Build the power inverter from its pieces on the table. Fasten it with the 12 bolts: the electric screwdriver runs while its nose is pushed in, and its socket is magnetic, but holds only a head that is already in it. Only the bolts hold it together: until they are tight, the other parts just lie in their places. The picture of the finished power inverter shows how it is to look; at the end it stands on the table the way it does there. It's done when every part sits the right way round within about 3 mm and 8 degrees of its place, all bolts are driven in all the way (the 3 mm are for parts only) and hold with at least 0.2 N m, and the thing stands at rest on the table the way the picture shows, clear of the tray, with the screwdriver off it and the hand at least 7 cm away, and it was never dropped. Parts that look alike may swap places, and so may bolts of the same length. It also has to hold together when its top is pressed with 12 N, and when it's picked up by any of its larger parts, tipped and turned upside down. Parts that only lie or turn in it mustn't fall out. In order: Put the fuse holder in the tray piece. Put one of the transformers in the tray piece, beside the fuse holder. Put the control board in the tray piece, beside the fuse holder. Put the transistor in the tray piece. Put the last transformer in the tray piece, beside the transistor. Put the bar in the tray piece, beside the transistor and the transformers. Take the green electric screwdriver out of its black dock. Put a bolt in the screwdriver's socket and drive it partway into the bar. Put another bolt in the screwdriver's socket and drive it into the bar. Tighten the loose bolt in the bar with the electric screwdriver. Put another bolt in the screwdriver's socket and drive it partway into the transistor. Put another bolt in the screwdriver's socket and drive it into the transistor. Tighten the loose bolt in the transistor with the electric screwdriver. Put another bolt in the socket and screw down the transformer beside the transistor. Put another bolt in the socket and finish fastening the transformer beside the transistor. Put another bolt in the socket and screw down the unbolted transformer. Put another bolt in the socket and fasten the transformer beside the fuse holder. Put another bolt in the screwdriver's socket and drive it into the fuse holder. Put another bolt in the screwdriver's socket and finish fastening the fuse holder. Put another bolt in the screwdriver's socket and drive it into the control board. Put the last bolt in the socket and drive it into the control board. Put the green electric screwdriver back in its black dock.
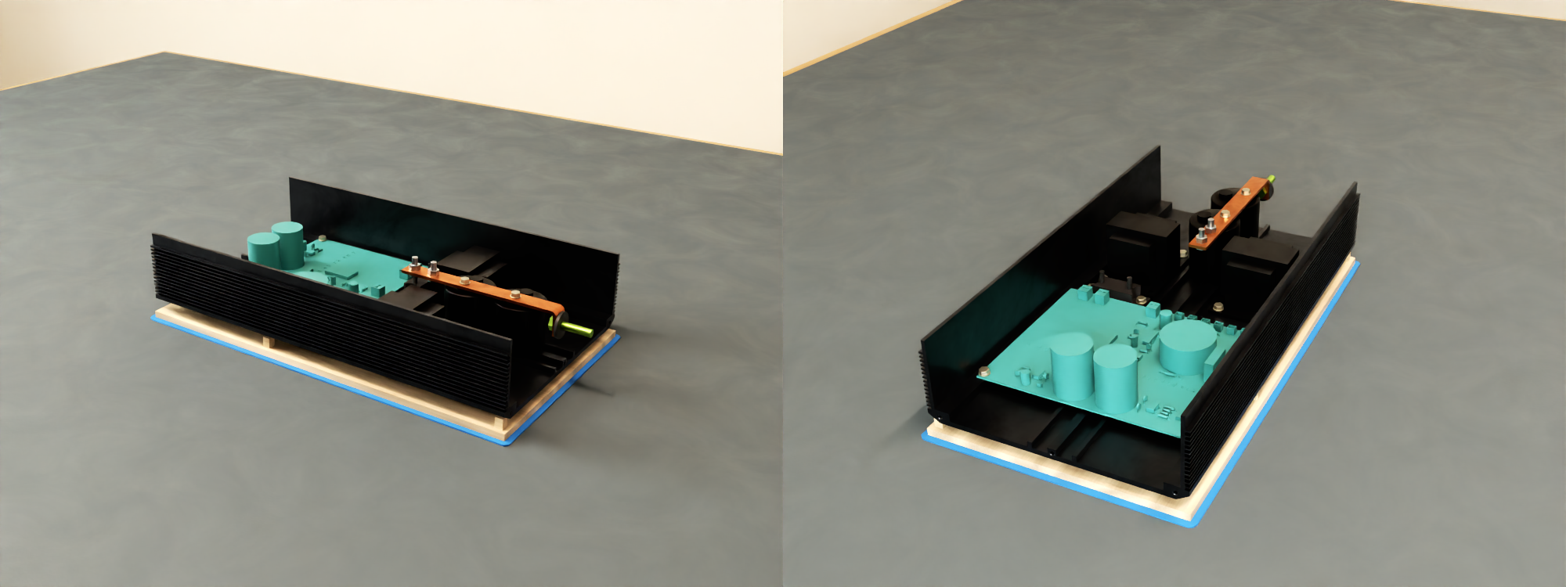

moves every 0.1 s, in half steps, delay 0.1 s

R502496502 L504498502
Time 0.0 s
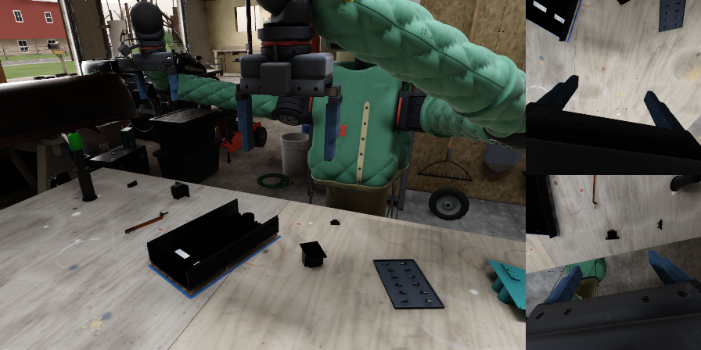C523 R418542498499600500409499540110e397545611 L504543359499600501591501459110e614538398

hold
L502496502
L502496502
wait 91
R504498502
hold
hold
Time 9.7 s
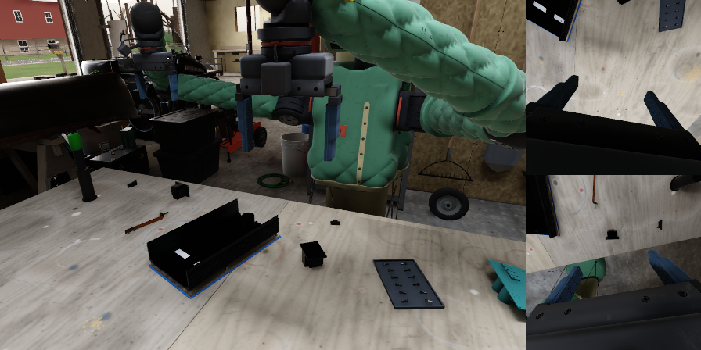C523 R418542498499600500409499540110e397545611 L504543359499600501591501459110e614538398

hold
Re498488498 Le490498499
hold
Re498484500 L504498502e492494499
R504500502
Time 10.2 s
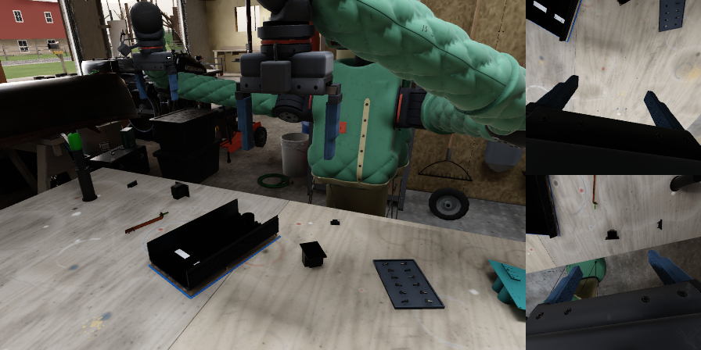C523 R418542498499600500409499541110e397543612 L504543359499600501591501459110e615537397

Re498482500 Le492492499
hold
Re498478502 Le494490497
Re498478504
Re498474504
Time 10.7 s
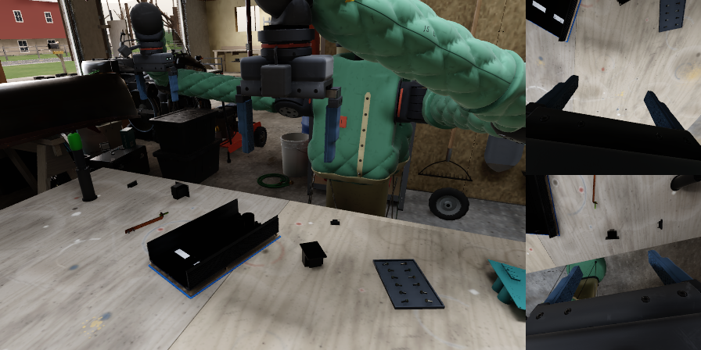C523 R418542498499600500409499540110e397540614 L504544359499600501591501459110e616535396

Re500478502
Re500476502 Le492494499
R502496500e498474502 Le492488497
Re498470502 Le494484497
Re500470504 Le494486497
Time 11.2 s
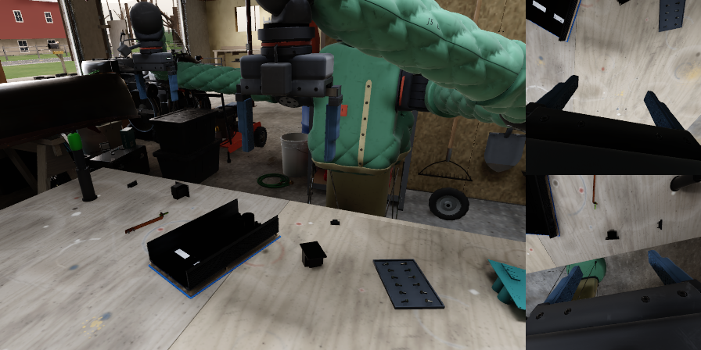C523 R418542498499600500409499541110e398534616 L504543359499600501591501459110e618531395

Re500468504 Le494486499
Re500466504 Le494484499
Re500466502 L502498502e494484499
Re500464502 Le494484499
Re500464502 Le494482499
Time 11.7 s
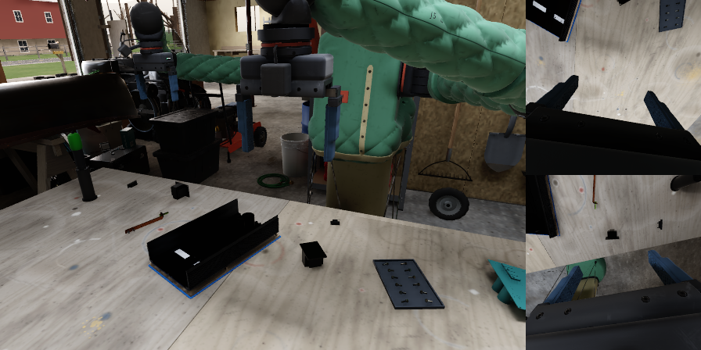C523 R418542498499600500409499540110e398526619 L504544359499600501591501459110e621526394

Re500462502 Le494482499
Re500460502 Le492482499
Re500460500 Le492482501
Re500458500 Le492480501
Re500458500 Le492482501
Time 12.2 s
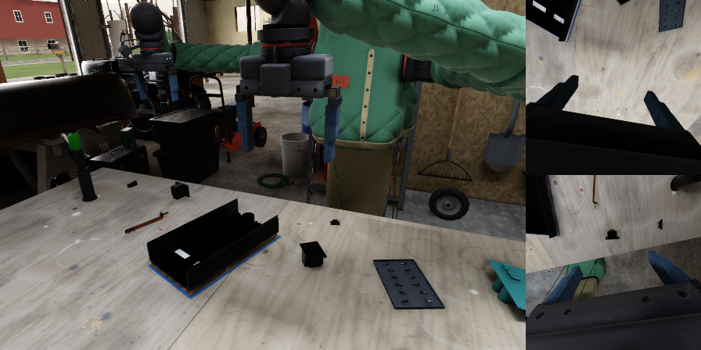C523 R418543498499600500409499540110e399517622 L504544359499600501591501459110e623520393

Re500456498 Le492482501
Re498456498 Le492480501
Re498456496 Le490480501
Re498456496 Le490482503
Re497456494 Le490482503
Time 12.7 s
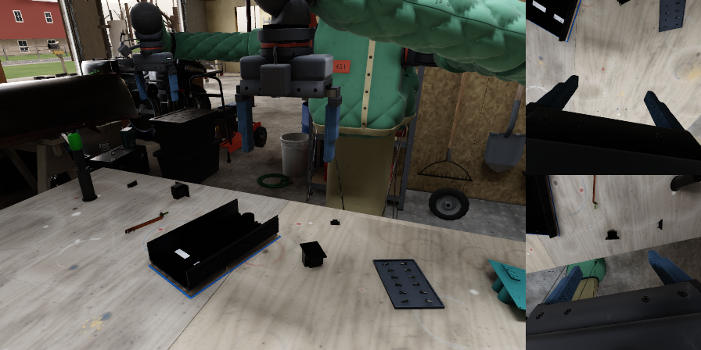C523 R418543498499600500409499541110e400507624 L504544359499600501591501459110e624514393

Re497456494 Le490482503
Re497458492 Le488484503
Re497458492 Le488484503
Re497458492 Le488482503
Re497458490 L504496502
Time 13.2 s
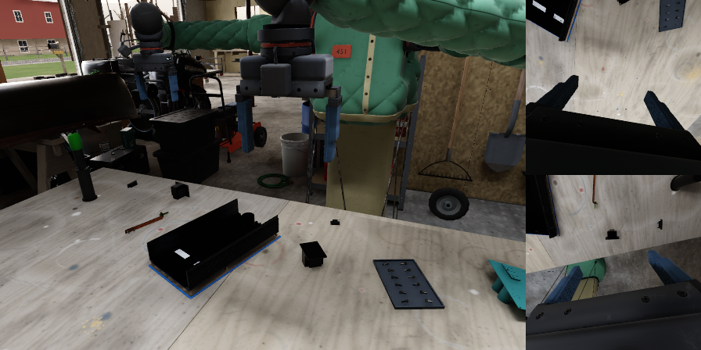C523 R418543498499600500409499541110e400498625 L504544359499600501591501459110e626508393

Re495462488
Re495462488
Re495464488 L502496502
R502494502e495466488
Re495468486
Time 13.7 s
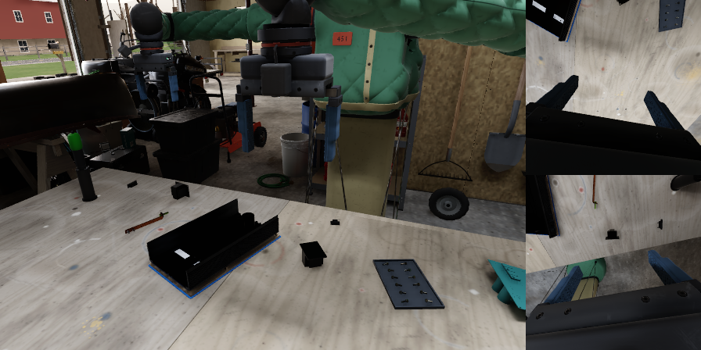C523 R418543498499600500409499541110e400489626 L504544359499600501591501459110e627503394

Re495470486
R504494502
Re495476484
hold
Re495474484
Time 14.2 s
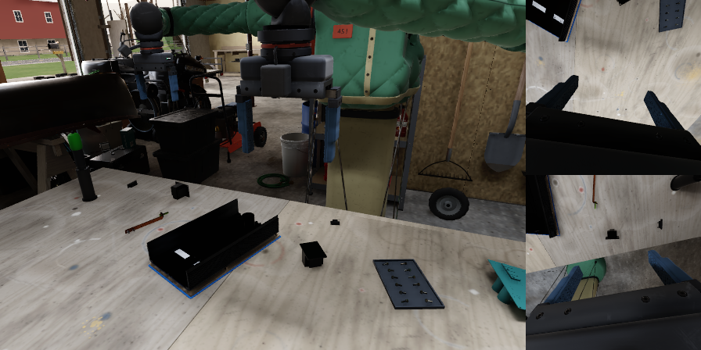C523 R418542498499600500409499541110e400484626 L504543359499600501591501459110e627500394

L504498502
hold
hold
hold
hold
hold
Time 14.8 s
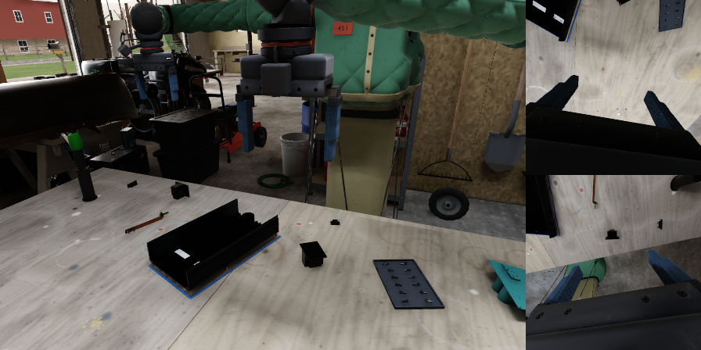C523 R418542498499600500409499541110e400482626 L504543359499600501591501459110e627499394

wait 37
R498504504500506500494
R485524513500518500500
R468544525500532500483
R455560532500544502500
R447570537500554502489
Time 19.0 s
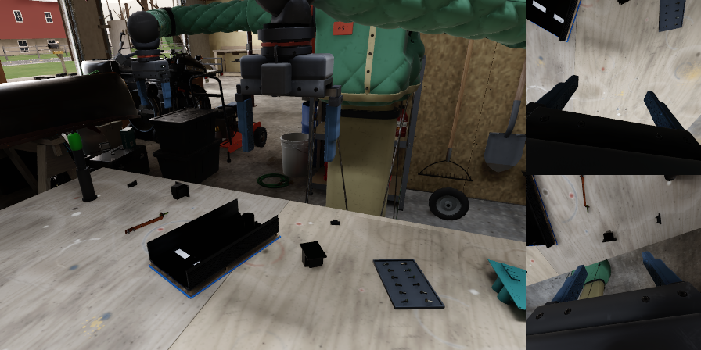C523 R412549502499600500417499555093e401484629 L504543359499600501591501459110e627499394

R445578539500558500500
R447578537500556500489
R447580537500556502500
R449578535500554502495
R445580537498556502500
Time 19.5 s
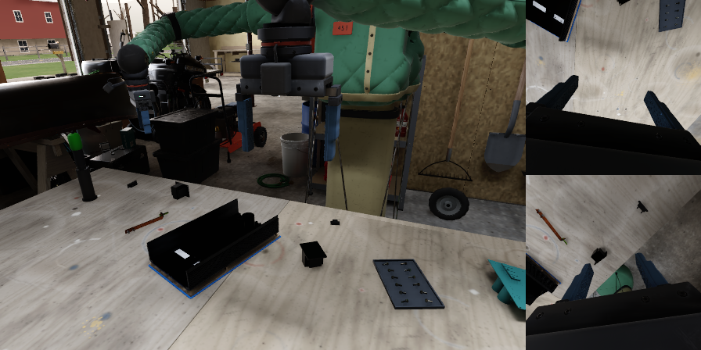C523 R396571512499600501455498589066e405488636 L504543359499600501591501459110e627499394

R445578537498556502497
R447578537500556502500
R449578535500556500496
R449580537500556500500
R447578539500554502497
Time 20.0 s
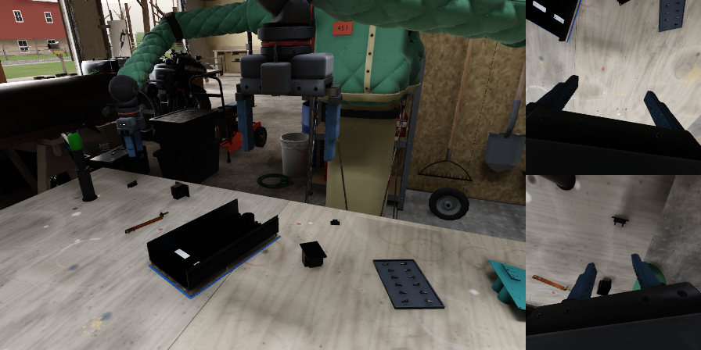C523 R381593522500600502506498600059e405489637 L504543359499600501591501459110e627499394

R449572537500552502500
R457566532498544502500
R475550518498526502500
R491534509
R498516504500504500500
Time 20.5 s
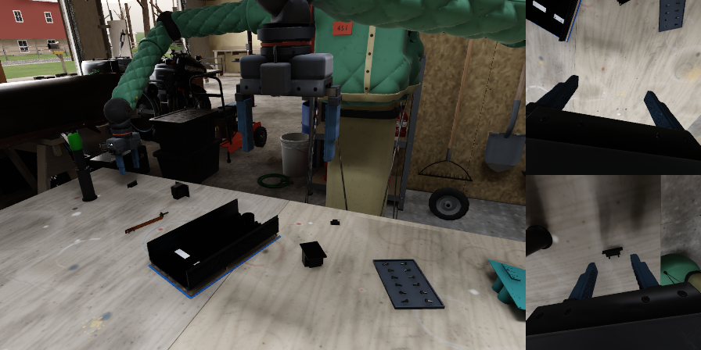C523 R370612530500600502542499591056e403488633 L504543359499600501591501459110e627499394

hold
hold
hold
hold
hold
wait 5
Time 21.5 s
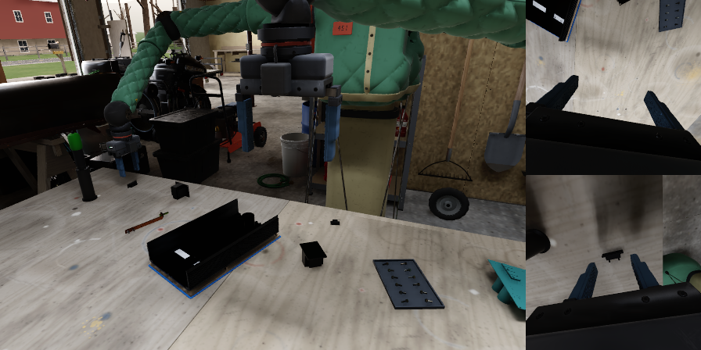C523 R370613531500600502542499591056e402488631 L504543359499600501591501459110e627499394

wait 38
R502502500
R502518500
R502534502
R502540502
R502536500
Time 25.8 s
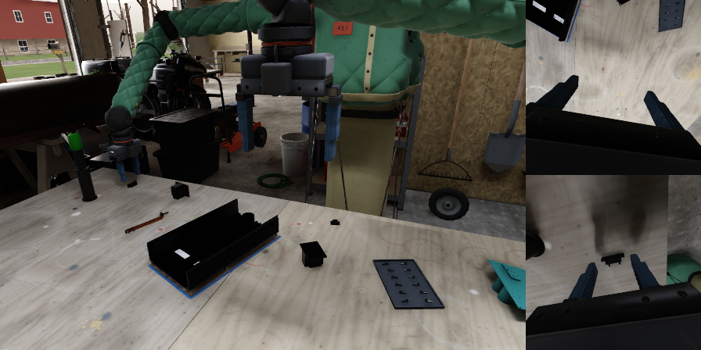C523 R370619531500600502543498591056e401488628 L504543359499600501591501459110e627499394

R502532502e487510461
R502524502
R504510504
R504498502
hold
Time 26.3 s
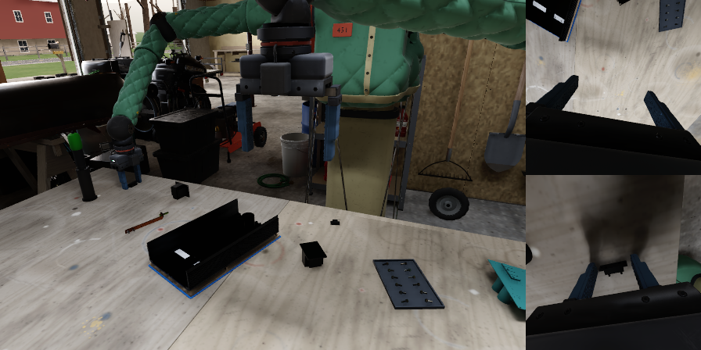C523 R370626531500600502543499590056e399489623 L504543359499600501591501459110e627500394

hold
R502496502500498500460
R502496502500498500460
R502496502500500502460
R502496502500502502490
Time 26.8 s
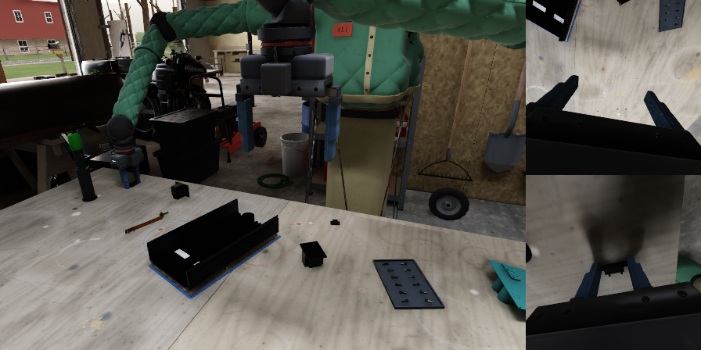C523 R370626531500600502542499591043e399489623 L504543359499600501591501459110e627500394

R502496502500500500490
R502496500500500500490
hold
hold
hold
hold
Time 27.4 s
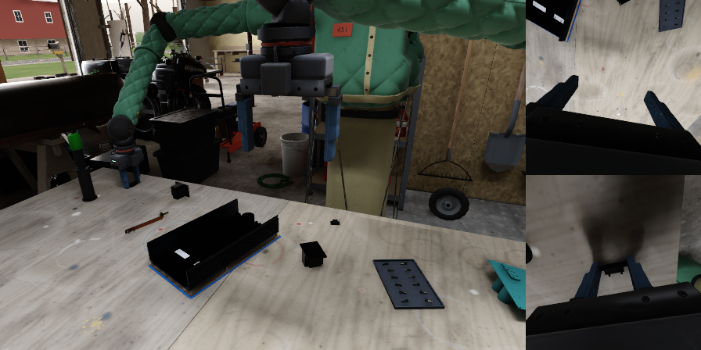C523 R370626530499600502542499591043e399489623 L504543359499600501591501459110e627500394

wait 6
R502494502 L500498504500500502492
R504474502 L486502521503502506500
R506450497 L467506541505502510478
R513438485496500496500 L445512563505504516500
R521440470493500493500 L430516576508504519486
R536446447491500487500 L429518582508504521500e457540512
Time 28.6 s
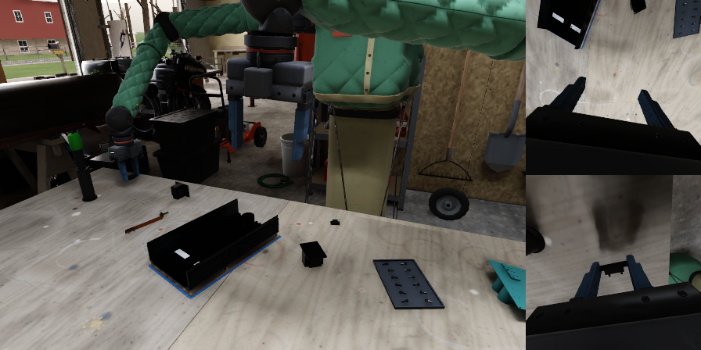C523 R372616528501600500542500591043e401489628 L495546369490599504590510457078e625504395

R550450425488502483500 L429516582510504523486
R557448413486502481500 L429516584510506523500
R558448411486502481500e482500451 L429520584508506523487e455546518
R556448409484500479500 L427516587508506523500
R560450406484500477500 L431514584508504521495
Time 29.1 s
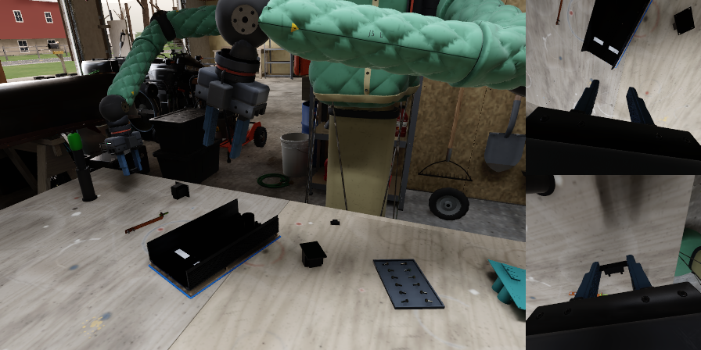C523 R383604509516598489544503590043e399488624 L474551391471595513583531455046e617515398

R556446407484502479500 L431516582508504521500
R551448411484502481500 L431514578508504523496e452546524
R555448411484502481500 L427514583508504523500
R556446409484502481500 L425516585508504523495
R558448411484502481500 L425516585508504523500
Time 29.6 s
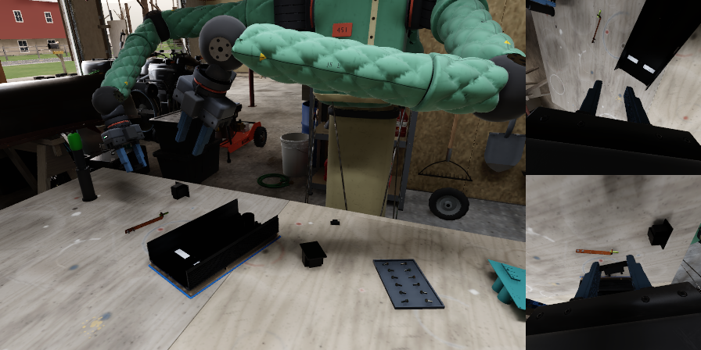C523 R398592484533591476546507589043e396488613 L454556413454586521574550455032e607526403

R557448413484502481500e486496433 L429514580506504524495e447548535
R557446413484502479500 L427514585506504524500
R557446413484502479500 L431514584506504524497
R557448415484500481500 L436514576506504522500
R553448417484502481500 L447516561505504516500e451532538
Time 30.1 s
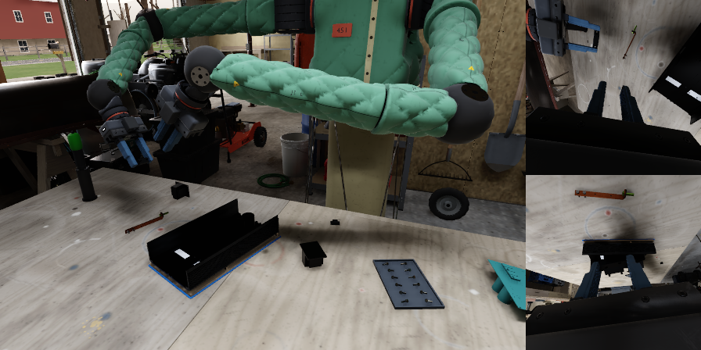C523 R412580460548580463549511587043e393487599 L434560435439574528560567456024e595540412

R544454426486502483500 L458522544503502510500
R533466445491500489500 L470524523
R519480470495500494500 L485518511
R509488489
hold
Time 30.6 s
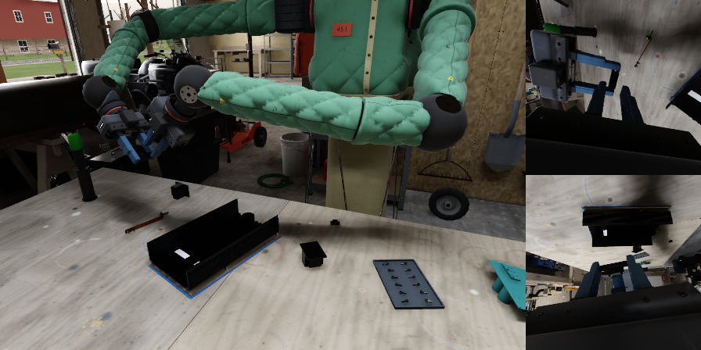C523 R420572445556571457550512586043e392488588 L424566442435570530555571456024e587545419

hold
hold
hold
hold
hold
hold
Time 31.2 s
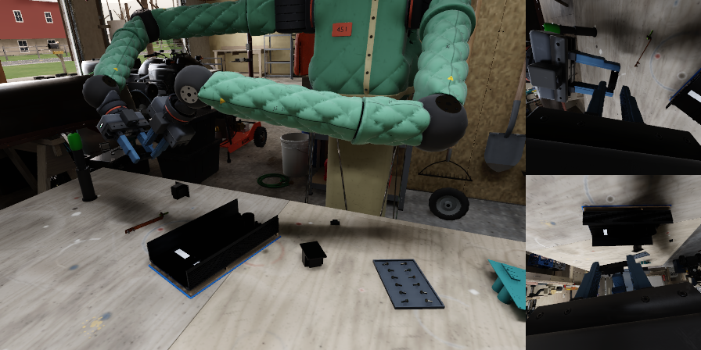C523 R420572445556571457550512585043e392488588 L424566442435570530555571456024e587545419

L502496502
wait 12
L497504506
L487514513502502502500
L481520516
L483518514502500500500
L491510509
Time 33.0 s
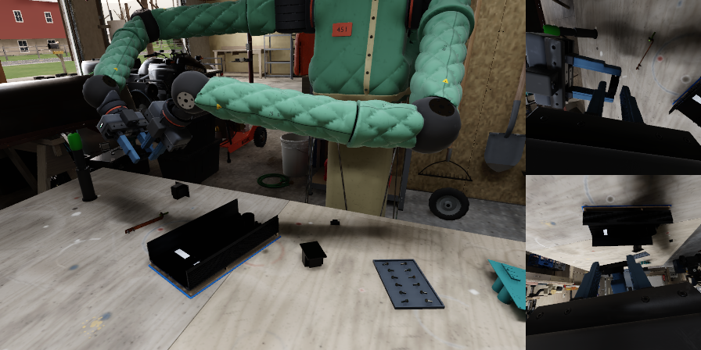C523 R420572445556571457550512585043e392488588 L422569445435569532555571456024e585547421

R504496502 L498502504
hold
L504496502500500500475
L502496502
hold
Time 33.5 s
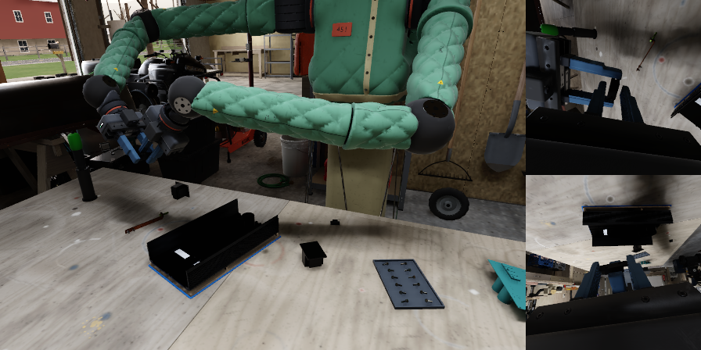C523 R420572445556571457550512585043e392488588 L420571445435569532555571457024e584548422

hold
hold
hold
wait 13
R504496502500500500516
hold
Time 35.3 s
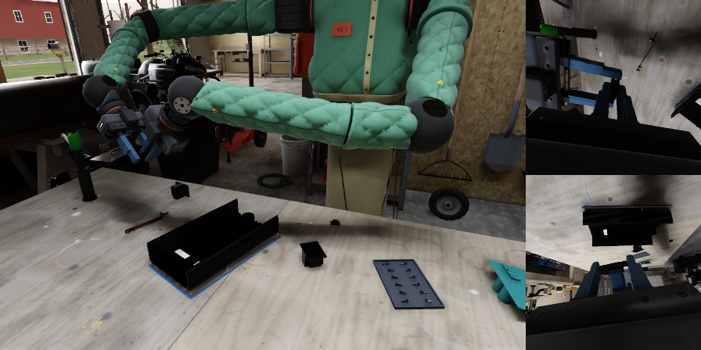C523 R420572446556571457550512585043e392488588 L420571445435569532555571457012e583548422

hold
hold
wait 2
R500492502
R487478511
R480460520496500502500
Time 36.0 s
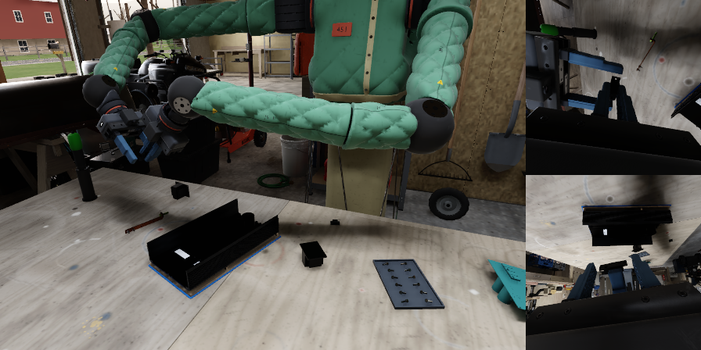C523 R420571446556571457550512586059e392488589 L420571445435569532555571457012e583548422

R484444529487496511500
R501432534476490520503 L506500503498500498500
R515418535464484529500 L514520503489502485500
R523408534459480536496 L522542502481506470500
R525406538457480540500 L532562501474508454500e442440497
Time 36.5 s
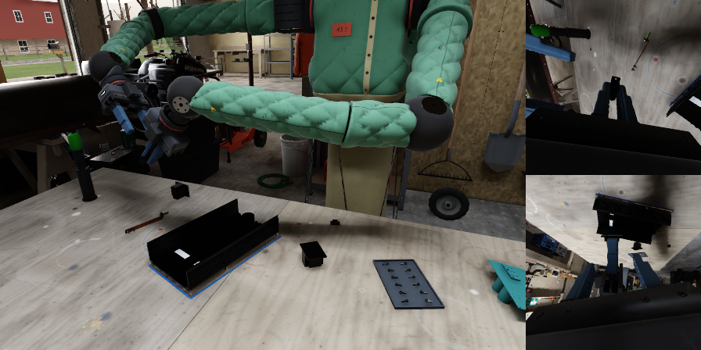C523 R418554453548569447539537584062e394486604 L421574446441575529559565453012e583546421

R528406540457480540500 L542578498467510443500
R530404540457480542500 L546580498465510439500
R530402540460482544500 L544574498467510441500
R529402538462484545500 L536556499474508452500
R529400536462484547500 L526538500481506464500
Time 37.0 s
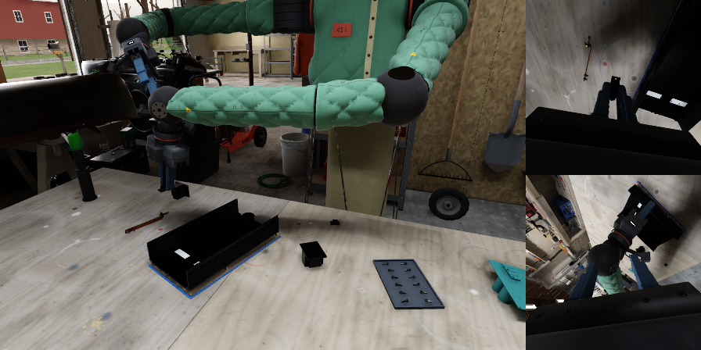C523 R425529463533561428503575566055e400484626 L432595445487599507575515435012e568532422

R527408534466486547500e523508552 L516518501490504481500
R525422528471488541500 Le475492514
R523454506480492526500e505506512
R517486486491496511500
R509504485
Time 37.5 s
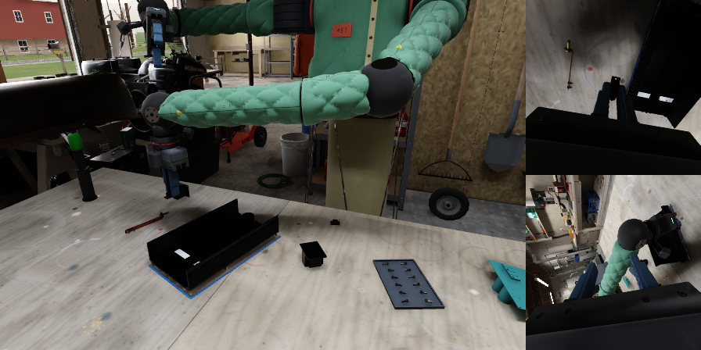C523 R431510469522551417469585544055e406485640 L435599444499600501574502433012e561528425

R503498494
hold
hold
hold
L504496500
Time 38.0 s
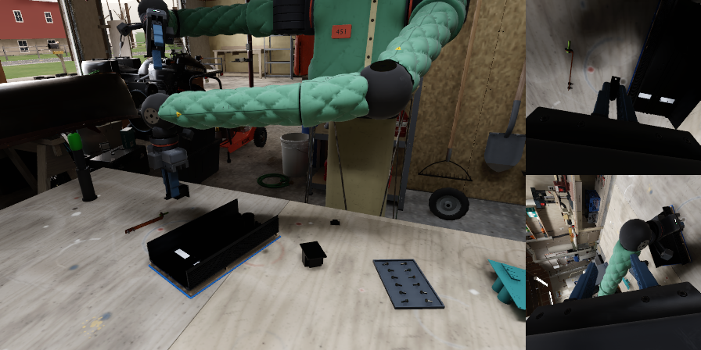C523 R431511468522551417469585543055e405485638 L435599445499600501574502433012e561529425

hold
hold
hold
hold
hold
hold
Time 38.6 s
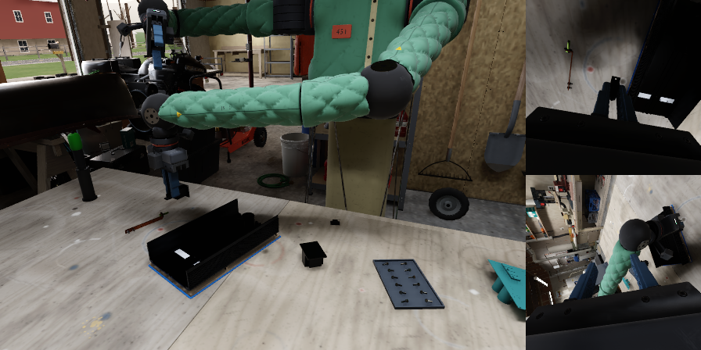C523 R431511467522551417469585543055e405485638 L435599445499600501574502433012e561529425

hold
hold
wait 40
R516502497 L508498499500508500500
R539512491 L518502494500528500500
R565522482 L529504487500550500500
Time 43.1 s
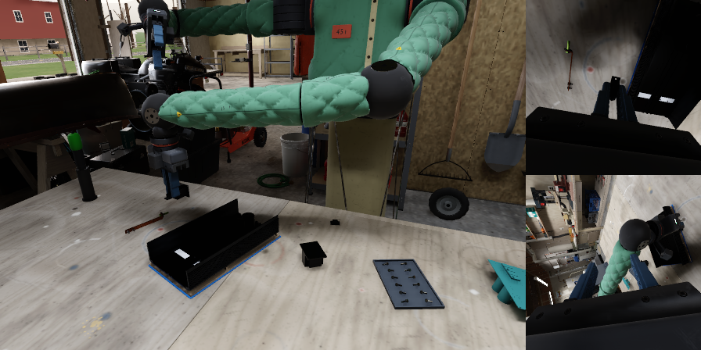C523 R431511467522551417469585543055e405485638 L435599444499600501573502432012e562529425

R584530475 L541506482500566500500
R578530469 L544508480500576500500e522490480
R557526467 L544510478500580500500
R530516475 L542508480500580500500
R513506489 L543508482500580500500e521490484
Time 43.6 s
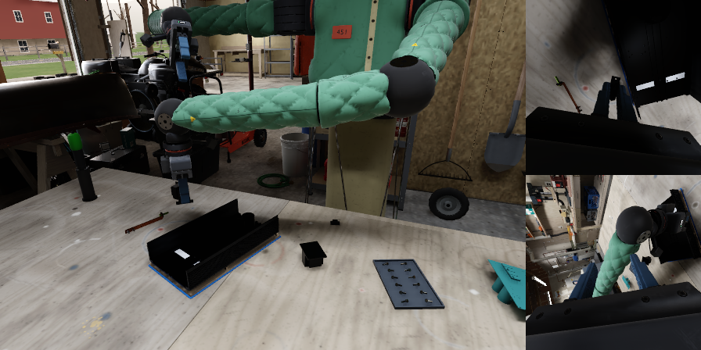C523 R448519460522551417469585543055e400486625 L444602440500600502521502402012e570527418

L545510482500580500500
R504496504 L547510482500578498500
L542514480500572498500
L535520483500560500500e513498493
L523526488502540500500
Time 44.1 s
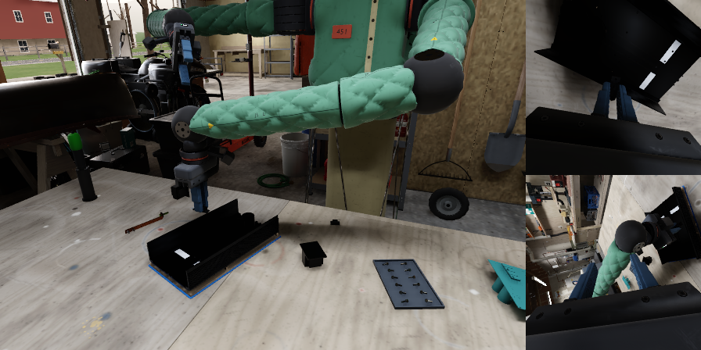C523 R449520459522551417469585543055e399485623 L456606436502600501451502413012e579524412

L513530493500522500500
L506538497500510500500
L502542500500504500500
L504546500
L504546502
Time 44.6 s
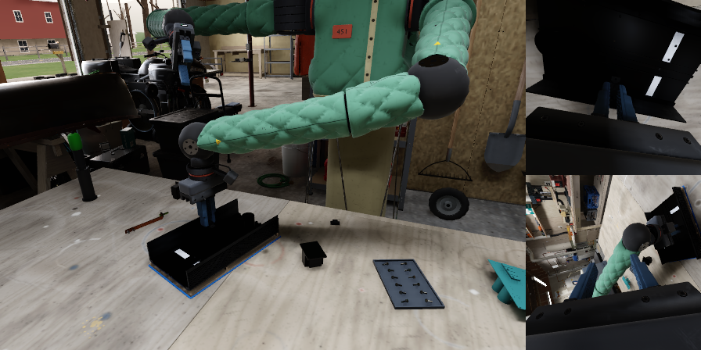C523 R449520458522551417469585543055e399485623 L459616434502600501434503425012e581527413

L504536502
L504516504
hold
hold
hold
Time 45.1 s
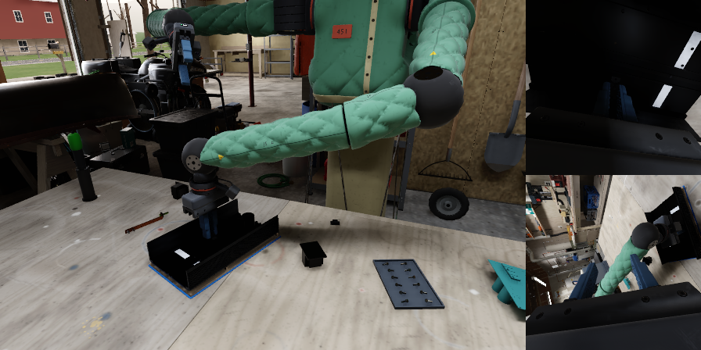C523 R449520458522551417469585543055e399485623 L460624434502600501434502425012e581532414

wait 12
L502498500
L500500500500502502500
L500502500
L502502500
hold
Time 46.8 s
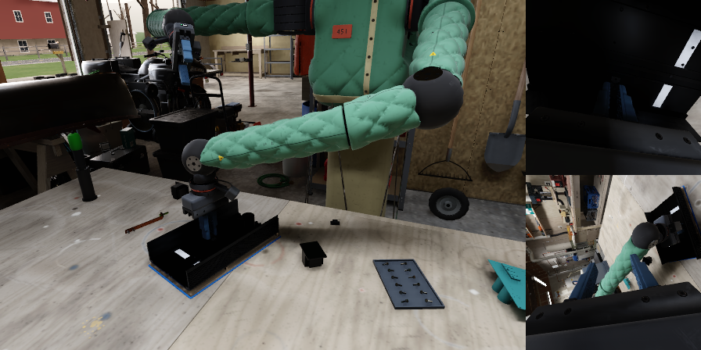C523 R449520458522551417469585543055e399485623 L459624434502600501433502426012e581532415

L502500502
hold
L502500502
L502502502
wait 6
Le509572529
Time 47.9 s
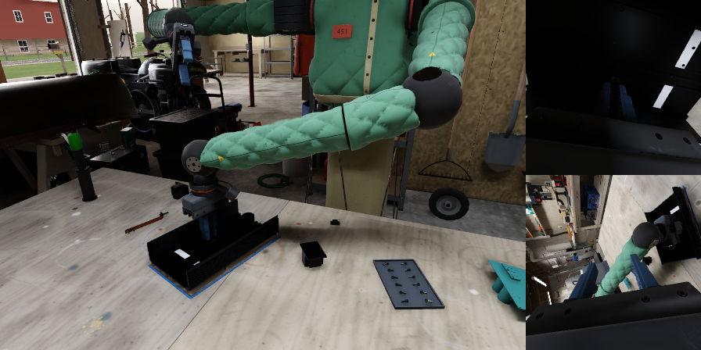C523 R449520458522551417469585543055e399485623 L459625434502600501433502426012e580533415

hold
hold
hold
hold
hold
hold
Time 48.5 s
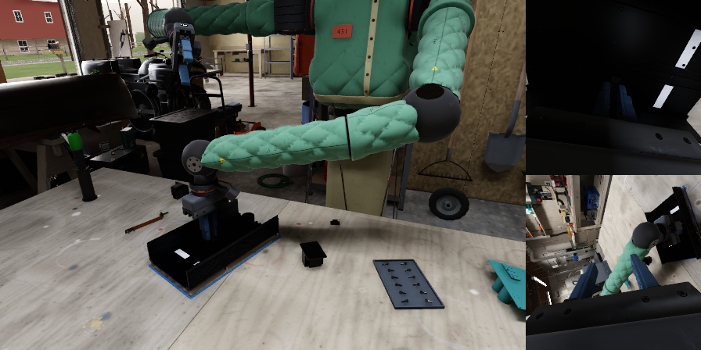C523 R449520458522551417469585543055e399485623 L459625434502600501433502426012e583541418

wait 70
L502504502500500500514
L502504502500500500508
hold
L502502500
hold
L504496502
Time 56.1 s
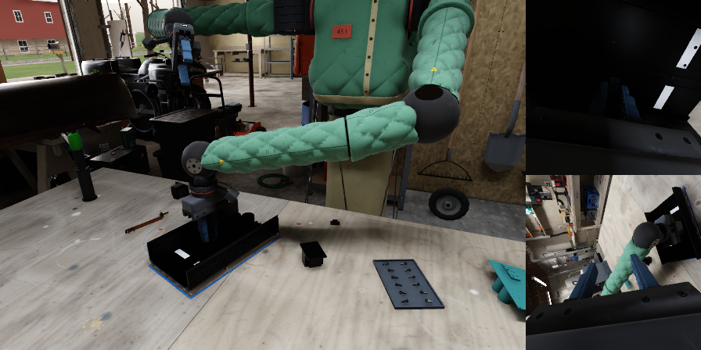C523 R449520458522551417469585543055e399485623 L459626434502600501433502426020e583541418

hold
hold
L502488500
L504466502
L504444502500498500500
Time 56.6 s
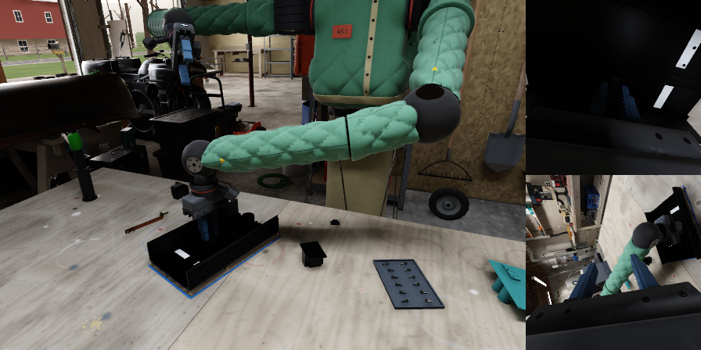C523 R449520458522551417469585543055e399485623 L459624434502600501433502426020e583541418

L506432499498494500500
L512434497496486500505
L526442496494470501500
L543450492490452501511e525486482
L557460489486438503500
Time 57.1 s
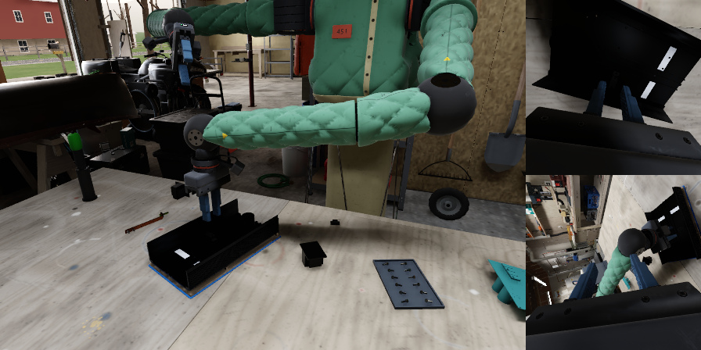C523 R449520458522551417469585543055e399485623 L463609433502600498447499415031e587535413

L565466488484428503506
L567474488484424503500
L565480488482424506506
L565486488483422510500e540518497
L565490488483424512506
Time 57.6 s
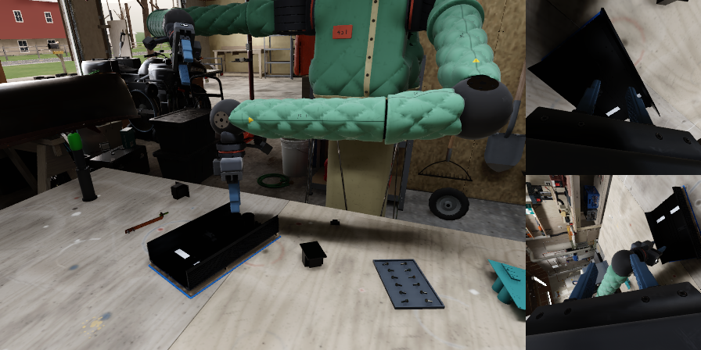C523 R449520458522551417469585543055e399486623 L479602429503599484511484402043e600536408

L569494486481424512500
L567496488481426514504
L569498488479426518500
L569500488480426520504e549540510
L569506488480426522500
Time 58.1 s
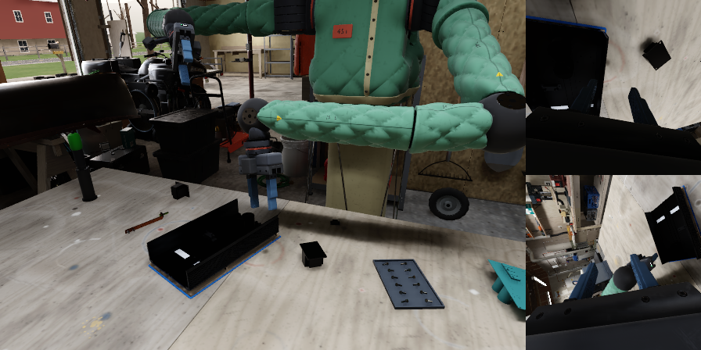C523 R449520458522551417469585543055e399485623 L497601424505595470573476436057e615544409

L567510486478428524500
L567518488478430526500e552550524
L567522486478432528500
L565526488478432528500
L557528489482442524500e543546528
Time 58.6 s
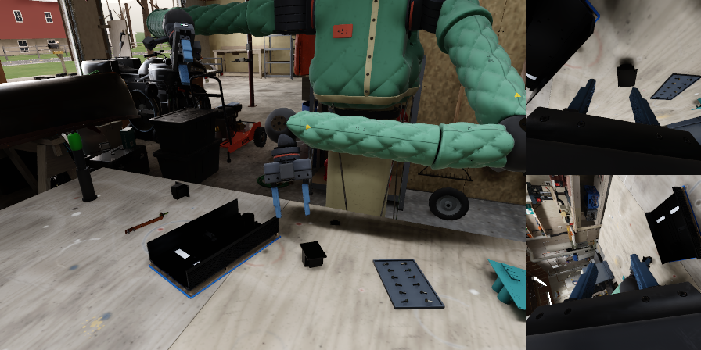C523 R449520458522551417469585543055e399485623 L515605420507589456600491498057e631557414

L537528487487466515500
L519524486493486507500
L507514491
L502502498500500500500
hold
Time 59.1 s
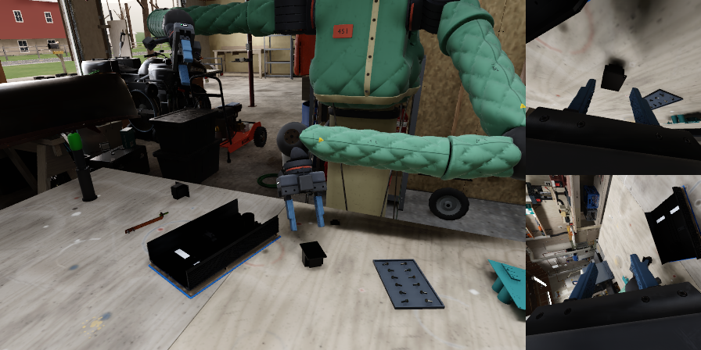C523 R449520458522551417469585543055e399485623 L521611416509586451598501521057e639564418

hold
hold
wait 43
L504502496
L509516483
L512530471500502502500
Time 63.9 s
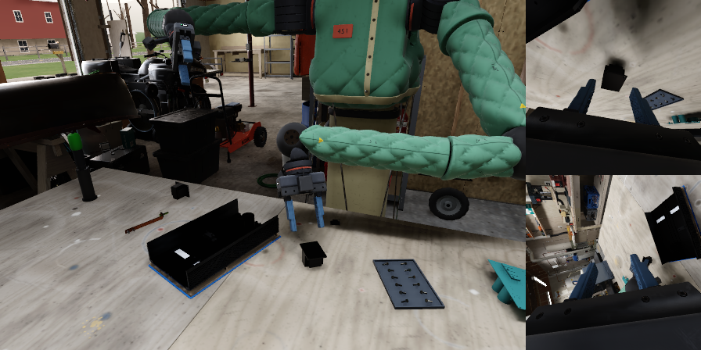C523 R449520458522551417469585543055e399485623 L521611416509587451598501521057e639564418

L512534471
L508532475e502500500
L504532482
L502530482
L505528484
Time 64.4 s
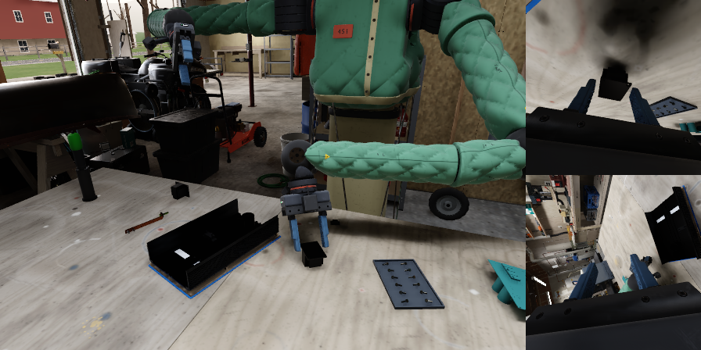C523 R449520458522551417469585543055e399485623 L523621409508587451598502520057e642564419

L507522485
L507512491
hold
hold
L502496502500500500460
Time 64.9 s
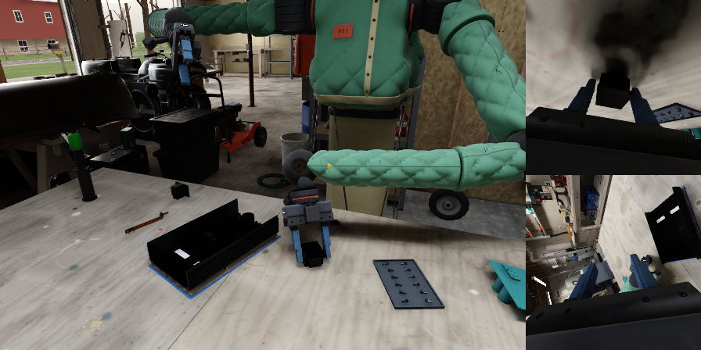C523 R449520458522551417469585543055e399485623 L524625406508587451598502520057e644566420

L502496502500500500460
L502498502500500500460
L502498502500500500490
L502498502500500500490
L502498502500500500490
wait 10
L502494502
L502474502e493490491
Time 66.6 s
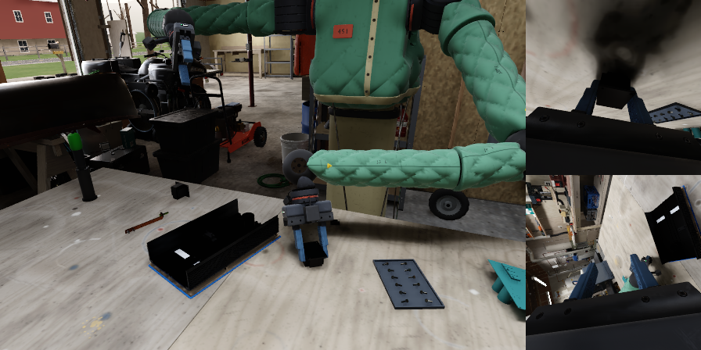C523 R449520458522551417469585543055e399485623 L524625406509587451598501520045e643566420

L500448500502500502500
L492430503509498509500
L487426509520494518500e506490495
L475424516537492531500
L464422519550490542500
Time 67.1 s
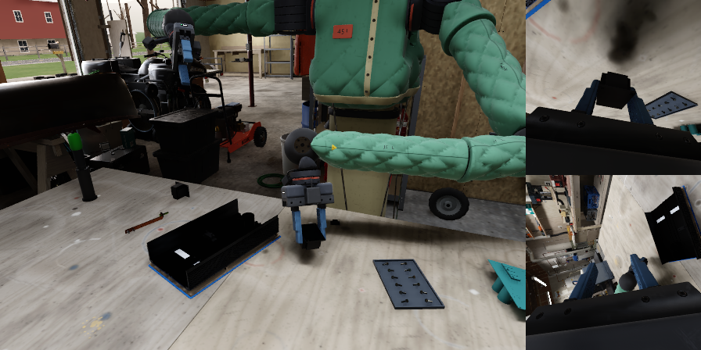C523 R449520458522551417469585543055e399485624 L521612408501592461597508523045e645563418

L458422524558488545500e516522517
R506498499 L458420524560486543500
R519504486502496496500 L458414522562486541500
R538512473503492492500 L458412522566488538500
R558520455507486487500 L458410522567490536500
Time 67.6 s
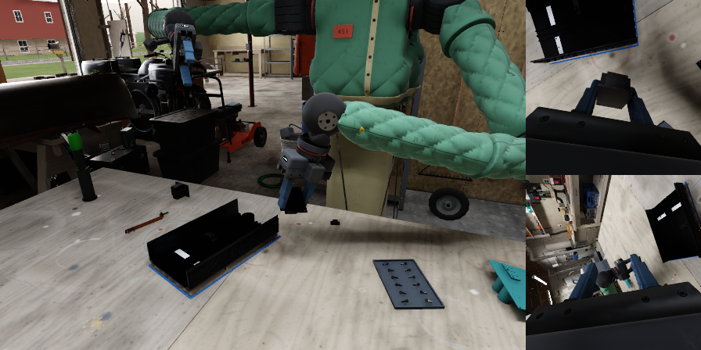C523 R452521456525551418470585543055e399485622 L509592415466594511586526544045e650569423

R574526445509484483500e473502394 L460408524567490532500
R579528441510482481500 L464406521569492528500
R578526445509482483500 L466406521571494526500
R582526447509482483500e486510385 L466402521574498526500
R578522449509484483500 L468404521574500524500e433540532
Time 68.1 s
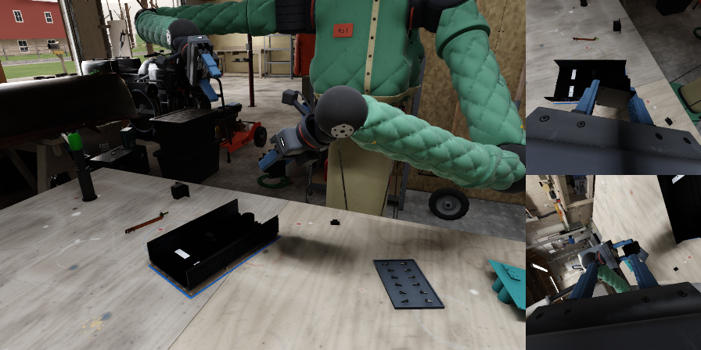C523 R470529441545552427476585546055e393487597 L498568422443558558576513563045e642578430

R566520454507488485500e495512400 L471402519572504520500
R553520461505492490500 L473408514570506518500
R541510468502496496500 L477412510560506515500
R532518479 L485440509543504510500
R519508488 L495464506525502506500
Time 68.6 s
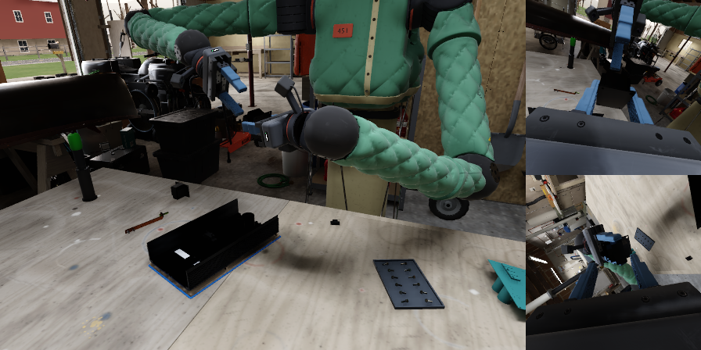C523 R484535430555551434480585549055e392489575 L490545426440506580579487560045e626586440

R510500497
hold
L504496500500500502500
hold
hold
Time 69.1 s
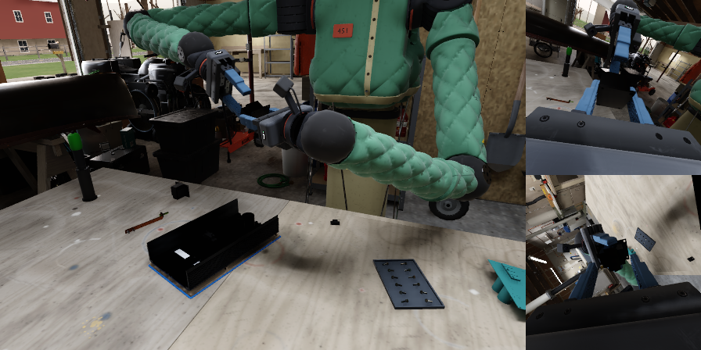C523 R485536429555551434480585548055e392490572 L490542427440499580579484559045e623588442

hold
L502494502
hold
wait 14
R510500495500498500500
R515506487
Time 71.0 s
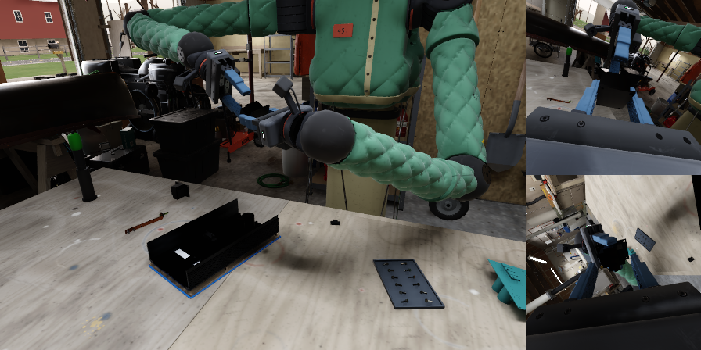C523 R485536429555551434480585548055e392490572 L489542427440499580579484559045e623588442

R521510482
R521512482
R521512484
R519510486e505504463
R515506491
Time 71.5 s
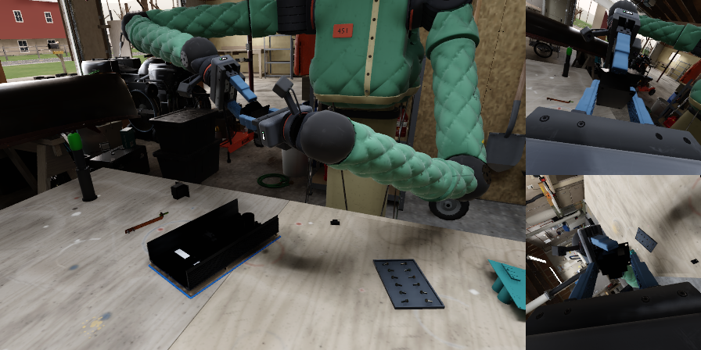C523 R488539424556551434480585548055e393491565 L489542427440499580579484559045e623588442

hold
hold
R504496502500500500460
R504496502502500500460
R504496502500500500460
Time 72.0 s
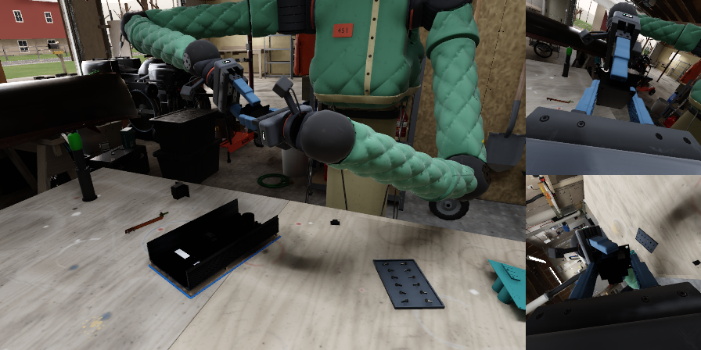C523 R490540423556551434480585548055e393491563 L489542427440500580579484559045e623588442

R506498501500500500490 L504496500
R506498501500500500490
R504498502500500502490
R504496504
hold
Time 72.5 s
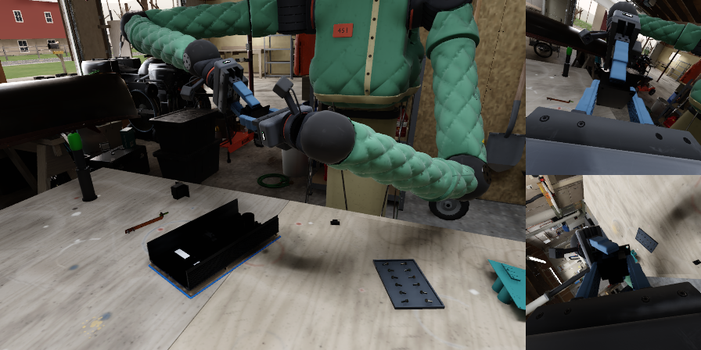C523 R490540423556551434480585549042e393491563 L489542427440499580579484559045e623588442

R504496504500500500500
hold
hold
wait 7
L504496500500500500516
hold
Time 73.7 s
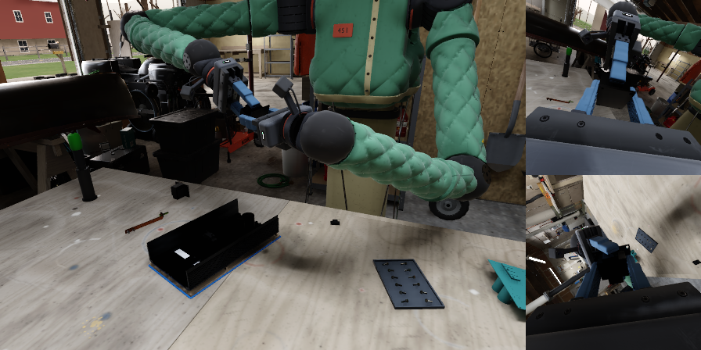C523 R490540423556551434480585549042e393491563 L489542427441499580579484559045e623588442

hold
hold
hold
hold
L506498497
L518498478
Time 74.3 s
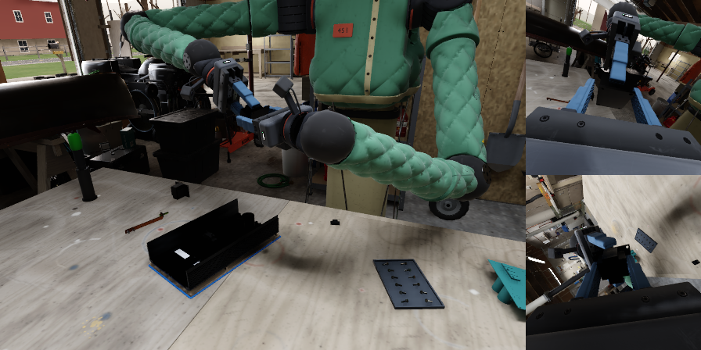C523 R490540423556551435480585549042e393491563 L489542427441499580579484559061e623588442

R502500504504502500500 L533498461
R495514514518510498500 L544500452496500500500
R486528527534520499500 L552508455492500501500e520492480
R477540540548528498500e500488498 L567522464482500502500
R472548549556536497500 L582536475472502502503e559492485
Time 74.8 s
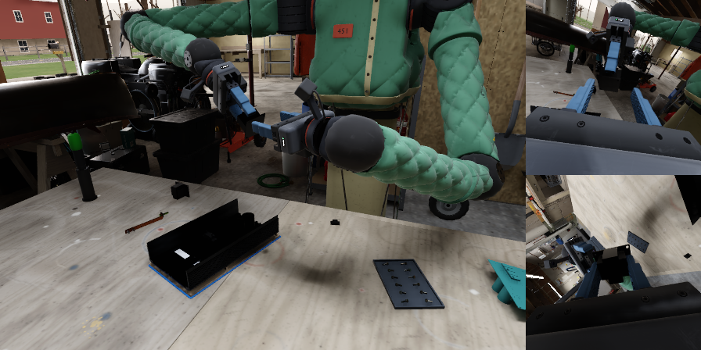C523 R487546427550562439486575565042e393490563 L499544416440503580579487559061e628586439

R470552553558540501500e501484486 L595544480464502503500
R470558553558542503500 L597552484460502501500
R468550549557546505500 L599546479458502502495e582488491
R466556551555550509500e505492465 L597554482458502502500
R464552551549552512500 L597552482460504501500e580490499
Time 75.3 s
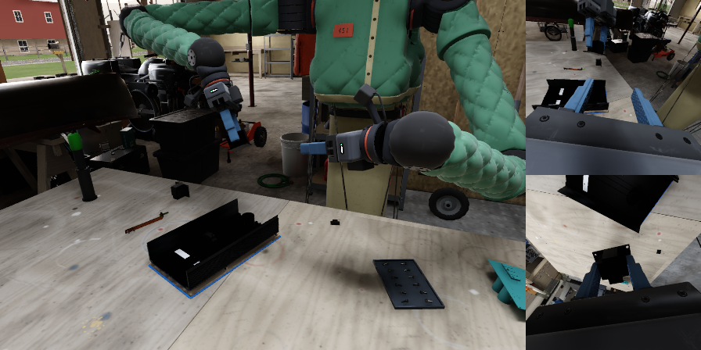C523 R478561440529589464517532593042e393487562 L524558410441528576580509559063e650584437

R464550553548554516500e506490457 L601546479458506502500
R467556557546554518500 L599554481460506499500e580492501
R468542551540552521500e510490449 L598544477460508499500
R476540544534544517500 L599554483462510497500
R484516525523530512500 L597542484462512497503
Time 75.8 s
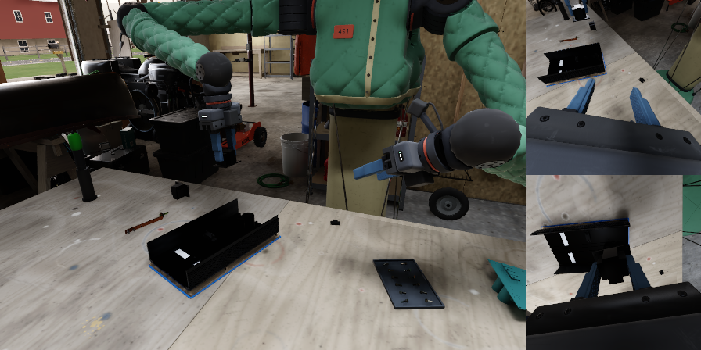C523 R469574455505600494558502581042e394486554 L550572404445554563583529547059e675580439

R493508515513514507500 L601546485461512495500
L603550483459512495494
L605550479459514495500
L604548477461516493500
L602544477465516493500
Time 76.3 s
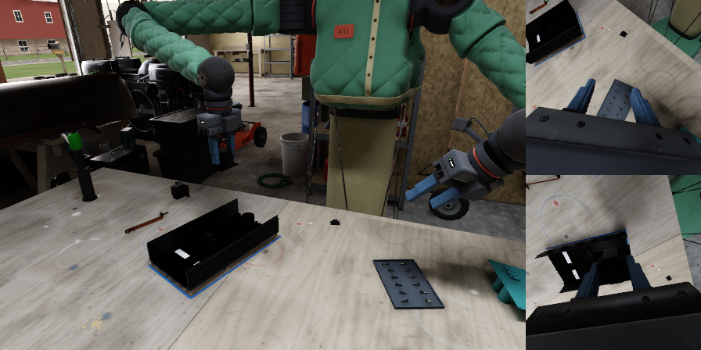C523 R468576457500600502566498575042e395485550 L576585398454576545589539524056e700572445

L602544477465516491500
L599544479465518491500
L597544482465518489500
L603544481465518487500
L601542479465518487500e561456531
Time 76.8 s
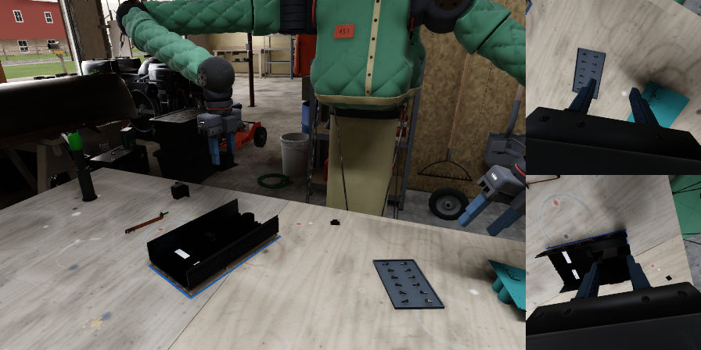C523 R468576457500600502566498575042e395486550 L604598392467591524594535497056e722559453

L597540480467518489500
L583538481471516490500
L549538490481510494500
L518534498492504497500
L500518502
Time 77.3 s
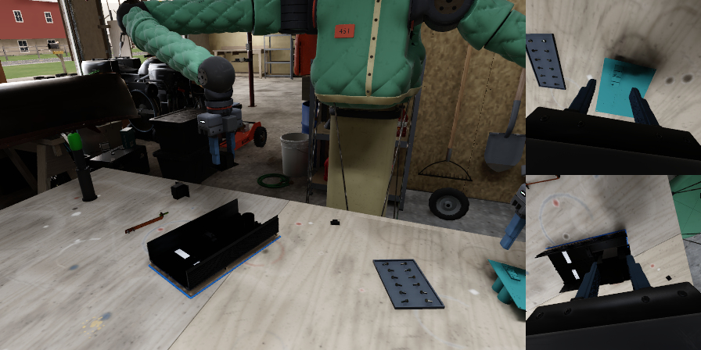C523 R468576457500600502566498575042e395485550 L623609386476597506594525477056e737547461

hold
hold
hold
R500494504
hold
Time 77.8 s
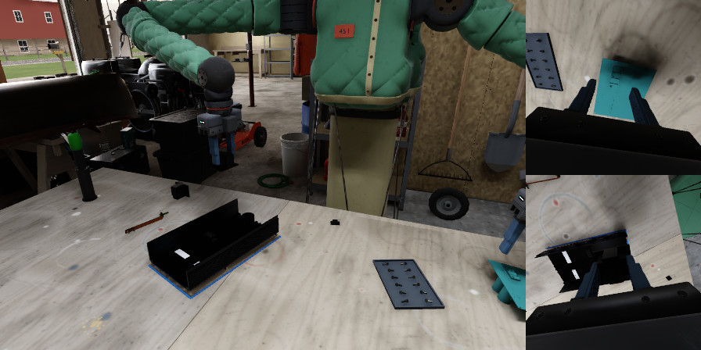C523 R468576457500600502566498575042e395485550 L623611386477597506594524477056e737548462

hold
hold
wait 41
R498498502
R495518488
R492542473
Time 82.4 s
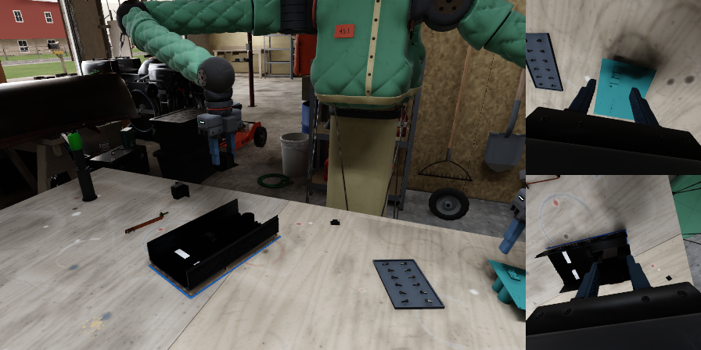C523 R468577456500600502566498575042e395486550 L623611386477597506594524477056e737548462

R488564459498500500500
R486576451e515534446
R486578455
R491570465
R494560478498500498500
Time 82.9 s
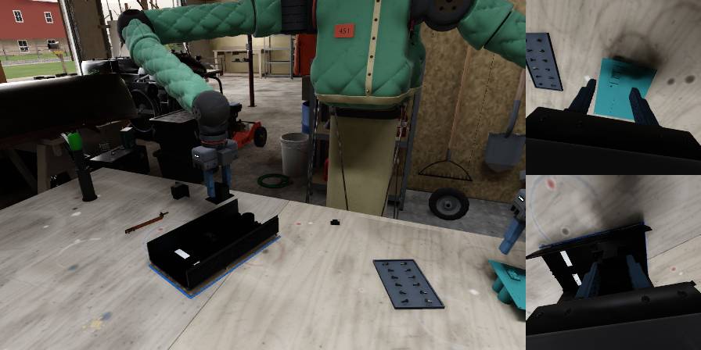C523 R465597445500600502566498575042e398493540 L623611386477597506594524477056e737548461

R497548488
R500546496e512524473
R502544500
R500544502
R500540502
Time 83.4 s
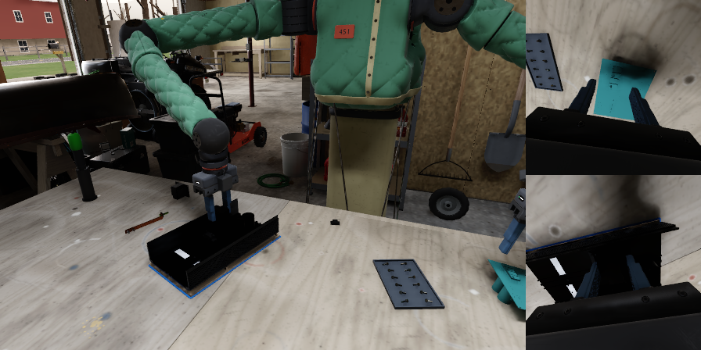C523 R464611442501600501566498575042e400500534 L623611387477597506594524477056e737548462

R500522502
hold
hold
R500494502
hold
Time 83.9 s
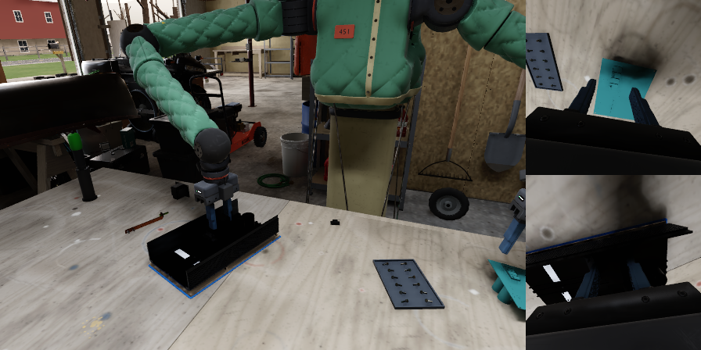C523 R465616442501600501566498575042e401504533 L623611386476597506594524477056e737548462

hold
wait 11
R500498504
R498502504
R498502504
R498500502
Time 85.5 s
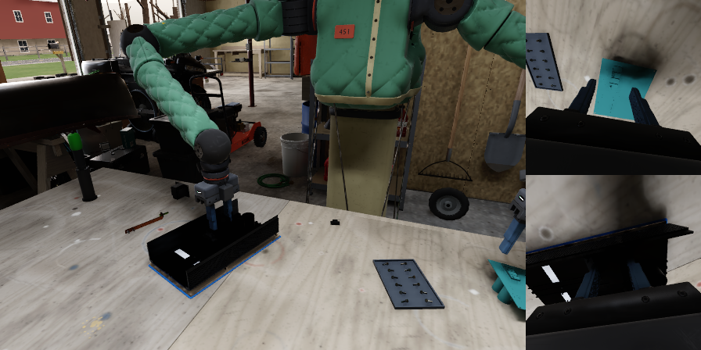C523 R465617442501600501566498575042e401504533 L623611386476597506594524477056e737548461

R500498502
R500498502
hold
R498498502
R498498502
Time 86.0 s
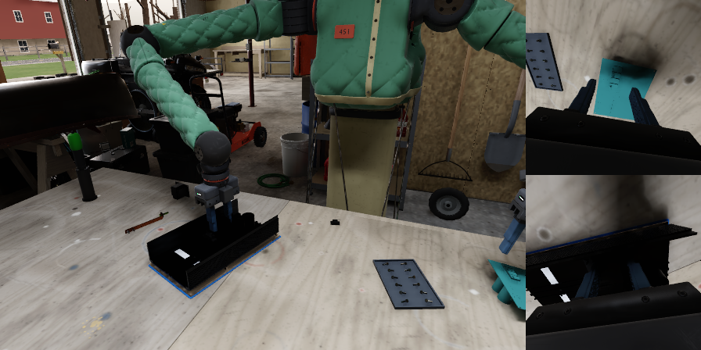C523 R465618442501600501566498575042e401505533 L623611386476597506594524477056e737548461

hold
R498498502
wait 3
Re504566526
hold
hold
R500500502
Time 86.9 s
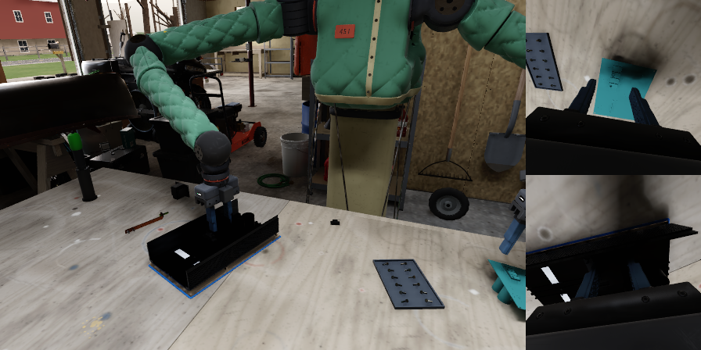C523 R464618442501600501566499575042e401512537 L623611386476597506594524477056e737548461

hold
hold
hold
hold
hold
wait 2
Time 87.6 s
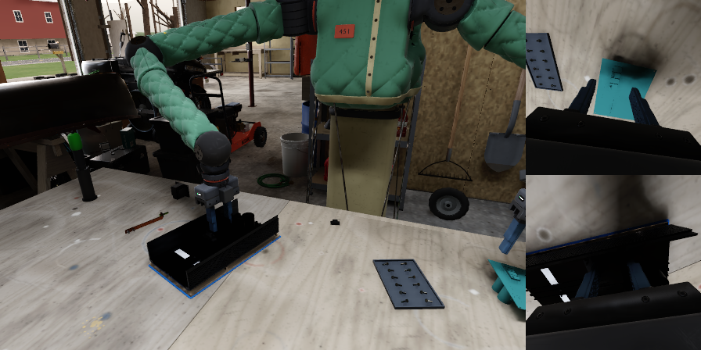C523 R465618442501600501566498575042e401513537 L623611386476597506594524477056e737548461

hold
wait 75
R498498502500500500515 L500500502500500500485
R498498502500500500507 L498512498
L495524494500500500474
R500498502 L495530494500498500500
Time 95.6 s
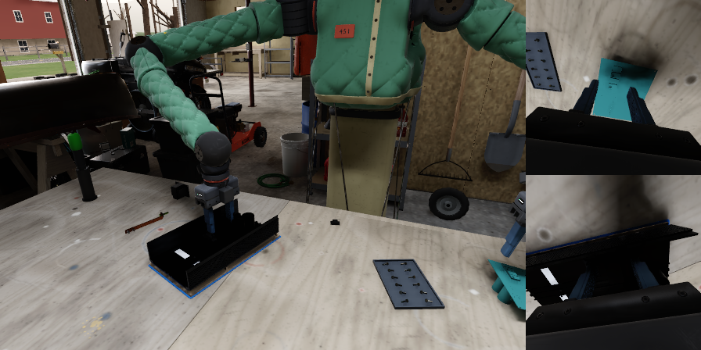C523 R464618442501600502566498575049e401513537 L623613386476597506594524477037e736549461

L494530497
L492532501
R500490502 L494530503
R500468502 L496518504
R504446500498500498500 L498502504500500500470
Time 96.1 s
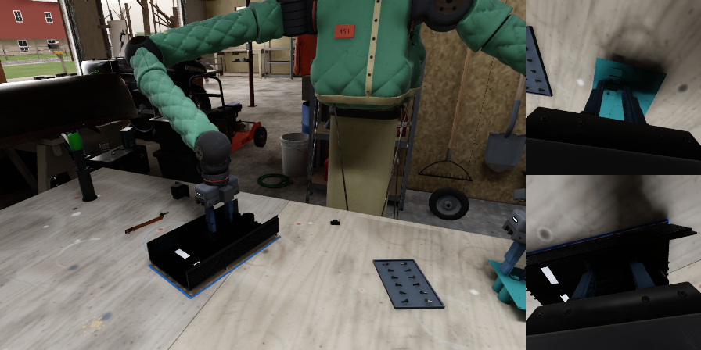C523 R465617442501600502566498575049e401512537 L622622385476597506595524478030e733554462

R508436497495496494500
R519438490491488487504
R542444474482472473500 L498498502
R563452458473460462507e499506508
R574454447464454457500
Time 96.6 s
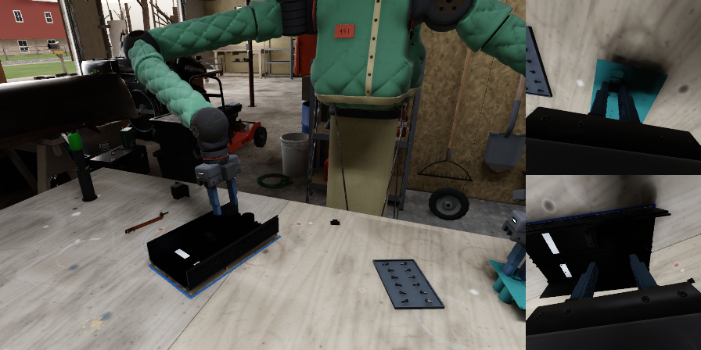C523 R471602438515599493554498584056e399508541 L622622385477597506595524478017e733554462

R576454445460454455503
R576452445456454456500
R577448443448456456500
R577446443444460459500
R577444443440464459505
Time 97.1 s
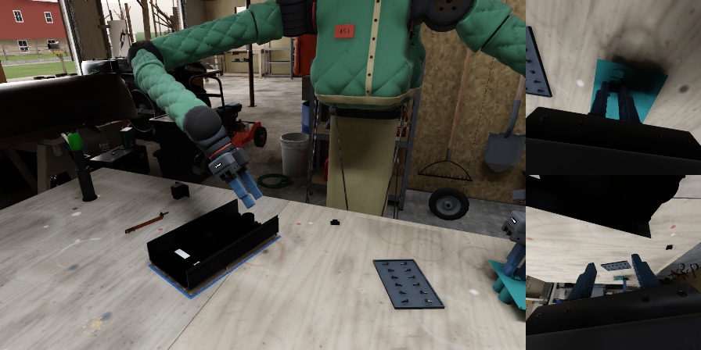C523 R491591422558577472518521596059e400516544 L622622385477597506595524478017e733554462

R574446447438468461500
R572446450435474464500
R572446450433478466500
R570446450433482468500
R564446452433488468500
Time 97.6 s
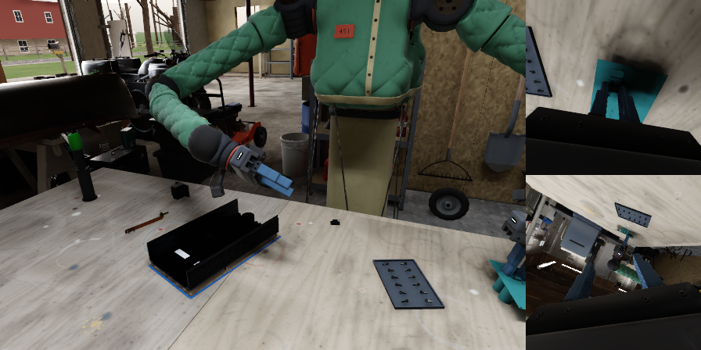C523 R510577406585533460509567574064e410543544 L622622385477597506595524478017e733554462

R560450455439492469500e606640477
R549468466460496479500
R540482476479498490500
R521492492492500495500
hold
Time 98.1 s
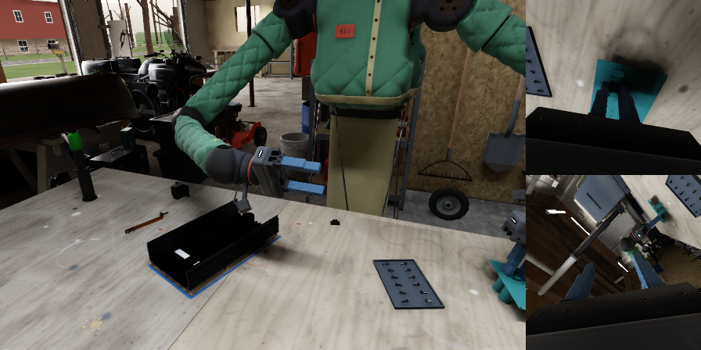C523 R524569396591502458519587545064e430570539 L622622385477597506595524478017e733554462

R498498502
hold
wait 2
L500496502
L500476502
L498452502500498500500
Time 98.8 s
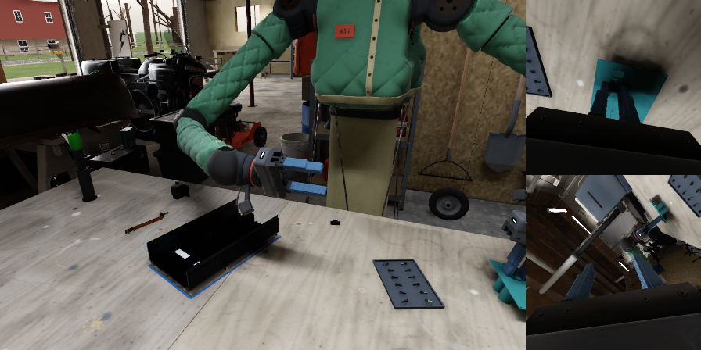C523 R524569396591501458520587545064e431572539 L622621385477597506595524478017e733554462

L484434503506490505500
L466434505517478513500
L440438505528462522500
L420440503538450527500
L412442502545446528500
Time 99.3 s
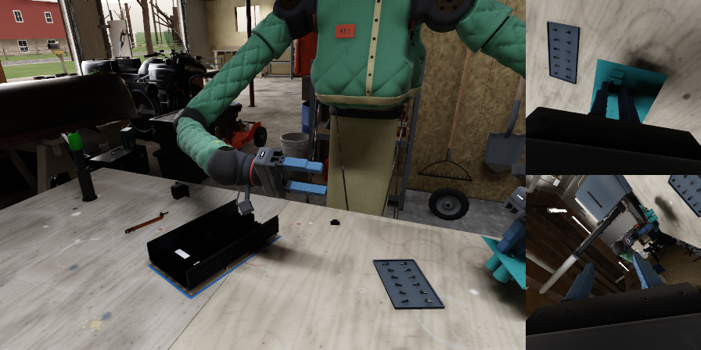C523 R524569396591501458520587545064e431572539 L612606386463592514593537503017e731555460

L412442500549446528500
L410440502553448528500
L416442505556452525500
L414438507560454523500
L416438503562460521500
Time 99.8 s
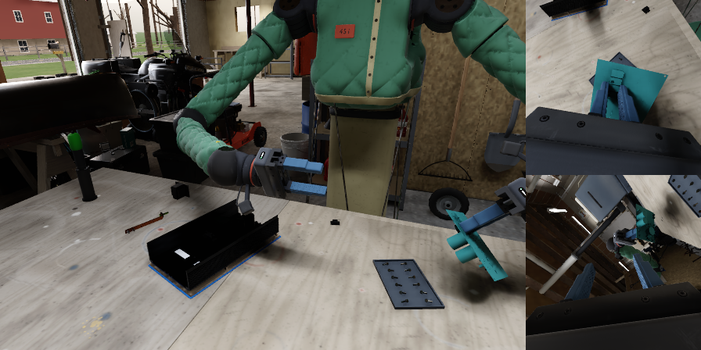C523 R524569396591501458520587545064e431572539 L589591386433568529567539563017e716571459

L416438503566464518500
R500498502 L416438503570468518500
R518498494 L416436505572474518500
R535498487 L418436505574478516500
R549500482 L420438503573482514500
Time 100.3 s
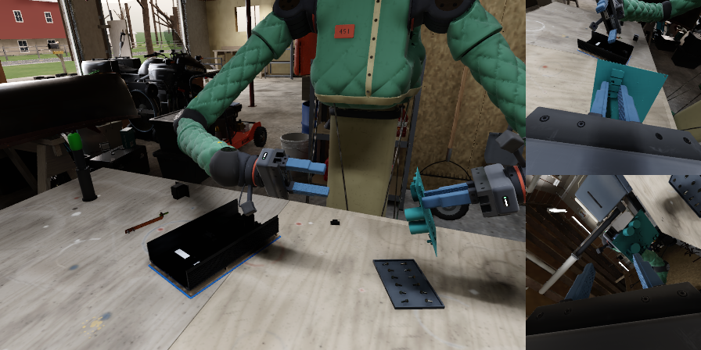C523 R526569395591501458520587545064e432572538 L566575387414534539540497591017e698583457

R551502482 L422438501573486514500
R547500486 L432446502563490513500
R535496489e515498469 L448458503549494510500
R520494494 L472476504527496506500
R508496501500500502500 L490488505
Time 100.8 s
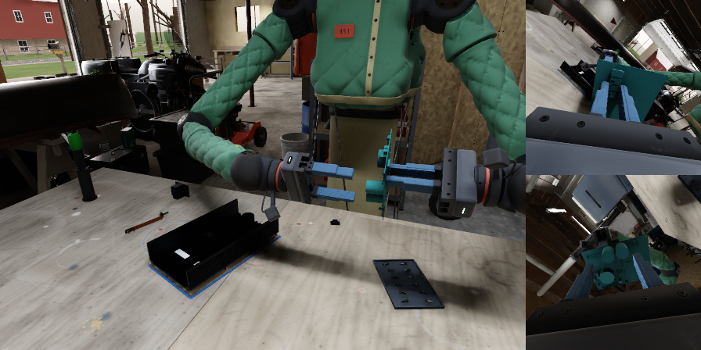C523 R538570390591501458520587545064e437573530 L549562387409502541535451580017e681591456

L500496502500500500500
L500496502
R500496502
hold
hold
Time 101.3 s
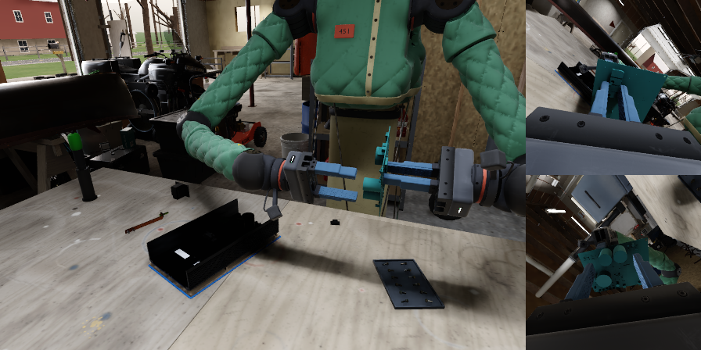C523 R538570390591502458519587545064e437572529 L548561387409501540534450579017e680592456

hold
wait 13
R506498499498500498500
R513500493498498498500
R521500490498498498500
R523496490
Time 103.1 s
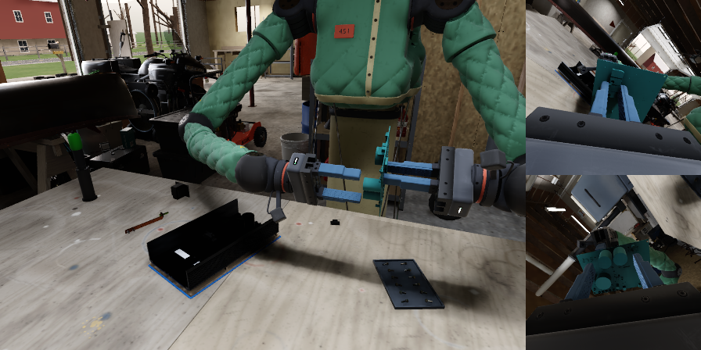C523 R540570389591501459520587545064e439574528 L548561387409501540534450579017e680592456

R523498492
R521496492
R516496495
hold
hold
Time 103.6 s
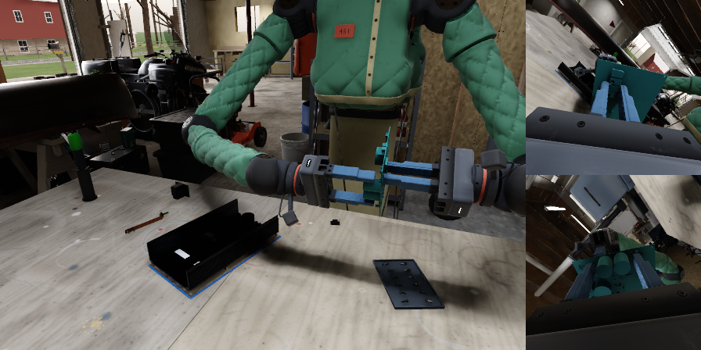C523 R546570386591500459520587544064e442575524 L548561387409501540534450579017e680592456

R498498504500500500460
R500498504500500500460
R500496504500500500460
R500496502500500500460
R500496502498500500490
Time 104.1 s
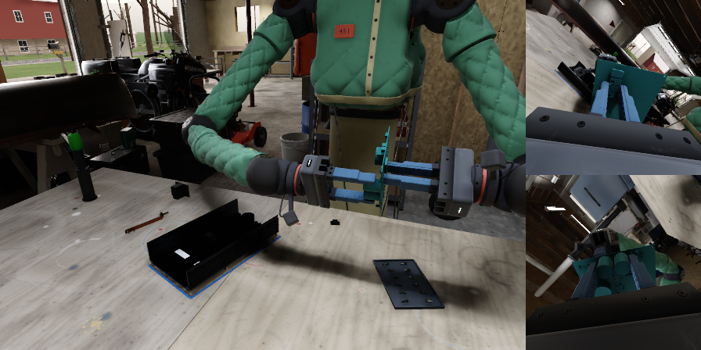C523 R546570386591500459520587544050e442575524 L548561387409501541535450579017e680591456

R500498504498500500490
R500496504500500500490
hold
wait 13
L498498502500500500517
hold
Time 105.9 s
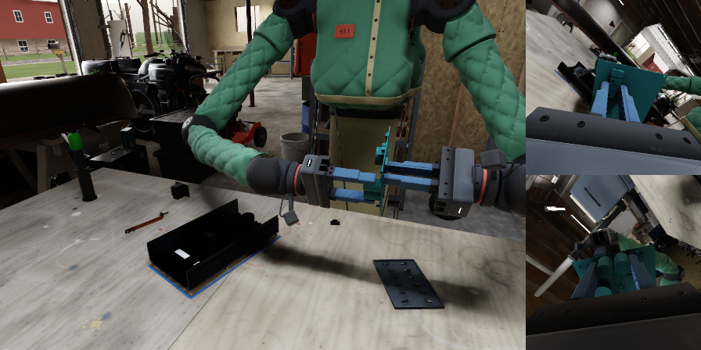C523 R546570386591500459520587544050e442575524 L549561387409501541535450579017e680591456

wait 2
L498496504
hold
L500496502
R498498502 L518498494
R496498502500500502500 L537500489496500500500
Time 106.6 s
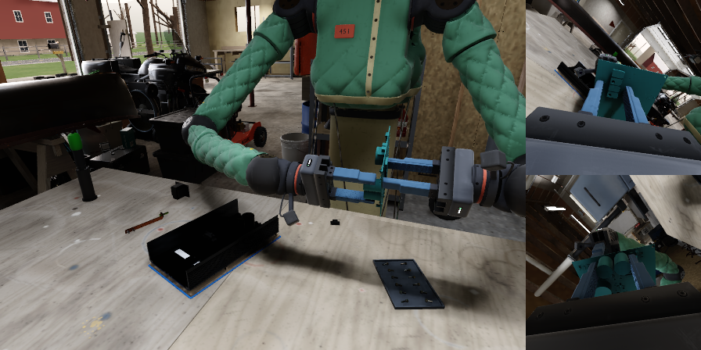C523 R546570386591500459520587544050e442575524 L549561387409501541535450579034e680591456

R476510504503498514500 L534508501480502500500
R450522506509498531500 L520516518460504501503e506500501
R421534511514498549500e422402485 L501526540444508501500
R405542518519498559500 L489534553432510500500
R395548519522498566500 L485538560426512500500
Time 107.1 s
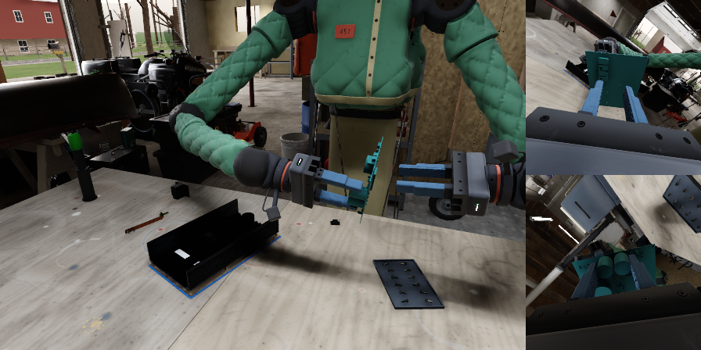C523 R537575387589521460501587549050e431562523 L555565389410511542537471588034e684591458

R391550519522496568500 L489538557424516501494
R389550520522494568500 L491538557424522499500
R387548518524494568500 L491536557428526498500
R385546516524492568500 L491538557430530498500
R385546516526492568500 L493540557428534498500
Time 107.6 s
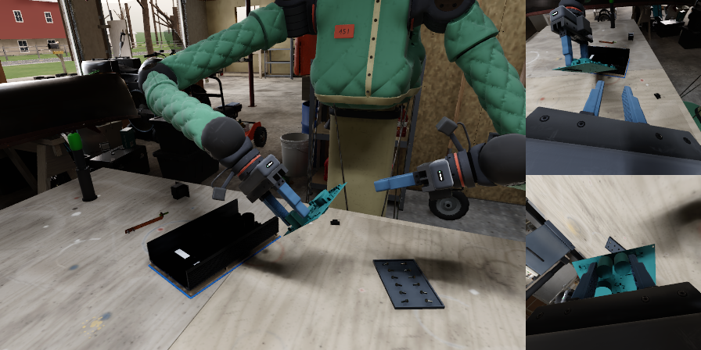C523 R508587392561574472453562563050e415529517 L551576403417539539552532579031e690590460

R387544520528492568500 L491538557429538496500
R393536521528492566500 L489536557433540496503
R407528518523492556500 L489534555437544493500
R427520514518494543500 L489532555439548493496
R457510510510496525500 L489530555441552491500
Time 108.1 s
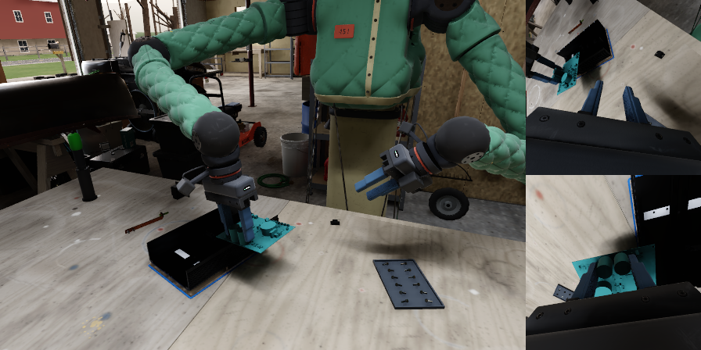C523 R479598395510599495427511567050e415512507 L549587417432565533573564524034e693586458

R486502505505498510500 L493532553445554491500
L493534553449556488500
L493534553451558488504e471490466
L493532553455562486500
L493532557458564484500
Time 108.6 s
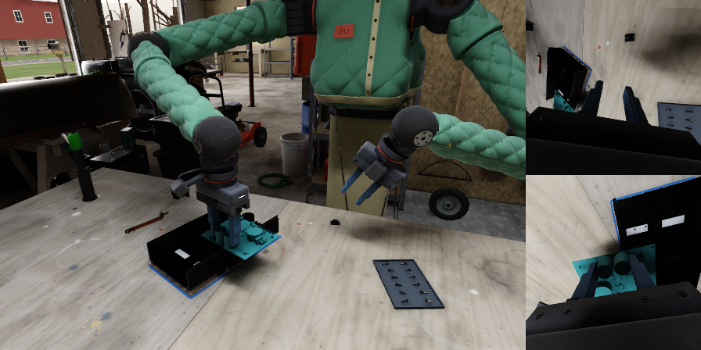C523 R474599396498600500425499566050e417510505 L546597431453585524572552454031e691581450

L495530555462564483500
L495532555466566481500
L495534555470568479500
L493532555474570478500
L493530553476570476500
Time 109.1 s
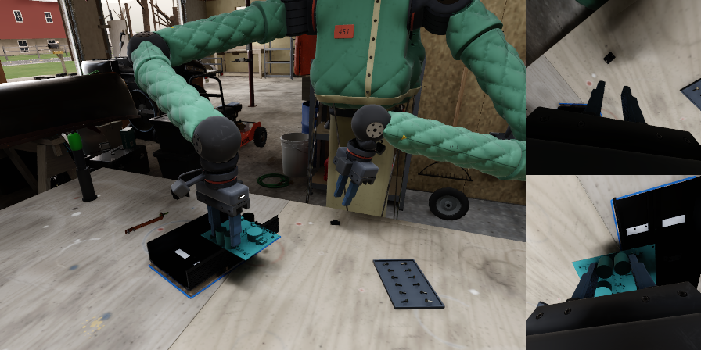C523 R474599396499600500425499566050e417510505 L545607446480597513534519408028e680578440

L494526549478564476500
L495528535486546483500
L497532516493524491500
L500524504
L502508502500502500500
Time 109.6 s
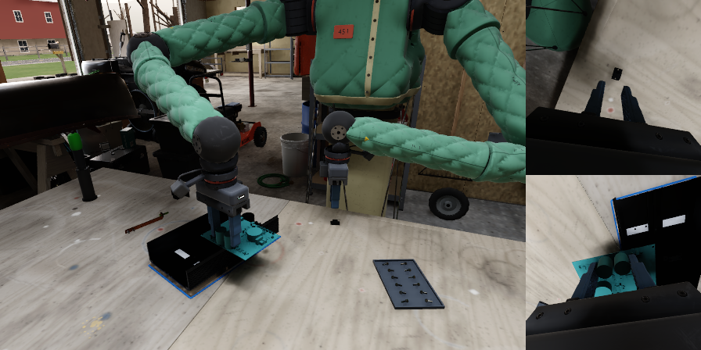C523 R474600396499600500425499566050e417510504 L544616456501600501488501401028e667576433

hold
hold
hold
hold
hold
L502498502
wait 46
R490496505
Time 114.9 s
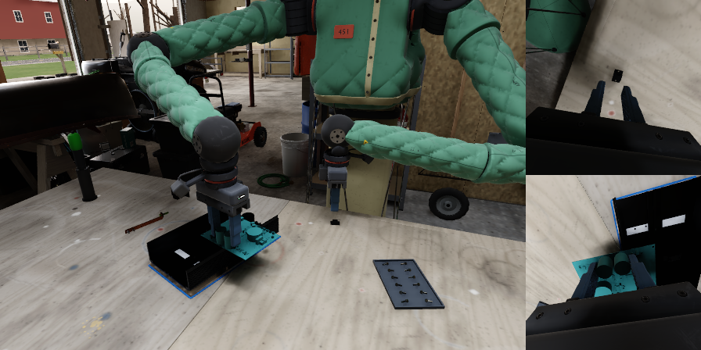C523 R474599396499600500425499566050e417510505 L544617456501600501487502401028e667576433

R465496513
R438496521
R412496532500500502500
R405500534e475494540
R424508529
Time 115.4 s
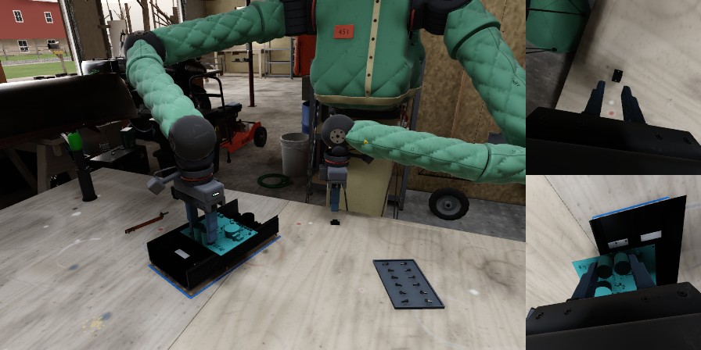C523 R459599401498600500425499566050e412509512 L544617456501600501487502401028e667576433

R448518521
R471528513
R488534505
R498542502
R500546502
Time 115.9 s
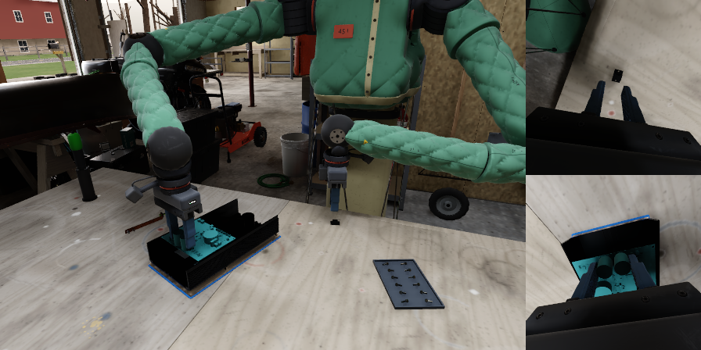C523 R448607405498600500425498566050e408510519 L544617456501600501487502401028e667576433

R502544502
R504536502
R502518502
hold
hold
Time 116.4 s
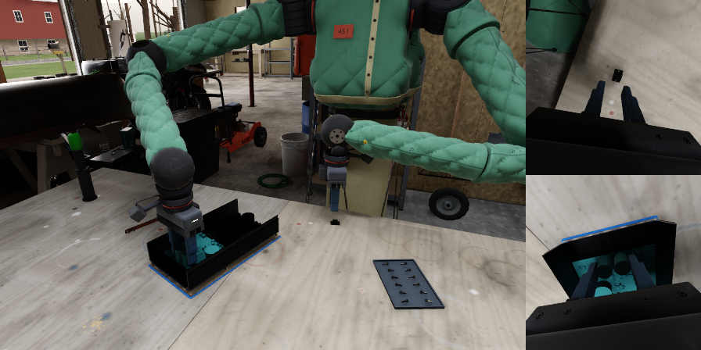C523 R448617405498600500425498566050e410515517 L544617456501600501487502401028e667576433

hold
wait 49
R504494504
hold
hold
hold
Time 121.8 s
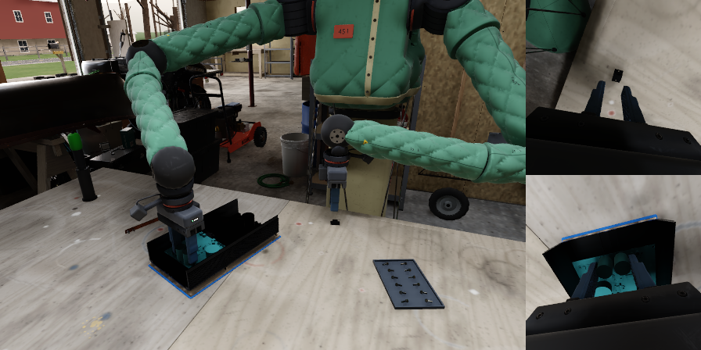C523 R448616405498600500425498566050e410515518 L544617456501600501487502401028e667576433

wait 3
R502498502
hold
R502500502
R502500502
R502500502
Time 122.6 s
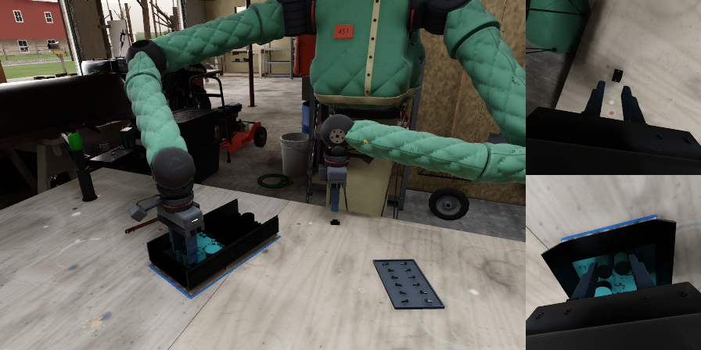C523 R448617405498600500425498566050e410515518 L544617456501600501487502401028e667576433

R502500502
R502500502
R502500502
hold
R502500500
hold
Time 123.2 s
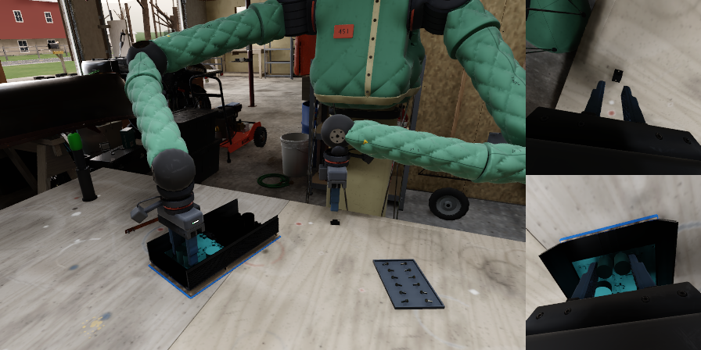C523 R448617405497600500425498566050e410516518 L544617456501600501487502401028e667576433

hold
R502500502
hold
hold
Re510532499
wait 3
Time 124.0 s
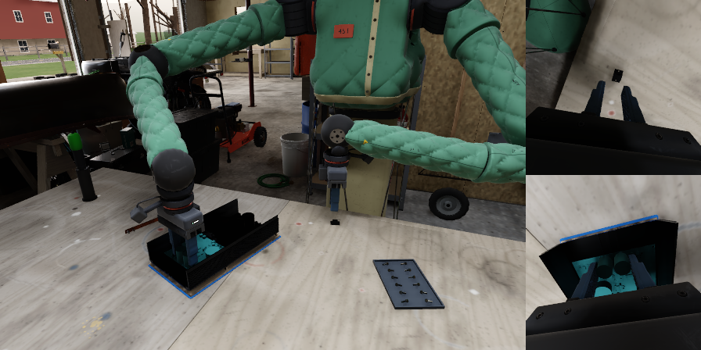C523 R448617405498600500425498566050e411519519 L544617456501600501487502401028e667576433

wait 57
R502500502500500500514
R502500502500500500508 L504508498500502500500
L507522491500506500500
L507534489500506502500
L507536493500504502500
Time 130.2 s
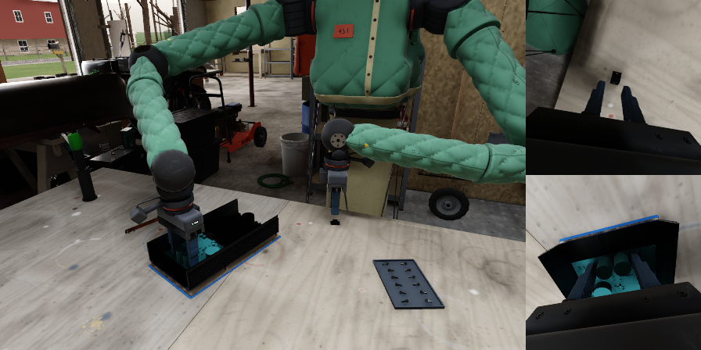C523 R448618405498600500425498566058e411519519 L544621455501600502484502401028e668576433

L504532498
L502530502
R502482502 L500520502
R502460502 L502508502500500500472
R501444506500502500500
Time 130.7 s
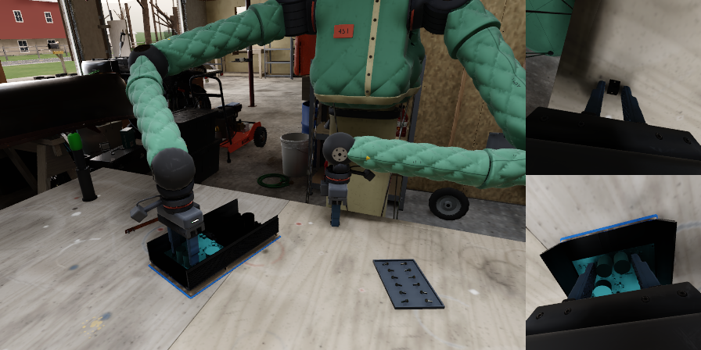C523 R448616405498600500425498566058e410518519 L545629454500600502483502401028e670577435

R499444514500506500503
R493454537500516500500
R483470564500528500497
R477484584500536500500
R476490596500542500492
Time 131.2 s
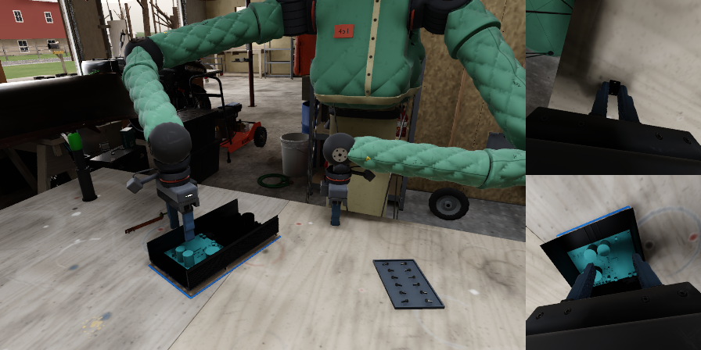C523 R445605415498600500436499577061e405513528 L545629454500600502483502401016e670577435

R475492601500544500500
R475494601502544498500
R472496599502542498500 L502498500
R472498599500542500500e481488584
R473496603500544500500
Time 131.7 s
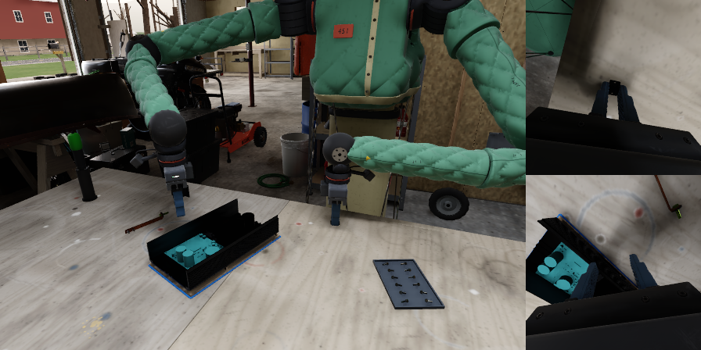C523 R437604442499600501470499596053e397511552 L545629454500600502483502401016e670577435

R475494601500544500503
R474496599500542500500
R476496598500542500493
R475496605502544500500
R477494600500542500500
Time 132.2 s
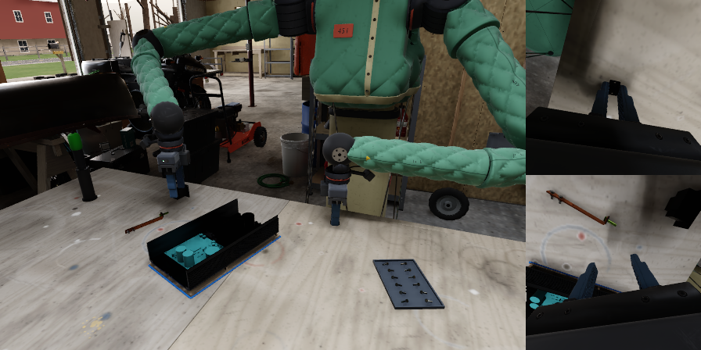C523 R430604470499600501511499599056e393506579 L545629454500600502483502401016e670577435

R475496605500544500500
R475496603500542498500
R475496601502542498500
R476494590502540500500
R482504570500532500500
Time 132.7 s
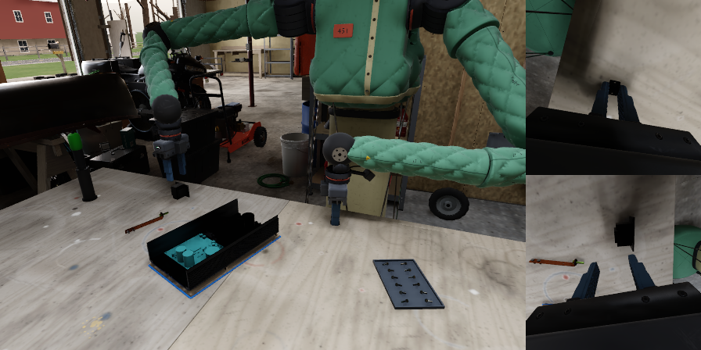C523 R423603497500600501548499587049e395499606 L545629454500600502483502401016e670577435

R493518537500516500500
R499520514
R500510502
hold
hold
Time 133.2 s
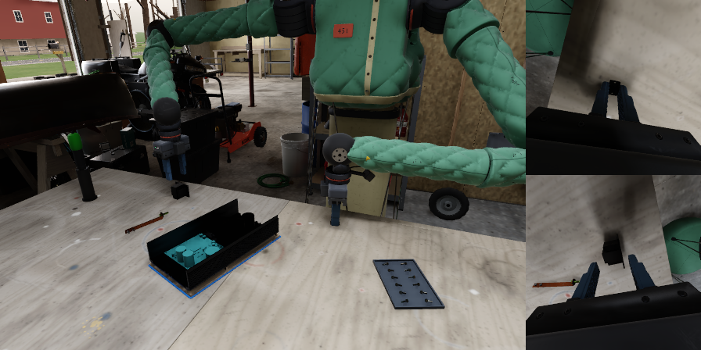C523 R420607505500600502558498582049e397497614 L545629454501600502483502401016e670577435

hold
hold
hold
hold
L502496500
L502476502
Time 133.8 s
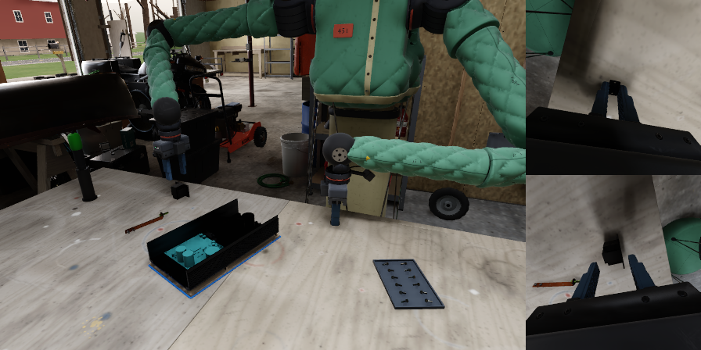C523 R420607505500600502558498582049e397497614 L545629454500600502483502401016e670577435

R504496502 L500452502498502500500
L486442497498510500500
L465444493500518500500
L437452489502530500500
L414458485502542500500
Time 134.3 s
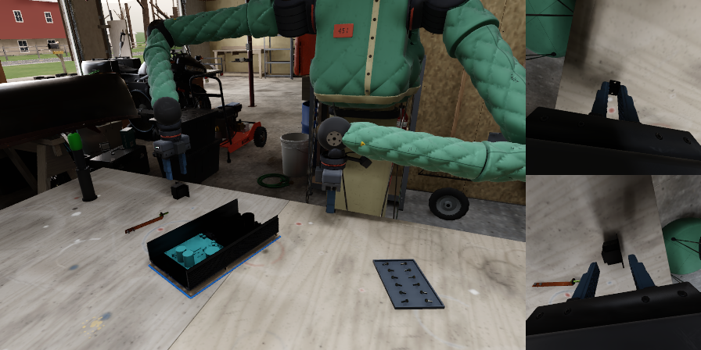C523 R421607505500600502558499582049e397497614 L539617453500600501474501403016e665574431

L402458480500548500500
L402458478498550500500
L418464483500542500500
L437470487500532502500
L465482495500518502500
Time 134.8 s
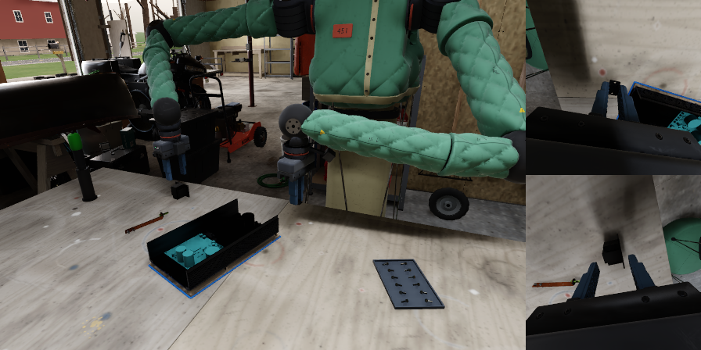C523 R421607505500600502558498582049e397497614 L515608448502600501438502422016e640567421

L488490499
L502496500
hold
hold
hold
hold
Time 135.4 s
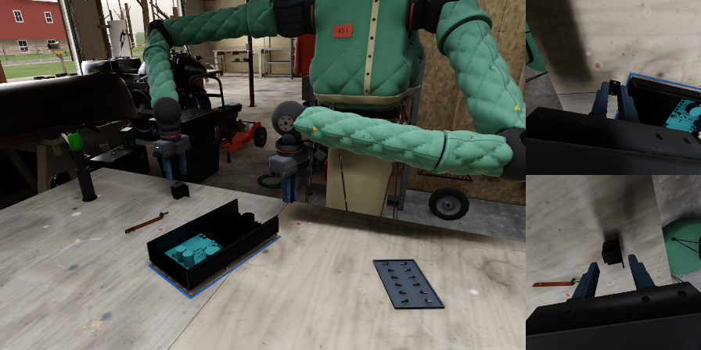C523 R421607505500600502558498582049e397497614 L512606448501600501434502425016e635565419

hold
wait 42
L483498491
L456500478
L429500464498502500500
L412500455
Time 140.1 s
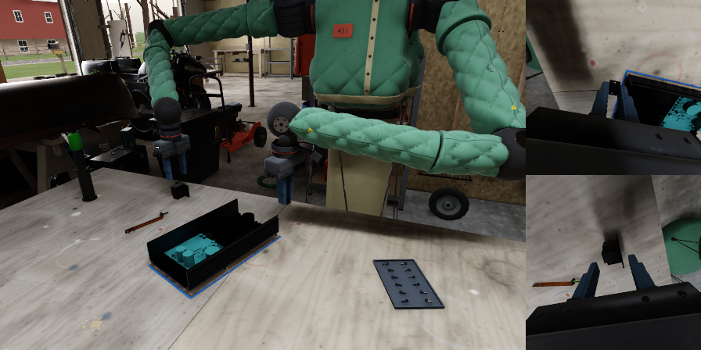C523 R421607505500600502558499582049e397497614 L508607446501600502434502425016e631565419

L416506457
L435514467
L462524481
L481530492
L494536499
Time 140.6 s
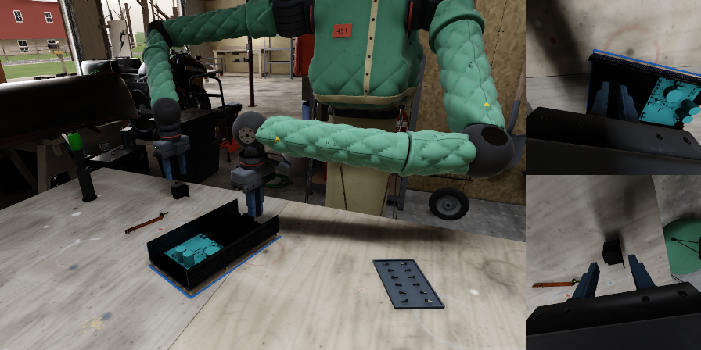C523 R421607505500600502558498582049e397497614 L489610436502600501433502426016e615562420

L502542500500500500500
L504544500
L502542500
L502530500
hold
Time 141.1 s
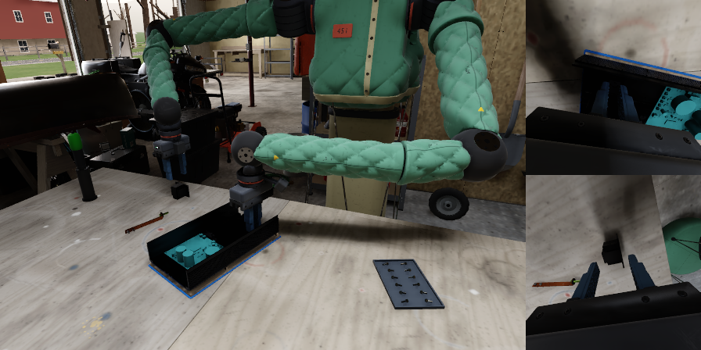C523 R421607505500600502558498582049e397497614 L488622436502600501433502426016e614566423

hold
hold
hold
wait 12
L504498502
L504502502
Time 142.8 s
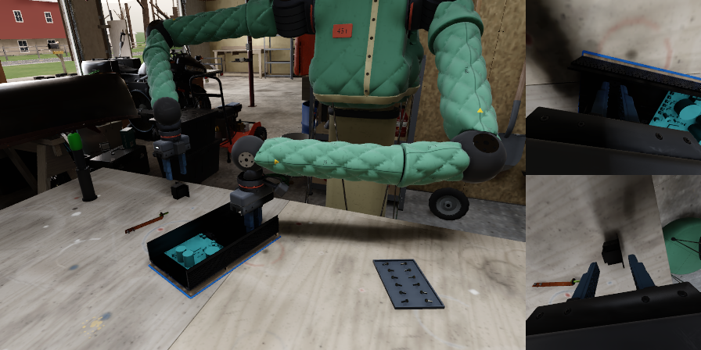C523 R421607505500600502558498582049e397497614 L488624436502600501433502426016e614567423

L504504502
L504504502
L504502502
L502502500
L502502500
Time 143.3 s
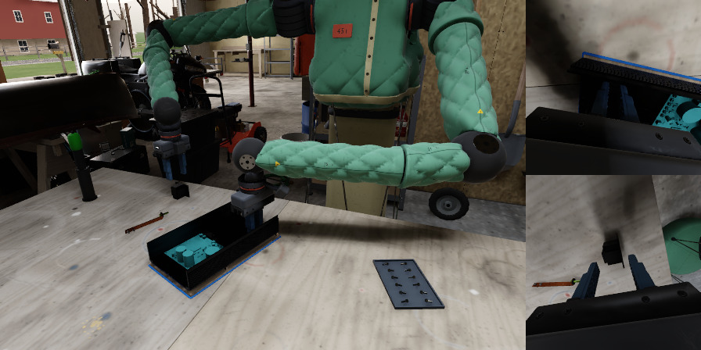C523 R421607505500600502558498582049e397497614 L489625436502600501433502426016e615567423

hold
hold
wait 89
L502500500500500500514
R502512500 L502500500500500500508
R500534498
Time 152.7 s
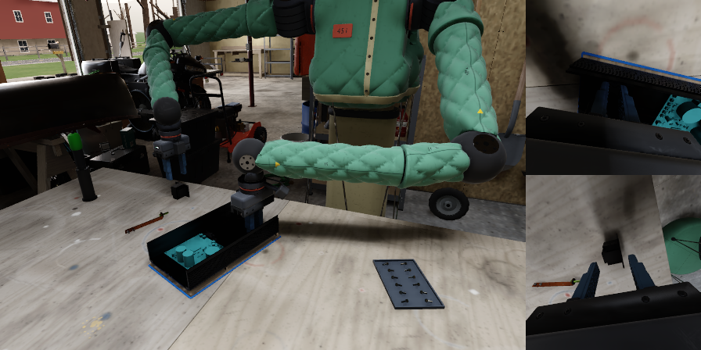C523 R421607505500600502558499582049e397497614 L488625436502600501433502426028e615567423

R500544498
R500544500
R502538502e496514472
R504536502498500500460 L504496502
R504524500498500500460 L504480502
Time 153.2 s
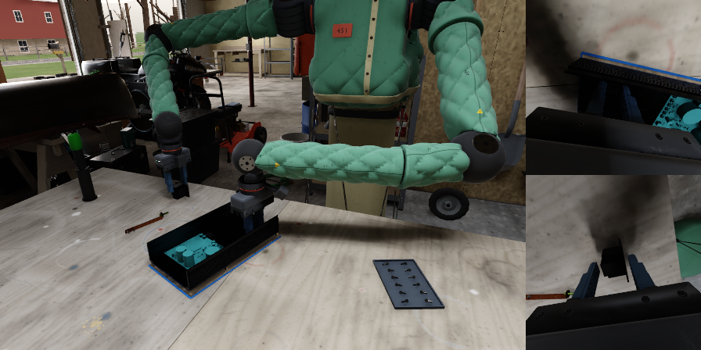C523 R420619504501600502558498582049e396500609 L488625436502600501433502426024e615567424

R502510502500500500460 L504458504
R502498500500500502490 L502438502
R502498500500500502490 L500432502500500502503
R502498500500500500490 L496426498505500506500
L490424499511502511510
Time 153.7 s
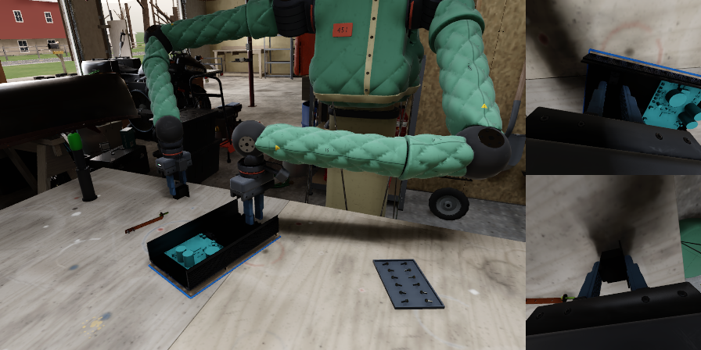C523 R420621504501600501557498582037e396501608 L488613436501600501433501426024e615564421

L482414500520502520500
L472402500528504528506
L466396499533504533500
L464392499533504535507
L468394499533504535500
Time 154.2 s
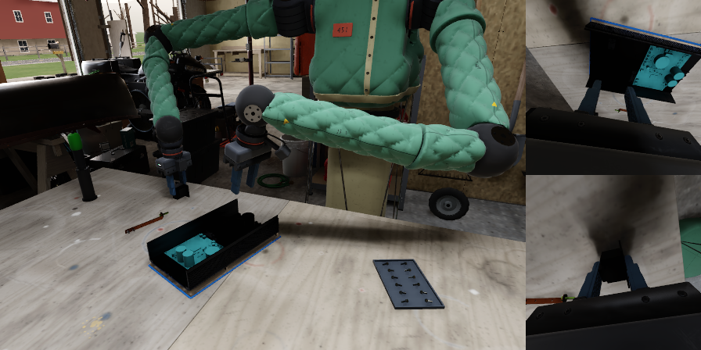C523 R420621504501600501557499582037e396501608 L481588436479595523431502428047e617562420

L470392501533504535506
L472398502533504533500
L472402502531504531500
L477434508522504522500
L479474514513502513500
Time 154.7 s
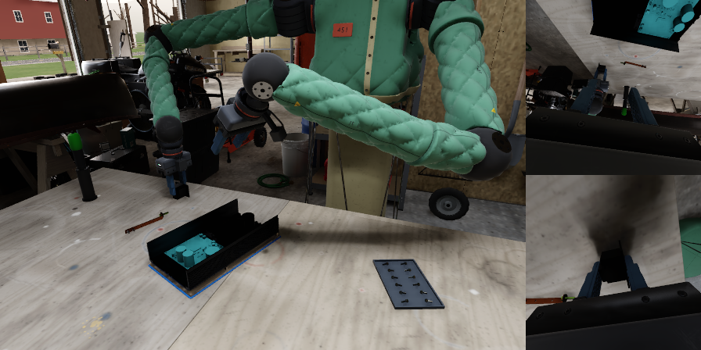C523 R420621504501600501557499582037e396501608 L472561436455575549427501431053e616565422

L487498515
hold
L502498504
hold
hold
hold
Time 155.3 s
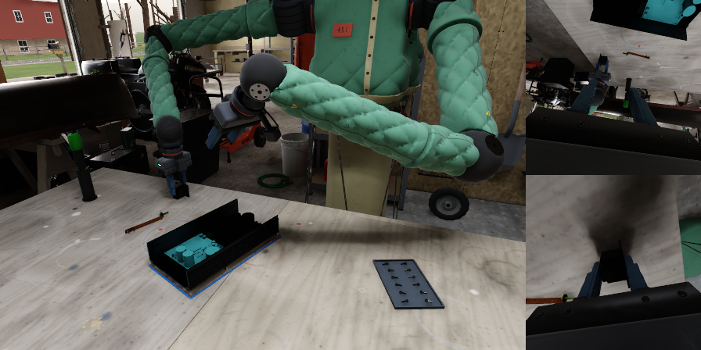C523 R420621504501600501557499582037e396501608 L470560438453571552427502432053e614567424

hold
R502494500
R504472500
R508448495498496500500
R519434482494486497500
R531428463487474493500 L504496502
R545432440477458488500
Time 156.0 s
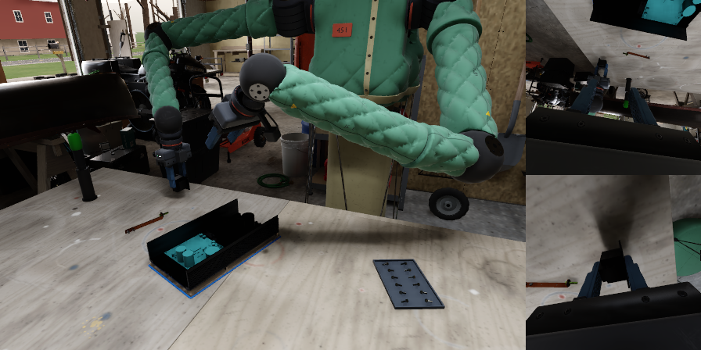C523 R423612501502600498551500586037e396499611 L469560438453571552427501432053e614567424

R554436423471446484500
R559438413467440485500
R560438410463438487500
R561438414461440491500
R563434414457442494500e492508457 L500500504
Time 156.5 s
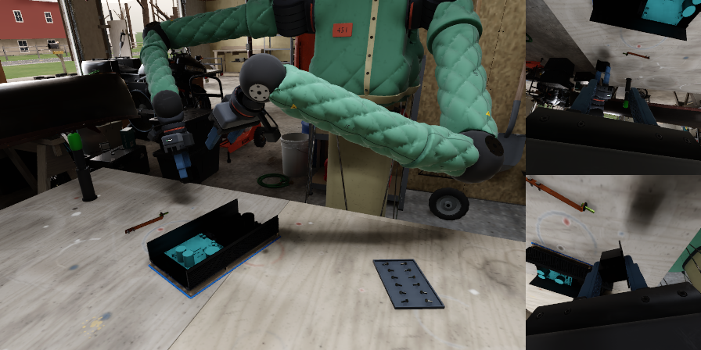C523 R436597480521595476505524597037e395498607 L469560438453571552427502432053e614567424

R563436414455444496500 L493510515e483506508
R559434413454446498500 L484522523
R559432415452448500500 L478528528
R559438419452452502500 L479534530
R550446431458460504500 L478528526
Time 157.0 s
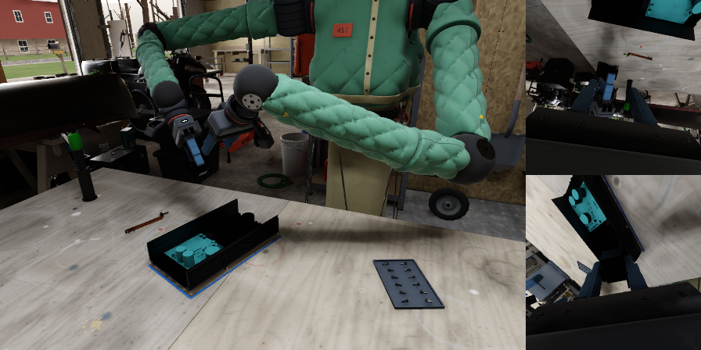C523 R452581456540580455462559571037e394500597 L465566443453571552427502432053e612569426

R538458451468470503500 L484522519
R520474476482486502500 L493512511
hold
hold
L504496502
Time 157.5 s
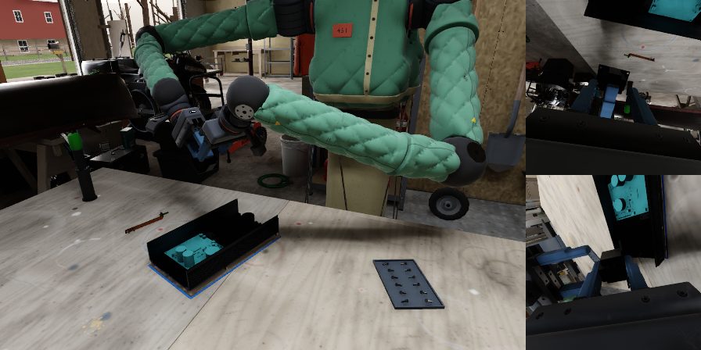C523 R458574447547571448450570551037e394502591 L462570446453571552427502432053e609571429

hold
hold
hold
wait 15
L501500506500502502500
L495508512
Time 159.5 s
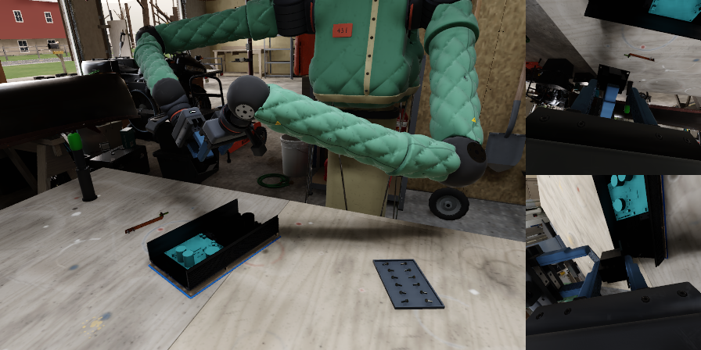C523 R458574447547571448450570551037e394502591 L462570446453571552427502432053e609571429

L491514517500502502500
L489514517
L489514517
L489512517
L495508512
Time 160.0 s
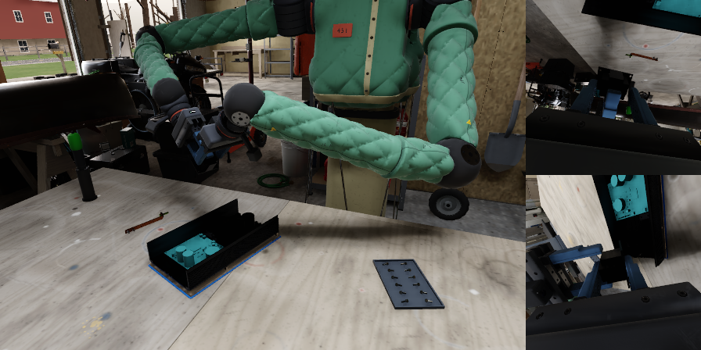C523 R458574447547571448450570551037e394502591 L459574450453571553426501433053e607573431

L501502506
hold
L502496500500500500460
L502496500500500500460
L502496502500500500460
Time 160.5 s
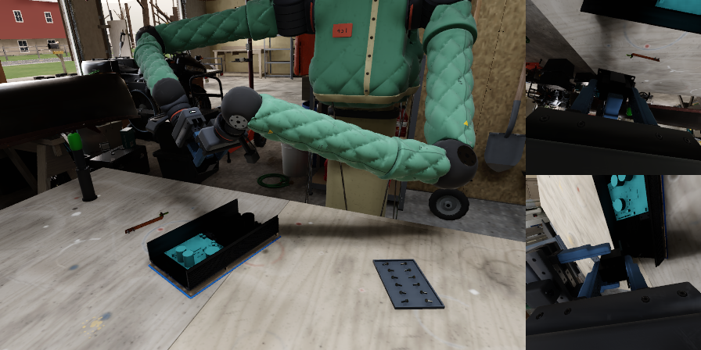C523 R458574447547571448450570551037e394502591 L458576451453571553426501433047e606574432

R502496500 L504496502500500500490
L504496502500500500490
L504496502500500500490
R502496502500500500500
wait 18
R502496500500500500516
hold
hold
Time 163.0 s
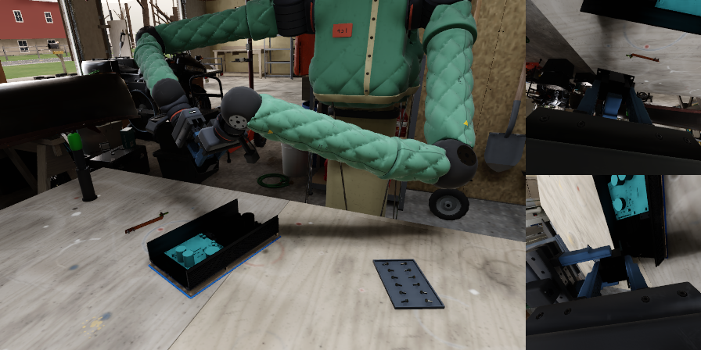C523 R458574447548571448450570551037e394502591 L458576451453571553426501432042e606574432

hold
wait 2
R502494504
R493482515
R482470526 L504496502498500498500
R470472527505500506500 L509504507489500489500
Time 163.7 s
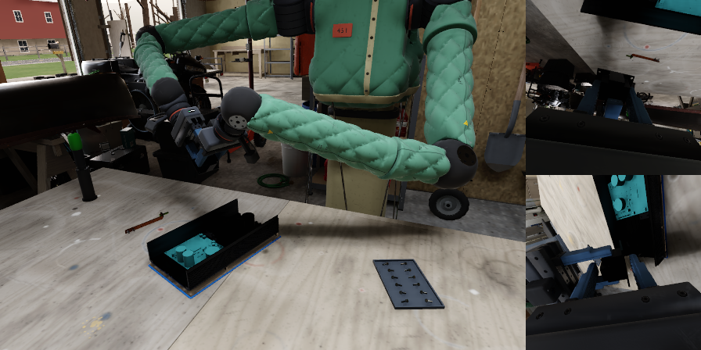C523 R457573448548571448451570551053e394502593 L458576451453571553426501433042e606574432

R460488522511500511504 L513512515476498478500
R445524511524500522500 L520520518465494463500
R432558502535500531500 L526526522458492453500
R423576497539500537500 L528526522452492452500
R419578495542500541500 L528522522452494454500
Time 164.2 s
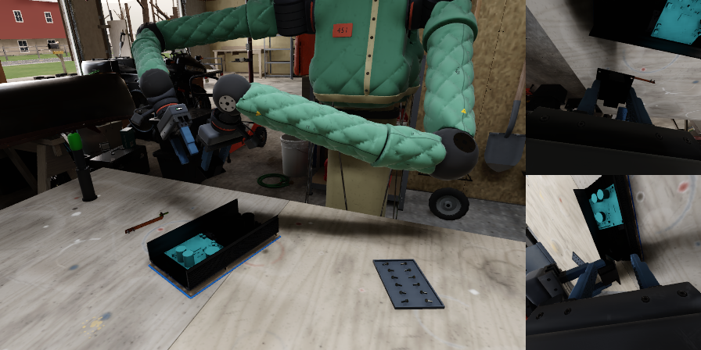C523 R444576452537584460442554561057e393500593 L462582454472591532429503429042e601564426

R419576497542500541500 L524512518462494461500
R422574499542500541500 L517506515472496472500e443448491
R422572499542500541503 L511500509485498485500
R419570495542500543500e510520387 L506494503
R421568495542500541496
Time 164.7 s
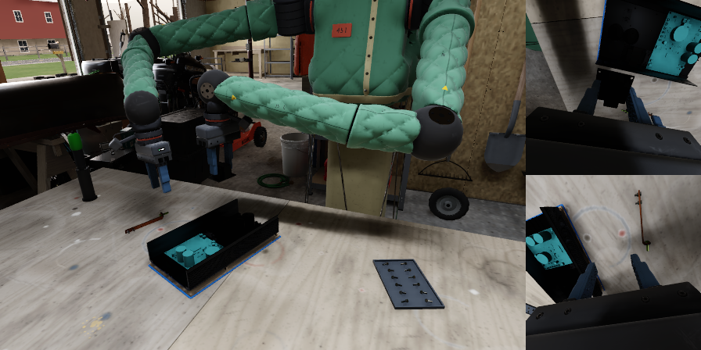C523 R422596450504600495431506572060e393504572 L467588457501600501433501426042e588551422

R427560494537500537500 L502494502500500500500
R450550500524500526500
R473540508511500513500
R491522509 L502492504
R500504504
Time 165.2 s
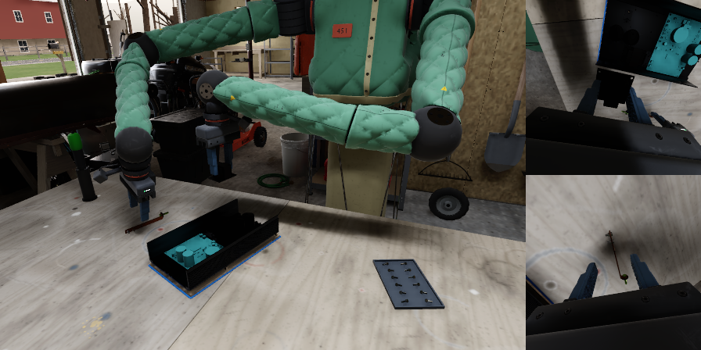C523 R407612449479595522434470569056e396509554 L467588457501600501433502426042e587551422

hold
hold
hold
hold
hold
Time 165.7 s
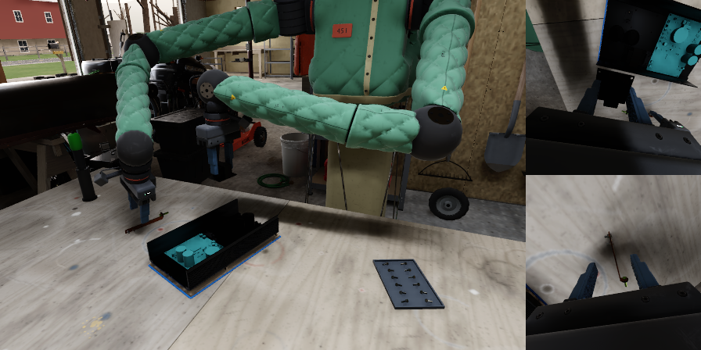C523 R407613450479595522434470569056e396509553 L467588457501600501433502425042e588551422

hold
hold
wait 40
L504496498
L512504481
L523514460
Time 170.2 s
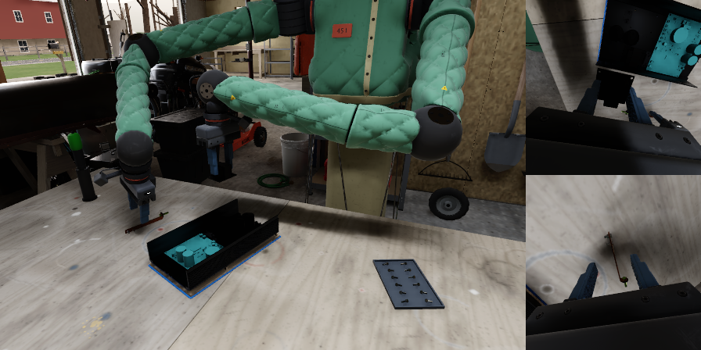C523 R406613450479595522434470569056e396509553 L467588457501600501433501426042e588551422

L534526435
L543534416
L545540412e553496481
L543542416
L534540435
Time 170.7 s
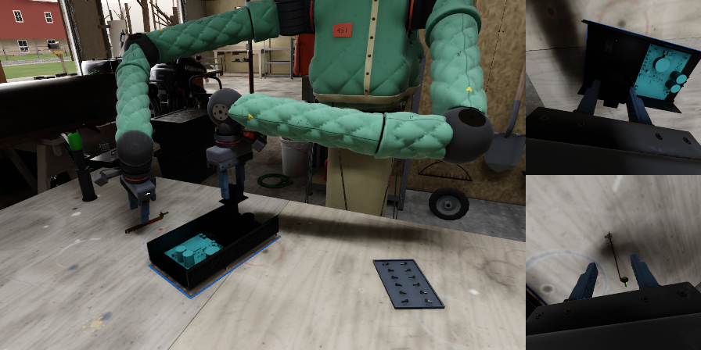C523 R407613450479595522434470569056e396509553 L477598437501600501433502426042e600552417

L526540454
L516538475
L511538487
L506540495
L502542500
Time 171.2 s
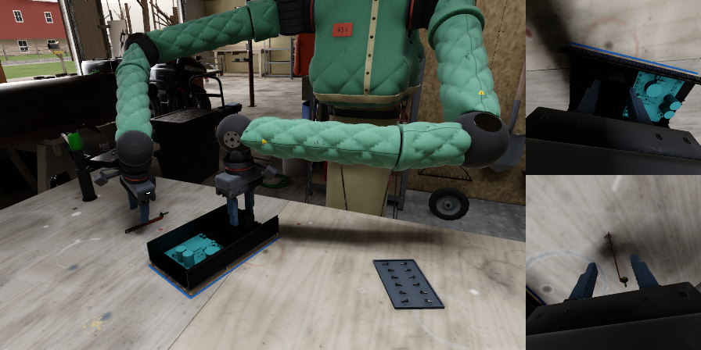C523 R406613450479595522434470569056e396509553 L482610428501600501433502426042e608554416

L502540502
L504534504
L504520502
hold
hold
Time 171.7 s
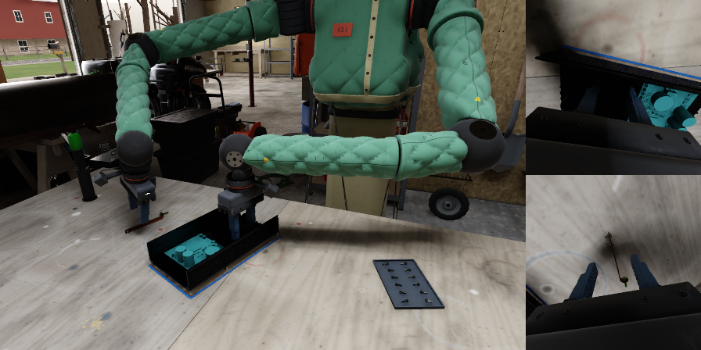C523 R407613450479595522434470569056e397509553 L482620428501600501433502426042e609558419

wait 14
L502496502
L500498502
L500500502
L502500502
L502498502
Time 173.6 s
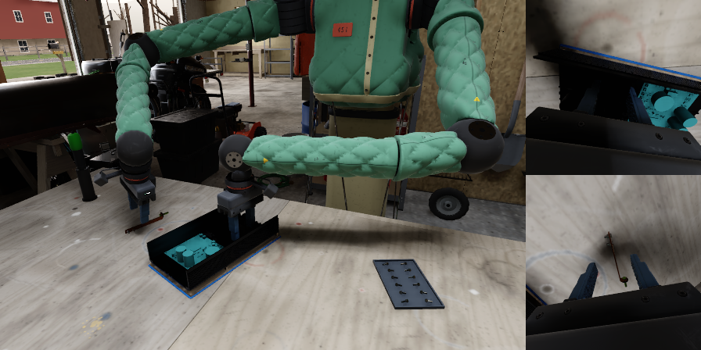C523 R407613450479595522434470569056e397509553 L481621428501600501433502426042e608559419

L502498502
hold
L504498502
hold
L502498502
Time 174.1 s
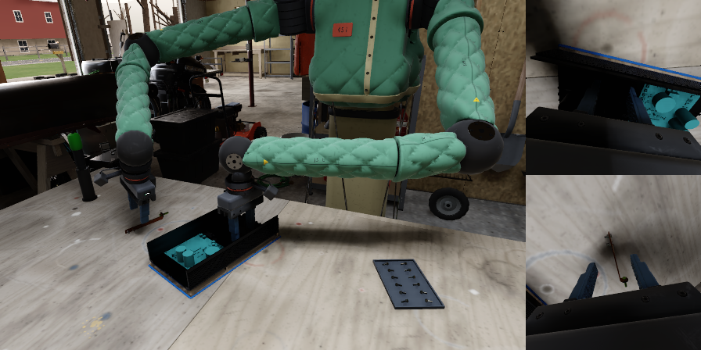C523 R407613450479595522434470569056e397509553 L482622428501600501433501426042e609559420

hold
hold
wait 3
Le489522517
hold
hold
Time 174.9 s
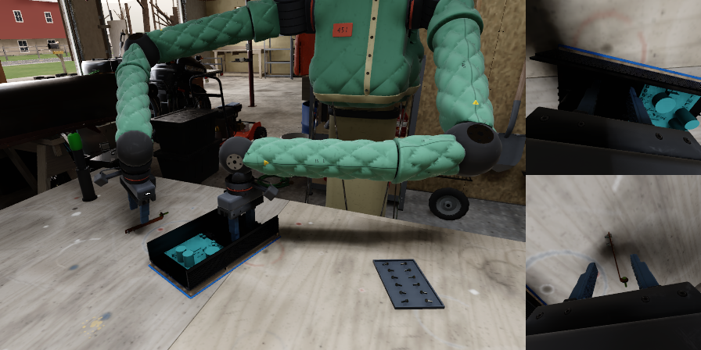C523 R407614450479595522434470569056e397509553 L482622428501600501433501425042e609561421

hold
hold
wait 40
R500500502500500500487 L502498502500500500515
R498504502 L502498502500500500507
R496512504500500500465
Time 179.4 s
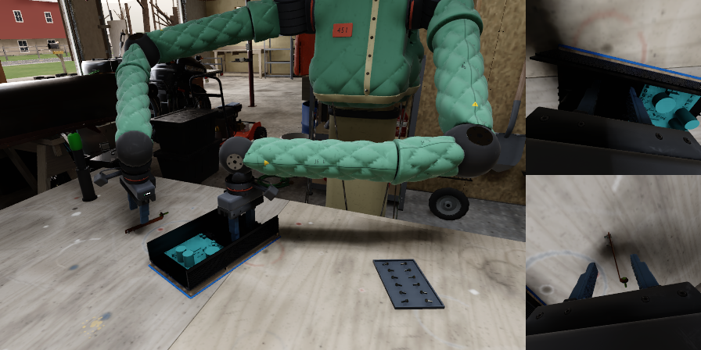C523 R406614450479595522434470569050e397509553 L481622428501600501433501425042e609562421

R496516504
R497520506498500500492
R497522506
R495526508 L502484500
R495528506 L502462500
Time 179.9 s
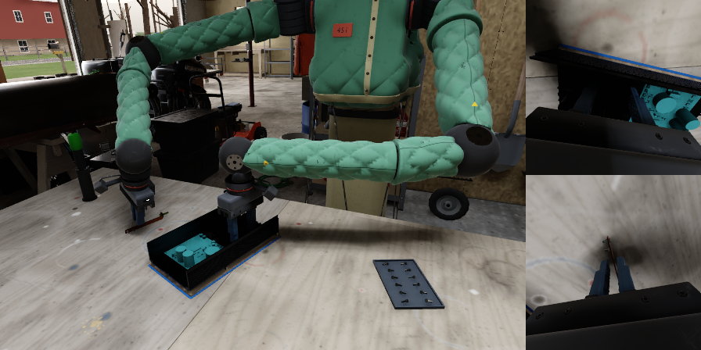C523 R405620451479595521434470569014e397511554 L481622428501600501433502426049e609562421

R497524506 L502442500500502502500
L502434502502506504500
R502500502500500500486 L497424506507518511493
L491414509514536521500
L485408511519548529485
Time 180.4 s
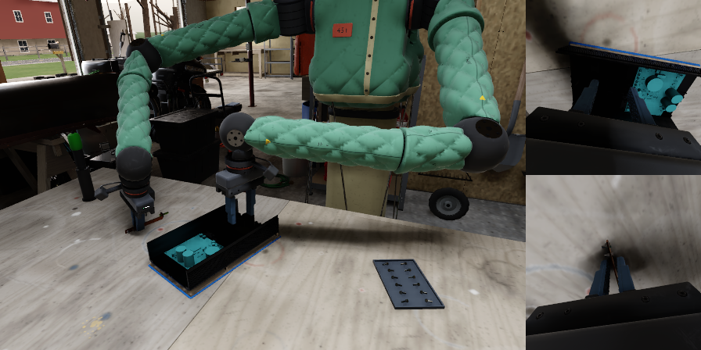C523 R403624452479595521434470569014e397513553 L481606429495600505426500433049e610558418

L485408511521554534500
L485408513519558538493
L485406517518558543500
L485404517514556545497
L483404516510554549500
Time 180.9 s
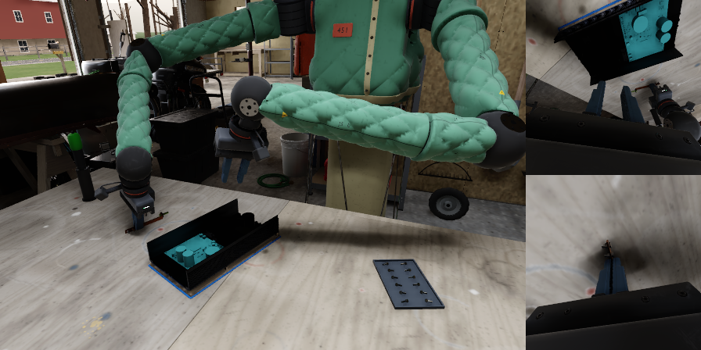C523 R403624452479595521434470569002e397513553 L476581433471591530406478476024e616554414

L481406516508550551500
L483408516506546552500
L485432515506536542500
L485474517504520524500
L487502517
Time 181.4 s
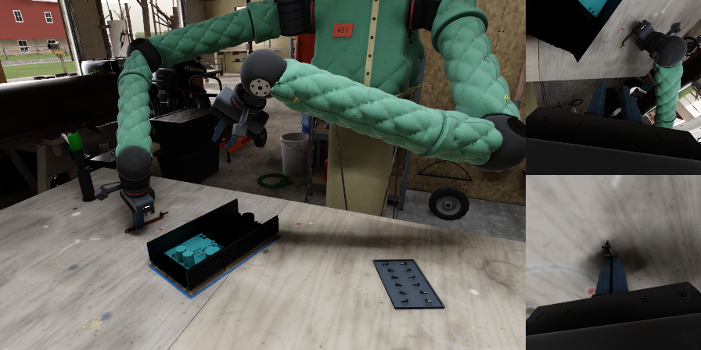C523 R403624452479595521434470569002e397513553 L471560437453573550419442510024e618556415

L495504508500502502500
hold
hold
L504496502
hold
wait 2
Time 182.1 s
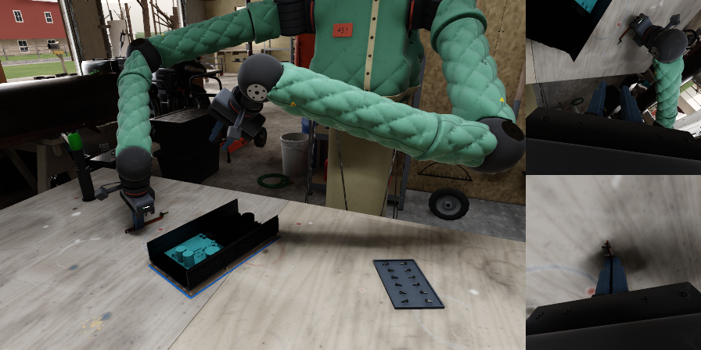C523 R403624452479595521434470569002e397513553 L470561438453572551421440511024e617558417

R502482502
R502456502
R512438499497500494500
R530432495496498482500
R557432489491496467500
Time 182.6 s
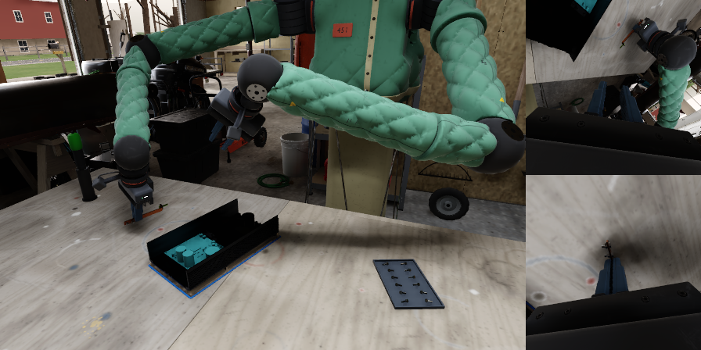C523 R405616452482596520433473569002e396510556 L469561438453572551421440511024e617558417

R581430483488494451500
R597426480483492441500e497496516
R600424477481492437500
R600422477481492437500 L497506506
R602420477478494436500 L487522517
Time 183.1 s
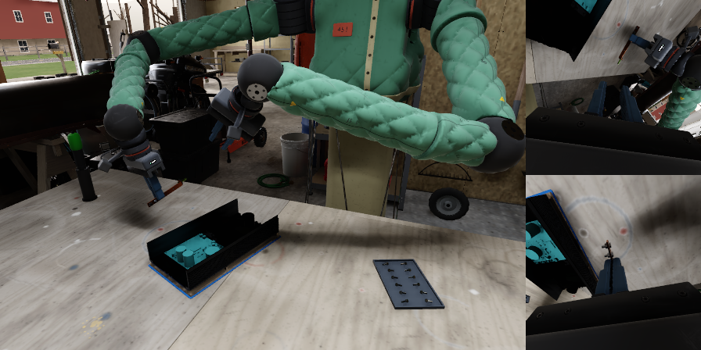C523 R426598447527596507426516565002e395507564 L469561438453572551421440511024e617558417

R602420477476494436500 L480532526
R600416477475496438500e505526508 L476536528
R587424480475496446500 L478534526500498500500
R571438484480498456500 L482530524
R547462490487498471500 L489518515
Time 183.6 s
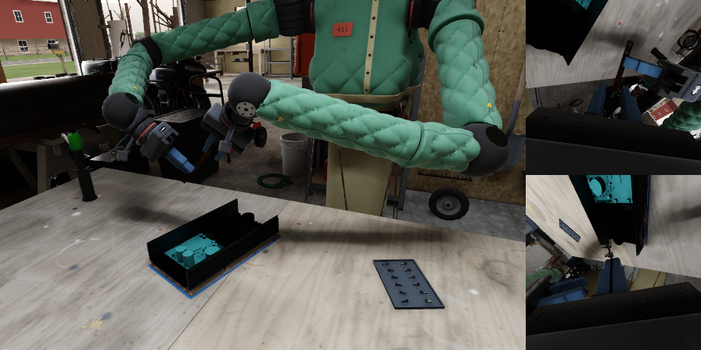C523 R450578441571570492444563553002e395511570 L464570444453572551420441510024e613562420

L497506508500500502500
R508496499498500496500
R504496500500500498500
hold
hold
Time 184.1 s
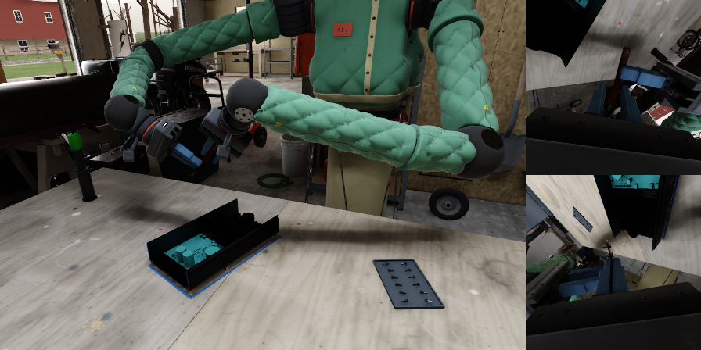C523 R454575440578562490450571550002e395514570 L462572446452572551421440510024e612563422

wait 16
L500498504
L491500511496500500500
L483506517
L482512520496498500500
L485516515
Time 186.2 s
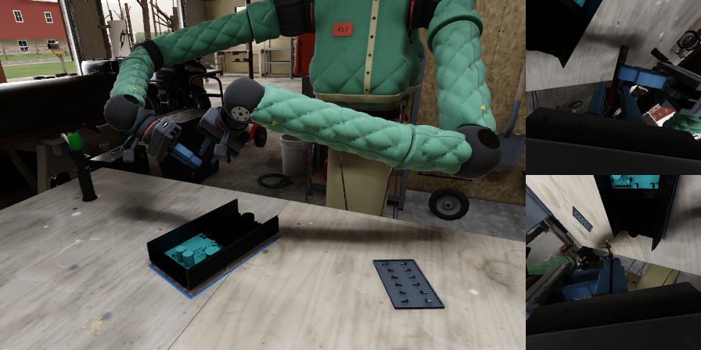C523 R454575440578562490450571550002e395514570 L460573448452572550421440511024e610563422

L493508509500500500500
hold
hold
L504496502500500500476
hold
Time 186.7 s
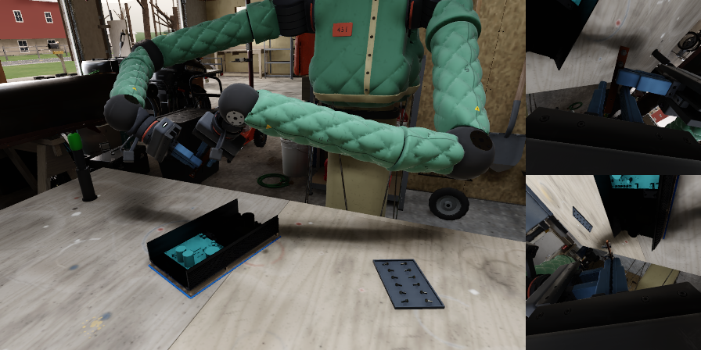C523 R454575440578562490450571550002e396514570 L458576449452573549421440511024e608564423

hold
hold
hold
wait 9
R502496502500500500516
hold
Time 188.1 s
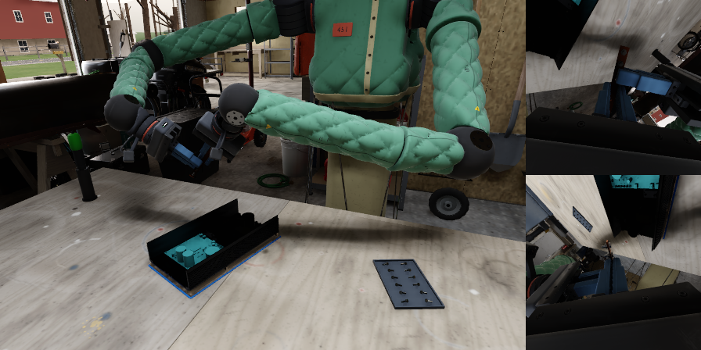C523 R454575440578562490450571550002e395514570 L458576450452573549420440511011e608564423

hold
hold
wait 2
R498494500
R482482504
R463472509504504502504 L508502499496502498500
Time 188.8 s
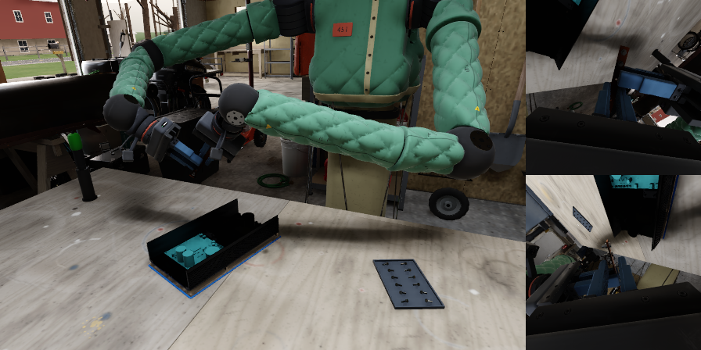C523 R453575440578562490450571550018e395514570 L458576450452573549420440511011e608564423

R445472519514514505500e493476511 L524518496481510492500
R434480530529526510509 L543534490464518483500
R419486543541538512500 L561548485452526474500
R416490553547544514506 L573554484445532469500
R411490558552548516500 L577556481443536463500
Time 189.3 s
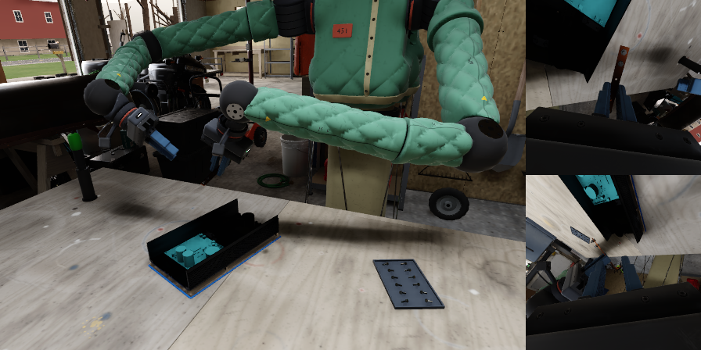C523 R435570448571570489460553575034e393506578 L468585447470590532417459537011e609557418

R410488556550550518506e497464532 L571550480447536462500
R410488556548552518500 L557540481459528469500
R409486558546556516506 L541528484472520476500
R411488558544558516500 L524514494485510487500
R412488556540558519506 L508500499496504496500
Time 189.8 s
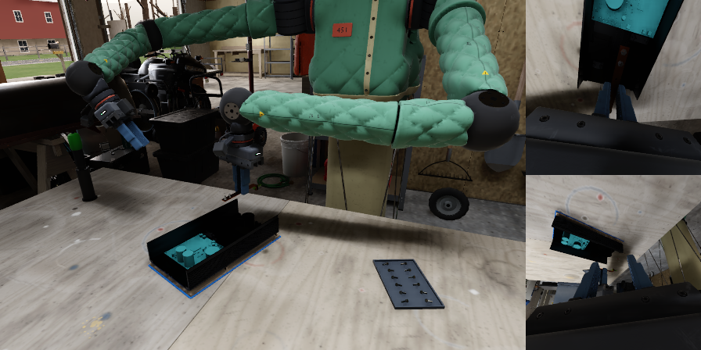C523 R410568464555583492500510600046e393496592 L483597441500600500425500566011e606543410

R410486556538560519500
R410484556534560519505
R410486556532560519500
R409488556530562519500e504484520
R409488556526564520500
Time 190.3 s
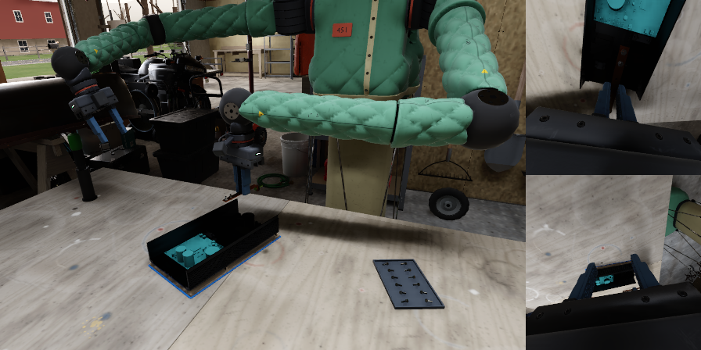C523 R386565480536593495554483583057e394491604 L483597441501600499425501567011e606542410

R409486558524566520503
R409488558520568520500
R409484556518568521500
R410484556516568521500
R413484558514568523500
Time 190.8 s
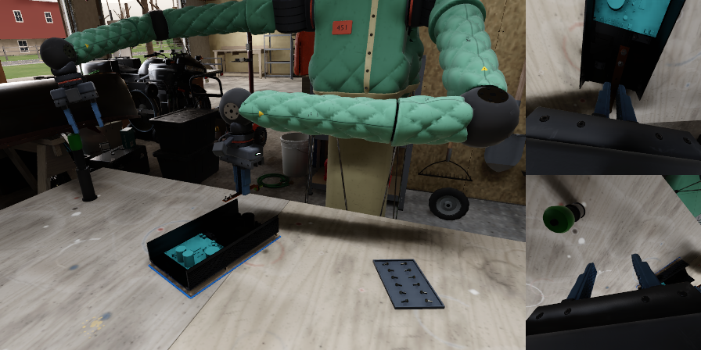C523 R362562496517598498594484532060e396487613 L483597441500600499425501567011e606541411

R418484555510564521500
R430490548508554519500
R458508530505534512500
R485520511503514506500
hold
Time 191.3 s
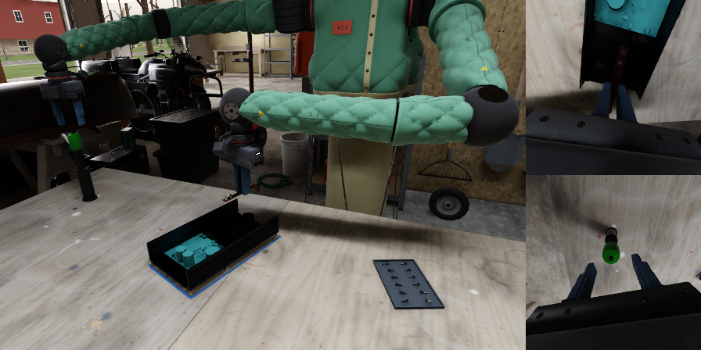C523 R345561507502600501599498485060e398485619 L483597441500600499425501566011e606541411

R502500500
hold
hold
hold
hold
hold
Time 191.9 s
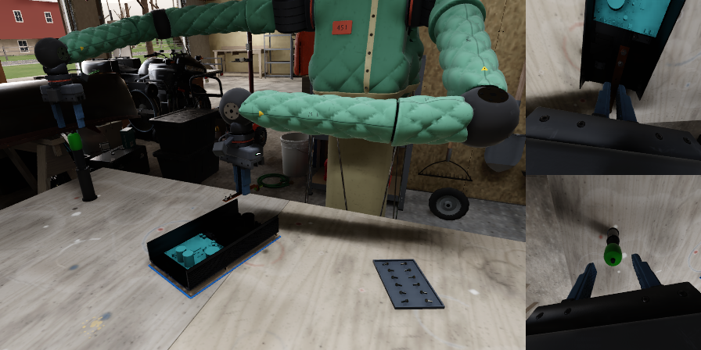C523 R345563507502600501599499485060e398486619 L483597441501600499425501567011e606541411

hold
hold
L502496502
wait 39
L502500502
L504516502
L504536504
L506544501
L504542502
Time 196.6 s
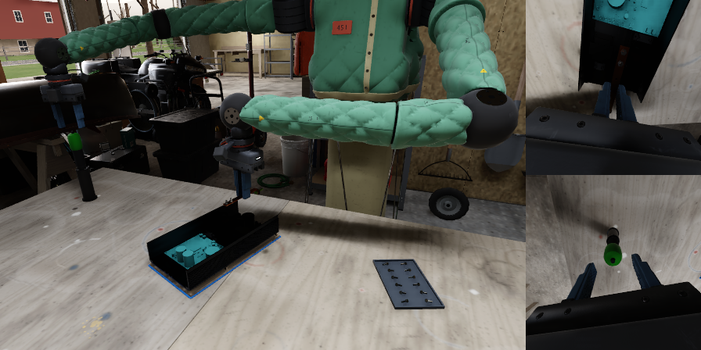C523 R345563507502600501599499485060e398486619 L484601441501600499425501566011e606543411

L504540500
L502538502
L502534502
L502530502
L502518500
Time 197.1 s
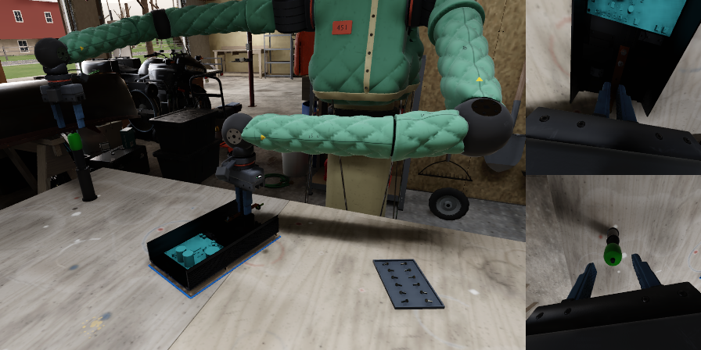C523 R345563507502600501599499485060e398486619 L484612441501600499425501567011e607548414

hold
hold
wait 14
L504498500
L504500500
L504502500
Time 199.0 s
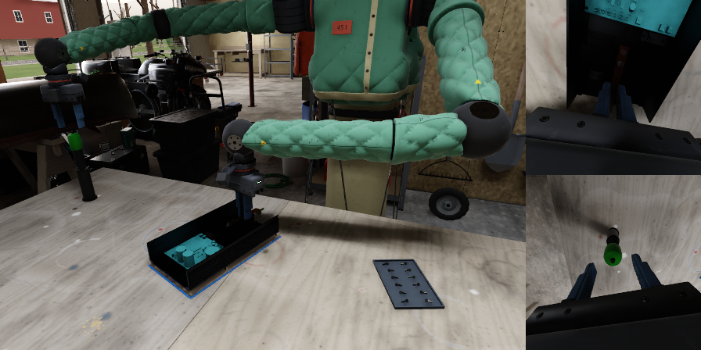C523 R345563507502600501599499485060e398486619 L484615441501600499425501567011e607549414

L502502502
L502502502
L504502502
L504500502
hold
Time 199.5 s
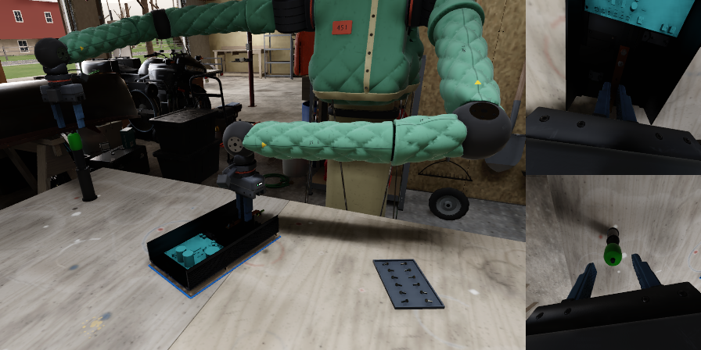C523 R345563507502600501599499485060e398486619 L484616441500600499425501567011e607549415

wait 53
L502500502
L502498502
hold
hold
hold
hold
hold
hold
hold
hold
hold
hold
hold
L502498500
hold
hold
hold
hold
hold
hold
hold
hold
hold
L502498502
hold
hold
hold
hold
hold
hold
hold
hold
hold
hold
hold
hold
hold
hold
hold
hold
hold
hold
hold
hold
hold
hold
hold
hold
hold
hold
hold
hold
hold
hold
hold
hold
hold
hold
hold
hold
hold
hold
hold
hold
hold
hold
hold
hold
R502502502 L502498502500502500514
R502522502 L502498502500502500508
R502542502 L502498500500500500500
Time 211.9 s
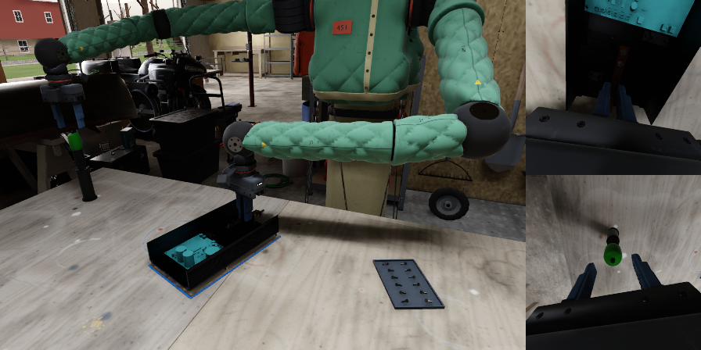C523 R345563507502600501599499485060e398486619 L484616441500600499426501567014e607549415

R502554502
R504556502 L502498500
R504556500
R502554500 L502492502
R502550500 L504472500
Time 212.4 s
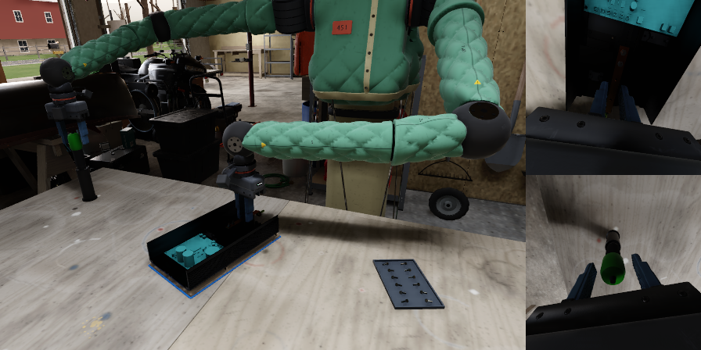C523 R345578507502600501599498485060e397489616 L484616441501600499426501567019e607549415

R504540502498500500460 L514456495500492500510
R502520502498500502460 L537458483500476500500
R502500504500502502460 L562472471500460500524
R504494502500500500460 L583482457500446500500
R504494502500500500500 L594488454500438500516
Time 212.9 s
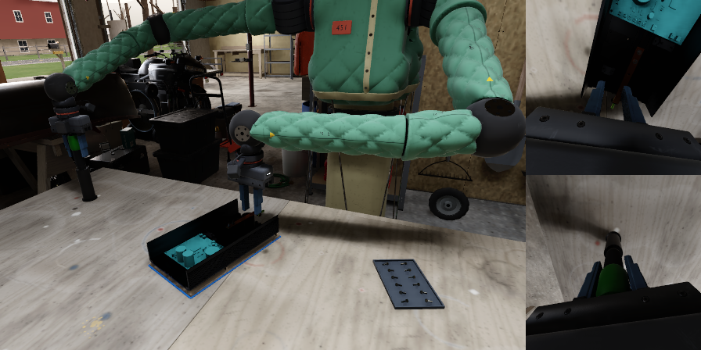C523 R345587507501600500599499485037e397490614 L490609438501600499416501554039e615548412

L598488451500436500500
L596488454500438498514
L598490451500434498500
L596488450500436500513
L596488450500436500500
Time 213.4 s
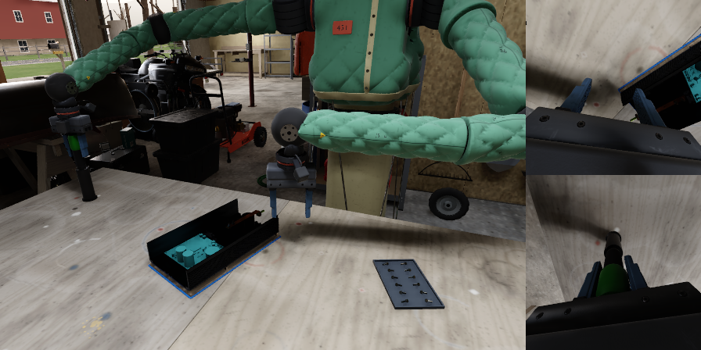C523 R345587507501600500599499485037e397490614 L515606425501600499400501499069e641551412

L594488450500436498514
L592492452500438498500
L596492450500436500503
L596492450500436500500
L596490450500436498500
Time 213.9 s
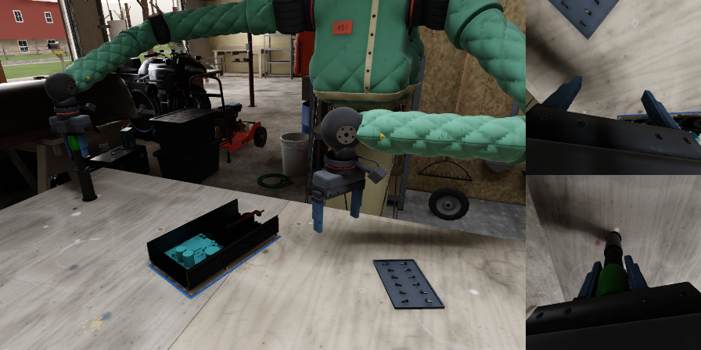C523 R345587507501600500599499485037e397491614 L539604412501600500418501443100e666552416

L596490450500438498500
L596490450500438500500
L598488447500436500500
L584492455500444500500
L560502471500462500500
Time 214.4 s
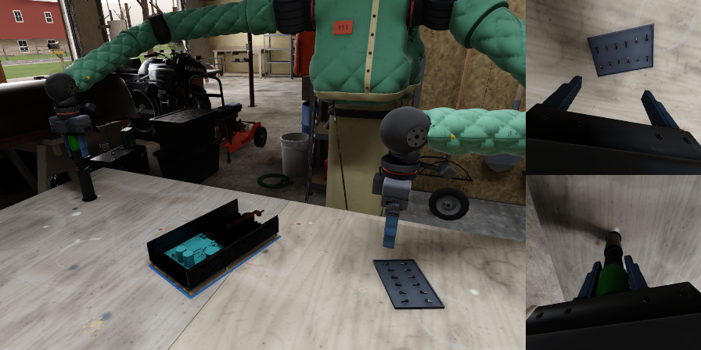C523 R345587507501600500599499485037e397491614 L564601398501600501464502407100e689549422

L535510485500478500500
L516508495
hold
hold
hold
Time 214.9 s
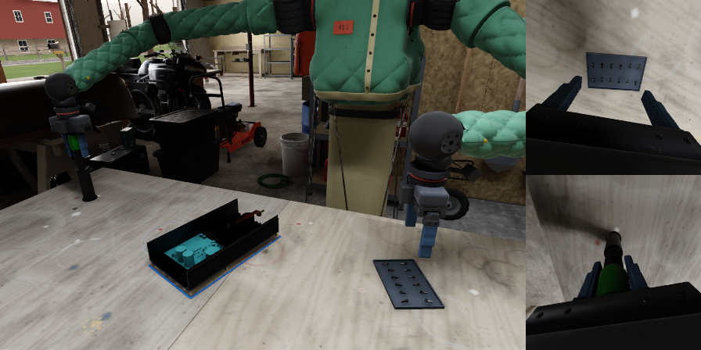C523 R345587507501600500599499485037e397491614 L572603393501600502483502401100e695548425

hold
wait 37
L502498502500498500486
R504480502 L498502502
R502454504 L494510505500500500462
R500430504 L491518507
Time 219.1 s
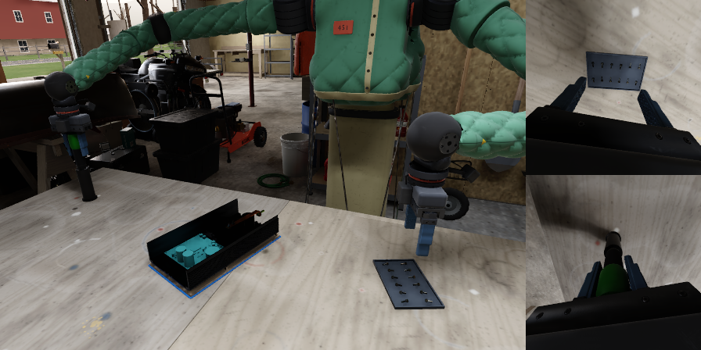C523 R345585507501600500599499485037e397490614 L572604393501600502484502401076e695549425

R502418502 L487522509498498500473
R502416498 L485526507
R500420500 L484528505500498500474
R500420500 L484528505500498500500
R502422502 L485528507500498500491
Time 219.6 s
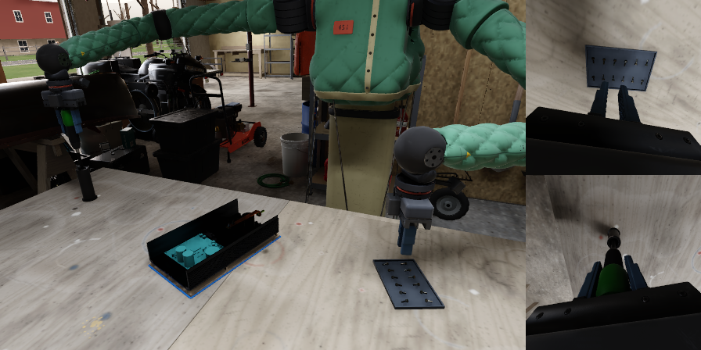C523 R344565507501600500599499485037e398487618 L567611395501600501485502401015e691553426

R518434494498496500500 L487528507
R538454481496488498500 L493526507
R563476464494480499500 L498518504
R586496450492472497500
R599508443492468497500 L502500500
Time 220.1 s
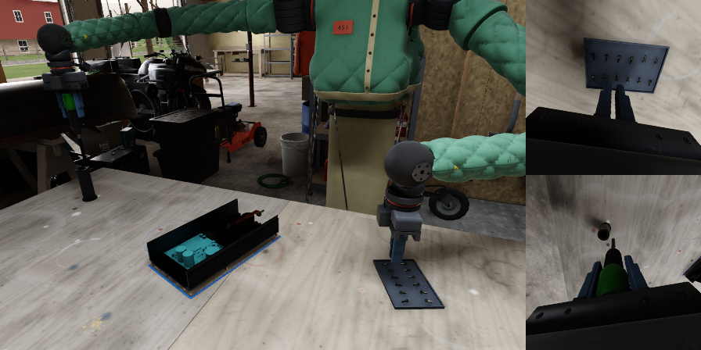C523 R353554502502600497600498495037e398485620 L565618396502600501486502401008e688556427

R599508441490466497500
R601506443490466497500e491506469
R600502449490468495500
R602502447488466495500
R601508443488466497500
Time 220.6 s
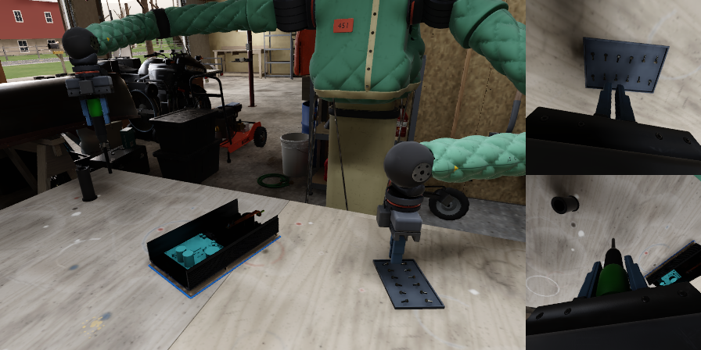C523 R379557487508599490596495526037e397486616 L564618396501600501486502401008e688555427

R601508441488468499500
R601506443488468499500e488514449
R605506443488468499500
R607504443486466499500
R607504443486466501500
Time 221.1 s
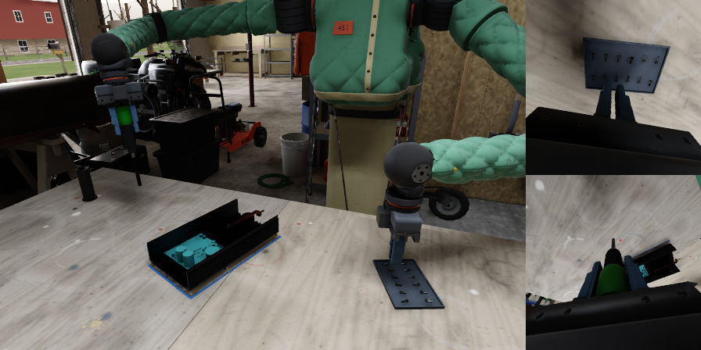C523 R405561471513598482584499554037e395490607 L565618396502600501486502401008e688557427

R600502445486468501500
R598502445486470501500
R598504445486468501500e494522430
R600504445486468501500
R600504445484470503500
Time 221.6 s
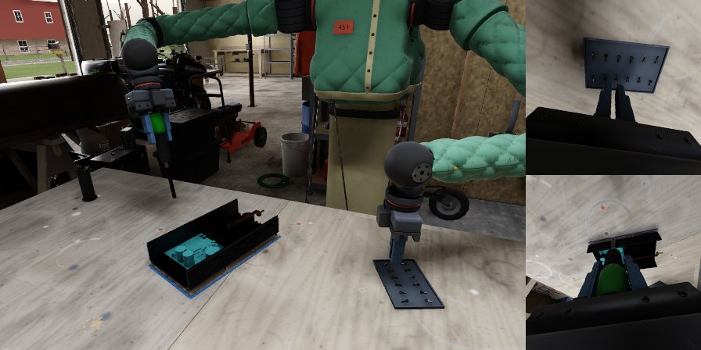C523 R430563455518595475564508576037e393495593 L565618396501600501486502401008e688556427

R603508443484468503500e499530418
R603510441484468503500 Le492500495
R599508441484470505500
R599506443482470506500
R600508445482470506500
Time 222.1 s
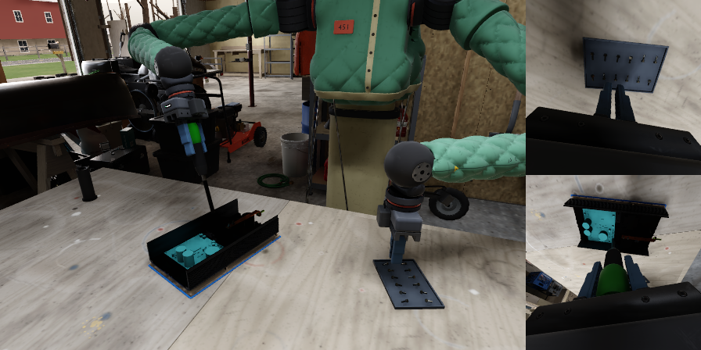C523 R456567439523592467540522589037e393501573 L565618396501600501486501401008e688556426

R601508443482470506500
R600508445482472506500
R602504447480470506500e522530408
R602502447481470508500
R600506447483472508500
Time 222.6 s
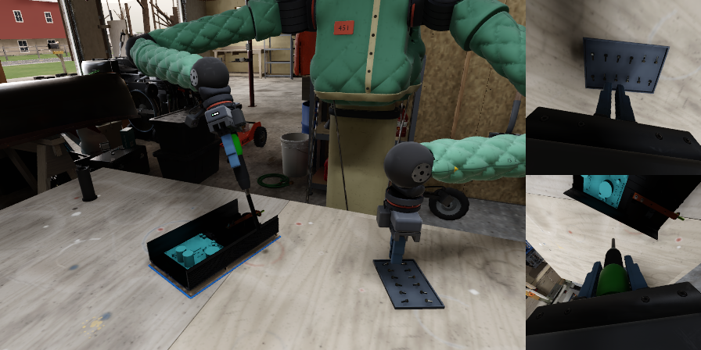C523 R482570424528587459513538591037e397510552 L565618396502600501486502401008e688556426

R582512455486478505500
R551518467492488503500
R523512484496494500500
R508502497
hold
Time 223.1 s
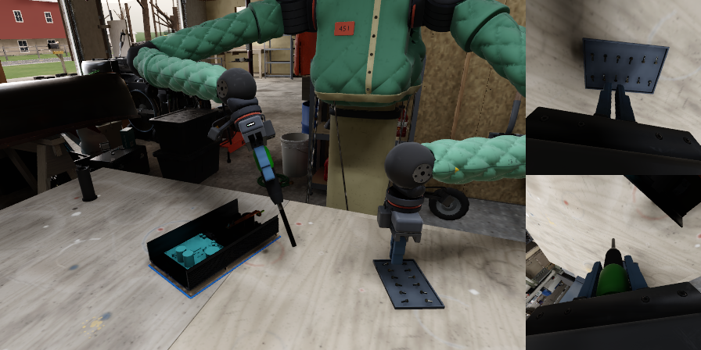C523 R498574414531585457498546589037e403516536 L565618396501600501486502401008e688556426

hold
R500496502
hold
hold
hold
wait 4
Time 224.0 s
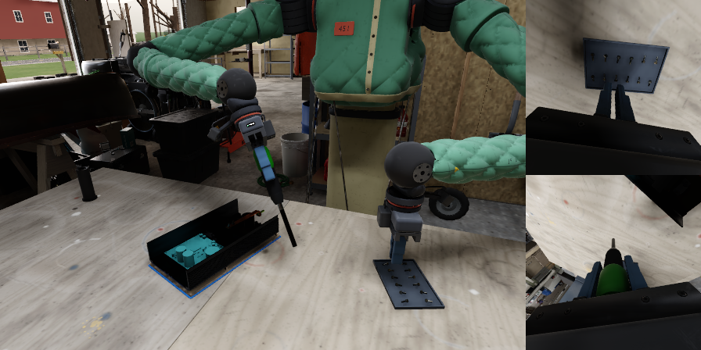C523 R497574414531585457499546589037e403516536 L565618396501600501486502401008e688556426

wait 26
L506502501
L520516498
L530530497
L534534497
L528530500498498502500
L518524500
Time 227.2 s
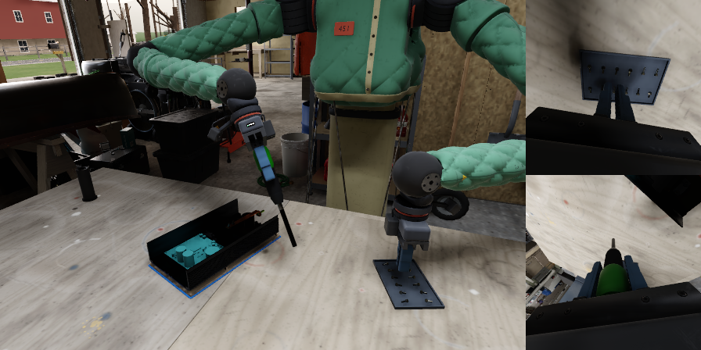C523 R498574414531585457499546589037e403516536 L570623395501600501486502401008e692557429

L508518501500500500500
L502516500
L500512502
R500496502 L500506502
hold
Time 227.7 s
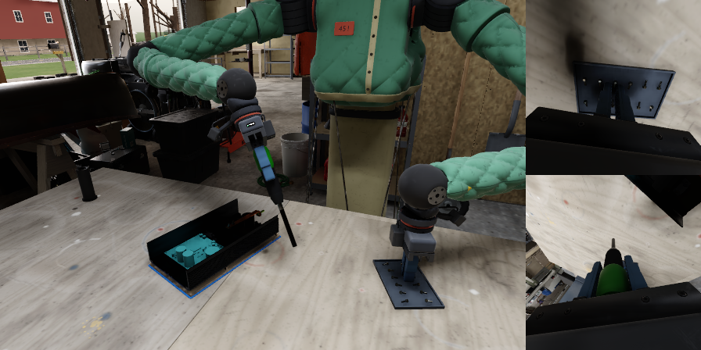C523 R498574414531585457499546589037e403516536 L572629395501600501486501401008e693558430

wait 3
L502502504
L502500504
L502500504500500500492
hold
hold
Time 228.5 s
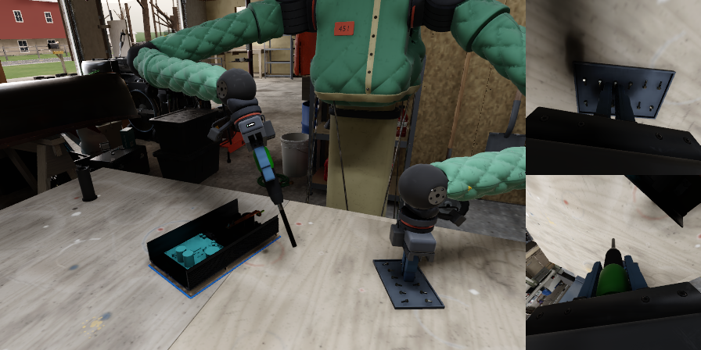C523 R497574414531585457499546589037e403516536 L572629395501600501486501401003e693558430

hold
hold
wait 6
L500484502
L498462502500498500500
L482456500506480501500e477496488
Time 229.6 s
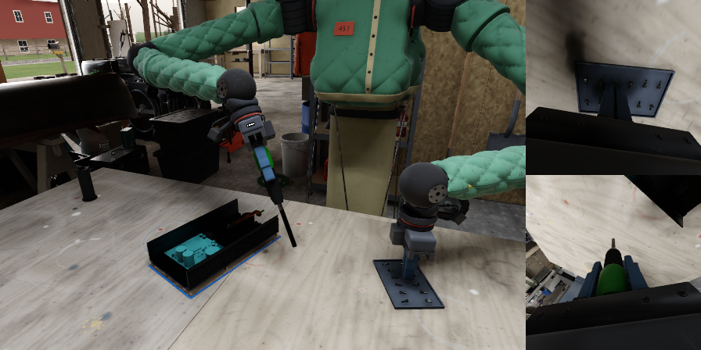C523 R497574414531585457499546589037e403516536 L572627395501600501486501401001e694558430

L464466497514456505500
L444478497523434506500
L432488500527420506500
L424490499530412503500
L424492501534410501500
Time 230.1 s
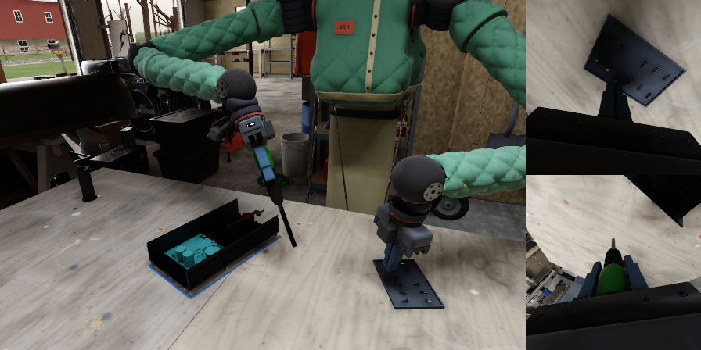C523 R497574414531585457499546589037e403516536 L559620394492598517538519409001e684562430

L424492499538410497500
L428492498540414493500
L426490498543416488500
L427490496545420486500
L427490494549420482500e410526506
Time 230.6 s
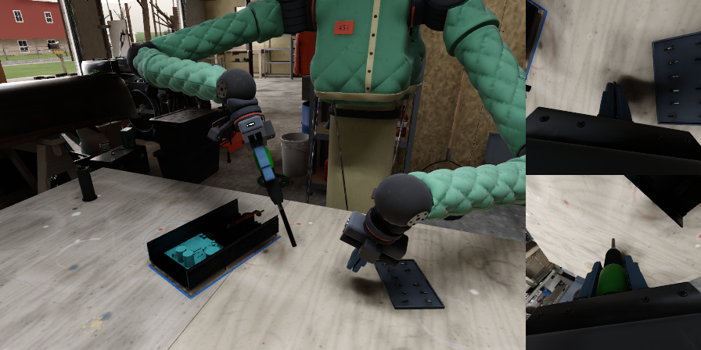C523 R497574414531585457499546589037e403516536 L538619393475589539590536475001e665575434

L431490494548424478500
L431488494550426474500
L429488496554428471500
L444496497542444478500
L468508499525468488500
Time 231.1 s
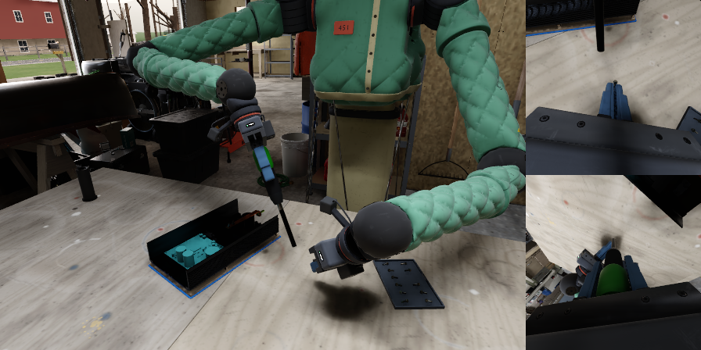C523 R497574414531585457499546589037e403516536 L520617391461573556586508550001e644581436

L488508501511484493500
L498502502504494498500
L502498500
hold
hold
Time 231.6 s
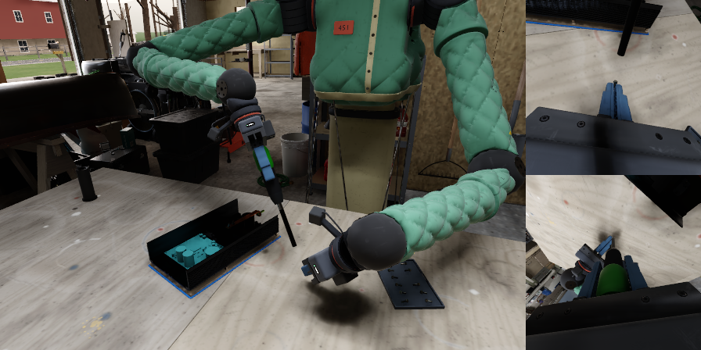C523 R497574414531585457499546589037e403516536 L517619391458571557580500559001e639583438

hold
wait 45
R504496502
R510502497
R513510493
R515514487
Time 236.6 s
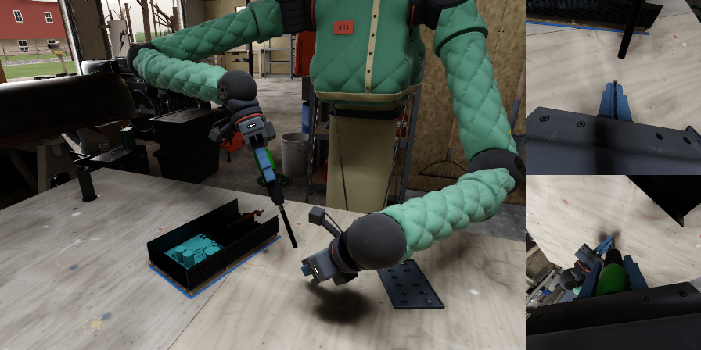C523 R498575413531585457499546589037e404516535 L516619391458571557581500559001e639583438

R517514484
R515512485
R513510489
R507508493
R508506495 L502494502
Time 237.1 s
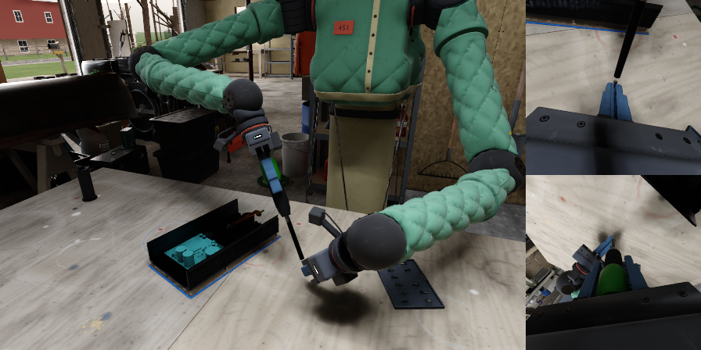C523 R501580409531585457499546589037e406519531 L516619391458571557581500559001e639583438

R506502497
R506500497
R502500500
hold
R500498502 L502496502
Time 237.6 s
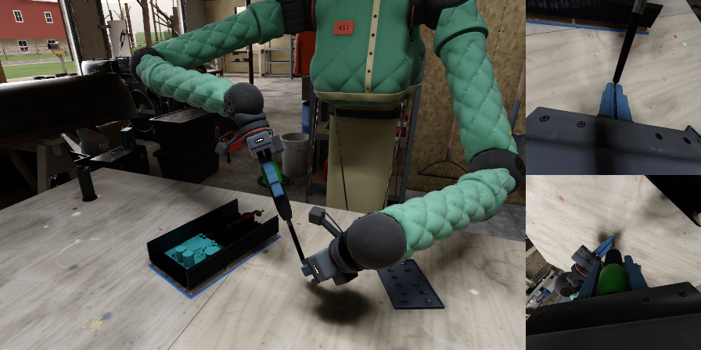C523 R502581409532584457499546589037e407521530 L517619391458571557580500559001e639583438

R500496498e505496486
R504494496
R508492497
R508496503
R506498505
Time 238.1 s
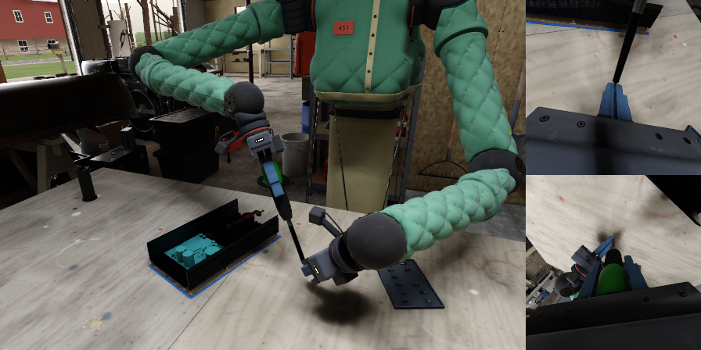C523 R502581408531585457498545589037e407519529 L517619391458571557581500559001e639583438

R503500506
R498500504496494502500
R498498500486462519500
R502496498473426540500
R504494498464408551500e500456472
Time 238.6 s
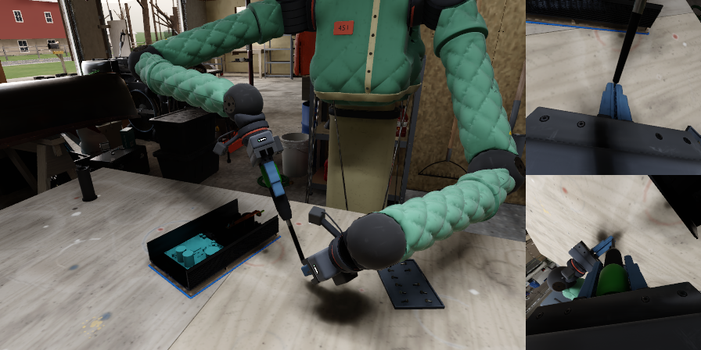C523 R502581409532584456478551583037e406519530 L516619391458571557580500559001e639583438

R504496500462404551500
R504496502464408549500
R502496504464412547500
R502494504479444530500
R502494502e505488484
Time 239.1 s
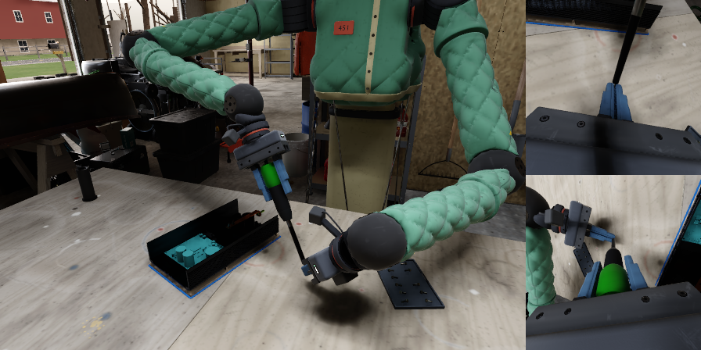C523 R503580407532583455411543516037e405508526 L516619391458570557581500559001e639583438

R504496502498498502500
hold
hold
hold
hold
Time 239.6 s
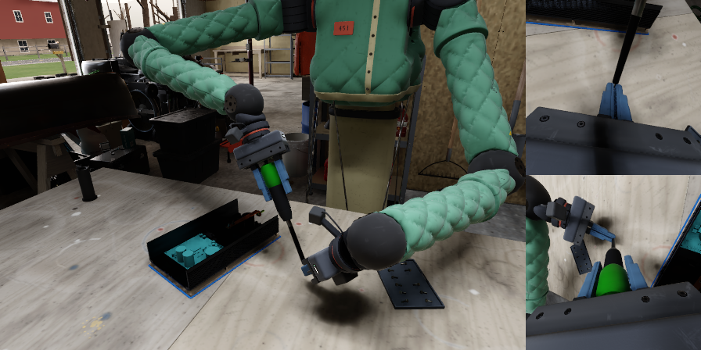C523 R503580407531583455410541513037e405506525 L517619391458571557581500559001e639583438

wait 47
L502498502500500500514
L502498502500500500512
hold
hold
R502492504
R495474510
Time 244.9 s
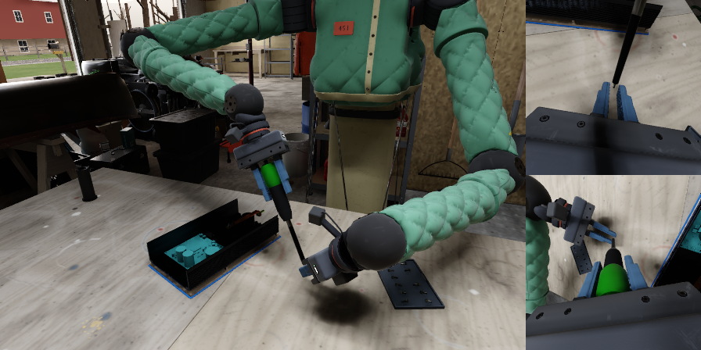C523 R503580407531583455410541513037e405506525 L517619391458571557581500559013e639583438

R486456521502500502500 L504494500
R477454532508508503500 L511482491
R473462538516516503500 L525472482498498496503
R469472539524522504500 L549476482493488485500
R467478541529526506500e498468496 L573488488488476473495
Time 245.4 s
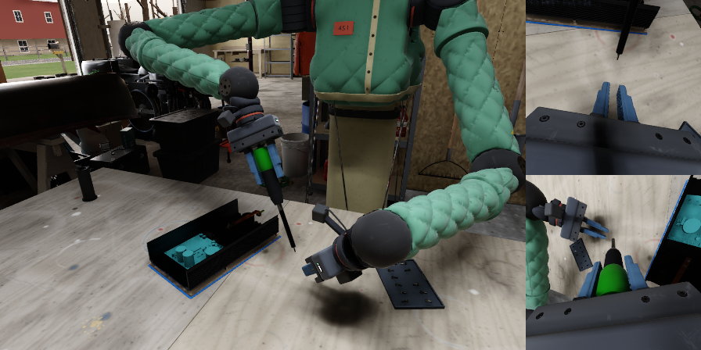C523 R498572413528587458410539520037e402501530 L519616389459572556580499560016e640582436

R466478545531528507500 L594496494483468465500
R468478545531528507500 L600498501481466462493
R466478545529530510500 L605502503478464460500
R464478545529532510500 L604502501479462462500e579478503
R464478543527532512500 L604500501477460464500
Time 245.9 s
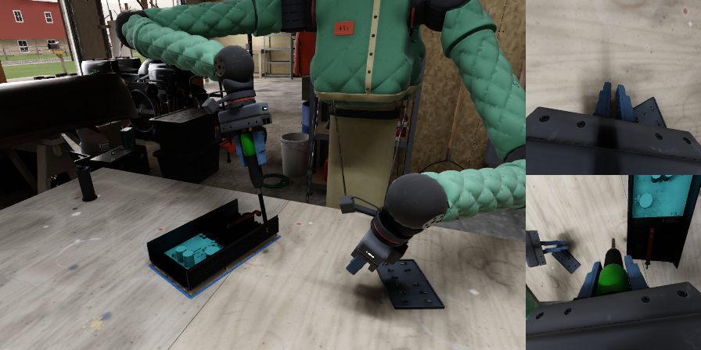C523 R489567424513597478417523551037e400492532 L543615387471590533558489581009e663580437

R461478541527530512500 L606500499475460466500
R467484539523528512500 L602500499473460468500
R473492532519524510500 L594498498473462470500
R486512519513514507500 L570504500480472478500
R493528509506506503500 L544512502489482487500
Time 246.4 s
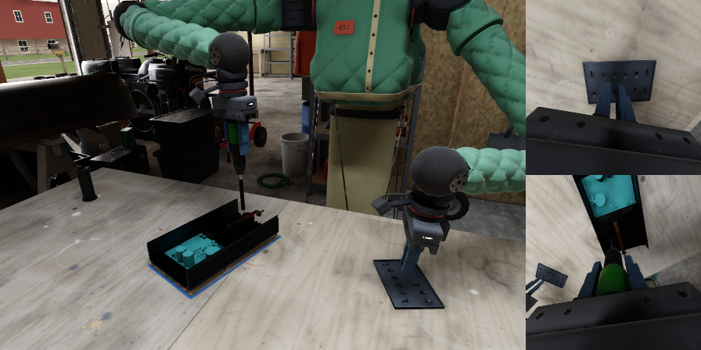C523 R479564434500600498432502574037e400487532 L571616386494600504522498598009e684575441

R496524504 L520510500
L506502501498498498500
hold
hold
hold
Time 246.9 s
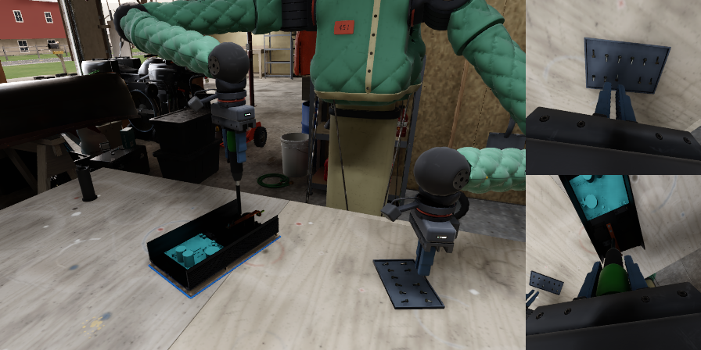C523 R478569435499600501434499575037e400489532 L577618386499600498514502599009e688574443

hold
hold
hold
hold
hold
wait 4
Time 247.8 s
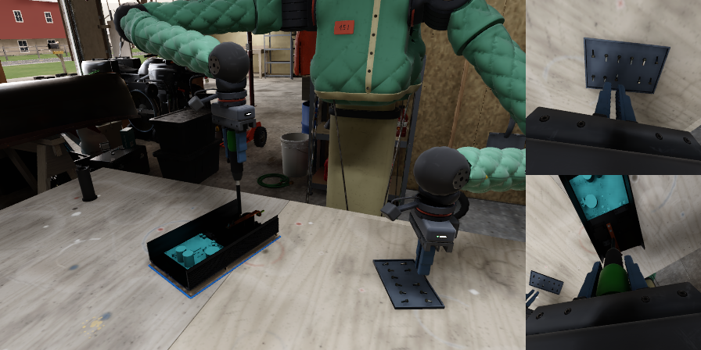C523 R478569435499600501434499575037e400489532 L577618386499600498514502599009e688574443

hold
hold
hold
hold
hold
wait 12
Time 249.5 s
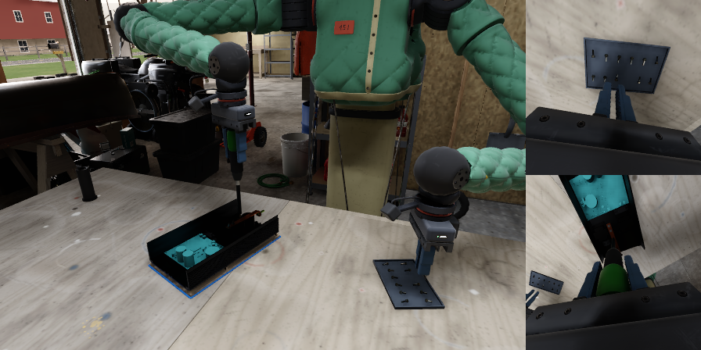C523 R478569435499600501434499575037e400489532 L577618386499600498514502599009e688574443

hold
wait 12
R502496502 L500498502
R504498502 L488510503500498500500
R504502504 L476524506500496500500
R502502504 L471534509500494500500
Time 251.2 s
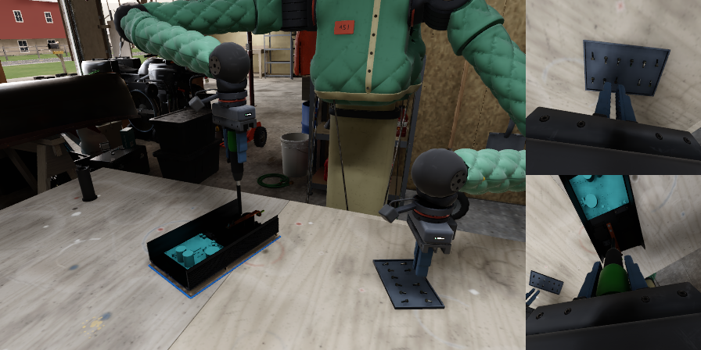C523 R478569435499600500434499575037e400489532 L575619386499600498513502599009e687575443

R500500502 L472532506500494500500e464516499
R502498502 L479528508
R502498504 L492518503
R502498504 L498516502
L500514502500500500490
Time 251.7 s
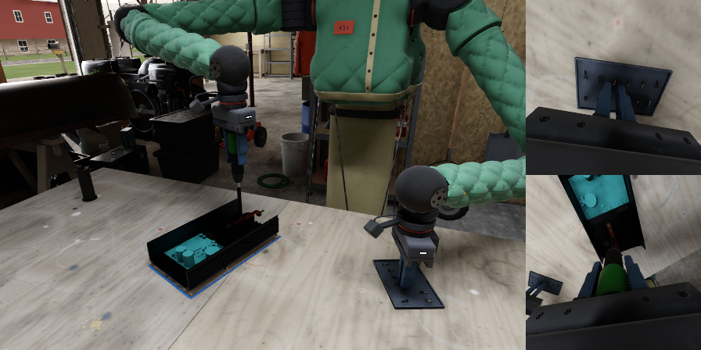C523 R478570436499600501434499575037e400489531 L570627387500600499510502599009e681579445

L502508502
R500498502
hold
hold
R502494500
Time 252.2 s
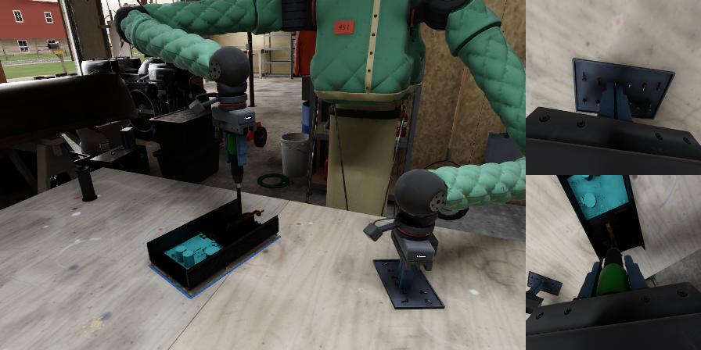C523 R478571436499600501434499575037e400490532 L570629387500600499510501599001e681579445

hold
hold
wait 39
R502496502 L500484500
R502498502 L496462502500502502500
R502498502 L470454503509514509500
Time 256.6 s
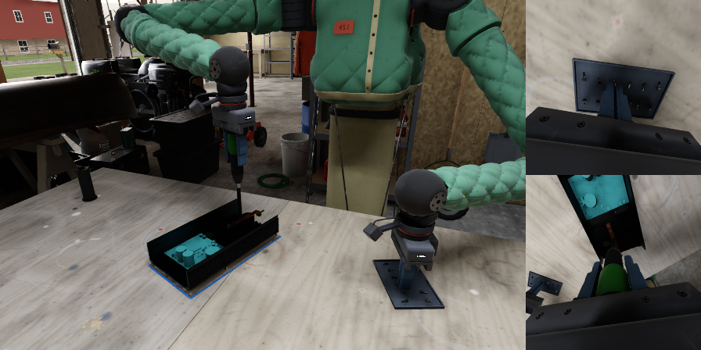C523 R478571436499600501434499575037e400490532 L570628387500600499510501599001e681579445

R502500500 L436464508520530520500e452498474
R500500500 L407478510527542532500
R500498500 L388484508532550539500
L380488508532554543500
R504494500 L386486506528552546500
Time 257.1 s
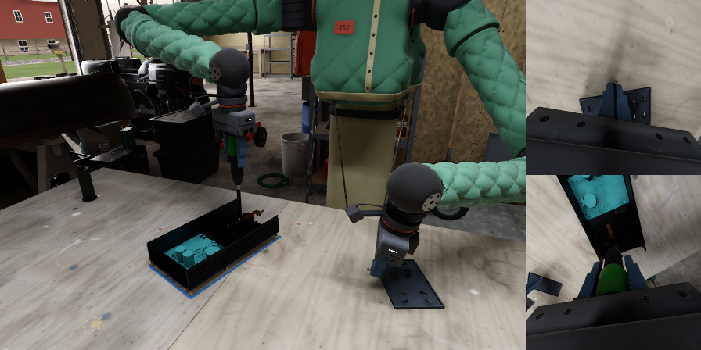C523 R478572435499600501434499575037e400490531 L550621389481596520540489591001e668580440

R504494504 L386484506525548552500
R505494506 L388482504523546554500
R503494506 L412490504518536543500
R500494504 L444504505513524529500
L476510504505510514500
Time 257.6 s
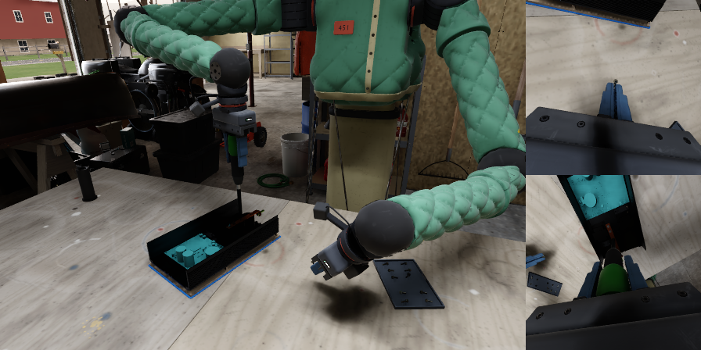C523 R478572436499600500434499575037e400490531 L520618390460575553578497563001e642582437

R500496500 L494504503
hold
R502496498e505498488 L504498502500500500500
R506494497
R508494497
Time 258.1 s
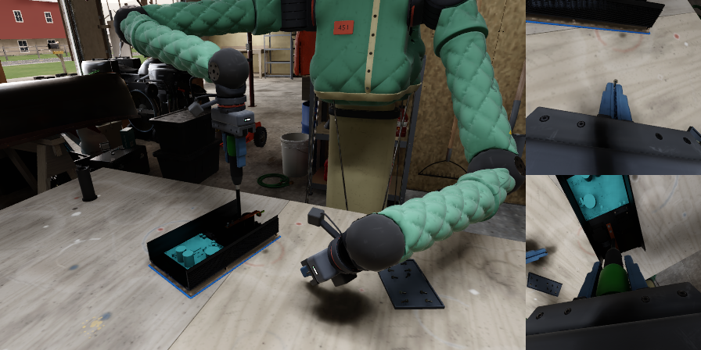C523 R478572436499600501434499575037e400490532 L516619391458571557580500559001e639582438

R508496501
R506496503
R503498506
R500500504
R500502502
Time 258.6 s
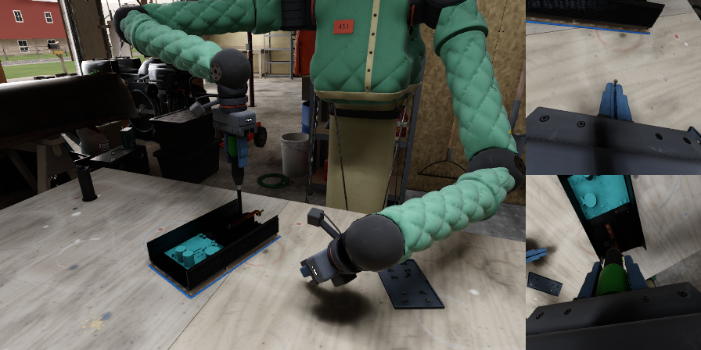C523 R478572436499600500434499575037e401489531 L516620391458571557581500559001e639582438

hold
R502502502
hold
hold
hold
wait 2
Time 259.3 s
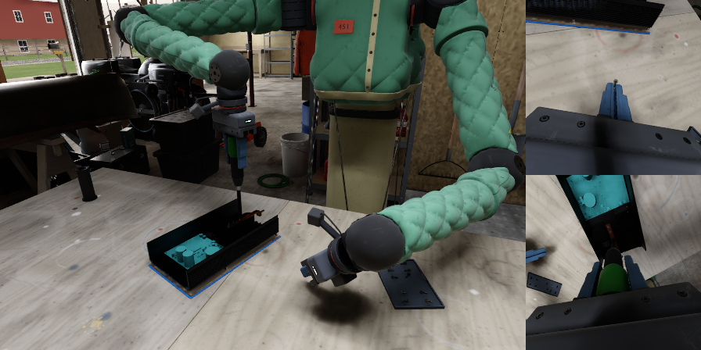C523 R478573436499600500434499575037e401490531 L516620391458571557580500559001e638582438

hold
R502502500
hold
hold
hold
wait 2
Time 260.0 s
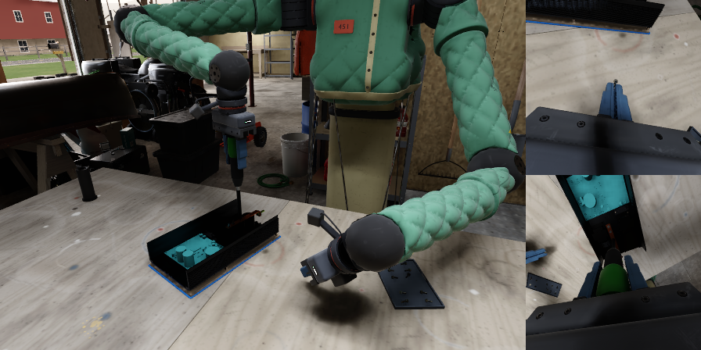C523 R478573435499600501434499575037e401490531 L516620391458571557580500559001e638582438

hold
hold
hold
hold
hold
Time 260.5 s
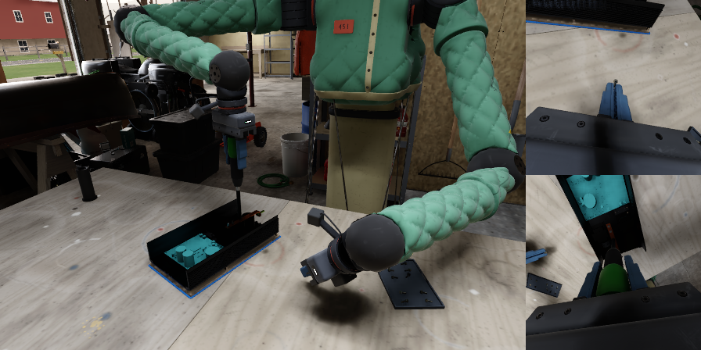C523 R478573435499600501434499575037e401490531 L516620391458571557580500559001e638582438

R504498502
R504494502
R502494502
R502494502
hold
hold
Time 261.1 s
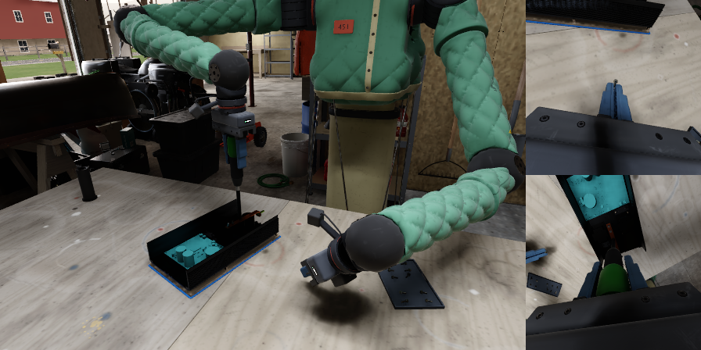C523 R478572436499600500434499575037e400490531 L516620391458571557580500559001e639582438

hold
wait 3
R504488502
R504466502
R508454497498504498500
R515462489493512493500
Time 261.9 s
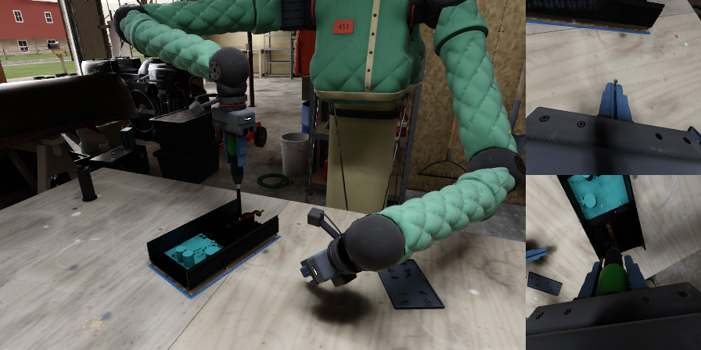C523 R478570436499600500434499575037e400489532 L516620391458571557580500559001e639582438

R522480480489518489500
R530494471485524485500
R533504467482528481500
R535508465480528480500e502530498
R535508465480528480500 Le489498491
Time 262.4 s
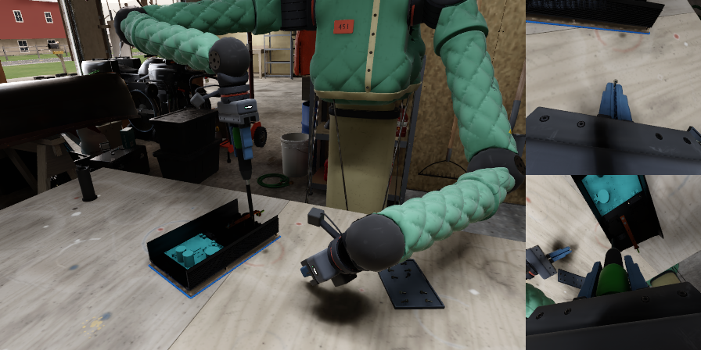C523 R484566430510599489449514585037e400491533 L516620391458571557580500559001e639582438

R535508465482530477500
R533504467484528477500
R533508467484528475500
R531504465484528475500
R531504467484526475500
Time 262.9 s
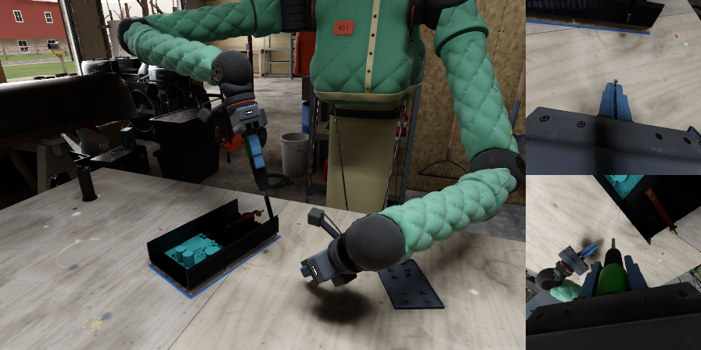C523 R492569421524592469478536591037e400499534 L516620391458571557580500559001e639582437

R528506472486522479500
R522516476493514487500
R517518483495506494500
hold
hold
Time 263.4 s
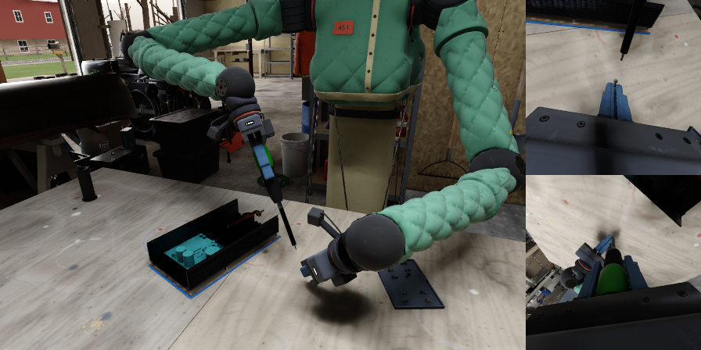C523 R498574414532585457499546589037e402508533 L516619391458571557580500559001e639582437

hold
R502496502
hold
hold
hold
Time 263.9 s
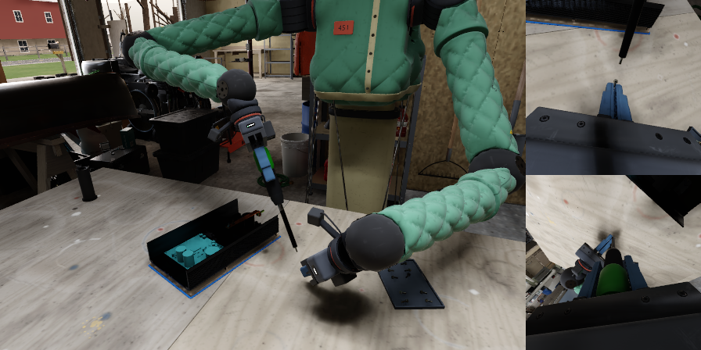C523 R498574414531584456499546589037e402508533 L516620391458571557580500559001e639582437

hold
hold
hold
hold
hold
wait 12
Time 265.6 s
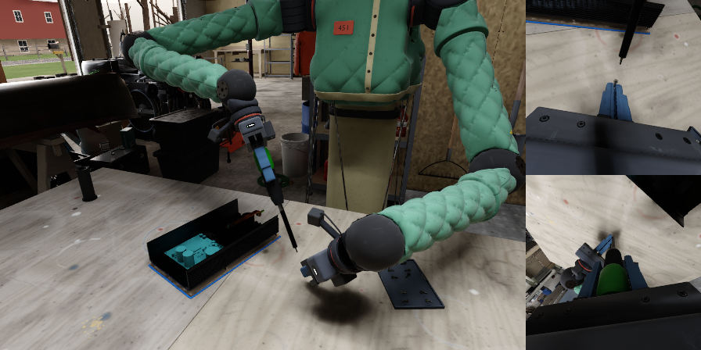C523 R498574414531584456499546589037e402508533 L516620391458571557580500559001e639582437

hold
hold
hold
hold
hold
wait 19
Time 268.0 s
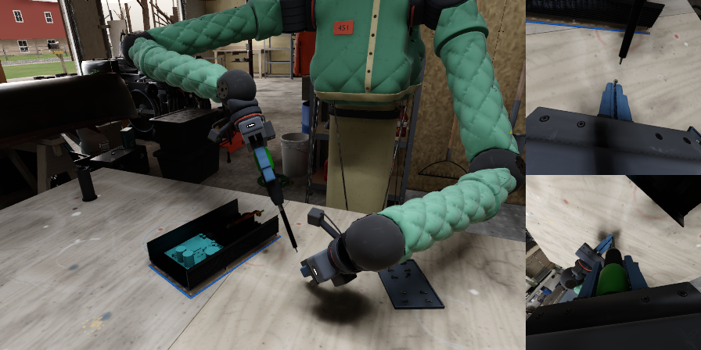C523 R498574414531584456499546589037e402508533 L516620391458571557580500559001e639582437

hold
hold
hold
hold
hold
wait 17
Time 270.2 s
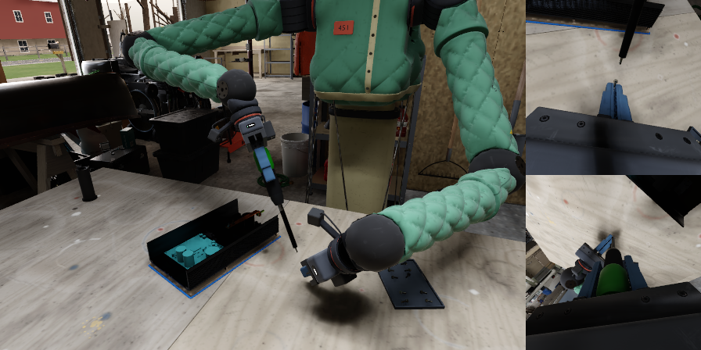C523 R498574414531584456499546589037e402508533 L516620391458571557580500559001e639582437

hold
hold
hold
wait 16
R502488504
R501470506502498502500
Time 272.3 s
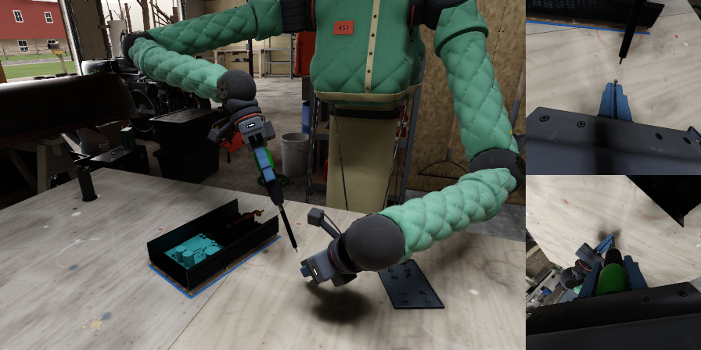C523 R498574414531584456499546589037e402508533 L516620391458571557580500559001e639582437

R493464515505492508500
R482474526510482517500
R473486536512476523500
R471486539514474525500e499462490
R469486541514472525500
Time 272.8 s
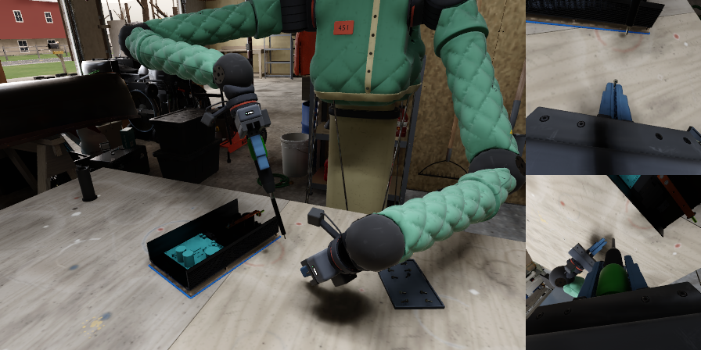C523 R493569419525591467481538590037e401501534 L516620391458571557580500559001e639582437

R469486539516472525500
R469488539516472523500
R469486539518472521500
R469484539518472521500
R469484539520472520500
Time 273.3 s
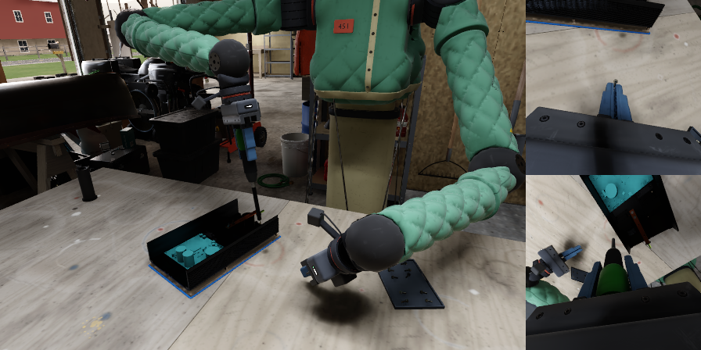C523 R485566429512598486452518586037e400492533 L516620391458571557580500559001e639581437

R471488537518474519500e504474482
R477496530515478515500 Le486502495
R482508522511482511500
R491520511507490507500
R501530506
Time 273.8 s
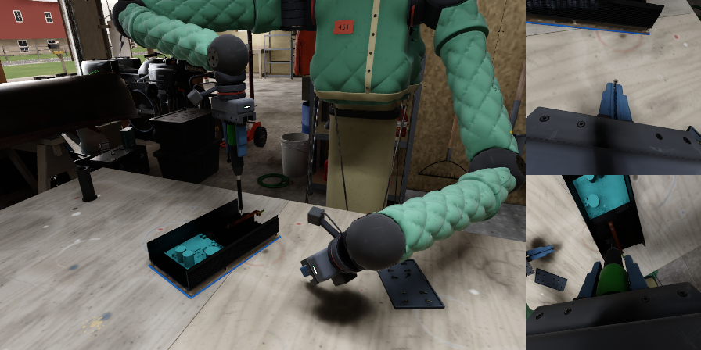C523 R478566435500600500434500575037e400485532 L516619391458571557580500559001e639582437

R504514502
hold
hold
hold
hold
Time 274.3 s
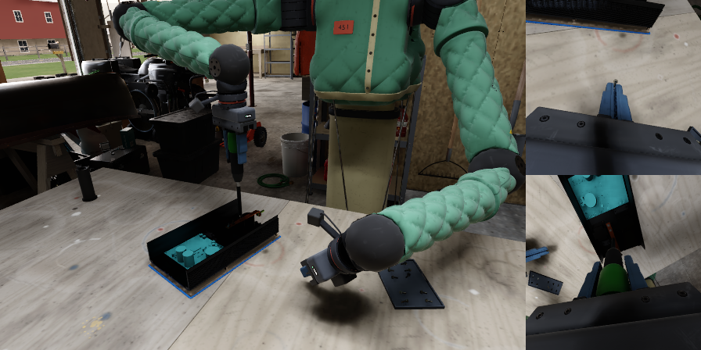C523 R478570436499600501434499575037e400487531 L516619391458571557580500559001e639582437

hold
R502496500
hold
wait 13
R502496502
R502498502
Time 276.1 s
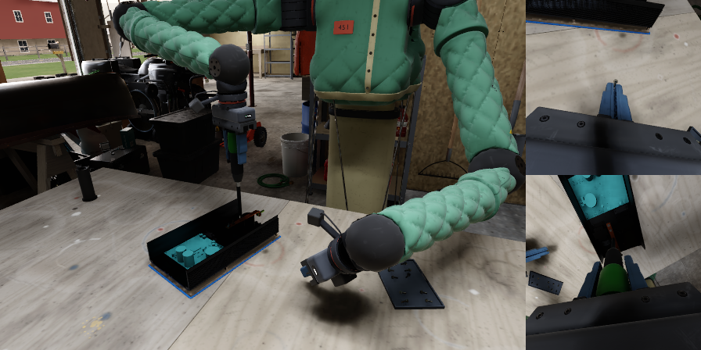C523 R478570436499600501434499575037e400487531 L516620391458571557580500559001e639582437

R502500500
R502500500
hold
R502498502
R502498502
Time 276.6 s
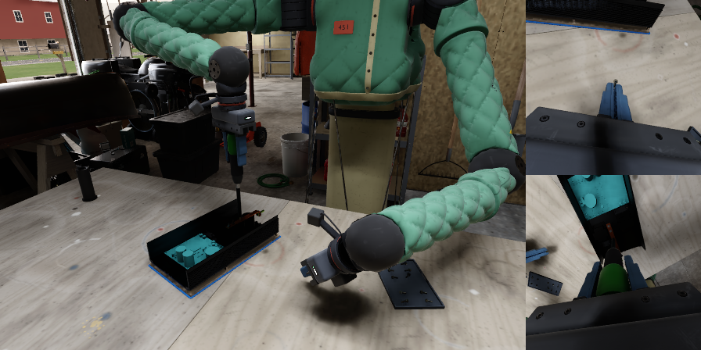C523 R478571435499600501434499575037e400488531 L516620391458571557580500559001e639582437

R502498502
R502498500
hold
hold
hold
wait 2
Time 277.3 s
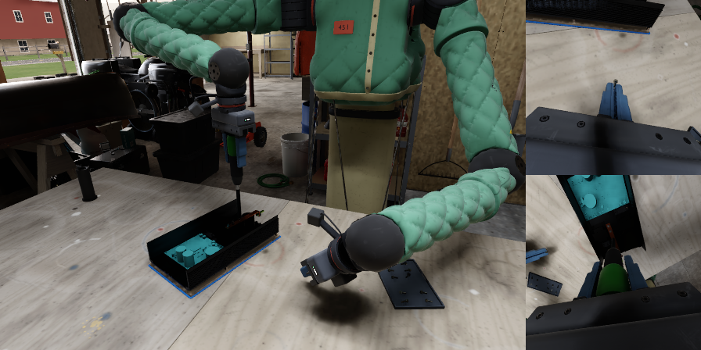C523 R478572435499600501434499575037e401488531 L516620391458571557580500559001e639582437

hold
R504498502
hold
R504500502
R502498502
R502496500
hold
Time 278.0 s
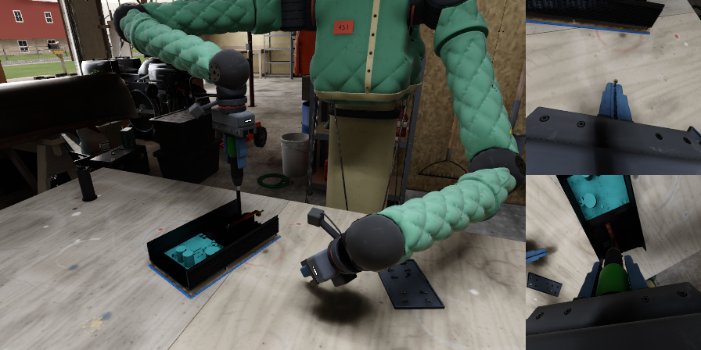C523 R478572435499600501434499575037e401489531 L516620391458571557580500559001e639582437

R506496499
R506496503
R506496505
hold
R500496504
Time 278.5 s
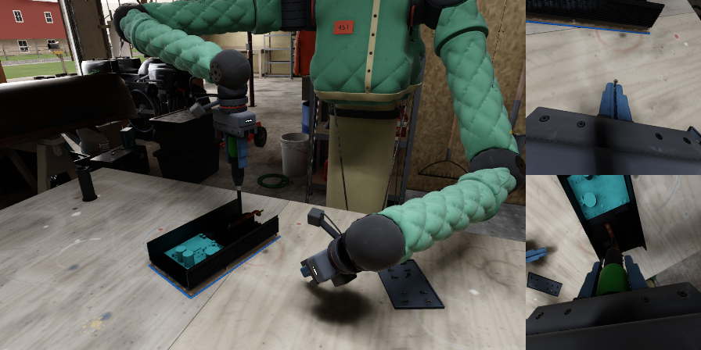C523 R479572436499600501434499575037e401489531 L516620391458571557580500559001e639582437

R498496504
R498496502
R500496498
R502496496
R504496496
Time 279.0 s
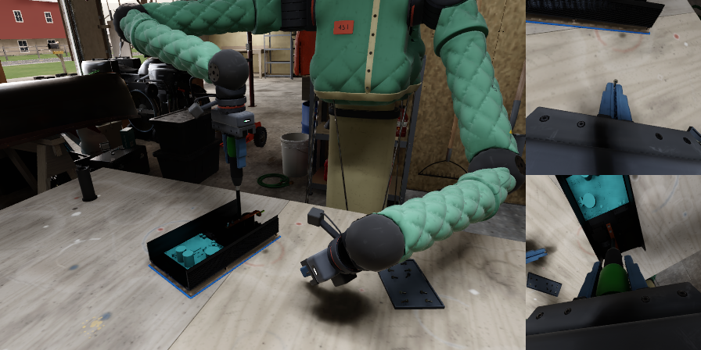C523 R478572436499600501434499575037e400489531 L516619391458571557580500559001e639582437

R506496497
R506496499
R508496503
R506496503
R500496504
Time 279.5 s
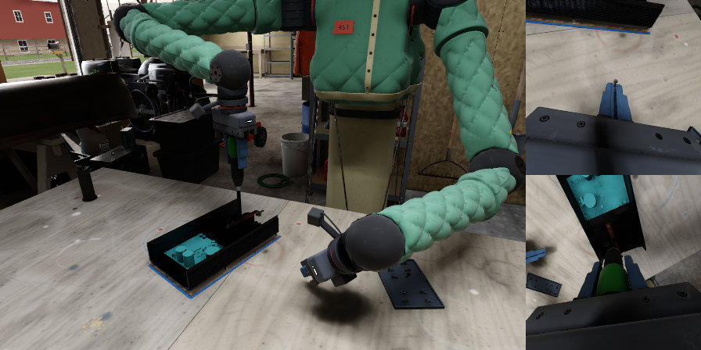C523 R478572435498600501434498575037e401489530 L516620391458571557580500559001e639582437

hold
hold
hold
hold
hold
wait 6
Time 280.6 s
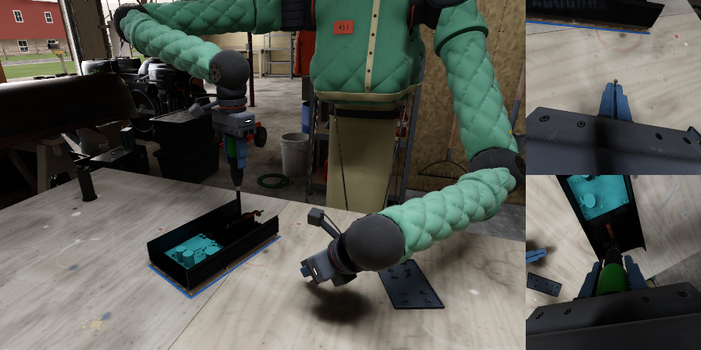C523 R478572435499600501434499575037e401489531 L516620391458571557580500559001e639582437

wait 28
R502498502
R502500502
R502504502
hold
R502504502
R502504502
hold
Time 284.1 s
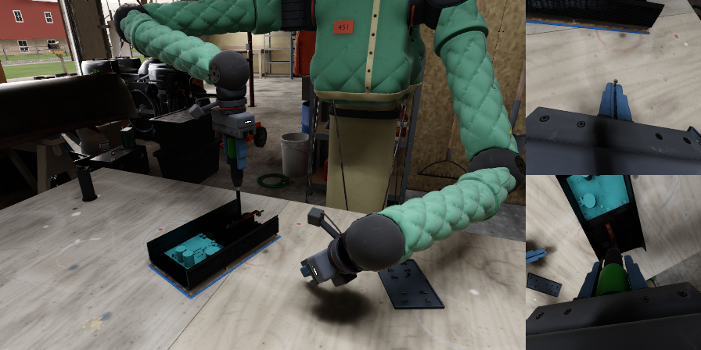C523 R478573436499600501434499575037e401489531 L516620391458571557580500559001e639582437

hold
R504504502
hold
hold
hold
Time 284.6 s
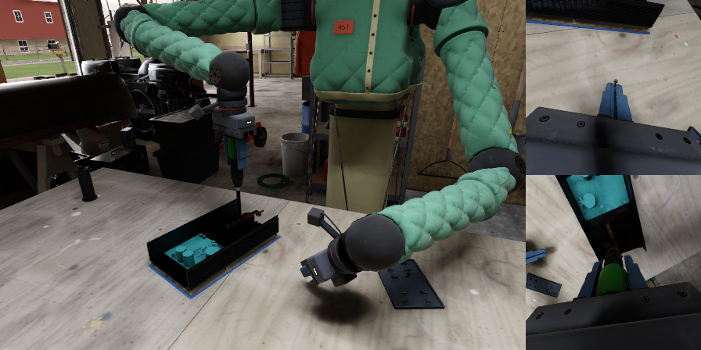C523 R478573435499600501434499575037e401489531 L516620391458571557580500559001e639582437

hold
hold
hold
hold
hold
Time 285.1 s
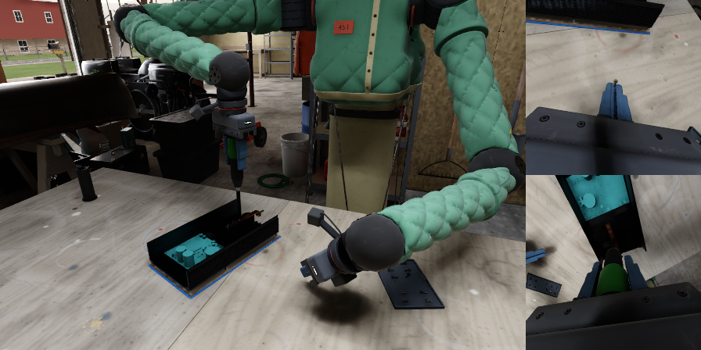C523 R478573435499600501434499575037e401489531 L516620391458571557580500559001e639582437

R502504504
hold
hold
hold
hold
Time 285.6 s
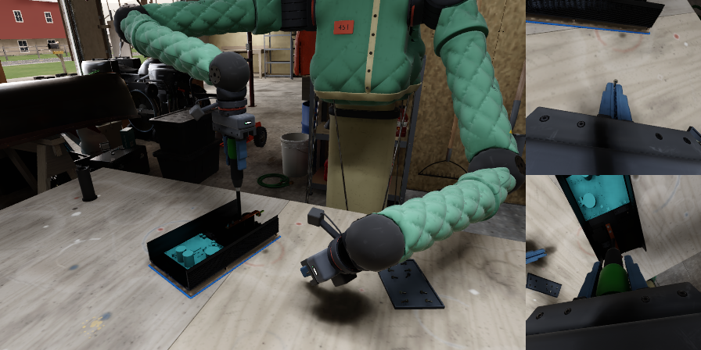C523 R478573436499600500434499575037e401489531 L516619391458571557580500559001e639582437

R504502502
R504498502
R504496500
hold
R504498502
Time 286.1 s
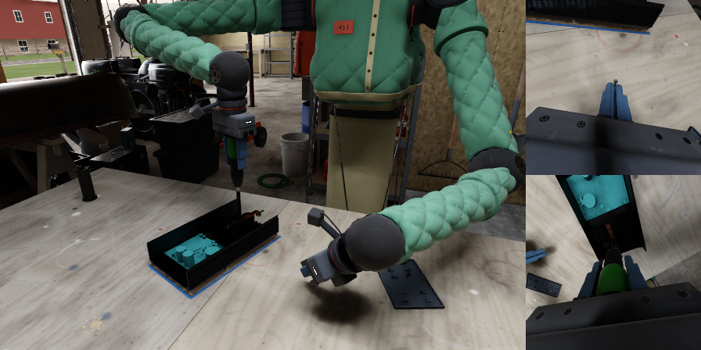C523 R478573435499600501434499575037e401489531 L516620391458571557580500559001e639582437

hold
hold
hold
hold
hold
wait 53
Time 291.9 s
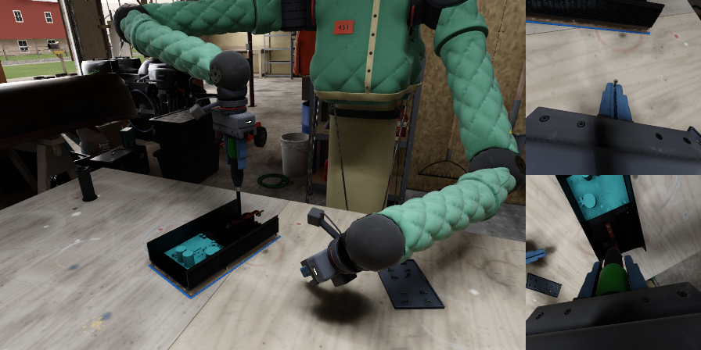C523 R478573435499600501434499575037e401489531 L516620391458571557580500559001e639582437

R502484502
R504462502
R510452495498506496500
R517460486491512493500
R524478476487518489500
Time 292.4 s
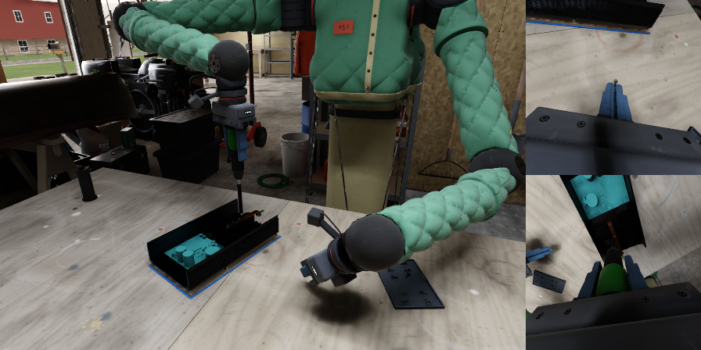C523 R479567435501600499436501577037e400487532 L516619391458571557581500559001e639582437

R529494469483526483500
R533504465480528480500
R533508465480530480500
R535506465482530479500
R535504467482528477500
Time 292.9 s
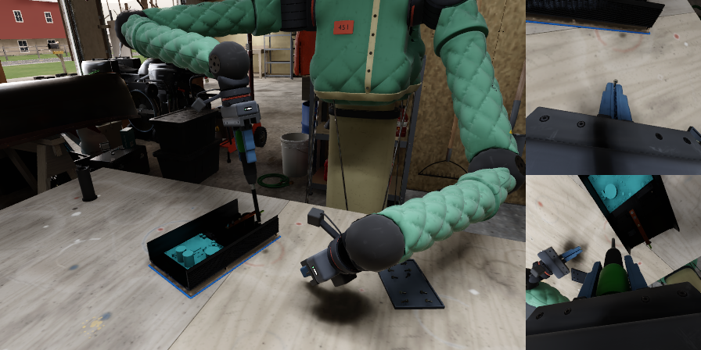C523 R486567427514597482458523588037e400493533 L516620391458571557580500559001e639582437

R535504465482528475500e506534497
R533504467484528475500
R533506469486528475500
R531506469484526475500
R528510472486520481500
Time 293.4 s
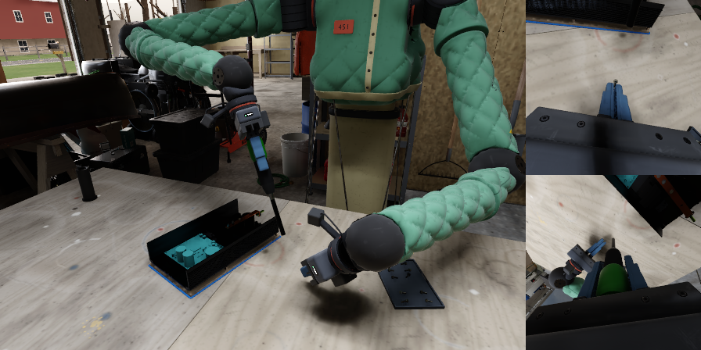C523 R494570418528589463489541590037e401501534 L516620391458571557580500559001e639582437

R522518478493512491500
R515516485
R510506495
hold
hold
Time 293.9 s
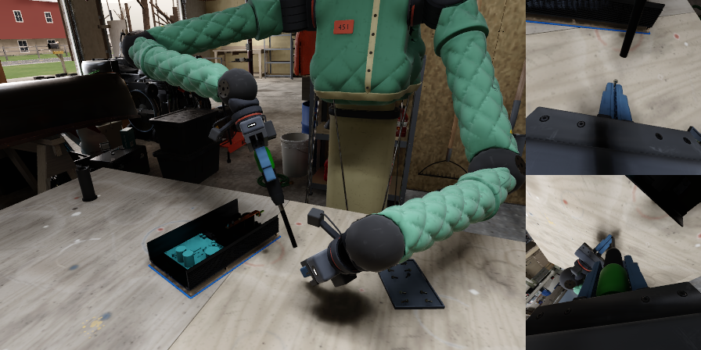C523 R498574414531585457498546589037e402508533 L516620391458571557581500559001e639582437

hold
hold
R502496500
hold
hold
hold
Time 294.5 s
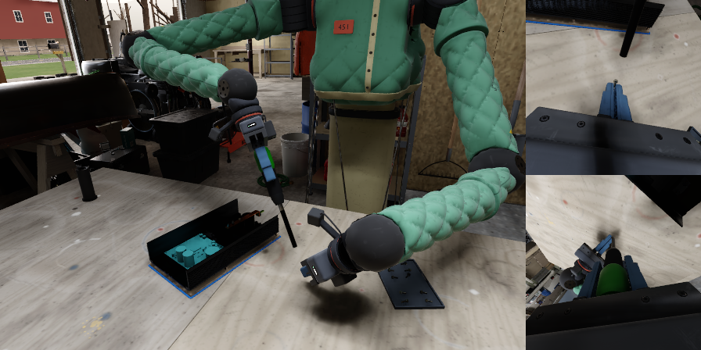C523 R498574414531585457498546589037e402508533 L516620391458571557580500559001e639582437

hold
R502496502498500498500
hold
R502496502500500500500
hold
hold
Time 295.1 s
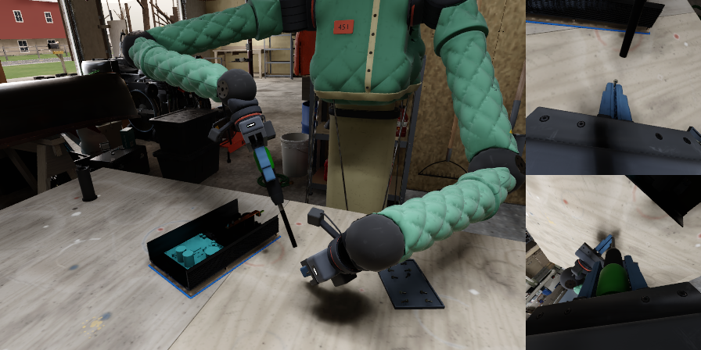C523 R498574414531585457499546589037e402508533 L516620391458571557580500559001e639582437

hold
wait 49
R504496502
R506502497
R507510493
R511514487
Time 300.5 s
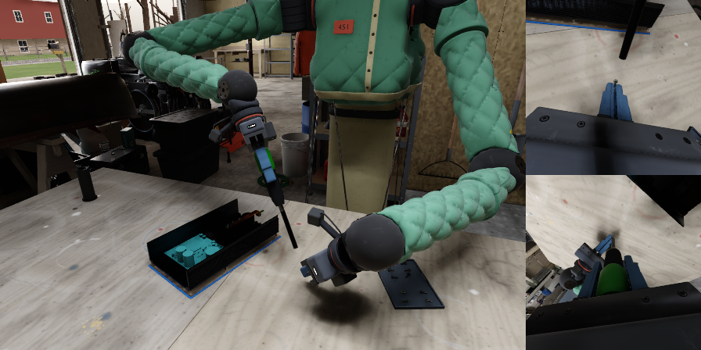C523 R498575413531585457499546589037e403508533 L516619391458571557580500559001e639582437

R515512483
R515512485
R513510489e512508475
R507508493
R506504495
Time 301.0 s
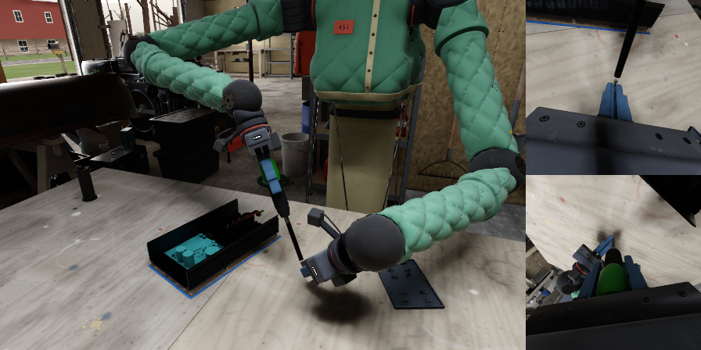C523 R501580409531585457499546589037e405511528 L516620391458571557580500559001e639582437

R506502497
R504500500 L502496500
R502500502
hold
R502498500
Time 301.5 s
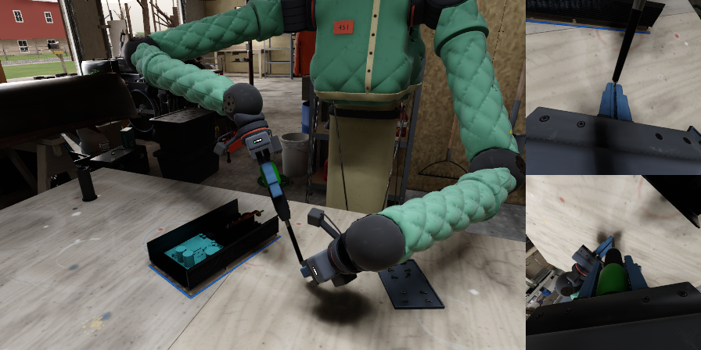C523 R501581409531584457499546589037e405512527 L516620391458571557580500559001e639582437

R502496498
R504494498
R508494499
R508496503
R506500505
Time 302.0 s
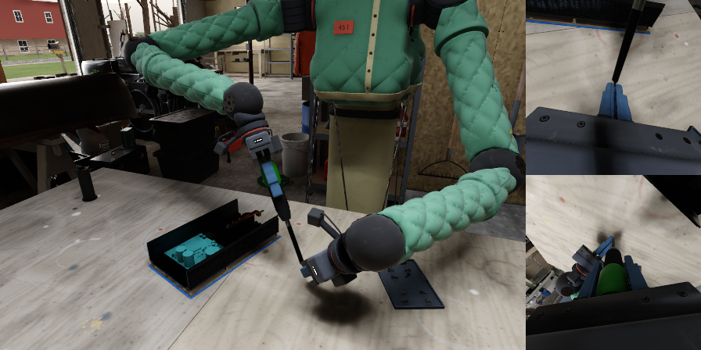C523 R501581408531585457499546589037e406511527 L516620391458571557580500559001e639582437

R501500506
R498500504495488506500
R500498500482454526500
R504498500472422543500e504462472
R506498499464408551500
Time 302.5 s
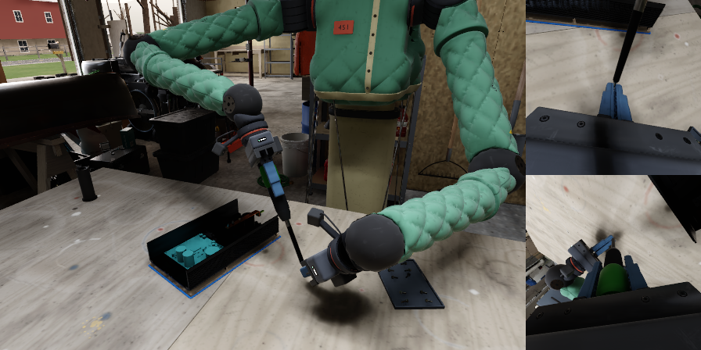C523 R501581408532584456473552581037e405511527 L516620391458571557580500559001e639582437

R506498501462406551500
R504496504462404551500e504454474
R502496504470418545500
R502496502484454525500 L502496502
hold
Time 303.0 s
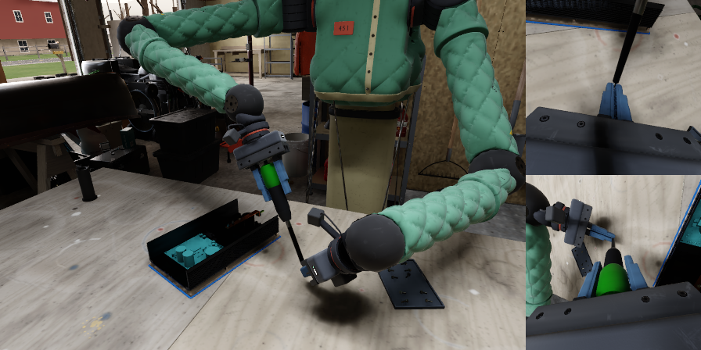C523 R503580408531584455410541515037e405498522 L516619391458571557581500559001e639583437

R502498502500498500500
hold
hold
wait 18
L502498502500500502515
L502498502500500502512
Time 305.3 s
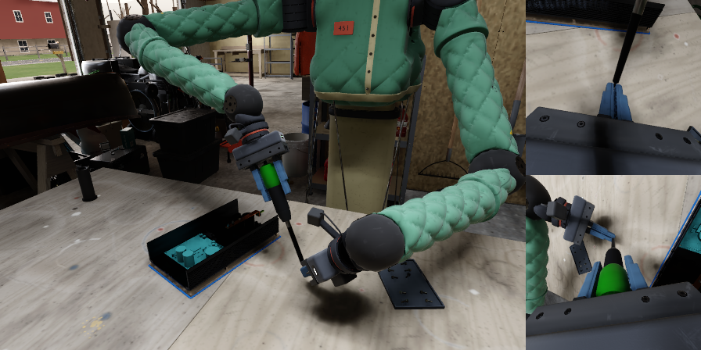C523 R503580407531584455410541513037e405497522 L516619391458571557581500559001e639583437

R502496502
hold
R501486506
R493468517
R486454529502502502500 L508490497
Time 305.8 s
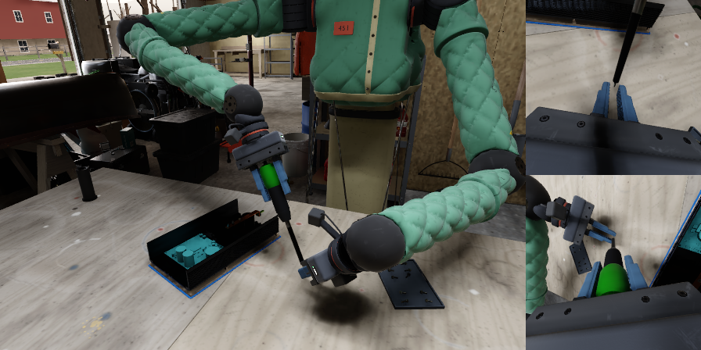C523 R503580408531584455410541513037e405497522 L516620391458571557581501559013e639583437

R481456540510510503500 L517474486498504500500
R480464546518518502500 L533468483488514505503
R478472550526524504500e496468504 L550478494469536515500
R477476554531526505500 L563494511454558524494
R479478554531528507500 L568496516446570527500
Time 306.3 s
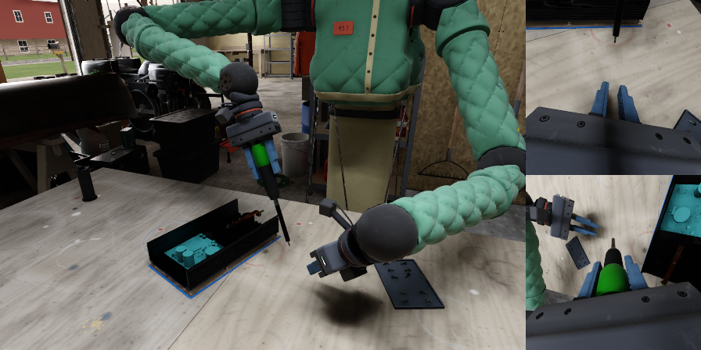C523 R497571418524590463411536528037e401489529 L522615388461575554587511548016e644580435

R477480556531530509500 L572498520444578525493
R477480554529530510500 L570496520448582521500
R477478554527530510500 L568498520451584516500
R477478556527532512500 L568496522453586512500
R477480554527530512500e503474490 L570496522457590510500
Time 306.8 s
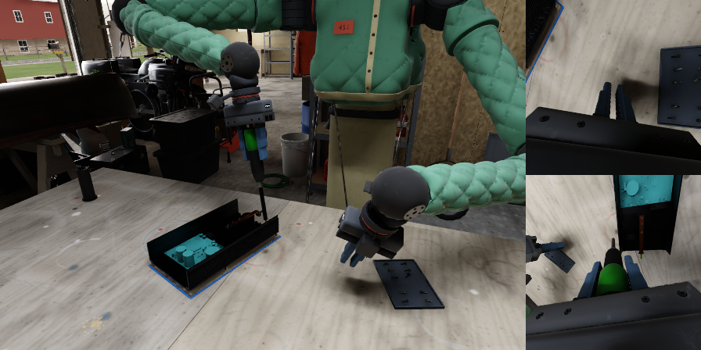C523 R490567432510598483421518558037e400482531 L540615393477591535588535469009e665574432

R480488546523526510500 L570496520460590503500e558452479
R485498535517520509500e505492486 L570496518462592499500
R492522521510512505500 L568500520467592495500e550462478
R497524506e506508481 L562494515471584492500
L548512516479562492500e529482489
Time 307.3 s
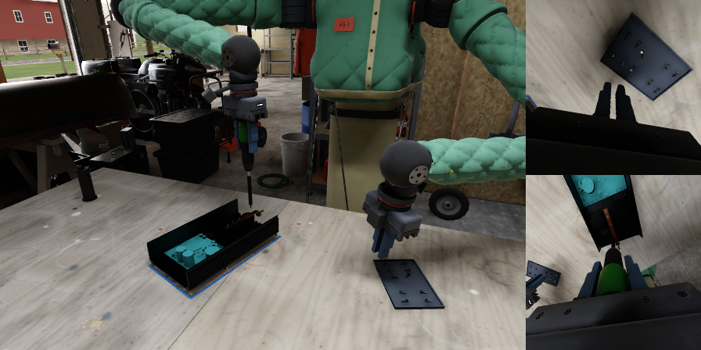C523 R485566442500600500434500575037e400478531 L558614398495599511530512405009e683559428

R502496500 L527504508488536495500
L515510509
L504496502498504500500
R500496502
hold
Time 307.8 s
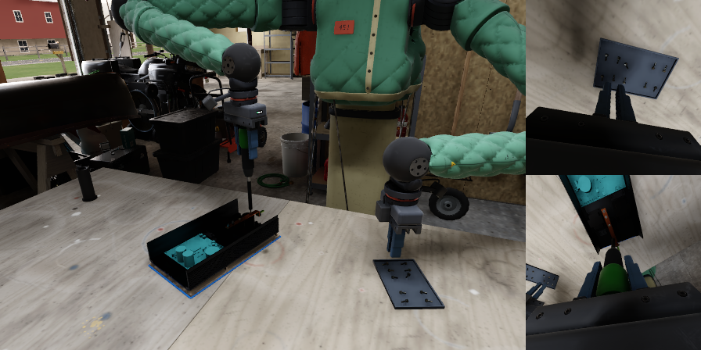C523 R485569442500600501434499575037e401480530 L565617400501600501499501400009e689556428

hold
hold
hold
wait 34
L508504505
R500500504 L521518514
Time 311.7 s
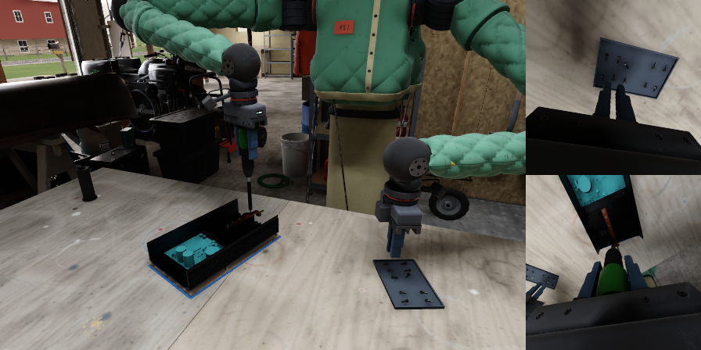C523 R484570442500600501434499575037e401480530 L565617400501600501499501400009e689556428

R500502504 L530530521
R502502504 L534536527
R502498502500500502500 L528530522
R500498502e505498486 L517528513
R500498502 L505520506
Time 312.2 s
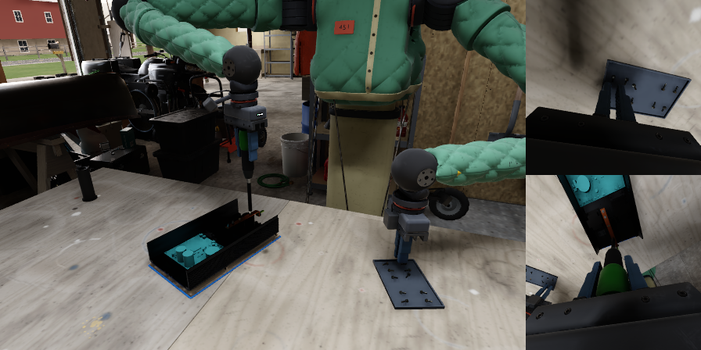C523 R484571443499600501434499575037e401481530 L572625405501600501499501400009e696557432

R500498502
R500500502
R500500502
hold
hold
hold
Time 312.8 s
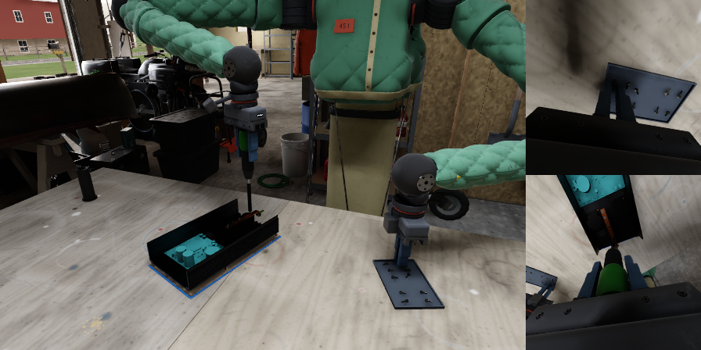C523 R484571443499600501434499575037e401480530 L572627406501600501499501400009e696557433

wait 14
L500498500
R500496502 L500504498
R500492502 L500510498
L500508500
hold
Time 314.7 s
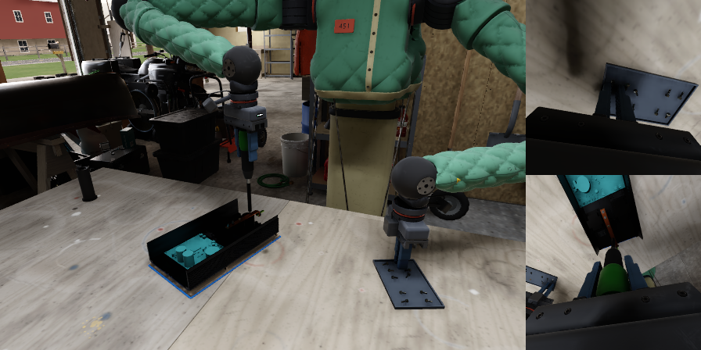C523 R484571443499600501434499575037e401480530 L572629405501600501499501400009e695558433

L500500502500500500490
hold
hold
hold
hold
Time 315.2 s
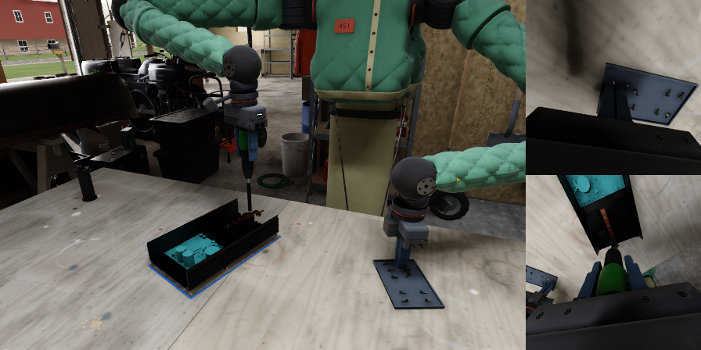C523 R484571443499600501434499575037e401480530 L572629405501600501499501400001e695558433

hold
R500498502
hold
R500498502
R500498502
hold
R500498502
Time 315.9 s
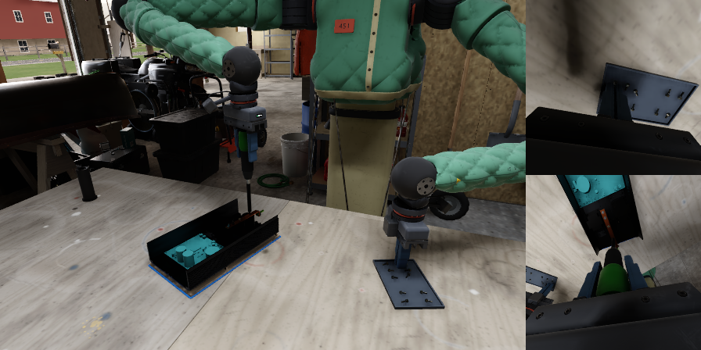C523 R484571443499600501434499575037e401481530 L572629405501600501499501400001e695558433

hold
hold
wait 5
L500492502
R502498502 L498470500500498500500
R502500502 L488454497504486502500
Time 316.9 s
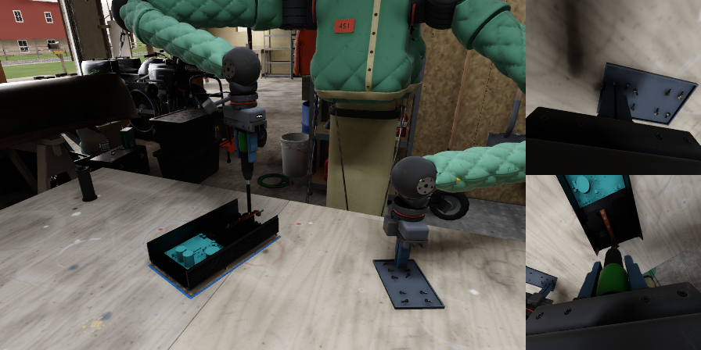C523 R484572443499600501434499575037e401481530 L572628405501600501499501400001e695558433

R500500504 L463460491514458505500
R500500502 L438476485525432508500
L424488482531416507500
L416492483535408505500
L414492481538406501500
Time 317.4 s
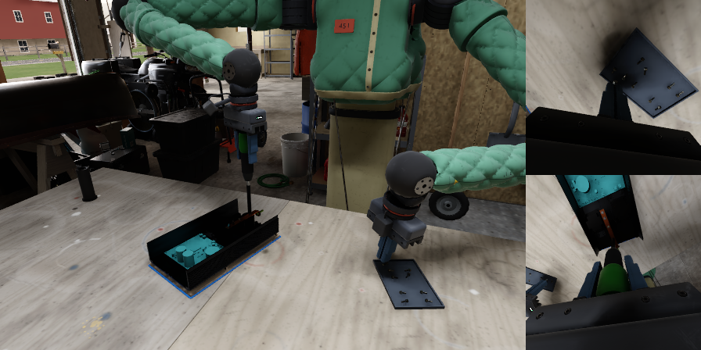C523 R484572442499600501434499575037e401481530 L558621401490598519550521416001e686564433

R504496502 L416488481542406494500e408550502
R504496504e503502492 L416488481547408490500
R505496506 L420486479549412486500e402538504
R503496506e501502494 L418486477553414481500
R501500506 L418490479554416477500
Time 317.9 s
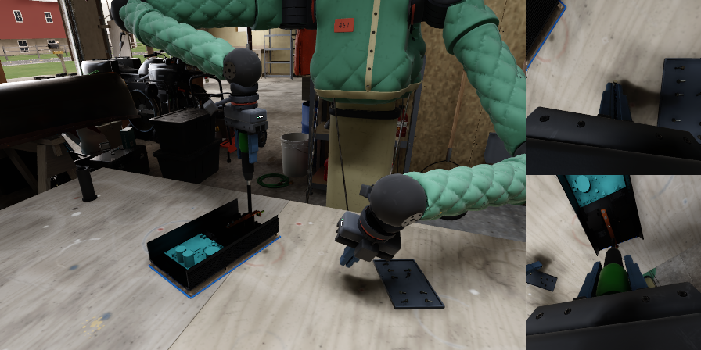C523 R485573443499600500434499575037e401481530 L535619395472586542594533494001e663575435

R498496502 L416482475558420473500
R498498500 L426492480554430473500
R498498498 L449502488538452481500
R502498498 L473510494519472490500
R508498497 L492506499508488497500
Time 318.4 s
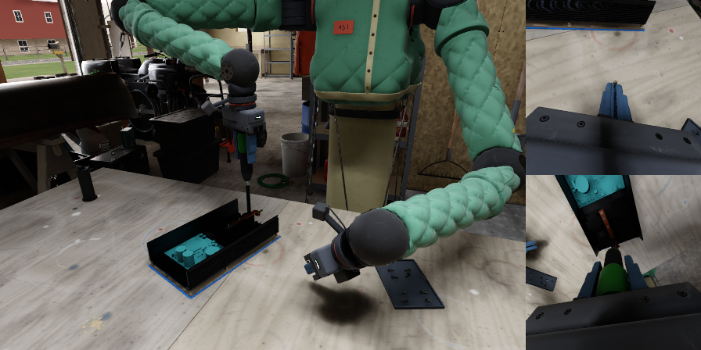C523 R483572443500600501434499575037e401481530 L517618390459571557582502557001e641581437

R510498499
R508498503 L504498500
R505500506
R500502504
R500504502
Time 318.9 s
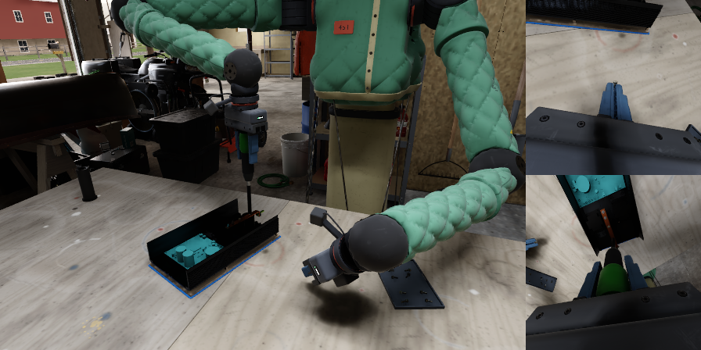C523 R484572443499600500434499575037e401481529 L517619390457570557581501559001e639582437

R500506502
R502506502
hold
hold
hold
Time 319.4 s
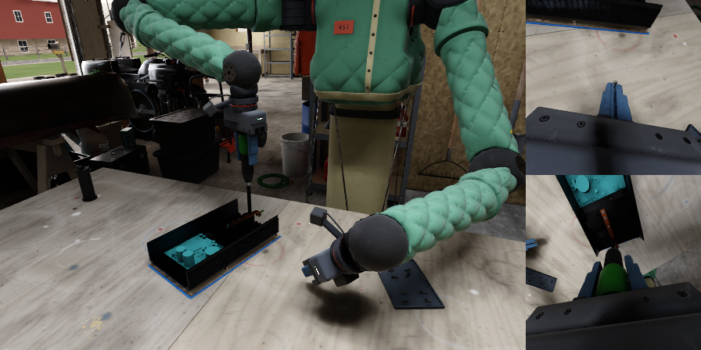C523 R484573443499600500434499575037e401482530 L517619390457570557581501559001e639582437

hold
hold
hold
hold
R502504502
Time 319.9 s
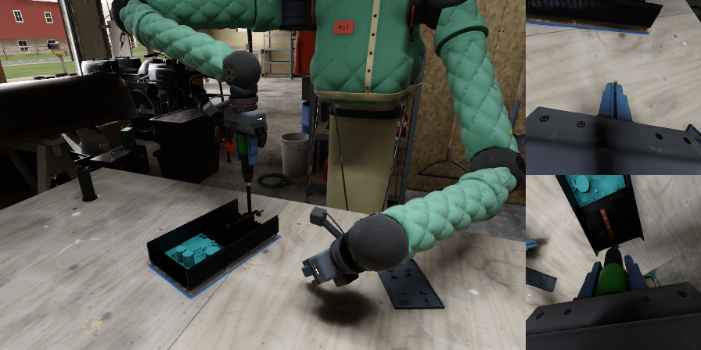C523 R484573443499600500434499575037e401482530 L517619390457570557581501559001e639582437

hold
hold
hold
hold
R502504502
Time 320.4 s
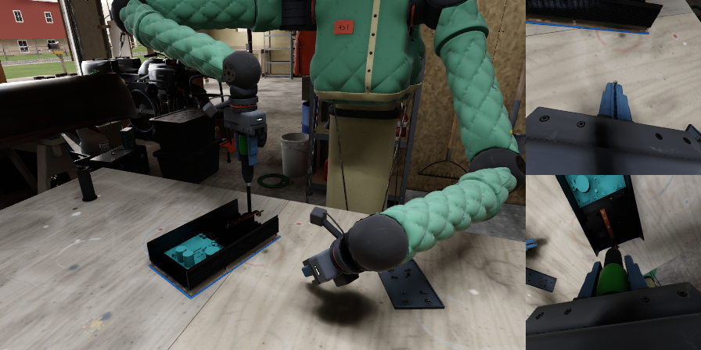C523 R484573443499600500434499575037e401482530 L517619390457570557581501559001e639582437

hold
hold
R500502502
R500504504
hold
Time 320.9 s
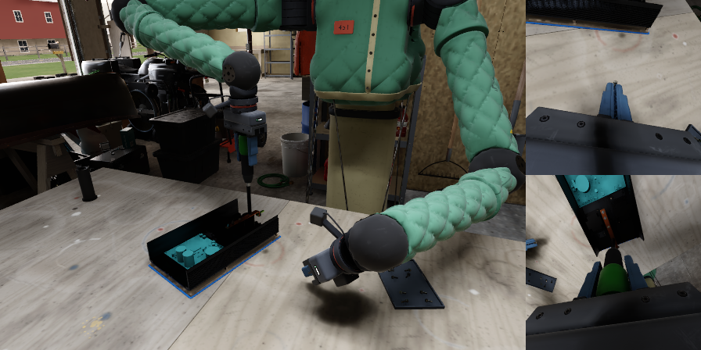C523 R484574443500600500434499575037e401482530 L517619390457570557581501559001e639582437

hold
hold
R502504502
hold
hold
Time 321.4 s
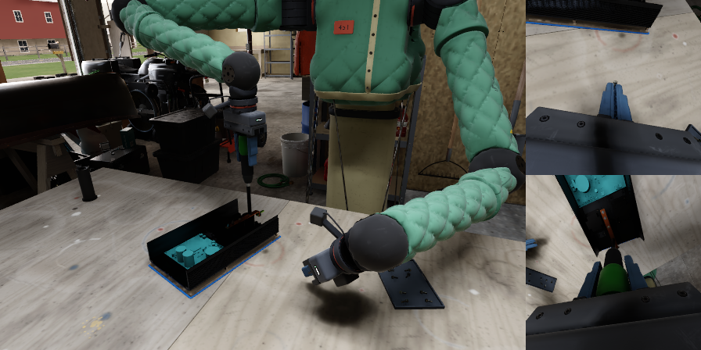C523 R484574443500600500434500575037e401482530 L517619390457570557581501559001e639582437

hold
hold
hold
hold
hold
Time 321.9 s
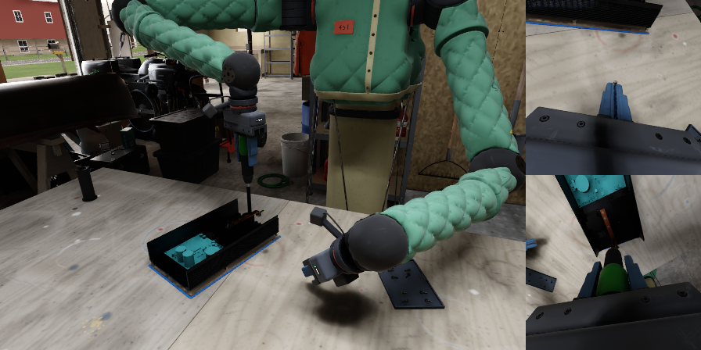C523 R484574443500600500434500575037e401482530 L517619390457570557581501559001e639582437

R502504502
hold
hold
hold
hold
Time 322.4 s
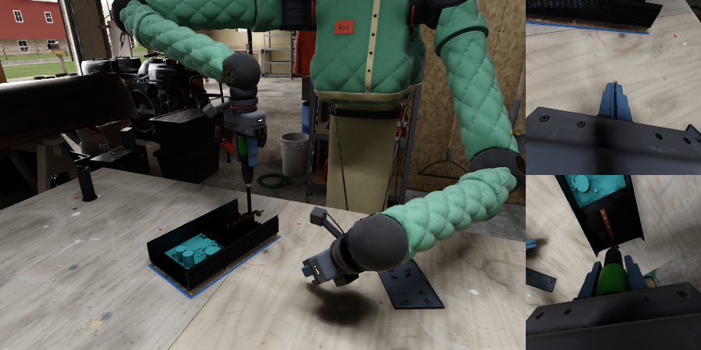C523 R484574443499600500434499575037e401482530 L517619390457570557581501559001e639582437

hold
R502504502
hold
hold
hold
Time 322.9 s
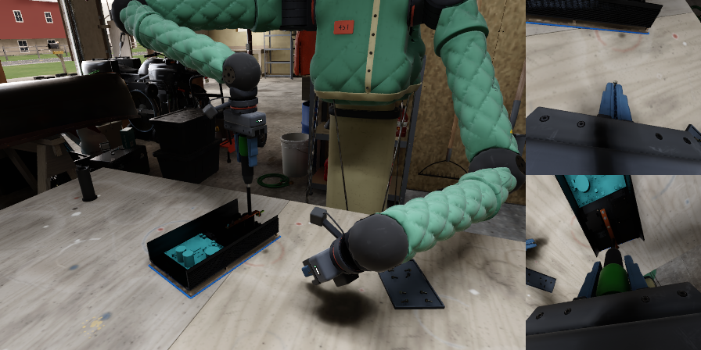C523 R484574443499600500434499575037e401482530 L517619390457570557581501559001e639582437

hold
hold
hold
hold
hold
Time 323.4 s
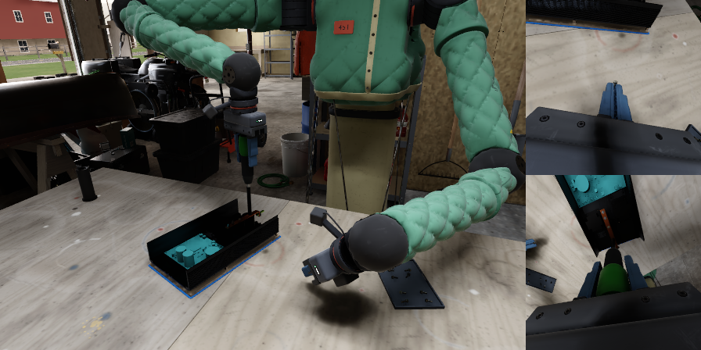C523 R484574443499600500434499575037e401482530 L517619390457570557581501559001e639582437

hold
hold
hold
hold
hold
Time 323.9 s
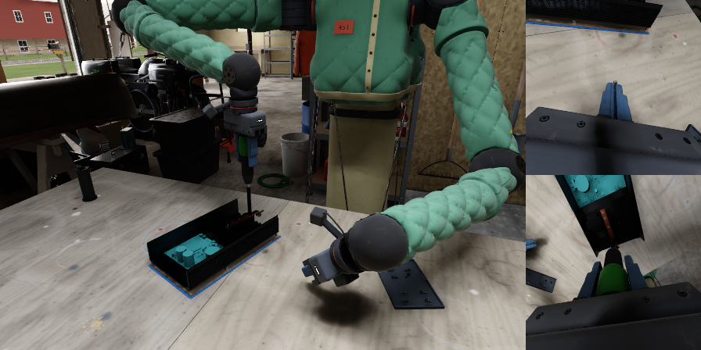C523 R484574443499600500434499575037e401482530 L517619390457570557581501559001e639582437

hold
hold
hold
hold
hold
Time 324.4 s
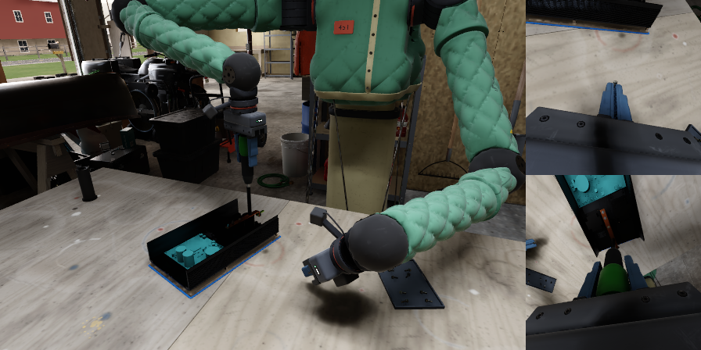C523 R484574443499600500434499575037e401482530 L517619390457570557581501559001e639582437

hold
hold
hold
hold
hold
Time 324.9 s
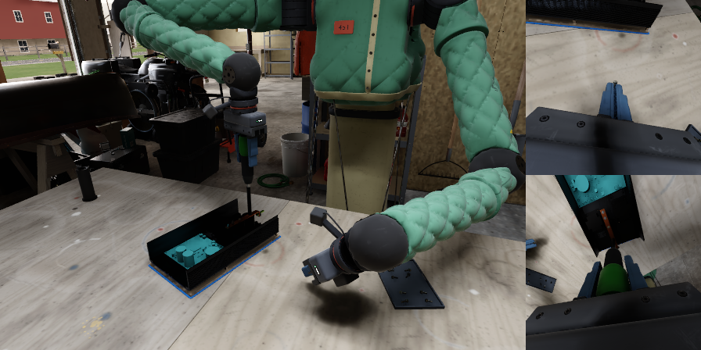C523 R484574443499600500434499575037e401482530 L517619390457570557581501559001e639582437

hold
hold
hold
hold
hold
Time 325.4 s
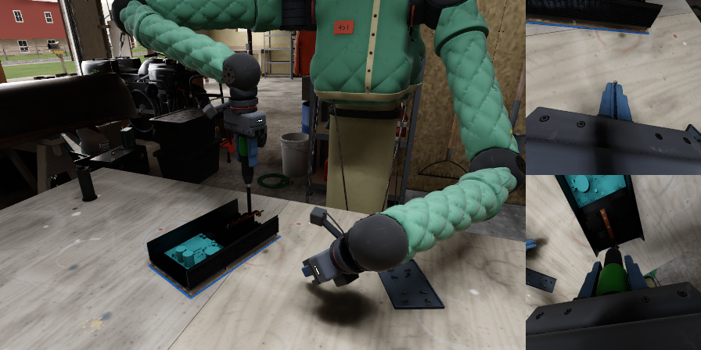C523 R484574443499600500434499575037e401482530 L517619390457570557581501559001e639582437

hold
hold
hold
hold
hold
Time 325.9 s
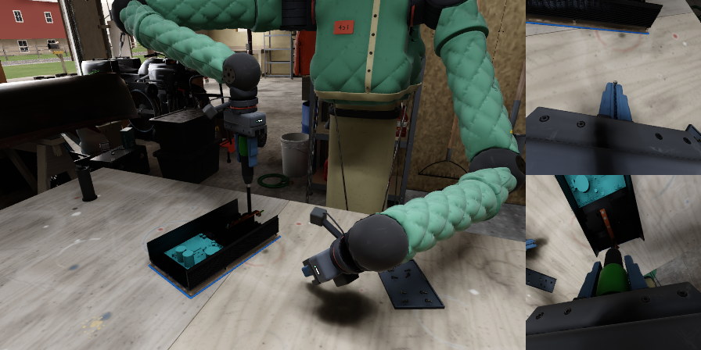C523 R484574443499600500434499575037e401482530 L517619390457570557581501559001e639582437

hold
hold
hold
hold
hold
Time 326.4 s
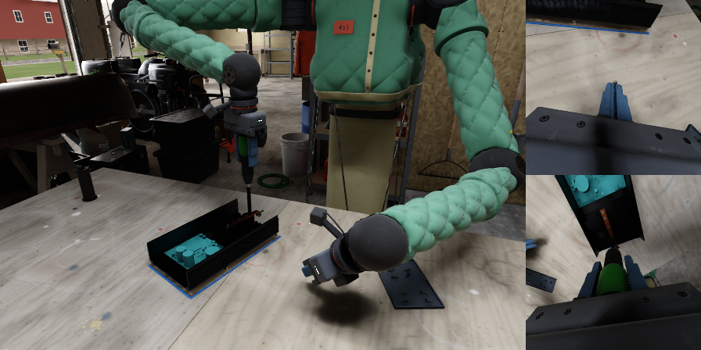C523 R484574443499600500434499575037e401482530 L517619390457570557581501559001e639582437

hold
hold
hold
hold
hold
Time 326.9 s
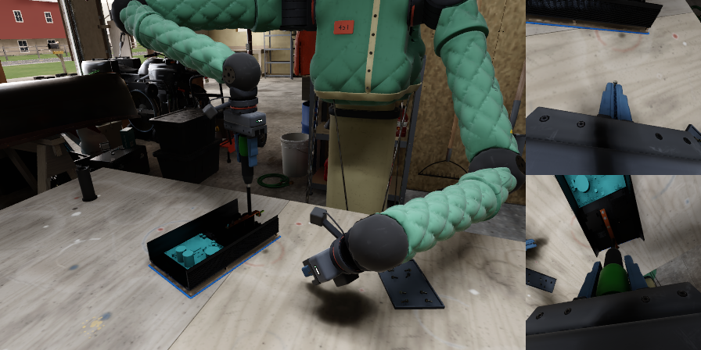C523 R484574443499600500434499575037e401482530 L517619390457570557581501559001e639582437

hold
hold
hold
hold
hold
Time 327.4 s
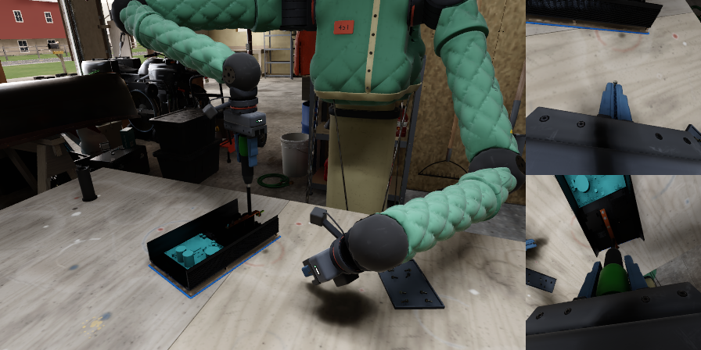C523 R484574443499600500434499575037e401482530 L517619390457570557581501559001e639582437

hold
hold
hold
R500500504
R500490502
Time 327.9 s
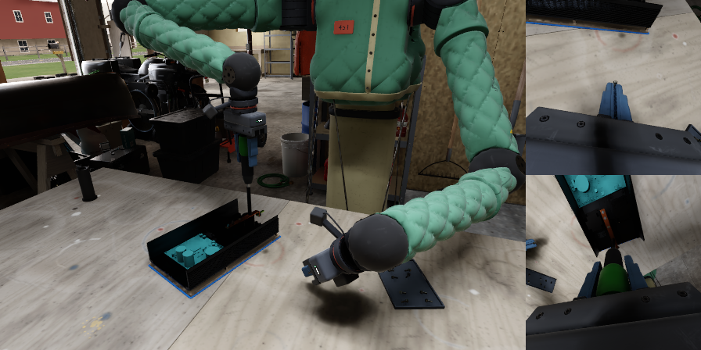C523 R484574443499600500434499575037e401482530 L517619390457570557581501559001e639582437

R500482502
R500478502
R500474500
R497478494e503490490
R491486487 Le487494493
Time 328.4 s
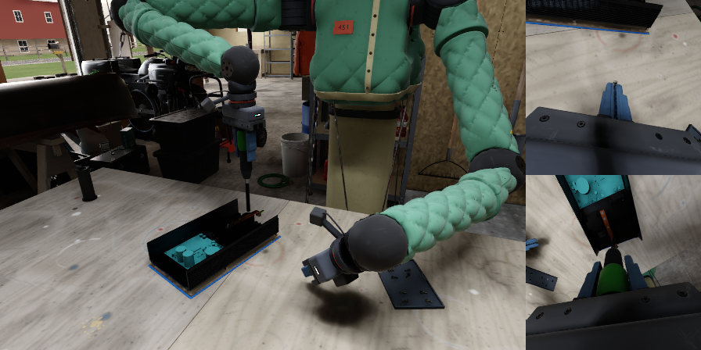C523 R483570443499600501434499575037e401481531 L517619390457570557581501559001e639582437

R480494478e505500490
R473500472 Le487502493
R480500474e505504486
R488502483
R498512498
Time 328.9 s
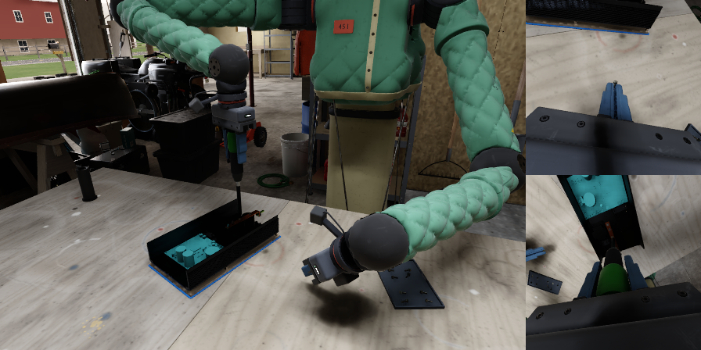C523 R478570436499600501434499575037e401479530 L517618390457570557581501559001e639581437

R502506500
R504502502
R504500500
R504500498
hold
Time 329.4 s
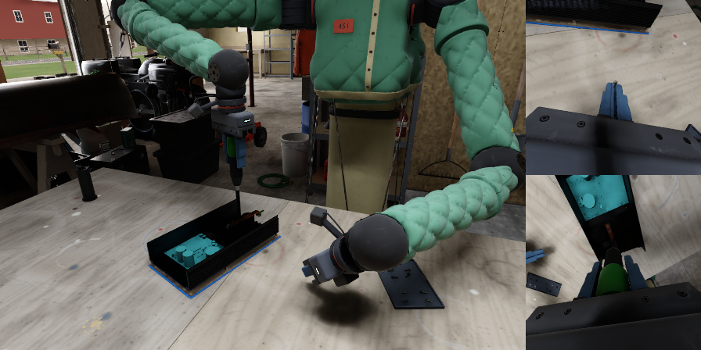C523 R478572436499600501434499575037e401481529 L517619390457570557581501559001e639581437

R504500502
R506500503
R506500505
R503500508
R499500506
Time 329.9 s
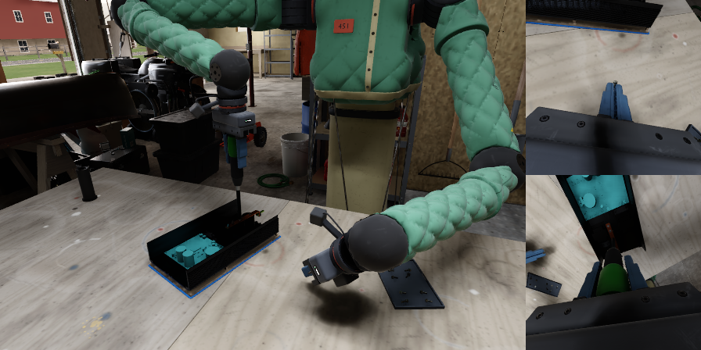C523 R478572436499600500434499575037e401481529 L517619390457570557581501559001e639581437

R496500502
R498500496
R502500496
R506504499
R506508503
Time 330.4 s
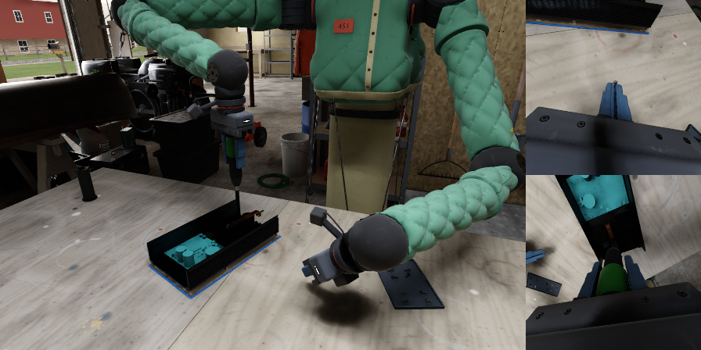C523 R477572435499600501434499575037e401481529 L517619390457570557581501559001e639581437

R504508504
R502508504
hold
hold
hold
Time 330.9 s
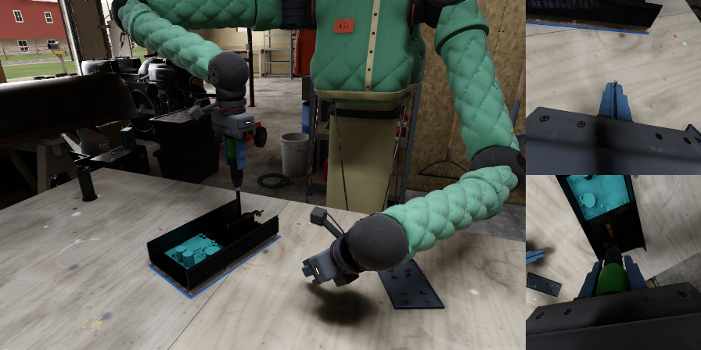C523 R478573436500600500434500575037e401482529 L517619390457570557581501559001e639581437

R502506502
hold
hold
hold
hold
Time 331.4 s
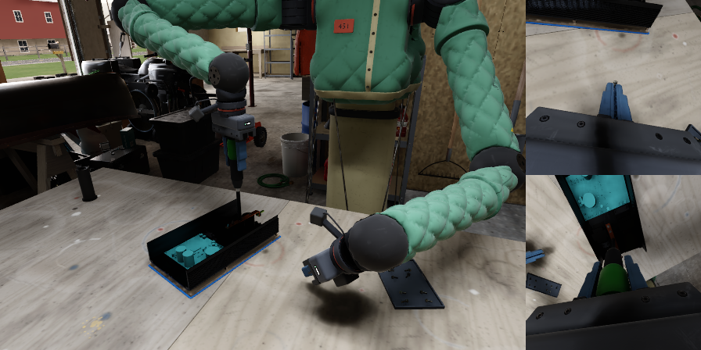C523 R478574436499600500434499575037e401482529 L517619390457570557581501559001e639581437

hold
hold
hold
hold
hold
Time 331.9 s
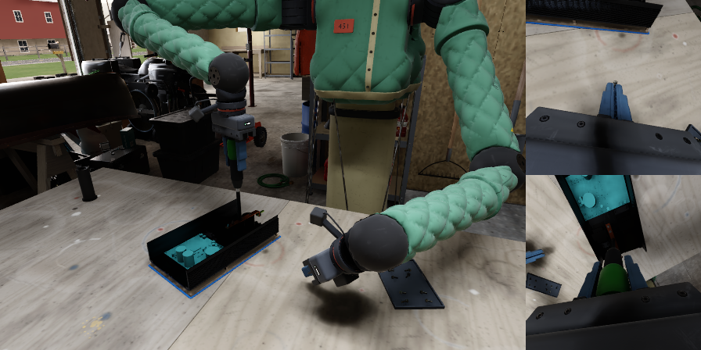C523 R478574436500600500434499575037e401482529 L517619390457570557581501559001e639581437

hold
R502504502
hold
hold
R500504502
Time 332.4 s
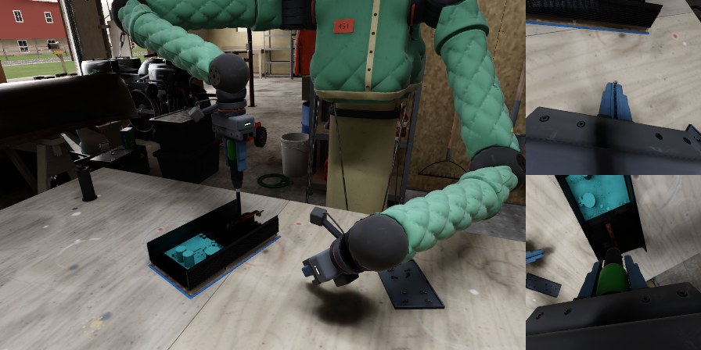C523 R478574436499600501434499575037e401482529 L517619390457570557581501559001e639581437

hold
hold
hold
hold
R502504502
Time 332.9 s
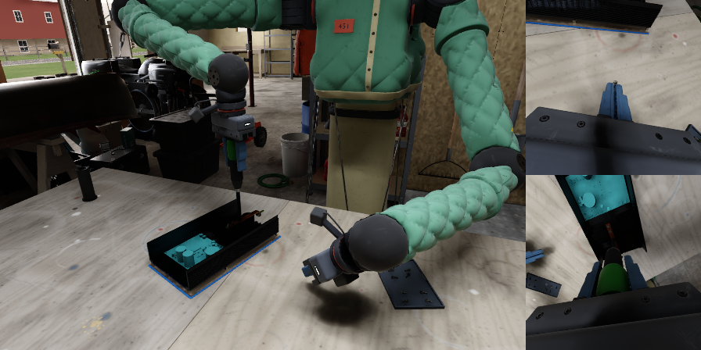C523 R478574436500600501434499575037e401482529 L517619390457570557581501559001e639581437

hold
hold
hold
hold
hold
hold
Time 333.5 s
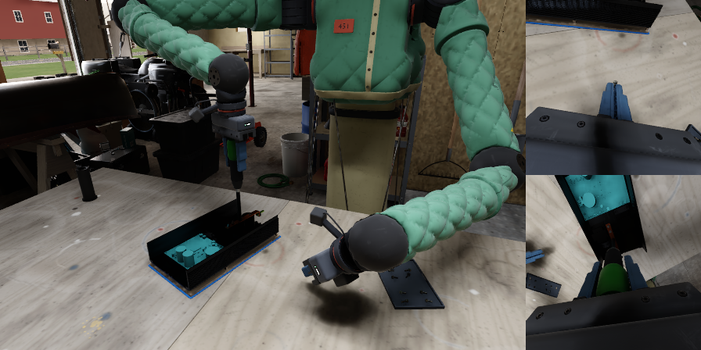C523 R478574436500600501434499575037e401482529 L517619390457570557581501559001e639581437

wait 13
R502498502
R502476502
R504456502500502500500
R510450497496506496500e500482498
R517458490491512493500 Le488502495
R526480478487520487500e502510496
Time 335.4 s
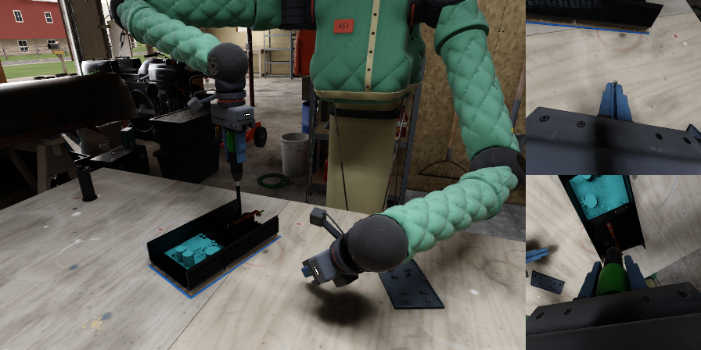C523 R478568435501600500436501576037e401479530 L517619390458570557581501559001e639580437

R533502469483526483500
R537502461480530480500
R537510463480530480500
R535506463480530478500
R537506465482530475500
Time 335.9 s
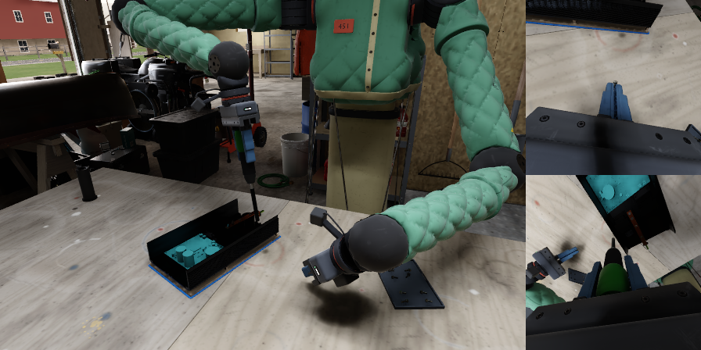C523 R485568427514598483456521588037e400484531 L517619390457570557581501559001e639581437

R537504465484528475500
R537504465484528475500e505538492
R537504463484528475500
R531506467484524477500
R526514474488516483500
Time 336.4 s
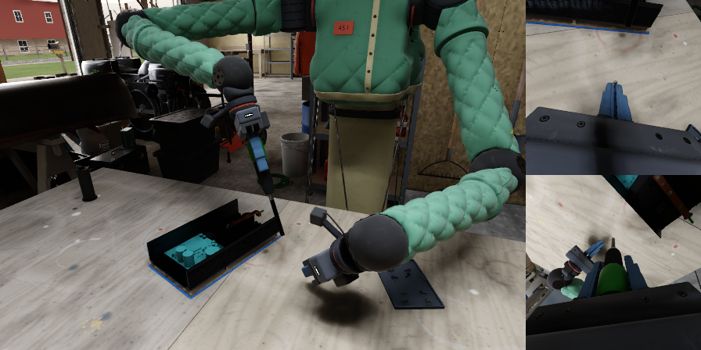C523 R494571418528589464488541591037e401494532 L517619390457570557581501559001e640582437

R518520480493510491500
R511510489
hold
R504496502
hold
hold
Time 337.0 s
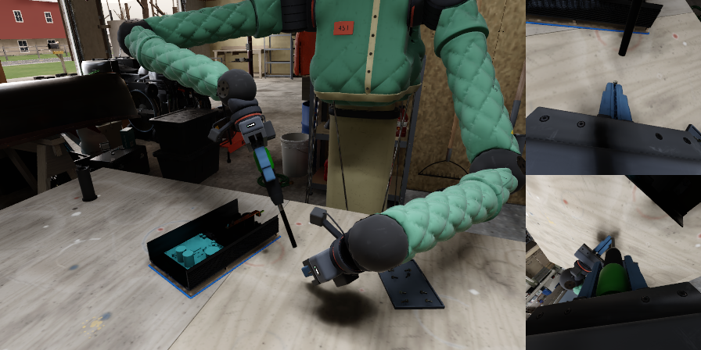C523 R498574414531584457499546589037e402500531 L517619390457570557581501559001e640582437

hold
R502496502
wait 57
R504496500
R509502493
R515506487
R517510483
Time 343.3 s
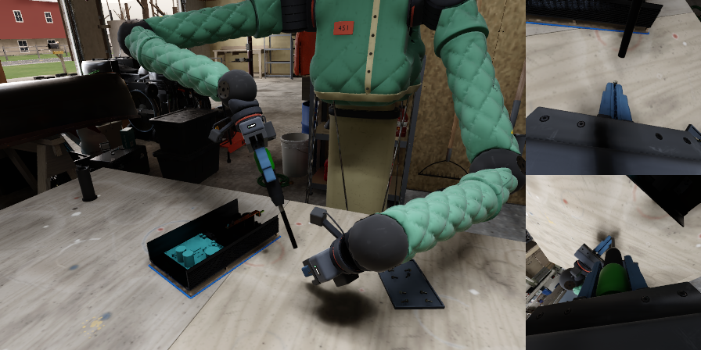C523 R498575413531584457499546589037e402500530 L517619390457570557581501559001e640582437

R517512483e515508467
R515512487
R511510491
R509506493
R508504495 L502496502
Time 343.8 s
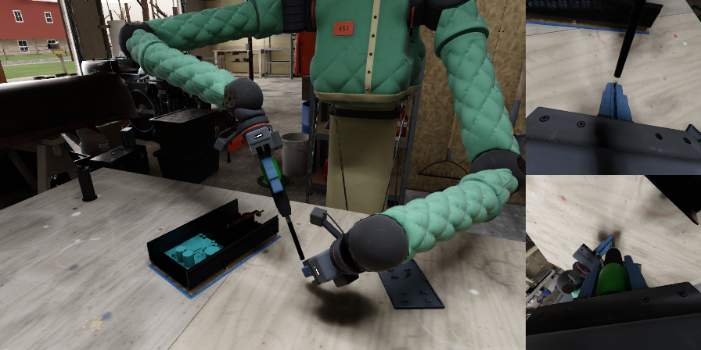C523 R502579409531584457499546589037e405502524 L517619390457570557581501559001e640582437

R506502497 L502496502
R504502502
R502500504
R500500504
R500498498 L502494502500500500500
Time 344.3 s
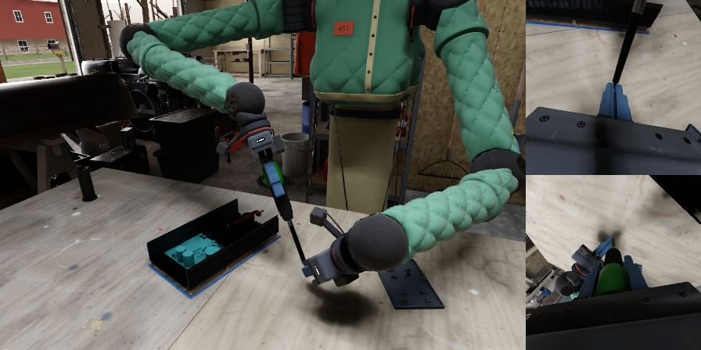C523 R502581408531584456499546589037e405503523 L517619390458570557581501559001e640582437

R502496496
R506494495
R510494497 L502496502
R508496503
R507498507
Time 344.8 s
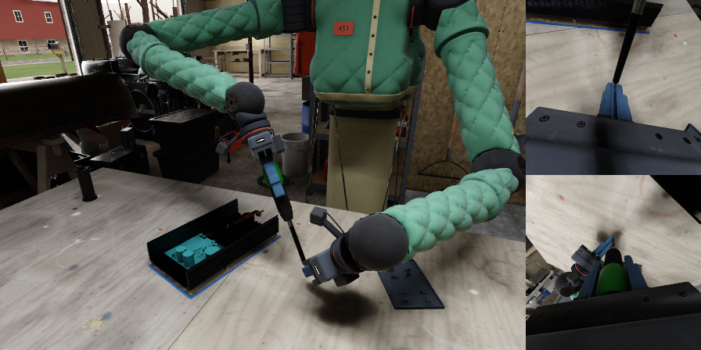C523 R503581408531585457498545589037e406503522 L517619390458571557581501559001e640582437

R501500508
R498498504496488504500
R500498500484452523500
R504496498472420543500e509456469
R504496498466406551500
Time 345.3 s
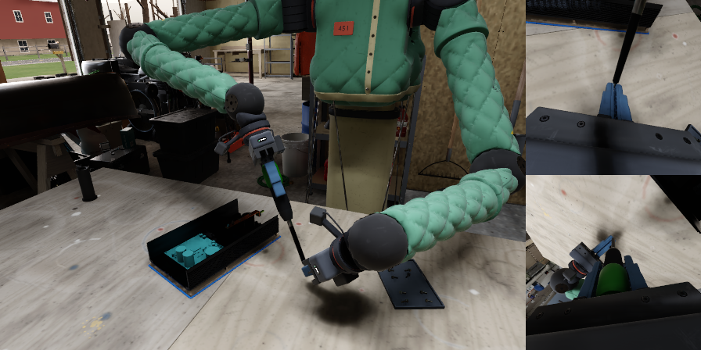C523 R502581408532584456483550585037e405502523 L517619390458571557581501559001e640582437

R504496500466406551500
R502496504464404551500e511454469
R500494502468416545500
R502494502482452526500
R502496502495484510500
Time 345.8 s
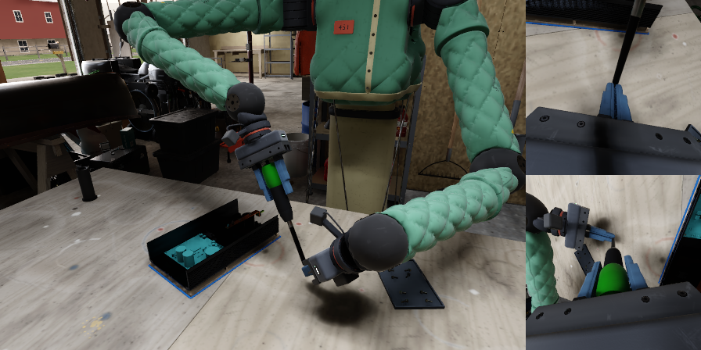C523 R504580406531584456412543520037e407488517 L517619390458570557581501559001e640582437

hold
hold
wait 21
L502498502500500500514
L502498502500500500512
hold
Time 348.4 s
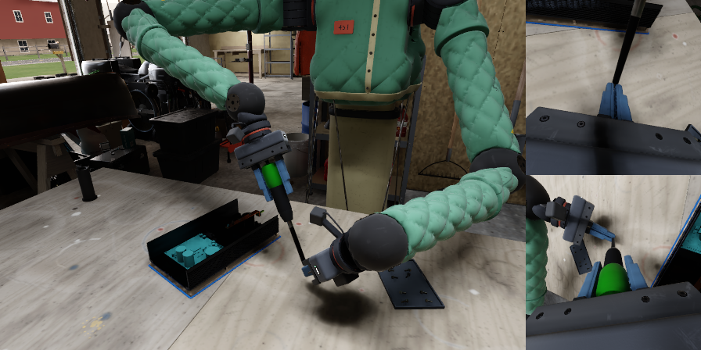C523 R504580406531585456409540513037e407487517 L517619390458570557581501559001e640582437

hold
R502492502
R495476512
R488458523 L504494500
R484454529506506501500e491470515 L511482491
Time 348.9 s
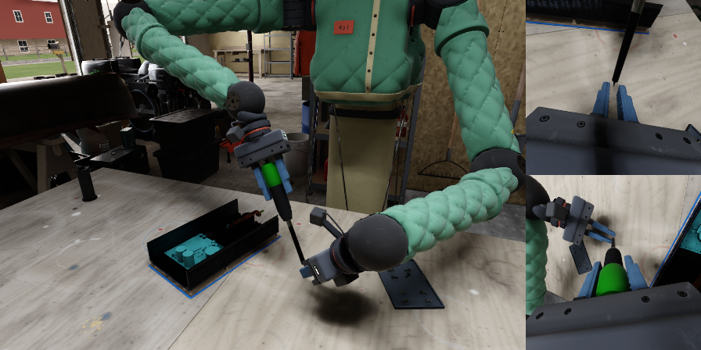C523 R503579407530585457409539513037e406486518 L517619390458570557581501559013e639582437

R485462531514514503500 L522470480498496496503
R487472533522520504500 L548476478493486485500
R485478533526524504500 L573488484488476473497
R485480535527526506500 L591498490485466463500
R483480538529528508500 L602500493482460457493
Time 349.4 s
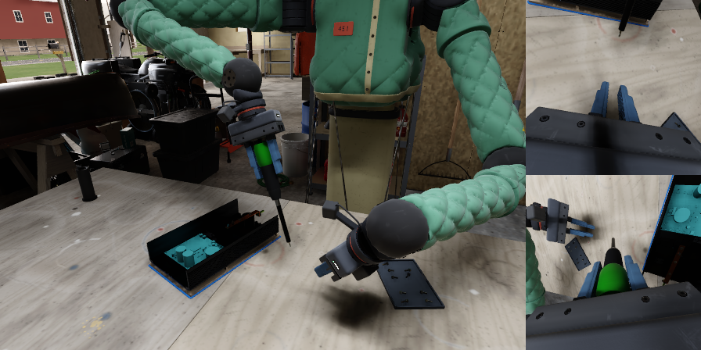C523 R498570415523591466411534531037e405478521 L526615386461578549574495567016e648580435

R483478538529530508500 L606502495480460458500
R483480538527530510500e512472479 L610504494480458460500
R483480538525530512500 L606502493477456462500
R483482538525530512500 L602500493475454464500
R483482536525530510500 L602500497473454466500e565480512
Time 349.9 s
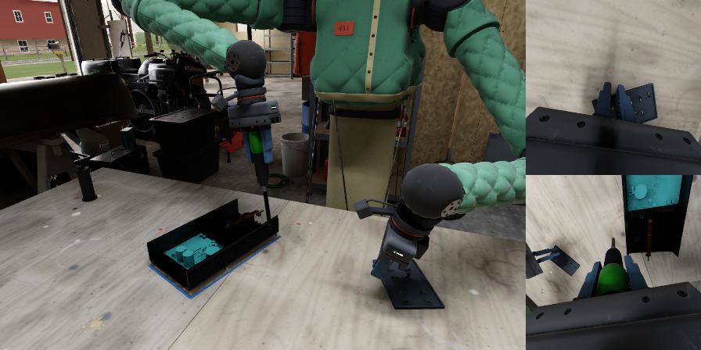C523 R493566425508598485421516559037e406470520 L555616383479596521540488591009e672577437

R485486533523526510500 L594498496475458470500
R490504523515518509500 L570504496482468479500
R497526512508510505500 L542510496489480487500
R498544504 L520508498
R500550502 L504500500498498498500
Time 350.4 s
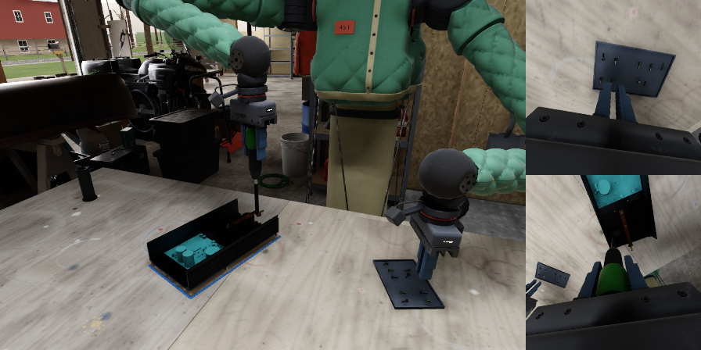C523 R490567431499600501434499575037e408467516 L576617382499600499506501600009e686573441

R500550504e508530481
R498542504 Le489500493
R498524504 L500496504
hold
hold
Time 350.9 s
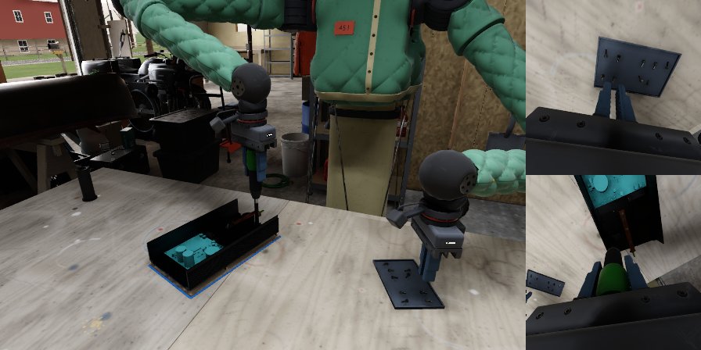C523 R489579431499600501434499575037e409473513 L577617381499600498505502600009e687573441

hold
hold
hold
hold
hold
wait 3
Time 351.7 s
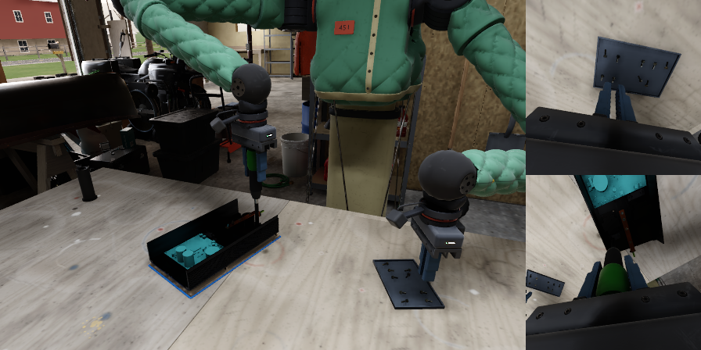C523 R489580431499600501434499575037e409473513 L577618381499600498505502600009e687573441

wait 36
R502496502 L492504501
R502500502 L476518502500496500500
R502502500 L468528503500494500500
L468532503500494498500
R500498502 L474528502
R500500504 L486522503500498500500
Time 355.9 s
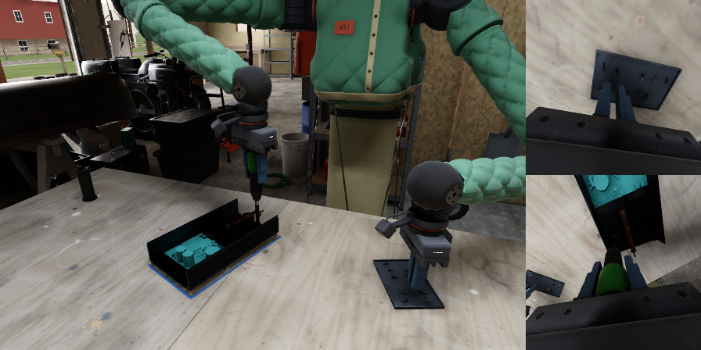C523 R490581431499600501434498575037e409473513 L571623381500600498502502600009e681576442

L496516502
L502516502500500500490
R502496502 L502510502
R500498502
hold
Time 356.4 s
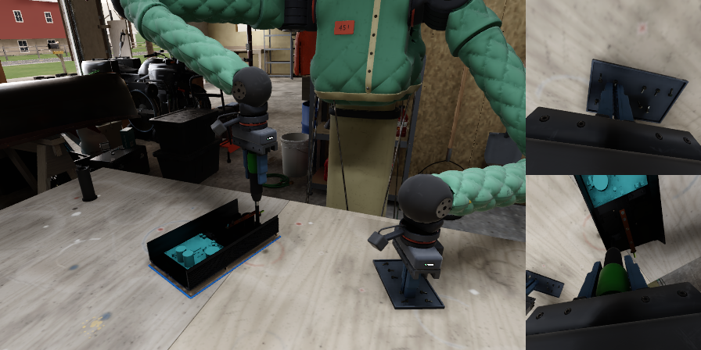C523 R490581431499600501434499575037e409474513 L570629382500600499501501600002e679578443

L500500500
R500496502
hold
hold
hold
hold
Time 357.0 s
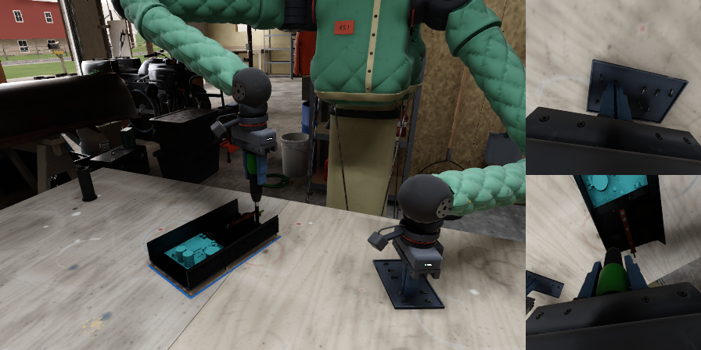C523 R490582431499600501434499575037e409474513 L569629381500600499501501600001e679578443

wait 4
L500494502
R500498502 L498474502
L488454503502506504500
R502500502 L457454508511522515500e468490477
R502500502 L423468513522540526500
R500502502 L399480517529552536500
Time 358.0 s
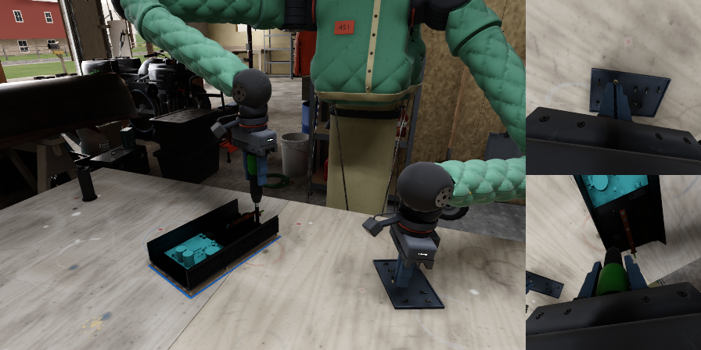C523 R490582431499600501434499575037e409474512 L563622382493600505513496599001e677577440

R498504502 L387486520532556541500
R498506502 L383486522528558546500
R500506502 L381484520527558552500
L385482518523554554500
L395482517521548552500
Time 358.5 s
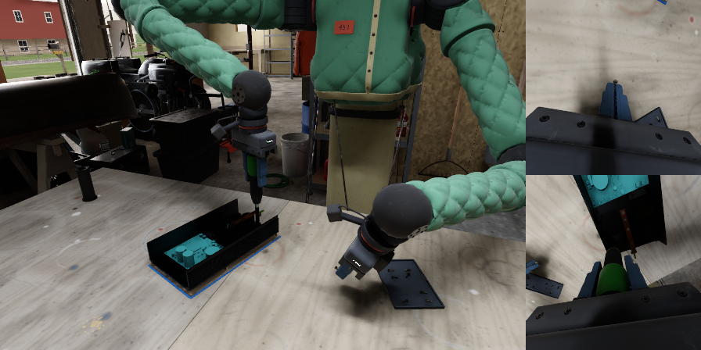C523 R490583431500600501434499575037e409475512 L531618387467585541564489576001e656580437

R500504502 L425494515513534539500
L461506509508518523500
L486506505
R502504504
hold
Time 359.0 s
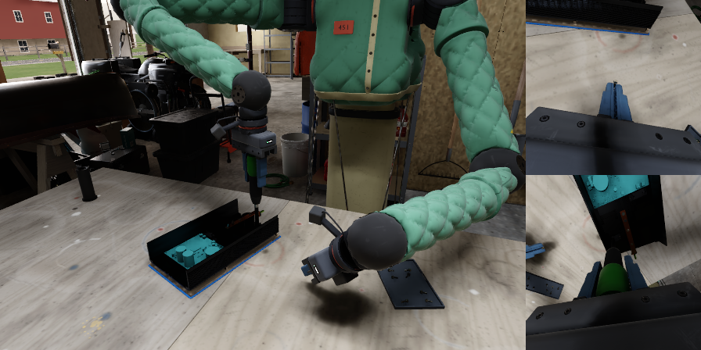C523 R489583431499600501434499575037e409475512 L516618390458571557580501559001e639582437

hold
hold
R500506502
hold
hold
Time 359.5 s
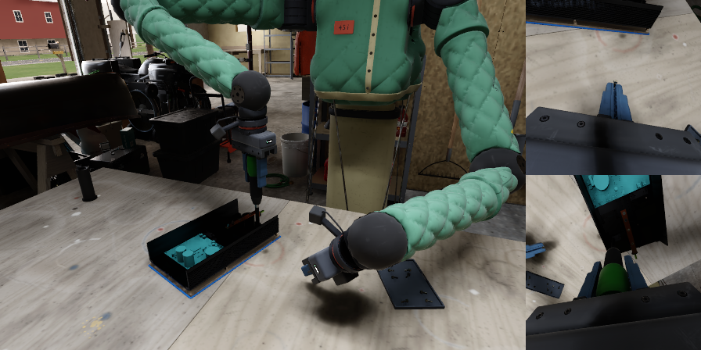C523 R489583431500600500434500575037e409475512 L516618390458571557580500559001e639582437

hold
hold
hold
hold
hold
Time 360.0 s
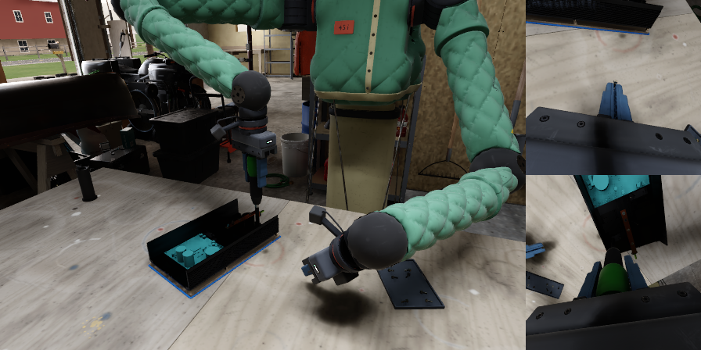C523 R489583431500600501434499575037e409475512 L517618390458571557580500560001e639582437

hold
R500500504
R500496504
hold
hold
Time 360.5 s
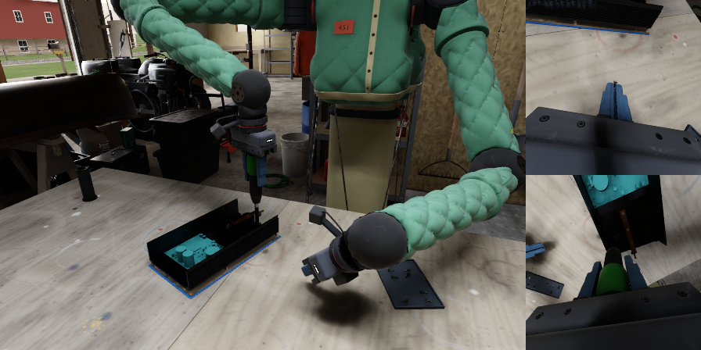C523 R489582431499600501434499575037e409475513 L516618390458571557580500560001e639582437

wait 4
R502498502
R500498500
R502498500
R504498502
R506498503
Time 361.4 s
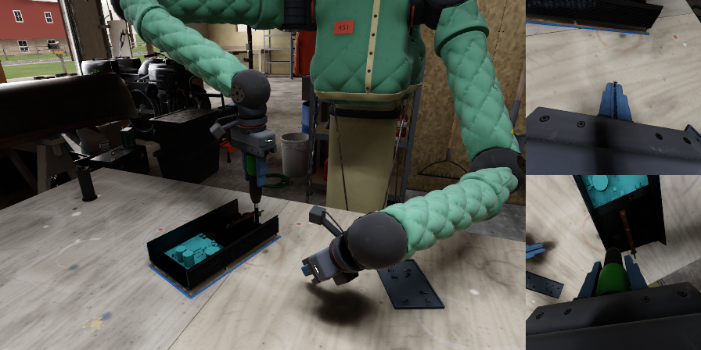C523 R489582431499600501434499575037e409475512 L517618390458571557580500560001e639582437

R504498504
R503498506
R501498506
R498498504
R498498500
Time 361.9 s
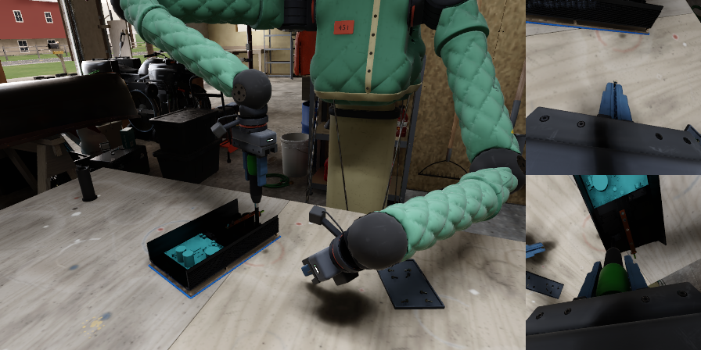C523 R489582432499600500434499575037e409475513 L517618390458571557580500560001e639582437

hold
R502498498
R504498498
R506498497
R506498501
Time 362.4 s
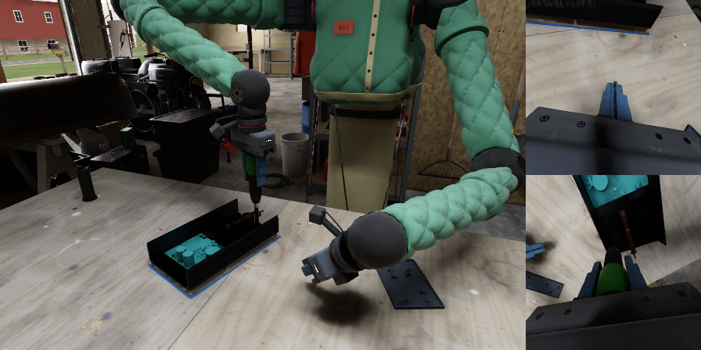C523 R489582431500600501434499575037e409475513 L517618390458571557580500560001e639582437

R506498503
R502500504
R500502502
R500504502
R502506502
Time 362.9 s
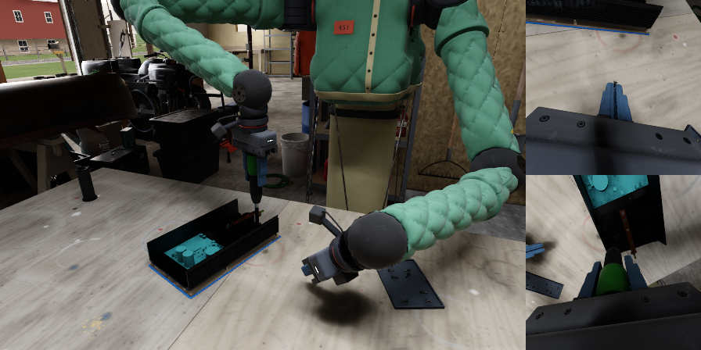C523 R489583431499600501434499575037e409475512 L517618390458571557580500560001e639582437

hold
R502504502
hold
hold
hold
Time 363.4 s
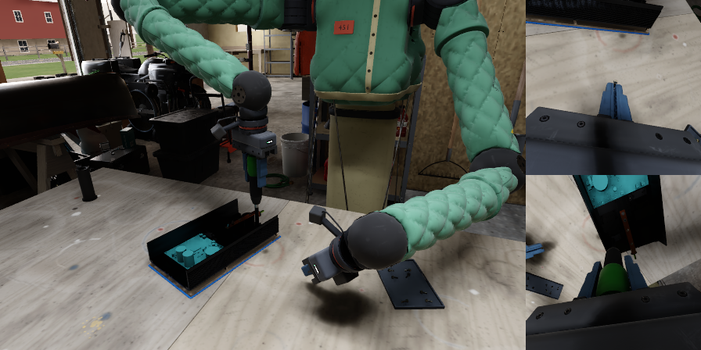C523 R489583431499600501434498575037e409475512 L517618390458571557580500560001e639582437

hold
R502504502
hold
hold
hold
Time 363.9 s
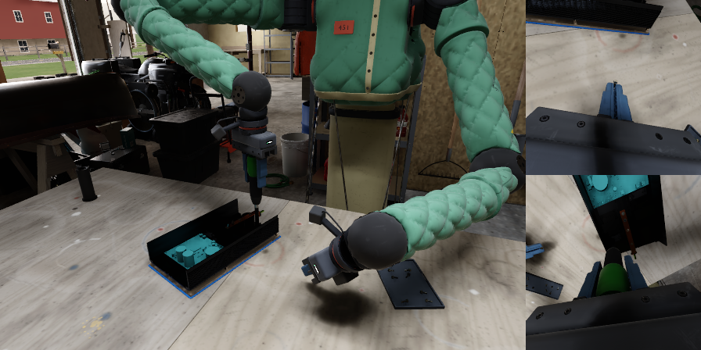C523 R489583431499600501434499575037e409475512 L517618390458571557580500560001e639582437

hold
hold
hold
R502502504
hold
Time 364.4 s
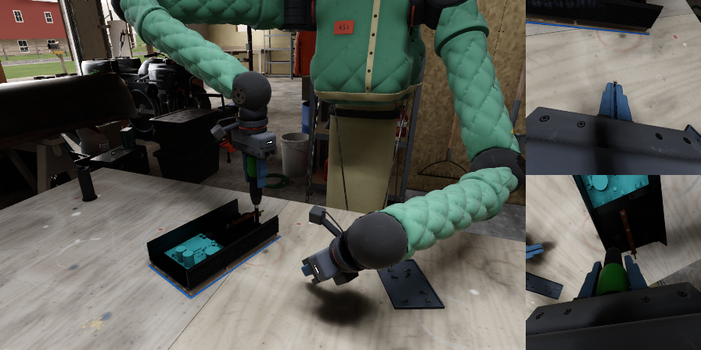C523 R489583431499600501434498575037e409475512 L517618390458571557580500560001e639582437

hold
R502500502
R502496502
hold
hold
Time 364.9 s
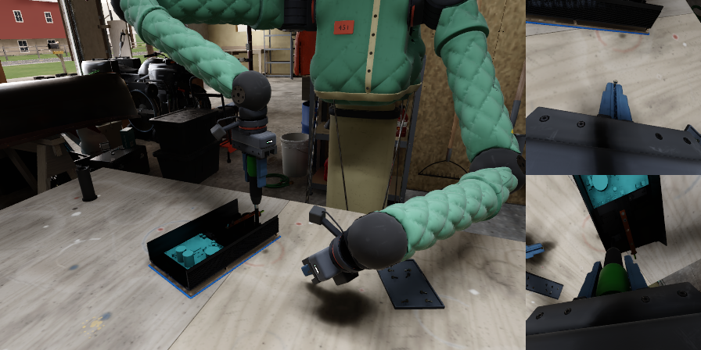C523 R489583431499600501434499575037e409475512 L517618390458571557580500560001e639582437

hold
R502498502
hold
hold
R504490504
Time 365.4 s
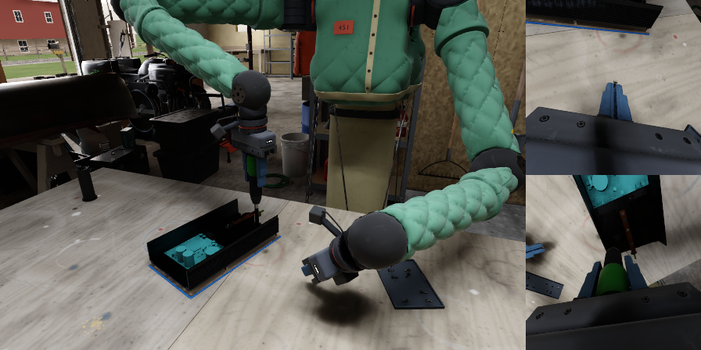C523 R489583431499600501434499575037e409475513 L517618390458571557580500560001e639582437

R504468504
R504442502
R502424502e501468506
R502426502500502500500 Le487492491
R506442495498506496500
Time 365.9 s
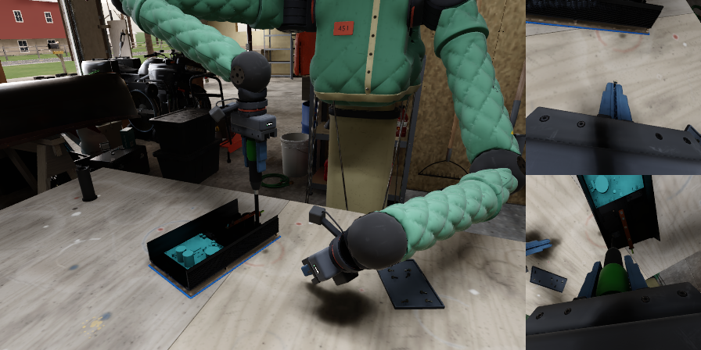C523 R489572432499600501434499575037e408470515 L516618390458571556580500560001e640582437

R509462487491512493500
R512488479485522487500
R514500473482528481500
R514506471480530478500
R516506471480530478500
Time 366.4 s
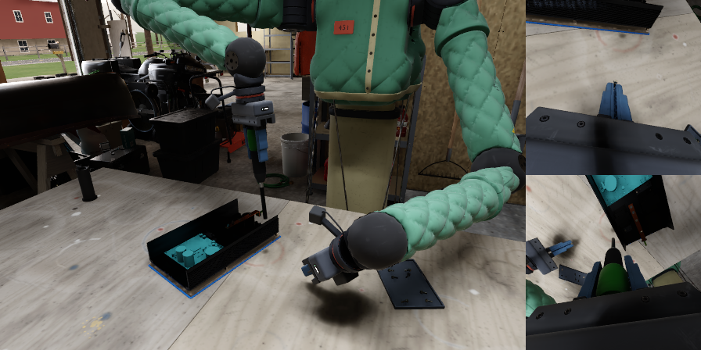C523 R492567427510599490449514585037e406470519 L516618390458571557580500560001e640581436

R518506472480530478500
R518506472482530477500
R518506472482530475500
R518506472482530473500
R516504473484528473500e495544512
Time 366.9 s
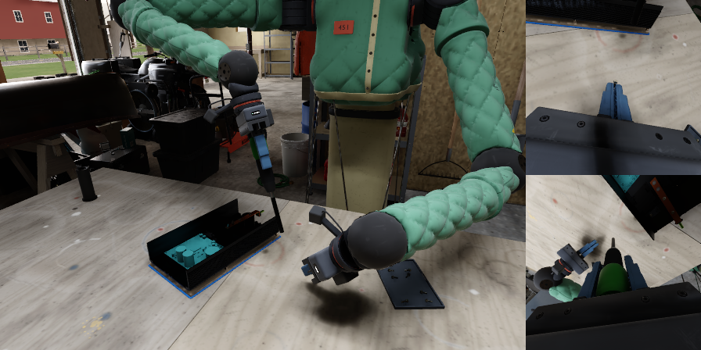C523 R495569420524592469478536591037e403479525 L517618390458571557580500560001e640581436

R514508475486524477500
R516514477491516485500
R515520483495508492500
R511512491 L502498502500502502500
L502498502
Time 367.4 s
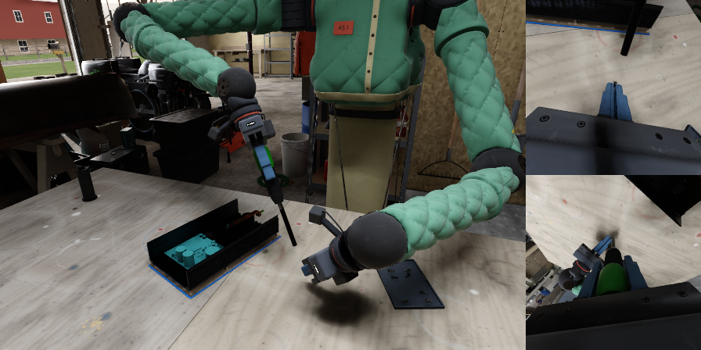C523 R498574414532585457498545589037e402489527 L516618390458571557580500559001e640582436

L502496502500500500500
hold
hold
hold
hold
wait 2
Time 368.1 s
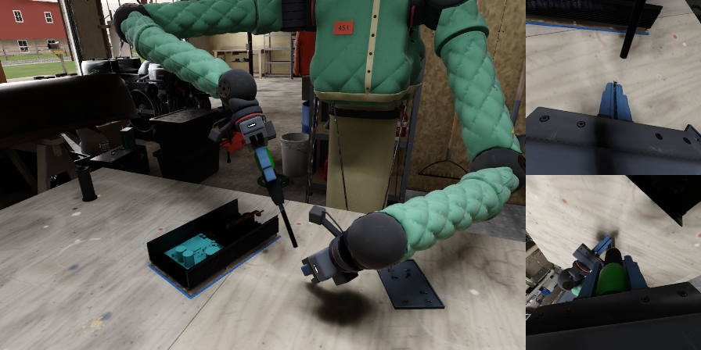C523 R498574414532585457498546589037e402489527 L516618390458571557581501559001e640582436

hold
hold
hold
hold
hold
hold
R502496502498500500500
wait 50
R506496497
R509498491
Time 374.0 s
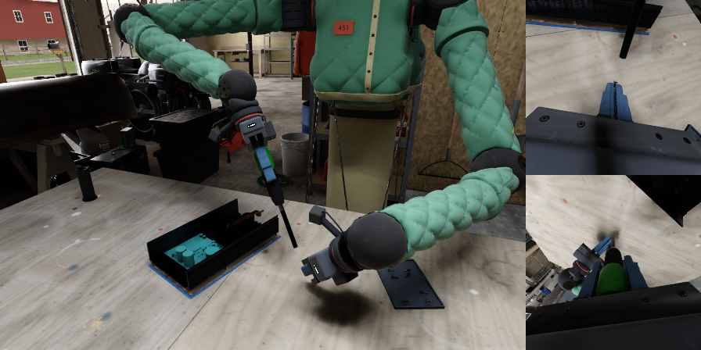C523 R498575414532584457498546589037e402490527 L516618390458571557581501559001e640582436

R513504485
R515510483
R515512485
R513512489e514508471
R509508491 Le486494497
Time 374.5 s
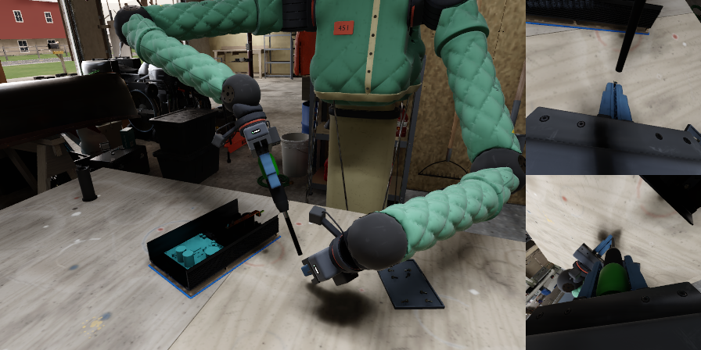C523 R501577410532585457498546589037e404492522 L516618390458571557581501559001e640582436

R506506495
R506502495
R506506499
R504498500 L502496500
R502498502
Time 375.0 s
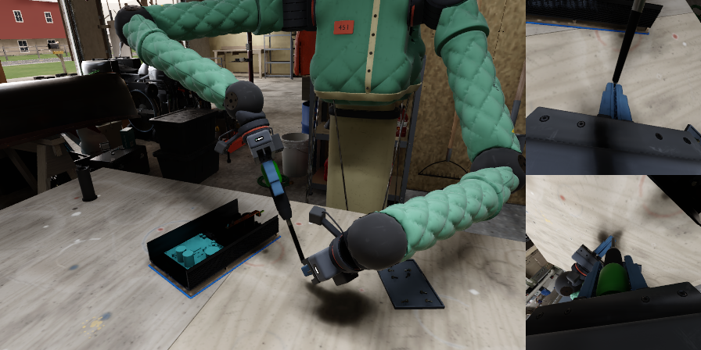C523 R502580408532585457498546589037e406491519 L517618390458571557581501559001e640581436

R502500502
R502498498
R504496498
R508494497
R510494501
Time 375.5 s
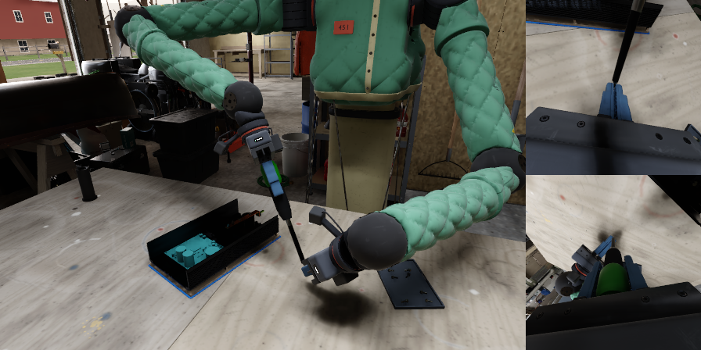C523 R502580408532585457498546589037e406491519 L517618390458571557581501559001e640581436

R508498505
R505500508
R499502506
R498500502491476513500
R502498498477438532500
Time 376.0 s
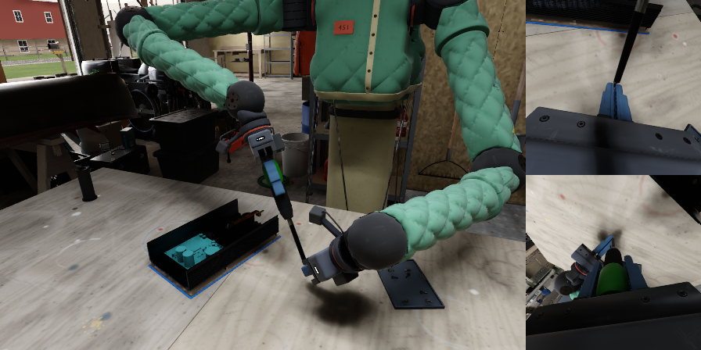C523 R502580408532584456498546589037e406492520 L517618390458571557581501559001e640581436

R506496497468412547500
R506496499464406551500e517450462
R504498502462404551500 Le486498497
R504496502464406549500
R502494500473428538500
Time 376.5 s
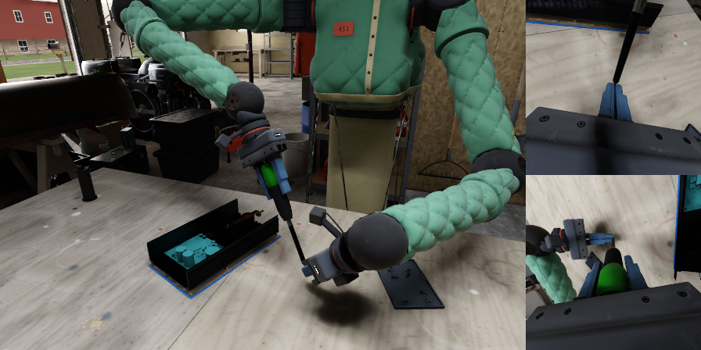C523 R503580407531584456427551545037e408481515 L517619390458571557581500559001e640582436

R504500502487468517500
R504500500496492504500
hold
hold
R504498502
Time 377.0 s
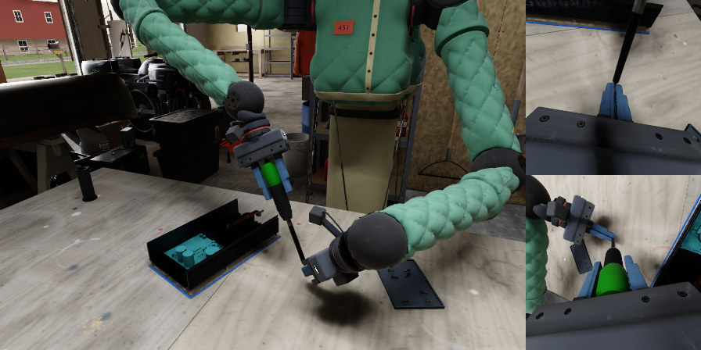C523 R503579406531584456409540513037e409475512 L517618390458571557581501559001e640581436

hold
hold
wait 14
R504496502
R502492504
R501490506
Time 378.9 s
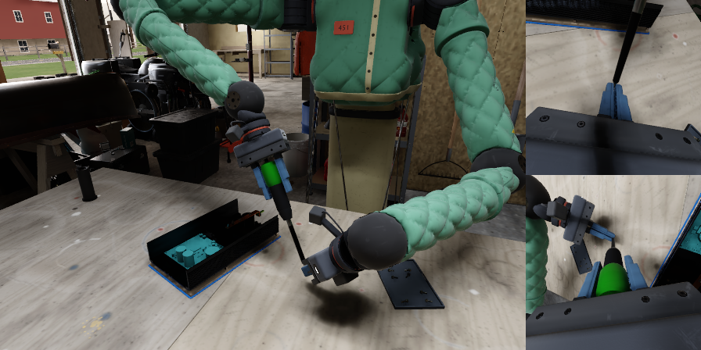C523 R503579407531584456409540513037e409475512 L517618390458571557581501559001e640581436

hold
R502496502
R504498500
R504498500
R504498502
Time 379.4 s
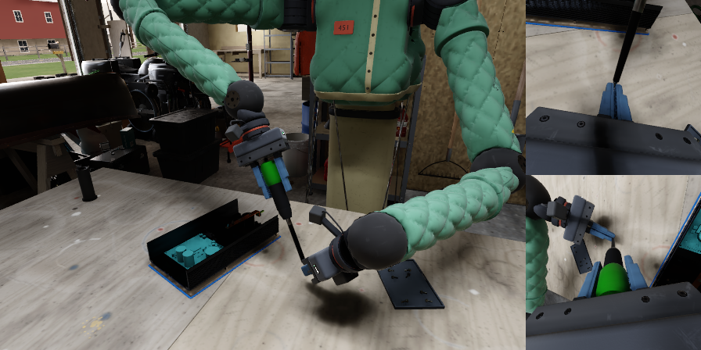C523 R503579407531584456409540513037e409475513 L516618390458571557581501559001e640581436

R502500504
R500498502
R500496498
R504492498
R508492499
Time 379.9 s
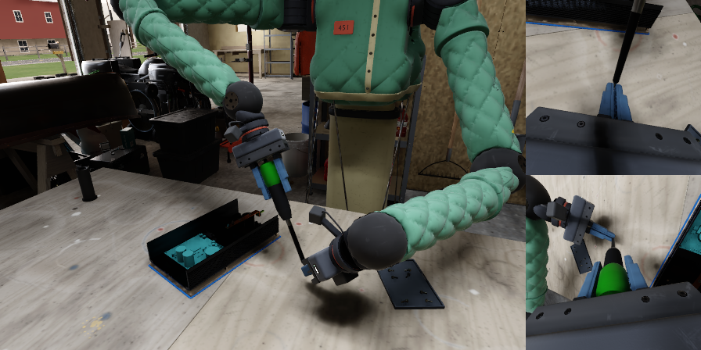C523 R503579406532584456409540513037e409475513 L516618390458571557581501559001e640581436

R510494503
R509498507
R503500510
R497502506
R496498500
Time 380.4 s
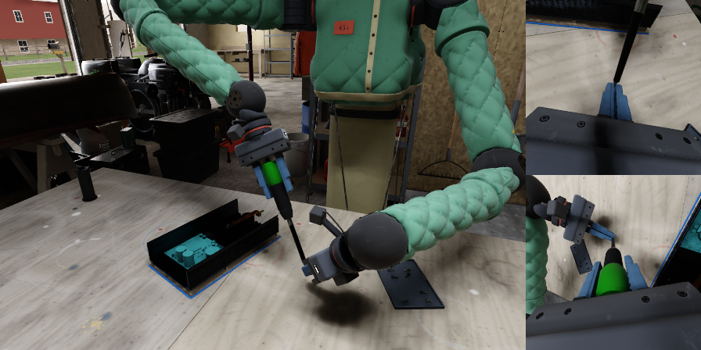C523 R504579407531584456409540513037e409475513 L517618390458571557581501559001e640581436

R497494494
R505492494
R512492499e512496481
R510496505 Le486496495
R507498507502508496500
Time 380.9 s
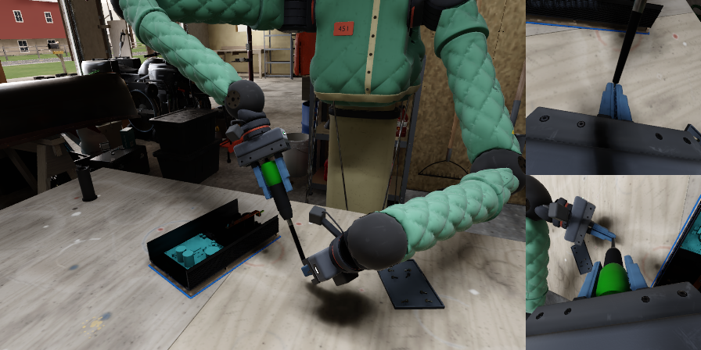C523 R504579406531584456409540513037e410474512 L517619390458571557581501559001e640582436

R502496504516542477500
R500502502529576459500
R498498500534592451500
R500498500534594451500e493560515
R504498502536594451500
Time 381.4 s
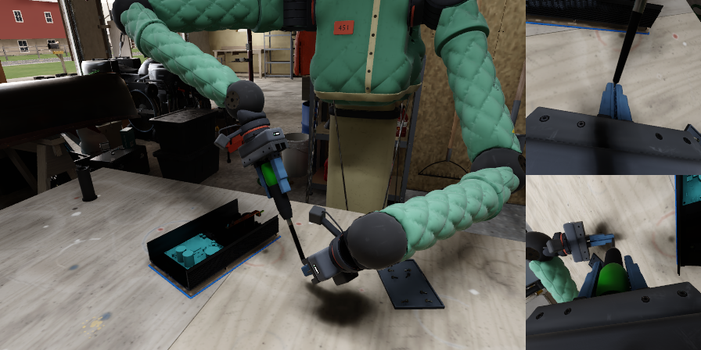C523 R502579407531585456446553565037e407484516 L516618390458571557581501559001e640581436

R504496502532588453500
R504496502519554470500e502534502
R504498502
hold
hold
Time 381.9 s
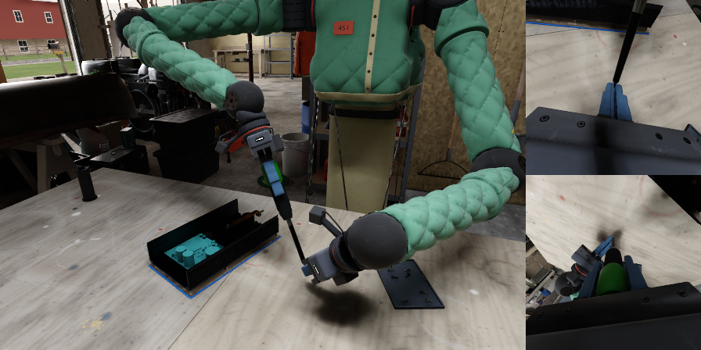C523 R502580408531585457499546589037e406493520 L517618390458571557581501559001e640582436

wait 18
R504494502
R502490504
R502490504
R502494502
R504498500
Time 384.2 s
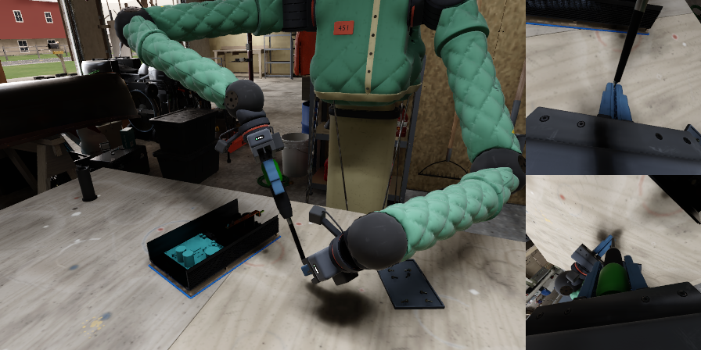C523 R502579408532585457498546589037e405492520 L516618390458571557581501559001e640582436

R504500500
R504500500
R502500502
R500500502
R500498498
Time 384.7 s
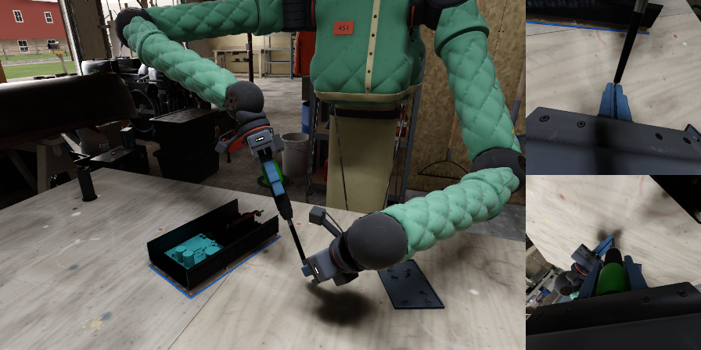C523 R502580408532584457498546589037e406493520 L517618390458571557581500559001e640582436

R504496496
R508494497
R510494501
R510498505
R505500508
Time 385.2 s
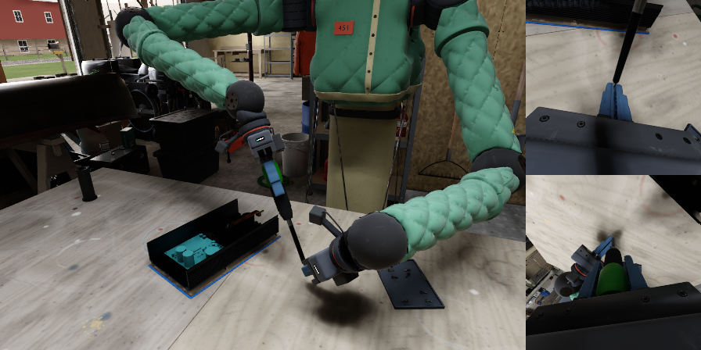C523 R502580408531585457498545589037e406493519 L517618390458571557581500559001e640581436

R499500506
R496498500
R500496496
R505494494
R510492495
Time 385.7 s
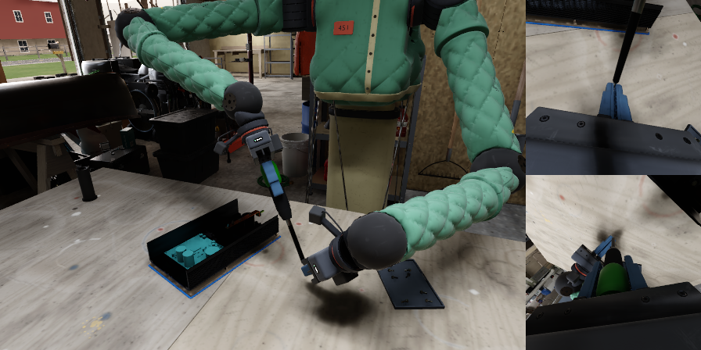C523 R502580408532584457498546589037e406493520 L516618390458571557581501559001e640582436

R510494501
R509498507
R505500508489476511500e505492490
R502498504477438530500
R502498502468410545500e513452469
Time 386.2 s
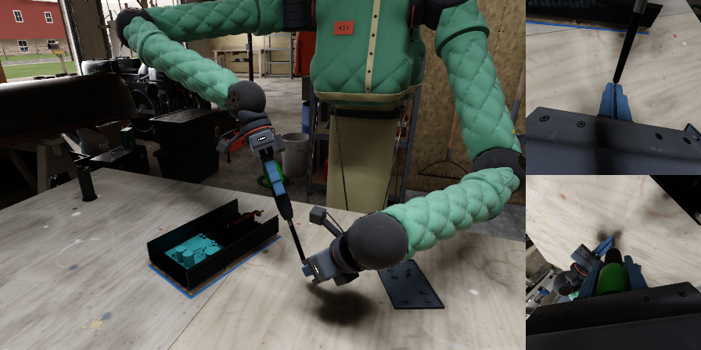C523 R502580408531585456492548587037e406492519 L517618390458571557581500559001e640581436

R504500502464404549500
R504496502464404551500e517444464
R502494502464406549500 Le486496495
R502496504473428536500e519454468
R502500504488466519500
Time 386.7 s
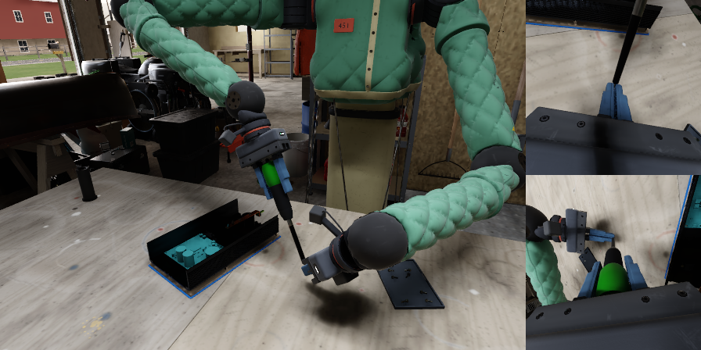C523 R503579406531584456416546529037e408478513 L516618390458571557581501559001e640580436

R504492502497492506500
hold
hold
hold
hold
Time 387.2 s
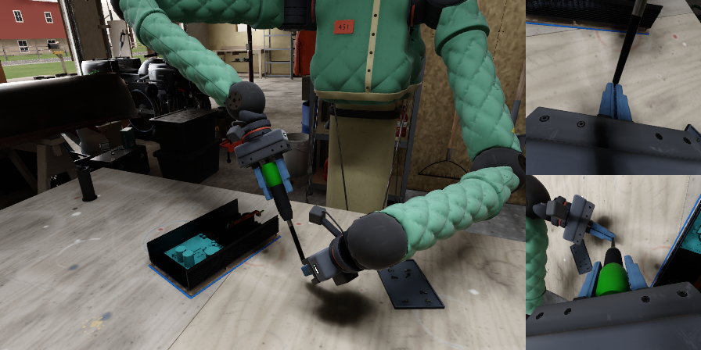C523 R504579407530584456409540513037e409475512 L516618390458571557581501559001e640581436

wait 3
R502498502
hold
hold
R502496502500500500500
hold
hold
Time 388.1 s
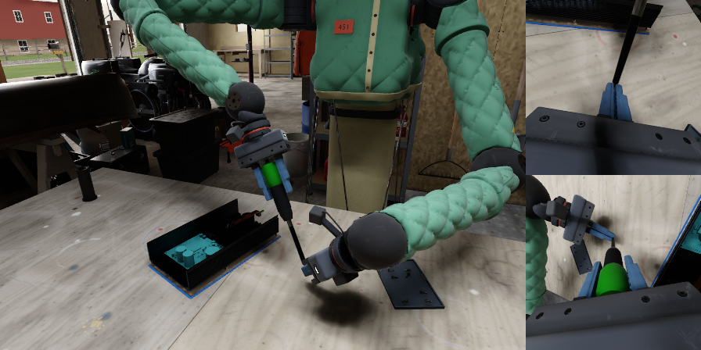C523 R504579407531584456409540513037e409475512 L517618390458571557581501559001e640581436

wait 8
L502498502500500500514
L502498502500500500512
hold
R504496504
R502494504
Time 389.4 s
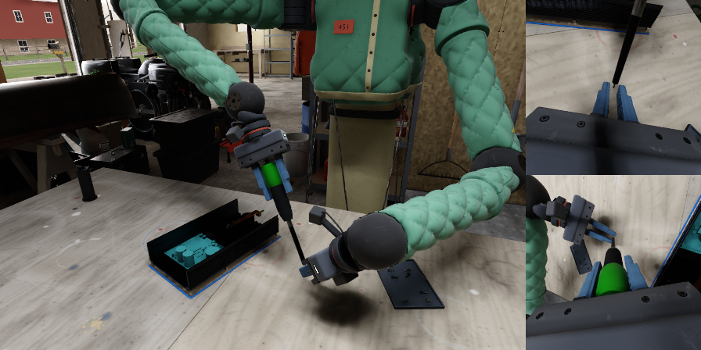C523 R504579407531584456409540513037e409475512 L517618390458571557581500559013e640581436

R497478512
R488460523 L502496500
R483454532506506501500 L509484493
R479460534514512503500 L523474484498498498503
R479472538522520504500 L547478486493488487500
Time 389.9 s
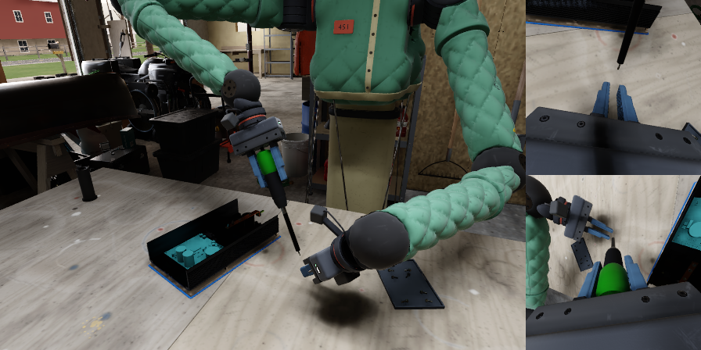C523 R500573411529586457409539517037e407471517 L518617389458571557581500559013e640581436

R479480538527524506500e507468493 L572490496488478473497
R479482540529526506500 L593500506483470465500
R479480540529528506500 L601500511481466462493
R478480542529530508500 L608500513480464460500
R478482542527528510500e513472485 L602498513479464462500
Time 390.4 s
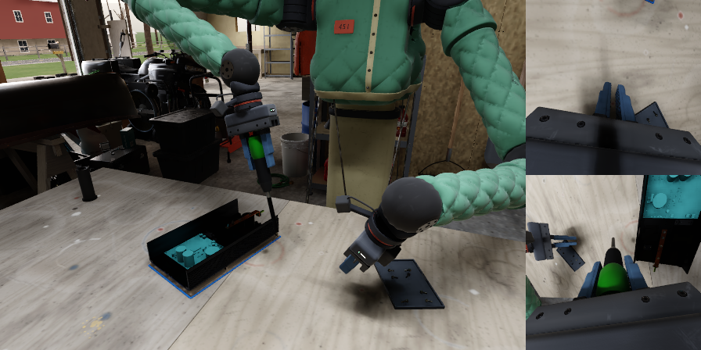C523 R494568421517595475415527545037e407462519 L540616389469588536562490578009e659579437

R478482542527530510500 L604500513477462464500
R478484542525530512500 L601500511475460466500
R477484540525528512500 L603500511473460468500
R479488540523528512500 L602498513473460470500
R486504529517520509500 L575504512480470478500
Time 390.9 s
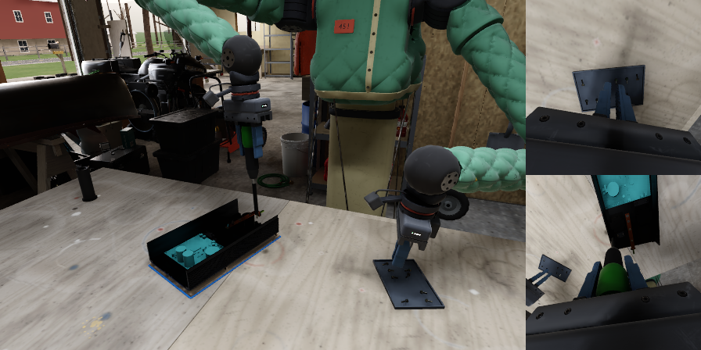C523 R487565432503600495429506570037e409454518 L568616391491599507527496596009e683575441

R494524519510510503500 L549512508487482485500
R497542508504504502500e502540480 L520512504
R496550502e497562484 L506504501498498498500
R498550502
R500544504
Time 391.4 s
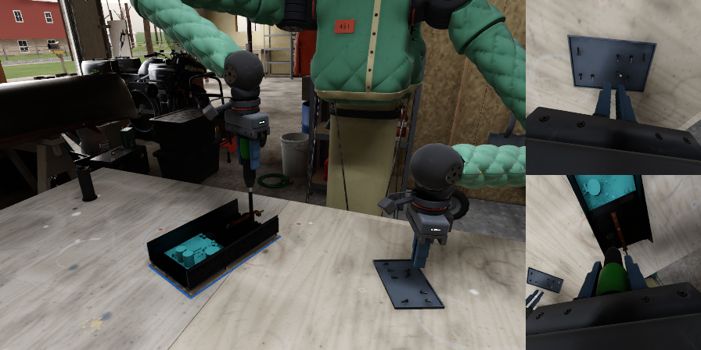C523 R486575435500600502434499575037e409459516 L577618392499600498515502599009e691574445

R502524504
R502504504
hold
hold
hold
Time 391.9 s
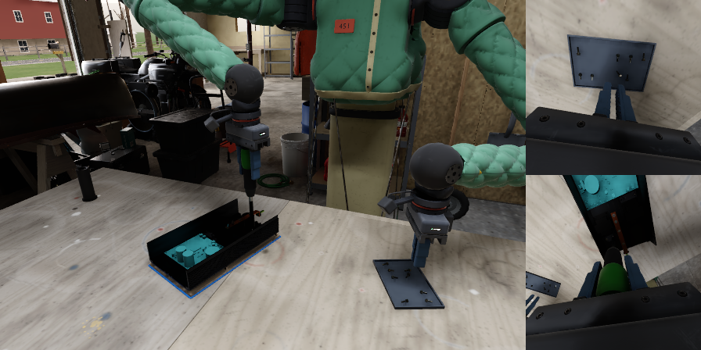C523 R486580435500600501434499575037e409464515 L577618392499600498515502599009e691574445

hold
hold
R500496502
hold
hold
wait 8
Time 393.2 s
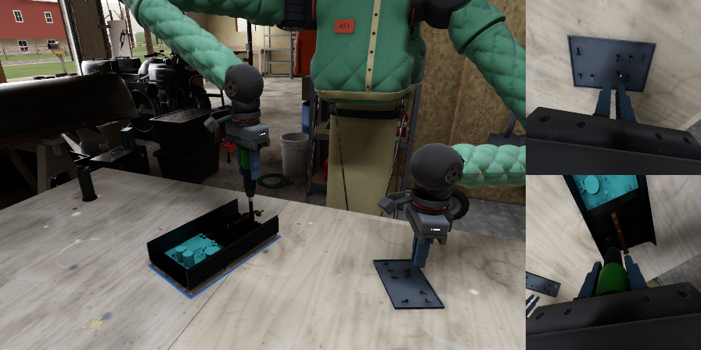C523 R486580435500600501434499575037e409464515 L577618392499600498515502599009e691574445

hold
hold
hold
hold
hold
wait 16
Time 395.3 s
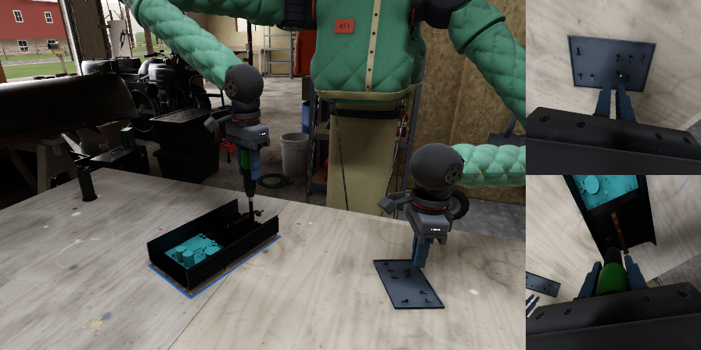C523 R486580435500600501434499575037e409464515 L577618392499600498515502599009e691574445

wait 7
L494502503500496500500
R500498500 L480516504500490500500e471516492
R500500500 L470528507500484500500
R500500500 L466532507500482500500
R500498502 L470528507500486500500
R500500504 L482522506500492500500
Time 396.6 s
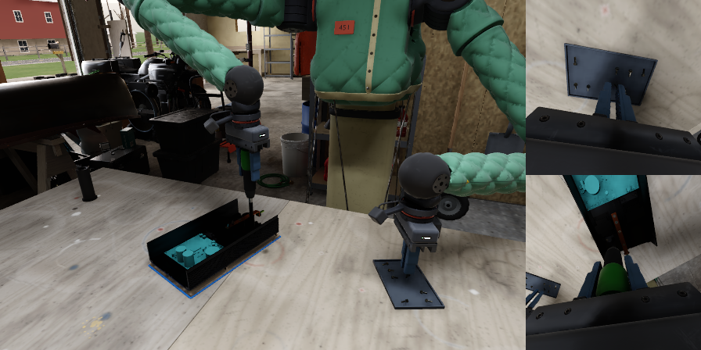C523 R486581435500600501434499575037e409465514 L572624393500600498505502600009e685578446

R500500504 L492516505
R500500502 L500516502
R500502502 L500514502
hold
L498504502
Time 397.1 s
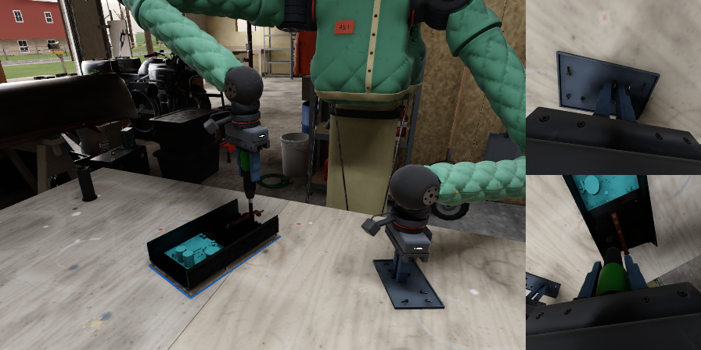C523 R486581435500600501434499575037e409465514 L570629393500600498501502600009e683580447

L498504502500500500490
hold
hold
hold
R502494502
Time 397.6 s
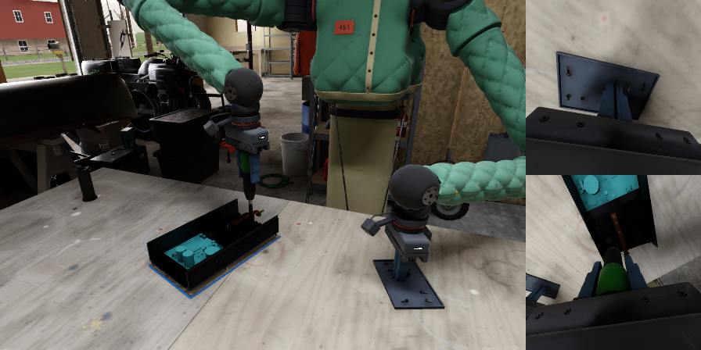C523 R485582435500600501434499575037e409466514 L569629393500600499501501600002e682581447

hold
hold
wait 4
L500500502
R500496502 L498480502
R500498502 L490458501502504504500
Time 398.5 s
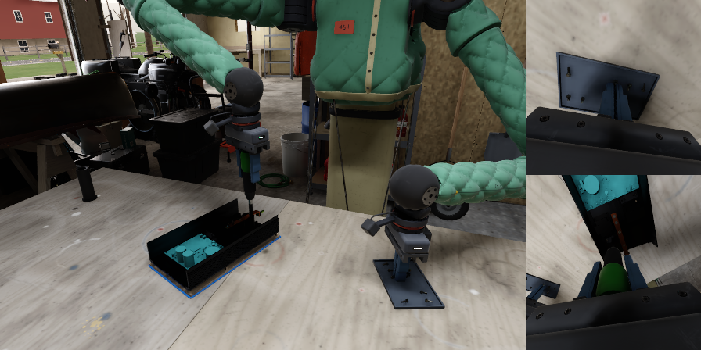C523 R485582435500600501434499575037e409466514 L569629393500600498501502600001e682581447

R502498502 L460452497511520513500
R502500502 L425466496522538524500e443494467
L399478495529552534500
R500498500 L387482496532558541500
L381484496528558546500
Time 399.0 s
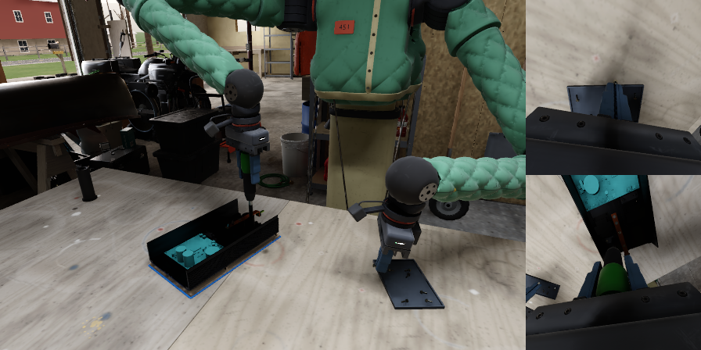C523 R485582435500600501434499575037e409466514 L555621392486598514527490596001e673579441

R502496502 L383484494524556550500
R504496504 L381486492523554554500
R505496506 L391490491521548554500
R501496506 L417498493516536543500
R498496504 L456508498508520525500
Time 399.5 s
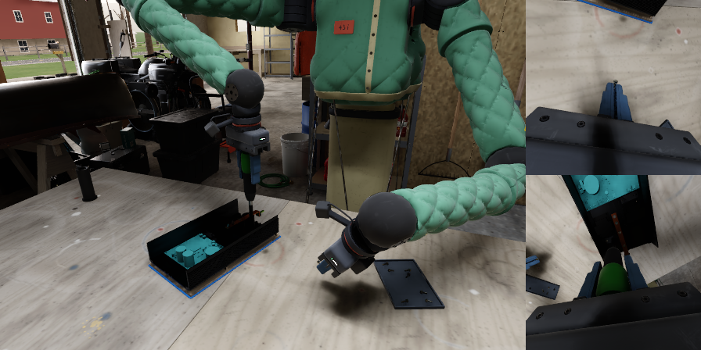C523 R486582435499600501434499575037e409466514 L522618391461578550574494567001e646581437

R498496502 L484506501503508512500
hold
R502496498 L504498500
hold
R504496496
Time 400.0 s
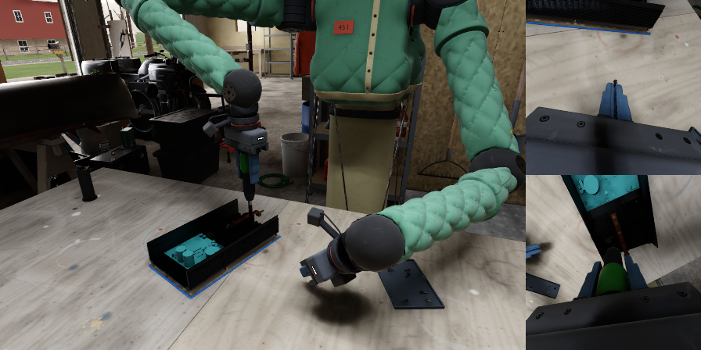C523 R485582435501600501434500575037e409466515 L516619391457571557580501559001e639582437

hold
R506498501
R506498505
R504500504
R500504502
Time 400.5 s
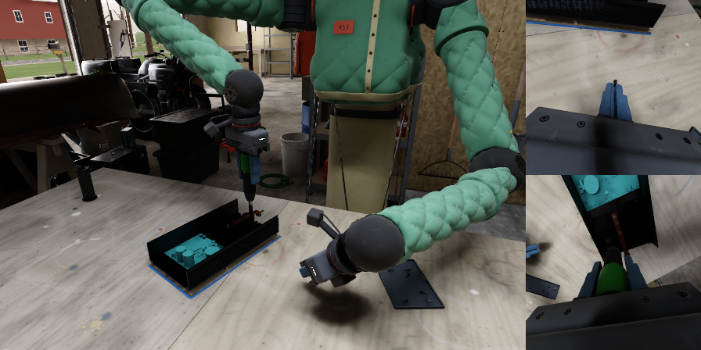C523 R486582435499600501434499575037e409466514 L515619390458571557580501559001e639582437

R500506502
R500506502
hold
R502504502
hold
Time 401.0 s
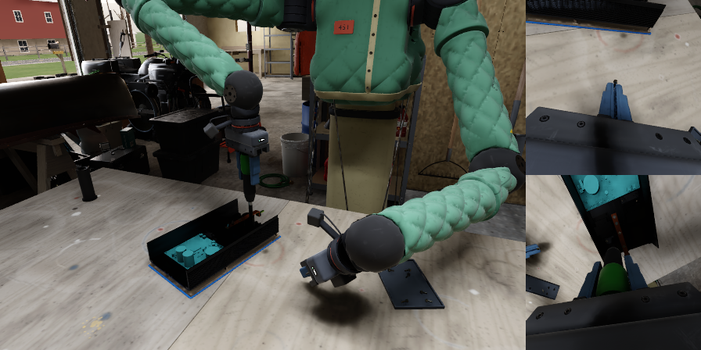C523 R485583435500600501434499575037e409467514 L516620390458571557580501560001e639582437

R502504502
hold
hold
hold
hold
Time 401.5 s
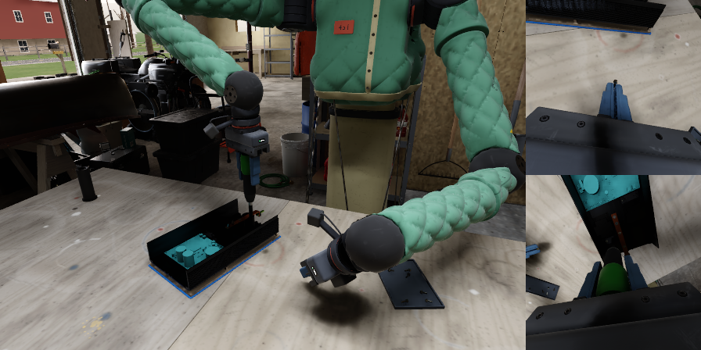C523 R485583435500600501434499575037e409467514 L516620390458571557580501559001e639582437

hold
hold
hold
hold
R502504502
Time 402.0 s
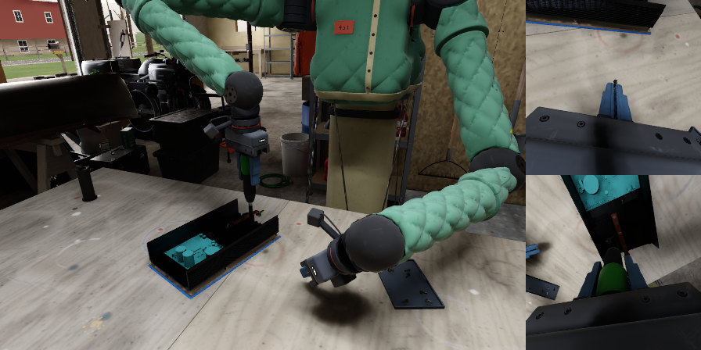C523 R485583435500600501434499575037e409467514 L516620390458571557580501559001e639582437

hold
hold
hold
hold
hold
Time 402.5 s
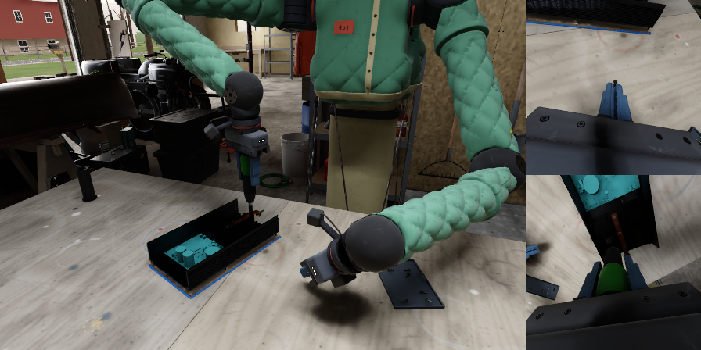C523 R485584435500600501434499575037e409467514 L516620390458571557580501559001e639582437

hold
hold
R502504502
hold
hold
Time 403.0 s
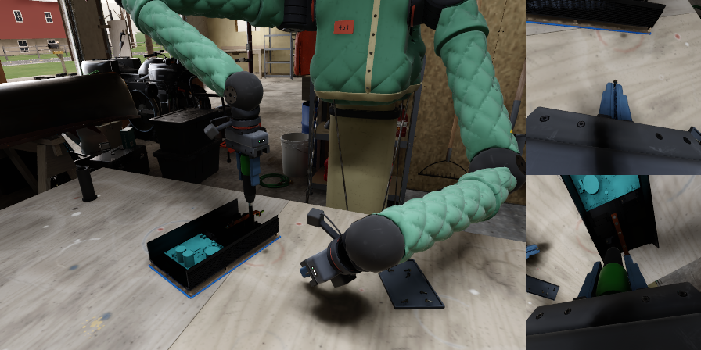C523 R485584435500600501434499575037e409467514 L516619390458571557580501559001e639582437

hold
hold
hold
hold
hold
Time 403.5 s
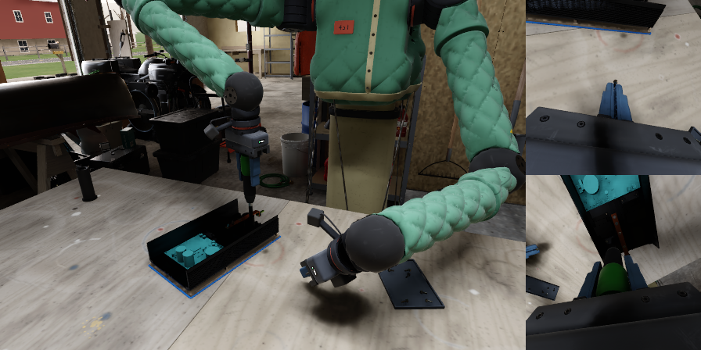C523 R485584435500600501434499575037e409467514 L516620390458571557580501559001e639582437

hold
hold
R502504502
hold
hold
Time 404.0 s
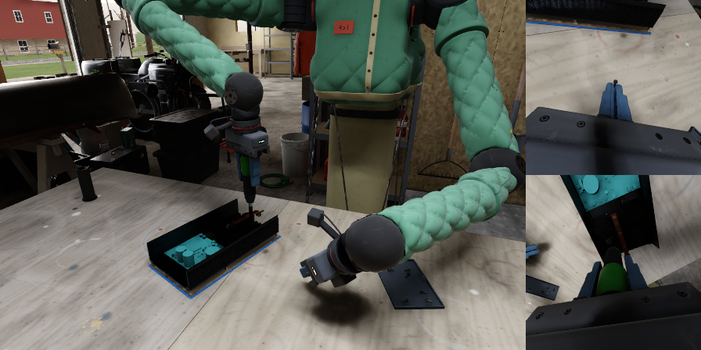C523 R485584435500600501434499575037e409467514 L516619390458571557580501559001e639582437

hold
hold
R502504502
hold
hold
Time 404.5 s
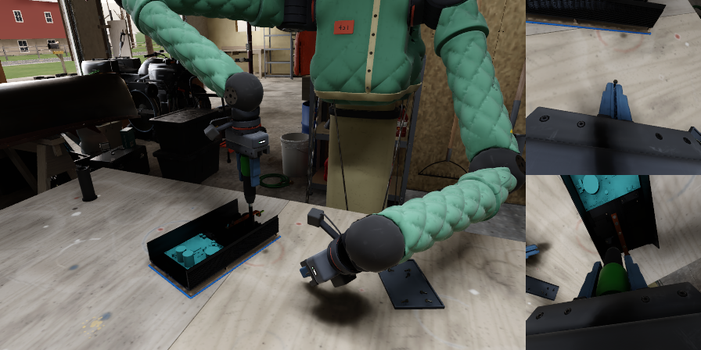C523 R485584435500600501434499575037e409467513 L516619390458571557580501559001e639582437

hold
hold
hold
hold
hold
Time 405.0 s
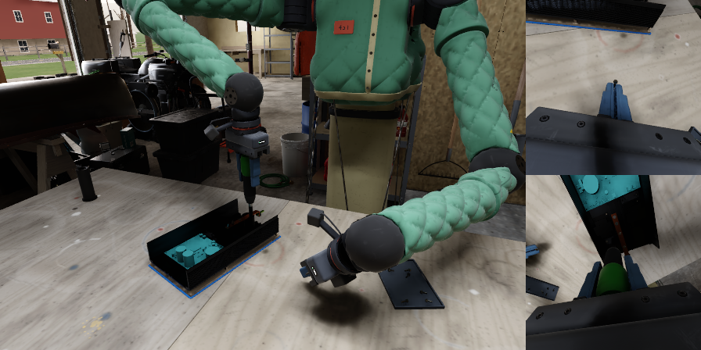C523 R485584435500600501434499575037e409467513 L516619390458571557580501559001e639582437

hold
hold
hold
hold
hold
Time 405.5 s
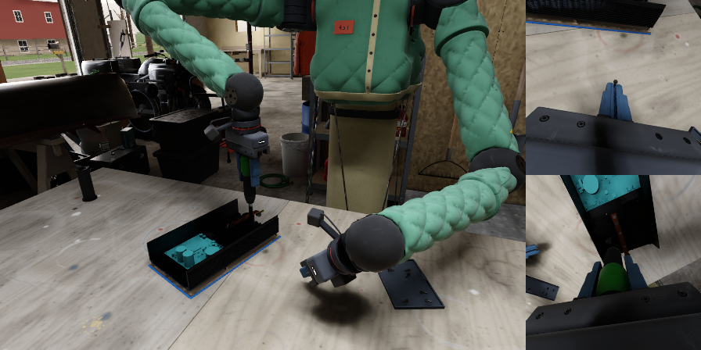C523 R485584435500600501434499575037e409467513 L516619390458571557580501559001e639582437

hold
hold
hold
hold
hold
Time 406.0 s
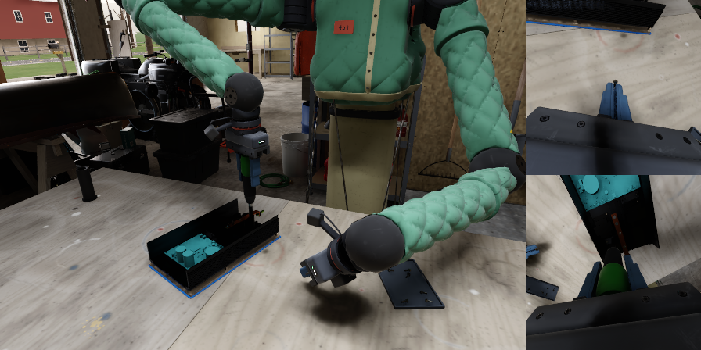C523 R485584435500600501434499575037e409467513 L516619390458571557580501559001e639582437

hold
R502500502
R500488502
R500478500e504492496
R500476500
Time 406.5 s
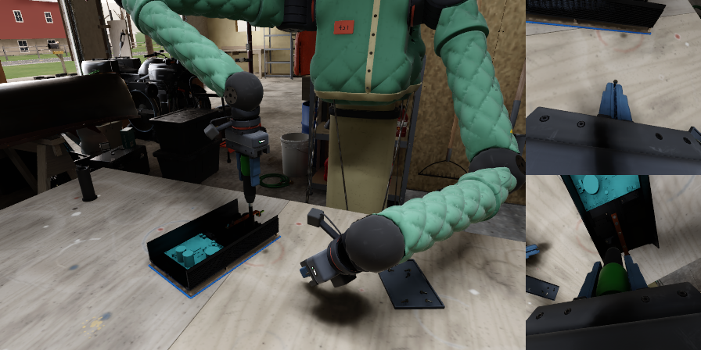C523 R485583435500600501434499575037e409467514 L516620390458571557580501559001e639582437

R504476500
R508482497
R513488493
R519494488
R521498488
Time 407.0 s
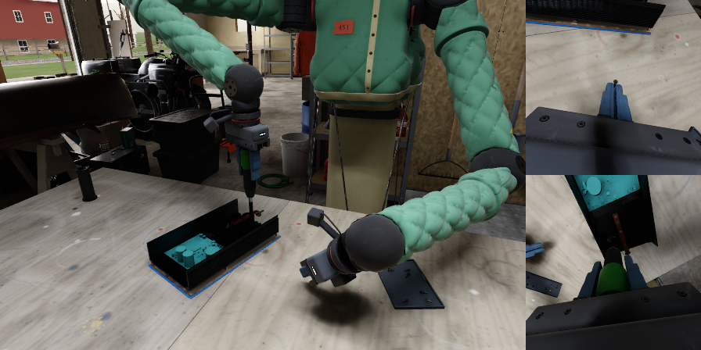C523 R486580434500600501434499575037e410464514 L516619390458571557580501560001e639582437

R517502490
R512506495
R506506499
R504504502
R502504504
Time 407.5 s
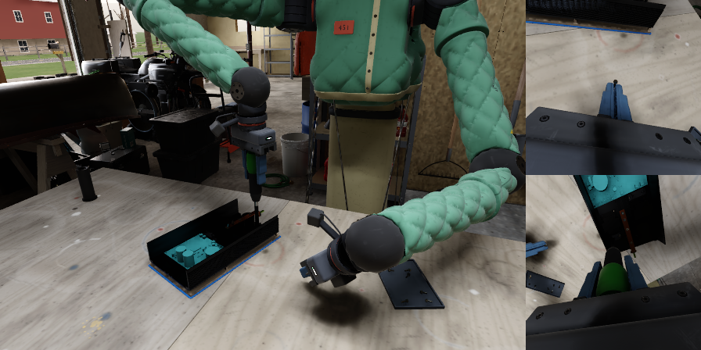C523 R489581431500600501434499575037e412466510 L516620390458571557580501559001e639582437

R500504502
R500500498
hold
R504500500
R506500503
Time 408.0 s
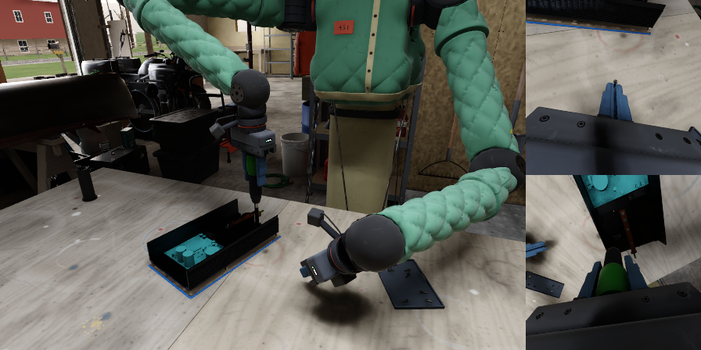C523 R489582431500600502434499575037e412467509 L516619390458571557580501560001e639582437

R505500506
R501500508
R497500506
R494500503
R498500498
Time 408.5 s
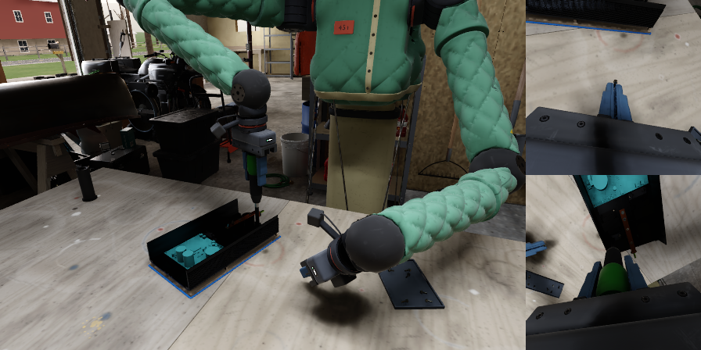C523 R489582432500600501434499575037e411467510 L516619390458571557580501559001e639582437

R502502496
R504504500e510506481
R504506504
R504506504
hold
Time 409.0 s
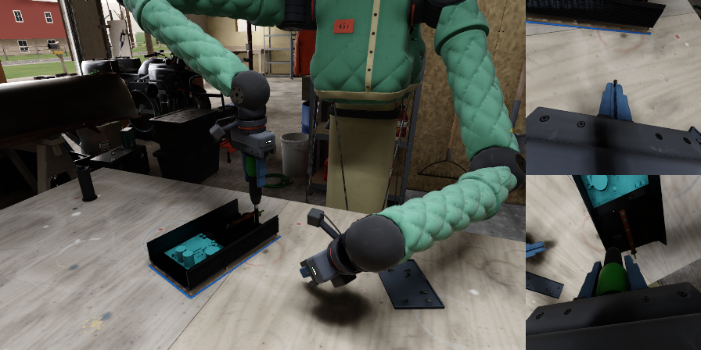C523 R489583431500600501434499575037e412466509 L516619390458571557580501559001e639581437

R502504502
hold
hold
hold
hold
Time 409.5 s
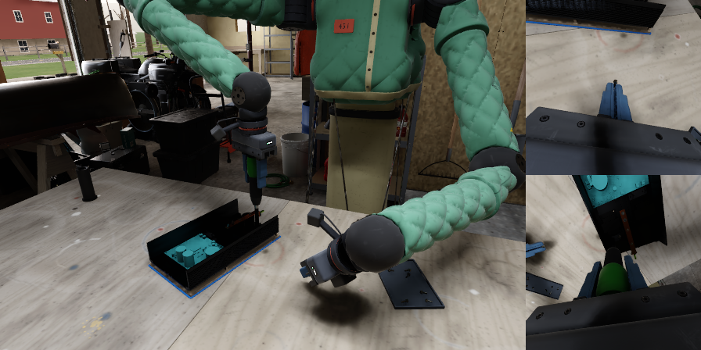C523 R489584431499600501434499575037e412467509 L516620390458571557580501559001e639581437

hold
R500504502
hold
hold
R502502502
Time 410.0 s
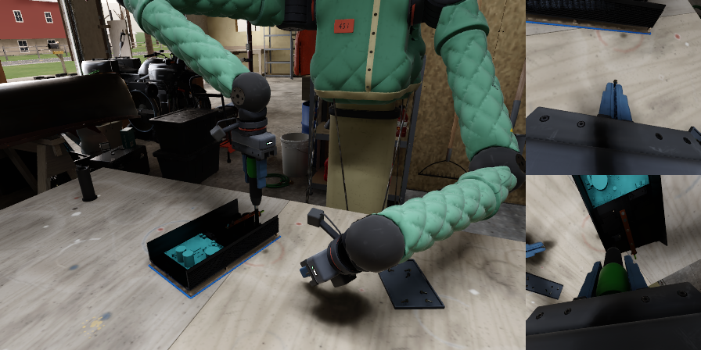C523 R489584431500600501434499575037e412467509 L516619390458571557580501559001e639581437

hold
hold
hold
hold
R500504502
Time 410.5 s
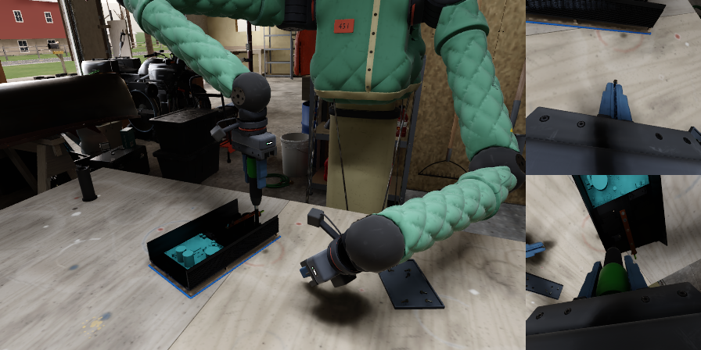C523 R489584431499600501434499575037e412467509 L516620390458571557580501559001e639581437

hold
R500504502
hold
hold
hold
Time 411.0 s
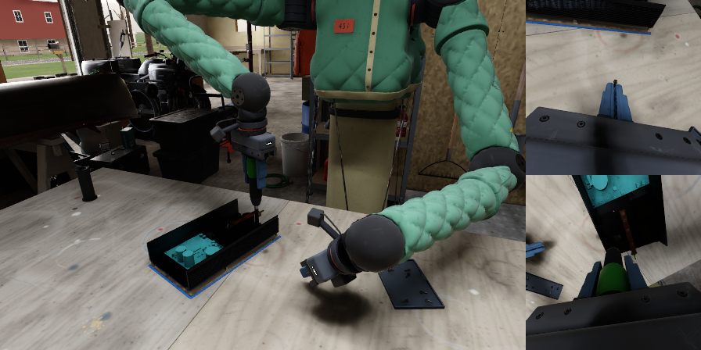C523 R489584431500600501434499575036e412467509 L516619390458571557580501559001e639581437

hold
hold
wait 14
R502494502
R502472502
R502450502
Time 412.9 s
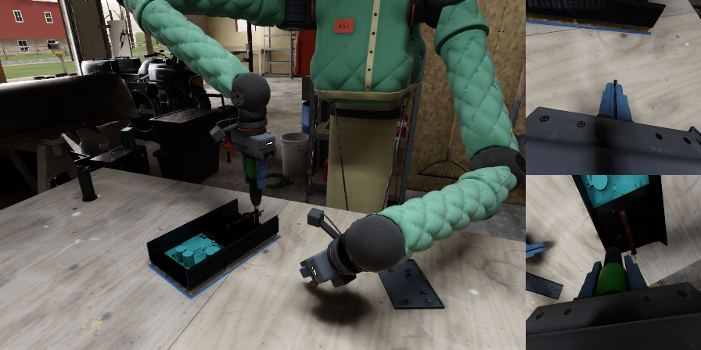C523 R489584431500600501434499575036e412467509 L516620390458571557580501559001e639581437

R502432502e501470508
R504428504
R504432502500502500500
R506448495496508496500
R509472487491514491500
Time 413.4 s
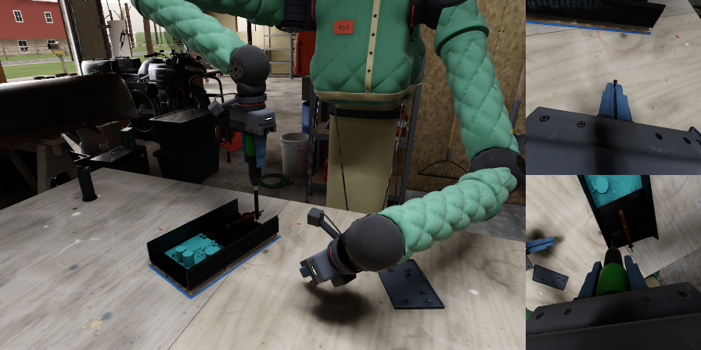C523 R489569431500600501435499576036e411459513 L516619390458571557580501559001e639582437

R512490481487520485500
R514500475483526483500e491528511
R514506475480528482500
R516506475482528481500
R516504473482528479500
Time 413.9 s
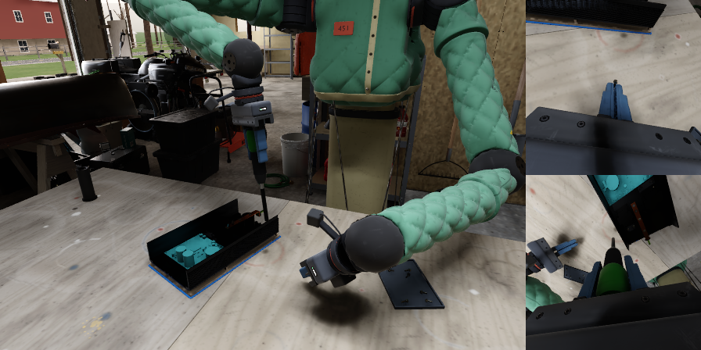C523 R492567426512599487452517586036e407463519 L516620390458571557580501559001e639582437

R516506473482528477500
R516506475482526477500e491540509
R516506475484526477500
R516504475486526477500
R514508477486526475500
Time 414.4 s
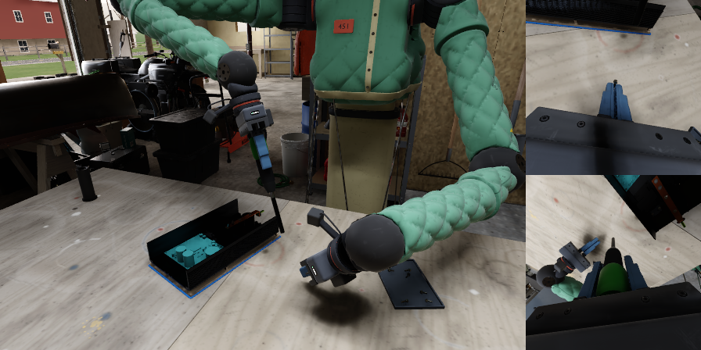C523 R495569419525591468479537590036e404471523 L516619390458571557580501559001e639581437

R514506479486520479500
R514516481493512489500
R515516485
R509508493498502500500
hold
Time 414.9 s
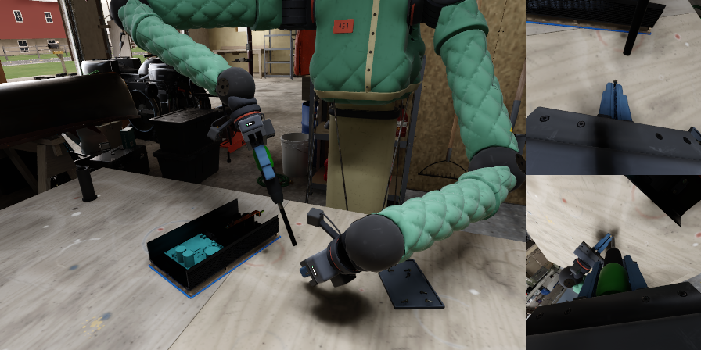C523 R498574414532585458498545589036e403481524 L516620390458571557580501560001e639581437

R502496504
hold
hold
R504496502
hold
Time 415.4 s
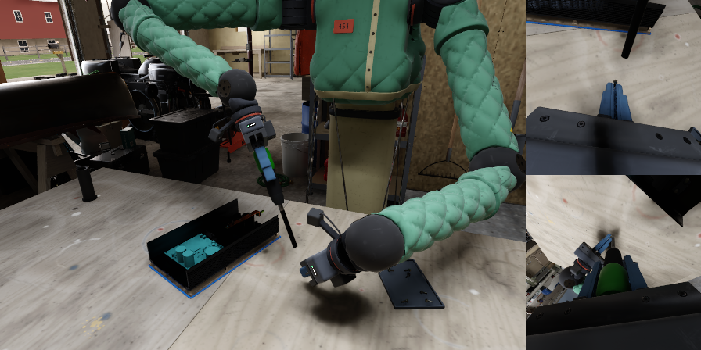C523 R498574414532584457499546589036e403481524 L516619390458571557580501559001e639581437

hold
hold
hold
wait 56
R504502496e509500483
R505508490 Le487500491
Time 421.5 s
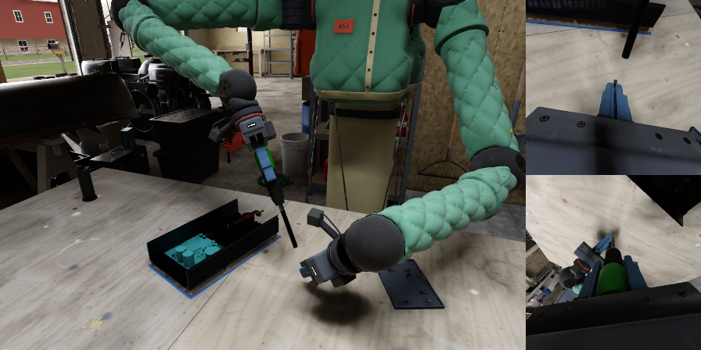C523 R498574414532584457498546589036e403481524 L516620390458571557580501559001e639581437

R509510485e514508471
R513516485
R514506481
R513512489
R509510493
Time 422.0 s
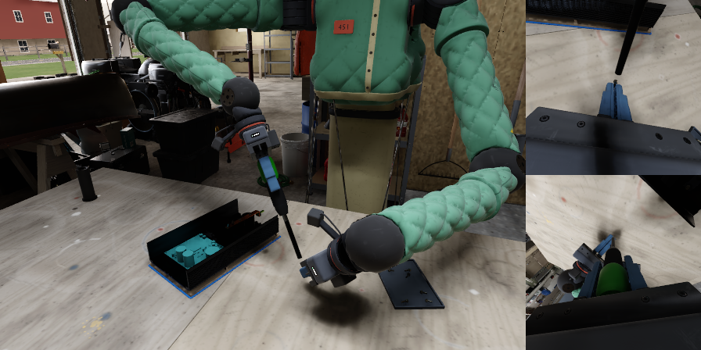C523 R500579409532584457498546589036e405483519 L516620390458571557580501559001e639581437

R506506495 L502494502
R506504497
R504502500
hold
R502500502
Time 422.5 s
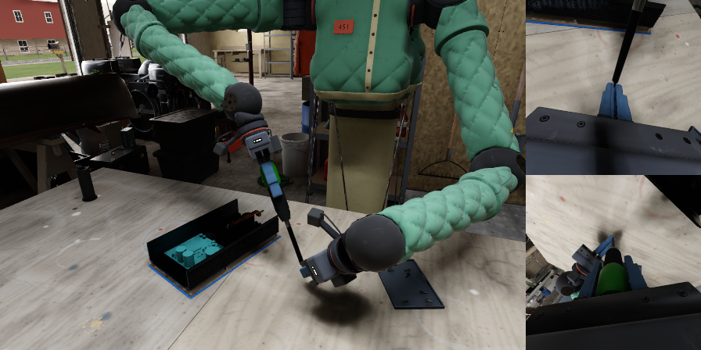C523 R501581408532584457498546589036e407485517 L516619390458571556580501560001e639581437

R502498500500500500500
R502498498
R504496498
R508494499
R508496503
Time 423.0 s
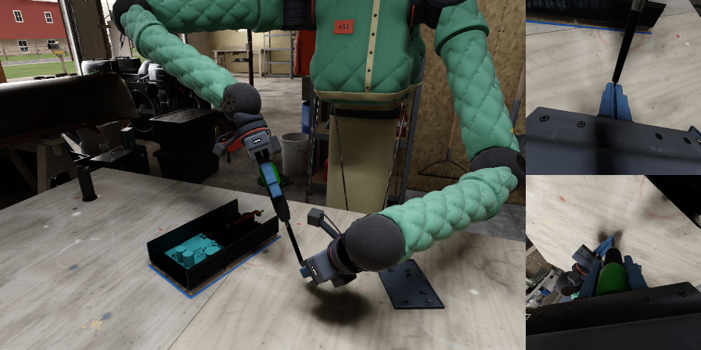C523 R501581408532584457498546589036e407485517 L516619390458571556580501560001e639581437

R507498507
R503502508
R498500504498496502500
R500500502487464517500e510478477
R504496500473428538500 L502496502
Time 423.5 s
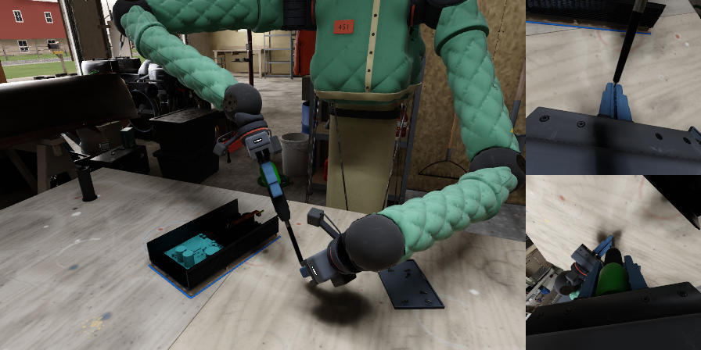C523 R501581409532584456494548588036e406485518 L516619390458571556580501560001e639581437

R506496499466410549500e524442458
R506494499464406551500 Le484488495
R502496504464404551500
R502496504464410549500
R500498504477440532500
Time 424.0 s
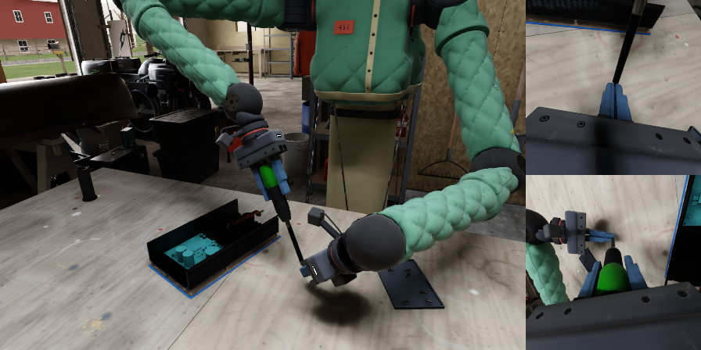C523 R502580407531584456417547531036e411470510 L516619390457571557580501559001e639581437

R502496500e512496481
R502498500498496502500
R502498502
hold
hold
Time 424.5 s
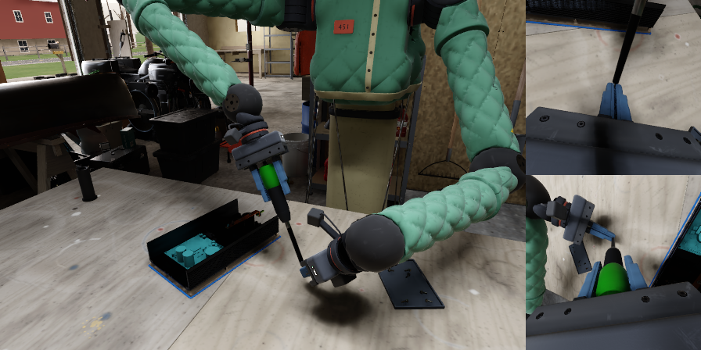C523 R503580407531584456409540512036e412466508 L516619390458571557580501560001e639581437

hold
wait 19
L502498502500502500515
L502498502500502500513
hold
L502498502
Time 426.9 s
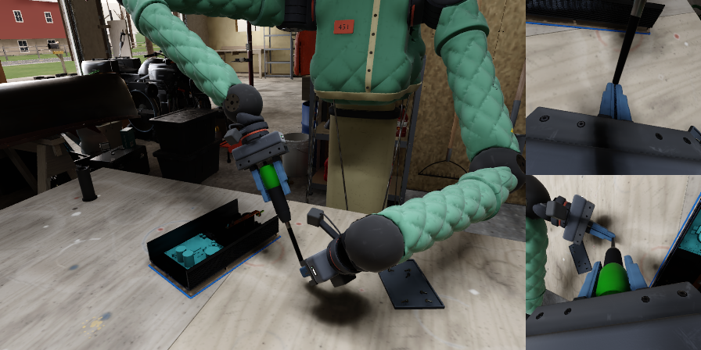C523 R503580407531584456409540512036e412467508 L516619390458571557581501559004e639581437

R501488508e500508498
R493470517e486512521 Le488500495
R484456525502504500500e481506534 L506490497498500500500
R477460530510508501500 L517478486496502500500
R470462525516514503500 L536466479486514503503
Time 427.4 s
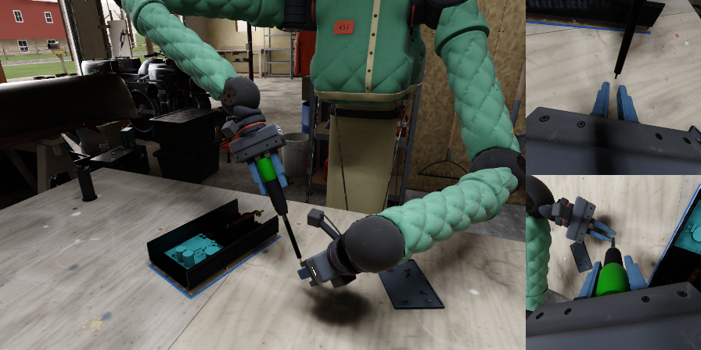C523 R500576409530585456409540514036e409468514 L516620390458571557581501559014e639581436

R466474521524522504500 L567482486465538509500
R462478519529526506500e504486498 L588494496445558513496
R460480522529528508500e496510504 L598498501437572513500
R458480524527528508500 L599500503439578509492
R456480524527528508500 L603500505440584503500
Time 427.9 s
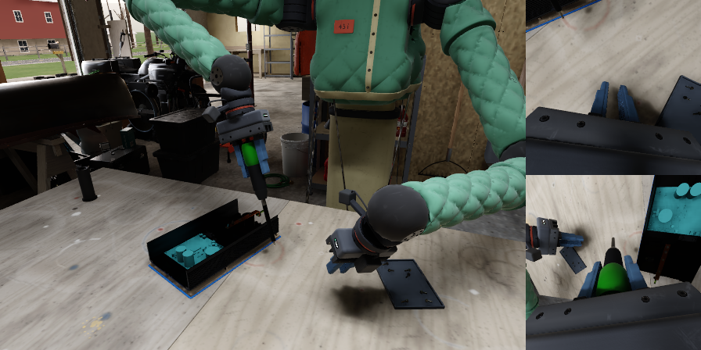C523 R490570415520594471413530539036e407461518 L533616387471586542595522520010e656575432

R460478520527528510500 L601498505446586497500
R460478520525530510500 L601498503451588490500
R460478522525530512500 L593500502459582488500
R460480524523528512500 L567506504471558490500
R466490519521524510500 L540508503483534493500
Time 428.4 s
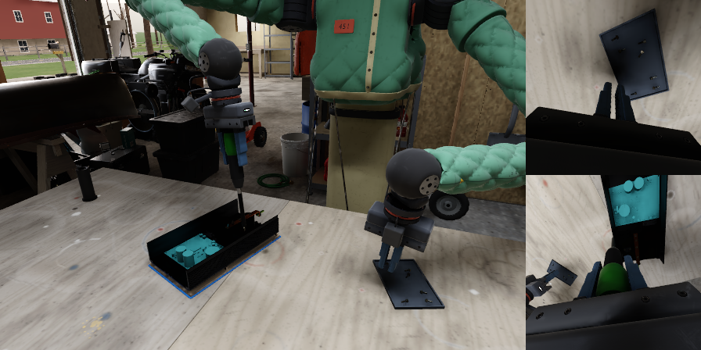C523 R478565421506599491425511566036e408456519 L559616387495600509578509438008e681561428

R477510512513516507500 L516504503494516495500
R488530505506510503500
R494546503502504502500e502550478 L498498502500500500500
R498550502e499566484
R500548504 Le491502493
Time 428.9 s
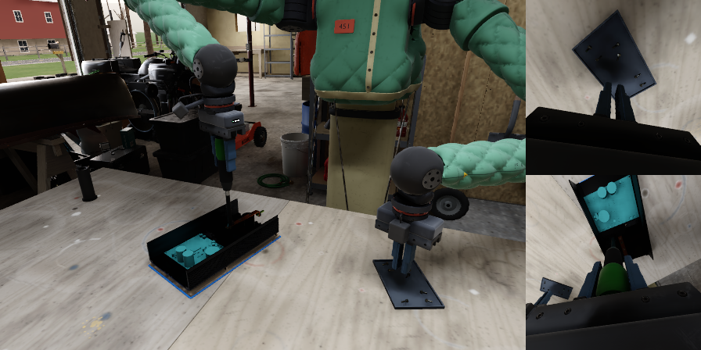C523 R473571423500600501434499575036e409458516 L565618387500600501567501425008e685559428

R500536504
R502514502
hold
hold
R500496502
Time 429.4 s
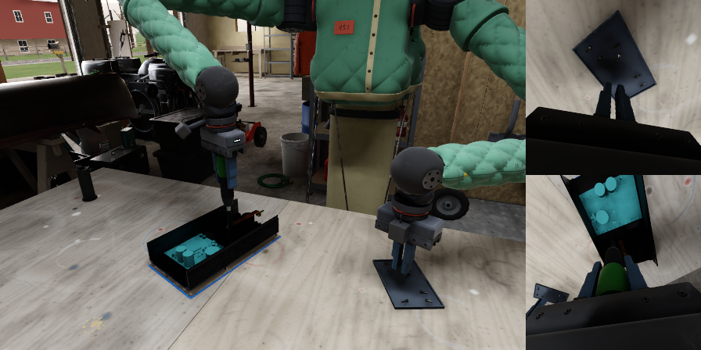C523 R473579423500600501434499575036e409464515 L565618388499600501567501426008e686558428

hold
hold
hold
hold
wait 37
L507504507
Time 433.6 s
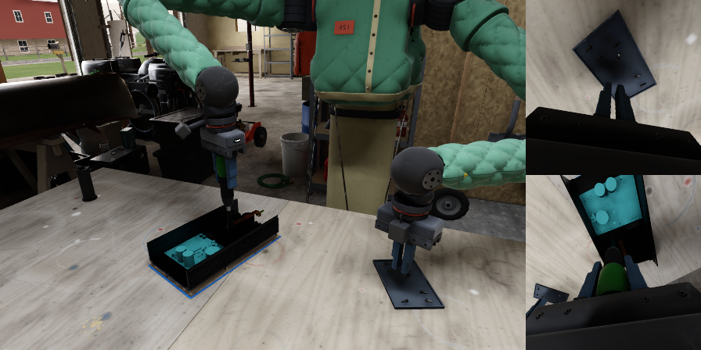C523 R473580423500600501434499575036e409465515 L565618388499600501567501426008e686558427

R500498504 L518516519500502500500
R500500504 L526528526500506500500
R500500502 L527532528500506500500
R500500502 L522530524500504500500
R500500502 L513524515
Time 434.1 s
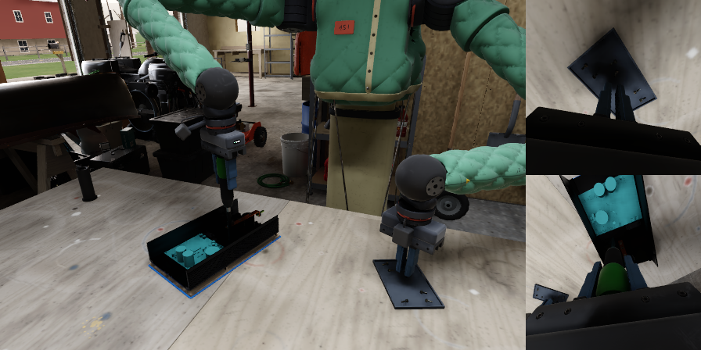C523 R473580423500600501434499575036e409465515 L569624392500600501564501423008e690559430

R500500502 L505518506
R500500502 L500516504
L500512504
hold
L502500502498500500491
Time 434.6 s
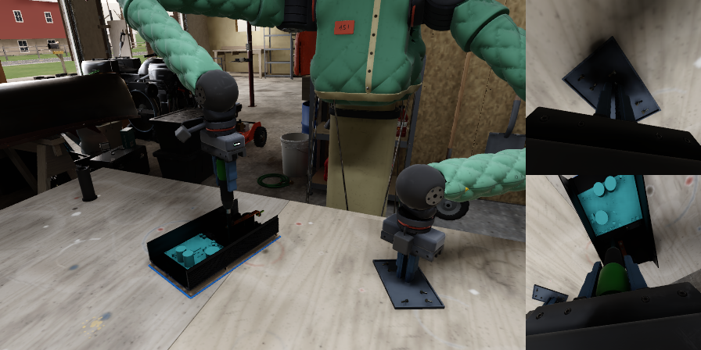C523 R473581423500600501434499575036e409466514 L571629394499600501564501423008e692561432

hold
hold
hold
hold
hold
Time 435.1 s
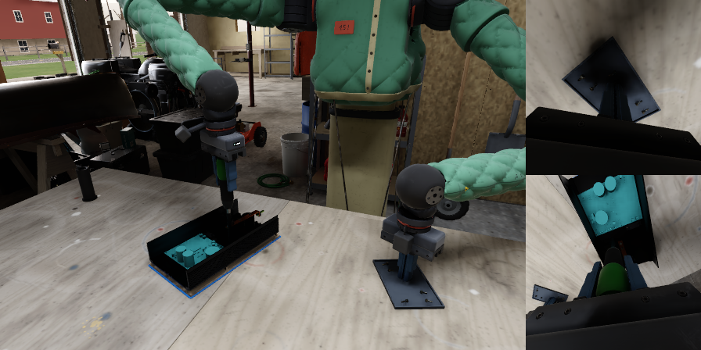C523 R473581423500600501434499575036e409466514 L571629394499600501564501423001e692561433

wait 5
R500498502 L500490502
R502502502 L500472500
R502504502 L486458501506488503500
R502502502 L460462501517468507500
R500504502 L432474500527448510500
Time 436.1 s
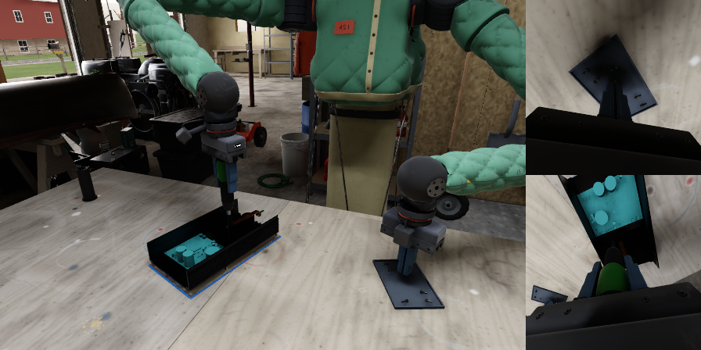C523 R473582423499600501434499575036e409466514 L568623394498600504569505428001e692560432

R500506502 L407484496537432511500
R500506502 L395488495543422508500
L393488495547420504500e392548503
L397486497548424500500
L396486499552426496500
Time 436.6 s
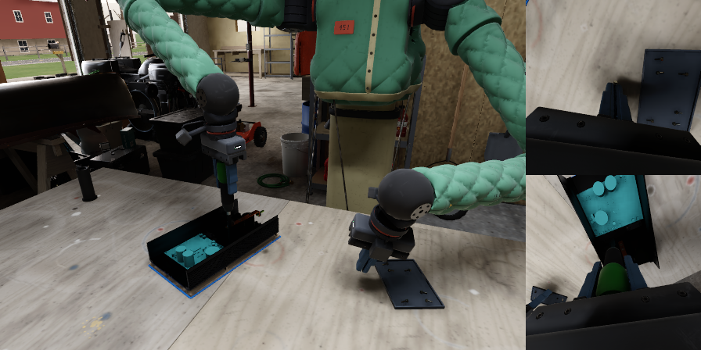C523 R473583423500600502434498575036e409467513 L543620392479592533596525491001e670572433

R500504502 L398488499555428491500
L399486497559430487500
R500504502 L421490495549444488500
R502504504 L448502497533464491500
L476510498516482497500
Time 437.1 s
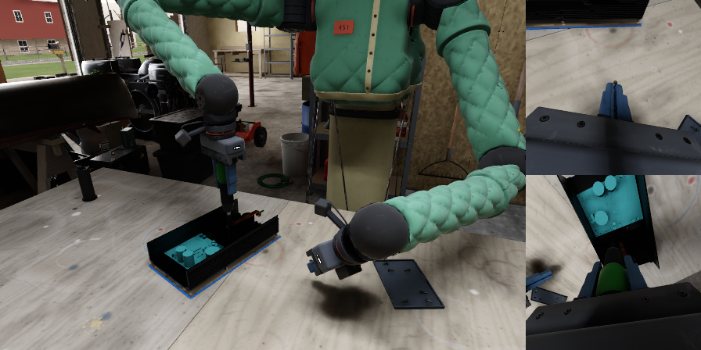C523 R472583423500600502434499575036e409467513 L518618391460573555584504555001e643581436

L492506501506492499500
hold
R502504502 L502496500
hold
R502504502
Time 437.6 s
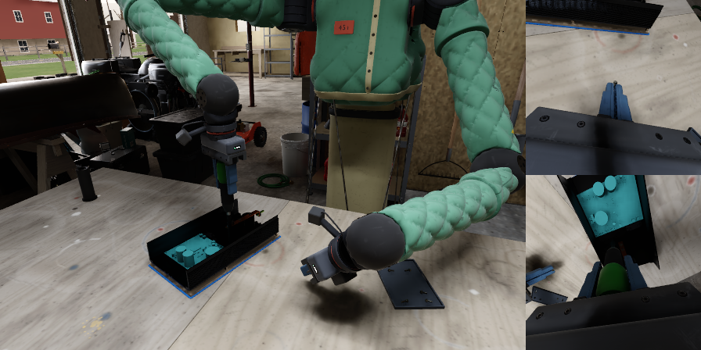C523 R473583423500600501434499575036e409467514 L516619391458571557580501559001e640582437

hold
hold
R504504504
hold
R502504504
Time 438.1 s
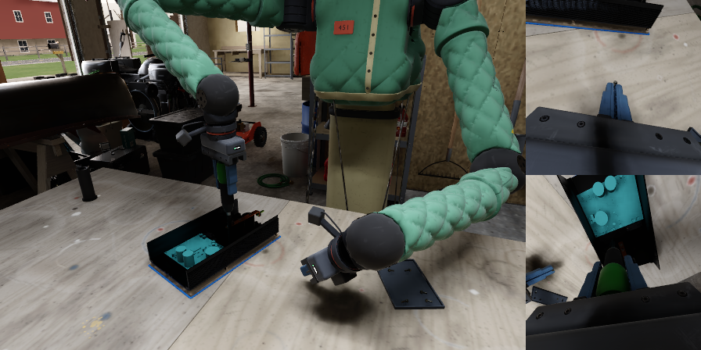C523 R473584423500600501434499575036e409467514 L516619391458571557581501559001e640582437

hold
hold
hold
hold
hold
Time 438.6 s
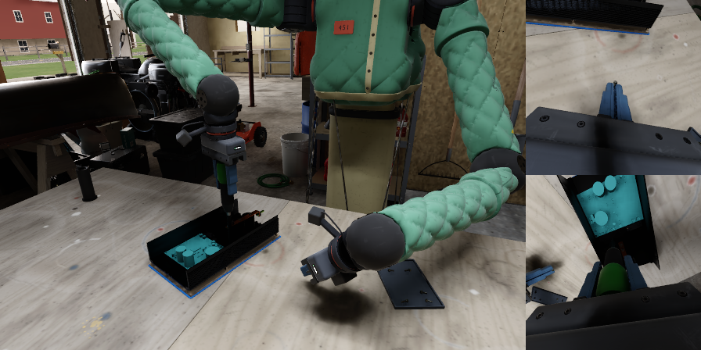C523 R473584423500600501434499575036e409467514 L516619391458571557581501559001e640582437

hold
hold
R502506502
hold
R502502502
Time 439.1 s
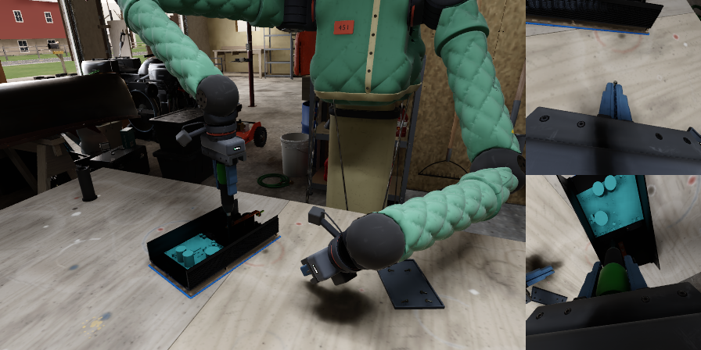C523 R473584423500600501434499575036e409467514 L516619391458571557581501559001e640582437

hold
hold
hold
R502504504
hold
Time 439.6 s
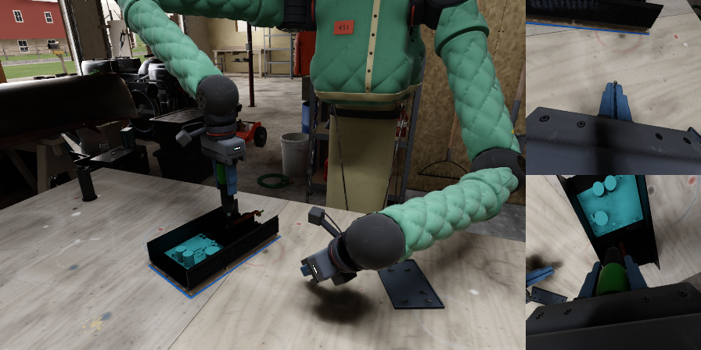C523 R472584423500600501434499575036e409467514 L516619391458571557581501559001e640582437

R502504502
R502504502
R502506502
hold
hold
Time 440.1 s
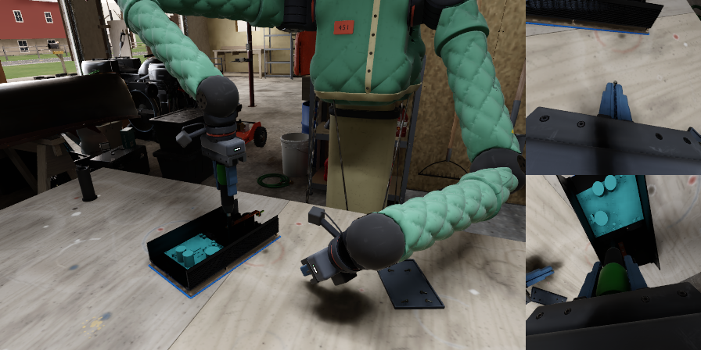C523 R473584423500600501434499575036e409467513 L516619391458571557581501559001e640582437

hold
hold
hold
hold
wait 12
R502490502
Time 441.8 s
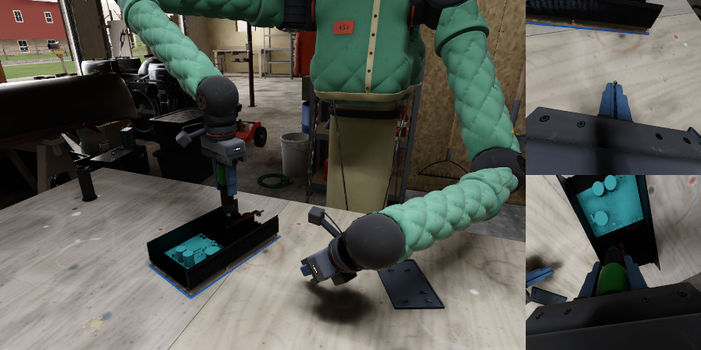C523 R473584423500600501434499575036e409467514 L516619391458571557581501559001e640582437

R500468502
R500448502
R502432500
R504430500e502474502
R506434499500502498500
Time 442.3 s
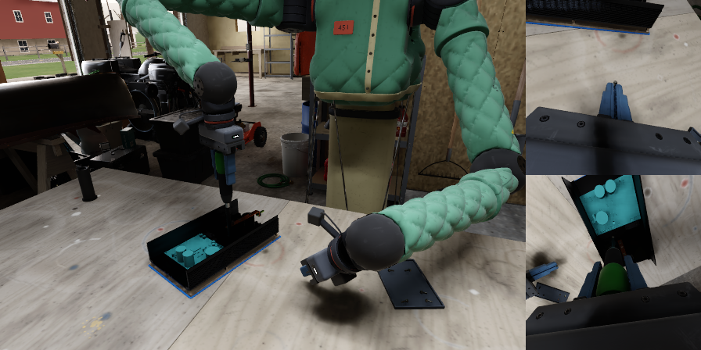C523 R472576423500600501434499575036e408463517 L516619391458571557581501559001e640582437

R516452499495508494500
R526474494489516491500
R533492489485522487500
R539502487483526483500e496524502
R543504488482528479500
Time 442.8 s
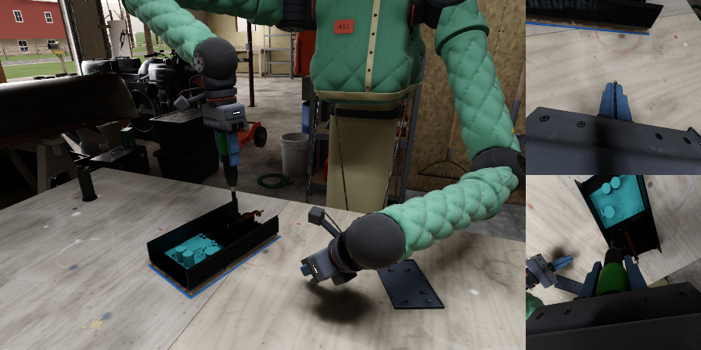C523 R476566422506600494443508581036e407461520 L516619391458571557581501559001e640581437

R545504486482528479500
R543502486482528479500
R543504488482528479500
R543504488484528477500
R543506488486526475500e496538498
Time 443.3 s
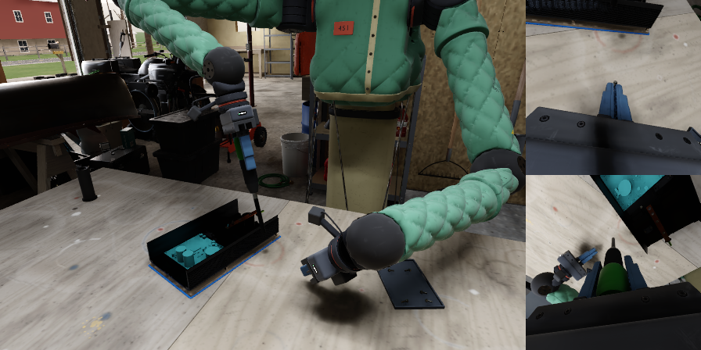C523 R487568418520595475469531590036e404467524 L516619391458571557581501559001e640582437

R543506486484524475500
R541502486484524477500
R533510489490518483500
R525516488495510490500
R515516491498504496500
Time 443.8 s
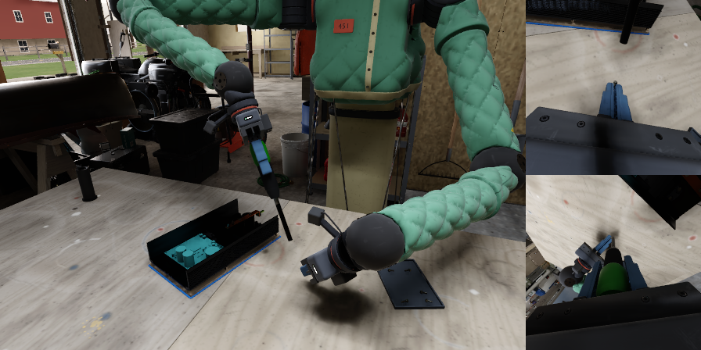C523 R496571415531585458496545589036e403477525 L516619391458571557581501559001e640581437

hold
hold
hold
hold
hold
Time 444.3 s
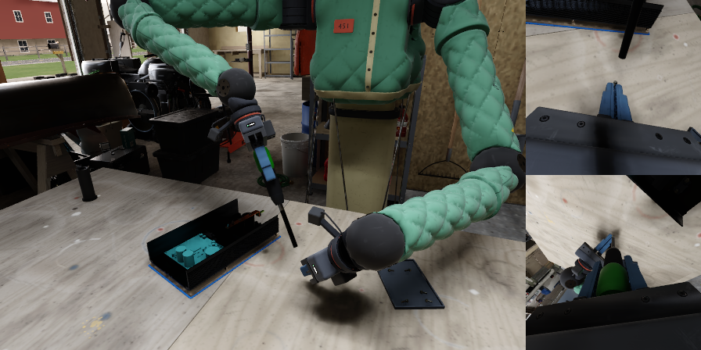C523 R498574414532584457498546589036e403480524 L516619391458571557581501559001e640581437

hold
R504498502
hold
hold
R502494502
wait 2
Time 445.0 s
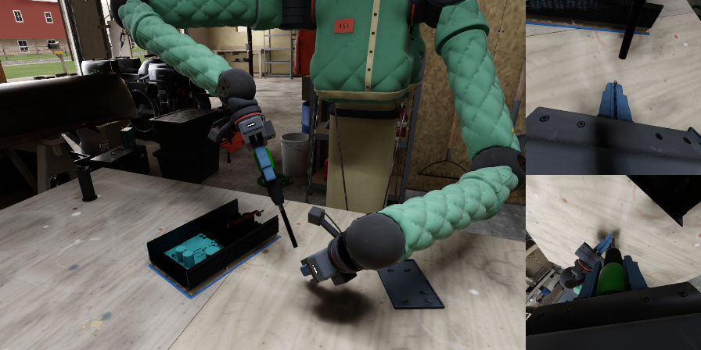C523 R498574414532585457498546589036e403480524 L516619391458571557581501559001e640581437

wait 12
R504500500
R506506497
R511510493
R515512487
R517512484
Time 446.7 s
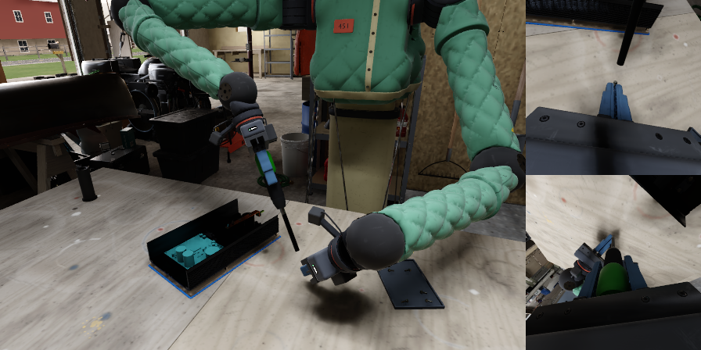C523 R499576412532585457498546589036e404481522 L516619391458571557581501559001e640581437

R515512487
R513510489
R507508493
R506506497
R504502502
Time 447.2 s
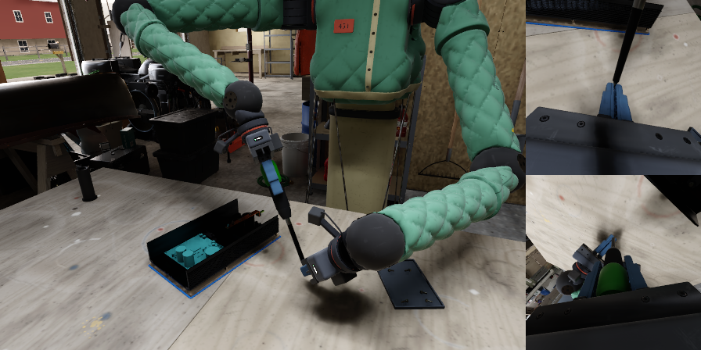C523 R501580409532585457498546589036e406484517 L516619391458571557581501559001e640581437

R502500502
R500500504
hold
R502498500
R504494496
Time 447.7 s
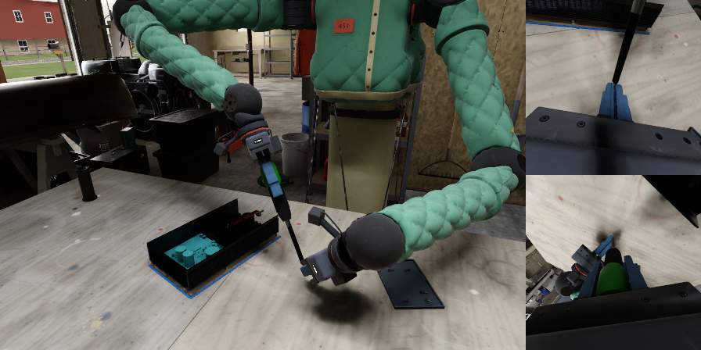C523 R501581409532584457498546589036e406485518 L516619391458571557581501559001e640581437

R508494495
R510494499 L502494502
R508498505 L502494502
R505500508498500498500
R501502508
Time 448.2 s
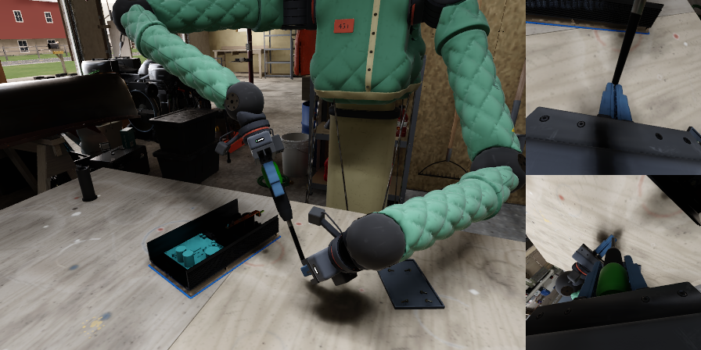C523 R502581409532584457498546589036e407485517 L516619391458571557581501559001e640581437

R498500504493482509500e509488483
R502498500481446530500 Le484496495
R506496497470418545500
R506494499464406551500
R504502504464404551500e528442455
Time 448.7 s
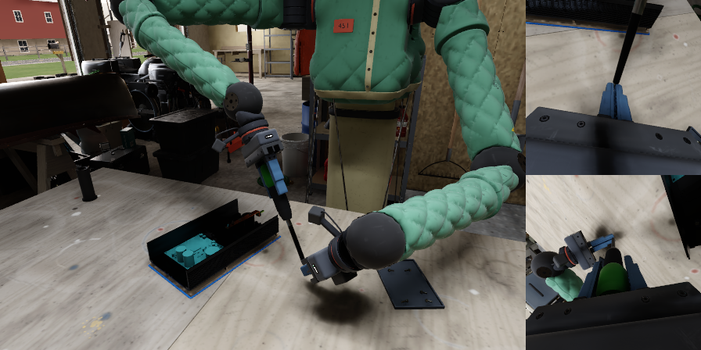C523 R502580408532584457452554569036e408477514 L516619391458571556580501559001e640581437

R504498502464406551500 Le484496495
R504496502470422543500
R504502502484458523500
Re511502483
hold
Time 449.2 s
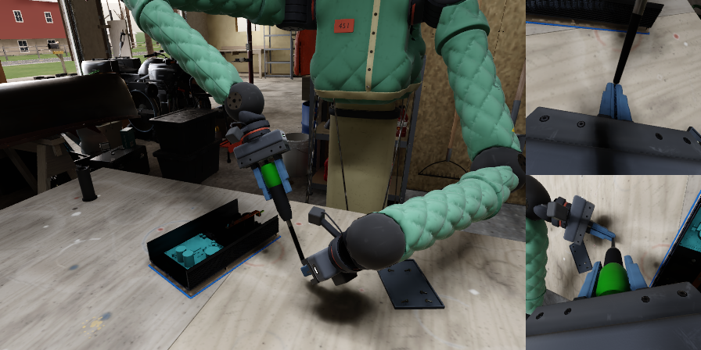C523 R503580408531584456409540513036e413464508 L516619391458571556580501559001e640581437

hold
hold
hold
hold
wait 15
R502496502e505508492
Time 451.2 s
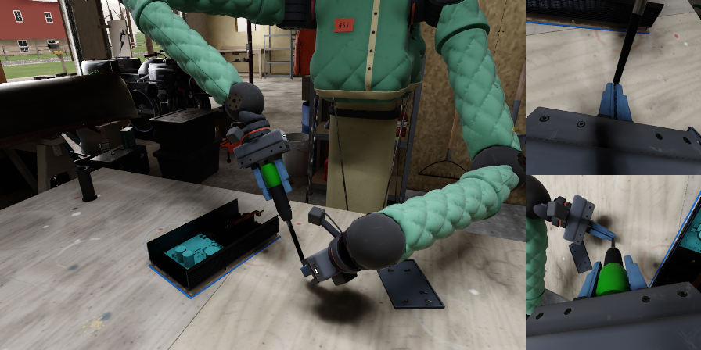C523 R503580408531585456409540513036e413465508 L516619391458571556580501559001e640580437

R500492504e500514498
R501492506e496520502
Re496522500
R502500502 Le485500493
R504500500
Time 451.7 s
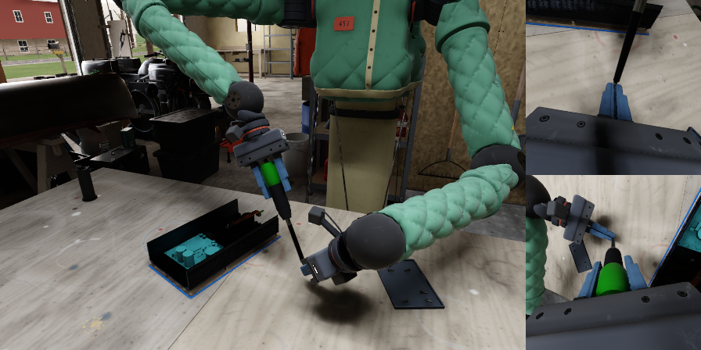C523 R503579408531585456409540513036e411469510 L516619391458570557581501559001e640580438

hold
R502494502
hold
R500498500
R504494496
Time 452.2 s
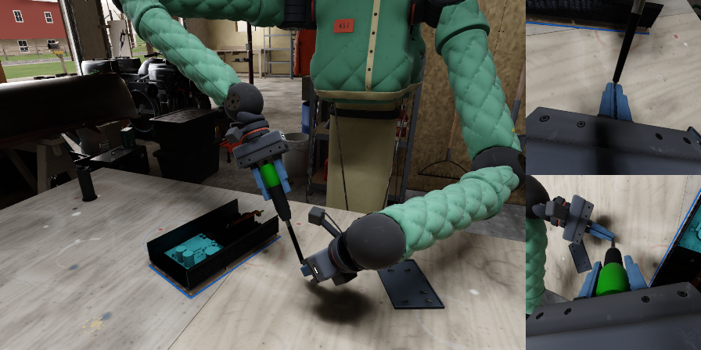C523 R503580408531584456409540513036e410470511 L516619391458571557581501559001e640581437

R508492495
R510494501
R509496507
R505500510
R499502508
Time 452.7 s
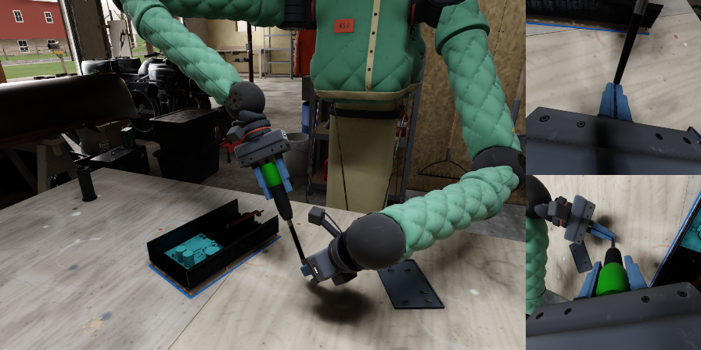C523 R504580408531585456409540513036e411470510 L516619391458571557581501559001e640581437

R494500503
R495498494
R501494492
R510492495
R512494501
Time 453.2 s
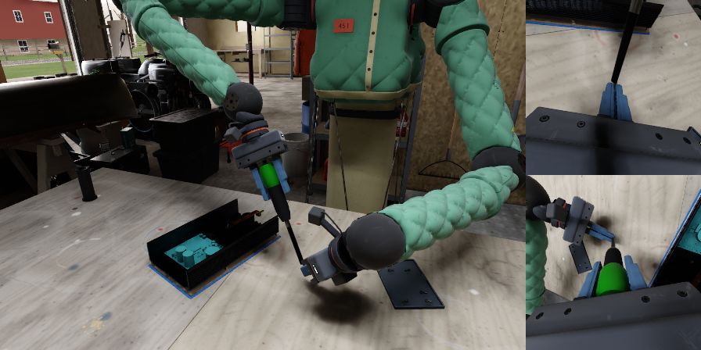C523 R503580407531585457409540513036e411470510 L516619391458571557580501559001e640581437

R509496507
R505500508507520487500
R500500504521558468500e493544509
R498500502532586455500
R500498500534592451500e489564517
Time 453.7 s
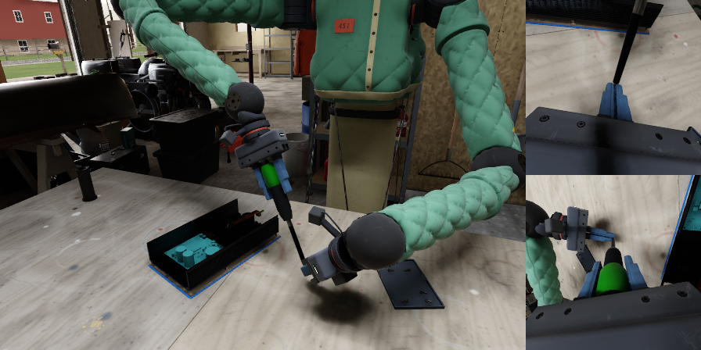C523 R503580408531585456423549541036e409474512 L516619391458571556581501559001e640581437

R502496502534594449500 Le484494495
R504496500536596449500
R504494500527576460500 L502494502500500500500
R504502502512536481500
hold
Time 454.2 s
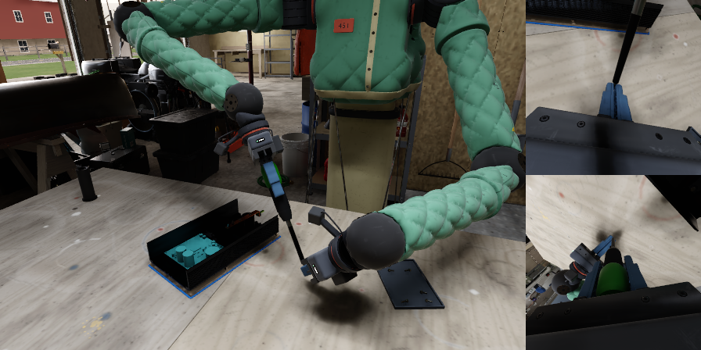C523 R502581409532584457497546589036e406489519 L516619391458571557581501559001e640581437

hold
hold
R504498500 L502496502
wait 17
R502496502
R502490502
R502490502
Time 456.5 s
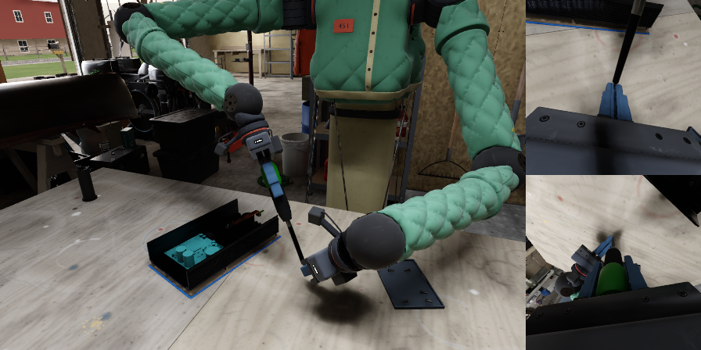C523 R502581409532584457499545589036e406490519 L516619391458571557581501559001e640581437

hold
R504498502
R504500500
R504500502
R502500504
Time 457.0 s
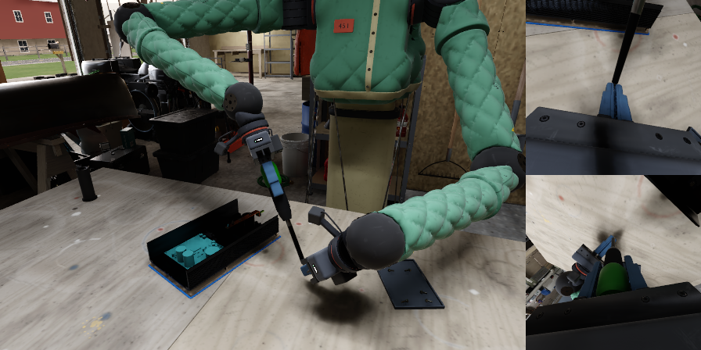C523 R502581409532584457498546589036e406490519 L516619391458571557581500559001e640581437

R500500502
R500498498
R504496496
R510496495
R512496499
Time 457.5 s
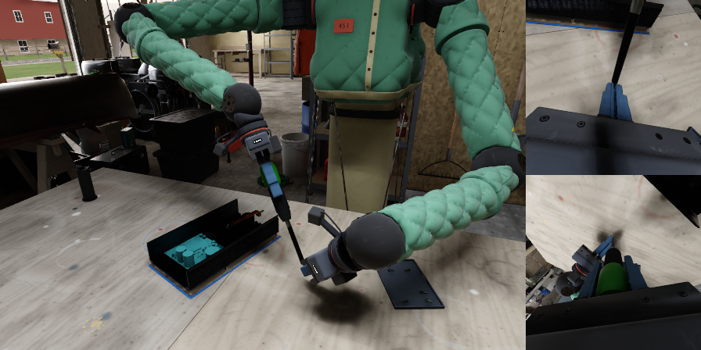C523 R501581409532584457498546589036e406490519 L516619391458571556581501559001e640581437

R511498507
R505502510 L500496502
R497502506 L500494502
R494500499
R495496494500500500500
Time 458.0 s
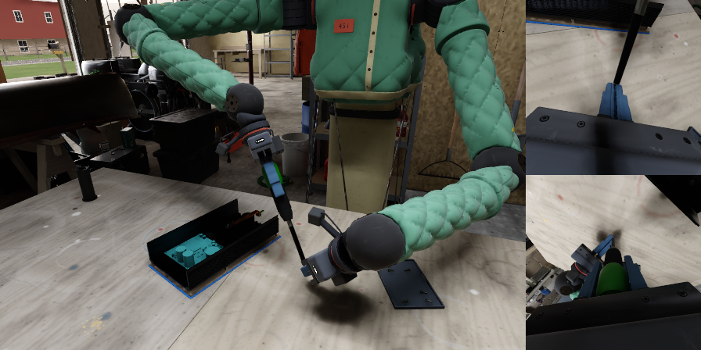C523 R502581409532584457498546589036e406491520 L516620391458571557581500559001e640581437

R503496494
R510492495
R512494499
R510496503
R506498505489476511500e507490485
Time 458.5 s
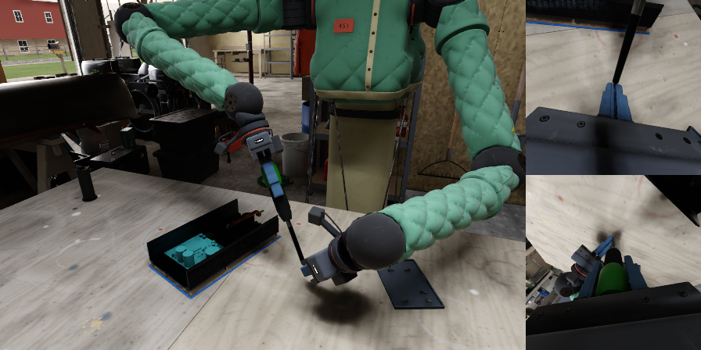C523 R502581408532585458498545589036e406490519 L516619391458571557581501559001e640581437

R502498502475436530500
R504496500468412543500e515450467
R506496499464404549500e519442460
R506496501462402551500
R506498503464404549500e526440458
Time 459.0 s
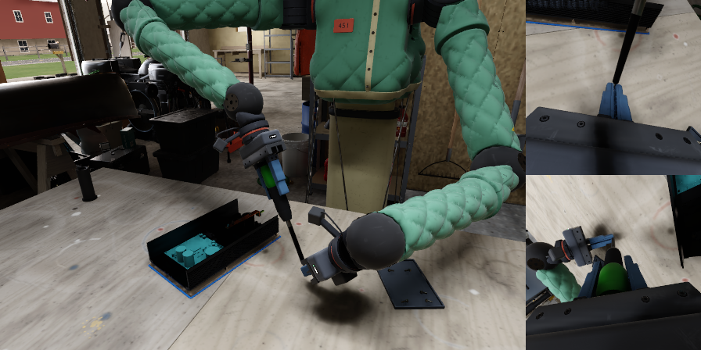C523 R502580408531585457440553560036e408480515 L516619391458571557581500559001e640580437

R506498501473428536500
R506496501488464519500
R504496502
hold
R502498504500500498500
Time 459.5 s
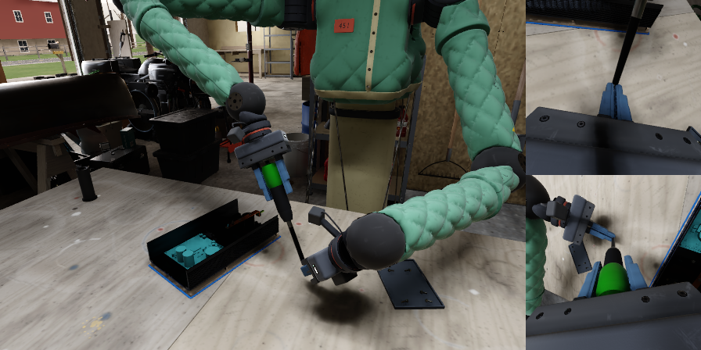C523 R504580407530585457409539513036e411471510 L516619391458571557581501559001e640581437

hold
hold
hold
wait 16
L502498502500500500515
L502498502500500500512
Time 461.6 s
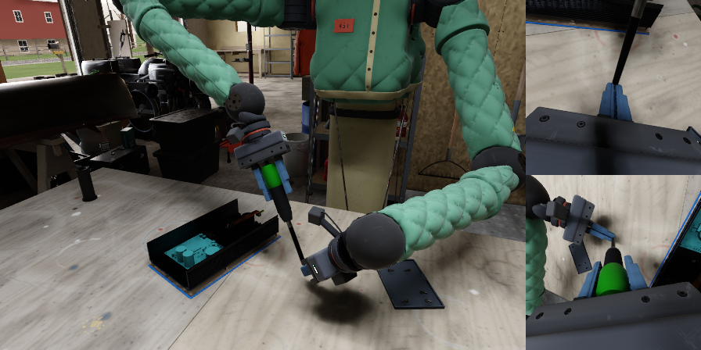C523 R503580407531585456409540513036e411471510 L516619391458571557581500559001e640581437

R504496502
R504496502
R502492504
R495474514
R488458525500502500500e493470515 L504494500
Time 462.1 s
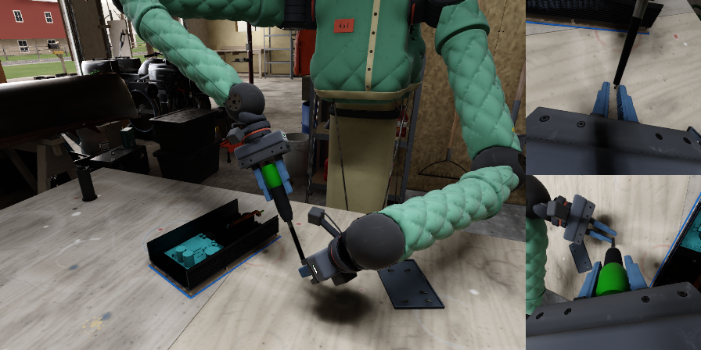C523 R504580408531585457409540513036e411471510 L516619391458571557581500559013e640581437

R484454529506508501500 L513480489498502502500e491490487
R482462528514514503500 L527468482490510505503
R482476530524520504500 L547478490473532512500
R482476524527524506500 L560484503456554522500
R484480525529528508500e513480483 L569498514446570527494
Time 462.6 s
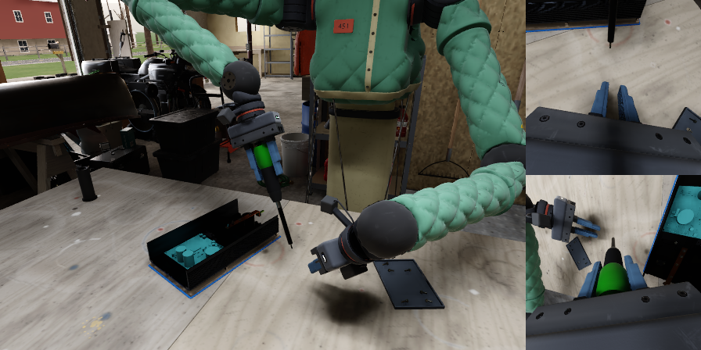C523 R498571415525590464411535528036e409462515 L523615389462576553588513545016e644578435

R484478527529528508500e503504492 L570500520446576525493
R482476530527528508500 L568498520448580521500
R481478532527530508500 L568498520449584518500
R480478528527530510500 L570498520451588514500
R482480528525530512500 L572498520455588510500
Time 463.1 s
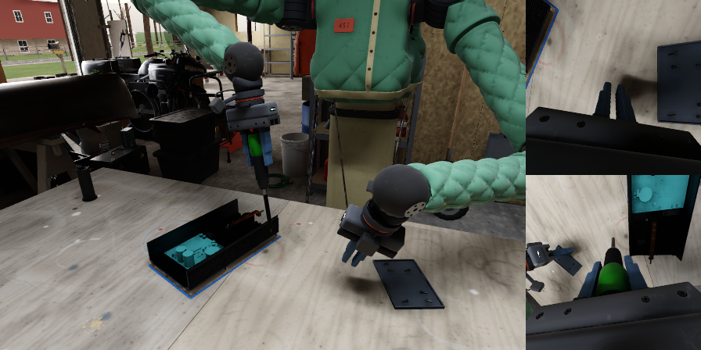C523 R493567422511598484420518557036e410457515 L540615393477591534586535464009e665572432

R482480526523530512500 L572496520458590504500
R484486523521526510500 L568496520464590499500
R487506517515518507500 L568498520465594495500
R493526511508510505500 L564500521469590493500
R497542506e512528471 L548506516477568492500
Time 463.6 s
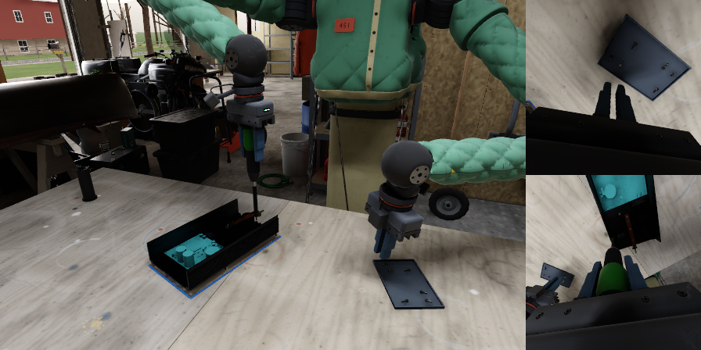C523 R488566427500600500434500575036e413452511 L559615399496599510525511404009e683560429

R498548504 L529510510486540495500
R498548502 L512508505494518497500
R498540502
R500520504
R500502504 L500498504500500500500
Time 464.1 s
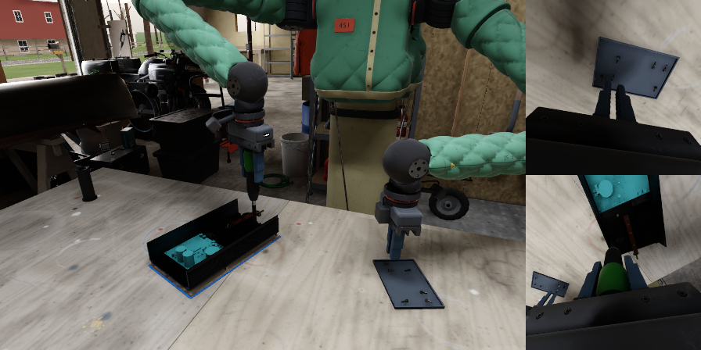C523 R488579427500600501434499575036e414459507 L565618400501600501499501400009e689555428

hold
hold
R500496502 L500496502
hold
hold
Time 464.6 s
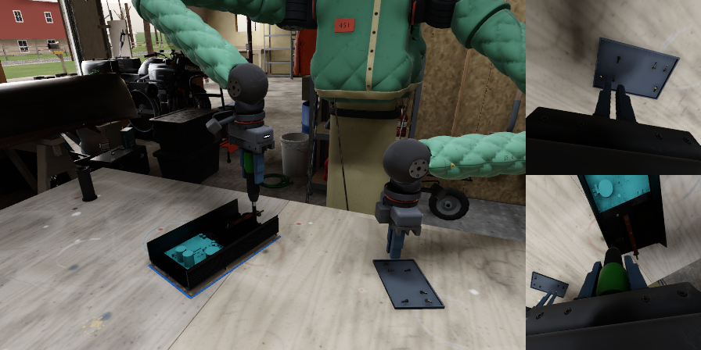C523 R488579427500600501434499575036e414460507 L565617400501600501499501400009e689555428

hold
hold
hold
hold
hold
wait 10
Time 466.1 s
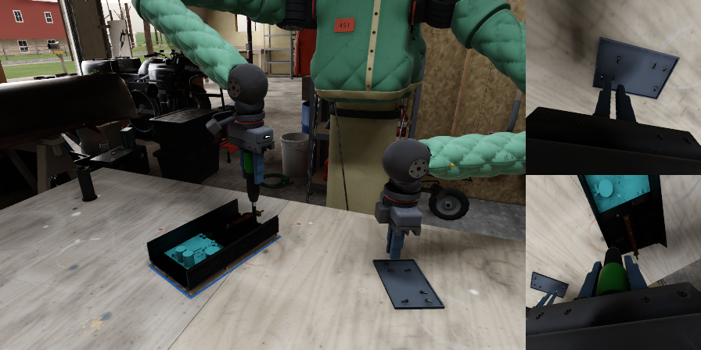C523 R488579427500600501434499575036e414460507 L565617400501600501499501400009e689555428

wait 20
L502500502
R500498502 L514512501
R502502502e499526494 L526524500
R502502504e496536498 L532532499
R500502504e494536501 L530534501
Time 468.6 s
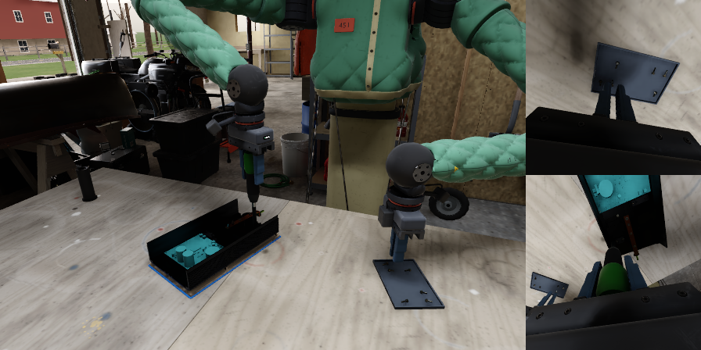C523 R488580427500600501434499575036e414461507 L568620400501600501499501400009e691555429

R500500502 L520526502
L510518501
R500500502 L504516502
R500500502 L502514502
hold
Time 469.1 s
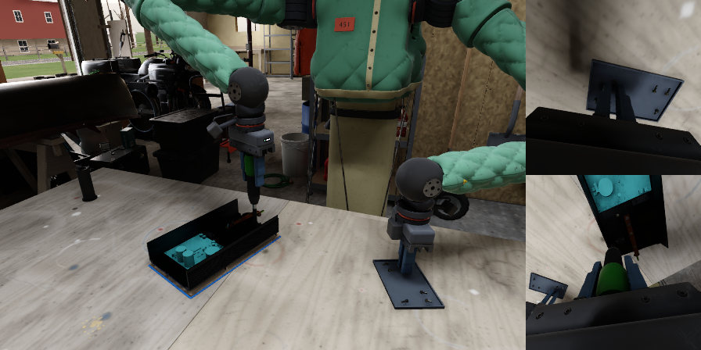C523 R488581427500600501434499575036e413465508 L572628400501600501499501400009e695556432

hold
L500500502500500500490
hold
hold
hold
hold
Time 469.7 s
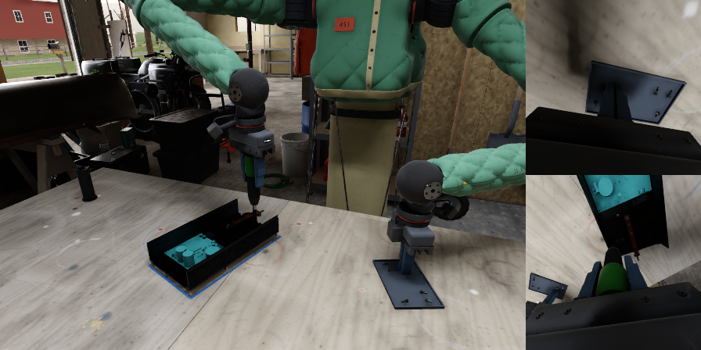C523 R488581427499600501434499575036e413465508 L572629400500600501499501400001e695556432

hold
hold
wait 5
L500498502
R500498502 L498480502500498500500
R500502502 L494456503502494500500
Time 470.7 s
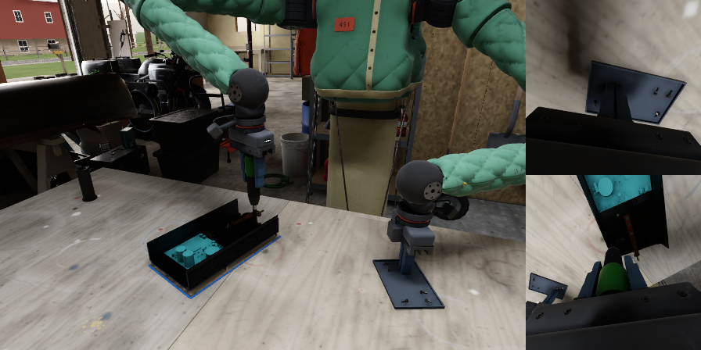C523 R488582427499600501434499575036e413465508 L573629400501600502499502400001e695556432

R500504502 L474454498508472503500
R500504502 L449468492519444506500
R498508504 L429484490529422508500
R498508504 L417490487533410507500
L415494487536408503500
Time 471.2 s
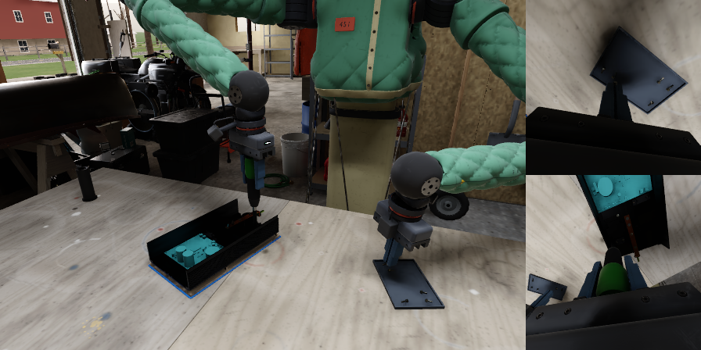C523 R488583427499600501434499575036e413466507 L560621398492598516543518412001e687561432

R500506502 L415494487540408499500
L415490487543408492500
R502504504 L413486488547410488500e398536503
L411484488551412484500
L412486486554414479500
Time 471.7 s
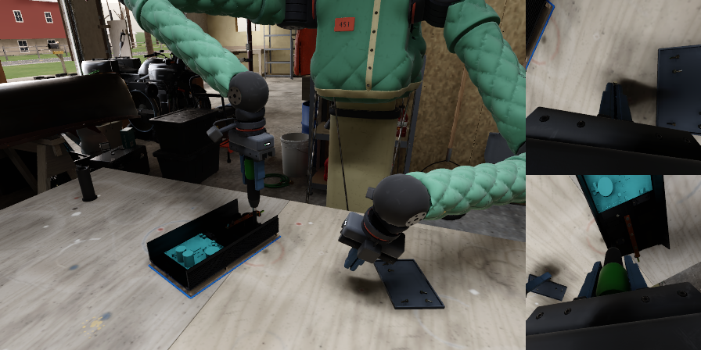C523 R488583427499600501434499575036e413466507 L537619393473588540593535486001e664574435

L415490487556420475500
L417488487558424473500
R500506504 L439496489546442476500
R502506504 L461508493531462485500
L486508499513482493500
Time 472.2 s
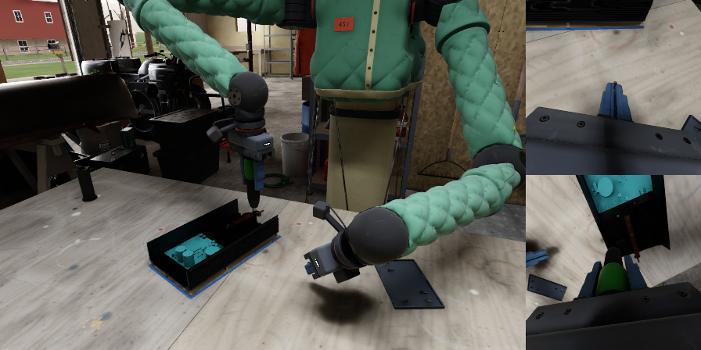C523 R488583427500600501434499575036e413466507 L517618390460572557583504555001e640579437

L498502502
hold
hold
hold
R502506502
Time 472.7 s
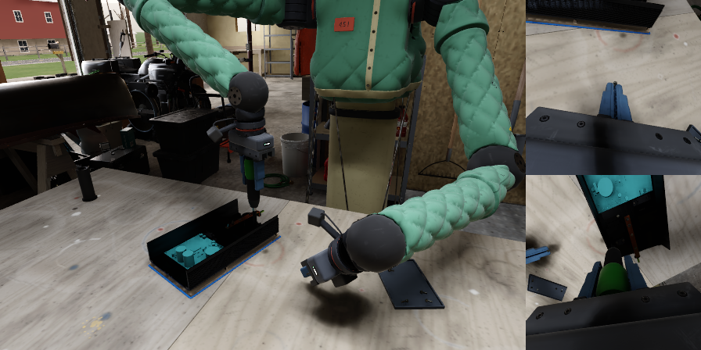C523 R488583427499600501434499575036e413466507 L516619390458571557581500559001e638580438

hold
hold
hold
hold
hold
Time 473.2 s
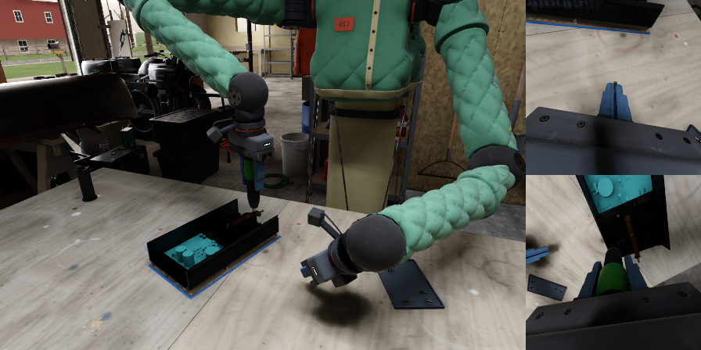C523 R488583427499600501434499575036e413466507 L516619390458571557581500559001e638580438

R502504504
hold
R502506504
hold
hold
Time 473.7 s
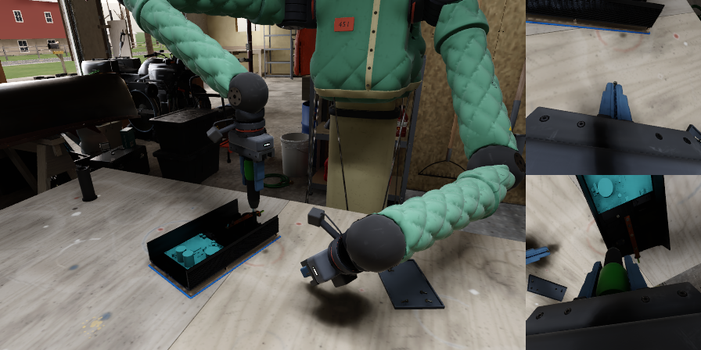C523 R488584427499600501434499575036e413466507 L516619390458571557581500559001e638580437

hold
hold
hold
R502506504
hold
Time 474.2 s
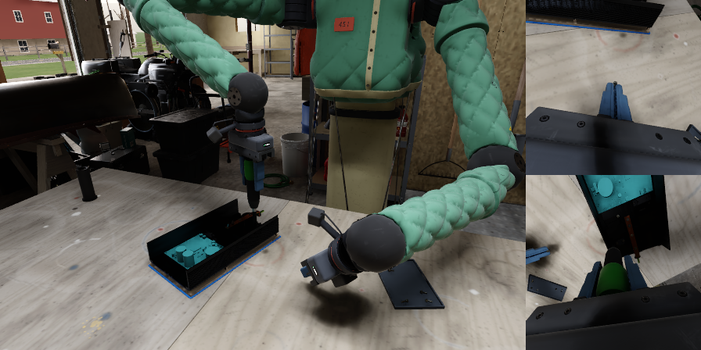C523 R488584427500600501434499575036e413466507 L516619390458571557581500559001e638580438

hold
hold
hold
hold
R504506502
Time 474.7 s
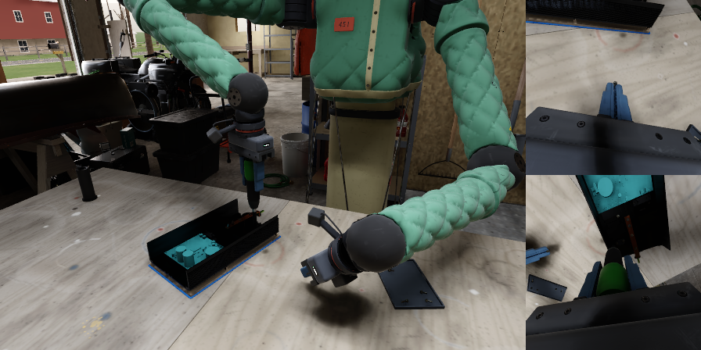C523 R488584427500600501434499575036e413467507 L516619390458571557581500559001e638580438

hold
hold
R502506504
hold
hold
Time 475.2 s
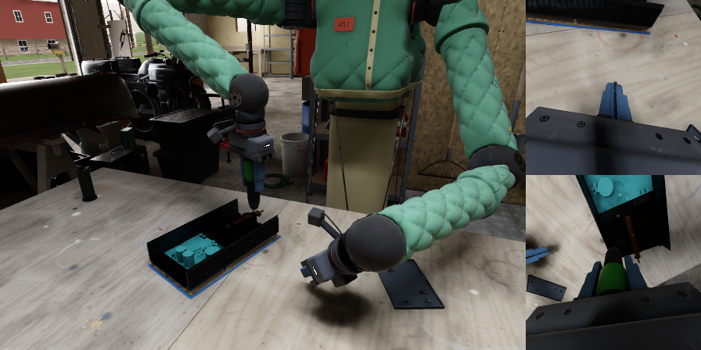C523 R488584427499600501434499575036e413467507 L516619390458571557581500559001e638580438

hold
hold
hold
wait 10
R502502504
R504484502
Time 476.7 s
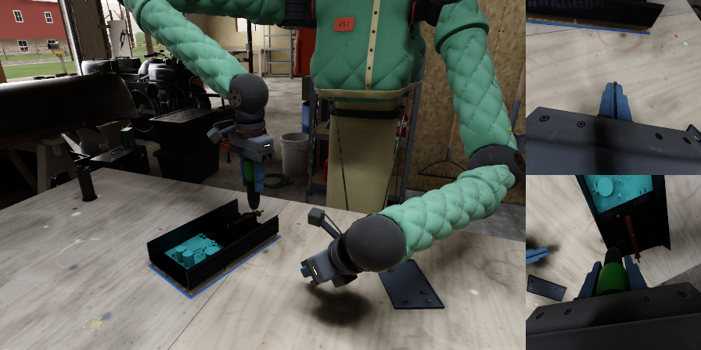C523 R488584427499600501434499575036e413467507 L516619390458571557581500559001e638580438

R504462502
R504442502
R502428502e499470508
R502428502
R504438502498502498500
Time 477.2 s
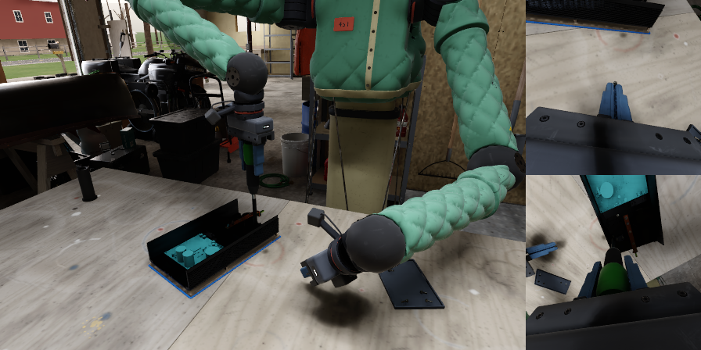C523 R488572427500600501434499575036e412461510 L516619390458571557581500559001e638580438

R508460495493510493500
R513480487489518487500
R517498483485524485500e493522509
R518504480483526483500
R518506480482528481500
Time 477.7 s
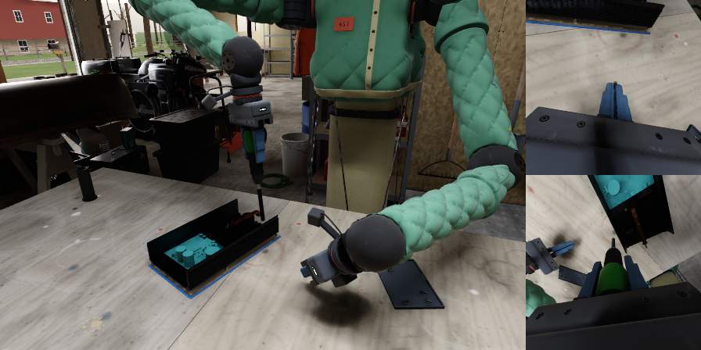C523 R490566425508599491446512583036e409460515 L516619390458571557581500559001e638580438

R518504480482528479500
R518504480482528479500
R519506482482528477500
R516506481484528475500e491542513
R516506481484526475500
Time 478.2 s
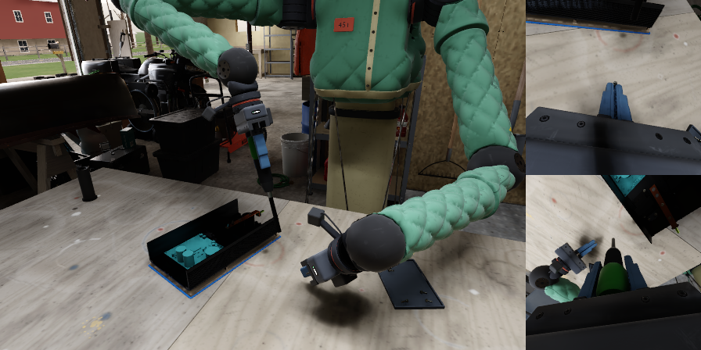C523 R494569420523593472473534590036e405468521 L516619390458571557581500559001e638580437

R516504481486524477500
R517504483486522477500
R517510483491516485500
R515520487495508492500
R511514491
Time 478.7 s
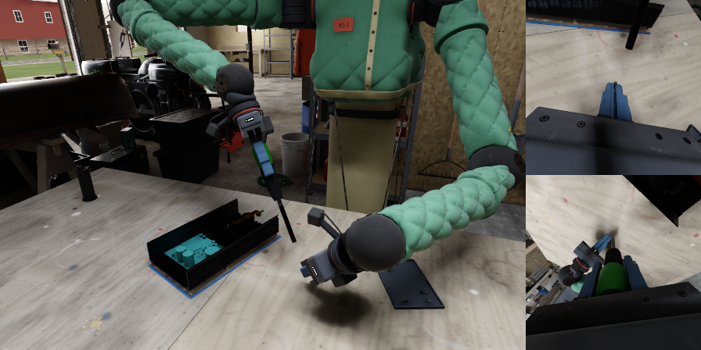C523 R497572415532585458497545589036e403478525 L516619390458571557581500559001e638581437

hold
hold
R502496502
hold
R504496502
hold
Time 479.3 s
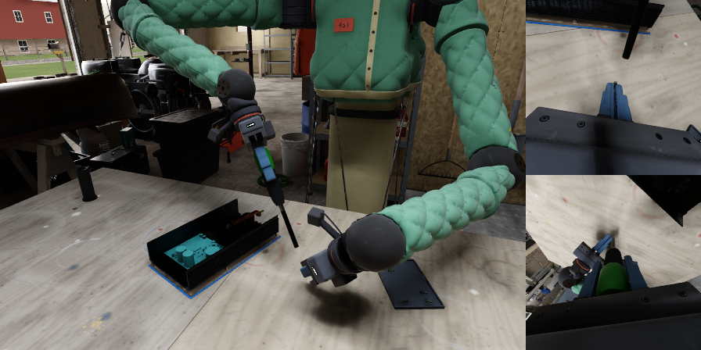C523 R498574414532584457498546589036e403481524 L516619390458571557581500559001e638581437

hold
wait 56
R504500496
R503506486
R506510481e515508469
R512512481
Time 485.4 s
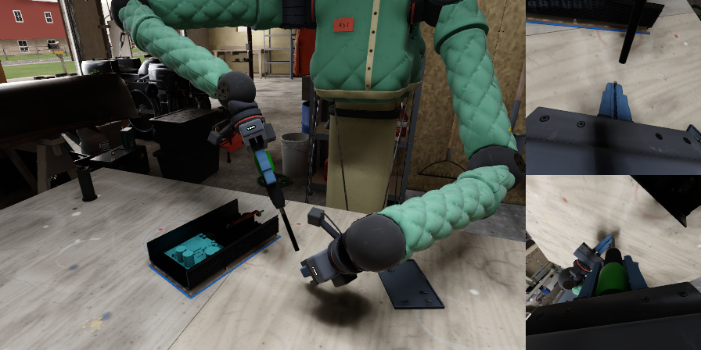C523 R498576412532584457498546589036e404481523 L516619390458571557581500559001e638581437

R515512483
R515512487
R511508493
R508506497
R506504499
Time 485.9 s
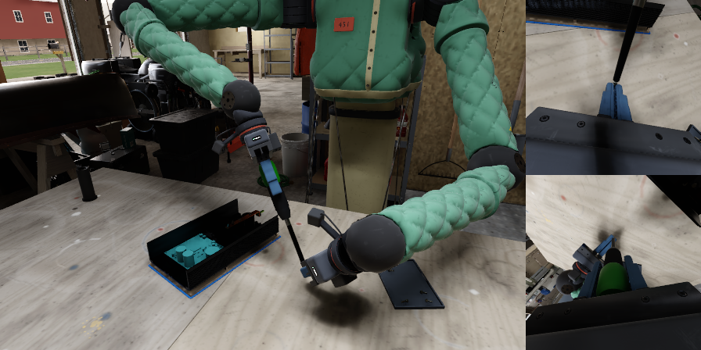C523 R501580408532584457498546589036e406484517 L516619390458571557581500559001e638580438

R504502500
R504500500 L502496500
R502500502
hold
R500496500
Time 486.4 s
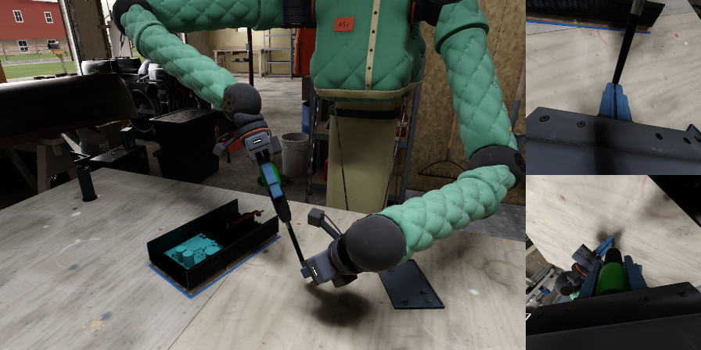C523 R501581407532584457498546589036e407485517 L516619390458571557581500559001e638580437

R504494498
R508494499
R510496503
R508500505
R503502506
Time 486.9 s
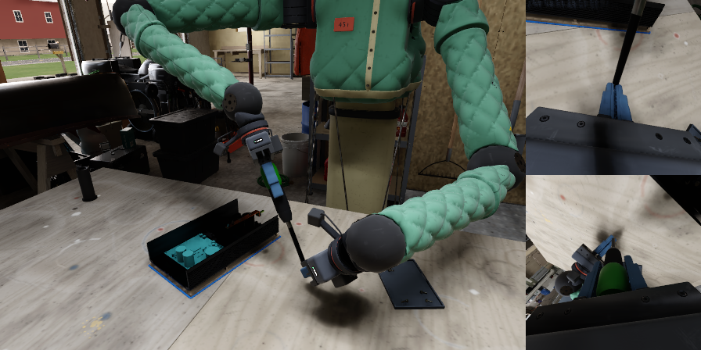C523 R502581407532584457498546589036e407485516 L516619390458571557581500559001e638580437

R499502506e505500492
R498500502491476513500 Le488496495
R504496500477438534500e517462466 L502494502
R508498499468414547500e524446456 Le489504493
R508492497464406551500
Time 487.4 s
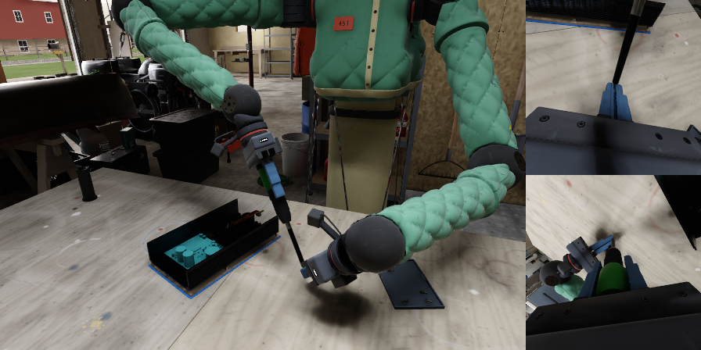C523 R501581407532584457466553578036e408482515 L516619390458571557581500559001e638580438

R506502501462404551500e530440455
R504492500462406549500
R504496502473428538500
R504496502487468517500e516490477
R502498502496492504500e505512490
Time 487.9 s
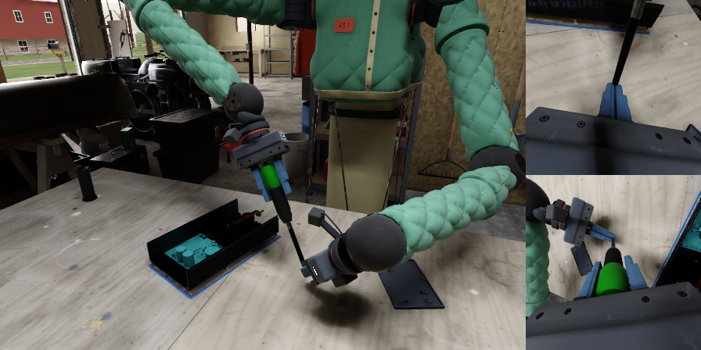C523 R503580406531584456409540513036e413465507 L516619390458571557581500559001e638580437

R502498502
hold
hold
hold
hold
hold
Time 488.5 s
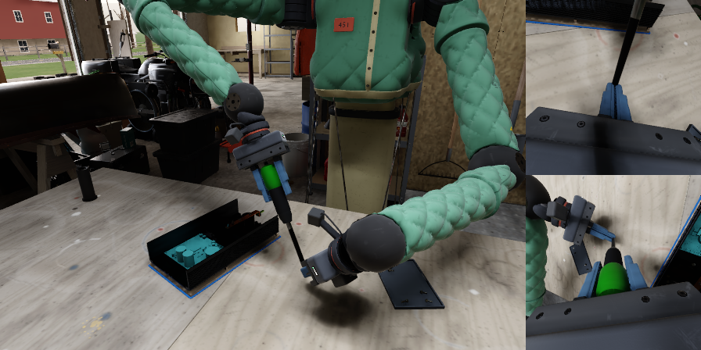C523 R503580406531584456409540512036e413466507 L516619390458571557581500559001e638580437

hold
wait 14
L500498502500500502514
L500498502500500502513
L502498502500500500500
hold
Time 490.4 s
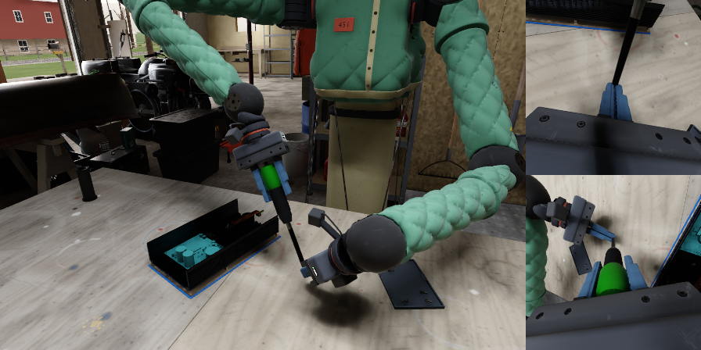C523 R503580406531584456409540513036e413466507 L516619390458570557581501559011e638580437

R501492506
R495474516e489508515 L502496502
R488458527502502500500e479510534 L506492499
R477456538508508501500 L515480489498498498500
R472466545514514503500 L534472479497494494503
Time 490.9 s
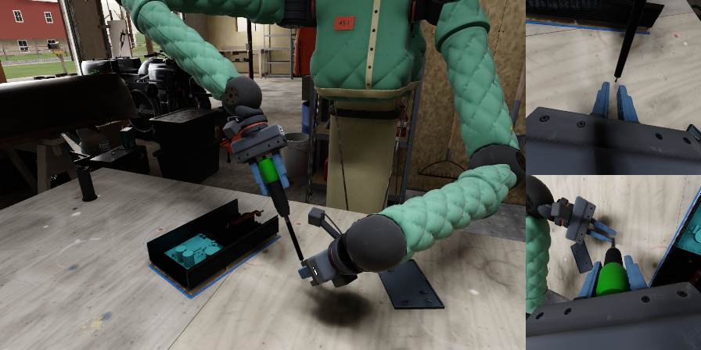C523 R501576408530585456409540513036e410466512 L516619390458571557581501559014e638579437

R466470545520520504500e490484525 L566476478492482483500
R458478552527526506500e485506531 L597492486487472469496
R458480554529528506500 L612500492485464461500
R456478554529528506500 L614498494482462459500
R456478552527528508500 L616502498482460459500
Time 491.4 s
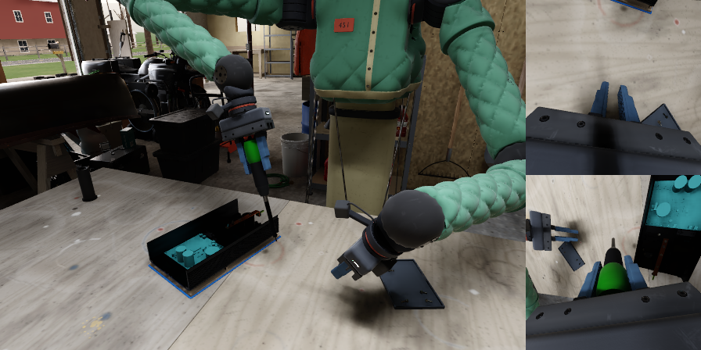C523 R491570421520593469413531538036e405463523 L536615385464583542567491574014e656578436

R456478554527530510500 L618500496481458462500
R458478554525530510500 L620502496479458466500
R459478556525530512500 L622500491477458468500
R458480552525528512500e493504513 L622500491475456468500e580474515
R464488545521526510500 L612500494475458470503
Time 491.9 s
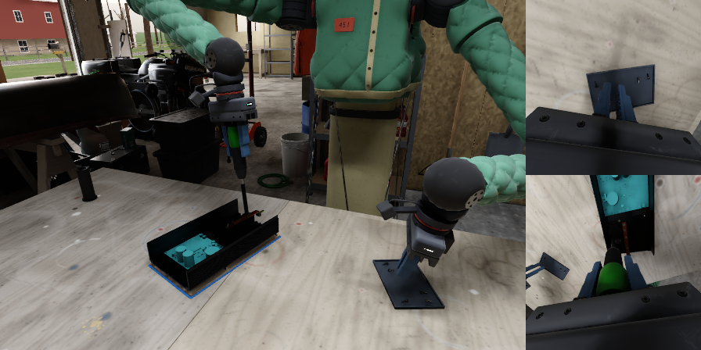C523 R479565435506599489425512565036e403456529 L568616383484598515530490595010e682574441

R473508532515518507500 L584506497480468478500
R483528517508510505500 L550510500489480487500
R493546507 L522506500495492492496
R500550502
R502550502 L502498502
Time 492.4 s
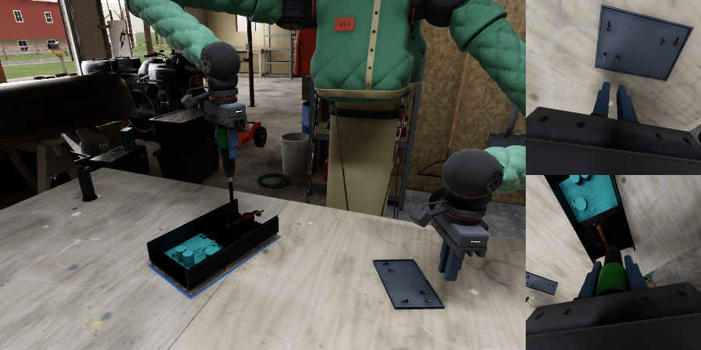C523 R473570442499600501434499575036e402459530 L587618381499600498504502600013e695570445

R502540504 L502498504500500500505
R500522504
L500496502
hold
hold
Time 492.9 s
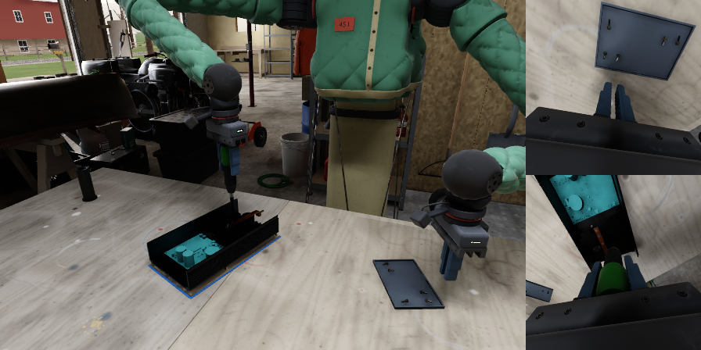C523 R473579442499600500434499575036e402465528 L588618381500600498505502600008e696570446

hold
hold
hold
hold
hold
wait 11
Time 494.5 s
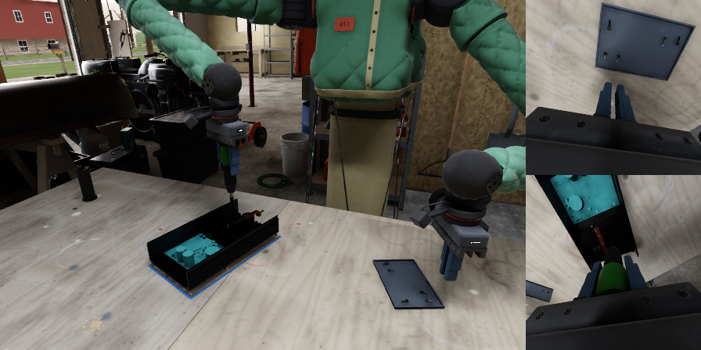C523 R473579441499600500434499575036e402465528 L588618381500600498505502600008e695570445

hold
hold
hold
hold
hold
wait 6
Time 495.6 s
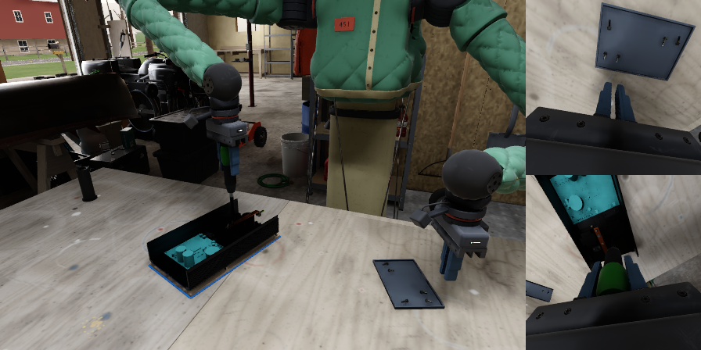C523 R473579441499600500434499575036e402465528 L588618381500600498505502600008e695570445

hold
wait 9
R500496504 L490508503500496500500
R500498504 L474522502500492500500
R498500502 L466532503498490500500
R496502500 L468532503498490500500
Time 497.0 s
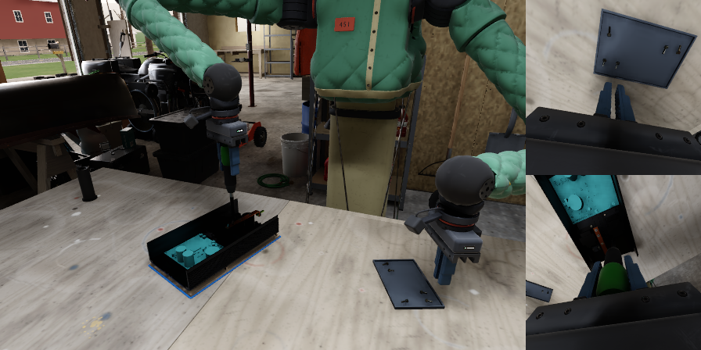C523 R473580442499600500434499575036e402465528 L584621381500600498501502600008e693572446

R498500502 L478528504500492500500
R500500504 L488518503500496500500
L498512502
R502500502 L500514502
L500510502
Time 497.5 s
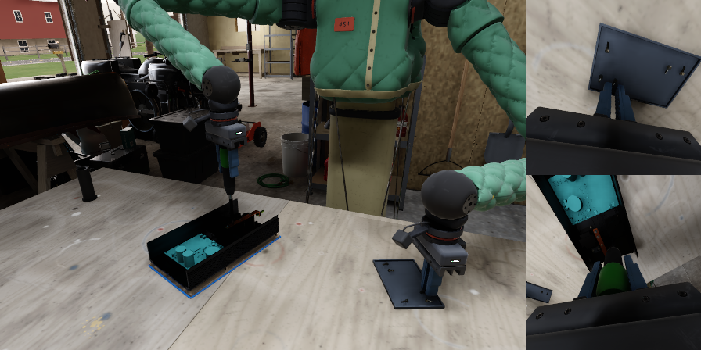C523 R472581442499600500434499575036e402465528 L580628382500600498496502600008e687576447

L500502500
R500496502 L500500500500500500492
hold
hold
hold
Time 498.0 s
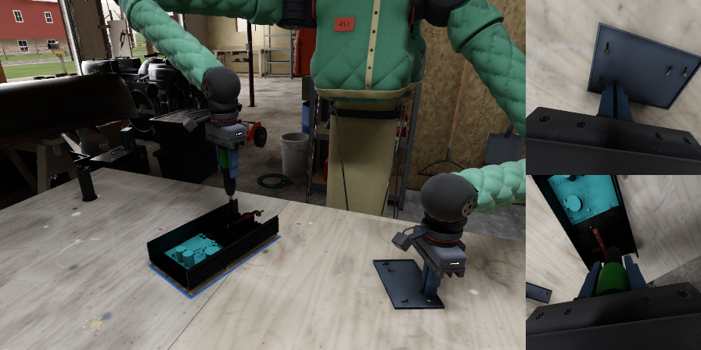C523 R472581442499600500434499575036e402466528 L580629382500600499496501600002e687576447

hold
hold
L502500502
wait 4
L500492502e493496491
R502500502 L500472502
R502504504 L488454501502506504500
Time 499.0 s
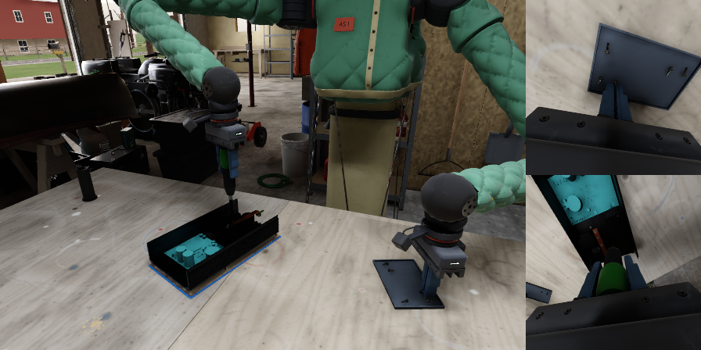C523 R472581442500600500434499575036e402466528 L580628382500600498496502600001e687576447

R502504504 L456458506511520513500
R502504504 L423474513520534520500
R500506502 L399486517524544526500
R500506502 L389490518527550532500e413510471
R500506502 L385488518525552538500
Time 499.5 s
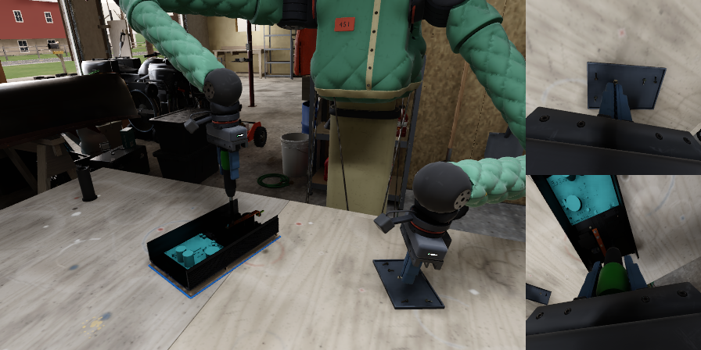C523 R472582442499600500434499575036e403466527 L565621384488599512519490598001e678576442

L387486518524550540500
L387486518522548542500
L389484516518546545500
L391484515516542547500
L403488514514536545500
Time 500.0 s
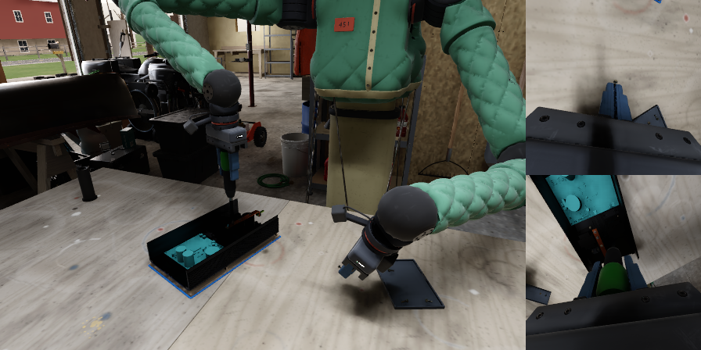C523 R472583442499600501434499575036e403467527 L533619388467584543565488575001e654579438

L429500512509526533500
L460510507504514520500
L486506503501506508500
hold
Re501518492 L504496500500500500500
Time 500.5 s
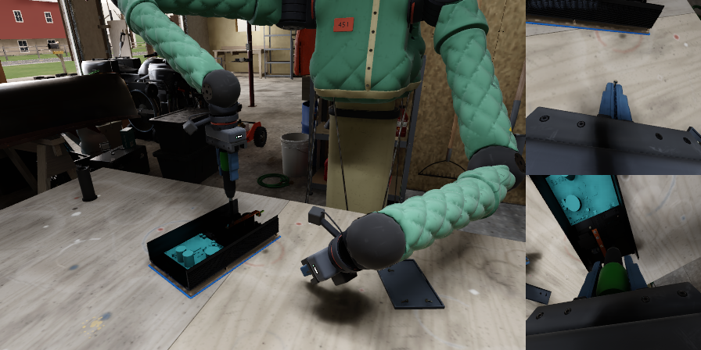C523 R472583442499600500434499575036e403467527 L516619391457571557580501559001e639581438

R502504504e500528496
Re498532500
hold
R502502502e501520492
Le489496493
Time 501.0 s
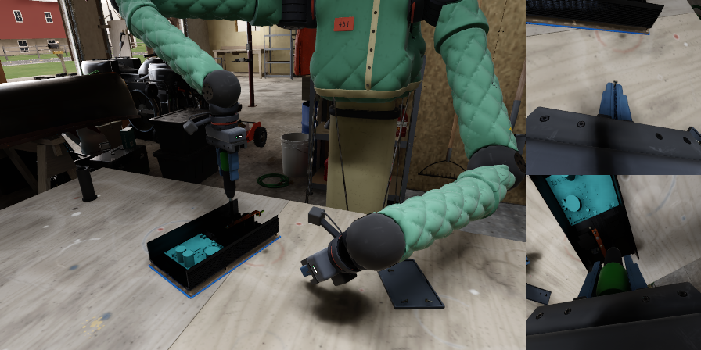C523 R472583442499600500434500575036e401470529 L516619391458571557581501559001e639580438

Re505512488 L502498502
hold
R502502502
R502506502
hold
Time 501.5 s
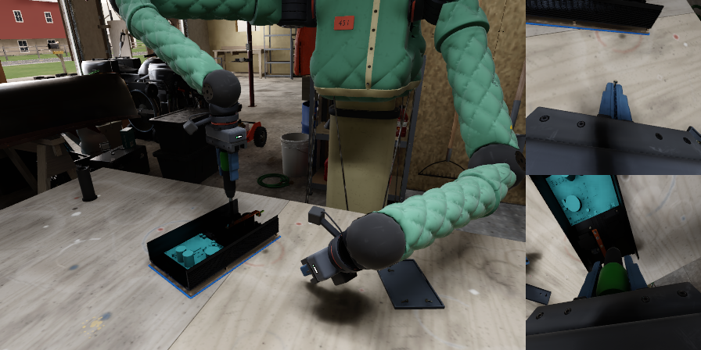C523 R472583442499600500434499575036e401471529 L516619391458571557581501559001e639580438

hold
R504504502
hold
hold
R502502502
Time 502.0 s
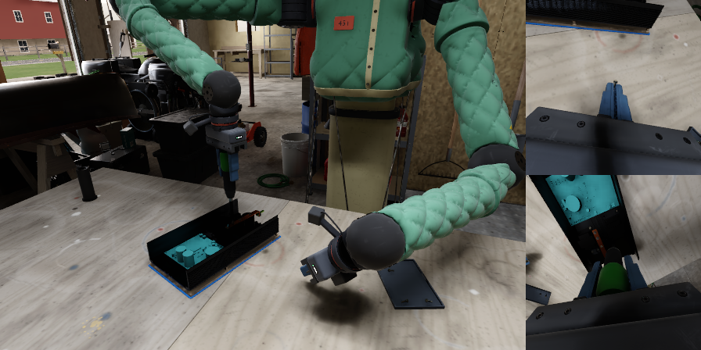C523 R472583442499600500434499575036e401471529 L516619391458571557581501559001e639580438

hold
R502504502
hold
hold
hold
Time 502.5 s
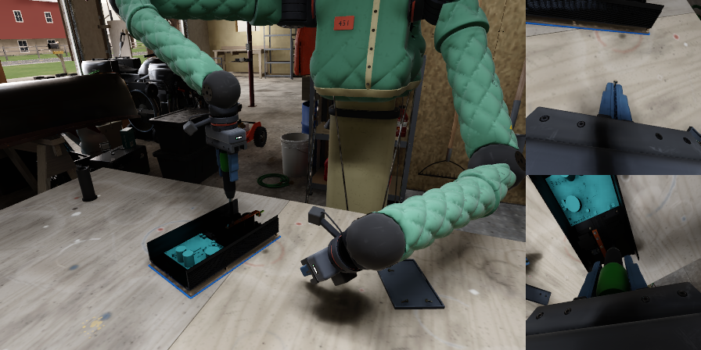C523 R472583442499600500434499575036e401472529 L516619391458571557581501559001e639580438

R504504504
hold
hold
hold
hold
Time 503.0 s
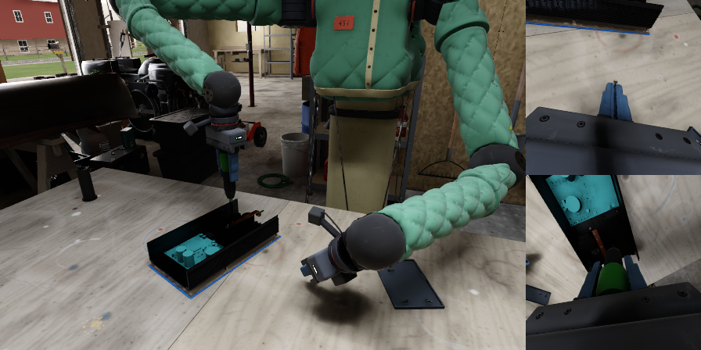C523 R472584442499600500434499575036e401472529 L516619391458571557581501559001e639580438

hold
hold
hold
hold
hold
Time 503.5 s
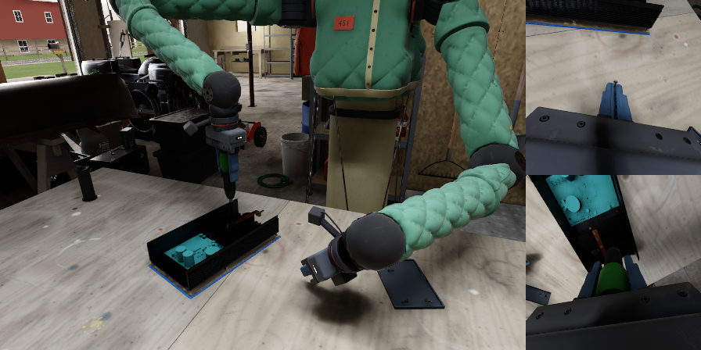C523 R472584442499600500434499575036e401472529 L516619391458571557581501559001e639580438

hold
hold
hold
hold
hold
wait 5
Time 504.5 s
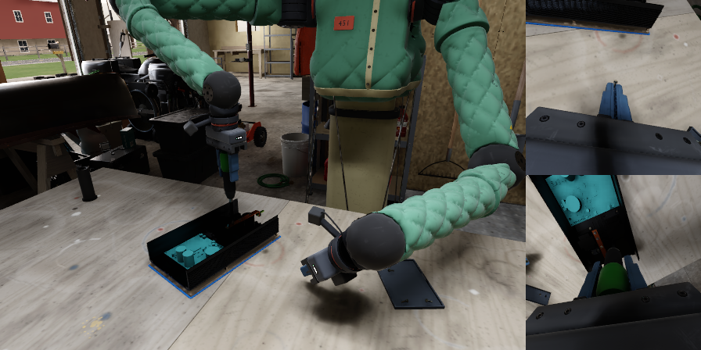C523 R472584442499600500434499575036e401472529 L516619391458571557581501559001e639580438

hold
hold
hold
R502494502
R502472502
R502450502
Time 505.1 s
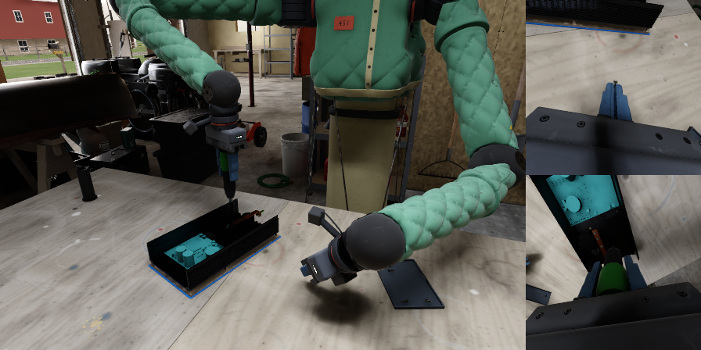C523 R472583442499600500434499575036e401471529 L516619391458571557581501559001e639580438

R504430502
R504428502e500470504
R506432499500502500500
R511446491496506496500
R524474478491514491500
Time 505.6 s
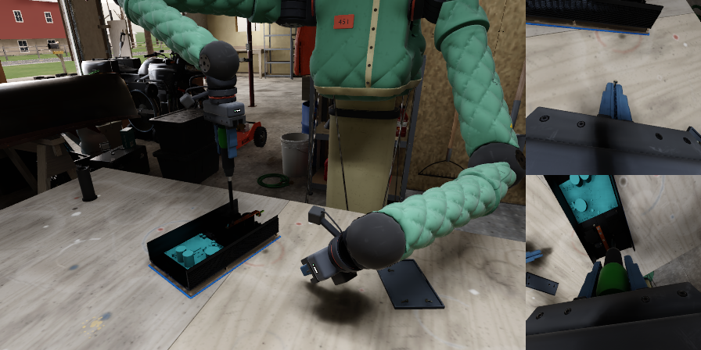C523 R472567441500600500435500576036e400464533 L516619391458571557581501559001e639579438

R533492465487522487500
R541502460483526483500e505524484
R545504458480528482500
R545506460480528480500
R545506458482528479500
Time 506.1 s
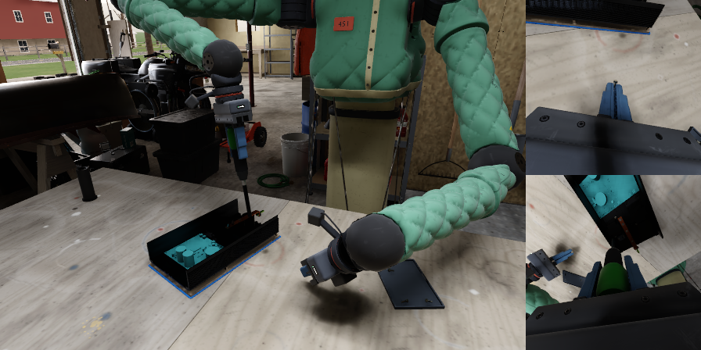C523 R481567432512598485454519587036e400468533 L516619391458571557580501559001e639580438

R545506458482526479500
R546506456484526477500e508536477
R546504454484528475500 Le484494495
R541504458486526477500e506544481
R541500462484524477500 Le484482497
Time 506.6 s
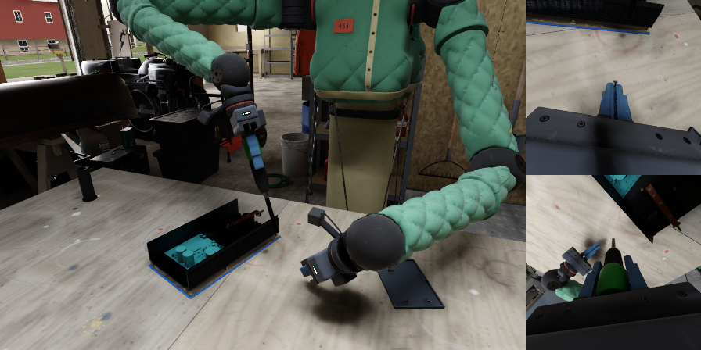C523 R492569421525591467483538591036e401476529 L516619391458571557581501559001e639581438

R536512471488520481500
R526508474491512487500
R517520484
R509508493498502498500
hold
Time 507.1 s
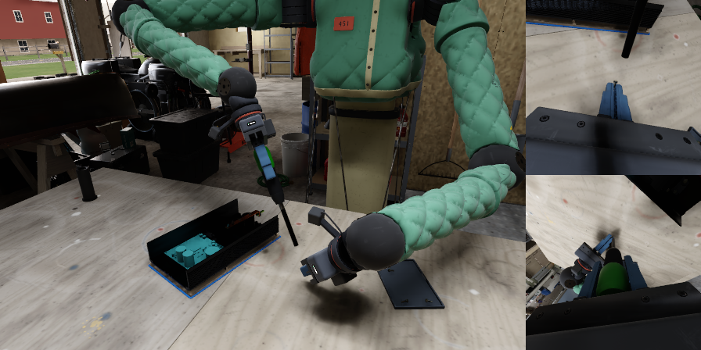C523 R498574414531585457498546589036e403484526 L516619391458571557581501559001e639580438

hold
hold
hold
hold
hold
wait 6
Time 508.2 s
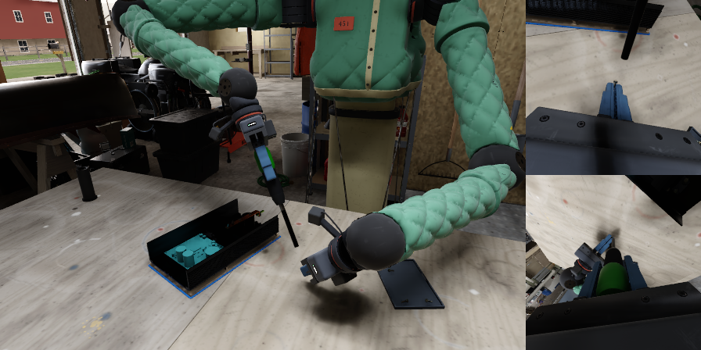C523 R498574414531585457499546589036e403485526 L516619391458571557581501559001e639580438

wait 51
R504496500
R504502496
R505508492
R509510487
R513510483
R515512485
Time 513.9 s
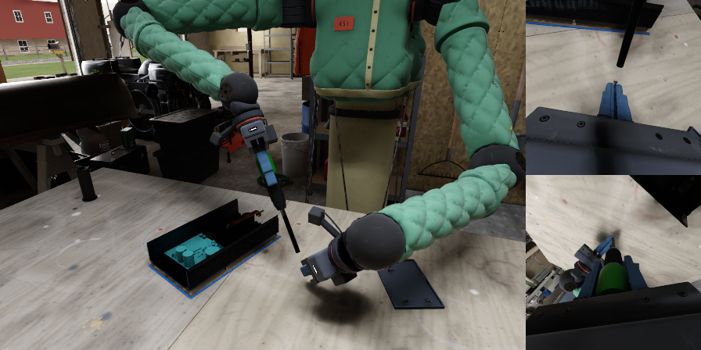C523 R499576412531585457499546589036e404486524 L516619391458571557581501559001e639580438

R513512491
R510508495
R508506495
R506504497
hold
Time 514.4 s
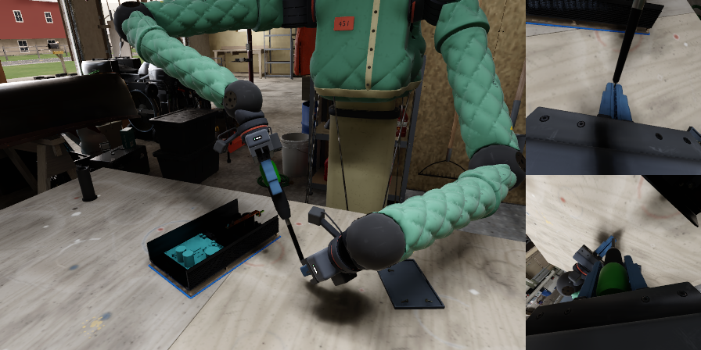C523 R501580409531585457499546589036e406489520 L516619391458571557581501559001e639580438

R502498502 L502494502
R502498502
R502498500
R502496498
R506494497
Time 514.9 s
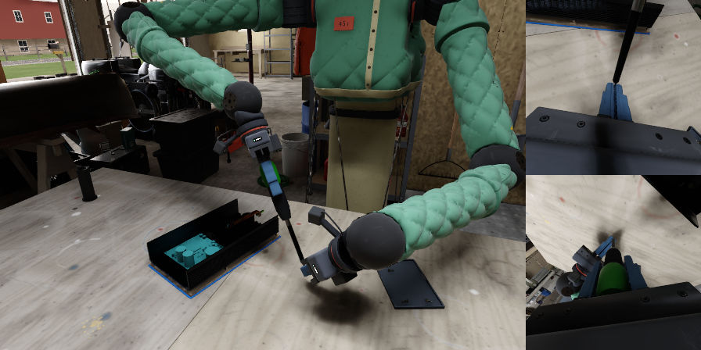C523 R501580409532585457499546589036e406489520 L516619391458571556580501559001e639580438

R508496499
R508498503 L502496502
R506500505
R503500506
R498500502494488505500
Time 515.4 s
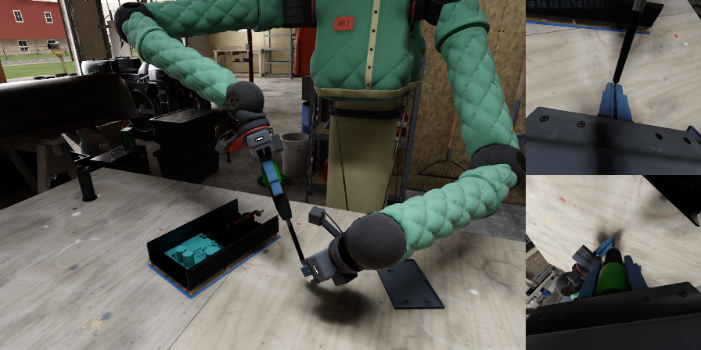C523 R501580409531585456499546589036e406490519 L516619391458571556581501559001e639580438

R502498500482452524500e510474477
R506496497470422543500
R508494497464406551500e520440456
R506498499464404551500
R504496500464406551500e524436456
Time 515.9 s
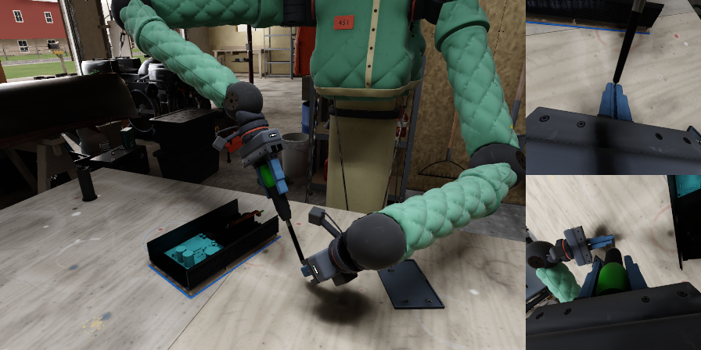C523 R502580408531584456439553559036e407481516 L516619391458571556580501559001e639579438

R504498502468416545500 Le484502495
R502496502482450526500e521462468
hold
R502492500
hold
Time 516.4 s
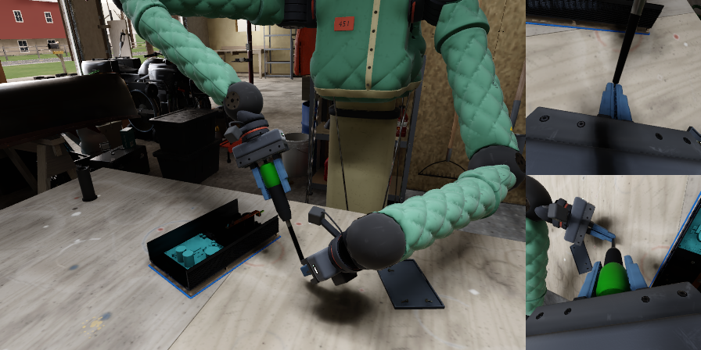C523 R503579407531584455409540513036e410470511 L516619391458571556580501559001e639580438

hold
hold
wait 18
L502498502500500500514
L502498502500500500512
hold
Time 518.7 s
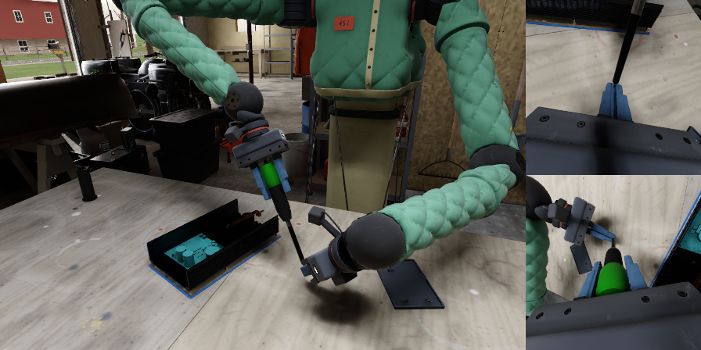C523 R503579407531584455409540513036e411470510 L516619391458571557581501559004e639580438

hold
R502490504
R495472514
R484458525500502502500 L504492498
R471456535506508501500e481492536 L513480489
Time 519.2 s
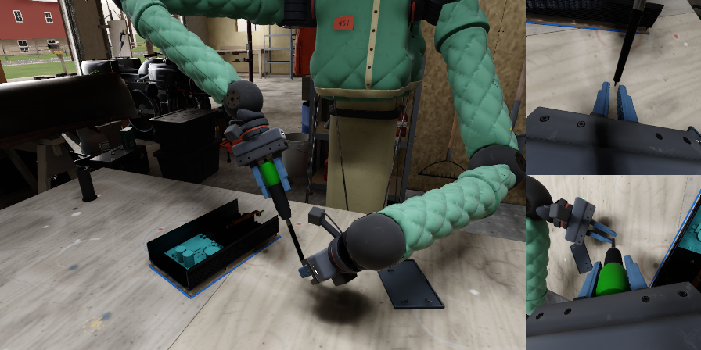C523 R502578408531584456409540513036e410468512 L516619391458571557581501559013e639580438

R459462540514514503500e479496540 L529472483498496496500
R445474543522520504500 L554478493492484483503
R437482542527524506500 L577492509487474469497
R435480542529526506500 L598496516485466461500
R434480544527528508500e496472520 L604500521482462459494
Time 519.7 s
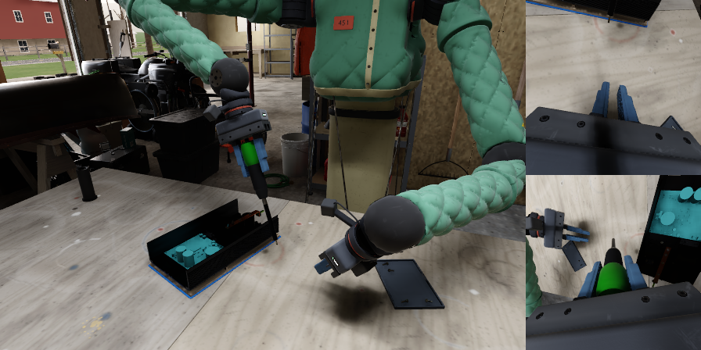C523 R489570418522591465411534531036e404463523 L527615389461579548573495568016e650578438

R430478546527530508500e492484523 L605500525480460460500
R430478546527530510500e486508529 L603498525481458462500e581488513
R430478544525528510500 L600500523479456464500
R430484544525530512500 L604506523475456466500
R431480538523530512500 L606498519473456468500
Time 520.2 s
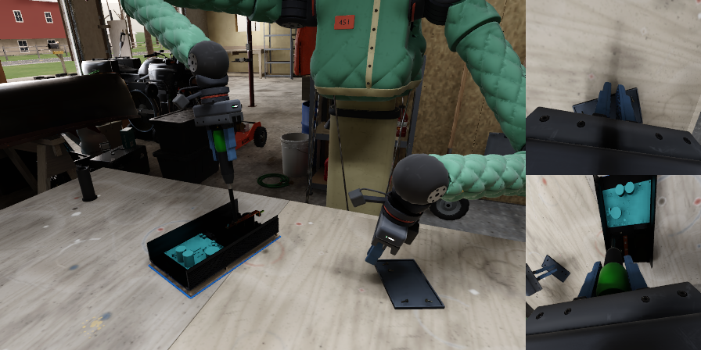C523 R471566430508598484421516560036e401460534 L555616395480596521539488591009e675577443

R441492535521526512500 L598498520475458470500
R460508524515518509500 L574504516482468477500
R481526514508508503500e501528486 L543508508491482487500
R492544505504504502500e499552484 L520508504495492494500
R496552502 L506502501
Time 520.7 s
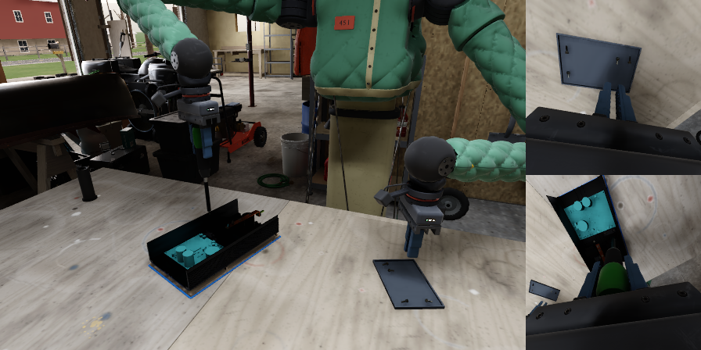C523 R458567437499600500434500575036e400459537 L577617398499600499507501600009e691574449

R500550502
R502538502
R504520504
hold
hold
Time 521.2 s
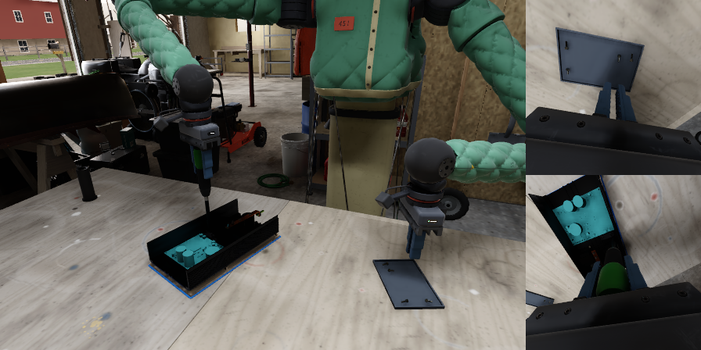C523 R457580437499600500434499575036e399468535 L577617398499600498506502600009e692575449

hold
hold
hold
hold
hold
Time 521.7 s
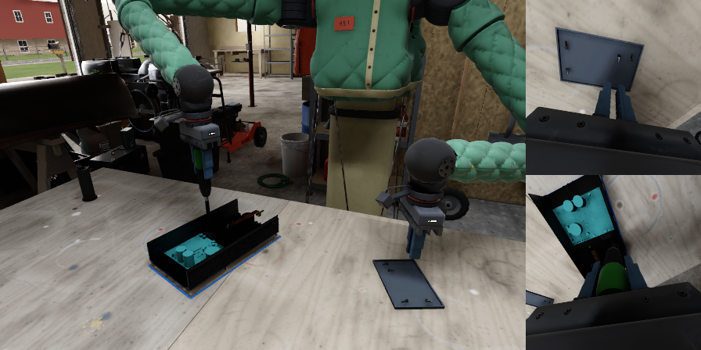C523 R457579437499600500434499575036e399468535 L577617398499600498506502600009e692575449

hold
hold
hold
hold
hold
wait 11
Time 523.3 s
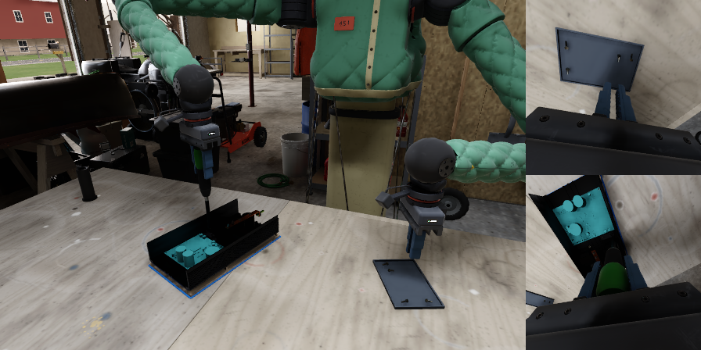C523 R457579437499600500434499575036e399467535 L577617398499600498506502600009e692575449

hold
hold
hold
hold
hold
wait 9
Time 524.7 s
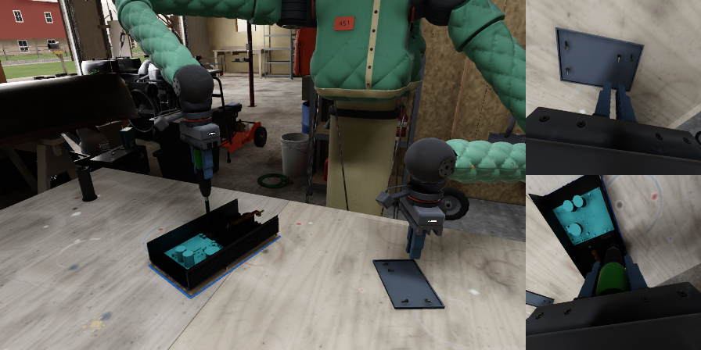C523 R457579437499600500434499575036e399467535 L577617398499600498506502600009e692575449

hold
hold
L496502502500498500500
R500496502 L482516504500490500500
R498498502 L470530507500484500500e460520501
R498500502 L466536507500482500500
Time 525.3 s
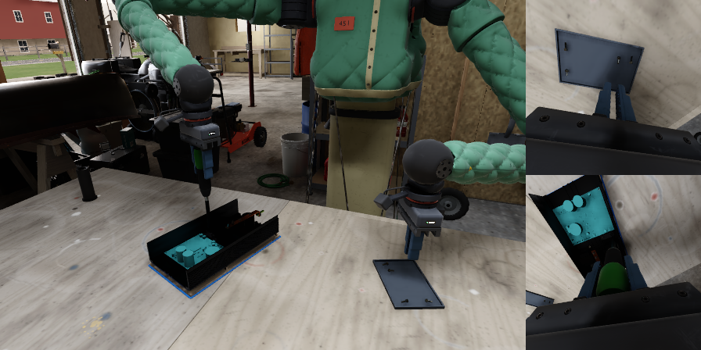C523 R457579437499600500434499575036e399468535 L576619399499600498503502600009e690576450

R500500502 L472530502500486500500
L484526503500492500500
R502498502 L494518503500496500500
R504498502 L500516502
R504500502 L502514502
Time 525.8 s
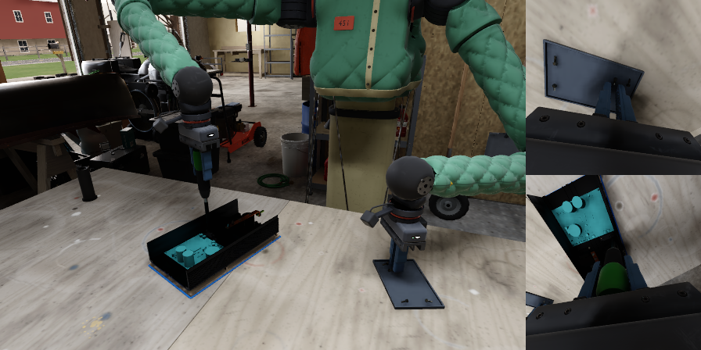C523 R457580437499600500434499575036e399468535 L570627399500600498492502600009e683581452

hold
hold
L502502502500500500490
hold
hold
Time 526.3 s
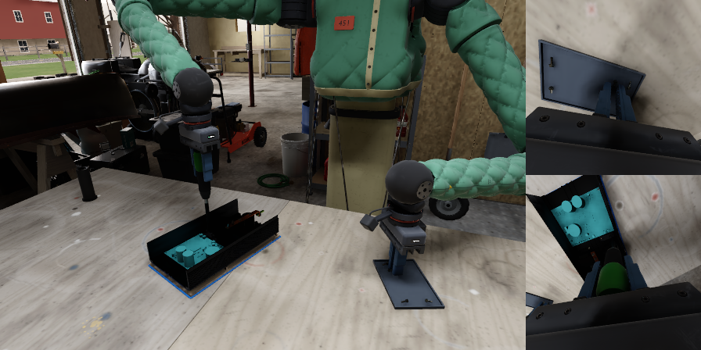C523 R457581437499600500434499575036e400468534 L570629399500600498492502600009e683581452

hold
hold
hold
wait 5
L502496502
R502498502 L500478502
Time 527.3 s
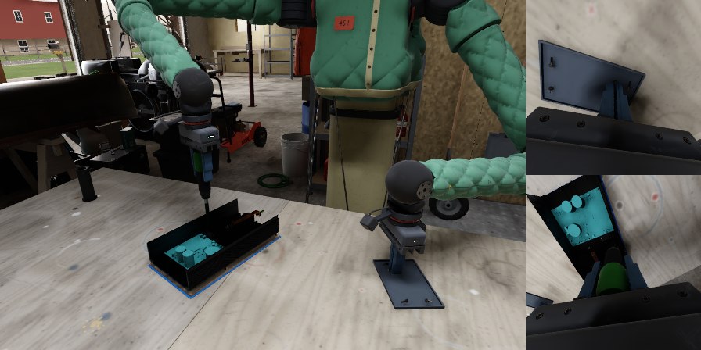C523 R457581437499600500434499575036e400468534 L570629399500600498492502600001e683581452

R500500502 L494460501502504502500
R500502502 L471460494509518509500
R502502502 L447472491516532519500
R502504502 L421480487524544526500e437494463
R500506502 L406486486527552532500
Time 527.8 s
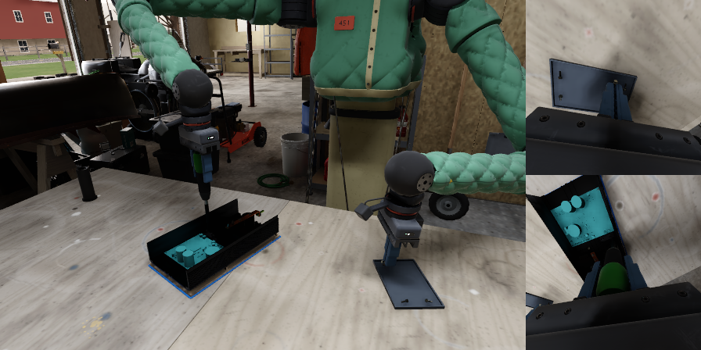C523 R457582437499600500434499575036e399469534 L563622398494600505505495600001e679580449

L400488483525554538500
L402490482524554542500
R502502502 L402484478522552546500
L402482478520550548500
L406482482516546549500
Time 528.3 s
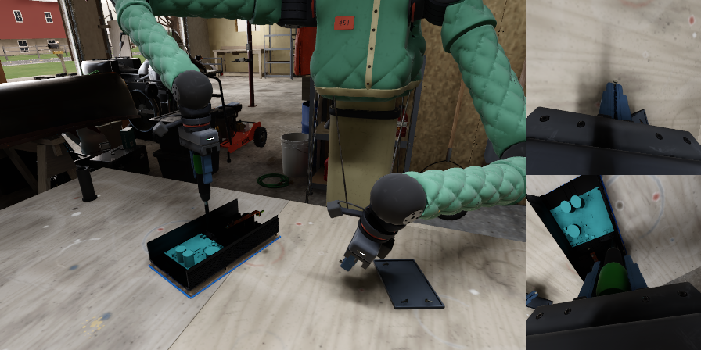C523 R457583437499600500434499575036e400469534 L536620394471589536555484582001e658580441

L412486486512542547500
L441498491507528534500
R504502504 L468508497504516520500
L492508499503506508500
hold
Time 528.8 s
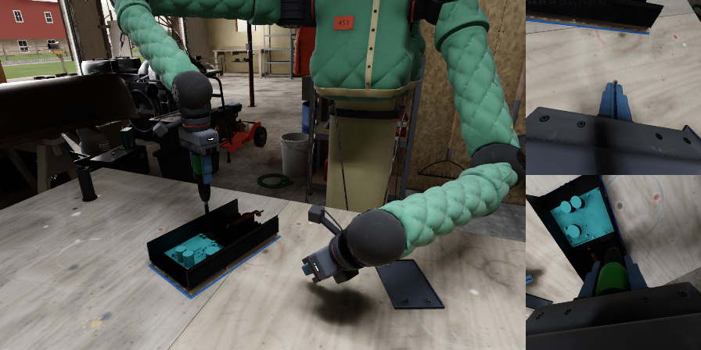C523 R456583437499600500434499575036e400469534 L516619391458571556580500560001e639579438

hold
R502504502 L502498502
hold
hold
hold
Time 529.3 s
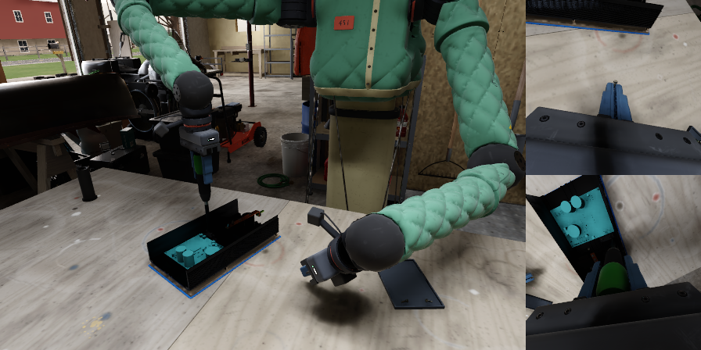C523 R457583437499600500434499575036e400469534 L516619391458571557581500559001e638579438

hold
hold
R502504502
hold
hold
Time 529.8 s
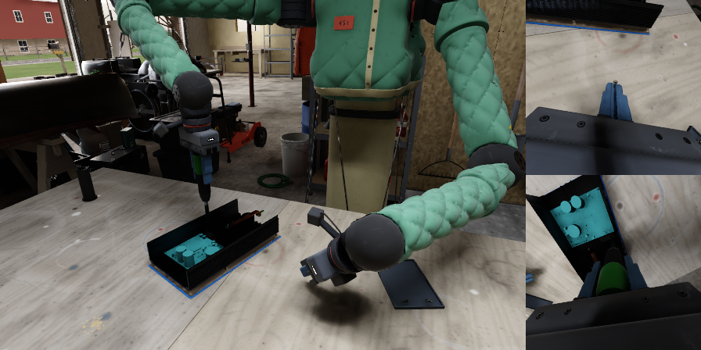C523 R457583437499600500434499575036e400469534 L516619391458571557581500559001e638579438

hold
hold
hold
R502504502
hold
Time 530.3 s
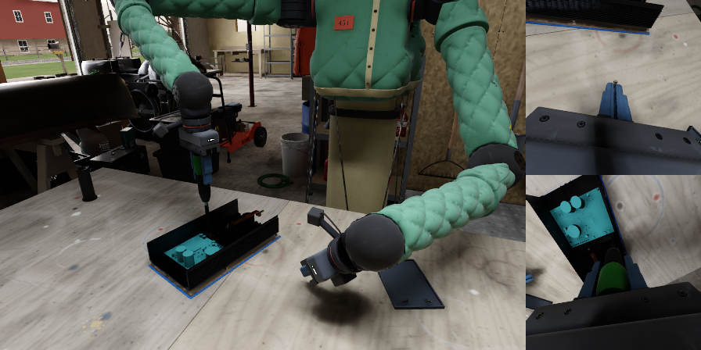C523 R456583437499600500434499575036e400469534 L516619391458571557581500559001e638579438

hold
hold
hold
hold
R504504504
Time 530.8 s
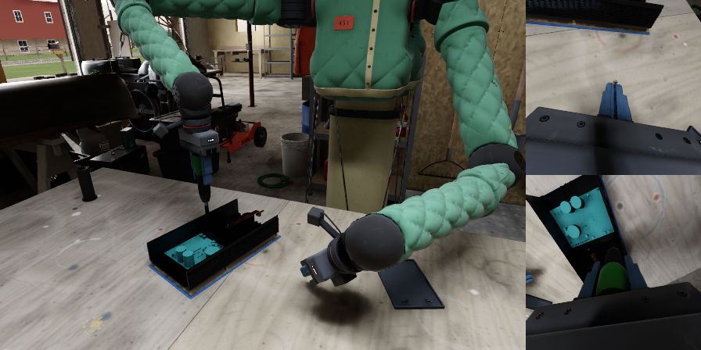C523 R456583437499600500434499575036e400469534 L516619391458571557581500559001e638579438

hold
hold
hold
hold
hold
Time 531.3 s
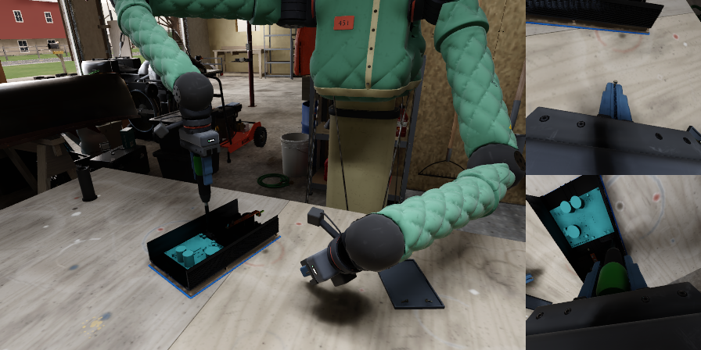C523 R457583437498600500434499575036e400469534 L516619391458571557581500559001e638579438

R502504502
hold
hold
hold
hold
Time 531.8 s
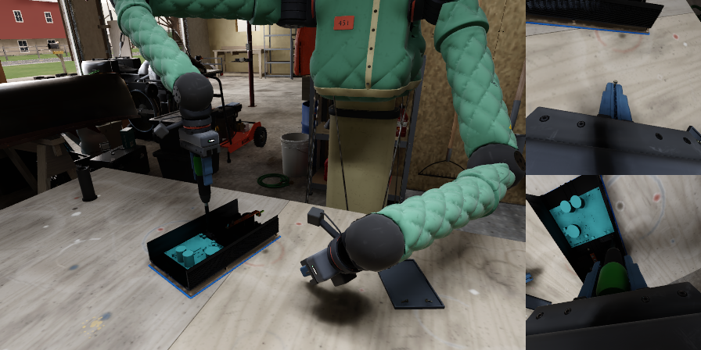C523 R457584437499600500433499575036e400469534 L516619391458571557581500559001e638579438

hold
hold
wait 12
R502494504
R504474502
R504452502
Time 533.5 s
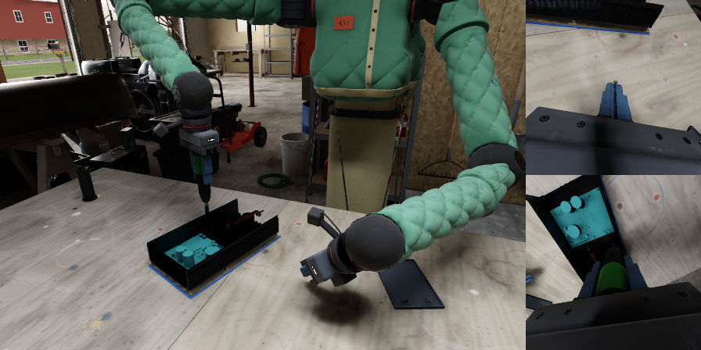C523 R456583437499600500434499575036e400469534 L516619391458571557581500559001e638579438

R502432502e502474502
R502428502
R508430499498502500500
R518446494496506496500
R535470483491514491500
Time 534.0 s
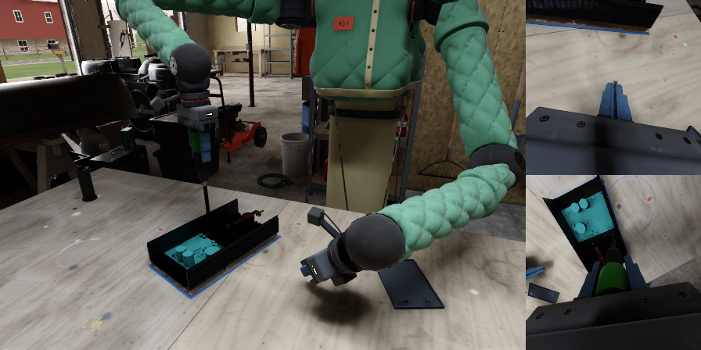C523 R457567437499600499435500576036e399463538 L516619391458571557581500559001e638580438

R552490471487520485500e506512477
R561500467484524483500
R569504464482528481500
R571506466480528482500
R571504466480528480500e507530469
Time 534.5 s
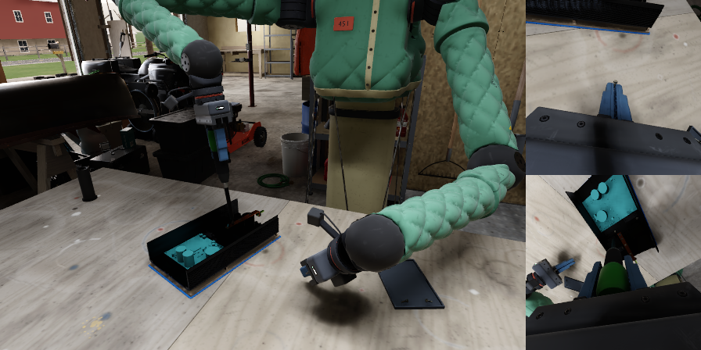C523 R471567429512598485454519587036e399465536 L516619391458571557581500559001e638580438

R569504466482528479500 L502496502e488492495
R567504464484528477500e509536467
R567510464486526475500 Le490504495
R565502462484526475500 Le487502493
R565510466484526477500e512550471
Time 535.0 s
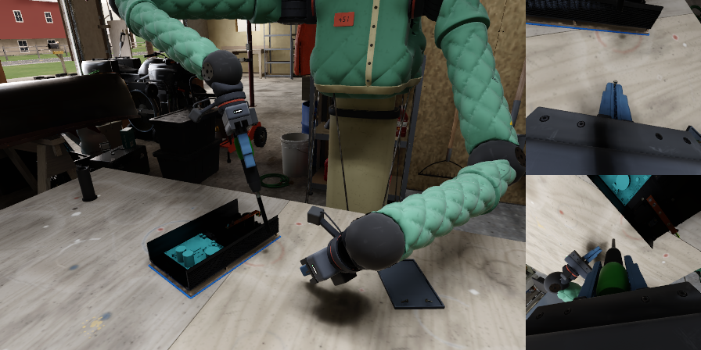C523 R488569420525591467482538591036e401472530 L516619391458571557581500559001e638577438

R556508471488520481500 Le489506493
R540510476493512487500 L502492500500500502500
R523516486495506494500
R512516497498502498500
hold
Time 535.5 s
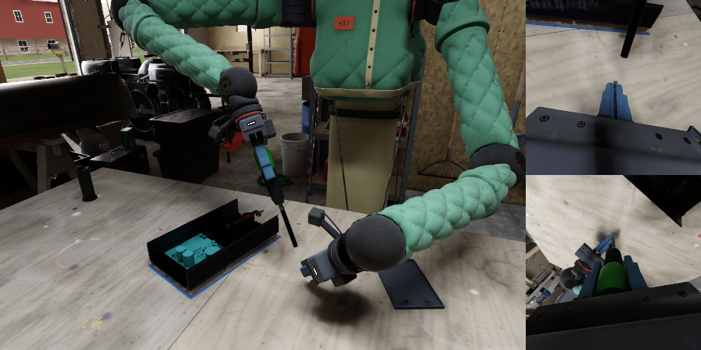C523 R498574414530585457499546589036e403481524 L516619391458570557581501559001e639579438

R502496502
hold
hold
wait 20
R504500498
R505504494
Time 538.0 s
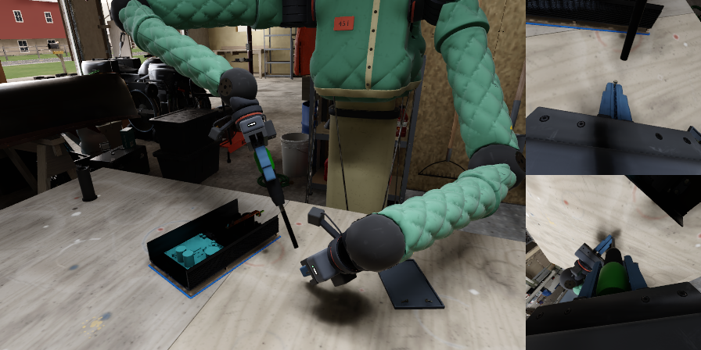C523 R498574414530585457499546589036e403482524 L516619391458570557581501559001e639580438

R509510487
R513512485
R515512485
R511510489
R509508493498500500500
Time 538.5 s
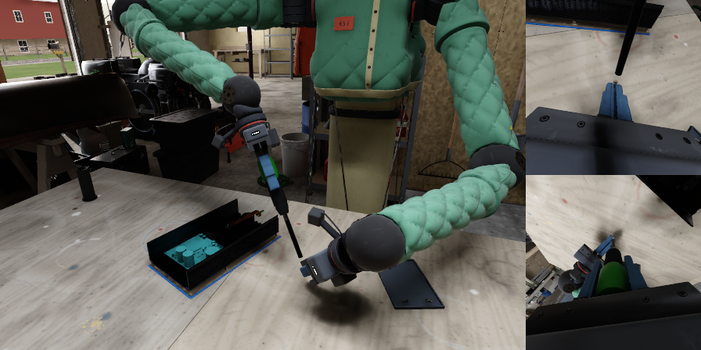C523 R500578410530585457499546589036e405484520 L516619391458570557581501559001e639580438

R508506495 L504494502
R506504497
R504502500
R504500502
R502500504
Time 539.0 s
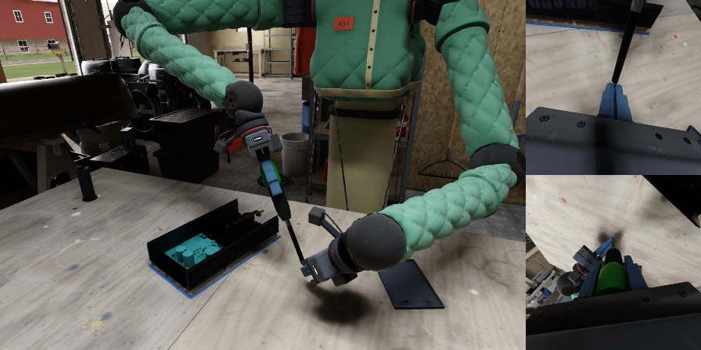C523 R501580409531585456499546589036e406486518 L516619391458571557581501559001e639580438

R502498502
R502496498
R504494496
R508494497
R510498501
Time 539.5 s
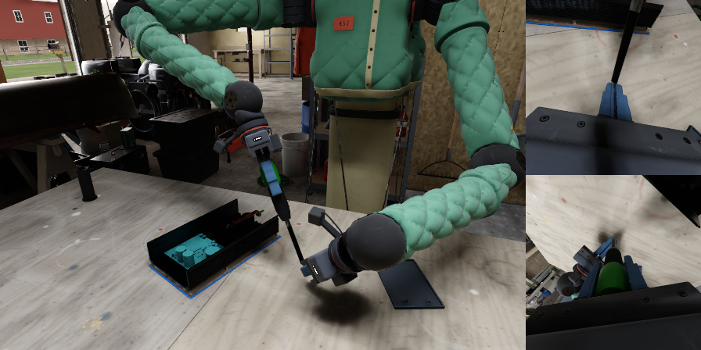C523 R501580408530585456499546589036e406486518 L516619391458571557581501559001e639579438

R508500505 L500496502
R503502508 L500498502
R499502506500498500500 L500496502
R498500502489468517500 L502494502
R504496498475432536500e515458467
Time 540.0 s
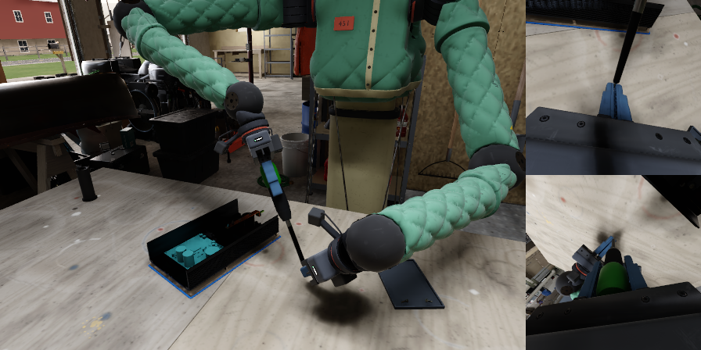C523 R501581409531584456495547588036e406487518 L516619391458571557581501559001e639580438

R508494497466410547500 Le484494495
R506492499464406551500 L504498502500500500500
R504492502464404551500 L502496502
R504496504466408549500e532432453
R502494502475436534500
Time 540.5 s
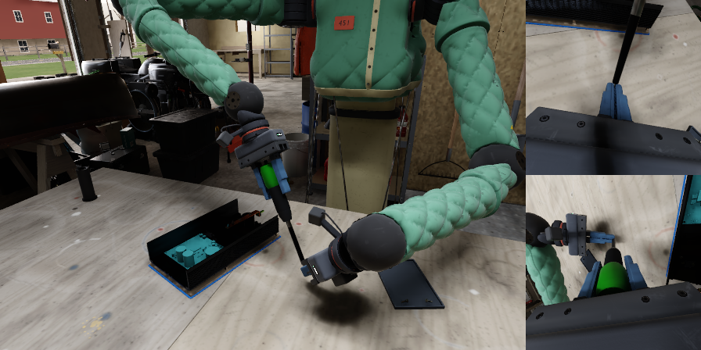C523 R502580407530584455419547534036e410472511 L516619391458570557581501559001e639579438

R502496502489472515500e513490483
hold
hold
R502492502
hold
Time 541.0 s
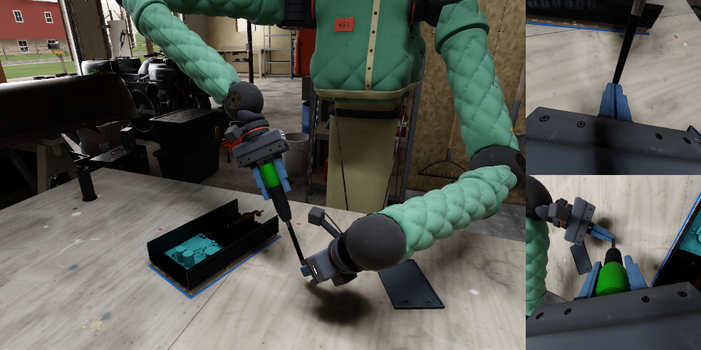C523 R503579407531584455409540512036e412467509 L516619390458571557581501559001e639580437

hold
hold
hold
hold
hold
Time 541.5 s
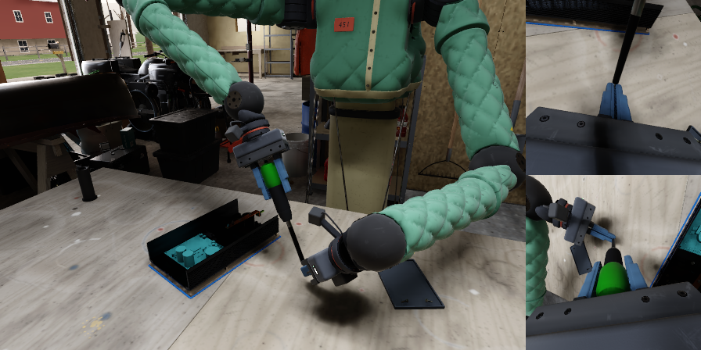C523 R503579407530584455409540513036e412467509 L516619391458570557581501559001e639580437

hold
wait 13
L500498502500500500515
L500498502500500500512
hold
hold
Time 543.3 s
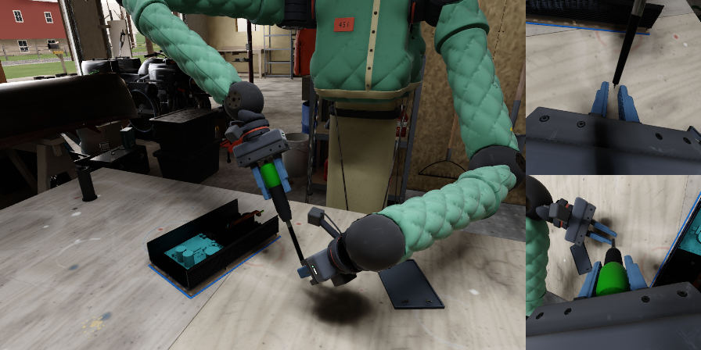C523 R503579407530584455409540513036e412467509 L516619391458570557581500559016e639580437

R501488506
R493470517e489506517
R482456526502502500500e479506534 L508490497498500500500
R467458531508508501500 L517478486496502502500e495490486
R458468530516516503500 L529474483488512505503
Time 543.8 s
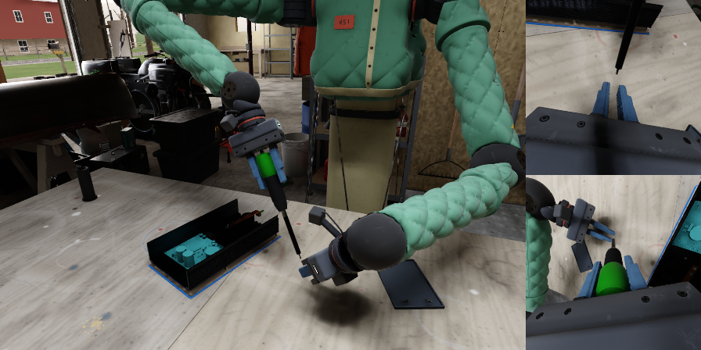C523 R500573410530585456409540514036e408467515 L517618390458571557581501559013e639579438

R450478530524522504500 L542482498471534513500
R444476527527526506500e497476512 L549486512456554522500
R438480531529528508500 L556498523448568525496
R435480534529530508500 L557500529446576523493
R436480532527530510500 L555498531448580521500
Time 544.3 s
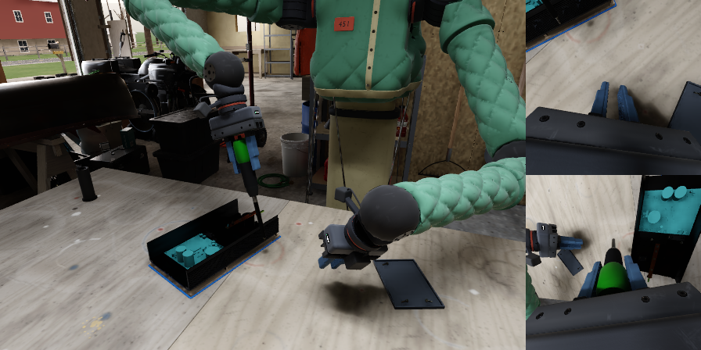C523 R484569418517594471414529542036e406460522 L528615391468583546595528515015e651576435

R440480531525528510500e499496506 L553500530449582516500
R438478531525530512500 L553500528453584512500
R436478530525530512500 L553500528457586508500
R440478527523528512500e500500500 L555498529460588501500
R450488524519524510500e496524502 L557496529462590497500
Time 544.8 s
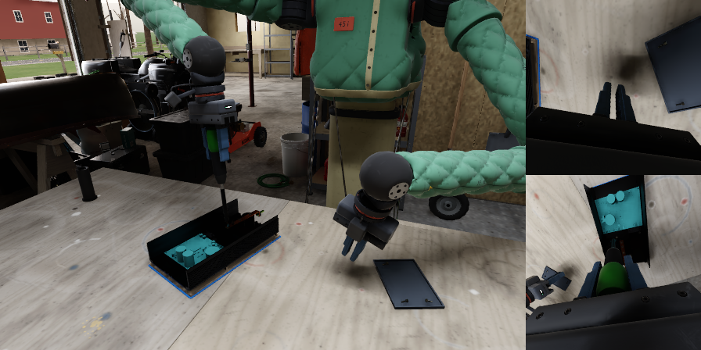C523 R467564426503600491427509568036e404455527 L541616399485596524570527434009e668569431

R467510517513516507500 L555496527465590495500e538454471
R483534510508508503500 L548502526471582492500
R496542502502504502500 L533504515479558492500
R500546502500502502500 L521510510490534495500
R502546504 L508504505496514498500
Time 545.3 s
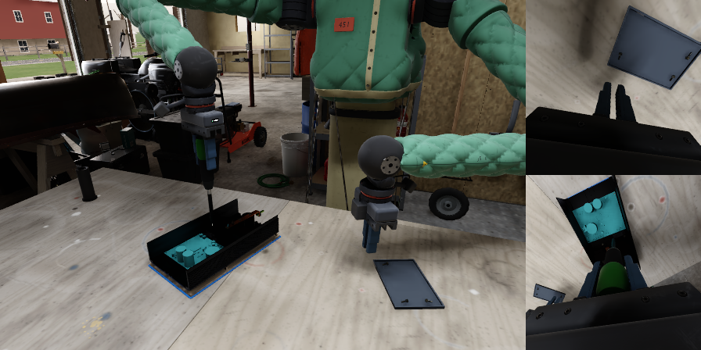C523 R461571429498600499434500575036e403460528 L553617405500600502511502401009e679558426

R502536504 L504500504
R502518504
hold
hold
hold
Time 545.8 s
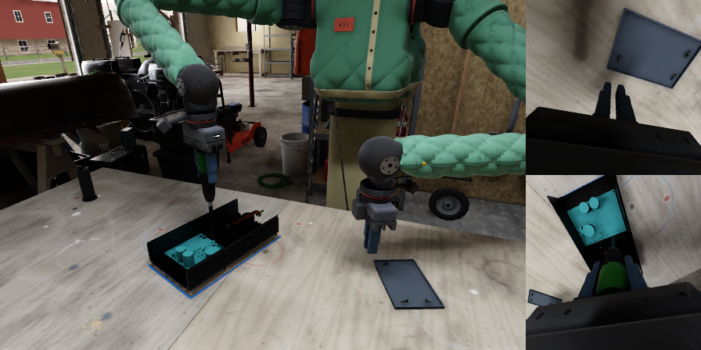C523 R461579429498600499434499575036e403464526 L554617405500600502508501400009e680558426

hold
hold
hold
hold
hold
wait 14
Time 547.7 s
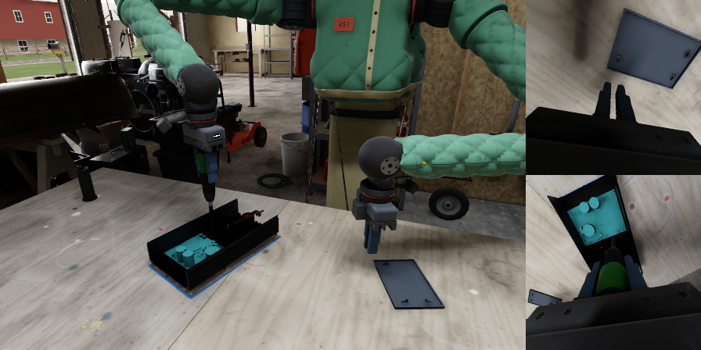C523 R461578429498600499434499575036e403464525 L554617405500600502508502400009e680558426

hold
hold
hold
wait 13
L504500502
R502498502 L516512501500506500500
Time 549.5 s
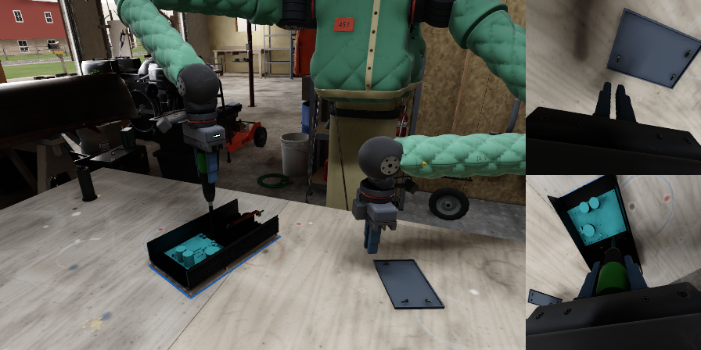C523 R461578429498600499434499575036e403464525 L554617405500600502508502400009e680558426

R502500502 L530526501500510500500
R502502502 L536532501500512500500
R502500502 L534532501500512500500
R502500502 L522528502
R500500502 L510522503
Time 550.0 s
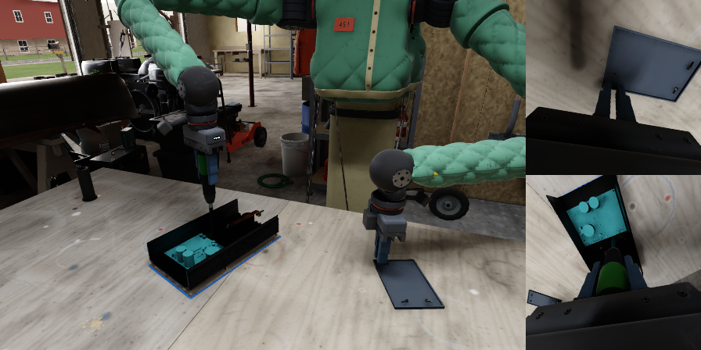C523 R461580429498600499434499575036e404465525 L561625405501600502499502400009e685557428

R500502502 L502510504500502500500
R502500502
R502498502
hold
hold
hold
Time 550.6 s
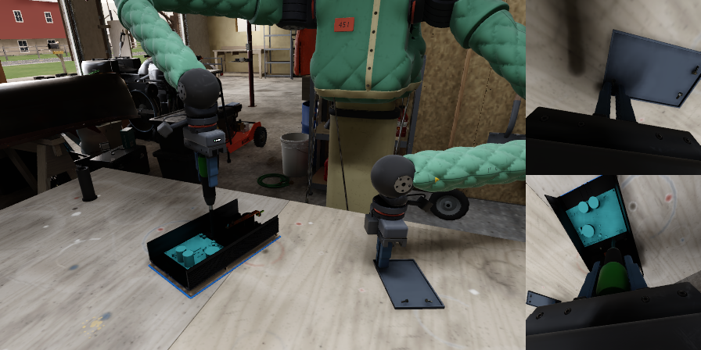C523 R461581429498600499434499575036e404466525 L562627405501600502498502400009e686558429

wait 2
R502498502 L500502502
R502502502 L500508500498500500490
R502504502 L502508500
R502504502
R502504502 L502500502
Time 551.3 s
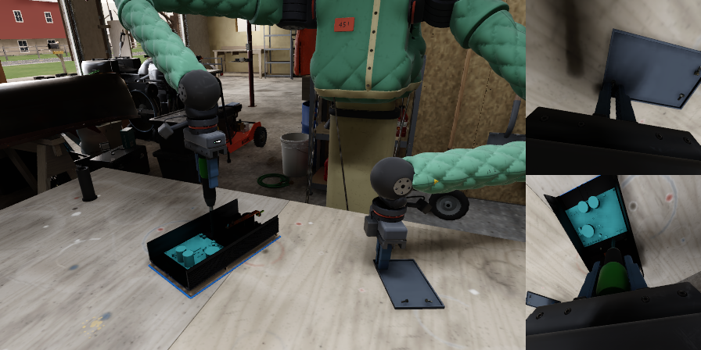C523 R461582429498600499434499575036e404466524 L562629405501600501498501400009e686558429

R502506502
hold
R500504502
hold
hold
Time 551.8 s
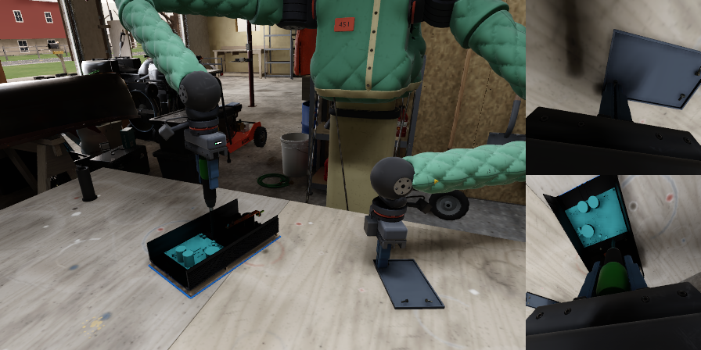C523 R461582429498600499434499575036e404467524 L562629406501600501498501400001e686558429

hold
hold
hold
hold
hold
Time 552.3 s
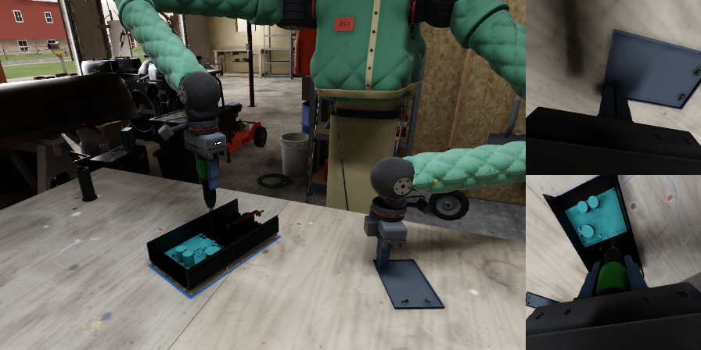C523 R461582429498600500434499575036e404467524 L562629406501600501498501400001e686558429

R502504504
hold
hold
R500502502
hold
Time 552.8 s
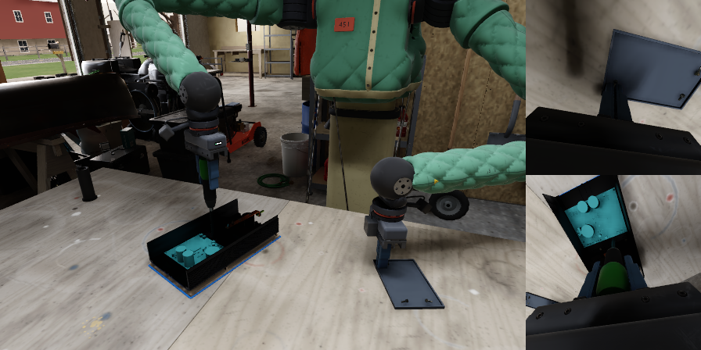C523 R461583429498600499434499575036e404467524 L562629405501600501498501400001e686558429

hold
hold
R500504502
hold
hold
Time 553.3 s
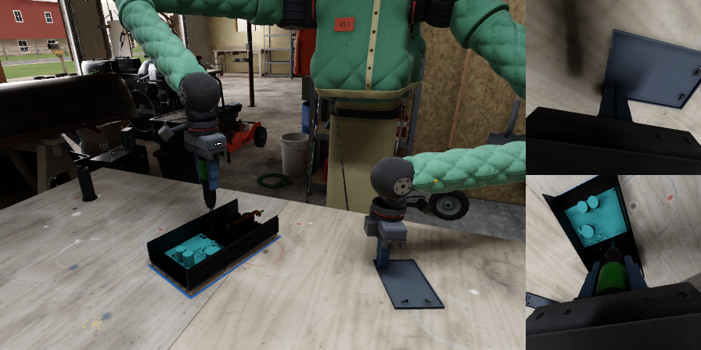C523 R461583429498600500434499575036e404467524 L562629405501600501498501400001e686558429

hold
hold
hold
hold
hold
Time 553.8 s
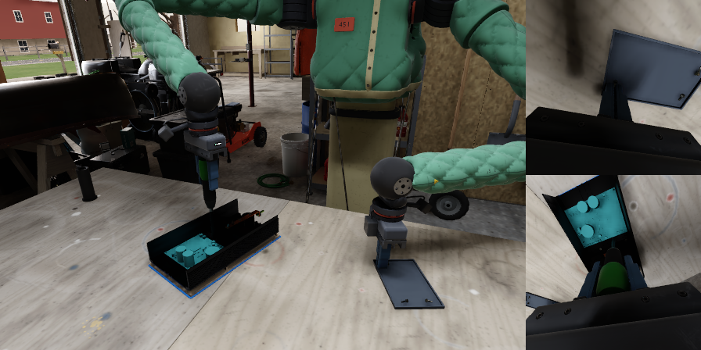C523 R461583429498600500434499575036e404467524 L562629405501600501498501400001e686558429

hold
hold
hold
R502504502
hold
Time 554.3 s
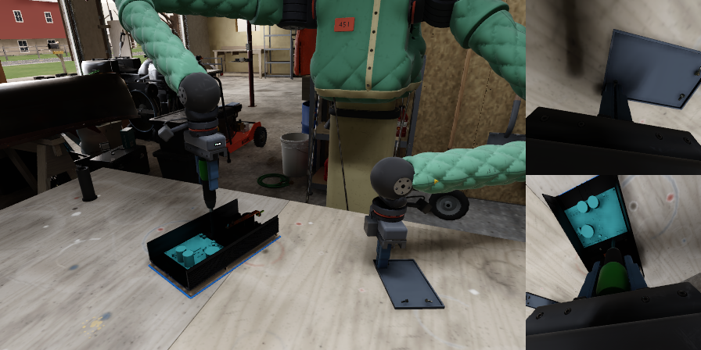C523 R461583429498600500434499575036e404467524 L562629405501600501498501400001e686558429

hold
hold
hold
hold
hold
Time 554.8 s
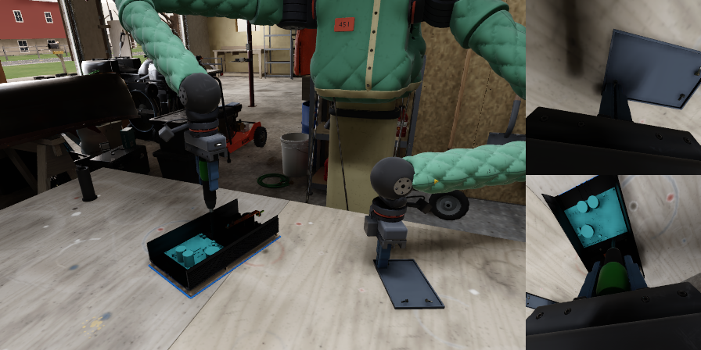C523 R461583429498600500434499575036e404467523 L562629405501600501498501400001e686558429

hold
R500504502
hold
hold
hold
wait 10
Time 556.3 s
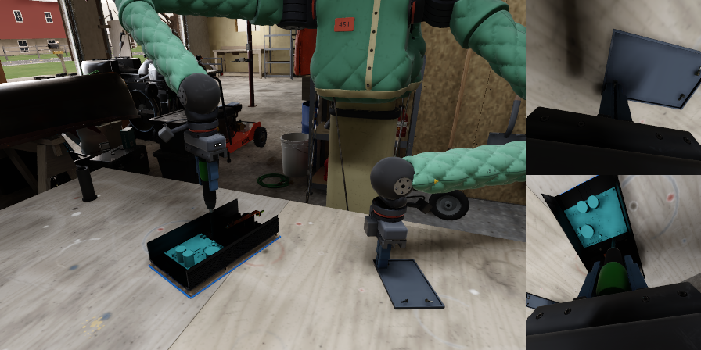C523 R461583429498600500434499575037e404467524 L562629405501600501498501400001e686558429

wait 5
R502502504 L502498500
R502484504 L500480500500498500500
R500460504e502484502 L498458498502494502500
R500440504 L482454496510472503500e479502492
R502430504 L463468491519444506500
R504432500 L444480485527422508500
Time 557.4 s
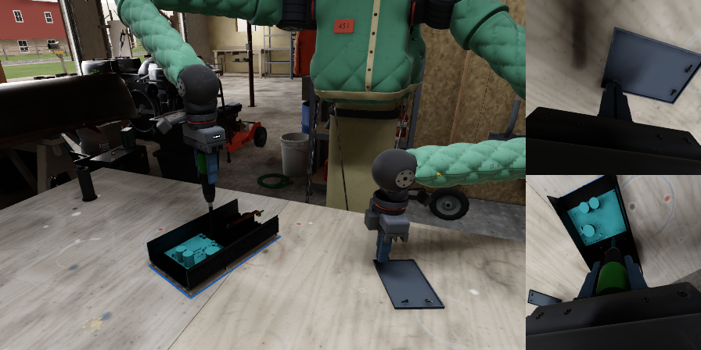C523 R461577429498600499434499575037e404463526 L560623404499600504507504400001e685558428

R506442497498502498500 L434490480533410507500
R521458490493510493500 L430490476538404503500
R537482487489518489500 L432492480540408499500
R551496484485524485500 L432492480543410492500
R559504481482528481500e501526488 L430490480547408488500
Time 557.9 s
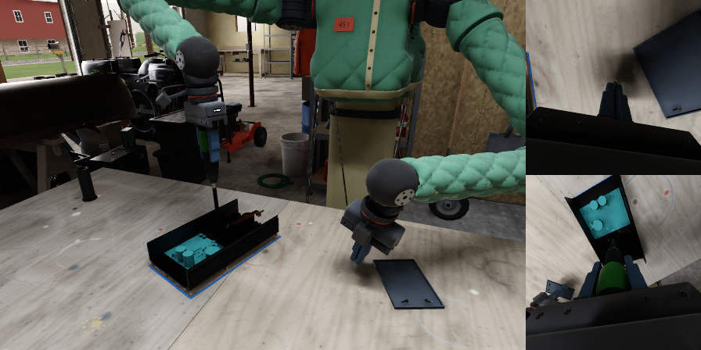C523 R465565427502600495440505579037e403459529 L543619399483594528574531441001e670569432

R558506479482528479500 L432490480551412484500
R560504479482528479500 L434488480552416479500e410522504
R561504481482528479500 L436486479556420475500
R562504479482528479500 L436486477558422473500
R561504481484526477500e504536482 L452498482544442478500
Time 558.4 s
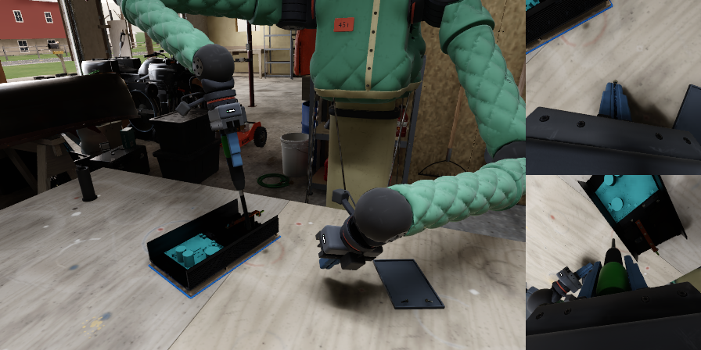C523 R480568422516596477465528589037e402466528 L524617393466579550593522529001e649577435

R563506481484526475500 L469510489531462483500
R560504479486524475500 L488510495513482493500
R556506479486524477500 L498504500504494498500
R544510480488518483500e510540475
R529518485 L502496502e487498493
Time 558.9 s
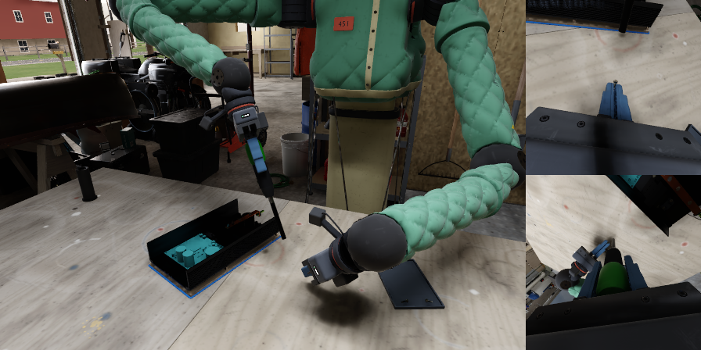C523 R494570416528587460494544590037e402476526 L517619390458571557581500559001e639579437

R515514491498502498500
R508506497
hold
hold
hold
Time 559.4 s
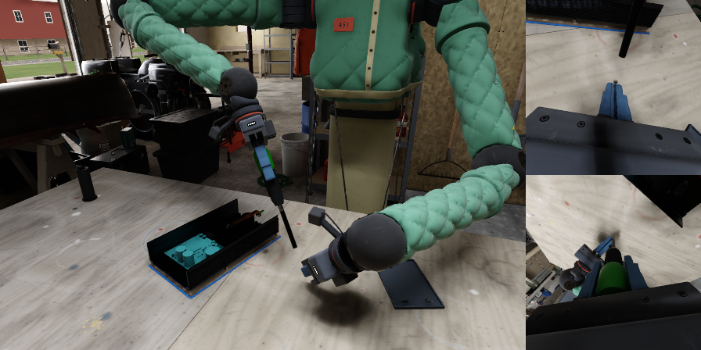C523 R498574414530585456499546589037e403480524 L516619390458571557581500559001e639579436

hold
hold
hold
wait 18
R504496500
R508500495
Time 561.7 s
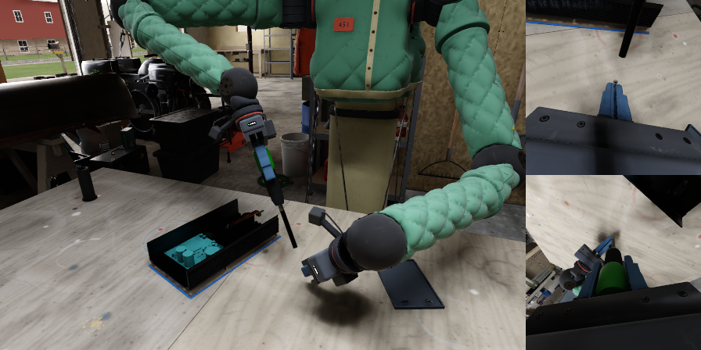C523 R498574414530585456498546589037e403480524 L516619390458571557581500559001e639579436

R511504489
R515508485
R515512483
R515512485
R513510489
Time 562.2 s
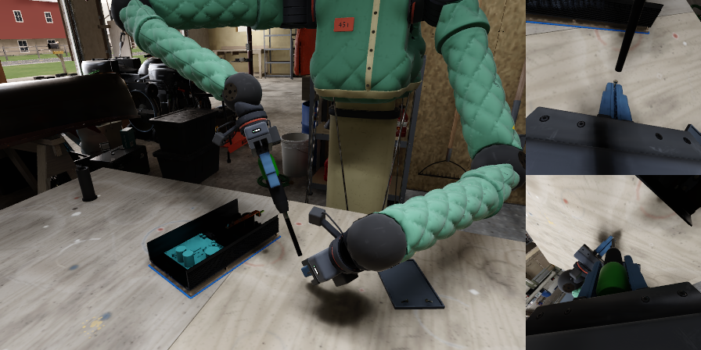C523 R500577410530585457499546589037e405482519 L517619390458571557581500559001e639579436

R507508493e512508477
R506506495 Le486496497
R506502497
R504498500 L502492500
hold
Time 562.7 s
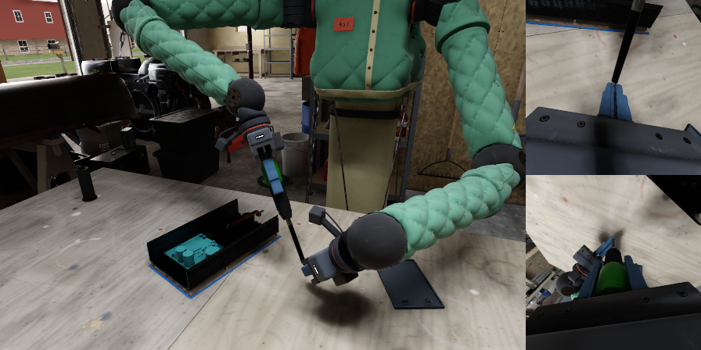C523 R502579408530585456498546589037e407482516 L517619390458571557581500559001e639579436

R502500504
R502498500
hold
R506496497
R510494499
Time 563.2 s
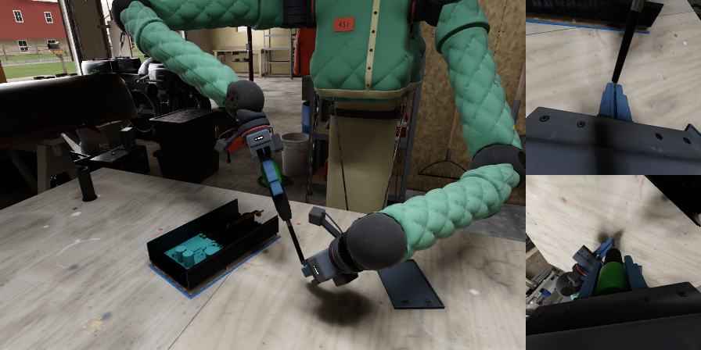C523 R501580408530585457499546589037e407483516 L517619390458571557581500559001e640579436

R510496501
R508500505498500498500
R503502508
R498502504496492504500
R500500500484458523500
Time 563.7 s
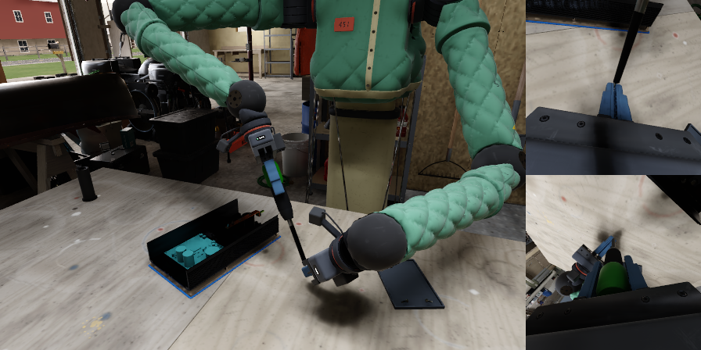C523 R502580409530584456498547588037e407483516 L517619390458571557581500559001e640579436

R504498498471424541500
R506498499464406551500e524436456
R504498500464406551500 Le486498495
R504496502462402553500e538420449
R502502504466414547500
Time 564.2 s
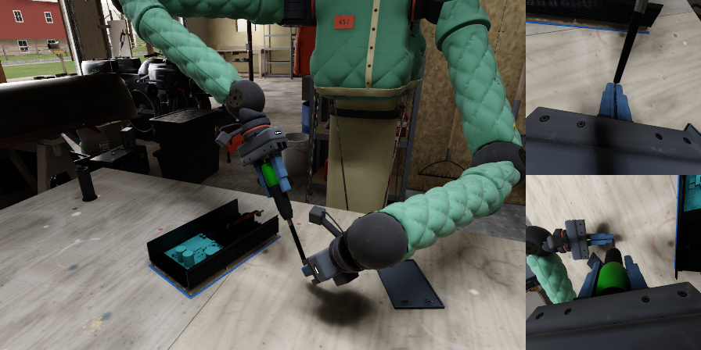C523 R503579407530584454427551546037e410471511 L517619390458571556581500559001e639578437

R502494498479446530500e527458466
R502500500e514496479
hold
hold
hold
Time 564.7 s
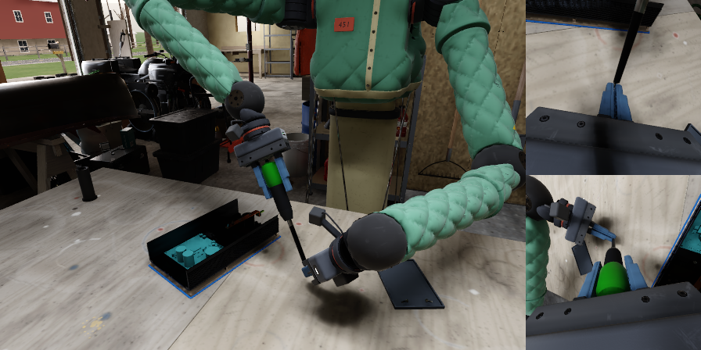C523 R503579407531583454410541513037e413463507 L517619390458571557581500559001e640579436

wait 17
R502498502
R500494504e502510496
R499492506e496518502
Re496522500
R500496502e500520496 Le486496497
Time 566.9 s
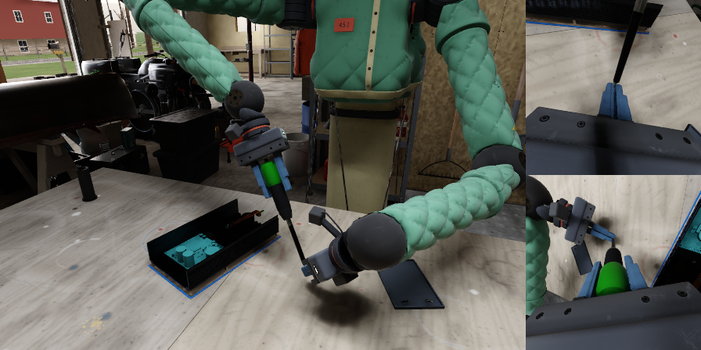C523 R503578408530583454410540513037e412465509 L517619390458571557581500559001e640579436

R502500500
R504504502
R502498502e503514492
R500500504e500524498 Le486496495
R498498500e500522496
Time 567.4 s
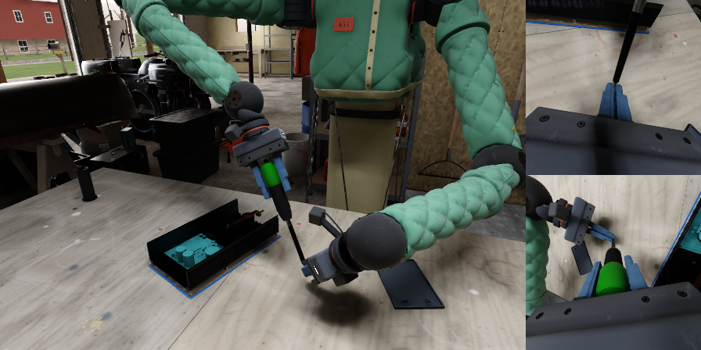C523 R503579407531583454410541513037e410469511 L517619390458571557581500559001e639579437

R500498498500500502500e503518492 Le486502495
R504492496
R508498499
R510492501
R509498507
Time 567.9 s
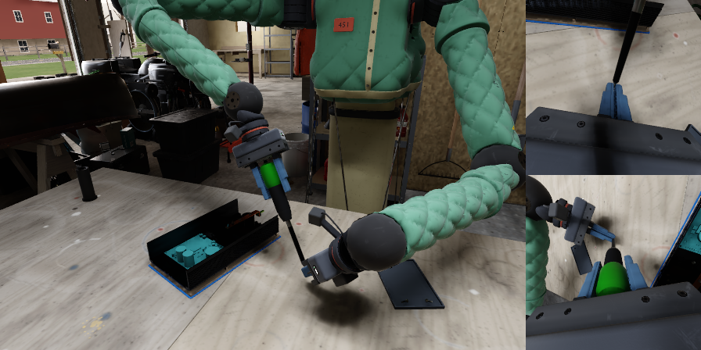C523 R503579407531583454410541513037e410471512 L517619390458571557581500559001e640579436

R501502508
R494502505
R494500499
R499496494
R507492493
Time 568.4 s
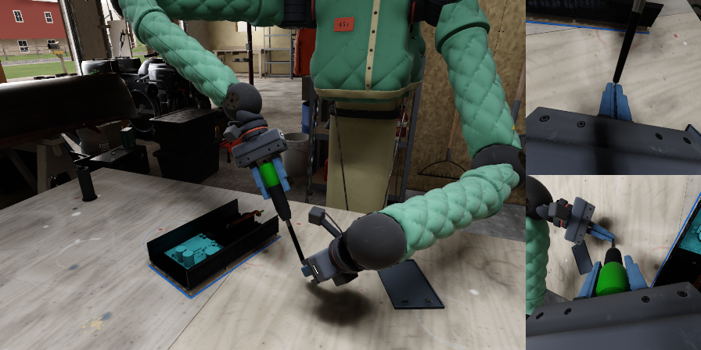C523 R502579408532582453410542512037e409473513 L516619390458571557581500559001e639579437

R512494499
R510496505
R507498507501512494500
R502498504518546474500
R500498500530578457500e493558511
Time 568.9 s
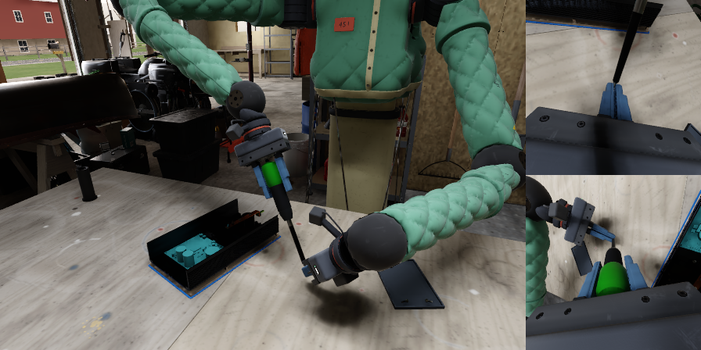C523 R503579407530583453410541517037e409473513 L517619390458571557581500559001e639579436

R502498500536592449500 Le486498495
R504498500534594449500
R504494500536596449500
R504498500530584455500e501556508
R504498500516548475500
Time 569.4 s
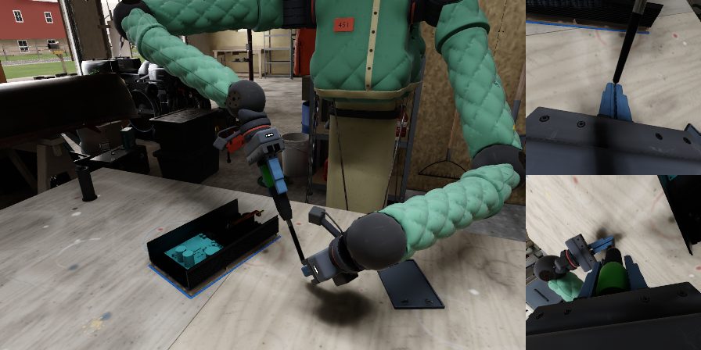C523 R502580408529585456475551582037e406489519 L517619390458571557581500559001e639579436

R506498499505516492500
hold
hold
hold
R502496502
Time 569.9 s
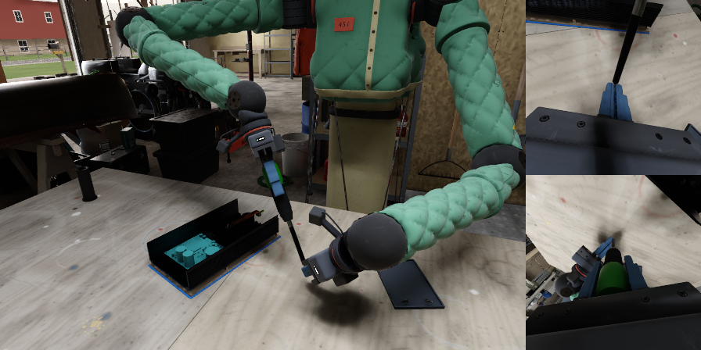C523 R502580408529585456499546589037e406492519 L517619390458571557581500559001e639579436

hold
hold
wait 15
L502498502500500502514
L502498502500500502512
hold
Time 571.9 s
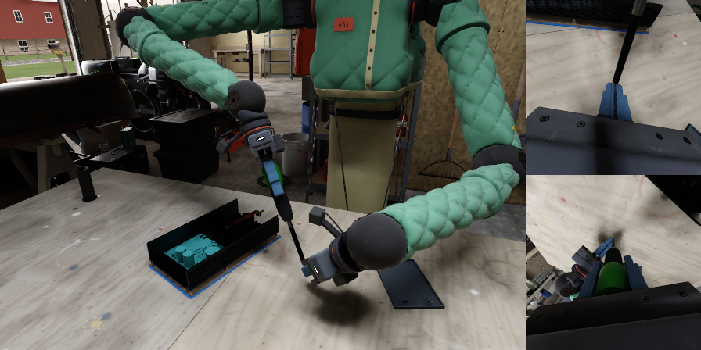C523 R502580408530585456499546589037e406492519 L517619390458571557581501559001e640579437

hold
hold
R497480510
R490462521
R477454530502494504500 L509486493
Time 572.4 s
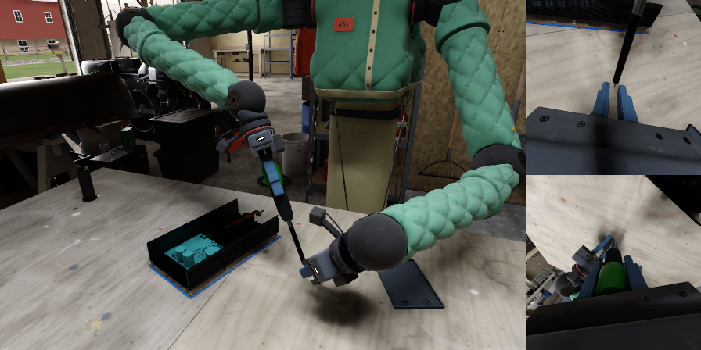C523 R502579409530585456499546589037e406492520 L517619390458571557581501559013e640579437

R461460536505488510500 L518472480496504500503
R447468537510482517500e490452519 L532472475483520508500
R435478540514476523500 L542484478463542517500
R429480540514472525500 L551496482452558522494
R425482541516472525500 L555500483446570523493
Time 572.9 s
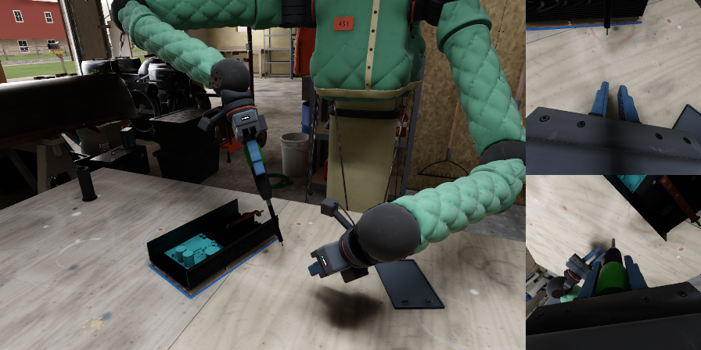C523 R490571417525590465483539590037e401481529 L522615386462576553588513545016e644575433

R425480541516472525500e497464512 L557500483448574521500
R425480541516472523500 L557500483449578518500
R425478541518472523500 L555500483451580514500
R425478541520470522500e501472506 L555498485455582510500
R429480538520470520500 L555500487458584504500e534454471
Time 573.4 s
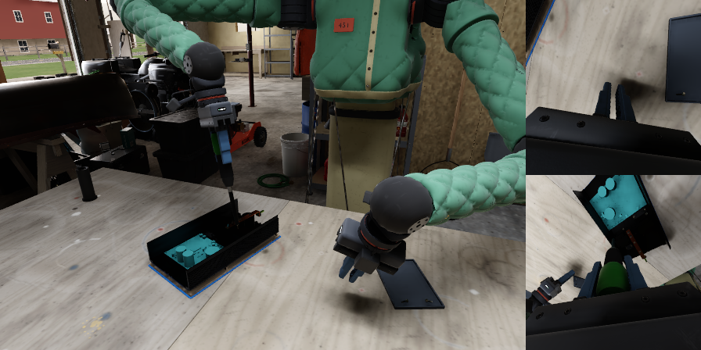C523 R470566427511598484453519586037e399471537 L536615380478592533588534467009e658568427

R431484536518472519500 L555498485460588499500
R446498529513480515500 L555496483464588497500
R471520519509488507500 L553500485467586493500
R489538509504494504500 L545504486475572492500
R498548502 L529510491483546493500
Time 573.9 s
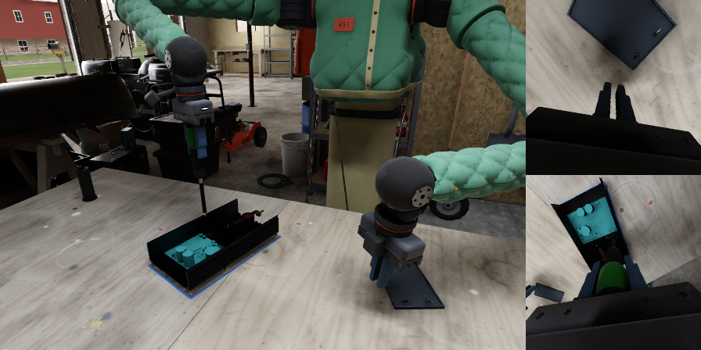C523 R455566435499600499435500576036e398467540 L550616377496600509534510406009e671556421

R500550500 L516510497492524497500
R502546502e507524469
R502526502 Le488498495
R502508504e506508479
R502500504 Le488514495
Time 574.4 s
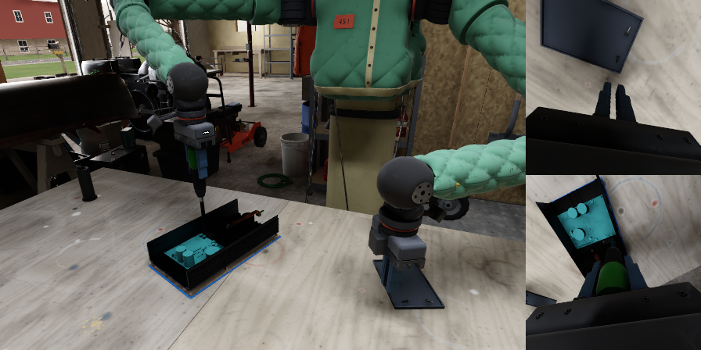C523 R454578434499600499434500575036e398472537 L554617375500600502512502401009e673552420

Re506496481
Le488514497
Re506498481
Le488510497
Re506500481 L502494500
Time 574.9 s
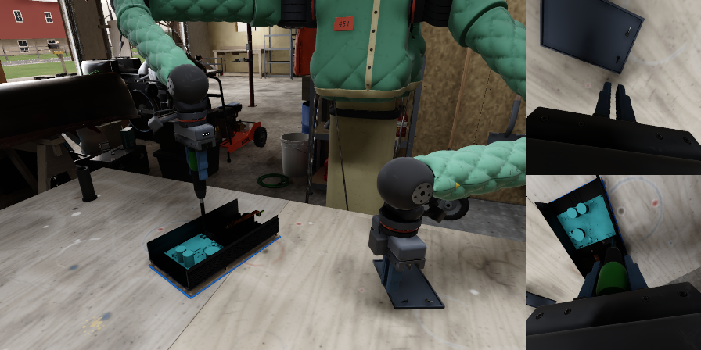C523 R455579435499600500434499575036e398473537 L554618376501600502512502401009e673553420

hold
hold
hold
hold
hold
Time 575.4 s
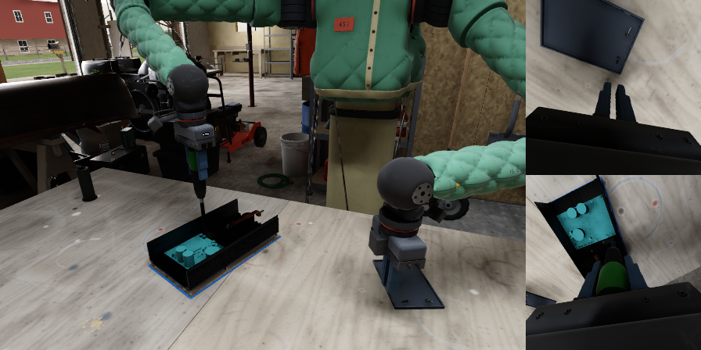C523 R454579435499600499434499575036e398473537 L554618375500600502512502401009e674553420

hold
hold
hold
hold
hold
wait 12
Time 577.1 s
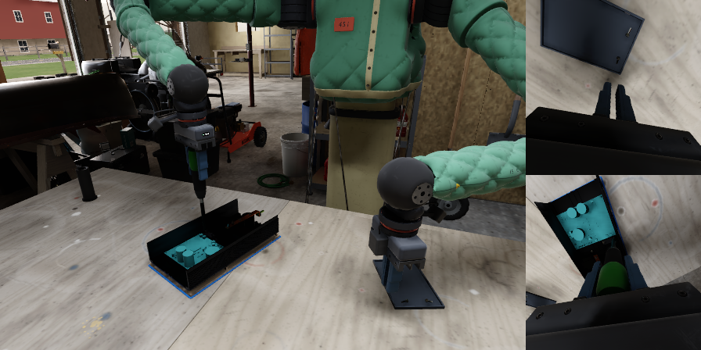C523 R454579435499600499434500575036e398473537 L554618375500600502512502401009e674553420

hold
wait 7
L506500501498502504500
R500498504 L518510504499512516500
L529520508498520526500
R502498504 L533526511499524532500
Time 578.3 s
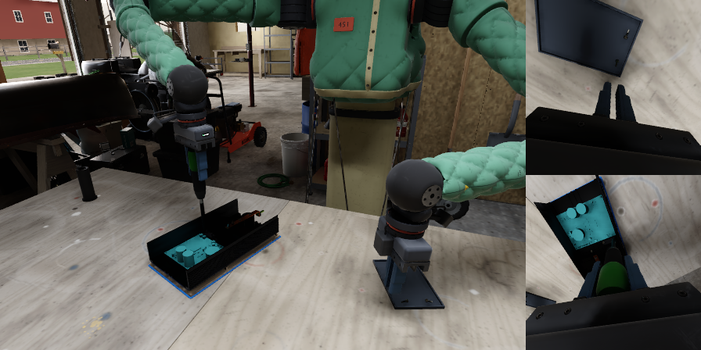C523 R454580435499600499434500575036e398473537 L556620376493600502506502400009e677553422

R502498502 L531526509498520528500
R502500502 L521526506500512518500
R500500500 L506520503501506508500
R498500500
R498500502
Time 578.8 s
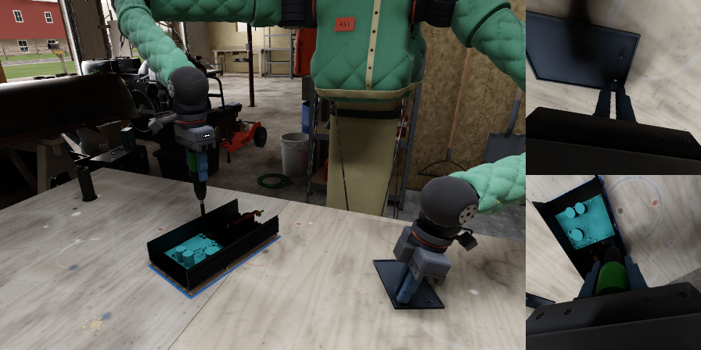C523 R454580435499600500434499575036e398474537 L561626377477597503493501400009e690555428

hold
hold
hold
hold
R502496502 L500498502
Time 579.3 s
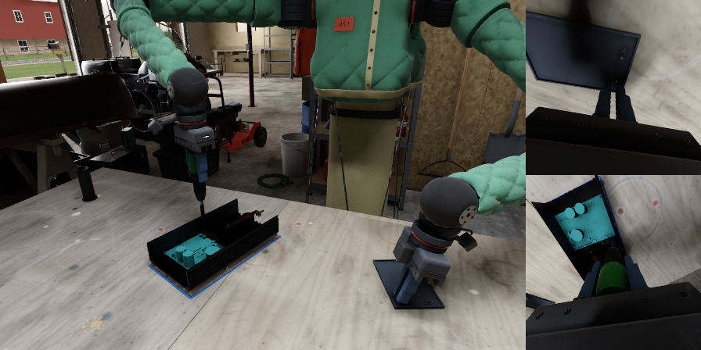C523 R454581435499600499434500575036e398474537 L561626378477597503493501400009e690555428

L500500502
R502498502 L500504500
R502502502 L500508500500500500497
R500504502 L500506502
R500502502
R500504502 L504502502499498492500
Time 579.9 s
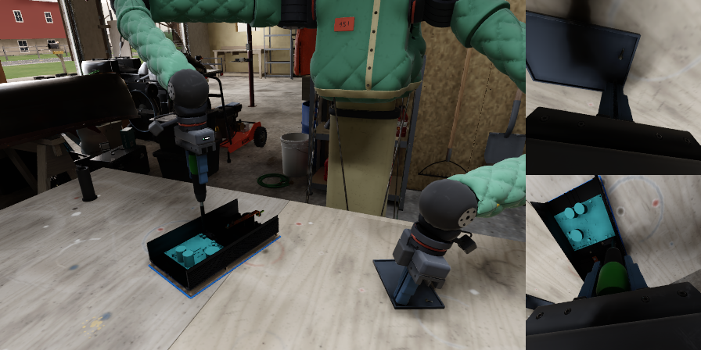C523 R454582435498600499434499575036e398474537 L561627377477597503493501400003e689555429

R502506502 L506498499498498480500
L506502499497500470500
R500504502 L506504501497500466500
L506504501498500476495
L504502502499500488500
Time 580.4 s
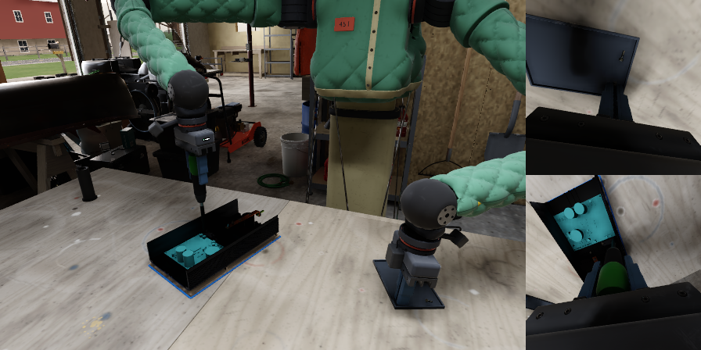C523 R454582435499600500434499575036e398475537 L562629377496600502494501400003e682554424

R502504502500500502500
hold
hold
hold
hold
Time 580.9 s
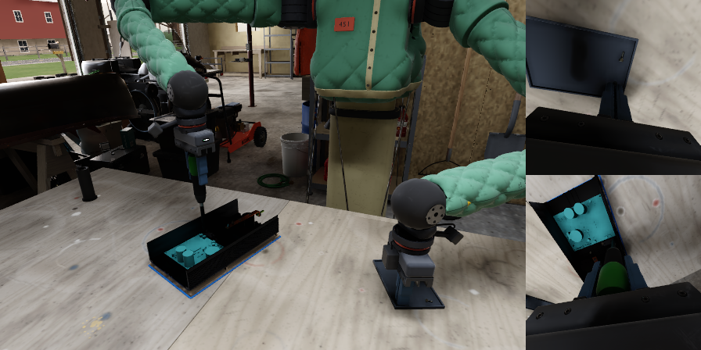C523 R454582435499600500434499575036e399475536 L562629377501600501494501400001e680554423

R502504504
hold
R502504504
hold
hold
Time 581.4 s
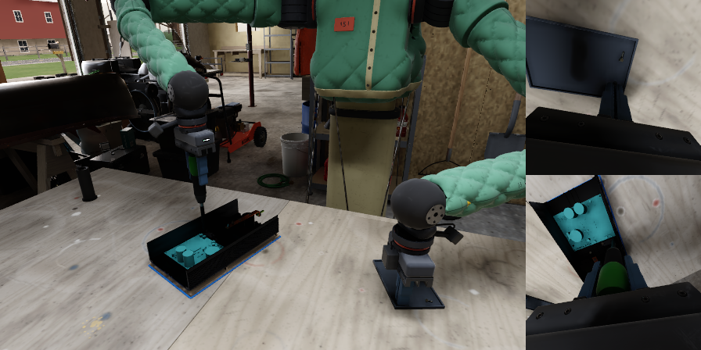C523 R454582435499600500434499575036e399475536 L562629377501600501494501400001e680554423

R502504504
hold
hold
hold
R500504502
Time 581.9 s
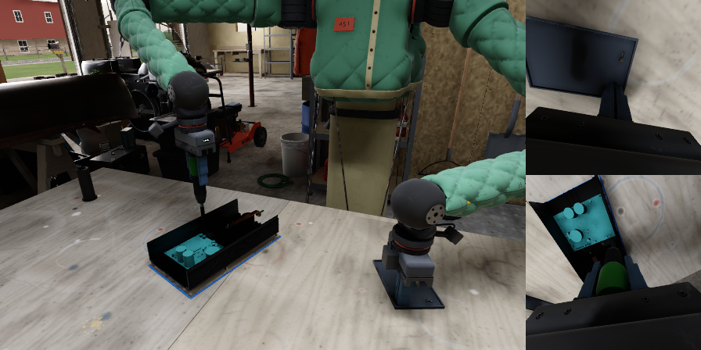C523 R454583435498600500434499575036e399475536 L562629377501600501494501400001e680554423

hold
hold
hold
hold
hold
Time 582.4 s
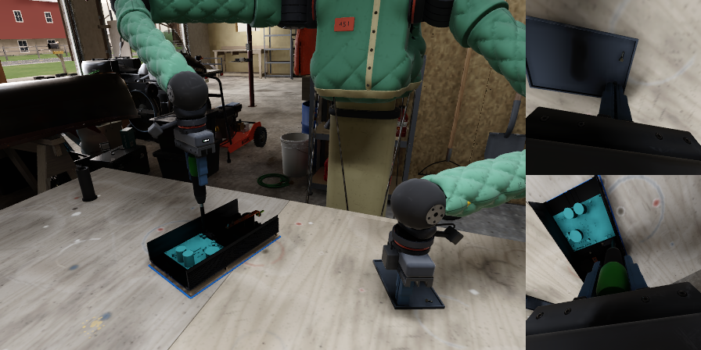C523 R454583435499600500434499575036e399475536 L562629377501600501494501400001e680554423

hold
hold
R502504504
hold
hold
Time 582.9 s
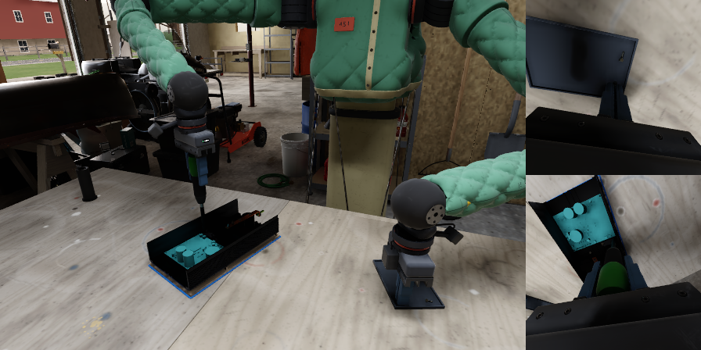C523 R454583435499600500434499575036e399475536 L562629377501600501494501400001e680554423

hold
hold
hold
hold
R502504504
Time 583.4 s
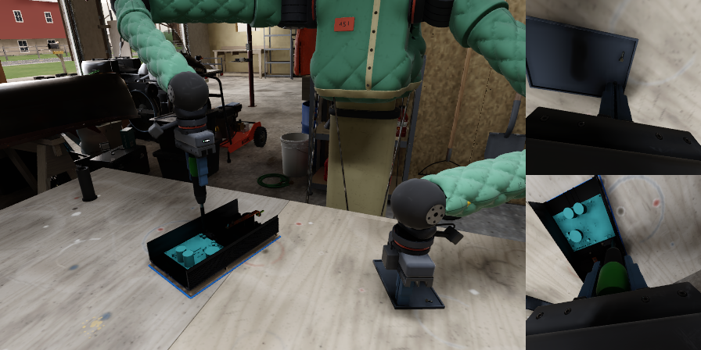C523 R454583435499600500434499575036e399475536 L562629377501600501494501400001e680554423

hold
hold
R500504504
hold
hold
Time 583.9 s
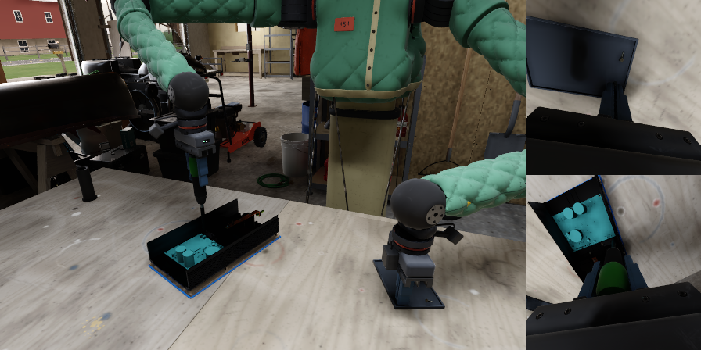C523 R454583435498600499434499575036e399475536 L562629377501600501494501400001e680554423

hold
hold
hold
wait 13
R502502504 L502500500
R502486504e505494488 L502484500
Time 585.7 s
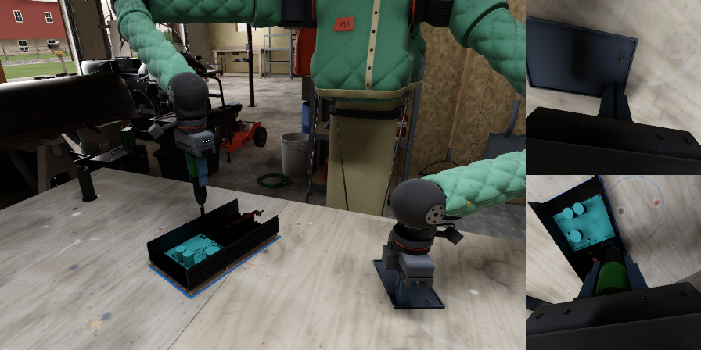C523 R454583435499600499434500575037e399475536 L562629377501600501494501400001e680554423

R500464504 L500462502500498502500e495490490
R500442502 L486454505506480503500
R504426500 L471462511515456507500
R506430501 L453482518523434508500
R510440499498502498500 L445492519527422506500
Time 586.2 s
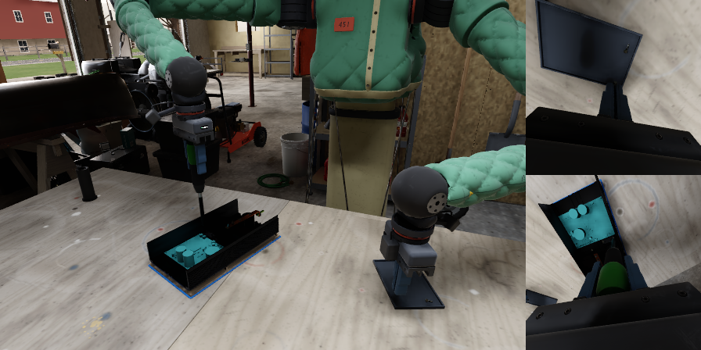C523 R454573435498600500434499575037e398470539 L559622378498600506510507401001e679554423

R525458490493510493500 L437496519532414503500
R544480480489518489500 L437492517534414501500
R560496475485524485500e506516475 L437490519538416499500
R569502468482528481500 L438490521540416495500
R571504468482528481500 L440492521541420488500
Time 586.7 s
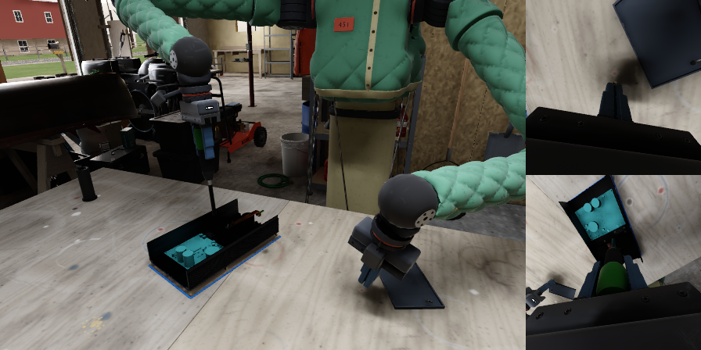C523 R462565431505600492444509582037e398469539 L542620383482594529574532441001e665565427

R575506467482528479500 L438492521545420484500e429538512
R571504468482528479500e509530469 L439488519547424482500
R571506468482528477500 L441488519550426480500e431528514
R571504468484526477500e511532469 L443488519550428478500
R570510472486526477500 L445492519552434475500e433530516
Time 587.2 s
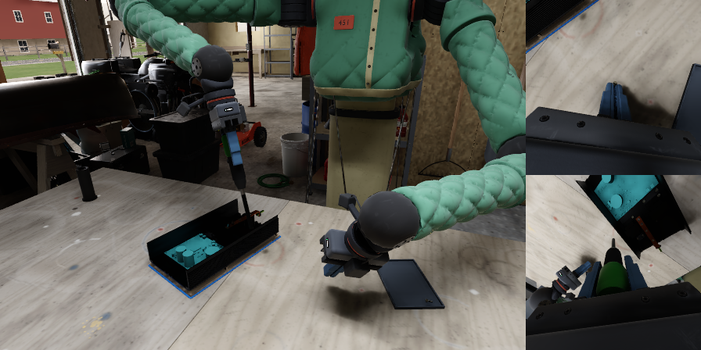C523 R480567423519594473471531590037e399476534 L526617387467581548594526520001e649573432

R572500470484526477500e511536469 L457494512540450480500
R568512474486522477500 L479516508523470488500e460520507
R552506475488516483500 L492506501510486495500
R531516483 L500502500
R517516492498504496500
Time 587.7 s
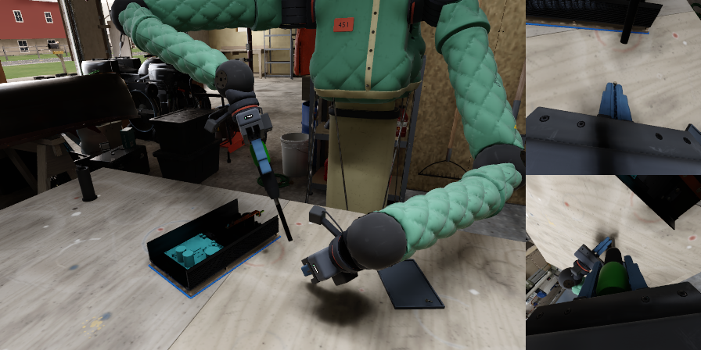C523 R496571415529586458497545589037e402484528 L516618390458571557581501559001e640578436

L502496502500500500500
L502496502
R502496502
hold
hold
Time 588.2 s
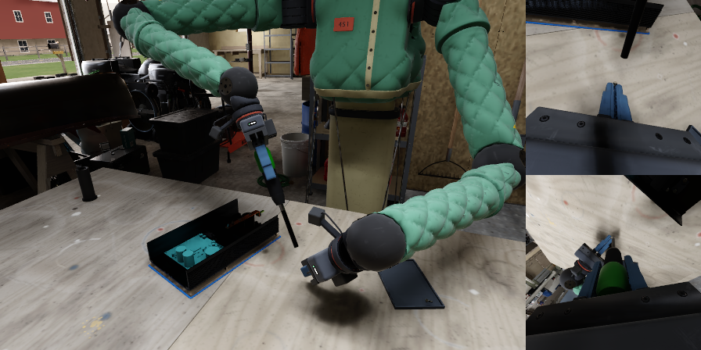C523 R498574414530585457499546589037e402487526 L516619390458571557581501559001e640579436

hold
hold
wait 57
R506502495
R511508487
R515512483
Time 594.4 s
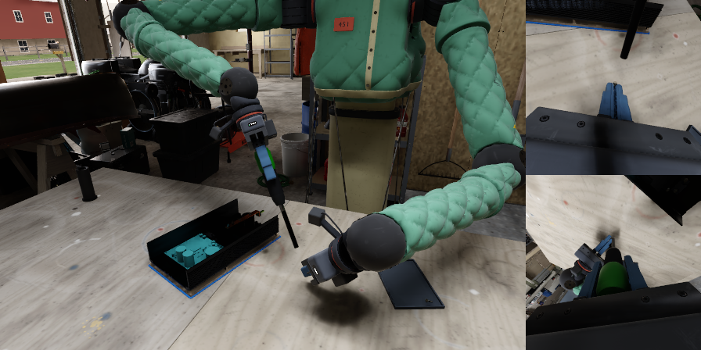C523 R498574414530585457499546589036e403487526 L516619390458571557581501559001e640579436

R514514481
R515514485
R511512489
R507508493
R506504495 L502496502
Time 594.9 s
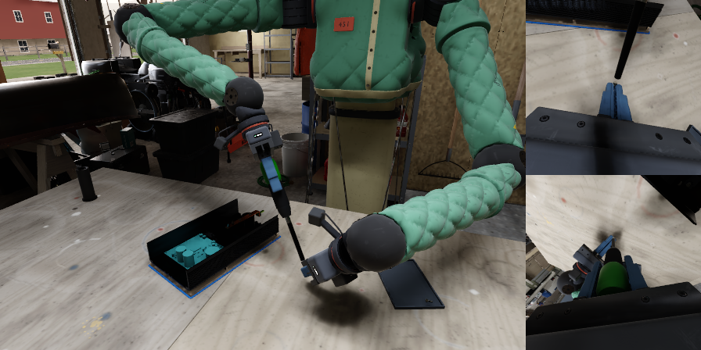C523 R501579409530585457499545589036e405490520 L516619390458571557581501559001e640579436

R506502497
R504500500
R502500502
R500500504
R500498502
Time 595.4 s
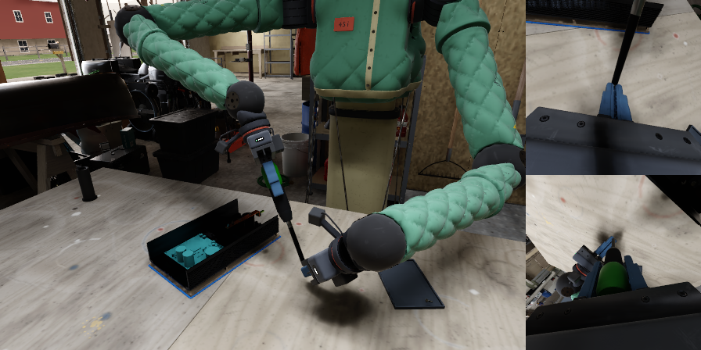C523 R502580408530585457499546589036e406492519 L516619390458571557581501559001e640579436

R502496498
R506494495
R510494497
R508498503
R505502508
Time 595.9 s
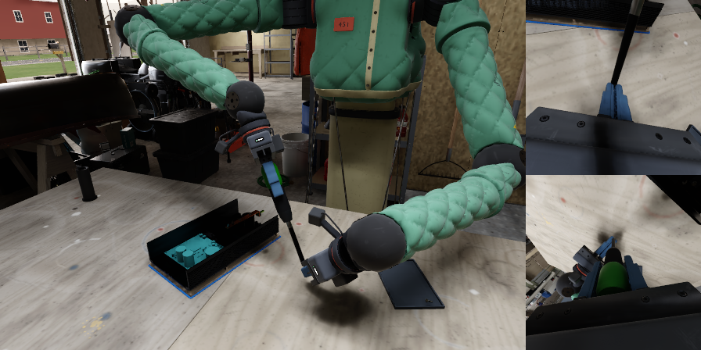C523 R502580407530585457499545589036e406491519 L516619390458571557581501559001e640579436

R501504508
R498502504498494504500
R500500500486460521500e510478477
R504496498471426541500
R506494497464410551500e517444460
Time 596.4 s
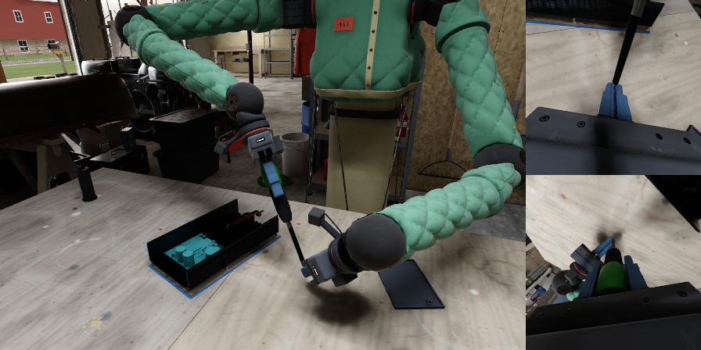C523 R501581408531585456486549586036e406490519 L516619390458571557581501559001e640579436

R506496499464406551500 Le484500495
R504494502462404553500
R504492502464410549500
R502500504479444530500
R502496500
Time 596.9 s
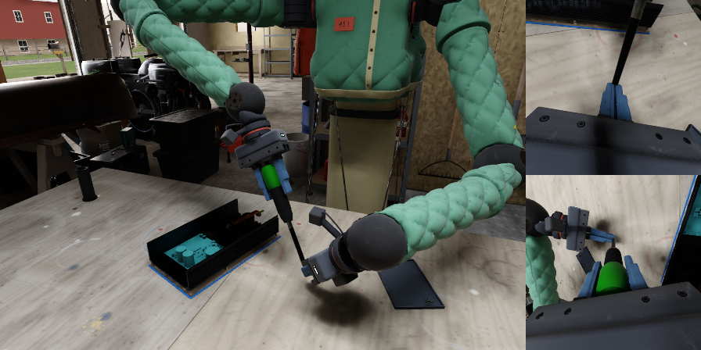C523 R503580407530584454413544523036e409474512 L516619390458571557581501559001e640579436

R502498500498498502500
hold
hold
R504496502 L502494502
hold
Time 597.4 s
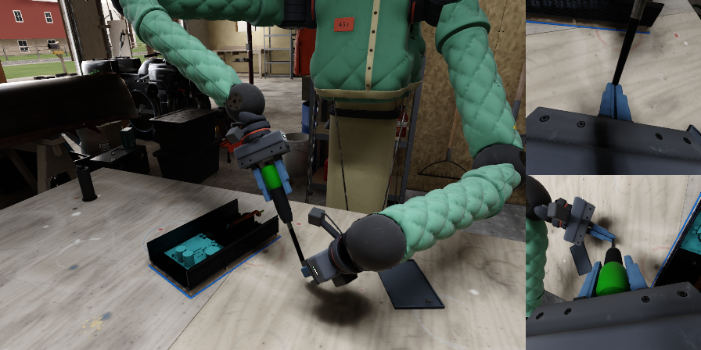C523 R503580407530584455409540513036e410472511 L516619390458571557581501559001e640579436

hold
hold
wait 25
L502498502500500500514
L502498502500500500513
hold
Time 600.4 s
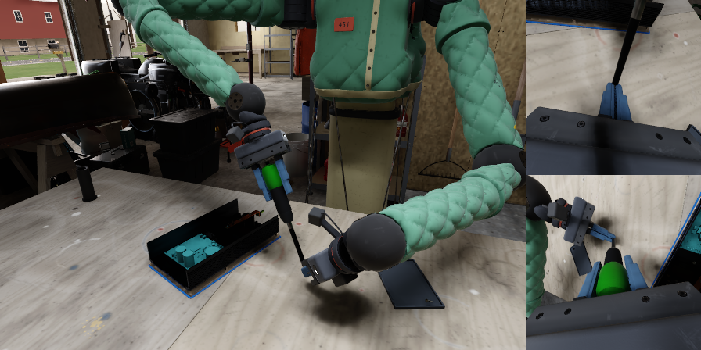C523 R503580407530584454409540513036e410472511 L516619390458571557581500559002e640579436

hold
R502494502
R495480510
R486462519 L502496502
R466456523504506502500 L505484494
R446460521512512503500 L509470483500500500503
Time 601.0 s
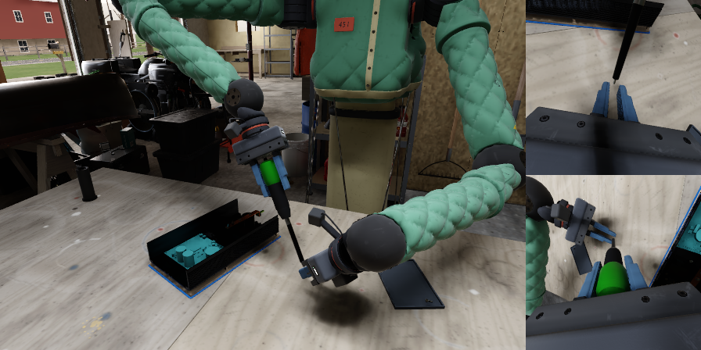C523 R502577408530584454409540514036e409470514 L516619390458571557581500559014e640579436

R423468515520518502500e490470525 L487468487502500502500
R406476508524522504500 L456476504504500504496
R396480507527526506500 L431482518
R394480509529528506500e499478512 L422486523502500502492
R394478509529528508500e497492512 L418484523504500504500
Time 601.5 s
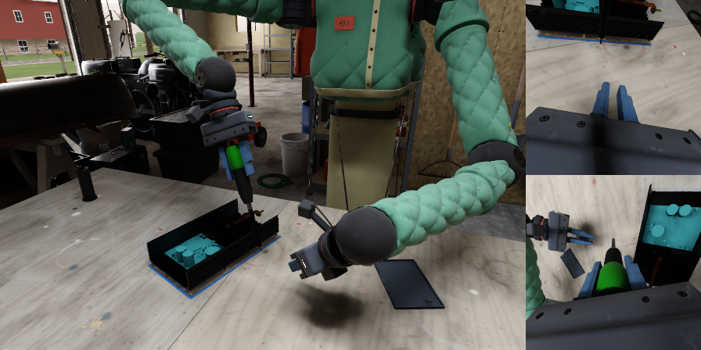C523 R480570411520592466412532535036e405461523 L509613390457569558581500559010e633576434

R394478509527528510500e491518515 L422484521
R396478509525528510500 L422482521502498504500
R397478511525528510500 L422482521504500504500
R397476511523528512500 L422484521504500504500
R399480511523528512500e509490483 L420486521502500504503
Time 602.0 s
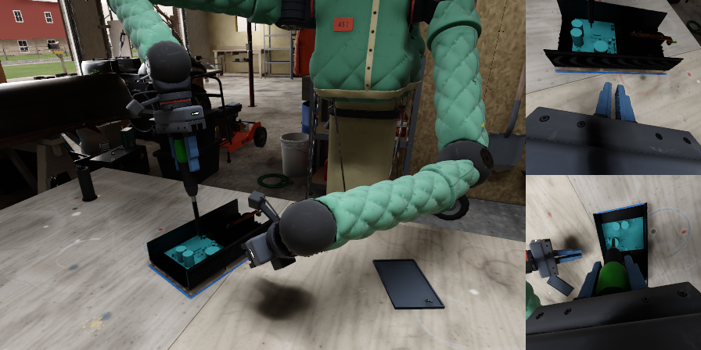C523 R451565413507599487423514563036e403459529 L486610395456566561581500559008e614575435

R422496507517522511500 L420486523502500504503
R454514504511512507500e506524475 L422482523504498504491
R482532504506506503500 L422486523504498504500
R496542502 L422486523502500504500
R502546502 L433490520502500502500
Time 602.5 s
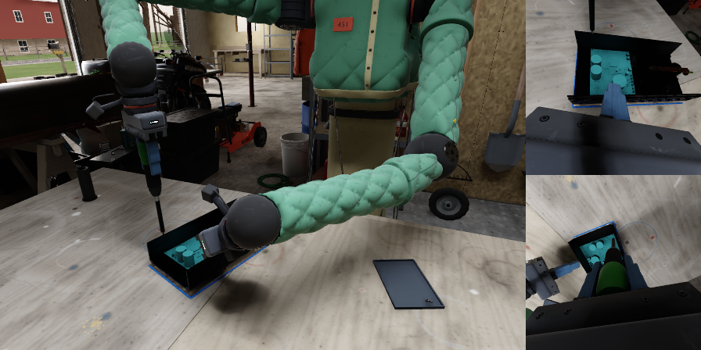C523 R434568415499600500434499575036e403460528 L464607401453562563581500559000e595570437

R502542500 L451502518502500502500
R502524500 L469510515
R504506502 L483516514
L493522515
L497524514
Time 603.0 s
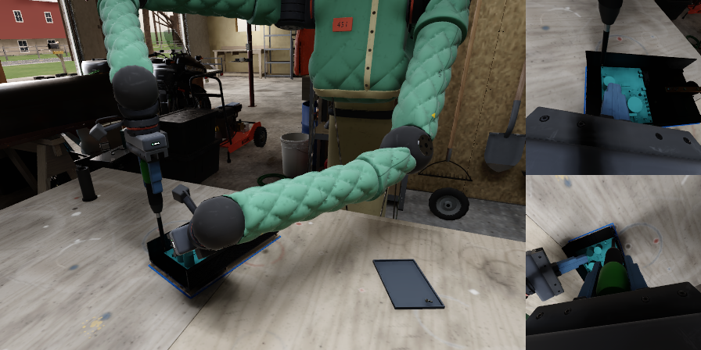C523 R433578415499600500434499575036e403465525 L451609405453560565581500559000e583566440

L499514510
L500502504
hold
hold
L502496502
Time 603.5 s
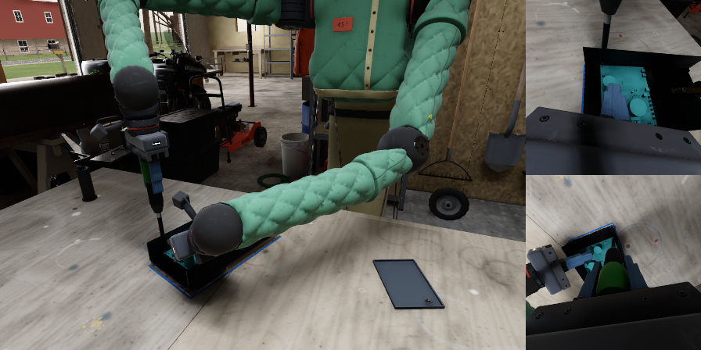C523 R433578415499600500434499575036e403465525 L450613407453560564581500559000e582567441

hold
hold
hold
hold
hold
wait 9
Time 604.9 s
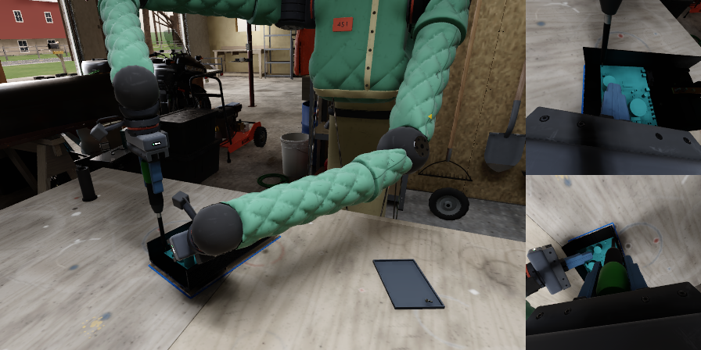C523 R433578415499600500434499575036e403465525 L450613407453560564581500559000e582567441

hold
R502498502
R502502502
R504502502
R504500500
R504498500
R504498502
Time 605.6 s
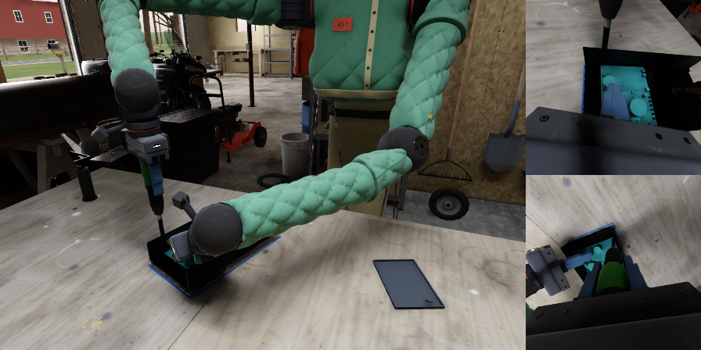C523 R433579415499600500434499575036e404465525 L450613407453560564581500559000e582567441

R504496502
R504496500
R504496500
R504498502
hold
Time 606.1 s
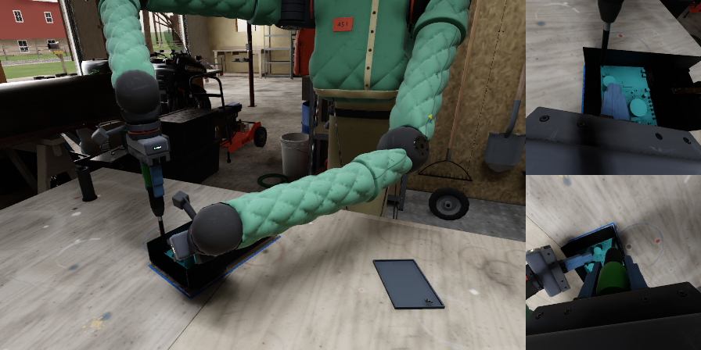C523 R434580415499600500434499575036e404466524 L450613407453560564581500559000e582567441

hold
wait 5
R502496502
R502498502
R502498502
R502496500
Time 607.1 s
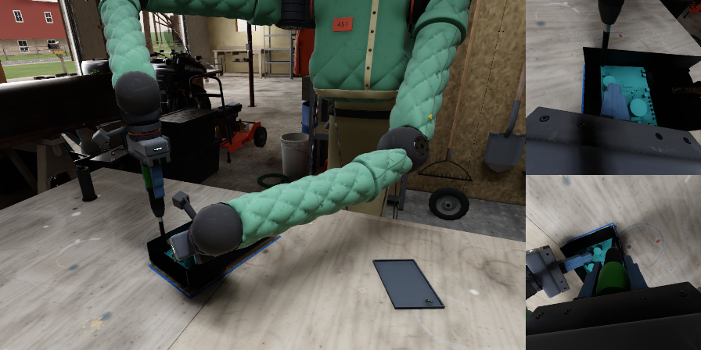C523 R434580415499600500434499575036e404466524 L450613407453560564581500559000e582567441

R502496498
R504496500
R506496501
R506496503
R505496506
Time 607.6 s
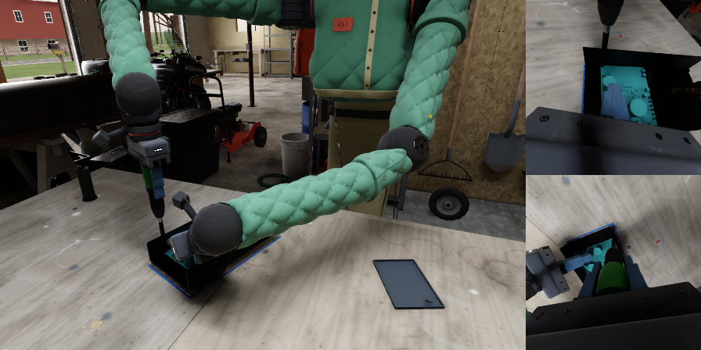C523 R434581415498600500434498575036e404466524 L450613407453560564581500559000e582567441

R501496506
R499494506
R498494504
R500496500
R502496498
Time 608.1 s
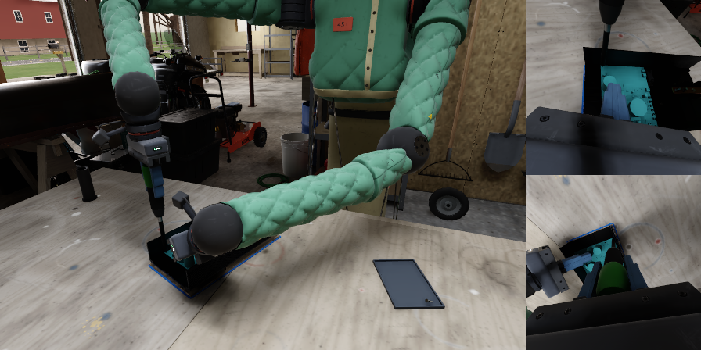C523 R433580415499600499434500575036e403466525 L450613407453560564581500559000e582567441

R502496496
R506496497
R508496499
R508494503
hold
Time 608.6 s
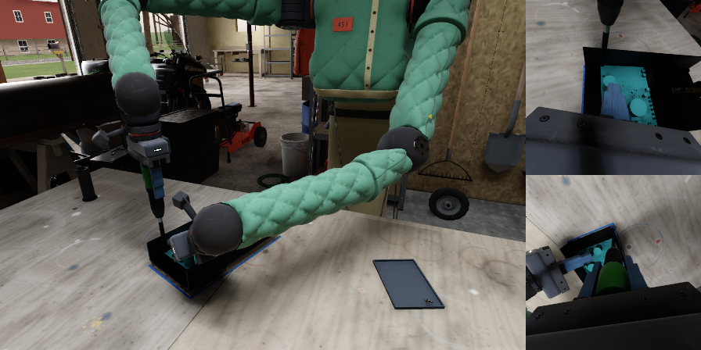C523 R434581414498600501434498575036e404466524 L450613407453560564581500559000e582567441

R502496504
hold
hold
R502496502
hold
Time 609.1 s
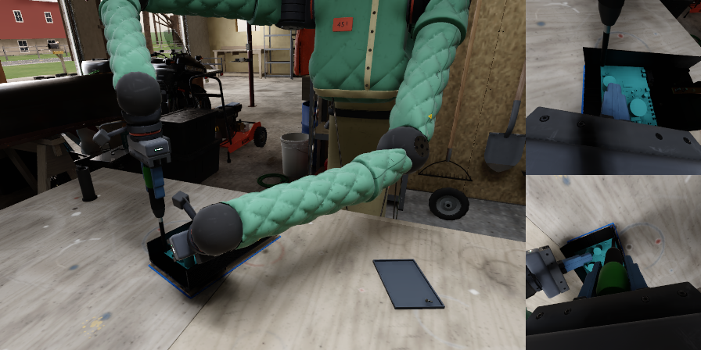C523 R434581415498600500434499575036e404466525 L450613407453560564581500559000e582567441

hold
hold
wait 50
L502502502
L504504502
L504504502
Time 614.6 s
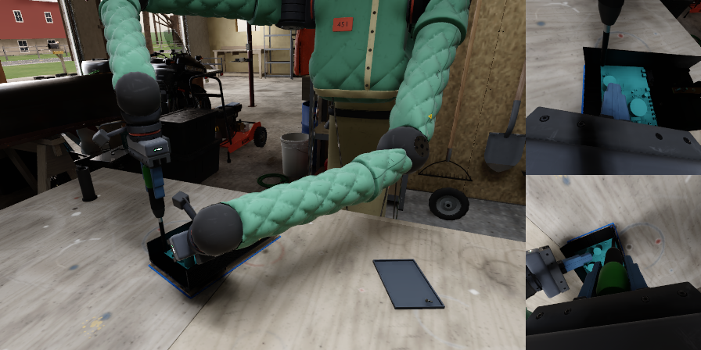C523 R434581415499600500434499575036e404467525 L450613407453560564581500559000e582567441

L502504500
L502504502
L502506502
L504508502
hold
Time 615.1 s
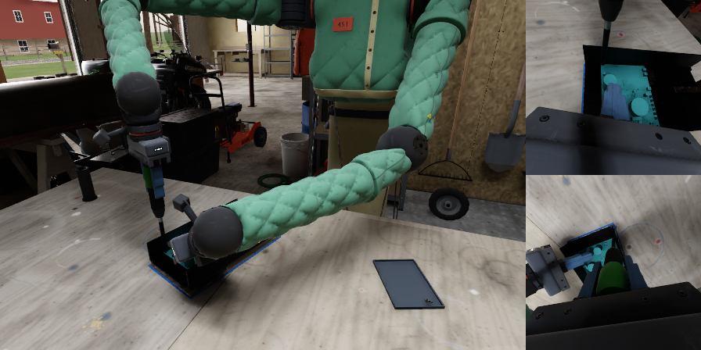C523 R434581415498600500434499575036e404467525 L450614407453560565581501559000e581567441

hold
hold
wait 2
Le469498517
hold
Re507506483
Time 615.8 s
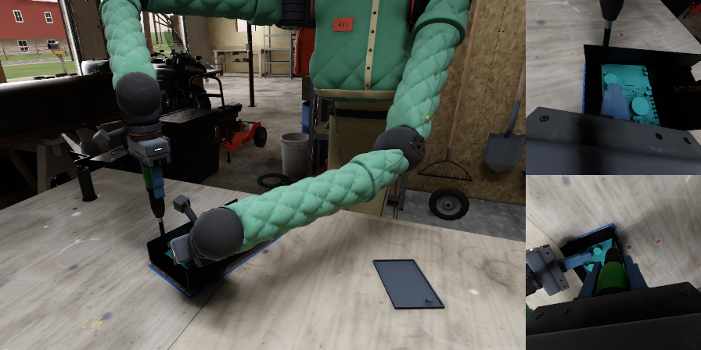C523 R434581415498600500434499575036e404467524 L450614406452559565581501559000e580568443

R502498502 L504510504
R504502502
R504504502
R502504502
R502504502
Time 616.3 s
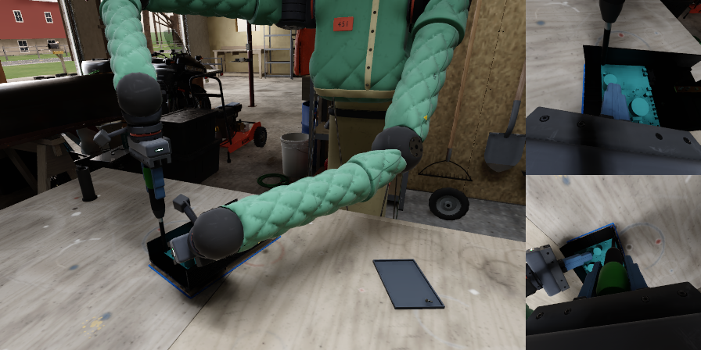C523 R434581415498600500434499575036e404466524 L450614407452559565581501559000e580568444

R502504502
hold
hold
L504508504
hold
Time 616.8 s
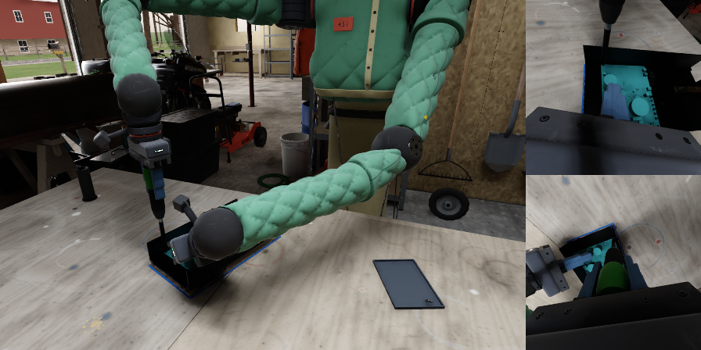C523 R434581415498600500434499575036e404467524 L450614407452559565581501559000e579568444

R502502502
R502502502
hold
hold
hold
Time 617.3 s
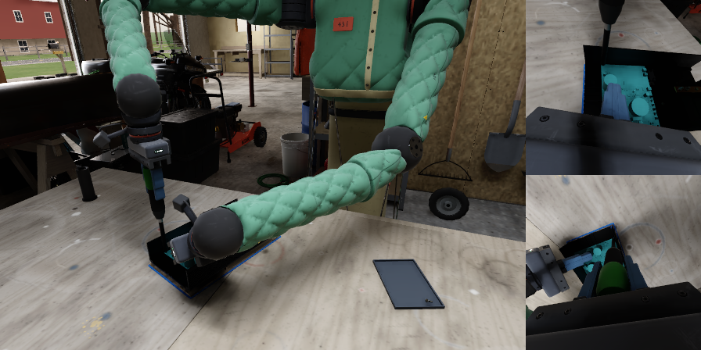C523 R434581415498600500434499575036e404467524 L450614407452560565581501559000e580568444

R502502502
hold
hold
hold
R502504502
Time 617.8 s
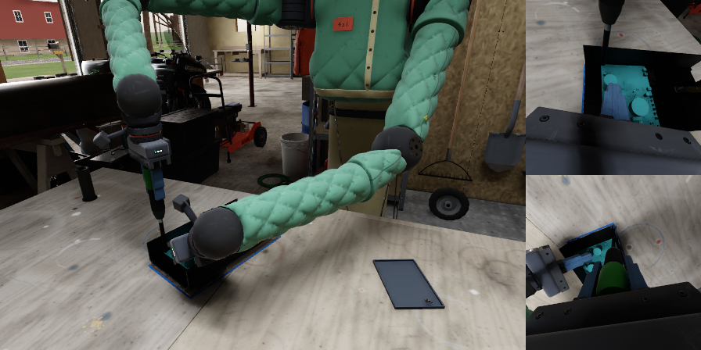C523 R434581415498600500434499575036e404467523 L450614407452560565581501559000e580568444

hold
R502504502
L504510502
hold
hold
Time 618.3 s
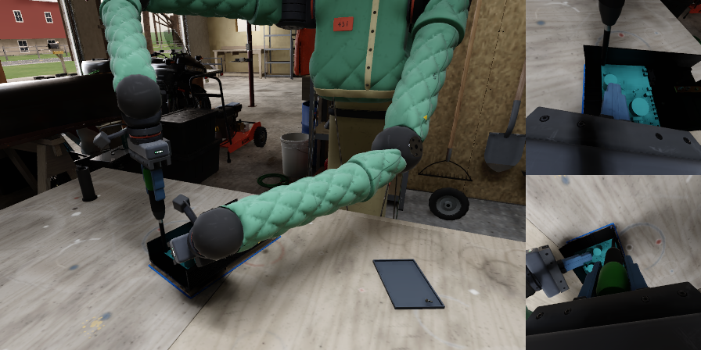C523 R434582415498600500434499575036e404467523 L450614406452559565581501559000e579568444

hold
hold
hold
R502504502
L504508504
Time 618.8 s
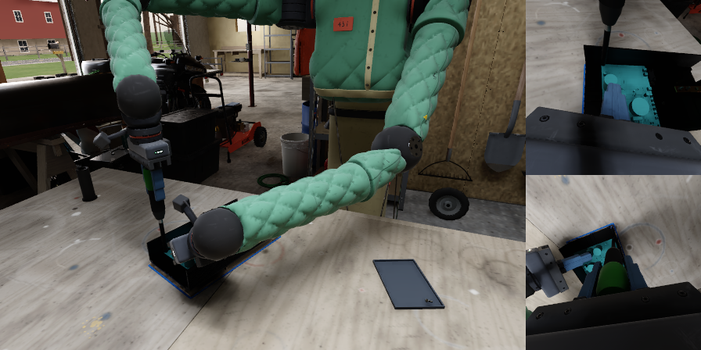C523 R434582415498600500434499575036e404467523 L450614406452559565581501559000e579568444

hold
hold
hold
hold
hold
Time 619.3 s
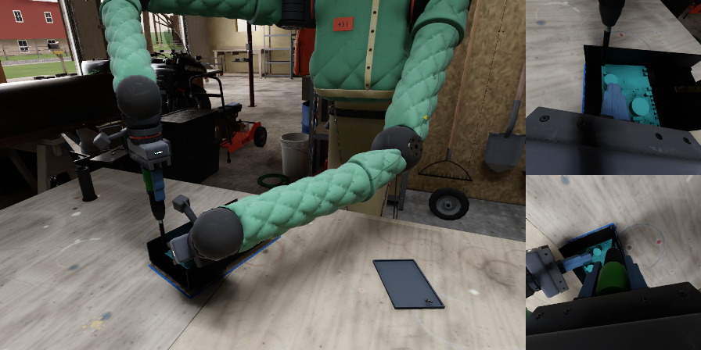C523 R434582415498600500434499575036e404467523 L450614406452560565581501559000e579568444

R502504502
hold
L504510504
hold
hold
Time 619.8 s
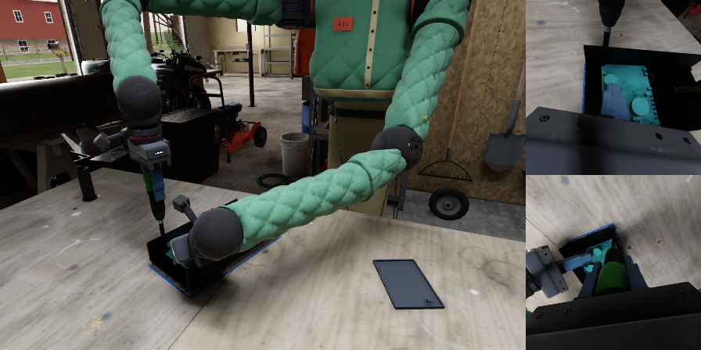C523 R434582415498600500434499575036e404467523 L450614406452559565581501559000e579568444

hold
hold
hold
hold
hold
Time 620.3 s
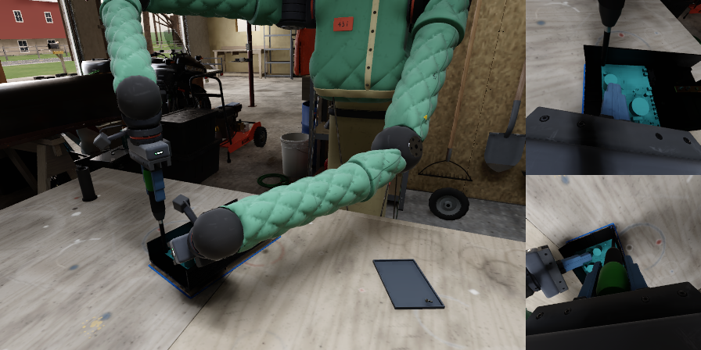C523 R434582415498600500434499575036e404467523 L450614406452559565581501559000e579568444

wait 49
R502500502 L506506503
R500480504 L512488495
R500454504 L523470486498498498500
R502432504 L546464480495496492500
R510418503e502472502 L575472479495492486500
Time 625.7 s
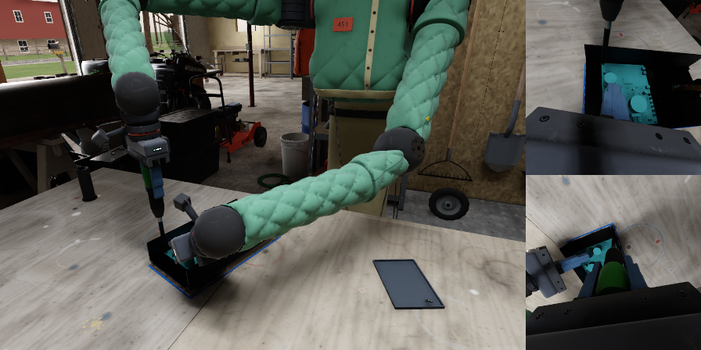C523 R433579415499600500434499575036e403466525 L452612405452560564581500559000e582569443

R522430504498504498500 L595486480492488483500
R538448501494510495500 L609498481490488479514
R566474500487518489500 L615508480490486475506e584520479
R592494498483526483500e501516494 L613506478490486475504
R606510499480530480500 L613510478490486477500
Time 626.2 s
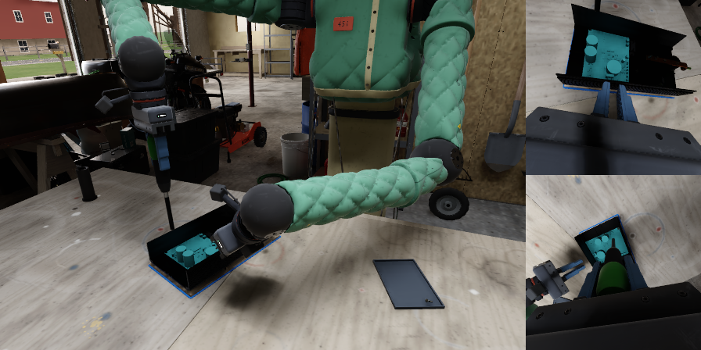C523 R441564415503600495440506580036e402460530 L477610399458573554573492568014e605576439

R614510496480530478500 L615508478490486477500
R614508498482530477500e502526482 L613510480490486477500
R616502498482530475500 L615508478488484477506
R614502500482530473500 L614508476488482479500
R611504502484530473500e506534475 L614508476488482479500
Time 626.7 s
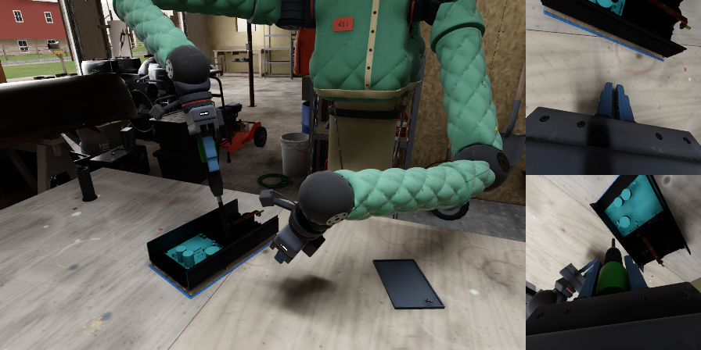C523 R469567415518595475467530590036e402464529 L507613393468586540560485579006e631579437

R608506501484528473500 L612506476488484479500e578492491
R604506499484526475500e511546467 L615504478486484481503
R578520495490518483500 L617506478486482481500e580498497
R547518490495508490500e515534465 L614500476484482481500
R524522496498504496500 L617510478486480481500
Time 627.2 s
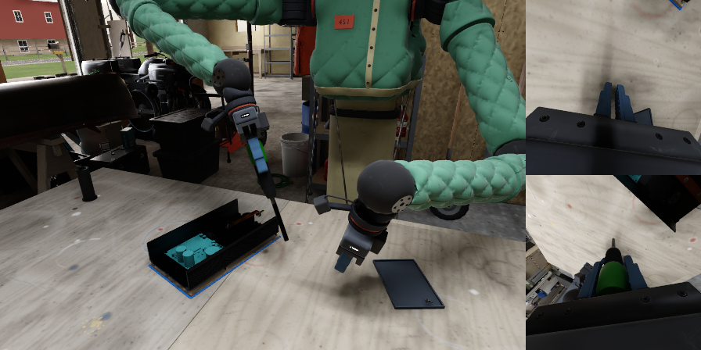C523 R495570415529586457497545589036e403473524 L537614386479595525543486589008e655577437

R508498497498502498500 L614500470484480483500
L614508474484482483500
L614506476483482483500
L612506476483480483500e573480508
L604506477485480485500
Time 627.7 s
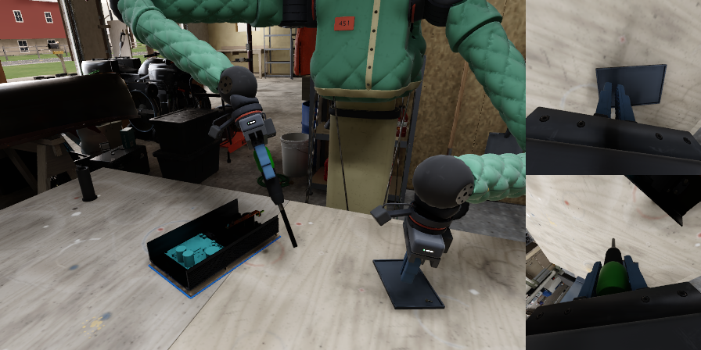C523 R498573414530585457499546589036e404476522 L569617379492599508525495597008e679574441

L583510483489486489500
L553512489493492493500
L524508498495496494500
L508500499
hold
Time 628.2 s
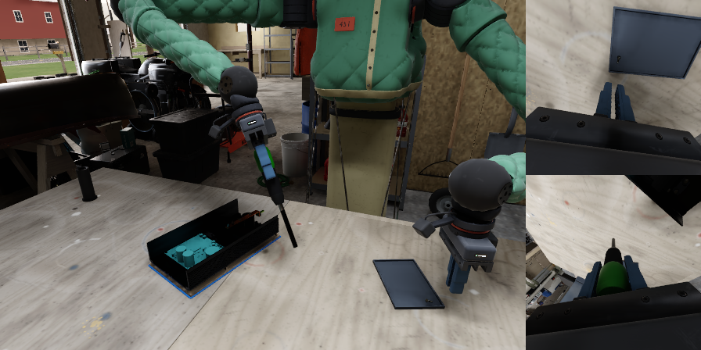C523 R498573414530585457499546589036e404476522 L587619374500600498514502599008e692570444

hold
hold
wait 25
L500498502
L488506505499494490500
L475514510498486478500
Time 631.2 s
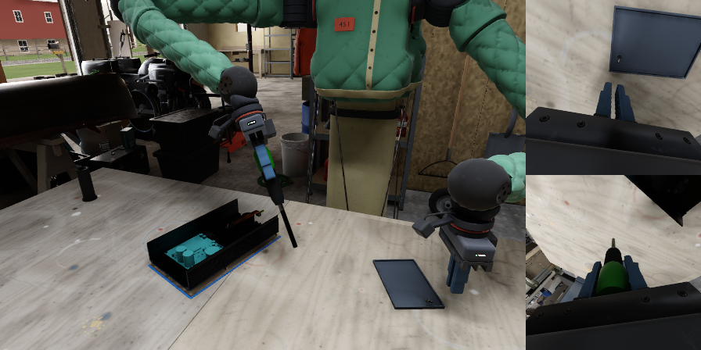C523 R498573414530585457499546589036e404476522 L587619374501600498514502599008e692570444

L465518511498482472500
L467520511497482470500
L477518508498488478500
L491518507499494490500e465504487
L500512504
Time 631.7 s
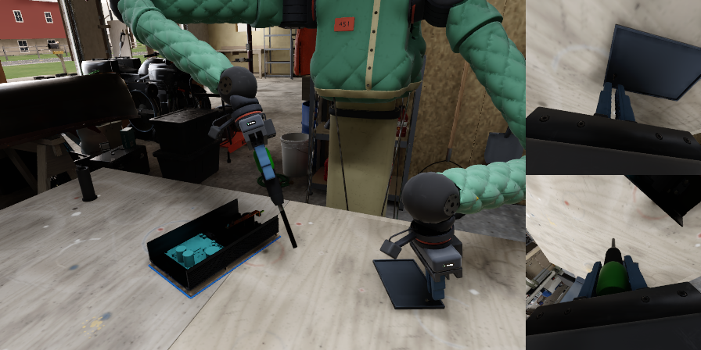C523 R498573414530585457499546589036e404476522 L581625376522597498501502600008e677574440

L502502502500500500500
hold
hold
hold
hold
L502500502
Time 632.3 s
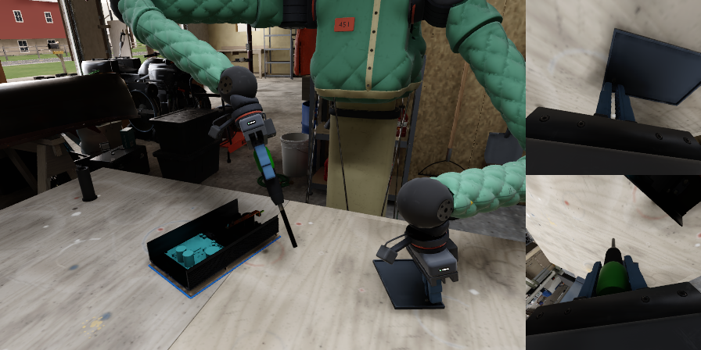C523 R498573414530585457499546589036e404476522 L580626376524597498500502600008e676574439

L504506500
L504506500500500498503
L502502502500500498503
L500498504500500500503
L500498502498500500497
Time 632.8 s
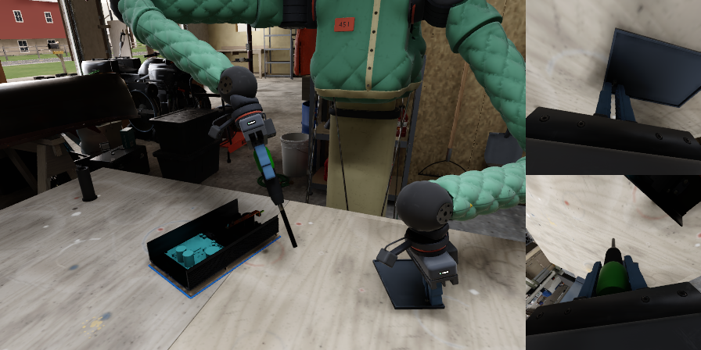C523 R498573414530585457499546589036e404476522 L581628376524597498500502600010e676574439

R502496502
L500498502500500500500
L500498502501500506500
L498498502499500516500
L496498502500500528500
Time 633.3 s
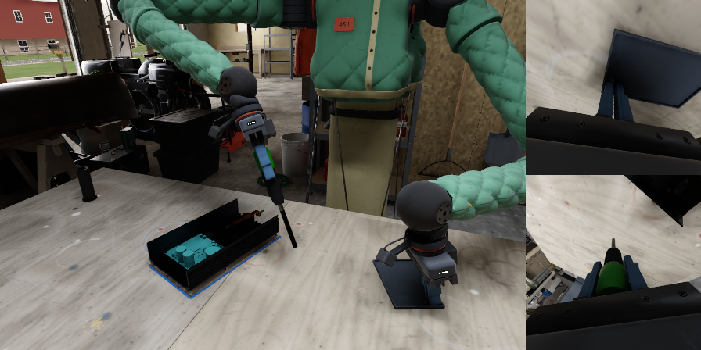C523 R498573414530585457499546589036e404476522 L580628376523597498500502600004e676575440

L496500502501500536500
L498502500501500530500
L498500502499500516500
hold
hold
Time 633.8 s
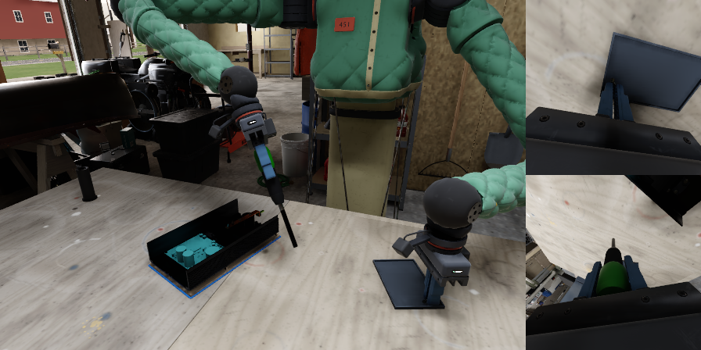C523 R498573414530585457499546589036e404476522 L579629376500600498500502600004e683577446

L500498500500500500495
hold
hold
hold
hold
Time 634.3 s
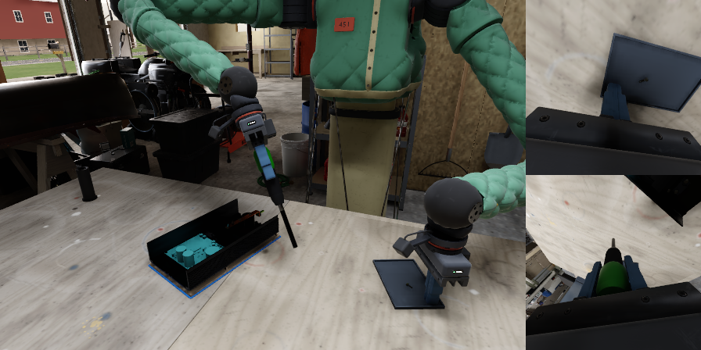C523 R498573414530585457499546589036e404476522 L579629376500600498500502600000e683577446

hold
hold
hold
hold
hold
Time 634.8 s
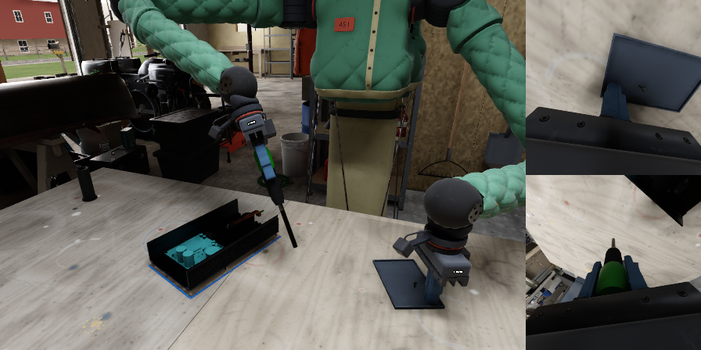C523 R498573414530585457499546589036e404476522 L579629376500600498500502600000e683577446

L500496502
L500496502500500500514
L500496502500500500510
hold
hold
hold
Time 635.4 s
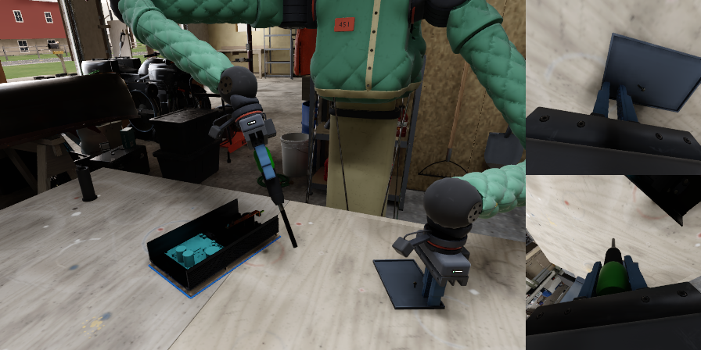C523 R498573414530585457499546589036e404476522 L579629377500600499500501600013e683577446

hold
L500486502
L500464504
L499448508500508500519
L495448516500522500500
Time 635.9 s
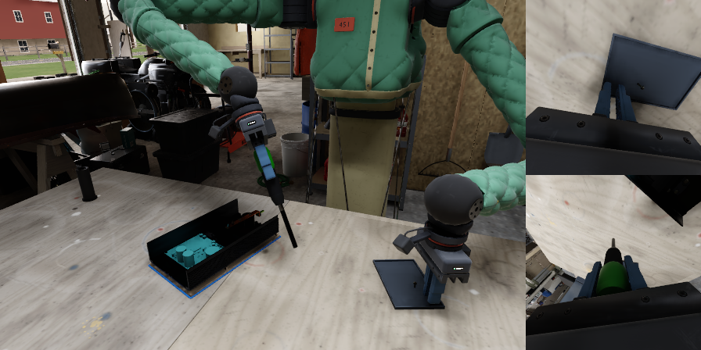C523 R498573414530585457499546589036e404476522 L579626377500600499500501600010e684577446

L492454523500536500540
L486458525500542500534
L484458529500548500537e498476472
L483456534500552500500
L481448538500564500521
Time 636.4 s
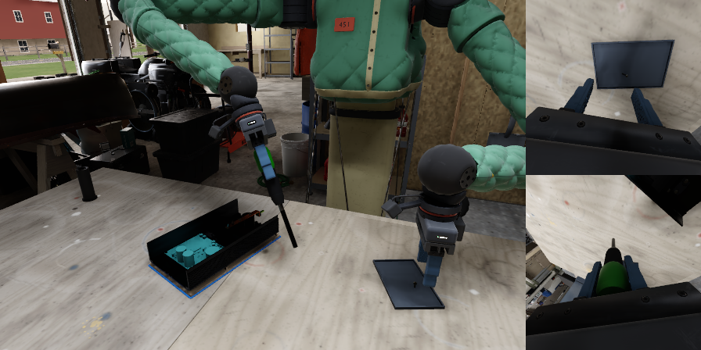C523 R498573414530585457499546589036e404476522 L576614382499600498531502595074e686571441

L474436548502578500500
L478444546502570500504
L485468533500550500500
L492494519500526500500e493490487
hold
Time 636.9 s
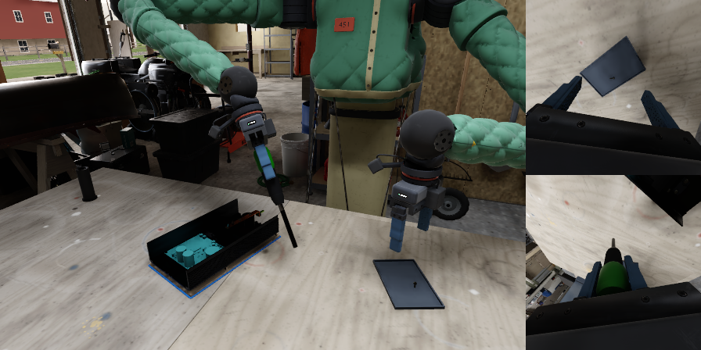C523 R498573414530585457499546589036e404476522 L570602392499600499578501562099e687564435

L500498502502502500500
hold
hold
hold
hold
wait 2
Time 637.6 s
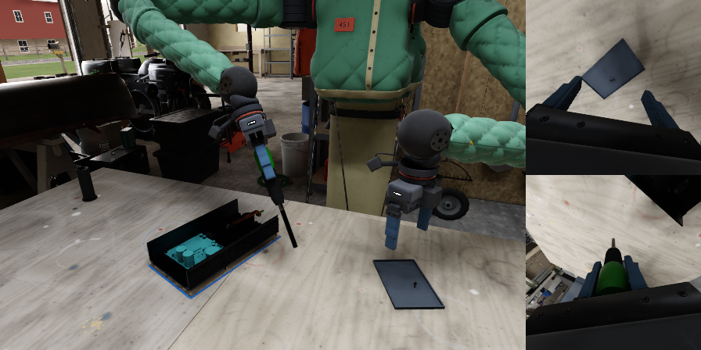C523 R498573414530585457499546589036e404476522 L569602392499600500581501558099e687563434

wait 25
L502498502500502500484
L502502496500512500500
L503508490500524500463
L503516484500536502500
L502520480498546502468
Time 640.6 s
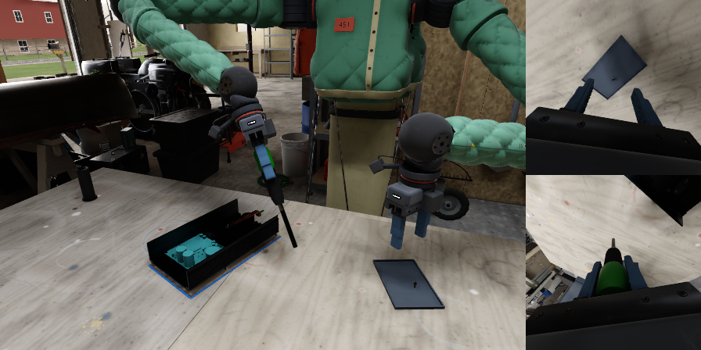C523 R498573414530585457499546589036e404476522 L569604390499600500588501548057e687562433

L504522476498554500500
L504524472500558500477
L503530468500570502500
L505534459500582502495
L505536463498574500500
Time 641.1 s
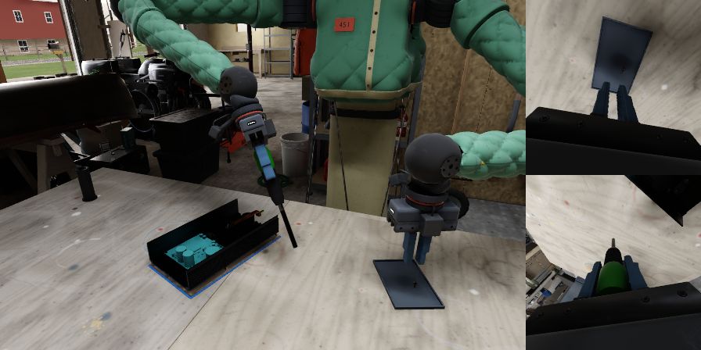C523 R498573414530585457499546589036e404476522 L569612382498600501600502493007e688557429

L502532476498552500500e484488483
L501522490500530500500
hold
hold
L500496502
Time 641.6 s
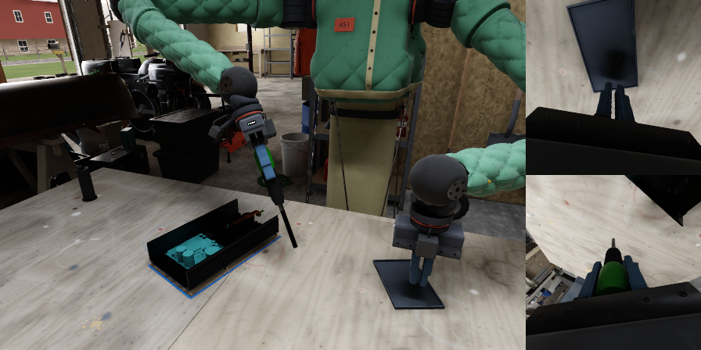C523 R498573414530585457499546589036e404476522 L570618378499600501592502460007e687554426

hold
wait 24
L502500504
L507512515
L512526527
L515532533
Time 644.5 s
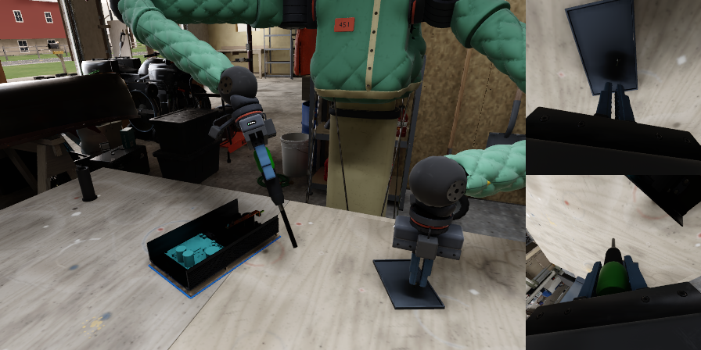C523 R498573414530585457499546589036e404476522 L570620380499600501592502461007e688554427

L515530531
L508522519
L503516510
L501514506
L502514504
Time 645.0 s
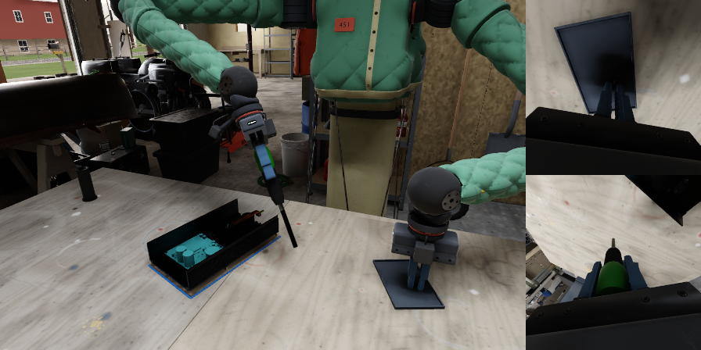C523 R498573414530585457499546589036e404476522 L573627385499600501592502461007e691557431

hold
L500500502
L500500502498500500493
hold
hold
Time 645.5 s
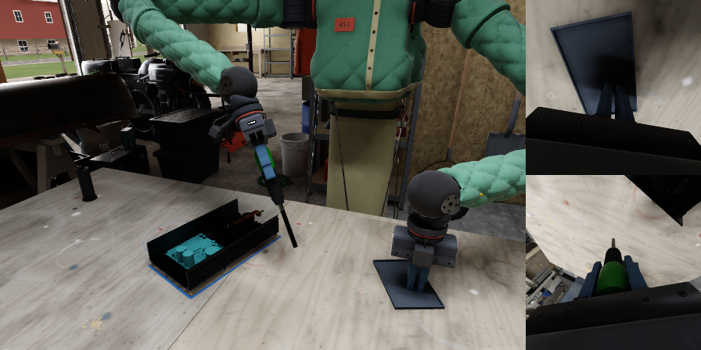C523 R498573414530585457499546589036e404476522 L573629385499600500592501461007e691558431

hold
hold
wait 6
L500484502
L496464500500498500500
L474456502508488505500
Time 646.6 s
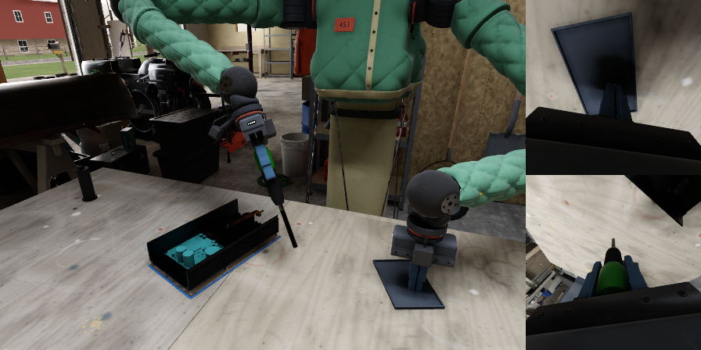C523 R498573414530585457499546589036e404476522 L573628385499600501592501461001e691558431

L446466507519474508500
L420476509529460512500e425532490
L405484512535450515500
L395486515541446514500
L395488515543448510500
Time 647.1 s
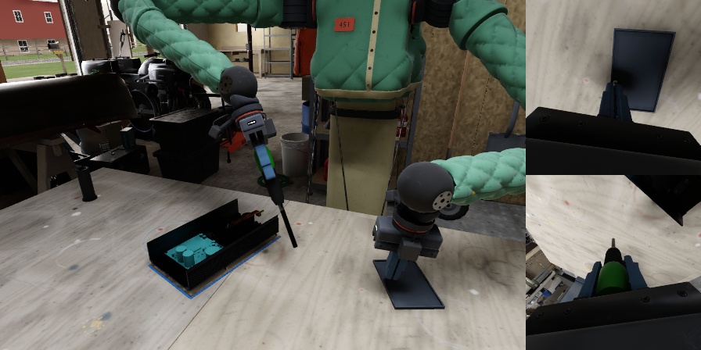C523 R498573414530585457499546589036e404476522 L557620386487598518598515489001e679563429

L393484513547448508500
L395484511549448504500
L395486511550452502500
L396486509550454500500e388522506
L420494505538466499500
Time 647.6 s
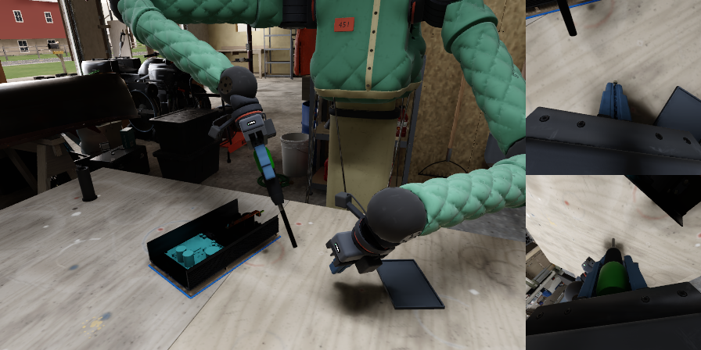C523 R498573414530585457499546589036e404476522 L528618390467581548590512542001e653574432

L452506502524478500500
L482510504510490501500
L496504504504496500500
hold
hold
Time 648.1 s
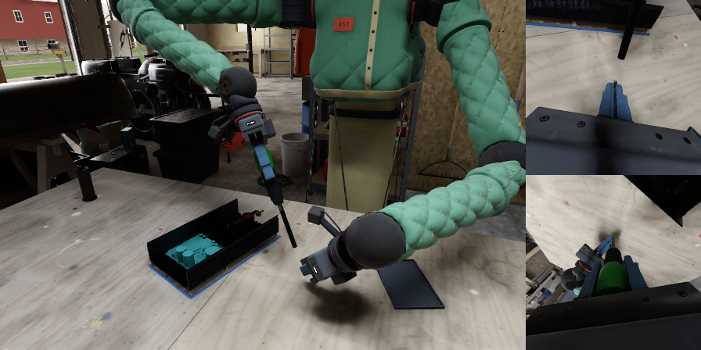C523 R498573414530585457499546589036e404476522 L516619391458571557580501559001e642577434

hold
hold
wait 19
R504498500
R506502495
R509506491
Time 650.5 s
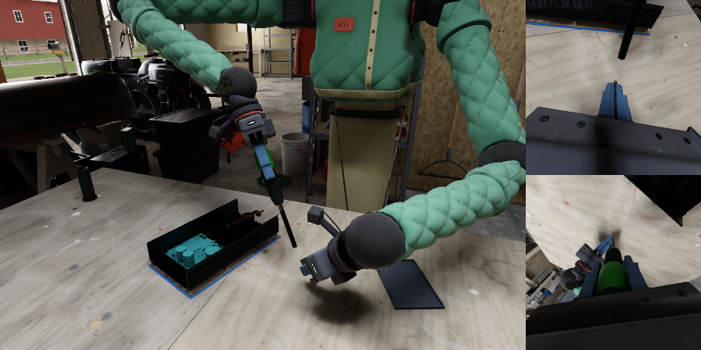C523 R498573414530585457499546589036e404476522 L516619391458571557580501559001e642577434

R513510487
R515512485
R515510487
R511508491
R508508495
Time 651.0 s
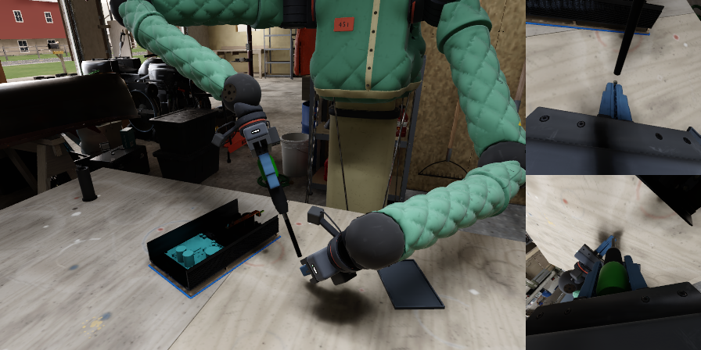C523 R500577410530585457499546589036e406479518 L516619391458571557580501559001e642577434

R506506497
R506502497 L502496500
R506500499
R502500504
R500498504
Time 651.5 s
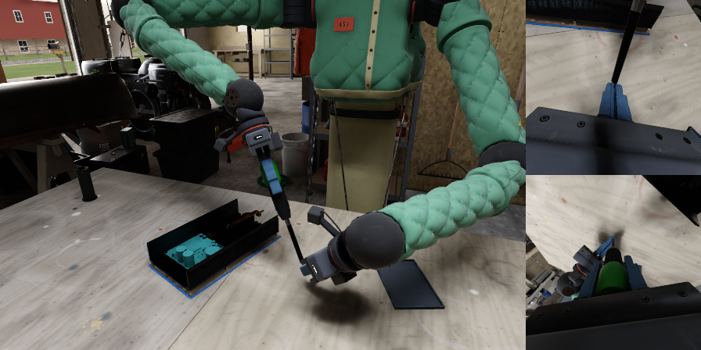C523 R501579409530585457499546589036e407481516 L516619391458571557580501559001e642577434

R500496500
R502494496
R506494497 L502496502
R510494501 L502498502
R508496505
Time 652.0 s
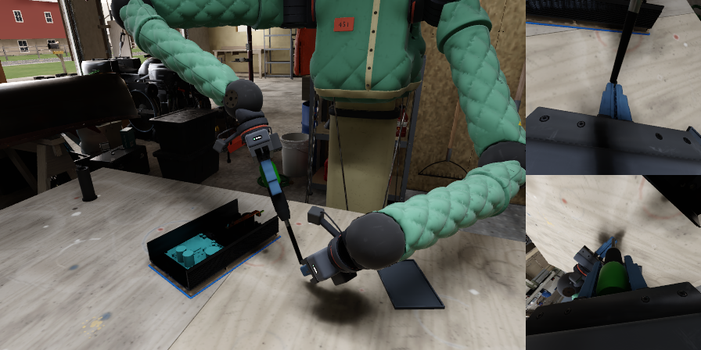C523 R501579408530585457499546589036e407481516 L516619391458571556580501559001e642577434

R505498508 L502496502
R499498508 L502494502
R498498504495486508500e507488485
R500498500480450528500
R504496498468420543500e523446462
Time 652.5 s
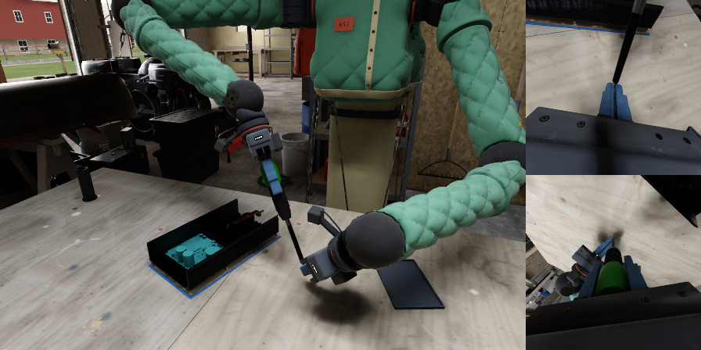C523 R501580409530585457495547588036e407480516 L516619391458571556580501559001e642577434

R504494500462406549500
R504494502462406551500e532430455
R502494504462408551500
R500496504468422543500
R500496502482458524500
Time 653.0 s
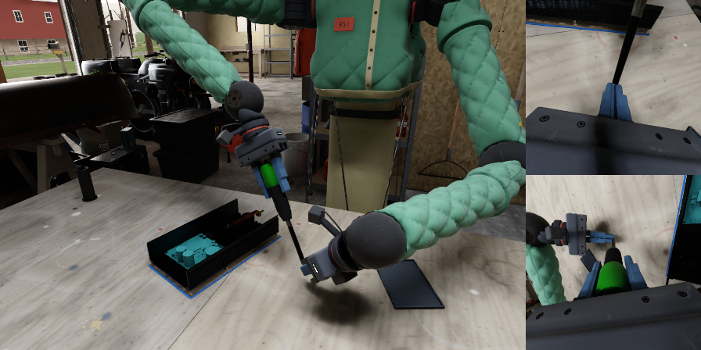C523 R502579407530584454418547533036e413463508 L516618391458571557580501559001e642576434

R500496502495486508500e511498483
Le486498495
hold
hold
hold
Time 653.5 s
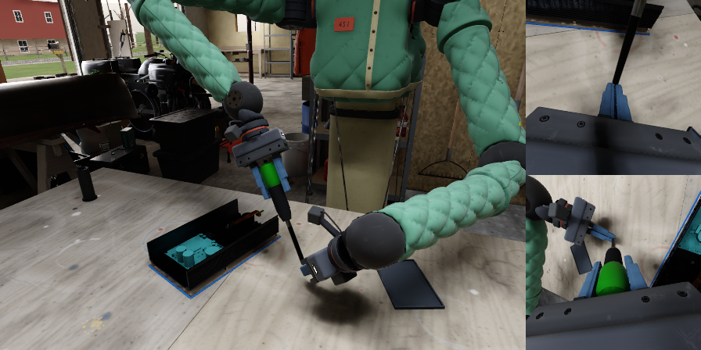C523 R503579407531584455409540513036e414460506 L516619391458571557580501559001e642577434

hold
R502498502498502502500
R502496502
hold
hold
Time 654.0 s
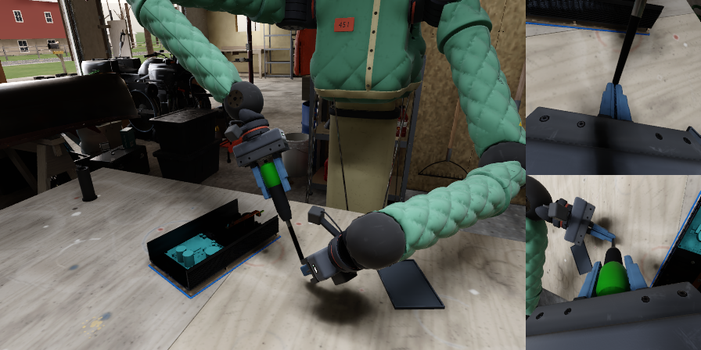C523 R503579407531583454409540513036e414461507 L516619391458571556580501559001e642577434

hold
hold
hold
hold
hold
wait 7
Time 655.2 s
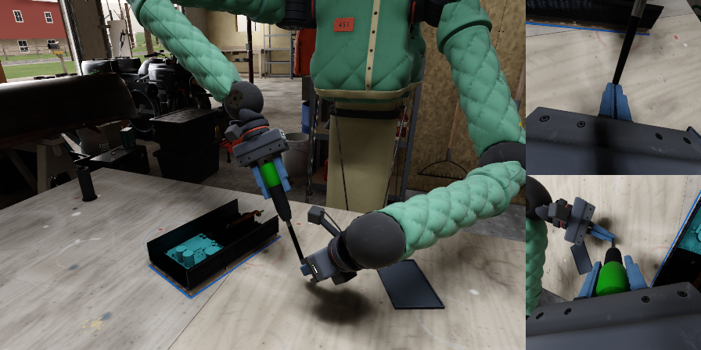C523 R503579407531583454409540513036e414461507 L516619391458571556580501559001e642577434

L502498502500500500514
L502498502500500500513
hold
hold
R503494506
R497476514e498492504
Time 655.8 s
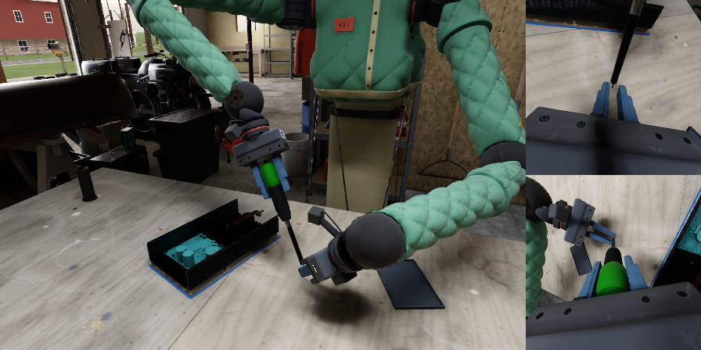C523 R502579407530583454409540513036e414461507 L516619391458571557580500559014e642577434

R490460523502500500500e486494525 L502494500
R480456522506506499500e484498527 L511482491
R473464516514512501500e488504519 L522470478500500500503
R468468505520520504500e493514511 L541462468e510480481
R468482503527524506500e502514496 L558466469500500500496
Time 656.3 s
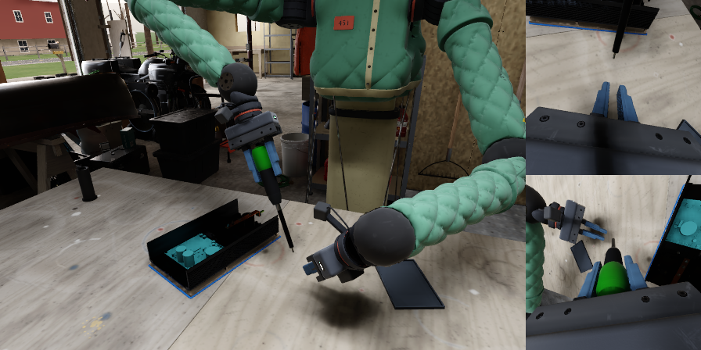C523 R497570411526587458410538522036e409460515 L519614388458571556580501559014e643574433

R466482501529526506500 L571462466
R466476497527526506500 L575454465500500502492
R464478501527528508500 L579458467
R466478503527528510500 L576460469
R464478501525528510500 L558468477
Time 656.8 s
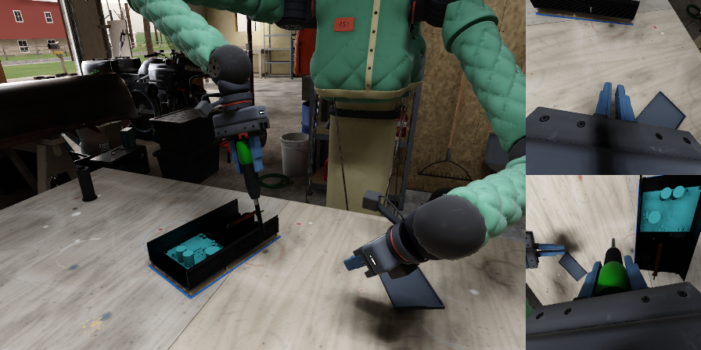C523 R487567411513596477417523551036e410457514 L538605378457571556580501560008e656571430

R462478499523530512500 L545476484
R462480499523530512500e529478461 L523488492
R466486501523528512500
R474498500517520509500
R484516501508512505500
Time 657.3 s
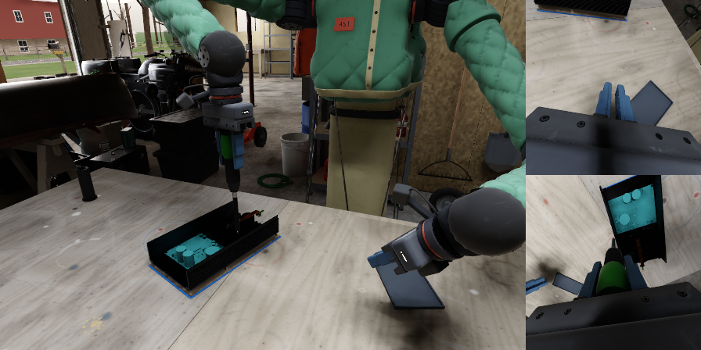C523 R477563411500600497432502573036e416449508 L545601375457571557580501560008e662568429

R494536503504506502500e504548478
R498544502e496570482
R500550504
R500542502
R500522502
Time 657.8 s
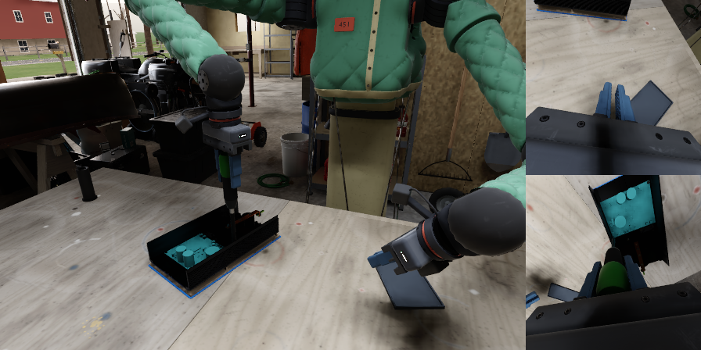C523 R476575410499600500434499575036e416458505 L545601375457571556580501560008e662568429

hold
hold
hold
hold
L500496502
hold
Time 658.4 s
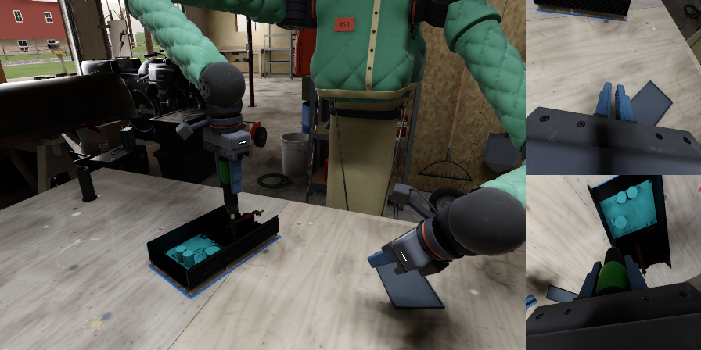C523 R476577411498600500434499575036e416460504 L545601375457571557580501560008e662568429

R500494502500500502500
R500494502
hold
hold
hold
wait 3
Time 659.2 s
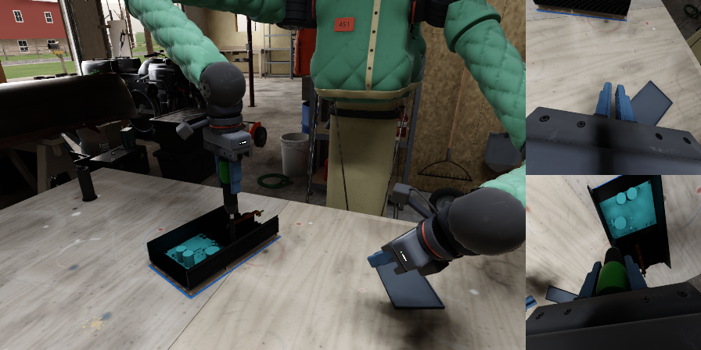C523 R476577410498600500434498575036e416460504 L545601375457571557580501560008e662568429

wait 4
R502496502
R502500502
R502504502
R502502502
R502498502
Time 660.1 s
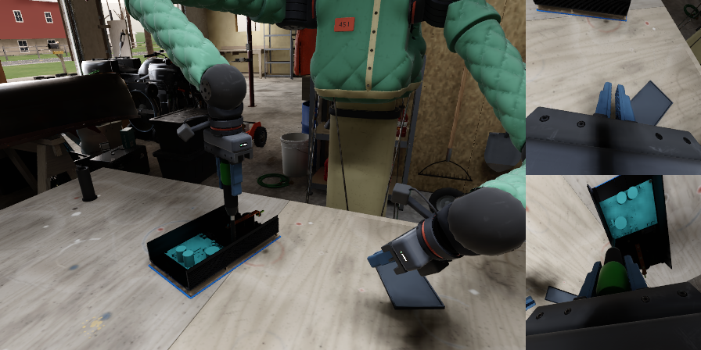C523 R476578410498600500434498575036e416461503 L545601375457571557580501560008e662568429

R500498502
R500500502
hold
R500498502
hold
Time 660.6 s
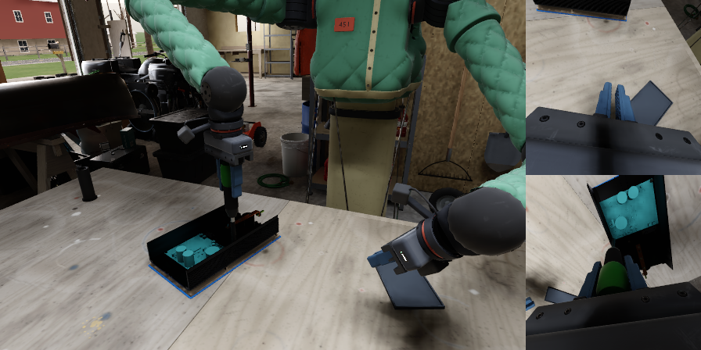C523 R476579410498600500434498575036e416461503 L545601375457571557580501560008e662568429

R500496504
R502498504
hold
hold
hold
hold
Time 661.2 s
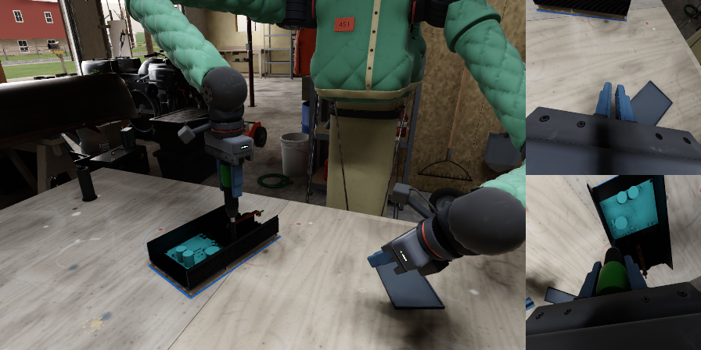C523 R477579410497600500434498575036e416461503 L545601375457571557580501560008e662568429

R500500504
hold
R500498504
R500496504
R498494504
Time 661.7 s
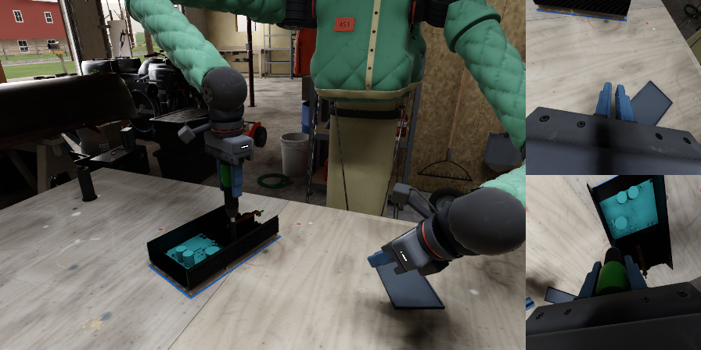C523 R477579410497600500434498575036e416461503 L545601375457571557580501560008e662568429

R500494504
hold
R502494504
R500494504
R498496502
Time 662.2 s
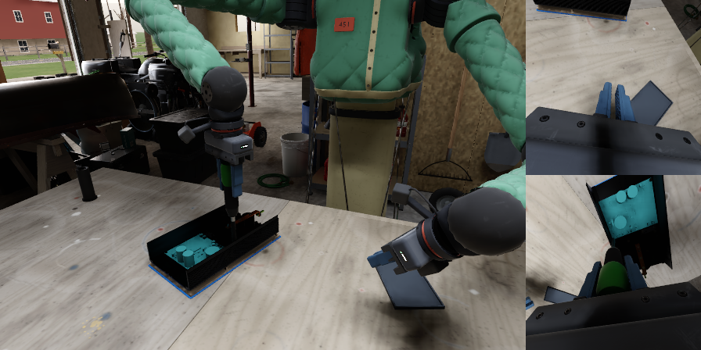C523 R477579411498600500434498575036e416461503 L545601375457571557580501560008e662568429

R496496500
R498496500
R502496498
R506496499
hold
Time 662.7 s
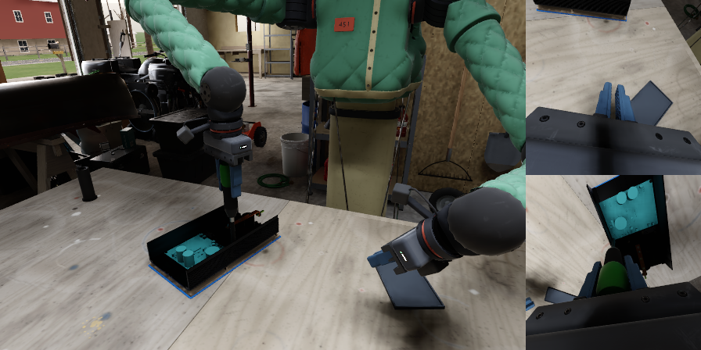C523 R476579410498600500434498575036e416461503 L545601375457571557580501560008e662568429

R505496506
R503496508
R501496506
R496496502
hold
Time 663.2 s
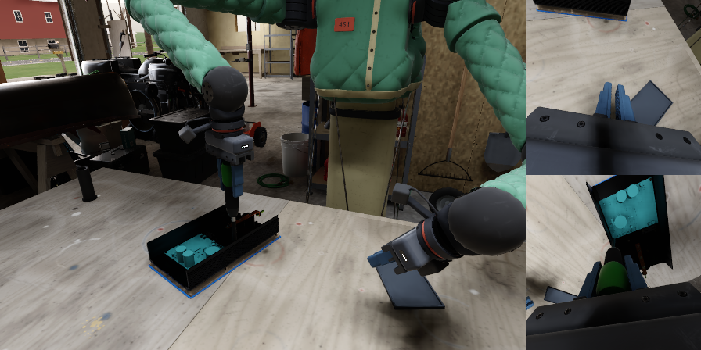C523 R477579411498600500434498575036e416461503 L545601375457571557580501560008e662568429

hold
R500498502
hold
hold
R500498502
hold
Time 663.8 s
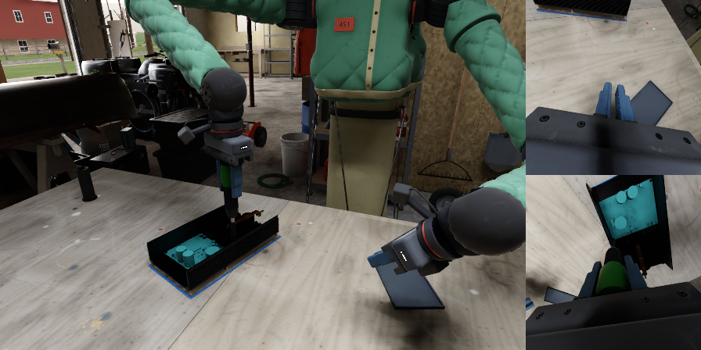C523 R476579411498600500434498575036e416462503 L545601375457571557580501560008e662568429

hold
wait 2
R500496504
R500500504
hold
R500500502
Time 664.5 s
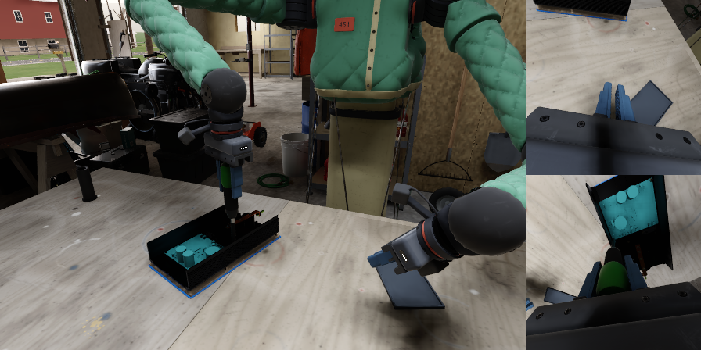C523 R476580411498600500434499575036e416462503 L545601375457571557580501560008e662568429

R500498500
hold
hold
R504496502
R504496504
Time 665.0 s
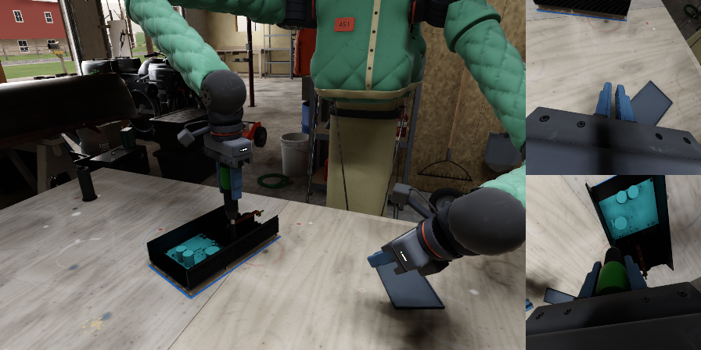C523 R476580410498600500434498575036e416462503 L545601375457571557580501560008e662568429

hold
R501496506
R499496506500500498500
R496496504
R496496502
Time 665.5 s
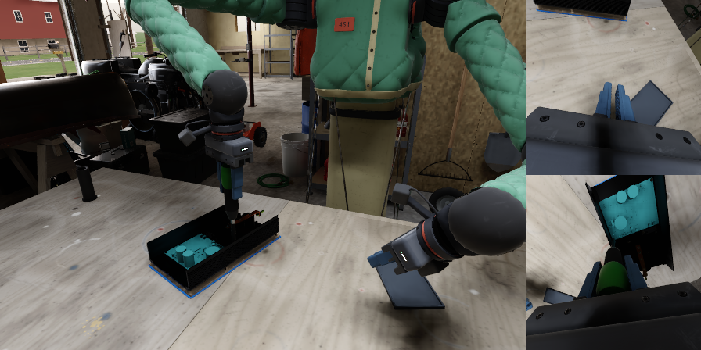C523 R476580411498600499434499575036e416462503 L545601375457571557580501560008e662568429

R498496500
R500496498
R504496498
R506496499
R506496501
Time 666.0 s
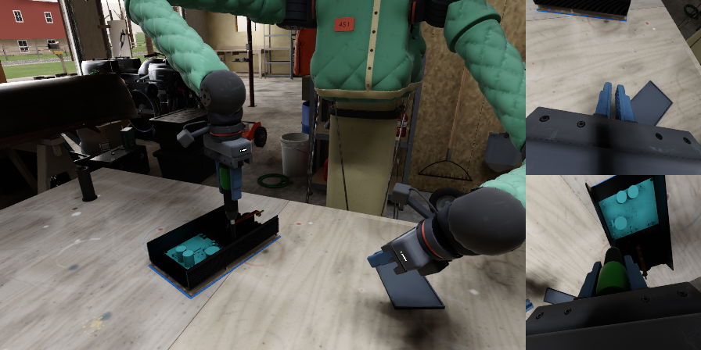C523 R476580410498600501434498575036e416463503 L545601375457571557580501560008e662568429

R506496505
R503498506
R500502504
R498504502
R500506502
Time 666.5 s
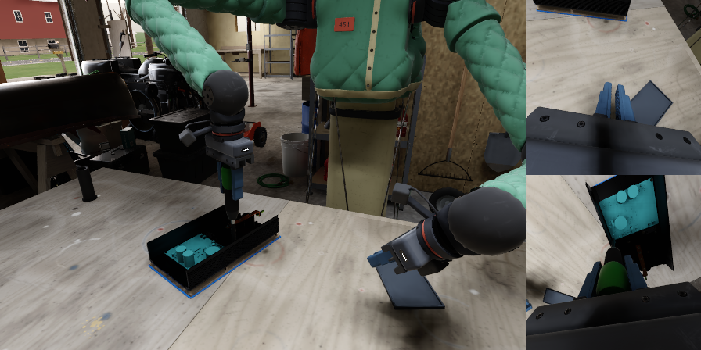C523 R477581411497600500434498575036e416463503 L545601375457571557580501560008e662568429

R500506502
hold
hold
hold
R500504502
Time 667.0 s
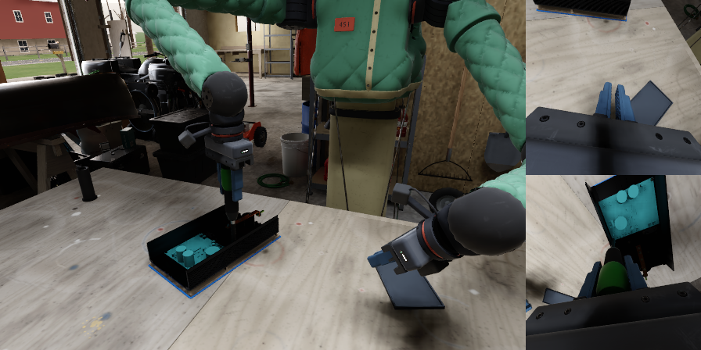C523 R476581411497600500434498575036e416463502 L545601375457571557580501560008e662568429

hold
hold
hold
hold
hold
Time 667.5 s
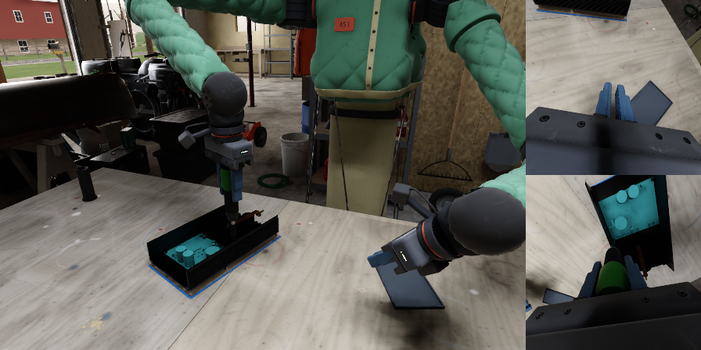C523 R476581410497600501434498575036e416463502 L545601375457571557580501560008e662568429

hold
R498502504
hold
R500504502
hold
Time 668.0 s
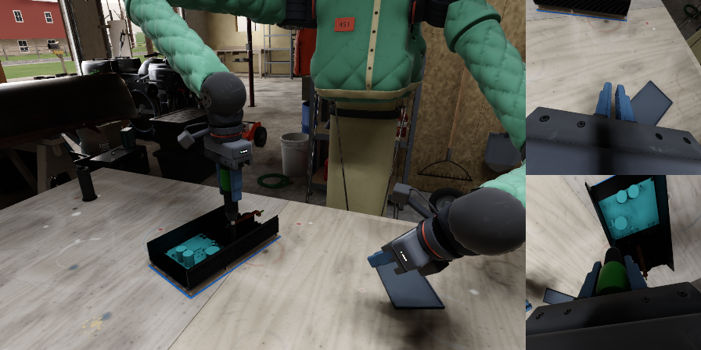C523 R476581411498600500434498575036e416464503 L545601375457571557580501560008e662568429

R500504504
hold
hold
R500502502
hold
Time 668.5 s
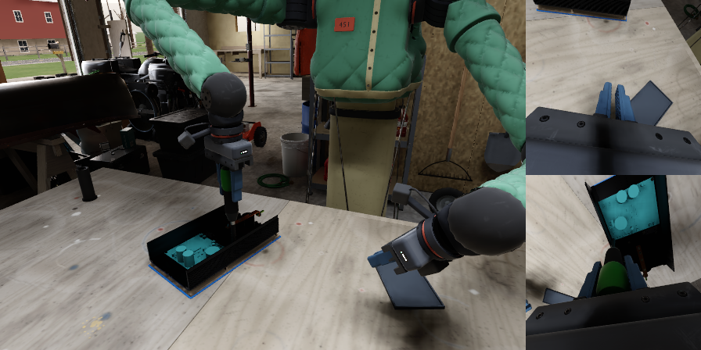C523 R476582411498600500434498575036e416464503 L545601375457571557580501560008e662568429

hold
hold
hold
hold
R500504502
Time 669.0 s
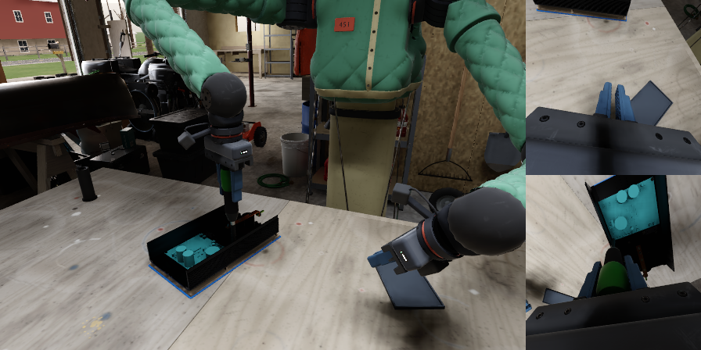C523 R476582411498600500434498575036e416464503 L545601375457571557580501560008e662568429

hold
hold
hold
hold
hold
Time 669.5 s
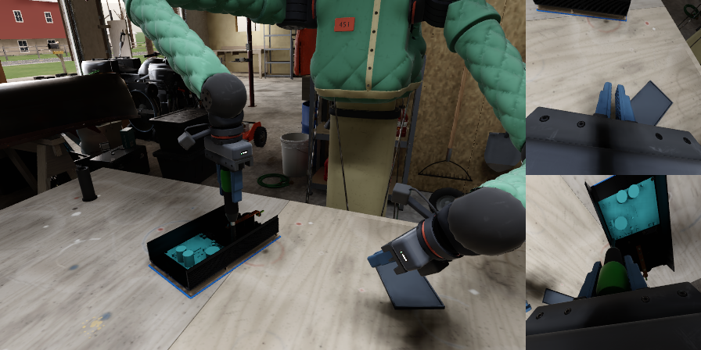C523 R476582410498600501434498575036e416464502 L545601375457571557580501560008e662568429

hold
R500504504
hold
hold
hold
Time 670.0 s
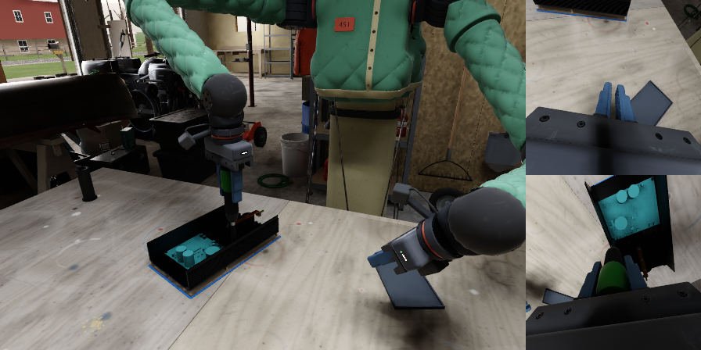C523 R476582411498600500434498575036e416464503 L545601375457571557580501560008e662568429

hold
hold
hold
hold
hold
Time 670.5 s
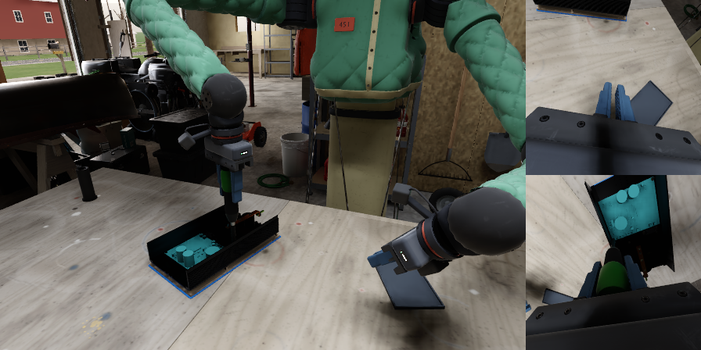C523 R476582411498600500434498575036e416464503 L545601375457571557580501560008e662568429

hold
hold
hold
hold
hold
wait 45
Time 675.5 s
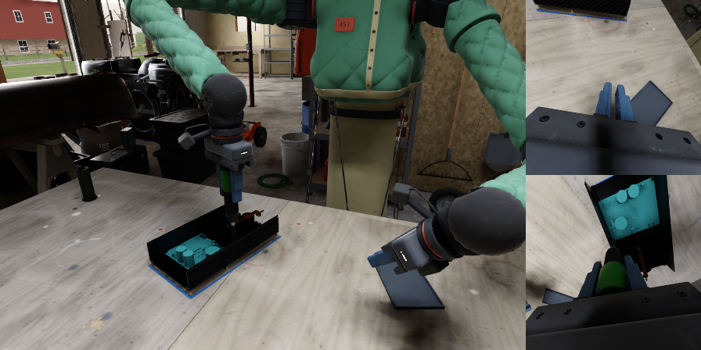C523 R476582411498600500434498575036e416464503 L545601375457571557580501560008e662568429

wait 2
R500498502
R500478502
R500456500e504486498
R500434500
R500424504
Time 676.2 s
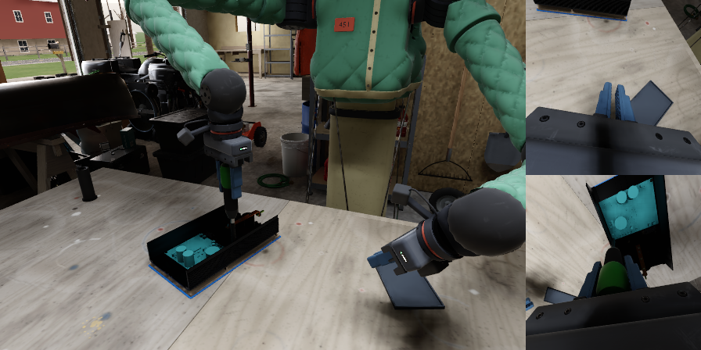C523 R476578410498600500434499575036e416462504 L545601375457571557580501560008e662568429

R495424508
R485436513e495478514
R460454528
R438472546500502500500
R419484559e462506570
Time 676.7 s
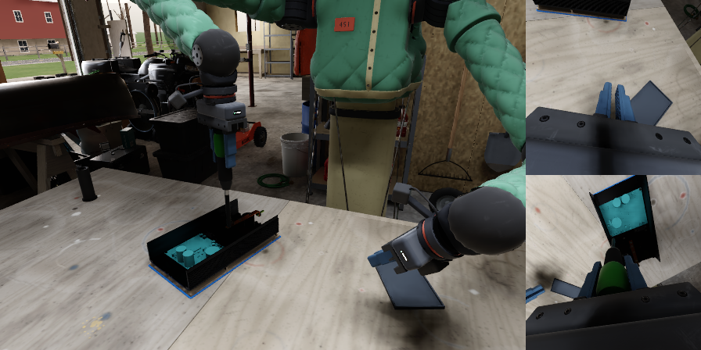C523 R473562413498600500434499575036e413453512 L545601375457571557580501560008e662568429

R415490564
R410492568500502500500
R414492568e459540588
R417488565500502500500
R415488566
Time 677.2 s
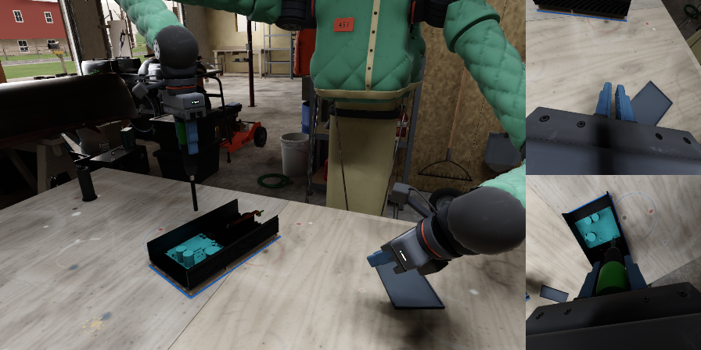C523 R450560429498600499435499576036e401456536 L545601375457571556580501560008e662569429

R415484562500502500500
R413488562e482514572
R413488562
R413486560500502502500e488526571
R413488562e490542575
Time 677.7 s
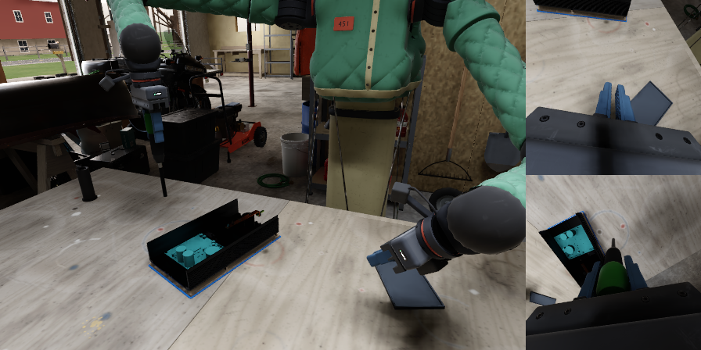C523 R426558446499600500436500577036e394460563 L545601375457571556580501560008e662568429

R415488562500502500500
R413490562
R411490562500502500500e499512556
R413488562
R417484561500502502500
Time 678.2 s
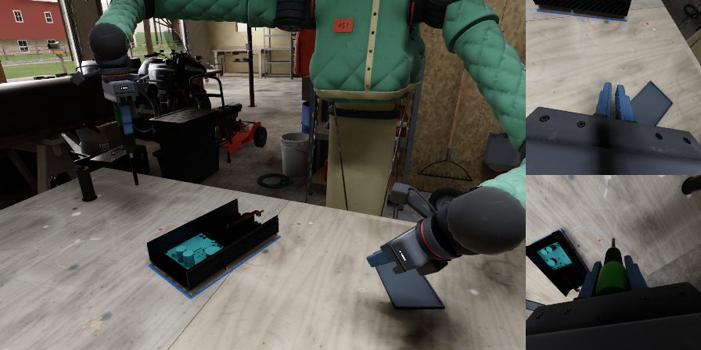C523 R402556462499600500438500578036e392469587 L545601375457571557580501560008e662568429

R415486564
R415484562500502500500
R417486561500502500500
R417486561
R415484564500502502500
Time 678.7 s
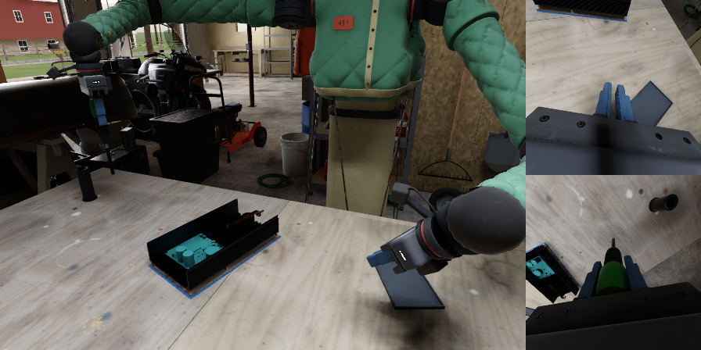C523 R378554479499600500439500579036e394473604 L545601375457571556580501560008e662567429

R413484566
R417486563500502500500
R417490561
R419494557
R428496550500502502500
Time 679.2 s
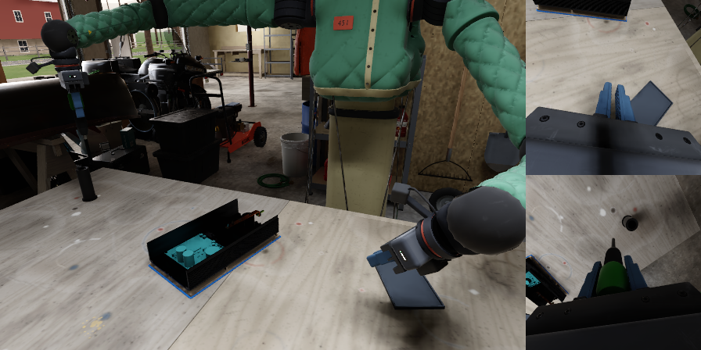C523 R355552495499600499440500580036e397477616 L545601375457571556580501560008e662567429

R449508535
R475524518
R493538507
R500546504
R504552502
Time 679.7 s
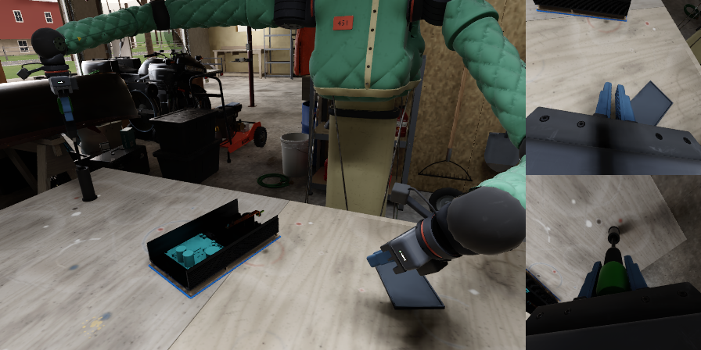C523 R342557503498600500441499581036e398478618 L545601375457571556580501560008e662567429

R506550501
R506552501
R504552502
R502548502
R502538502
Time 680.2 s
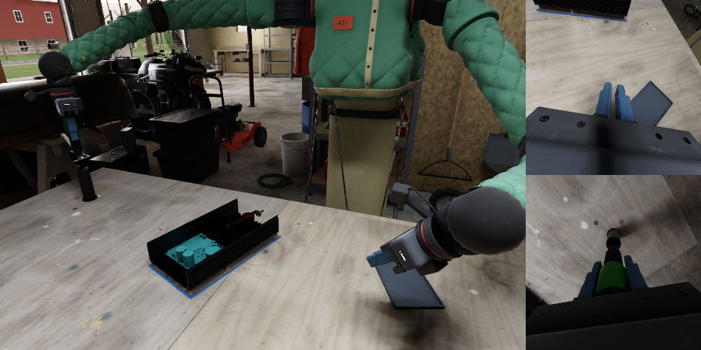C523 R343573503498600500441499581036e397480615 L545601375457571556580501560008e662567429

R504520502
hold
hold
hold
hold
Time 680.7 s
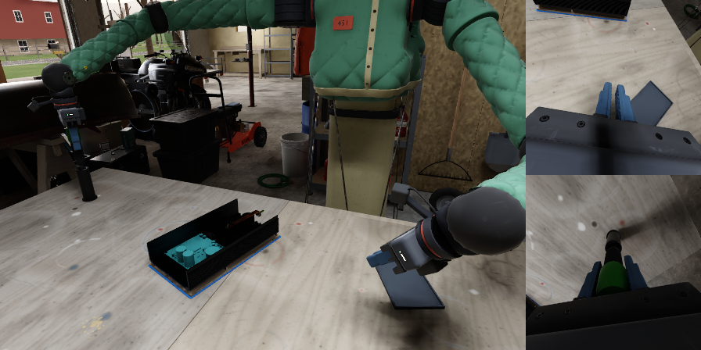C523 R343580503498600500441499581036e396480613 L545601375457571556580501560008e662567429

hold
hold
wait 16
R502496502
R502500502
R502504504
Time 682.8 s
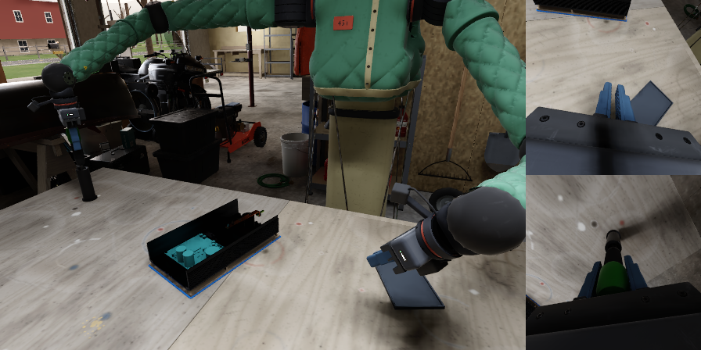C523 R343580503498600500441499581036e396480613 L545601375457571556580501560008e662567429

R502504504
R502504504
R502502502
R504504500
R504504500
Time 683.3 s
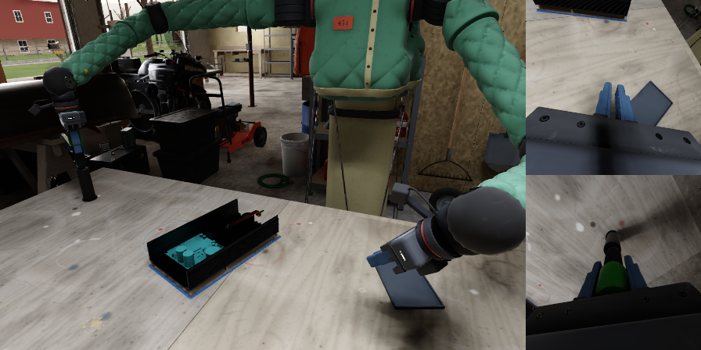C523 R342583504498600500441499581036e396481613 L545601375457571556580501560008e662567429

R504504500
R504504502
R504504502
R502504502
R502490502
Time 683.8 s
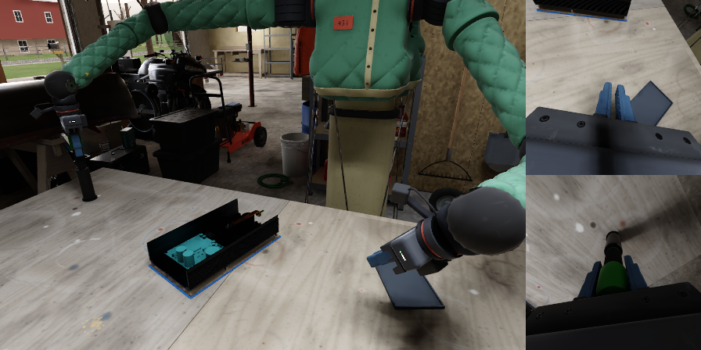C523 R343585503498600499441500581036e396481612 L545601375457571556580501560008e662567429

hold
R504490502
hold
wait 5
R502496502500500500524
hold
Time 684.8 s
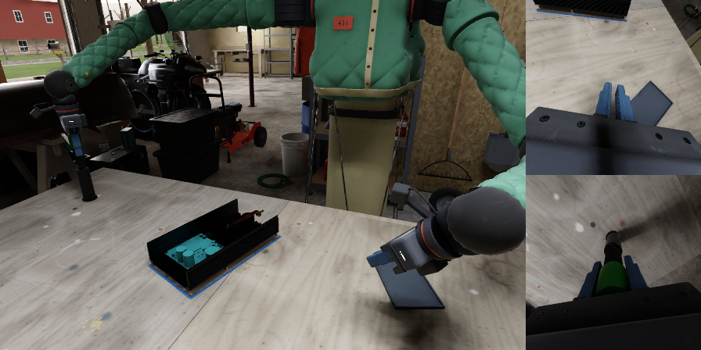C523 R343585503498600500441499581036e396481612 L545601375457571556580501560008e662567429

hold
hold
hold
hold
R502484502
R502460500
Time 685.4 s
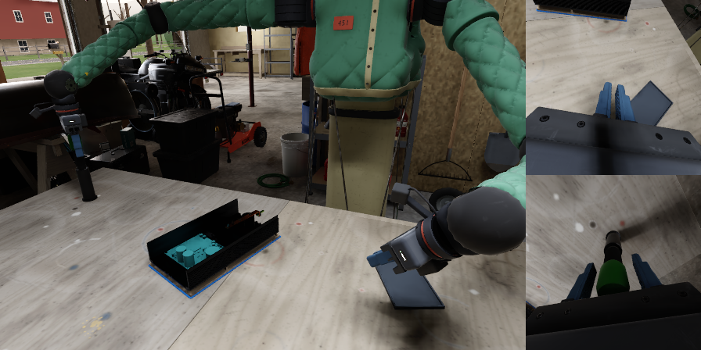C523 R343585503498600500441499581060e396481611 L545601375457571556580501560008e662567429

R504436500
R504424500
R504420502
R504420500
R504424502
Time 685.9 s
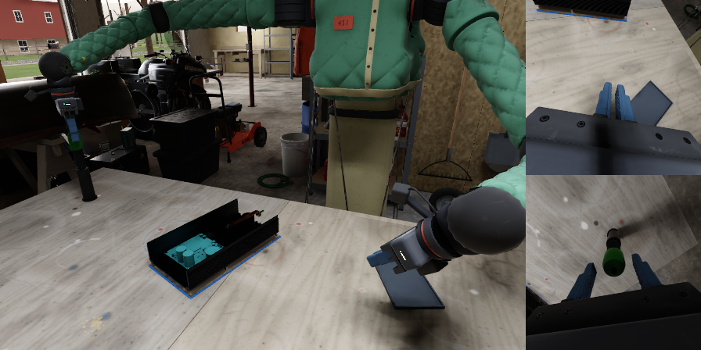C523 R343570503498600499441499581060e397480616 L545601375457571556580501560008e662567429

R502434504
R502452504
R502474502
hold
hold
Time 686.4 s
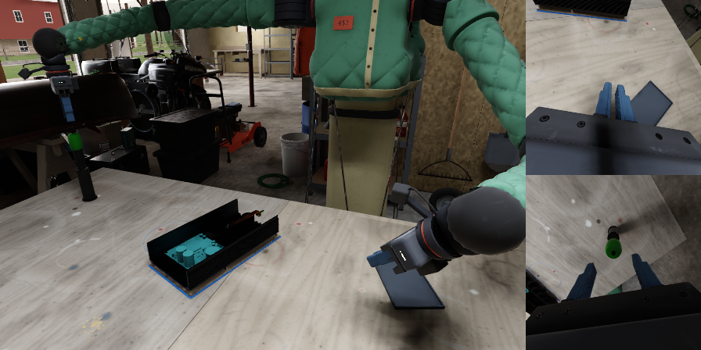C523 R343556504498600499441499581060e398479619 L545601375457571556580501560008e662567429

R504496502
hold
hold
hold
hold
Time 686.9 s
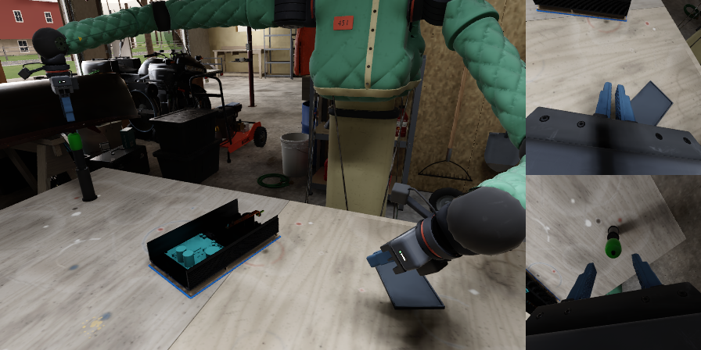C523 R343556504498600500441499581060e398479619 L545601375457571556580501560008e662567429

hold
hold
hold
hold
hold
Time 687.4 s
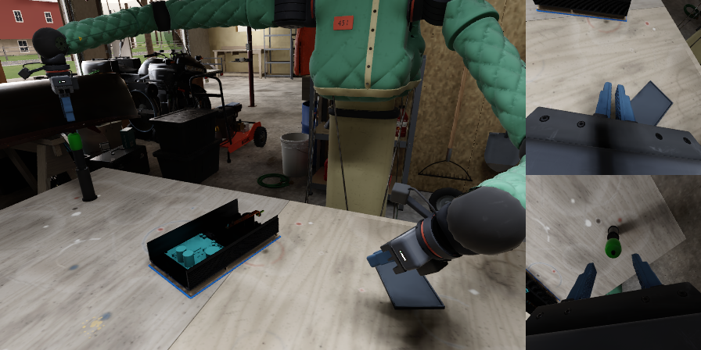C523 R343556504498600500441499581060e398479619 L545601375457571556580501560008e662567429

done
